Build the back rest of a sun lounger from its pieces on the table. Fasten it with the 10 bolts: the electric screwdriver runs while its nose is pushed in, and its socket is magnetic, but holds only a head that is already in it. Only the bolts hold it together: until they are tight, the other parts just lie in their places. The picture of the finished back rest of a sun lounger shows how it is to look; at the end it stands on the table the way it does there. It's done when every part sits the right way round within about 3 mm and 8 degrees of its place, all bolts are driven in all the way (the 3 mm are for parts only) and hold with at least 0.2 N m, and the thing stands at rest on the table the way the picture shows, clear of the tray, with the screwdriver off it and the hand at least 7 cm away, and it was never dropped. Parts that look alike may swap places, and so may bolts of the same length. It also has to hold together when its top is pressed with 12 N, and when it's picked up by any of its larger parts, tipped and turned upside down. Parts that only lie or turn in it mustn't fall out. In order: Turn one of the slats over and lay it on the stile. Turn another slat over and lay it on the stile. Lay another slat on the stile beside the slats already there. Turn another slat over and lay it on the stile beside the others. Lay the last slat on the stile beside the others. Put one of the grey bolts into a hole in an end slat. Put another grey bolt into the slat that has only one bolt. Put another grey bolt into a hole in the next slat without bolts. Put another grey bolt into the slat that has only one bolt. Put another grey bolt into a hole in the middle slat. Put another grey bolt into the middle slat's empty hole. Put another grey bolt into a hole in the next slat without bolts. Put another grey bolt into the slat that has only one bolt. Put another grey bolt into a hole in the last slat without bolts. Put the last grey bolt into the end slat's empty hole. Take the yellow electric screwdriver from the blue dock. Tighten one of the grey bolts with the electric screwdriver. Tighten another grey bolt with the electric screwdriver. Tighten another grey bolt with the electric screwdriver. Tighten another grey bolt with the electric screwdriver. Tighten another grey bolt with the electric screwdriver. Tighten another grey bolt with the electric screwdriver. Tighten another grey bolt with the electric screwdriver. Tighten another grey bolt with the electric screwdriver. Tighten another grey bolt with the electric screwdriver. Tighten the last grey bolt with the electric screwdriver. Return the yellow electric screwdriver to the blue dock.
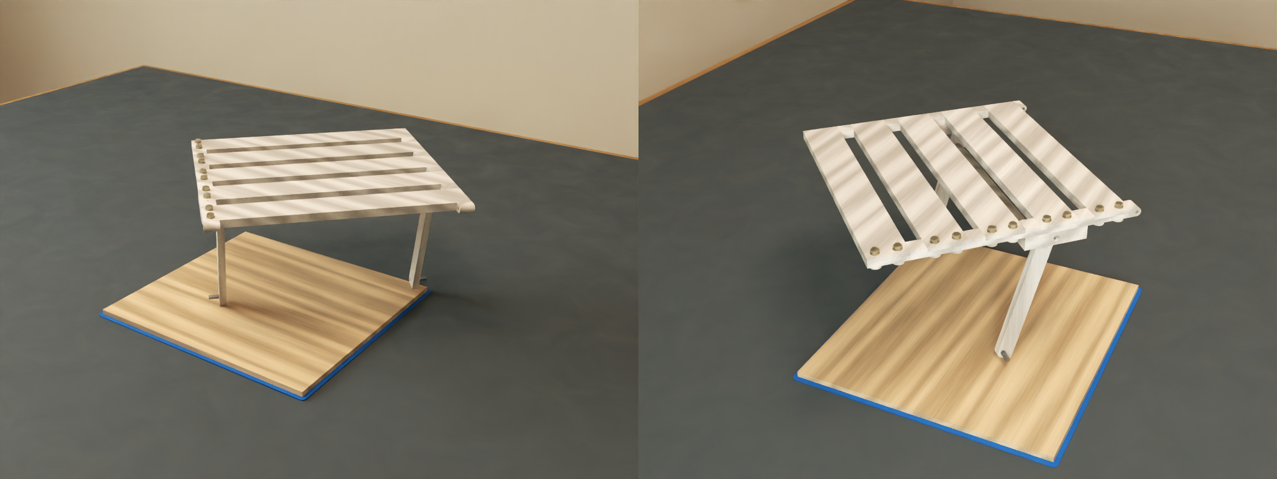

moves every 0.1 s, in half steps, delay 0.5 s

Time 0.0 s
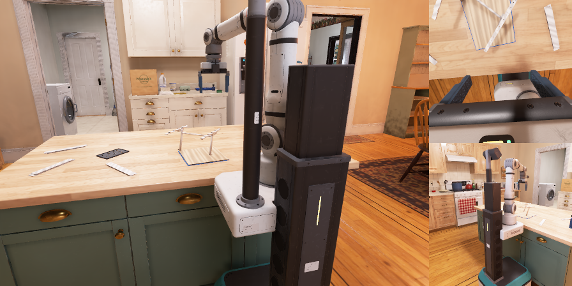C517 R496527536500600501597500524110e551460462

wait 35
R500500500500500500460
R505506505500506500460
R511514512500518500460
R522530526498536498460
R532548540497556497463
R541562552497572497500
R547564555497580495500
R549564554497582495500
R547564555499582494500
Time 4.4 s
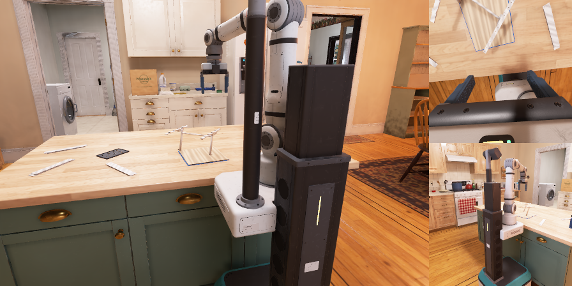C517 R498529537500600501599500515089e551460463

R548566557501582494500
R550566556500582492500
R550566556500580492500
R547566555500580490500
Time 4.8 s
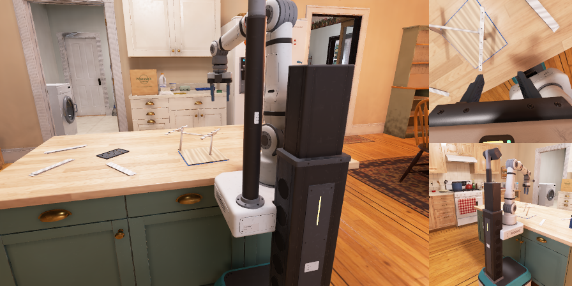C517 R506542547502600497594497465056e547461471

R547564555502580489500
R548564557502582489500
R549564554502582489500
R549566554502582489500
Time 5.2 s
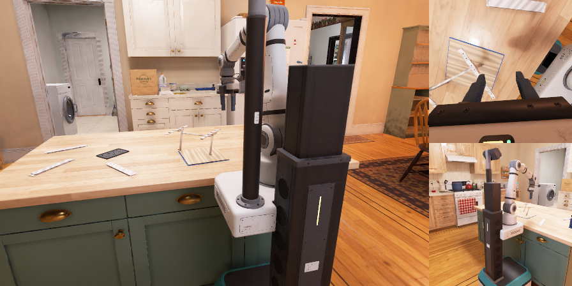C517 R515553557504600495564493423056e544462480

R549566554504580489500
R550566556503580487500
R549564554503578487500
R547564553503576487500
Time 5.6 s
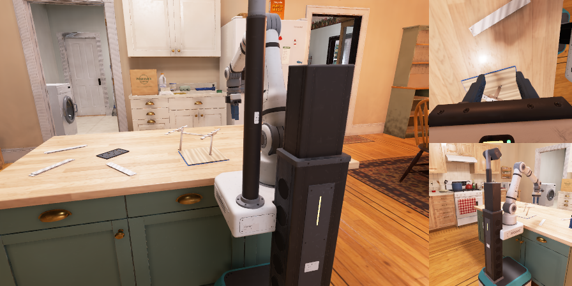C517 R525569569507599491504490401056e543468498

R538552543504562489500
R527536531504544491500
R514516515503524495500
R505506505502510498500
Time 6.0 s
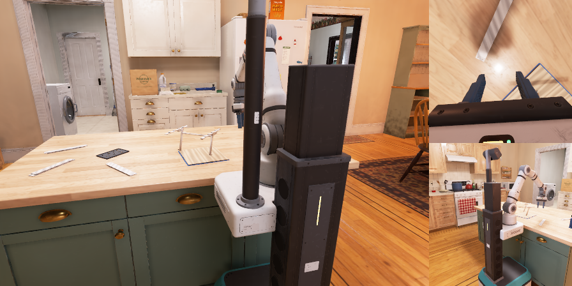C517 R534581579509599488454493411056e543473510

hold
hold
hold
hold
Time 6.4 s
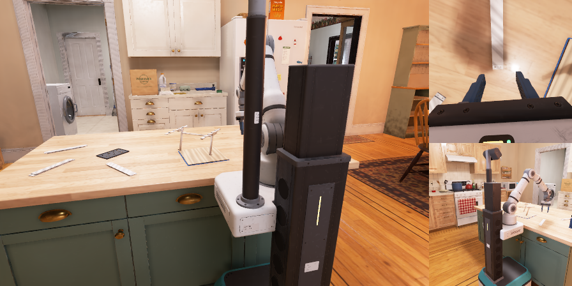C517 R542592589510598485419500442056e545481522

hold
hold
hold
hold
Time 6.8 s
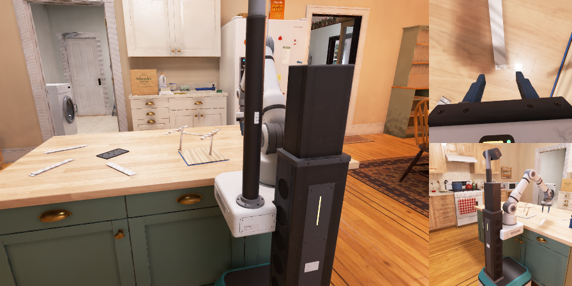C517 R542592589511598485418500443056e545481522

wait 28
R500500500500500500494
R502506500498500498500
R503514497490500494500
R506532492481500488500
R509552488471500480500
R511562485464500475500
R509562484461500474500
R507548486468500478500
R506532490480500484500
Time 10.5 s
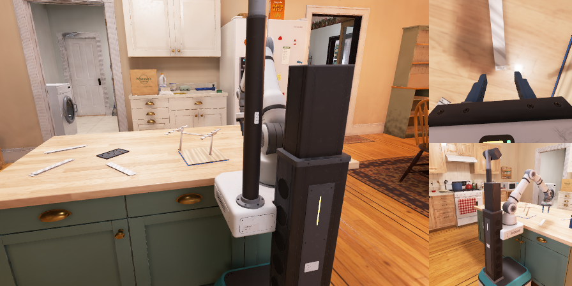C517 R542594589513597481418500443050e544484526

R503516493490500492500
hold
hold
hold
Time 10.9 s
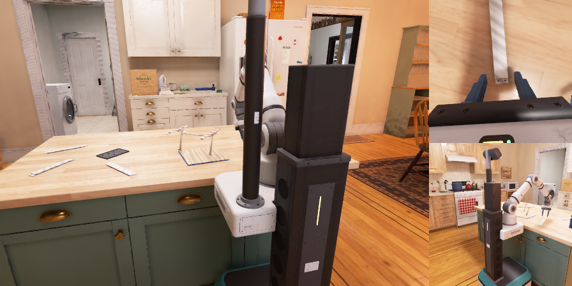C517 R544606586529586458418500443050e540499540

hold
hold
hold
hold
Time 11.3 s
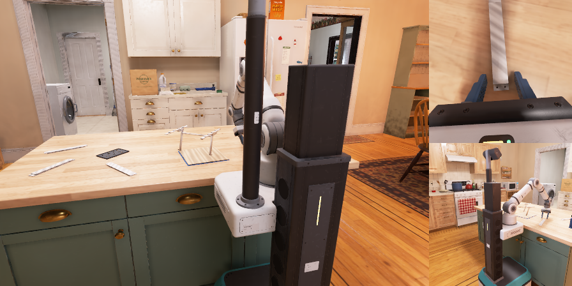C517 R545609585533582452418500443050e539503542

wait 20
R500502500
R500506502
R500510502
R502512500
R502510500
R500506500
R500504500
R500504500
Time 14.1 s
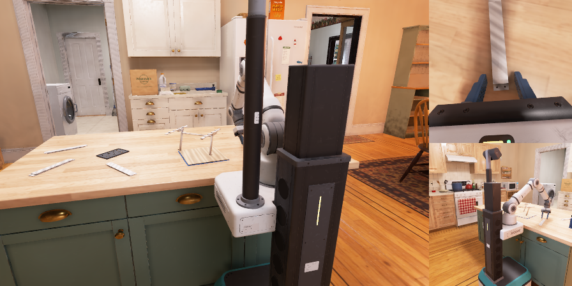C517 R545610585533582453418500443050e538503542

R500506500
R500506500
hold
R500504500
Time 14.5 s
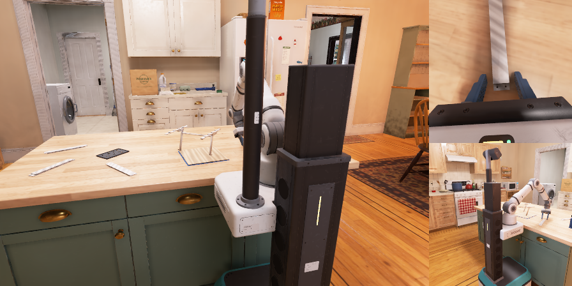C517 R545612585533582453418500443050e538504543

R500506500
R500500500
hold
hold
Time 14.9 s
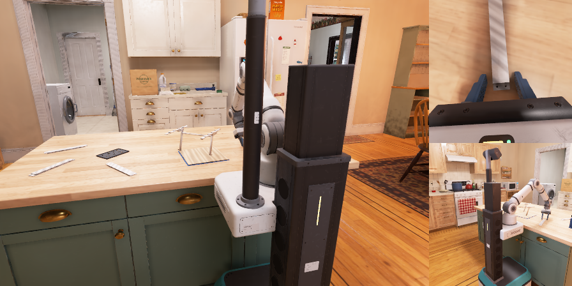C517 R545613585533582453418500443050e538505543

hold
hold
hold
R500500498500500500494
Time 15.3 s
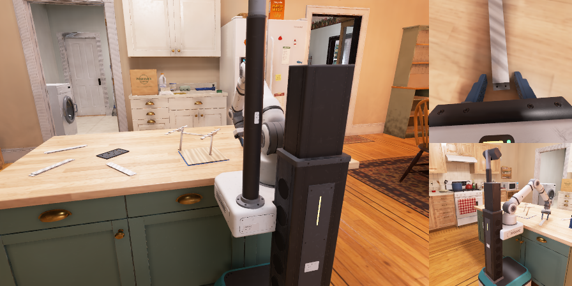C517 R545613585533582452418500443050e538505544

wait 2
R502500500
R502500500500500500494
hold
R500500500500500500494
hold
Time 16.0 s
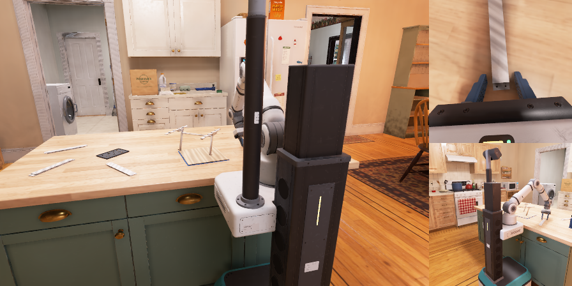C517 R545613585533582452418500443044e538505543

R500500500500500500494
hold
hold
hold
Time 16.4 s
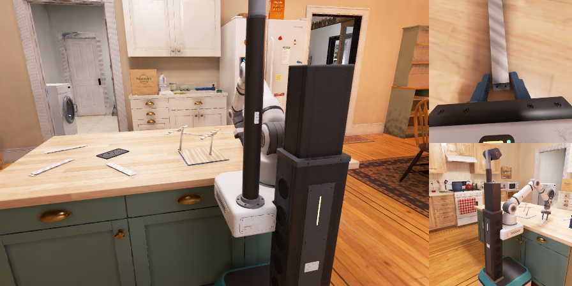C517 R545613585532582452418500443038e538505543

R500500500500500500494
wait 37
R500496500
R500490500
R500480500
R498468498498500502500
R487460499496500509500
R469460501491500525500
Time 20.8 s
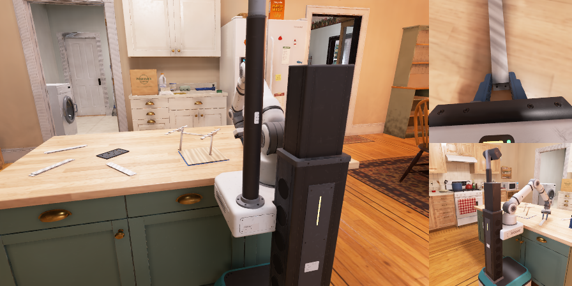C517 R545613585532582452417500443030e538505544

R454456506490502539500
R447440518493506551500
R447418528496508556500
R447404537501506559500
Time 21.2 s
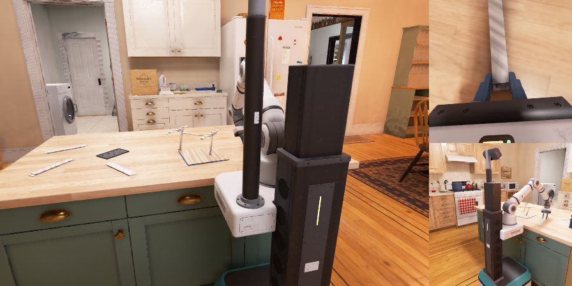C517 R545608585531582452418498443030e539502541

R449396538505504560500
R451394538509504559500
R454394539514502560500
R452392542516500562500
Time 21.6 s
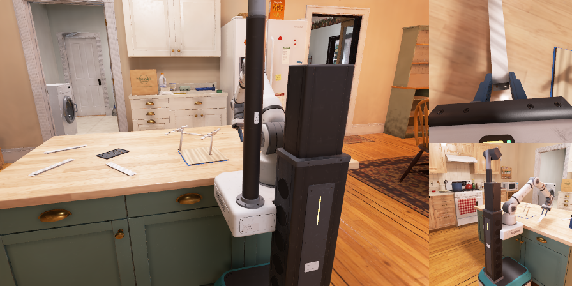C517 R535598587507585447421472446030e543499540

R452392542518496562500
R454390543522494563500
R454390543524494562500
R452388542529494563500
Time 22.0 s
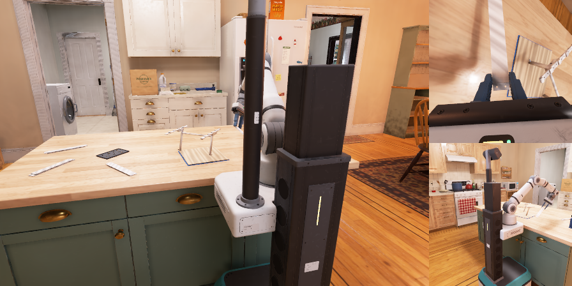C517 R526579594475583450434448446030e547496538

R452390542533492562500
R454388541535490562500
R458388540537490561500
R460386540538490561500
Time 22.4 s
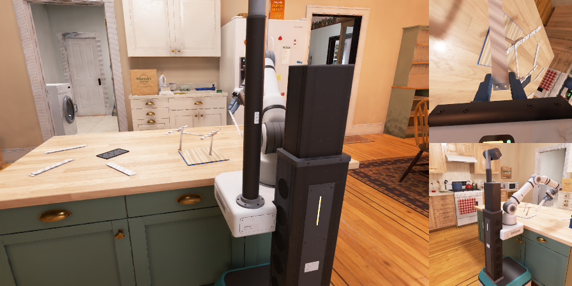C517 R515554604439569461466432435030e552494537

R463388537542490560500
R463398535542488558500
R466426530538490551500
R475480524529494538500
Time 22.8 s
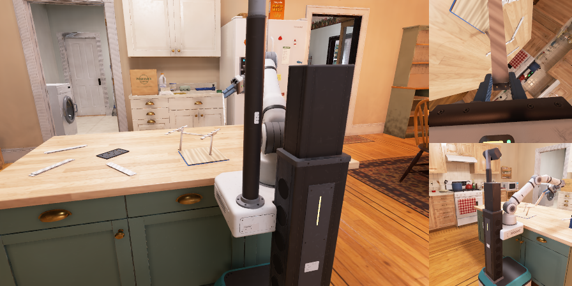C517 R506532612416545469498442419030e554497539

R485534516519500529500
R490578510510502518500
R489604507507504511500
R491614506506504507500
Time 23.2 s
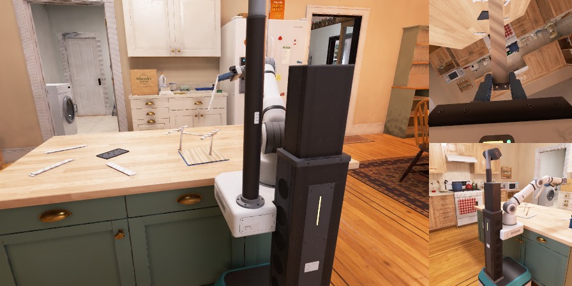C517 R499512618407521471521468408030e553503543

R493612506506504507500
R495612507506502507500
R493612506506502507500
R493612506506504507500
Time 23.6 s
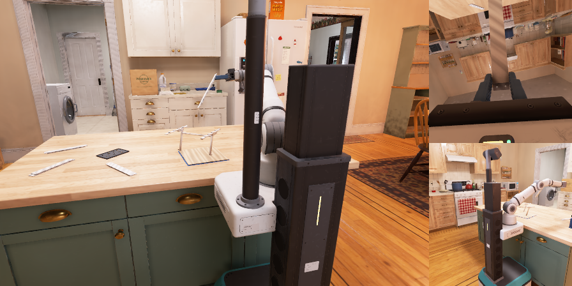C517 R495519622404504472528489405030e552509547

R495608505506504507500
R497602505506504507500
R498590502505504503500
R500574500503502497500
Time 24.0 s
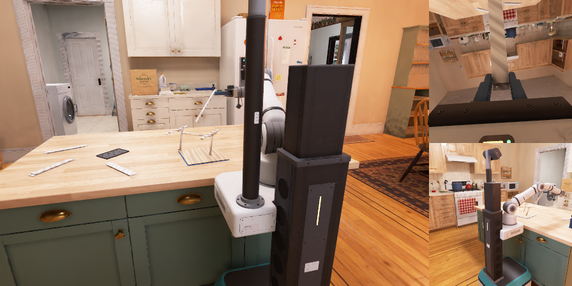C517 R494542624403500474526495404030e551517552

R509558502505500485500
R522550505507500470500
R532542507510500455500
R537544508514500444500
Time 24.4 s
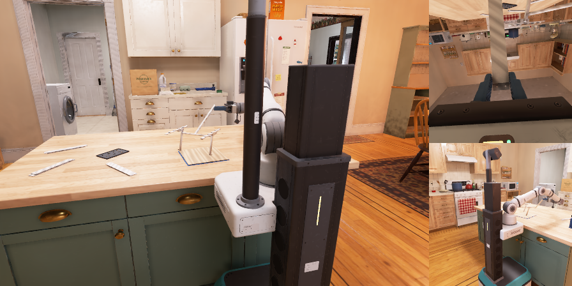C517 R493562625403496476524499403030e551525555

R537550508514500437500
R537550508514500435500
R537548510514500435500
R535552509514500435500
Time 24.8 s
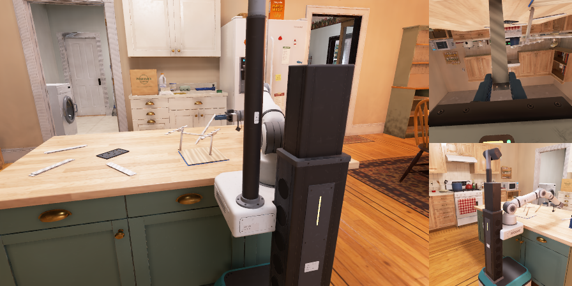C517 R496576625403511477523501403030e553528556

R530556507514500435500
R528556504516500437500
R524558505516500437500
R521562503514500435500
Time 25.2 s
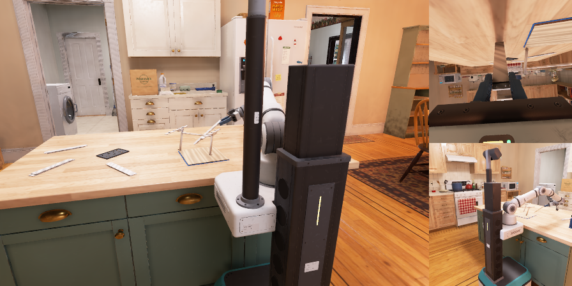C517 R504586627417552480523500403030e552521553

R515562505514500437500
R513558503513500440500
R509548502513500448500
R504534499510500463500
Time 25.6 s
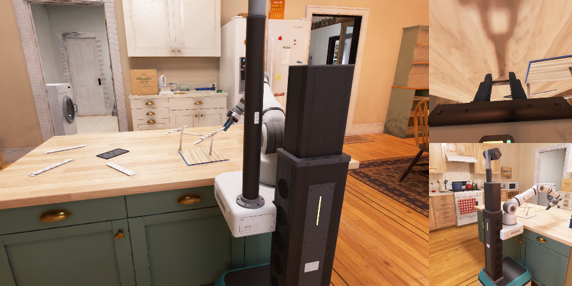C517 R510598629448584488523500403031e546515550

R500518500505500478500
R500506500502500491500
hold
R500500498
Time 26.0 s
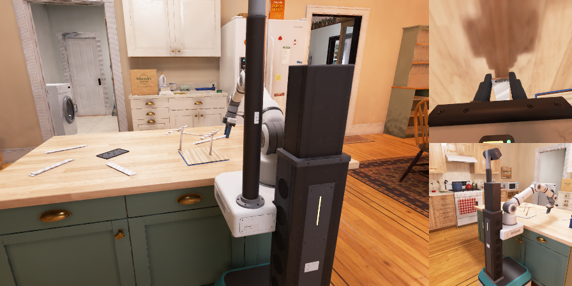C517 R514609630483598495523500403031e538514549

hold
hold
hold
R500502500
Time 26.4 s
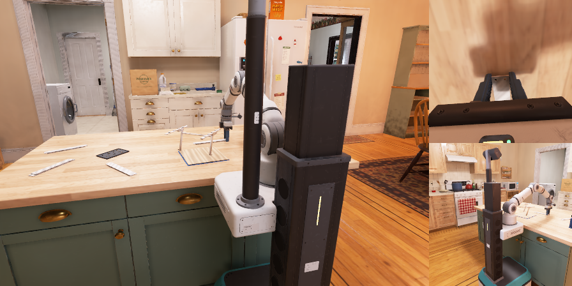C517 R514613630501600500524500403031e532515549

R500504500
R500506498
R500506498
hold
R500504500
R500504500
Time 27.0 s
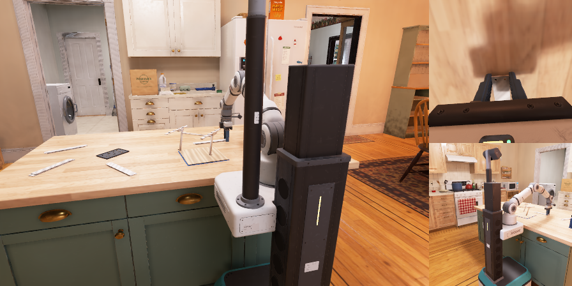C517 R514613630501600500524500403030e532515549

R500506500
R500500500
hold
hold
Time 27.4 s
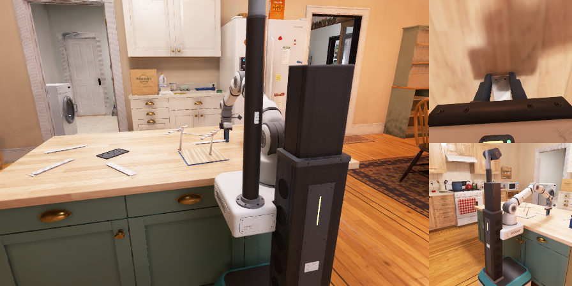C517 R514615630501600500523500403031e532516549

hold
hold
hold
R500500500500500500519
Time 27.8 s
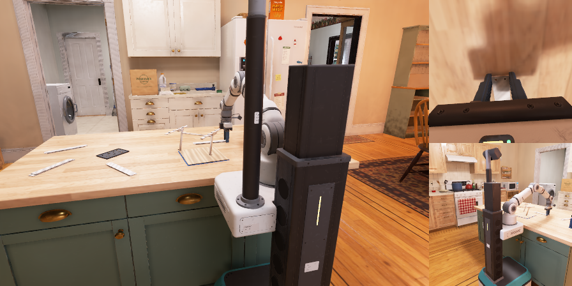C517 R514615630501600500524500403030e532516549

hold
hold
hold
hold
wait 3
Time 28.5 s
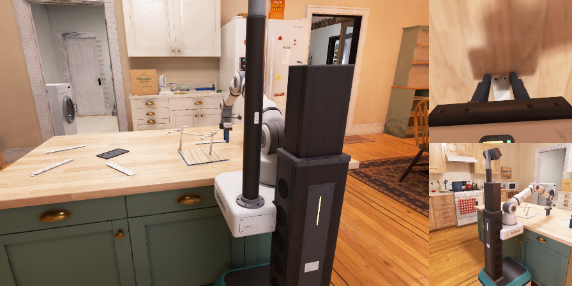C517 R514615630501600500524500403045e532516549

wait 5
R500498500
R500494500
R500488500500498500500
R500482498500496500500
R500482498502484500500
R496486499502468500500
R494492499500448500500
R491496498498432500500
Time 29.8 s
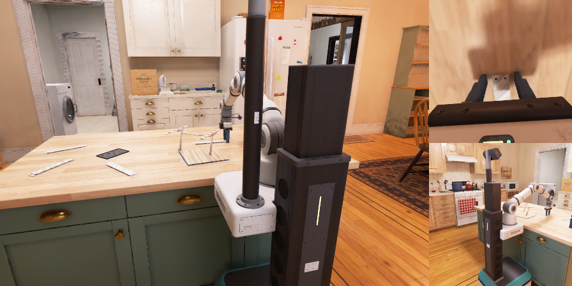C517 R514614630501600500524500403049e532515549

R491500498500424500500
R491500496500420500500
R491500496500420500500
R491498498500420500500
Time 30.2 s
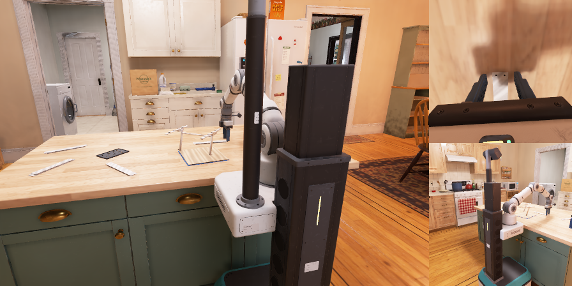C517 R514611630501600501539501408049e532514548

R491498498500418500500
R491500498500418500500
R491500498500420500500
R491500498500420500500
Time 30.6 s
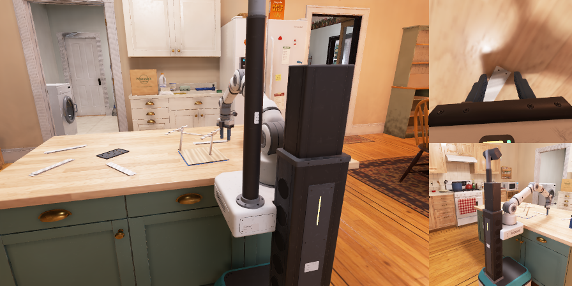C517 R512611630500600501581500441049e531514547

R491500498500418500500
R491500498500418500500
R489500498500420500500
R489498496500420500500
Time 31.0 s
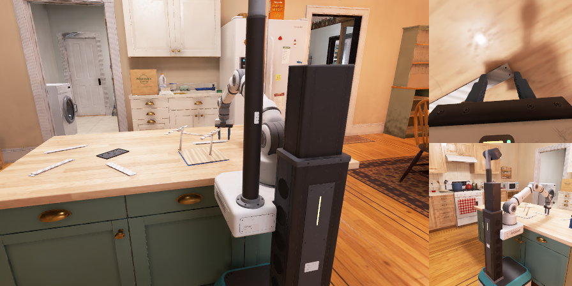C517 R511611630500600501599500488049e530514547

R491500496500418500500
R491498498500418500500
R491500498500420500500
R491500498500420500500
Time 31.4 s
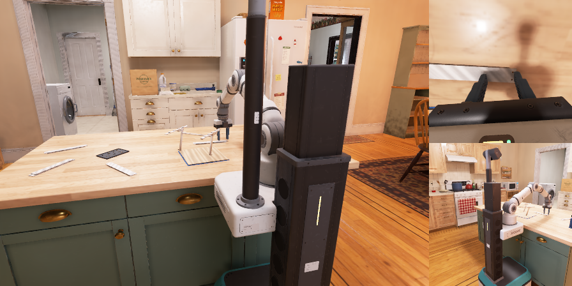C517 R509611630500600500590500544049e530514547

R493500497500422500500
R491498498500424500500
R493500497500438500500
R496500499500456500500
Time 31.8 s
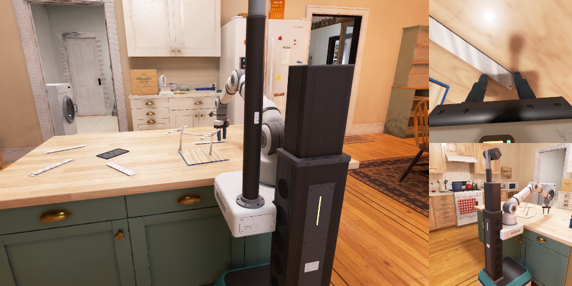C517 R507611630500600500551500586049e528514547

R498500498500476500500
hold
hold
hold
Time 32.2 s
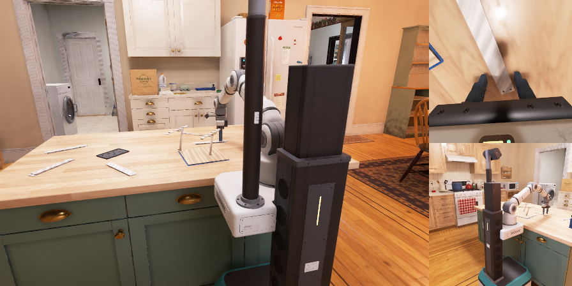C517 R504611629500600500491500600049e527514547

hold
hold
hold
hold
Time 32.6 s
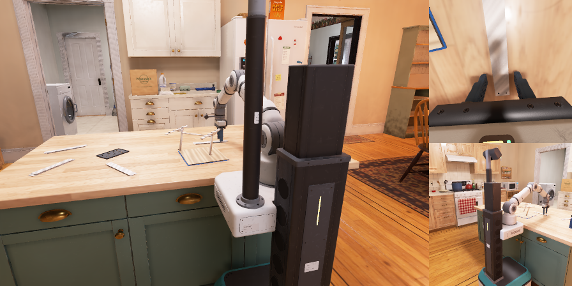C517 R503611629500600500476500597049e527514547

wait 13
R498502500
R498506500
R496510501
R498512498
R498510498
R500508500
hold
R500504500
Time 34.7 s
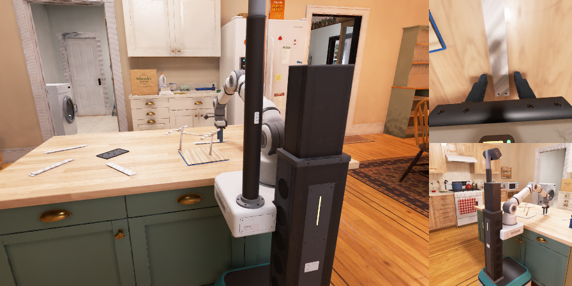C517 R503612629500600500477501597049e527515547

R500504500
R500506498
R500506500
hold
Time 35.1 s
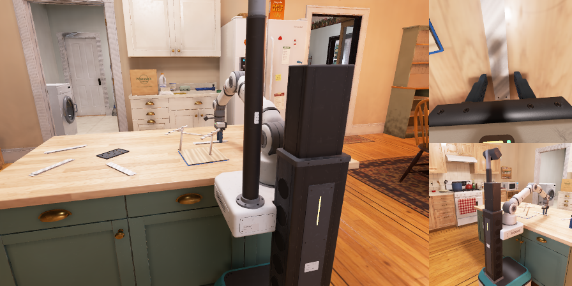C517 R503614629500600500477500597049e527516547

R500500500
hold
hold
hold
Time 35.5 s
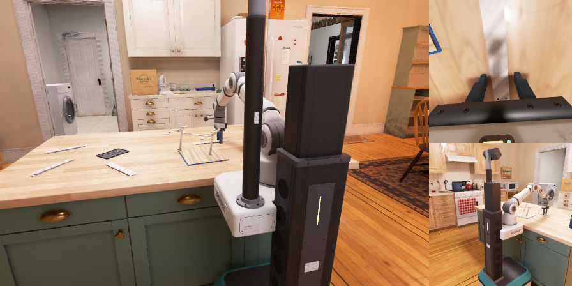C517 R503615629500600500477500597050e526516548

hold
hold
R500500500500500500460
R500500498500500500460
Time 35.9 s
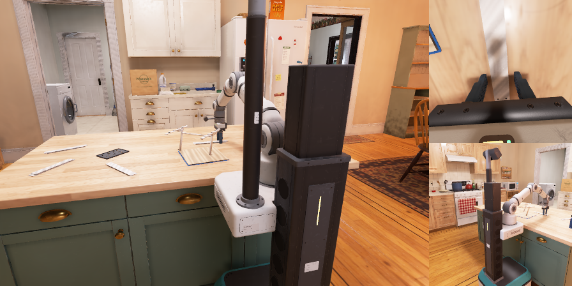C517 R503615629500600500477500597049e527516548

R500500498500500500460
R500500498500500500460
R500500500500500500467
hold
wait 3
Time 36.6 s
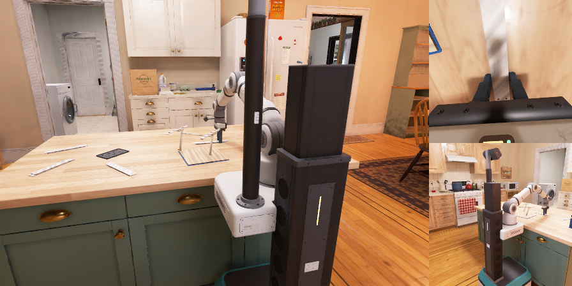C517 R503615629500600500477500597031e526516547

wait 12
R500496500
R500492500
R500482500
R500470498
R499452494500502500500
R497434486500506500500
R493416477500508500500
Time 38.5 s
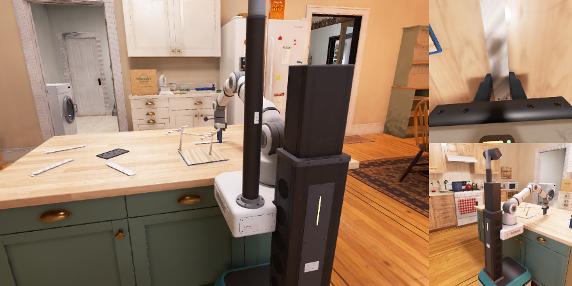C517 R503614629500600500477500597030e526516547

R491402469500510500500
R490394465500512500500
R490394465500514500500
R486404458498518500500
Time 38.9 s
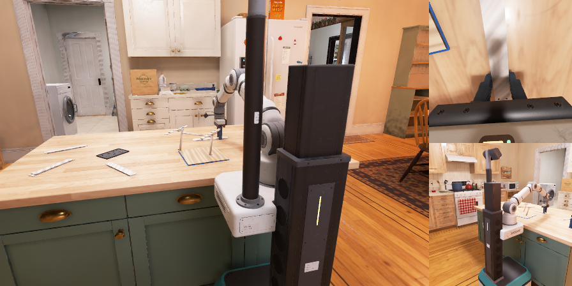C517 R502605628500600500479500598030e527511545

R484422446498522500500
R478446431498528500500
R474470414500534500500
R471486400500540500500
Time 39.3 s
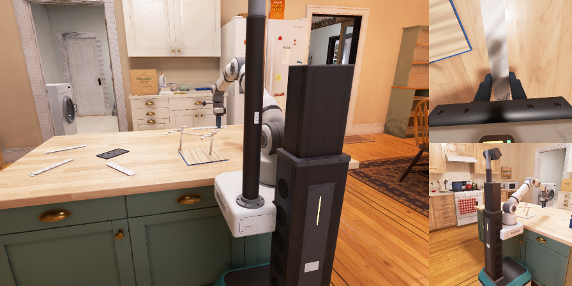C517 R500584622500600501487499599030e528498536

R467490393500542500500
R471492398498540500500
R474492412498534500500
R481496437498526500500
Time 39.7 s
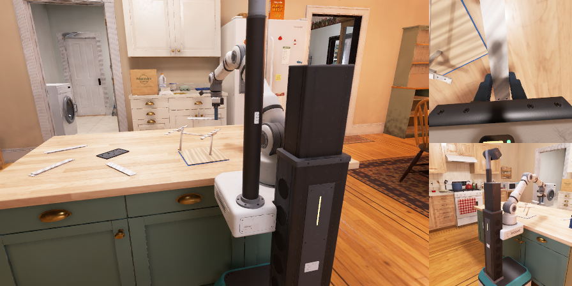C517 R496573608500600500506500600030e528486524

R490502463498514500500
R495506487
hold
hold
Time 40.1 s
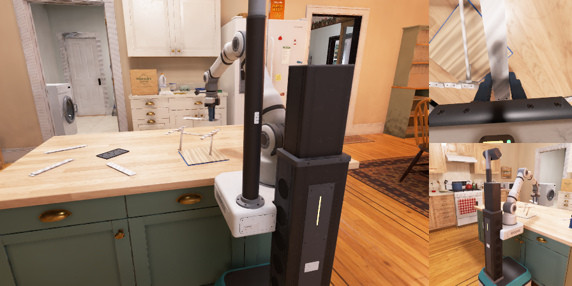C517 R491571587500600501534499594030e528476509

hold
hold
hold
hold
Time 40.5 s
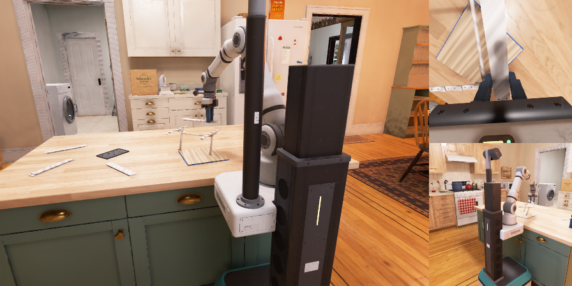C517 R489572583500600500540500592030e528474507

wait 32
R500508500500502500500
R500522500500504500500
R500534500
R500536500500502500500
R500526498502502500500
hold
hold
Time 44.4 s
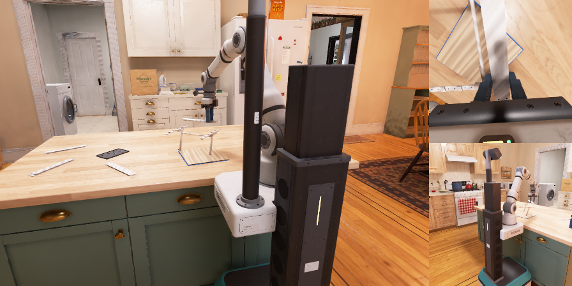C517 R489572583500600500540500592030e528475507

hold
hold
hold
hold
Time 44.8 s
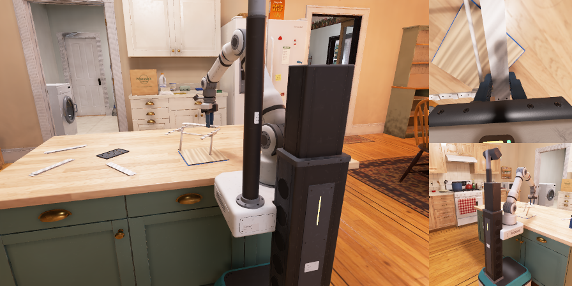C517 R489579583500600500542500591030e527476509

hold
R500502500493500506500
R498508498483500514500
R498512500481500515500
R498512500490500509500
R500506498
R501504496
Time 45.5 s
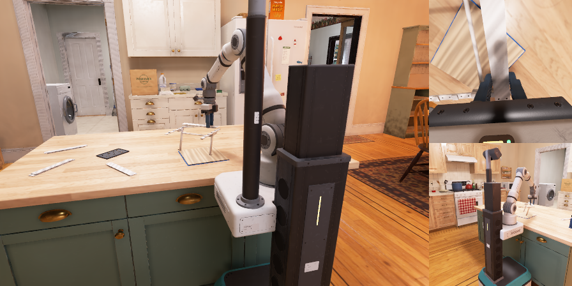C517 R489579583500600501542499591030e527476509

R503502497
R505502497
R505502497497500497500
R504502499497500495500
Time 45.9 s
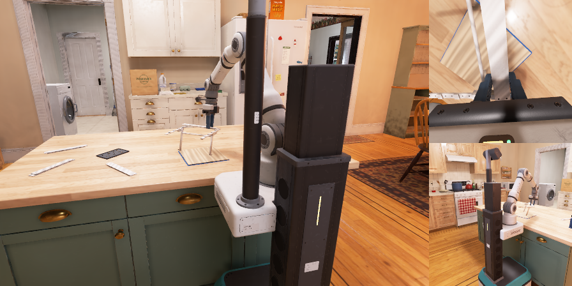C517 R488581583492599491541512590030e527478513

R504502499496498493500
R504502499496498493500
R505502503
R505502505499502496500
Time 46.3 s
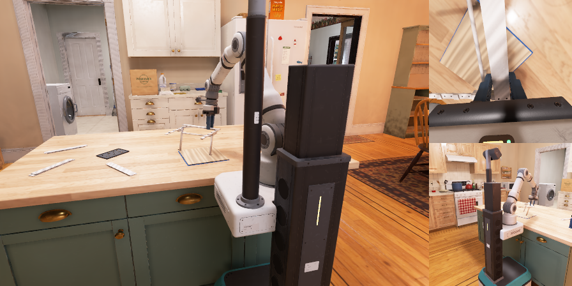C517 R489582582492599491541512590030e528478513

R506502507
R503502505500504498500
R503502505503504497500
R503502505511504495500
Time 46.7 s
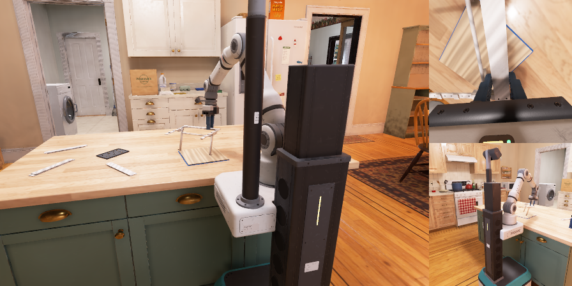C517 R489582582496599488542512590030e526480515

R503504505517502494500
R501504506517502494500
R501502504513502495500
hold
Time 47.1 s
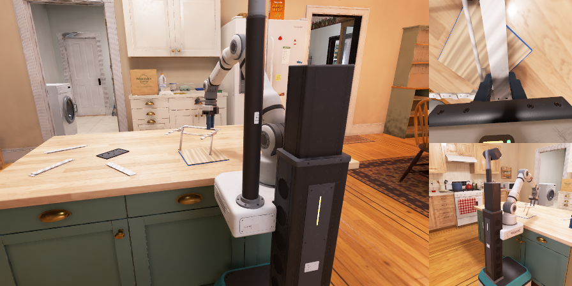C517 R489582583497599488542512590030e526480515

hold
hold
hold
hold
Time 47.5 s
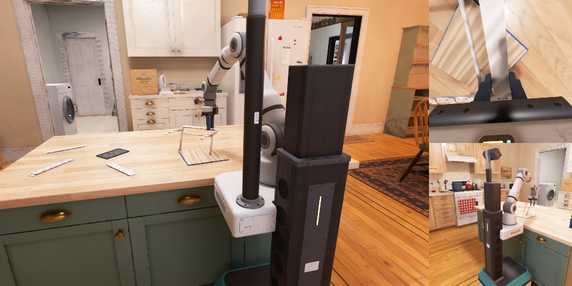C517 R490583583501600498543502590030e526478512

hold
R501500504502502500515
R500500502502500502503
R498500502503498503500
R498500500
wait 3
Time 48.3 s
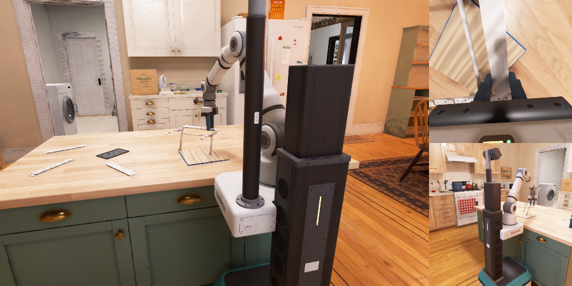C517 R489583583501600499543500590030e526478511

hold
hold
hold
hold
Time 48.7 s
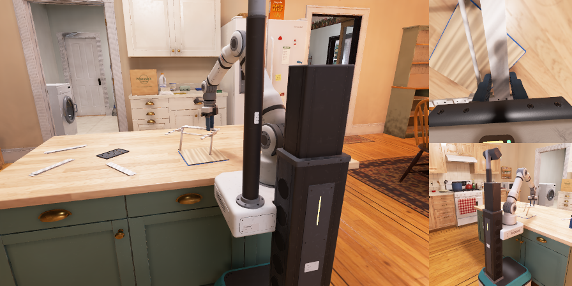C517 R489583583500600500542500591033e526477511

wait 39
R502494500
R502486500
R502474500
R505466497500502500523
R522468487500506500500
R542476478502512500500
R566492465504520499500
R582506457504526501500
R591514451504528501500
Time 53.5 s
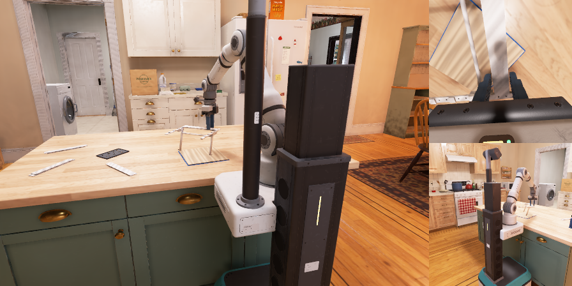C517 R490579583500600500542500591033e527476509

R593514456504530499500
R590516473504534499500
R590520498504538501500
R588522527504542501500
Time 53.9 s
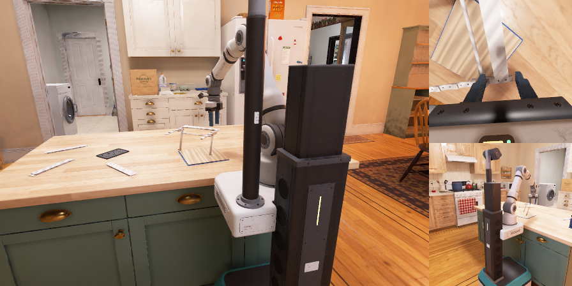C517 R500576578500600502552498586056e534470501

R585522548506546501500
R584524561506548501500
R584522565507548503500
R585522567507548503500
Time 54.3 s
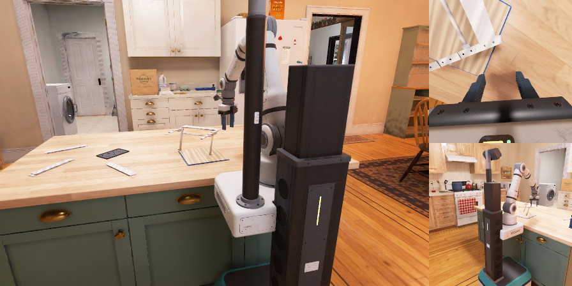C517 R518579570500600506570496571056e542466495

R580520570509546502500
R571518576507538503500
R561516587507530503500
R552512595505526503500
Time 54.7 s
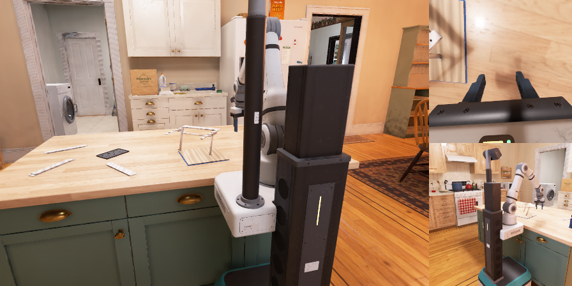C517 R536584580501600509589495545056e547469502

R547510598505522503500
R545508598504520501500
R543510599504520501500
R543510597505520503500
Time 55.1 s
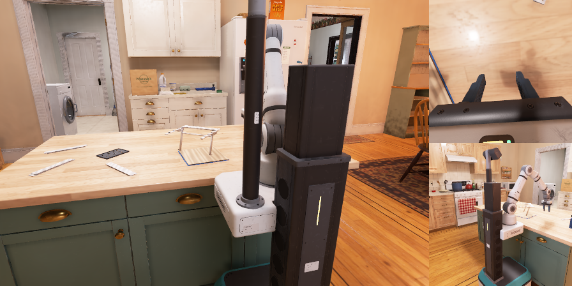C517 R551587592502599513598496519056e551473510

R543510589505518503500
R534506568504514501500
R520504545502510500500
R509502521
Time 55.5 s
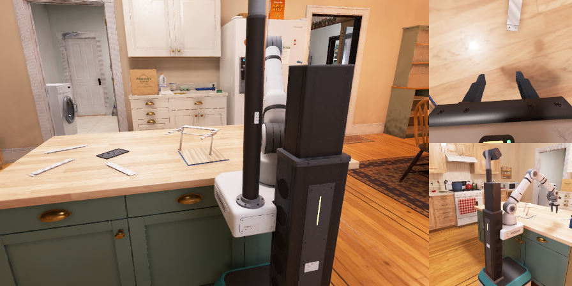C517 R562590614502599515600498500056e556485528

hold
R502498502
hold
hold
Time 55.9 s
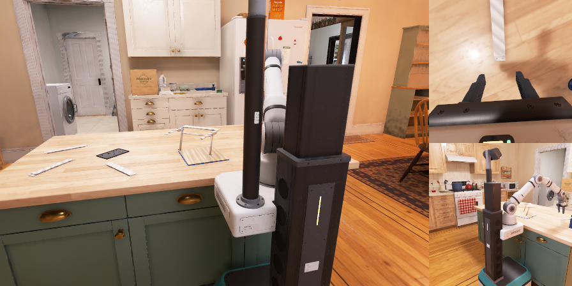C517 R570592631503598517599499488056e559495537

hold
hold
hold
hold
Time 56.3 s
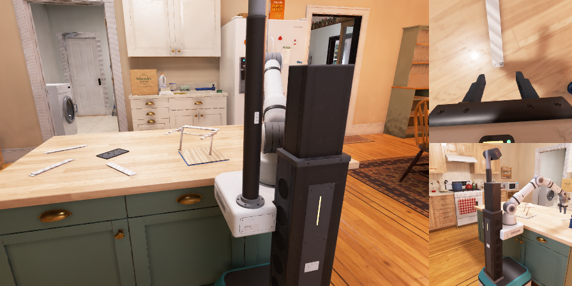C517 R571592632503598517599499487056e560496538

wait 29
R500502500502500502494
R499514504508500500500
R499532513516500498500
R497560523528500496500
R499578531539500493500
R498570527537500494500
R494548520528500498500
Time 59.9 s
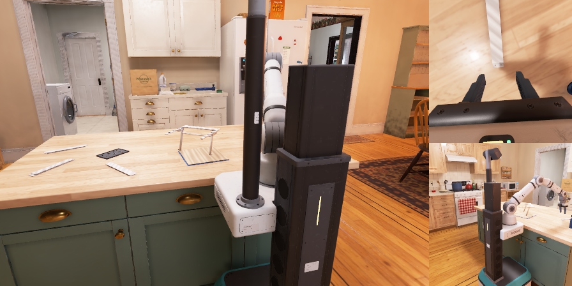C517 R571593632503598519599500487051e560496538

R496524509
R498508502506500501500
R500498500502500500500
hold
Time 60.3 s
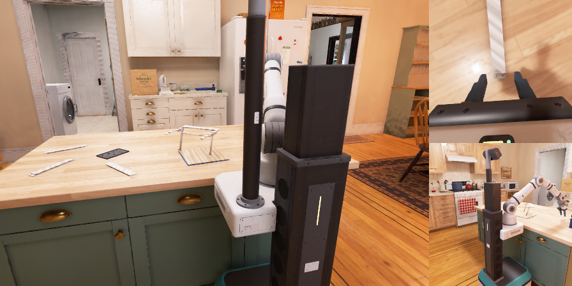C517 R570605638506592539599499487050e559498539

hold
R500500500
hold
hold
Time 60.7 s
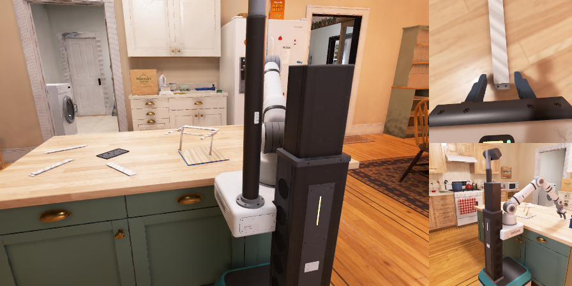C517 R570610639506588547599500487050e559499540

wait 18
R500504500
R502508500
R502512500
R502512500
R500510500
R500508500
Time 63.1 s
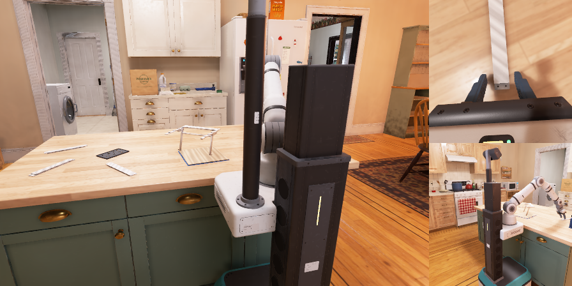C517 R570610639506588547599500487050e559499540

hold
R500504500
R500504500
R500506500
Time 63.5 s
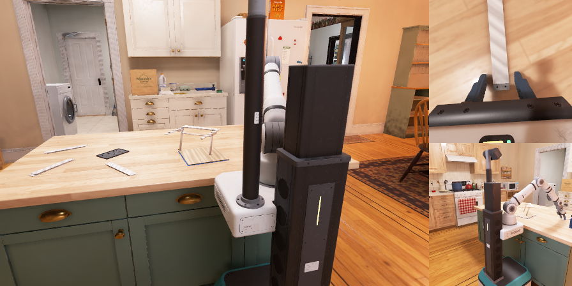C517 R570612639506588547599500487050e559500541

R500504500
R500504498
R500500500
hold
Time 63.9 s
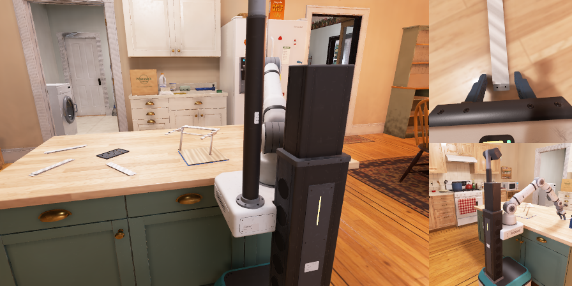C517 R570613640506588547599500487050e559501542

hold
hold
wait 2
R500500500500500500494
R500500498
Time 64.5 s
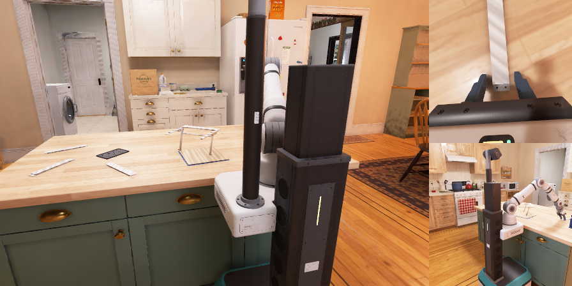C517 R570614640506588547599500487050e559501542

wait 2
R502500500500500500494
hold
R500500500500500500494
R500500500
R500500500500500500494
hold
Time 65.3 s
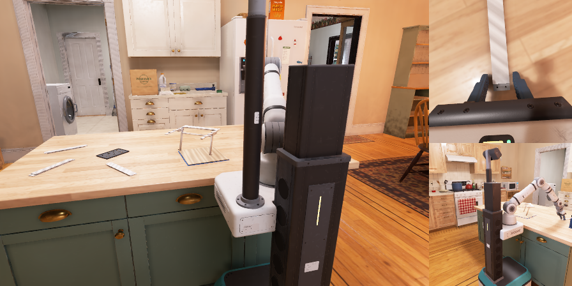C517 R570614639506588547599500487040e559501542

hold
hold
R500500500500500500494
hold
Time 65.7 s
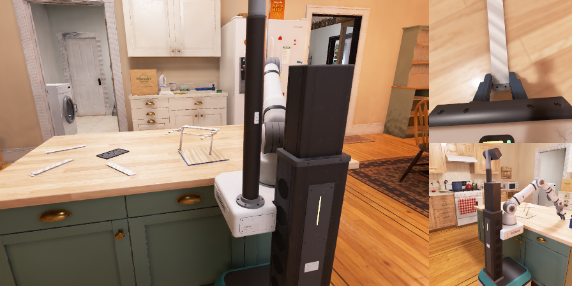C517 R570614639506588547599500487031e559501541

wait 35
R500492500
R500484502
R500468500
R498458498500502502500
R493448495501506512500
R484446491501510524500
R475442487501516539500
R467438481499520549500
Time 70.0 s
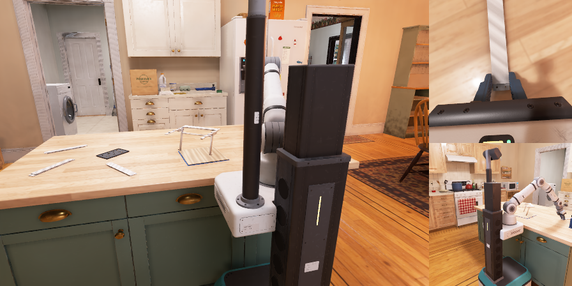C517 R570612639506588547599500487030e559500541

R459426481497524560500
R452414480493524569500
R448406479489524576500
R448402477485524577500
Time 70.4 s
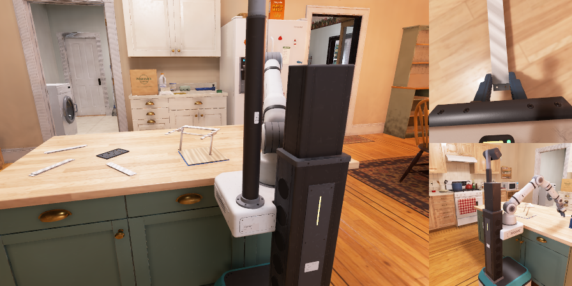C517 R568601638499588547598511482030e560493535

R447400475478522577500
R447404473473518578500
R451422472466514577500
R450446470462510574500
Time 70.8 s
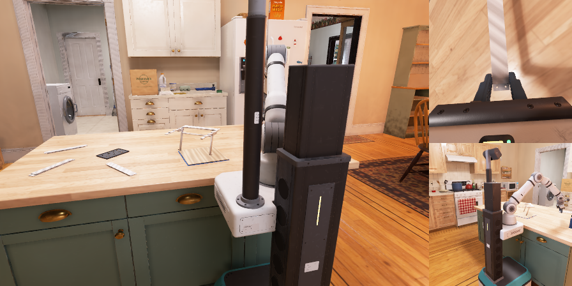C517 R558586634469583547580549465030e564487528

R452476470457506571500
R452498470452502570500
R454514469450498569500
R456518469447494565500
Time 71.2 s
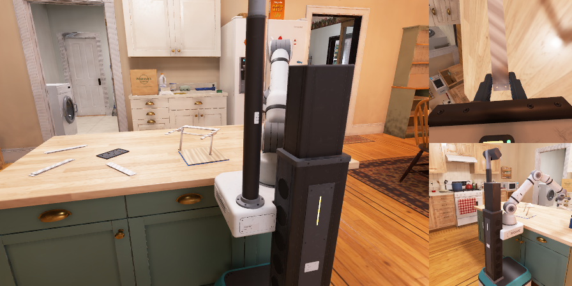C517 R548569629440567543544573448030e566484525

R456516469444488562500
R458514469446482559500
R462518470447478555500
R467522473451478548500
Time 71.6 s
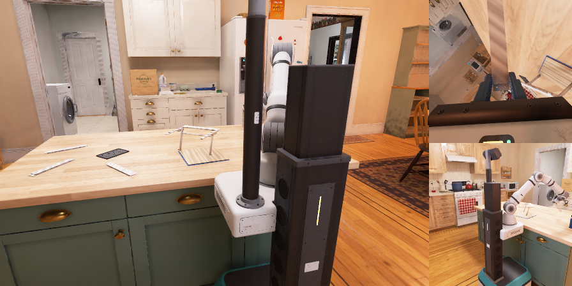C517 R537562622412537530500563422030e570491531

R477530481464482533500
R489536486479488515500
R505542493490494494500
R518544496496498474500
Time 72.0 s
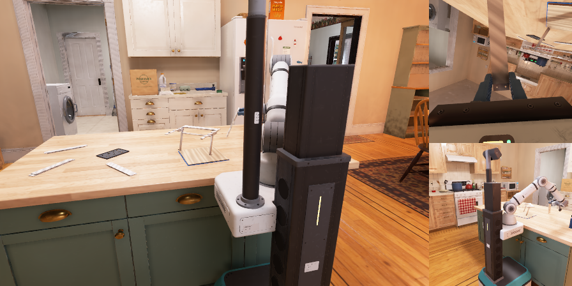C517 R529565616401508515488530405030e571500539

R528542498498500455500
R534542496497500441500
R536542498498500435500
R537544500498500435500
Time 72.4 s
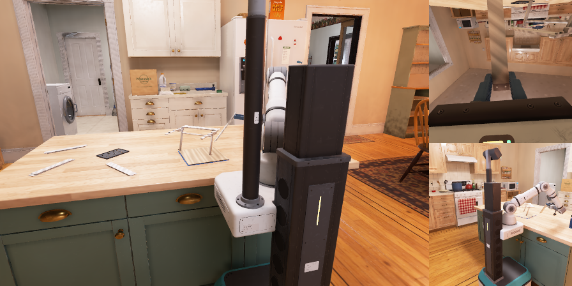C517 R524571612401486503497501400030e570513548

R537546500499500434500
R534548498499500434500
R530550497498500435500
R529552500498500435500
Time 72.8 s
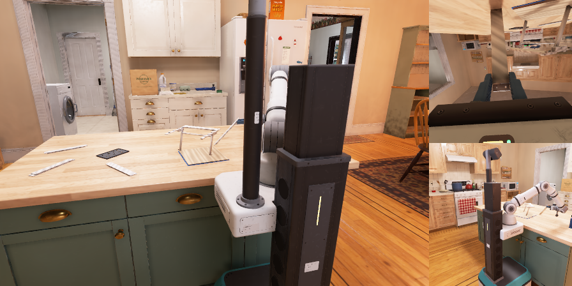C517 R530580611402519503497500400031e572506543

R526552498498500435500
R524556497498500435500
R518558498498500435500
R514560499498498435500
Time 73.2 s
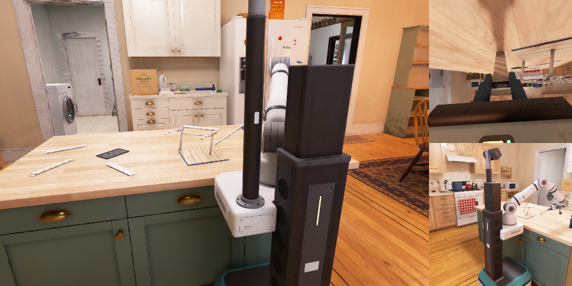C517 R537589611416555502497500400030e570500539

R510556500498498439500
R508548500498500445500
R504536501499500459500
R502522502500500473500
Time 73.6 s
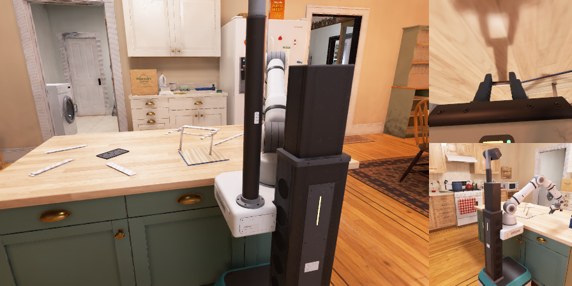C517 R543600611449586501497500400031e563495536

R500510500501500485500
hold
hold
hold
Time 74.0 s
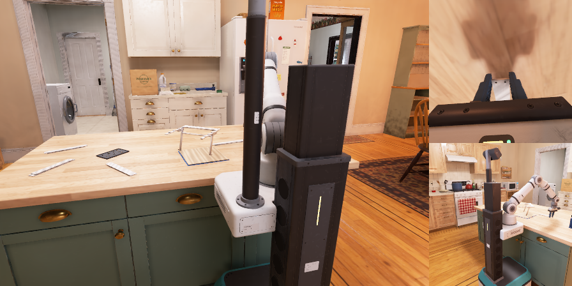C517 R546611611488599500498500400031e552496538

hold
hold
R500502498
R500504498
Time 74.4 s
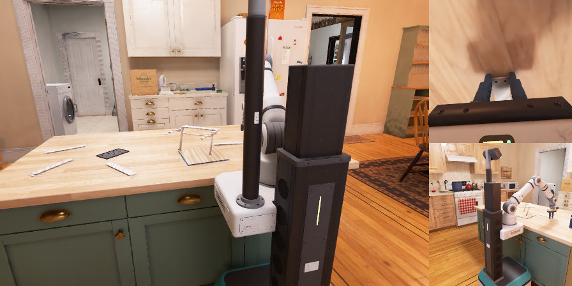C517 R546614612501600500498500400031e549497539

R500504498
R500504500
R500504500
R500506500
R500506500
R500500500
hold
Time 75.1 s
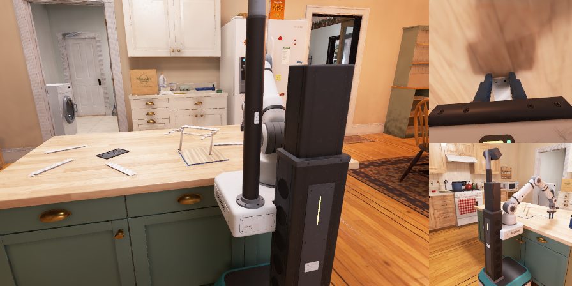C517 R546614611501600500498500400031e549498539

hold
hold
hold
hold
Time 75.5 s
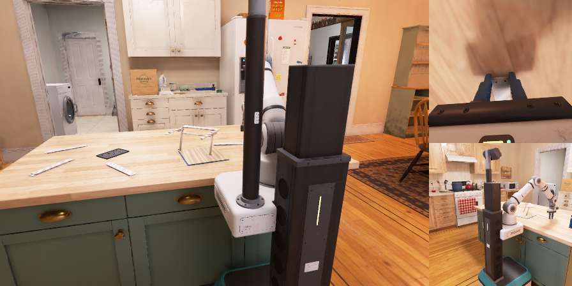C517 R546615611501600500498500400031e549498540

R500500500500500500519
hold
hold
hold
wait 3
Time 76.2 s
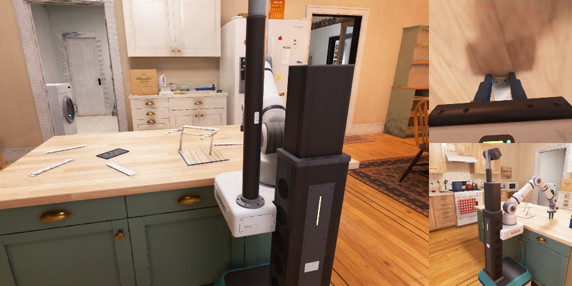C517 R546615611501600500498500400032e549498539

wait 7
R500496500
R500490500
R500484500500498500500
R500482498500490500500
R498484498500474500500
R494488499500456500500
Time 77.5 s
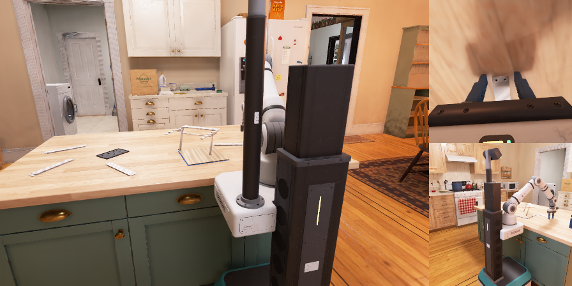C517 R546615611501600500498500400050e549498539

R492494500500438500500
R492498500500426500500
R492500500500422500500
R492500502500420500500
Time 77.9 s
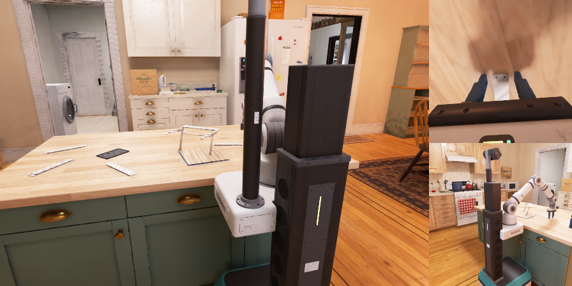C517 R546612611501600500503500400050e549497538

R492500502500420500500
R492500500500418500500
R490500500500418500500
R490500500500420500500
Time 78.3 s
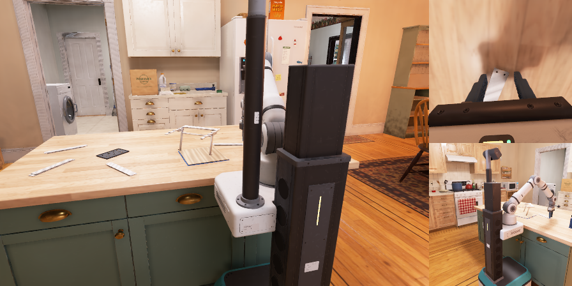C517 R544611611501600501552500415050e548496538

R490500500500420500500
R490498500500418500500
R490498500500418500500
R490500500500420500500
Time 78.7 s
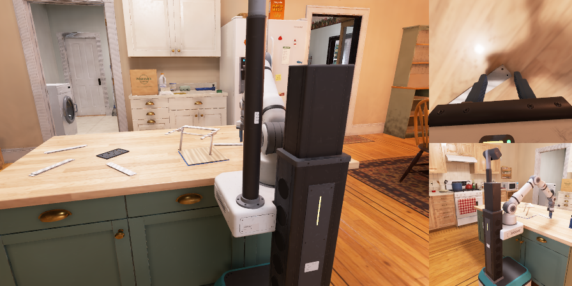C517 R543611612501600501591500458050e547496538

R492500500500420500500
R492500500500420500500
R492498500500420500500
R490500500500418500500
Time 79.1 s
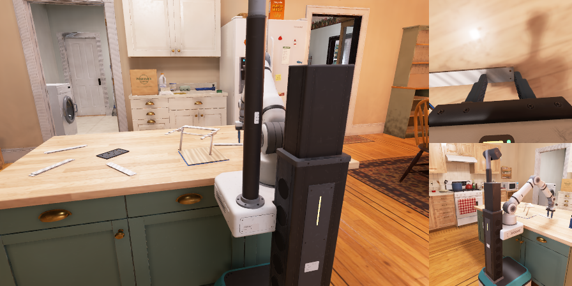C517 R541611613500600501599500514050e546496538

R490500500500418500500
R490500500500420500500
R492500500500424500500
R492500500500430500500
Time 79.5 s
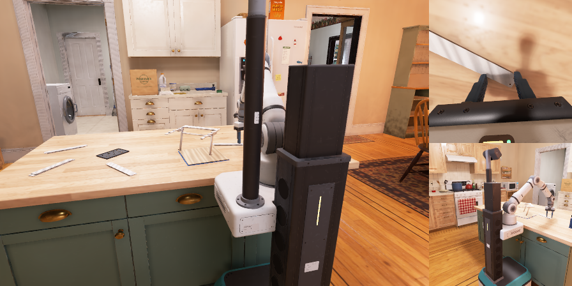C517 R539611613500600501576500565050e545496538

R494500499500448500500
R496498499500468500500
R500498498500486500500
hold
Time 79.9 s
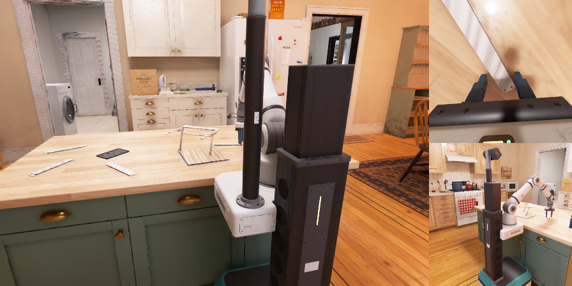C517 R536611613500600500529500596050e544497538

R500500500
hold
hold
hold
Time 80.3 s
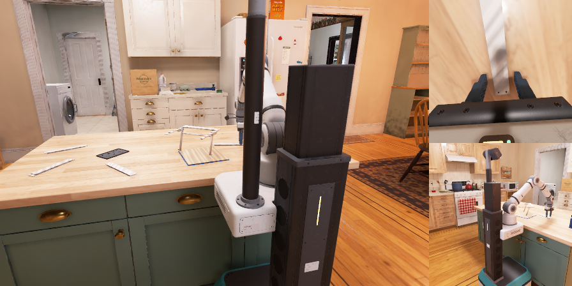C517 R535611613500600500502500600050e544497538

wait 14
R500500500
R498504500
R494506499
R494508499
R496510499
R498510500
R498508500
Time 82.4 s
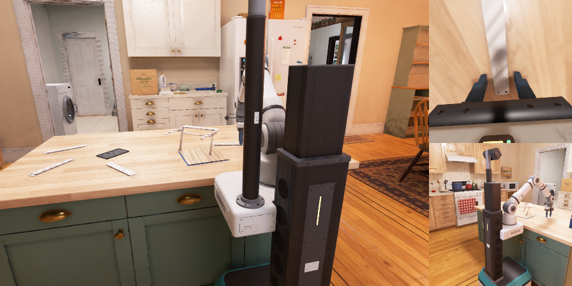C517 R535611613500600500502500600050e543497538

R498506500
R500506500
R500506500
R500504500
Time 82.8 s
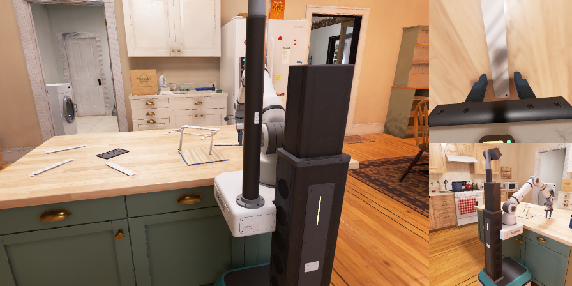C517 R534613613500600500502500600050e543498539

R500504500
R500504500
R500500500
hold
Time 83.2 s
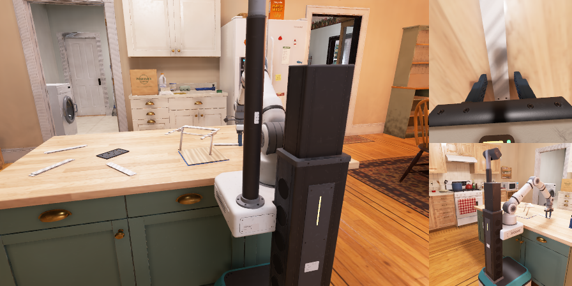C517 R534614614500600500502500600050e543498539

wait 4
R500500500500500500460
R500500498500498500460
R500500498500498500460
R500500500500500500460
hold
hold
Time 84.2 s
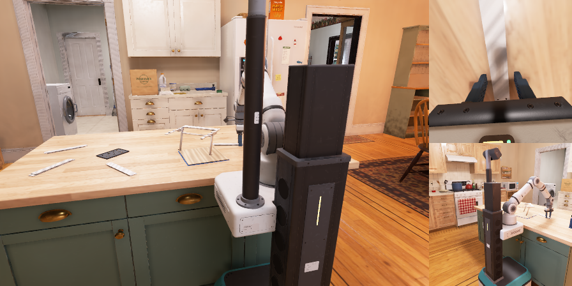C517 R534615614500600500502500600049e543499540

hold
hold
hold
hold
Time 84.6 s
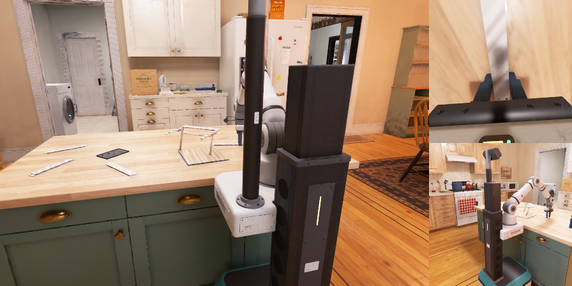C517 R534615614500600500502500600030e543499540

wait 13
R502494498
R500488498
R500478498
R495468497
R485454489500504500500
R472440478500506500500
R459430466500510500500
R452422460500512500500
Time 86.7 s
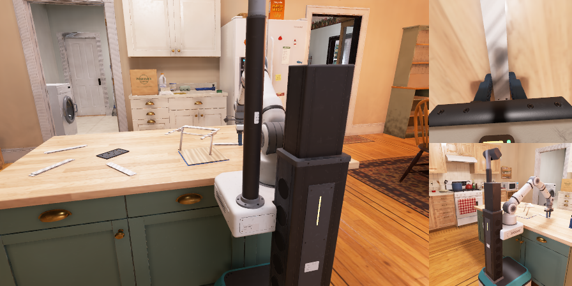C517 R534613613500600500502500600030e543497539

R447418457500512500500
R447418457500512500500
R445420455498514500500
R445424455498514500500
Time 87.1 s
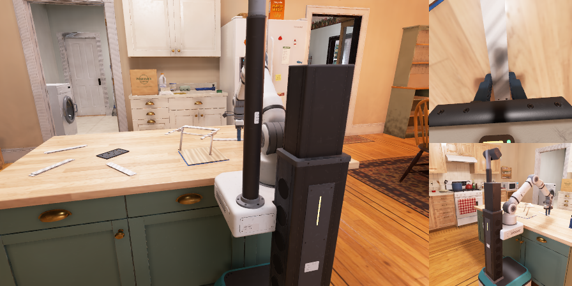C517 R530603610500600500505500600030e541490532

R440430452498514500500
R435442449500514500500
R429464442500516500500
R424484437498518500500
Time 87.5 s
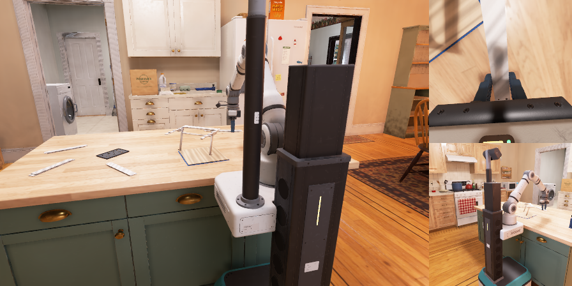C517 R520587602500600501514499599030e537481520

R419496434498520500500
R422502436500520502500
R429508442500516502500
R444514453498512502500
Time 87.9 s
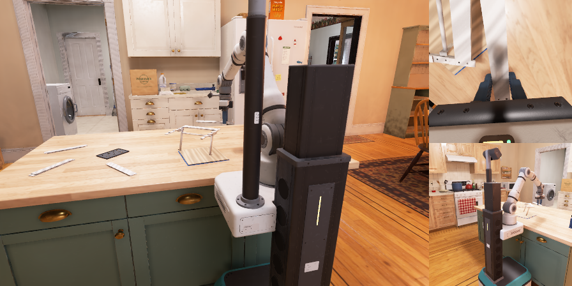C517 R507573592500600501524499597030e534475510

R464522469498508500500
R482526486
R495522495500502500500
R500516498
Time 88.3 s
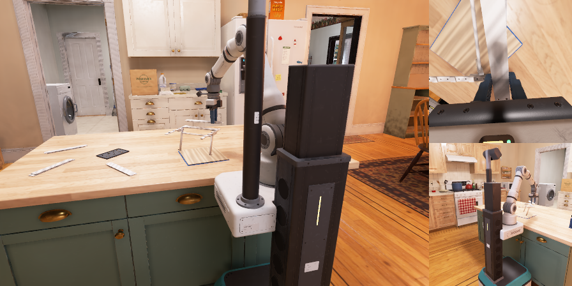C517 R491573578500600501537499593030e529472503

hold
hold
R500500502
hold
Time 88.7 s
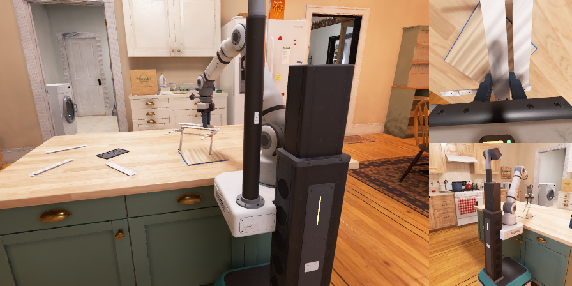C517 R484577573500600500542500591030e526473503

hold
hold
hold
hold
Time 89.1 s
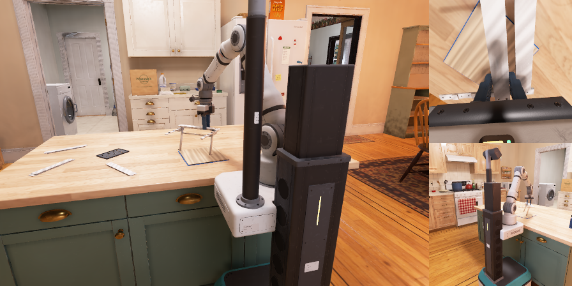C517 R484579573500600500542500591030e526473503

R498502498493500506500
R496508499483500514500
R496512501483500516500
R498510500
R500506498
R503504497
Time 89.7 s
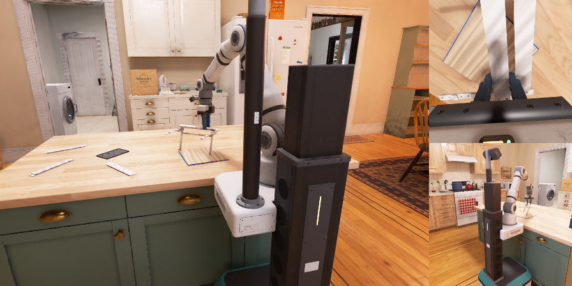C517 R484579573500600500542500591030e526473503

R506502499
R505500497498500498500
R503500497497498497500
R503504497496500493500
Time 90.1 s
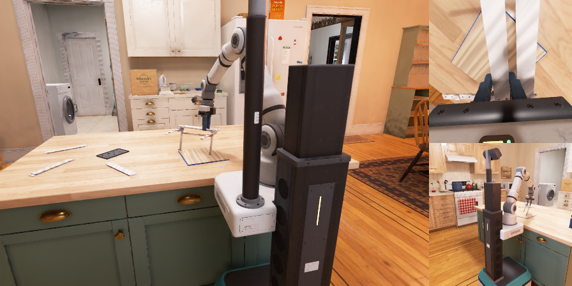C517 R484581573492599491542512590030e527475507

R504504499496500493500
R504504499496500493500
R504502501
R505502503499502496500
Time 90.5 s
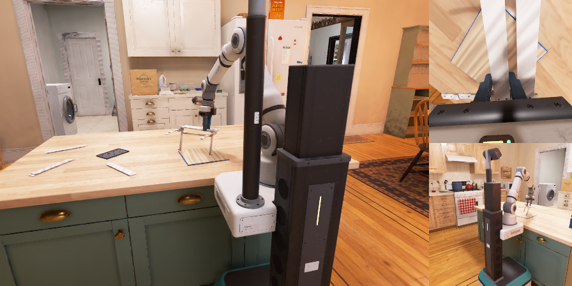C517 R484582572493599490541512590030e527475507

R505502505
R505502505500504498500
R503502505503504497500
R503504505511504495500
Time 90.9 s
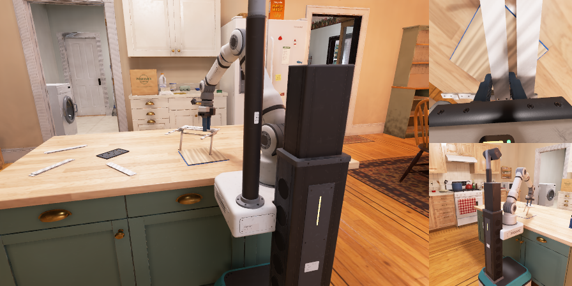C517 R484582572496599488542512590030e525476509

R503504505517502494500
R501504506517502494500
R501502506511502495500
hold
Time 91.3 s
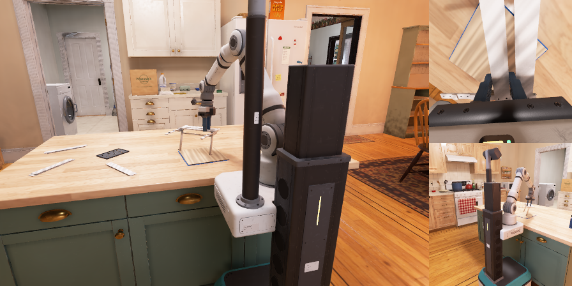C517 R485582573497599489543511590030e525477509

hold
hold
hold
hold
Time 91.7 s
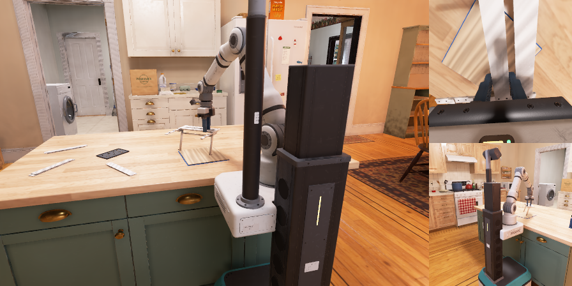C517 R485583573501600498543501590030e525475506

hold
R501500504502502500515
R501500504502502500503
R500500502504500501500
R498500502505498503500
hold
R498500500
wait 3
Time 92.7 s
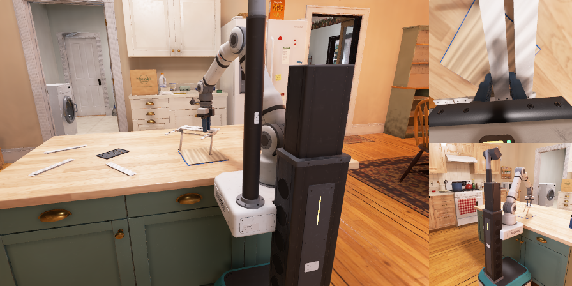C517 R485583573500600500542500591030e525474505

hold
hold
hold
hold
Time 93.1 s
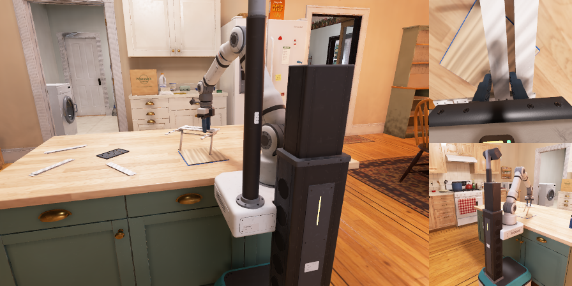C517 R484583573500600501542499591033e525474505

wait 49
R500494500
R500486500
R500474498
R497464497500500500523
R482464484500502500500
R464470467500504502500
R443480449503504503500
R430488436503506503500
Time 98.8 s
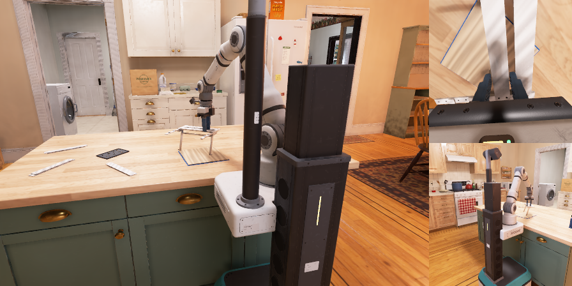C517 R484580573500600501542500591033e526474504

R420494430503506503500
R418496426503508503500
R420496426501508506500
R419496424501508506500
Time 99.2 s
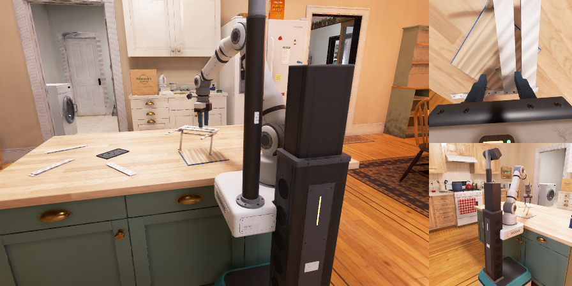C517 R478574567499600502544499590056e525471499

R418496426501506506500
R418498426503506505500
R420508428503506505500
R422520427501506504500
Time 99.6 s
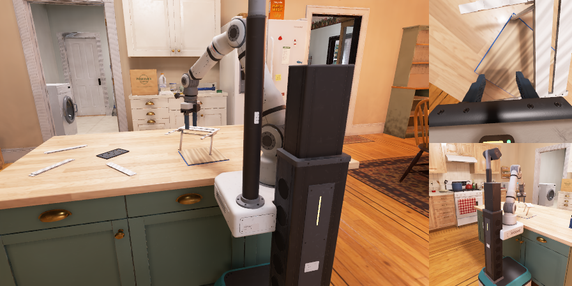C517 R461573552496600504549498587056e521470492

R422532429501506504500
R425536431501508506500
R425538431501508506500
R425536431501506506500
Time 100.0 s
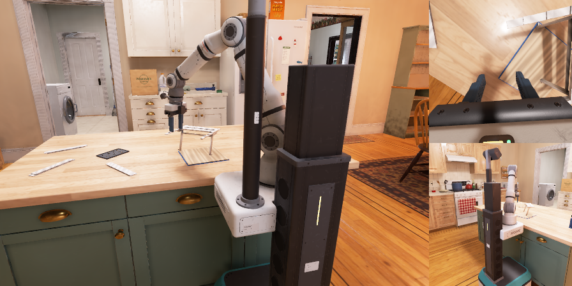C517 R445573537493600507553498585056e515470486

R425538431503506505500
R427538430503506505500
R427536432501506506500
R430534436501506504500
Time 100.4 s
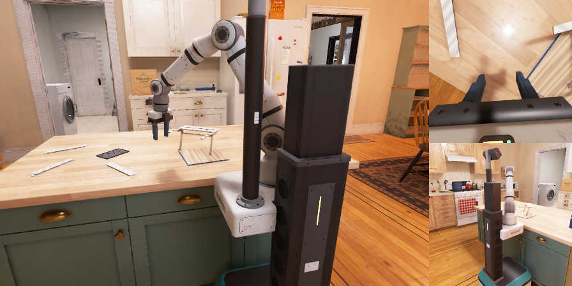C517 R431579525491599508557499582056e508473484

R445526449501504504500
R463518465501502504500
R482508484
hold
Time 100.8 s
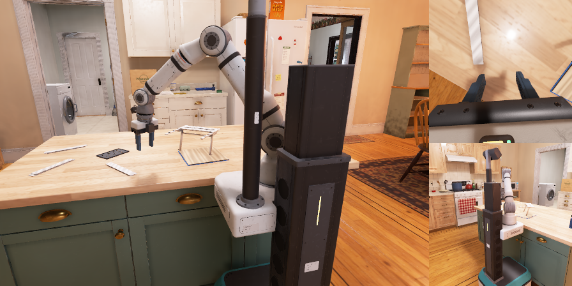C517 R415587510488599511561499579056e498478480

hold
hold
hold
R500500500
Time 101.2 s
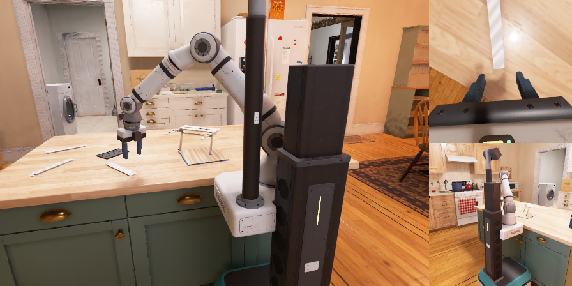C517 R405592501486598512563500578056e489483476

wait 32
R498500500500498500494
R495502505502490498500
R492504508503476495500
R485508514505454493500
R478512519506434490500
R473514525506422490500
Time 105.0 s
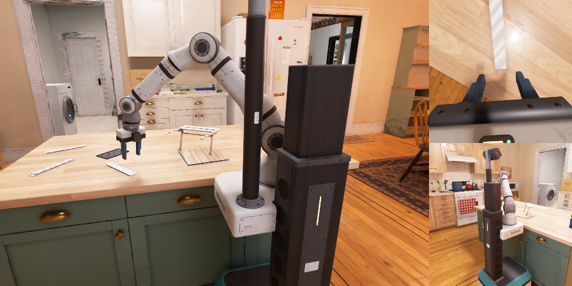C517 R405592501486598512563500578056e489484476

R473514525506420488500
R472512523506418490500
R472514523506418490500
R473516525506418490500
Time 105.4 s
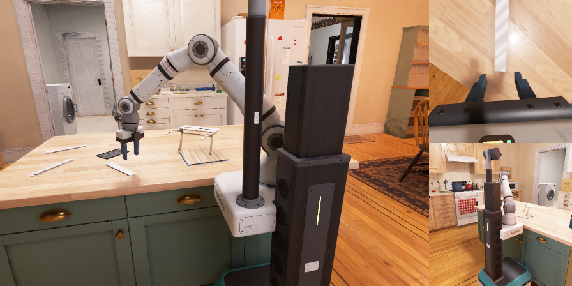C517 R403593502487599511548497587050e487486477

R473516525504418491500
R472514523504418491500
R473514525504418491500
R471514525505418493500
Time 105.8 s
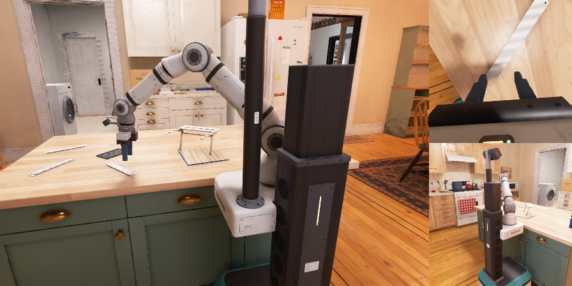C517 R397596507489599508494491599050e481492480

R471514525503418493500
R473514525501416494500
R473514525501416494500
R473514525501418494500
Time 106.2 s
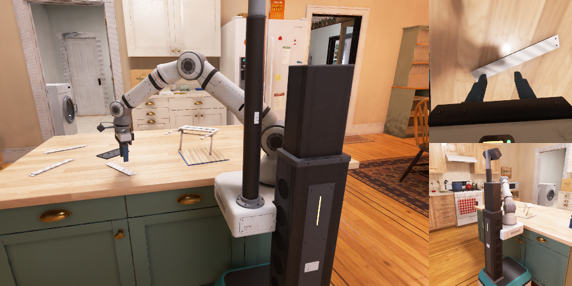C517 R391599512492600506440491579050e476499484

R472514523501418496500
R473514525501418496500
R473514525499418496500
R470514523499418496500
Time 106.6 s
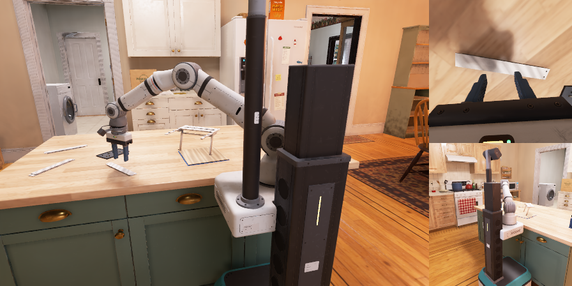C517 R384602518495600503403495525050e469510488

R470516521499424496500
R473520518500440498500
R477522516498460498500
R484518510498480500500
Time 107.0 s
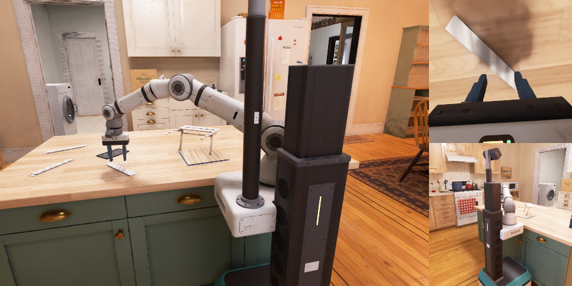C517 R378605522498600502406499467050e464522492

R491512504500492500500
R496504501
hold
hold
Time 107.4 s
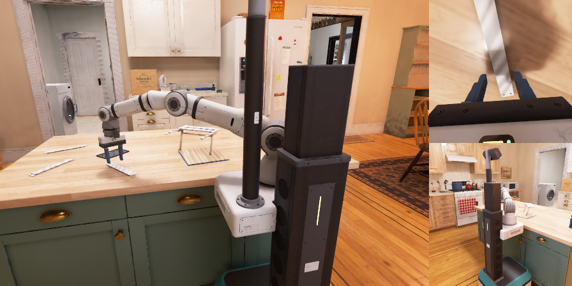C517 R373609526500600501432501427050e460539495

hold
hold
hold
hold
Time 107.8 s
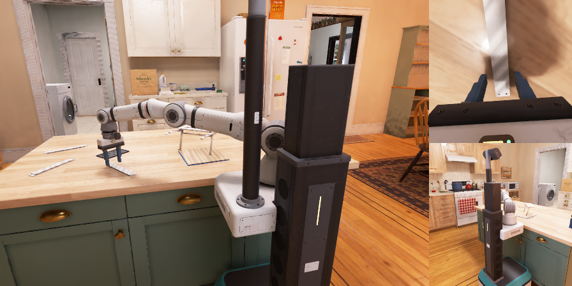C517 R371611527501600500436501423050e459545495

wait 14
R500504500
R500508500
R500512500
R500512498
R500510498
R500506500
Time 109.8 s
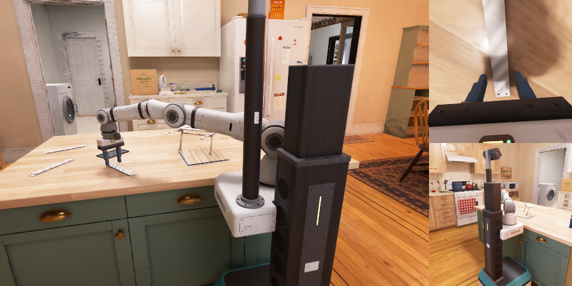C517 R371611527501600500436501423050e459545495

R500504500
R500504500
R500506500
hold
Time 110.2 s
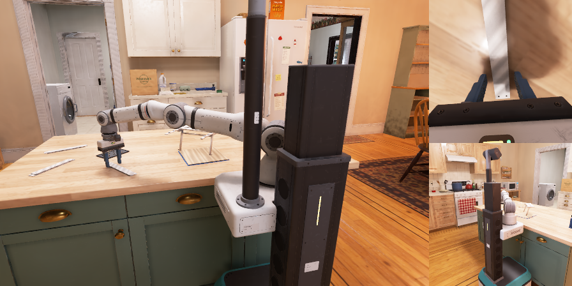C517 R371613527501600500436501423050e459546495

R502504500
R502506500
hold
R500500500
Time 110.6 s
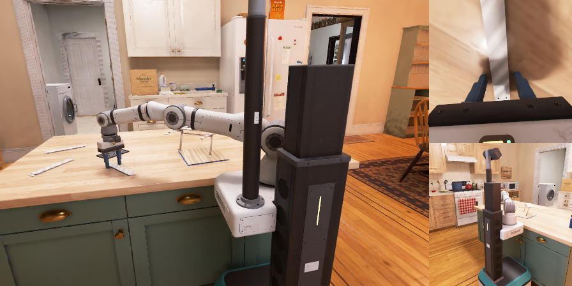C517 R371614527501600500436501423050e459547495

hold
hold
hold
hold
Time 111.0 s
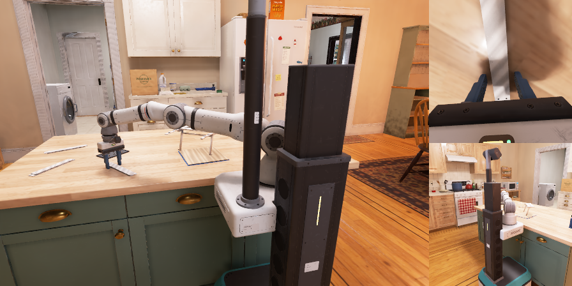C517 R371615527500600500436500423050e459546495

hold
R502500500500500500460
R502500500500500500460
R500500500500500500460
hold
R500500500
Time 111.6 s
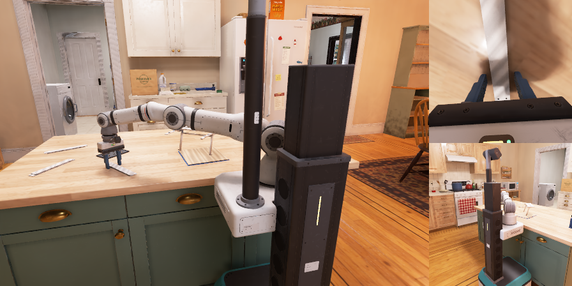C517 R371615527500600500436500423050e459547495

hold
R500500500500500500460
R500500500500500500461
hold
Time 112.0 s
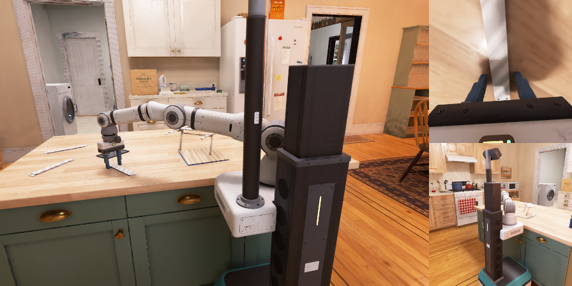C517 R371615527501600500436500423050e459546495

hold
hold
hold
hold
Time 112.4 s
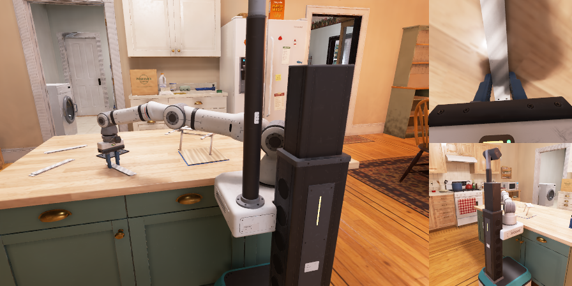C517 R371615527500600500436500423030e459546495

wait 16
R502496500
R502492500
R506482499
R510472498500502500500
R521462501500508500500
R530460505500518500500
R549454516500534500500
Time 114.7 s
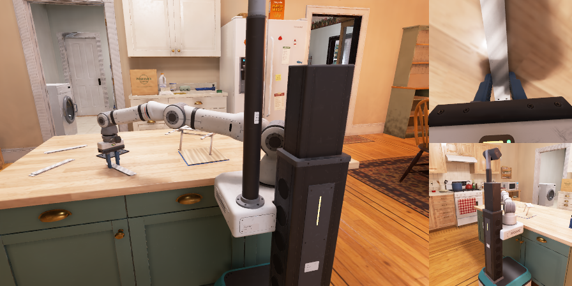C517 R371614527500600500436500423030e459545495

R565450522500548500500
R580444525500558500500
R586444526500564498500
R588442527500568498500
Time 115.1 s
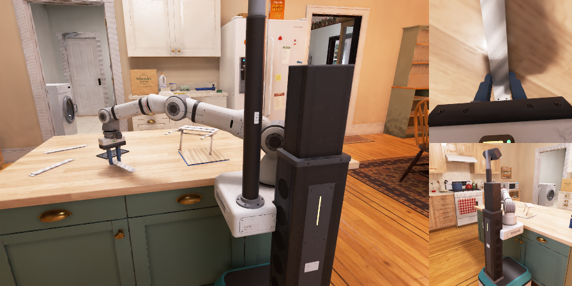C517 R374609527500600500433500425030e460537495

R587440530500568498500
R587438530500568498500
R587438530500568498500
R586440528500568498500
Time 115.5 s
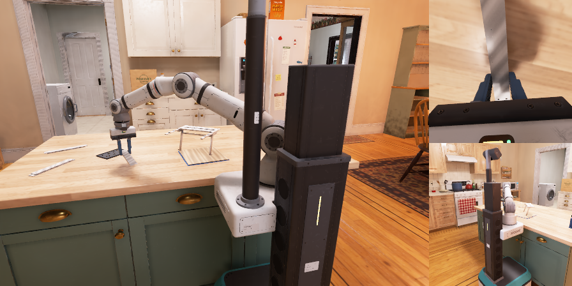C517 R390597532500600500409500459030e472510496

R587440530500568498500
R587446531500570498500
R587456531500570500500
R591472533500574500500
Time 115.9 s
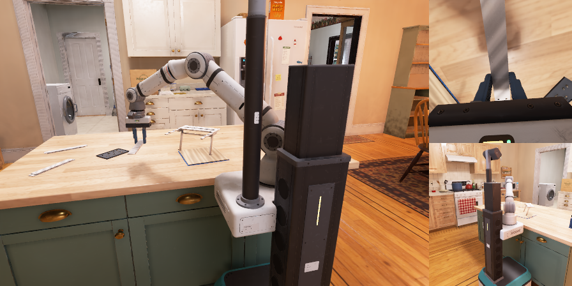C517 R405587538500600500400500500030e482498497

R598486533500576498500
R600496535500578498500
R598500535500578500500
R600498535500578500500
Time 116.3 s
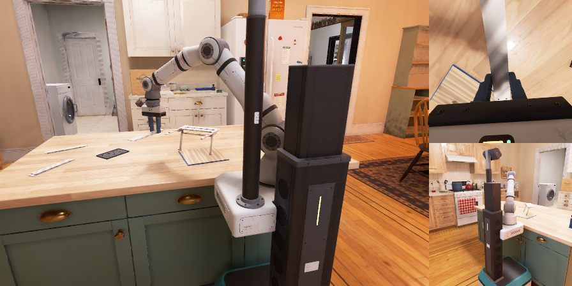C517 R426574545500600500415500553030e499483496

R600498535500578498500
R600498533500578498500
R598500533500578498500
R591504529500572500500
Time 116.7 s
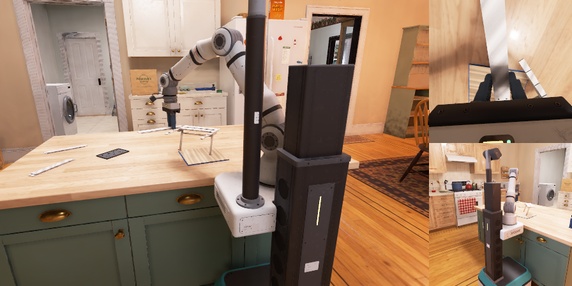C517 R446573552499600500456500590030e511476496

R577512523500562500500
R553520517500542500500
R529526510500522498500
R509526504
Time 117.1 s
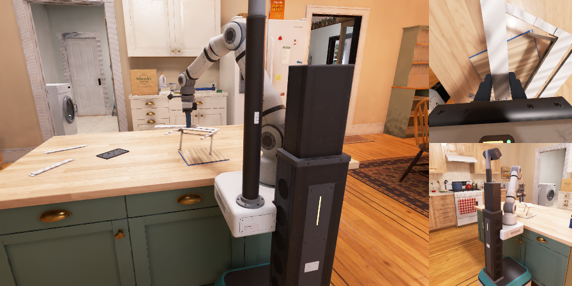C517 R467573559499600500511500599030e522471496

R502520500
hold
R500502500
hold
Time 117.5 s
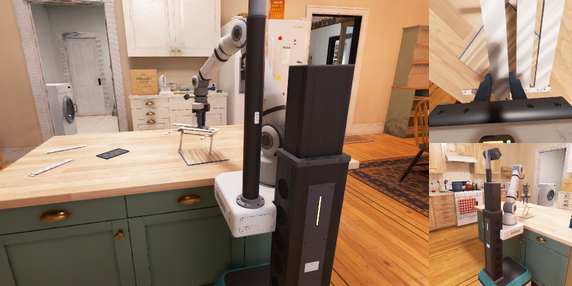C517 R479576563499600500542500591030e526470497

hold
hold
hold
hold
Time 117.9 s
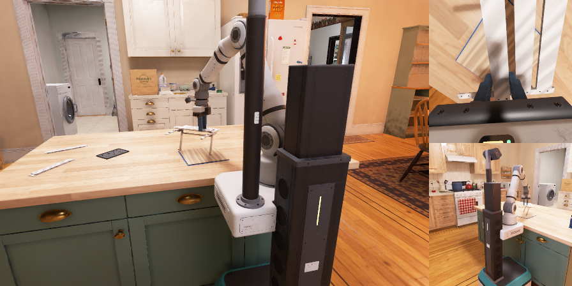C517 R480579563500600500542500591030e525471498

hold
R500502498493500506500
R497508497483500514500
R496512499483500516500
R498510500
R500506498
R503502497
R503502497
R505502497500500498500
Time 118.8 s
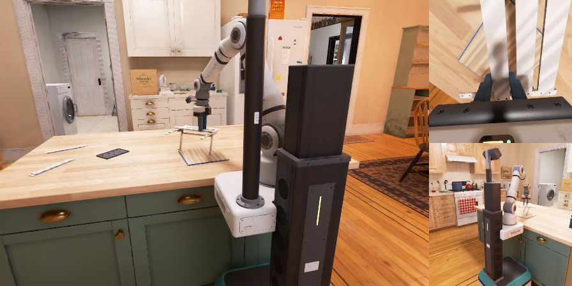C517 R479580563496600495542507591030e526472500

R505502497497500497500
R504502499496500493500
R504502499496498493500
R504502501496498493500
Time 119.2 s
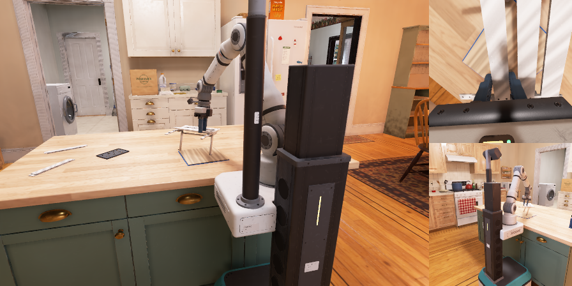C517 R479581562492599491542512590030e526472501

R505502503497500495500
R505502505499502496500
R505502505
R503502505500504500500
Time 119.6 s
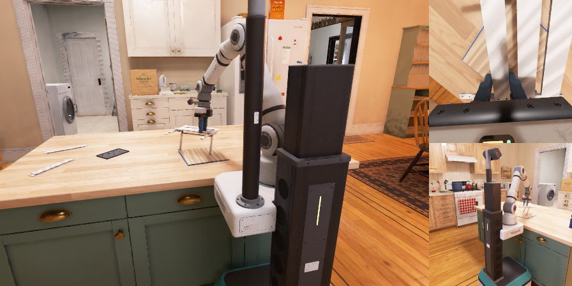C517 R480582562495599489542512590030e525473502

R503504505505504497500
R503504503513504493500
R503504503517502492500
R501502504515502495500
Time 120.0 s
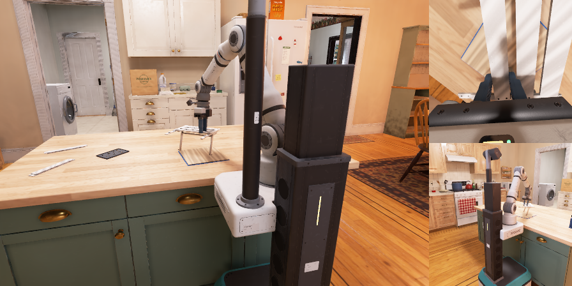C517 R480582563497599488542512590030e524474503

R501502504510502498500
R501502504506502499500
hold
hold
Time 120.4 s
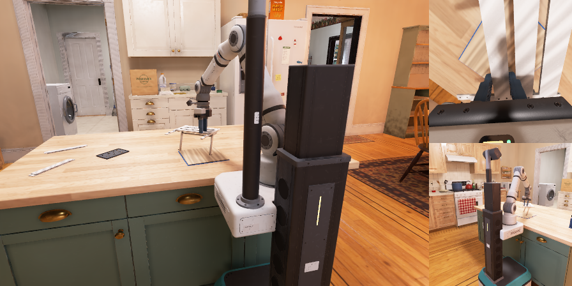C517 R480583563499600494543506590030e524473502

hold
hold
hold
R500502502500502500515
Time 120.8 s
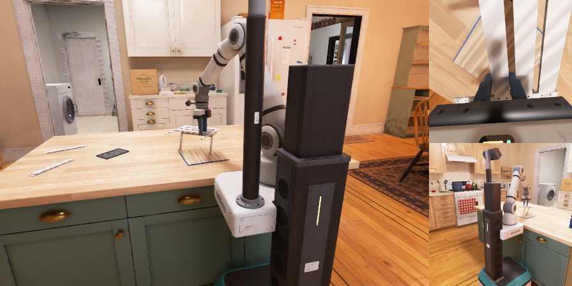C517 R480583563501600499543500590030e524472500

R500500502500500502503
R498500502503498503500
hold
R500500500
R500500498
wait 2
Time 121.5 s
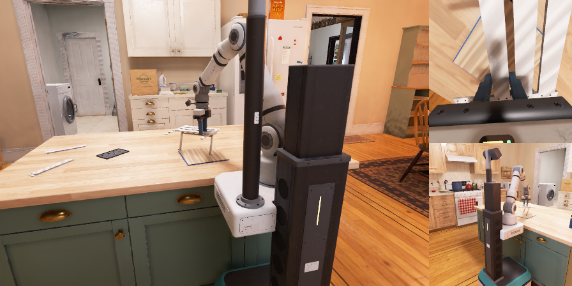C517 R480583564500600500542500591033e524472500

hold
hold
hold
hold
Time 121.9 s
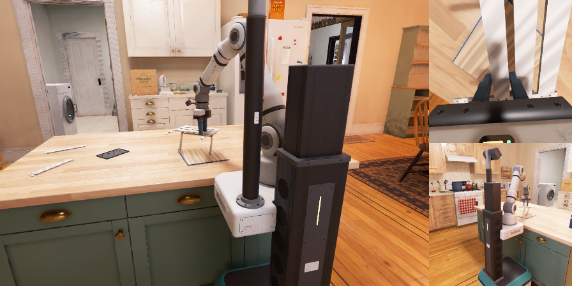C517 R480583563500600500542500591033e525472500

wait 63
R500492500
R500482500
R500466500
R500450500
R500428500
R498410500
R500398500
R500398500
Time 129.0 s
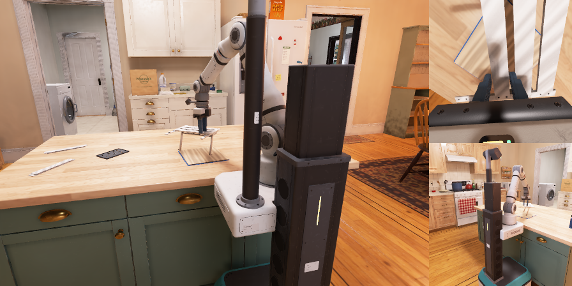C517 R480580563500600500542500591033e525472499

R502420500
R500448500
R500476500
hold
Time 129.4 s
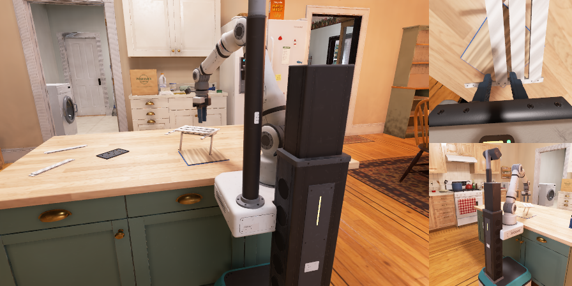C517 R480565564500600501543500590033e528469494

hold
R500500500
hold
hold
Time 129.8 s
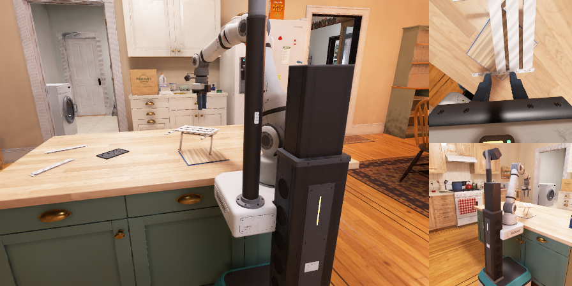C517 R480550564500600501543500590033e532466490

R502500502 B499500497
R507500505500502500500 B497500491
R516500509500504500500 B496500482
R526500515500506500500 B494500471
R535500521500508500500 B492500461
R542500523500510500500 B489500450
R543498519500510500500 B487499442
R543498519500510500500 B486499433
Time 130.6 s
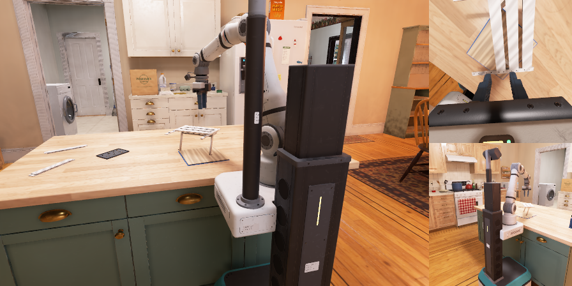C517 R482550564500600500544500590033e533466489

R543500517500508500500 B485499423
R544500515500508500500 B484499415
R541500511502508500500 B482499406
R541500509502510500500 B481499398
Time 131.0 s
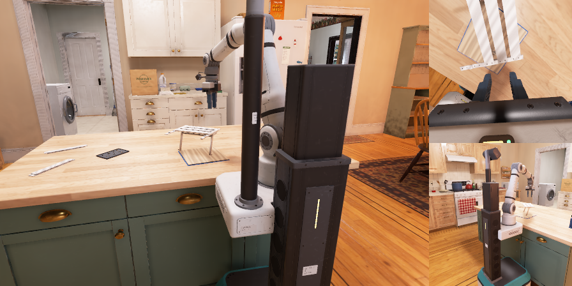C517 R498550569500600500555500583033e539466488

R545500506500510498500 B479498387
R546500504500508500500 B479498379
R548500502500508500500 B477498369
R544496496500508500500 B477497362
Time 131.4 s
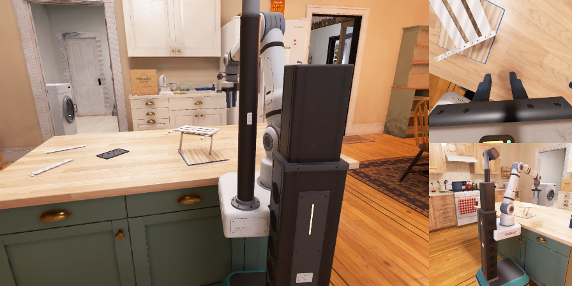C517 R522550572499600500569500572033e546466485

R540500497500508500500 B477495359
R536500494500508500500 B478496350
R531500491500506498500 B479495347
R527500492500504498500 B479495346
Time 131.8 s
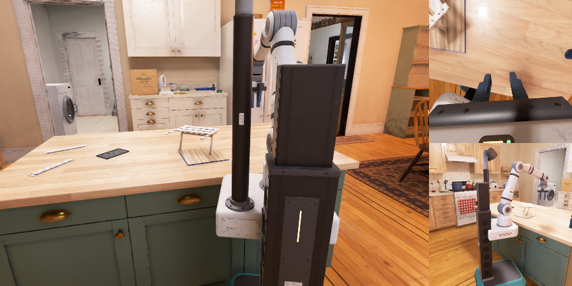C517 R558550567500600501586500551033e557466475

R515502495 B477497345
R501496494502502500500 B478495348
R498500500500500500500 B479492355
R497504507 B476496355
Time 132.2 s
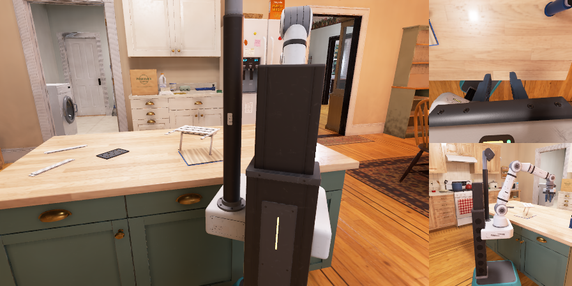C517 R589550553500600501596500528033e564466466

R483496506500498498500 B477494356
R491500506502496500500 B479490366
R496504509500496502500 B478492367
R478496513500496500500 B479492370
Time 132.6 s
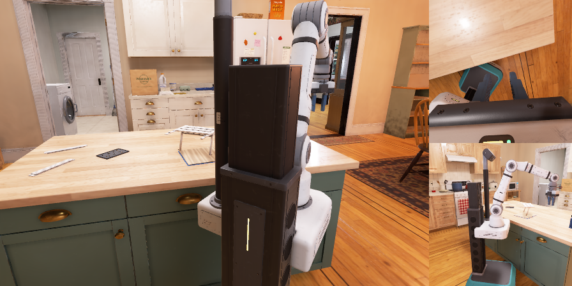C517 R623550526500600501600500497033e572466450

R485498516500496500500 B481488382
R492506518500494500500 B480490387
R473498527500492498500 B481489394
R479498525500492500500 B483485406
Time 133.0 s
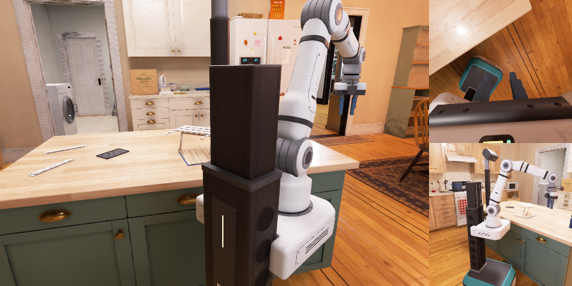C517 R639550504500600500597500478033e573466441

R487504523500492502500 B483486410
R476498528500494500500 B485486416
R481498527500494500500 B490483429
R489504531500492502500 B490484441
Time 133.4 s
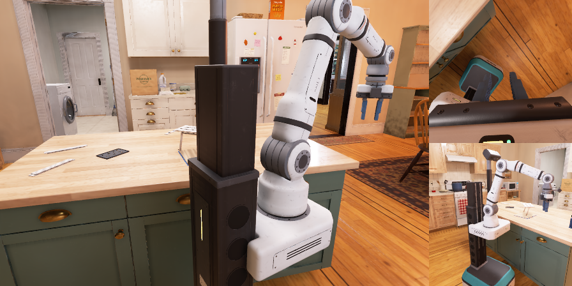C517 R647550482500600500592500460033e572466432

R472498547500490500500 B492484452
R472498547500488498500 B494482465
R479502542500488500500 B495482474
R475500543500490500500 B493482481
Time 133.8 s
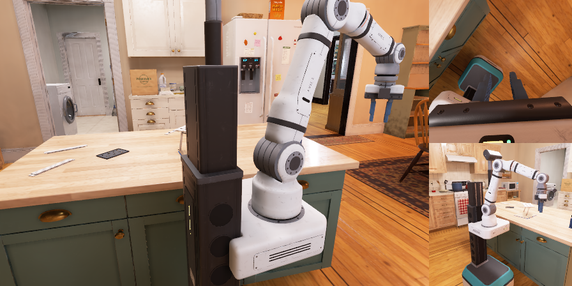C517 R648549470501600500588499452033e570466426

R477498536500492500500 B489482485
R484498522500494500500 B484482485
R491500512 B479482485
B474483483
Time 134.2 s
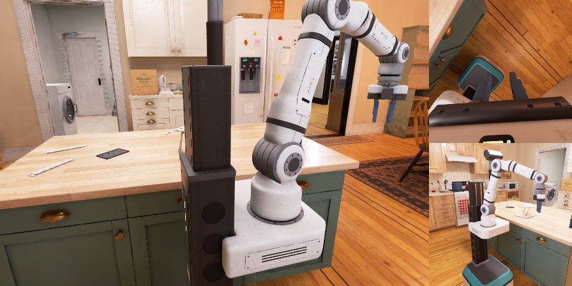C517 R648550468501600500588499452033e568466425

B469483482
R500498498 B465484482
B460485482
B456485481
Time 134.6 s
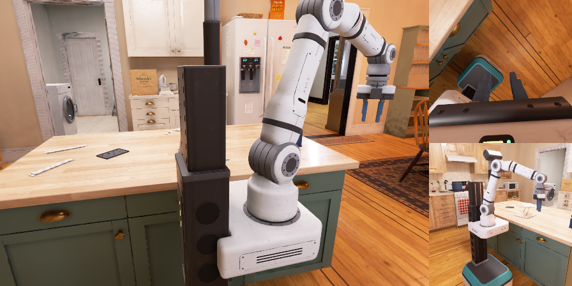C517 R641550473501600500590499456033e564466425

B452486481
R500500500 B448487481
R500500502 B444488481
R498498502 B442489481
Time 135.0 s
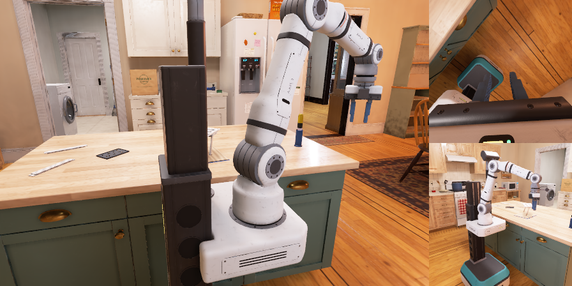C517 R626550471500600500590500457033e548466421

R498498502 B439489481
R501500504 B437490481
B435491481
R499500504 B433492481
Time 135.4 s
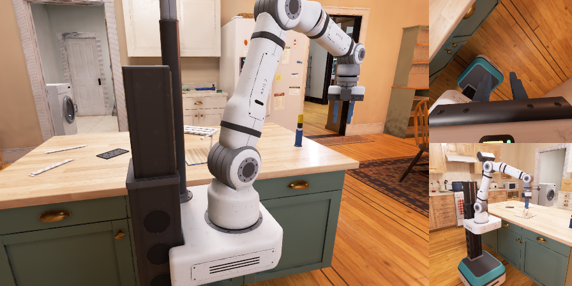C517 R607550466500600500590500457033e528466416

R499500504 B432493481
R497498505 B432494481
R499498504 B432495481
R499500504 B432496481
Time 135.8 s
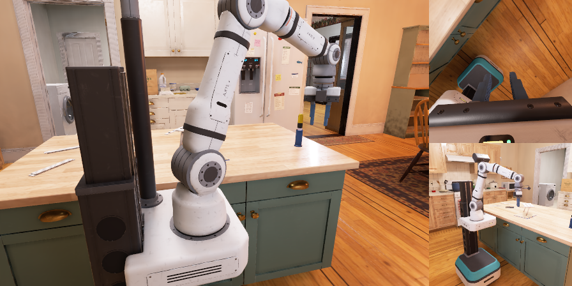C517 R582550460501600500590500457033e504466410

R497500505 B433497481
R499500504 B434498481
R499500504 B436499481
R499500504 B437499481
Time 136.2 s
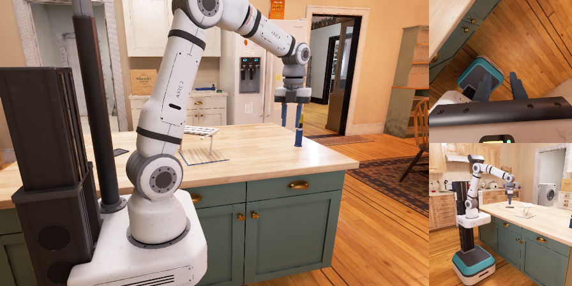C517 R555550454500600500590500457033e477466403

R499500504 B440500481
R497498505 B443501482
R499500506 B446502482
R499502506 B448502484
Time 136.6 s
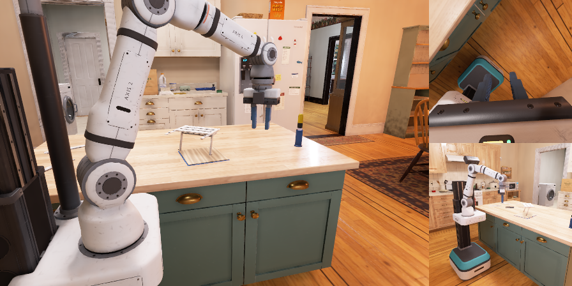C517 R532550448501600500590499457033e457466398

R495500507 B452502486
R494498508500498500500 B457502488
R498500509 B461502489
R500502508 B465503491
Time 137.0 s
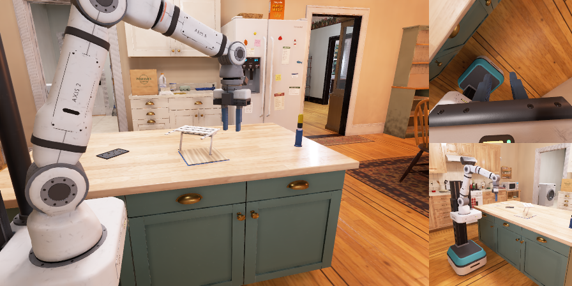C517 R506550442501600500590499457033e428466391

R495500507 B470503492
R495500507500498500500 B475503494
R498502509 B480503496
R496502509500498500500 B486503498
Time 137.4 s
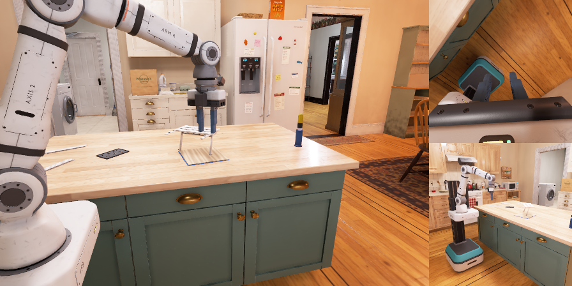C517 R489550438501600500590499456033e414466387

R495500507 B491503499
R497500507500498500500
R497500507 B500503503
R494500510500498502500 B502503509
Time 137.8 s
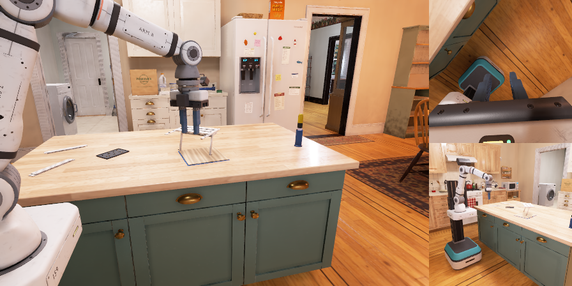C517 R476550435501600500590499456033e402466384

R489500515500496500500 B504503518
R481500527500492500500 B505503530
R475500536500490500500 B507503540
R472500537500490500500 B508504549
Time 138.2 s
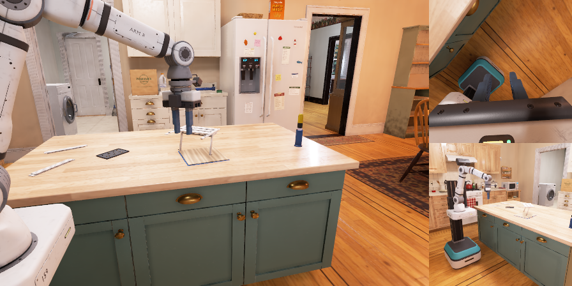C517 R472550435501600500590499457033e398466384

R471500533500492500500 B511504555
R474500530500492500500 B512505561
R479500525500494500500 B513506567
R476498522502494500500 B514507574
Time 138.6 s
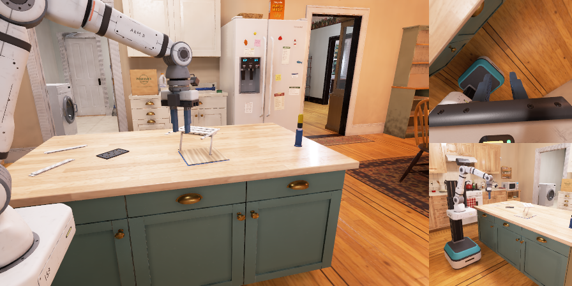C517 R469550441501600500592499462033e398466386

R474500522500494500500 B515508579
R478502519500494502500 B515509583
R476498514 B517511588
R478498513502496500500 B520514589
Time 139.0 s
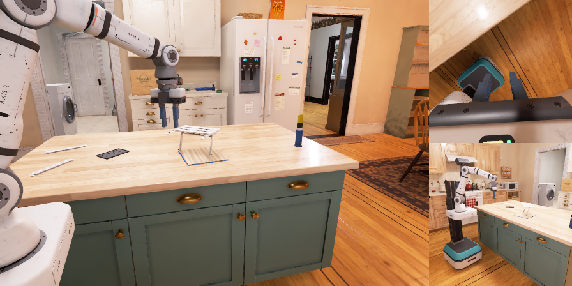C517 R454550464501600500598499482033e396467395

R482504519500496500500 B519513591
R484498504500496500500 B519514593
R488494501 B522519589
R493508514 B521518592
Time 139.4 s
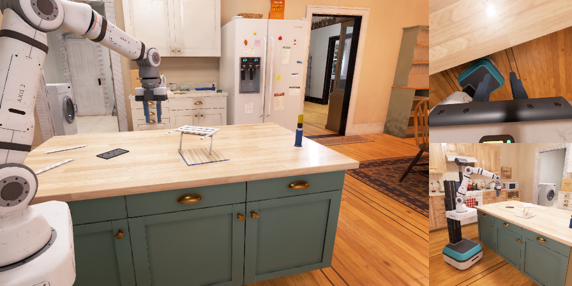C517 R431550485500600500600500506033e392467405

R496498499 B519516595
R496490493 B524523587
R496510517498502500500 B524522586
R509504504 B521518583
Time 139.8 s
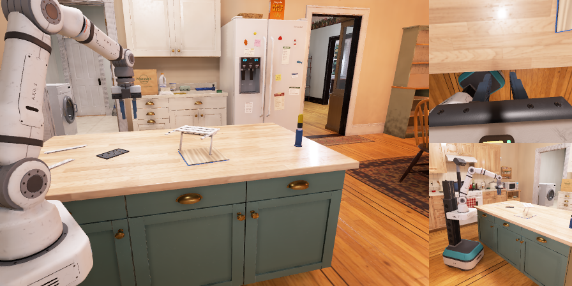C517 R401549503500600501594499533033e387467416

B522522583
R500506510500502500500 B520524583
B516521583
B517526579
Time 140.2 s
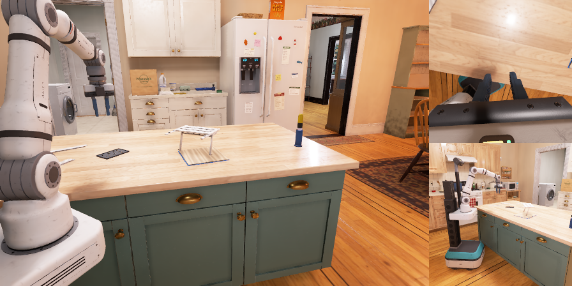C517 R371549513500600501584500554033e380467422

R500504508500502500500 B517529572
R505508513498504498500 B514525568
R522488499 B515528565
R511502514500504500500 B514531558
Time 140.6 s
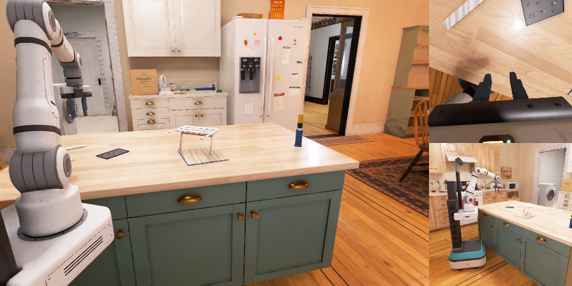C517 R340551515500600500567500574033e371468431

R510508516500506500500 B510528551
R528492506502506502500 B509530544
R520500518500506500500 B507532536
R515504519498506498500 B504531533
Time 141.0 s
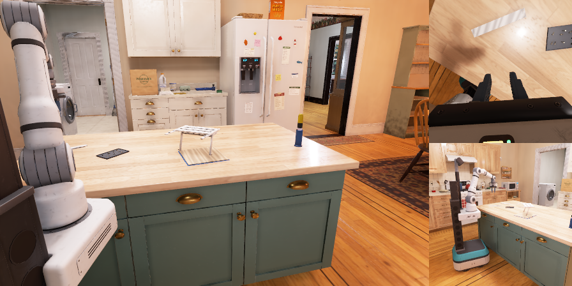C517 R319550512500600500554500584033e365468434

R523492511500506500500 B503533524
R521500520500508500500 B501534514
R526504523500508500500 B499534508
R529498518500508502500
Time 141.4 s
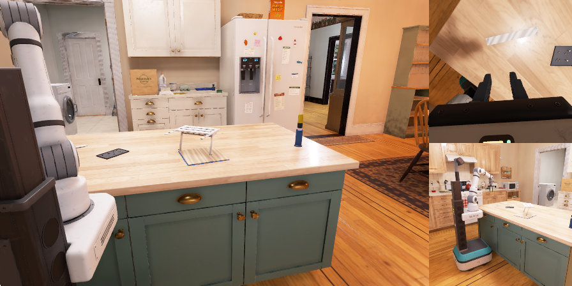C517 R303549509499600501543499590033e359467438

R517498512
R508500508
R505500503
R502500500500502498500
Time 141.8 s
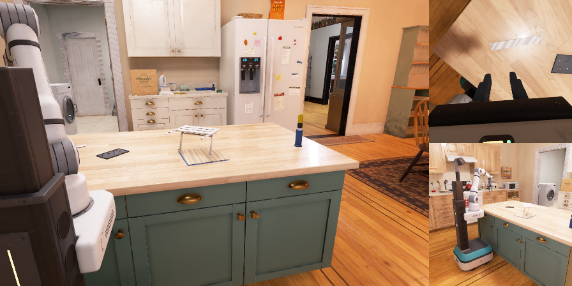C517 R297550510500600500540500592033e356468441

hold
R500500500
hold
hold
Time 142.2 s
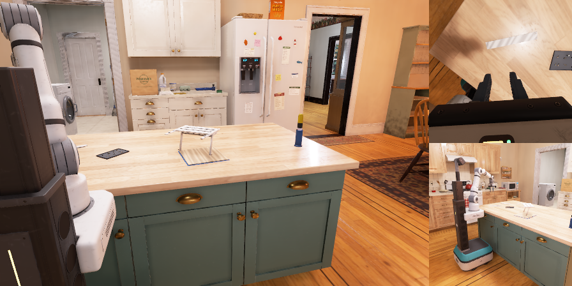C517 R301550513499600500543500590033e358468441

hold
hold
B500500500
hold
hold
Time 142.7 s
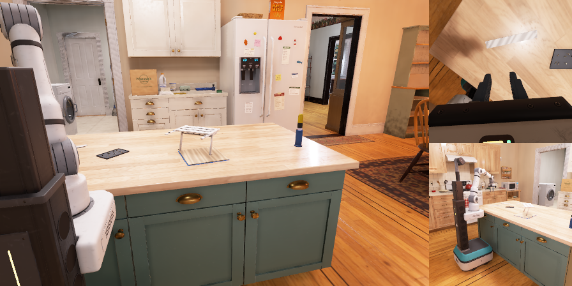C517 R302550512500600500544500590033e357468441

hold
hold
hold
hold
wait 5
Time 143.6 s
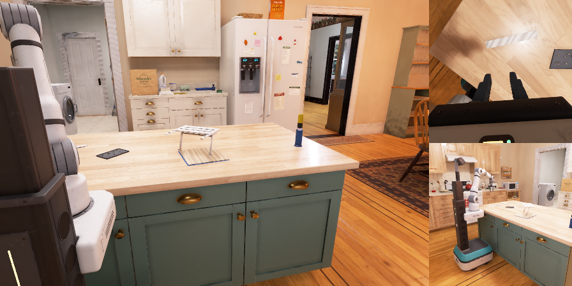C517 R302550512500600500544500590033e357468441

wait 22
R500502502500498500523
R502508508500490500500
R502518520498478500500
R505534538497460503500
R504548554495444503500
R506560564495432503500
R507562568495428505500
R512564569494426508500
R512564569494426510500
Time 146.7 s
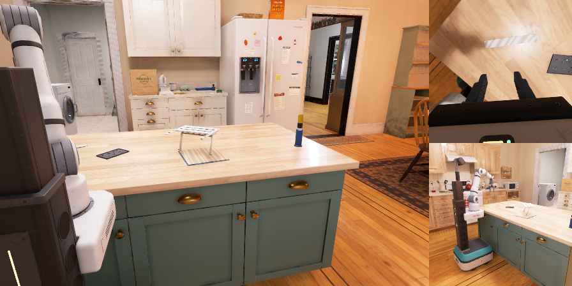C517 R302554516499600499529502596056e356469445

R510564570496424509500
R509564568498424511500
R510564570498426511500
R510564570496428511500
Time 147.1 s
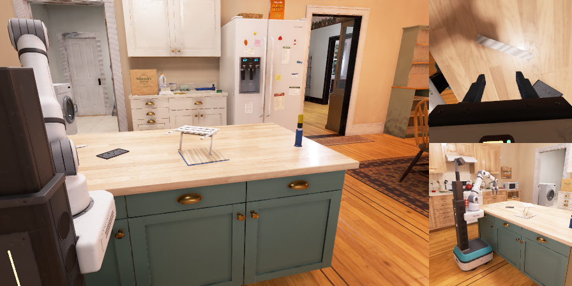C517 R303566530498600493480506598056e351477459

R507562566497430513500
R509556555499438513500
R507540541500454508500
R504524526499470506500
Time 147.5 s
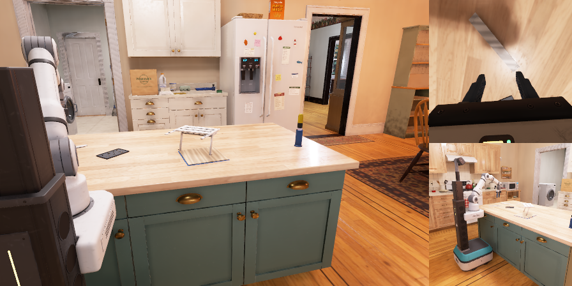C517 R305578542496599489437507577056e349485469

R501510512501486504500
hold
R500500498
hold
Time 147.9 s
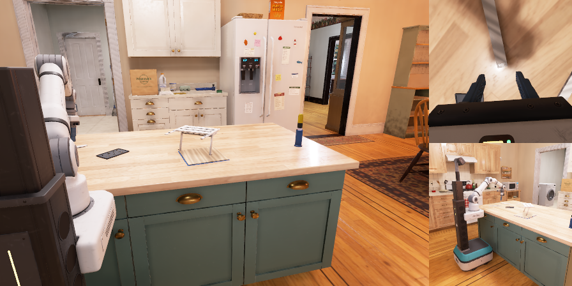C517 R306590554495599484409502541056e347499483

hold
hold
hold
hold
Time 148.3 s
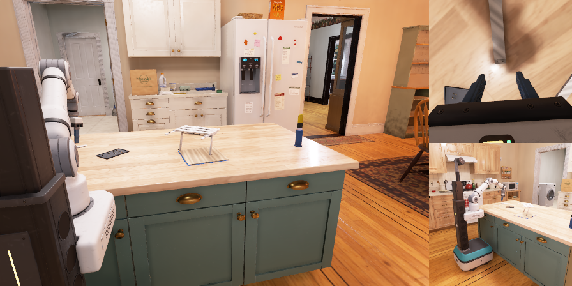C517 R306592557494598484405500532056e347503486

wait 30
R500502498498500500494
R499512494492500502500
R495528487481500506500
R491546479469500509500
R489558472460500513500
R491564469456502516500
R492554473462502515500
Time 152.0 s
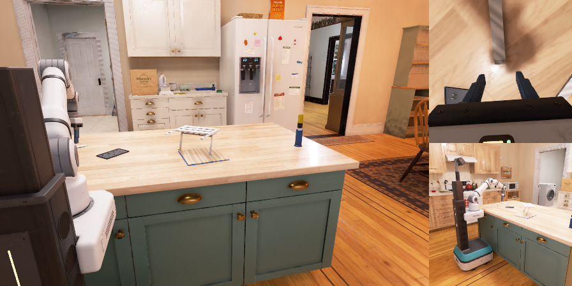C517 R306593556494598483405500532052e347504487

R494538481474500510500
R497520488483500506500
R501508494493500504500
hold
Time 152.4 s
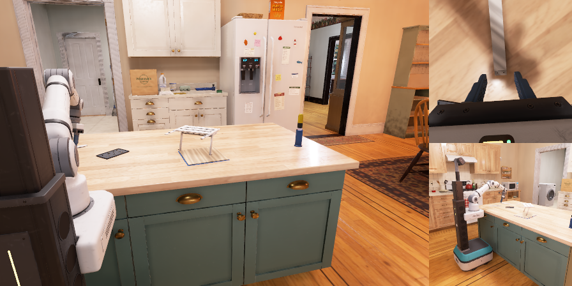C517 R305601552489593465405501532050e347513493

hold
hold
hold
hold
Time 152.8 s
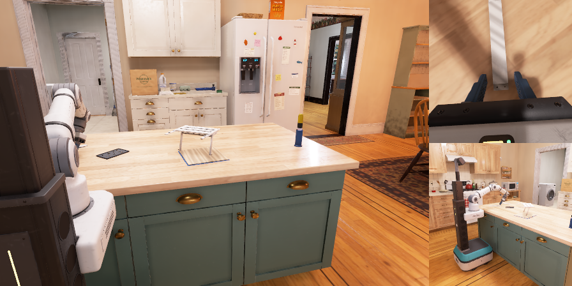C517 R303610548481582446406500533050e347527499

hold
hold
hold
hold
hold
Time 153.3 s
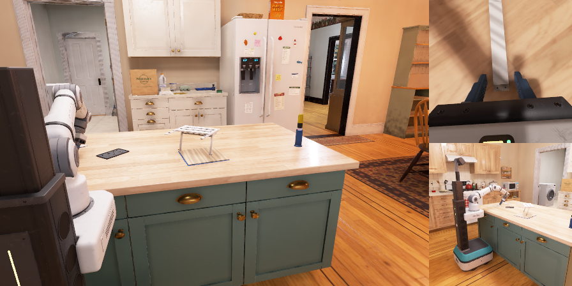C517 R303610548481582446406500533050e347526499

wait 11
R500502500
R500506500
R500510500
R500512500
R500510500
R500508500
R500506500
R500506500
R500506500
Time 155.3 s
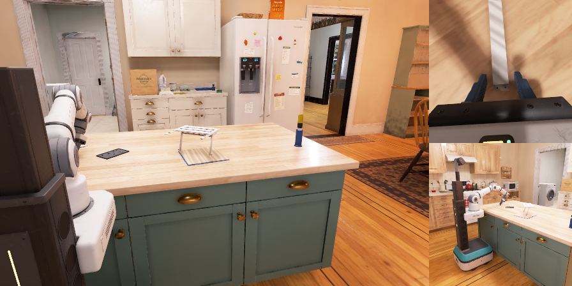C517 R303611548481582446406500533050e347527500

R500504500
R500504500
R500506500
R500500500
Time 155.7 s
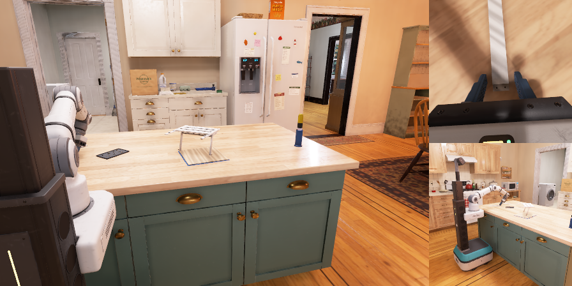C517 R303613548481582446406500533050e347528500

hold
hold
hold
hold
hold
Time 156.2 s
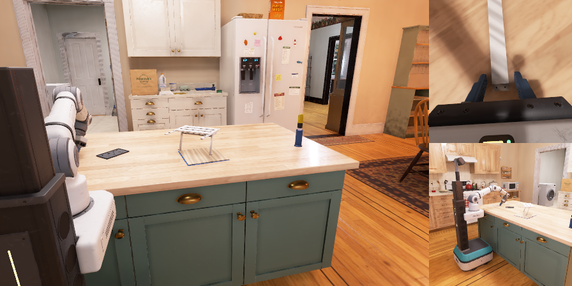C517 R303613548481582446406500533050e347529500

R502500500500500500494
hold
hold
R500500500
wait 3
R500500500500500498494
hold
R500500500500500500494
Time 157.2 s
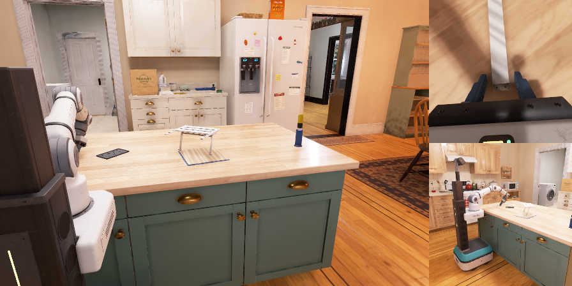C517 R303613548481582446406500533050e347529500

hold
R500500500500500500494
hold
hold
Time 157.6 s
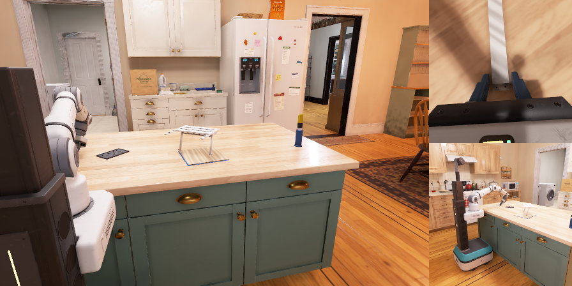C517 R303613548482582445405501533038e347529500

hold
R500500498500500500494
hold
hold
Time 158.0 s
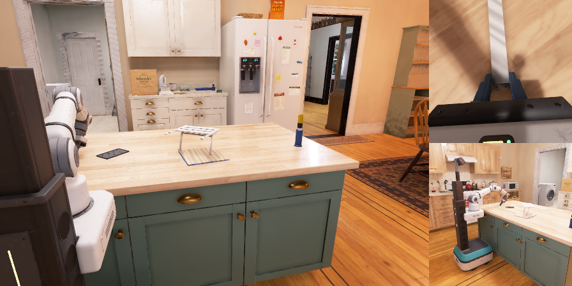C517 R303613548481582445406500533031e347529500

R500500500
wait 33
R500496500
R500488500
R502476500500502500500
R502462500500504500500
R512452497500514498500
R526450498498532492500
R544452496495552489500
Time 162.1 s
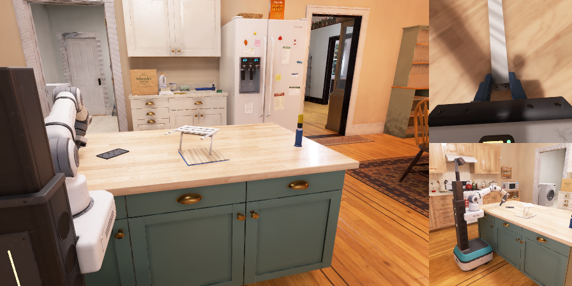C517 R303612548482582445406501533030e347529500

R556454495491568488500
R562456494487578487500
R567456495483580488500
R567456495479580490500
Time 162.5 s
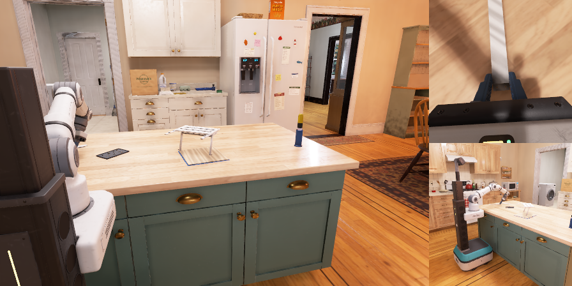C517 R306604548477582448410503543030e350520498

R565454496478578493500
R565454496474578496500
R565456496471576498500
R567456497467574501500
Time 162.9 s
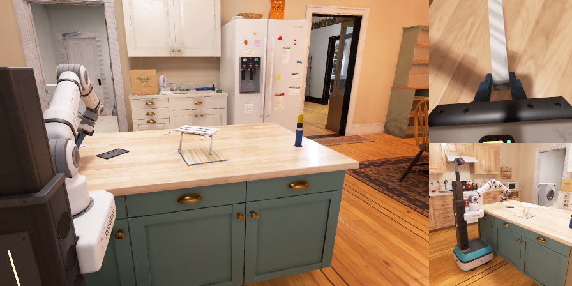C517 R316596548462581456439513578030e359507493

R567454495464572504500
R567454495461572507500
R567454495457570510500
R567454495456568512500
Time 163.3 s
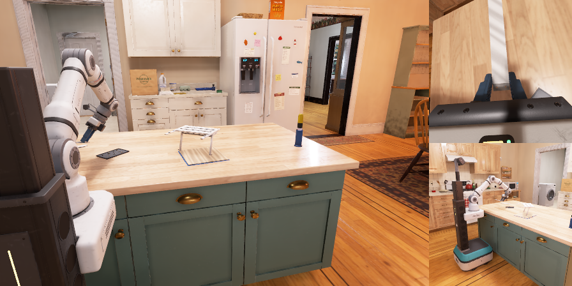C517 R330587547444577470490530595030e371494486

R567458495454566515500
R567466495453564519500
R567478495450562522500
R569488497448560524500
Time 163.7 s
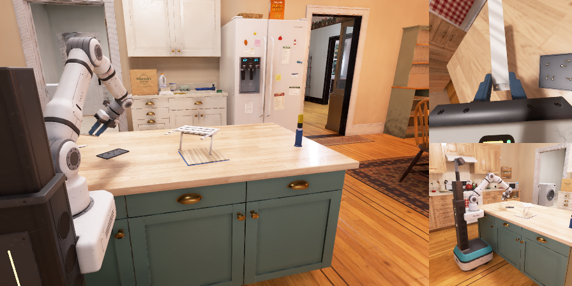C517 R346577546428568487540557572030e385484476

R569494497447558528500
R571496496447554530500
R571498496446550533500
R569498499445548537500
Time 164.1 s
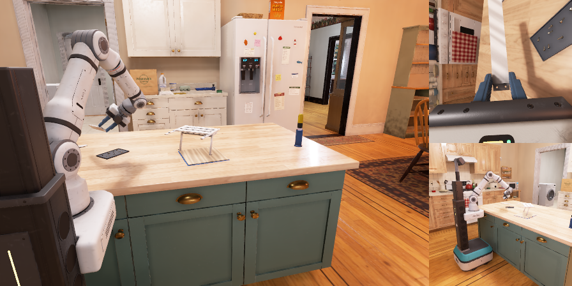C517 R360570544417556502555580525030e394480470

R569498497443546540500
R569496495442542542500
R569496495443538546500
R569496499443536548500
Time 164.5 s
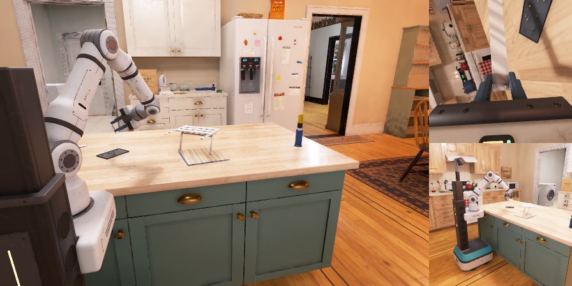C517 R374569543411541518536589473030e403481469

R571498498444532550500
R571496496444528552500
R572496494443524556500
R567500495448520553500
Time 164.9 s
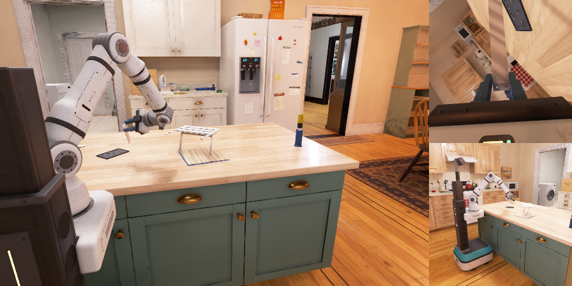C517 R386568542409527531502578437030e410483469

R558508495457516547500
R542522497468512532500
R528534496481506515500
R519542492484502491500
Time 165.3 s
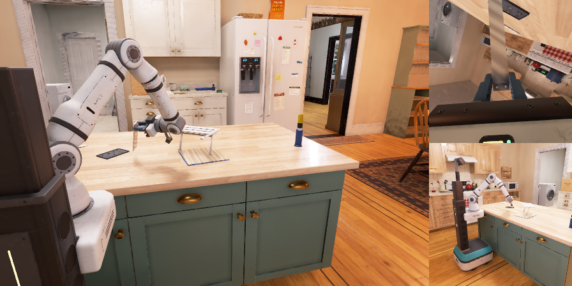C517 R401567541411509544463540416030e420488469

R521544485479500472500
R526542480474500457500
R528548479468500448500
R530552481465500444500
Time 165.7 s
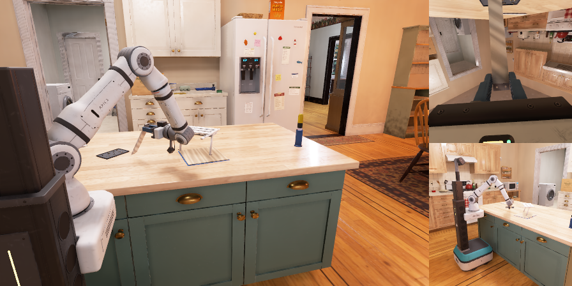C517 R412571540415498552448502415030e430495470

R532552480464500442500
R532552478464500442500
R529554481465498444500
R527556484465498444500
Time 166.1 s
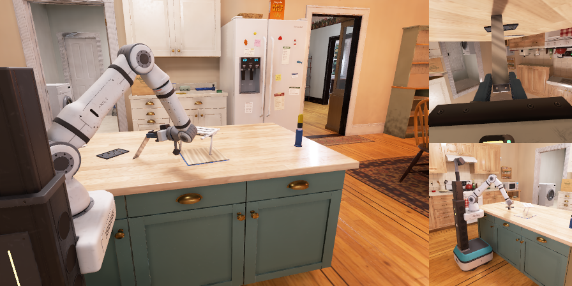C517 R417580537418528550448500415031e429490465

R523558484465500444500
R519560485467500444500
R517562486465498444500
R514562491467498446500
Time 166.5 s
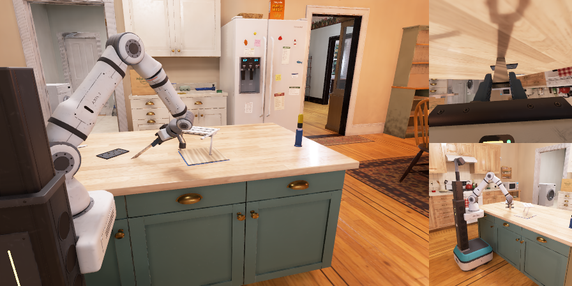C517 R424591532437568538448500415031e422483461

R511556495470500447500
R506546499476500456500
R504530501483500469500
R502516500490500484500
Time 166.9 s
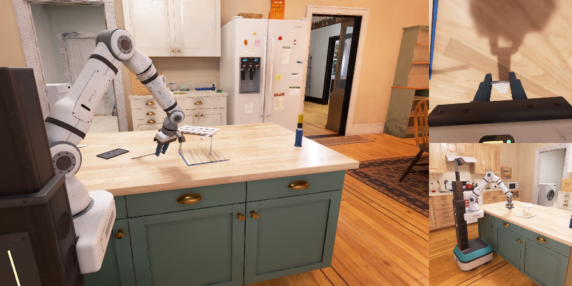C517 R429603529468593518448499415031e414482464

R500504500496500493500
R500500500
hold
hold
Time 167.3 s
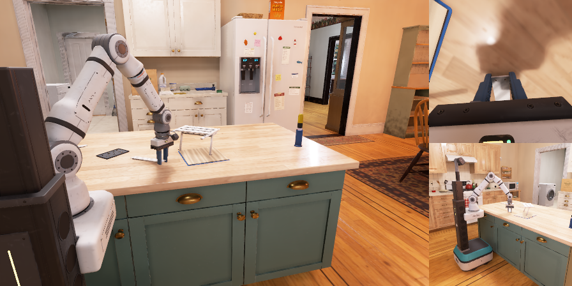C517 R431613529498600501448500415031e408485472

hold
R500502500
R500504500
R500504500
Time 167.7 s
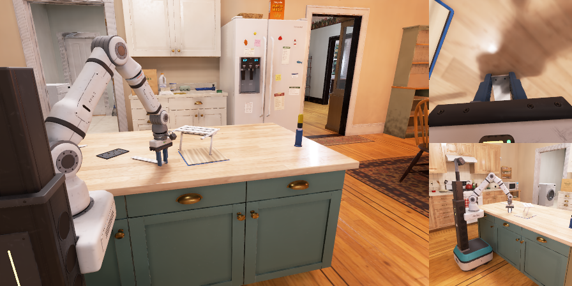C517 R431613529501600500448500415030e407485472

R500504500
R500506500
R500506500
R500504500
R500506500
R500500500
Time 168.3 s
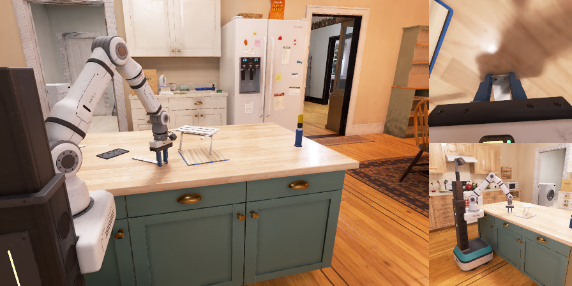C517 R431614529501600500448500414030e407486473

hold
hold
hold
hold
hold
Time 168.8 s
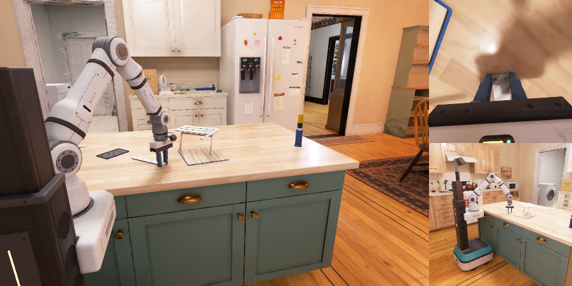C517 R431615529501600500448500414030e407486473

R500500500500500500519
hold
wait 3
R498500498
hold
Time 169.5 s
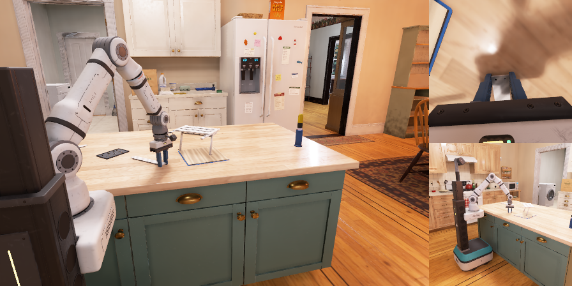C517 R431615529501600500448500415030e407486473

hold
R500500500
hold
hold
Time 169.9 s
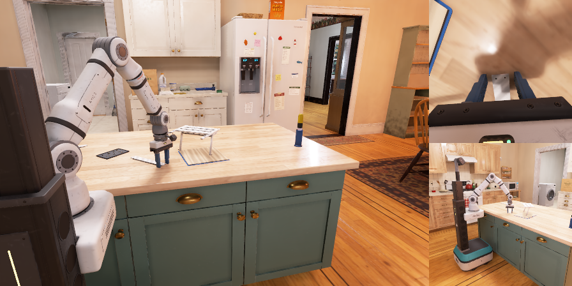C517 R431615529501600500448500415049e407486473

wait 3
R500498500
R500494500
R500486500500498500500
R500482500500494500500
R498482502502480500500
R497486503500462500500
R495492503500442500500
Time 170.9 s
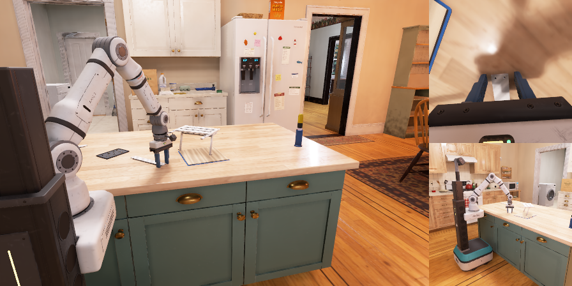C517 R431615529501600500448500415049e407486473

R493498504500428500500
R491500504500422500500
R491500506500420500500
R493500506500420500500
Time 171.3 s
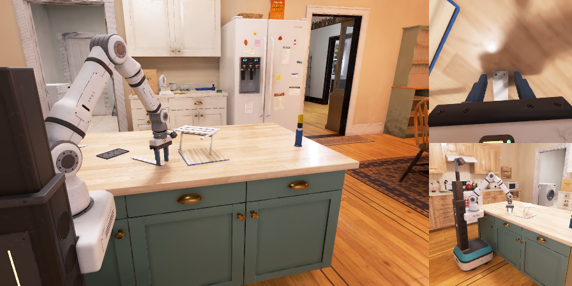C517 R430611529501600500461501408049e406484471

R493500504500420500500
R493500504500420500500
R491500504500418500500
R491500506500418500500
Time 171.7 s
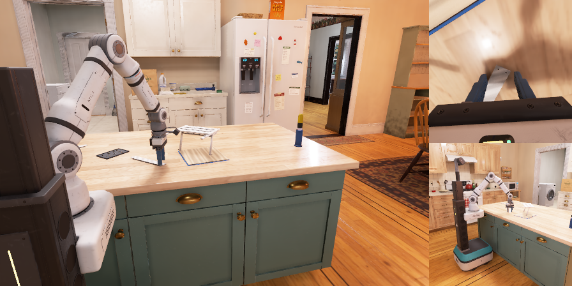C517 R429611530501600501513500401049e405484472

R491500506500420500500
R493500504500420500500
R493500504500418500500
R491500504500418500500
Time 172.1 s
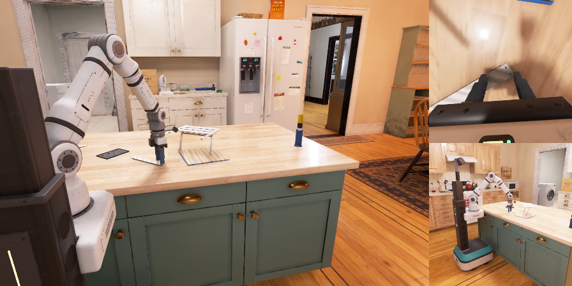C517 R428611531501600501565500424049e405484472

R491500506500420500500
R491500504500420500500
R493500504500420500500
R493500504500418500500
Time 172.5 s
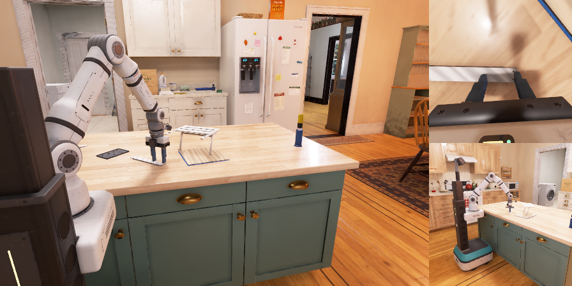C517 R427611533500600501596500472049e404484473

R493500506500418500500
R493500506500422500500
R493500504500428500500
R495498503500444500500
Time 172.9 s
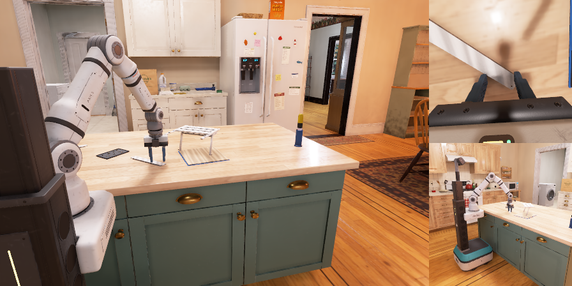C517 R425611534500600501596500529049e403485473

R497498503500462500500
R498500502500480500500
hold
hold
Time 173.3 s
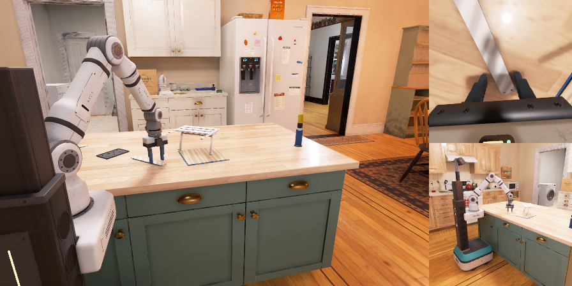C517 R423611536499600500571500571049e402485474

hold
hold
hold
hold
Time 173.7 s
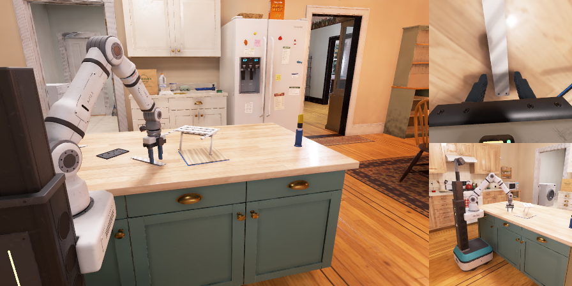C517 R422611536499600500551501586049e402485474

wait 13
R500502500
R498508500
R498512500
R498512500
R500508500
R500506500
R500506500
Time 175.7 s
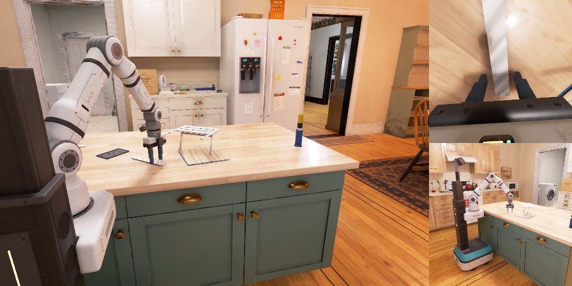C517 R422612536499600500552501586049e402485475

R500506500
R500504500
R500504500
R500504500
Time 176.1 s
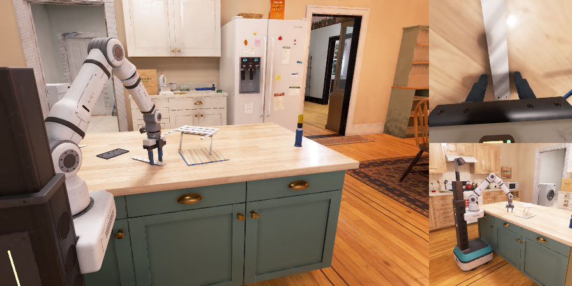C517 R422614536499600500552501586049e402486476

R500506500
R500500500
hold
hold
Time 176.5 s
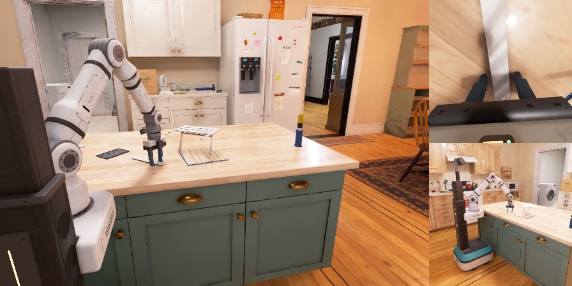C517 R422615536499600500552501586049e402487476

hold
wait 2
R500500500500500500460
R500500500500500500460
R500500500500500500460
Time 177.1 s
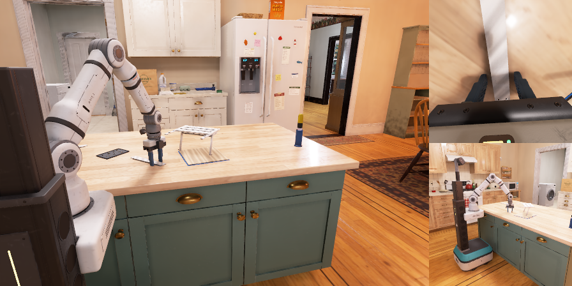C517 R422615537499600500552501586050e402487476

R500500500500500500460
R500500498500500500464
hold
hold
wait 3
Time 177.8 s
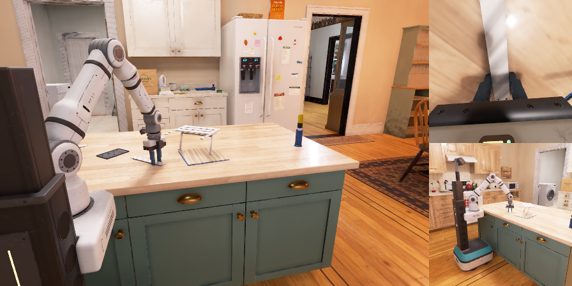C517 R422615537500600500552500586030e402487476

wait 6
R500494500
R500488500
R500478498
R500468492
R502458473500498500500
R505450450
R506446427500498500500
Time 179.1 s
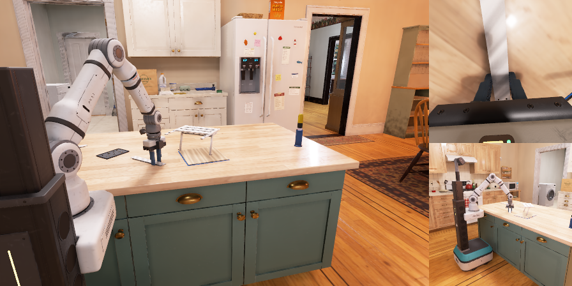C517 R422614536499600500552500586030e402486476

R510444416500498500500
R520446426500496500500
R533446447498496500500
R555448481498496500500
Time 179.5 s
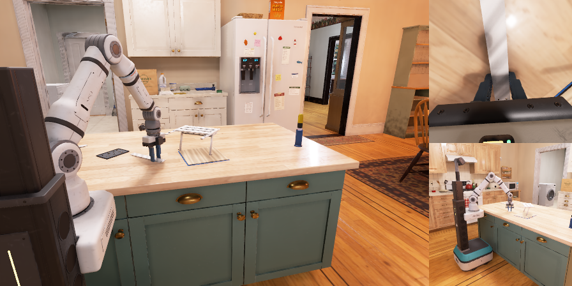C517 R422607533500600500551500586030e401480469

R574448512498494500500
R586450534500494500500
R588454546500494498500
R587460556
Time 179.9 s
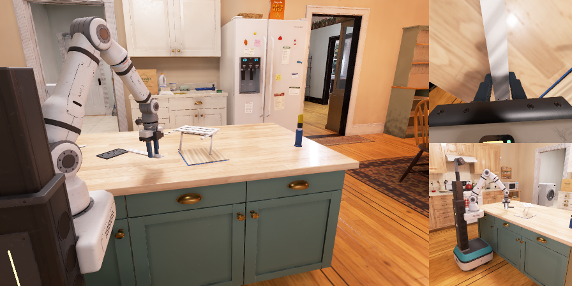C517 R424597519500600501550499587030e400473457

R584464565500496500500
R580472574
R577476577502498500500
R575478579502498498500
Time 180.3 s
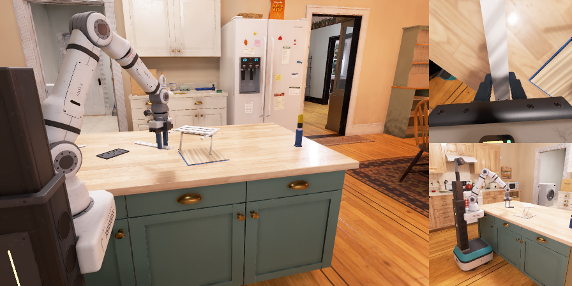C517 R440585520499600500546500589030e405473454

R573478578
R565484569500498500500
R554494557
R535508537
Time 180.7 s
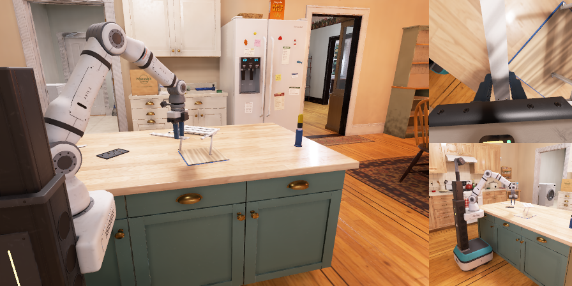C517 R458578534499600499544501590030e414481464

R517520519
R505522505
R500516502
R500510500
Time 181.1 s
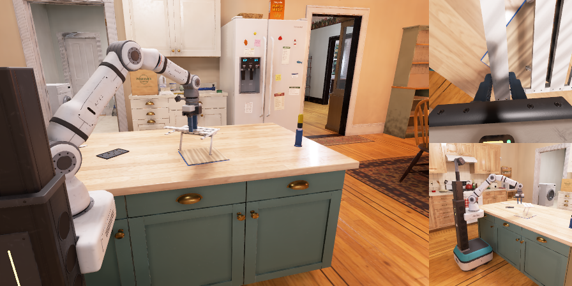C517 R472575549499600499543501590030e423494474

hold
hold
hold
hold
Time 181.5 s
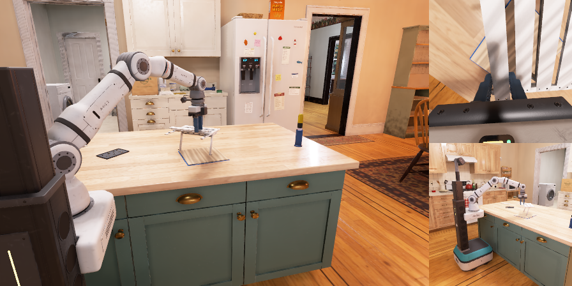C517 R475578553500600499543501590030e425498477

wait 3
R498502500495500503500
R496508501484498512500
R494512501483498514500
R496512501490498510500
R500506498
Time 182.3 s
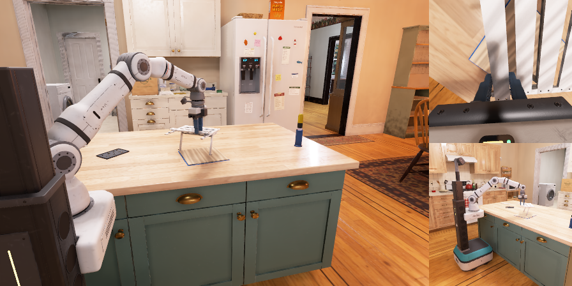C517 R475579553500600500543501590030e425498477

R503504497
R505504497
R505500497498500498500
R503498497497500497500
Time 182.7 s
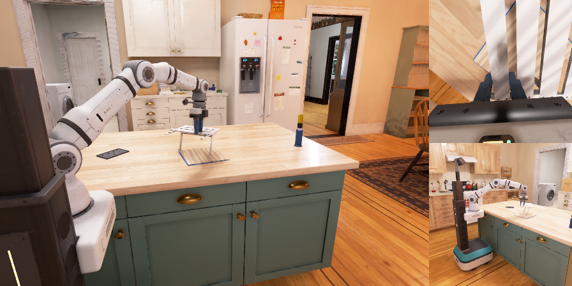C517 R474581553492599491541512590030e428506481

R504500499496500493500
R504500499498500492500
R504500499498500492500
R504500501497500495500
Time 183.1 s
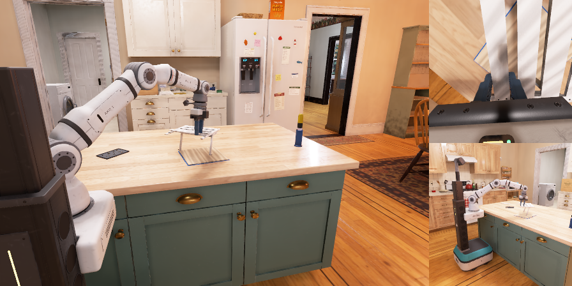C517 R475582553492599490541512590030e428506481

R505502505
R506502507500502498500
R503502505500504498500
R503502505505504497500
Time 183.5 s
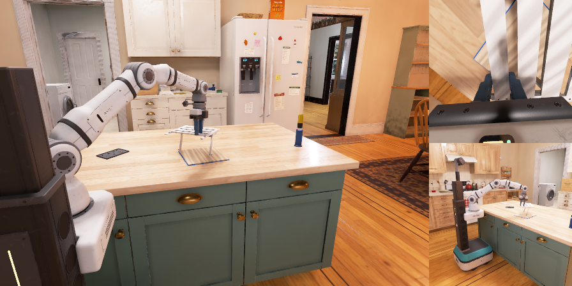C517 R475582553495599489542512590030e428506482

R503502505511504495500
R503504505517502492500
R503504505517502492500
R501504504513502495500
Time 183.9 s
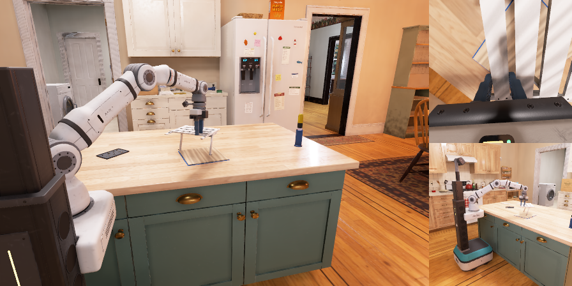C517 R475582553497599487542513590030e427508483

hold
hold
hold
hold
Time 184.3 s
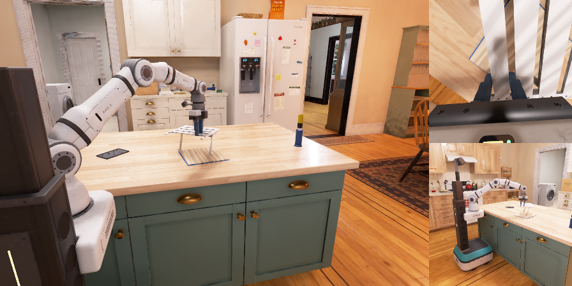C517 R475583554500600495543505590030e426504481

hold
hold
hold
R500502502502502500514
R500500502502500502503
R500500500503498503500
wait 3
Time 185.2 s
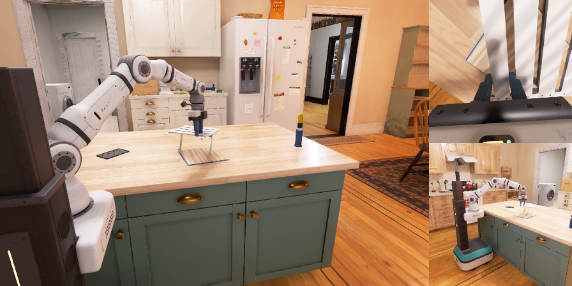C517 R475583554501600499543501590030e425500478

hold
hold
hold
hold
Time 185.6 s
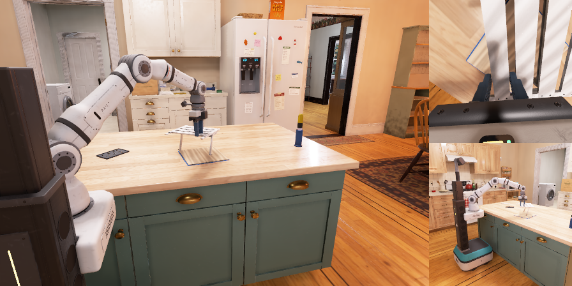C517 R476583554500600500542500591033e426500478

hold
hold
hold
hold
hold
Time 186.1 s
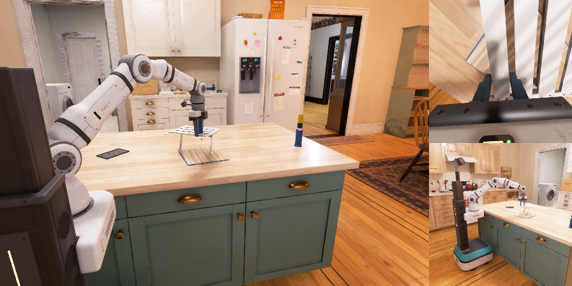C517 R475583554500600500542500591033e426500478

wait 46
R500494498
R500486498
R498474498
R494464499500502500534
R473466492502504500500
R451476482504508499500
R423490470504512499500
R408502464504514499500
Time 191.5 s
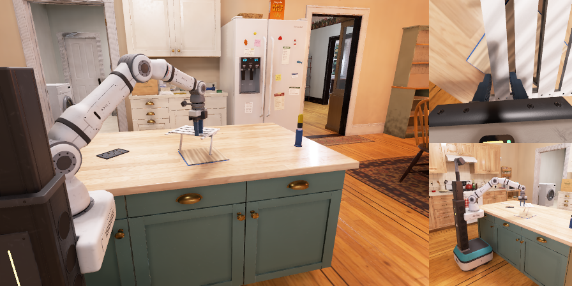C517 R475581553500600500542500591033e425499477

R398508458506516499500
R394508456506516499500
R394506458506516499500
R395508460506516501500
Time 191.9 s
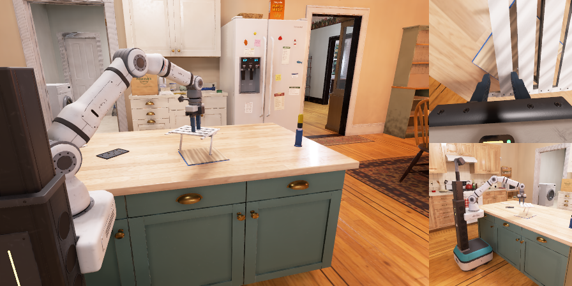C517 R468575551500600502546498589047e419490472

R397510460506518501500
R396510458506518501500
R394508458506516501500
R395506460506516501500
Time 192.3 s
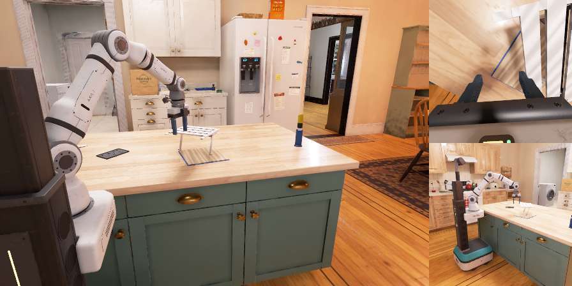C517 R448577543502600506556494583067e406478462

R393508471506520501500
R392510486507522503500
R389512501509522502500
R389512509509524502500
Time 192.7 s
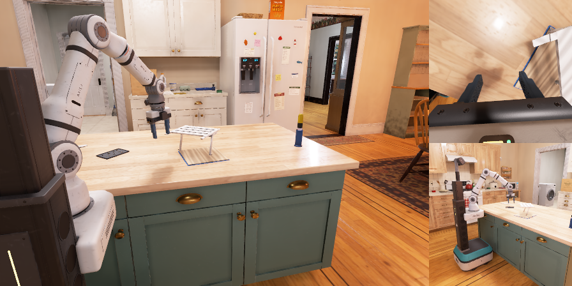C517 R426579534504599511565490575067e395470452

R388512511509524504500
R388512513511524504500
R388514513511524504500
R386516514511524504500
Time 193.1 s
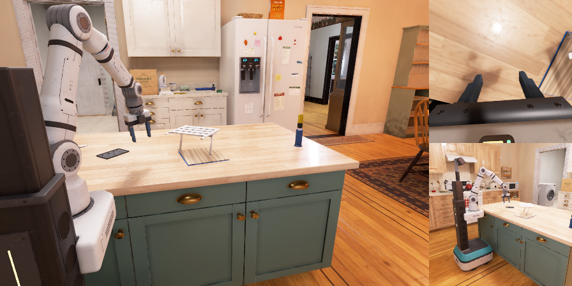C517 R407581529505599515574486566067e388467447

R386516514512524506500
R386514512512524506500
R388514511510524506500
R388514513510524506500
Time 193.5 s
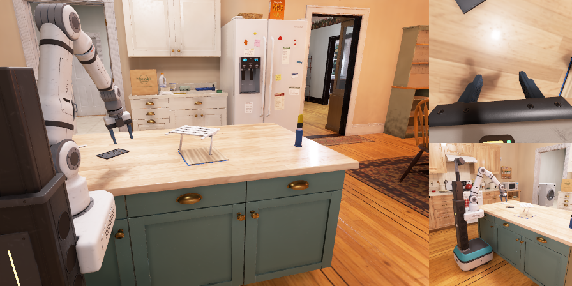C517 R381583532507597522585483549067e379467447

R388512513512524506500
R386512514512524508500
R387512516512524508500
R388512519512522508500
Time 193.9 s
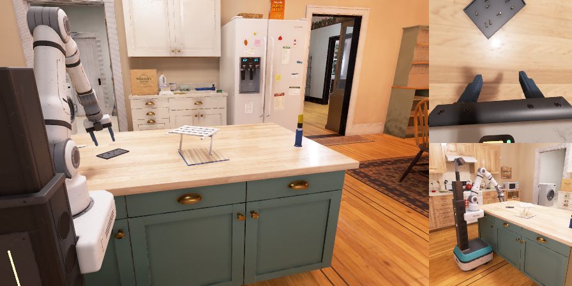C517 R358586534509596528593482533067e369469451

R391510525510520506500
R395508532510518506500
R396508540510516506500
R395508544508514506500
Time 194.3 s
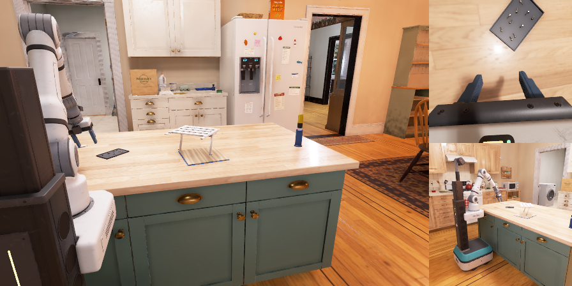C517 R334589537510594534598484515067e358473455

R396508546507512505500
R396508548507512505500
R396510546510514506500
R396508546510514506500
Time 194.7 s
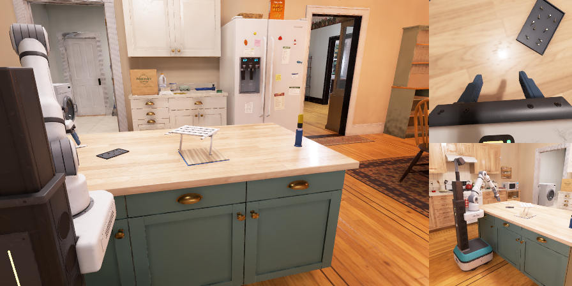C517 R315591542512592538599487501067e348479459

R398508546508512506500
R398508546508512506500
R403506543508512506500
R410506539507512505500
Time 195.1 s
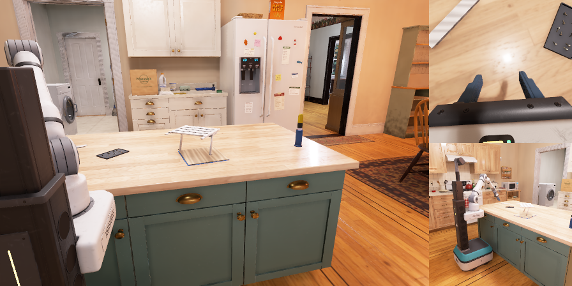C517 R291593552513590542599491489067e332494468

R426504533507510505500
R439506528507506503500
R455502520505504503500
R472502511
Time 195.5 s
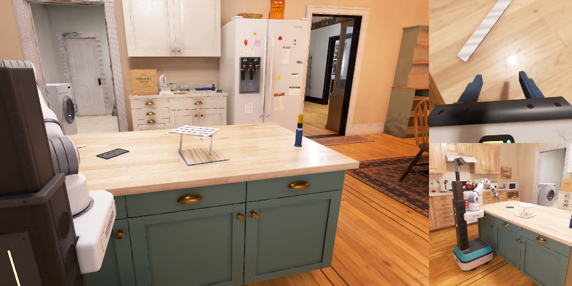C517 R269595562514588545598495479067e320512474

R487498505502502502500
hold
hold
hold
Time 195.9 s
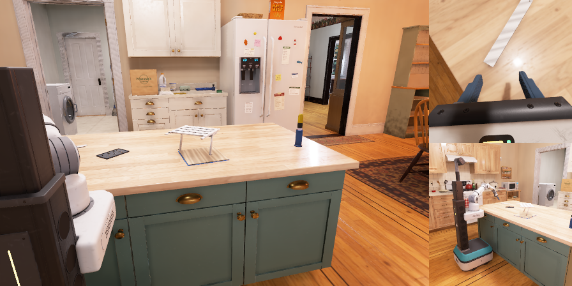C517 R256596567515587548596498473067e313527477

hold
hold
hold
hold
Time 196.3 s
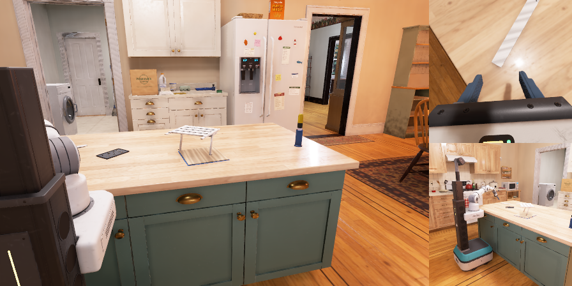C517 R252596569515586548596499472067e310535477

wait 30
R500500502500500500496
R504506509504502499500
R508514519510502498500
R517528537517506494500
R524540552524508490500
R528550559528510489500
R527544555528508489500
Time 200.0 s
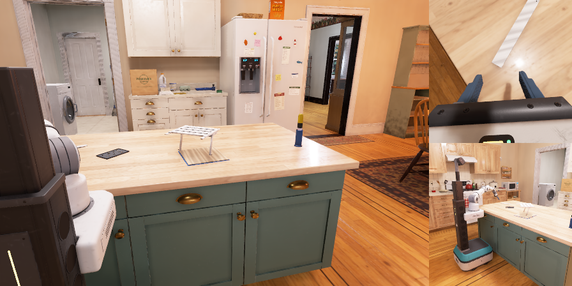C517 R252596569515586549596499472067e310535478

R520530541523506493500
R512520526515504495500
R507506511508502498500
R503502503
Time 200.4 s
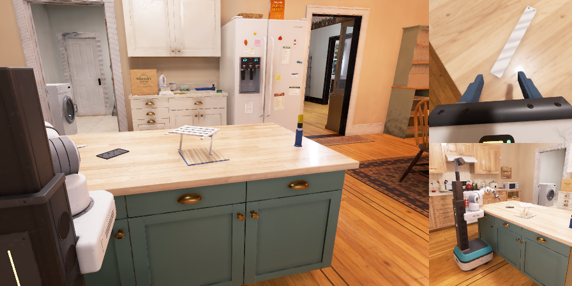C517 R256603578521578559594499467063e310546480

hold
hold
hold
hold
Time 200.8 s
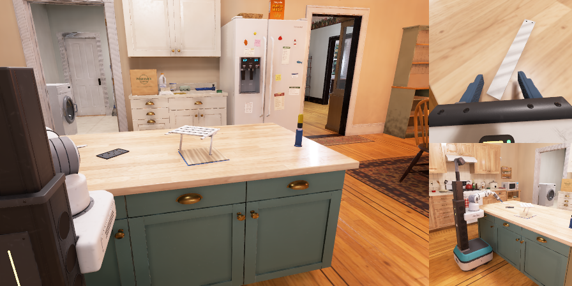C517 R260608585527569567593499463063e309556481

hold
R500500500
hold
hold
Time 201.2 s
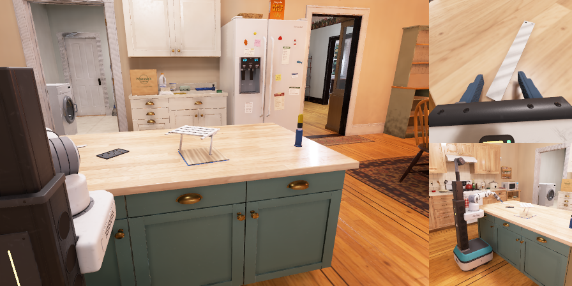C517 R260608585527568568593500463063e309557481

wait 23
R500506500
R500512500
R502518500
R502516500502500500500
R503512497
R505506493
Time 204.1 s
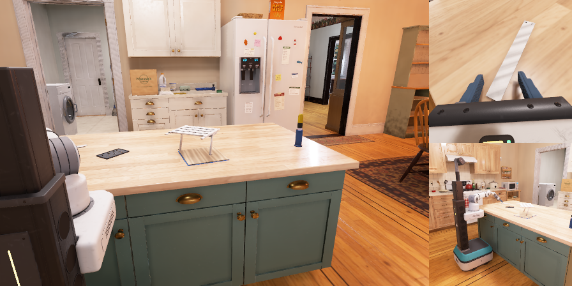C517 R260608585527568568593500463063e309557481

R512498483
R520496473
R529496465
R536500459
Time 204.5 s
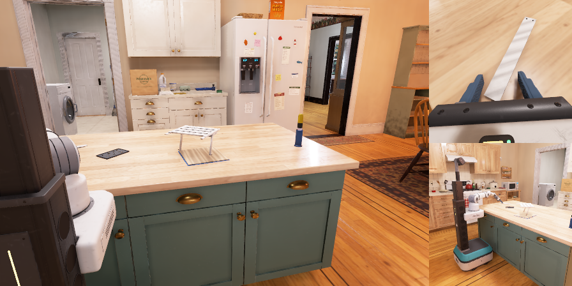C517 R260612585528567569593499463063e309557481

R542500458
R544498457
R546498461
R549500464
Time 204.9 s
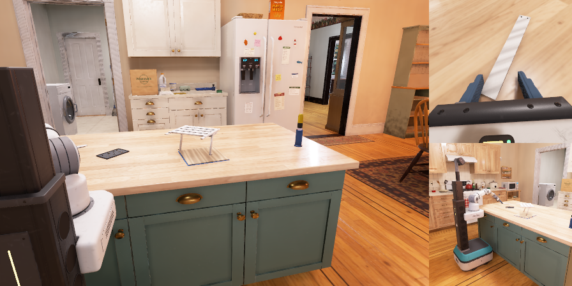C517 R264612580527567569593500463063e310541479

R550500468
R545500473
R521494483
R494492491
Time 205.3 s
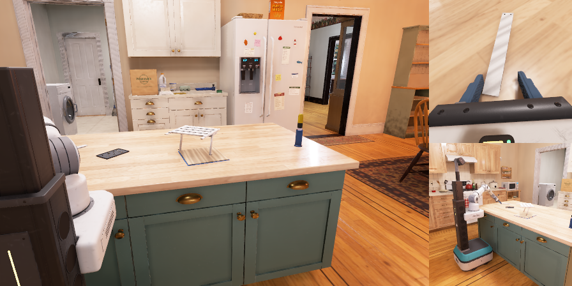C517 R272612573527567569593500463063e313528477

R477490499
R478492501
R486494501
hold
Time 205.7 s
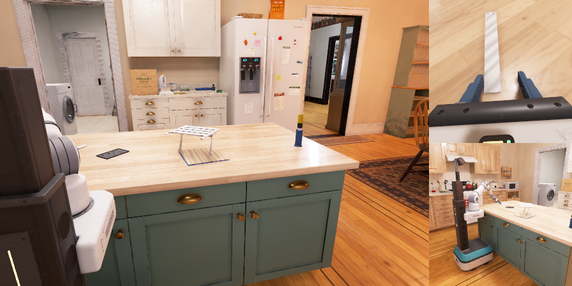C517 R281612566527567569593500463063e317516474

R498498498
hold
hold
hold
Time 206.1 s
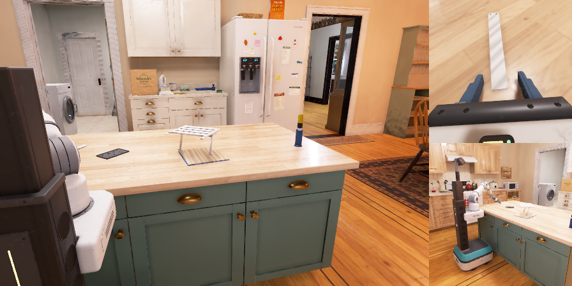C517 R277610566527567569593500463063e316517474

hold
hold
hold
hold
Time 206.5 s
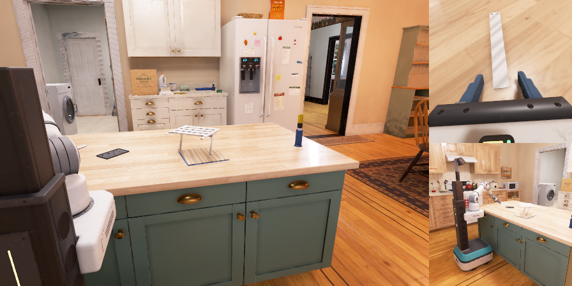C517 R277610566527567569593500463063e315517474

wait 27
R500500502
R501504504500498500500
R501508504500494500500
R500508502
R500506502
hold
R500504500
R498504500
R498506500
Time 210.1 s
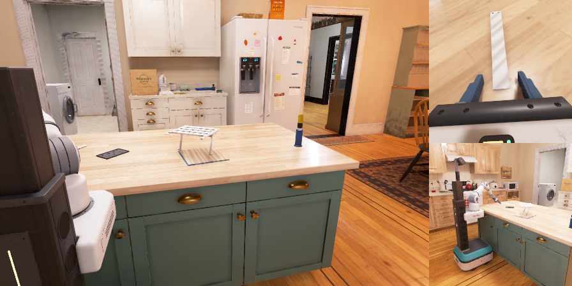C517 R277611567526567569594500466063e316518474

R500506500
hold
R502506500
R500500500
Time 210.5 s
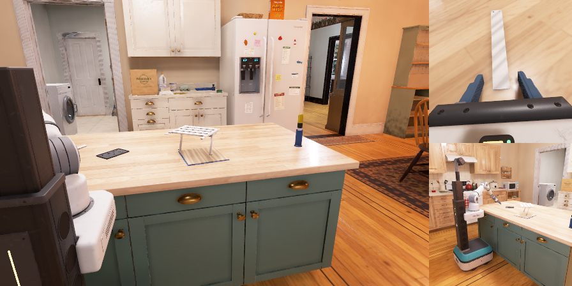C517 R277612567526567569594500466063e316518474

hold
hold
hold
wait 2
R502500500500500500494
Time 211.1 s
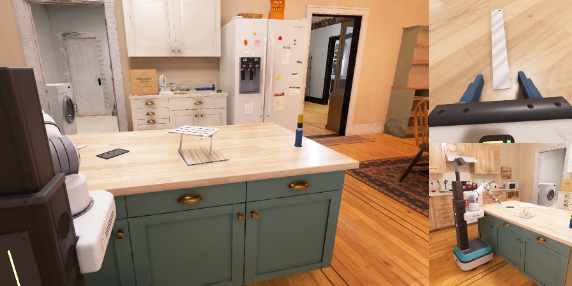C517 R277613567526567569594500466063e315519474

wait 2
R500500500500500500494
hold
R500500500500500500494
hold
R500500500500500500494
hold
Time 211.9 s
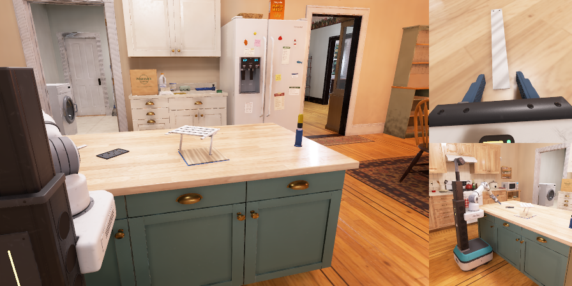C517 R277613567526567569594500466057e316519474

R500500500500500500494
hold
R500500500498500500494
hold
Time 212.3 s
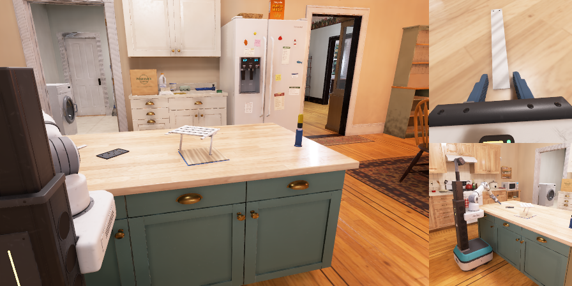C517 R277613567526567569594500466041e316519474

R500500500500500500494
hold
hold
hold
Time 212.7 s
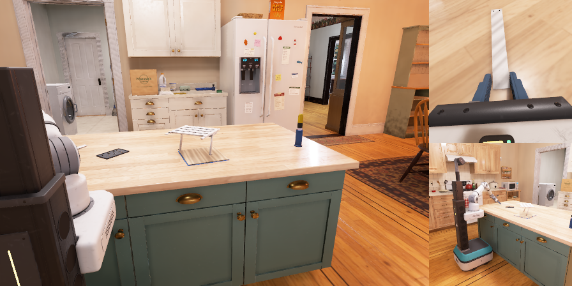C517 R277613567526567569594500466031e316519474

hold
hold
hold
hold
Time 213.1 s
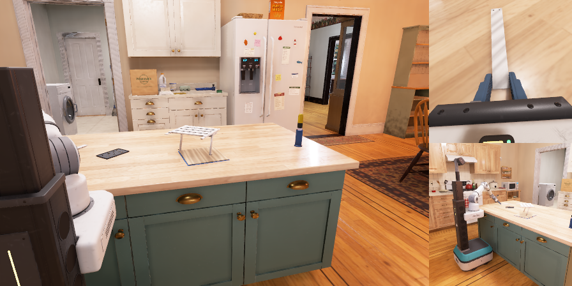C517 R277613567526568569594500466030e316519474

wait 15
R500496500
R500492500
R502482500
R504472499500502500500
R518462496497514503500
R535458490494530508500
R558456483490548510500
R575454477488564511500
R584456473488574509500
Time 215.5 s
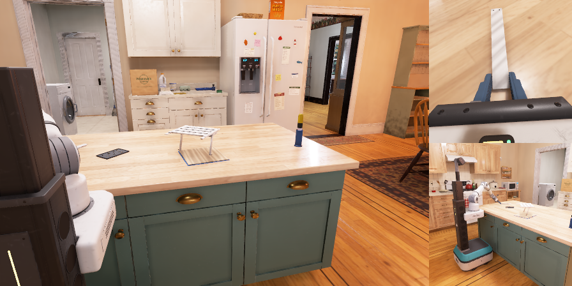C517 R277610567526568569594500465030e316517474

R584460471489578507500
R585478468490578502500
R585500468493578497500
R587522468496580491500
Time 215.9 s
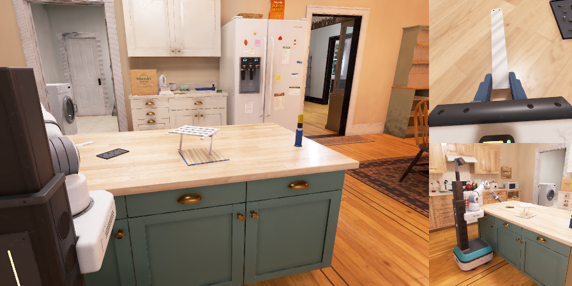C517 R288601564540574554579502438030e320512474

R585538468499580486500
R577546470500572484500
R568546472502562481500
R548540479500546484500
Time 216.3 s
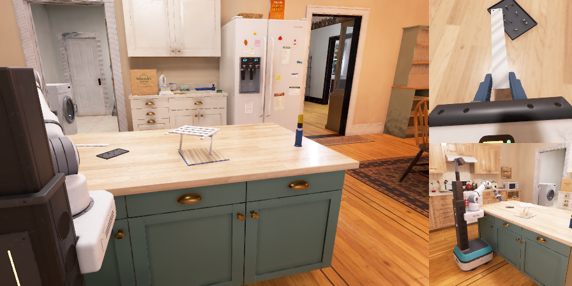C517 R305596557559578522535499406030e324514480

R530538487500526490500
R513530493501512496500
R503520497
R500510500500500500500
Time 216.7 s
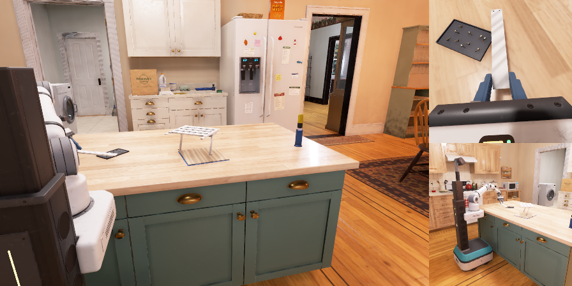C517 R320604551569571488484499401030e328525489

hold
hold
hold
hold
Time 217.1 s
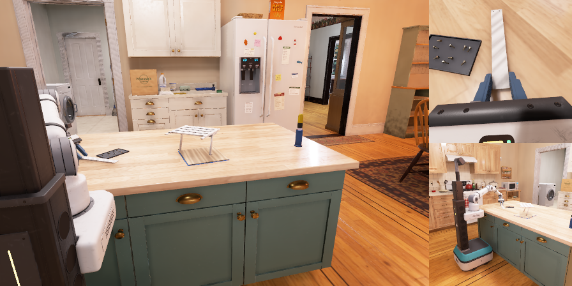C517 R324611549570568479471500404030e329531492

hold
R500500500
R500504500
R500506500
hold
R500502500
R500504498
R500506498
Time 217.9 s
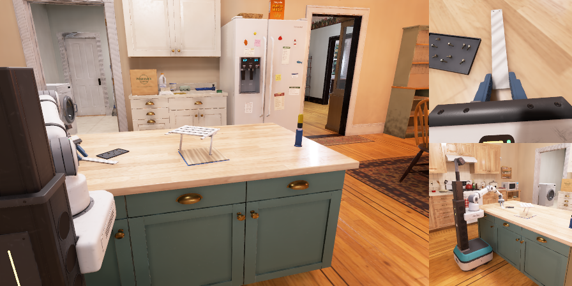C517 R324611549570568479472500404030e329532492

R500504500
R500500500
hold
hold
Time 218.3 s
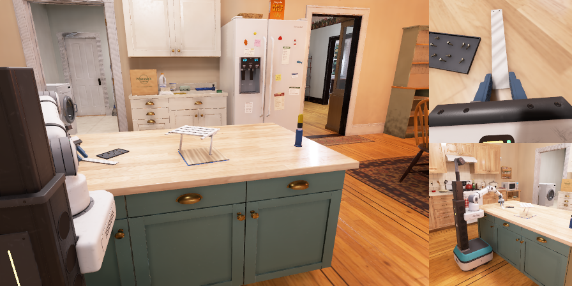C517 R324612549571568479472500404030e329532492

hold
hold
hold
R500500500500500500520
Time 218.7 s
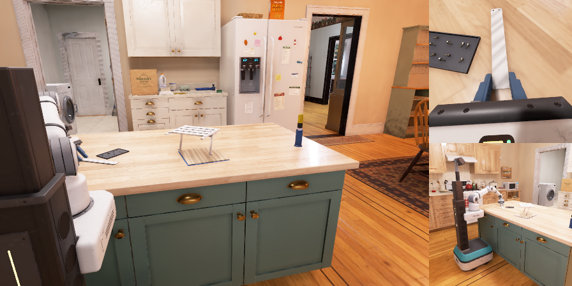C517 R324613549571568479472500404030e328533492

hold
hold
hold
hold
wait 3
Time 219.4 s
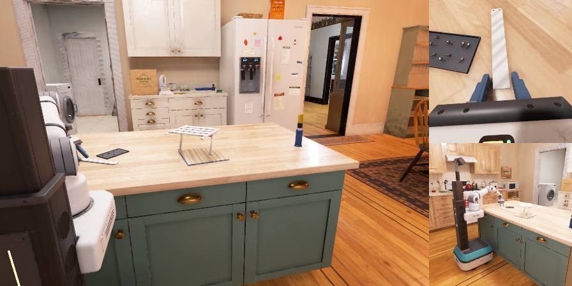C517 R324613549571568479472500404048e328533492

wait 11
R502496500
R502494500
R502486500
R502480498497496503500
R508474498488486509500
R518474496477472517500
R525474494465458526500
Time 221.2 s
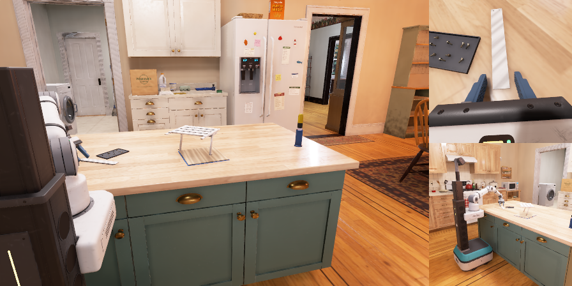C517 R324612549571568479472500404050e329532492

R530472489458448532500
R530472489457440534500
R530472489459436534500
R533472491460436534500
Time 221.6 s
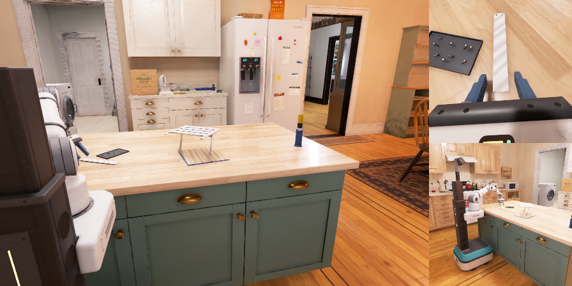C517 R325608549568570480482490402050e331526491

R533472491462434533500
R533472491464432533500
R530472489466430532500
R531478491470428529500
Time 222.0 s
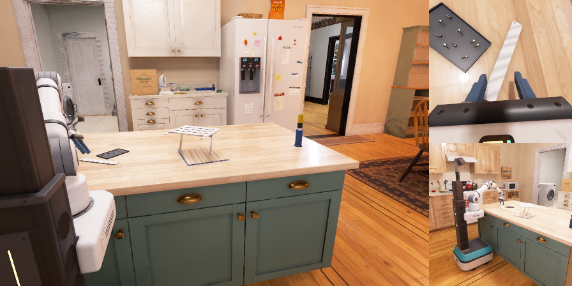C517 R332602547558580484527463411050e338510487

R533488491472428529500
R533504491474426529500
R531516491478424528500
R531524491482424529500
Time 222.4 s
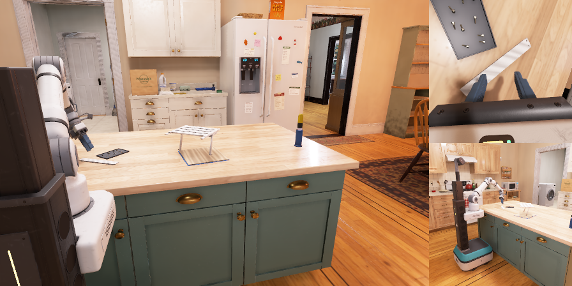C517 R339597545546588487572455447050e347497481

R530528489483422526500
R533530491485422526500
R533530491489420525500
R533528491491420525500
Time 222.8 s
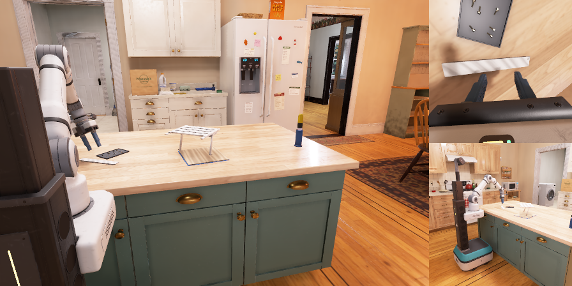C517 R346597543532594491595467500050e355490477

R532526489495420524500
R531526491499424521500
R529524491500428518500
R521520493501442514500
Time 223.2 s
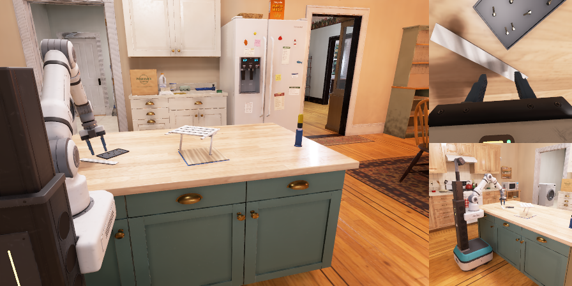C517 R352603542518598495584487553050e362486476

R515514495502462510500
R507506496501480506500
hold
R500500500
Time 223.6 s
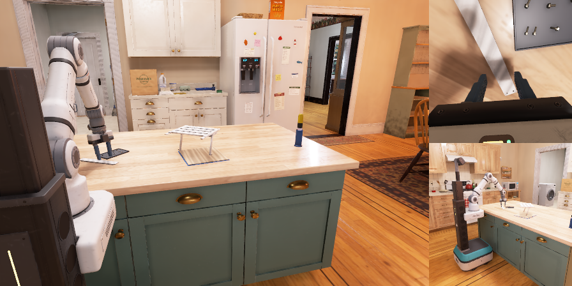C517 R358609540504600499545499589050e368484475

hold
hold
hold
hold
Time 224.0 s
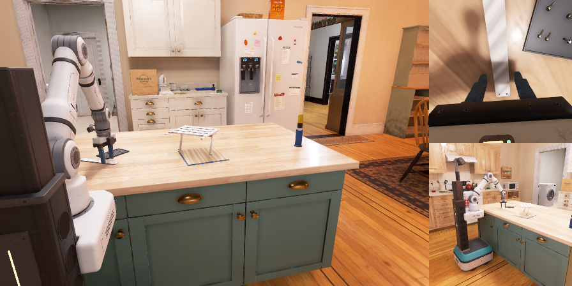C517 R360611540499600500528500596050e370484476

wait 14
R500502500
R500508502
R500512502
R500512502
R500508500
R502506500
R502506500
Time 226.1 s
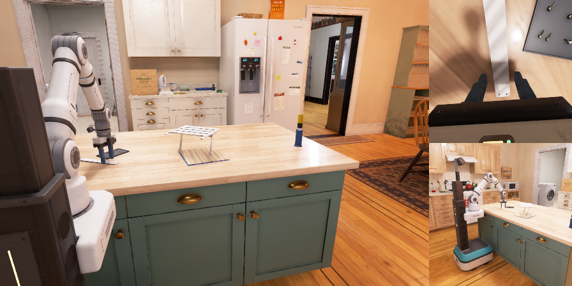C517 R360612540499600500528500596050e370485476

R500506500
R500506500
R500504500
R500504500
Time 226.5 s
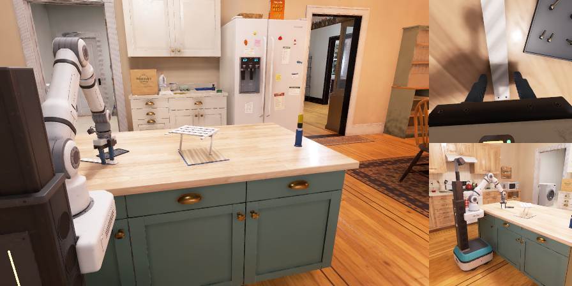C517 R360614540499600500528500596050e370486477

R500504500
R500500500
hold
hold
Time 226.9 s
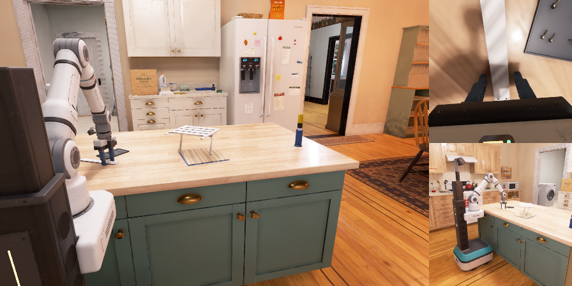C517 R360615540499600500528500596050e370486478

hold
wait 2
R500500500500500500460
R500500500500500500460
R500500500500500500460
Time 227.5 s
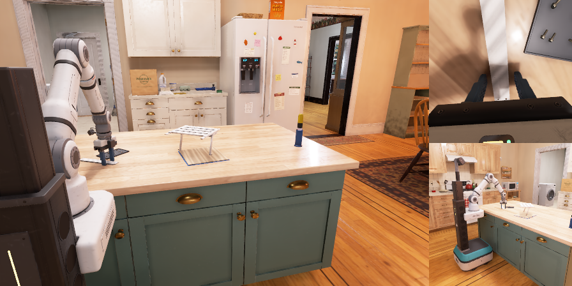C517 R360615540499600500528500596050e370486478

R500500498500500500460
R500500500500500500467
hold
hold
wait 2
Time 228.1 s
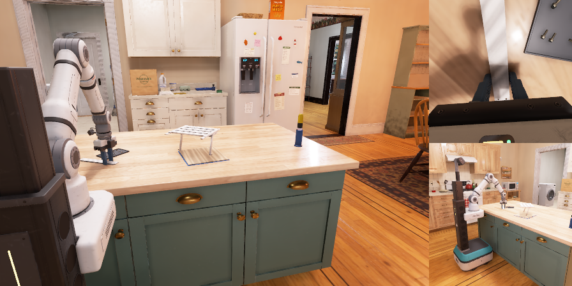C517 R360615540499600500528500596030e370486478

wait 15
R500498500
R500494500
R500486498
R503476495
R508468490
R525462476500502500500
R541462456
R558460438500502500500
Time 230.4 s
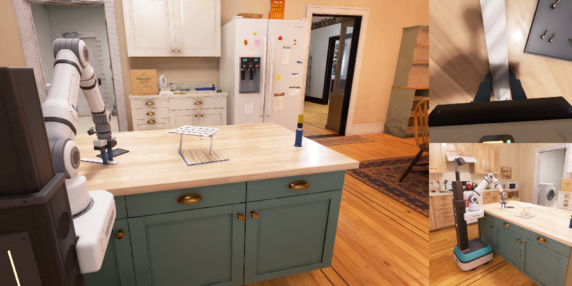C517 R360614540500600500528500596030e370486477

R567462425500502500500
R572462420500504498500
R574462422
R577462431498504498500
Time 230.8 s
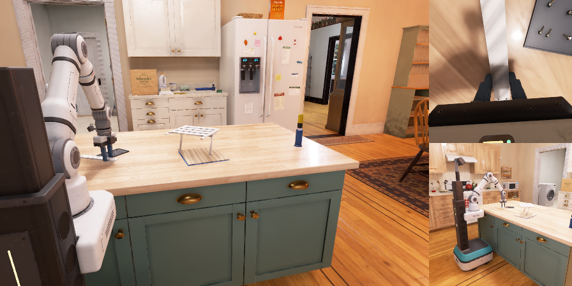C517 R363608537500600500529500596030e373480471

R584462446498504500500
R594464470500504500500
R603466493500504500500
R608468506500504498500
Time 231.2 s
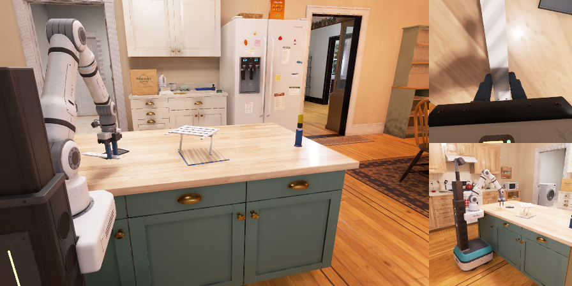C517 R375601523499600501530500595030e379473460

R611468512500506498500
R612468514500506498500
R612468516500506498500
R610470522500504498500
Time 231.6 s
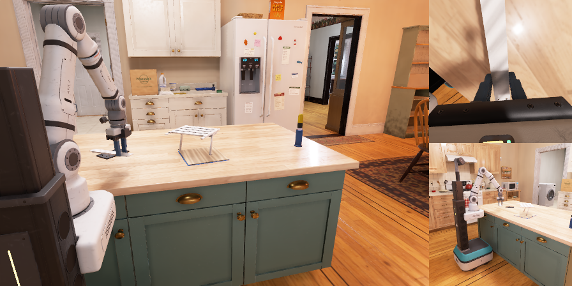C517 R392593512499600501533500594030e385467447

R604472532500504498500
R598476545
R595478556500502500500
R594480563500504500500
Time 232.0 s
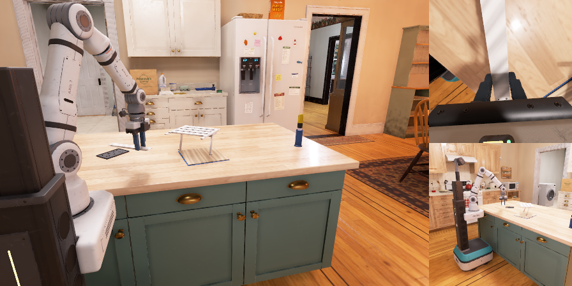C517 R414586514499600500537500593030e392467446

R593480565
R593480565
R590480564502502500500
R585486557
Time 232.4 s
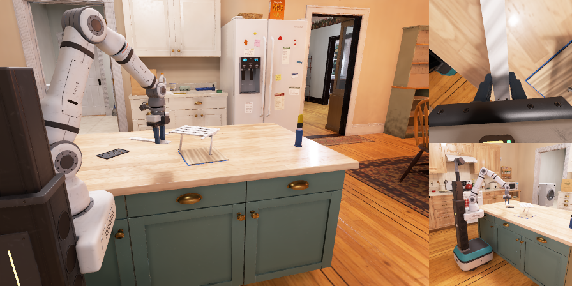C517 R436581520500600500539500592030e401470450

R570496548500502498500
R546510531500502498500
R524522517
R509522504
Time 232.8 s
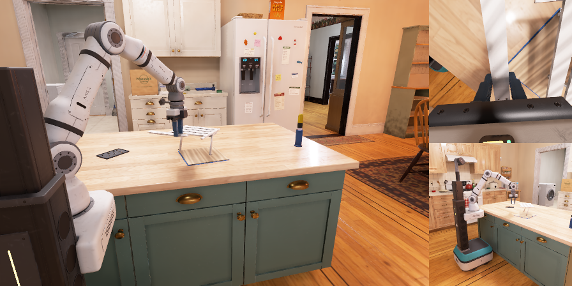C517 R457576534500600499541501591030e414481463

R502516502
hold
hold
hold
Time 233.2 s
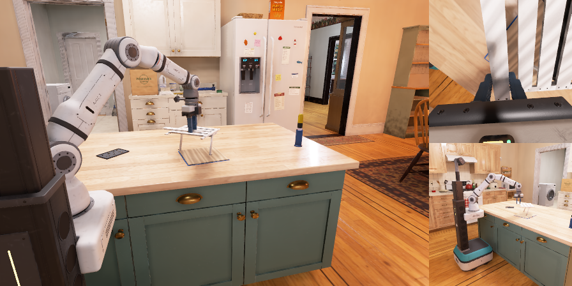C517 R470576543500600499542501591030e420489469

hold
R500500500
hold
hold
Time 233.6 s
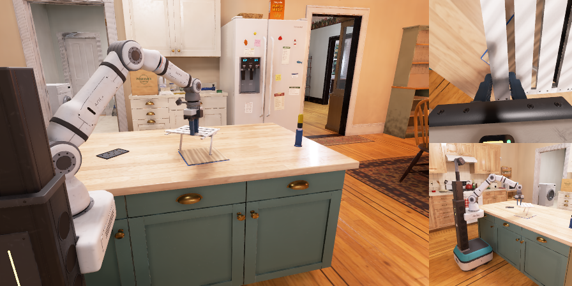C517 R471579543500600500542500591030e421489470

hold
R498506498492500508500
R496510499481498517500
R498514500483498514500
R498512500
R499504496
R503502497
R506502499
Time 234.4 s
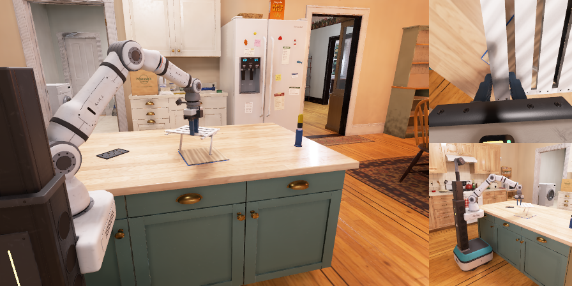C517 R470580543497600496542505591030e423493473

R505502497
R503502497497500497500
R504502499496500493500
R504504499496500491500
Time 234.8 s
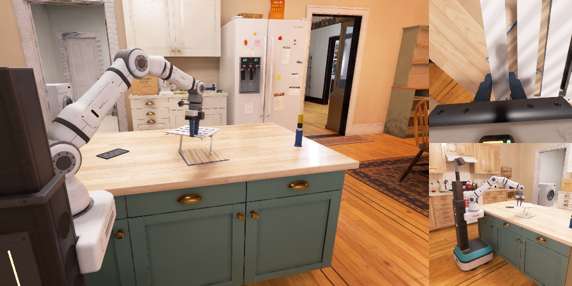C517 R470582543492599490541512590030e424495474

R504502501496500493500
R505502503
R505502505500502498500
R505502505
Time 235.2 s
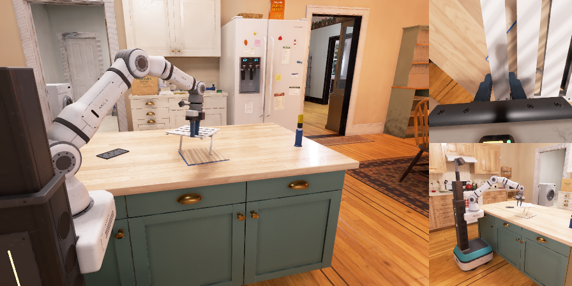C517 R470582543494599489541512590030e424496475

R503502505502504498500
R503504505507504496500
R503504505515502495500
R503504505517502494500
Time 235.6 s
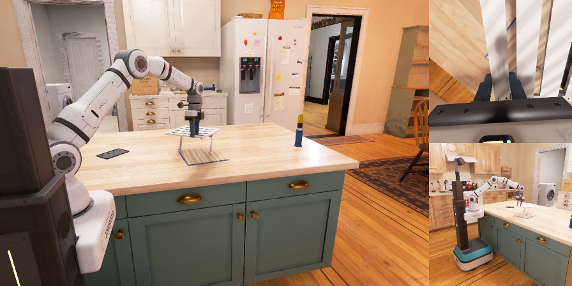C517 R471582543497599487542513590030e424496476

R503504505515502495500
R501504506509502496500
R501502504
hold
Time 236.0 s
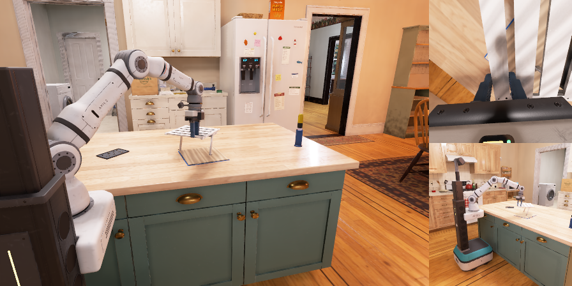C517 R471583544498599489543511590030e423496475

hold
hold
hold
hold
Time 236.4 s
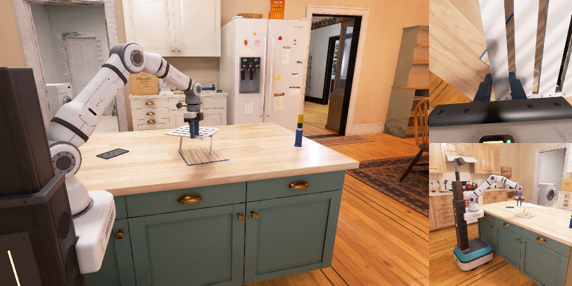C517 R471583544501600498543501590030e422491472

R501502504502502500514
R501502504502500500503
R500500502504498501500
hold
R500498498502500502500
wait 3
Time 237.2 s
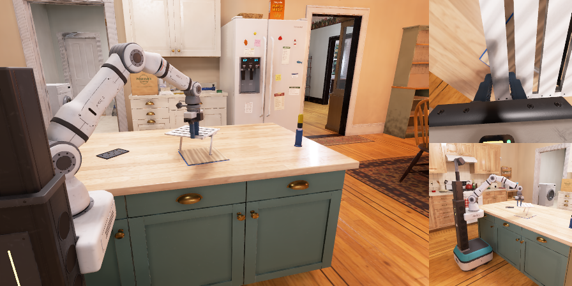C517 R471583544501600498543501590030e422491472

hold
hold
hold
hold
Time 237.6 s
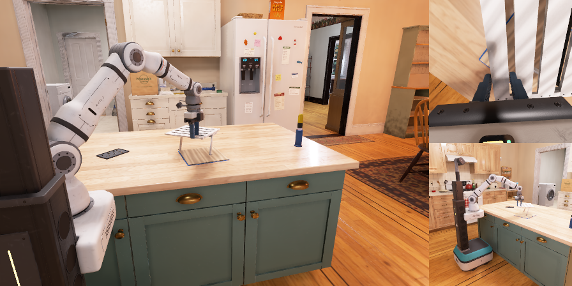C517 R471583544500600500542500591033e422491471

hold
hold
hold
hold
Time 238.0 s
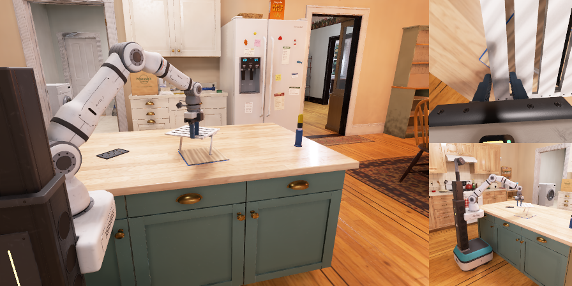C517 R471583544500600500542500591033e422491471

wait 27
R500494500
R500484500
R500470500500502500500
R498458502500506500482
R496454511500522500500
R494456518500540500500
R490462527500560500500
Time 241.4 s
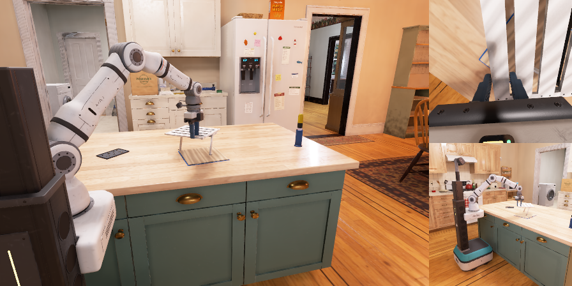C517 R471582544500600500542500591033e421490471

R489464531500574500500
R485466534500580500500
R485466534500582500500
R487466534500582500500
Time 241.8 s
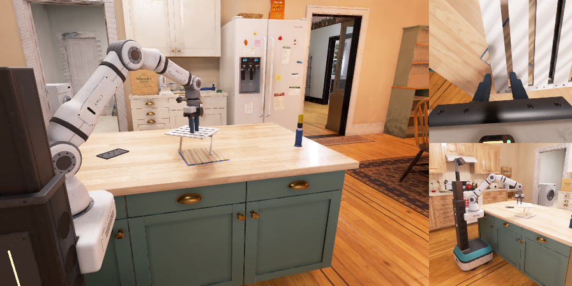C517 R470574545500600500551500586026e420489470

R488464536500580502500
R487466534500578502500
R487470532500572500500
R491476525500556500500
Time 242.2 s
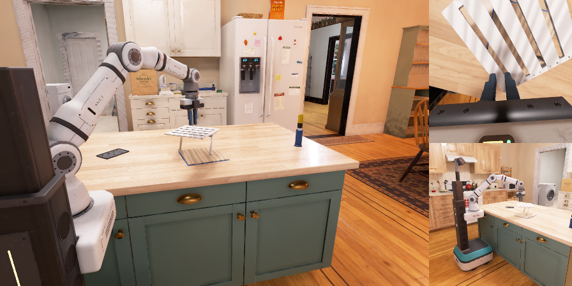C517 R468566551501600500587499549015e419491473

R493486516500536500500
R497494507500518500500
hold
hold
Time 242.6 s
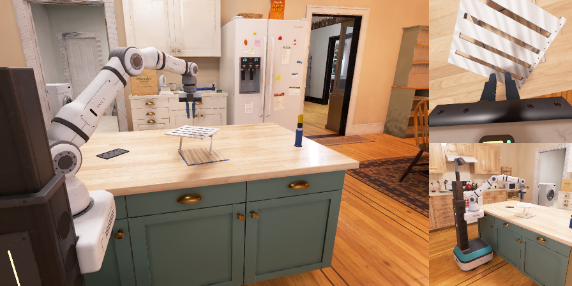C517 R466559558500600500600500495015e419495478

hold
hold
hold
hold
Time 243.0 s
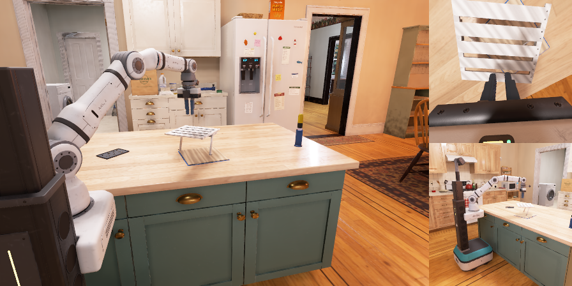C517 R464557561501600500596499472015e419497480

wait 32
R490500502500498500500
R479504505500494500500
R453510509500486498500
R429518512499478496500
R409522515497472497500
R401524514495468497500
R399524515495468497500
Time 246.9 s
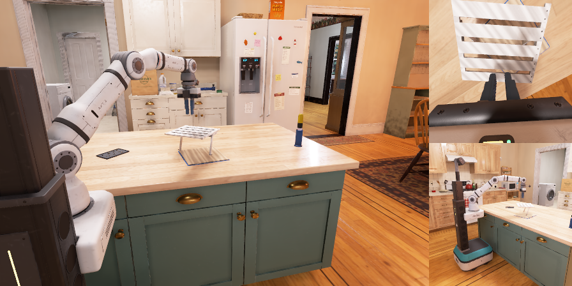C517 R464557561500600500596500472015e419497480

R395524516497468497500
R397522515497468497500
R399522515495468497500
R399522515495468497500
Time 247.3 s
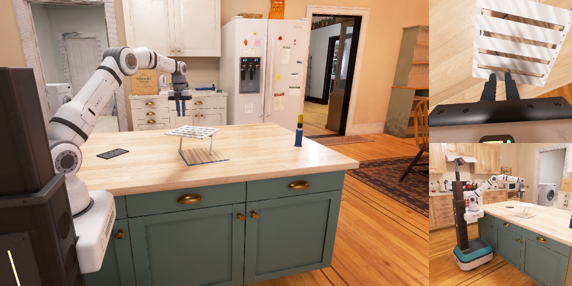C517 R448561564503600499599497489015e409492480

R397522515495468497500
R399524515495468497500
R399526515494468499500
R397526515494468499500
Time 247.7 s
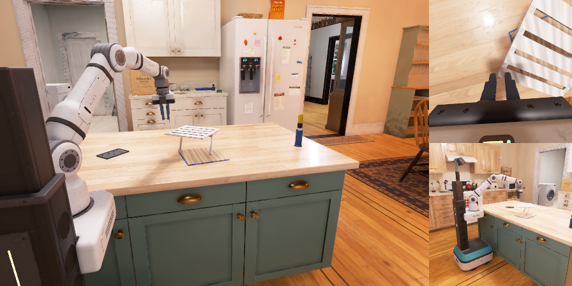C517 R430565567506600497599495509015e401490480

R397524517495468497500
R397524517495468497500
R399526515494470499500
R399524515494470499500
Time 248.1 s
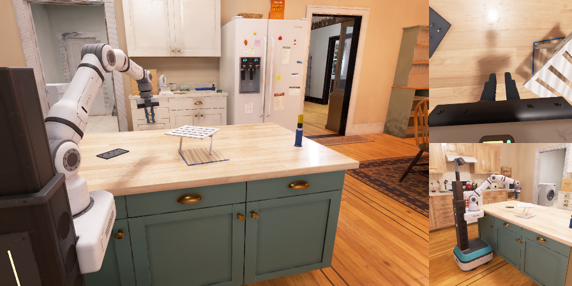C517 R406571570509599495593493535015e388492484

R399524515494468499500
R399524515494468499500
R399524515492468500500
R401524514492470500500
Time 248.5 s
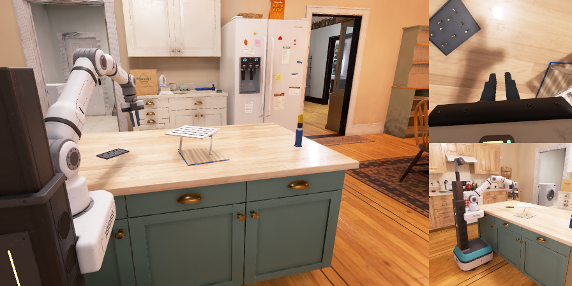C517 R388575574512599493584493553015e381495487

R405524515494472499500
R427518511496478499500
R450510505496484499500
R474504504498492500500
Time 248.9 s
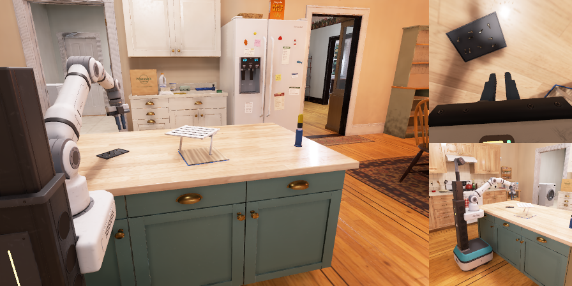C517 R364581577515598491569496573015e367504493

hold
hold
hold
hold
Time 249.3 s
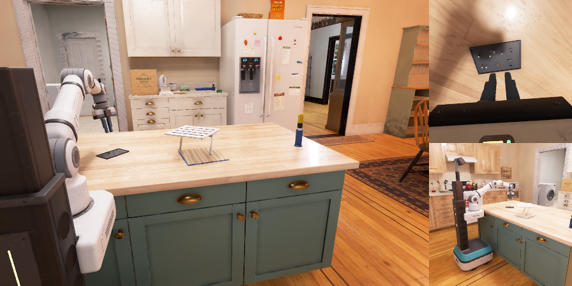C517 R346585580518598490554499584015e358514497

hold
hold
hold
hold
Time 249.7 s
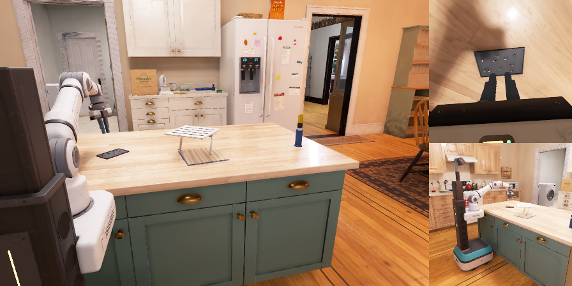C517 R344586580518598489552500585015e358515497

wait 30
R502502498500494502500
R505508497499486504500
R513516493496470509500
R521528491493450516500
R526536486492434520500
R527540484495424524500
R527542484498420525500
R531542483499420525500
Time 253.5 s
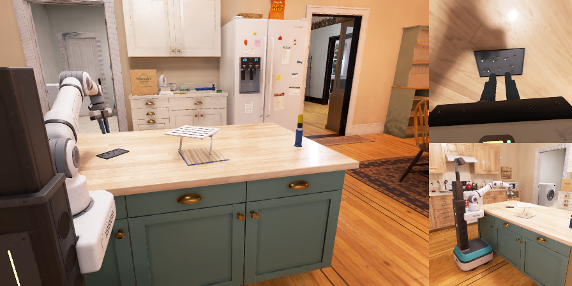C517 R345587580516598490546501589015e359513497

R529542483501422522500
R527540484504428520500
R522538487506440517500
R516536490505458511500
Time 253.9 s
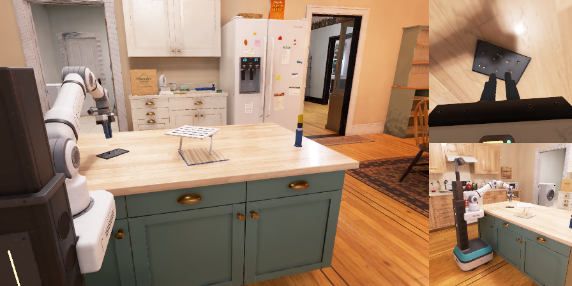C517 R350595577506599491500509600015e365507495

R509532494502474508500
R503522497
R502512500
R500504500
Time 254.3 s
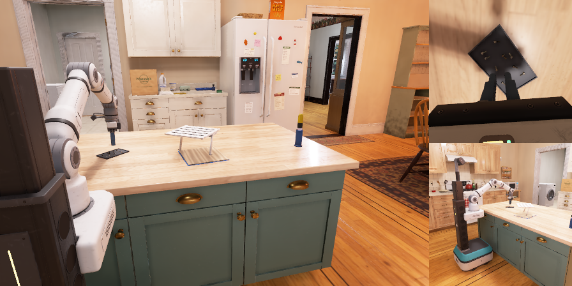C517 R355603574496600493448504585015e370505494

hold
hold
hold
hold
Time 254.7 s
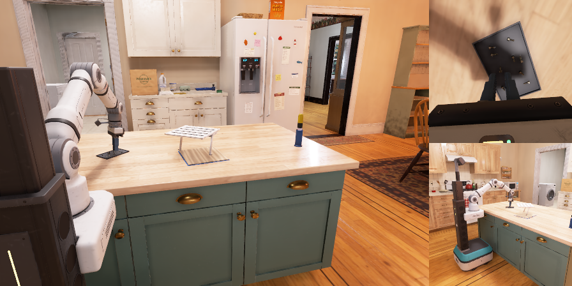C517 R356609573492599493435500576015e371506495

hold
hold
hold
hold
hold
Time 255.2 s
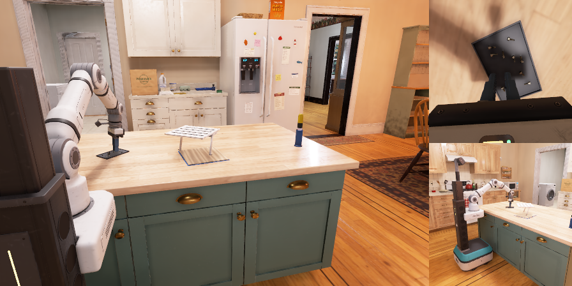C517 R356609573492599493435500576015e371506495

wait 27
R501500504500496500500
R503500514500492500500
R509500529500486500500
R512500544500480500500
R514500544500480500500
R510500535500484500500
R506498519502490500500
hold
hold
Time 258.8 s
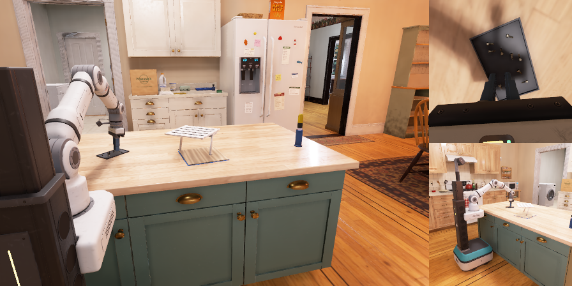C517 R357609576492599492431500572015e372509497

hold
R500500500
hold
hold
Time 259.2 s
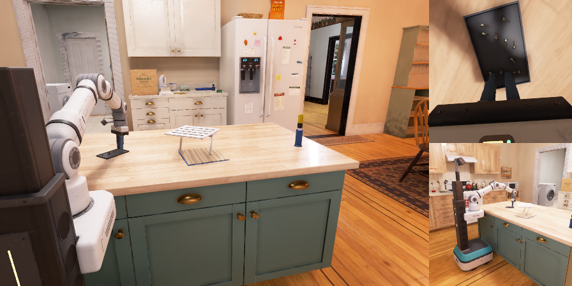C517 R359609583493599491423501564015e372516501

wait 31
R500502500500500500495
R500506500
R498512500
R498512500
R500512500
R500508500500498500500
R500508500
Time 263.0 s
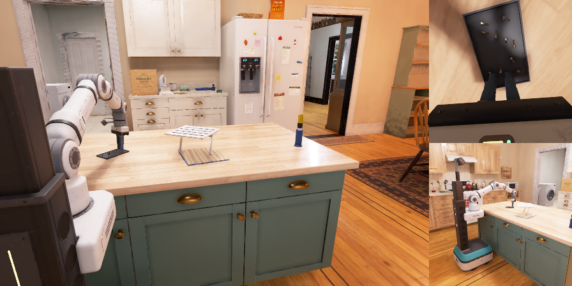C517 R359610583494599492423500564011e372517501

hold
R500504500
R500504500
hold
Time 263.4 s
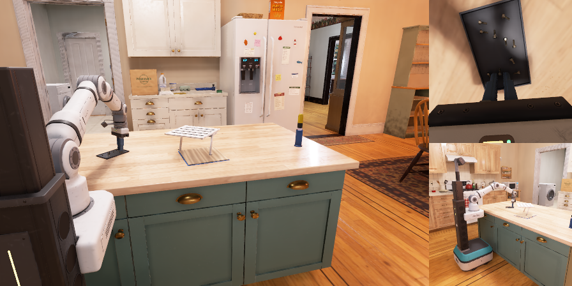C517 R359612583494599492423500563010e372518502

R500504500
R500504498
R500506498
R500500500
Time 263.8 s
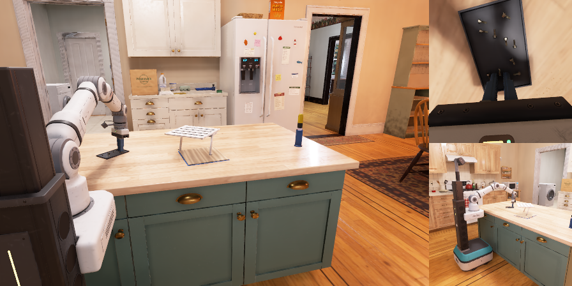C517 R359613583494599492422500563010e372518502

hold
hold
hold
hold
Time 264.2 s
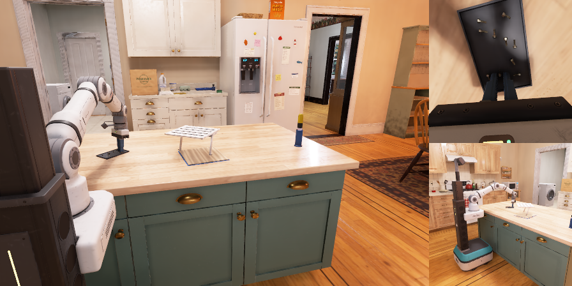C517 R359614583494599492422500563010e372519502

hold
R500500498500500500497
hold
hold
R502500500500500500497
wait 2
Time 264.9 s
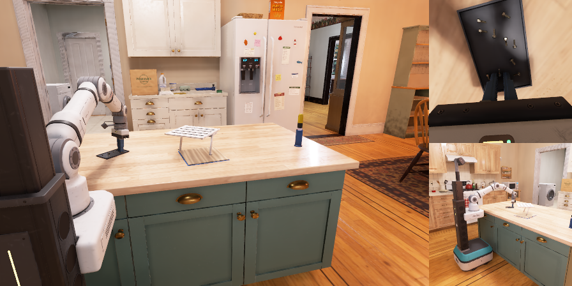C517 R359614583494599492422500563010e372519502

R500500500
hold
hold
hold
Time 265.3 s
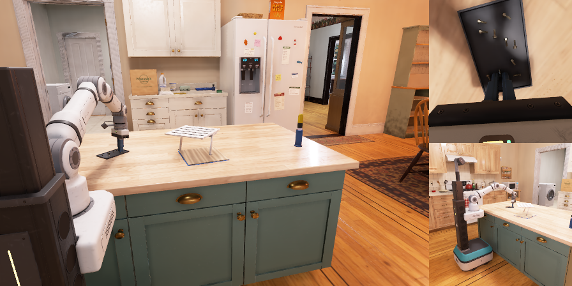C517 R359614583494599492422500563006e372519502

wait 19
R500498500
R500494500
R500488500
R504478501
R515468501501502496500
R536458498502506489500
R558452495505508485500
R583448495507510478500
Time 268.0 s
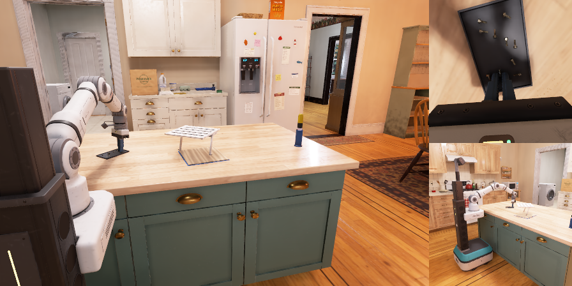C517 R359613583494599492422500563006e372518502

R597446494508512473500
R603442493508514472500
R603440495510514471500
R603440495510512471500
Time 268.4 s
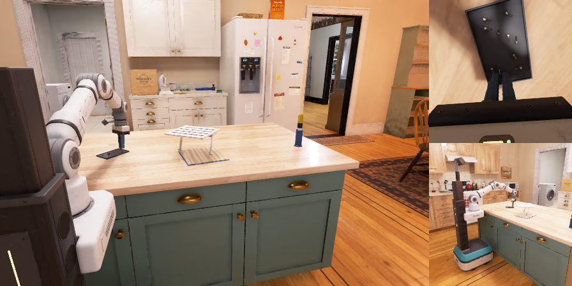C517 R364606583498600493424503565006e374513499

R603440495510512473500
R603442495512512473500
R603442495514512472500
R603442495514512472500
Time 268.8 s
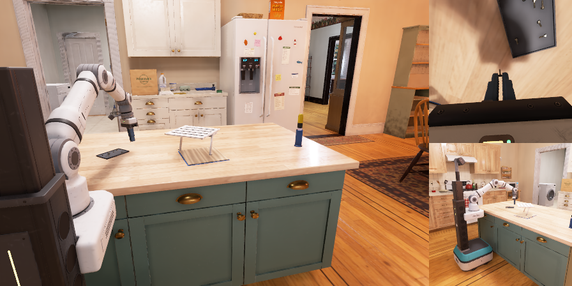C517 R381597582513599498430511571006e378506495

R605444495514514472500
R608452496514512472500
R610466496516512470500
R614482495518512469500
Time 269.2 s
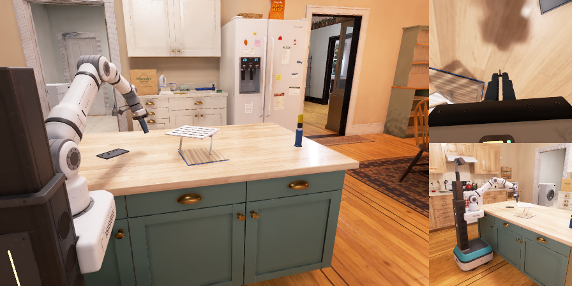C517 R405583581534594504441518579006e384497489

R616494494520512469500
R618498494520512471500
R618498494522510470500
R618498494522508470500
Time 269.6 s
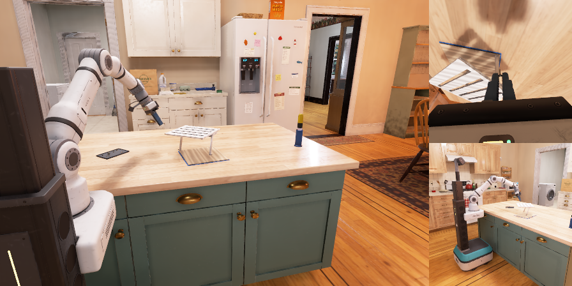C517 R424573580550586509451520585006e388494486

R618498494522508470500
R616498494522508470500
R612498495522508472500
R603502495523506474500
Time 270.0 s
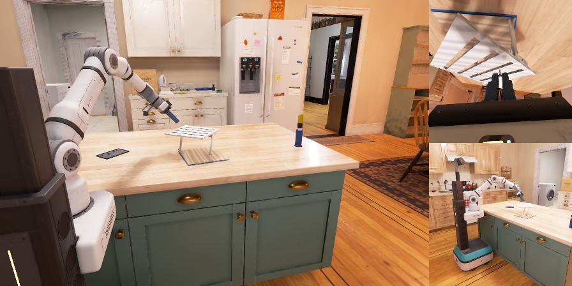C517 R451570579569570515463517592006e396494485

R590508498519504477500
R564520500511502485500
R537524502506500492500
R519518502
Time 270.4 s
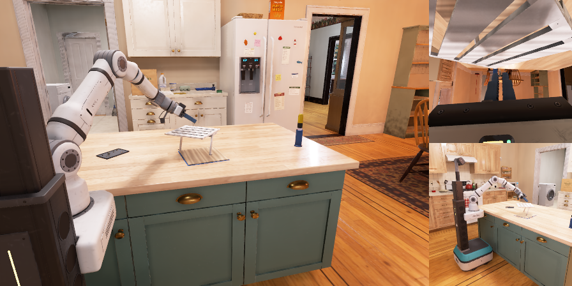C517 R472570578582554520470510595006e402496485

R508512500
hold
hold
hold
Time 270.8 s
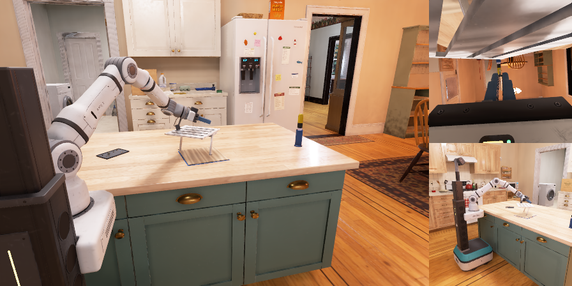C517 R491572578589539523474502597006e411503488

hold
hold
hold
hold
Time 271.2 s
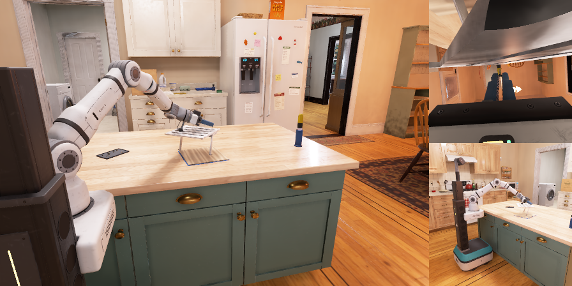C517 R493574578590538524474501597006e412504489

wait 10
R504500499
R509502502
R511502504
R511502504
R511500502
R511502502
R511502504
R511502504
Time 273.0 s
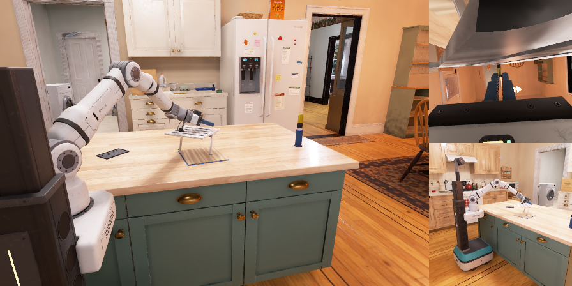C517 R494575578590538524474501597006e412505489

R511500504
R511500504
R511502504
R511502504
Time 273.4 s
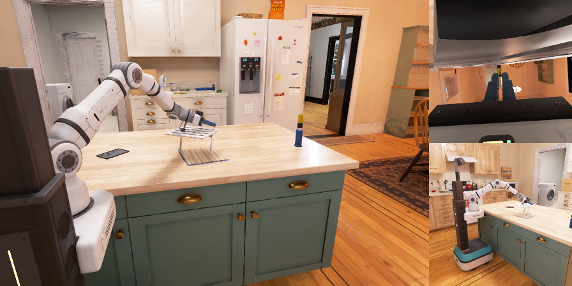C517 R497575579590538524474501597006e413507490

R511502502
R511502502
R509504502
R507504503
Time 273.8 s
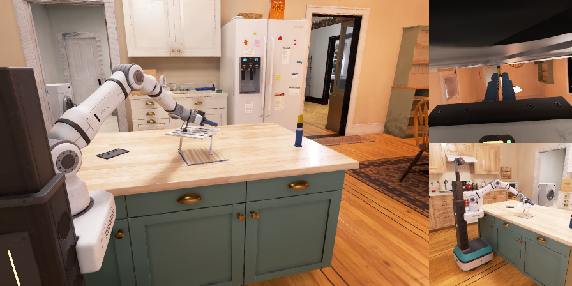C517 R499575580590538524474501597006e414508490

hold
R502502500
hold
R500502500
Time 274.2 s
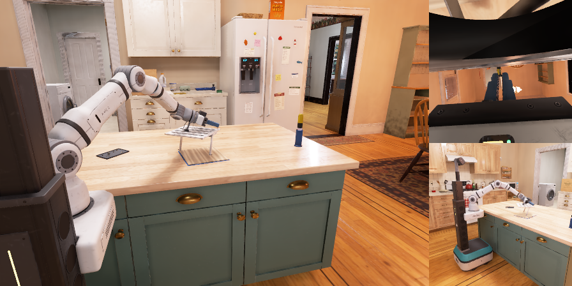C517 R501576580590538524474501597006e416509491

R500502500
hold
R500502500
R500502500
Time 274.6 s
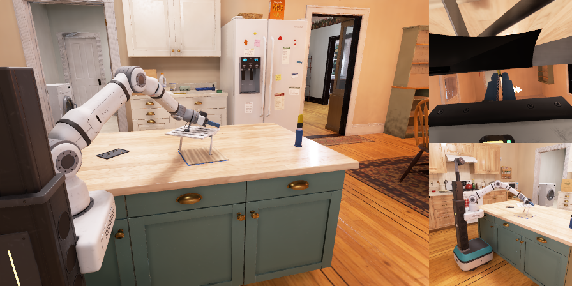C517 R502577581590538524474501597006e416510491

R500504498
R500504498
R500504500
R500504500
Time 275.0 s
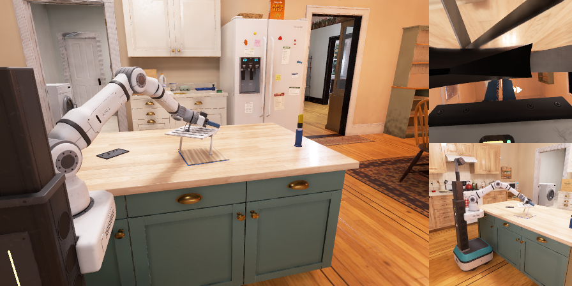C517 R502577581590538524474501597006e416510491

hold
R500502500
R500502500
R500504500
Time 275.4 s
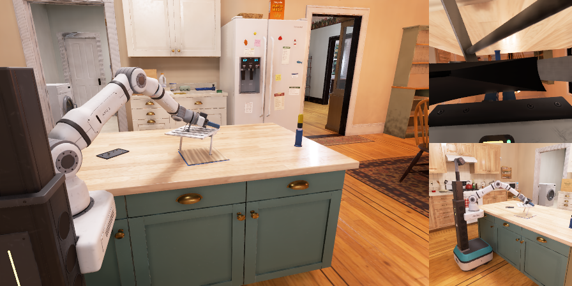C517 R502578580590537524474501597006e416510491

hold
R500504500
R500506500
hold
R500500500500500500500
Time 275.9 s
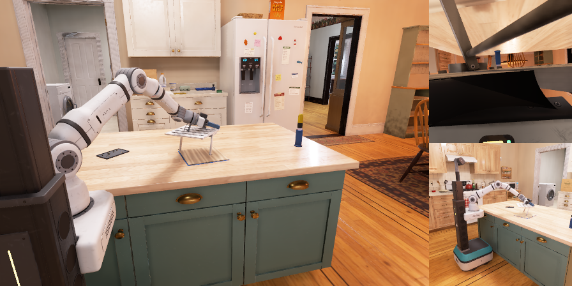C517 R502578580590537524474501597006e416511491

hold
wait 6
R500500500500500500504
hold
R500502500
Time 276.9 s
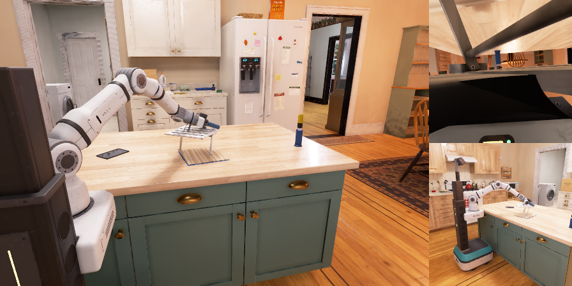C517 R502578580590537524474501597006e416511491

R500502502498500502500
hold
R500502500500500500500
hold
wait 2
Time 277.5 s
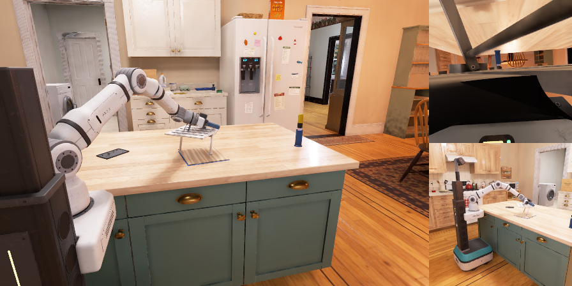C517 R501578580590537524474501597010e416511491

hold
hold
hold
hold
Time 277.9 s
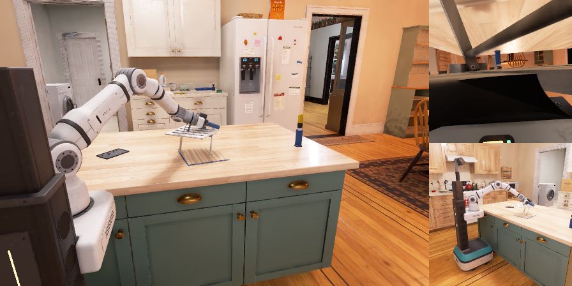C517 R501578580590537524474501597010e416511491

hold
hold
hold
hold
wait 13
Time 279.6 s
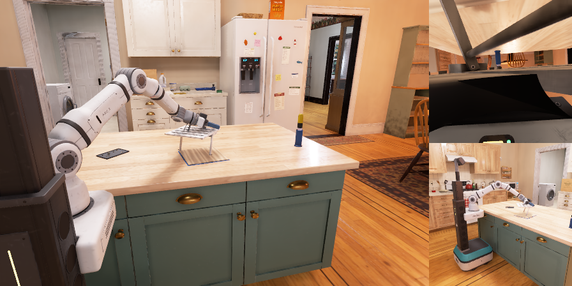C517 R501578580590537524474501597010e416511491

hold
hold
hold
hold
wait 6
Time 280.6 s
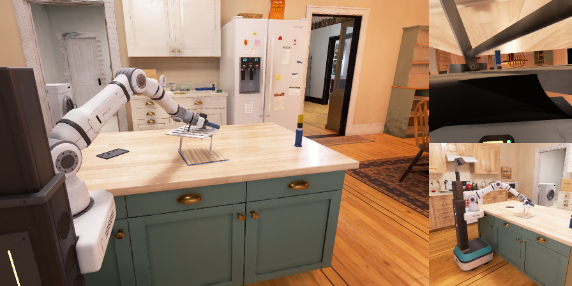C517 R501578580590537524474501597010e416511491

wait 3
R500498500
R498494500
R494484499500500502500
R487474497502502502505
R469470499514506507500
R447474500526514517500
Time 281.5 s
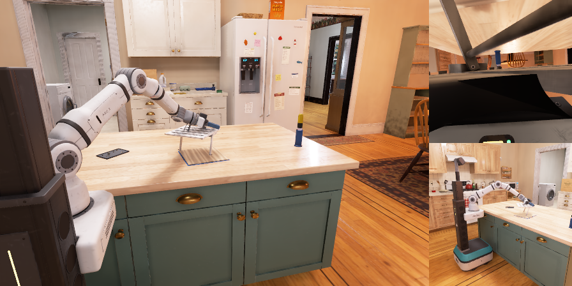C517 R501578580590537524474501597010e416511491

R423478503543524527500
R405484505555534535500
R395488507560540540500
R391488508563544541500
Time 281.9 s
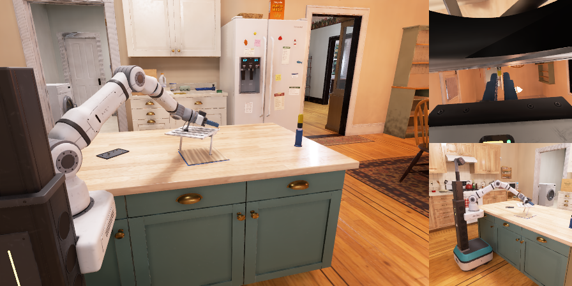C517 R499575580590538523475499597012e415509491

R391490506560548540500
R389494507558550540500
R387498509558554538500
R389500507556558539500
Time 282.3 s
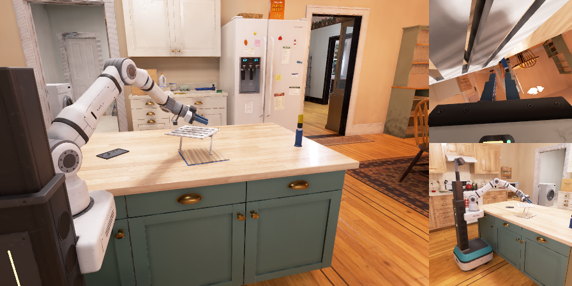C517 R483571581585548521497465594015e408502489

R389504507552560537500
R389504507549562536500
R387504507549564534500
R386504505547566534500
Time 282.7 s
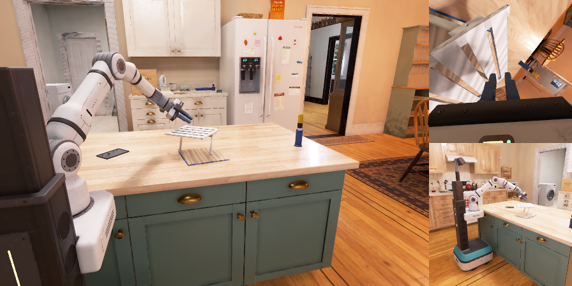C517 R461569582576563518539434565015e399497487

R388502505542568533500
R387502507538572532500
R387504507536574531500
R387504507534576531500
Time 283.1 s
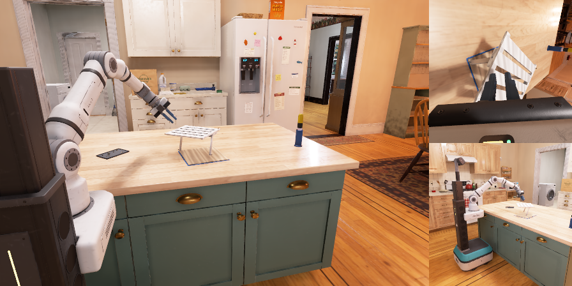C517 R435570583563576513576435506015e389496488

R388508505531576530500
R391514506527574527500
R397532507522570524500
R405550507519566522500
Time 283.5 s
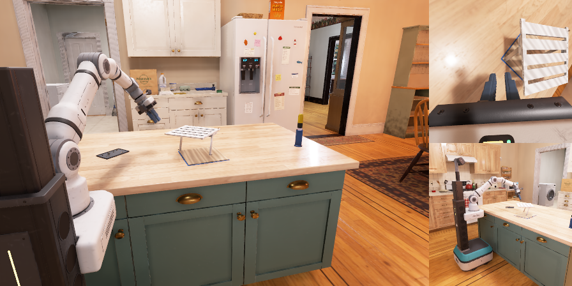C517 R411571584550586508577460450015e381498490

R413564505517564521500
R415570505513562520500
R415574505510562518500
R417576505508562517500
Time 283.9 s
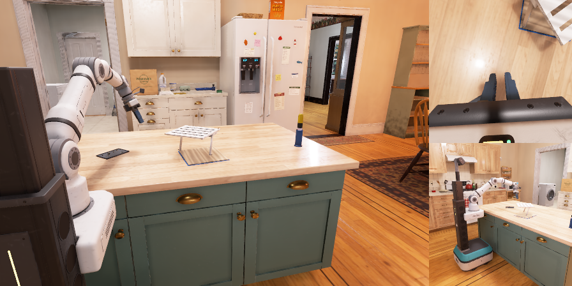C517 R389574585536593503545486412015e375503493

R421574504507560515500
R423572503505558515500
R435564502503548514500
R453554502502534510500
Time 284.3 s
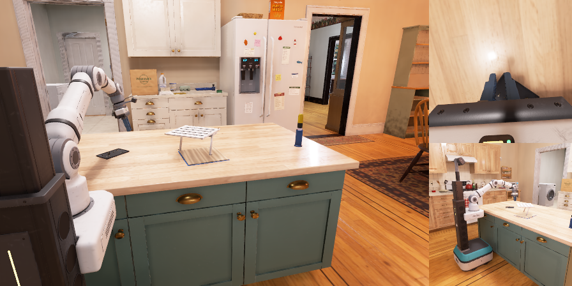C517 R370588586524597499503499400015e369511498

R476540501501518504500
R492524500
R498510500
hold
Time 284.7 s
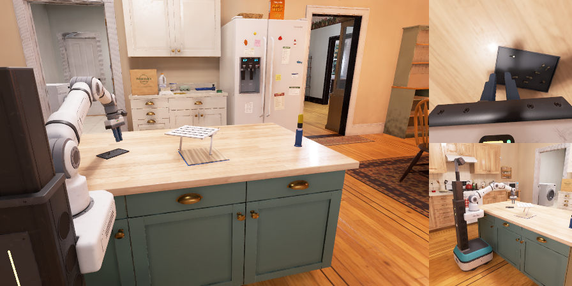C517 R354603587513599496463501407015e364521502

hold
R502500500
hold
hold
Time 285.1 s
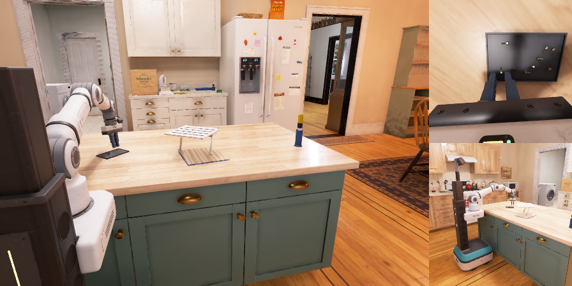C517 R351609587511599495456500410015e363525503

hold
hold
hold
hold
hold
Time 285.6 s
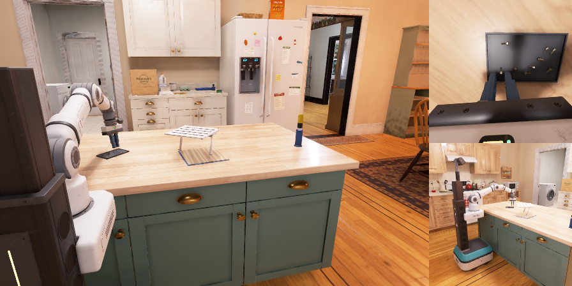C517 R351609587511599495456500410015e363525503

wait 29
R500500500500500502495
R500504498
R500508498
R500512498
R498512498
R500510500
R500508500
R500506500
R500504500
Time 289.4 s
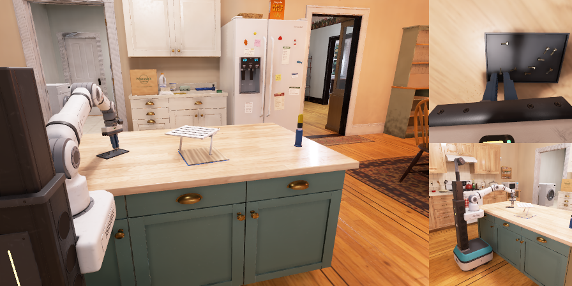C517 R351611587510599495456500410010e363525503

R500504500
R500504500
R500504498
R500504498
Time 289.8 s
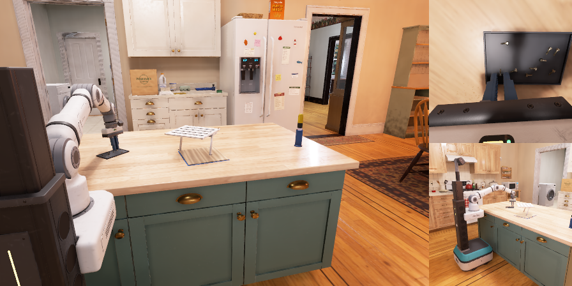C517 R351613587510599495456500410010e363526504

R500504500
R502506500500502498500
R500500500500500500500
hold
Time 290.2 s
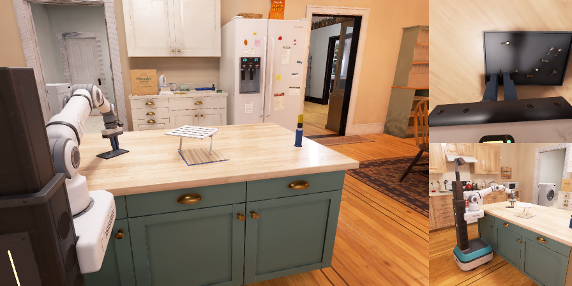C517 R351614587510599495456500410010e363527504

R500500500500500500500
hold
hold
hold
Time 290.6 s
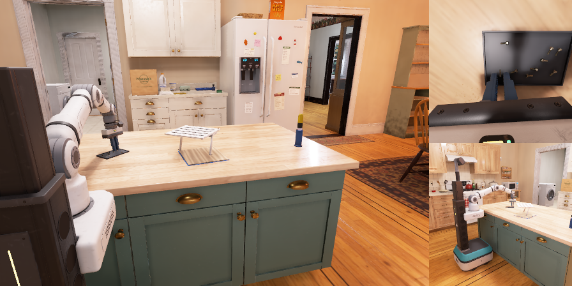C517 R351614587510599495456500410010e363527504

R502500500500500500497
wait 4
R500500500500500500497
hold
hold
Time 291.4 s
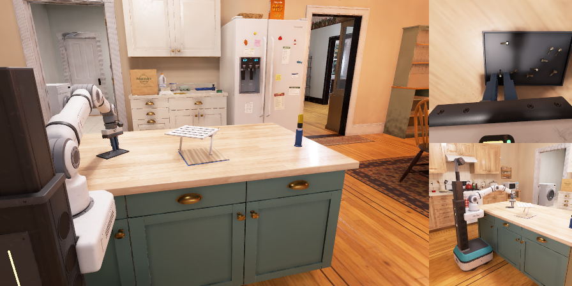C517 R351614587510599495456500410010e363527504

R500500500500500500497
hold
hold
hold
hold
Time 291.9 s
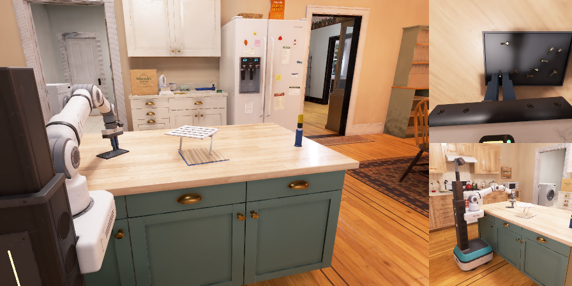C517 R351614587510599495456500410006e363527504

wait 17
R500498498
R500494498
R500486500
R504476501500498498500
R516466498501488496500
R536460496501472494500
R560454493497452488500
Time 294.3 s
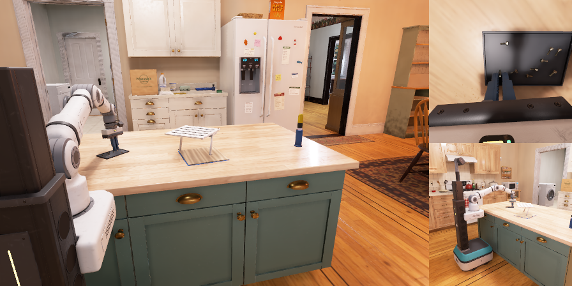C517 R351614587510599495456500410006e363527504

R584450491494436483500
R596448490492426481500
R602446489487422480500
R603446491484420477500
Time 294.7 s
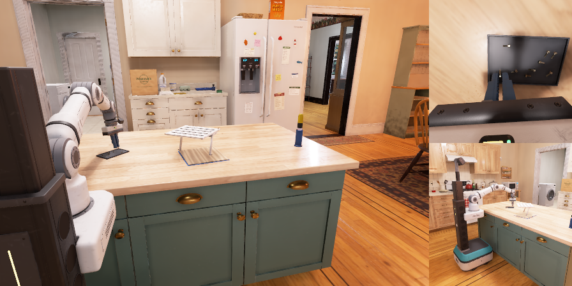C517 R354607587513599497464501407006e364522502

R603444491482422475500
R604444489480424474500
R604446489475424473500
R600446488473424473500
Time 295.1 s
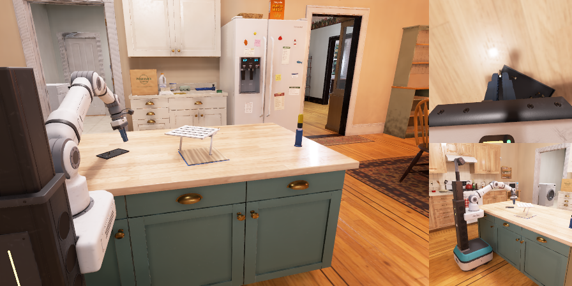C517 R373597585526597501513497401006e370511498

R601444485469428472500
R603442485467430471500
R604448489464430469500
R604458489460430468500
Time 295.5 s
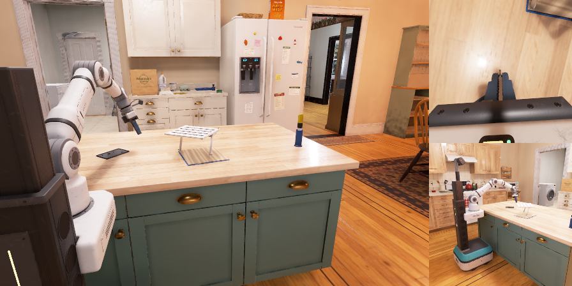C517 R395585583541591506561477424006e376502493

R608472488458430467500
R612484489453430466500
R615494490448432463500
R615498490444434461500
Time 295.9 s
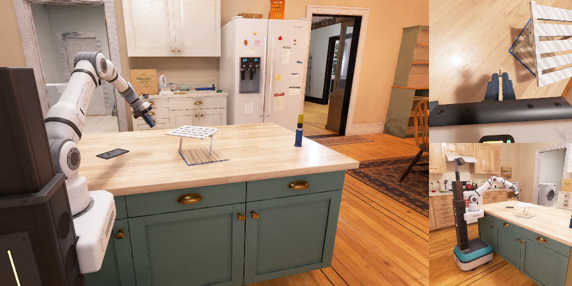C517 R414575581553584509581453464006e381497489

R612500489442436460500
R614498486439440458500
R612498487437442459500
R612498487435446457500
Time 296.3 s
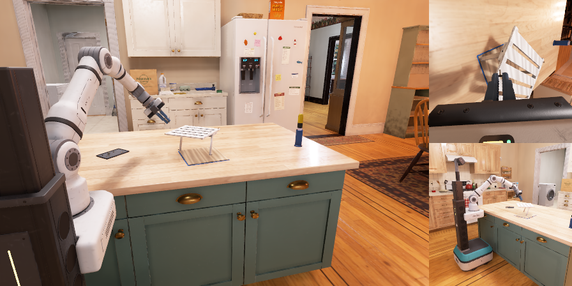C517 R436570579566574514571433522006e387493485

R611498485435450457500
R608500486435454457500
R600504490438462461500
R584510491449472466500
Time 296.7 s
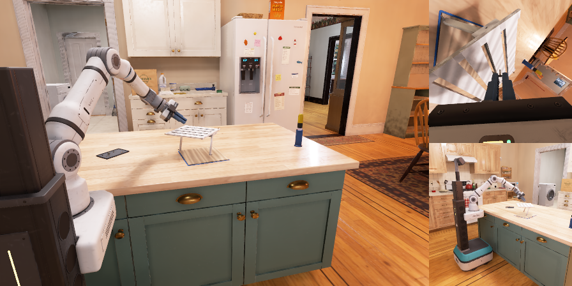C517 R462569577579558519524443578006e397494485

R559518497468482478500
R535522500485490489500
R517516502
R508510500
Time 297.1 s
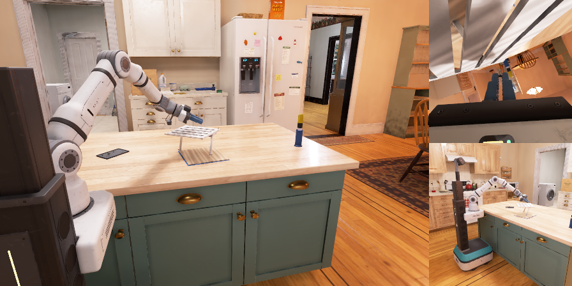C517 R484570574587543522483484597006e407497485

R502504500
hold
hold
hold
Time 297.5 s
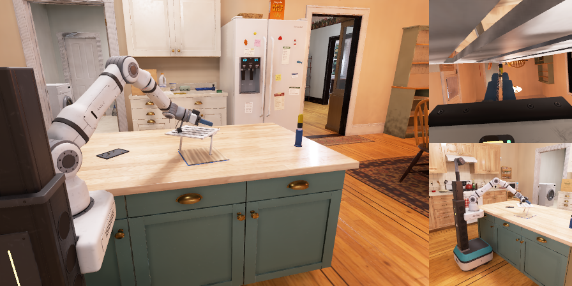C517 R493574574590538524474501597006e411501487

hold
hold
hold
hold
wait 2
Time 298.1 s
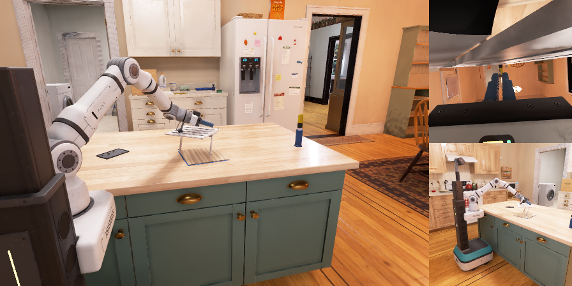C517 R493574574590538524474501597006e411502487

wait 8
R504500501
R509502502
R513502503
R511502504
R511502504
R511504504
R511504504
R511502504
R511502504
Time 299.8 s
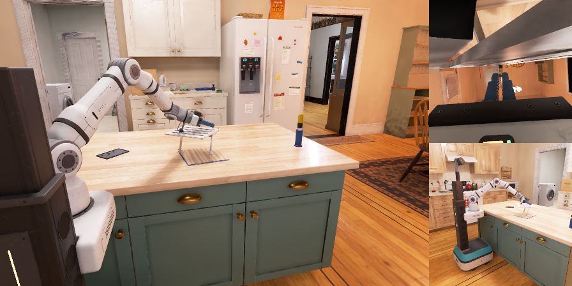C517 R495575575590538524474501597006e413503487

R511502504
R511504502
R509504502
R506504501
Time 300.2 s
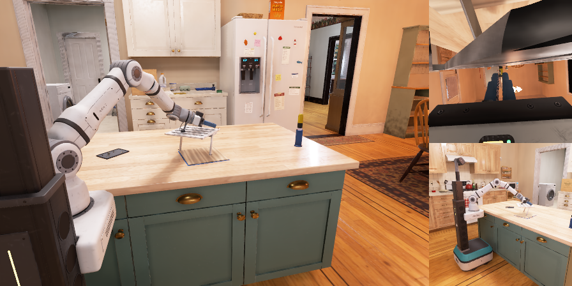C517 R497576576590538524474501597006e413504488

R502502502
R502502500
R500502500
R500504500
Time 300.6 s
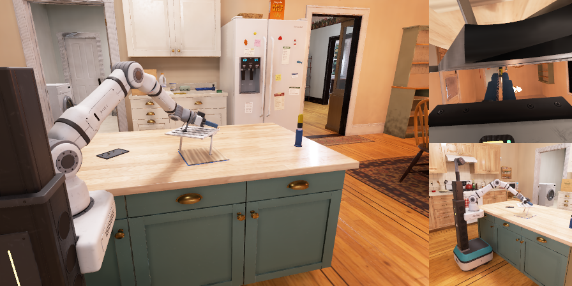C517 R499576576590538524474501597006e415506489

hold
R500502500
R500502500
hold
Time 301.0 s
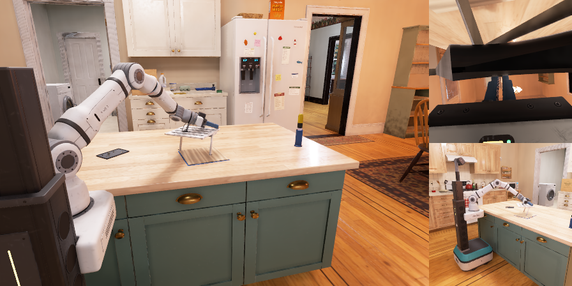C517 R500577577590538524474501597006e415507489

R500502500
R500504500
hold
R500504500
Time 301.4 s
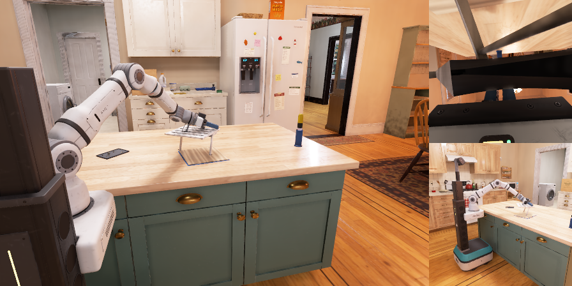C517 R500578577590538524474501597006e415507489

hold
R502504500
hold
R502506500
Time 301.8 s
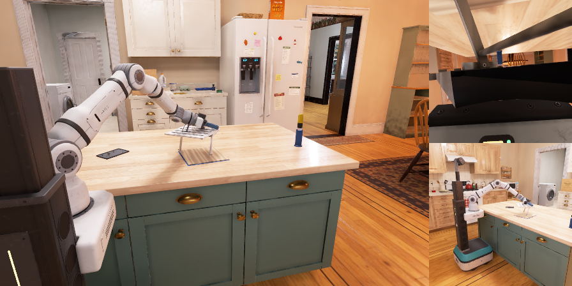C517 R500578577590538524474501597006e415507489

R502508500
R500500500
hold
hold
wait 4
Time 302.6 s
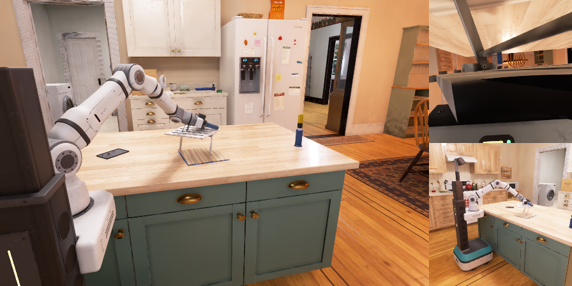C517 R500578577590537524474501597006e415508489

hold
R502500500500500500504
hold
hold
R500500500
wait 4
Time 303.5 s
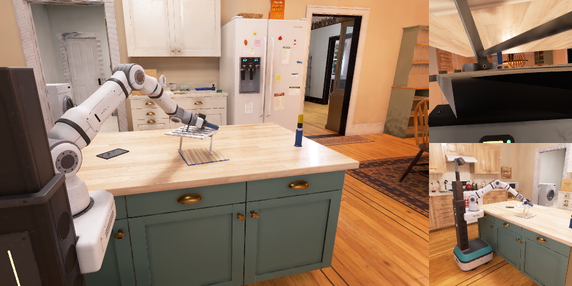C517 R500578577590537524474501597010e416507489

hold
hold
hold
hold
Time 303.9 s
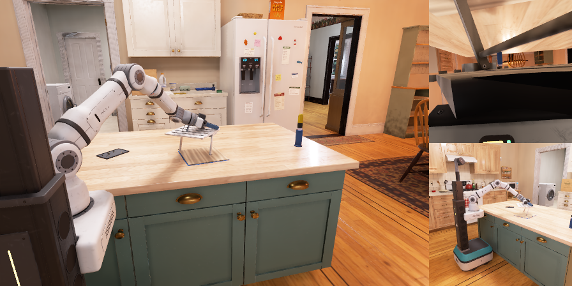C517 R500578577590537524474501597010e415507489

hold
hold
hold
hold
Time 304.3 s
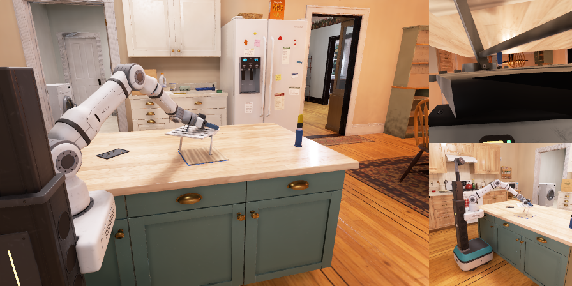C517 R500578577590537524474501597010e415507489

hold
hold
hold
hold
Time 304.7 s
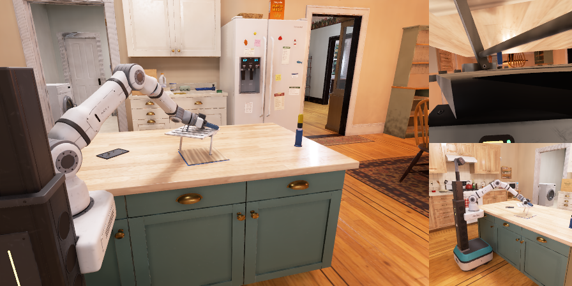C517 R500578577590537524474501597010e415507489

hold
hold
hold
hold
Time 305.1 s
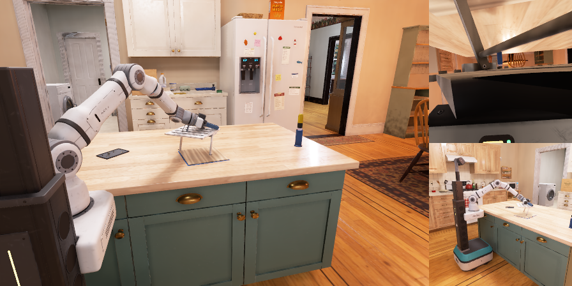C517 R500578577590537524474501597010e415507489

hold
hold
hold
hold
hold
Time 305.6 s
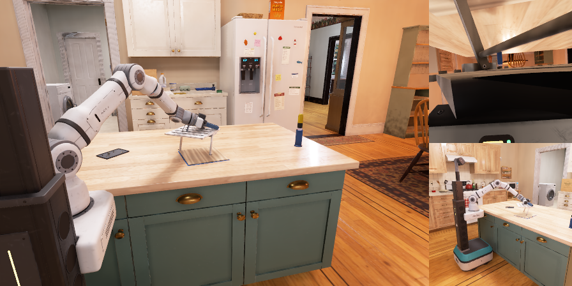C517 R500578577590537524474501597010e415507489

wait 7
R500498500
R498494498
R494486499
R487476499500500502500
R475472498503502505505
R454476498511506512500
R430484499517508521500
R406490503525512527500
R394494502528516533500
R386498503528520535500
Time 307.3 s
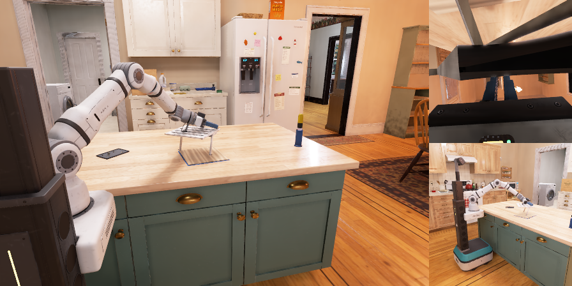C517 R498575577589538524474500597010e414504488

R386500503527522537500
R384500504527522537500
R384496502525524537500
R384496502524526535500
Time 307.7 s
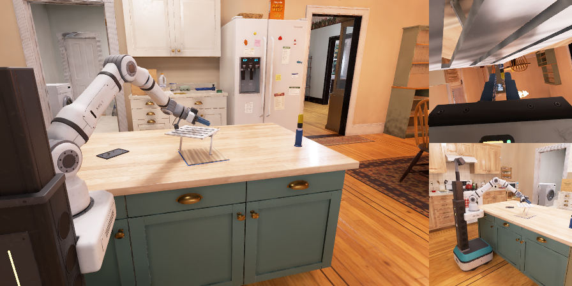C517 R482572577584548524482483597015e405497485

R386496503523528536500
R386498503521528536500
R388498503521528536500
R386508503518530535500
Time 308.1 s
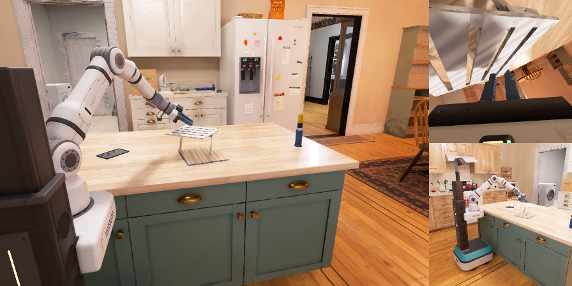C517 R459572577574563523503462593015e396491482

R388522503516530533500
R390536502514530534500
R392544502513530532500
R394548504511532532500
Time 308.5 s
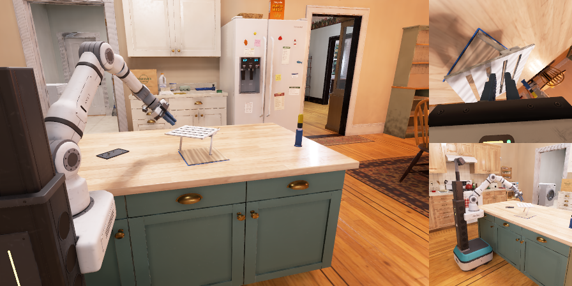C517 R436571578560577521531452582015e389488480

R396552503509532531500
R396550501507532531500
R394548502507532531500
R394548502505534530500
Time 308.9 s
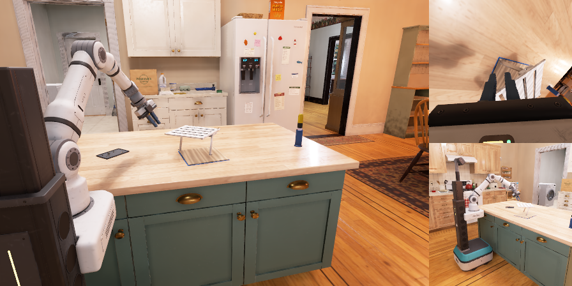C517 R416575578547586520555453569015e384488480

R393548500503534530500
R393550500503534530500
R396548501500534529500
R398548503498534527500
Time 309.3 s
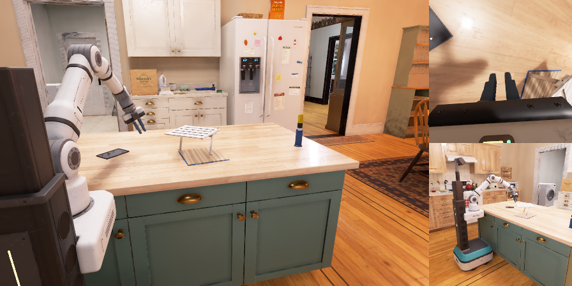C517 R391587578530594517581465548015e377492485

R410546502498530525500
R433544501500522518500
R459536499501514512500
R480526501499506506500
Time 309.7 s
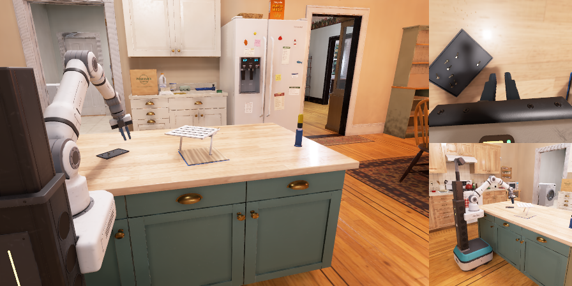C517 R372595578516598514594480528015e372496488

R494516501
R500506500500500502500
hold
hold
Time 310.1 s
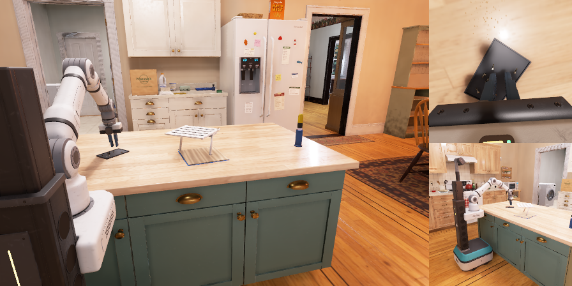C517 R354605579503599511600497508015e366502492

hold
hold
hold
hold
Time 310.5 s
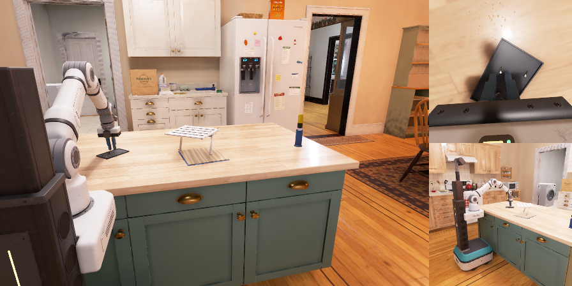C517 R351609579500599511600500505015e366504493

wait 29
R500500500500500500495
R500502500500502500500
R500506500500504500500
R500510500500504500500
R500512500500506500500
R500512500
R500510500
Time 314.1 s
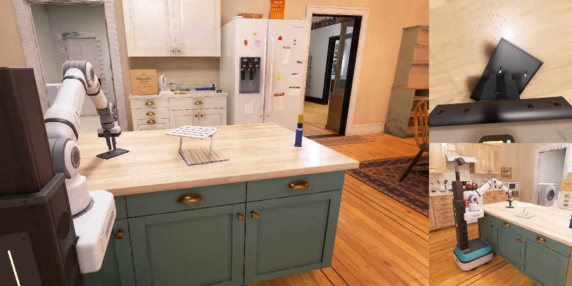C517 R351609579500599511600500505014e366504493

R502508500
R502506500
R500504500
R500504500
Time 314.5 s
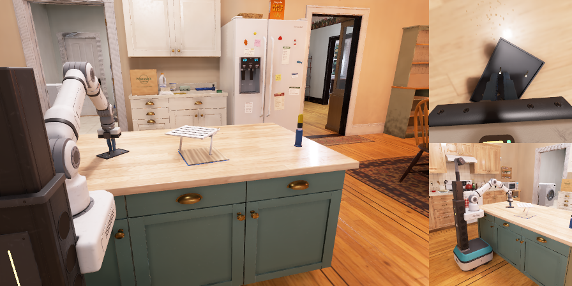C517 R351611579500599511600500502010e365505494

R500504500
R500504500
R500506500
R500500500
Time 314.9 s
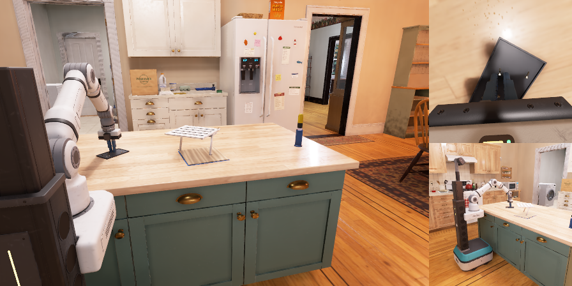C517 R351613579500599511600500501010e365506494

hold
hold
hold
hold
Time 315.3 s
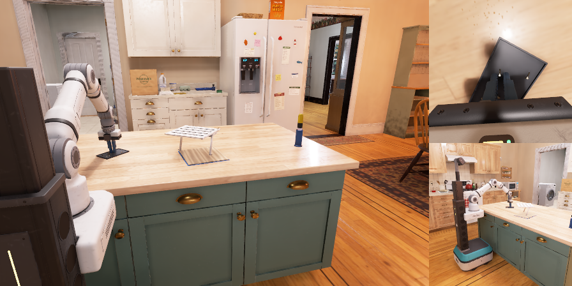C517 R351614579500599511600500501010e365507494

hold
R500500500500500500497
hold
hold
R500500500500500500497
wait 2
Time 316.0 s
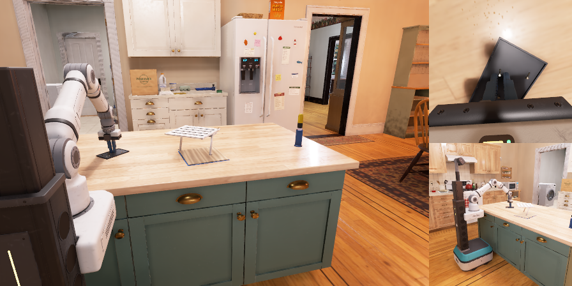C517 R351614579500599511600500501010e365507494

hold
hold
hold
hold
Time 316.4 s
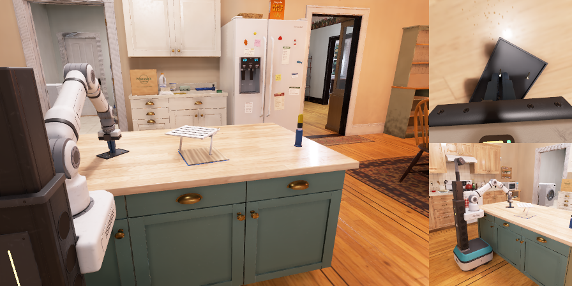C517 R351614579500599511600500501006e365507494

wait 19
R500498500
R500494500
R502486500
R504476499
R518468498501494496500
R536460498502486489500
R560454495502478483500
R583448494501470477500
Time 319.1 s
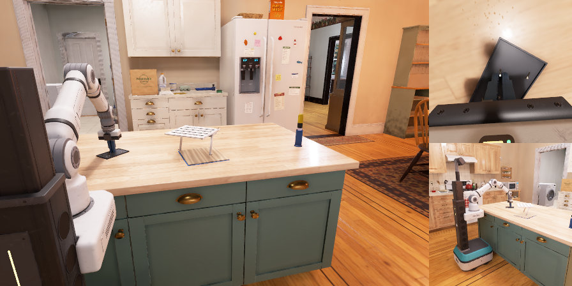C517 R351613579500599511600500501006e365506494

R597446492500466473500
R603446491499464469500
R600448490497464470500
R601446491495464468500
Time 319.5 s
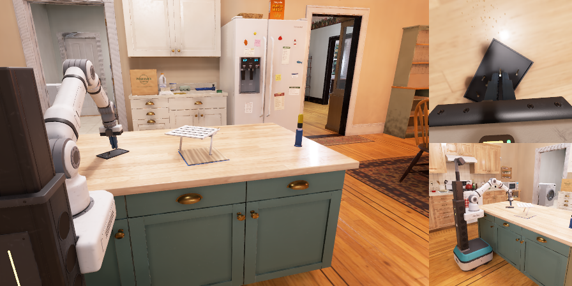C517 R356606579504599512600495507006e367503492

R603446491495464468500
R603444491493466469500
R603444491491466469500
R603444491491468467500
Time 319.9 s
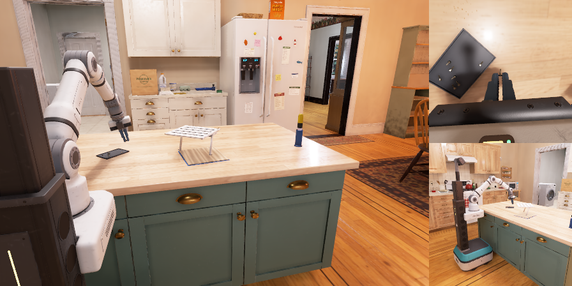C517 R378594577521596515591475534006e374494486

R602448489489468468500
R603448491487468468500
R605458491484468467500
R606472490484470465500
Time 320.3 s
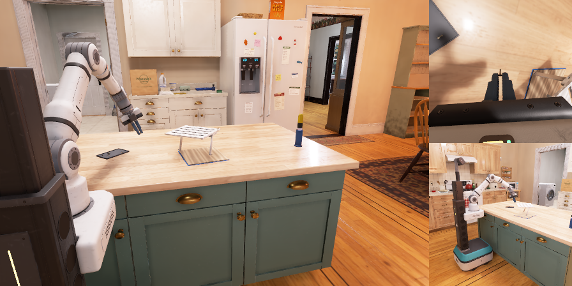C517 R399582575537591518572459556006e379488481

R610486489481470463500
R613494491477470462500
R613498493475470463500
R613498493475472463500
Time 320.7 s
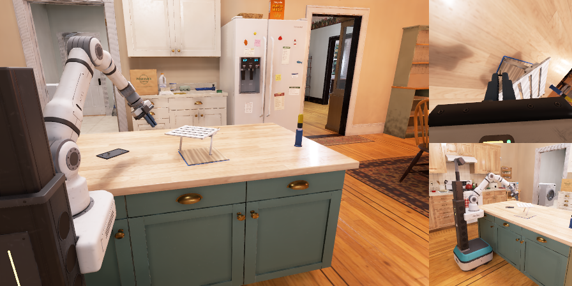C517 R418573574551584520550452572006e383485477

R613498491475472463500
R611498491473474461500
R610498489471476462500
R610498489469480462500
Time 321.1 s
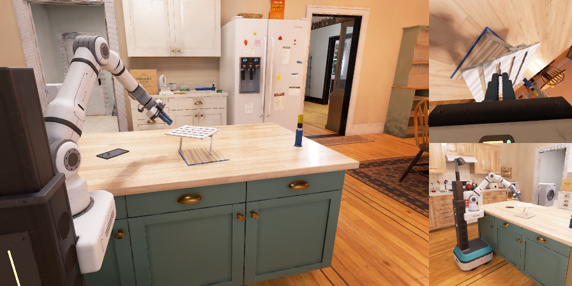C517 R443570572568570522516457589006e391485477

R606500488471482463500
R599504492472484467500
R579512494478488474500
R553520498488494484500
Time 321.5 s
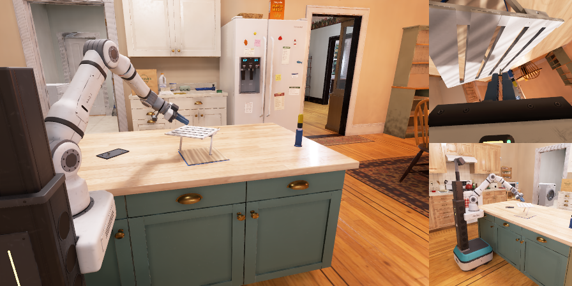C517 R466569570580555523489474596006e399488479

R529522502496498491500
R515516501
R508510500
hold
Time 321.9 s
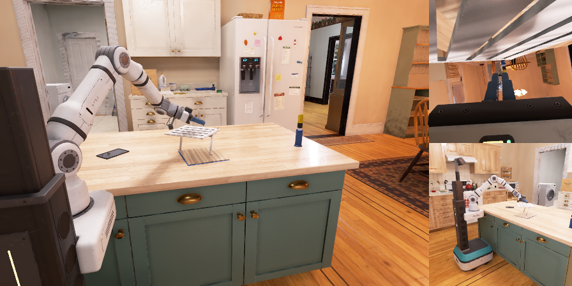C517 R486571568588541523475498597006e407494482

hold
hold
hold
hold
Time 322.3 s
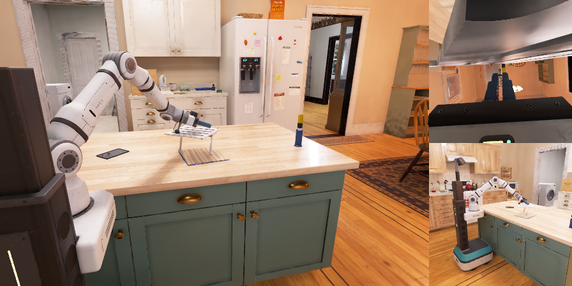C517 R490574568590537523474501597006e410497484

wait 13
R502500500
R507502503
R511502504
R513502503
R511500504
R511502504
R511502504
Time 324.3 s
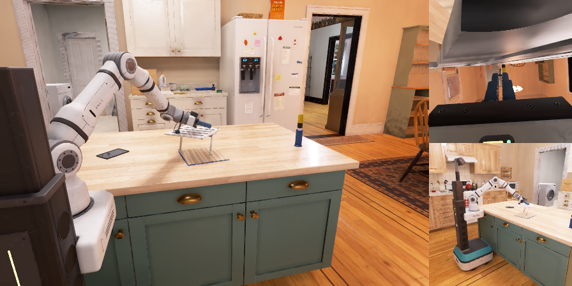C517 R490574568590537523474501597006e410498484

R511502502
R511500502
R511502504
R511502504
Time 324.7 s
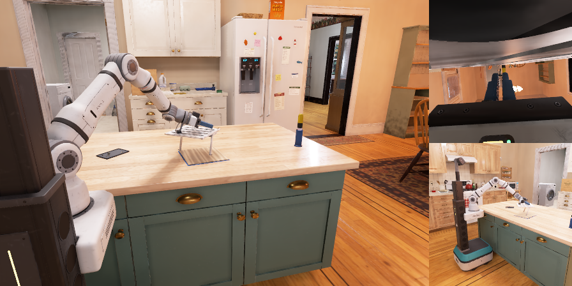C517 R493575569590537523475501597006e412499485

R509504502
R508504500
hold
R502502500
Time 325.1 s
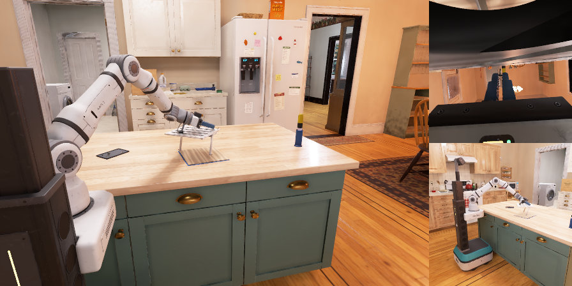C517 R495575570590537523475501597006e413500485

R500502500
R500504500
hold
R498502500
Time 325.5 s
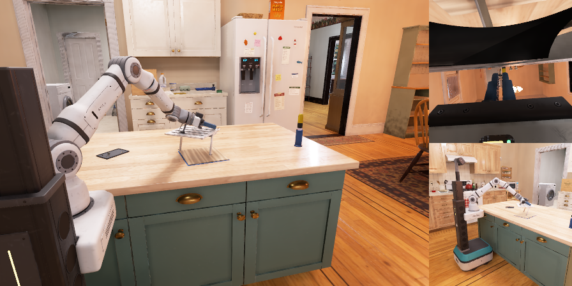C517 R497576570590537523475501597006e414501486

hold
R500502500
R502502500
R502504500
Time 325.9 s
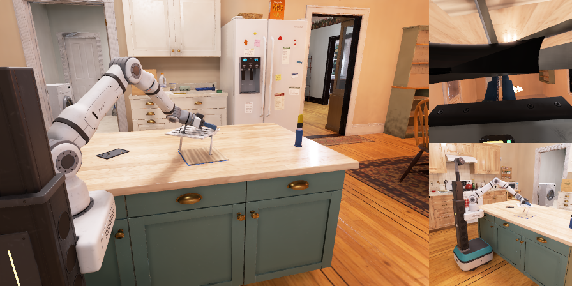C517 R497577570590537523475501597006e414502486

R500504500
R500504498
hold
R500502500
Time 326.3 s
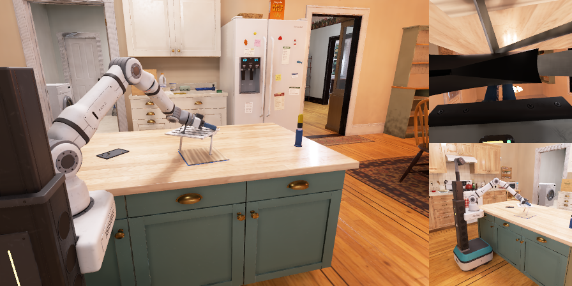C517 R497577570590537523474501597006e414502486

R500504500
hold
R500506500
hold
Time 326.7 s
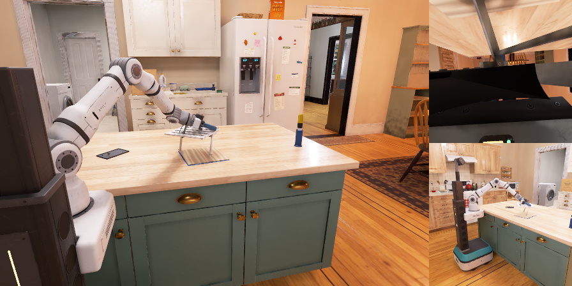C517 R497578570590537523474501597006e414502486

R500500500500500500500
hold
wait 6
R500500500498500502504
hold
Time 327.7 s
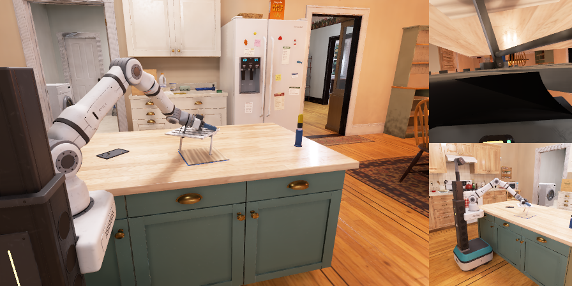C517 R497578570590537523475500597006e414502486

hold
hold
hold
hold
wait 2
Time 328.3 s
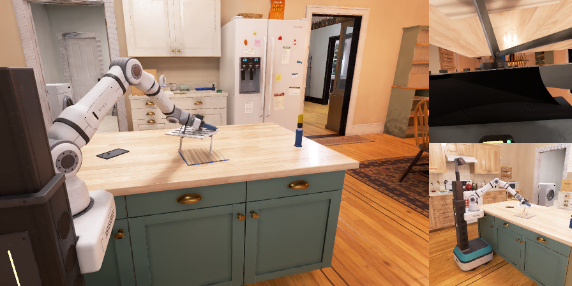C517 R497578570590538523475501597010e414502486

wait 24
R500496500
R498490498
R491482498
R483474498498498500505
R465474500495498503500
R445480500490498509500
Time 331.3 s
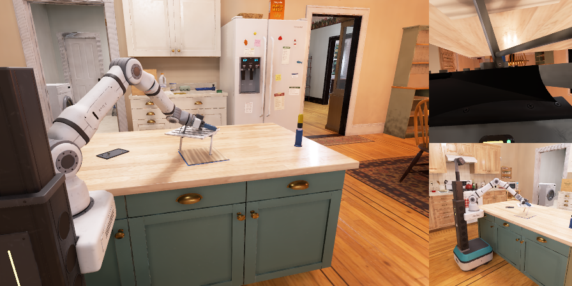C517 R497578570590538523475501597010e414502486

R419488504483496516500
R399494509478494521500
R389496509477494524500
R387498507477492524500
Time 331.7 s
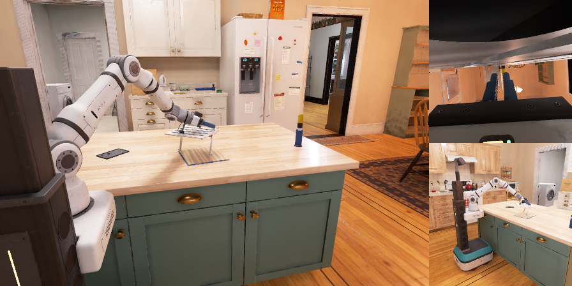C517 R495574570589538524474502596013e413500485

R387498507477492524500
R387498507477490524500
R385498508477490526500
R383498508477488526500
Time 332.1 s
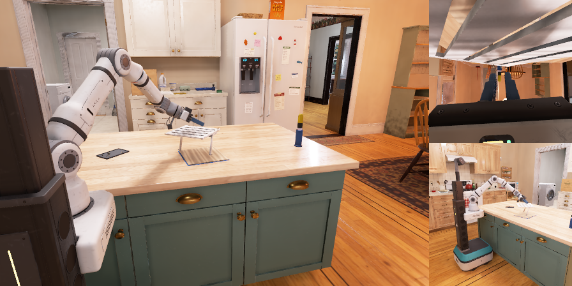C517 R477572571583551521470510595015e405494483

R383498508479488525500
R383498508479488525500
R384504506481488527500
R386514505481486527500
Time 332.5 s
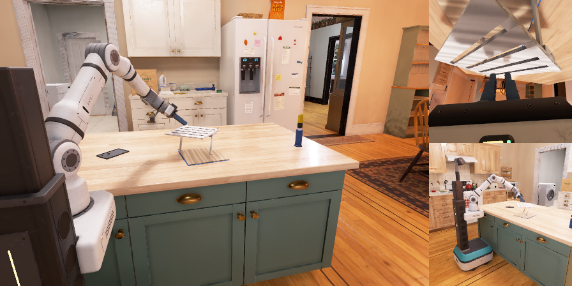C517 R451572573571569516460521589015e394489481

R391530506481486525500
R393542508483486524500
R393548508485488526500
R394550504485488526500
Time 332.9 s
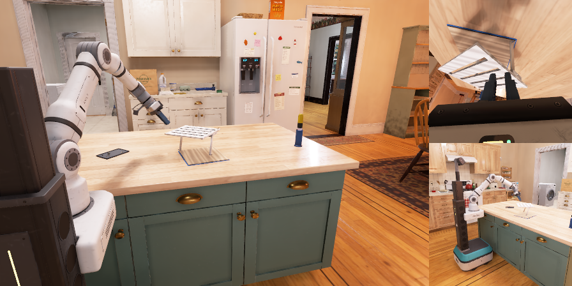C517 R429572574558580511450525583015e389489481

R393550506487486525500
R393550506487484525500
R395548505487484525500
R395548505489486525500
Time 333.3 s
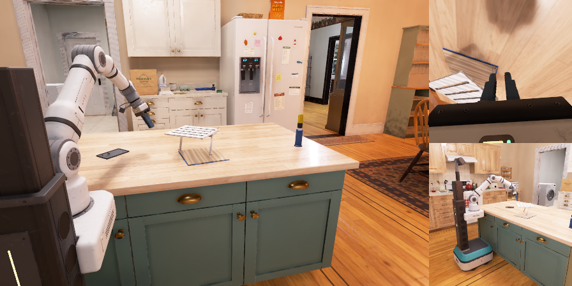C517 R404580576540591505437524573015e381492485

R393550508489486525500
R391550508490484527500
R395548507492484527500
R400546504494486526500
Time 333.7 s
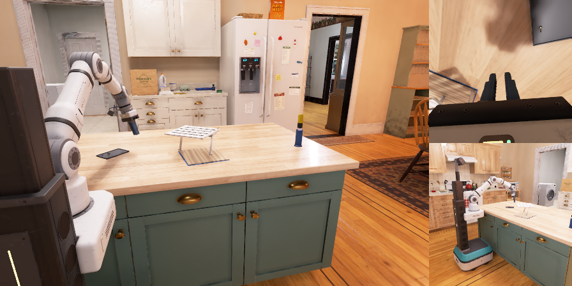C517 R384588577526597500427520565015e377497489

R418542502495488522500
R441542501495492515500
R468532503498496509500
R486522501
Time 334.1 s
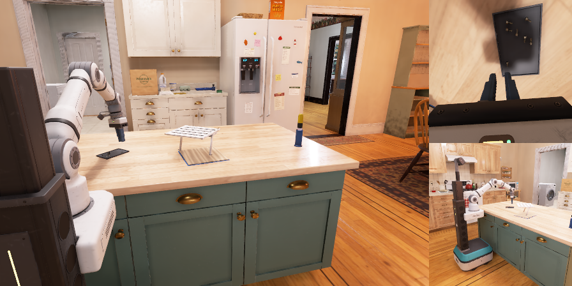C517 R359600578507600493417509554015e369507495

R498510500
hold
hold
hold
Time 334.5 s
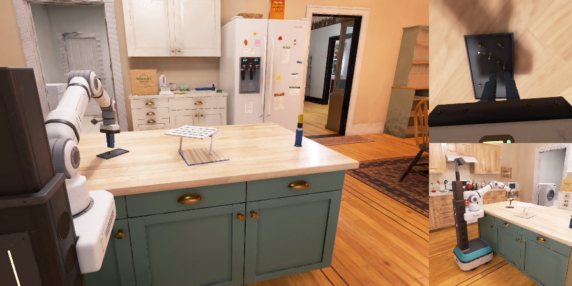C517 R347607578496599490413502549015e366513498

hold
hold
hold
hold
hold
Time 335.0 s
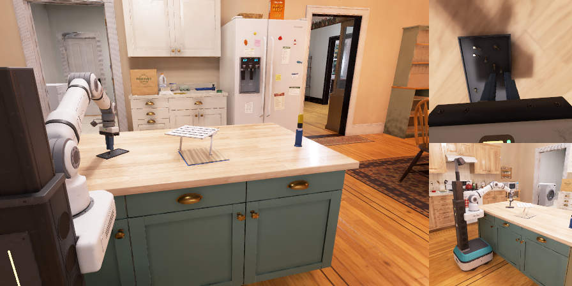C517 R346609579495599490413501549015e365515499

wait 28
R500500500500502500504
R500498498500512500500
R497498497500528498500
R496496491501552494500
R493496487500574492500
R493494485500590492500
R493494485498596492500
R492494483498598492500
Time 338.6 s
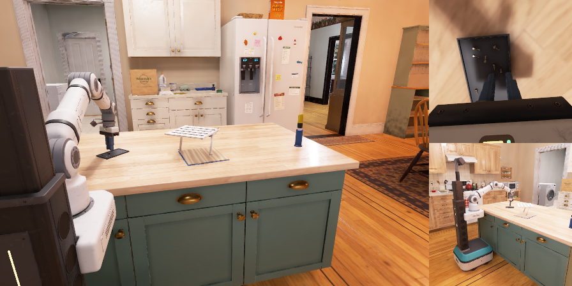C517 R346609579495599491418501557019e365514499

R492494483500596492500
R493494485500596492500
R493494485501598494500
R491496486501598496500
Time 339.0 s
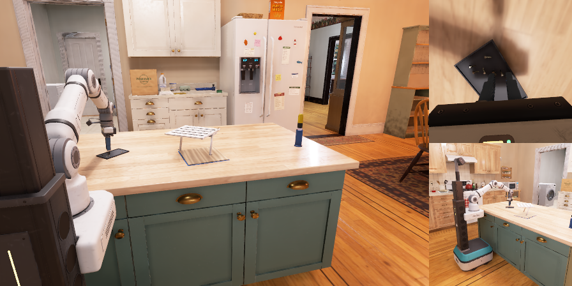C517 R345608577496600493455504589019e364511497

R492494483501598496500
R492494483501596496500
R493494485501596496500
R492496483501596496500
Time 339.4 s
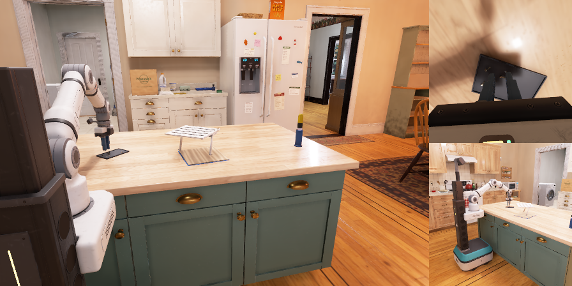C517 R344607573498600496531504595019e363506494

R493500485502590498500
R495506489502570498500
R496512493502548500500
R497518495500526500500
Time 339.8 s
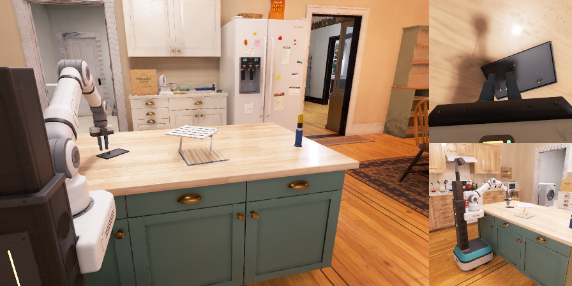C517 R343606570498600499580502561019e362503491

R499516496500510500500
R500508500
hold
hold
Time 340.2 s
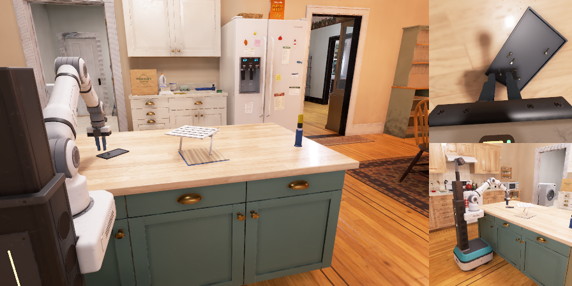C517 R341607567500600500600500508019e361501489

hold
hold
hold
hold
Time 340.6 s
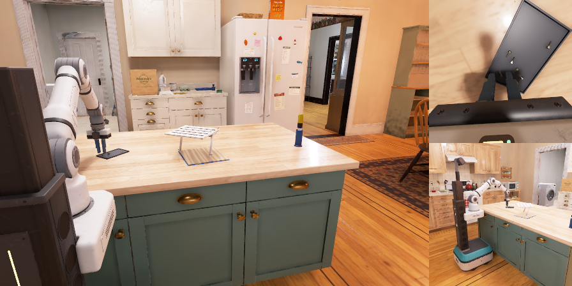C517 R341610566500600501600500501019e360502490

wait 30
R502502500500500500497
R502506500
R502510502
R500512502
R500512502
R500510500
R500508500
R500506500500500500503
R500504500500500500503
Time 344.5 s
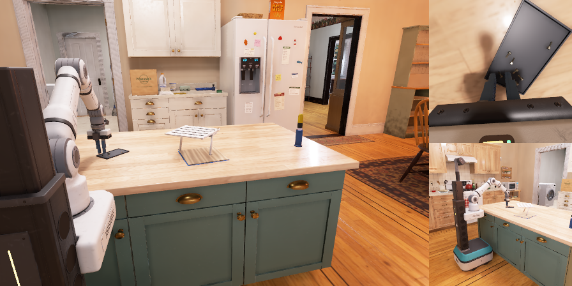C517 R341611567500600501600500501016e361503491

R500504500500500500503
R500504500500500500497
R500504500
R500504500
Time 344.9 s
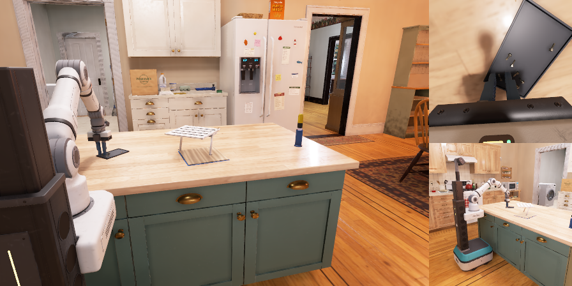C517 R341613567500600501600500501016e360504491

R500508500
R500500500
hold
hold
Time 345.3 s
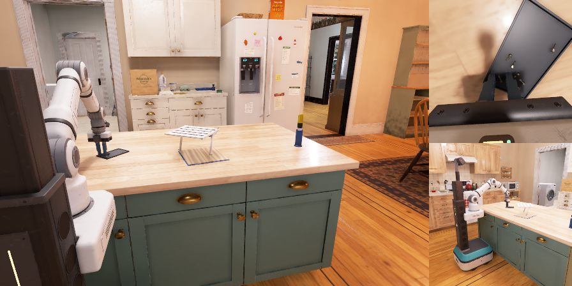C517 R341614567500600500600500501019e360504492

hold
hold
hold
R500500500500500500497
hold
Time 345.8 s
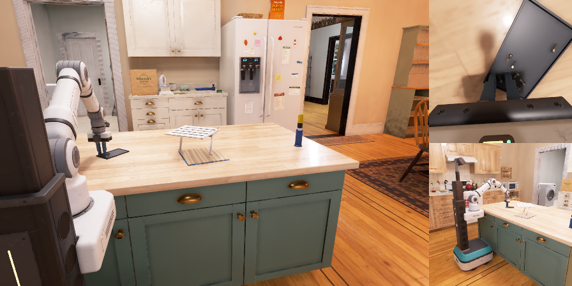C517 R341614567500600500600500501016e360504492

R500500500500500500497
hold
R500500500500502500497
hold
hold
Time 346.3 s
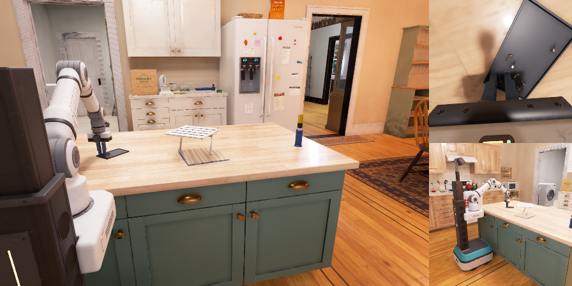C517 R341614567500600500600500501013e360504492

hold
hold
hold
hold
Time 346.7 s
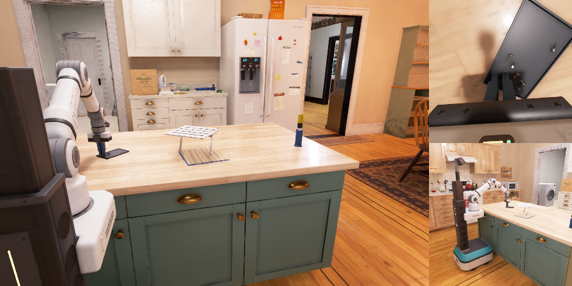C517 R341614567500600500600500500006e360504492

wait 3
R502500502500506500500
R503500503500514500500
R504500507500528500500
R504500509500540500500
R506500509500540500500
R504500507500532500508
R501500506500520500500
R500500502500510500500
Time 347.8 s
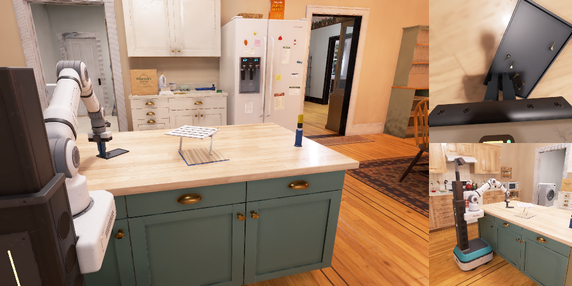C517 R342614568500600500599500490006e360505492

hold
hold
hold
hold
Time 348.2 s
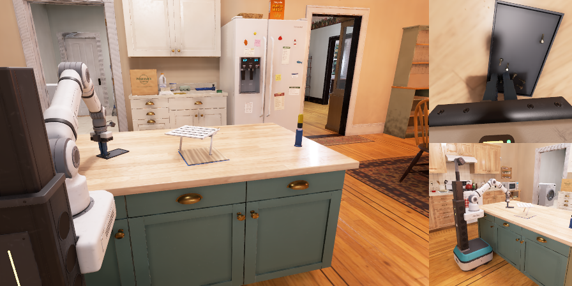C517 R342614569500600500594500467014e361506493

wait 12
R500498500
R500496500
R500490500502500500500
R500486500
R497484497505500497500
R496484491509500496500
R495484487513500495500
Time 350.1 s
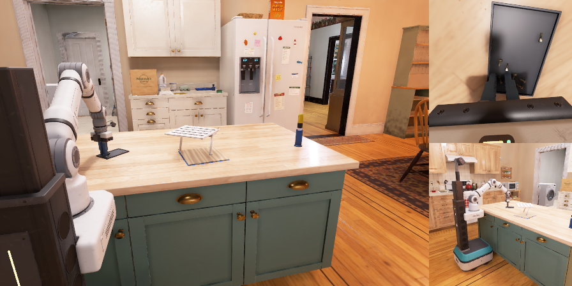C517 R343614569500600500594500466014e361506493

R495488489513500495500
R496492493
R497496497504500499500
hold
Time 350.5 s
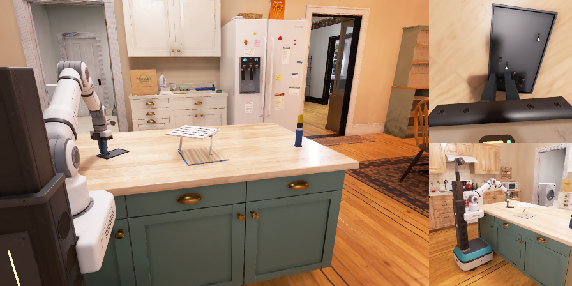C517 R342611569501600503594500466014e360502490

R500500500
hold
hold
hold
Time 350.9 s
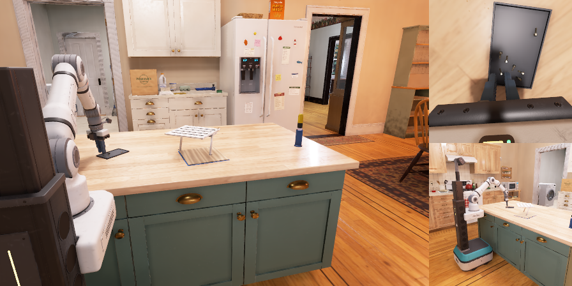C517 R341609567504599510594500466014e360498487

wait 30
R502500500500496500496
R502504498500486500500
R502508498500478500500
R501510496500472500500
R503512495500470500500
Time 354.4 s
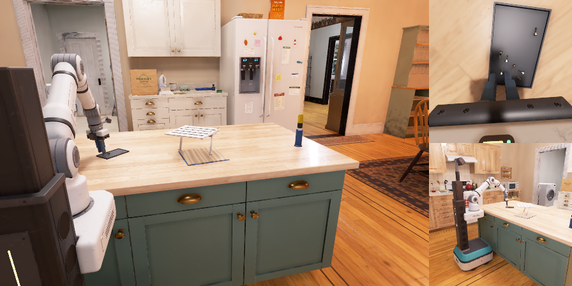C517 R341609567504599511594500466014e360498487

R503510495500478500500
R502510498500490500500
R500508500500496500500
R500506500
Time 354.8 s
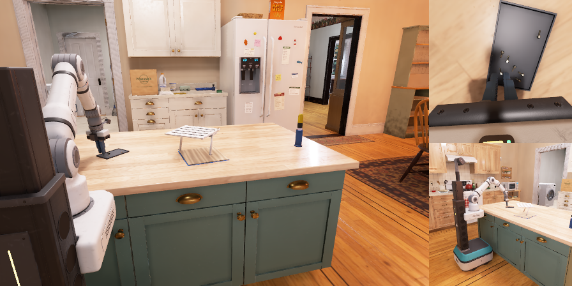C517 R342611566502599511598500479010e360498487

R500504500
hold
R500504500
R500504500
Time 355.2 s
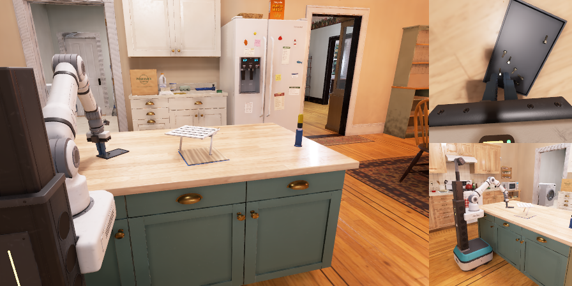C517 R342613566501599511599500490010e360499488

R500504500
R500500500
hold
hold
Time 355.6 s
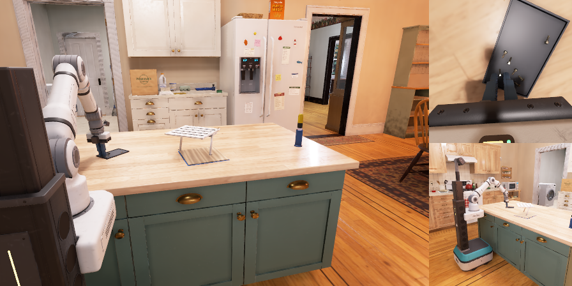C517 R342614566501599511599500490010e360499488

hold
hold
hold
R500500500500500500497
hold
hold
R500500500500500500497
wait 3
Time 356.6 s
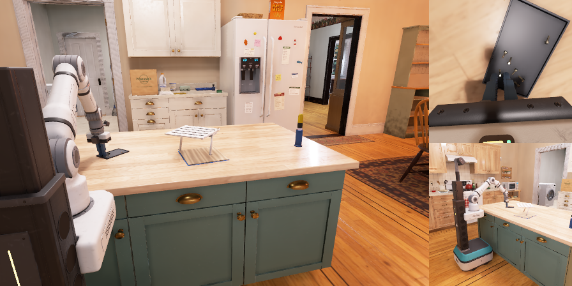C517 R342614566501599511599500490010e360499488

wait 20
R500496500
R500490500
R502480500
R508472500500498498500
R529464500500490492500
R551458499501480485500
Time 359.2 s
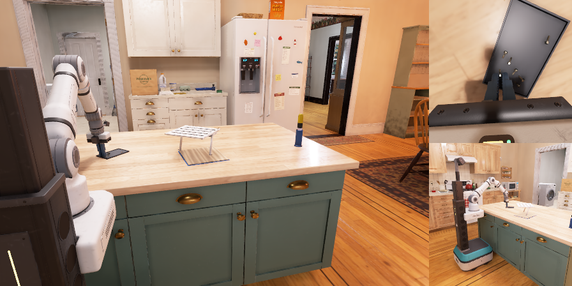C517 R342614566501599511599500490006e360499488

R578450499501472479500
R596448499501466475500
R604448499500462471500
R606446498497462470500
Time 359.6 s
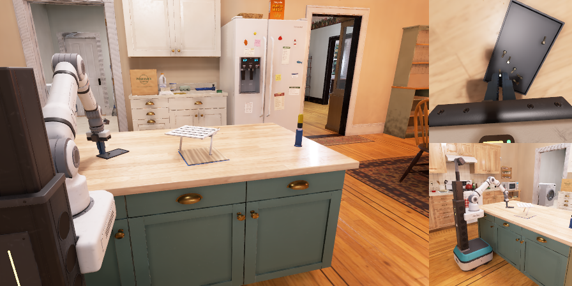C517 R343609566502599511600499491006e361497486

R606446496495462470500
R608446498495462468500
R608446498493462469500
R606444498491464469500
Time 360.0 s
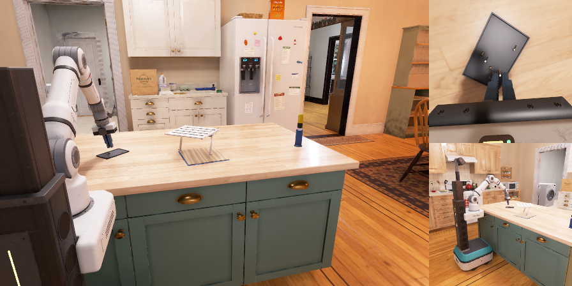C517 R357601566512598513599486508006e366492483

R606442498489466468500
R608444496489466468500
R606448496487466468500
R608454498484466467500
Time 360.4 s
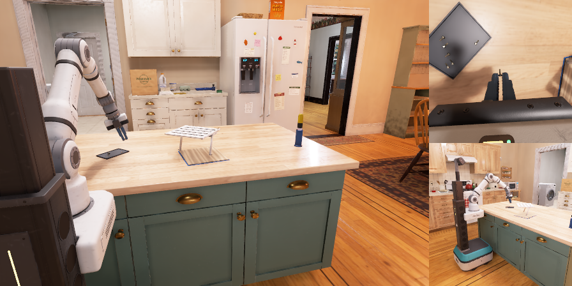C517 R382588566531594517586465538006e374484476

R611466499482466465500
R613480499481466463500
R616490496479468464500
R616494496477470462500
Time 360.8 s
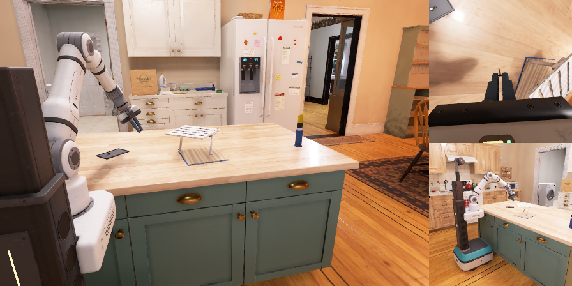C517 R403577566546587519564453561006e380481472

R618498498473470463500
R616498498473470463500
R616498498471472462500
R616500496471474462500
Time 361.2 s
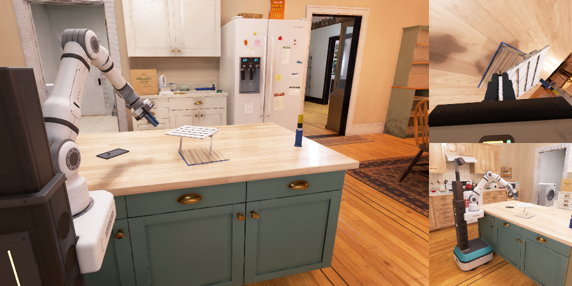C517 R426570565561576522535450579006e386480471

R616500498469478462500
R616500496469478462500
R610502498469482464500
R600508498472484467500
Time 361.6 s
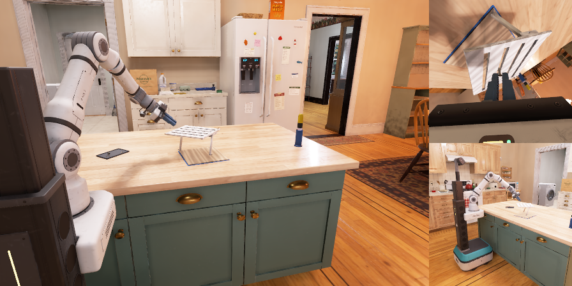C517 R447570565572565523508459591006e391482473

R576516499481490478500
R549522501489494486500
R525520502
R511516504
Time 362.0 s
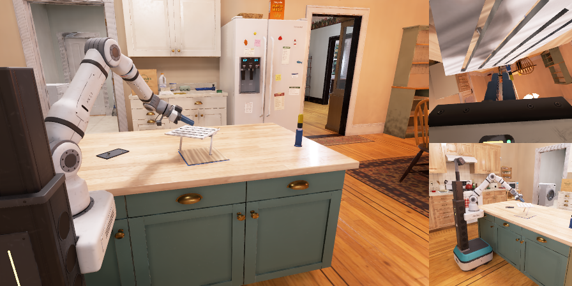C517 R474570564585547523481485597006e403488478

R504508501500500500500
hold
hold
hold
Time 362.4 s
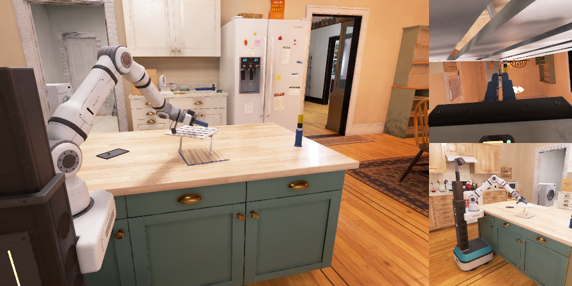C517 R488573564590538523474501597006e409494481

hold
hold
hold
hold
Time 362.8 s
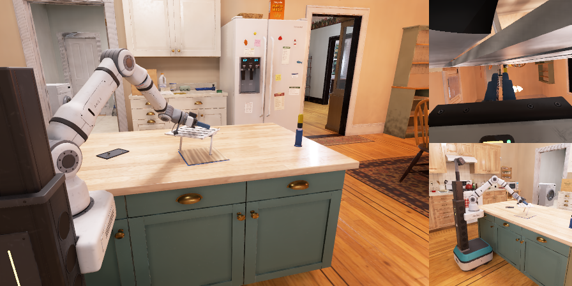C517 R488574564590538523474501597006e409495482

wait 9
R504500501
R509500504
R511502504
R511502504
R511502504
R512500506
R512500506
R511500504
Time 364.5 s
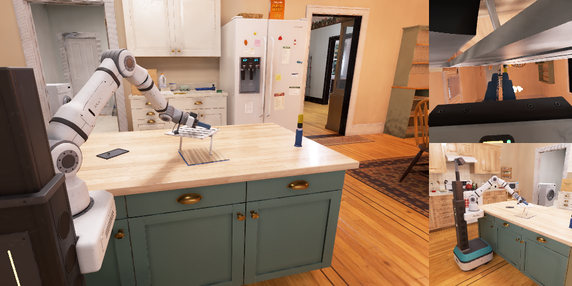C517 R490575565590538523474501597006e410495482

R511502504
R511502504
R511504502
R508504500
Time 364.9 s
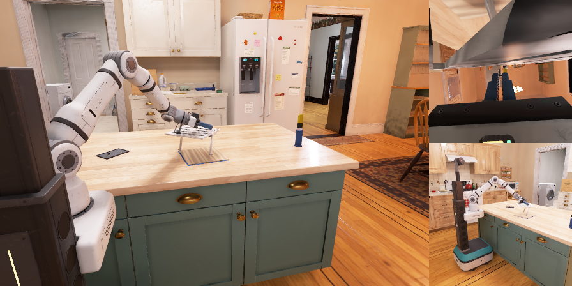C517 R492575566590538523474501597006e411497483

R506504501
R502504502
hold
R500502500
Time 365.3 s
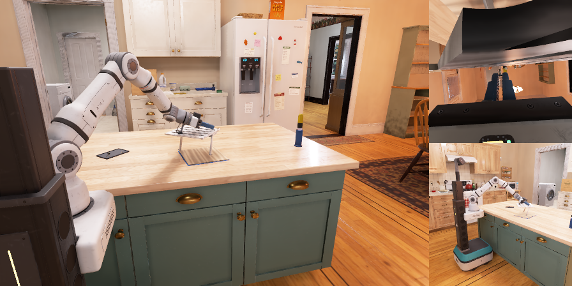C517 R494575567590538523474501597006e412498483

R500502500
hold
R500502500
R500502500
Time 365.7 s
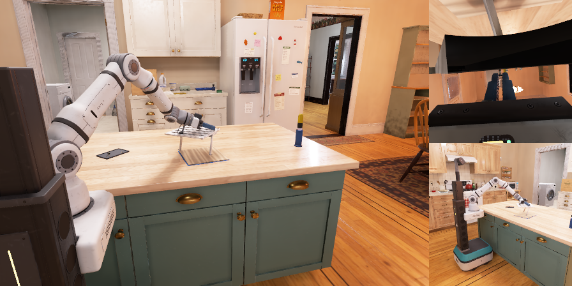C517 R495577567590538523474501597006e413499484

R500504500
hold
R500504500
hold
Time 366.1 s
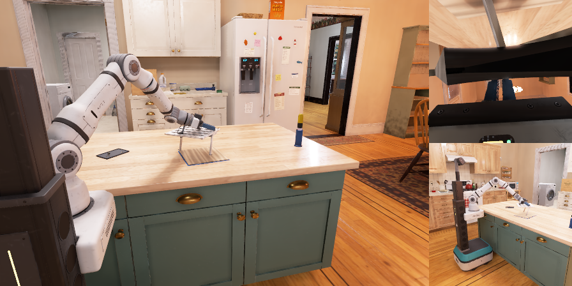C517 R495577567590538523474501597006e413499484

R500504500
hold
R500504500
R500504500
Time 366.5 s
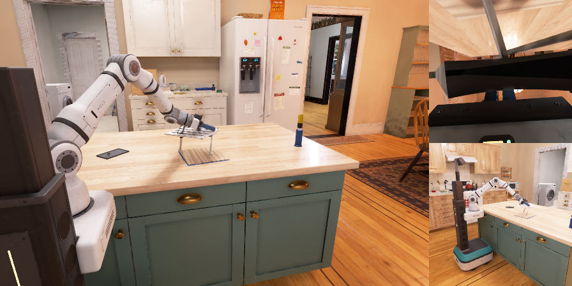C517 R495578567590538523474501597006e413499484

R500506500
hold
R500500500500500500500
hold
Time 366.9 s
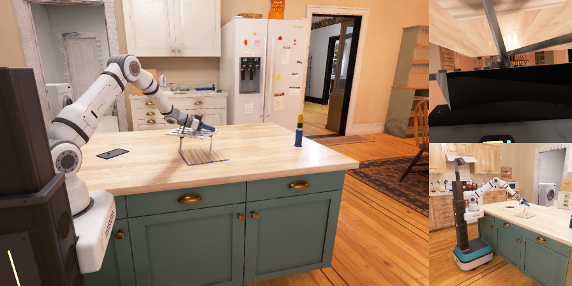C517 R495578567590538523474501597006e413500484

hold
hold
hold
hold
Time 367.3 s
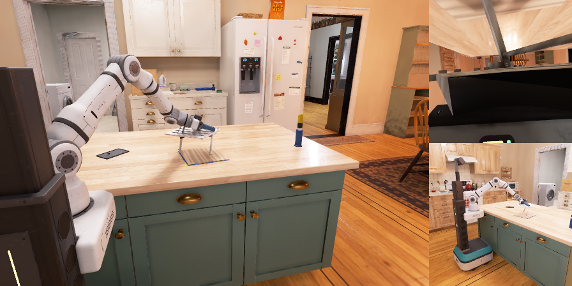C517 R495578567590537523474501597006e413500485

hold
hold
R500500500500500500504
hold
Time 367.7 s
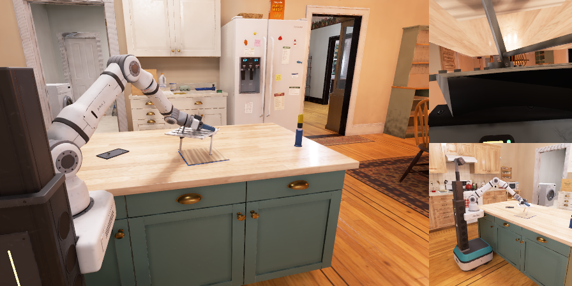C517 R495578567590537523474501597006e413500485

hold
hold
hold
hold
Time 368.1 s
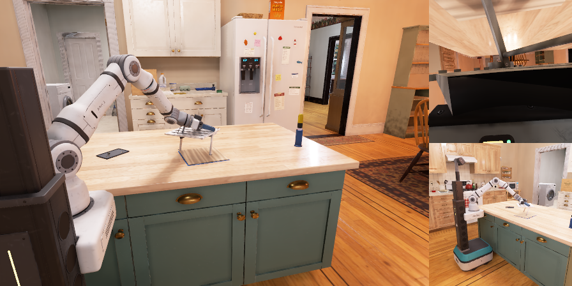C517 R495578567590537523474501597006e413500485

hold
hold
hold
hold
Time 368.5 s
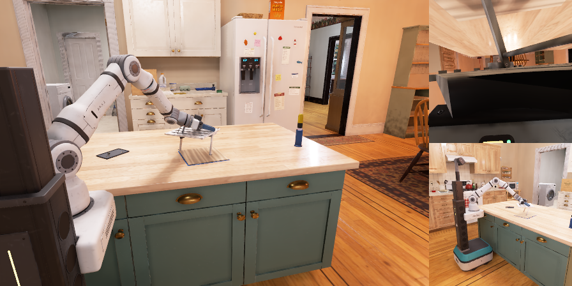C517 R495578567590537523474501597010e413500485

hold
hold
hold
hold
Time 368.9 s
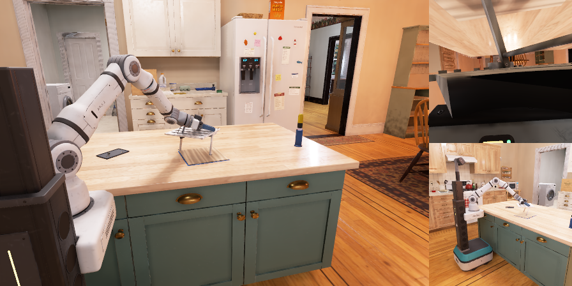C517 R495578567590537523474501597010e413500485

hold
hold
hold
hold
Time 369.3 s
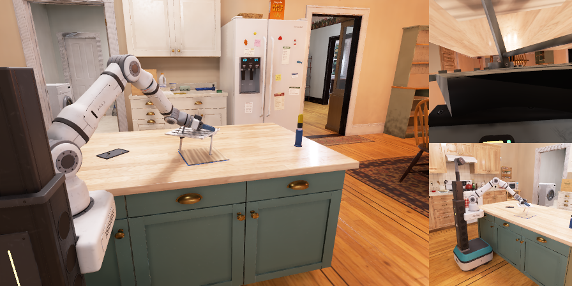C517 R495578567590537523474501597010e413500485

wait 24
R500498500
R498494498
R496490499
R489480498500500502500
R483472498505502505513
R465470500519508512500
R445478502534518523500
R424482507551528534500
R410486510563538541500
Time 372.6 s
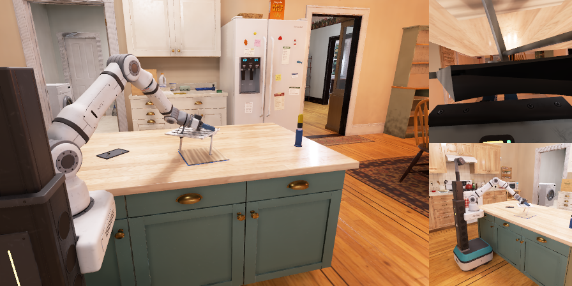C517 R495577567590537523474501597010e412498484

R402490512566546545500
R398490513566550547500
R398492511564554545500
R398494511562556545500
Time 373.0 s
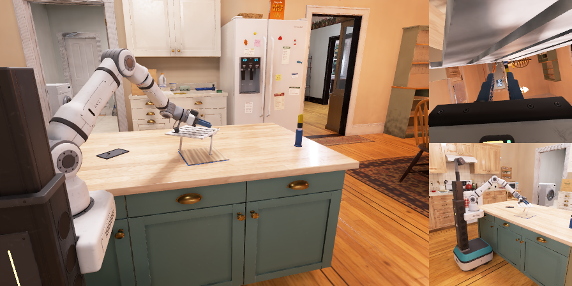C517 R486572567587544523484482597023e407492481

R396502511559560544500
R394504512557564542500
R394504510552566541500
R394504512549568542500
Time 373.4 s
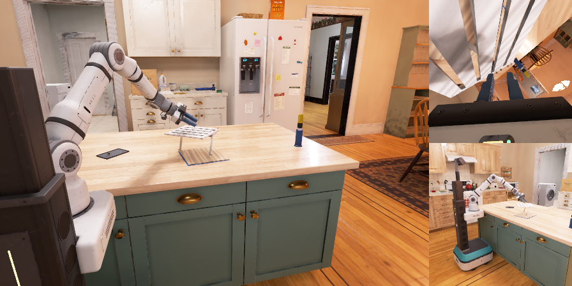C517 R469569569579558521519444581023e400489479

R396504511547572543500
R398506511542576542500
R400506510537578539500
R400506510535580537500
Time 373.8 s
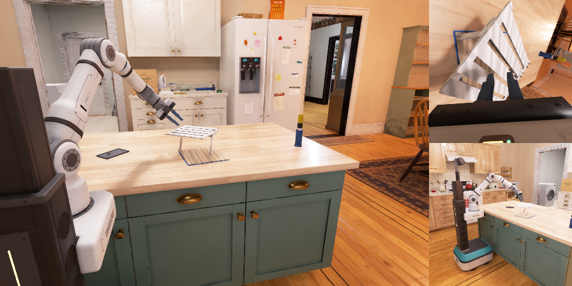C517 R448569571567572518564431534023e393486478

R395508509531580536500
R395510509527582537500
R400524510522580534500
R408542511517576531500
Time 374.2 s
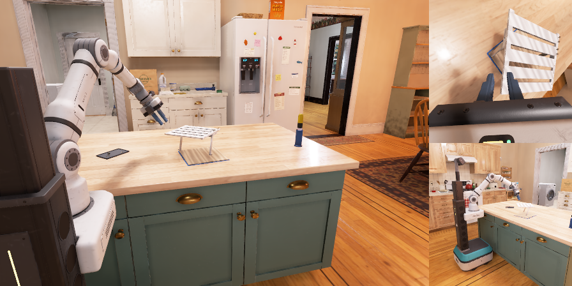C517 R424570573550586513584456467023e386487479

R413562507514572527500
R417574506510568526500
R421580506507568523500
R422582508505568523500
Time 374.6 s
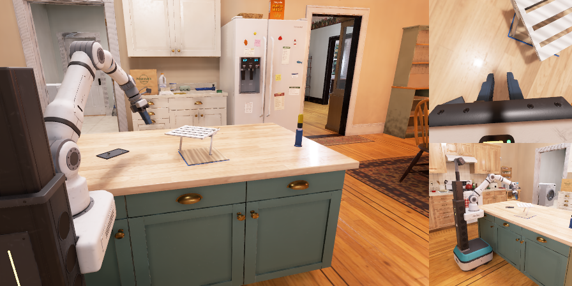C517 R402572574533594509556488418023e381490482

R421582506503566522500
R426576507501562520500
R442568505500550516500
R460558503499534513500
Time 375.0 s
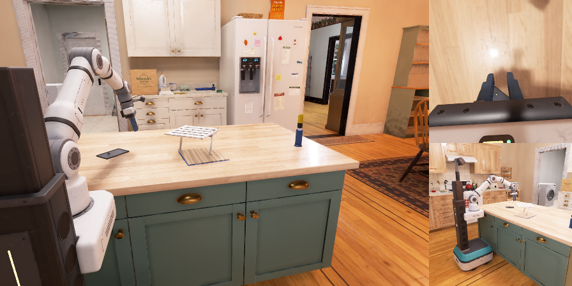C517 R383586576518598504510503401023e377496488

R480540501499518506500
R492522502500508502500
R498508500
hold
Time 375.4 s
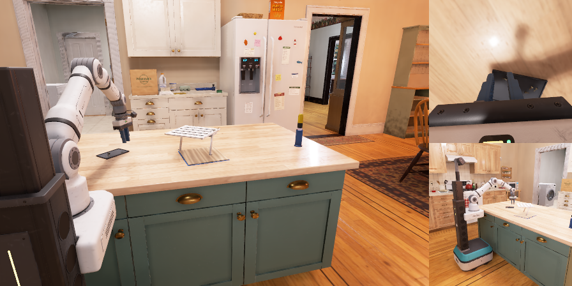C517 R367602578505600501464502407023e373505494

hold
hold
hold
hold
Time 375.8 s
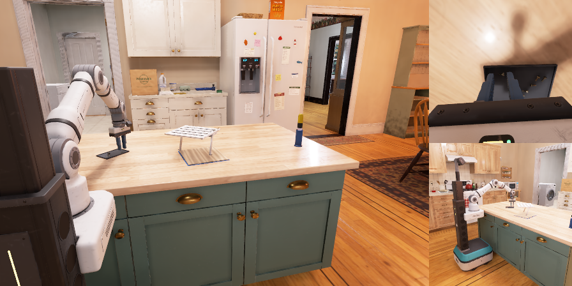C517 R363609578501600500453500412023e372508496

hold
hold
hold
R500500500
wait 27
R500500500500500500497
R500504498
R498508498
R498510498
R500510498
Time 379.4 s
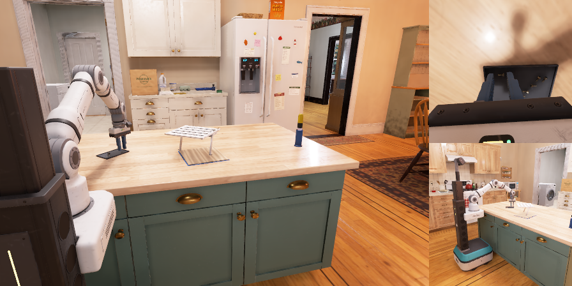C517 R363610578501600500453500412023e372508496

R500510498
R500510498500500500503
R500508500
R500506500
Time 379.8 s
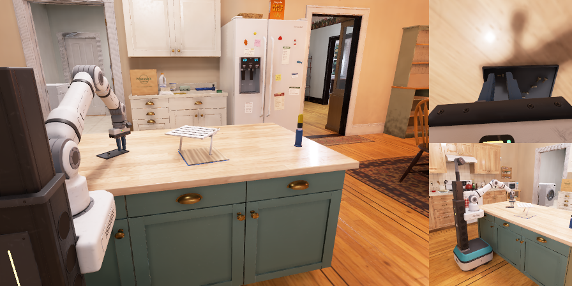C517 R363611578501600500453500412020e372509497

R500504500500500500497
R500504500
R500504500
R500504500
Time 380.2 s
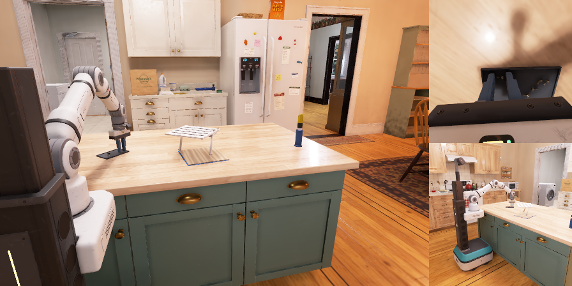C517 R363613577501600500453500412023e372509497

R500506500
R500500500
hold
R500500500500500500503
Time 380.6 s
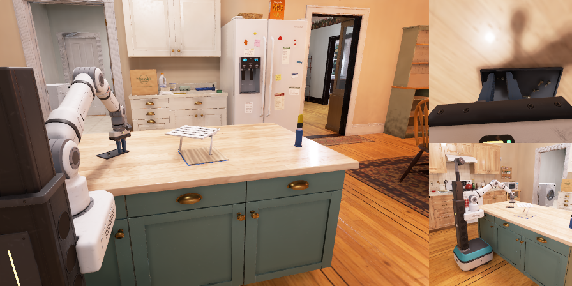C517 R363614578501600500453500412020e372510497

R500500498500500500503
R500500500500500500503
R500500500500500500503
R500500500500500500497
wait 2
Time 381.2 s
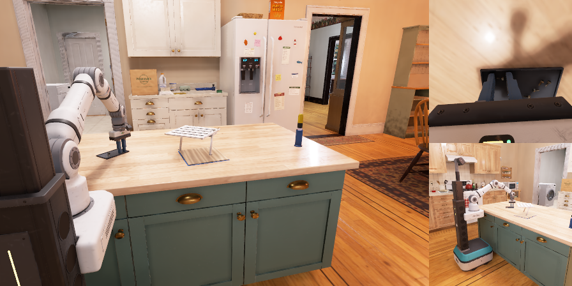C517 R363614578501600500453500412020e372510497

R500500498500500500497
hold
R500500500500500500497
hold
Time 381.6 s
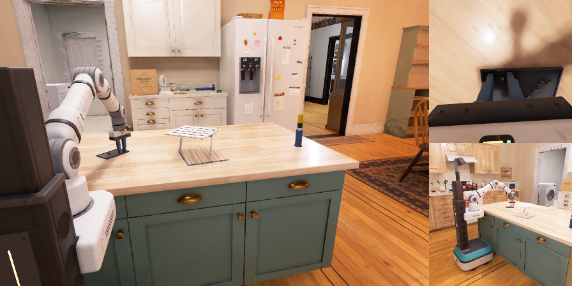C517 R363614578501600500453500412023e372510498

R500500500500500500497
hold
R500500500500500500497
hold
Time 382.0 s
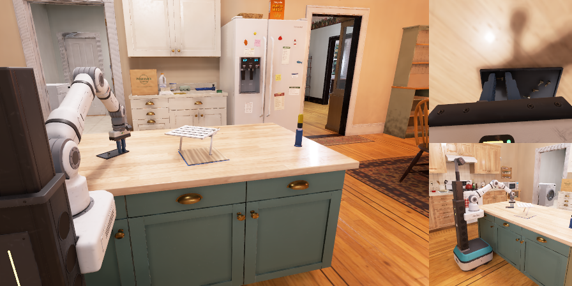C517 R363614577501600500453500412014e372510497

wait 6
R497500503
R494500508
R490500510
R490498510500500500505
hold
hold
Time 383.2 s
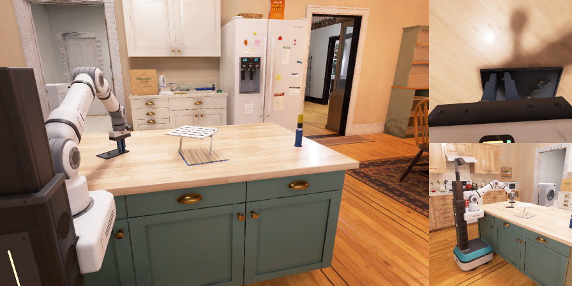C517 R363614578501600500453500412013e372510498

hold
hold
hold
hold
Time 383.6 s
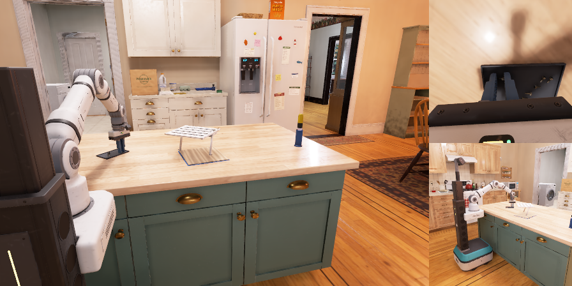C517 R361614579501600500453500412013e371512498

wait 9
R500496500
R500490500500498500500
R500486500502496500497
R500486498502480500507
R499488496502462500500
R497492497503440497500
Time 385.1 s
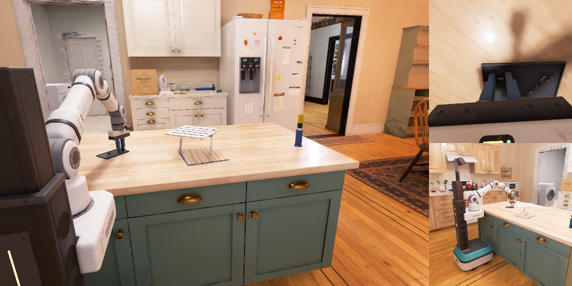C517 R361614580501600500453500412018e371512498

R497494497503422495500
R497496497503412495500
R497496497503410495500
R497496495503408493500
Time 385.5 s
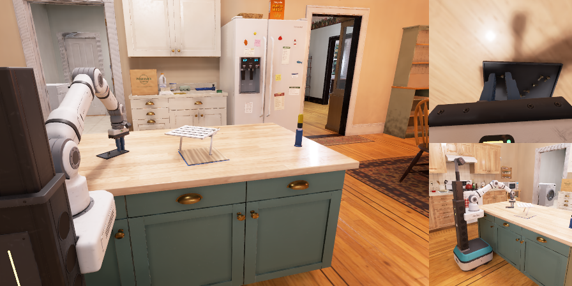C517 R361611579501600501462501408015e371510498

R497496495504408491500
R499496494502410491500
R499496496502416491500
R497498497501434494500
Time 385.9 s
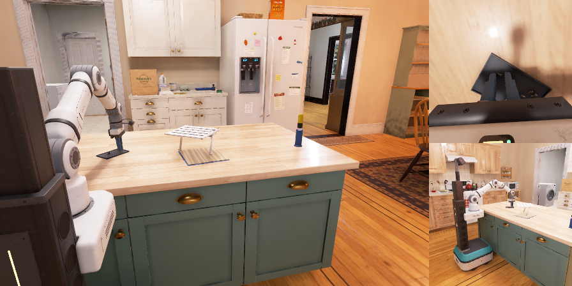C517 R361610579503600504524504403015e370507496

R498498498501456494500
R498498498499478496500
hold
hold
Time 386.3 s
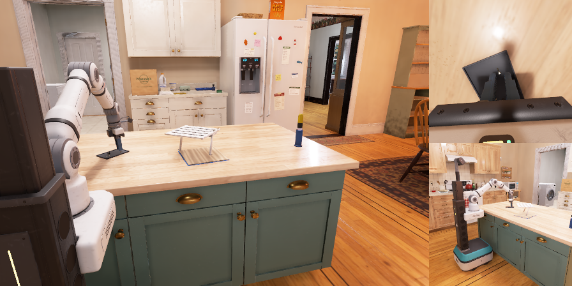C517 R361609578505600508572502431015e369505494

hold
hold
hold
hold
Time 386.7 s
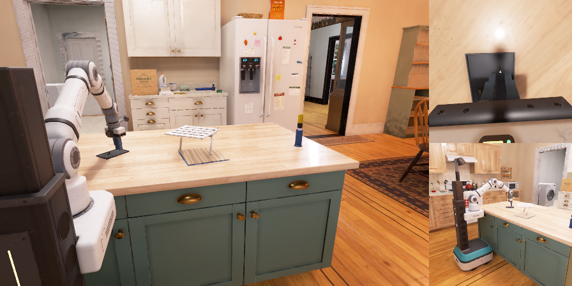C517 R361609578506599510588499453015e369504493

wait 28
R502500500500500500495
R502504500
R500508500500502500500
R500510500500504500506
R500510500500504500500
R500510500
R500510500
R500508500
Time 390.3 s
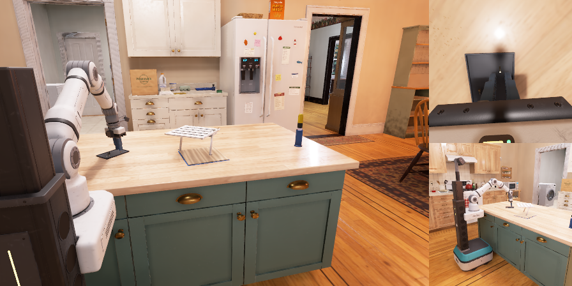C517 R361610578506599509588499453010e369504494

R500506500
R500504500
R500504500
R500504500
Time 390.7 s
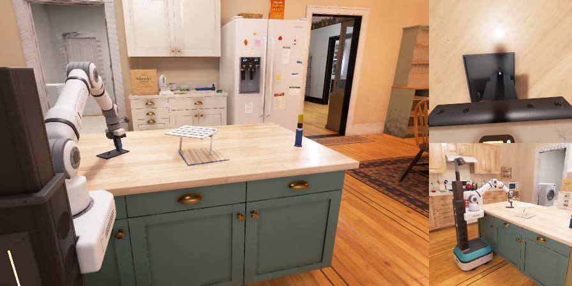C517 R361612578506599509587499451011e369506494

R500504498
R500506500
hold
R500500500
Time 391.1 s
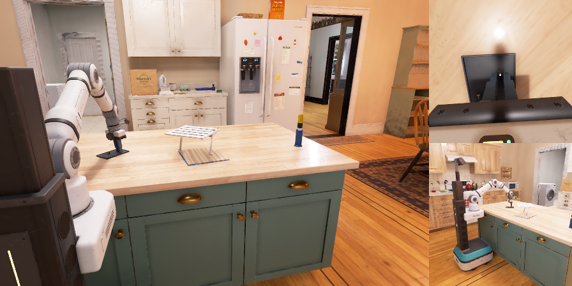C517 R361613578506599509587499451011e369506495

hold
hold
hold
hold
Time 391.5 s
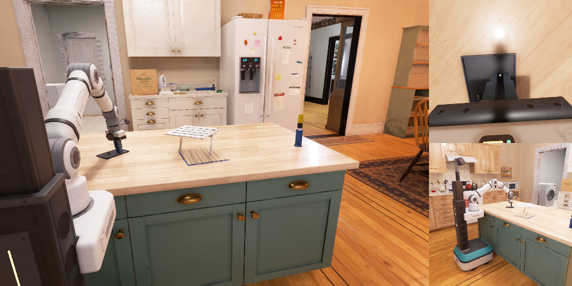C517 R361614578506599510587499451010e369506495

hold
R500500500500500500497
hold
R502500500502502500497
R502500498502502500497
R500500498500500500500
hold
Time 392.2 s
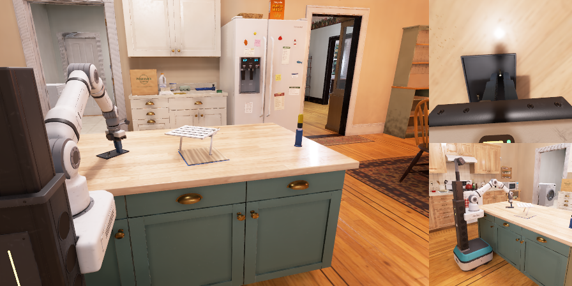C517 R361614578506599509587499451010e369506495

hold
hold
hold
hold
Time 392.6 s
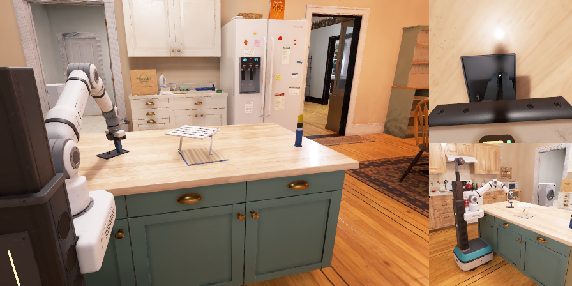C517 R361614578506599510587500450006e369506495

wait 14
R500496500
R502490500
R502478500
R508470498500496498500
R526462496500486492500
R550454493501474485500
R575448489499462478500
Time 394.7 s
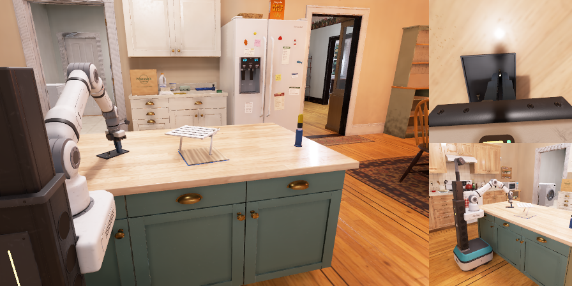C517 R361613578506599510587499451006e369506494

R591444485498454474500
R597444484495450470500
R597440484493450469500
R597442484491450467500
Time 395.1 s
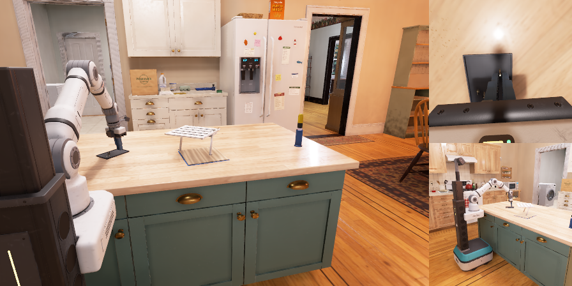C517 R364607577509599510590496456006e370501491

R597442484488450466500
R598442482486452466500
R598440482486454466500
R598440482482454465500
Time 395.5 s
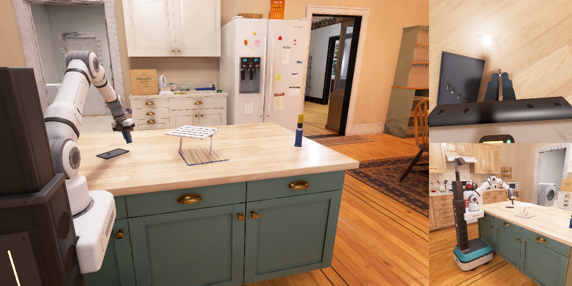C517 R380597575521597513597481483006e374495487

R598442482479454464500
R601450483477456464500
R605462482475456463500
R607476482470456460500
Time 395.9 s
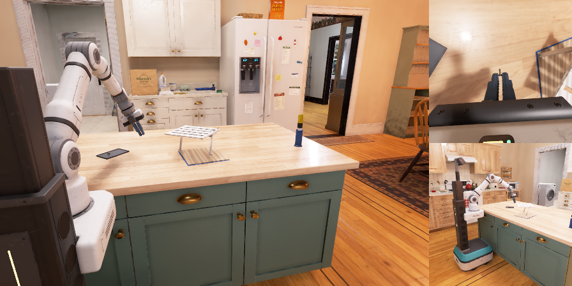C517 R403583572540590517587457523006e381486479

R608488480468456458500
R612496479466458459500
R612498479464460457500
R612498481459462456500
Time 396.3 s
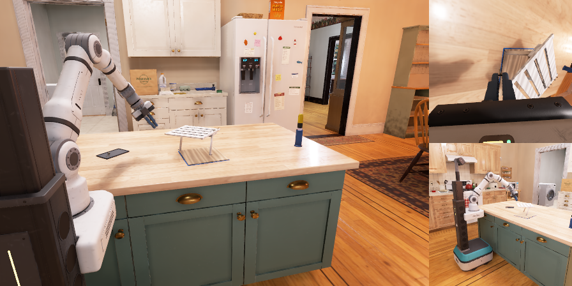C517 R420573569553582519566445552006e384483474

R612498481457464456500
R612498481455468457500
R607500482456470459500
R597502484459474462500
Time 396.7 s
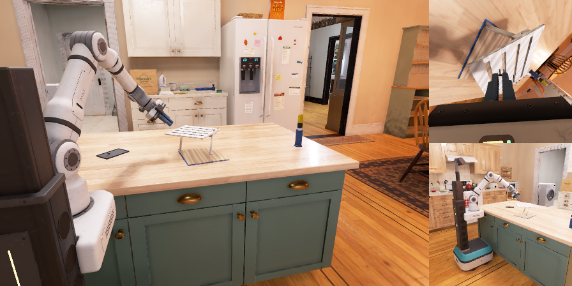C517 R442570565569569521529447579006e390482473

R585508485466480467500
R562516492476488477500
R538524497487494487500
R521520501
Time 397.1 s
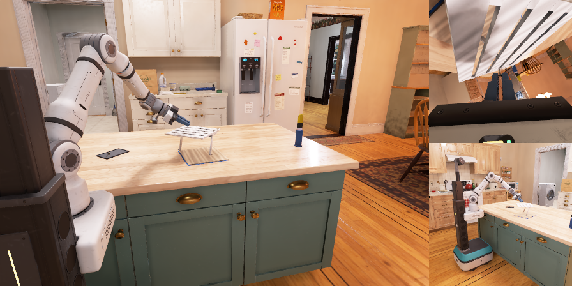C517 R468569560583551522490475596006e400485475

R510512500
hold
R502502500
hold
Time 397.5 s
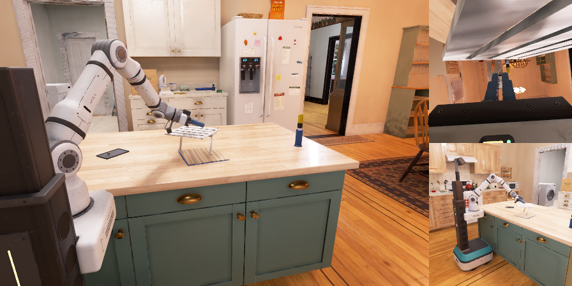C517 R483571558589539523475499597006e406488477

hold
hold
hold
hold
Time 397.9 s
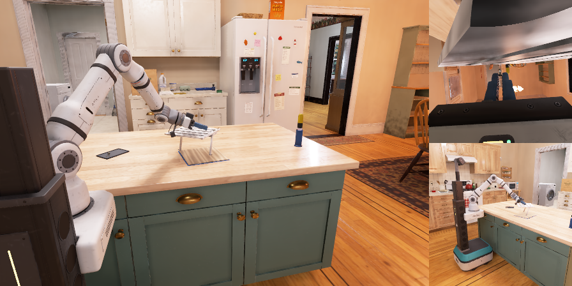C517 R485574558590538523474501597006e407491479

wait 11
R504500501
R509500504
R511502504
R511502504
R511500504
R512500506
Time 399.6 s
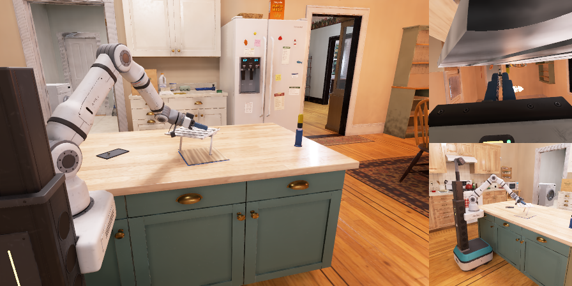C517 R486574558590538523474501597006e408491479

R512502506
R512502506
R511502504
R511502502
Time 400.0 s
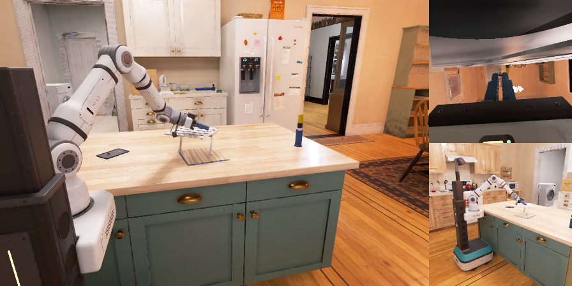C517 R488575559590538523475501597006e409492479

R511502502
R509504502
R504504501
R502504500
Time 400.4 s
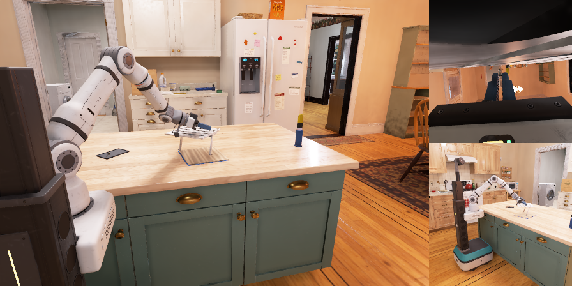C517 R491575560590538523474501597006e410493480

hold
R500502500
R500504500
hold
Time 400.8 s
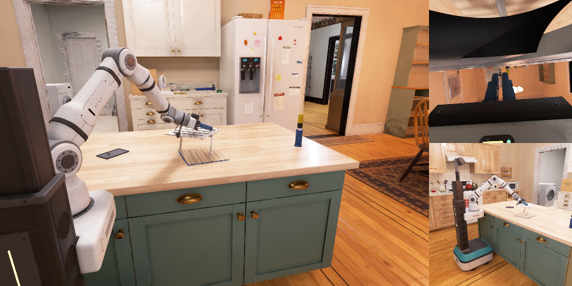C517 R492576561590538523474501597006e411494480

R502502500
R500502500
R500504500
hold
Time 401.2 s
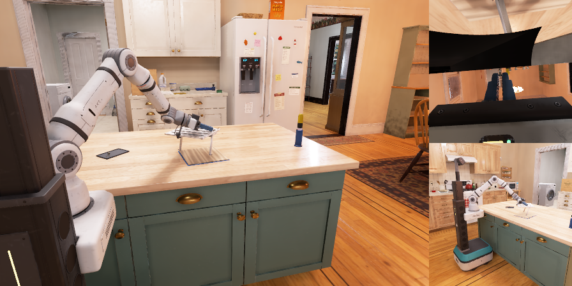C517 R492576561590538523474501597006e411495481

R500504500
hold
R500504500
hold
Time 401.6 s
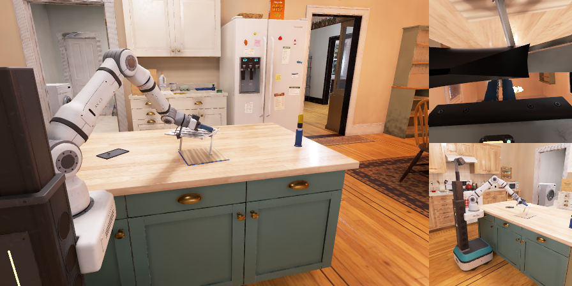C517 R492577561590538523474501597006e412495481

R500502500
R500502500
R500504500
hold
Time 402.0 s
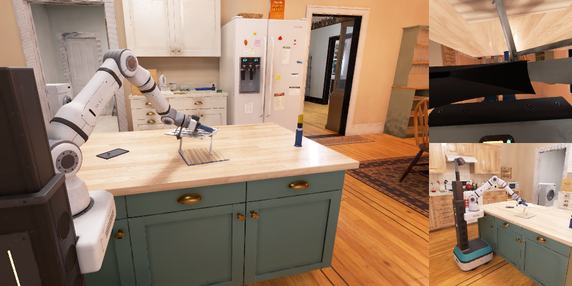C517 R492578561590538523474501597006e412495481

R500506500
R500508500
R500500500
hold
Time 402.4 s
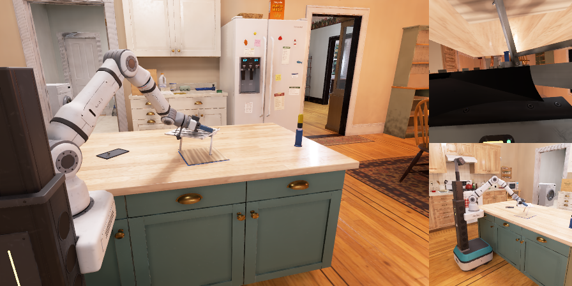C517 R492578561590537523474501597006e412496481

hold
hold
hold
hold
hold
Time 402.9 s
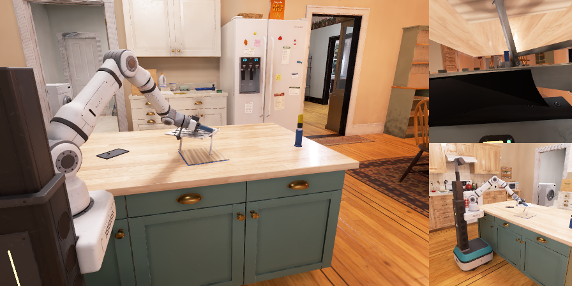C517 R492578561590538523474501597006e412495481

hold
R500500500500500500504
hold
hold
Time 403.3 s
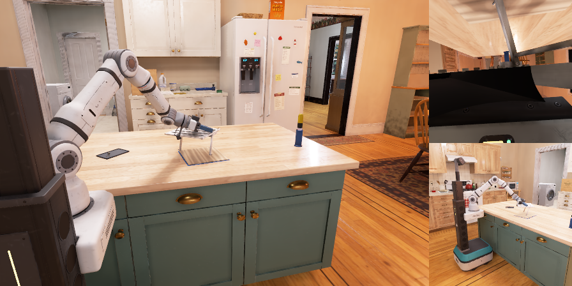C517 R492578561590538523474501597006e412495481

hold
hold
hold
hold
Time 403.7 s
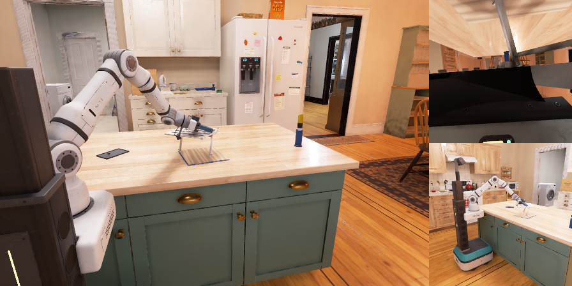C517 R492578561590538523474501597006e412495481

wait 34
R498498500
R498492498
R493486497
R489478496
R475474499501500504513
R454474504505502511500
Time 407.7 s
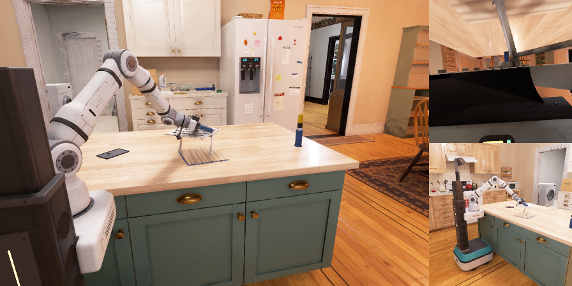C517 R492578561590538523474501597010e412495481

R430482508508506519500
R408490511510508524500
R394496514509510529500
R388498513509510531500
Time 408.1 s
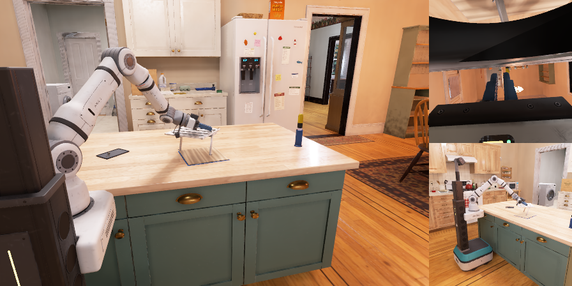C517 R491575560590538523474501597010e411494480

R386498514509512531500
R386498514509512531500
R386498514509514531500
R386498514509514531500
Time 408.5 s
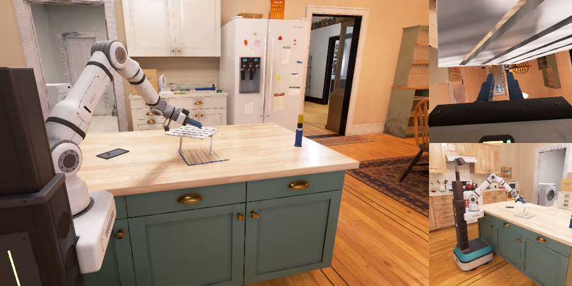C517 R475572562585549522479492597023e404488477

R384496514507516531500
R384496514507516531500
R387500516507516529500
R389512515505516530500
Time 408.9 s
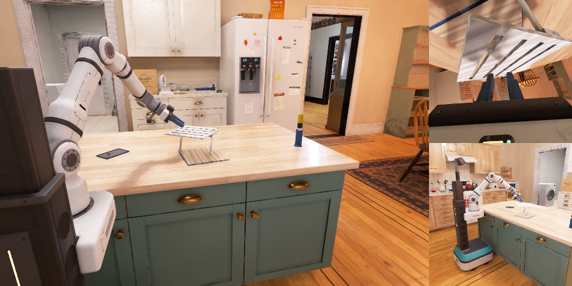C517 R449571565573566519491481598023e392484475

R388524513503516530500
R392538512502516528500
R394546512504518526500
R396552511502518526500
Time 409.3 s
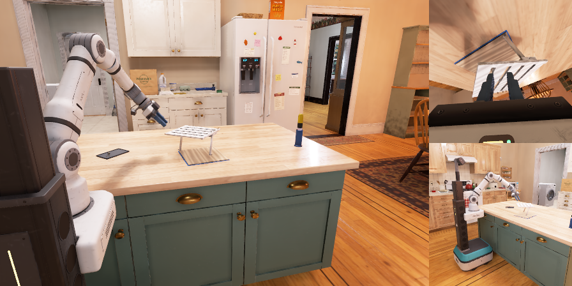C517 R425571568559579516507475597023e385483475

R396550511502518526500
R398550511500516527500
R396550511500518527500
R394550512500518527500
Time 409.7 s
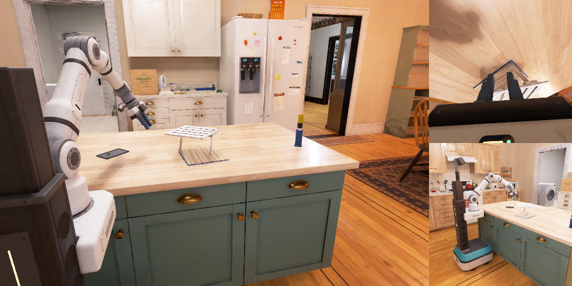C517 R403578571545589512523476594023e379486479

R394548514500518527500
R394548514498518525500
R396550513496518526500
R398550511496518526500
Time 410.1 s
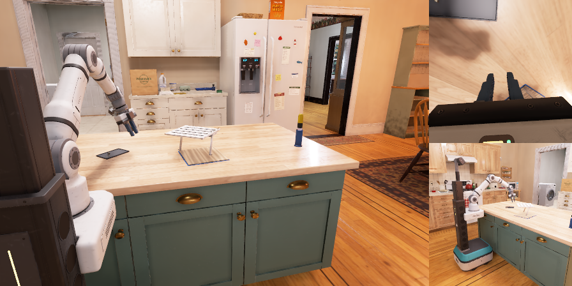C517 R382588573529595507539481590023e373492484

R410548508497516521500
R431544505497512515500
R458536503498508511500
R482524502
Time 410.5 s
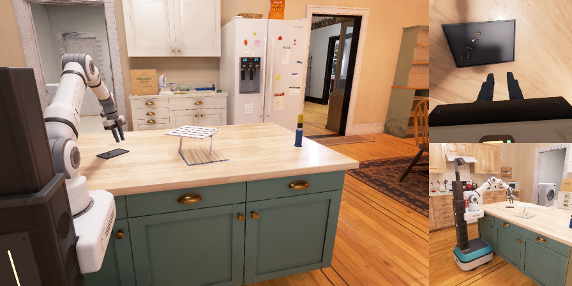C517 R360599576512599503553491584023e367501490

R496514501
hold
R500502500
hold
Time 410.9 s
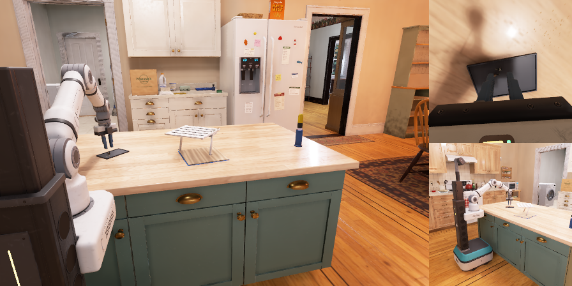C517 R346607577502600500560499580023e363507494

hold
hold
hold
hold
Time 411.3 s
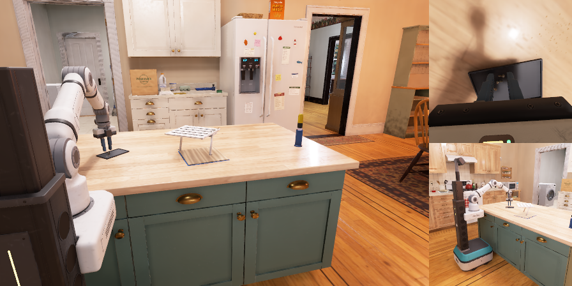C517 R344610577500600500561500579023e362509495

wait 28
R500500500500500500497
R500504500
R502508502
R502512502
R502512502
R500510500
R500508500
R500506500
R500506500500500500503
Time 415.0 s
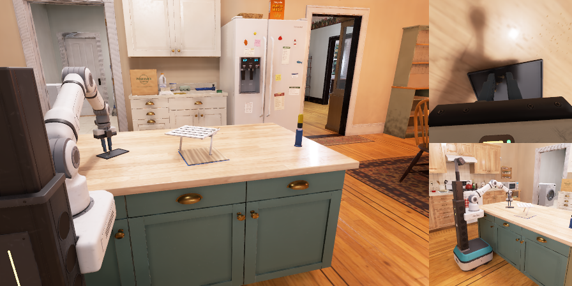C517 R345611577500600500561500579020e362510496

R500504500
R500504500
R500504500500500500497
R500504500
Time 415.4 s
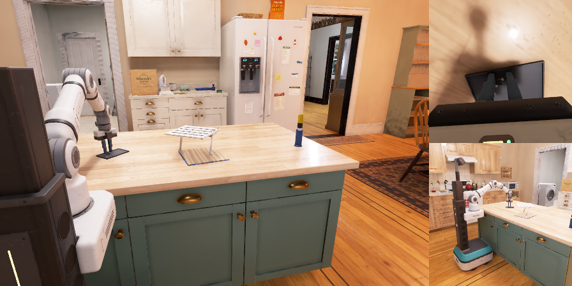C517 R345613578500600500561500579020e362511496

R500500500500500500497
R500500502500500500497
hold
R500500500
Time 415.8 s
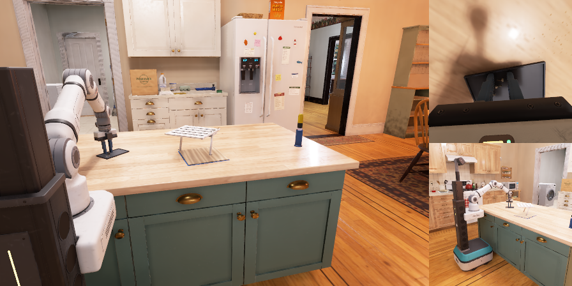C517 R345614578500600500561500579023e362512497

hold
hold
R500500500500500500497
hold
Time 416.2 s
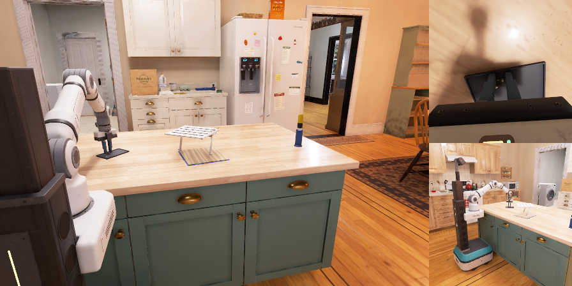C517 R345614578500600500561500579018e362512497

R500500500500500500497
hold
R500500500500500500497
hold
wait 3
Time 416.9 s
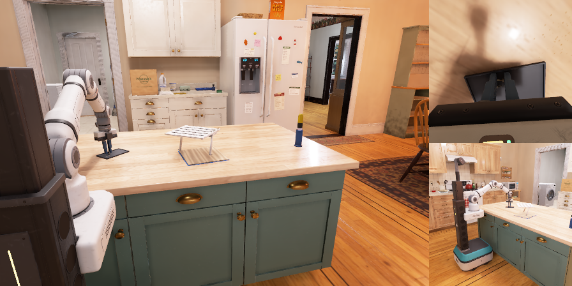C517 R345614578500600500561500579013e362512497

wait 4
R504500501
R508500506
R513498511
R513498513
R513498511
R508500508500500500505
R505500505
hold
hold
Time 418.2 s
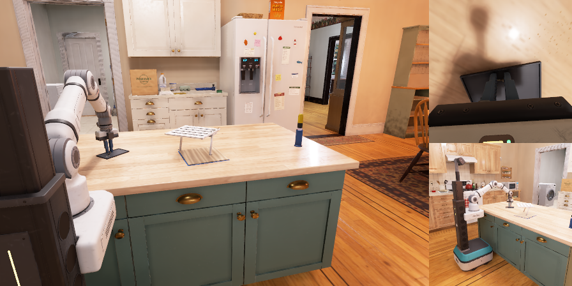C517 R347614580500600500561500579013e363513498

hold
hold
hold
hold
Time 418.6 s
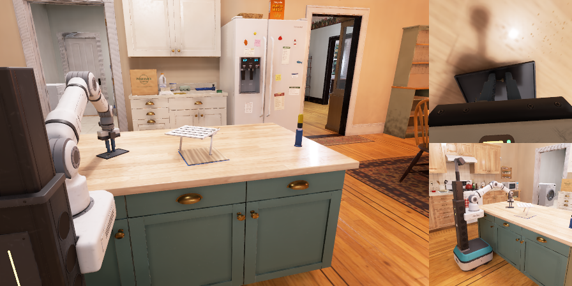C517 R348614581500600500561500579018e364514498

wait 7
R500498500
R500494500
R500490500
R500486498500494500497
R500486500500478502507
R502488502498458502500
R504492501497436503500
R504496501497420505500
R505496503497410507500
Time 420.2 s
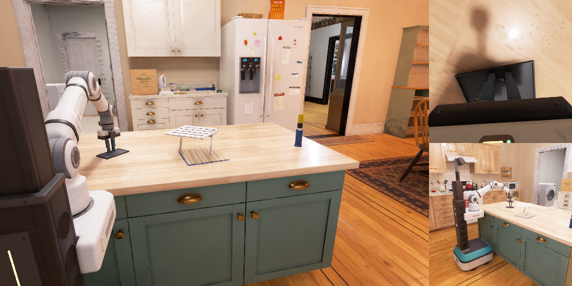C517 R348613581500600500561500579018e364513498

R507496503497408507500
R507498503499408506500
R506496501500408508500
R504496501500412510500
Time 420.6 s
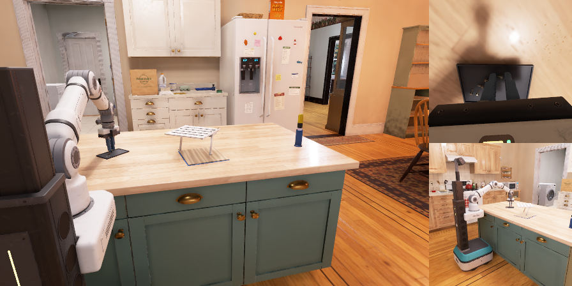C517 R348611581498600498530502595015e365513498

R505496503500418508500
R505498503499438506500
R502498502501460504500
R502498500501482504500
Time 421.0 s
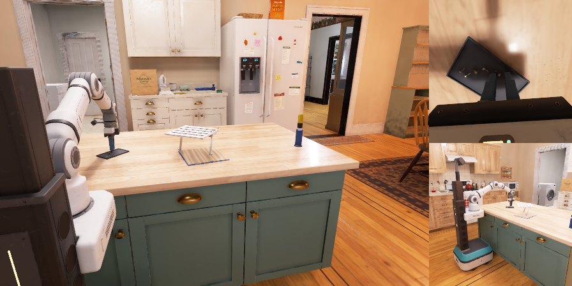C517 R349610582496600495466504594015e366515499

R500498498500494502500
hold
hold
R500500500
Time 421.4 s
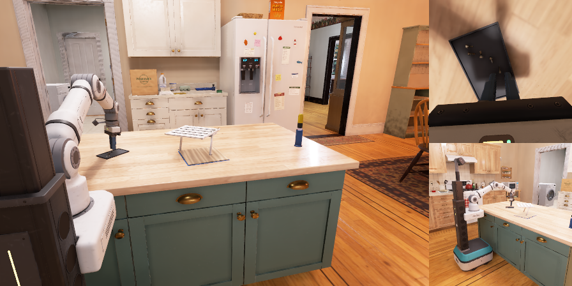C517 R349609582494599491424501565015e367517500

hold
hold
hold
hold
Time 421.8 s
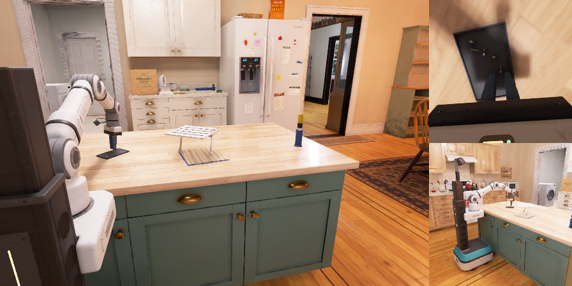C517 R349609582493599491421500561015e367517500

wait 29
R500500500500500500495
R500506500
R498510500
R498512498
R498510498
R500508498
R500508500
R500506500
R500506500
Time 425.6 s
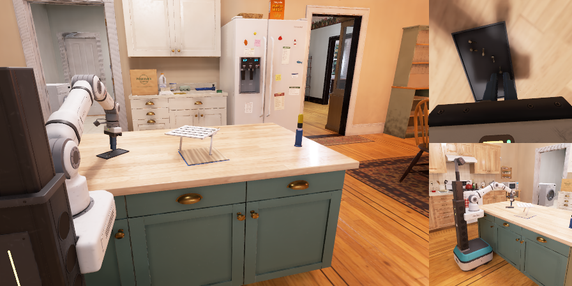C517 R349611582493599491421500561010e367517501

R500504500
R500504500
R500504500
R500504500
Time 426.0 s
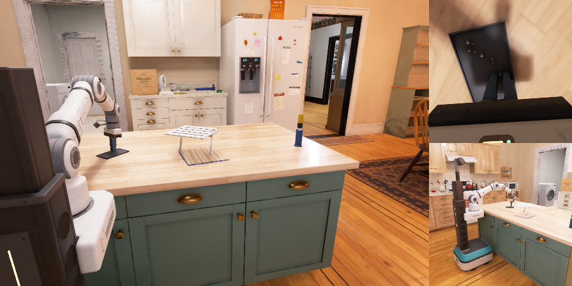C517 R349613582493599491421500561010e367518501

R500506500
R500500500
hold
hold
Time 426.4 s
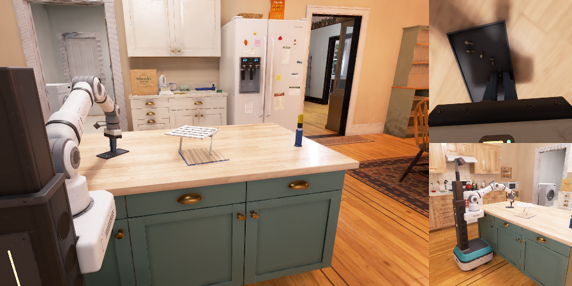C517 R349614582493599491421500561010e367519501

hold
hold
hold
R500500500500500500497
hold
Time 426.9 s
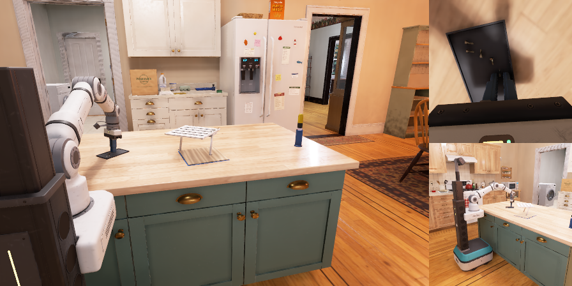C517 R349614582494599491421500561010e367519501

hold
R500500500500500500497
hold
hold
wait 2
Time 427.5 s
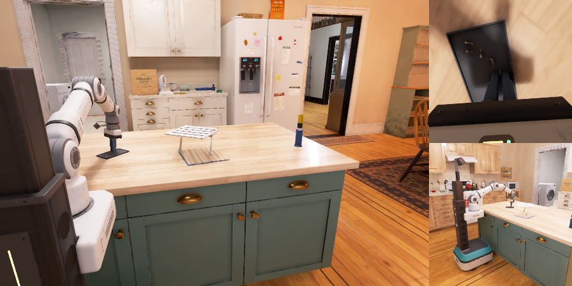C517 R349614582493599491421500561007e367519501

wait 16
R500498500
R500494500
R502486500
R506476499500500498500
R518466496501502496500
R541456493504506489500
R567450487506508482500
R586446480507510476500
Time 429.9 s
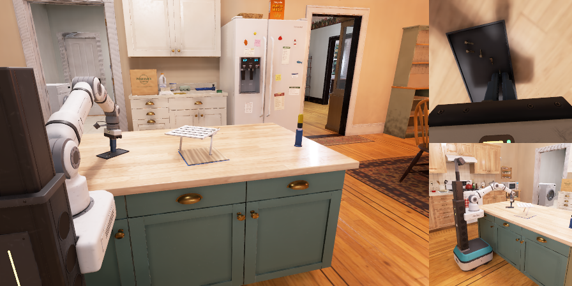C517 R349613582494599491421500561006e367518501

R598444478508512473500
R603442477508514472500
R605442476510514471500
R604442478510514471500
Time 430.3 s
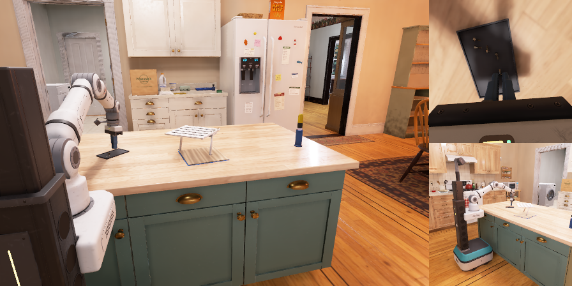C517 R355606581499600493423503564006e369511498

R606440478512514473500
R604440478512514473500
R604440478512512473500
R604442478514512472500
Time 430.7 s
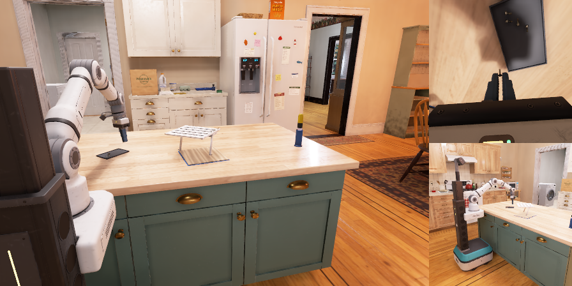C517 R375595576517599498430513570006e374499490

R606448478514512472500
R608456478516514472500
R610468477516514470500
R616482478518512469500
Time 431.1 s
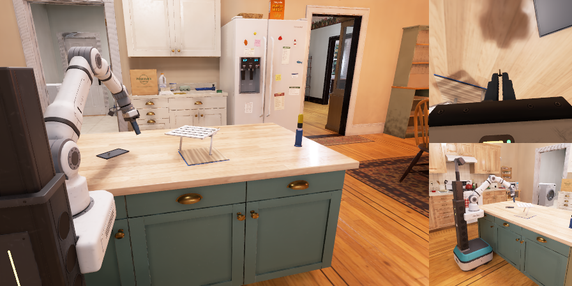C517 R396582572535594504440519578006e380490482

R618492477520512469500
R617496475520512471500
R615498474522510470500
R617498473522510470500
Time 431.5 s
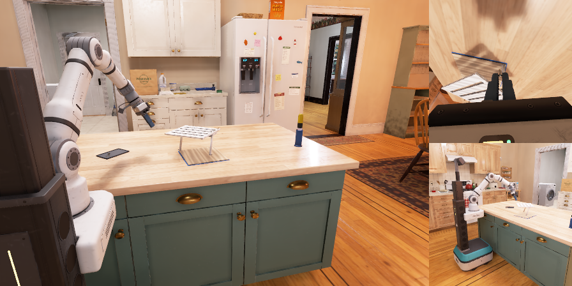C517 R415573568550586509450520584006e383485477

R617498473522508470500
R615498474522508472500
R611498475522508472500
R605500476523506474500
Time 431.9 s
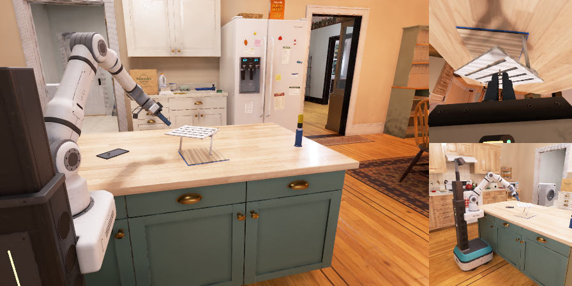C517 R442570563570570515463517591006e391482473

R588508482518504480500
R561518488511502487500
R536522498506500492500
R518520500
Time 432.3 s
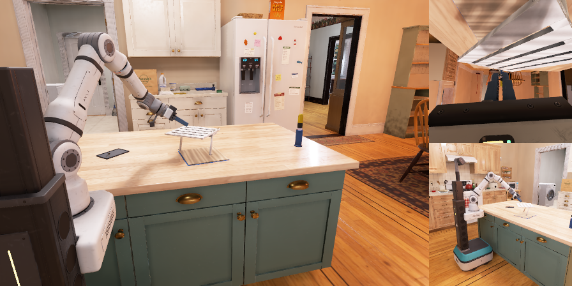C517 R463570558582554520470510595006e397483473

R508512500
hold
R502502500
hold
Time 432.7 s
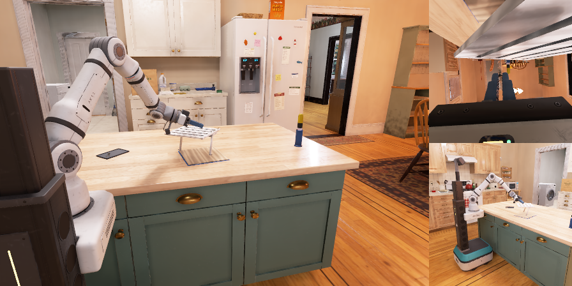C517 R481571554589540523474502597006e405486475

R500500500
hold
hold
hold
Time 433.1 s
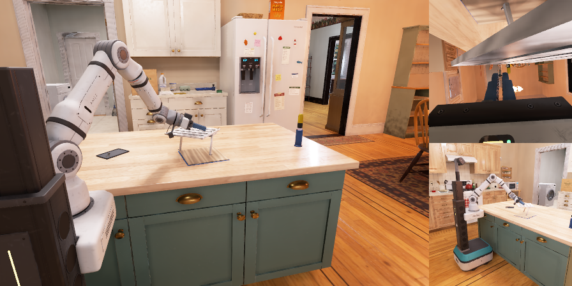C517 R484574554589538524474501596006e407488476

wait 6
R502500502
R507502503
R511502504
R511502504
R512500506
R510502506
R510502506
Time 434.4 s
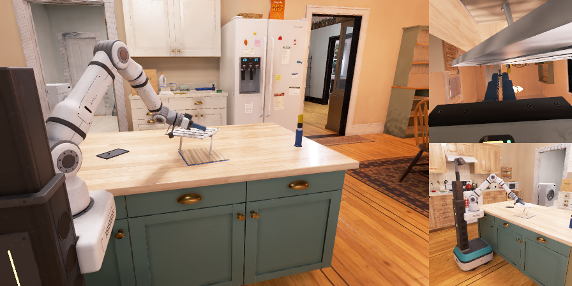C517 R484574555589538524474501596006e407489477

R509502504
R511502504
R511502504
R511502504
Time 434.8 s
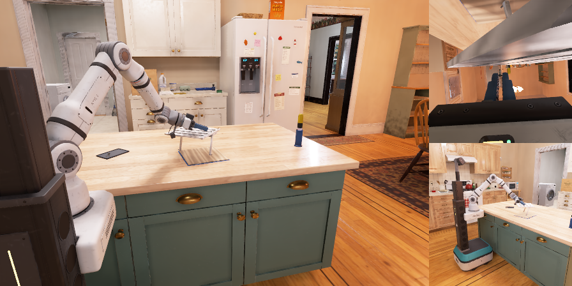C517 R487575556589538524474501597006e408490477

R511504502
R509504502
R504504501
R500502500
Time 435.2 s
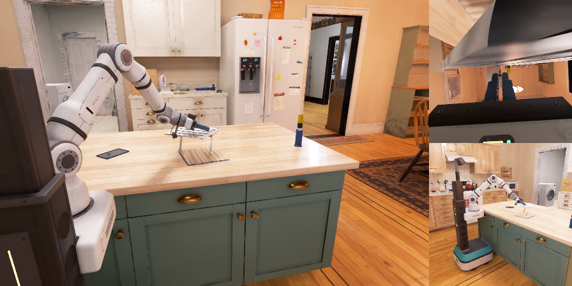C517 R488575556589538524474501596006e409491478

R500504498
hold
R500504500
hold
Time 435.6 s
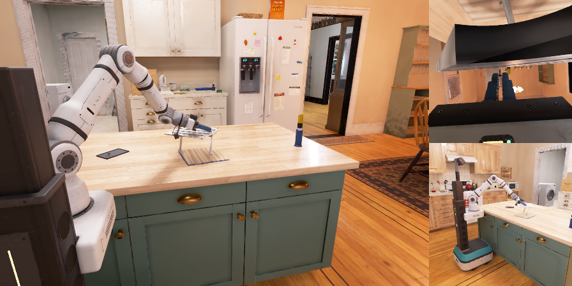C517 R491576557589538524474501596006e410492479

R500502500
R500502500
hold
R500504500
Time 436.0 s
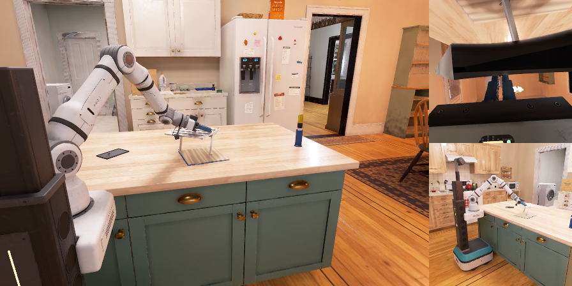C517 R491577557589538524474501596006e411492479

hold
R500504500
hold
R500504500
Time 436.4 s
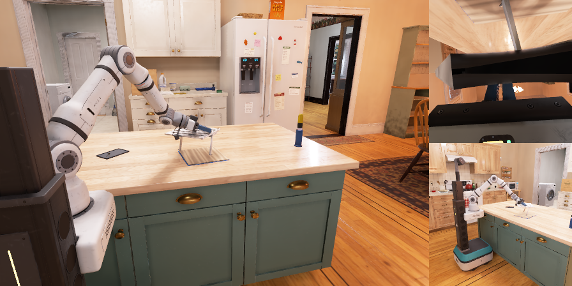C517 R491578557589538524474501596006e411493479

hold
R500504500
R500506500
hold
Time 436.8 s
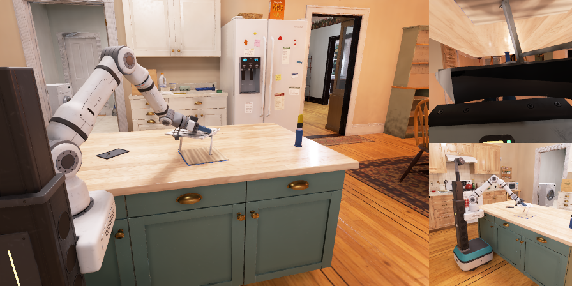C517 R490578557589538524474501596006e411493479

R500500500500500500500
hold
hold
hold
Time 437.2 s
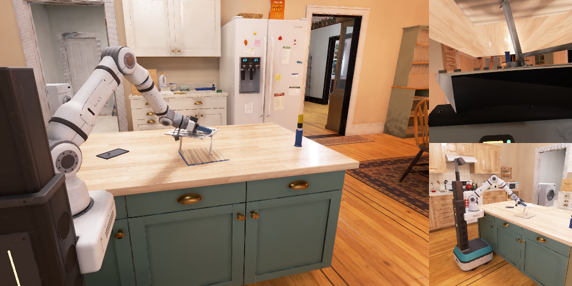C517 R491578557590538524474501596006e411493480

hold
hold
hold
hold
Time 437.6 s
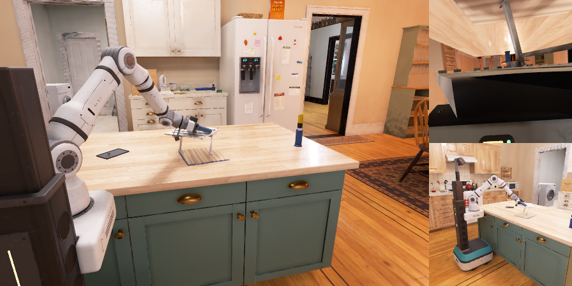C517 R491578557590537524474501597006e411493480

R500500500500500500504
hold
hold
hold
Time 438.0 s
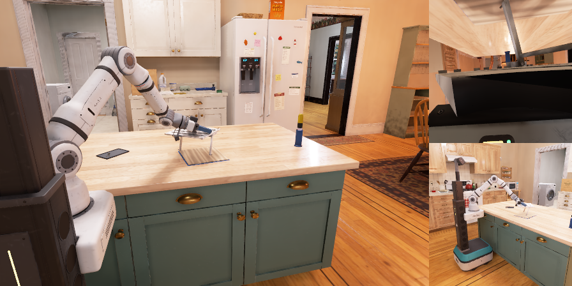C517 R491578557590537524474501597006e411493480

hold
hold
hold
hold
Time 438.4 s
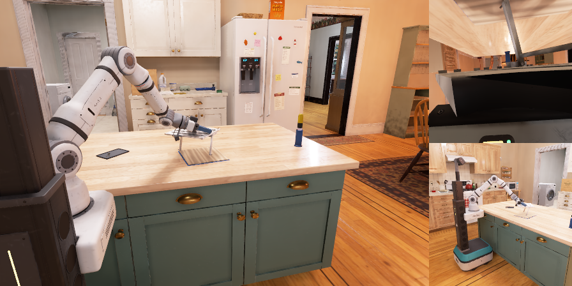C517 R491578557590537524474501597006e411493480

hold
hold
hold
hold
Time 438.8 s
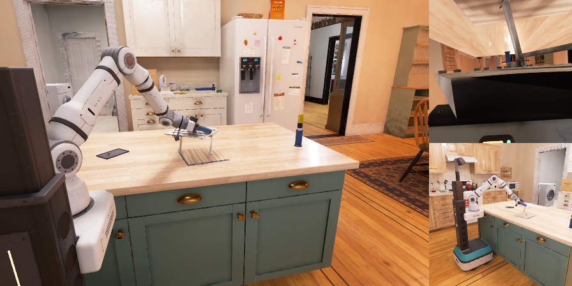C517 R491578557590537524474501596010e411493480

hold
hold
hold
hold
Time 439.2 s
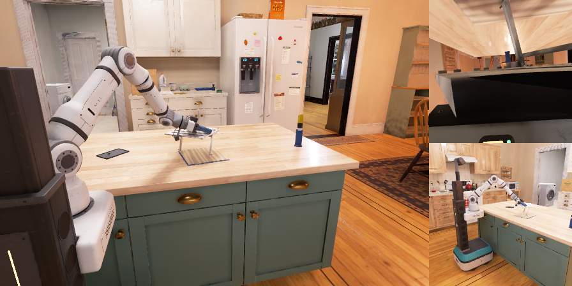C517 R491578557590537524474501597010e411493480

hold
hold
hold
hold
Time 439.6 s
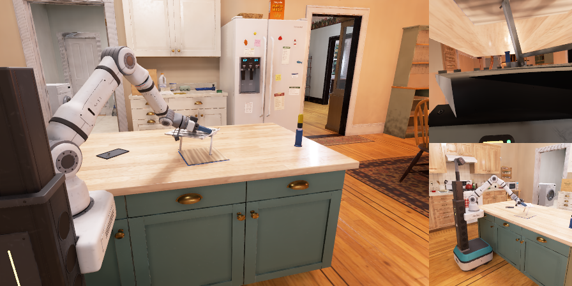C517 R491578557590537524474501597010e411493480

hold
hold
hold
hold
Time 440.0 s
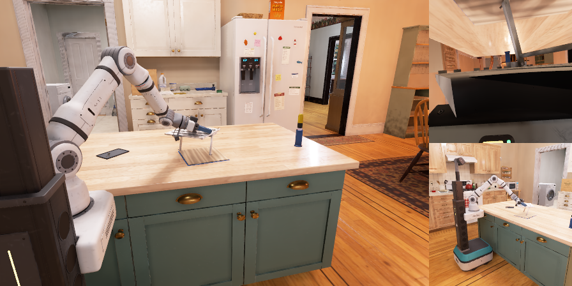C517 R491578557590537524474501597010e411493480

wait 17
R500498500
R498494498
R494486499500500502500
R487478499502502502500
R477472499505504505505
R453476502513508513500
R428482508524514523500
R405490513534522531500
R393496516539526538497
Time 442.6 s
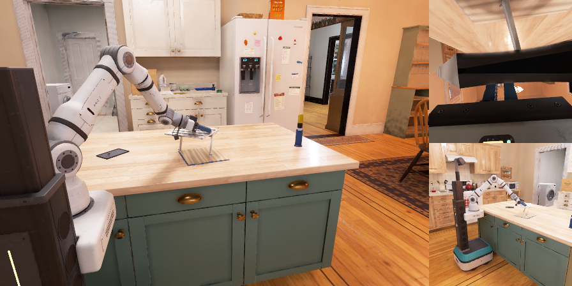C517 R489576557589538524474500597010e410492478

R385496516542530540500
R383496516540534540500
R381498519538536541500
R381498519536538541500
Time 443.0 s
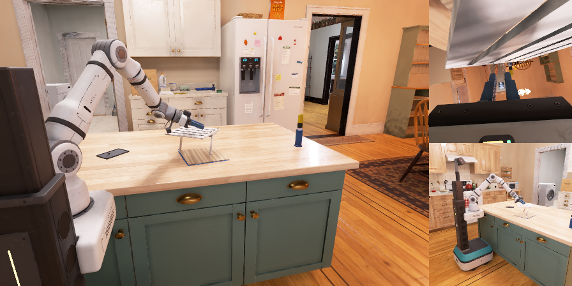C517 R476572558585547522485482597015e403487476

R381498517534542541500
R381498517532544540500
R383502516529544538500
R383508516527546537500
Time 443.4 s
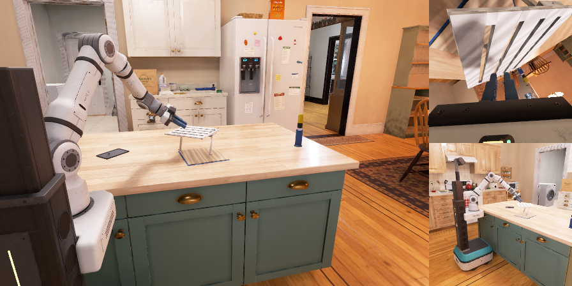C517 R455571561576562520511457590012e396483474

R387524516524546535500
R391540515522546534500
R393550516518548533500
R393552518516548533500
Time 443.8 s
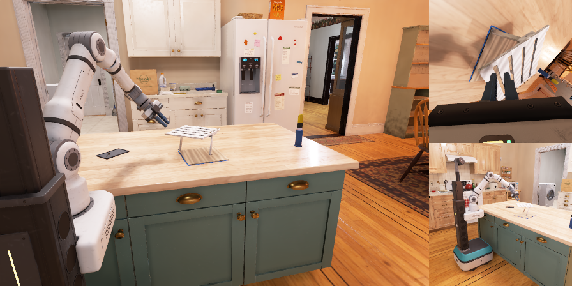C517 R428571565560578516553446566012e386482473

R391554517513548532500
R392554514513550532500
R392554514511552530500
R393554516507552529500
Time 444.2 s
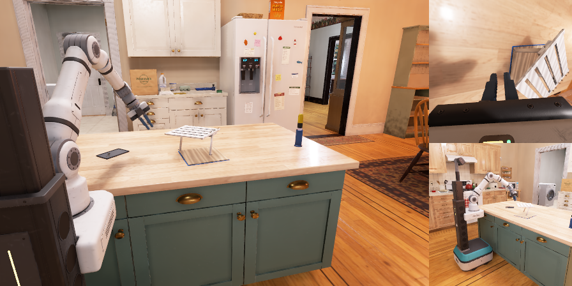C517 R408577567547587513579452539012e381484476

R392554514505550530500
R392554512504552528500
R394552512502552526500
R400552512499548525500
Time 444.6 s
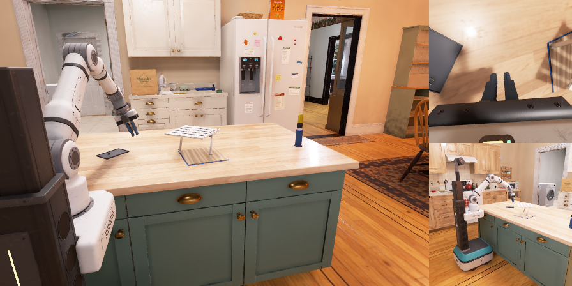C517 R386588570530595508595470503012e376490482

R425548511499538521500
R448542508497526515500
R476530503
R492520502501504504500
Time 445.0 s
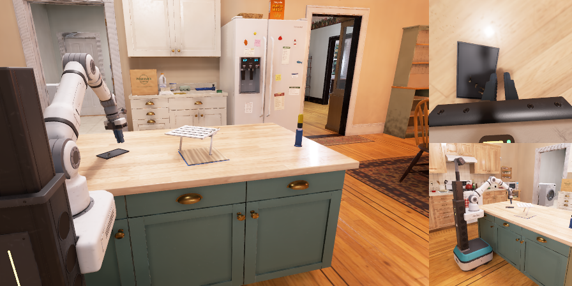C517 R361600573511599503592491463012e368500490

hold
hold
hold
hold
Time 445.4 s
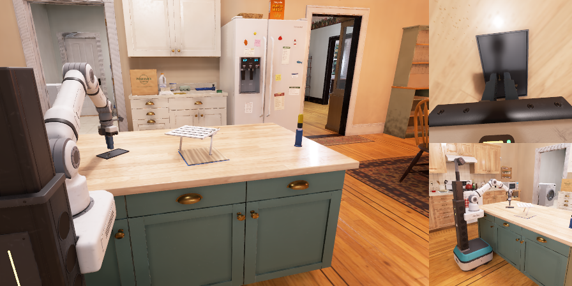C517 R349608575501600500584499445012e365506494

hold
hold
hold
hold
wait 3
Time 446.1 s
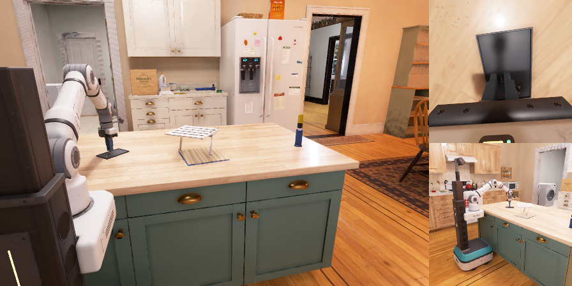C517 R349610575500600501583500445012e364507495

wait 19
R500502500500500500497
R500506498
R500510498
R500512498
R502510500
R502510500
R500508500
R500506500
R500504500
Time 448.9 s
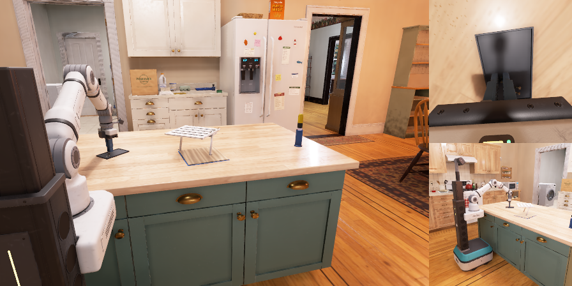C517 R349612575500600501583500445008e364508495

hold
R500504500
R500504500
R500504500
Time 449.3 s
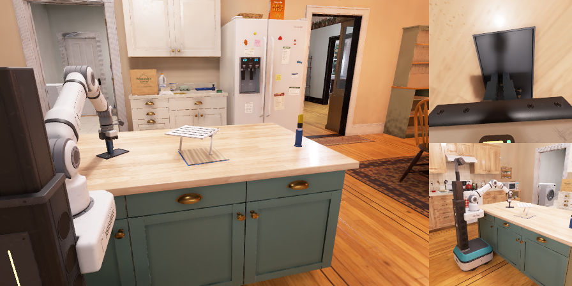C517 R349613575500600501583500445008e364509496

R500500500
hold
hold
hold
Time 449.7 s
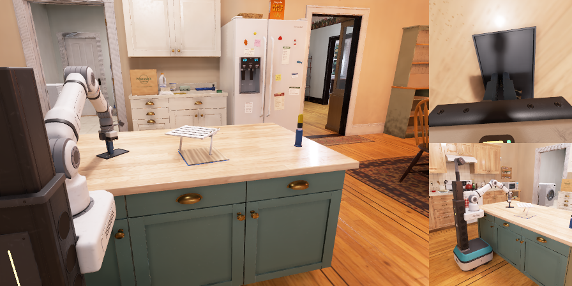C517 R349614575500600501583500445008e364509496

hold
hold
R500500500500500500497
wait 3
R500500500500500500497
hold
hold
R500500500500500500507
hold
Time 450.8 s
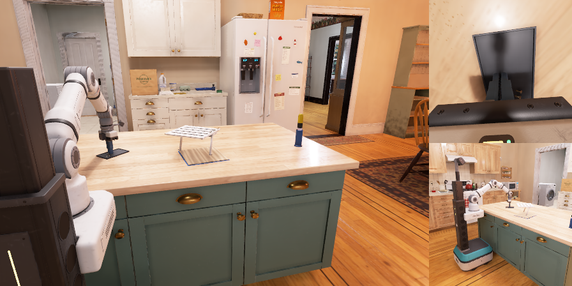C517 R349614575500600501583500445002e364509496

hold
hold
hold
hold
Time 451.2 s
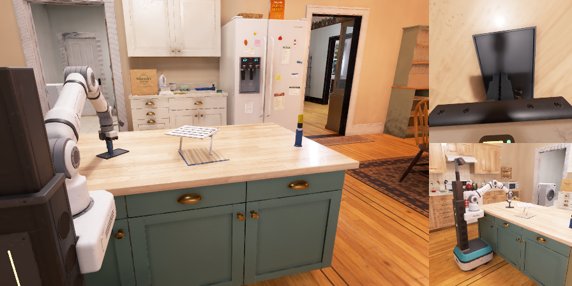C517 R349614575500600501583500445002e364509496

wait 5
R501500504
R502498510
R505498515
R506500517
R505500515
R505500511500500500514
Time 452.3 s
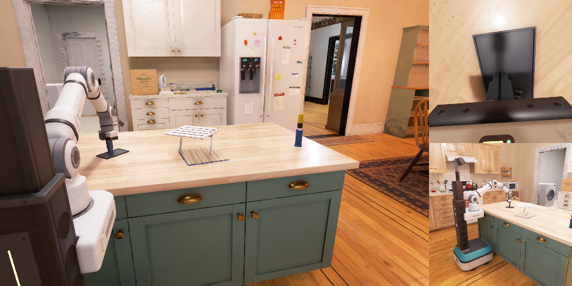C517 R349614575500600501583500445002e364509496

R501498506500500500507
hold
hold
hold
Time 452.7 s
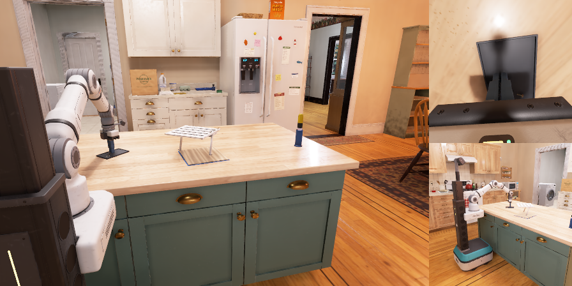C517 R350614578500600501583500445002e365511497

hold
hold
hold
hold
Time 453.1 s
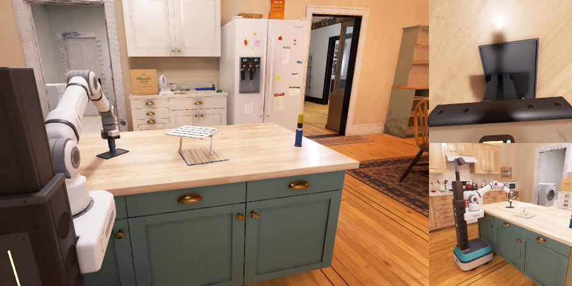C517 R350614579500600500583500445009e365513498

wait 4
R500496500
R500492500
R500488498502500500500
R496484493505500497506
R491482486509500494500
R485484481510500491500
R485488481510500491500
R489494486507500494500
hold
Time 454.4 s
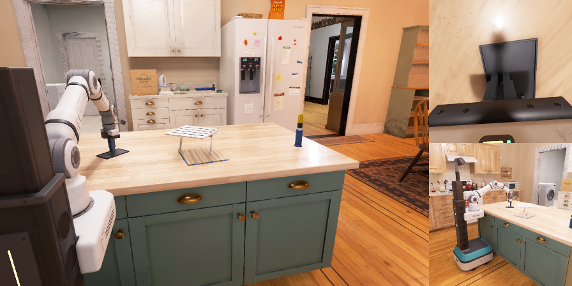C517 R350613579500600501583500445009e365512498

R500500498502500500500
hold
hold
hold
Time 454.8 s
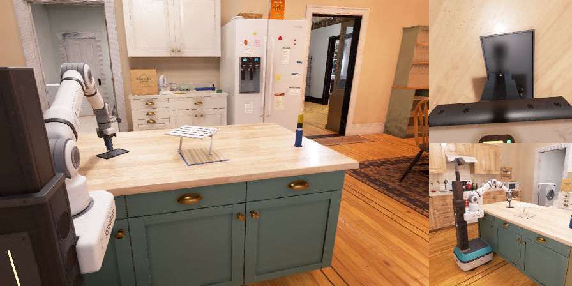C517 R347609575506599508583500445015e362504492

hold
hold
hold
hold
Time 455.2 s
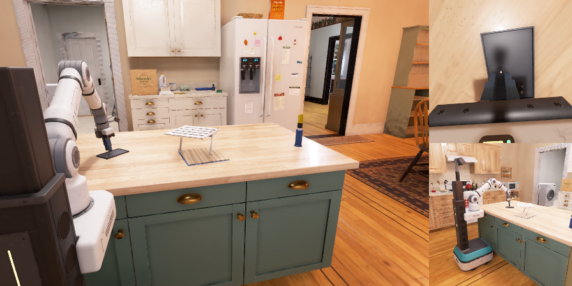C517 R347609575506599510583500445015e362504492

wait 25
R500500500500500500496
R500504500500502500500
R502508500
R502512500500504500506
R502512498500504500514
R500510498
R500510500
R500508500
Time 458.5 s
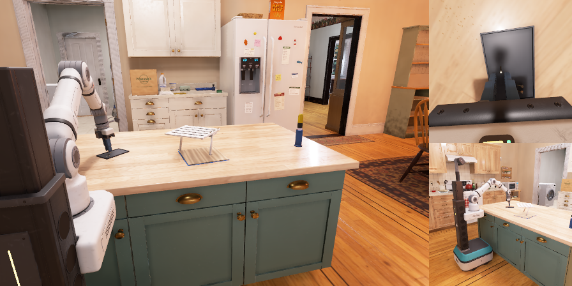C517 R347610575507599510583500444011e362504492

R502506500500500500494
R500504500500500500494
R500504500
R500504500500500500494
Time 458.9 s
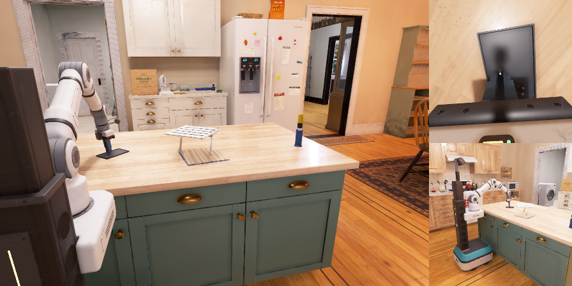C517 R347612575507599509582500443019e362505493

R500502500500500500494
R500504500
R500506500
R502500500500500500497
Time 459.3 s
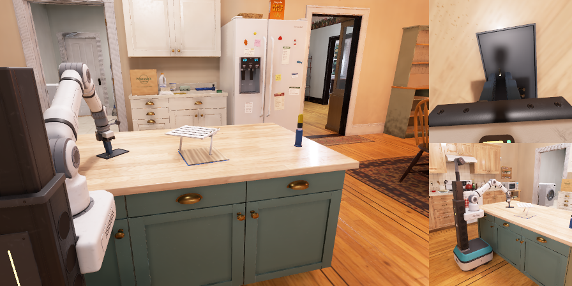C517 R347614575507599509582500443019e362506493

hold
hold
hold
hold
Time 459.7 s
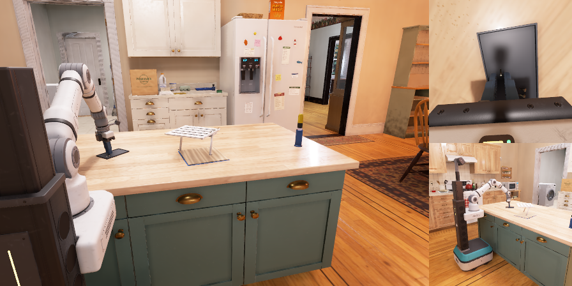C517 R347614575506599510582500443013e361506493

hold
R500500498500500500497
hold
hold
R500500500500500500497
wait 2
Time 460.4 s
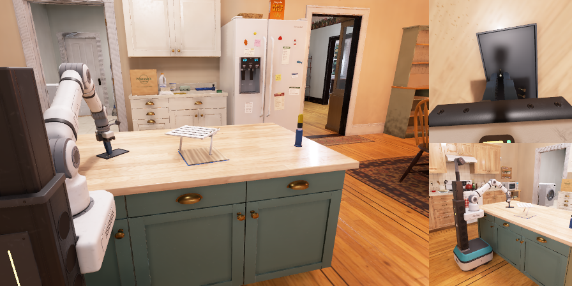C517 R347614575506599509582500443010e362506493

hold
hold
hold
hold
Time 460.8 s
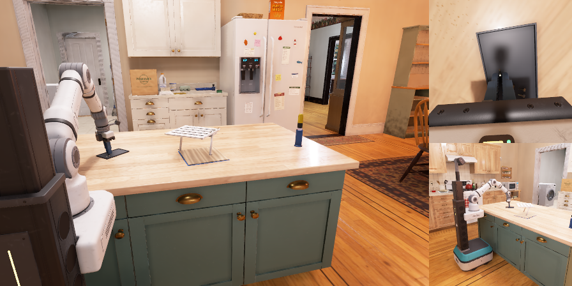C517 R347614575507599510582500443006e361506493

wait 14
R500498500
R500494500
R502486500
R504476499500498498500
R516466496499492496500
R539456491500480490500
R564450485500468482500
R586446482499458476500
R596446480496450472500
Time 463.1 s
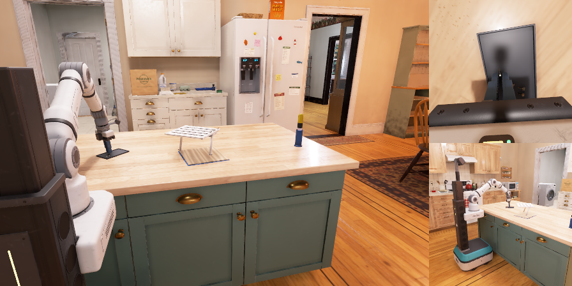C517 R347612575507599509582500443006e362505493

R602444479493448469500
R604442478491448467500
R604440478489450468500
R603440477487450468500
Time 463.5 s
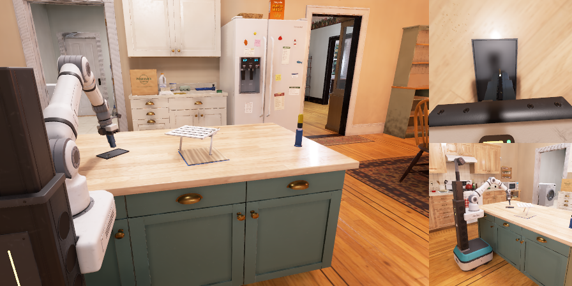C517 R357603573514598511590492457006e364500489

R603440477486450466500
R604440478484452465500
R604442478480454466500
R604446478477454464500
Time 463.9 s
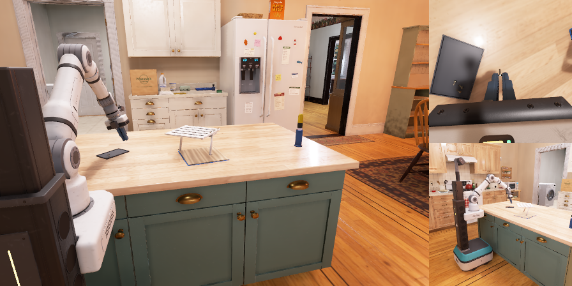C517 R378591569530594514595471493006e370490482

R608454478475454463500
R612464477473454461500
R614480476468454460500
R616492476466456460500
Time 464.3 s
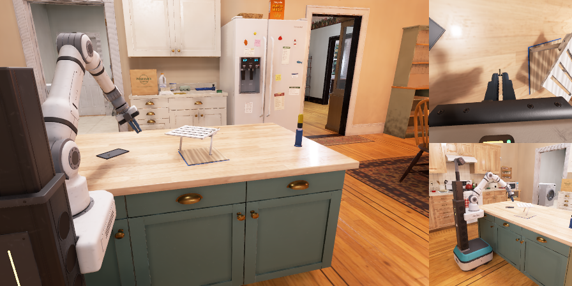C517 R402577564547586518580449533006e378481473

R617498475464458459500
R619498475462460457500
R617500475460462458500
R616500476458464458500
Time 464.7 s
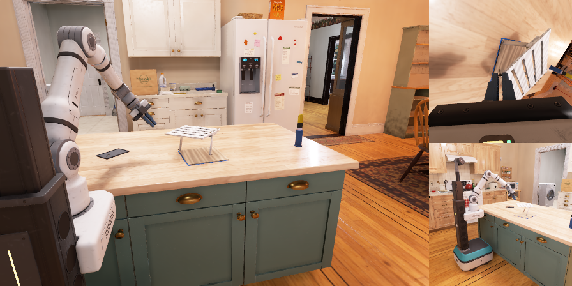C517 R424570560563575520548442566006e383478468

R615498474455466457500
R613498474453470457500
R608502478456474461500
R593508483464480467500
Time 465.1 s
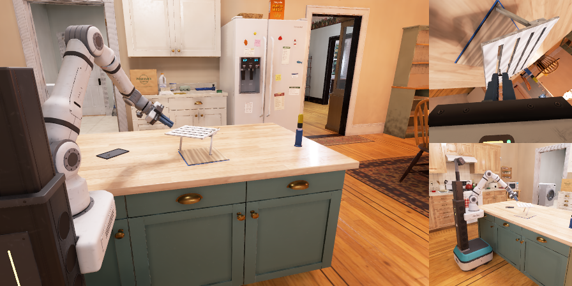C517 R448569555576561522510455589006e391478468

R567518489477488479500
R540522495487494489500
R520520499495498495500
R510514500
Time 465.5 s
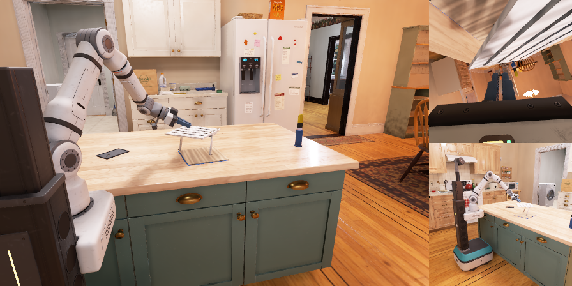C517 R470569550587544523481487597006e399481470

hold
hold
hold
hold
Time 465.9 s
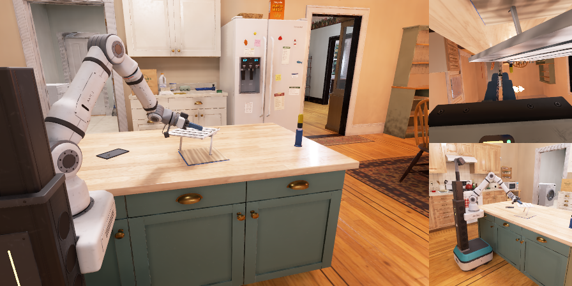C517 R480573549589538523474501597006e405485473

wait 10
R502500502
R507500503
R509502504
R511502504
R511502504
R511502504
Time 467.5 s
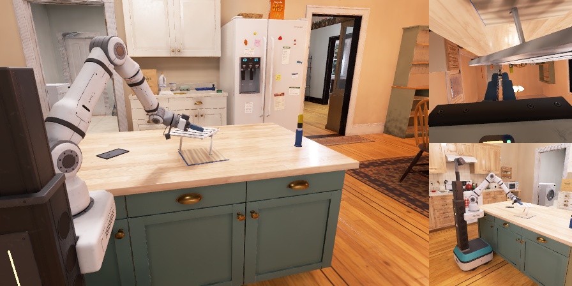C517 R481574549590538523474501597006e405485473

R511502504
R512502506
R511500504
R511502504
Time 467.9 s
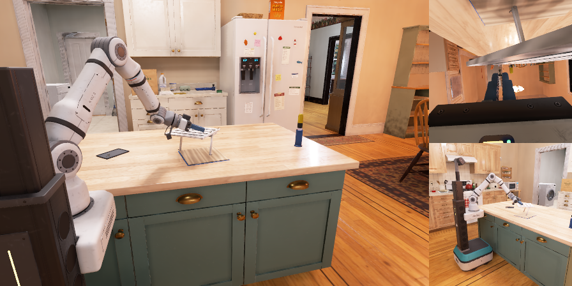C517 R483575549590538523474501597006e406486474

R511502502
R511504504
R507504503
R504504501
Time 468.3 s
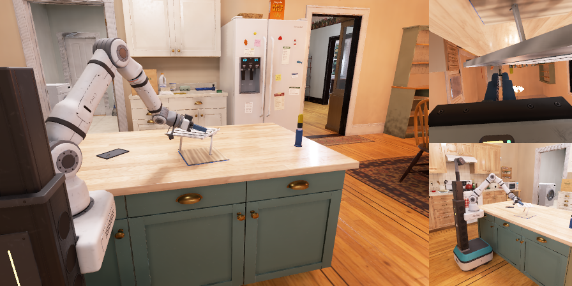C517 R485575550590538523474501597006e408487475

R502504500
R502504500
hold
R500502500
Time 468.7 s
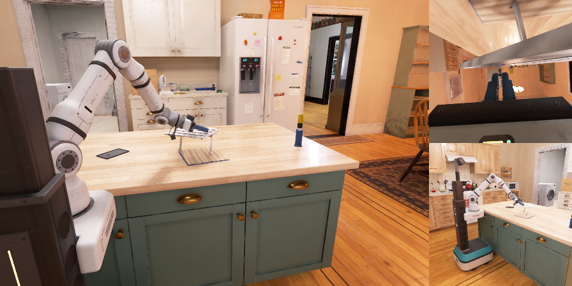C517 R487576551590538523474501597006e409488475

R500502500
hold
R500502500
R500502500
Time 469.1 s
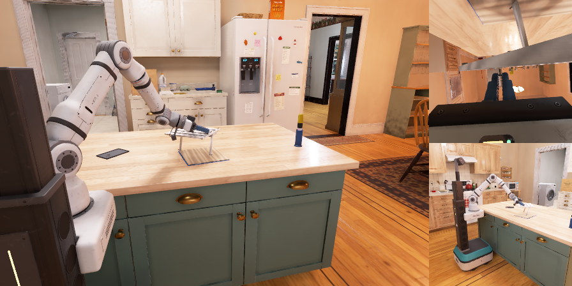C517 R488577551590538523474501597006e409489476

R500504500
R500504500
hold
R500502500
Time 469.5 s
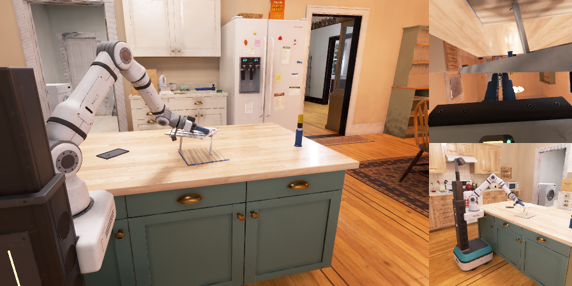C517 R488577551590538523474501597006e409489476

R500502500
R500504500
hold
R500504500
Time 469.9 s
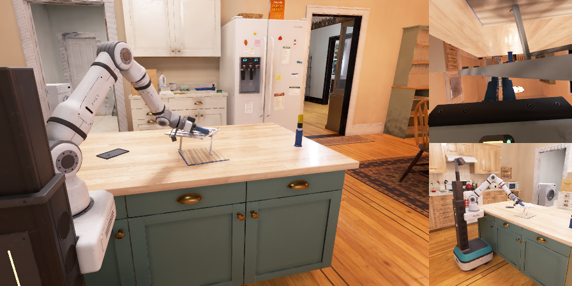C517 R488578551590538523474501597006e409489476

R500506500
R500508500
R500500500
hold
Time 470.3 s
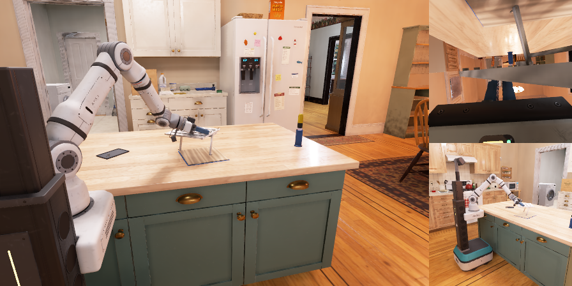C517 R488578551590538523474501597006e409490477

hold
hold
hold
hold
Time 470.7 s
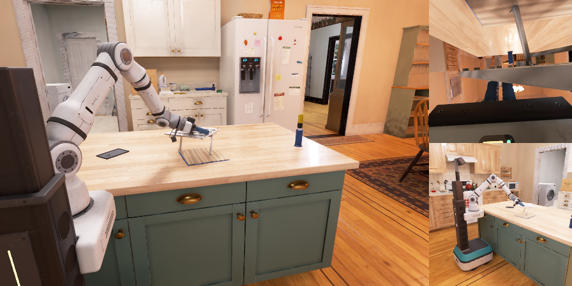C517 R488578551590537523474501597006e409490477

hold
hold
R500500500500500500504
hold
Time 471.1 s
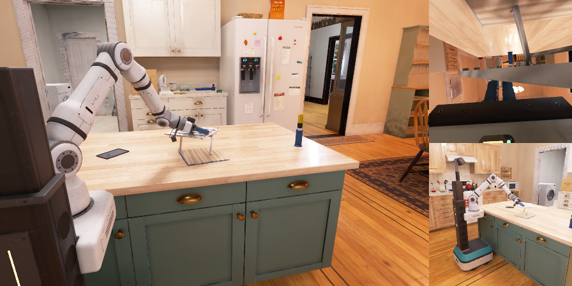C517 R488578551590538523474501597006e409490476

hold
hold
hold
hold
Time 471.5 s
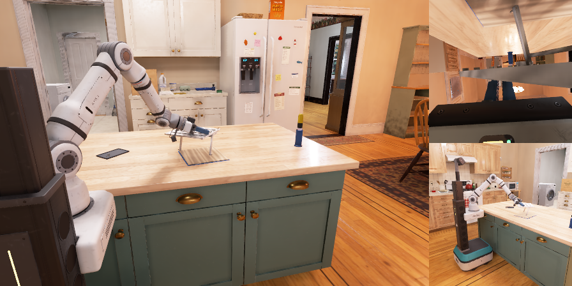C517 R488578551590538523474501597007e409490476

hold
hold
hold
hold
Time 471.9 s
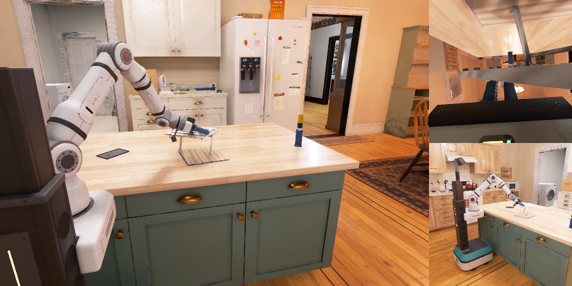C517 R488578551590538523474501597010e409490477

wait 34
R500498500
R498492498
R494486499
R487478499
R477474499497500503505
R455476502492498508500
R432482507487496515500
R409492513482496520500
R395496516479496525500
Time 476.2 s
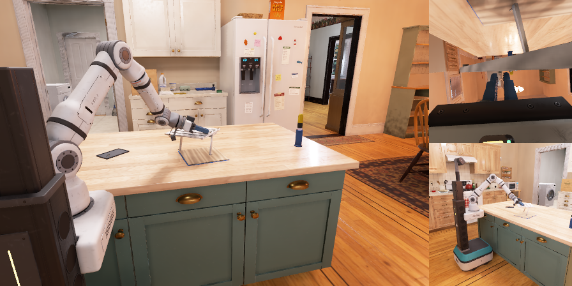C517 R487576551590538523474501597010e409489476

R387498517480494527500
R385498518480492527500
R385498518480492527500
R386498520478490530500
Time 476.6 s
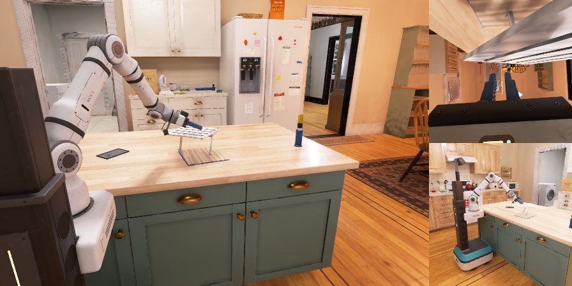C517 R476572552586546522472505596015e404484473

R386498520480490529500
R383498518480490529500
R383502516480490529500
R385510516482488529500
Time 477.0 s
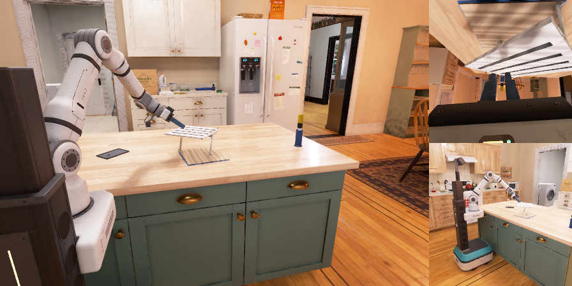C517 R450572556574565517465515593015e393480470

R389526515484488528500
R393540516484490528500
R395550516486490528500
R396552513486488528500
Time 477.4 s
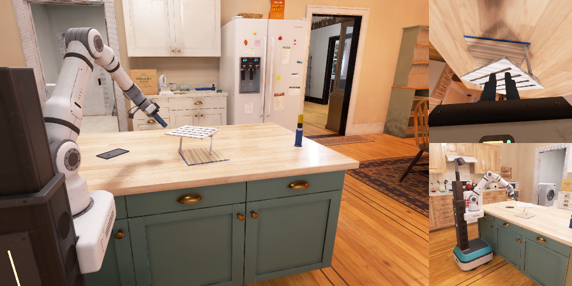C517 R426572559558581511455520587015e386479470

R396552511488488527500
R394552514488488527500
R395554516488488527500
R397554515488488527500
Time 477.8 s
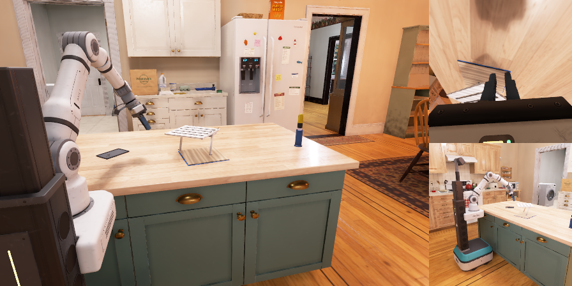C517 R406577562543590506446520582015e382482473

R397554515490488529500
R397552515492488528500
R399550515492488528500
R409550513494488526500
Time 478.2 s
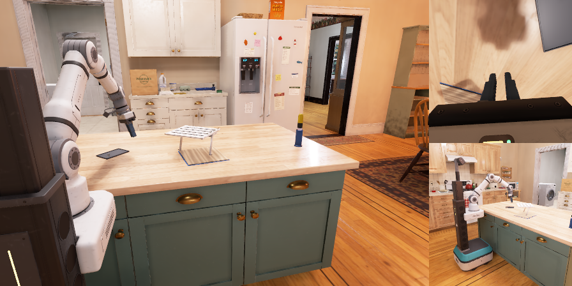C517 R384588565525597501436516575015e377487480

R430548510494492520500
R454540506497494513500
R478528503
R494518501
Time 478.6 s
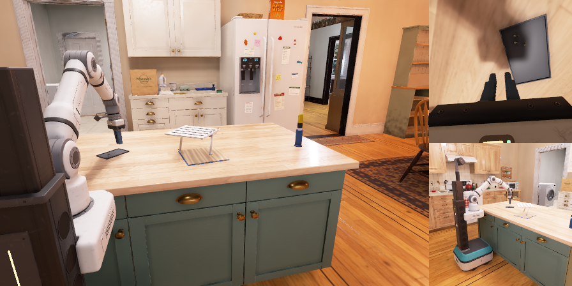C517 R360600568504600494426506567015e370498489

R500508500
hold
hold
hold
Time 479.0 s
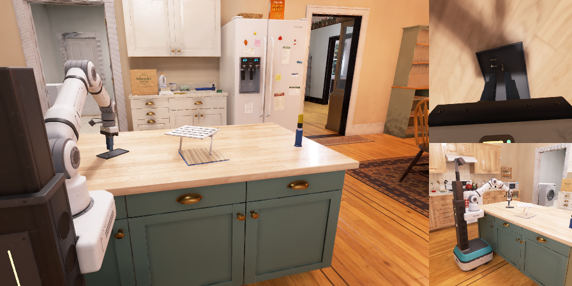C517 R349608570494599491423501563015e367505493

hold
hold
hold
hold
hold
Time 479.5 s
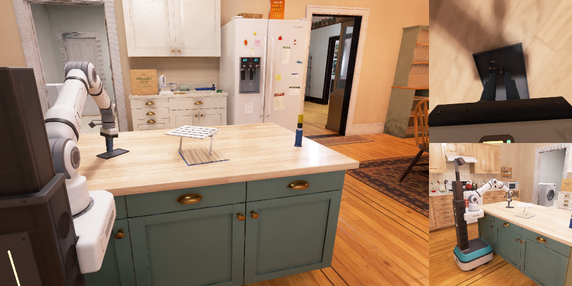C517 R349609570494599492423500563015e367505494

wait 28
R500502500500500500495
R500506500500502500500
R498510500500504500500
R498512502500506500500
R498512502
R500510502
R500508500
R500506500
R500506500
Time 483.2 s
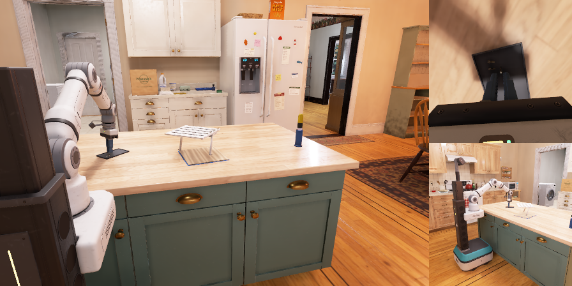C517 R349611570494599492424501565010e367506494

R500504500
R500504500
R500504498
R500504498
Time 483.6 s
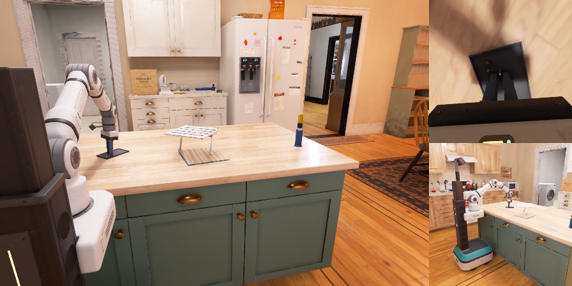C517 R349613570494599492425501566010e367507495

R500500500
hold
hold
hold
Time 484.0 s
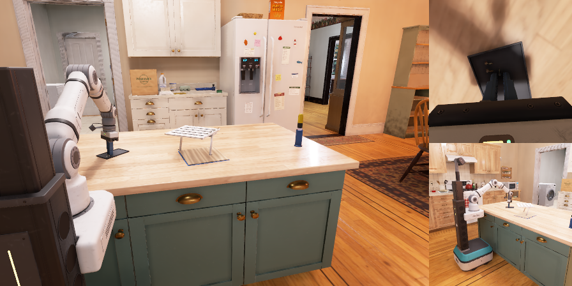C517 R349614570494599492425500566010e367508495

hold
hold
R500500498500500500497
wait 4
R500500500500500500497
hold
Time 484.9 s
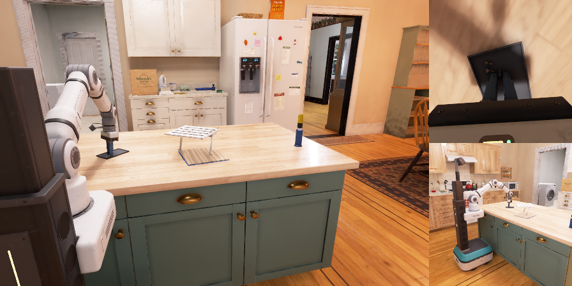C517 R349614570494599492425500566010e367508495

hold
hold
hold
hold
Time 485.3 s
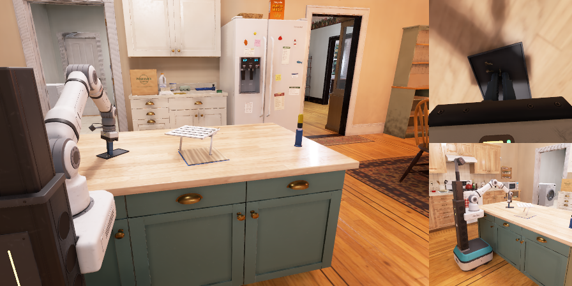C517 R349614570494599492425500566006e367507495

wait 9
R502496500
R502490500
R503480497
R506472492500502500500
R521466477501504494500
R539466456504506489500
R558466438505506485500
R569468423504508481500
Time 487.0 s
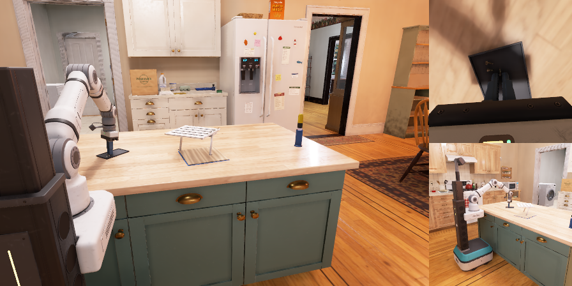C517 R349612570494599492425500566006e367506495

R572468418505508478500
R574468418505508478500
R576466417508508480500
R578466419507510478500
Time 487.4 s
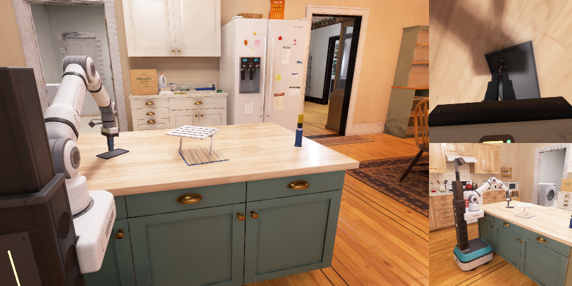C517 R356605562500600494427504569006e369496487

R582466426509512475500
R588468437510512471500
R600470453513514466500
R611470465514516464500
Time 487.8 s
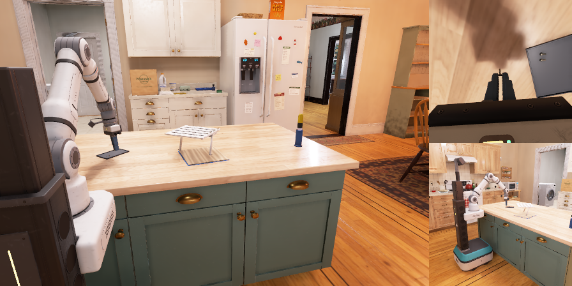C517 R370600547512599498432510572006e372485477

R617470473518516461500
R618470477520516461500
R616468478522514460500
R616466480522514462500
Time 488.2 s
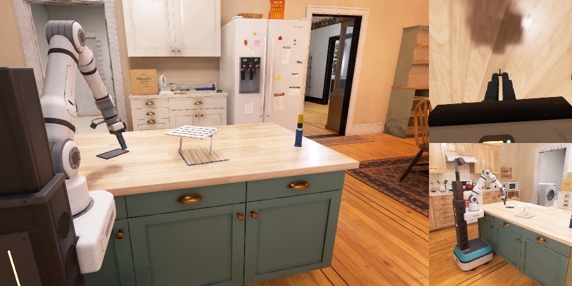C517 R390592532532595504442516580006e377473461

R615466484524512462500
R614468495523512464500
R610470514522510470500
R608470533519508475500
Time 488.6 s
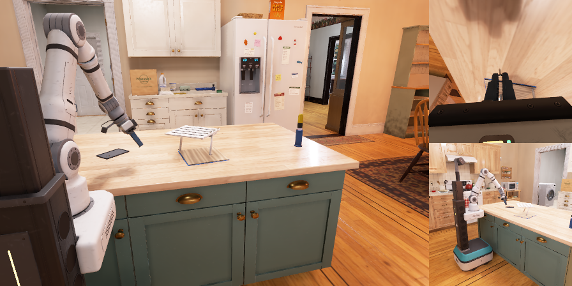C517 R411587528553584510454519587006e380471456

R607472545517506478500
R606472550516504478500
R604474552516504478500
R602474553516504478500
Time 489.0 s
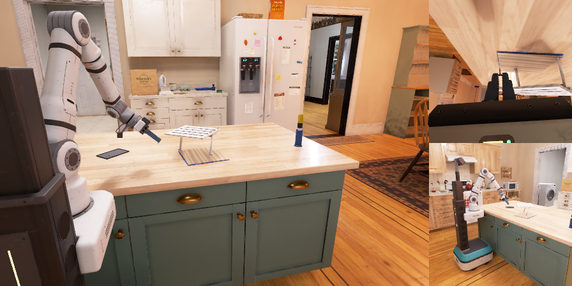C517 R437580526574565518467513593006e386470455

R598478552514504480500
R590484545512502483500
R569500532509502488500
R546514520506500492500
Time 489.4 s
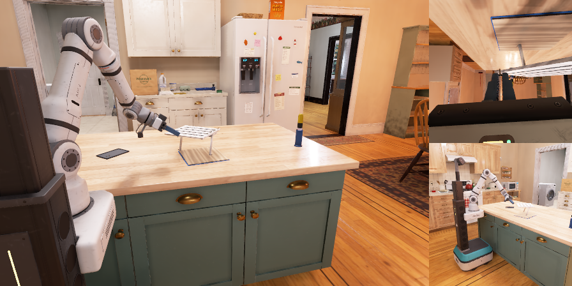C517 R458574535583551521471507596006e394475462

R525516511
R512512506
R504506501
hold
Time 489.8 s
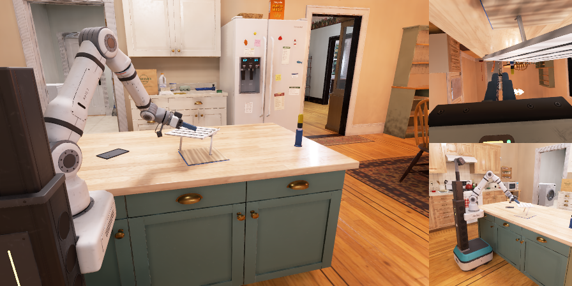C517 R476571544589540523474502597006e402481469

hold
R500500500
hold
hold
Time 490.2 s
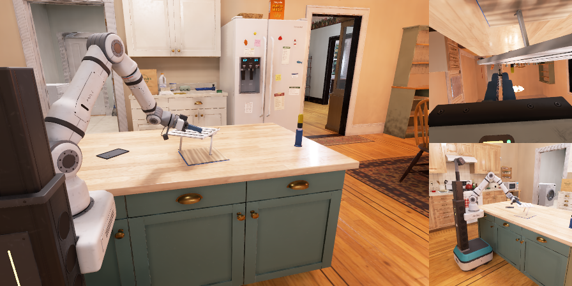C517 R479574545589538524474501597006e404483471

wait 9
R504500501
R509500502
R511502504
R511502504
R511502504
R511502504
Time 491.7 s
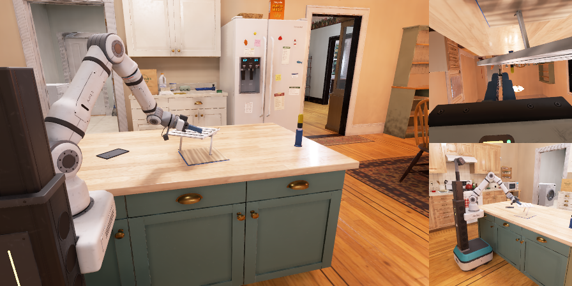C517 R479574545589538524474501597006e404484471

R512502506
R510502506
R509502504
R511502502
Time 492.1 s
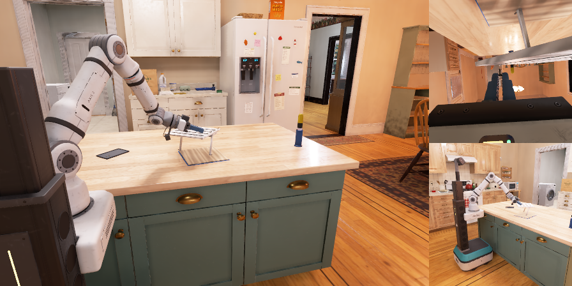C517 R482575546589538524474501597006e406484472

R513502501
R511502502
R507502503
R502504502
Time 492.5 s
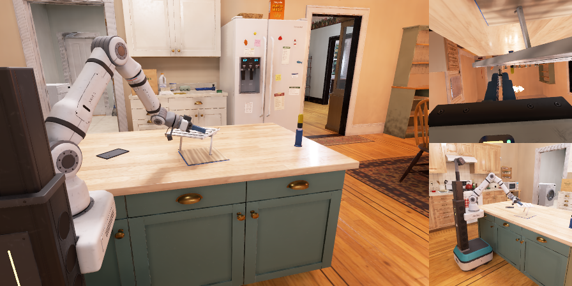C517 R484575547589538524474501597006e407485473

R500504500
R500504498
R500502500
R500504500
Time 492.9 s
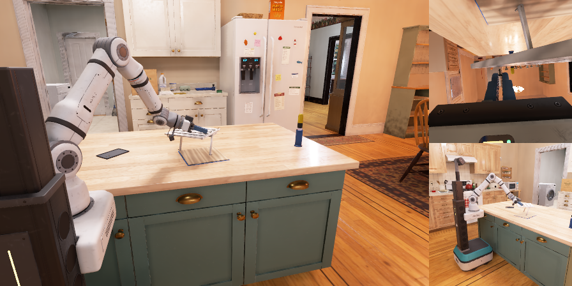C517 R486576547589538524474501597006e408486473

hold
R500504500
R500502500
R500502500
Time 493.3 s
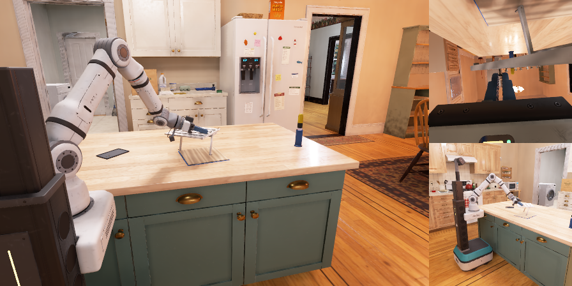C517 R486577547589538524474501597006e408487474

R500502500
R500504500
hold
R500502500
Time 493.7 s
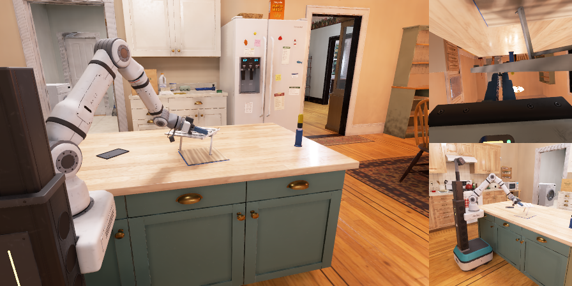C517 R486577547589538524474501597006e408487474

R500504500
hold
R500506500
hold
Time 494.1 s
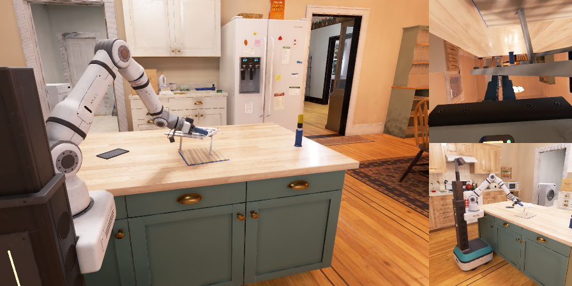C517 R486578547589538524474501597006e409487475

R500500500500500500500
hold
hold
hold
hold
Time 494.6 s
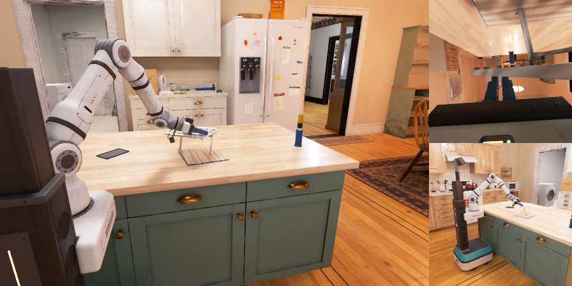C517 R486578547590537524474501597006e409488475

hold
hold
hold
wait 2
R500500500500500502504
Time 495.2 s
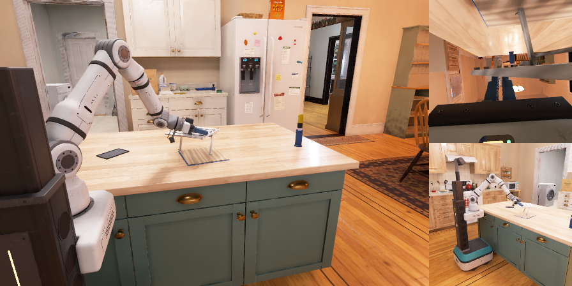C517 R486578547590537524474501597006e409488475

hold
R500498500500500500500
hold
hold
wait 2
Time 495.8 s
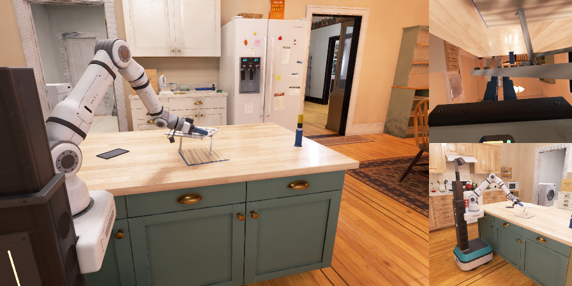C517 R486578547589538524474501597010e409488475

R500500500
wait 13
R500498500
R498494498
R496488499
R489478496
R477474491503502503509
R456480479508504508500
R434492470512506516500
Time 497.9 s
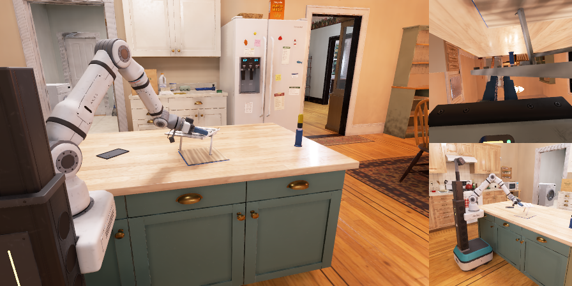C517 R486578547590538524474501597010e408487475

R413504462517510521500
R402512457520514524500
R397516452520516526500
R396518448518516527500
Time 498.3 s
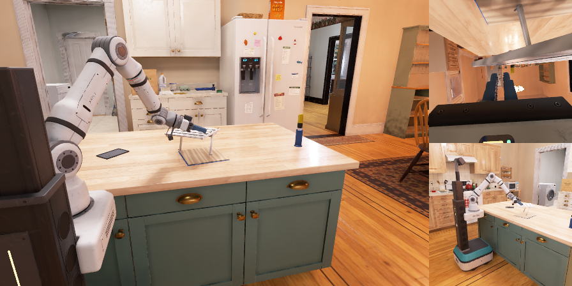C517 R483574546589539523475499597016e405483471

R396518448518516527500
R395518452519518529500
R394516465522524532500
R390514478524530535500
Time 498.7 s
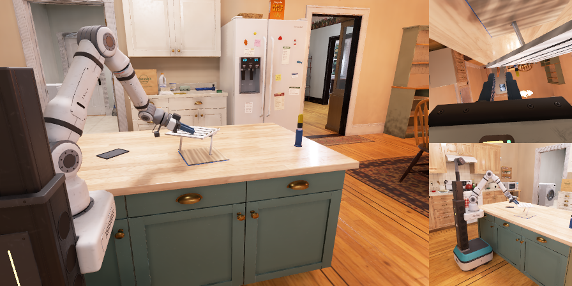C517 R467574539585547523482486597019e398478465

R386512495526536541500
R381510509527540545500
R379508517527544547500
R377508520525546548500
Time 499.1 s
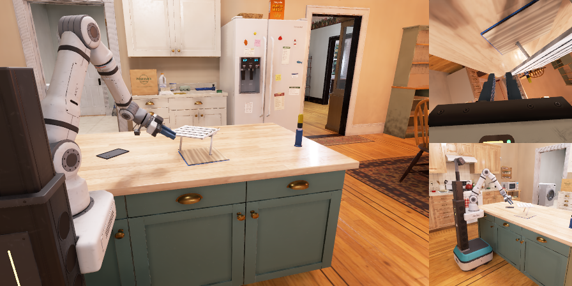C517 R446578529578559521497471595019e390472457

R375506520521550547500
R376506522516550545500
R381510525514550542500
R388518532509548539500
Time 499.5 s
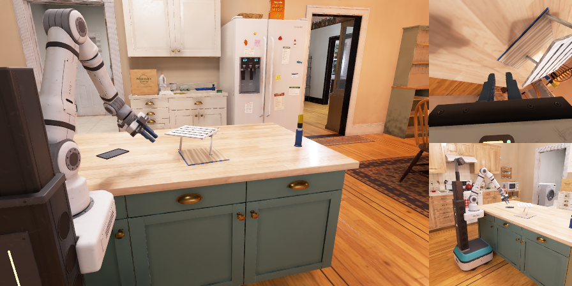C517 R420580527562577516533456583019e381469452

R402530547506540534500
R412540565504534528500
R420548573503530524500
R423550577501530522500
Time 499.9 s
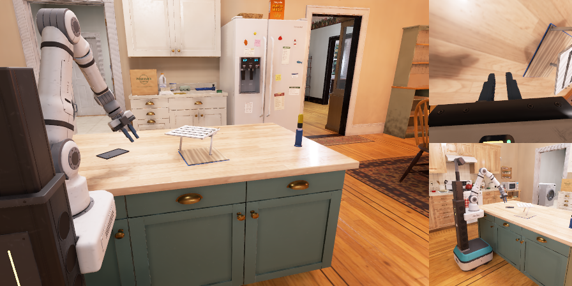C517 R395581531540591511572462559019e377469453

R426552578501528520500
R426554580500528518500
R427554578498528519500
R432552571498526519500
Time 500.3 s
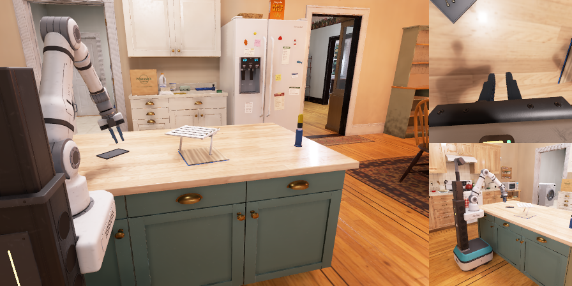C517 R378587539524597506590476537019e374474461

R449550555499520515500
R466544539500514510500
R482532520
R494520510
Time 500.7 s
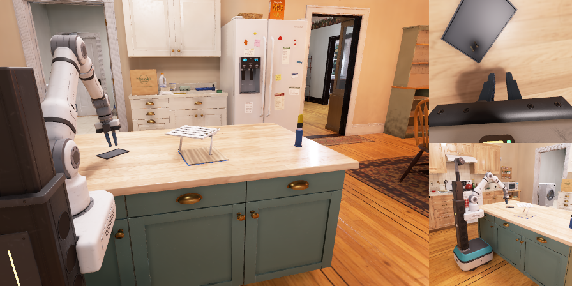C517 R361598556510600502598490515019e368490481

hold
hold
hold
hold
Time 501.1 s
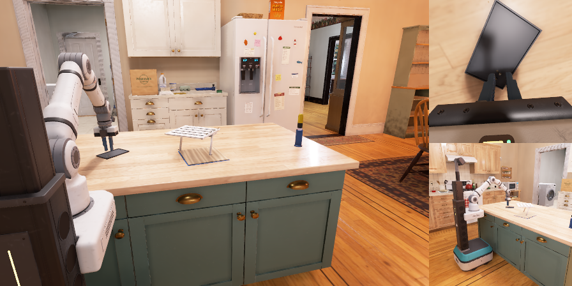C517 R351608566501600500600499502019e365500489

hold
hold
hold
hold
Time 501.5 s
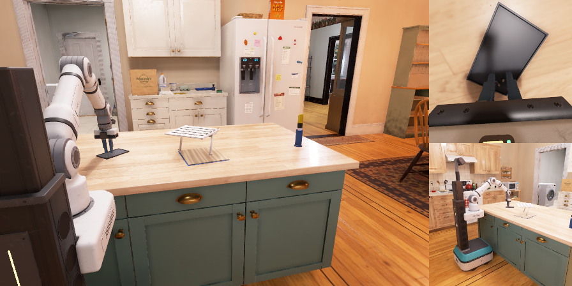C517 R351610567501600501600499502019e365500490

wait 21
R500502500500500500497
R502506500
R502510500500500500497
R502512500
R500512500
R500510500
R500506500
R500504500
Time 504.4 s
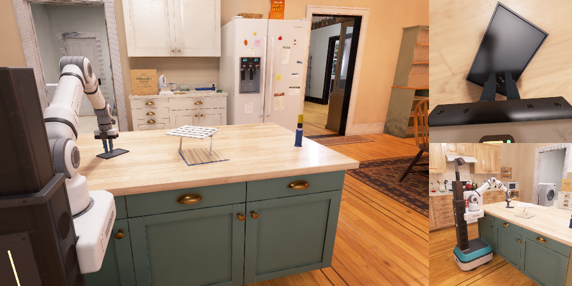C517 R351611567501600501600499502014e365500490

R500504500
R500504500
R502504500
R502504498
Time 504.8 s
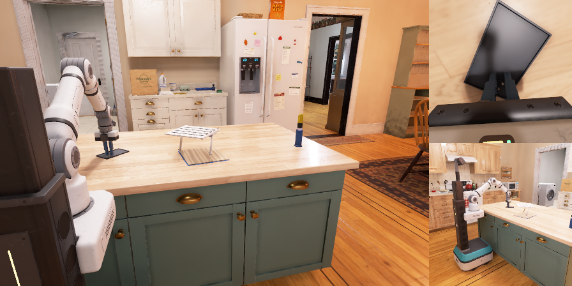C517 R351613567501600501600499502014e365502491

R500504498
R500506498
R500500500
hold
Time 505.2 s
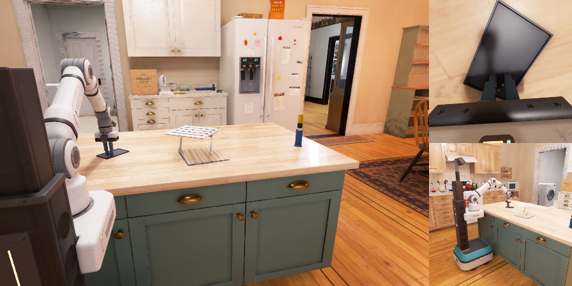C517 R351614567501600501600499502014e365502491

hold
hold
hold
hold
R500500500500500500497
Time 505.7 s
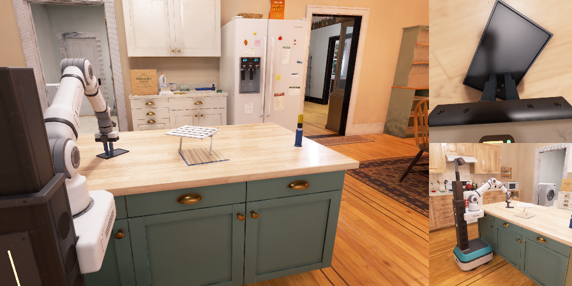C517 R351614567500600501600500502014e365502491

hold
R502500500500500500497
hold
R500500498500500500497
hold
R500500500500500500497
hold
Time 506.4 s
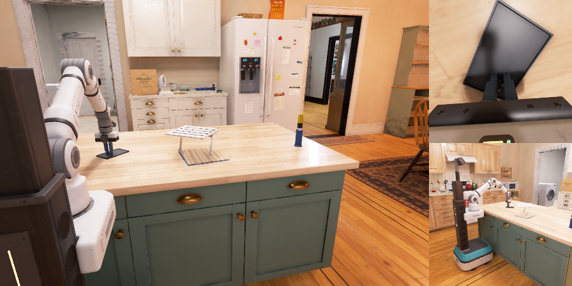C517 R351614567500600501600499502011e365502491

hold
R500500500500500500507
hold
hold
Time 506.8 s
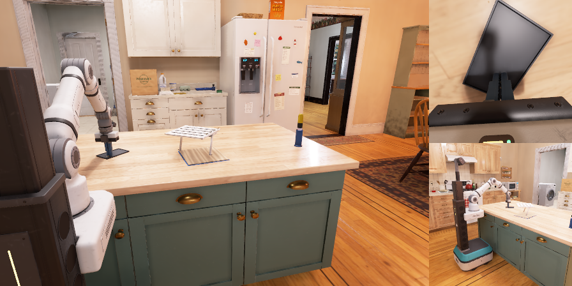C517 R351614567500600501600500502002e365502491

hold
hold
hold
hold
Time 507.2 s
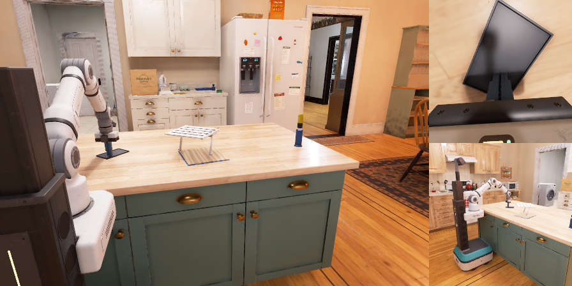C517 R351614567500600501600500502002e365502491

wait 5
R500500502500502500500
R503500505500506500500
R505500513500510500500
R508498517500514500500
R508498517500514500500
R505498515500512500500
R502498510500508500514
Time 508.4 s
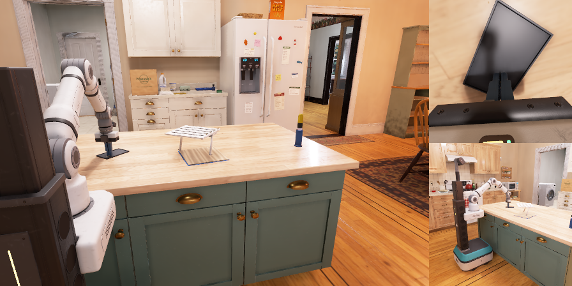C517 R351614567500600501600500501002e365502492

R501500504500504500512
hold
hold
hold
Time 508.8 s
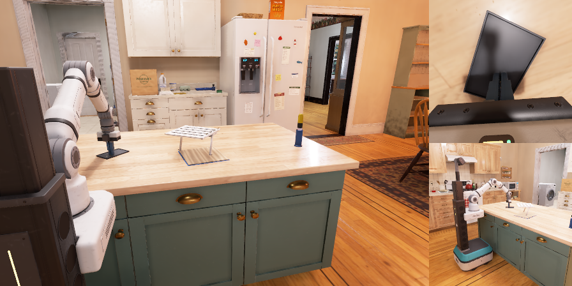C517 R353614570500600500600500491002e366505493

hold
hold
hold
hold
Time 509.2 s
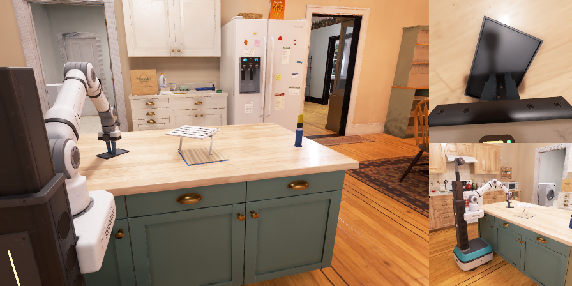C517 R353614571500600500599500489014e366505494

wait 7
R500498500
R500494500
R502488500502500500500
R501484496
R499484486508500500500
R499484478514500499500
R499486476514500499500
R499490480510500500500
R499496488506500499500
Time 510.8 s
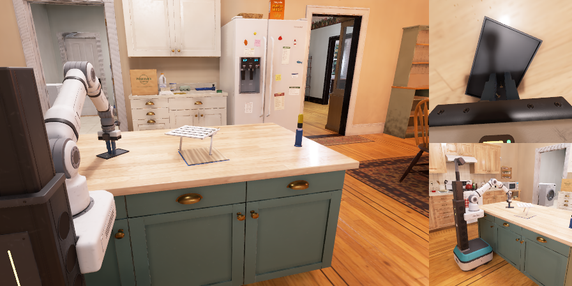C517 R353612571501600501599500489014e366504493

hold
hold
hold
hold
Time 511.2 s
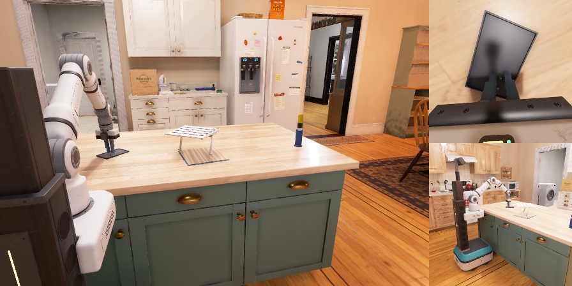C517 R353610567501600508599500490014e366498488

hold
hold
hold
hold
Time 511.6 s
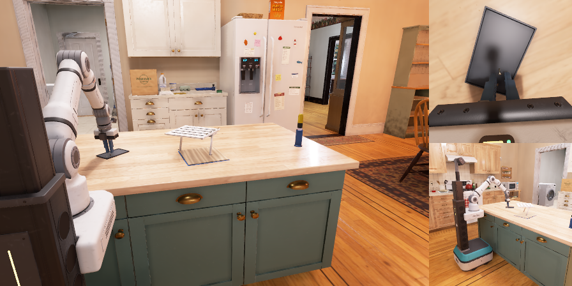C517 R353609566502599511599500490014e366495486

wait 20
R500502500500500500496
R500506498500506500500
R500510498500512500500
R497510497500516500500
R497510497500516500500
R498510498500512500500
R500508500
R500506500
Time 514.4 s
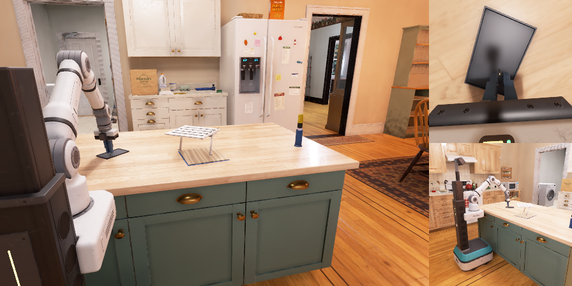C517 R353610566502599511599500487010e366496487

R500506498
R500506498
R500504500
R500504500
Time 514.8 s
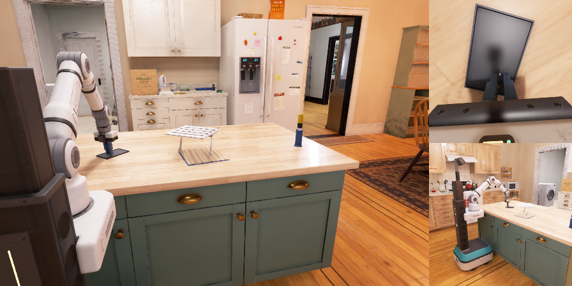C517 R352612565503599510597500478010e365497487

R500504500
R500506500
R500500500
hold
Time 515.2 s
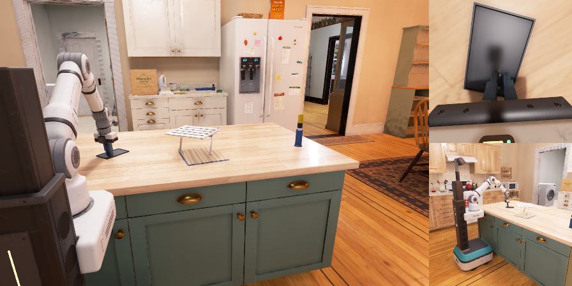C517 R352614565503599511597500478010e365498488

hold
hold
hold
hold
R500500500500500500497
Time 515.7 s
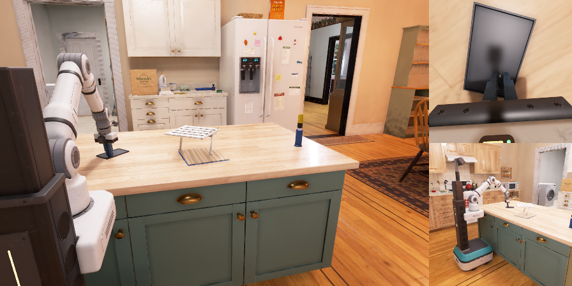C517 R352614565503599511597500478010e365498488

hold
R500500498500500500497
hold
hold
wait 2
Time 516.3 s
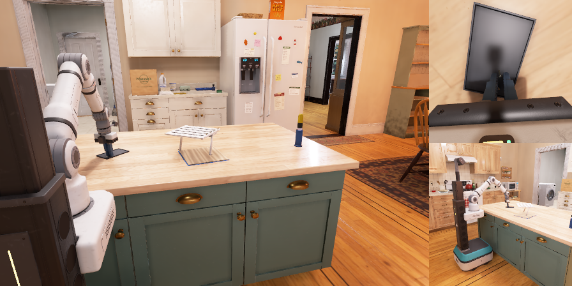C517 R352614565503599511597500478007e365498488

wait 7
R500498500
R500494502
R502486500
R503476497502498500500
R513468485501494496500
R527466467500488492500
R545468447501480487500
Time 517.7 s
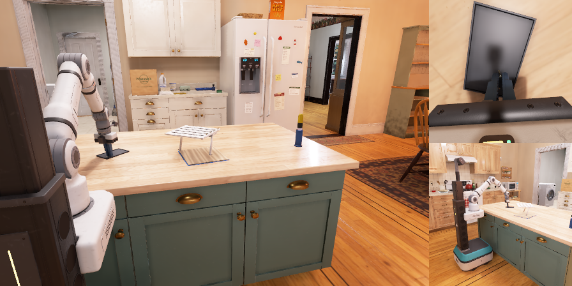C517 R352614565503599510597500478006e365498488

R560468431502474481500
R568466421499470478500
R572468418499468478500
R574468418497468478500
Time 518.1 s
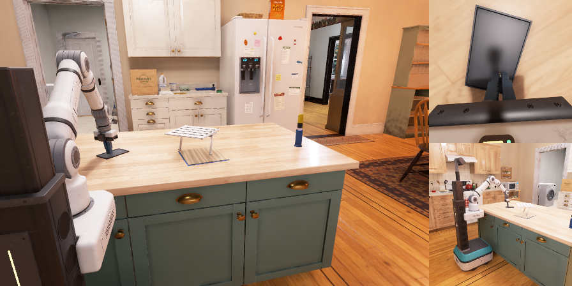C517 R353609564504599511598499479006e366495485

R573468416497468476500
R574466422494466473500
R582468428491462469500
R591468442488456464500
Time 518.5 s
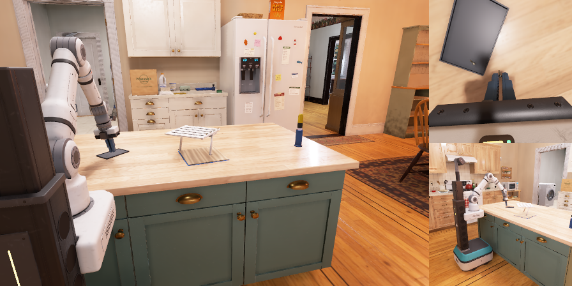C517 R366602549515598513599485499006e370481471

R603468456484448458500
R609468467479444453500
R613466472474444450500
R615466474470446447500
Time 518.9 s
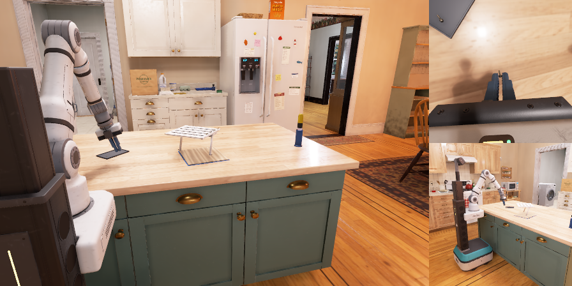C517 R381595533528595516592469523006e374472458

R615466474467450446500
R614466478466454448500
R612466487464458451500
R609468502465462455500
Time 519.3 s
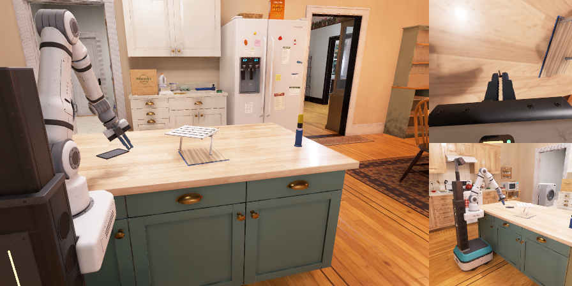C517 R402589524547586519565451558006e379468451

R605472521468470460500
R603472538472476465500
R603474548474480469500
R604474550475484471500
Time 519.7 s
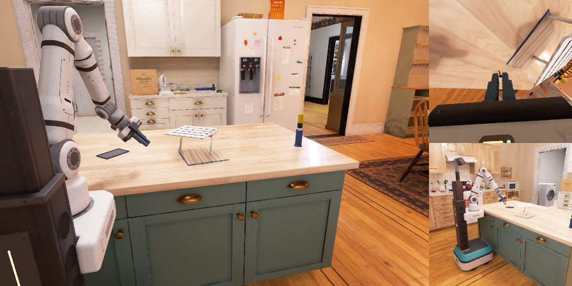C517 R422583520566572521527451583006e382468449

R604474552475484471500
R600474551475486471500
R594480544475488473500
R576492536481490480500
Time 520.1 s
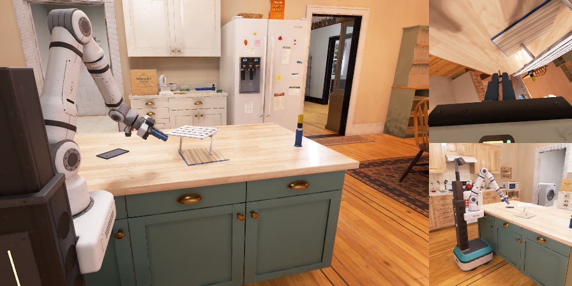C517 R443577523579557523495468595006e388469453

R555508524489494486500
R532516513
R516518507
R507510503
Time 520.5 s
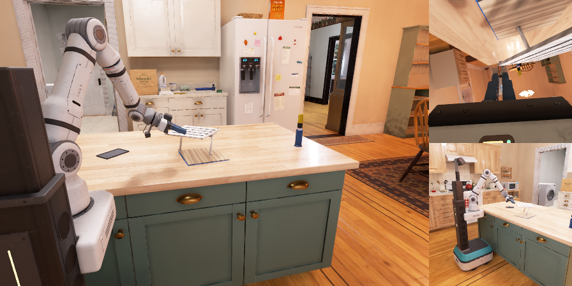C517 R464572533586545524479489597006e396475461

hold
hold
R500500500
hold
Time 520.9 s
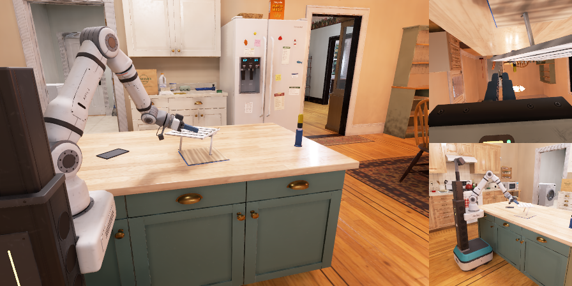C517 R476573538589538523474501597006e402480467

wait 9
R500500502
R505502503
R509504504
R511504504
R511502504
R511502504
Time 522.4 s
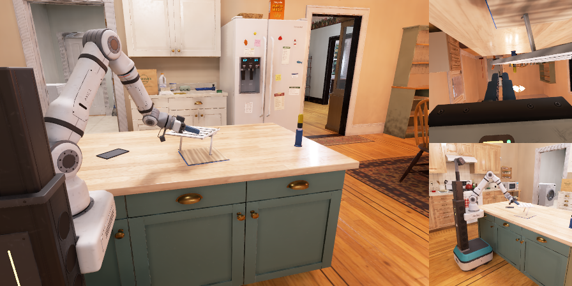C517 R476574539590538524474500597006e403481468

R511504504
R510504506
R510504506
R511504504
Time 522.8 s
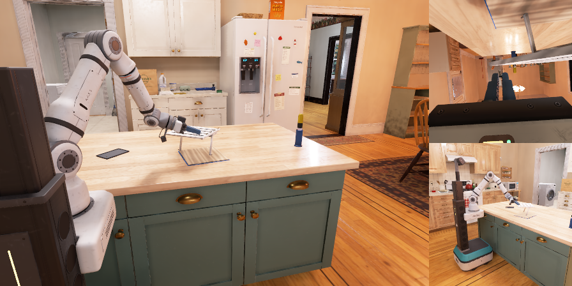C517 R478575539589538524474500597006e404481469

R511502502
R509502502
R507502503
R507504503
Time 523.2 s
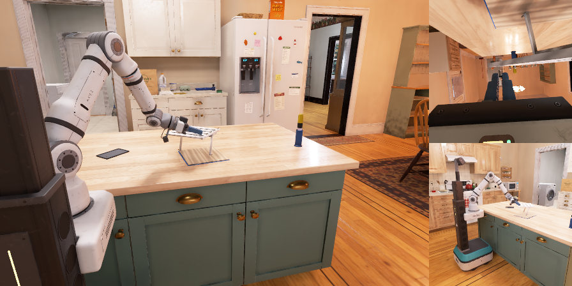C517 R480576540590538524474500597006e405482470

hold
R500504500
R500504500
R500504500
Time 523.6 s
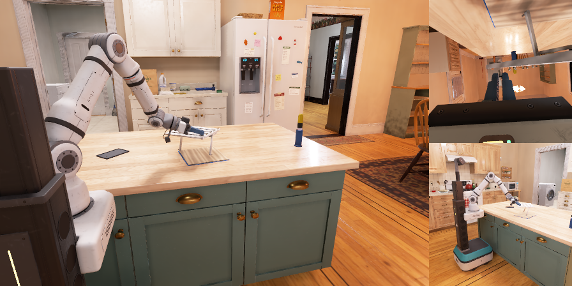C517 R482576541590538523474500597006e406484471

R500502500
R500504500
hold
R500504500
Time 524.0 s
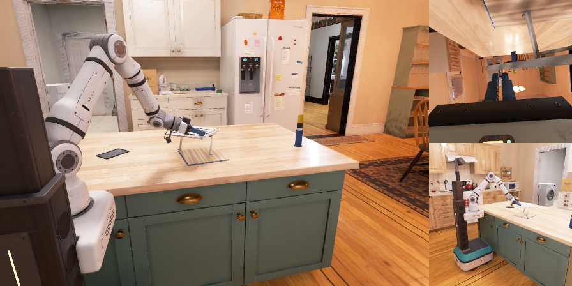C517 R483577541590538524474500597006e407484471

hold
R500504500
hold
R500504502
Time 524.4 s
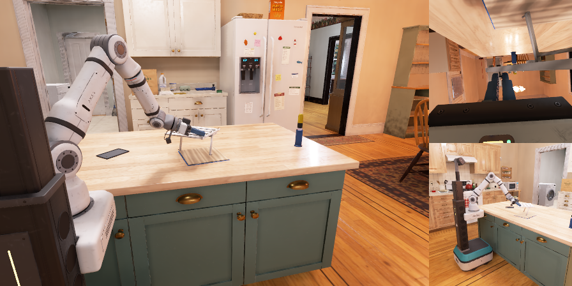C517 R483578541590538524474501597006e407485472

hold
R500500500
hold
hold
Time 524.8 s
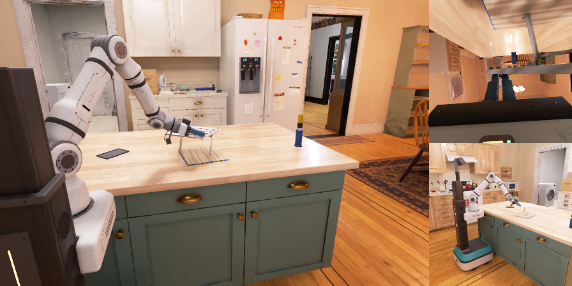C517 R483578541590538523474500597006e407485472

hold
hold
hold
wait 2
R500500502500500500504
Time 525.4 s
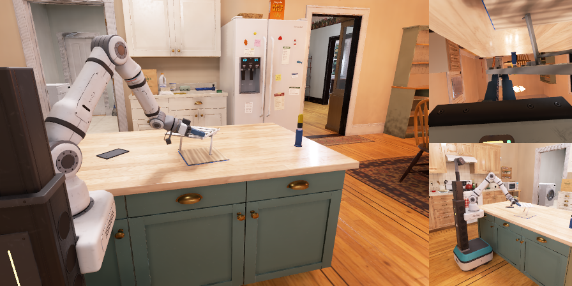C517 R483578541590538524474500597006e407485472

hold
R500500500
hold
hold
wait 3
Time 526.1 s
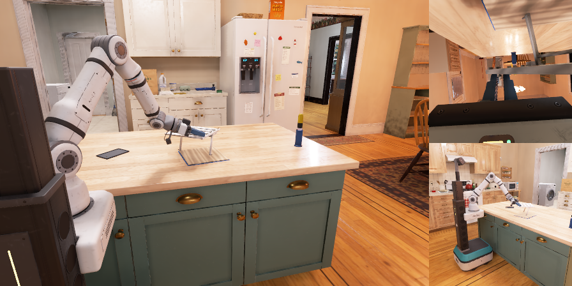C517 R483578542590538524474501597010e407485472

hold
hold
hold
hold
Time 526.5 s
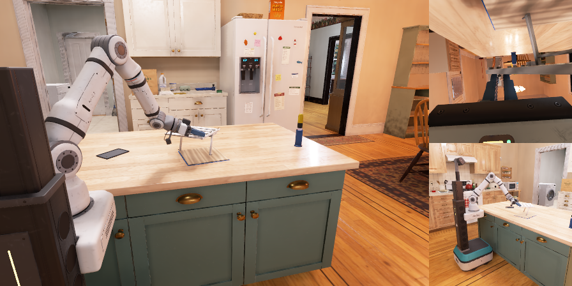C517 R483578541590538524474500597010e407485472

hold
hold
hold
hold
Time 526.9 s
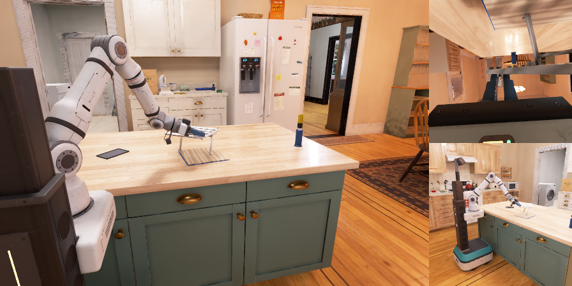C517 R483578541590538524474500597010e407485472

hold
hold
hold
hold
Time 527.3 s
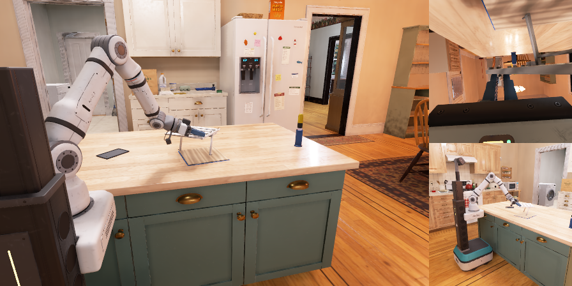C517 R483578541590538524474500597010e407485472

hold
hold
hold
hold
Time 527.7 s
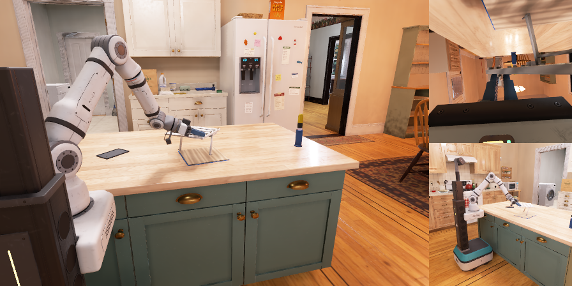C517 R483578541590538524474500597010e407485472

hold
hold
R500498500
R498494498
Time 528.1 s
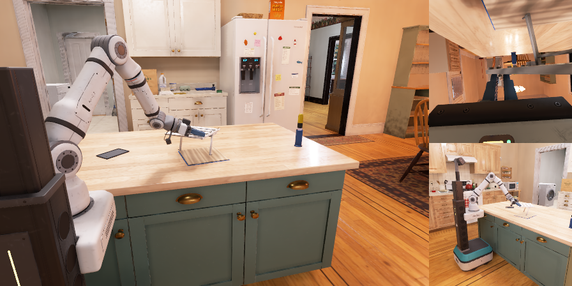C517 R483578541590538524474500597010e407485472

R493486497
R485476497
R472476492501500504505
R452484480504502509500
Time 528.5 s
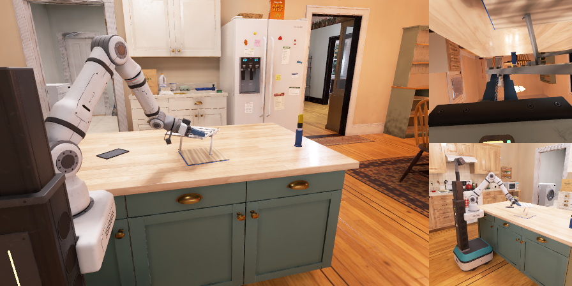C517 R483578541590538524474501597010e407485472

R431498468507504515500
R413510460510508518500
R402518455511510522497
R396520450512510524500
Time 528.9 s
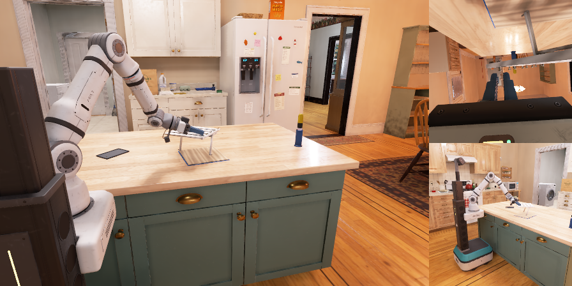C517 R480575541589538524474500597010e405482469

R396522450510510524500
R394524450510510524500
R394524458510512526500
R394524467511516528500
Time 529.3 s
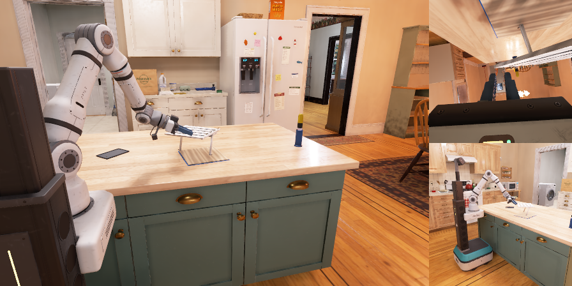C517 R463576533585548523479491597015e397476463

R392526484511520532500
R389528501513524538500
R386528514514526542500
R386528520514528544500
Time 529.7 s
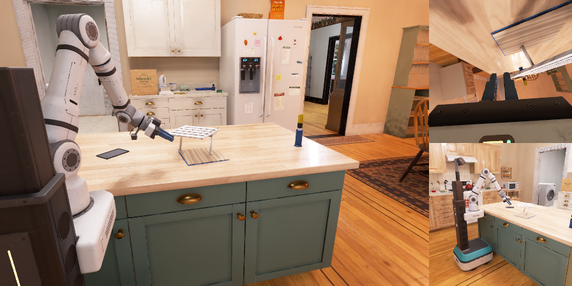C517 R442580523577560521489480597012e388471455

R384530522512530542500
R382528521510530543500
R382528523507532541500
R383526527505532540500
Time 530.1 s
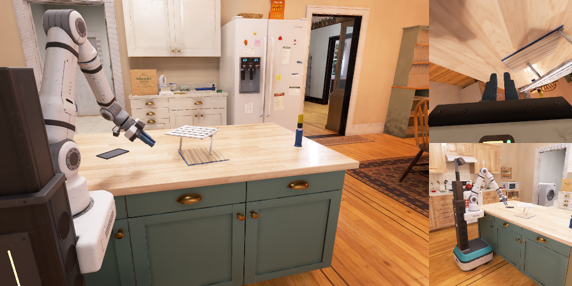C517 R422585522566573517507472596012e383469453

R390526537504530536500
R399524554503526532500
R409526568500524527500
R415528579499520525500
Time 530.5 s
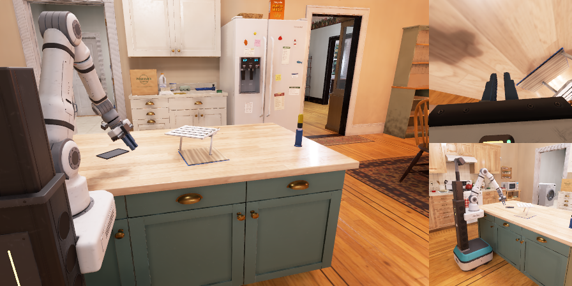C517 R396591526542590511538471588012e377471456

R418528582499518523500
R420524582499518521500
R422526581499520521500
R424526581499520521500
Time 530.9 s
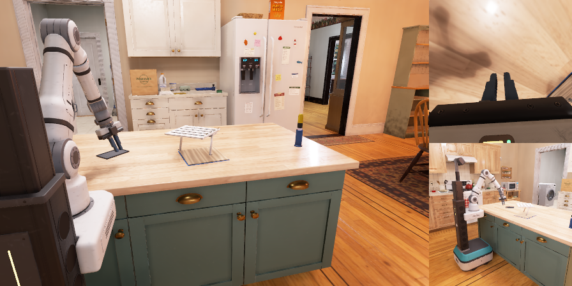C517 R375596536524597506560480578012e372476464

R434528570498516517500
R448532553497512513500
R468530532498508509500
R487522515
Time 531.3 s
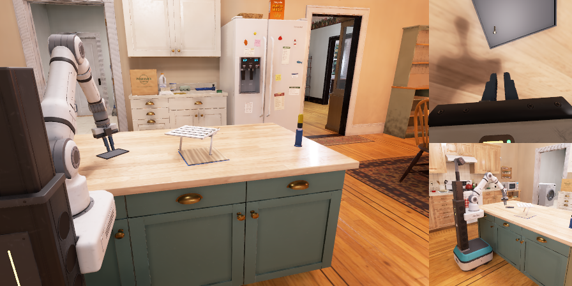C517 R361601550512599503570489570012e368484474

R497512505
hold
R500502500
hold
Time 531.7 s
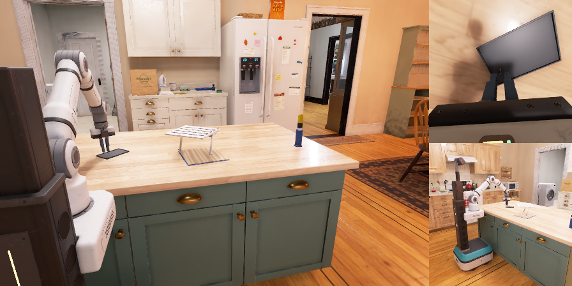C517 R348608563501600500579499562012e364497487

hold
hold
hold
hold
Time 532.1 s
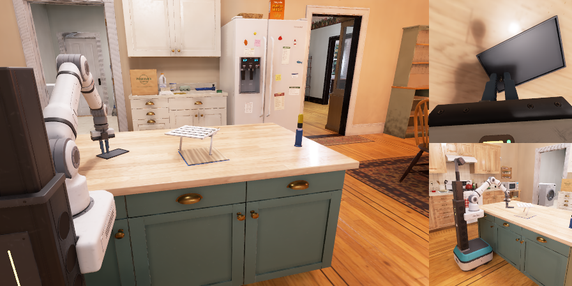C517 R347610564500600500579500562012e364499488

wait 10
R500502500500500502497
R500506500
R500510500
R500510500
R500510502
R500510502
R500508500
R500506498
R500504498
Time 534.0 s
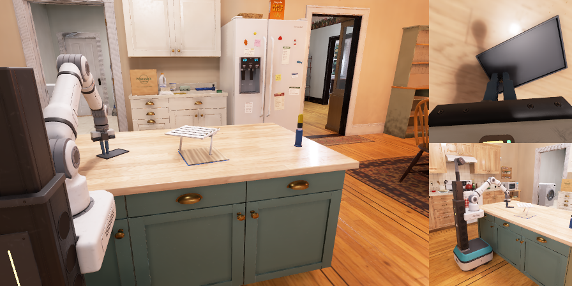C517 R347611564499600500579500562008e364499489

R500506500
hold
R500504500
R500500500
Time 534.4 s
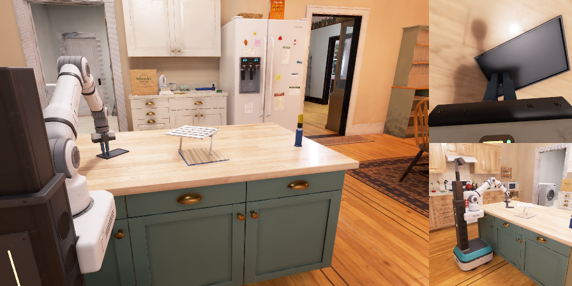C517 R347613564499600500579500562008e364500489

hold
hold
hold
hold
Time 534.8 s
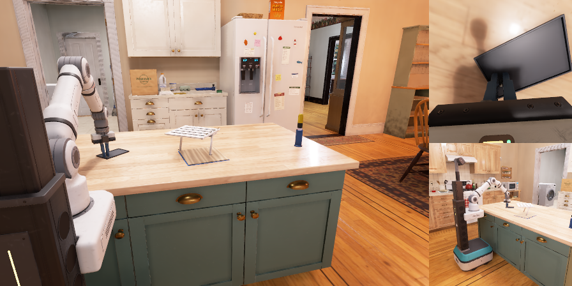C517 R347614564499600500579500562008e364501490

hold
R500500500500500500497
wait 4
R502500500500500500497
hold
hold
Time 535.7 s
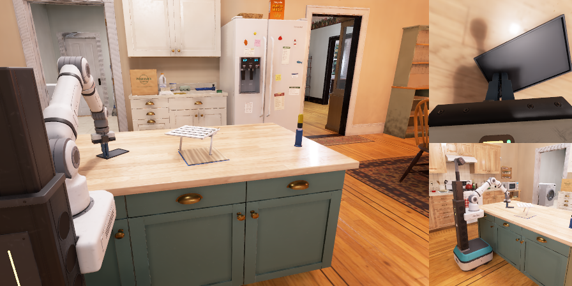C517 R347614564500600500579500562002e364501490

R500500500500500500507
hold
hold
R501500506
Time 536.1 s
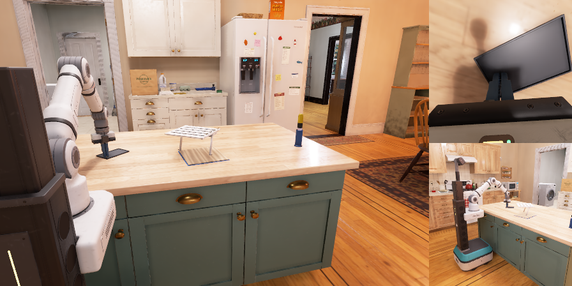C517 R347614564500600500579500562002e364501490

R503498512
R505498513
R504498509502500500515
R501498506502500500507
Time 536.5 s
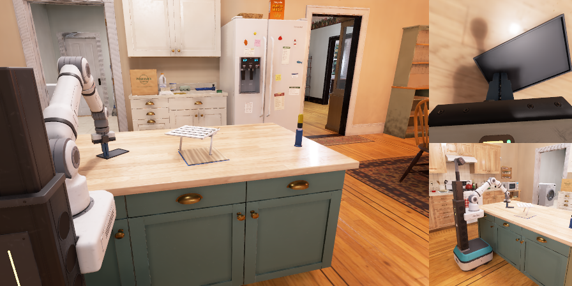C517 R348614564500600500579500562002e364501490

hold
R500500500500500500497
R500500500500500500497
hold
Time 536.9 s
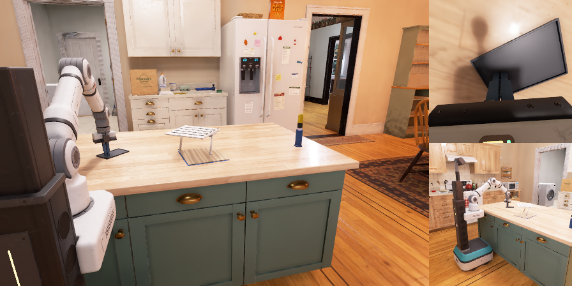C517 R348614566500600500579500562011e364502491

R500500500500500500497
hold
hold
hold
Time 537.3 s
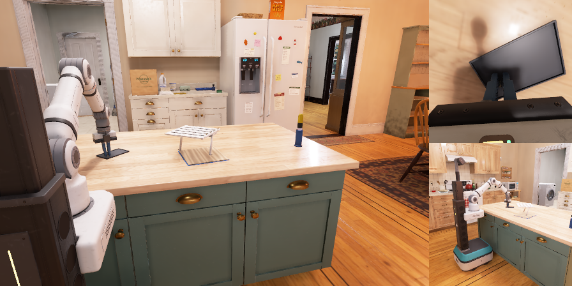C517 R348614566500600501579500562012e364502491

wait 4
R500498500
R500496500
R500490498
R500486498
R505484493503500503506
R509484486508500506500
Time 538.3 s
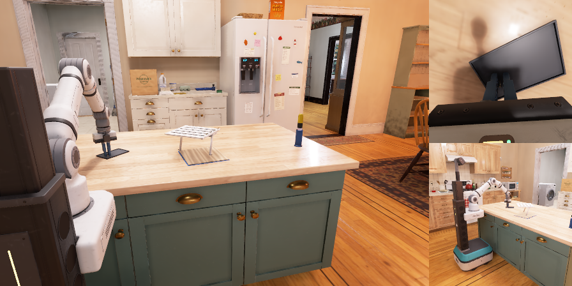C517 R348614566500600501579500562009e364502491

R514484480512500508500
R514486480512500508500
R509492486508500506500
R505498493
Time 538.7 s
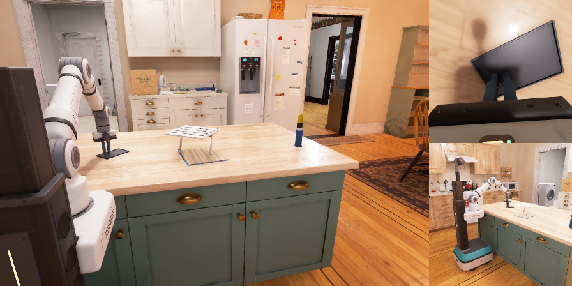C517 R348612566499600501579500562009e364500490

hold
hold
hold
hold
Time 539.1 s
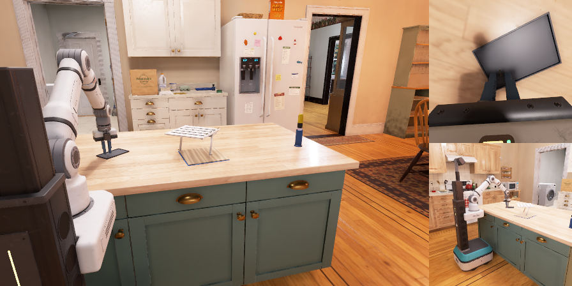C517 R351609562494599509579499562015e367493485

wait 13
R502500500500500500495
R502502500500502500500
R502506500500504500500
R500510498500504500500
R500512498500504500500
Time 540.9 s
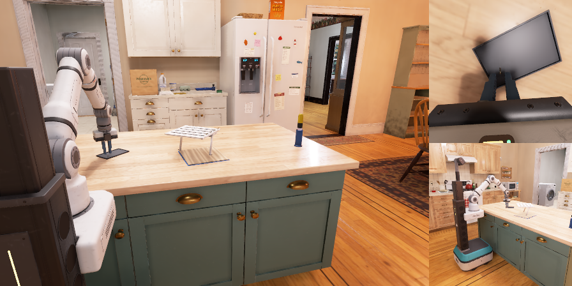C517 R351609562493599509579500562015e368493484

R502510498500504500500
R502510498
R500508498
R500506500
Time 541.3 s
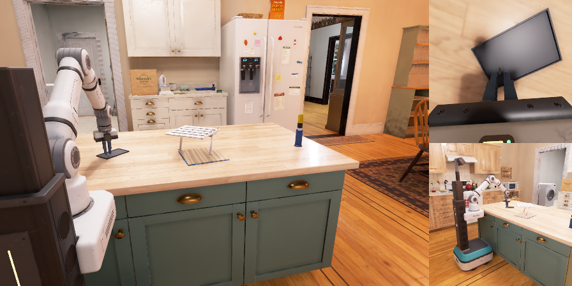C517 R351610562494599509580500560010e368494485

R500504500
R500504500
R500506498
hold
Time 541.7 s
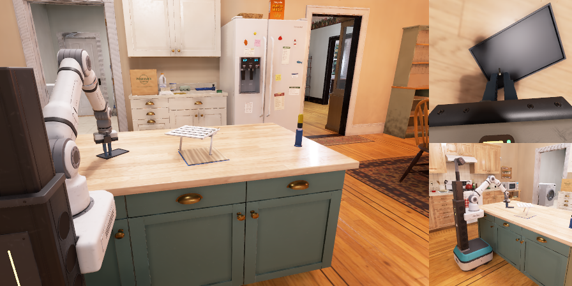C517 R351613562494599509581500559010e367494486

R500504500
R500506500
R500500500
hold
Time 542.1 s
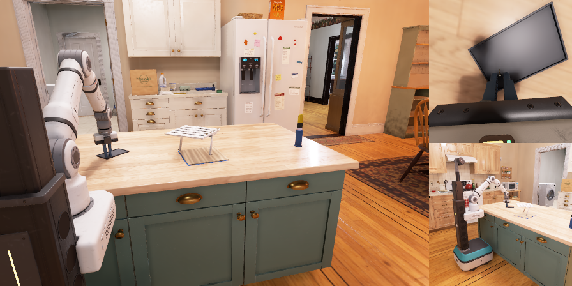C517 R351613562494599509581500559010e367495486

hold
hold
hold
hold
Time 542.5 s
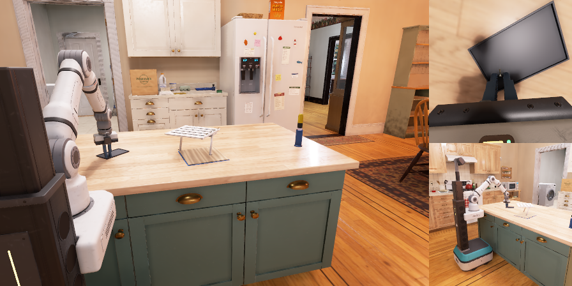C517 R351614562494599509581500559010e367495486

R500500500500500500497
hold
hold
hold
R500500500500500500497
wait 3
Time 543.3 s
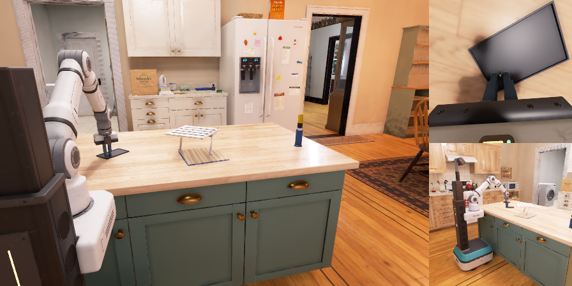C517 R351614562494599509581500559007e367495486

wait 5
R500498500
R500494500
R502488500
R504478499
R516470496501496496500
R541468491503490487500
R568470484503482479500
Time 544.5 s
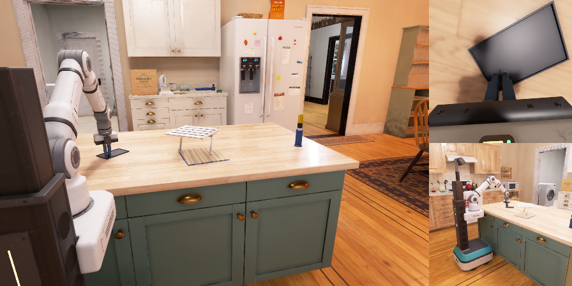C517 R351614562494599509581500559006e367495486

R594468481504476472500
R608466478505472468500
R614466476502470465500
R613466474500470463500
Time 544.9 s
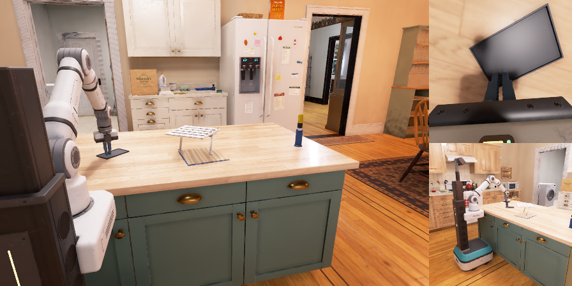C517 R353609561496599509580498560006e369492483

R612466477499472461500
R611466475497472462500
R611466475495472462500
R613464474493472461500
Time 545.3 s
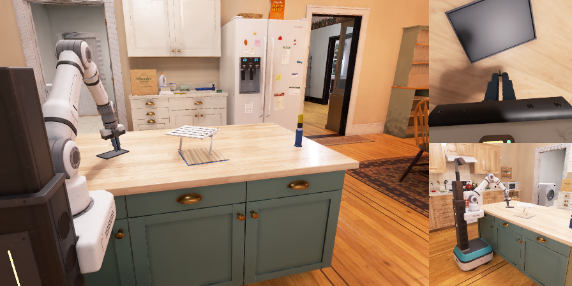C517 R373602557513598513566481573006e374485477

R613464474491474461500
R613464474491476459500
R613464474489476459500
R613462474487476460500
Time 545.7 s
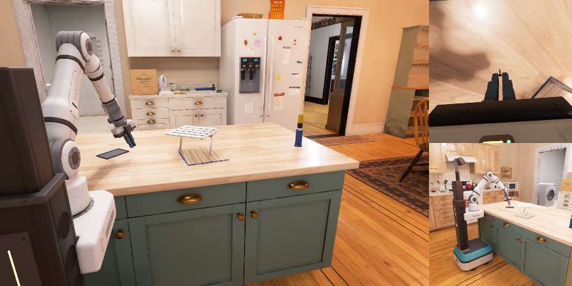C517 R395595552535592517543468584006e379480471

R613462472485478460500
R611464473485480460500
R611462473482482459500
R611462475482482459500
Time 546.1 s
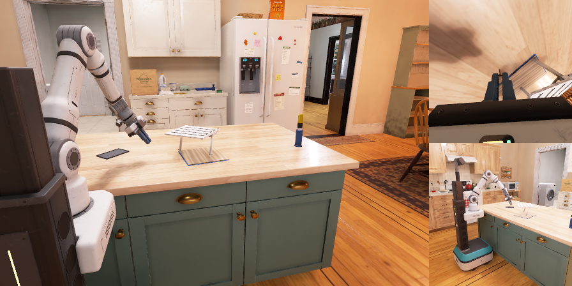C517 R418588547555581520517465592006e384477466

R611462475480484459500
R609464475481486461500
R601470477481488463500
R584482481483492469500
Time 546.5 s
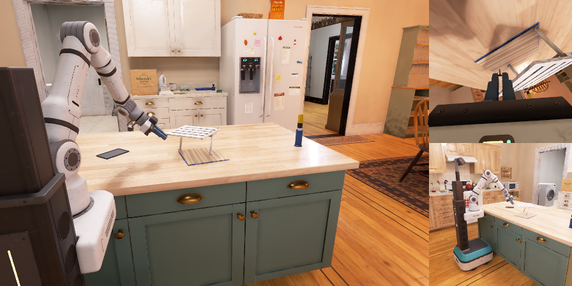C517 R438582542570568522496472596006e388475464

R559498491489496480500
R536512498495498489500
R520516499
R508512500
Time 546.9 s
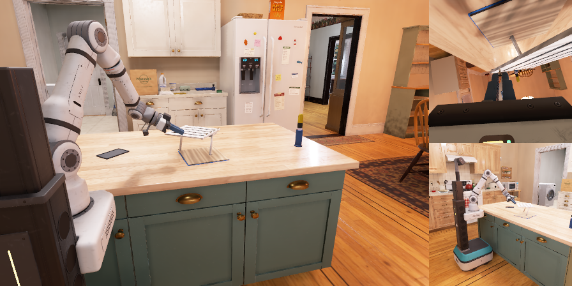C517 R460574537583550524479489597006e395475463

hold
hold
hold
hold
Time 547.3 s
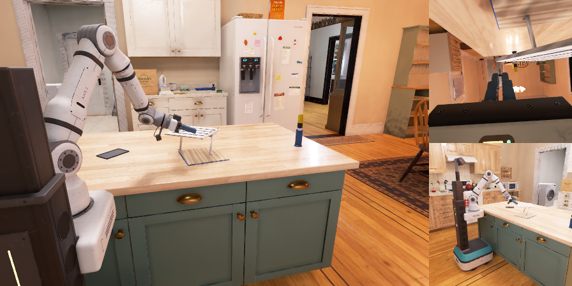C517 R474573535589538524474501597006e402479466

hold
hold
hold
hold
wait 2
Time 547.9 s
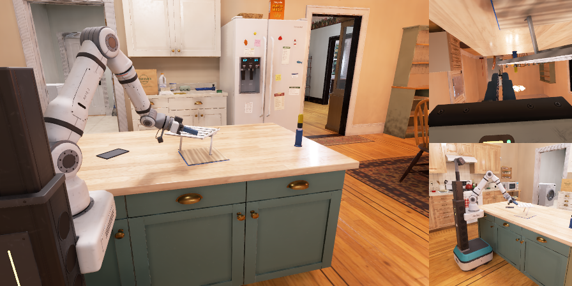C517 R475574535590538524474500597006e402479466

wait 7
R502500500
R506500501
R509502502
R511502504
R512502506
R512500506
R511500504
R511502504
R511502504
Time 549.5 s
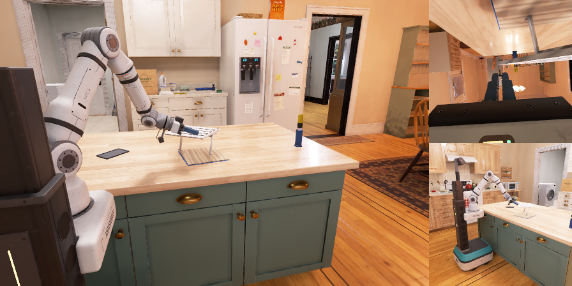C517 R476575536590538524474500597006e403480467

R511502504
R511502504
R511502504
R509504502
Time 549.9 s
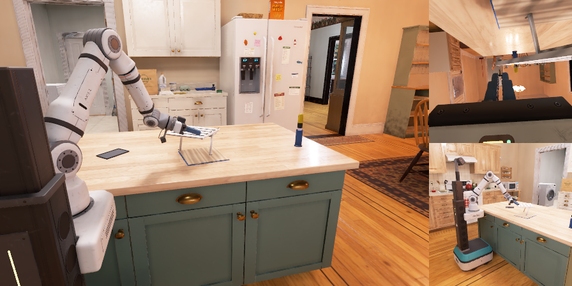C517 R478575536590538524474500597006e404480467

hold
R502504500
R502504500
R502504500
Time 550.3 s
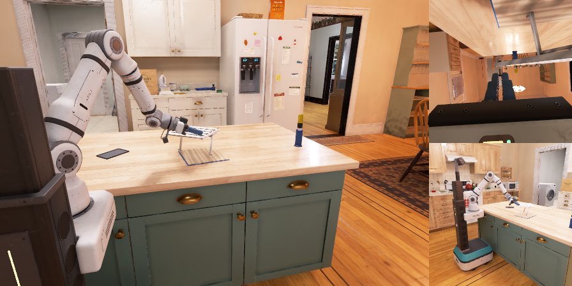C517 R480576537590538524474500597006e405481468

R500504500
hold
hold
R500502500
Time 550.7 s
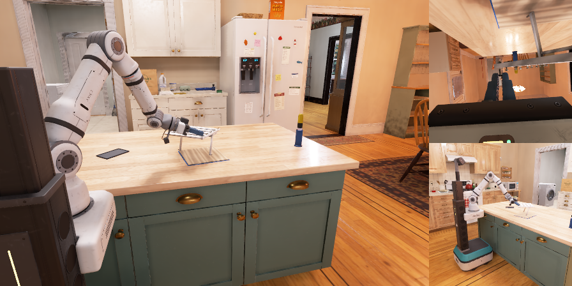C517 R481576537590538524474500597006e406482469

R500504500
R500504500
R500504500
hold
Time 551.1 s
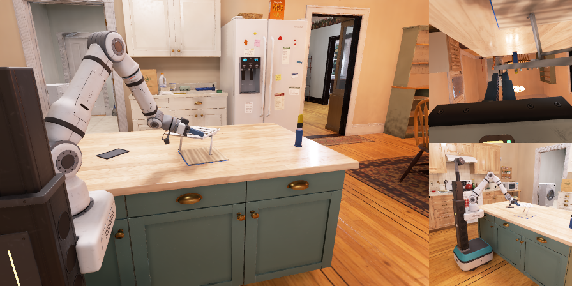C517 R481577538590538524474500597006e406482469

R500502500
R500502500
R500504500
hold
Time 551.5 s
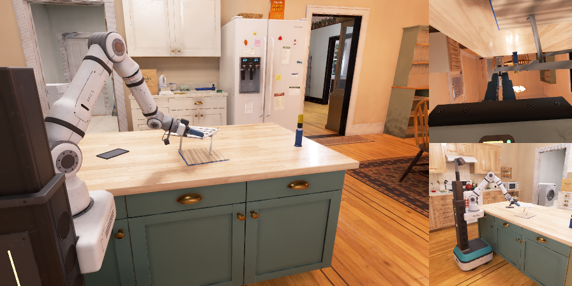C517 R481578538590538524474500597006e406483470

hold
R500500500
hold
hold
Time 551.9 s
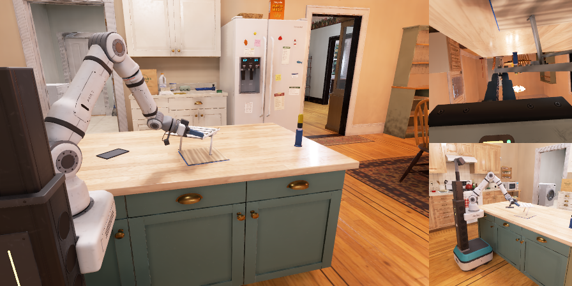C517 R481578537590538524474500597006e406483470

hold
hold
hold
hold
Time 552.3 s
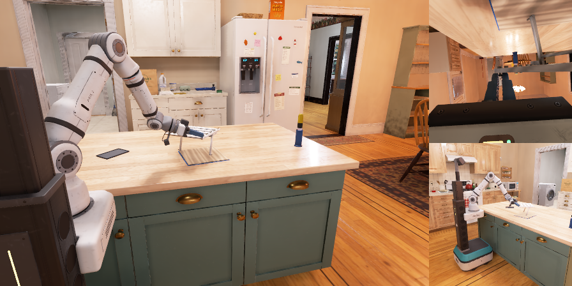C517 R481578537590538524474501597006e406483470

R500500500500500500505
R500500500500500500504
hold
hold
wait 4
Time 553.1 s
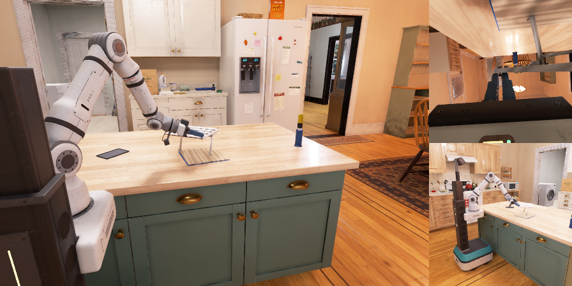C517 R481578537590538524474501597011e406483470

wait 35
R500496498
R498492498
R493484497
R487476497500500502500
R484470493507504511500
R481470490517512521500
R478472484528520535500
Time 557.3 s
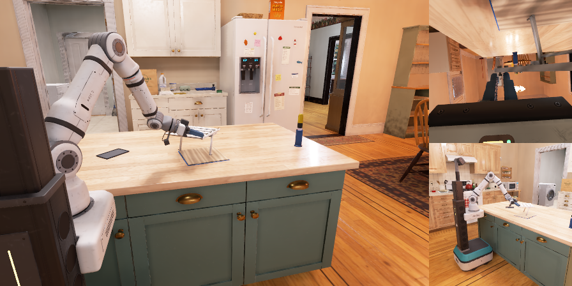C517 R481578537590538524474500597010e406482469

R473474481537528545500
R471472480541536552500
R469474482539540553500
R469474482536542551500
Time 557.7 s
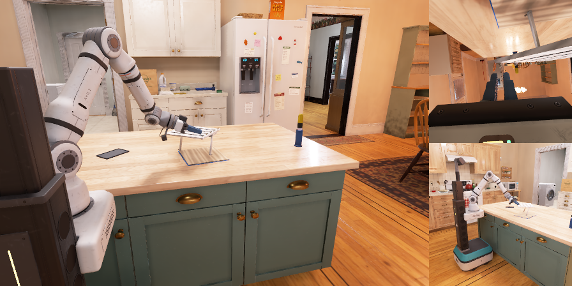C517 R478572536588543523478494597010e403478464

R469474482534546552500
R467472481530550551500
R465474481526554552500
R463474482522556550500
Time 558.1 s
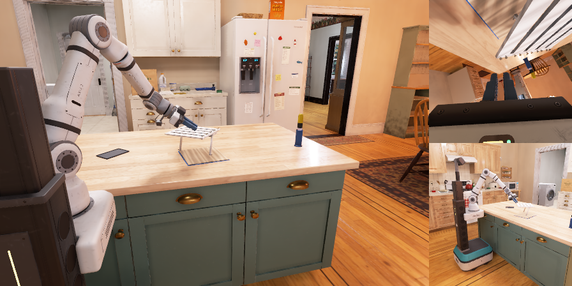C517 R473567532576562519503468595010e400473456

R463472482519558549500
R463472480513562548500
R461472480509564549500
R463470482504564546500
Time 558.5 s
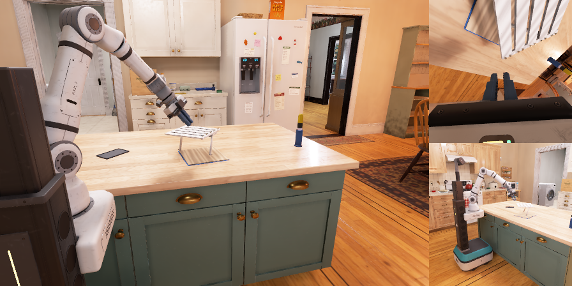C517 R467562529556582514546456577010e399469448

R465470481500562543500
R472476484498550535500
R481484488495534524500
R490492492497520513500
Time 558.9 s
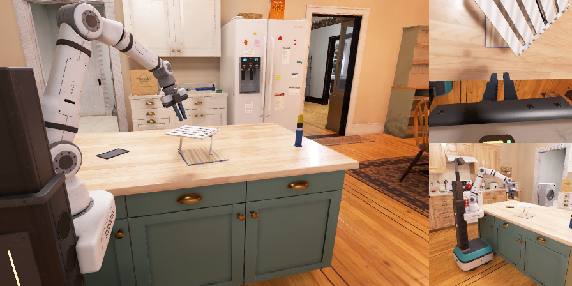C517 R459555524526596506589474538010e400467444

R495496497
hold
hold
hold
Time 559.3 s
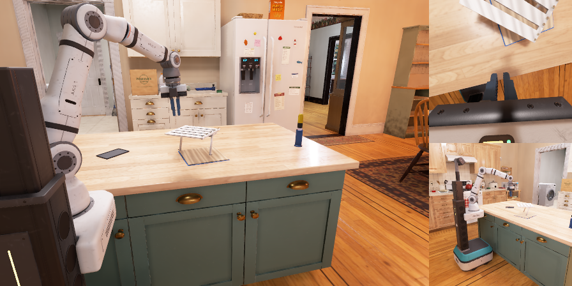C517 R453550521503600501600497504010e402468444

hold
hold
R502500500 B499500497
R507500496498502500500 B497500491
R518500490500504500500 B495500481
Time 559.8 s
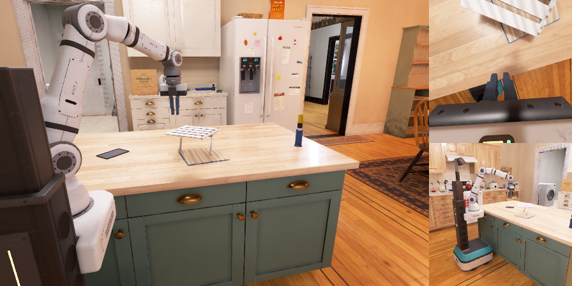C517 R452550520501600501600499500010e403468444

R529500481500506500500 B493500471
R536498477500508500500 B491500461
R540500477500510500500 B489500451
R541500474500510500500 B487500441
R540500470500510500500 B486500432
R537500471500508500500 B484499422
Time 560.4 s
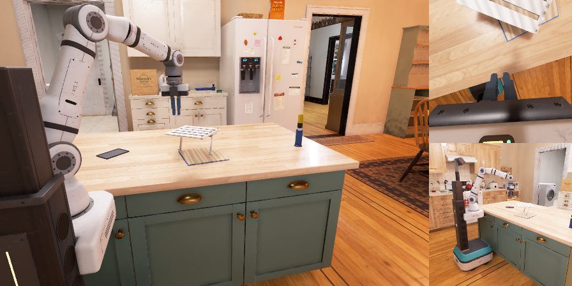C517 R457550516501600500600499497010e405468442

R536500469500508500500 B483500413
R534500468500510500500 B482499404
R532500468500510500500 B480500396
R527500467500508500500 B478500389
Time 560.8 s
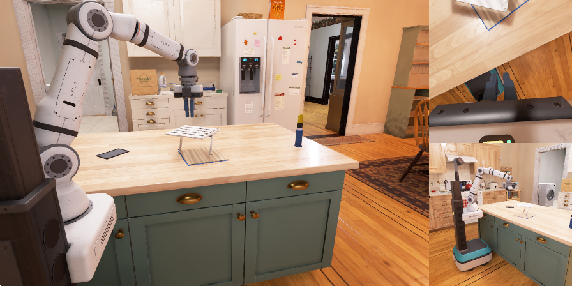C517 R475550499500600500598500481010e413469433

R523498466500508498500 B477499383
R522500470500506498500 B476499375
R520500469500506500500 B475501367
R513498466500508500500 B475500362
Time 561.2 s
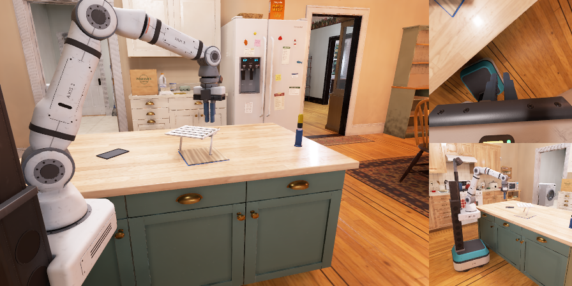C517 R497550469500600500591500460010e421469418

R510498471 B477498359
R512506481500504500500 B476501358
R494500493 B473505363
R486492503 B474500369
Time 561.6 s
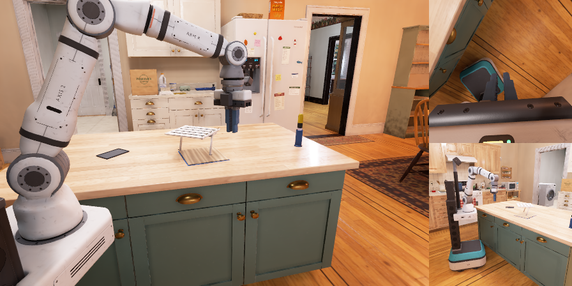C517 R514550427500600500578500438010e427470398

R509506514498498502500 B474500368
R502504516500496502500 B472505373
R485486514 B476501377
R512506518500496500500 B477500380
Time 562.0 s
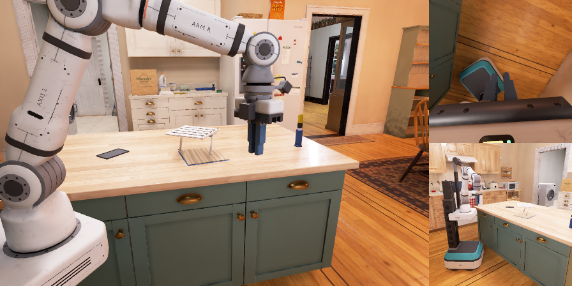C517 R519550375500600500555500417010e427470374

R509506523 B474506389
R489488531498494498500 B476503395
R511502528500494500500 B479500397
R517510523500494502500 B478505404
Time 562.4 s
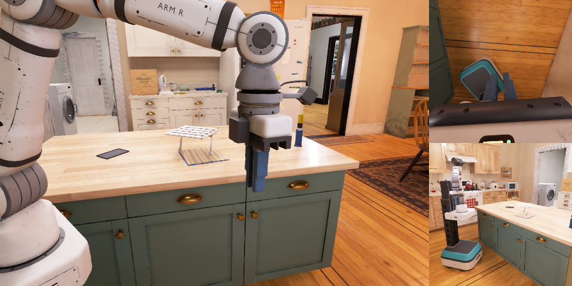C517 R509548332501600500534500406010e423469353

R496490530500496498500 B481503410
R513498530500494500500 B485501418
R523510530500494502500 B485504428
R508494543500492498500 B487504436
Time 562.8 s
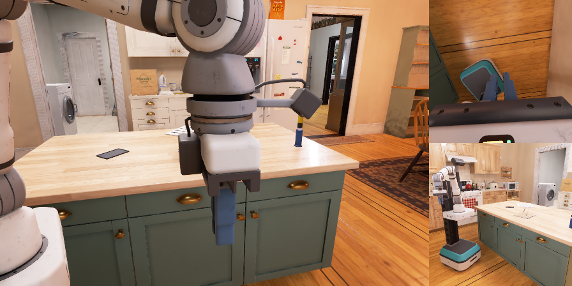C517 R497549304501600499516499401010e416469342

R517498539500492498500 B491502445
R526506535500492502500 B492504453
R518496541500492500500 B494504462
R521498538500490500500 B496503472
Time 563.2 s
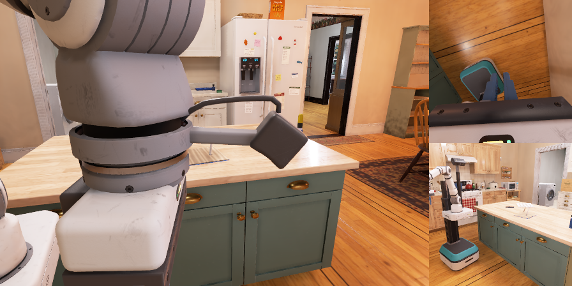C517 R482551279500600500500500400010e405469329

R524504535500490500500 B498503481
R519500539500492500500 B500503489
R518498535500492500500 B505503493
R516500525 B509503494
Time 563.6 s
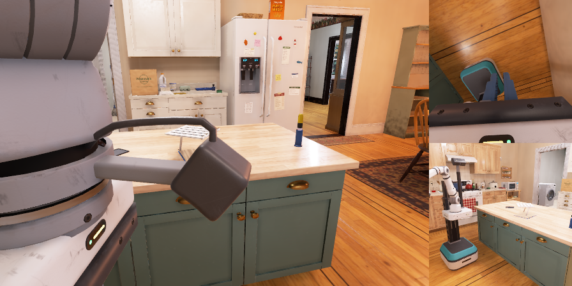C517 R474550273500600500495500400010e401469327

R512500516500496500500 B514502494
R502500508 B518502494
B523502494
R502502502 B527502494
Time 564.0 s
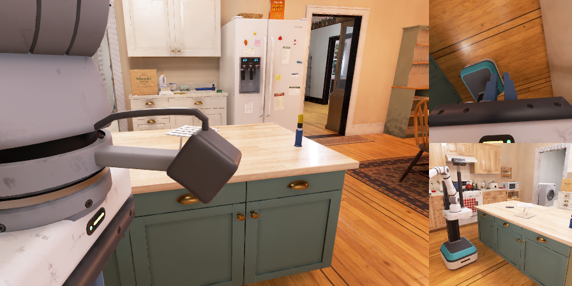C517 R475550277500600500498500400010e402468328

B531502494
R502500500 B535502493
R500500498 B539501493
R500500498 B543501493
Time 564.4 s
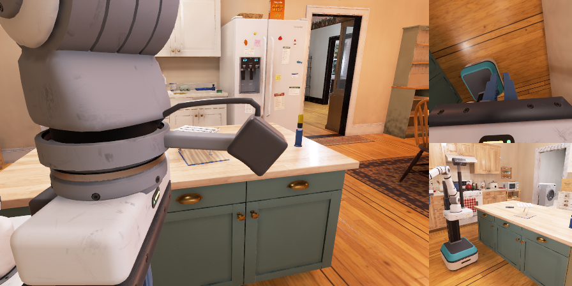C517 R483550281500600499501499400010e409468331

R500500498 B546501492
B548501492
R500500498 B551500492
B553500492
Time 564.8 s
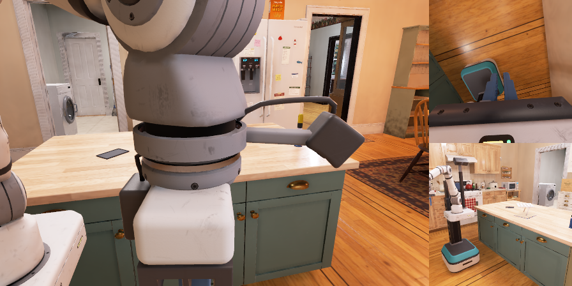C517 R497550284501600500501500400010e422468334

R502500498 B555500492
B557499492
B559499492
R502500500 B560499492
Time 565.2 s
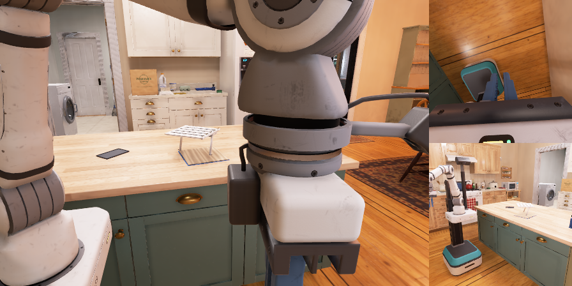C517 R512550288500600500501500400010e436468337

B560498492
R500500498 B561498492
R500500498 B561498492
B560497493
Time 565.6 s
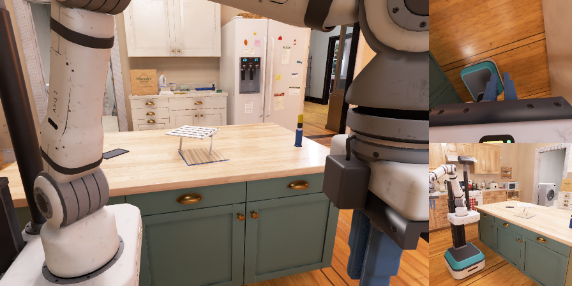C517 R537550293500600500501500400010e464468343

B559497493
R500498498 B559497495
R502500502 B558497497
R505500505500498500500 B556497499
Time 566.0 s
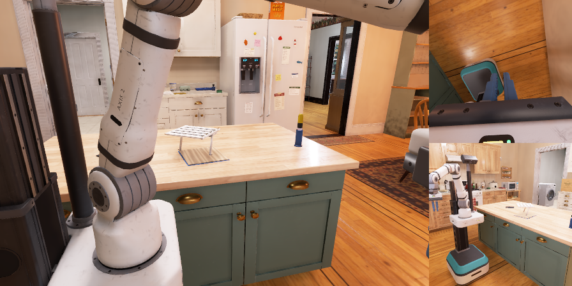C517 R558550298500600500501500400010e483468348

R504498507 B554497501
R504498507500498500500 B552497504
R504500507500498500500 B549497506
R504500507 B546497507
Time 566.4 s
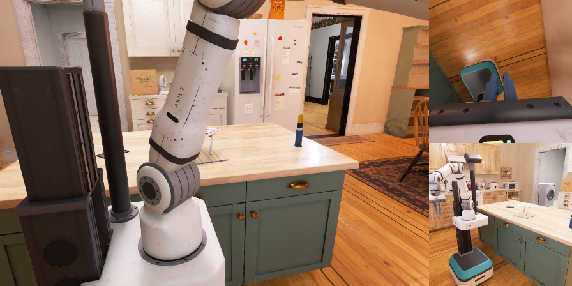C517 R582550302500600500500500400010e506468353

R501498506500498500500 B543497507
B539497507
R500500502 B536497508
R498498502 B532497510
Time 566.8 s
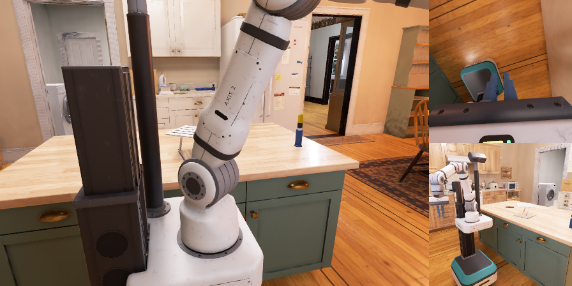C517 R606550307500600500500500400010e533468358

R501500506 B528497511
R501500506 B524498511
R498498502500498500500 B520498511
B516498511
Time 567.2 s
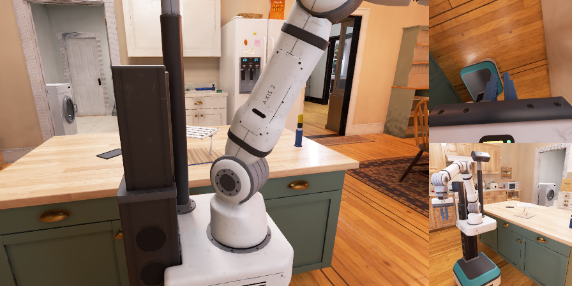C517 R622550311500600499500499400010e546468361

R498498500 B511498511
B506498511
hold
R498500502 B502498512
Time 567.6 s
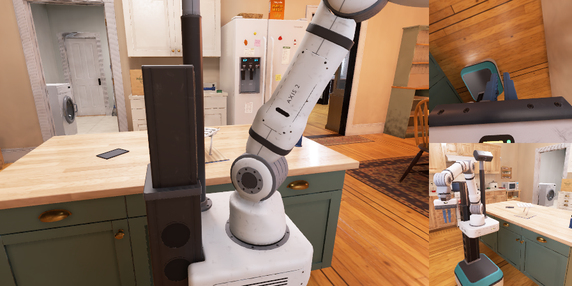C517 R635550314500600499500499400010e560468364

R501500506 B503499517
R507500515500498500500 B505499525
R512500524500494500500 B507499534
R514500534500492500500 B510500544
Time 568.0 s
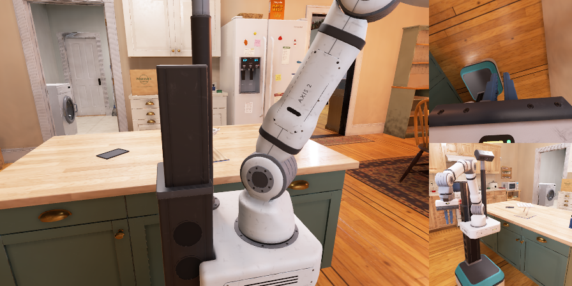C517 R639550316500600499502499400010e563468365

R518500541500492500500 B512500554
R518500543500490500500 B514500565
R516500544500490500500 B515501574
R513502546502490500500 B517502584
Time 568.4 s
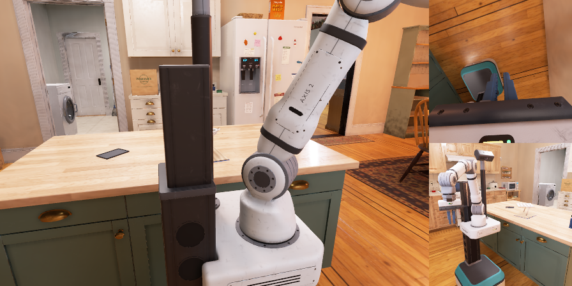C517 R642550320500600499504499400010e564468367

R508500545502492500500 B519503593
R509500547500492500500 B522505600
R506500544500492500500 B522505607
R500500535500492500500 B524507610
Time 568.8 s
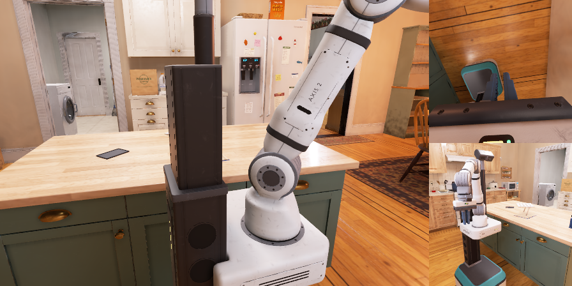C517 R654550340500600499518499402010e570468375

R496500530500494500500 B525510611
R497500521 B525509609
R494498501 B526512607
R495498495500502500500 B529517596
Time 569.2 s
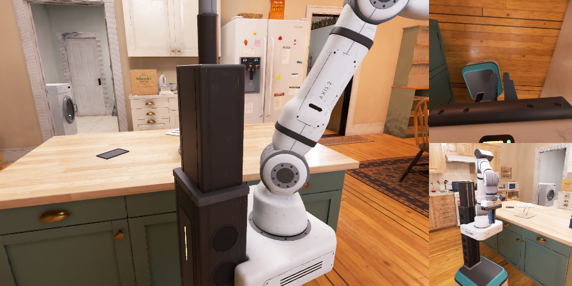C517 R668550374500600500540500408010e578468388

R495502497500504500500 B528515597
R502500481 B527516597
R499498486502504500500 B531522589
R494502508 B529521591
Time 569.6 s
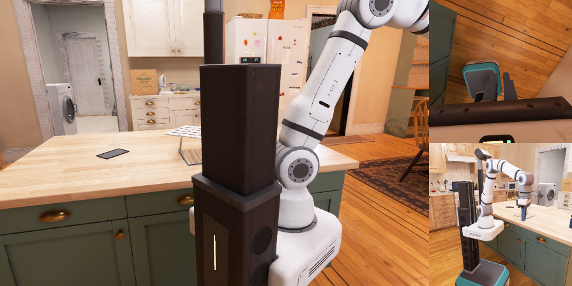C517 R673550426500600500569500427010e585467413

R502500489 B527520591
R503498487500502500500 B528525582
R493502504 B526525583
R502500489500502500500 B523524583
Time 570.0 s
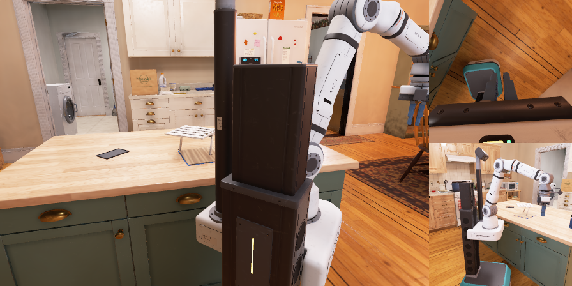C517 R669550462500600501583500444010e586467427

R506496482502504500500 B525530571
R496502499500504500500 B523530571
R507500486500504500500 B520529572
R509498486 B520534563
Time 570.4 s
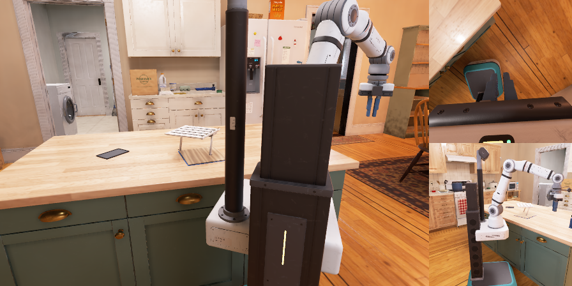C517 R651550509500600499595499468010e583467451

R498502498500504500500 B516533561
R511498485 B513533558
R517498484500506500500 B513537544
R512502489500506498500 B510538539
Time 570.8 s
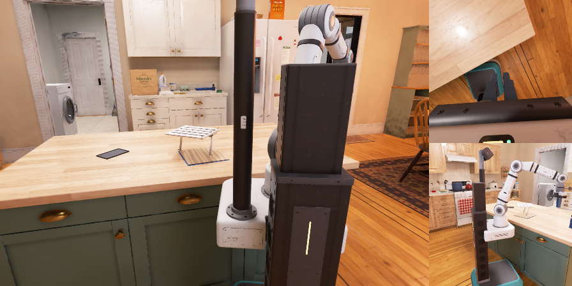C517 R634550533500600500599500486010e578466463

R523500483500506500500 B507538535
R523496483500506500500 B506540526
R518500488500506500500 B504541519
R527500484500508500500 B501541511
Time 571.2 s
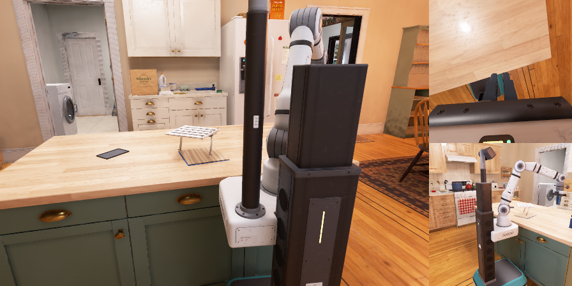C517 R615550554500600501600500502010e570466477

R533500482500508500500 B500542501
R531500485500508500500
R522500489
R513500493500504500500
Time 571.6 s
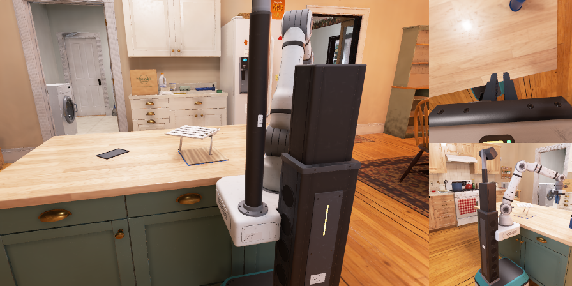C517 R605550563501600500600499508010e566466482

R500498498500500500500
hold
hold
R498500500
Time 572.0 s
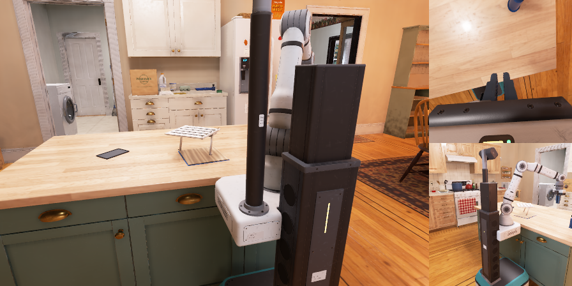C517 R610550561500600500600500504010e568466481

hold
hold
hold
B500500500
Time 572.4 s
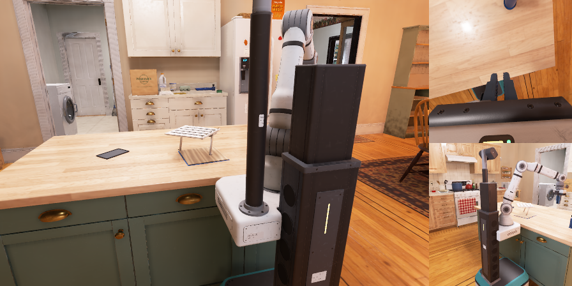C517 R611550560500600500600500503010e568466481

hold
hold
hold
hold
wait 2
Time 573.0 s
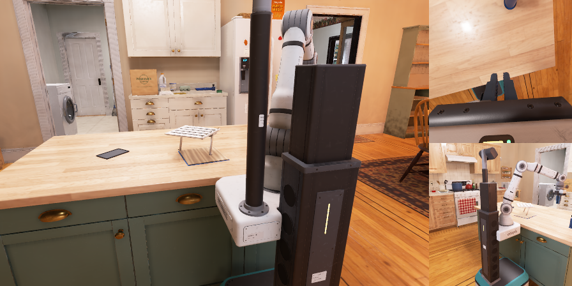C517 R610550560500600500600500504010e568466481

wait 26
R501500506500502500540
R504502516500504500540
R510506535502510500540
R518510560504518499537
R522514579504524499500
R525516593504526499500
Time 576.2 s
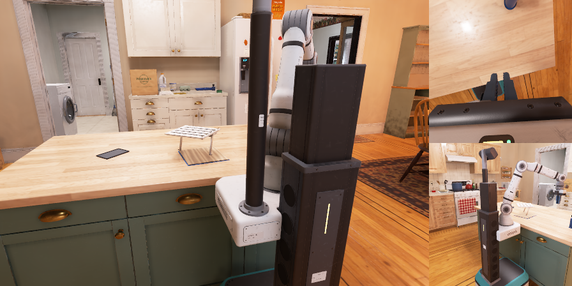C517 R610550560500600500600500503010e568466481

R527516599504528499500
R528516598506530499500
R528516596506528499500
R524516589506526499500
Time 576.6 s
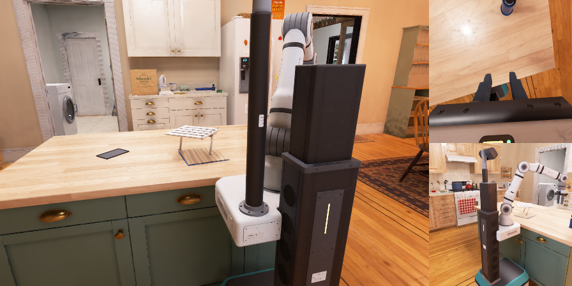C517 R613551569501600502600500494041e572470490

R519514576504522499500
R514510554504516499500
R507504531504510499500
R503500512
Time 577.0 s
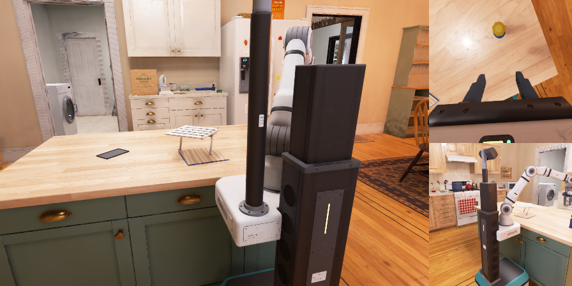C517 R618554586502600504597499476056e577477502

hold
hold
hold
hold
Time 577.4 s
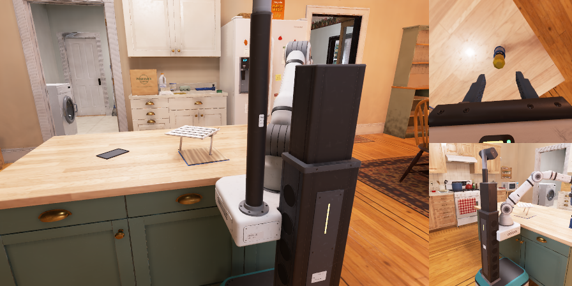C517 R622557602503600506592500461056e582489515

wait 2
R500500500500498500500
R500508502500490500500
R501520504500478500488
R503540505500464500500
R504554507500456500500
R504566507500466500500
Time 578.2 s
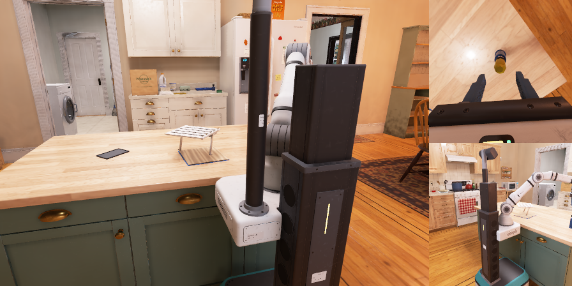C517 R622557603503600507592500460056e582489515

R501568506500482500500
R500562502500494500500
R500552498
R500536498
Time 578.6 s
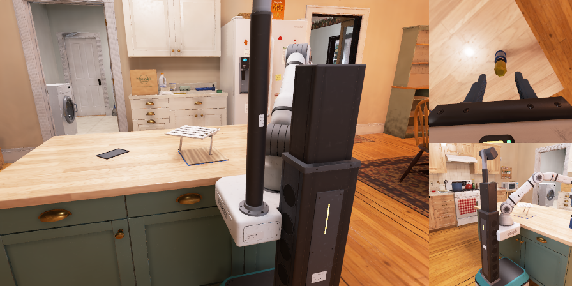C517 R623563604502600508597500477044e583491517

R500520500500500500460
R500508500500500500460
R500502500500500500460
R500500498500500500467
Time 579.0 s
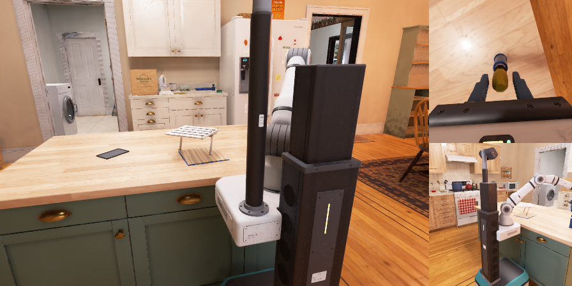C517 R623576605501600507599500490044e584494520

hold
hold
hold
hold
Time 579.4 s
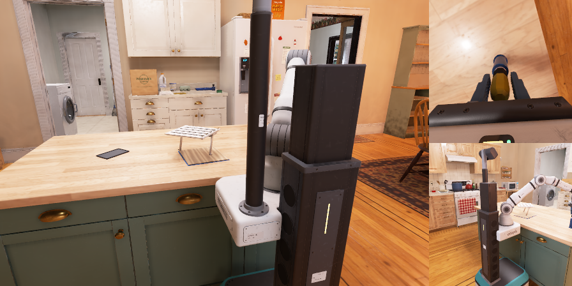C517 R623580605501600507599500490029e584495520

hold
hold
hold
hold
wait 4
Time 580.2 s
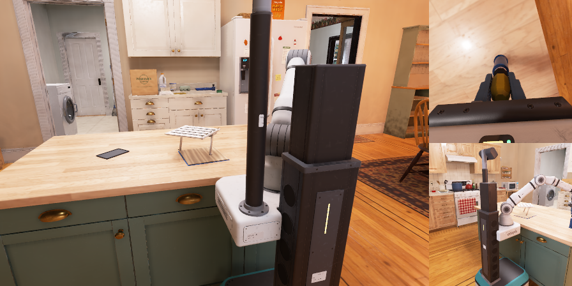C517 R623580605501600508599500490028e584495520

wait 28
R500498500
R500488500
R500474500
R500450500
R500430500
R500418500
R500418498
R496418499
R489422498500498500500
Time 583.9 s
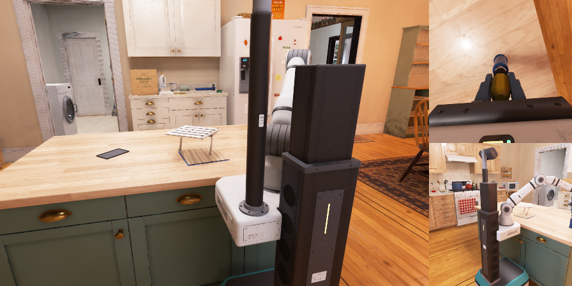C517 R623576605501600507599500490028e584494519

R470436493500490500500
R445452486500482500500
R415466478500474498500
R398478474498470498500
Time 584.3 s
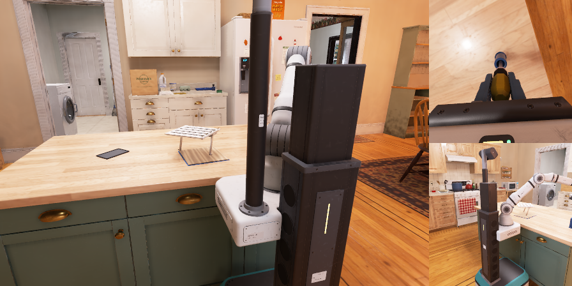C517 R623559605501600507599500490028e583491517

R391486473498468500500
R391488473498466500500
R391488473500466500500
R389488472500466500500
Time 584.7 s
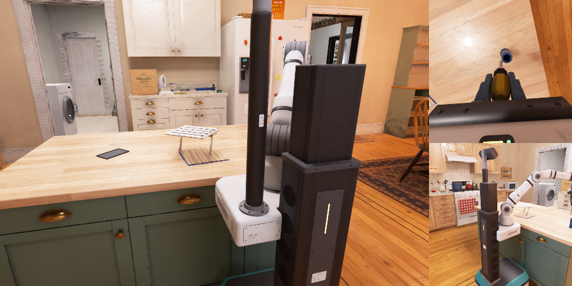C517 R612549603501600507600499501028e577484512

R389488472498466502500
R389486472498466502500
R387486472498466500500
R389486472500466500500
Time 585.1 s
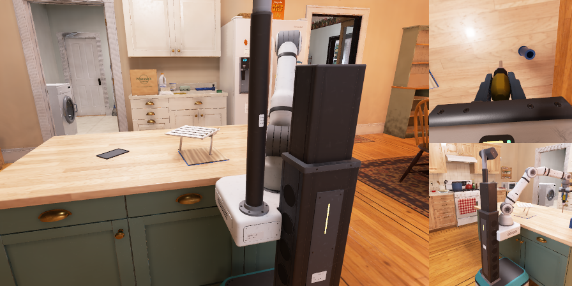C517 R590546598500600506597499525028e566476505

R389486472500466502500
R391486473500466502500
R389486474500466502500
R389486472500466500500
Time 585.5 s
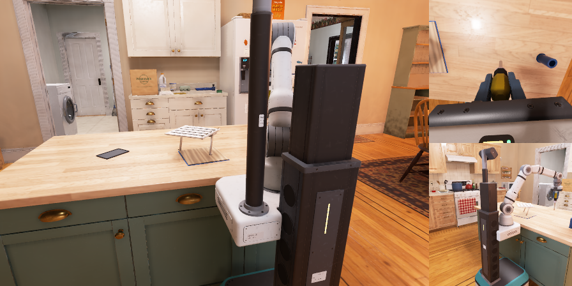C517 R567544592498600505588499547028e557471497

R391484470500466502500
R392484469500466502500
R393488471500468502500
R393490473500468500500
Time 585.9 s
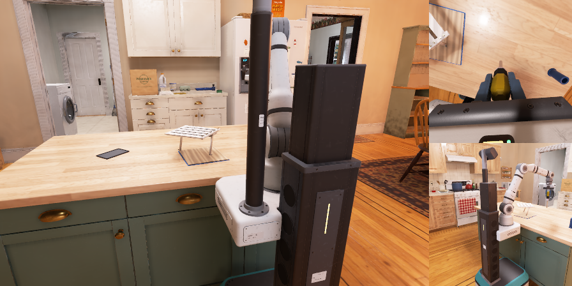C517 R544542587496600505574499567028e550469492

R411496477500472500500
R432504483500480502500
R463510490498488502500
R485510495
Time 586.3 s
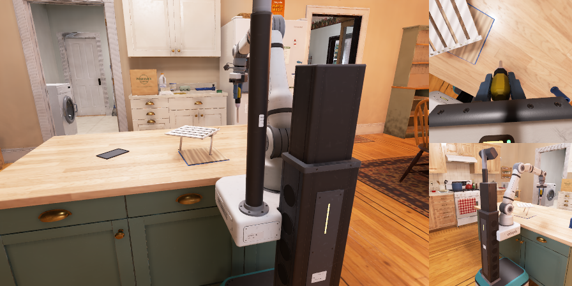C517 R521539581495600504556499583028e544467488

hold
R500500500
hold
hold
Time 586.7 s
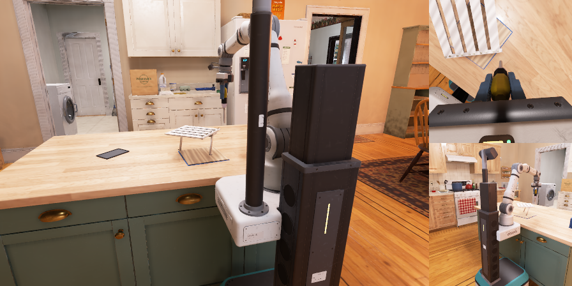C517 R506540578494600503542500591028e540468488

hold
hold
hold
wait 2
R494500501
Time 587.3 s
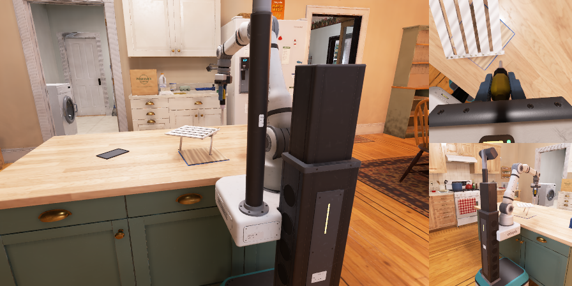C517 R506541578494600503542500591028e540468488

R485502505
R476508510
R470514513502500500500
R476516510
R487514505
R498510500
R502508500
R500506500
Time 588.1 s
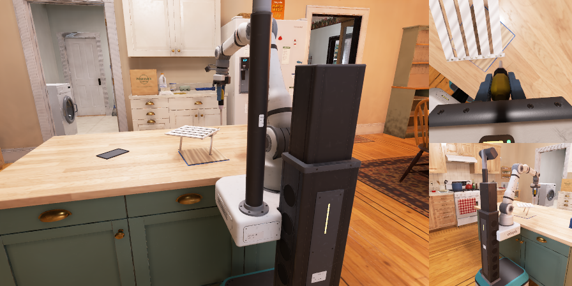C517 R502542579494600503542500591028e538469491

R500504500
R500502500
R500502500
R500504500
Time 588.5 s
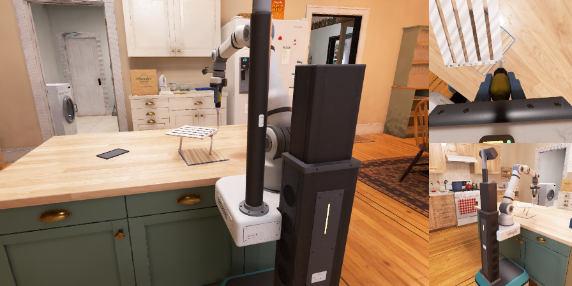C517 R500545580494600504542499591028e537470492

R500508500
R500512500
R500514500
R500516500
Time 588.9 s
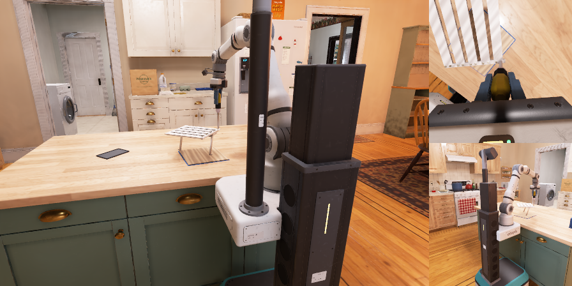C517 R500546580494600504542499591028e537470492

R500516500
R500516502
R500518502
hold
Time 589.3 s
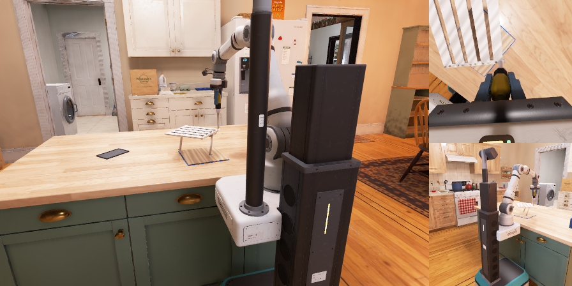C517 R500547580494600504542499591028e536470492

hold
hold
hold
hold
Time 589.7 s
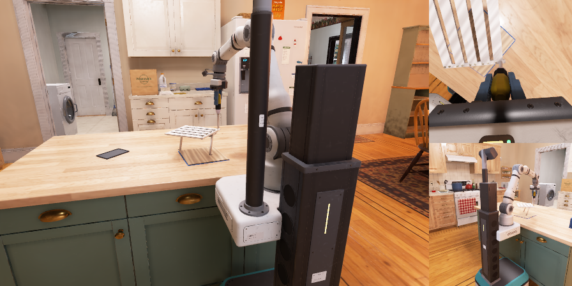C517 R500547580494600504542499591028e536470493

hold
R500512500
R500514500
hold
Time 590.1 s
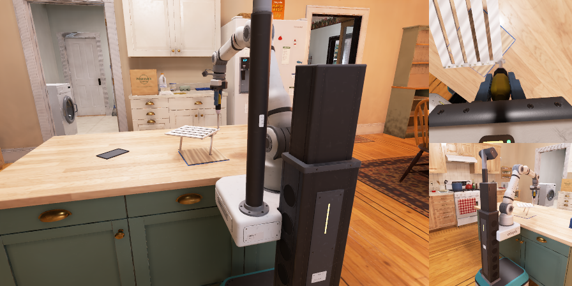C517 R500548580494600504542499591028e536470493

R500516500
hold
hold
hold
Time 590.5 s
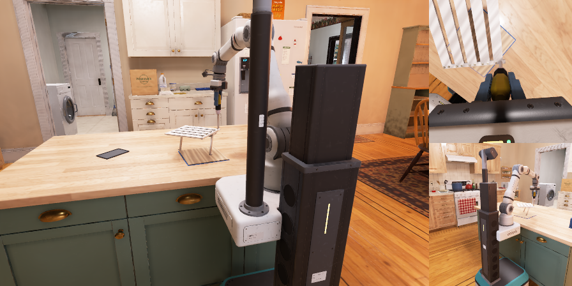C517 R500548580494600504542499591028e536470493

R500516502
hold
R500518502
hold
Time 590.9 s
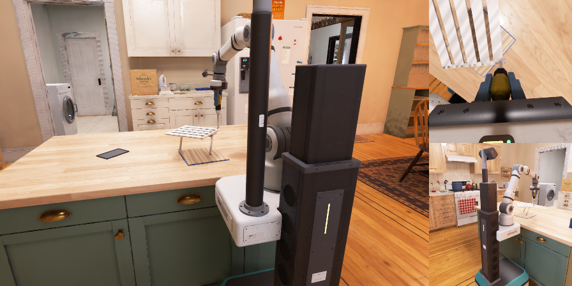C517 R500548580494600504542499591028e536470493

hold
hold
hold
hold
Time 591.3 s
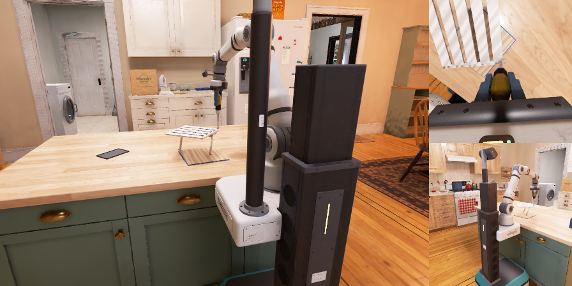C517 R500548580494600504542499591028e536470493

hold
hold
hold
hold
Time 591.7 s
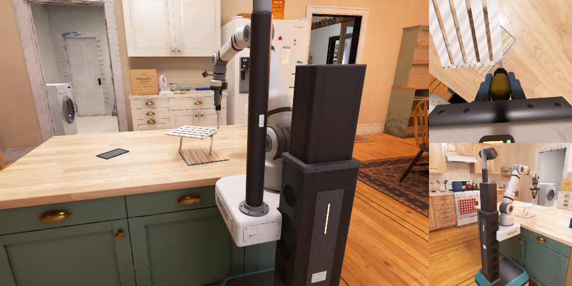C517 R500548580493600504542499591028e536470493

hold
hold
hold
hold
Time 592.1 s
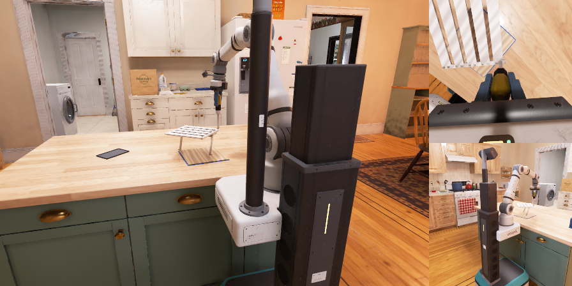C517 R500549580493600504542499591028e536471493

hold
hold
hold
hold
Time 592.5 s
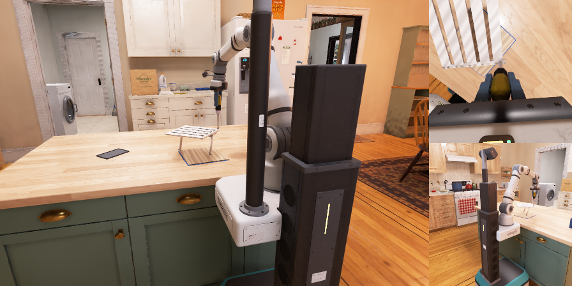C517 R500549580494600504542499591028e536471493

hold
R500512500
hold
hold
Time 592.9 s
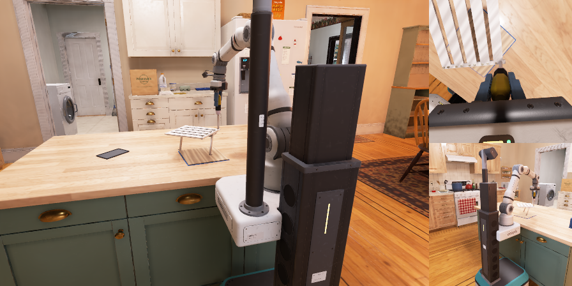C517 R500549580494600504542499591027e536471493

hold
hold
hold
R500512500500498500500
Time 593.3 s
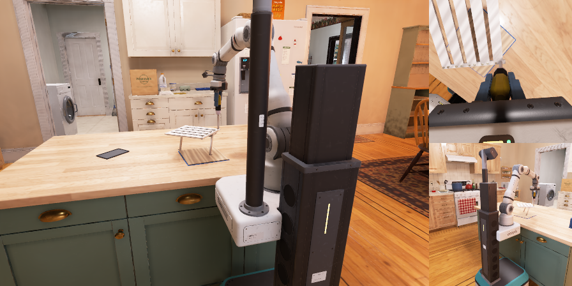C517 R500549580494600504542499591028e536471493

R500506502500494500500
R500500502498490500500
R500498502498492500500
R500496500500496500500
R500472500
R500452500
R500454500
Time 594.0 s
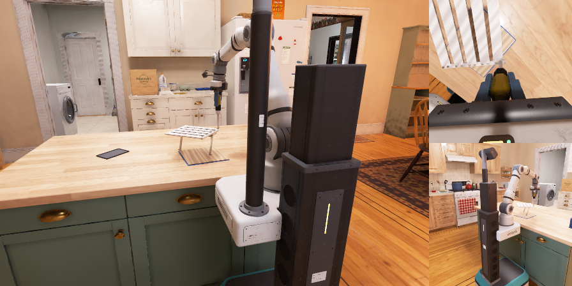C517 R500549580493600503539499592028e536471493

hold
R500498500
hold
hold
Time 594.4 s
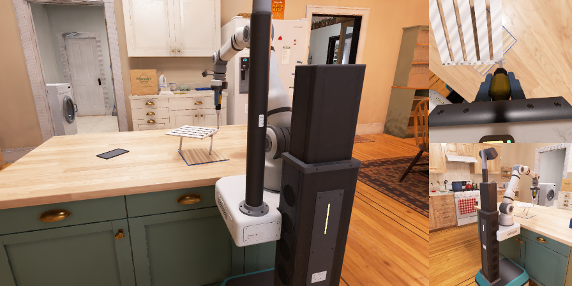C517 R500547580493600503537500593028e537471493

hold
hold
hold
hold
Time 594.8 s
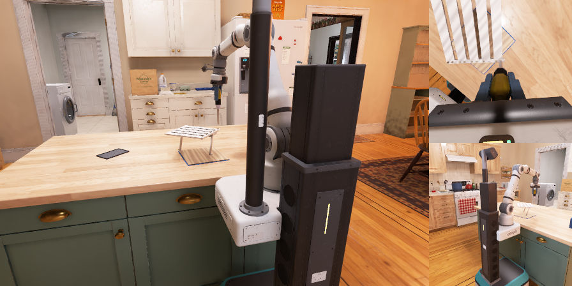C517 R500541580493600503537500593028e537470492

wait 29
R500498498
R496502491500504500500
R492506483500506500500
R491512479500508500500
R494514483500506500500
R498514490500504500500
R499510496
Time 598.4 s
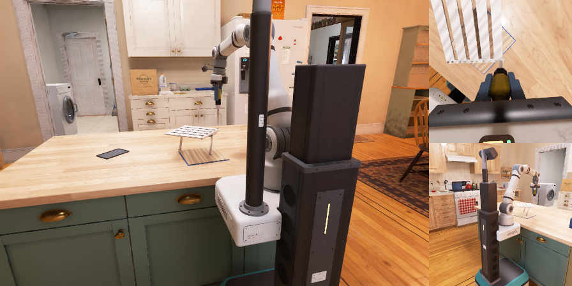C517 R500541580493600503537500593028e537470492

R500508500
R500506500
R500504498
R500504498
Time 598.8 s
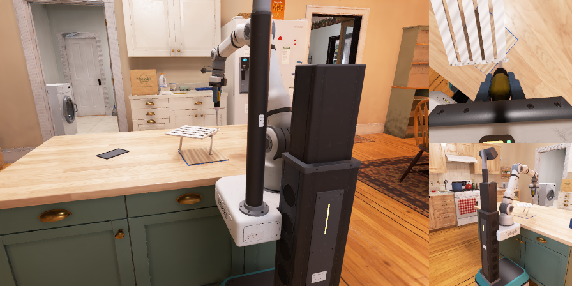C517 R498544577493600503541500591028e537469490

hold
R500504500
R500506500
R500510500
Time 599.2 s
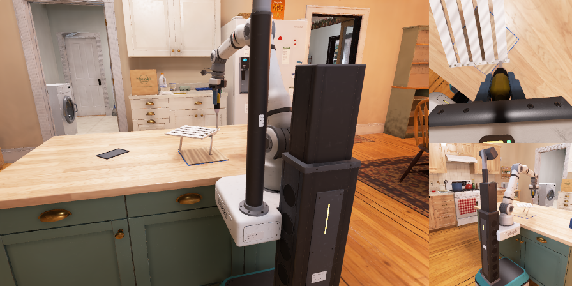C517 R498546577493600503542500591028e537469490

R500514500
R500516500
R500516500
R500514500
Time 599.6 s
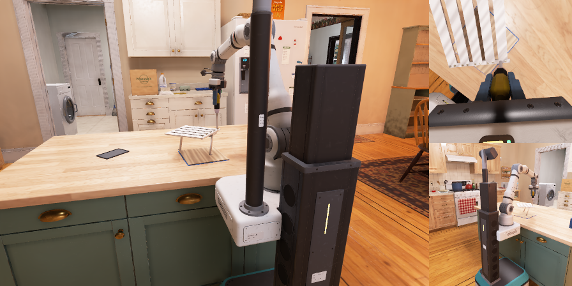C517 R498547576494600503542500591028e537469490

R500514500
hold
hold
hold
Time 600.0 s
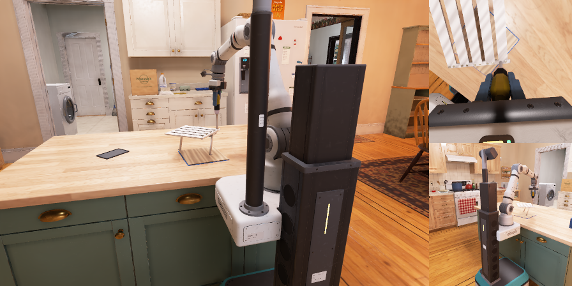C517 R498548576493600504542500591027e537469490

hold
hold
hold
hold
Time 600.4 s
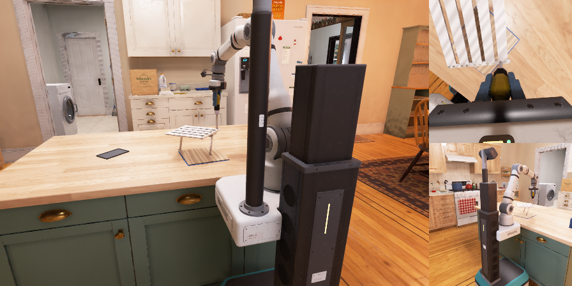C517 R498548576493600504542499591027e537469490

R500514500
hold
R500516500
hold
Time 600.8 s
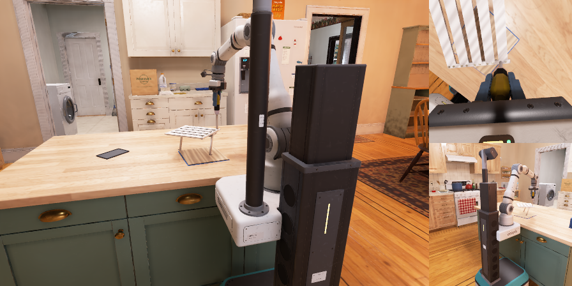C517 R498548576493600504542499591027e537469490

hold
R500518500
hold
hold
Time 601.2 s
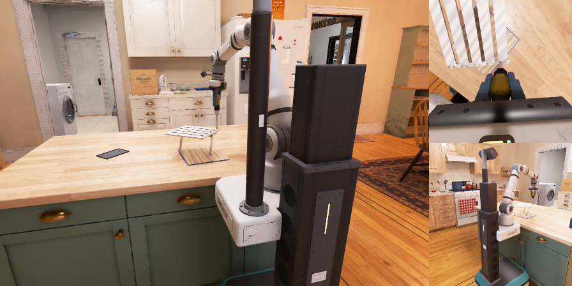C517 R498548576493600504542499591027e537469490

hold
hold
hold
hold
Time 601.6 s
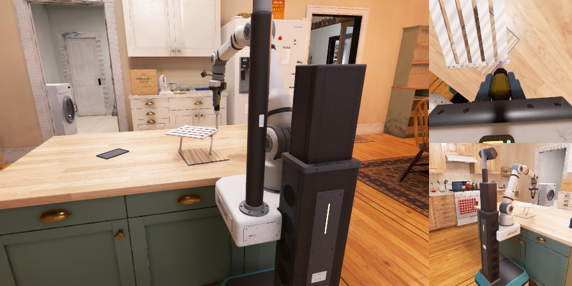C517 R498548576493600504542499591027e537469490

hold
hold
hold
hold
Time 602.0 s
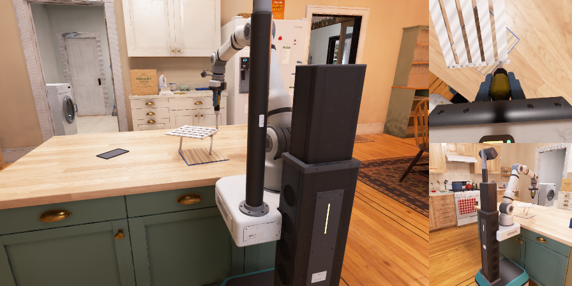C517 R498549576493600504542499591027e537469490

hold
hold
hold
hold
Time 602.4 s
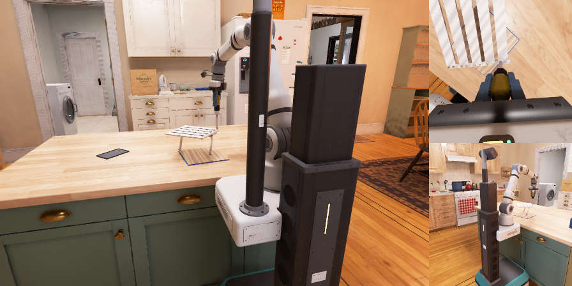C517 R498549576493600504542499591027e537469490

hold
hold
hold
hold
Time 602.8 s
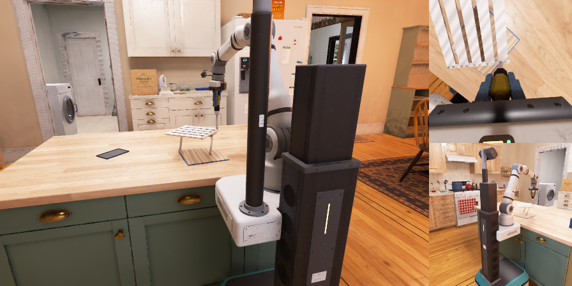C517 R498549576493600504542499591027e537469490

hold
R500514500
hold
hold
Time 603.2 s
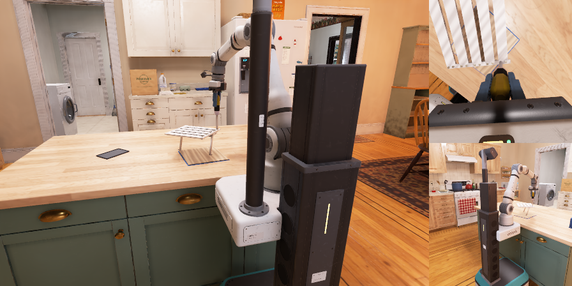C517 R498549576493600504542499591027e537469490

hold
hold
hold
hold
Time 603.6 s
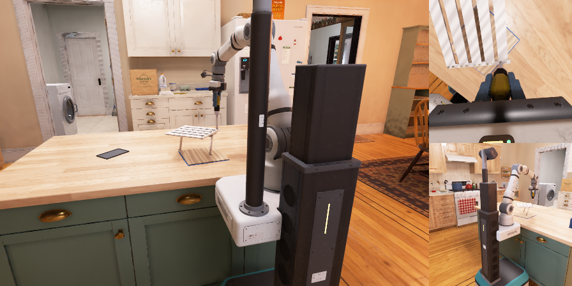C517 R498549576493600504541499591027e537469490

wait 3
R500508500500494498500
R500502500500490498500
R500498502498492500500
R500494502498496500500
R500474500
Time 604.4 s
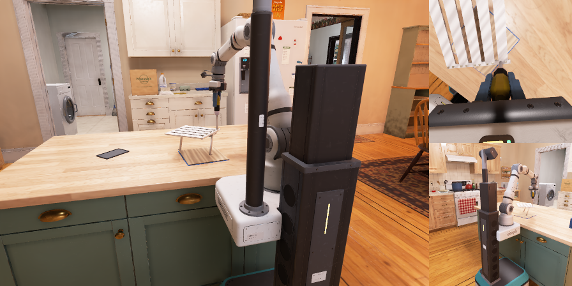C517 R498549576493600504542499591027e537469490

R500452500
R502454498
R502480500
hold
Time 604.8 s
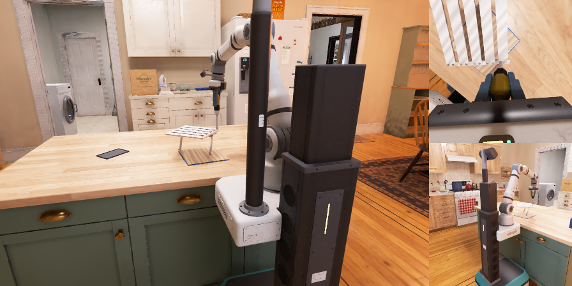C517 R498548577493600503537500593027e537469490

hold
hold
hold
hold
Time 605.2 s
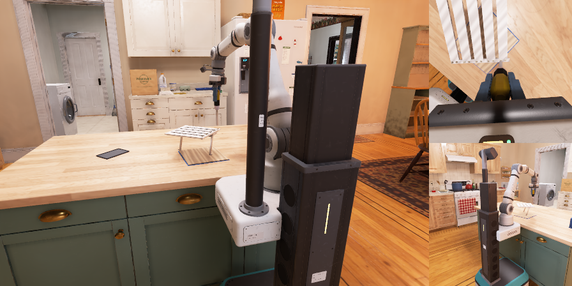C517 R498541576493600503537500593027e537469489

hold
R499500494
R492502483500504500500
R488506474502506500500
R485510471502508500500
R490514474500506500500
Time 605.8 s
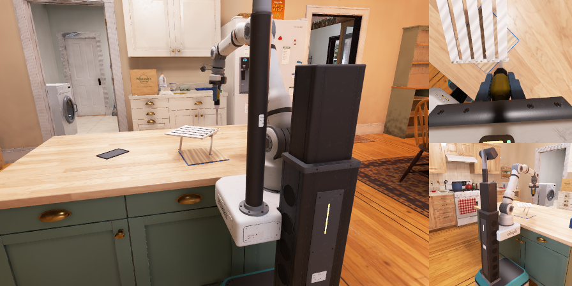C517 R498541577493600503537500593027e537469489

R495514485
R499512494
R500508500
R500506500
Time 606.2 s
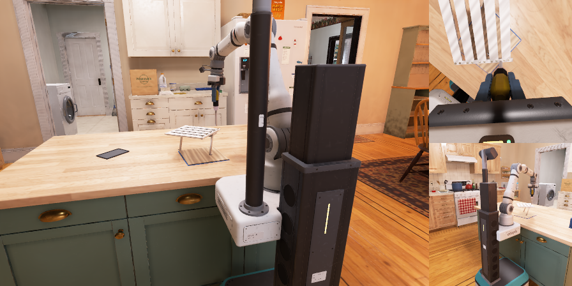C517 R496543573494600504540499592027e537468487

R500504500
R500504500
hold
R500502500
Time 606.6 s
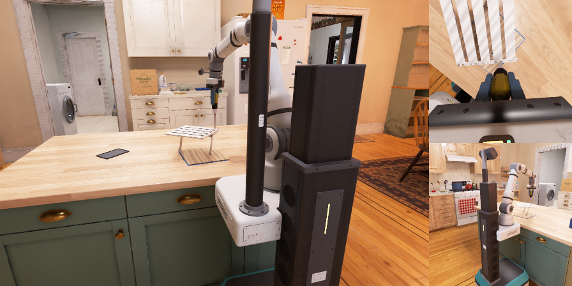C517 R495546570494600503541500591027e537467485

R500506500
R500510500
R500514500
R500516500
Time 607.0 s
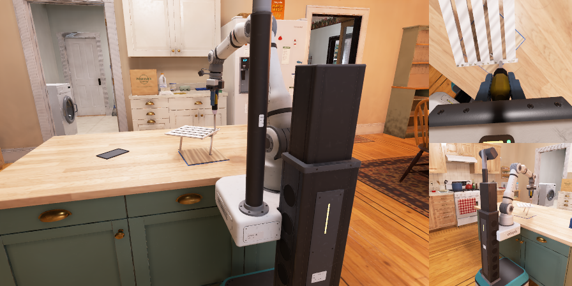C517 R495547570493600503541500591027e537467485

R500516500
R500516500
hold
R500514500
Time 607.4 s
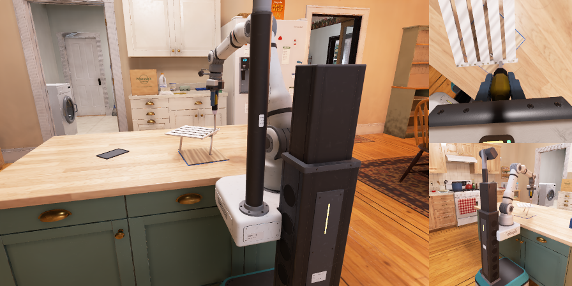C517 R495547570493600504541499591027e537467486

hold
hold
hold
hold
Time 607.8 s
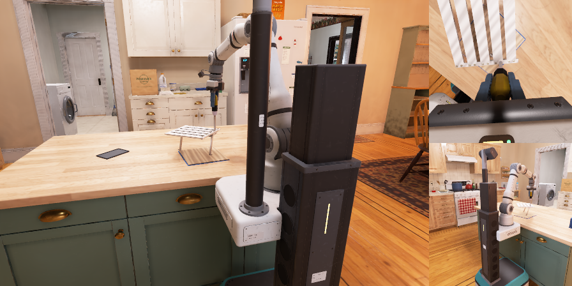C517 R495548570493600504541499591027e537467486

hold
hold
R500514502
hold
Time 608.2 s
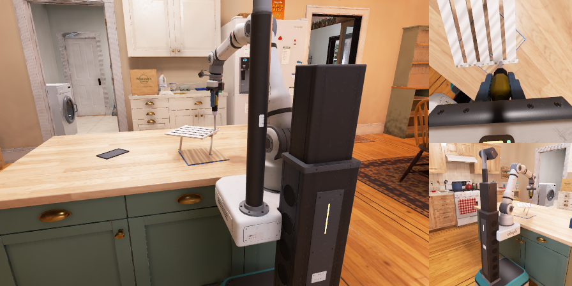C517 R495548570493600504541499591027e537467486

R500516502
hold
hold
hold
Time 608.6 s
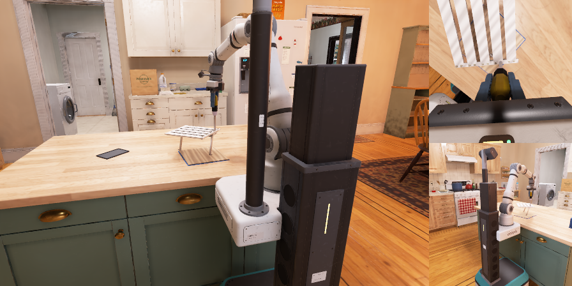C517 R495549570493600504541499591027e537467486

hold
R500516502
hold
hold
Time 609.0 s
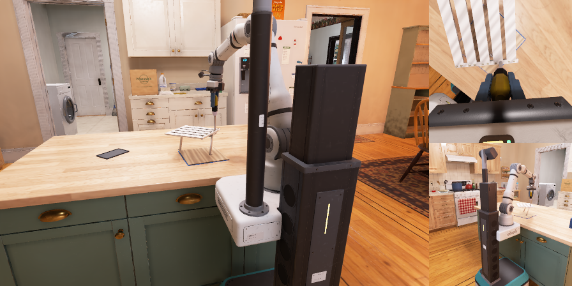C517 R495549570493600504541499591027e537468486

hold
hold
hold
hold
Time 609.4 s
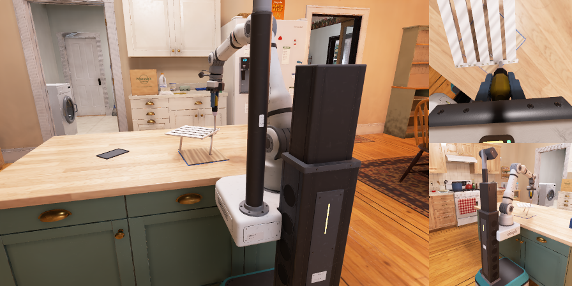C517 R495549570493600504541500591027e537468486

hold
hold
hold
hold
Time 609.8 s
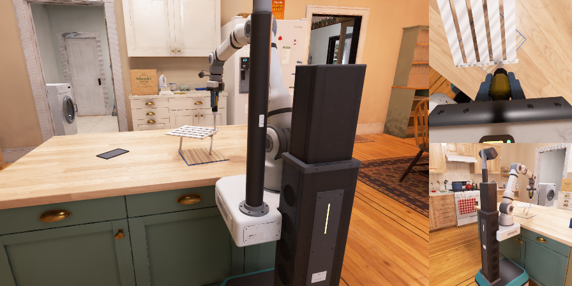C517 R495549570493600504541500591027e537468486

R500514500
hold
hold
hold
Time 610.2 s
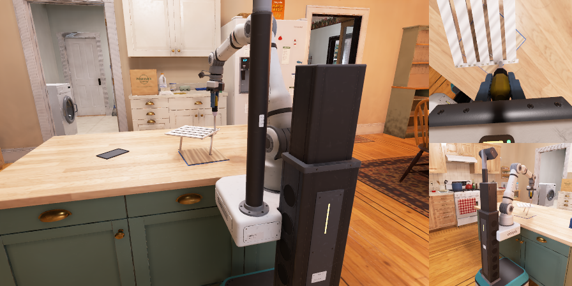C517 R495549570493600504541500591027e537468486

hold
R500508502500498498500
R500502500500492498500
R500498500500490500500
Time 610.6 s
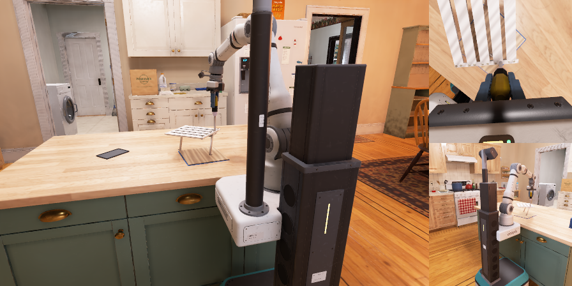C517 R495549570493600504541499591027e537468486

R500498500
R500482500
R500458500
R500450500
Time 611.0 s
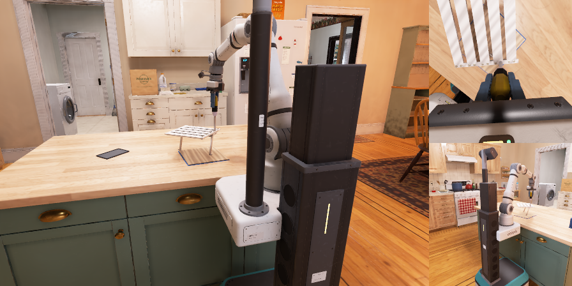C517 R495549570493600503539500592027e537468486

hold
hold
hold
hold
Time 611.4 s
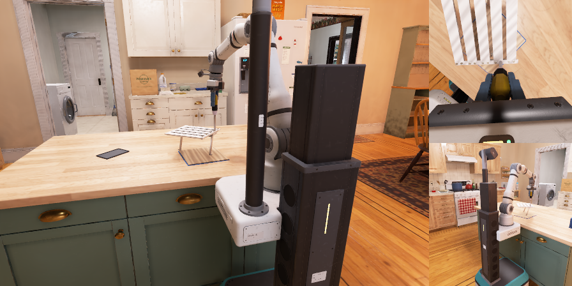C517 R495546570493600503537500593027e537468486

hold
R500498500
hold
R500498498
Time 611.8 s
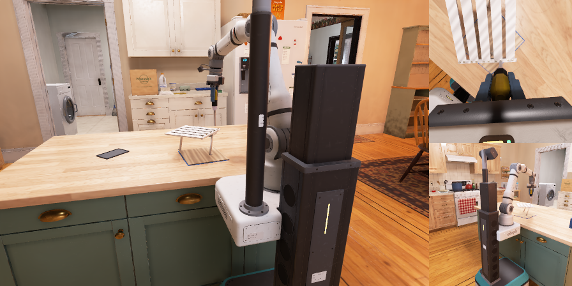C517 R495542571493600503537500593027e537467485

R496502491500504500500
R492504483500506500500
R492510481500508500500
R495516485500506500500
R496516491500504500500
R499510496
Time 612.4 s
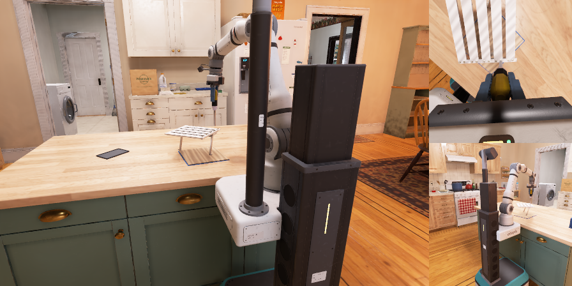C517 R495542570493600503538500593027e537467484

R500506498
R502506500
R500506500
R500504500
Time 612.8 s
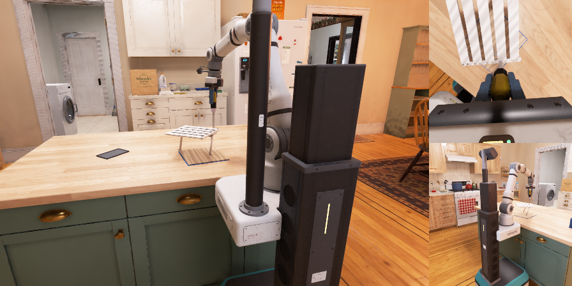C517 R493545567493600504542499591027e537466483

hold
R502504498
R502506498
R500510500
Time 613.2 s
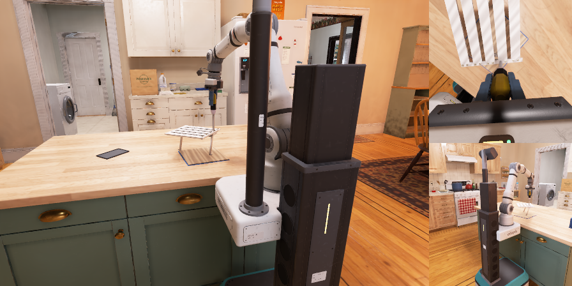C517 R493546567493600504542499591027e537466483

R500514500
R500516500
R500516500
R498518502
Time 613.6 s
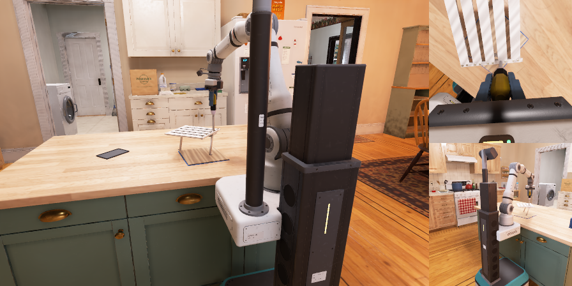C517 R493547567493600504542499591027e537466483

hold
hold
R500514500
hold
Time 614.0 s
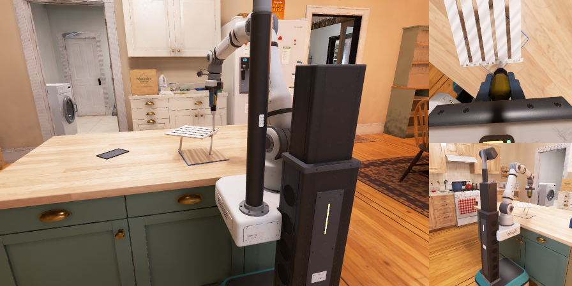C517 R493548567493600504542499591027e537466483

hold
hold
hold
R500514502
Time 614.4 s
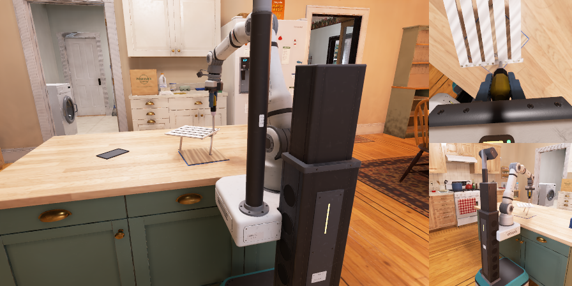C517 R493548567493600504542499591027e537466483

hold
R500516500
hold
R500516500
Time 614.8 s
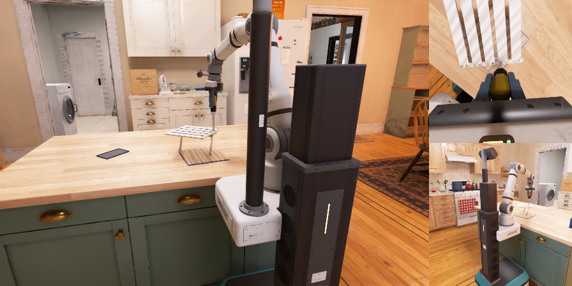C517 R493548566493600504542499591027e537466483

R498518502498500498500
hold
hold
R500518500
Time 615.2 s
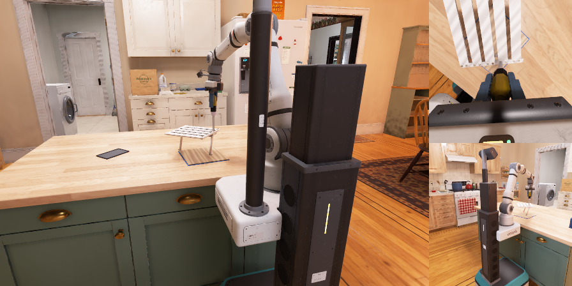C517 R493548566493600504542499591027e537466483

hold
hold
hold
hold
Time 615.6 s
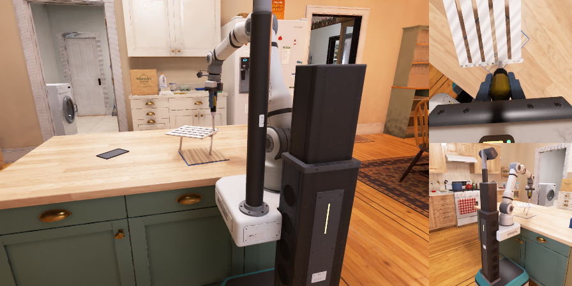C517 R493549567493600504542499591027e537467483

hold
hold
hold
hold
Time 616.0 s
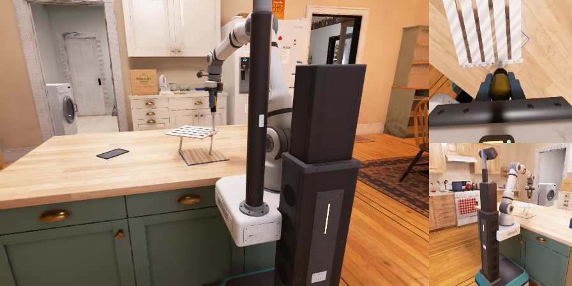C517 R493549567493600504542499591027e537467483

hold
hold
hold
hold
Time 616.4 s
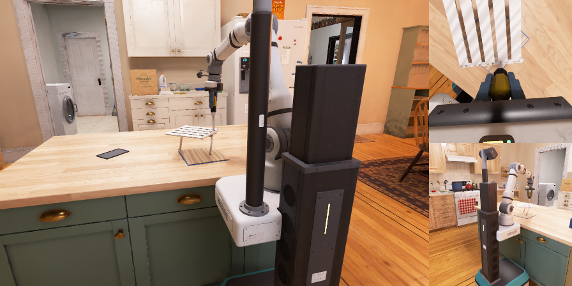C517 R493549567493600504542499591027e537467483

hold
hold
hold
hold
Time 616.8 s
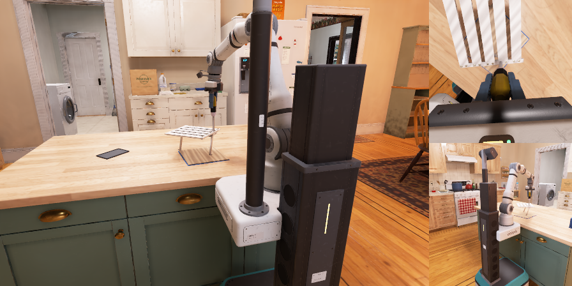C517 R493549567493600504542499591027e537467483

hold
hold
hold
hold
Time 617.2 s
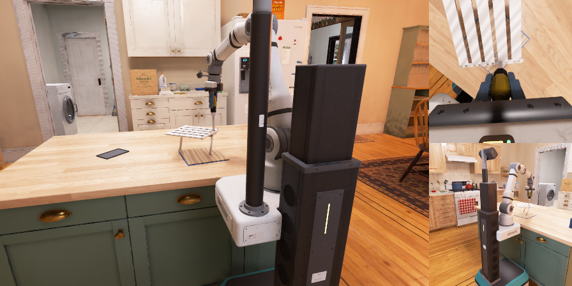C517 R493549567493600504542499591027e537467483

hold
hold
hold
hold
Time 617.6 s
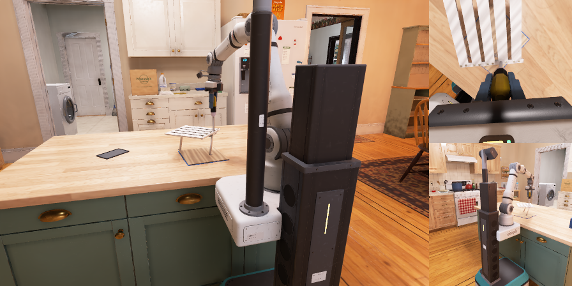C517 R493549567493600504541499591027e537467483

hold
R500512500
R500508500500494500500
R500500500500490500500
R500498500500492498500
R500496500
R500478500
R500454500500500500500
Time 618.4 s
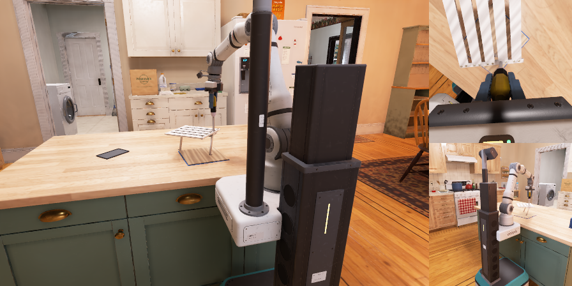C517 R493549567493600504542499591027e537467483

R502454500
R500478500
hold
R500498500
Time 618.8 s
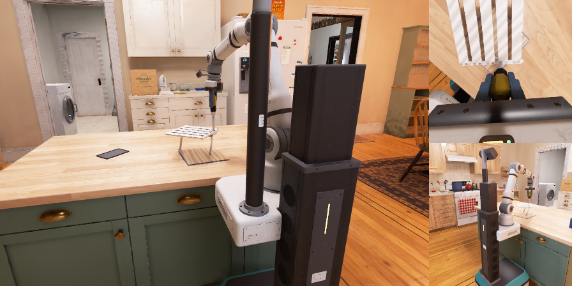C517 R493548567494600503537499593027e537467483

hold
hold
hold
hold
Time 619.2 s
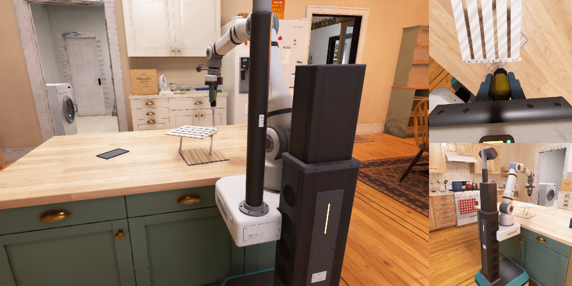C517 R493541567494600503537499593027e537466482

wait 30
R500498498
R495500487500502500500
R488504476500506500500
R487510470500508500500
R488514472498506500500
R492514481498504500500
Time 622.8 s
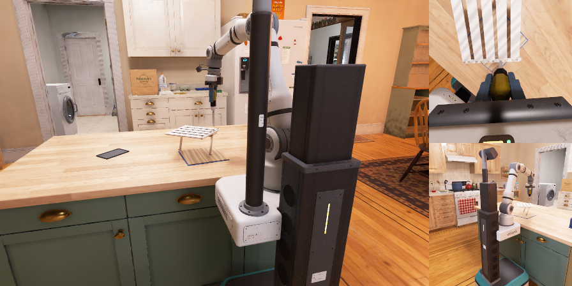C517 R493541567494600503537499593027e537466482

R496512493
R502510500
R502506500
R500504500
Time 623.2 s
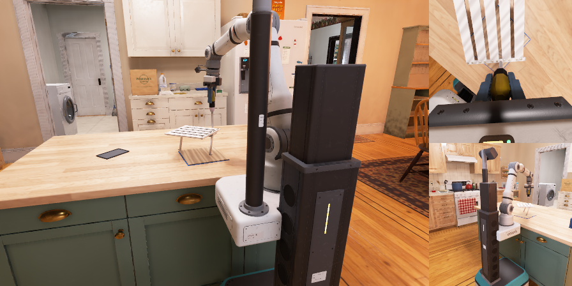C517 R491543563494600504540499591027e538465480

R500504500
hold
R500504500
R500506500
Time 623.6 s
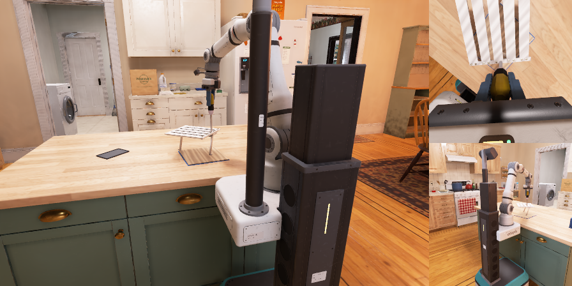C517 R491546561494600503542500591027e538465479

R500510500
R500514500
R500516500
R500516498
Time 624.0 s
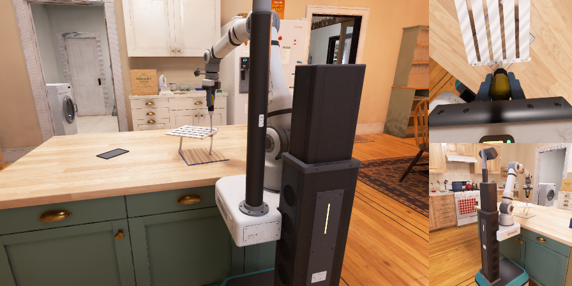C517 R490546561493600503542500591027e538465479

R500514500
R500514500
hold
R500514500
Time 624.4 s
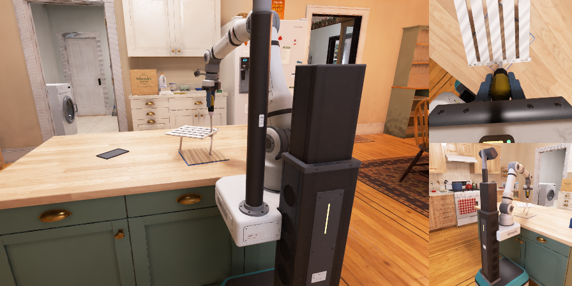C517 R490548561493600503542500591027e537465479

hold
hold
hold
hold
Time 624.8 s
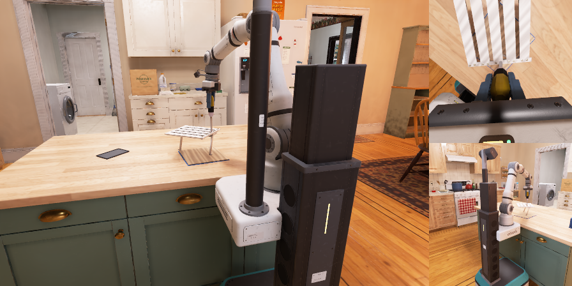C517 R490548561493600504542500591027e537465479

hold
R500514500
R500516500
hold
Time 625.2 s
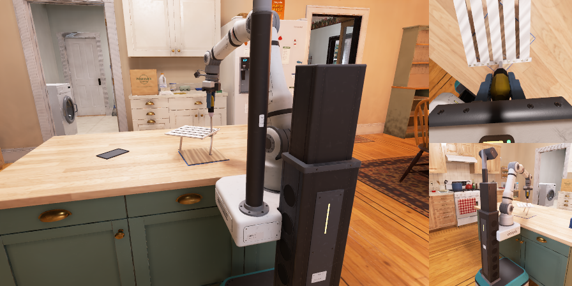C517 R490548561493600504542500591027e537465479

R500516500
hold
R500518500
hold
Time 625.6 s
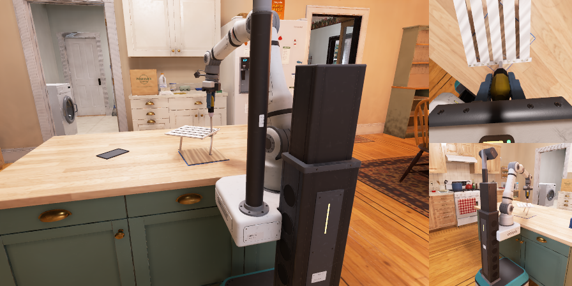C517 R490548561493600504542500591027e537465479

hold
hold
hold
R500518500
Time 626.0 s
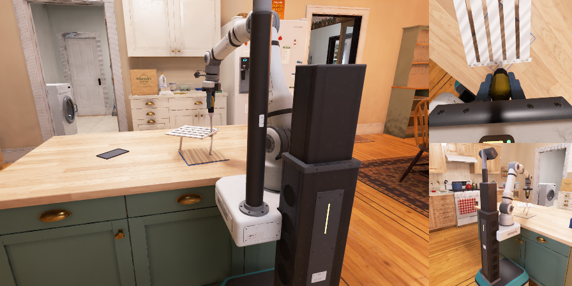C517 R490548561493600504542499591027e537465479

hold
hold
hold
hold
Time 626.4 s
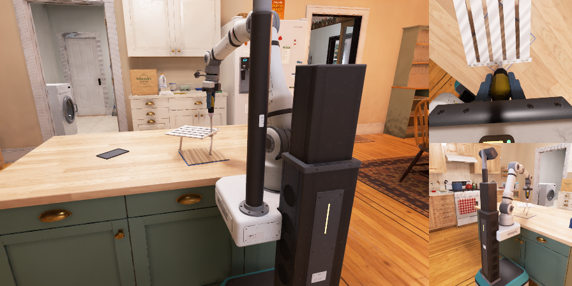C517 R490549561493600504542499591027e537465479

hold
hold
hold
hold
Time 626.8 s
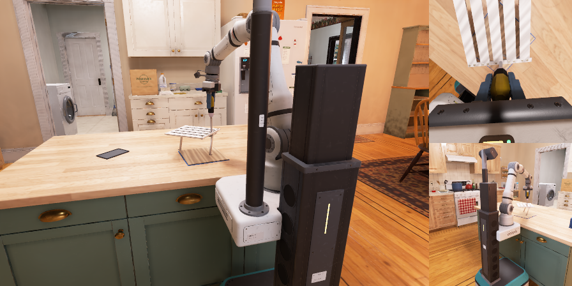C517 R490549560493600504542499591027e537465479

hold
hold
hold
hold
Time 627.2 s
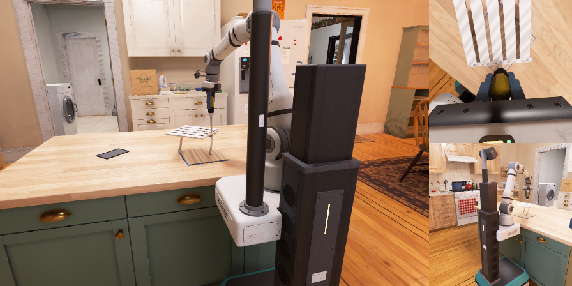C517 R490549560493600504542499591027e537465479

hold
hold
hold
hold
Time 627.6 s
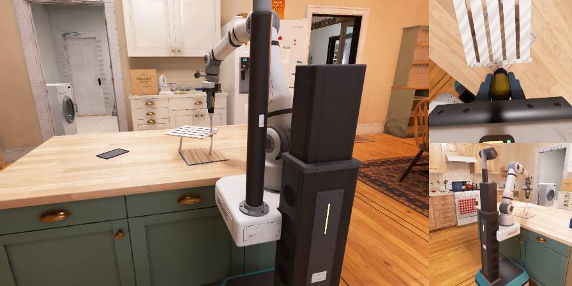C517 R490549561493600504542499591027e537465479

hold
hold
hold
hold
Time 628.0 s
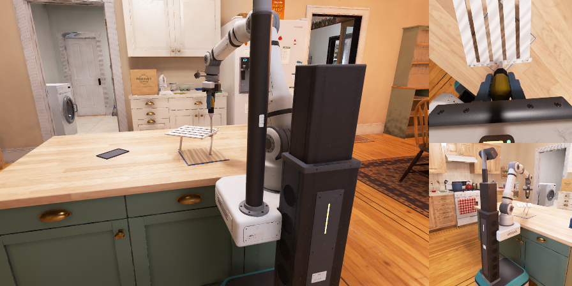C517 R490549561493600504542499591027e537465479

hold
hold
hold
R500512500500498498500
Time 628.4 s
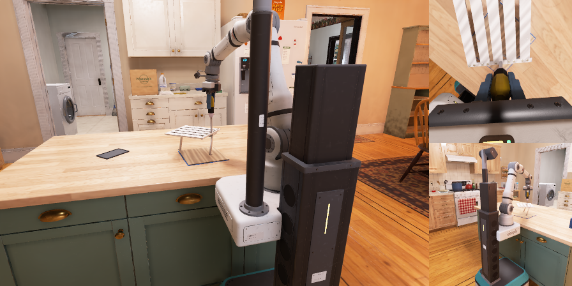C517 R491549561493600504542500591027e537465479

R500506500500492498500
R500500500500490500500
R500498502
R500490500
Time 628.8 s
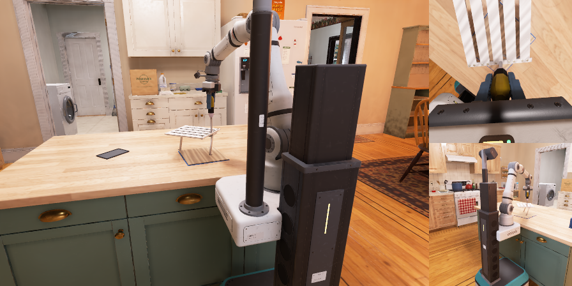C517 R491549561493600504542500591027e537465479

R500466500500498498500
R500450498
R502462498
R500488500
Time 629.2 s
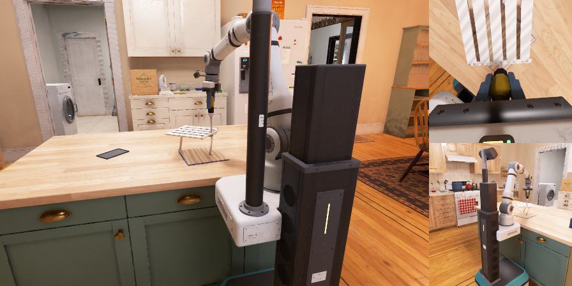C517 R490548561493600503538500593027e537465479

hold
hold
hold
hold
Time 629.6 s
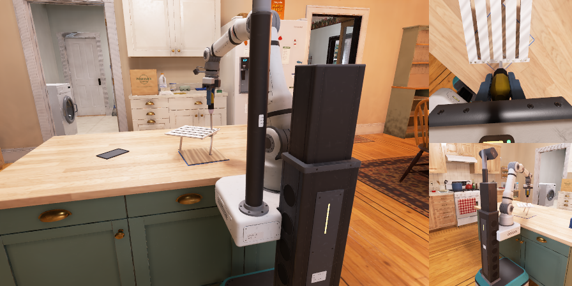C517 R490542560494600503537499593027e538465478

hold
hold
hold
R499500494500502500500
R495504487500506500500
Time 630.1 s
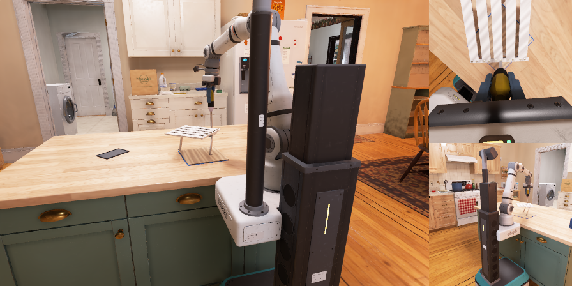C517 R490541561494600503537499593027e538465478

R492508481500508500500
R492514481500508500500
R493516487
R497512495
R500508500
R502506500
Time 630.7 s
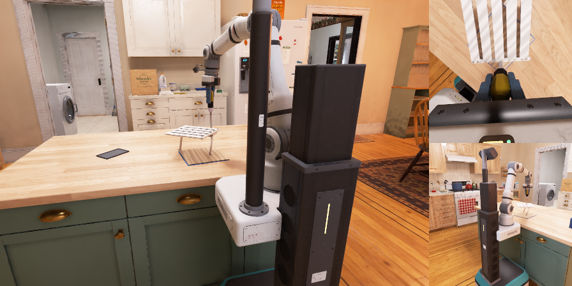C517 R490542559494600503539499592027e538465477

R500506500
R500504500
R500504500
hold
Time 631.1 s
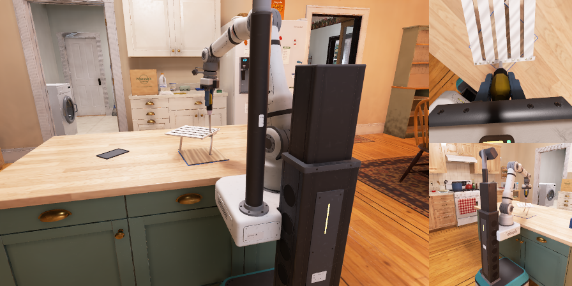C517 R489545557494600503542499591027e538464476

R500506500
R500508500
R500512500
R500516500
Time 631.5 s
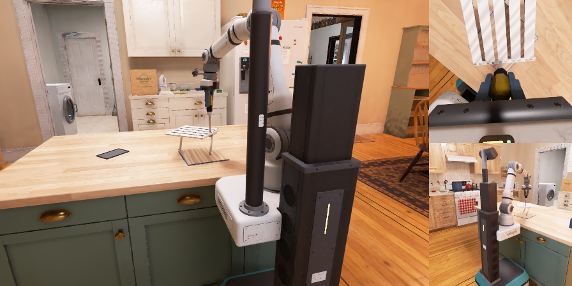C517 R489546557494600503542499591027e538464477

R500516500
R500516500
R502514500
hold
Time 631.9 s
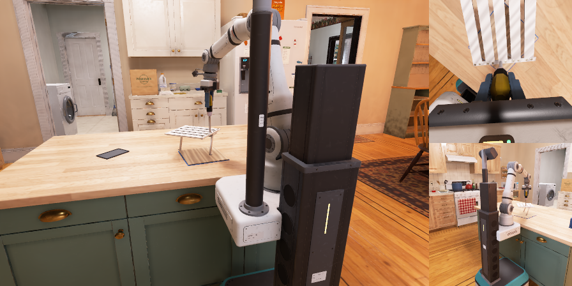C517 R489547557494600504542499591027e538465477

R500514502
hold
hold
R500514500500500500500
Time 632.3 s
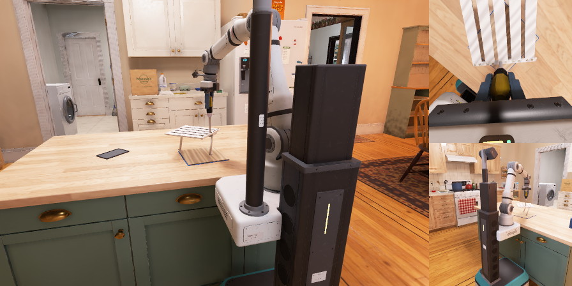C517 R489548557494600504542499591027e537465477

hold
hold
hold
R500514500
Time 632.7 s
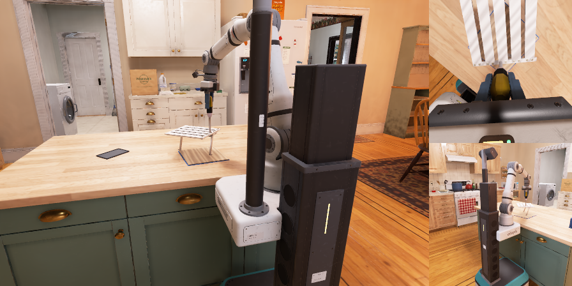C517 R489548557493600503542500591027e537465477

R500516500
hold
R500518502
hold
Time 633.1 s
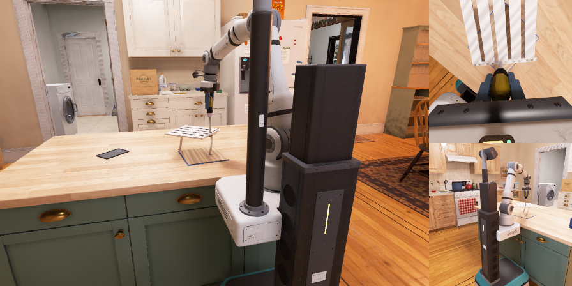C517 R489548557493600504542499591027e538465477

hold
hold
R500518500
hold
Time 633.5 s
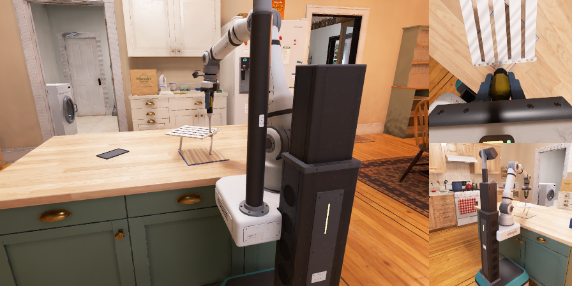C517 R489548557493600504542499591027e538465477

hold
hold
hold
hold
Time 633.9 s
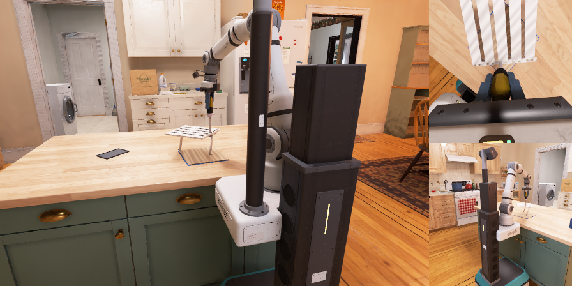C517 R489549557493600504542500591027e538465477

hold
hold
hold
hold
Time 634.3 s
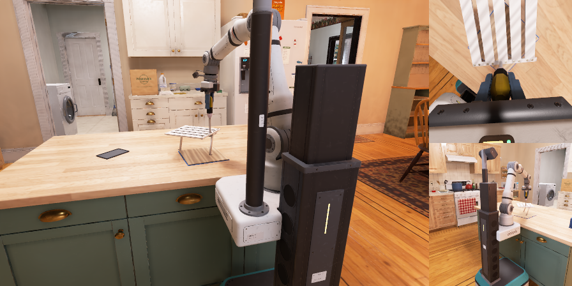C517 R489549557493600504542499591027e538465477

hold
hold
hold
hold
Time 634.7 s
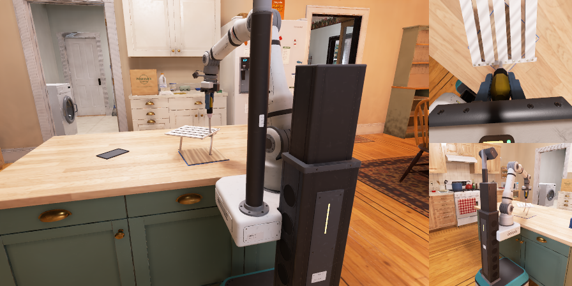C517 R489549557493600504542499591027e538465477

hold
hold
hold
hold
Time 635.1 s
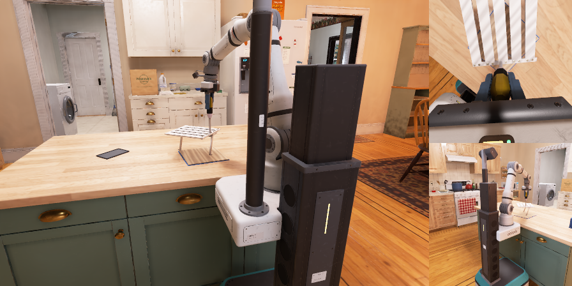C517 R489549557493600504542499591027e538465477

hold
hold
hold
hold
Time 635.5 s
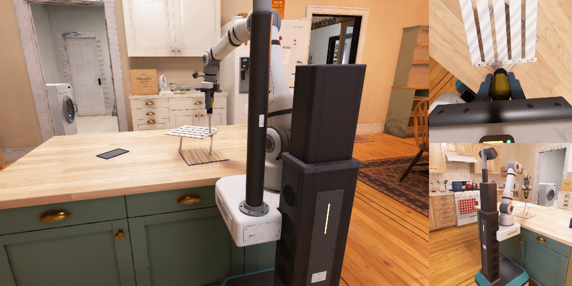C517 R489549557493600504542499591027e538465477

hold
hold
hold
hold
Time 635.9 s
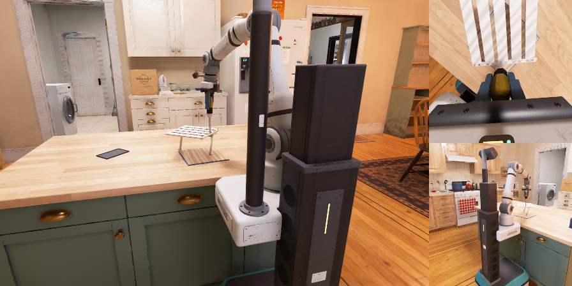C517 R489549557493600504542499591027e538465477

hold
R500512500
R500506500500494498500
R500500500500490498500
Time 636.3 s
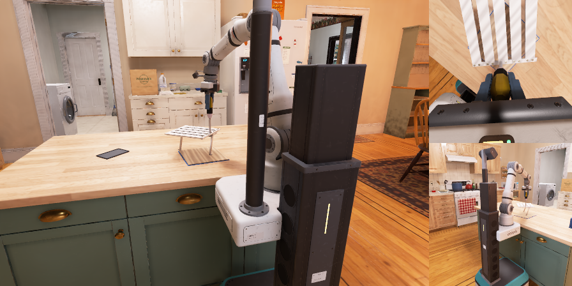C517 R489549557493600504542499591027e538465477

R500498500500492500500
R500492500
R500470500
R500452500
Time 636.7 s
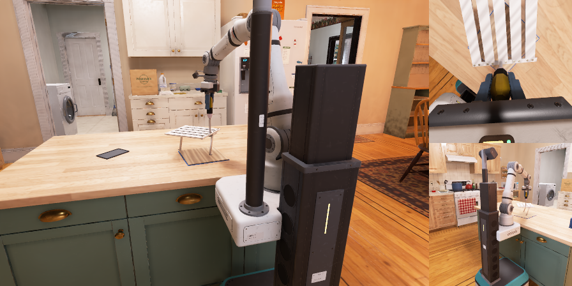C517 R489549557493600504541499591027e538465477

R500460500
hold
hold
hold
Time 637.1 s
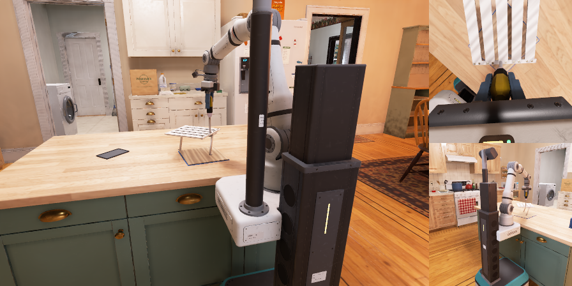C517 R489547557493600503537500593027e538465477

hold
hold
hold
hold
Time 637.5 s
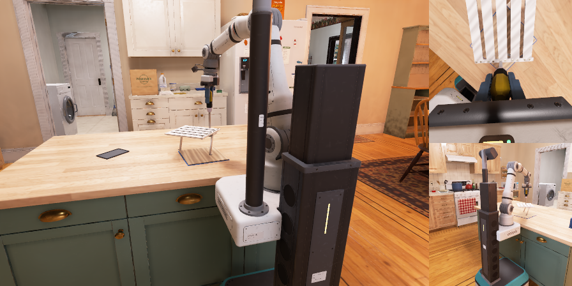C517 R488542557493600503537499593027e538464476

hold
R499498494
R494500483500504500500
R488504474500506500500
R487512468500508500500
R490516474
R495514487
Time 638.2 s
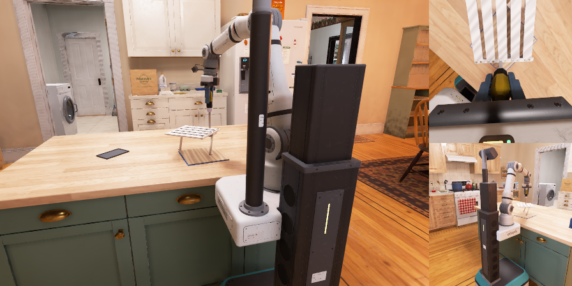C517 R488542557493600503537499593027e538464476

R497510497
R500508500
R500506500
R502504500
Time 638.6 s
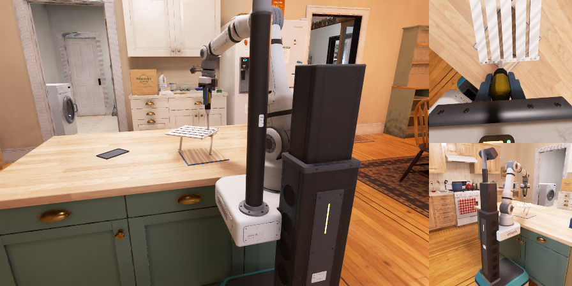C517 R486544551493600504541499591027e539463473

R500504500
R500502500
R500502500
R500506500
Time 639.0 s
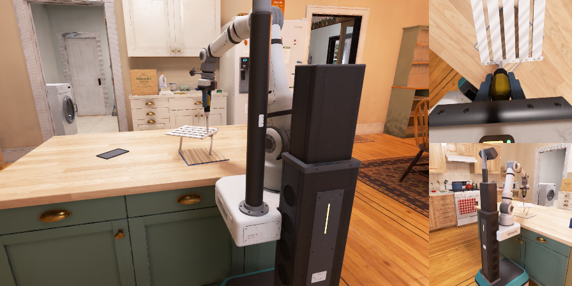C517 R486546551493600504541499591027e539463473

R500508500
R500512500
R500514500
R500514500
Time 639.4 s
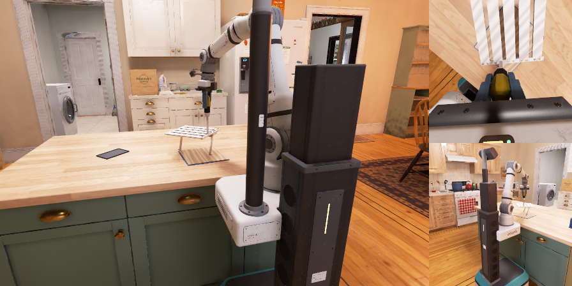C517 R486547551493600503541500591027e539463473

R500514500
hold
hold
hold
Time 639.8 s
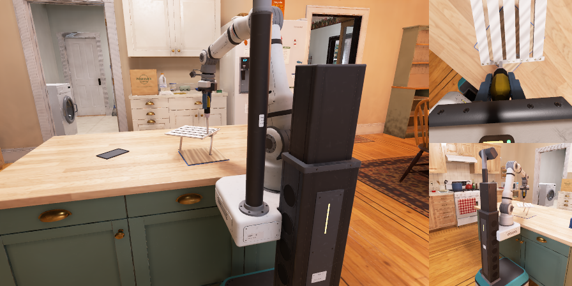C517 R486548551493600504541500591027e538464473

hold
hold
hold
hold
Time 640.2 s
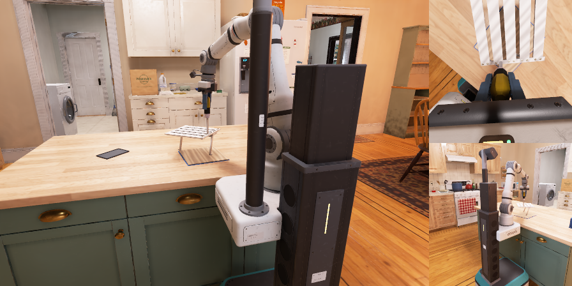C517 R486548551493600504541499591027e538463473

R500514502
hold
R500516502
hold
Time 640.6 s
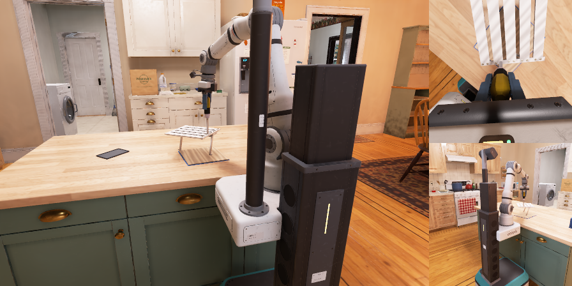C517 R486548551493600504541499591027e538464473

hold
R498518500
hold
hold
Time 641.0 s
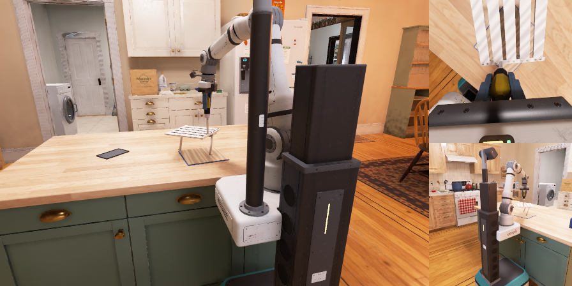C517 R486548551493600504541500591027e538464473

R500518502
hold
hold
hold
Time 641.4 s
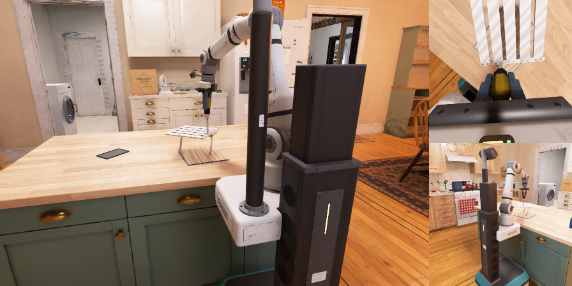C517 R486548551493600504541499591027e538464473

hold
hold
hold
hold
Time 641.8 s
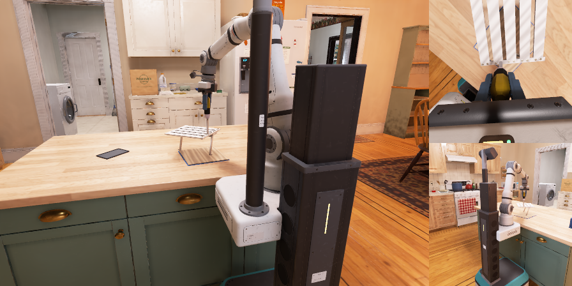C517 R486549551493600504541500591027e538464474

hold
hold
hold
hold
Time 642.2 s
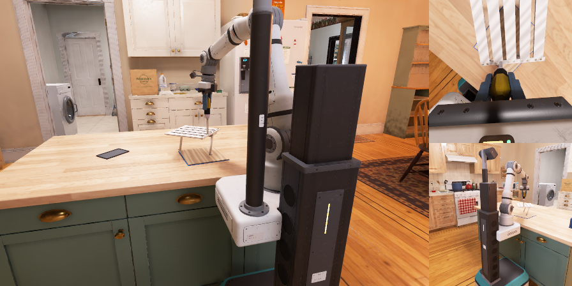C517 R486549551493600504541500591027e538464474

hold
hold
hold
hold
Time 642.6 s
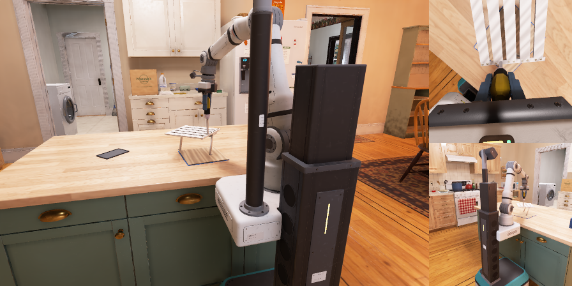C517 R486549551493600504541500591027e538464474

hold
hold
hold
hold
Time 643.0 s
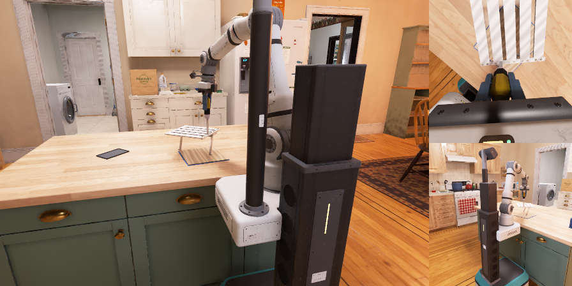C517 R486549551493600504541500591027e538464474

hold
hold
hold
hold
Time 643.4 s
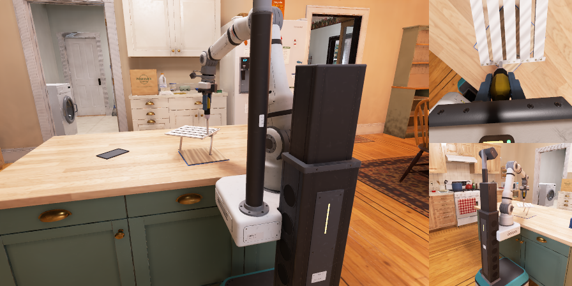C517 R486549551493600503541500591027e538464474

hold
hold
hold
R500508500500496498500
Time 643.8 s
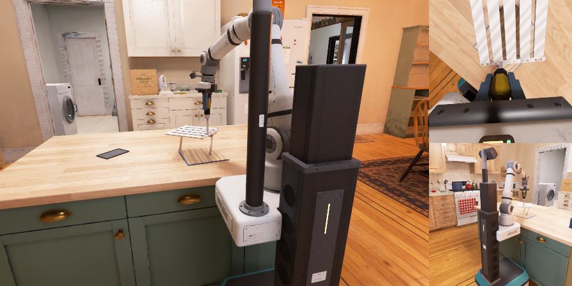C517 R486549551493600504541500591027e538464474

R500502500500492498500
R500498500500492500500
R502498500
R500478500
R500454500
R502452500
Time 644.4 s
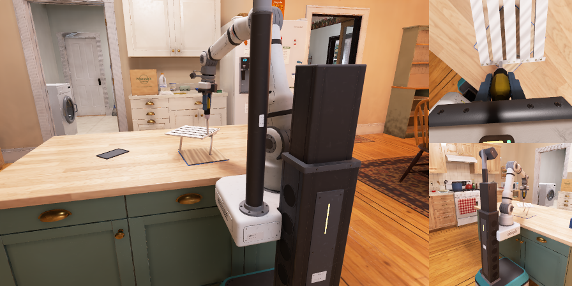C517 R486549551493600503541500591027e538464474

hold
hold
hold
hold
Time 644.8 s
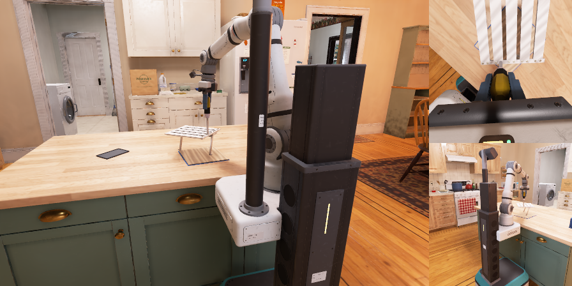C517 R486546551493600503537500593027e539463473

hold
R500498500
hold
hold
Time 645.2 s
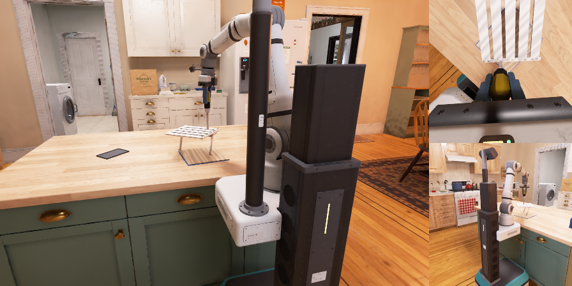C517 R486542551493600503537500593027e539463472

hold
R499500496
R494502491500504500500
R492506483500506500500
R492512481500506500500
R495516485500506500500
R496514493
R498510498
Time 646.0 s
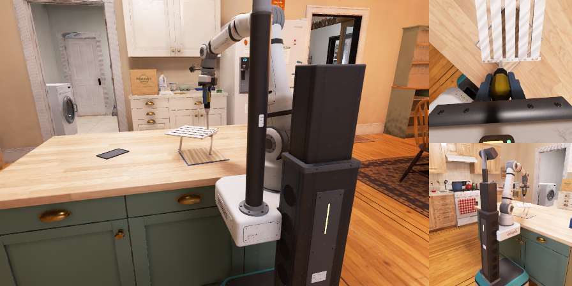C517 R486542550493600503538500593027e539463472

R500506500
R500506500
R500504498
R500504498
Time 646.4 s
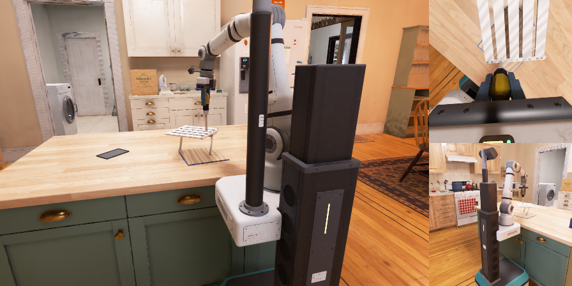C517 R484544547493600504542499591027e539463471

hold
R500504500
R500506500
R500510500
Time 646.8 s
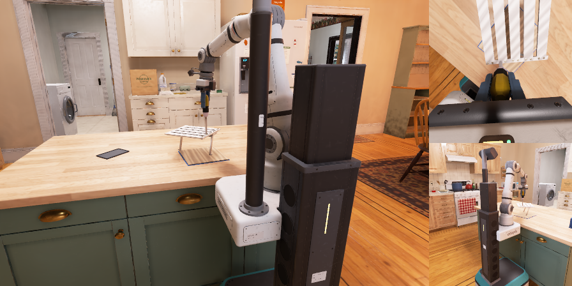C517 R484546547493600504542500591027e539463471

R500514500
R500516500
R500516502
R500514502
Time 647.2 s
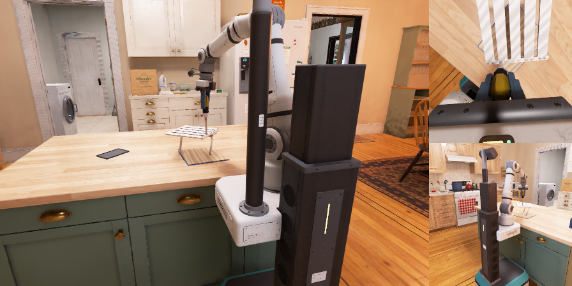C517 R484547547493600504542500591027e539463471

hold
hold
hold
hold
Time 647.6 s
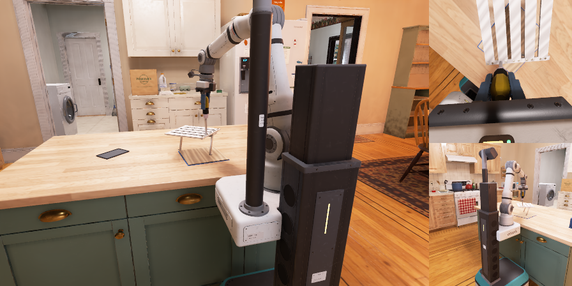C517 R484548547493600504542500591027e539463471

hold
hold
hold
R500514500
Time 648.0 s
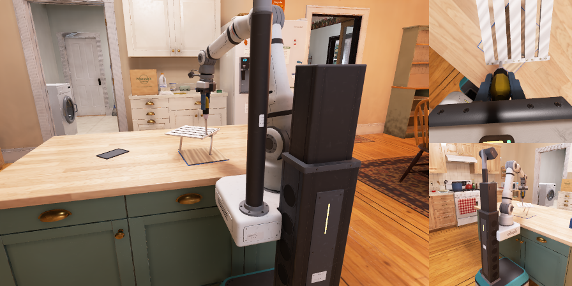C517 R484548547493600503542500591027e539463472

hold
R500516500
hold
hold
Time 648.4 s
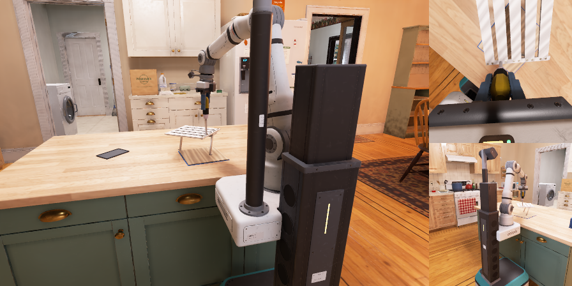C517 R484548547493600503542500591027e539463472

hold
R498518502
hold
hold
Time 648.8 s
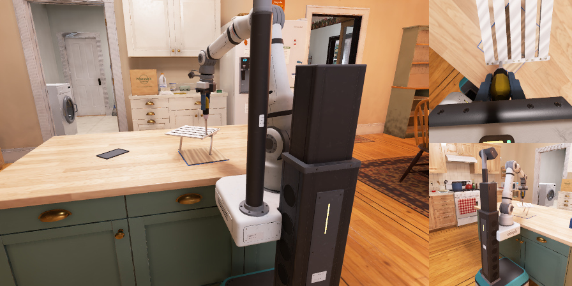C517 R484548547493600504542500591027e539463471

hold
R500518500
hold
hold
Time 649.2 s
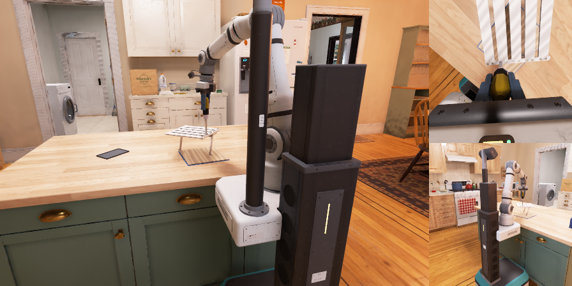C517 R484549547493600504542500591027e539463471

hold
hold
hold
hold
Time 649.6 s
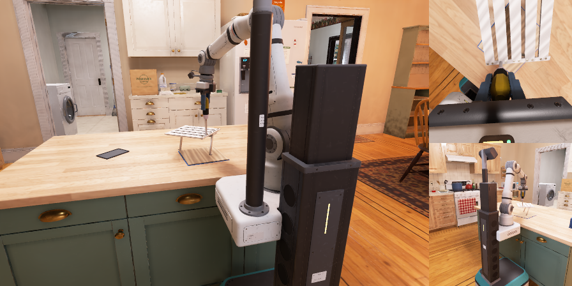C517 R484549547493600504542500591027e539463471

hold
hold
hold
hold
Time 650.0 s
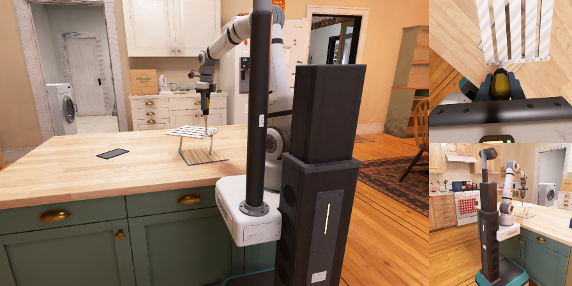C517 R484549547493600504542499591027e539463471

hold
hold
hold
hold
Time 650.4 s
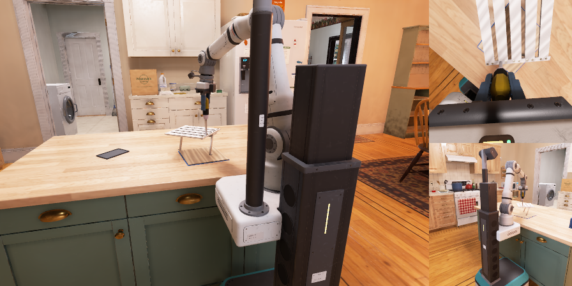C517 R484549547493600504542499591027e539463471

hold
hold
hold
hold
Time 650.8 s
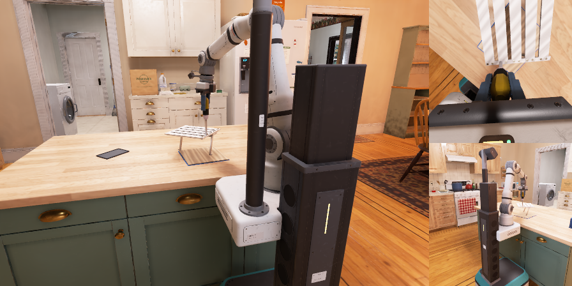C517 R484549547493600504542499591027e539463471

hold
hold
hold
hold
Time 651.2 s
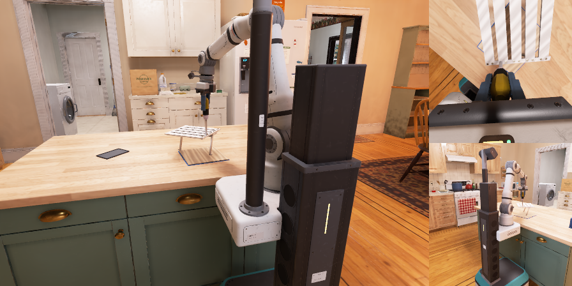C517 R484549547493600504541500591027e539463472

hold
R500512502
R500506500500494498500
R500500500500490498500
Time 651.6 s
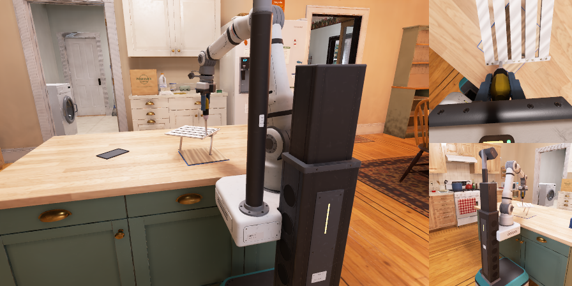C517 R484549547493600504542500591027e539463472

R500498500500492500500
R500494500
R500470498
R500450498
R502456498
hold
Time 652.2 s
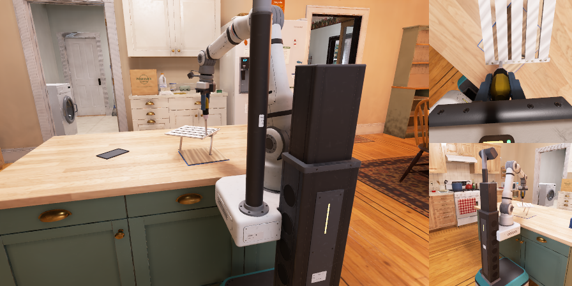C517 R484548547493600503538500593027e539463471

hold
hold
hold
hold
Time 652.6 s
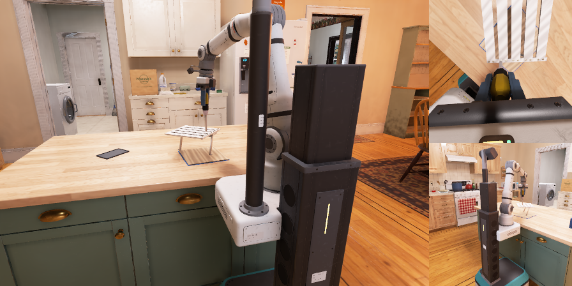C517 R484542547493600503537500593027e540463470

hold
hold
hold
hold
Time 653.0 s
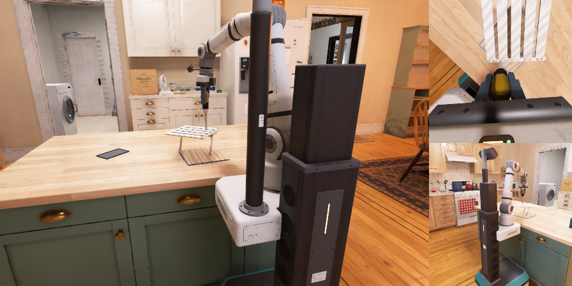C517 R484541547493600503537500593027e540463470

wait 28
R495498497
R480500492
R460500487500502500500
R440502481500504500500
R427504476500506500500
R420506475500506500500
R427510478
R449520483500502500500
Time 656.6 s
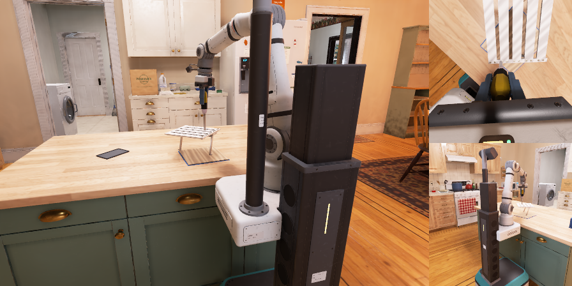C517 R480542546493600503538500593027e538463470

R473528490
R491530496
R498524500
R503512505
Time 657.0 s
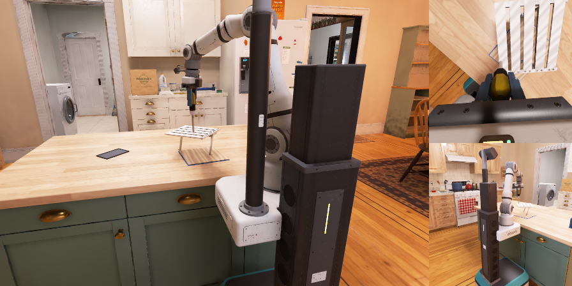C517 R465543541494600504541499591027e532465473

R506502509
R507498513
R505496513
R504498509
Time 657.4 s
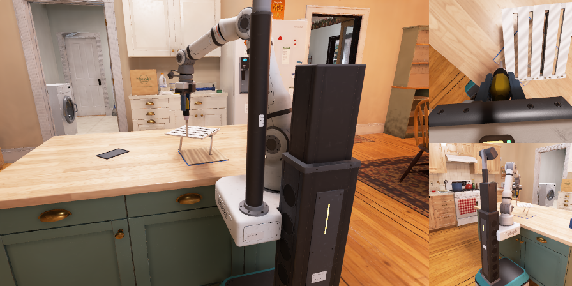C517 R461549540494600504541499591027e529466474

R503496505
R502496502
R500490498
R499476496
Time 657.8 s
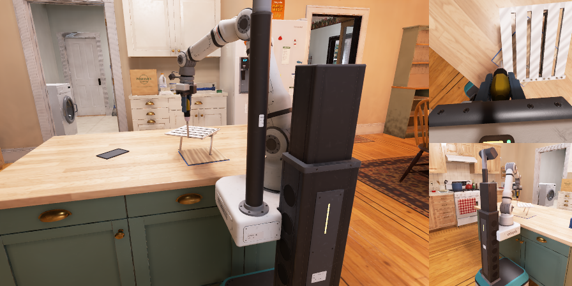C517 R462550542494600504541499591027e529466475

R499466494
R499468496
R500476500
hold
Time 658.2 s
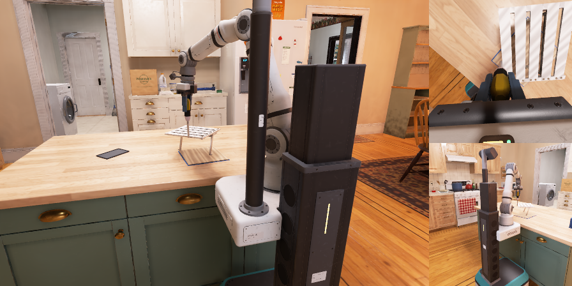C517 R462549542493600503542500591027e529466476

R500494500
hold
hold
hold
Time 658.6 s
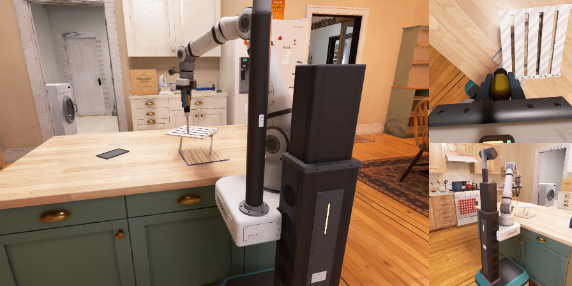C517 R462543542494600504541499591027e530465474

R502500500
R512498499
R524498499
R543496498
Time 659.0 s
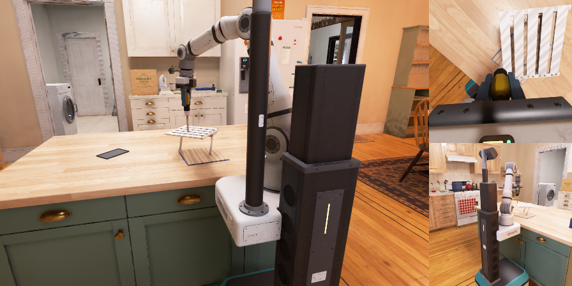C517 R462543542494600504541499591027e530465474

R555496498
R563498498
R563498498
R551504499
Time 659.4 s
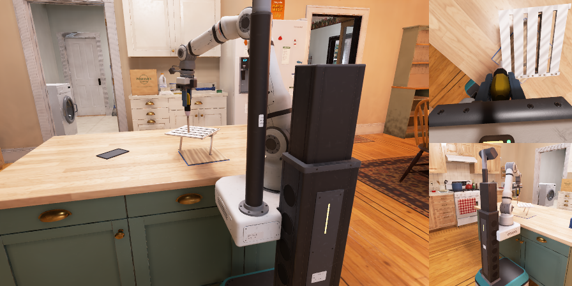C517 R464543542494600504542499591027e531465474

R536508498
R520510499
R508510498
R500508500
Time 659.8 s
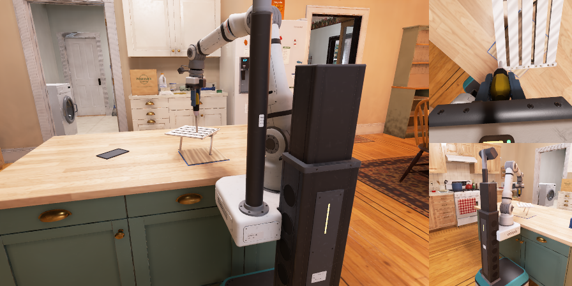C517 R476543541493600504541499591027e538463469

R498508500
R500506500
R502504500
R502502500
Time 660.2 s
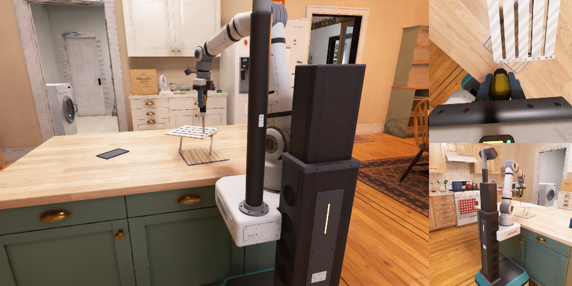C517 R481545541494600504541499591027e540462467

R500502502500502500500
R501502504
hold
R500502502
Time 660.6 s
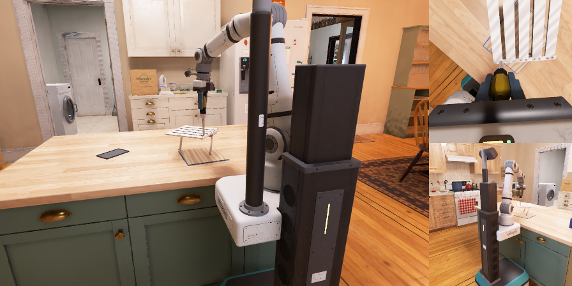C517 R481546541494600504541499591027e540462468

R500504500
R500506500
R500510500
R500512500
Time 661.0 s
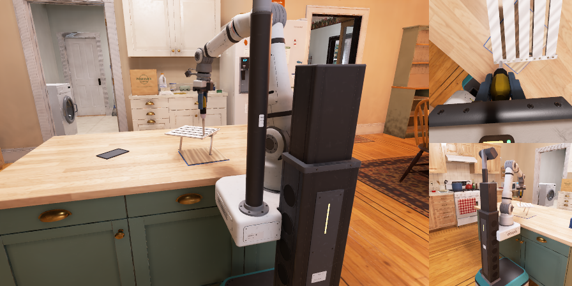C517 R481547541493600503542500591027e540462468

R500514500
R500516502
R500514500
R500514502
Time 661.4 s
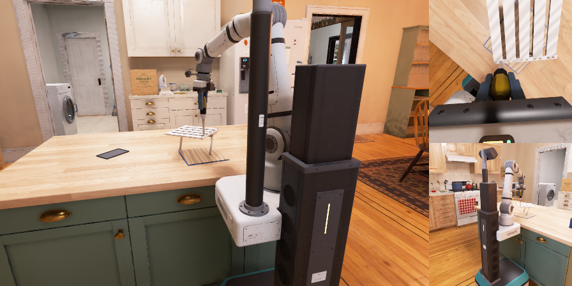C517 R481547541493600503542500591027e540462468

hold
hold
hold
hold
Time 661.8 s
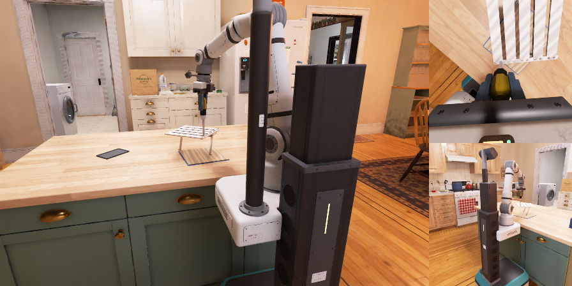C517 R481548541493600504542500591027e540462468

hold
hold
hold
R500516500
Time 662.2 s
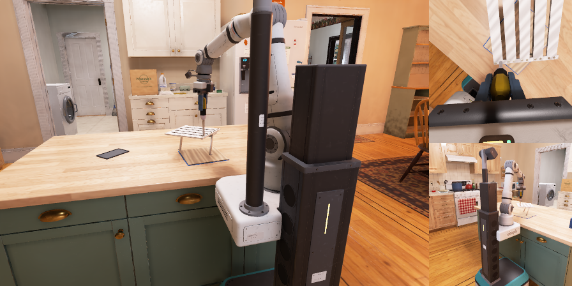C517 R481548541493600503542500591027e540462468

hold
hold
R498518502
hold
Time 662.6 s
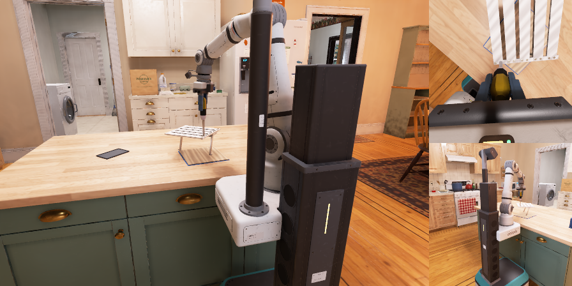C517 R481548541493600503542500591027e540462468

hold
R500518502
hold
hold
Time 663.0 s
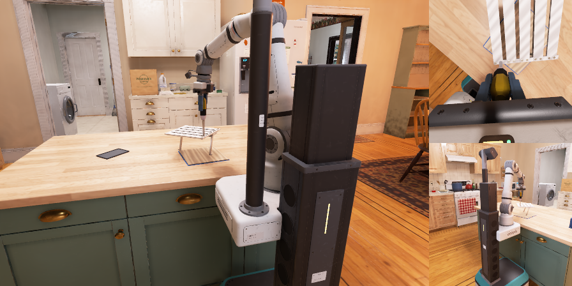C517 R481548541493600504542500591027e539462468

hold
hold
R500518500
hold
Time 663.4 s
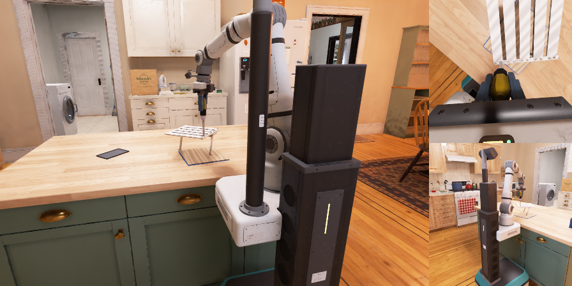C517 R481549541493600504542500591027e539462469

hold
hold
hold
hold
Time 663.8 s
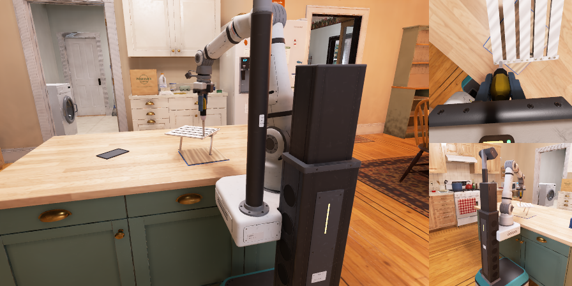C517 R481549541493600504542500591027e539462468

hold
hold
hold
hold
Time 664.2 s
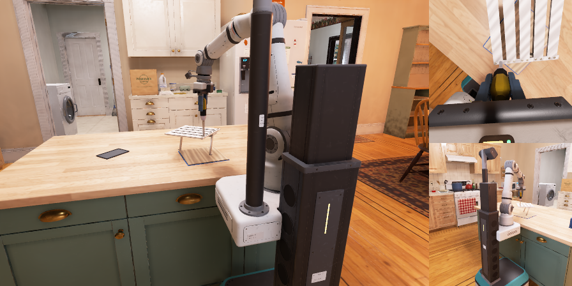C517 R481549541493600504542500591027e539462468

hold
hold
hold
hold
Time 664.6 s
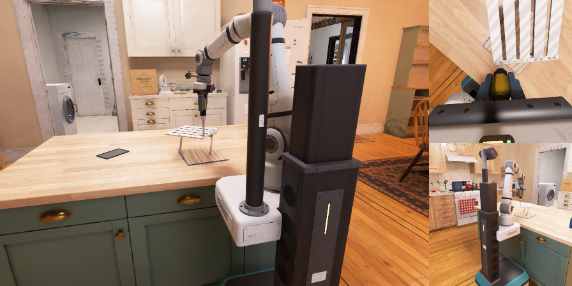C517 R481549541493600504542500591027e539462468

hold
hold
hold
hold
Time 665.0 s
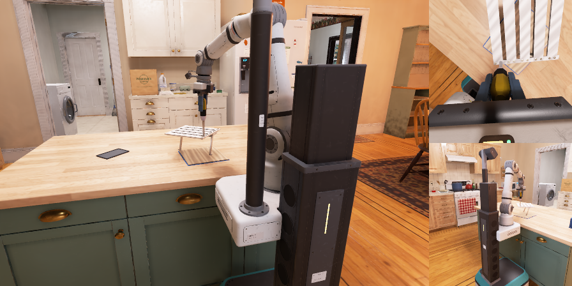C517 R481549541493600504542500591027e539462468

hold
hold
hold
hold
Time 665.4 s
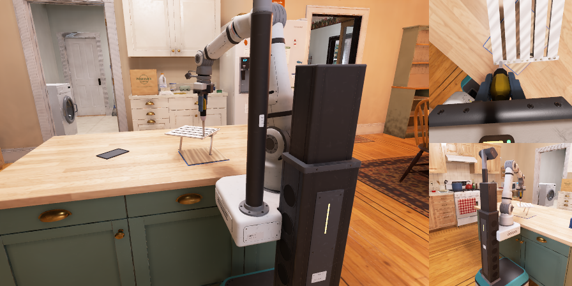C517 R481549541493600504541500591027e539462468

hold
R500510502500496498500
R500504500500490498500
R500500500500490500500
R500498500
R500480500
R500456500
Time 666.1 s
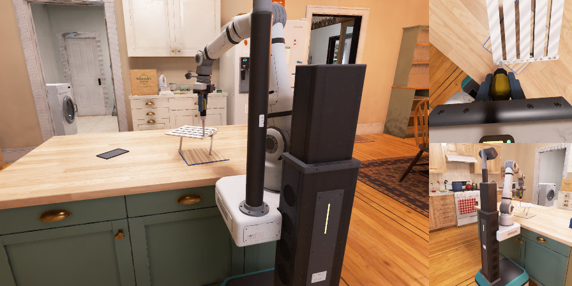C517 R481549541493600503541500591027e539462469

R500452500
hold
hold
R500500500
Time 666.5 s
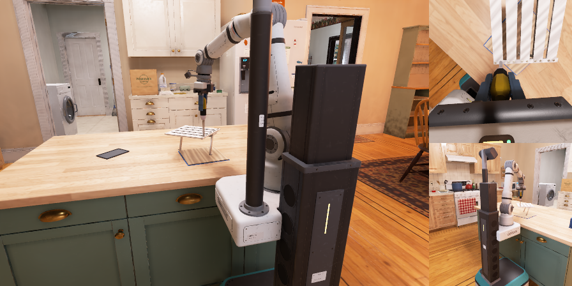C517 R481548541493600503537500593027e540462468

hold
hold
hold
hold
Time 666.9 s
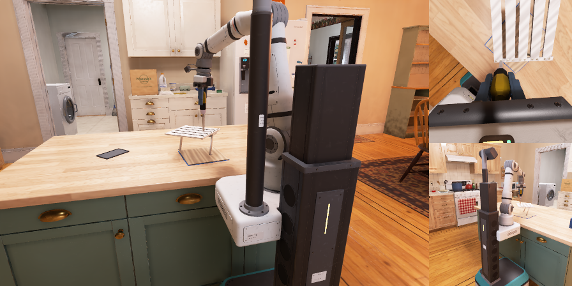C517 R481542541493600503537500593027e541462467

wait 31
R490498502
R472498504
R451500509500502500500
R433500511
R423500513500502500500
R417500515500504500500
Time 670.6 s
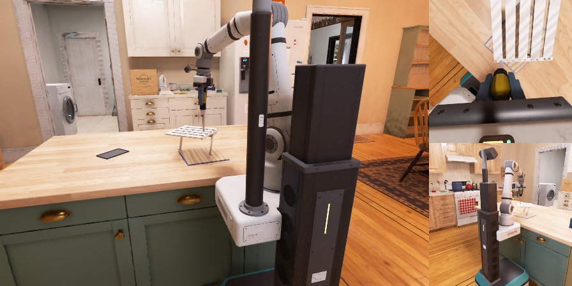C517 R481542541493600503537500593027e540462467

R418500517
R420502516500504500500
R423504515
R425506515500502502500
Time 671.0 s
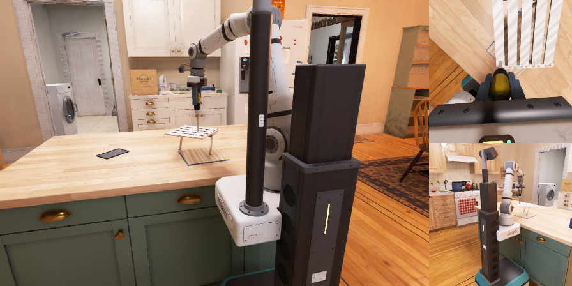C517 R470542543493600503538500592027e533465473

R443514511500502502500
R466526506
R488530501
R498526500
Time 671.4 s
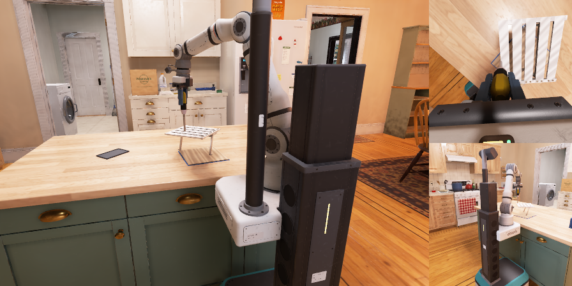C517 R454542546494600503541500591027e521470481

R501514504
R504504507
R507500511
R507498511
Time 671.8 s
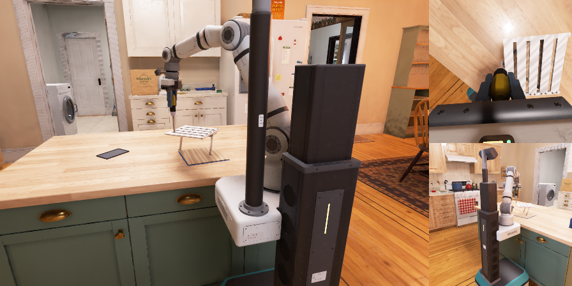C517 R443546548494600503542500591027e515474485

R506498509
R503498505
R503496503
R500494500
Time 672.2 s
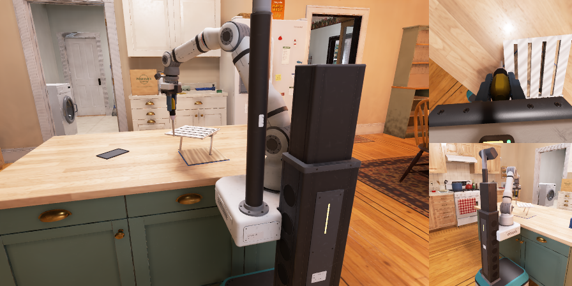C517 R443549549493600503542500591027e515474485

R500482498
R499470496
R499466496
R499472496
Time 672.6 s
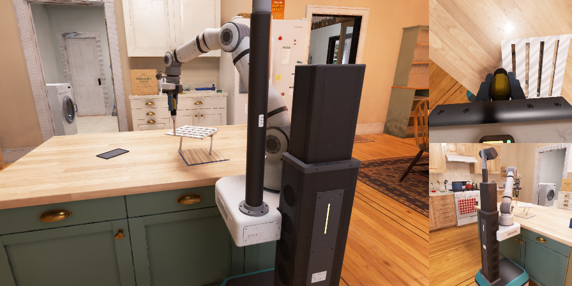C517 R444550551493600502542501591027e515474486

R500480500
hold
hold
hold
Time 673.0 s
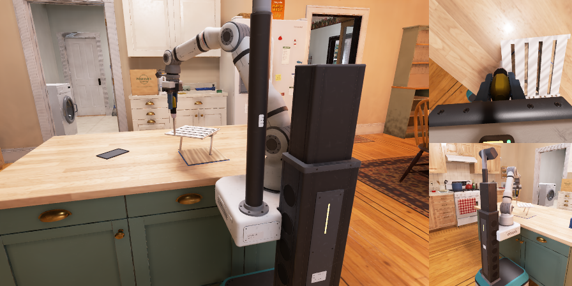C517 R444547551493600503542500591027e515474486

hold
hold
R505498497
R517498492
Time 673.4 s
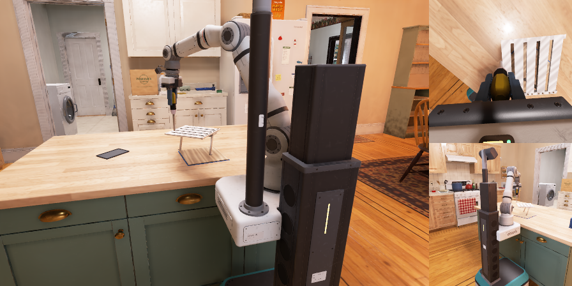C517 R444543550493600503542500591027e516474485

R534498486
R551496482
R565496477
R568498476
R568498474
R568498476
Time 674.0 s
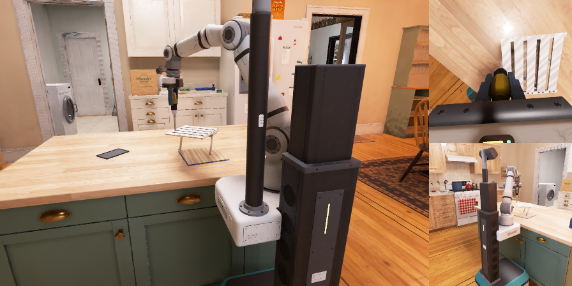C517 R447543549493600503542500591027e518472483

R568498476
R566498477
R562498476
R553502480
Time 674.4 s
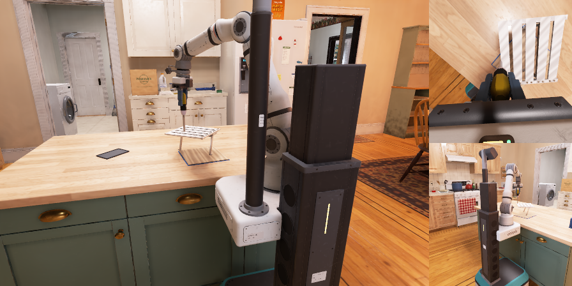C517 R461543544493600503542500591027e528466476

R538506485
R519510492
R507512496
R502510500
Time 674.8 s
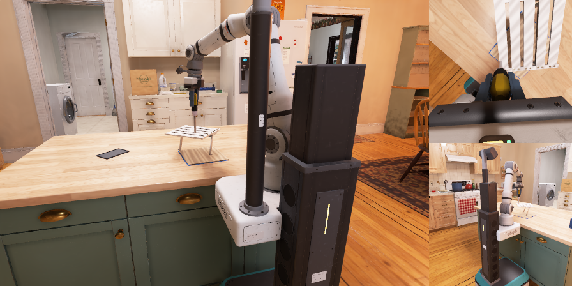C517 R474543539493600503542500591027e538463469

R500506500
R500504500
R500504500
hold
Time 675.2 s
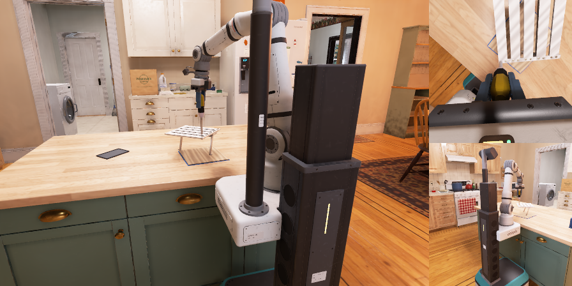C517 R479545537493600503542500591027e541462466

R500504500
R500508500
R500512500
R500514500
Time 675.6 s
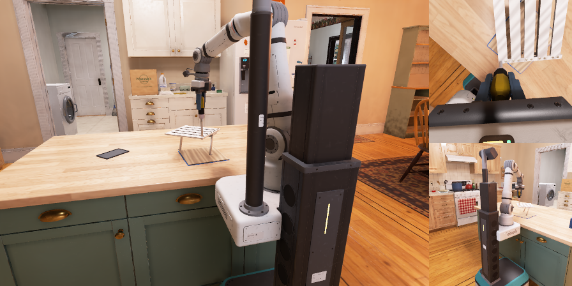C517 R479546537493600503542500591027e540462466

R500516500
R500516500
R500516500
R500514500
hold
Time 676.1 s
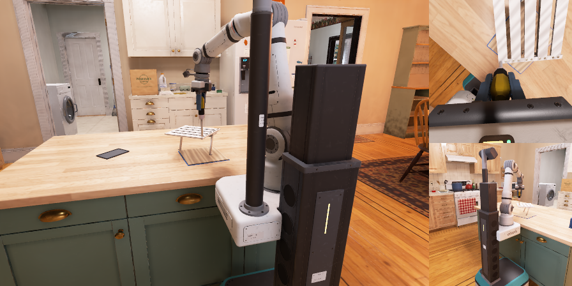C517 R479547537493600503542500591027e540462467

hold
hold
hold
hold
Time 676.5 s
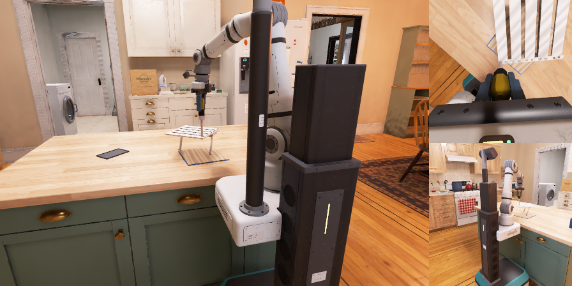C517 R480548537493600504542500591027e540462467

hold
R500514500
hold
R500516500
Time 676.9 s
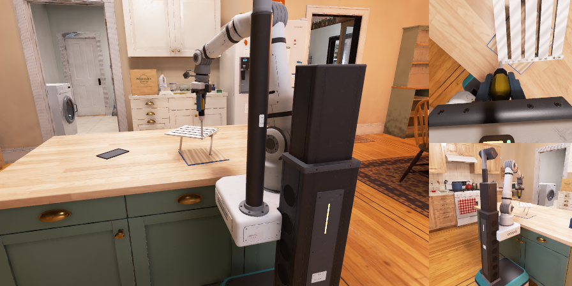C517 R480548537493600503542500591027e540462467

hold
hold
R500518502
hold
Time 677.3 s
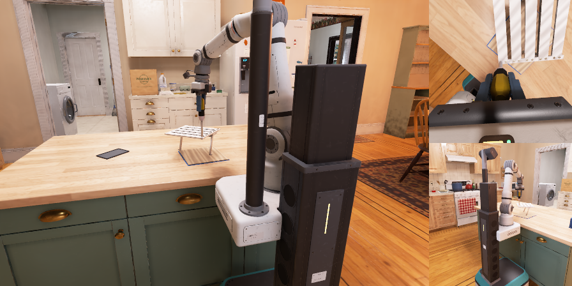C517 R480548537493600503542500591027e540462467

hold
R498518500
hold
hold
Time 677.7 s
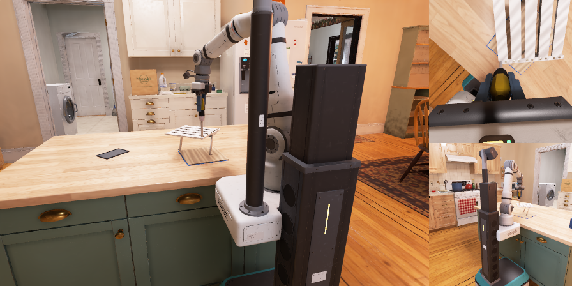C517 R480549537493600504542500591027e540462467

hold
hold
hold
hold
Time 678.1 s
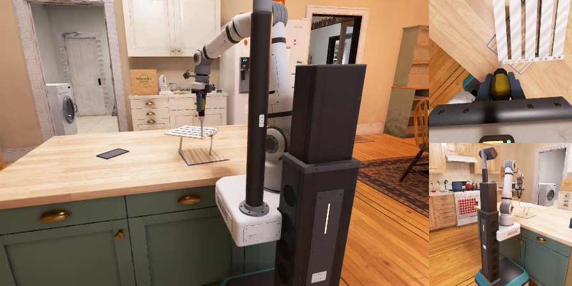C517 R480549537493600503542500591027e540462467

hold
hold
hold
hold
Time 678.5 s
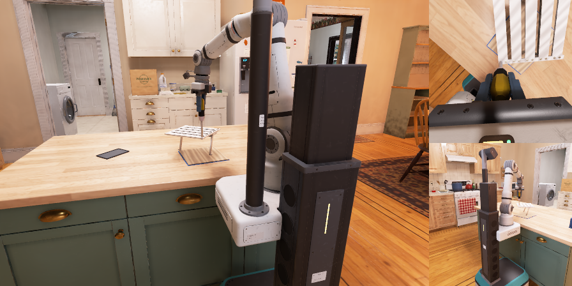C517 R480549537493600504542500591027e540462467

hold
hold
hold
hold
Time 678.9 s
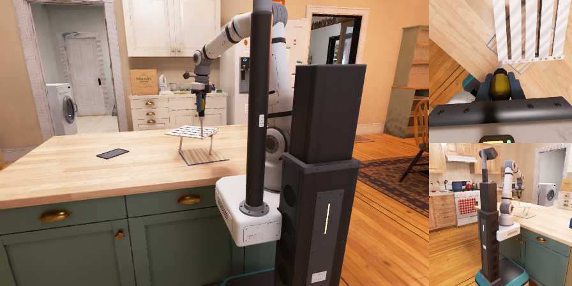C517 R480549537493600504542500591027e540462467

hold
hold
hold
hold
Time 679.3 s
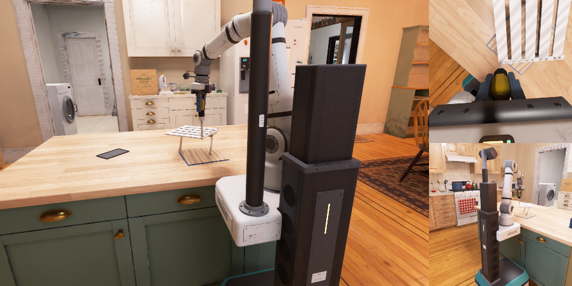C517 R480549537493600503542500591027e540462467

hold
hold
hold
hold
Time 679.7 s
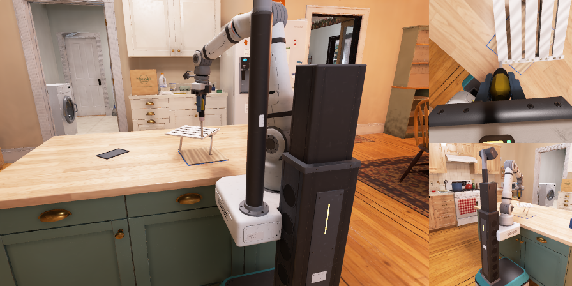C517 R480549537493600503542500591027e540462467

hold
hold
hold
R500512500
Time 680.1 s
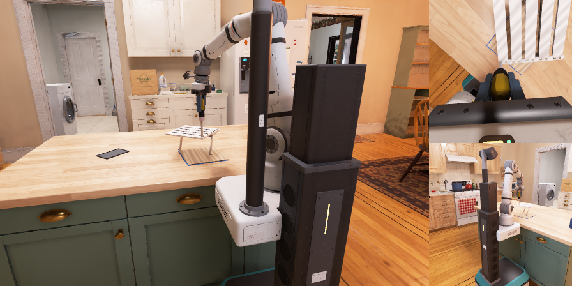C517 R480549537493600503542500591027e540462467

R500506500500494500500
R500500500500490500500
R500498500500492500500
R500494500
R500470500
R500450500
R502458498
hold
R500498500
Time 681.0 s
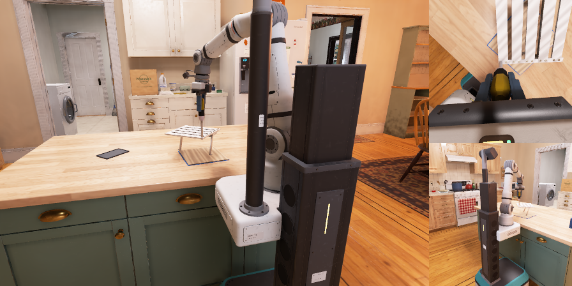C517 R479548537493600503537500593027e540462466

R500498500
hold
hold
hold
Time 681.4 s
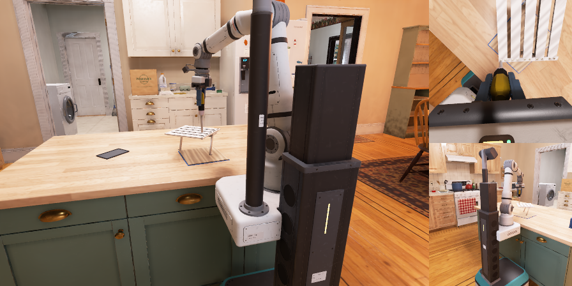C517 R480541537493600503537500593027e541462465

hold
hold
hold
hold
hold
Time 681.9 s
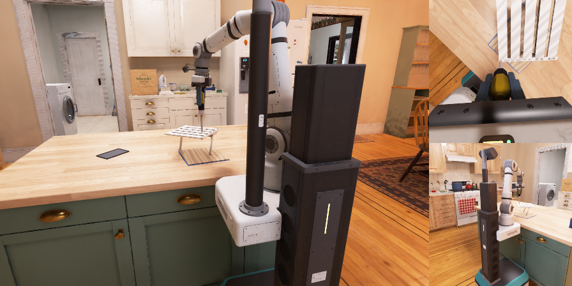C517 R479541537493600503537500593027e541462465

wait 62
R500494500
R500488500
R504482501
R513480505500502500500
R535486517500508500500
R556492530500516498500
R581500539500522498500
R594504544500526498500
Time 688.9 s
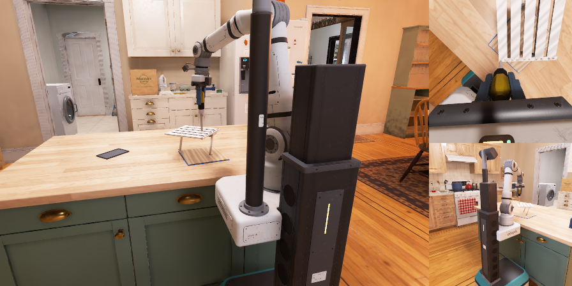C517 R479540537493600503537500593027e541462465

R603506546500526500500
R603508548500526498500
R606510550500528498500
R606510552500528498500
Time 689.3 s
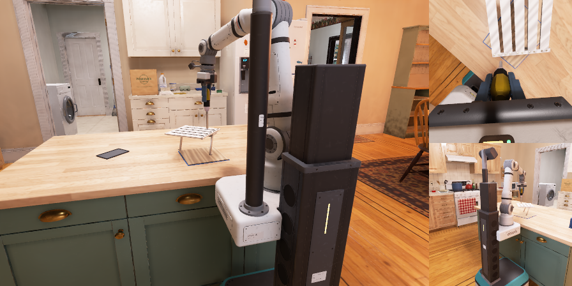C517 R488538542494600503544500590027e543461464

R606508552500528498500
R604508552502526498500
R604508552502526498500
R604508550502528500500
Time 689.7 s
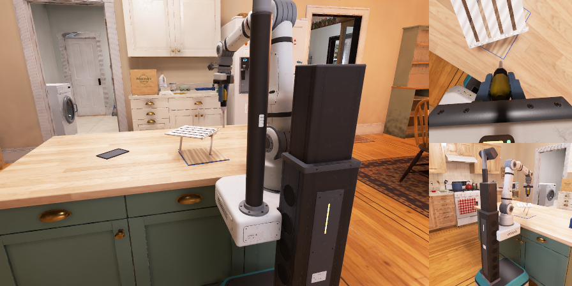C517 R509540551495600504560500580027e547461464

R604508550500528500500
R604510550500528498500
R604508552500526498500
R604506552502526498500
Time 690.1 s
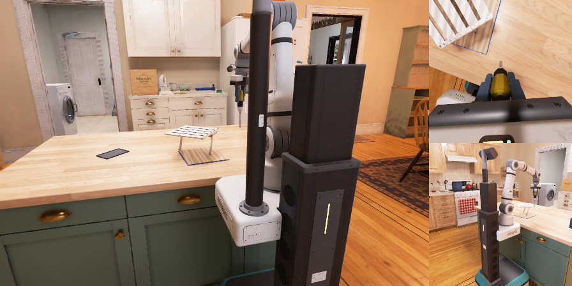C517 R533542563496600505576500565027e550462470

R604506550502528500500
R602508553502528500500
R602510553502528500500
R604510552500526498500
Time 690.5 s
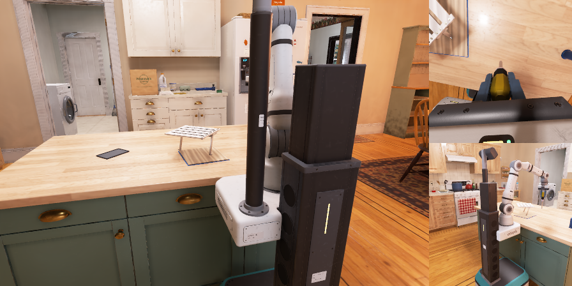C517 R555544573497600505587500549027e553464479

R604510550500526498500
R604510550502528500500
R602510551502528500500
R603506548502528500500
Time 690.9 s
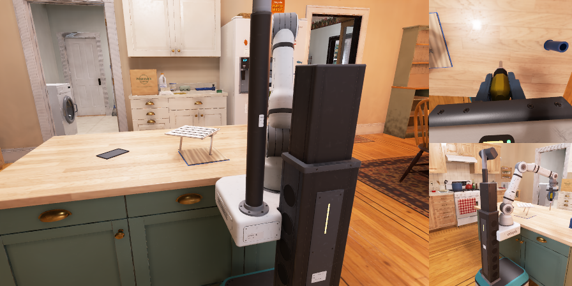C517 R573545582498600506594500534027e558467487

R604508550502526500500
R601508547502526500500
R587514542502522500500
R567524532502518500500
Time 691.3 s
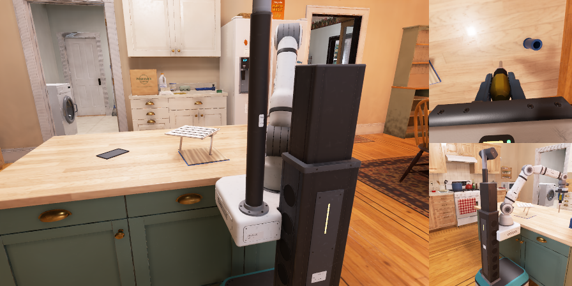C517 R597548593499600506599500513027e569475502

R539538518
R516552509500504498500
R502562502
R498566500
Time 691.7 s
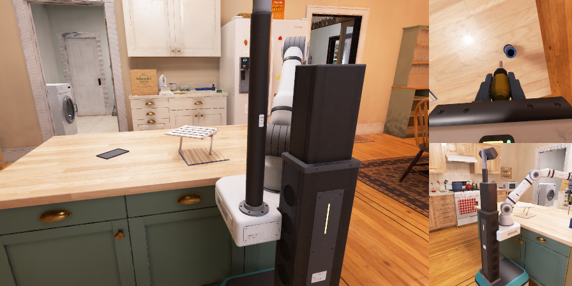C517 R617550602500600507600500495027e579486513

R500564498
R500560498
R500554500
R500548500
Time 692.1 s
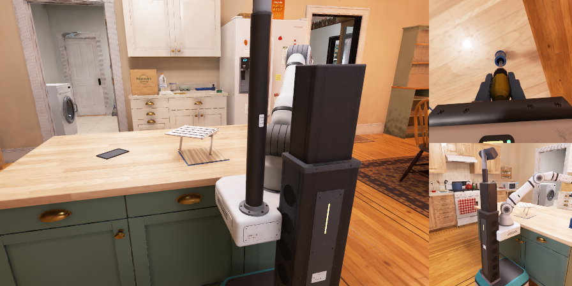C517 R623559605501600507599499490027e583490517

R500538500
R500526500
R500514500
R500508498
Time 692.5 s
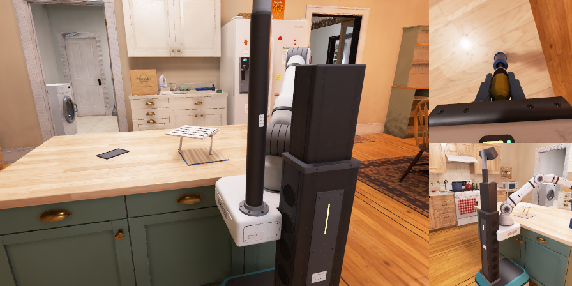C517 R623573605501600507600499490027e584493519

hold
hold
hold
hold
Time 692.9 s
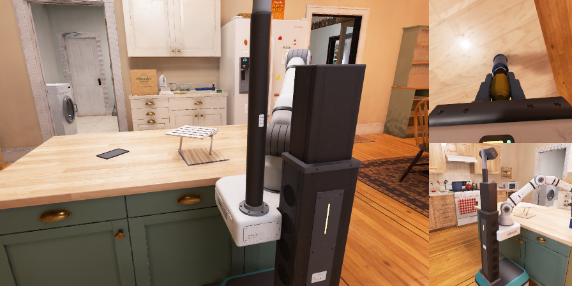C517 R623580605501600507600499490027e584494520

hold
hold
R502502498500500500518
hold
R502500498498500500500
R500500498
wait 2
R500494500
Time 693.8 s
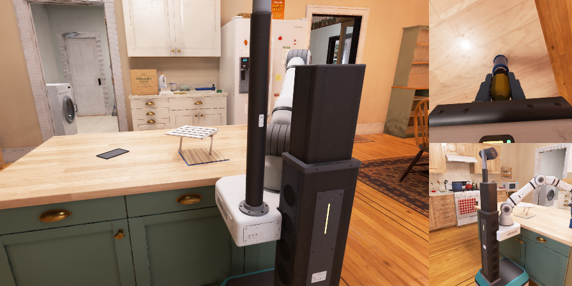C517 R623580605501600508600499490027e584494520

R500484500
R500468500
R500450500
R500438500
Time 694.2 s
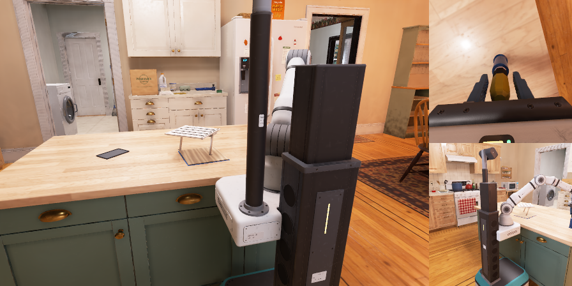C517 R623581605501600507600500490045e584494520

R500430498
R495432489
R490434474
R486444466
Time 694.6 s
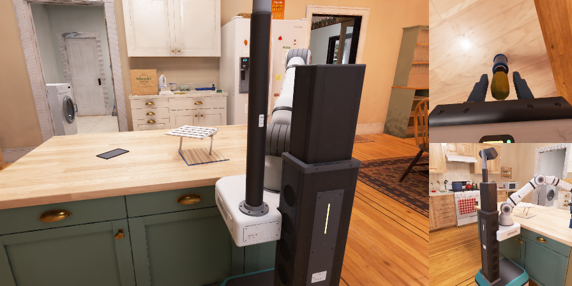C517 R623578605501600507600500490045e584494520

R487460470
R490478482
R494492491
hold
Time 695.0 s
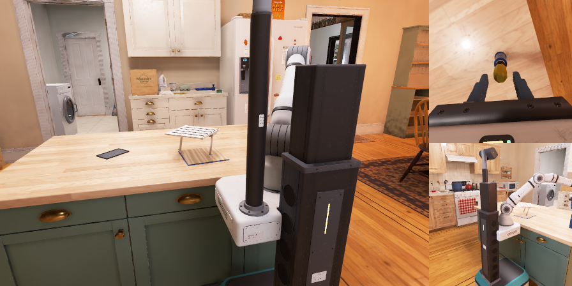C517 R622563604501600507600499490045e582489515

hold
hold
hold
hold
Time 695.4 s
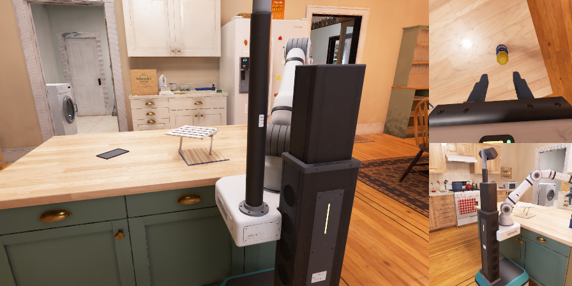C517 R620556599501600507600499490045e580484511

hold
hold
hold
hold
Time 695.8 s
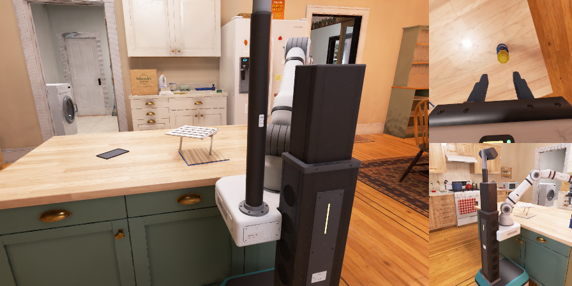C517 R619555598501600507600499490045e580484511

hold
hold
hold
hold
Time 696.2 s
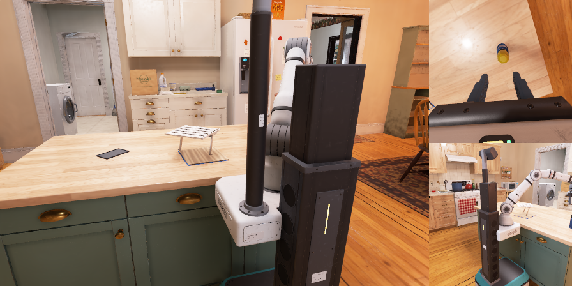C517 R619555598501600507600500490045e580484511

done
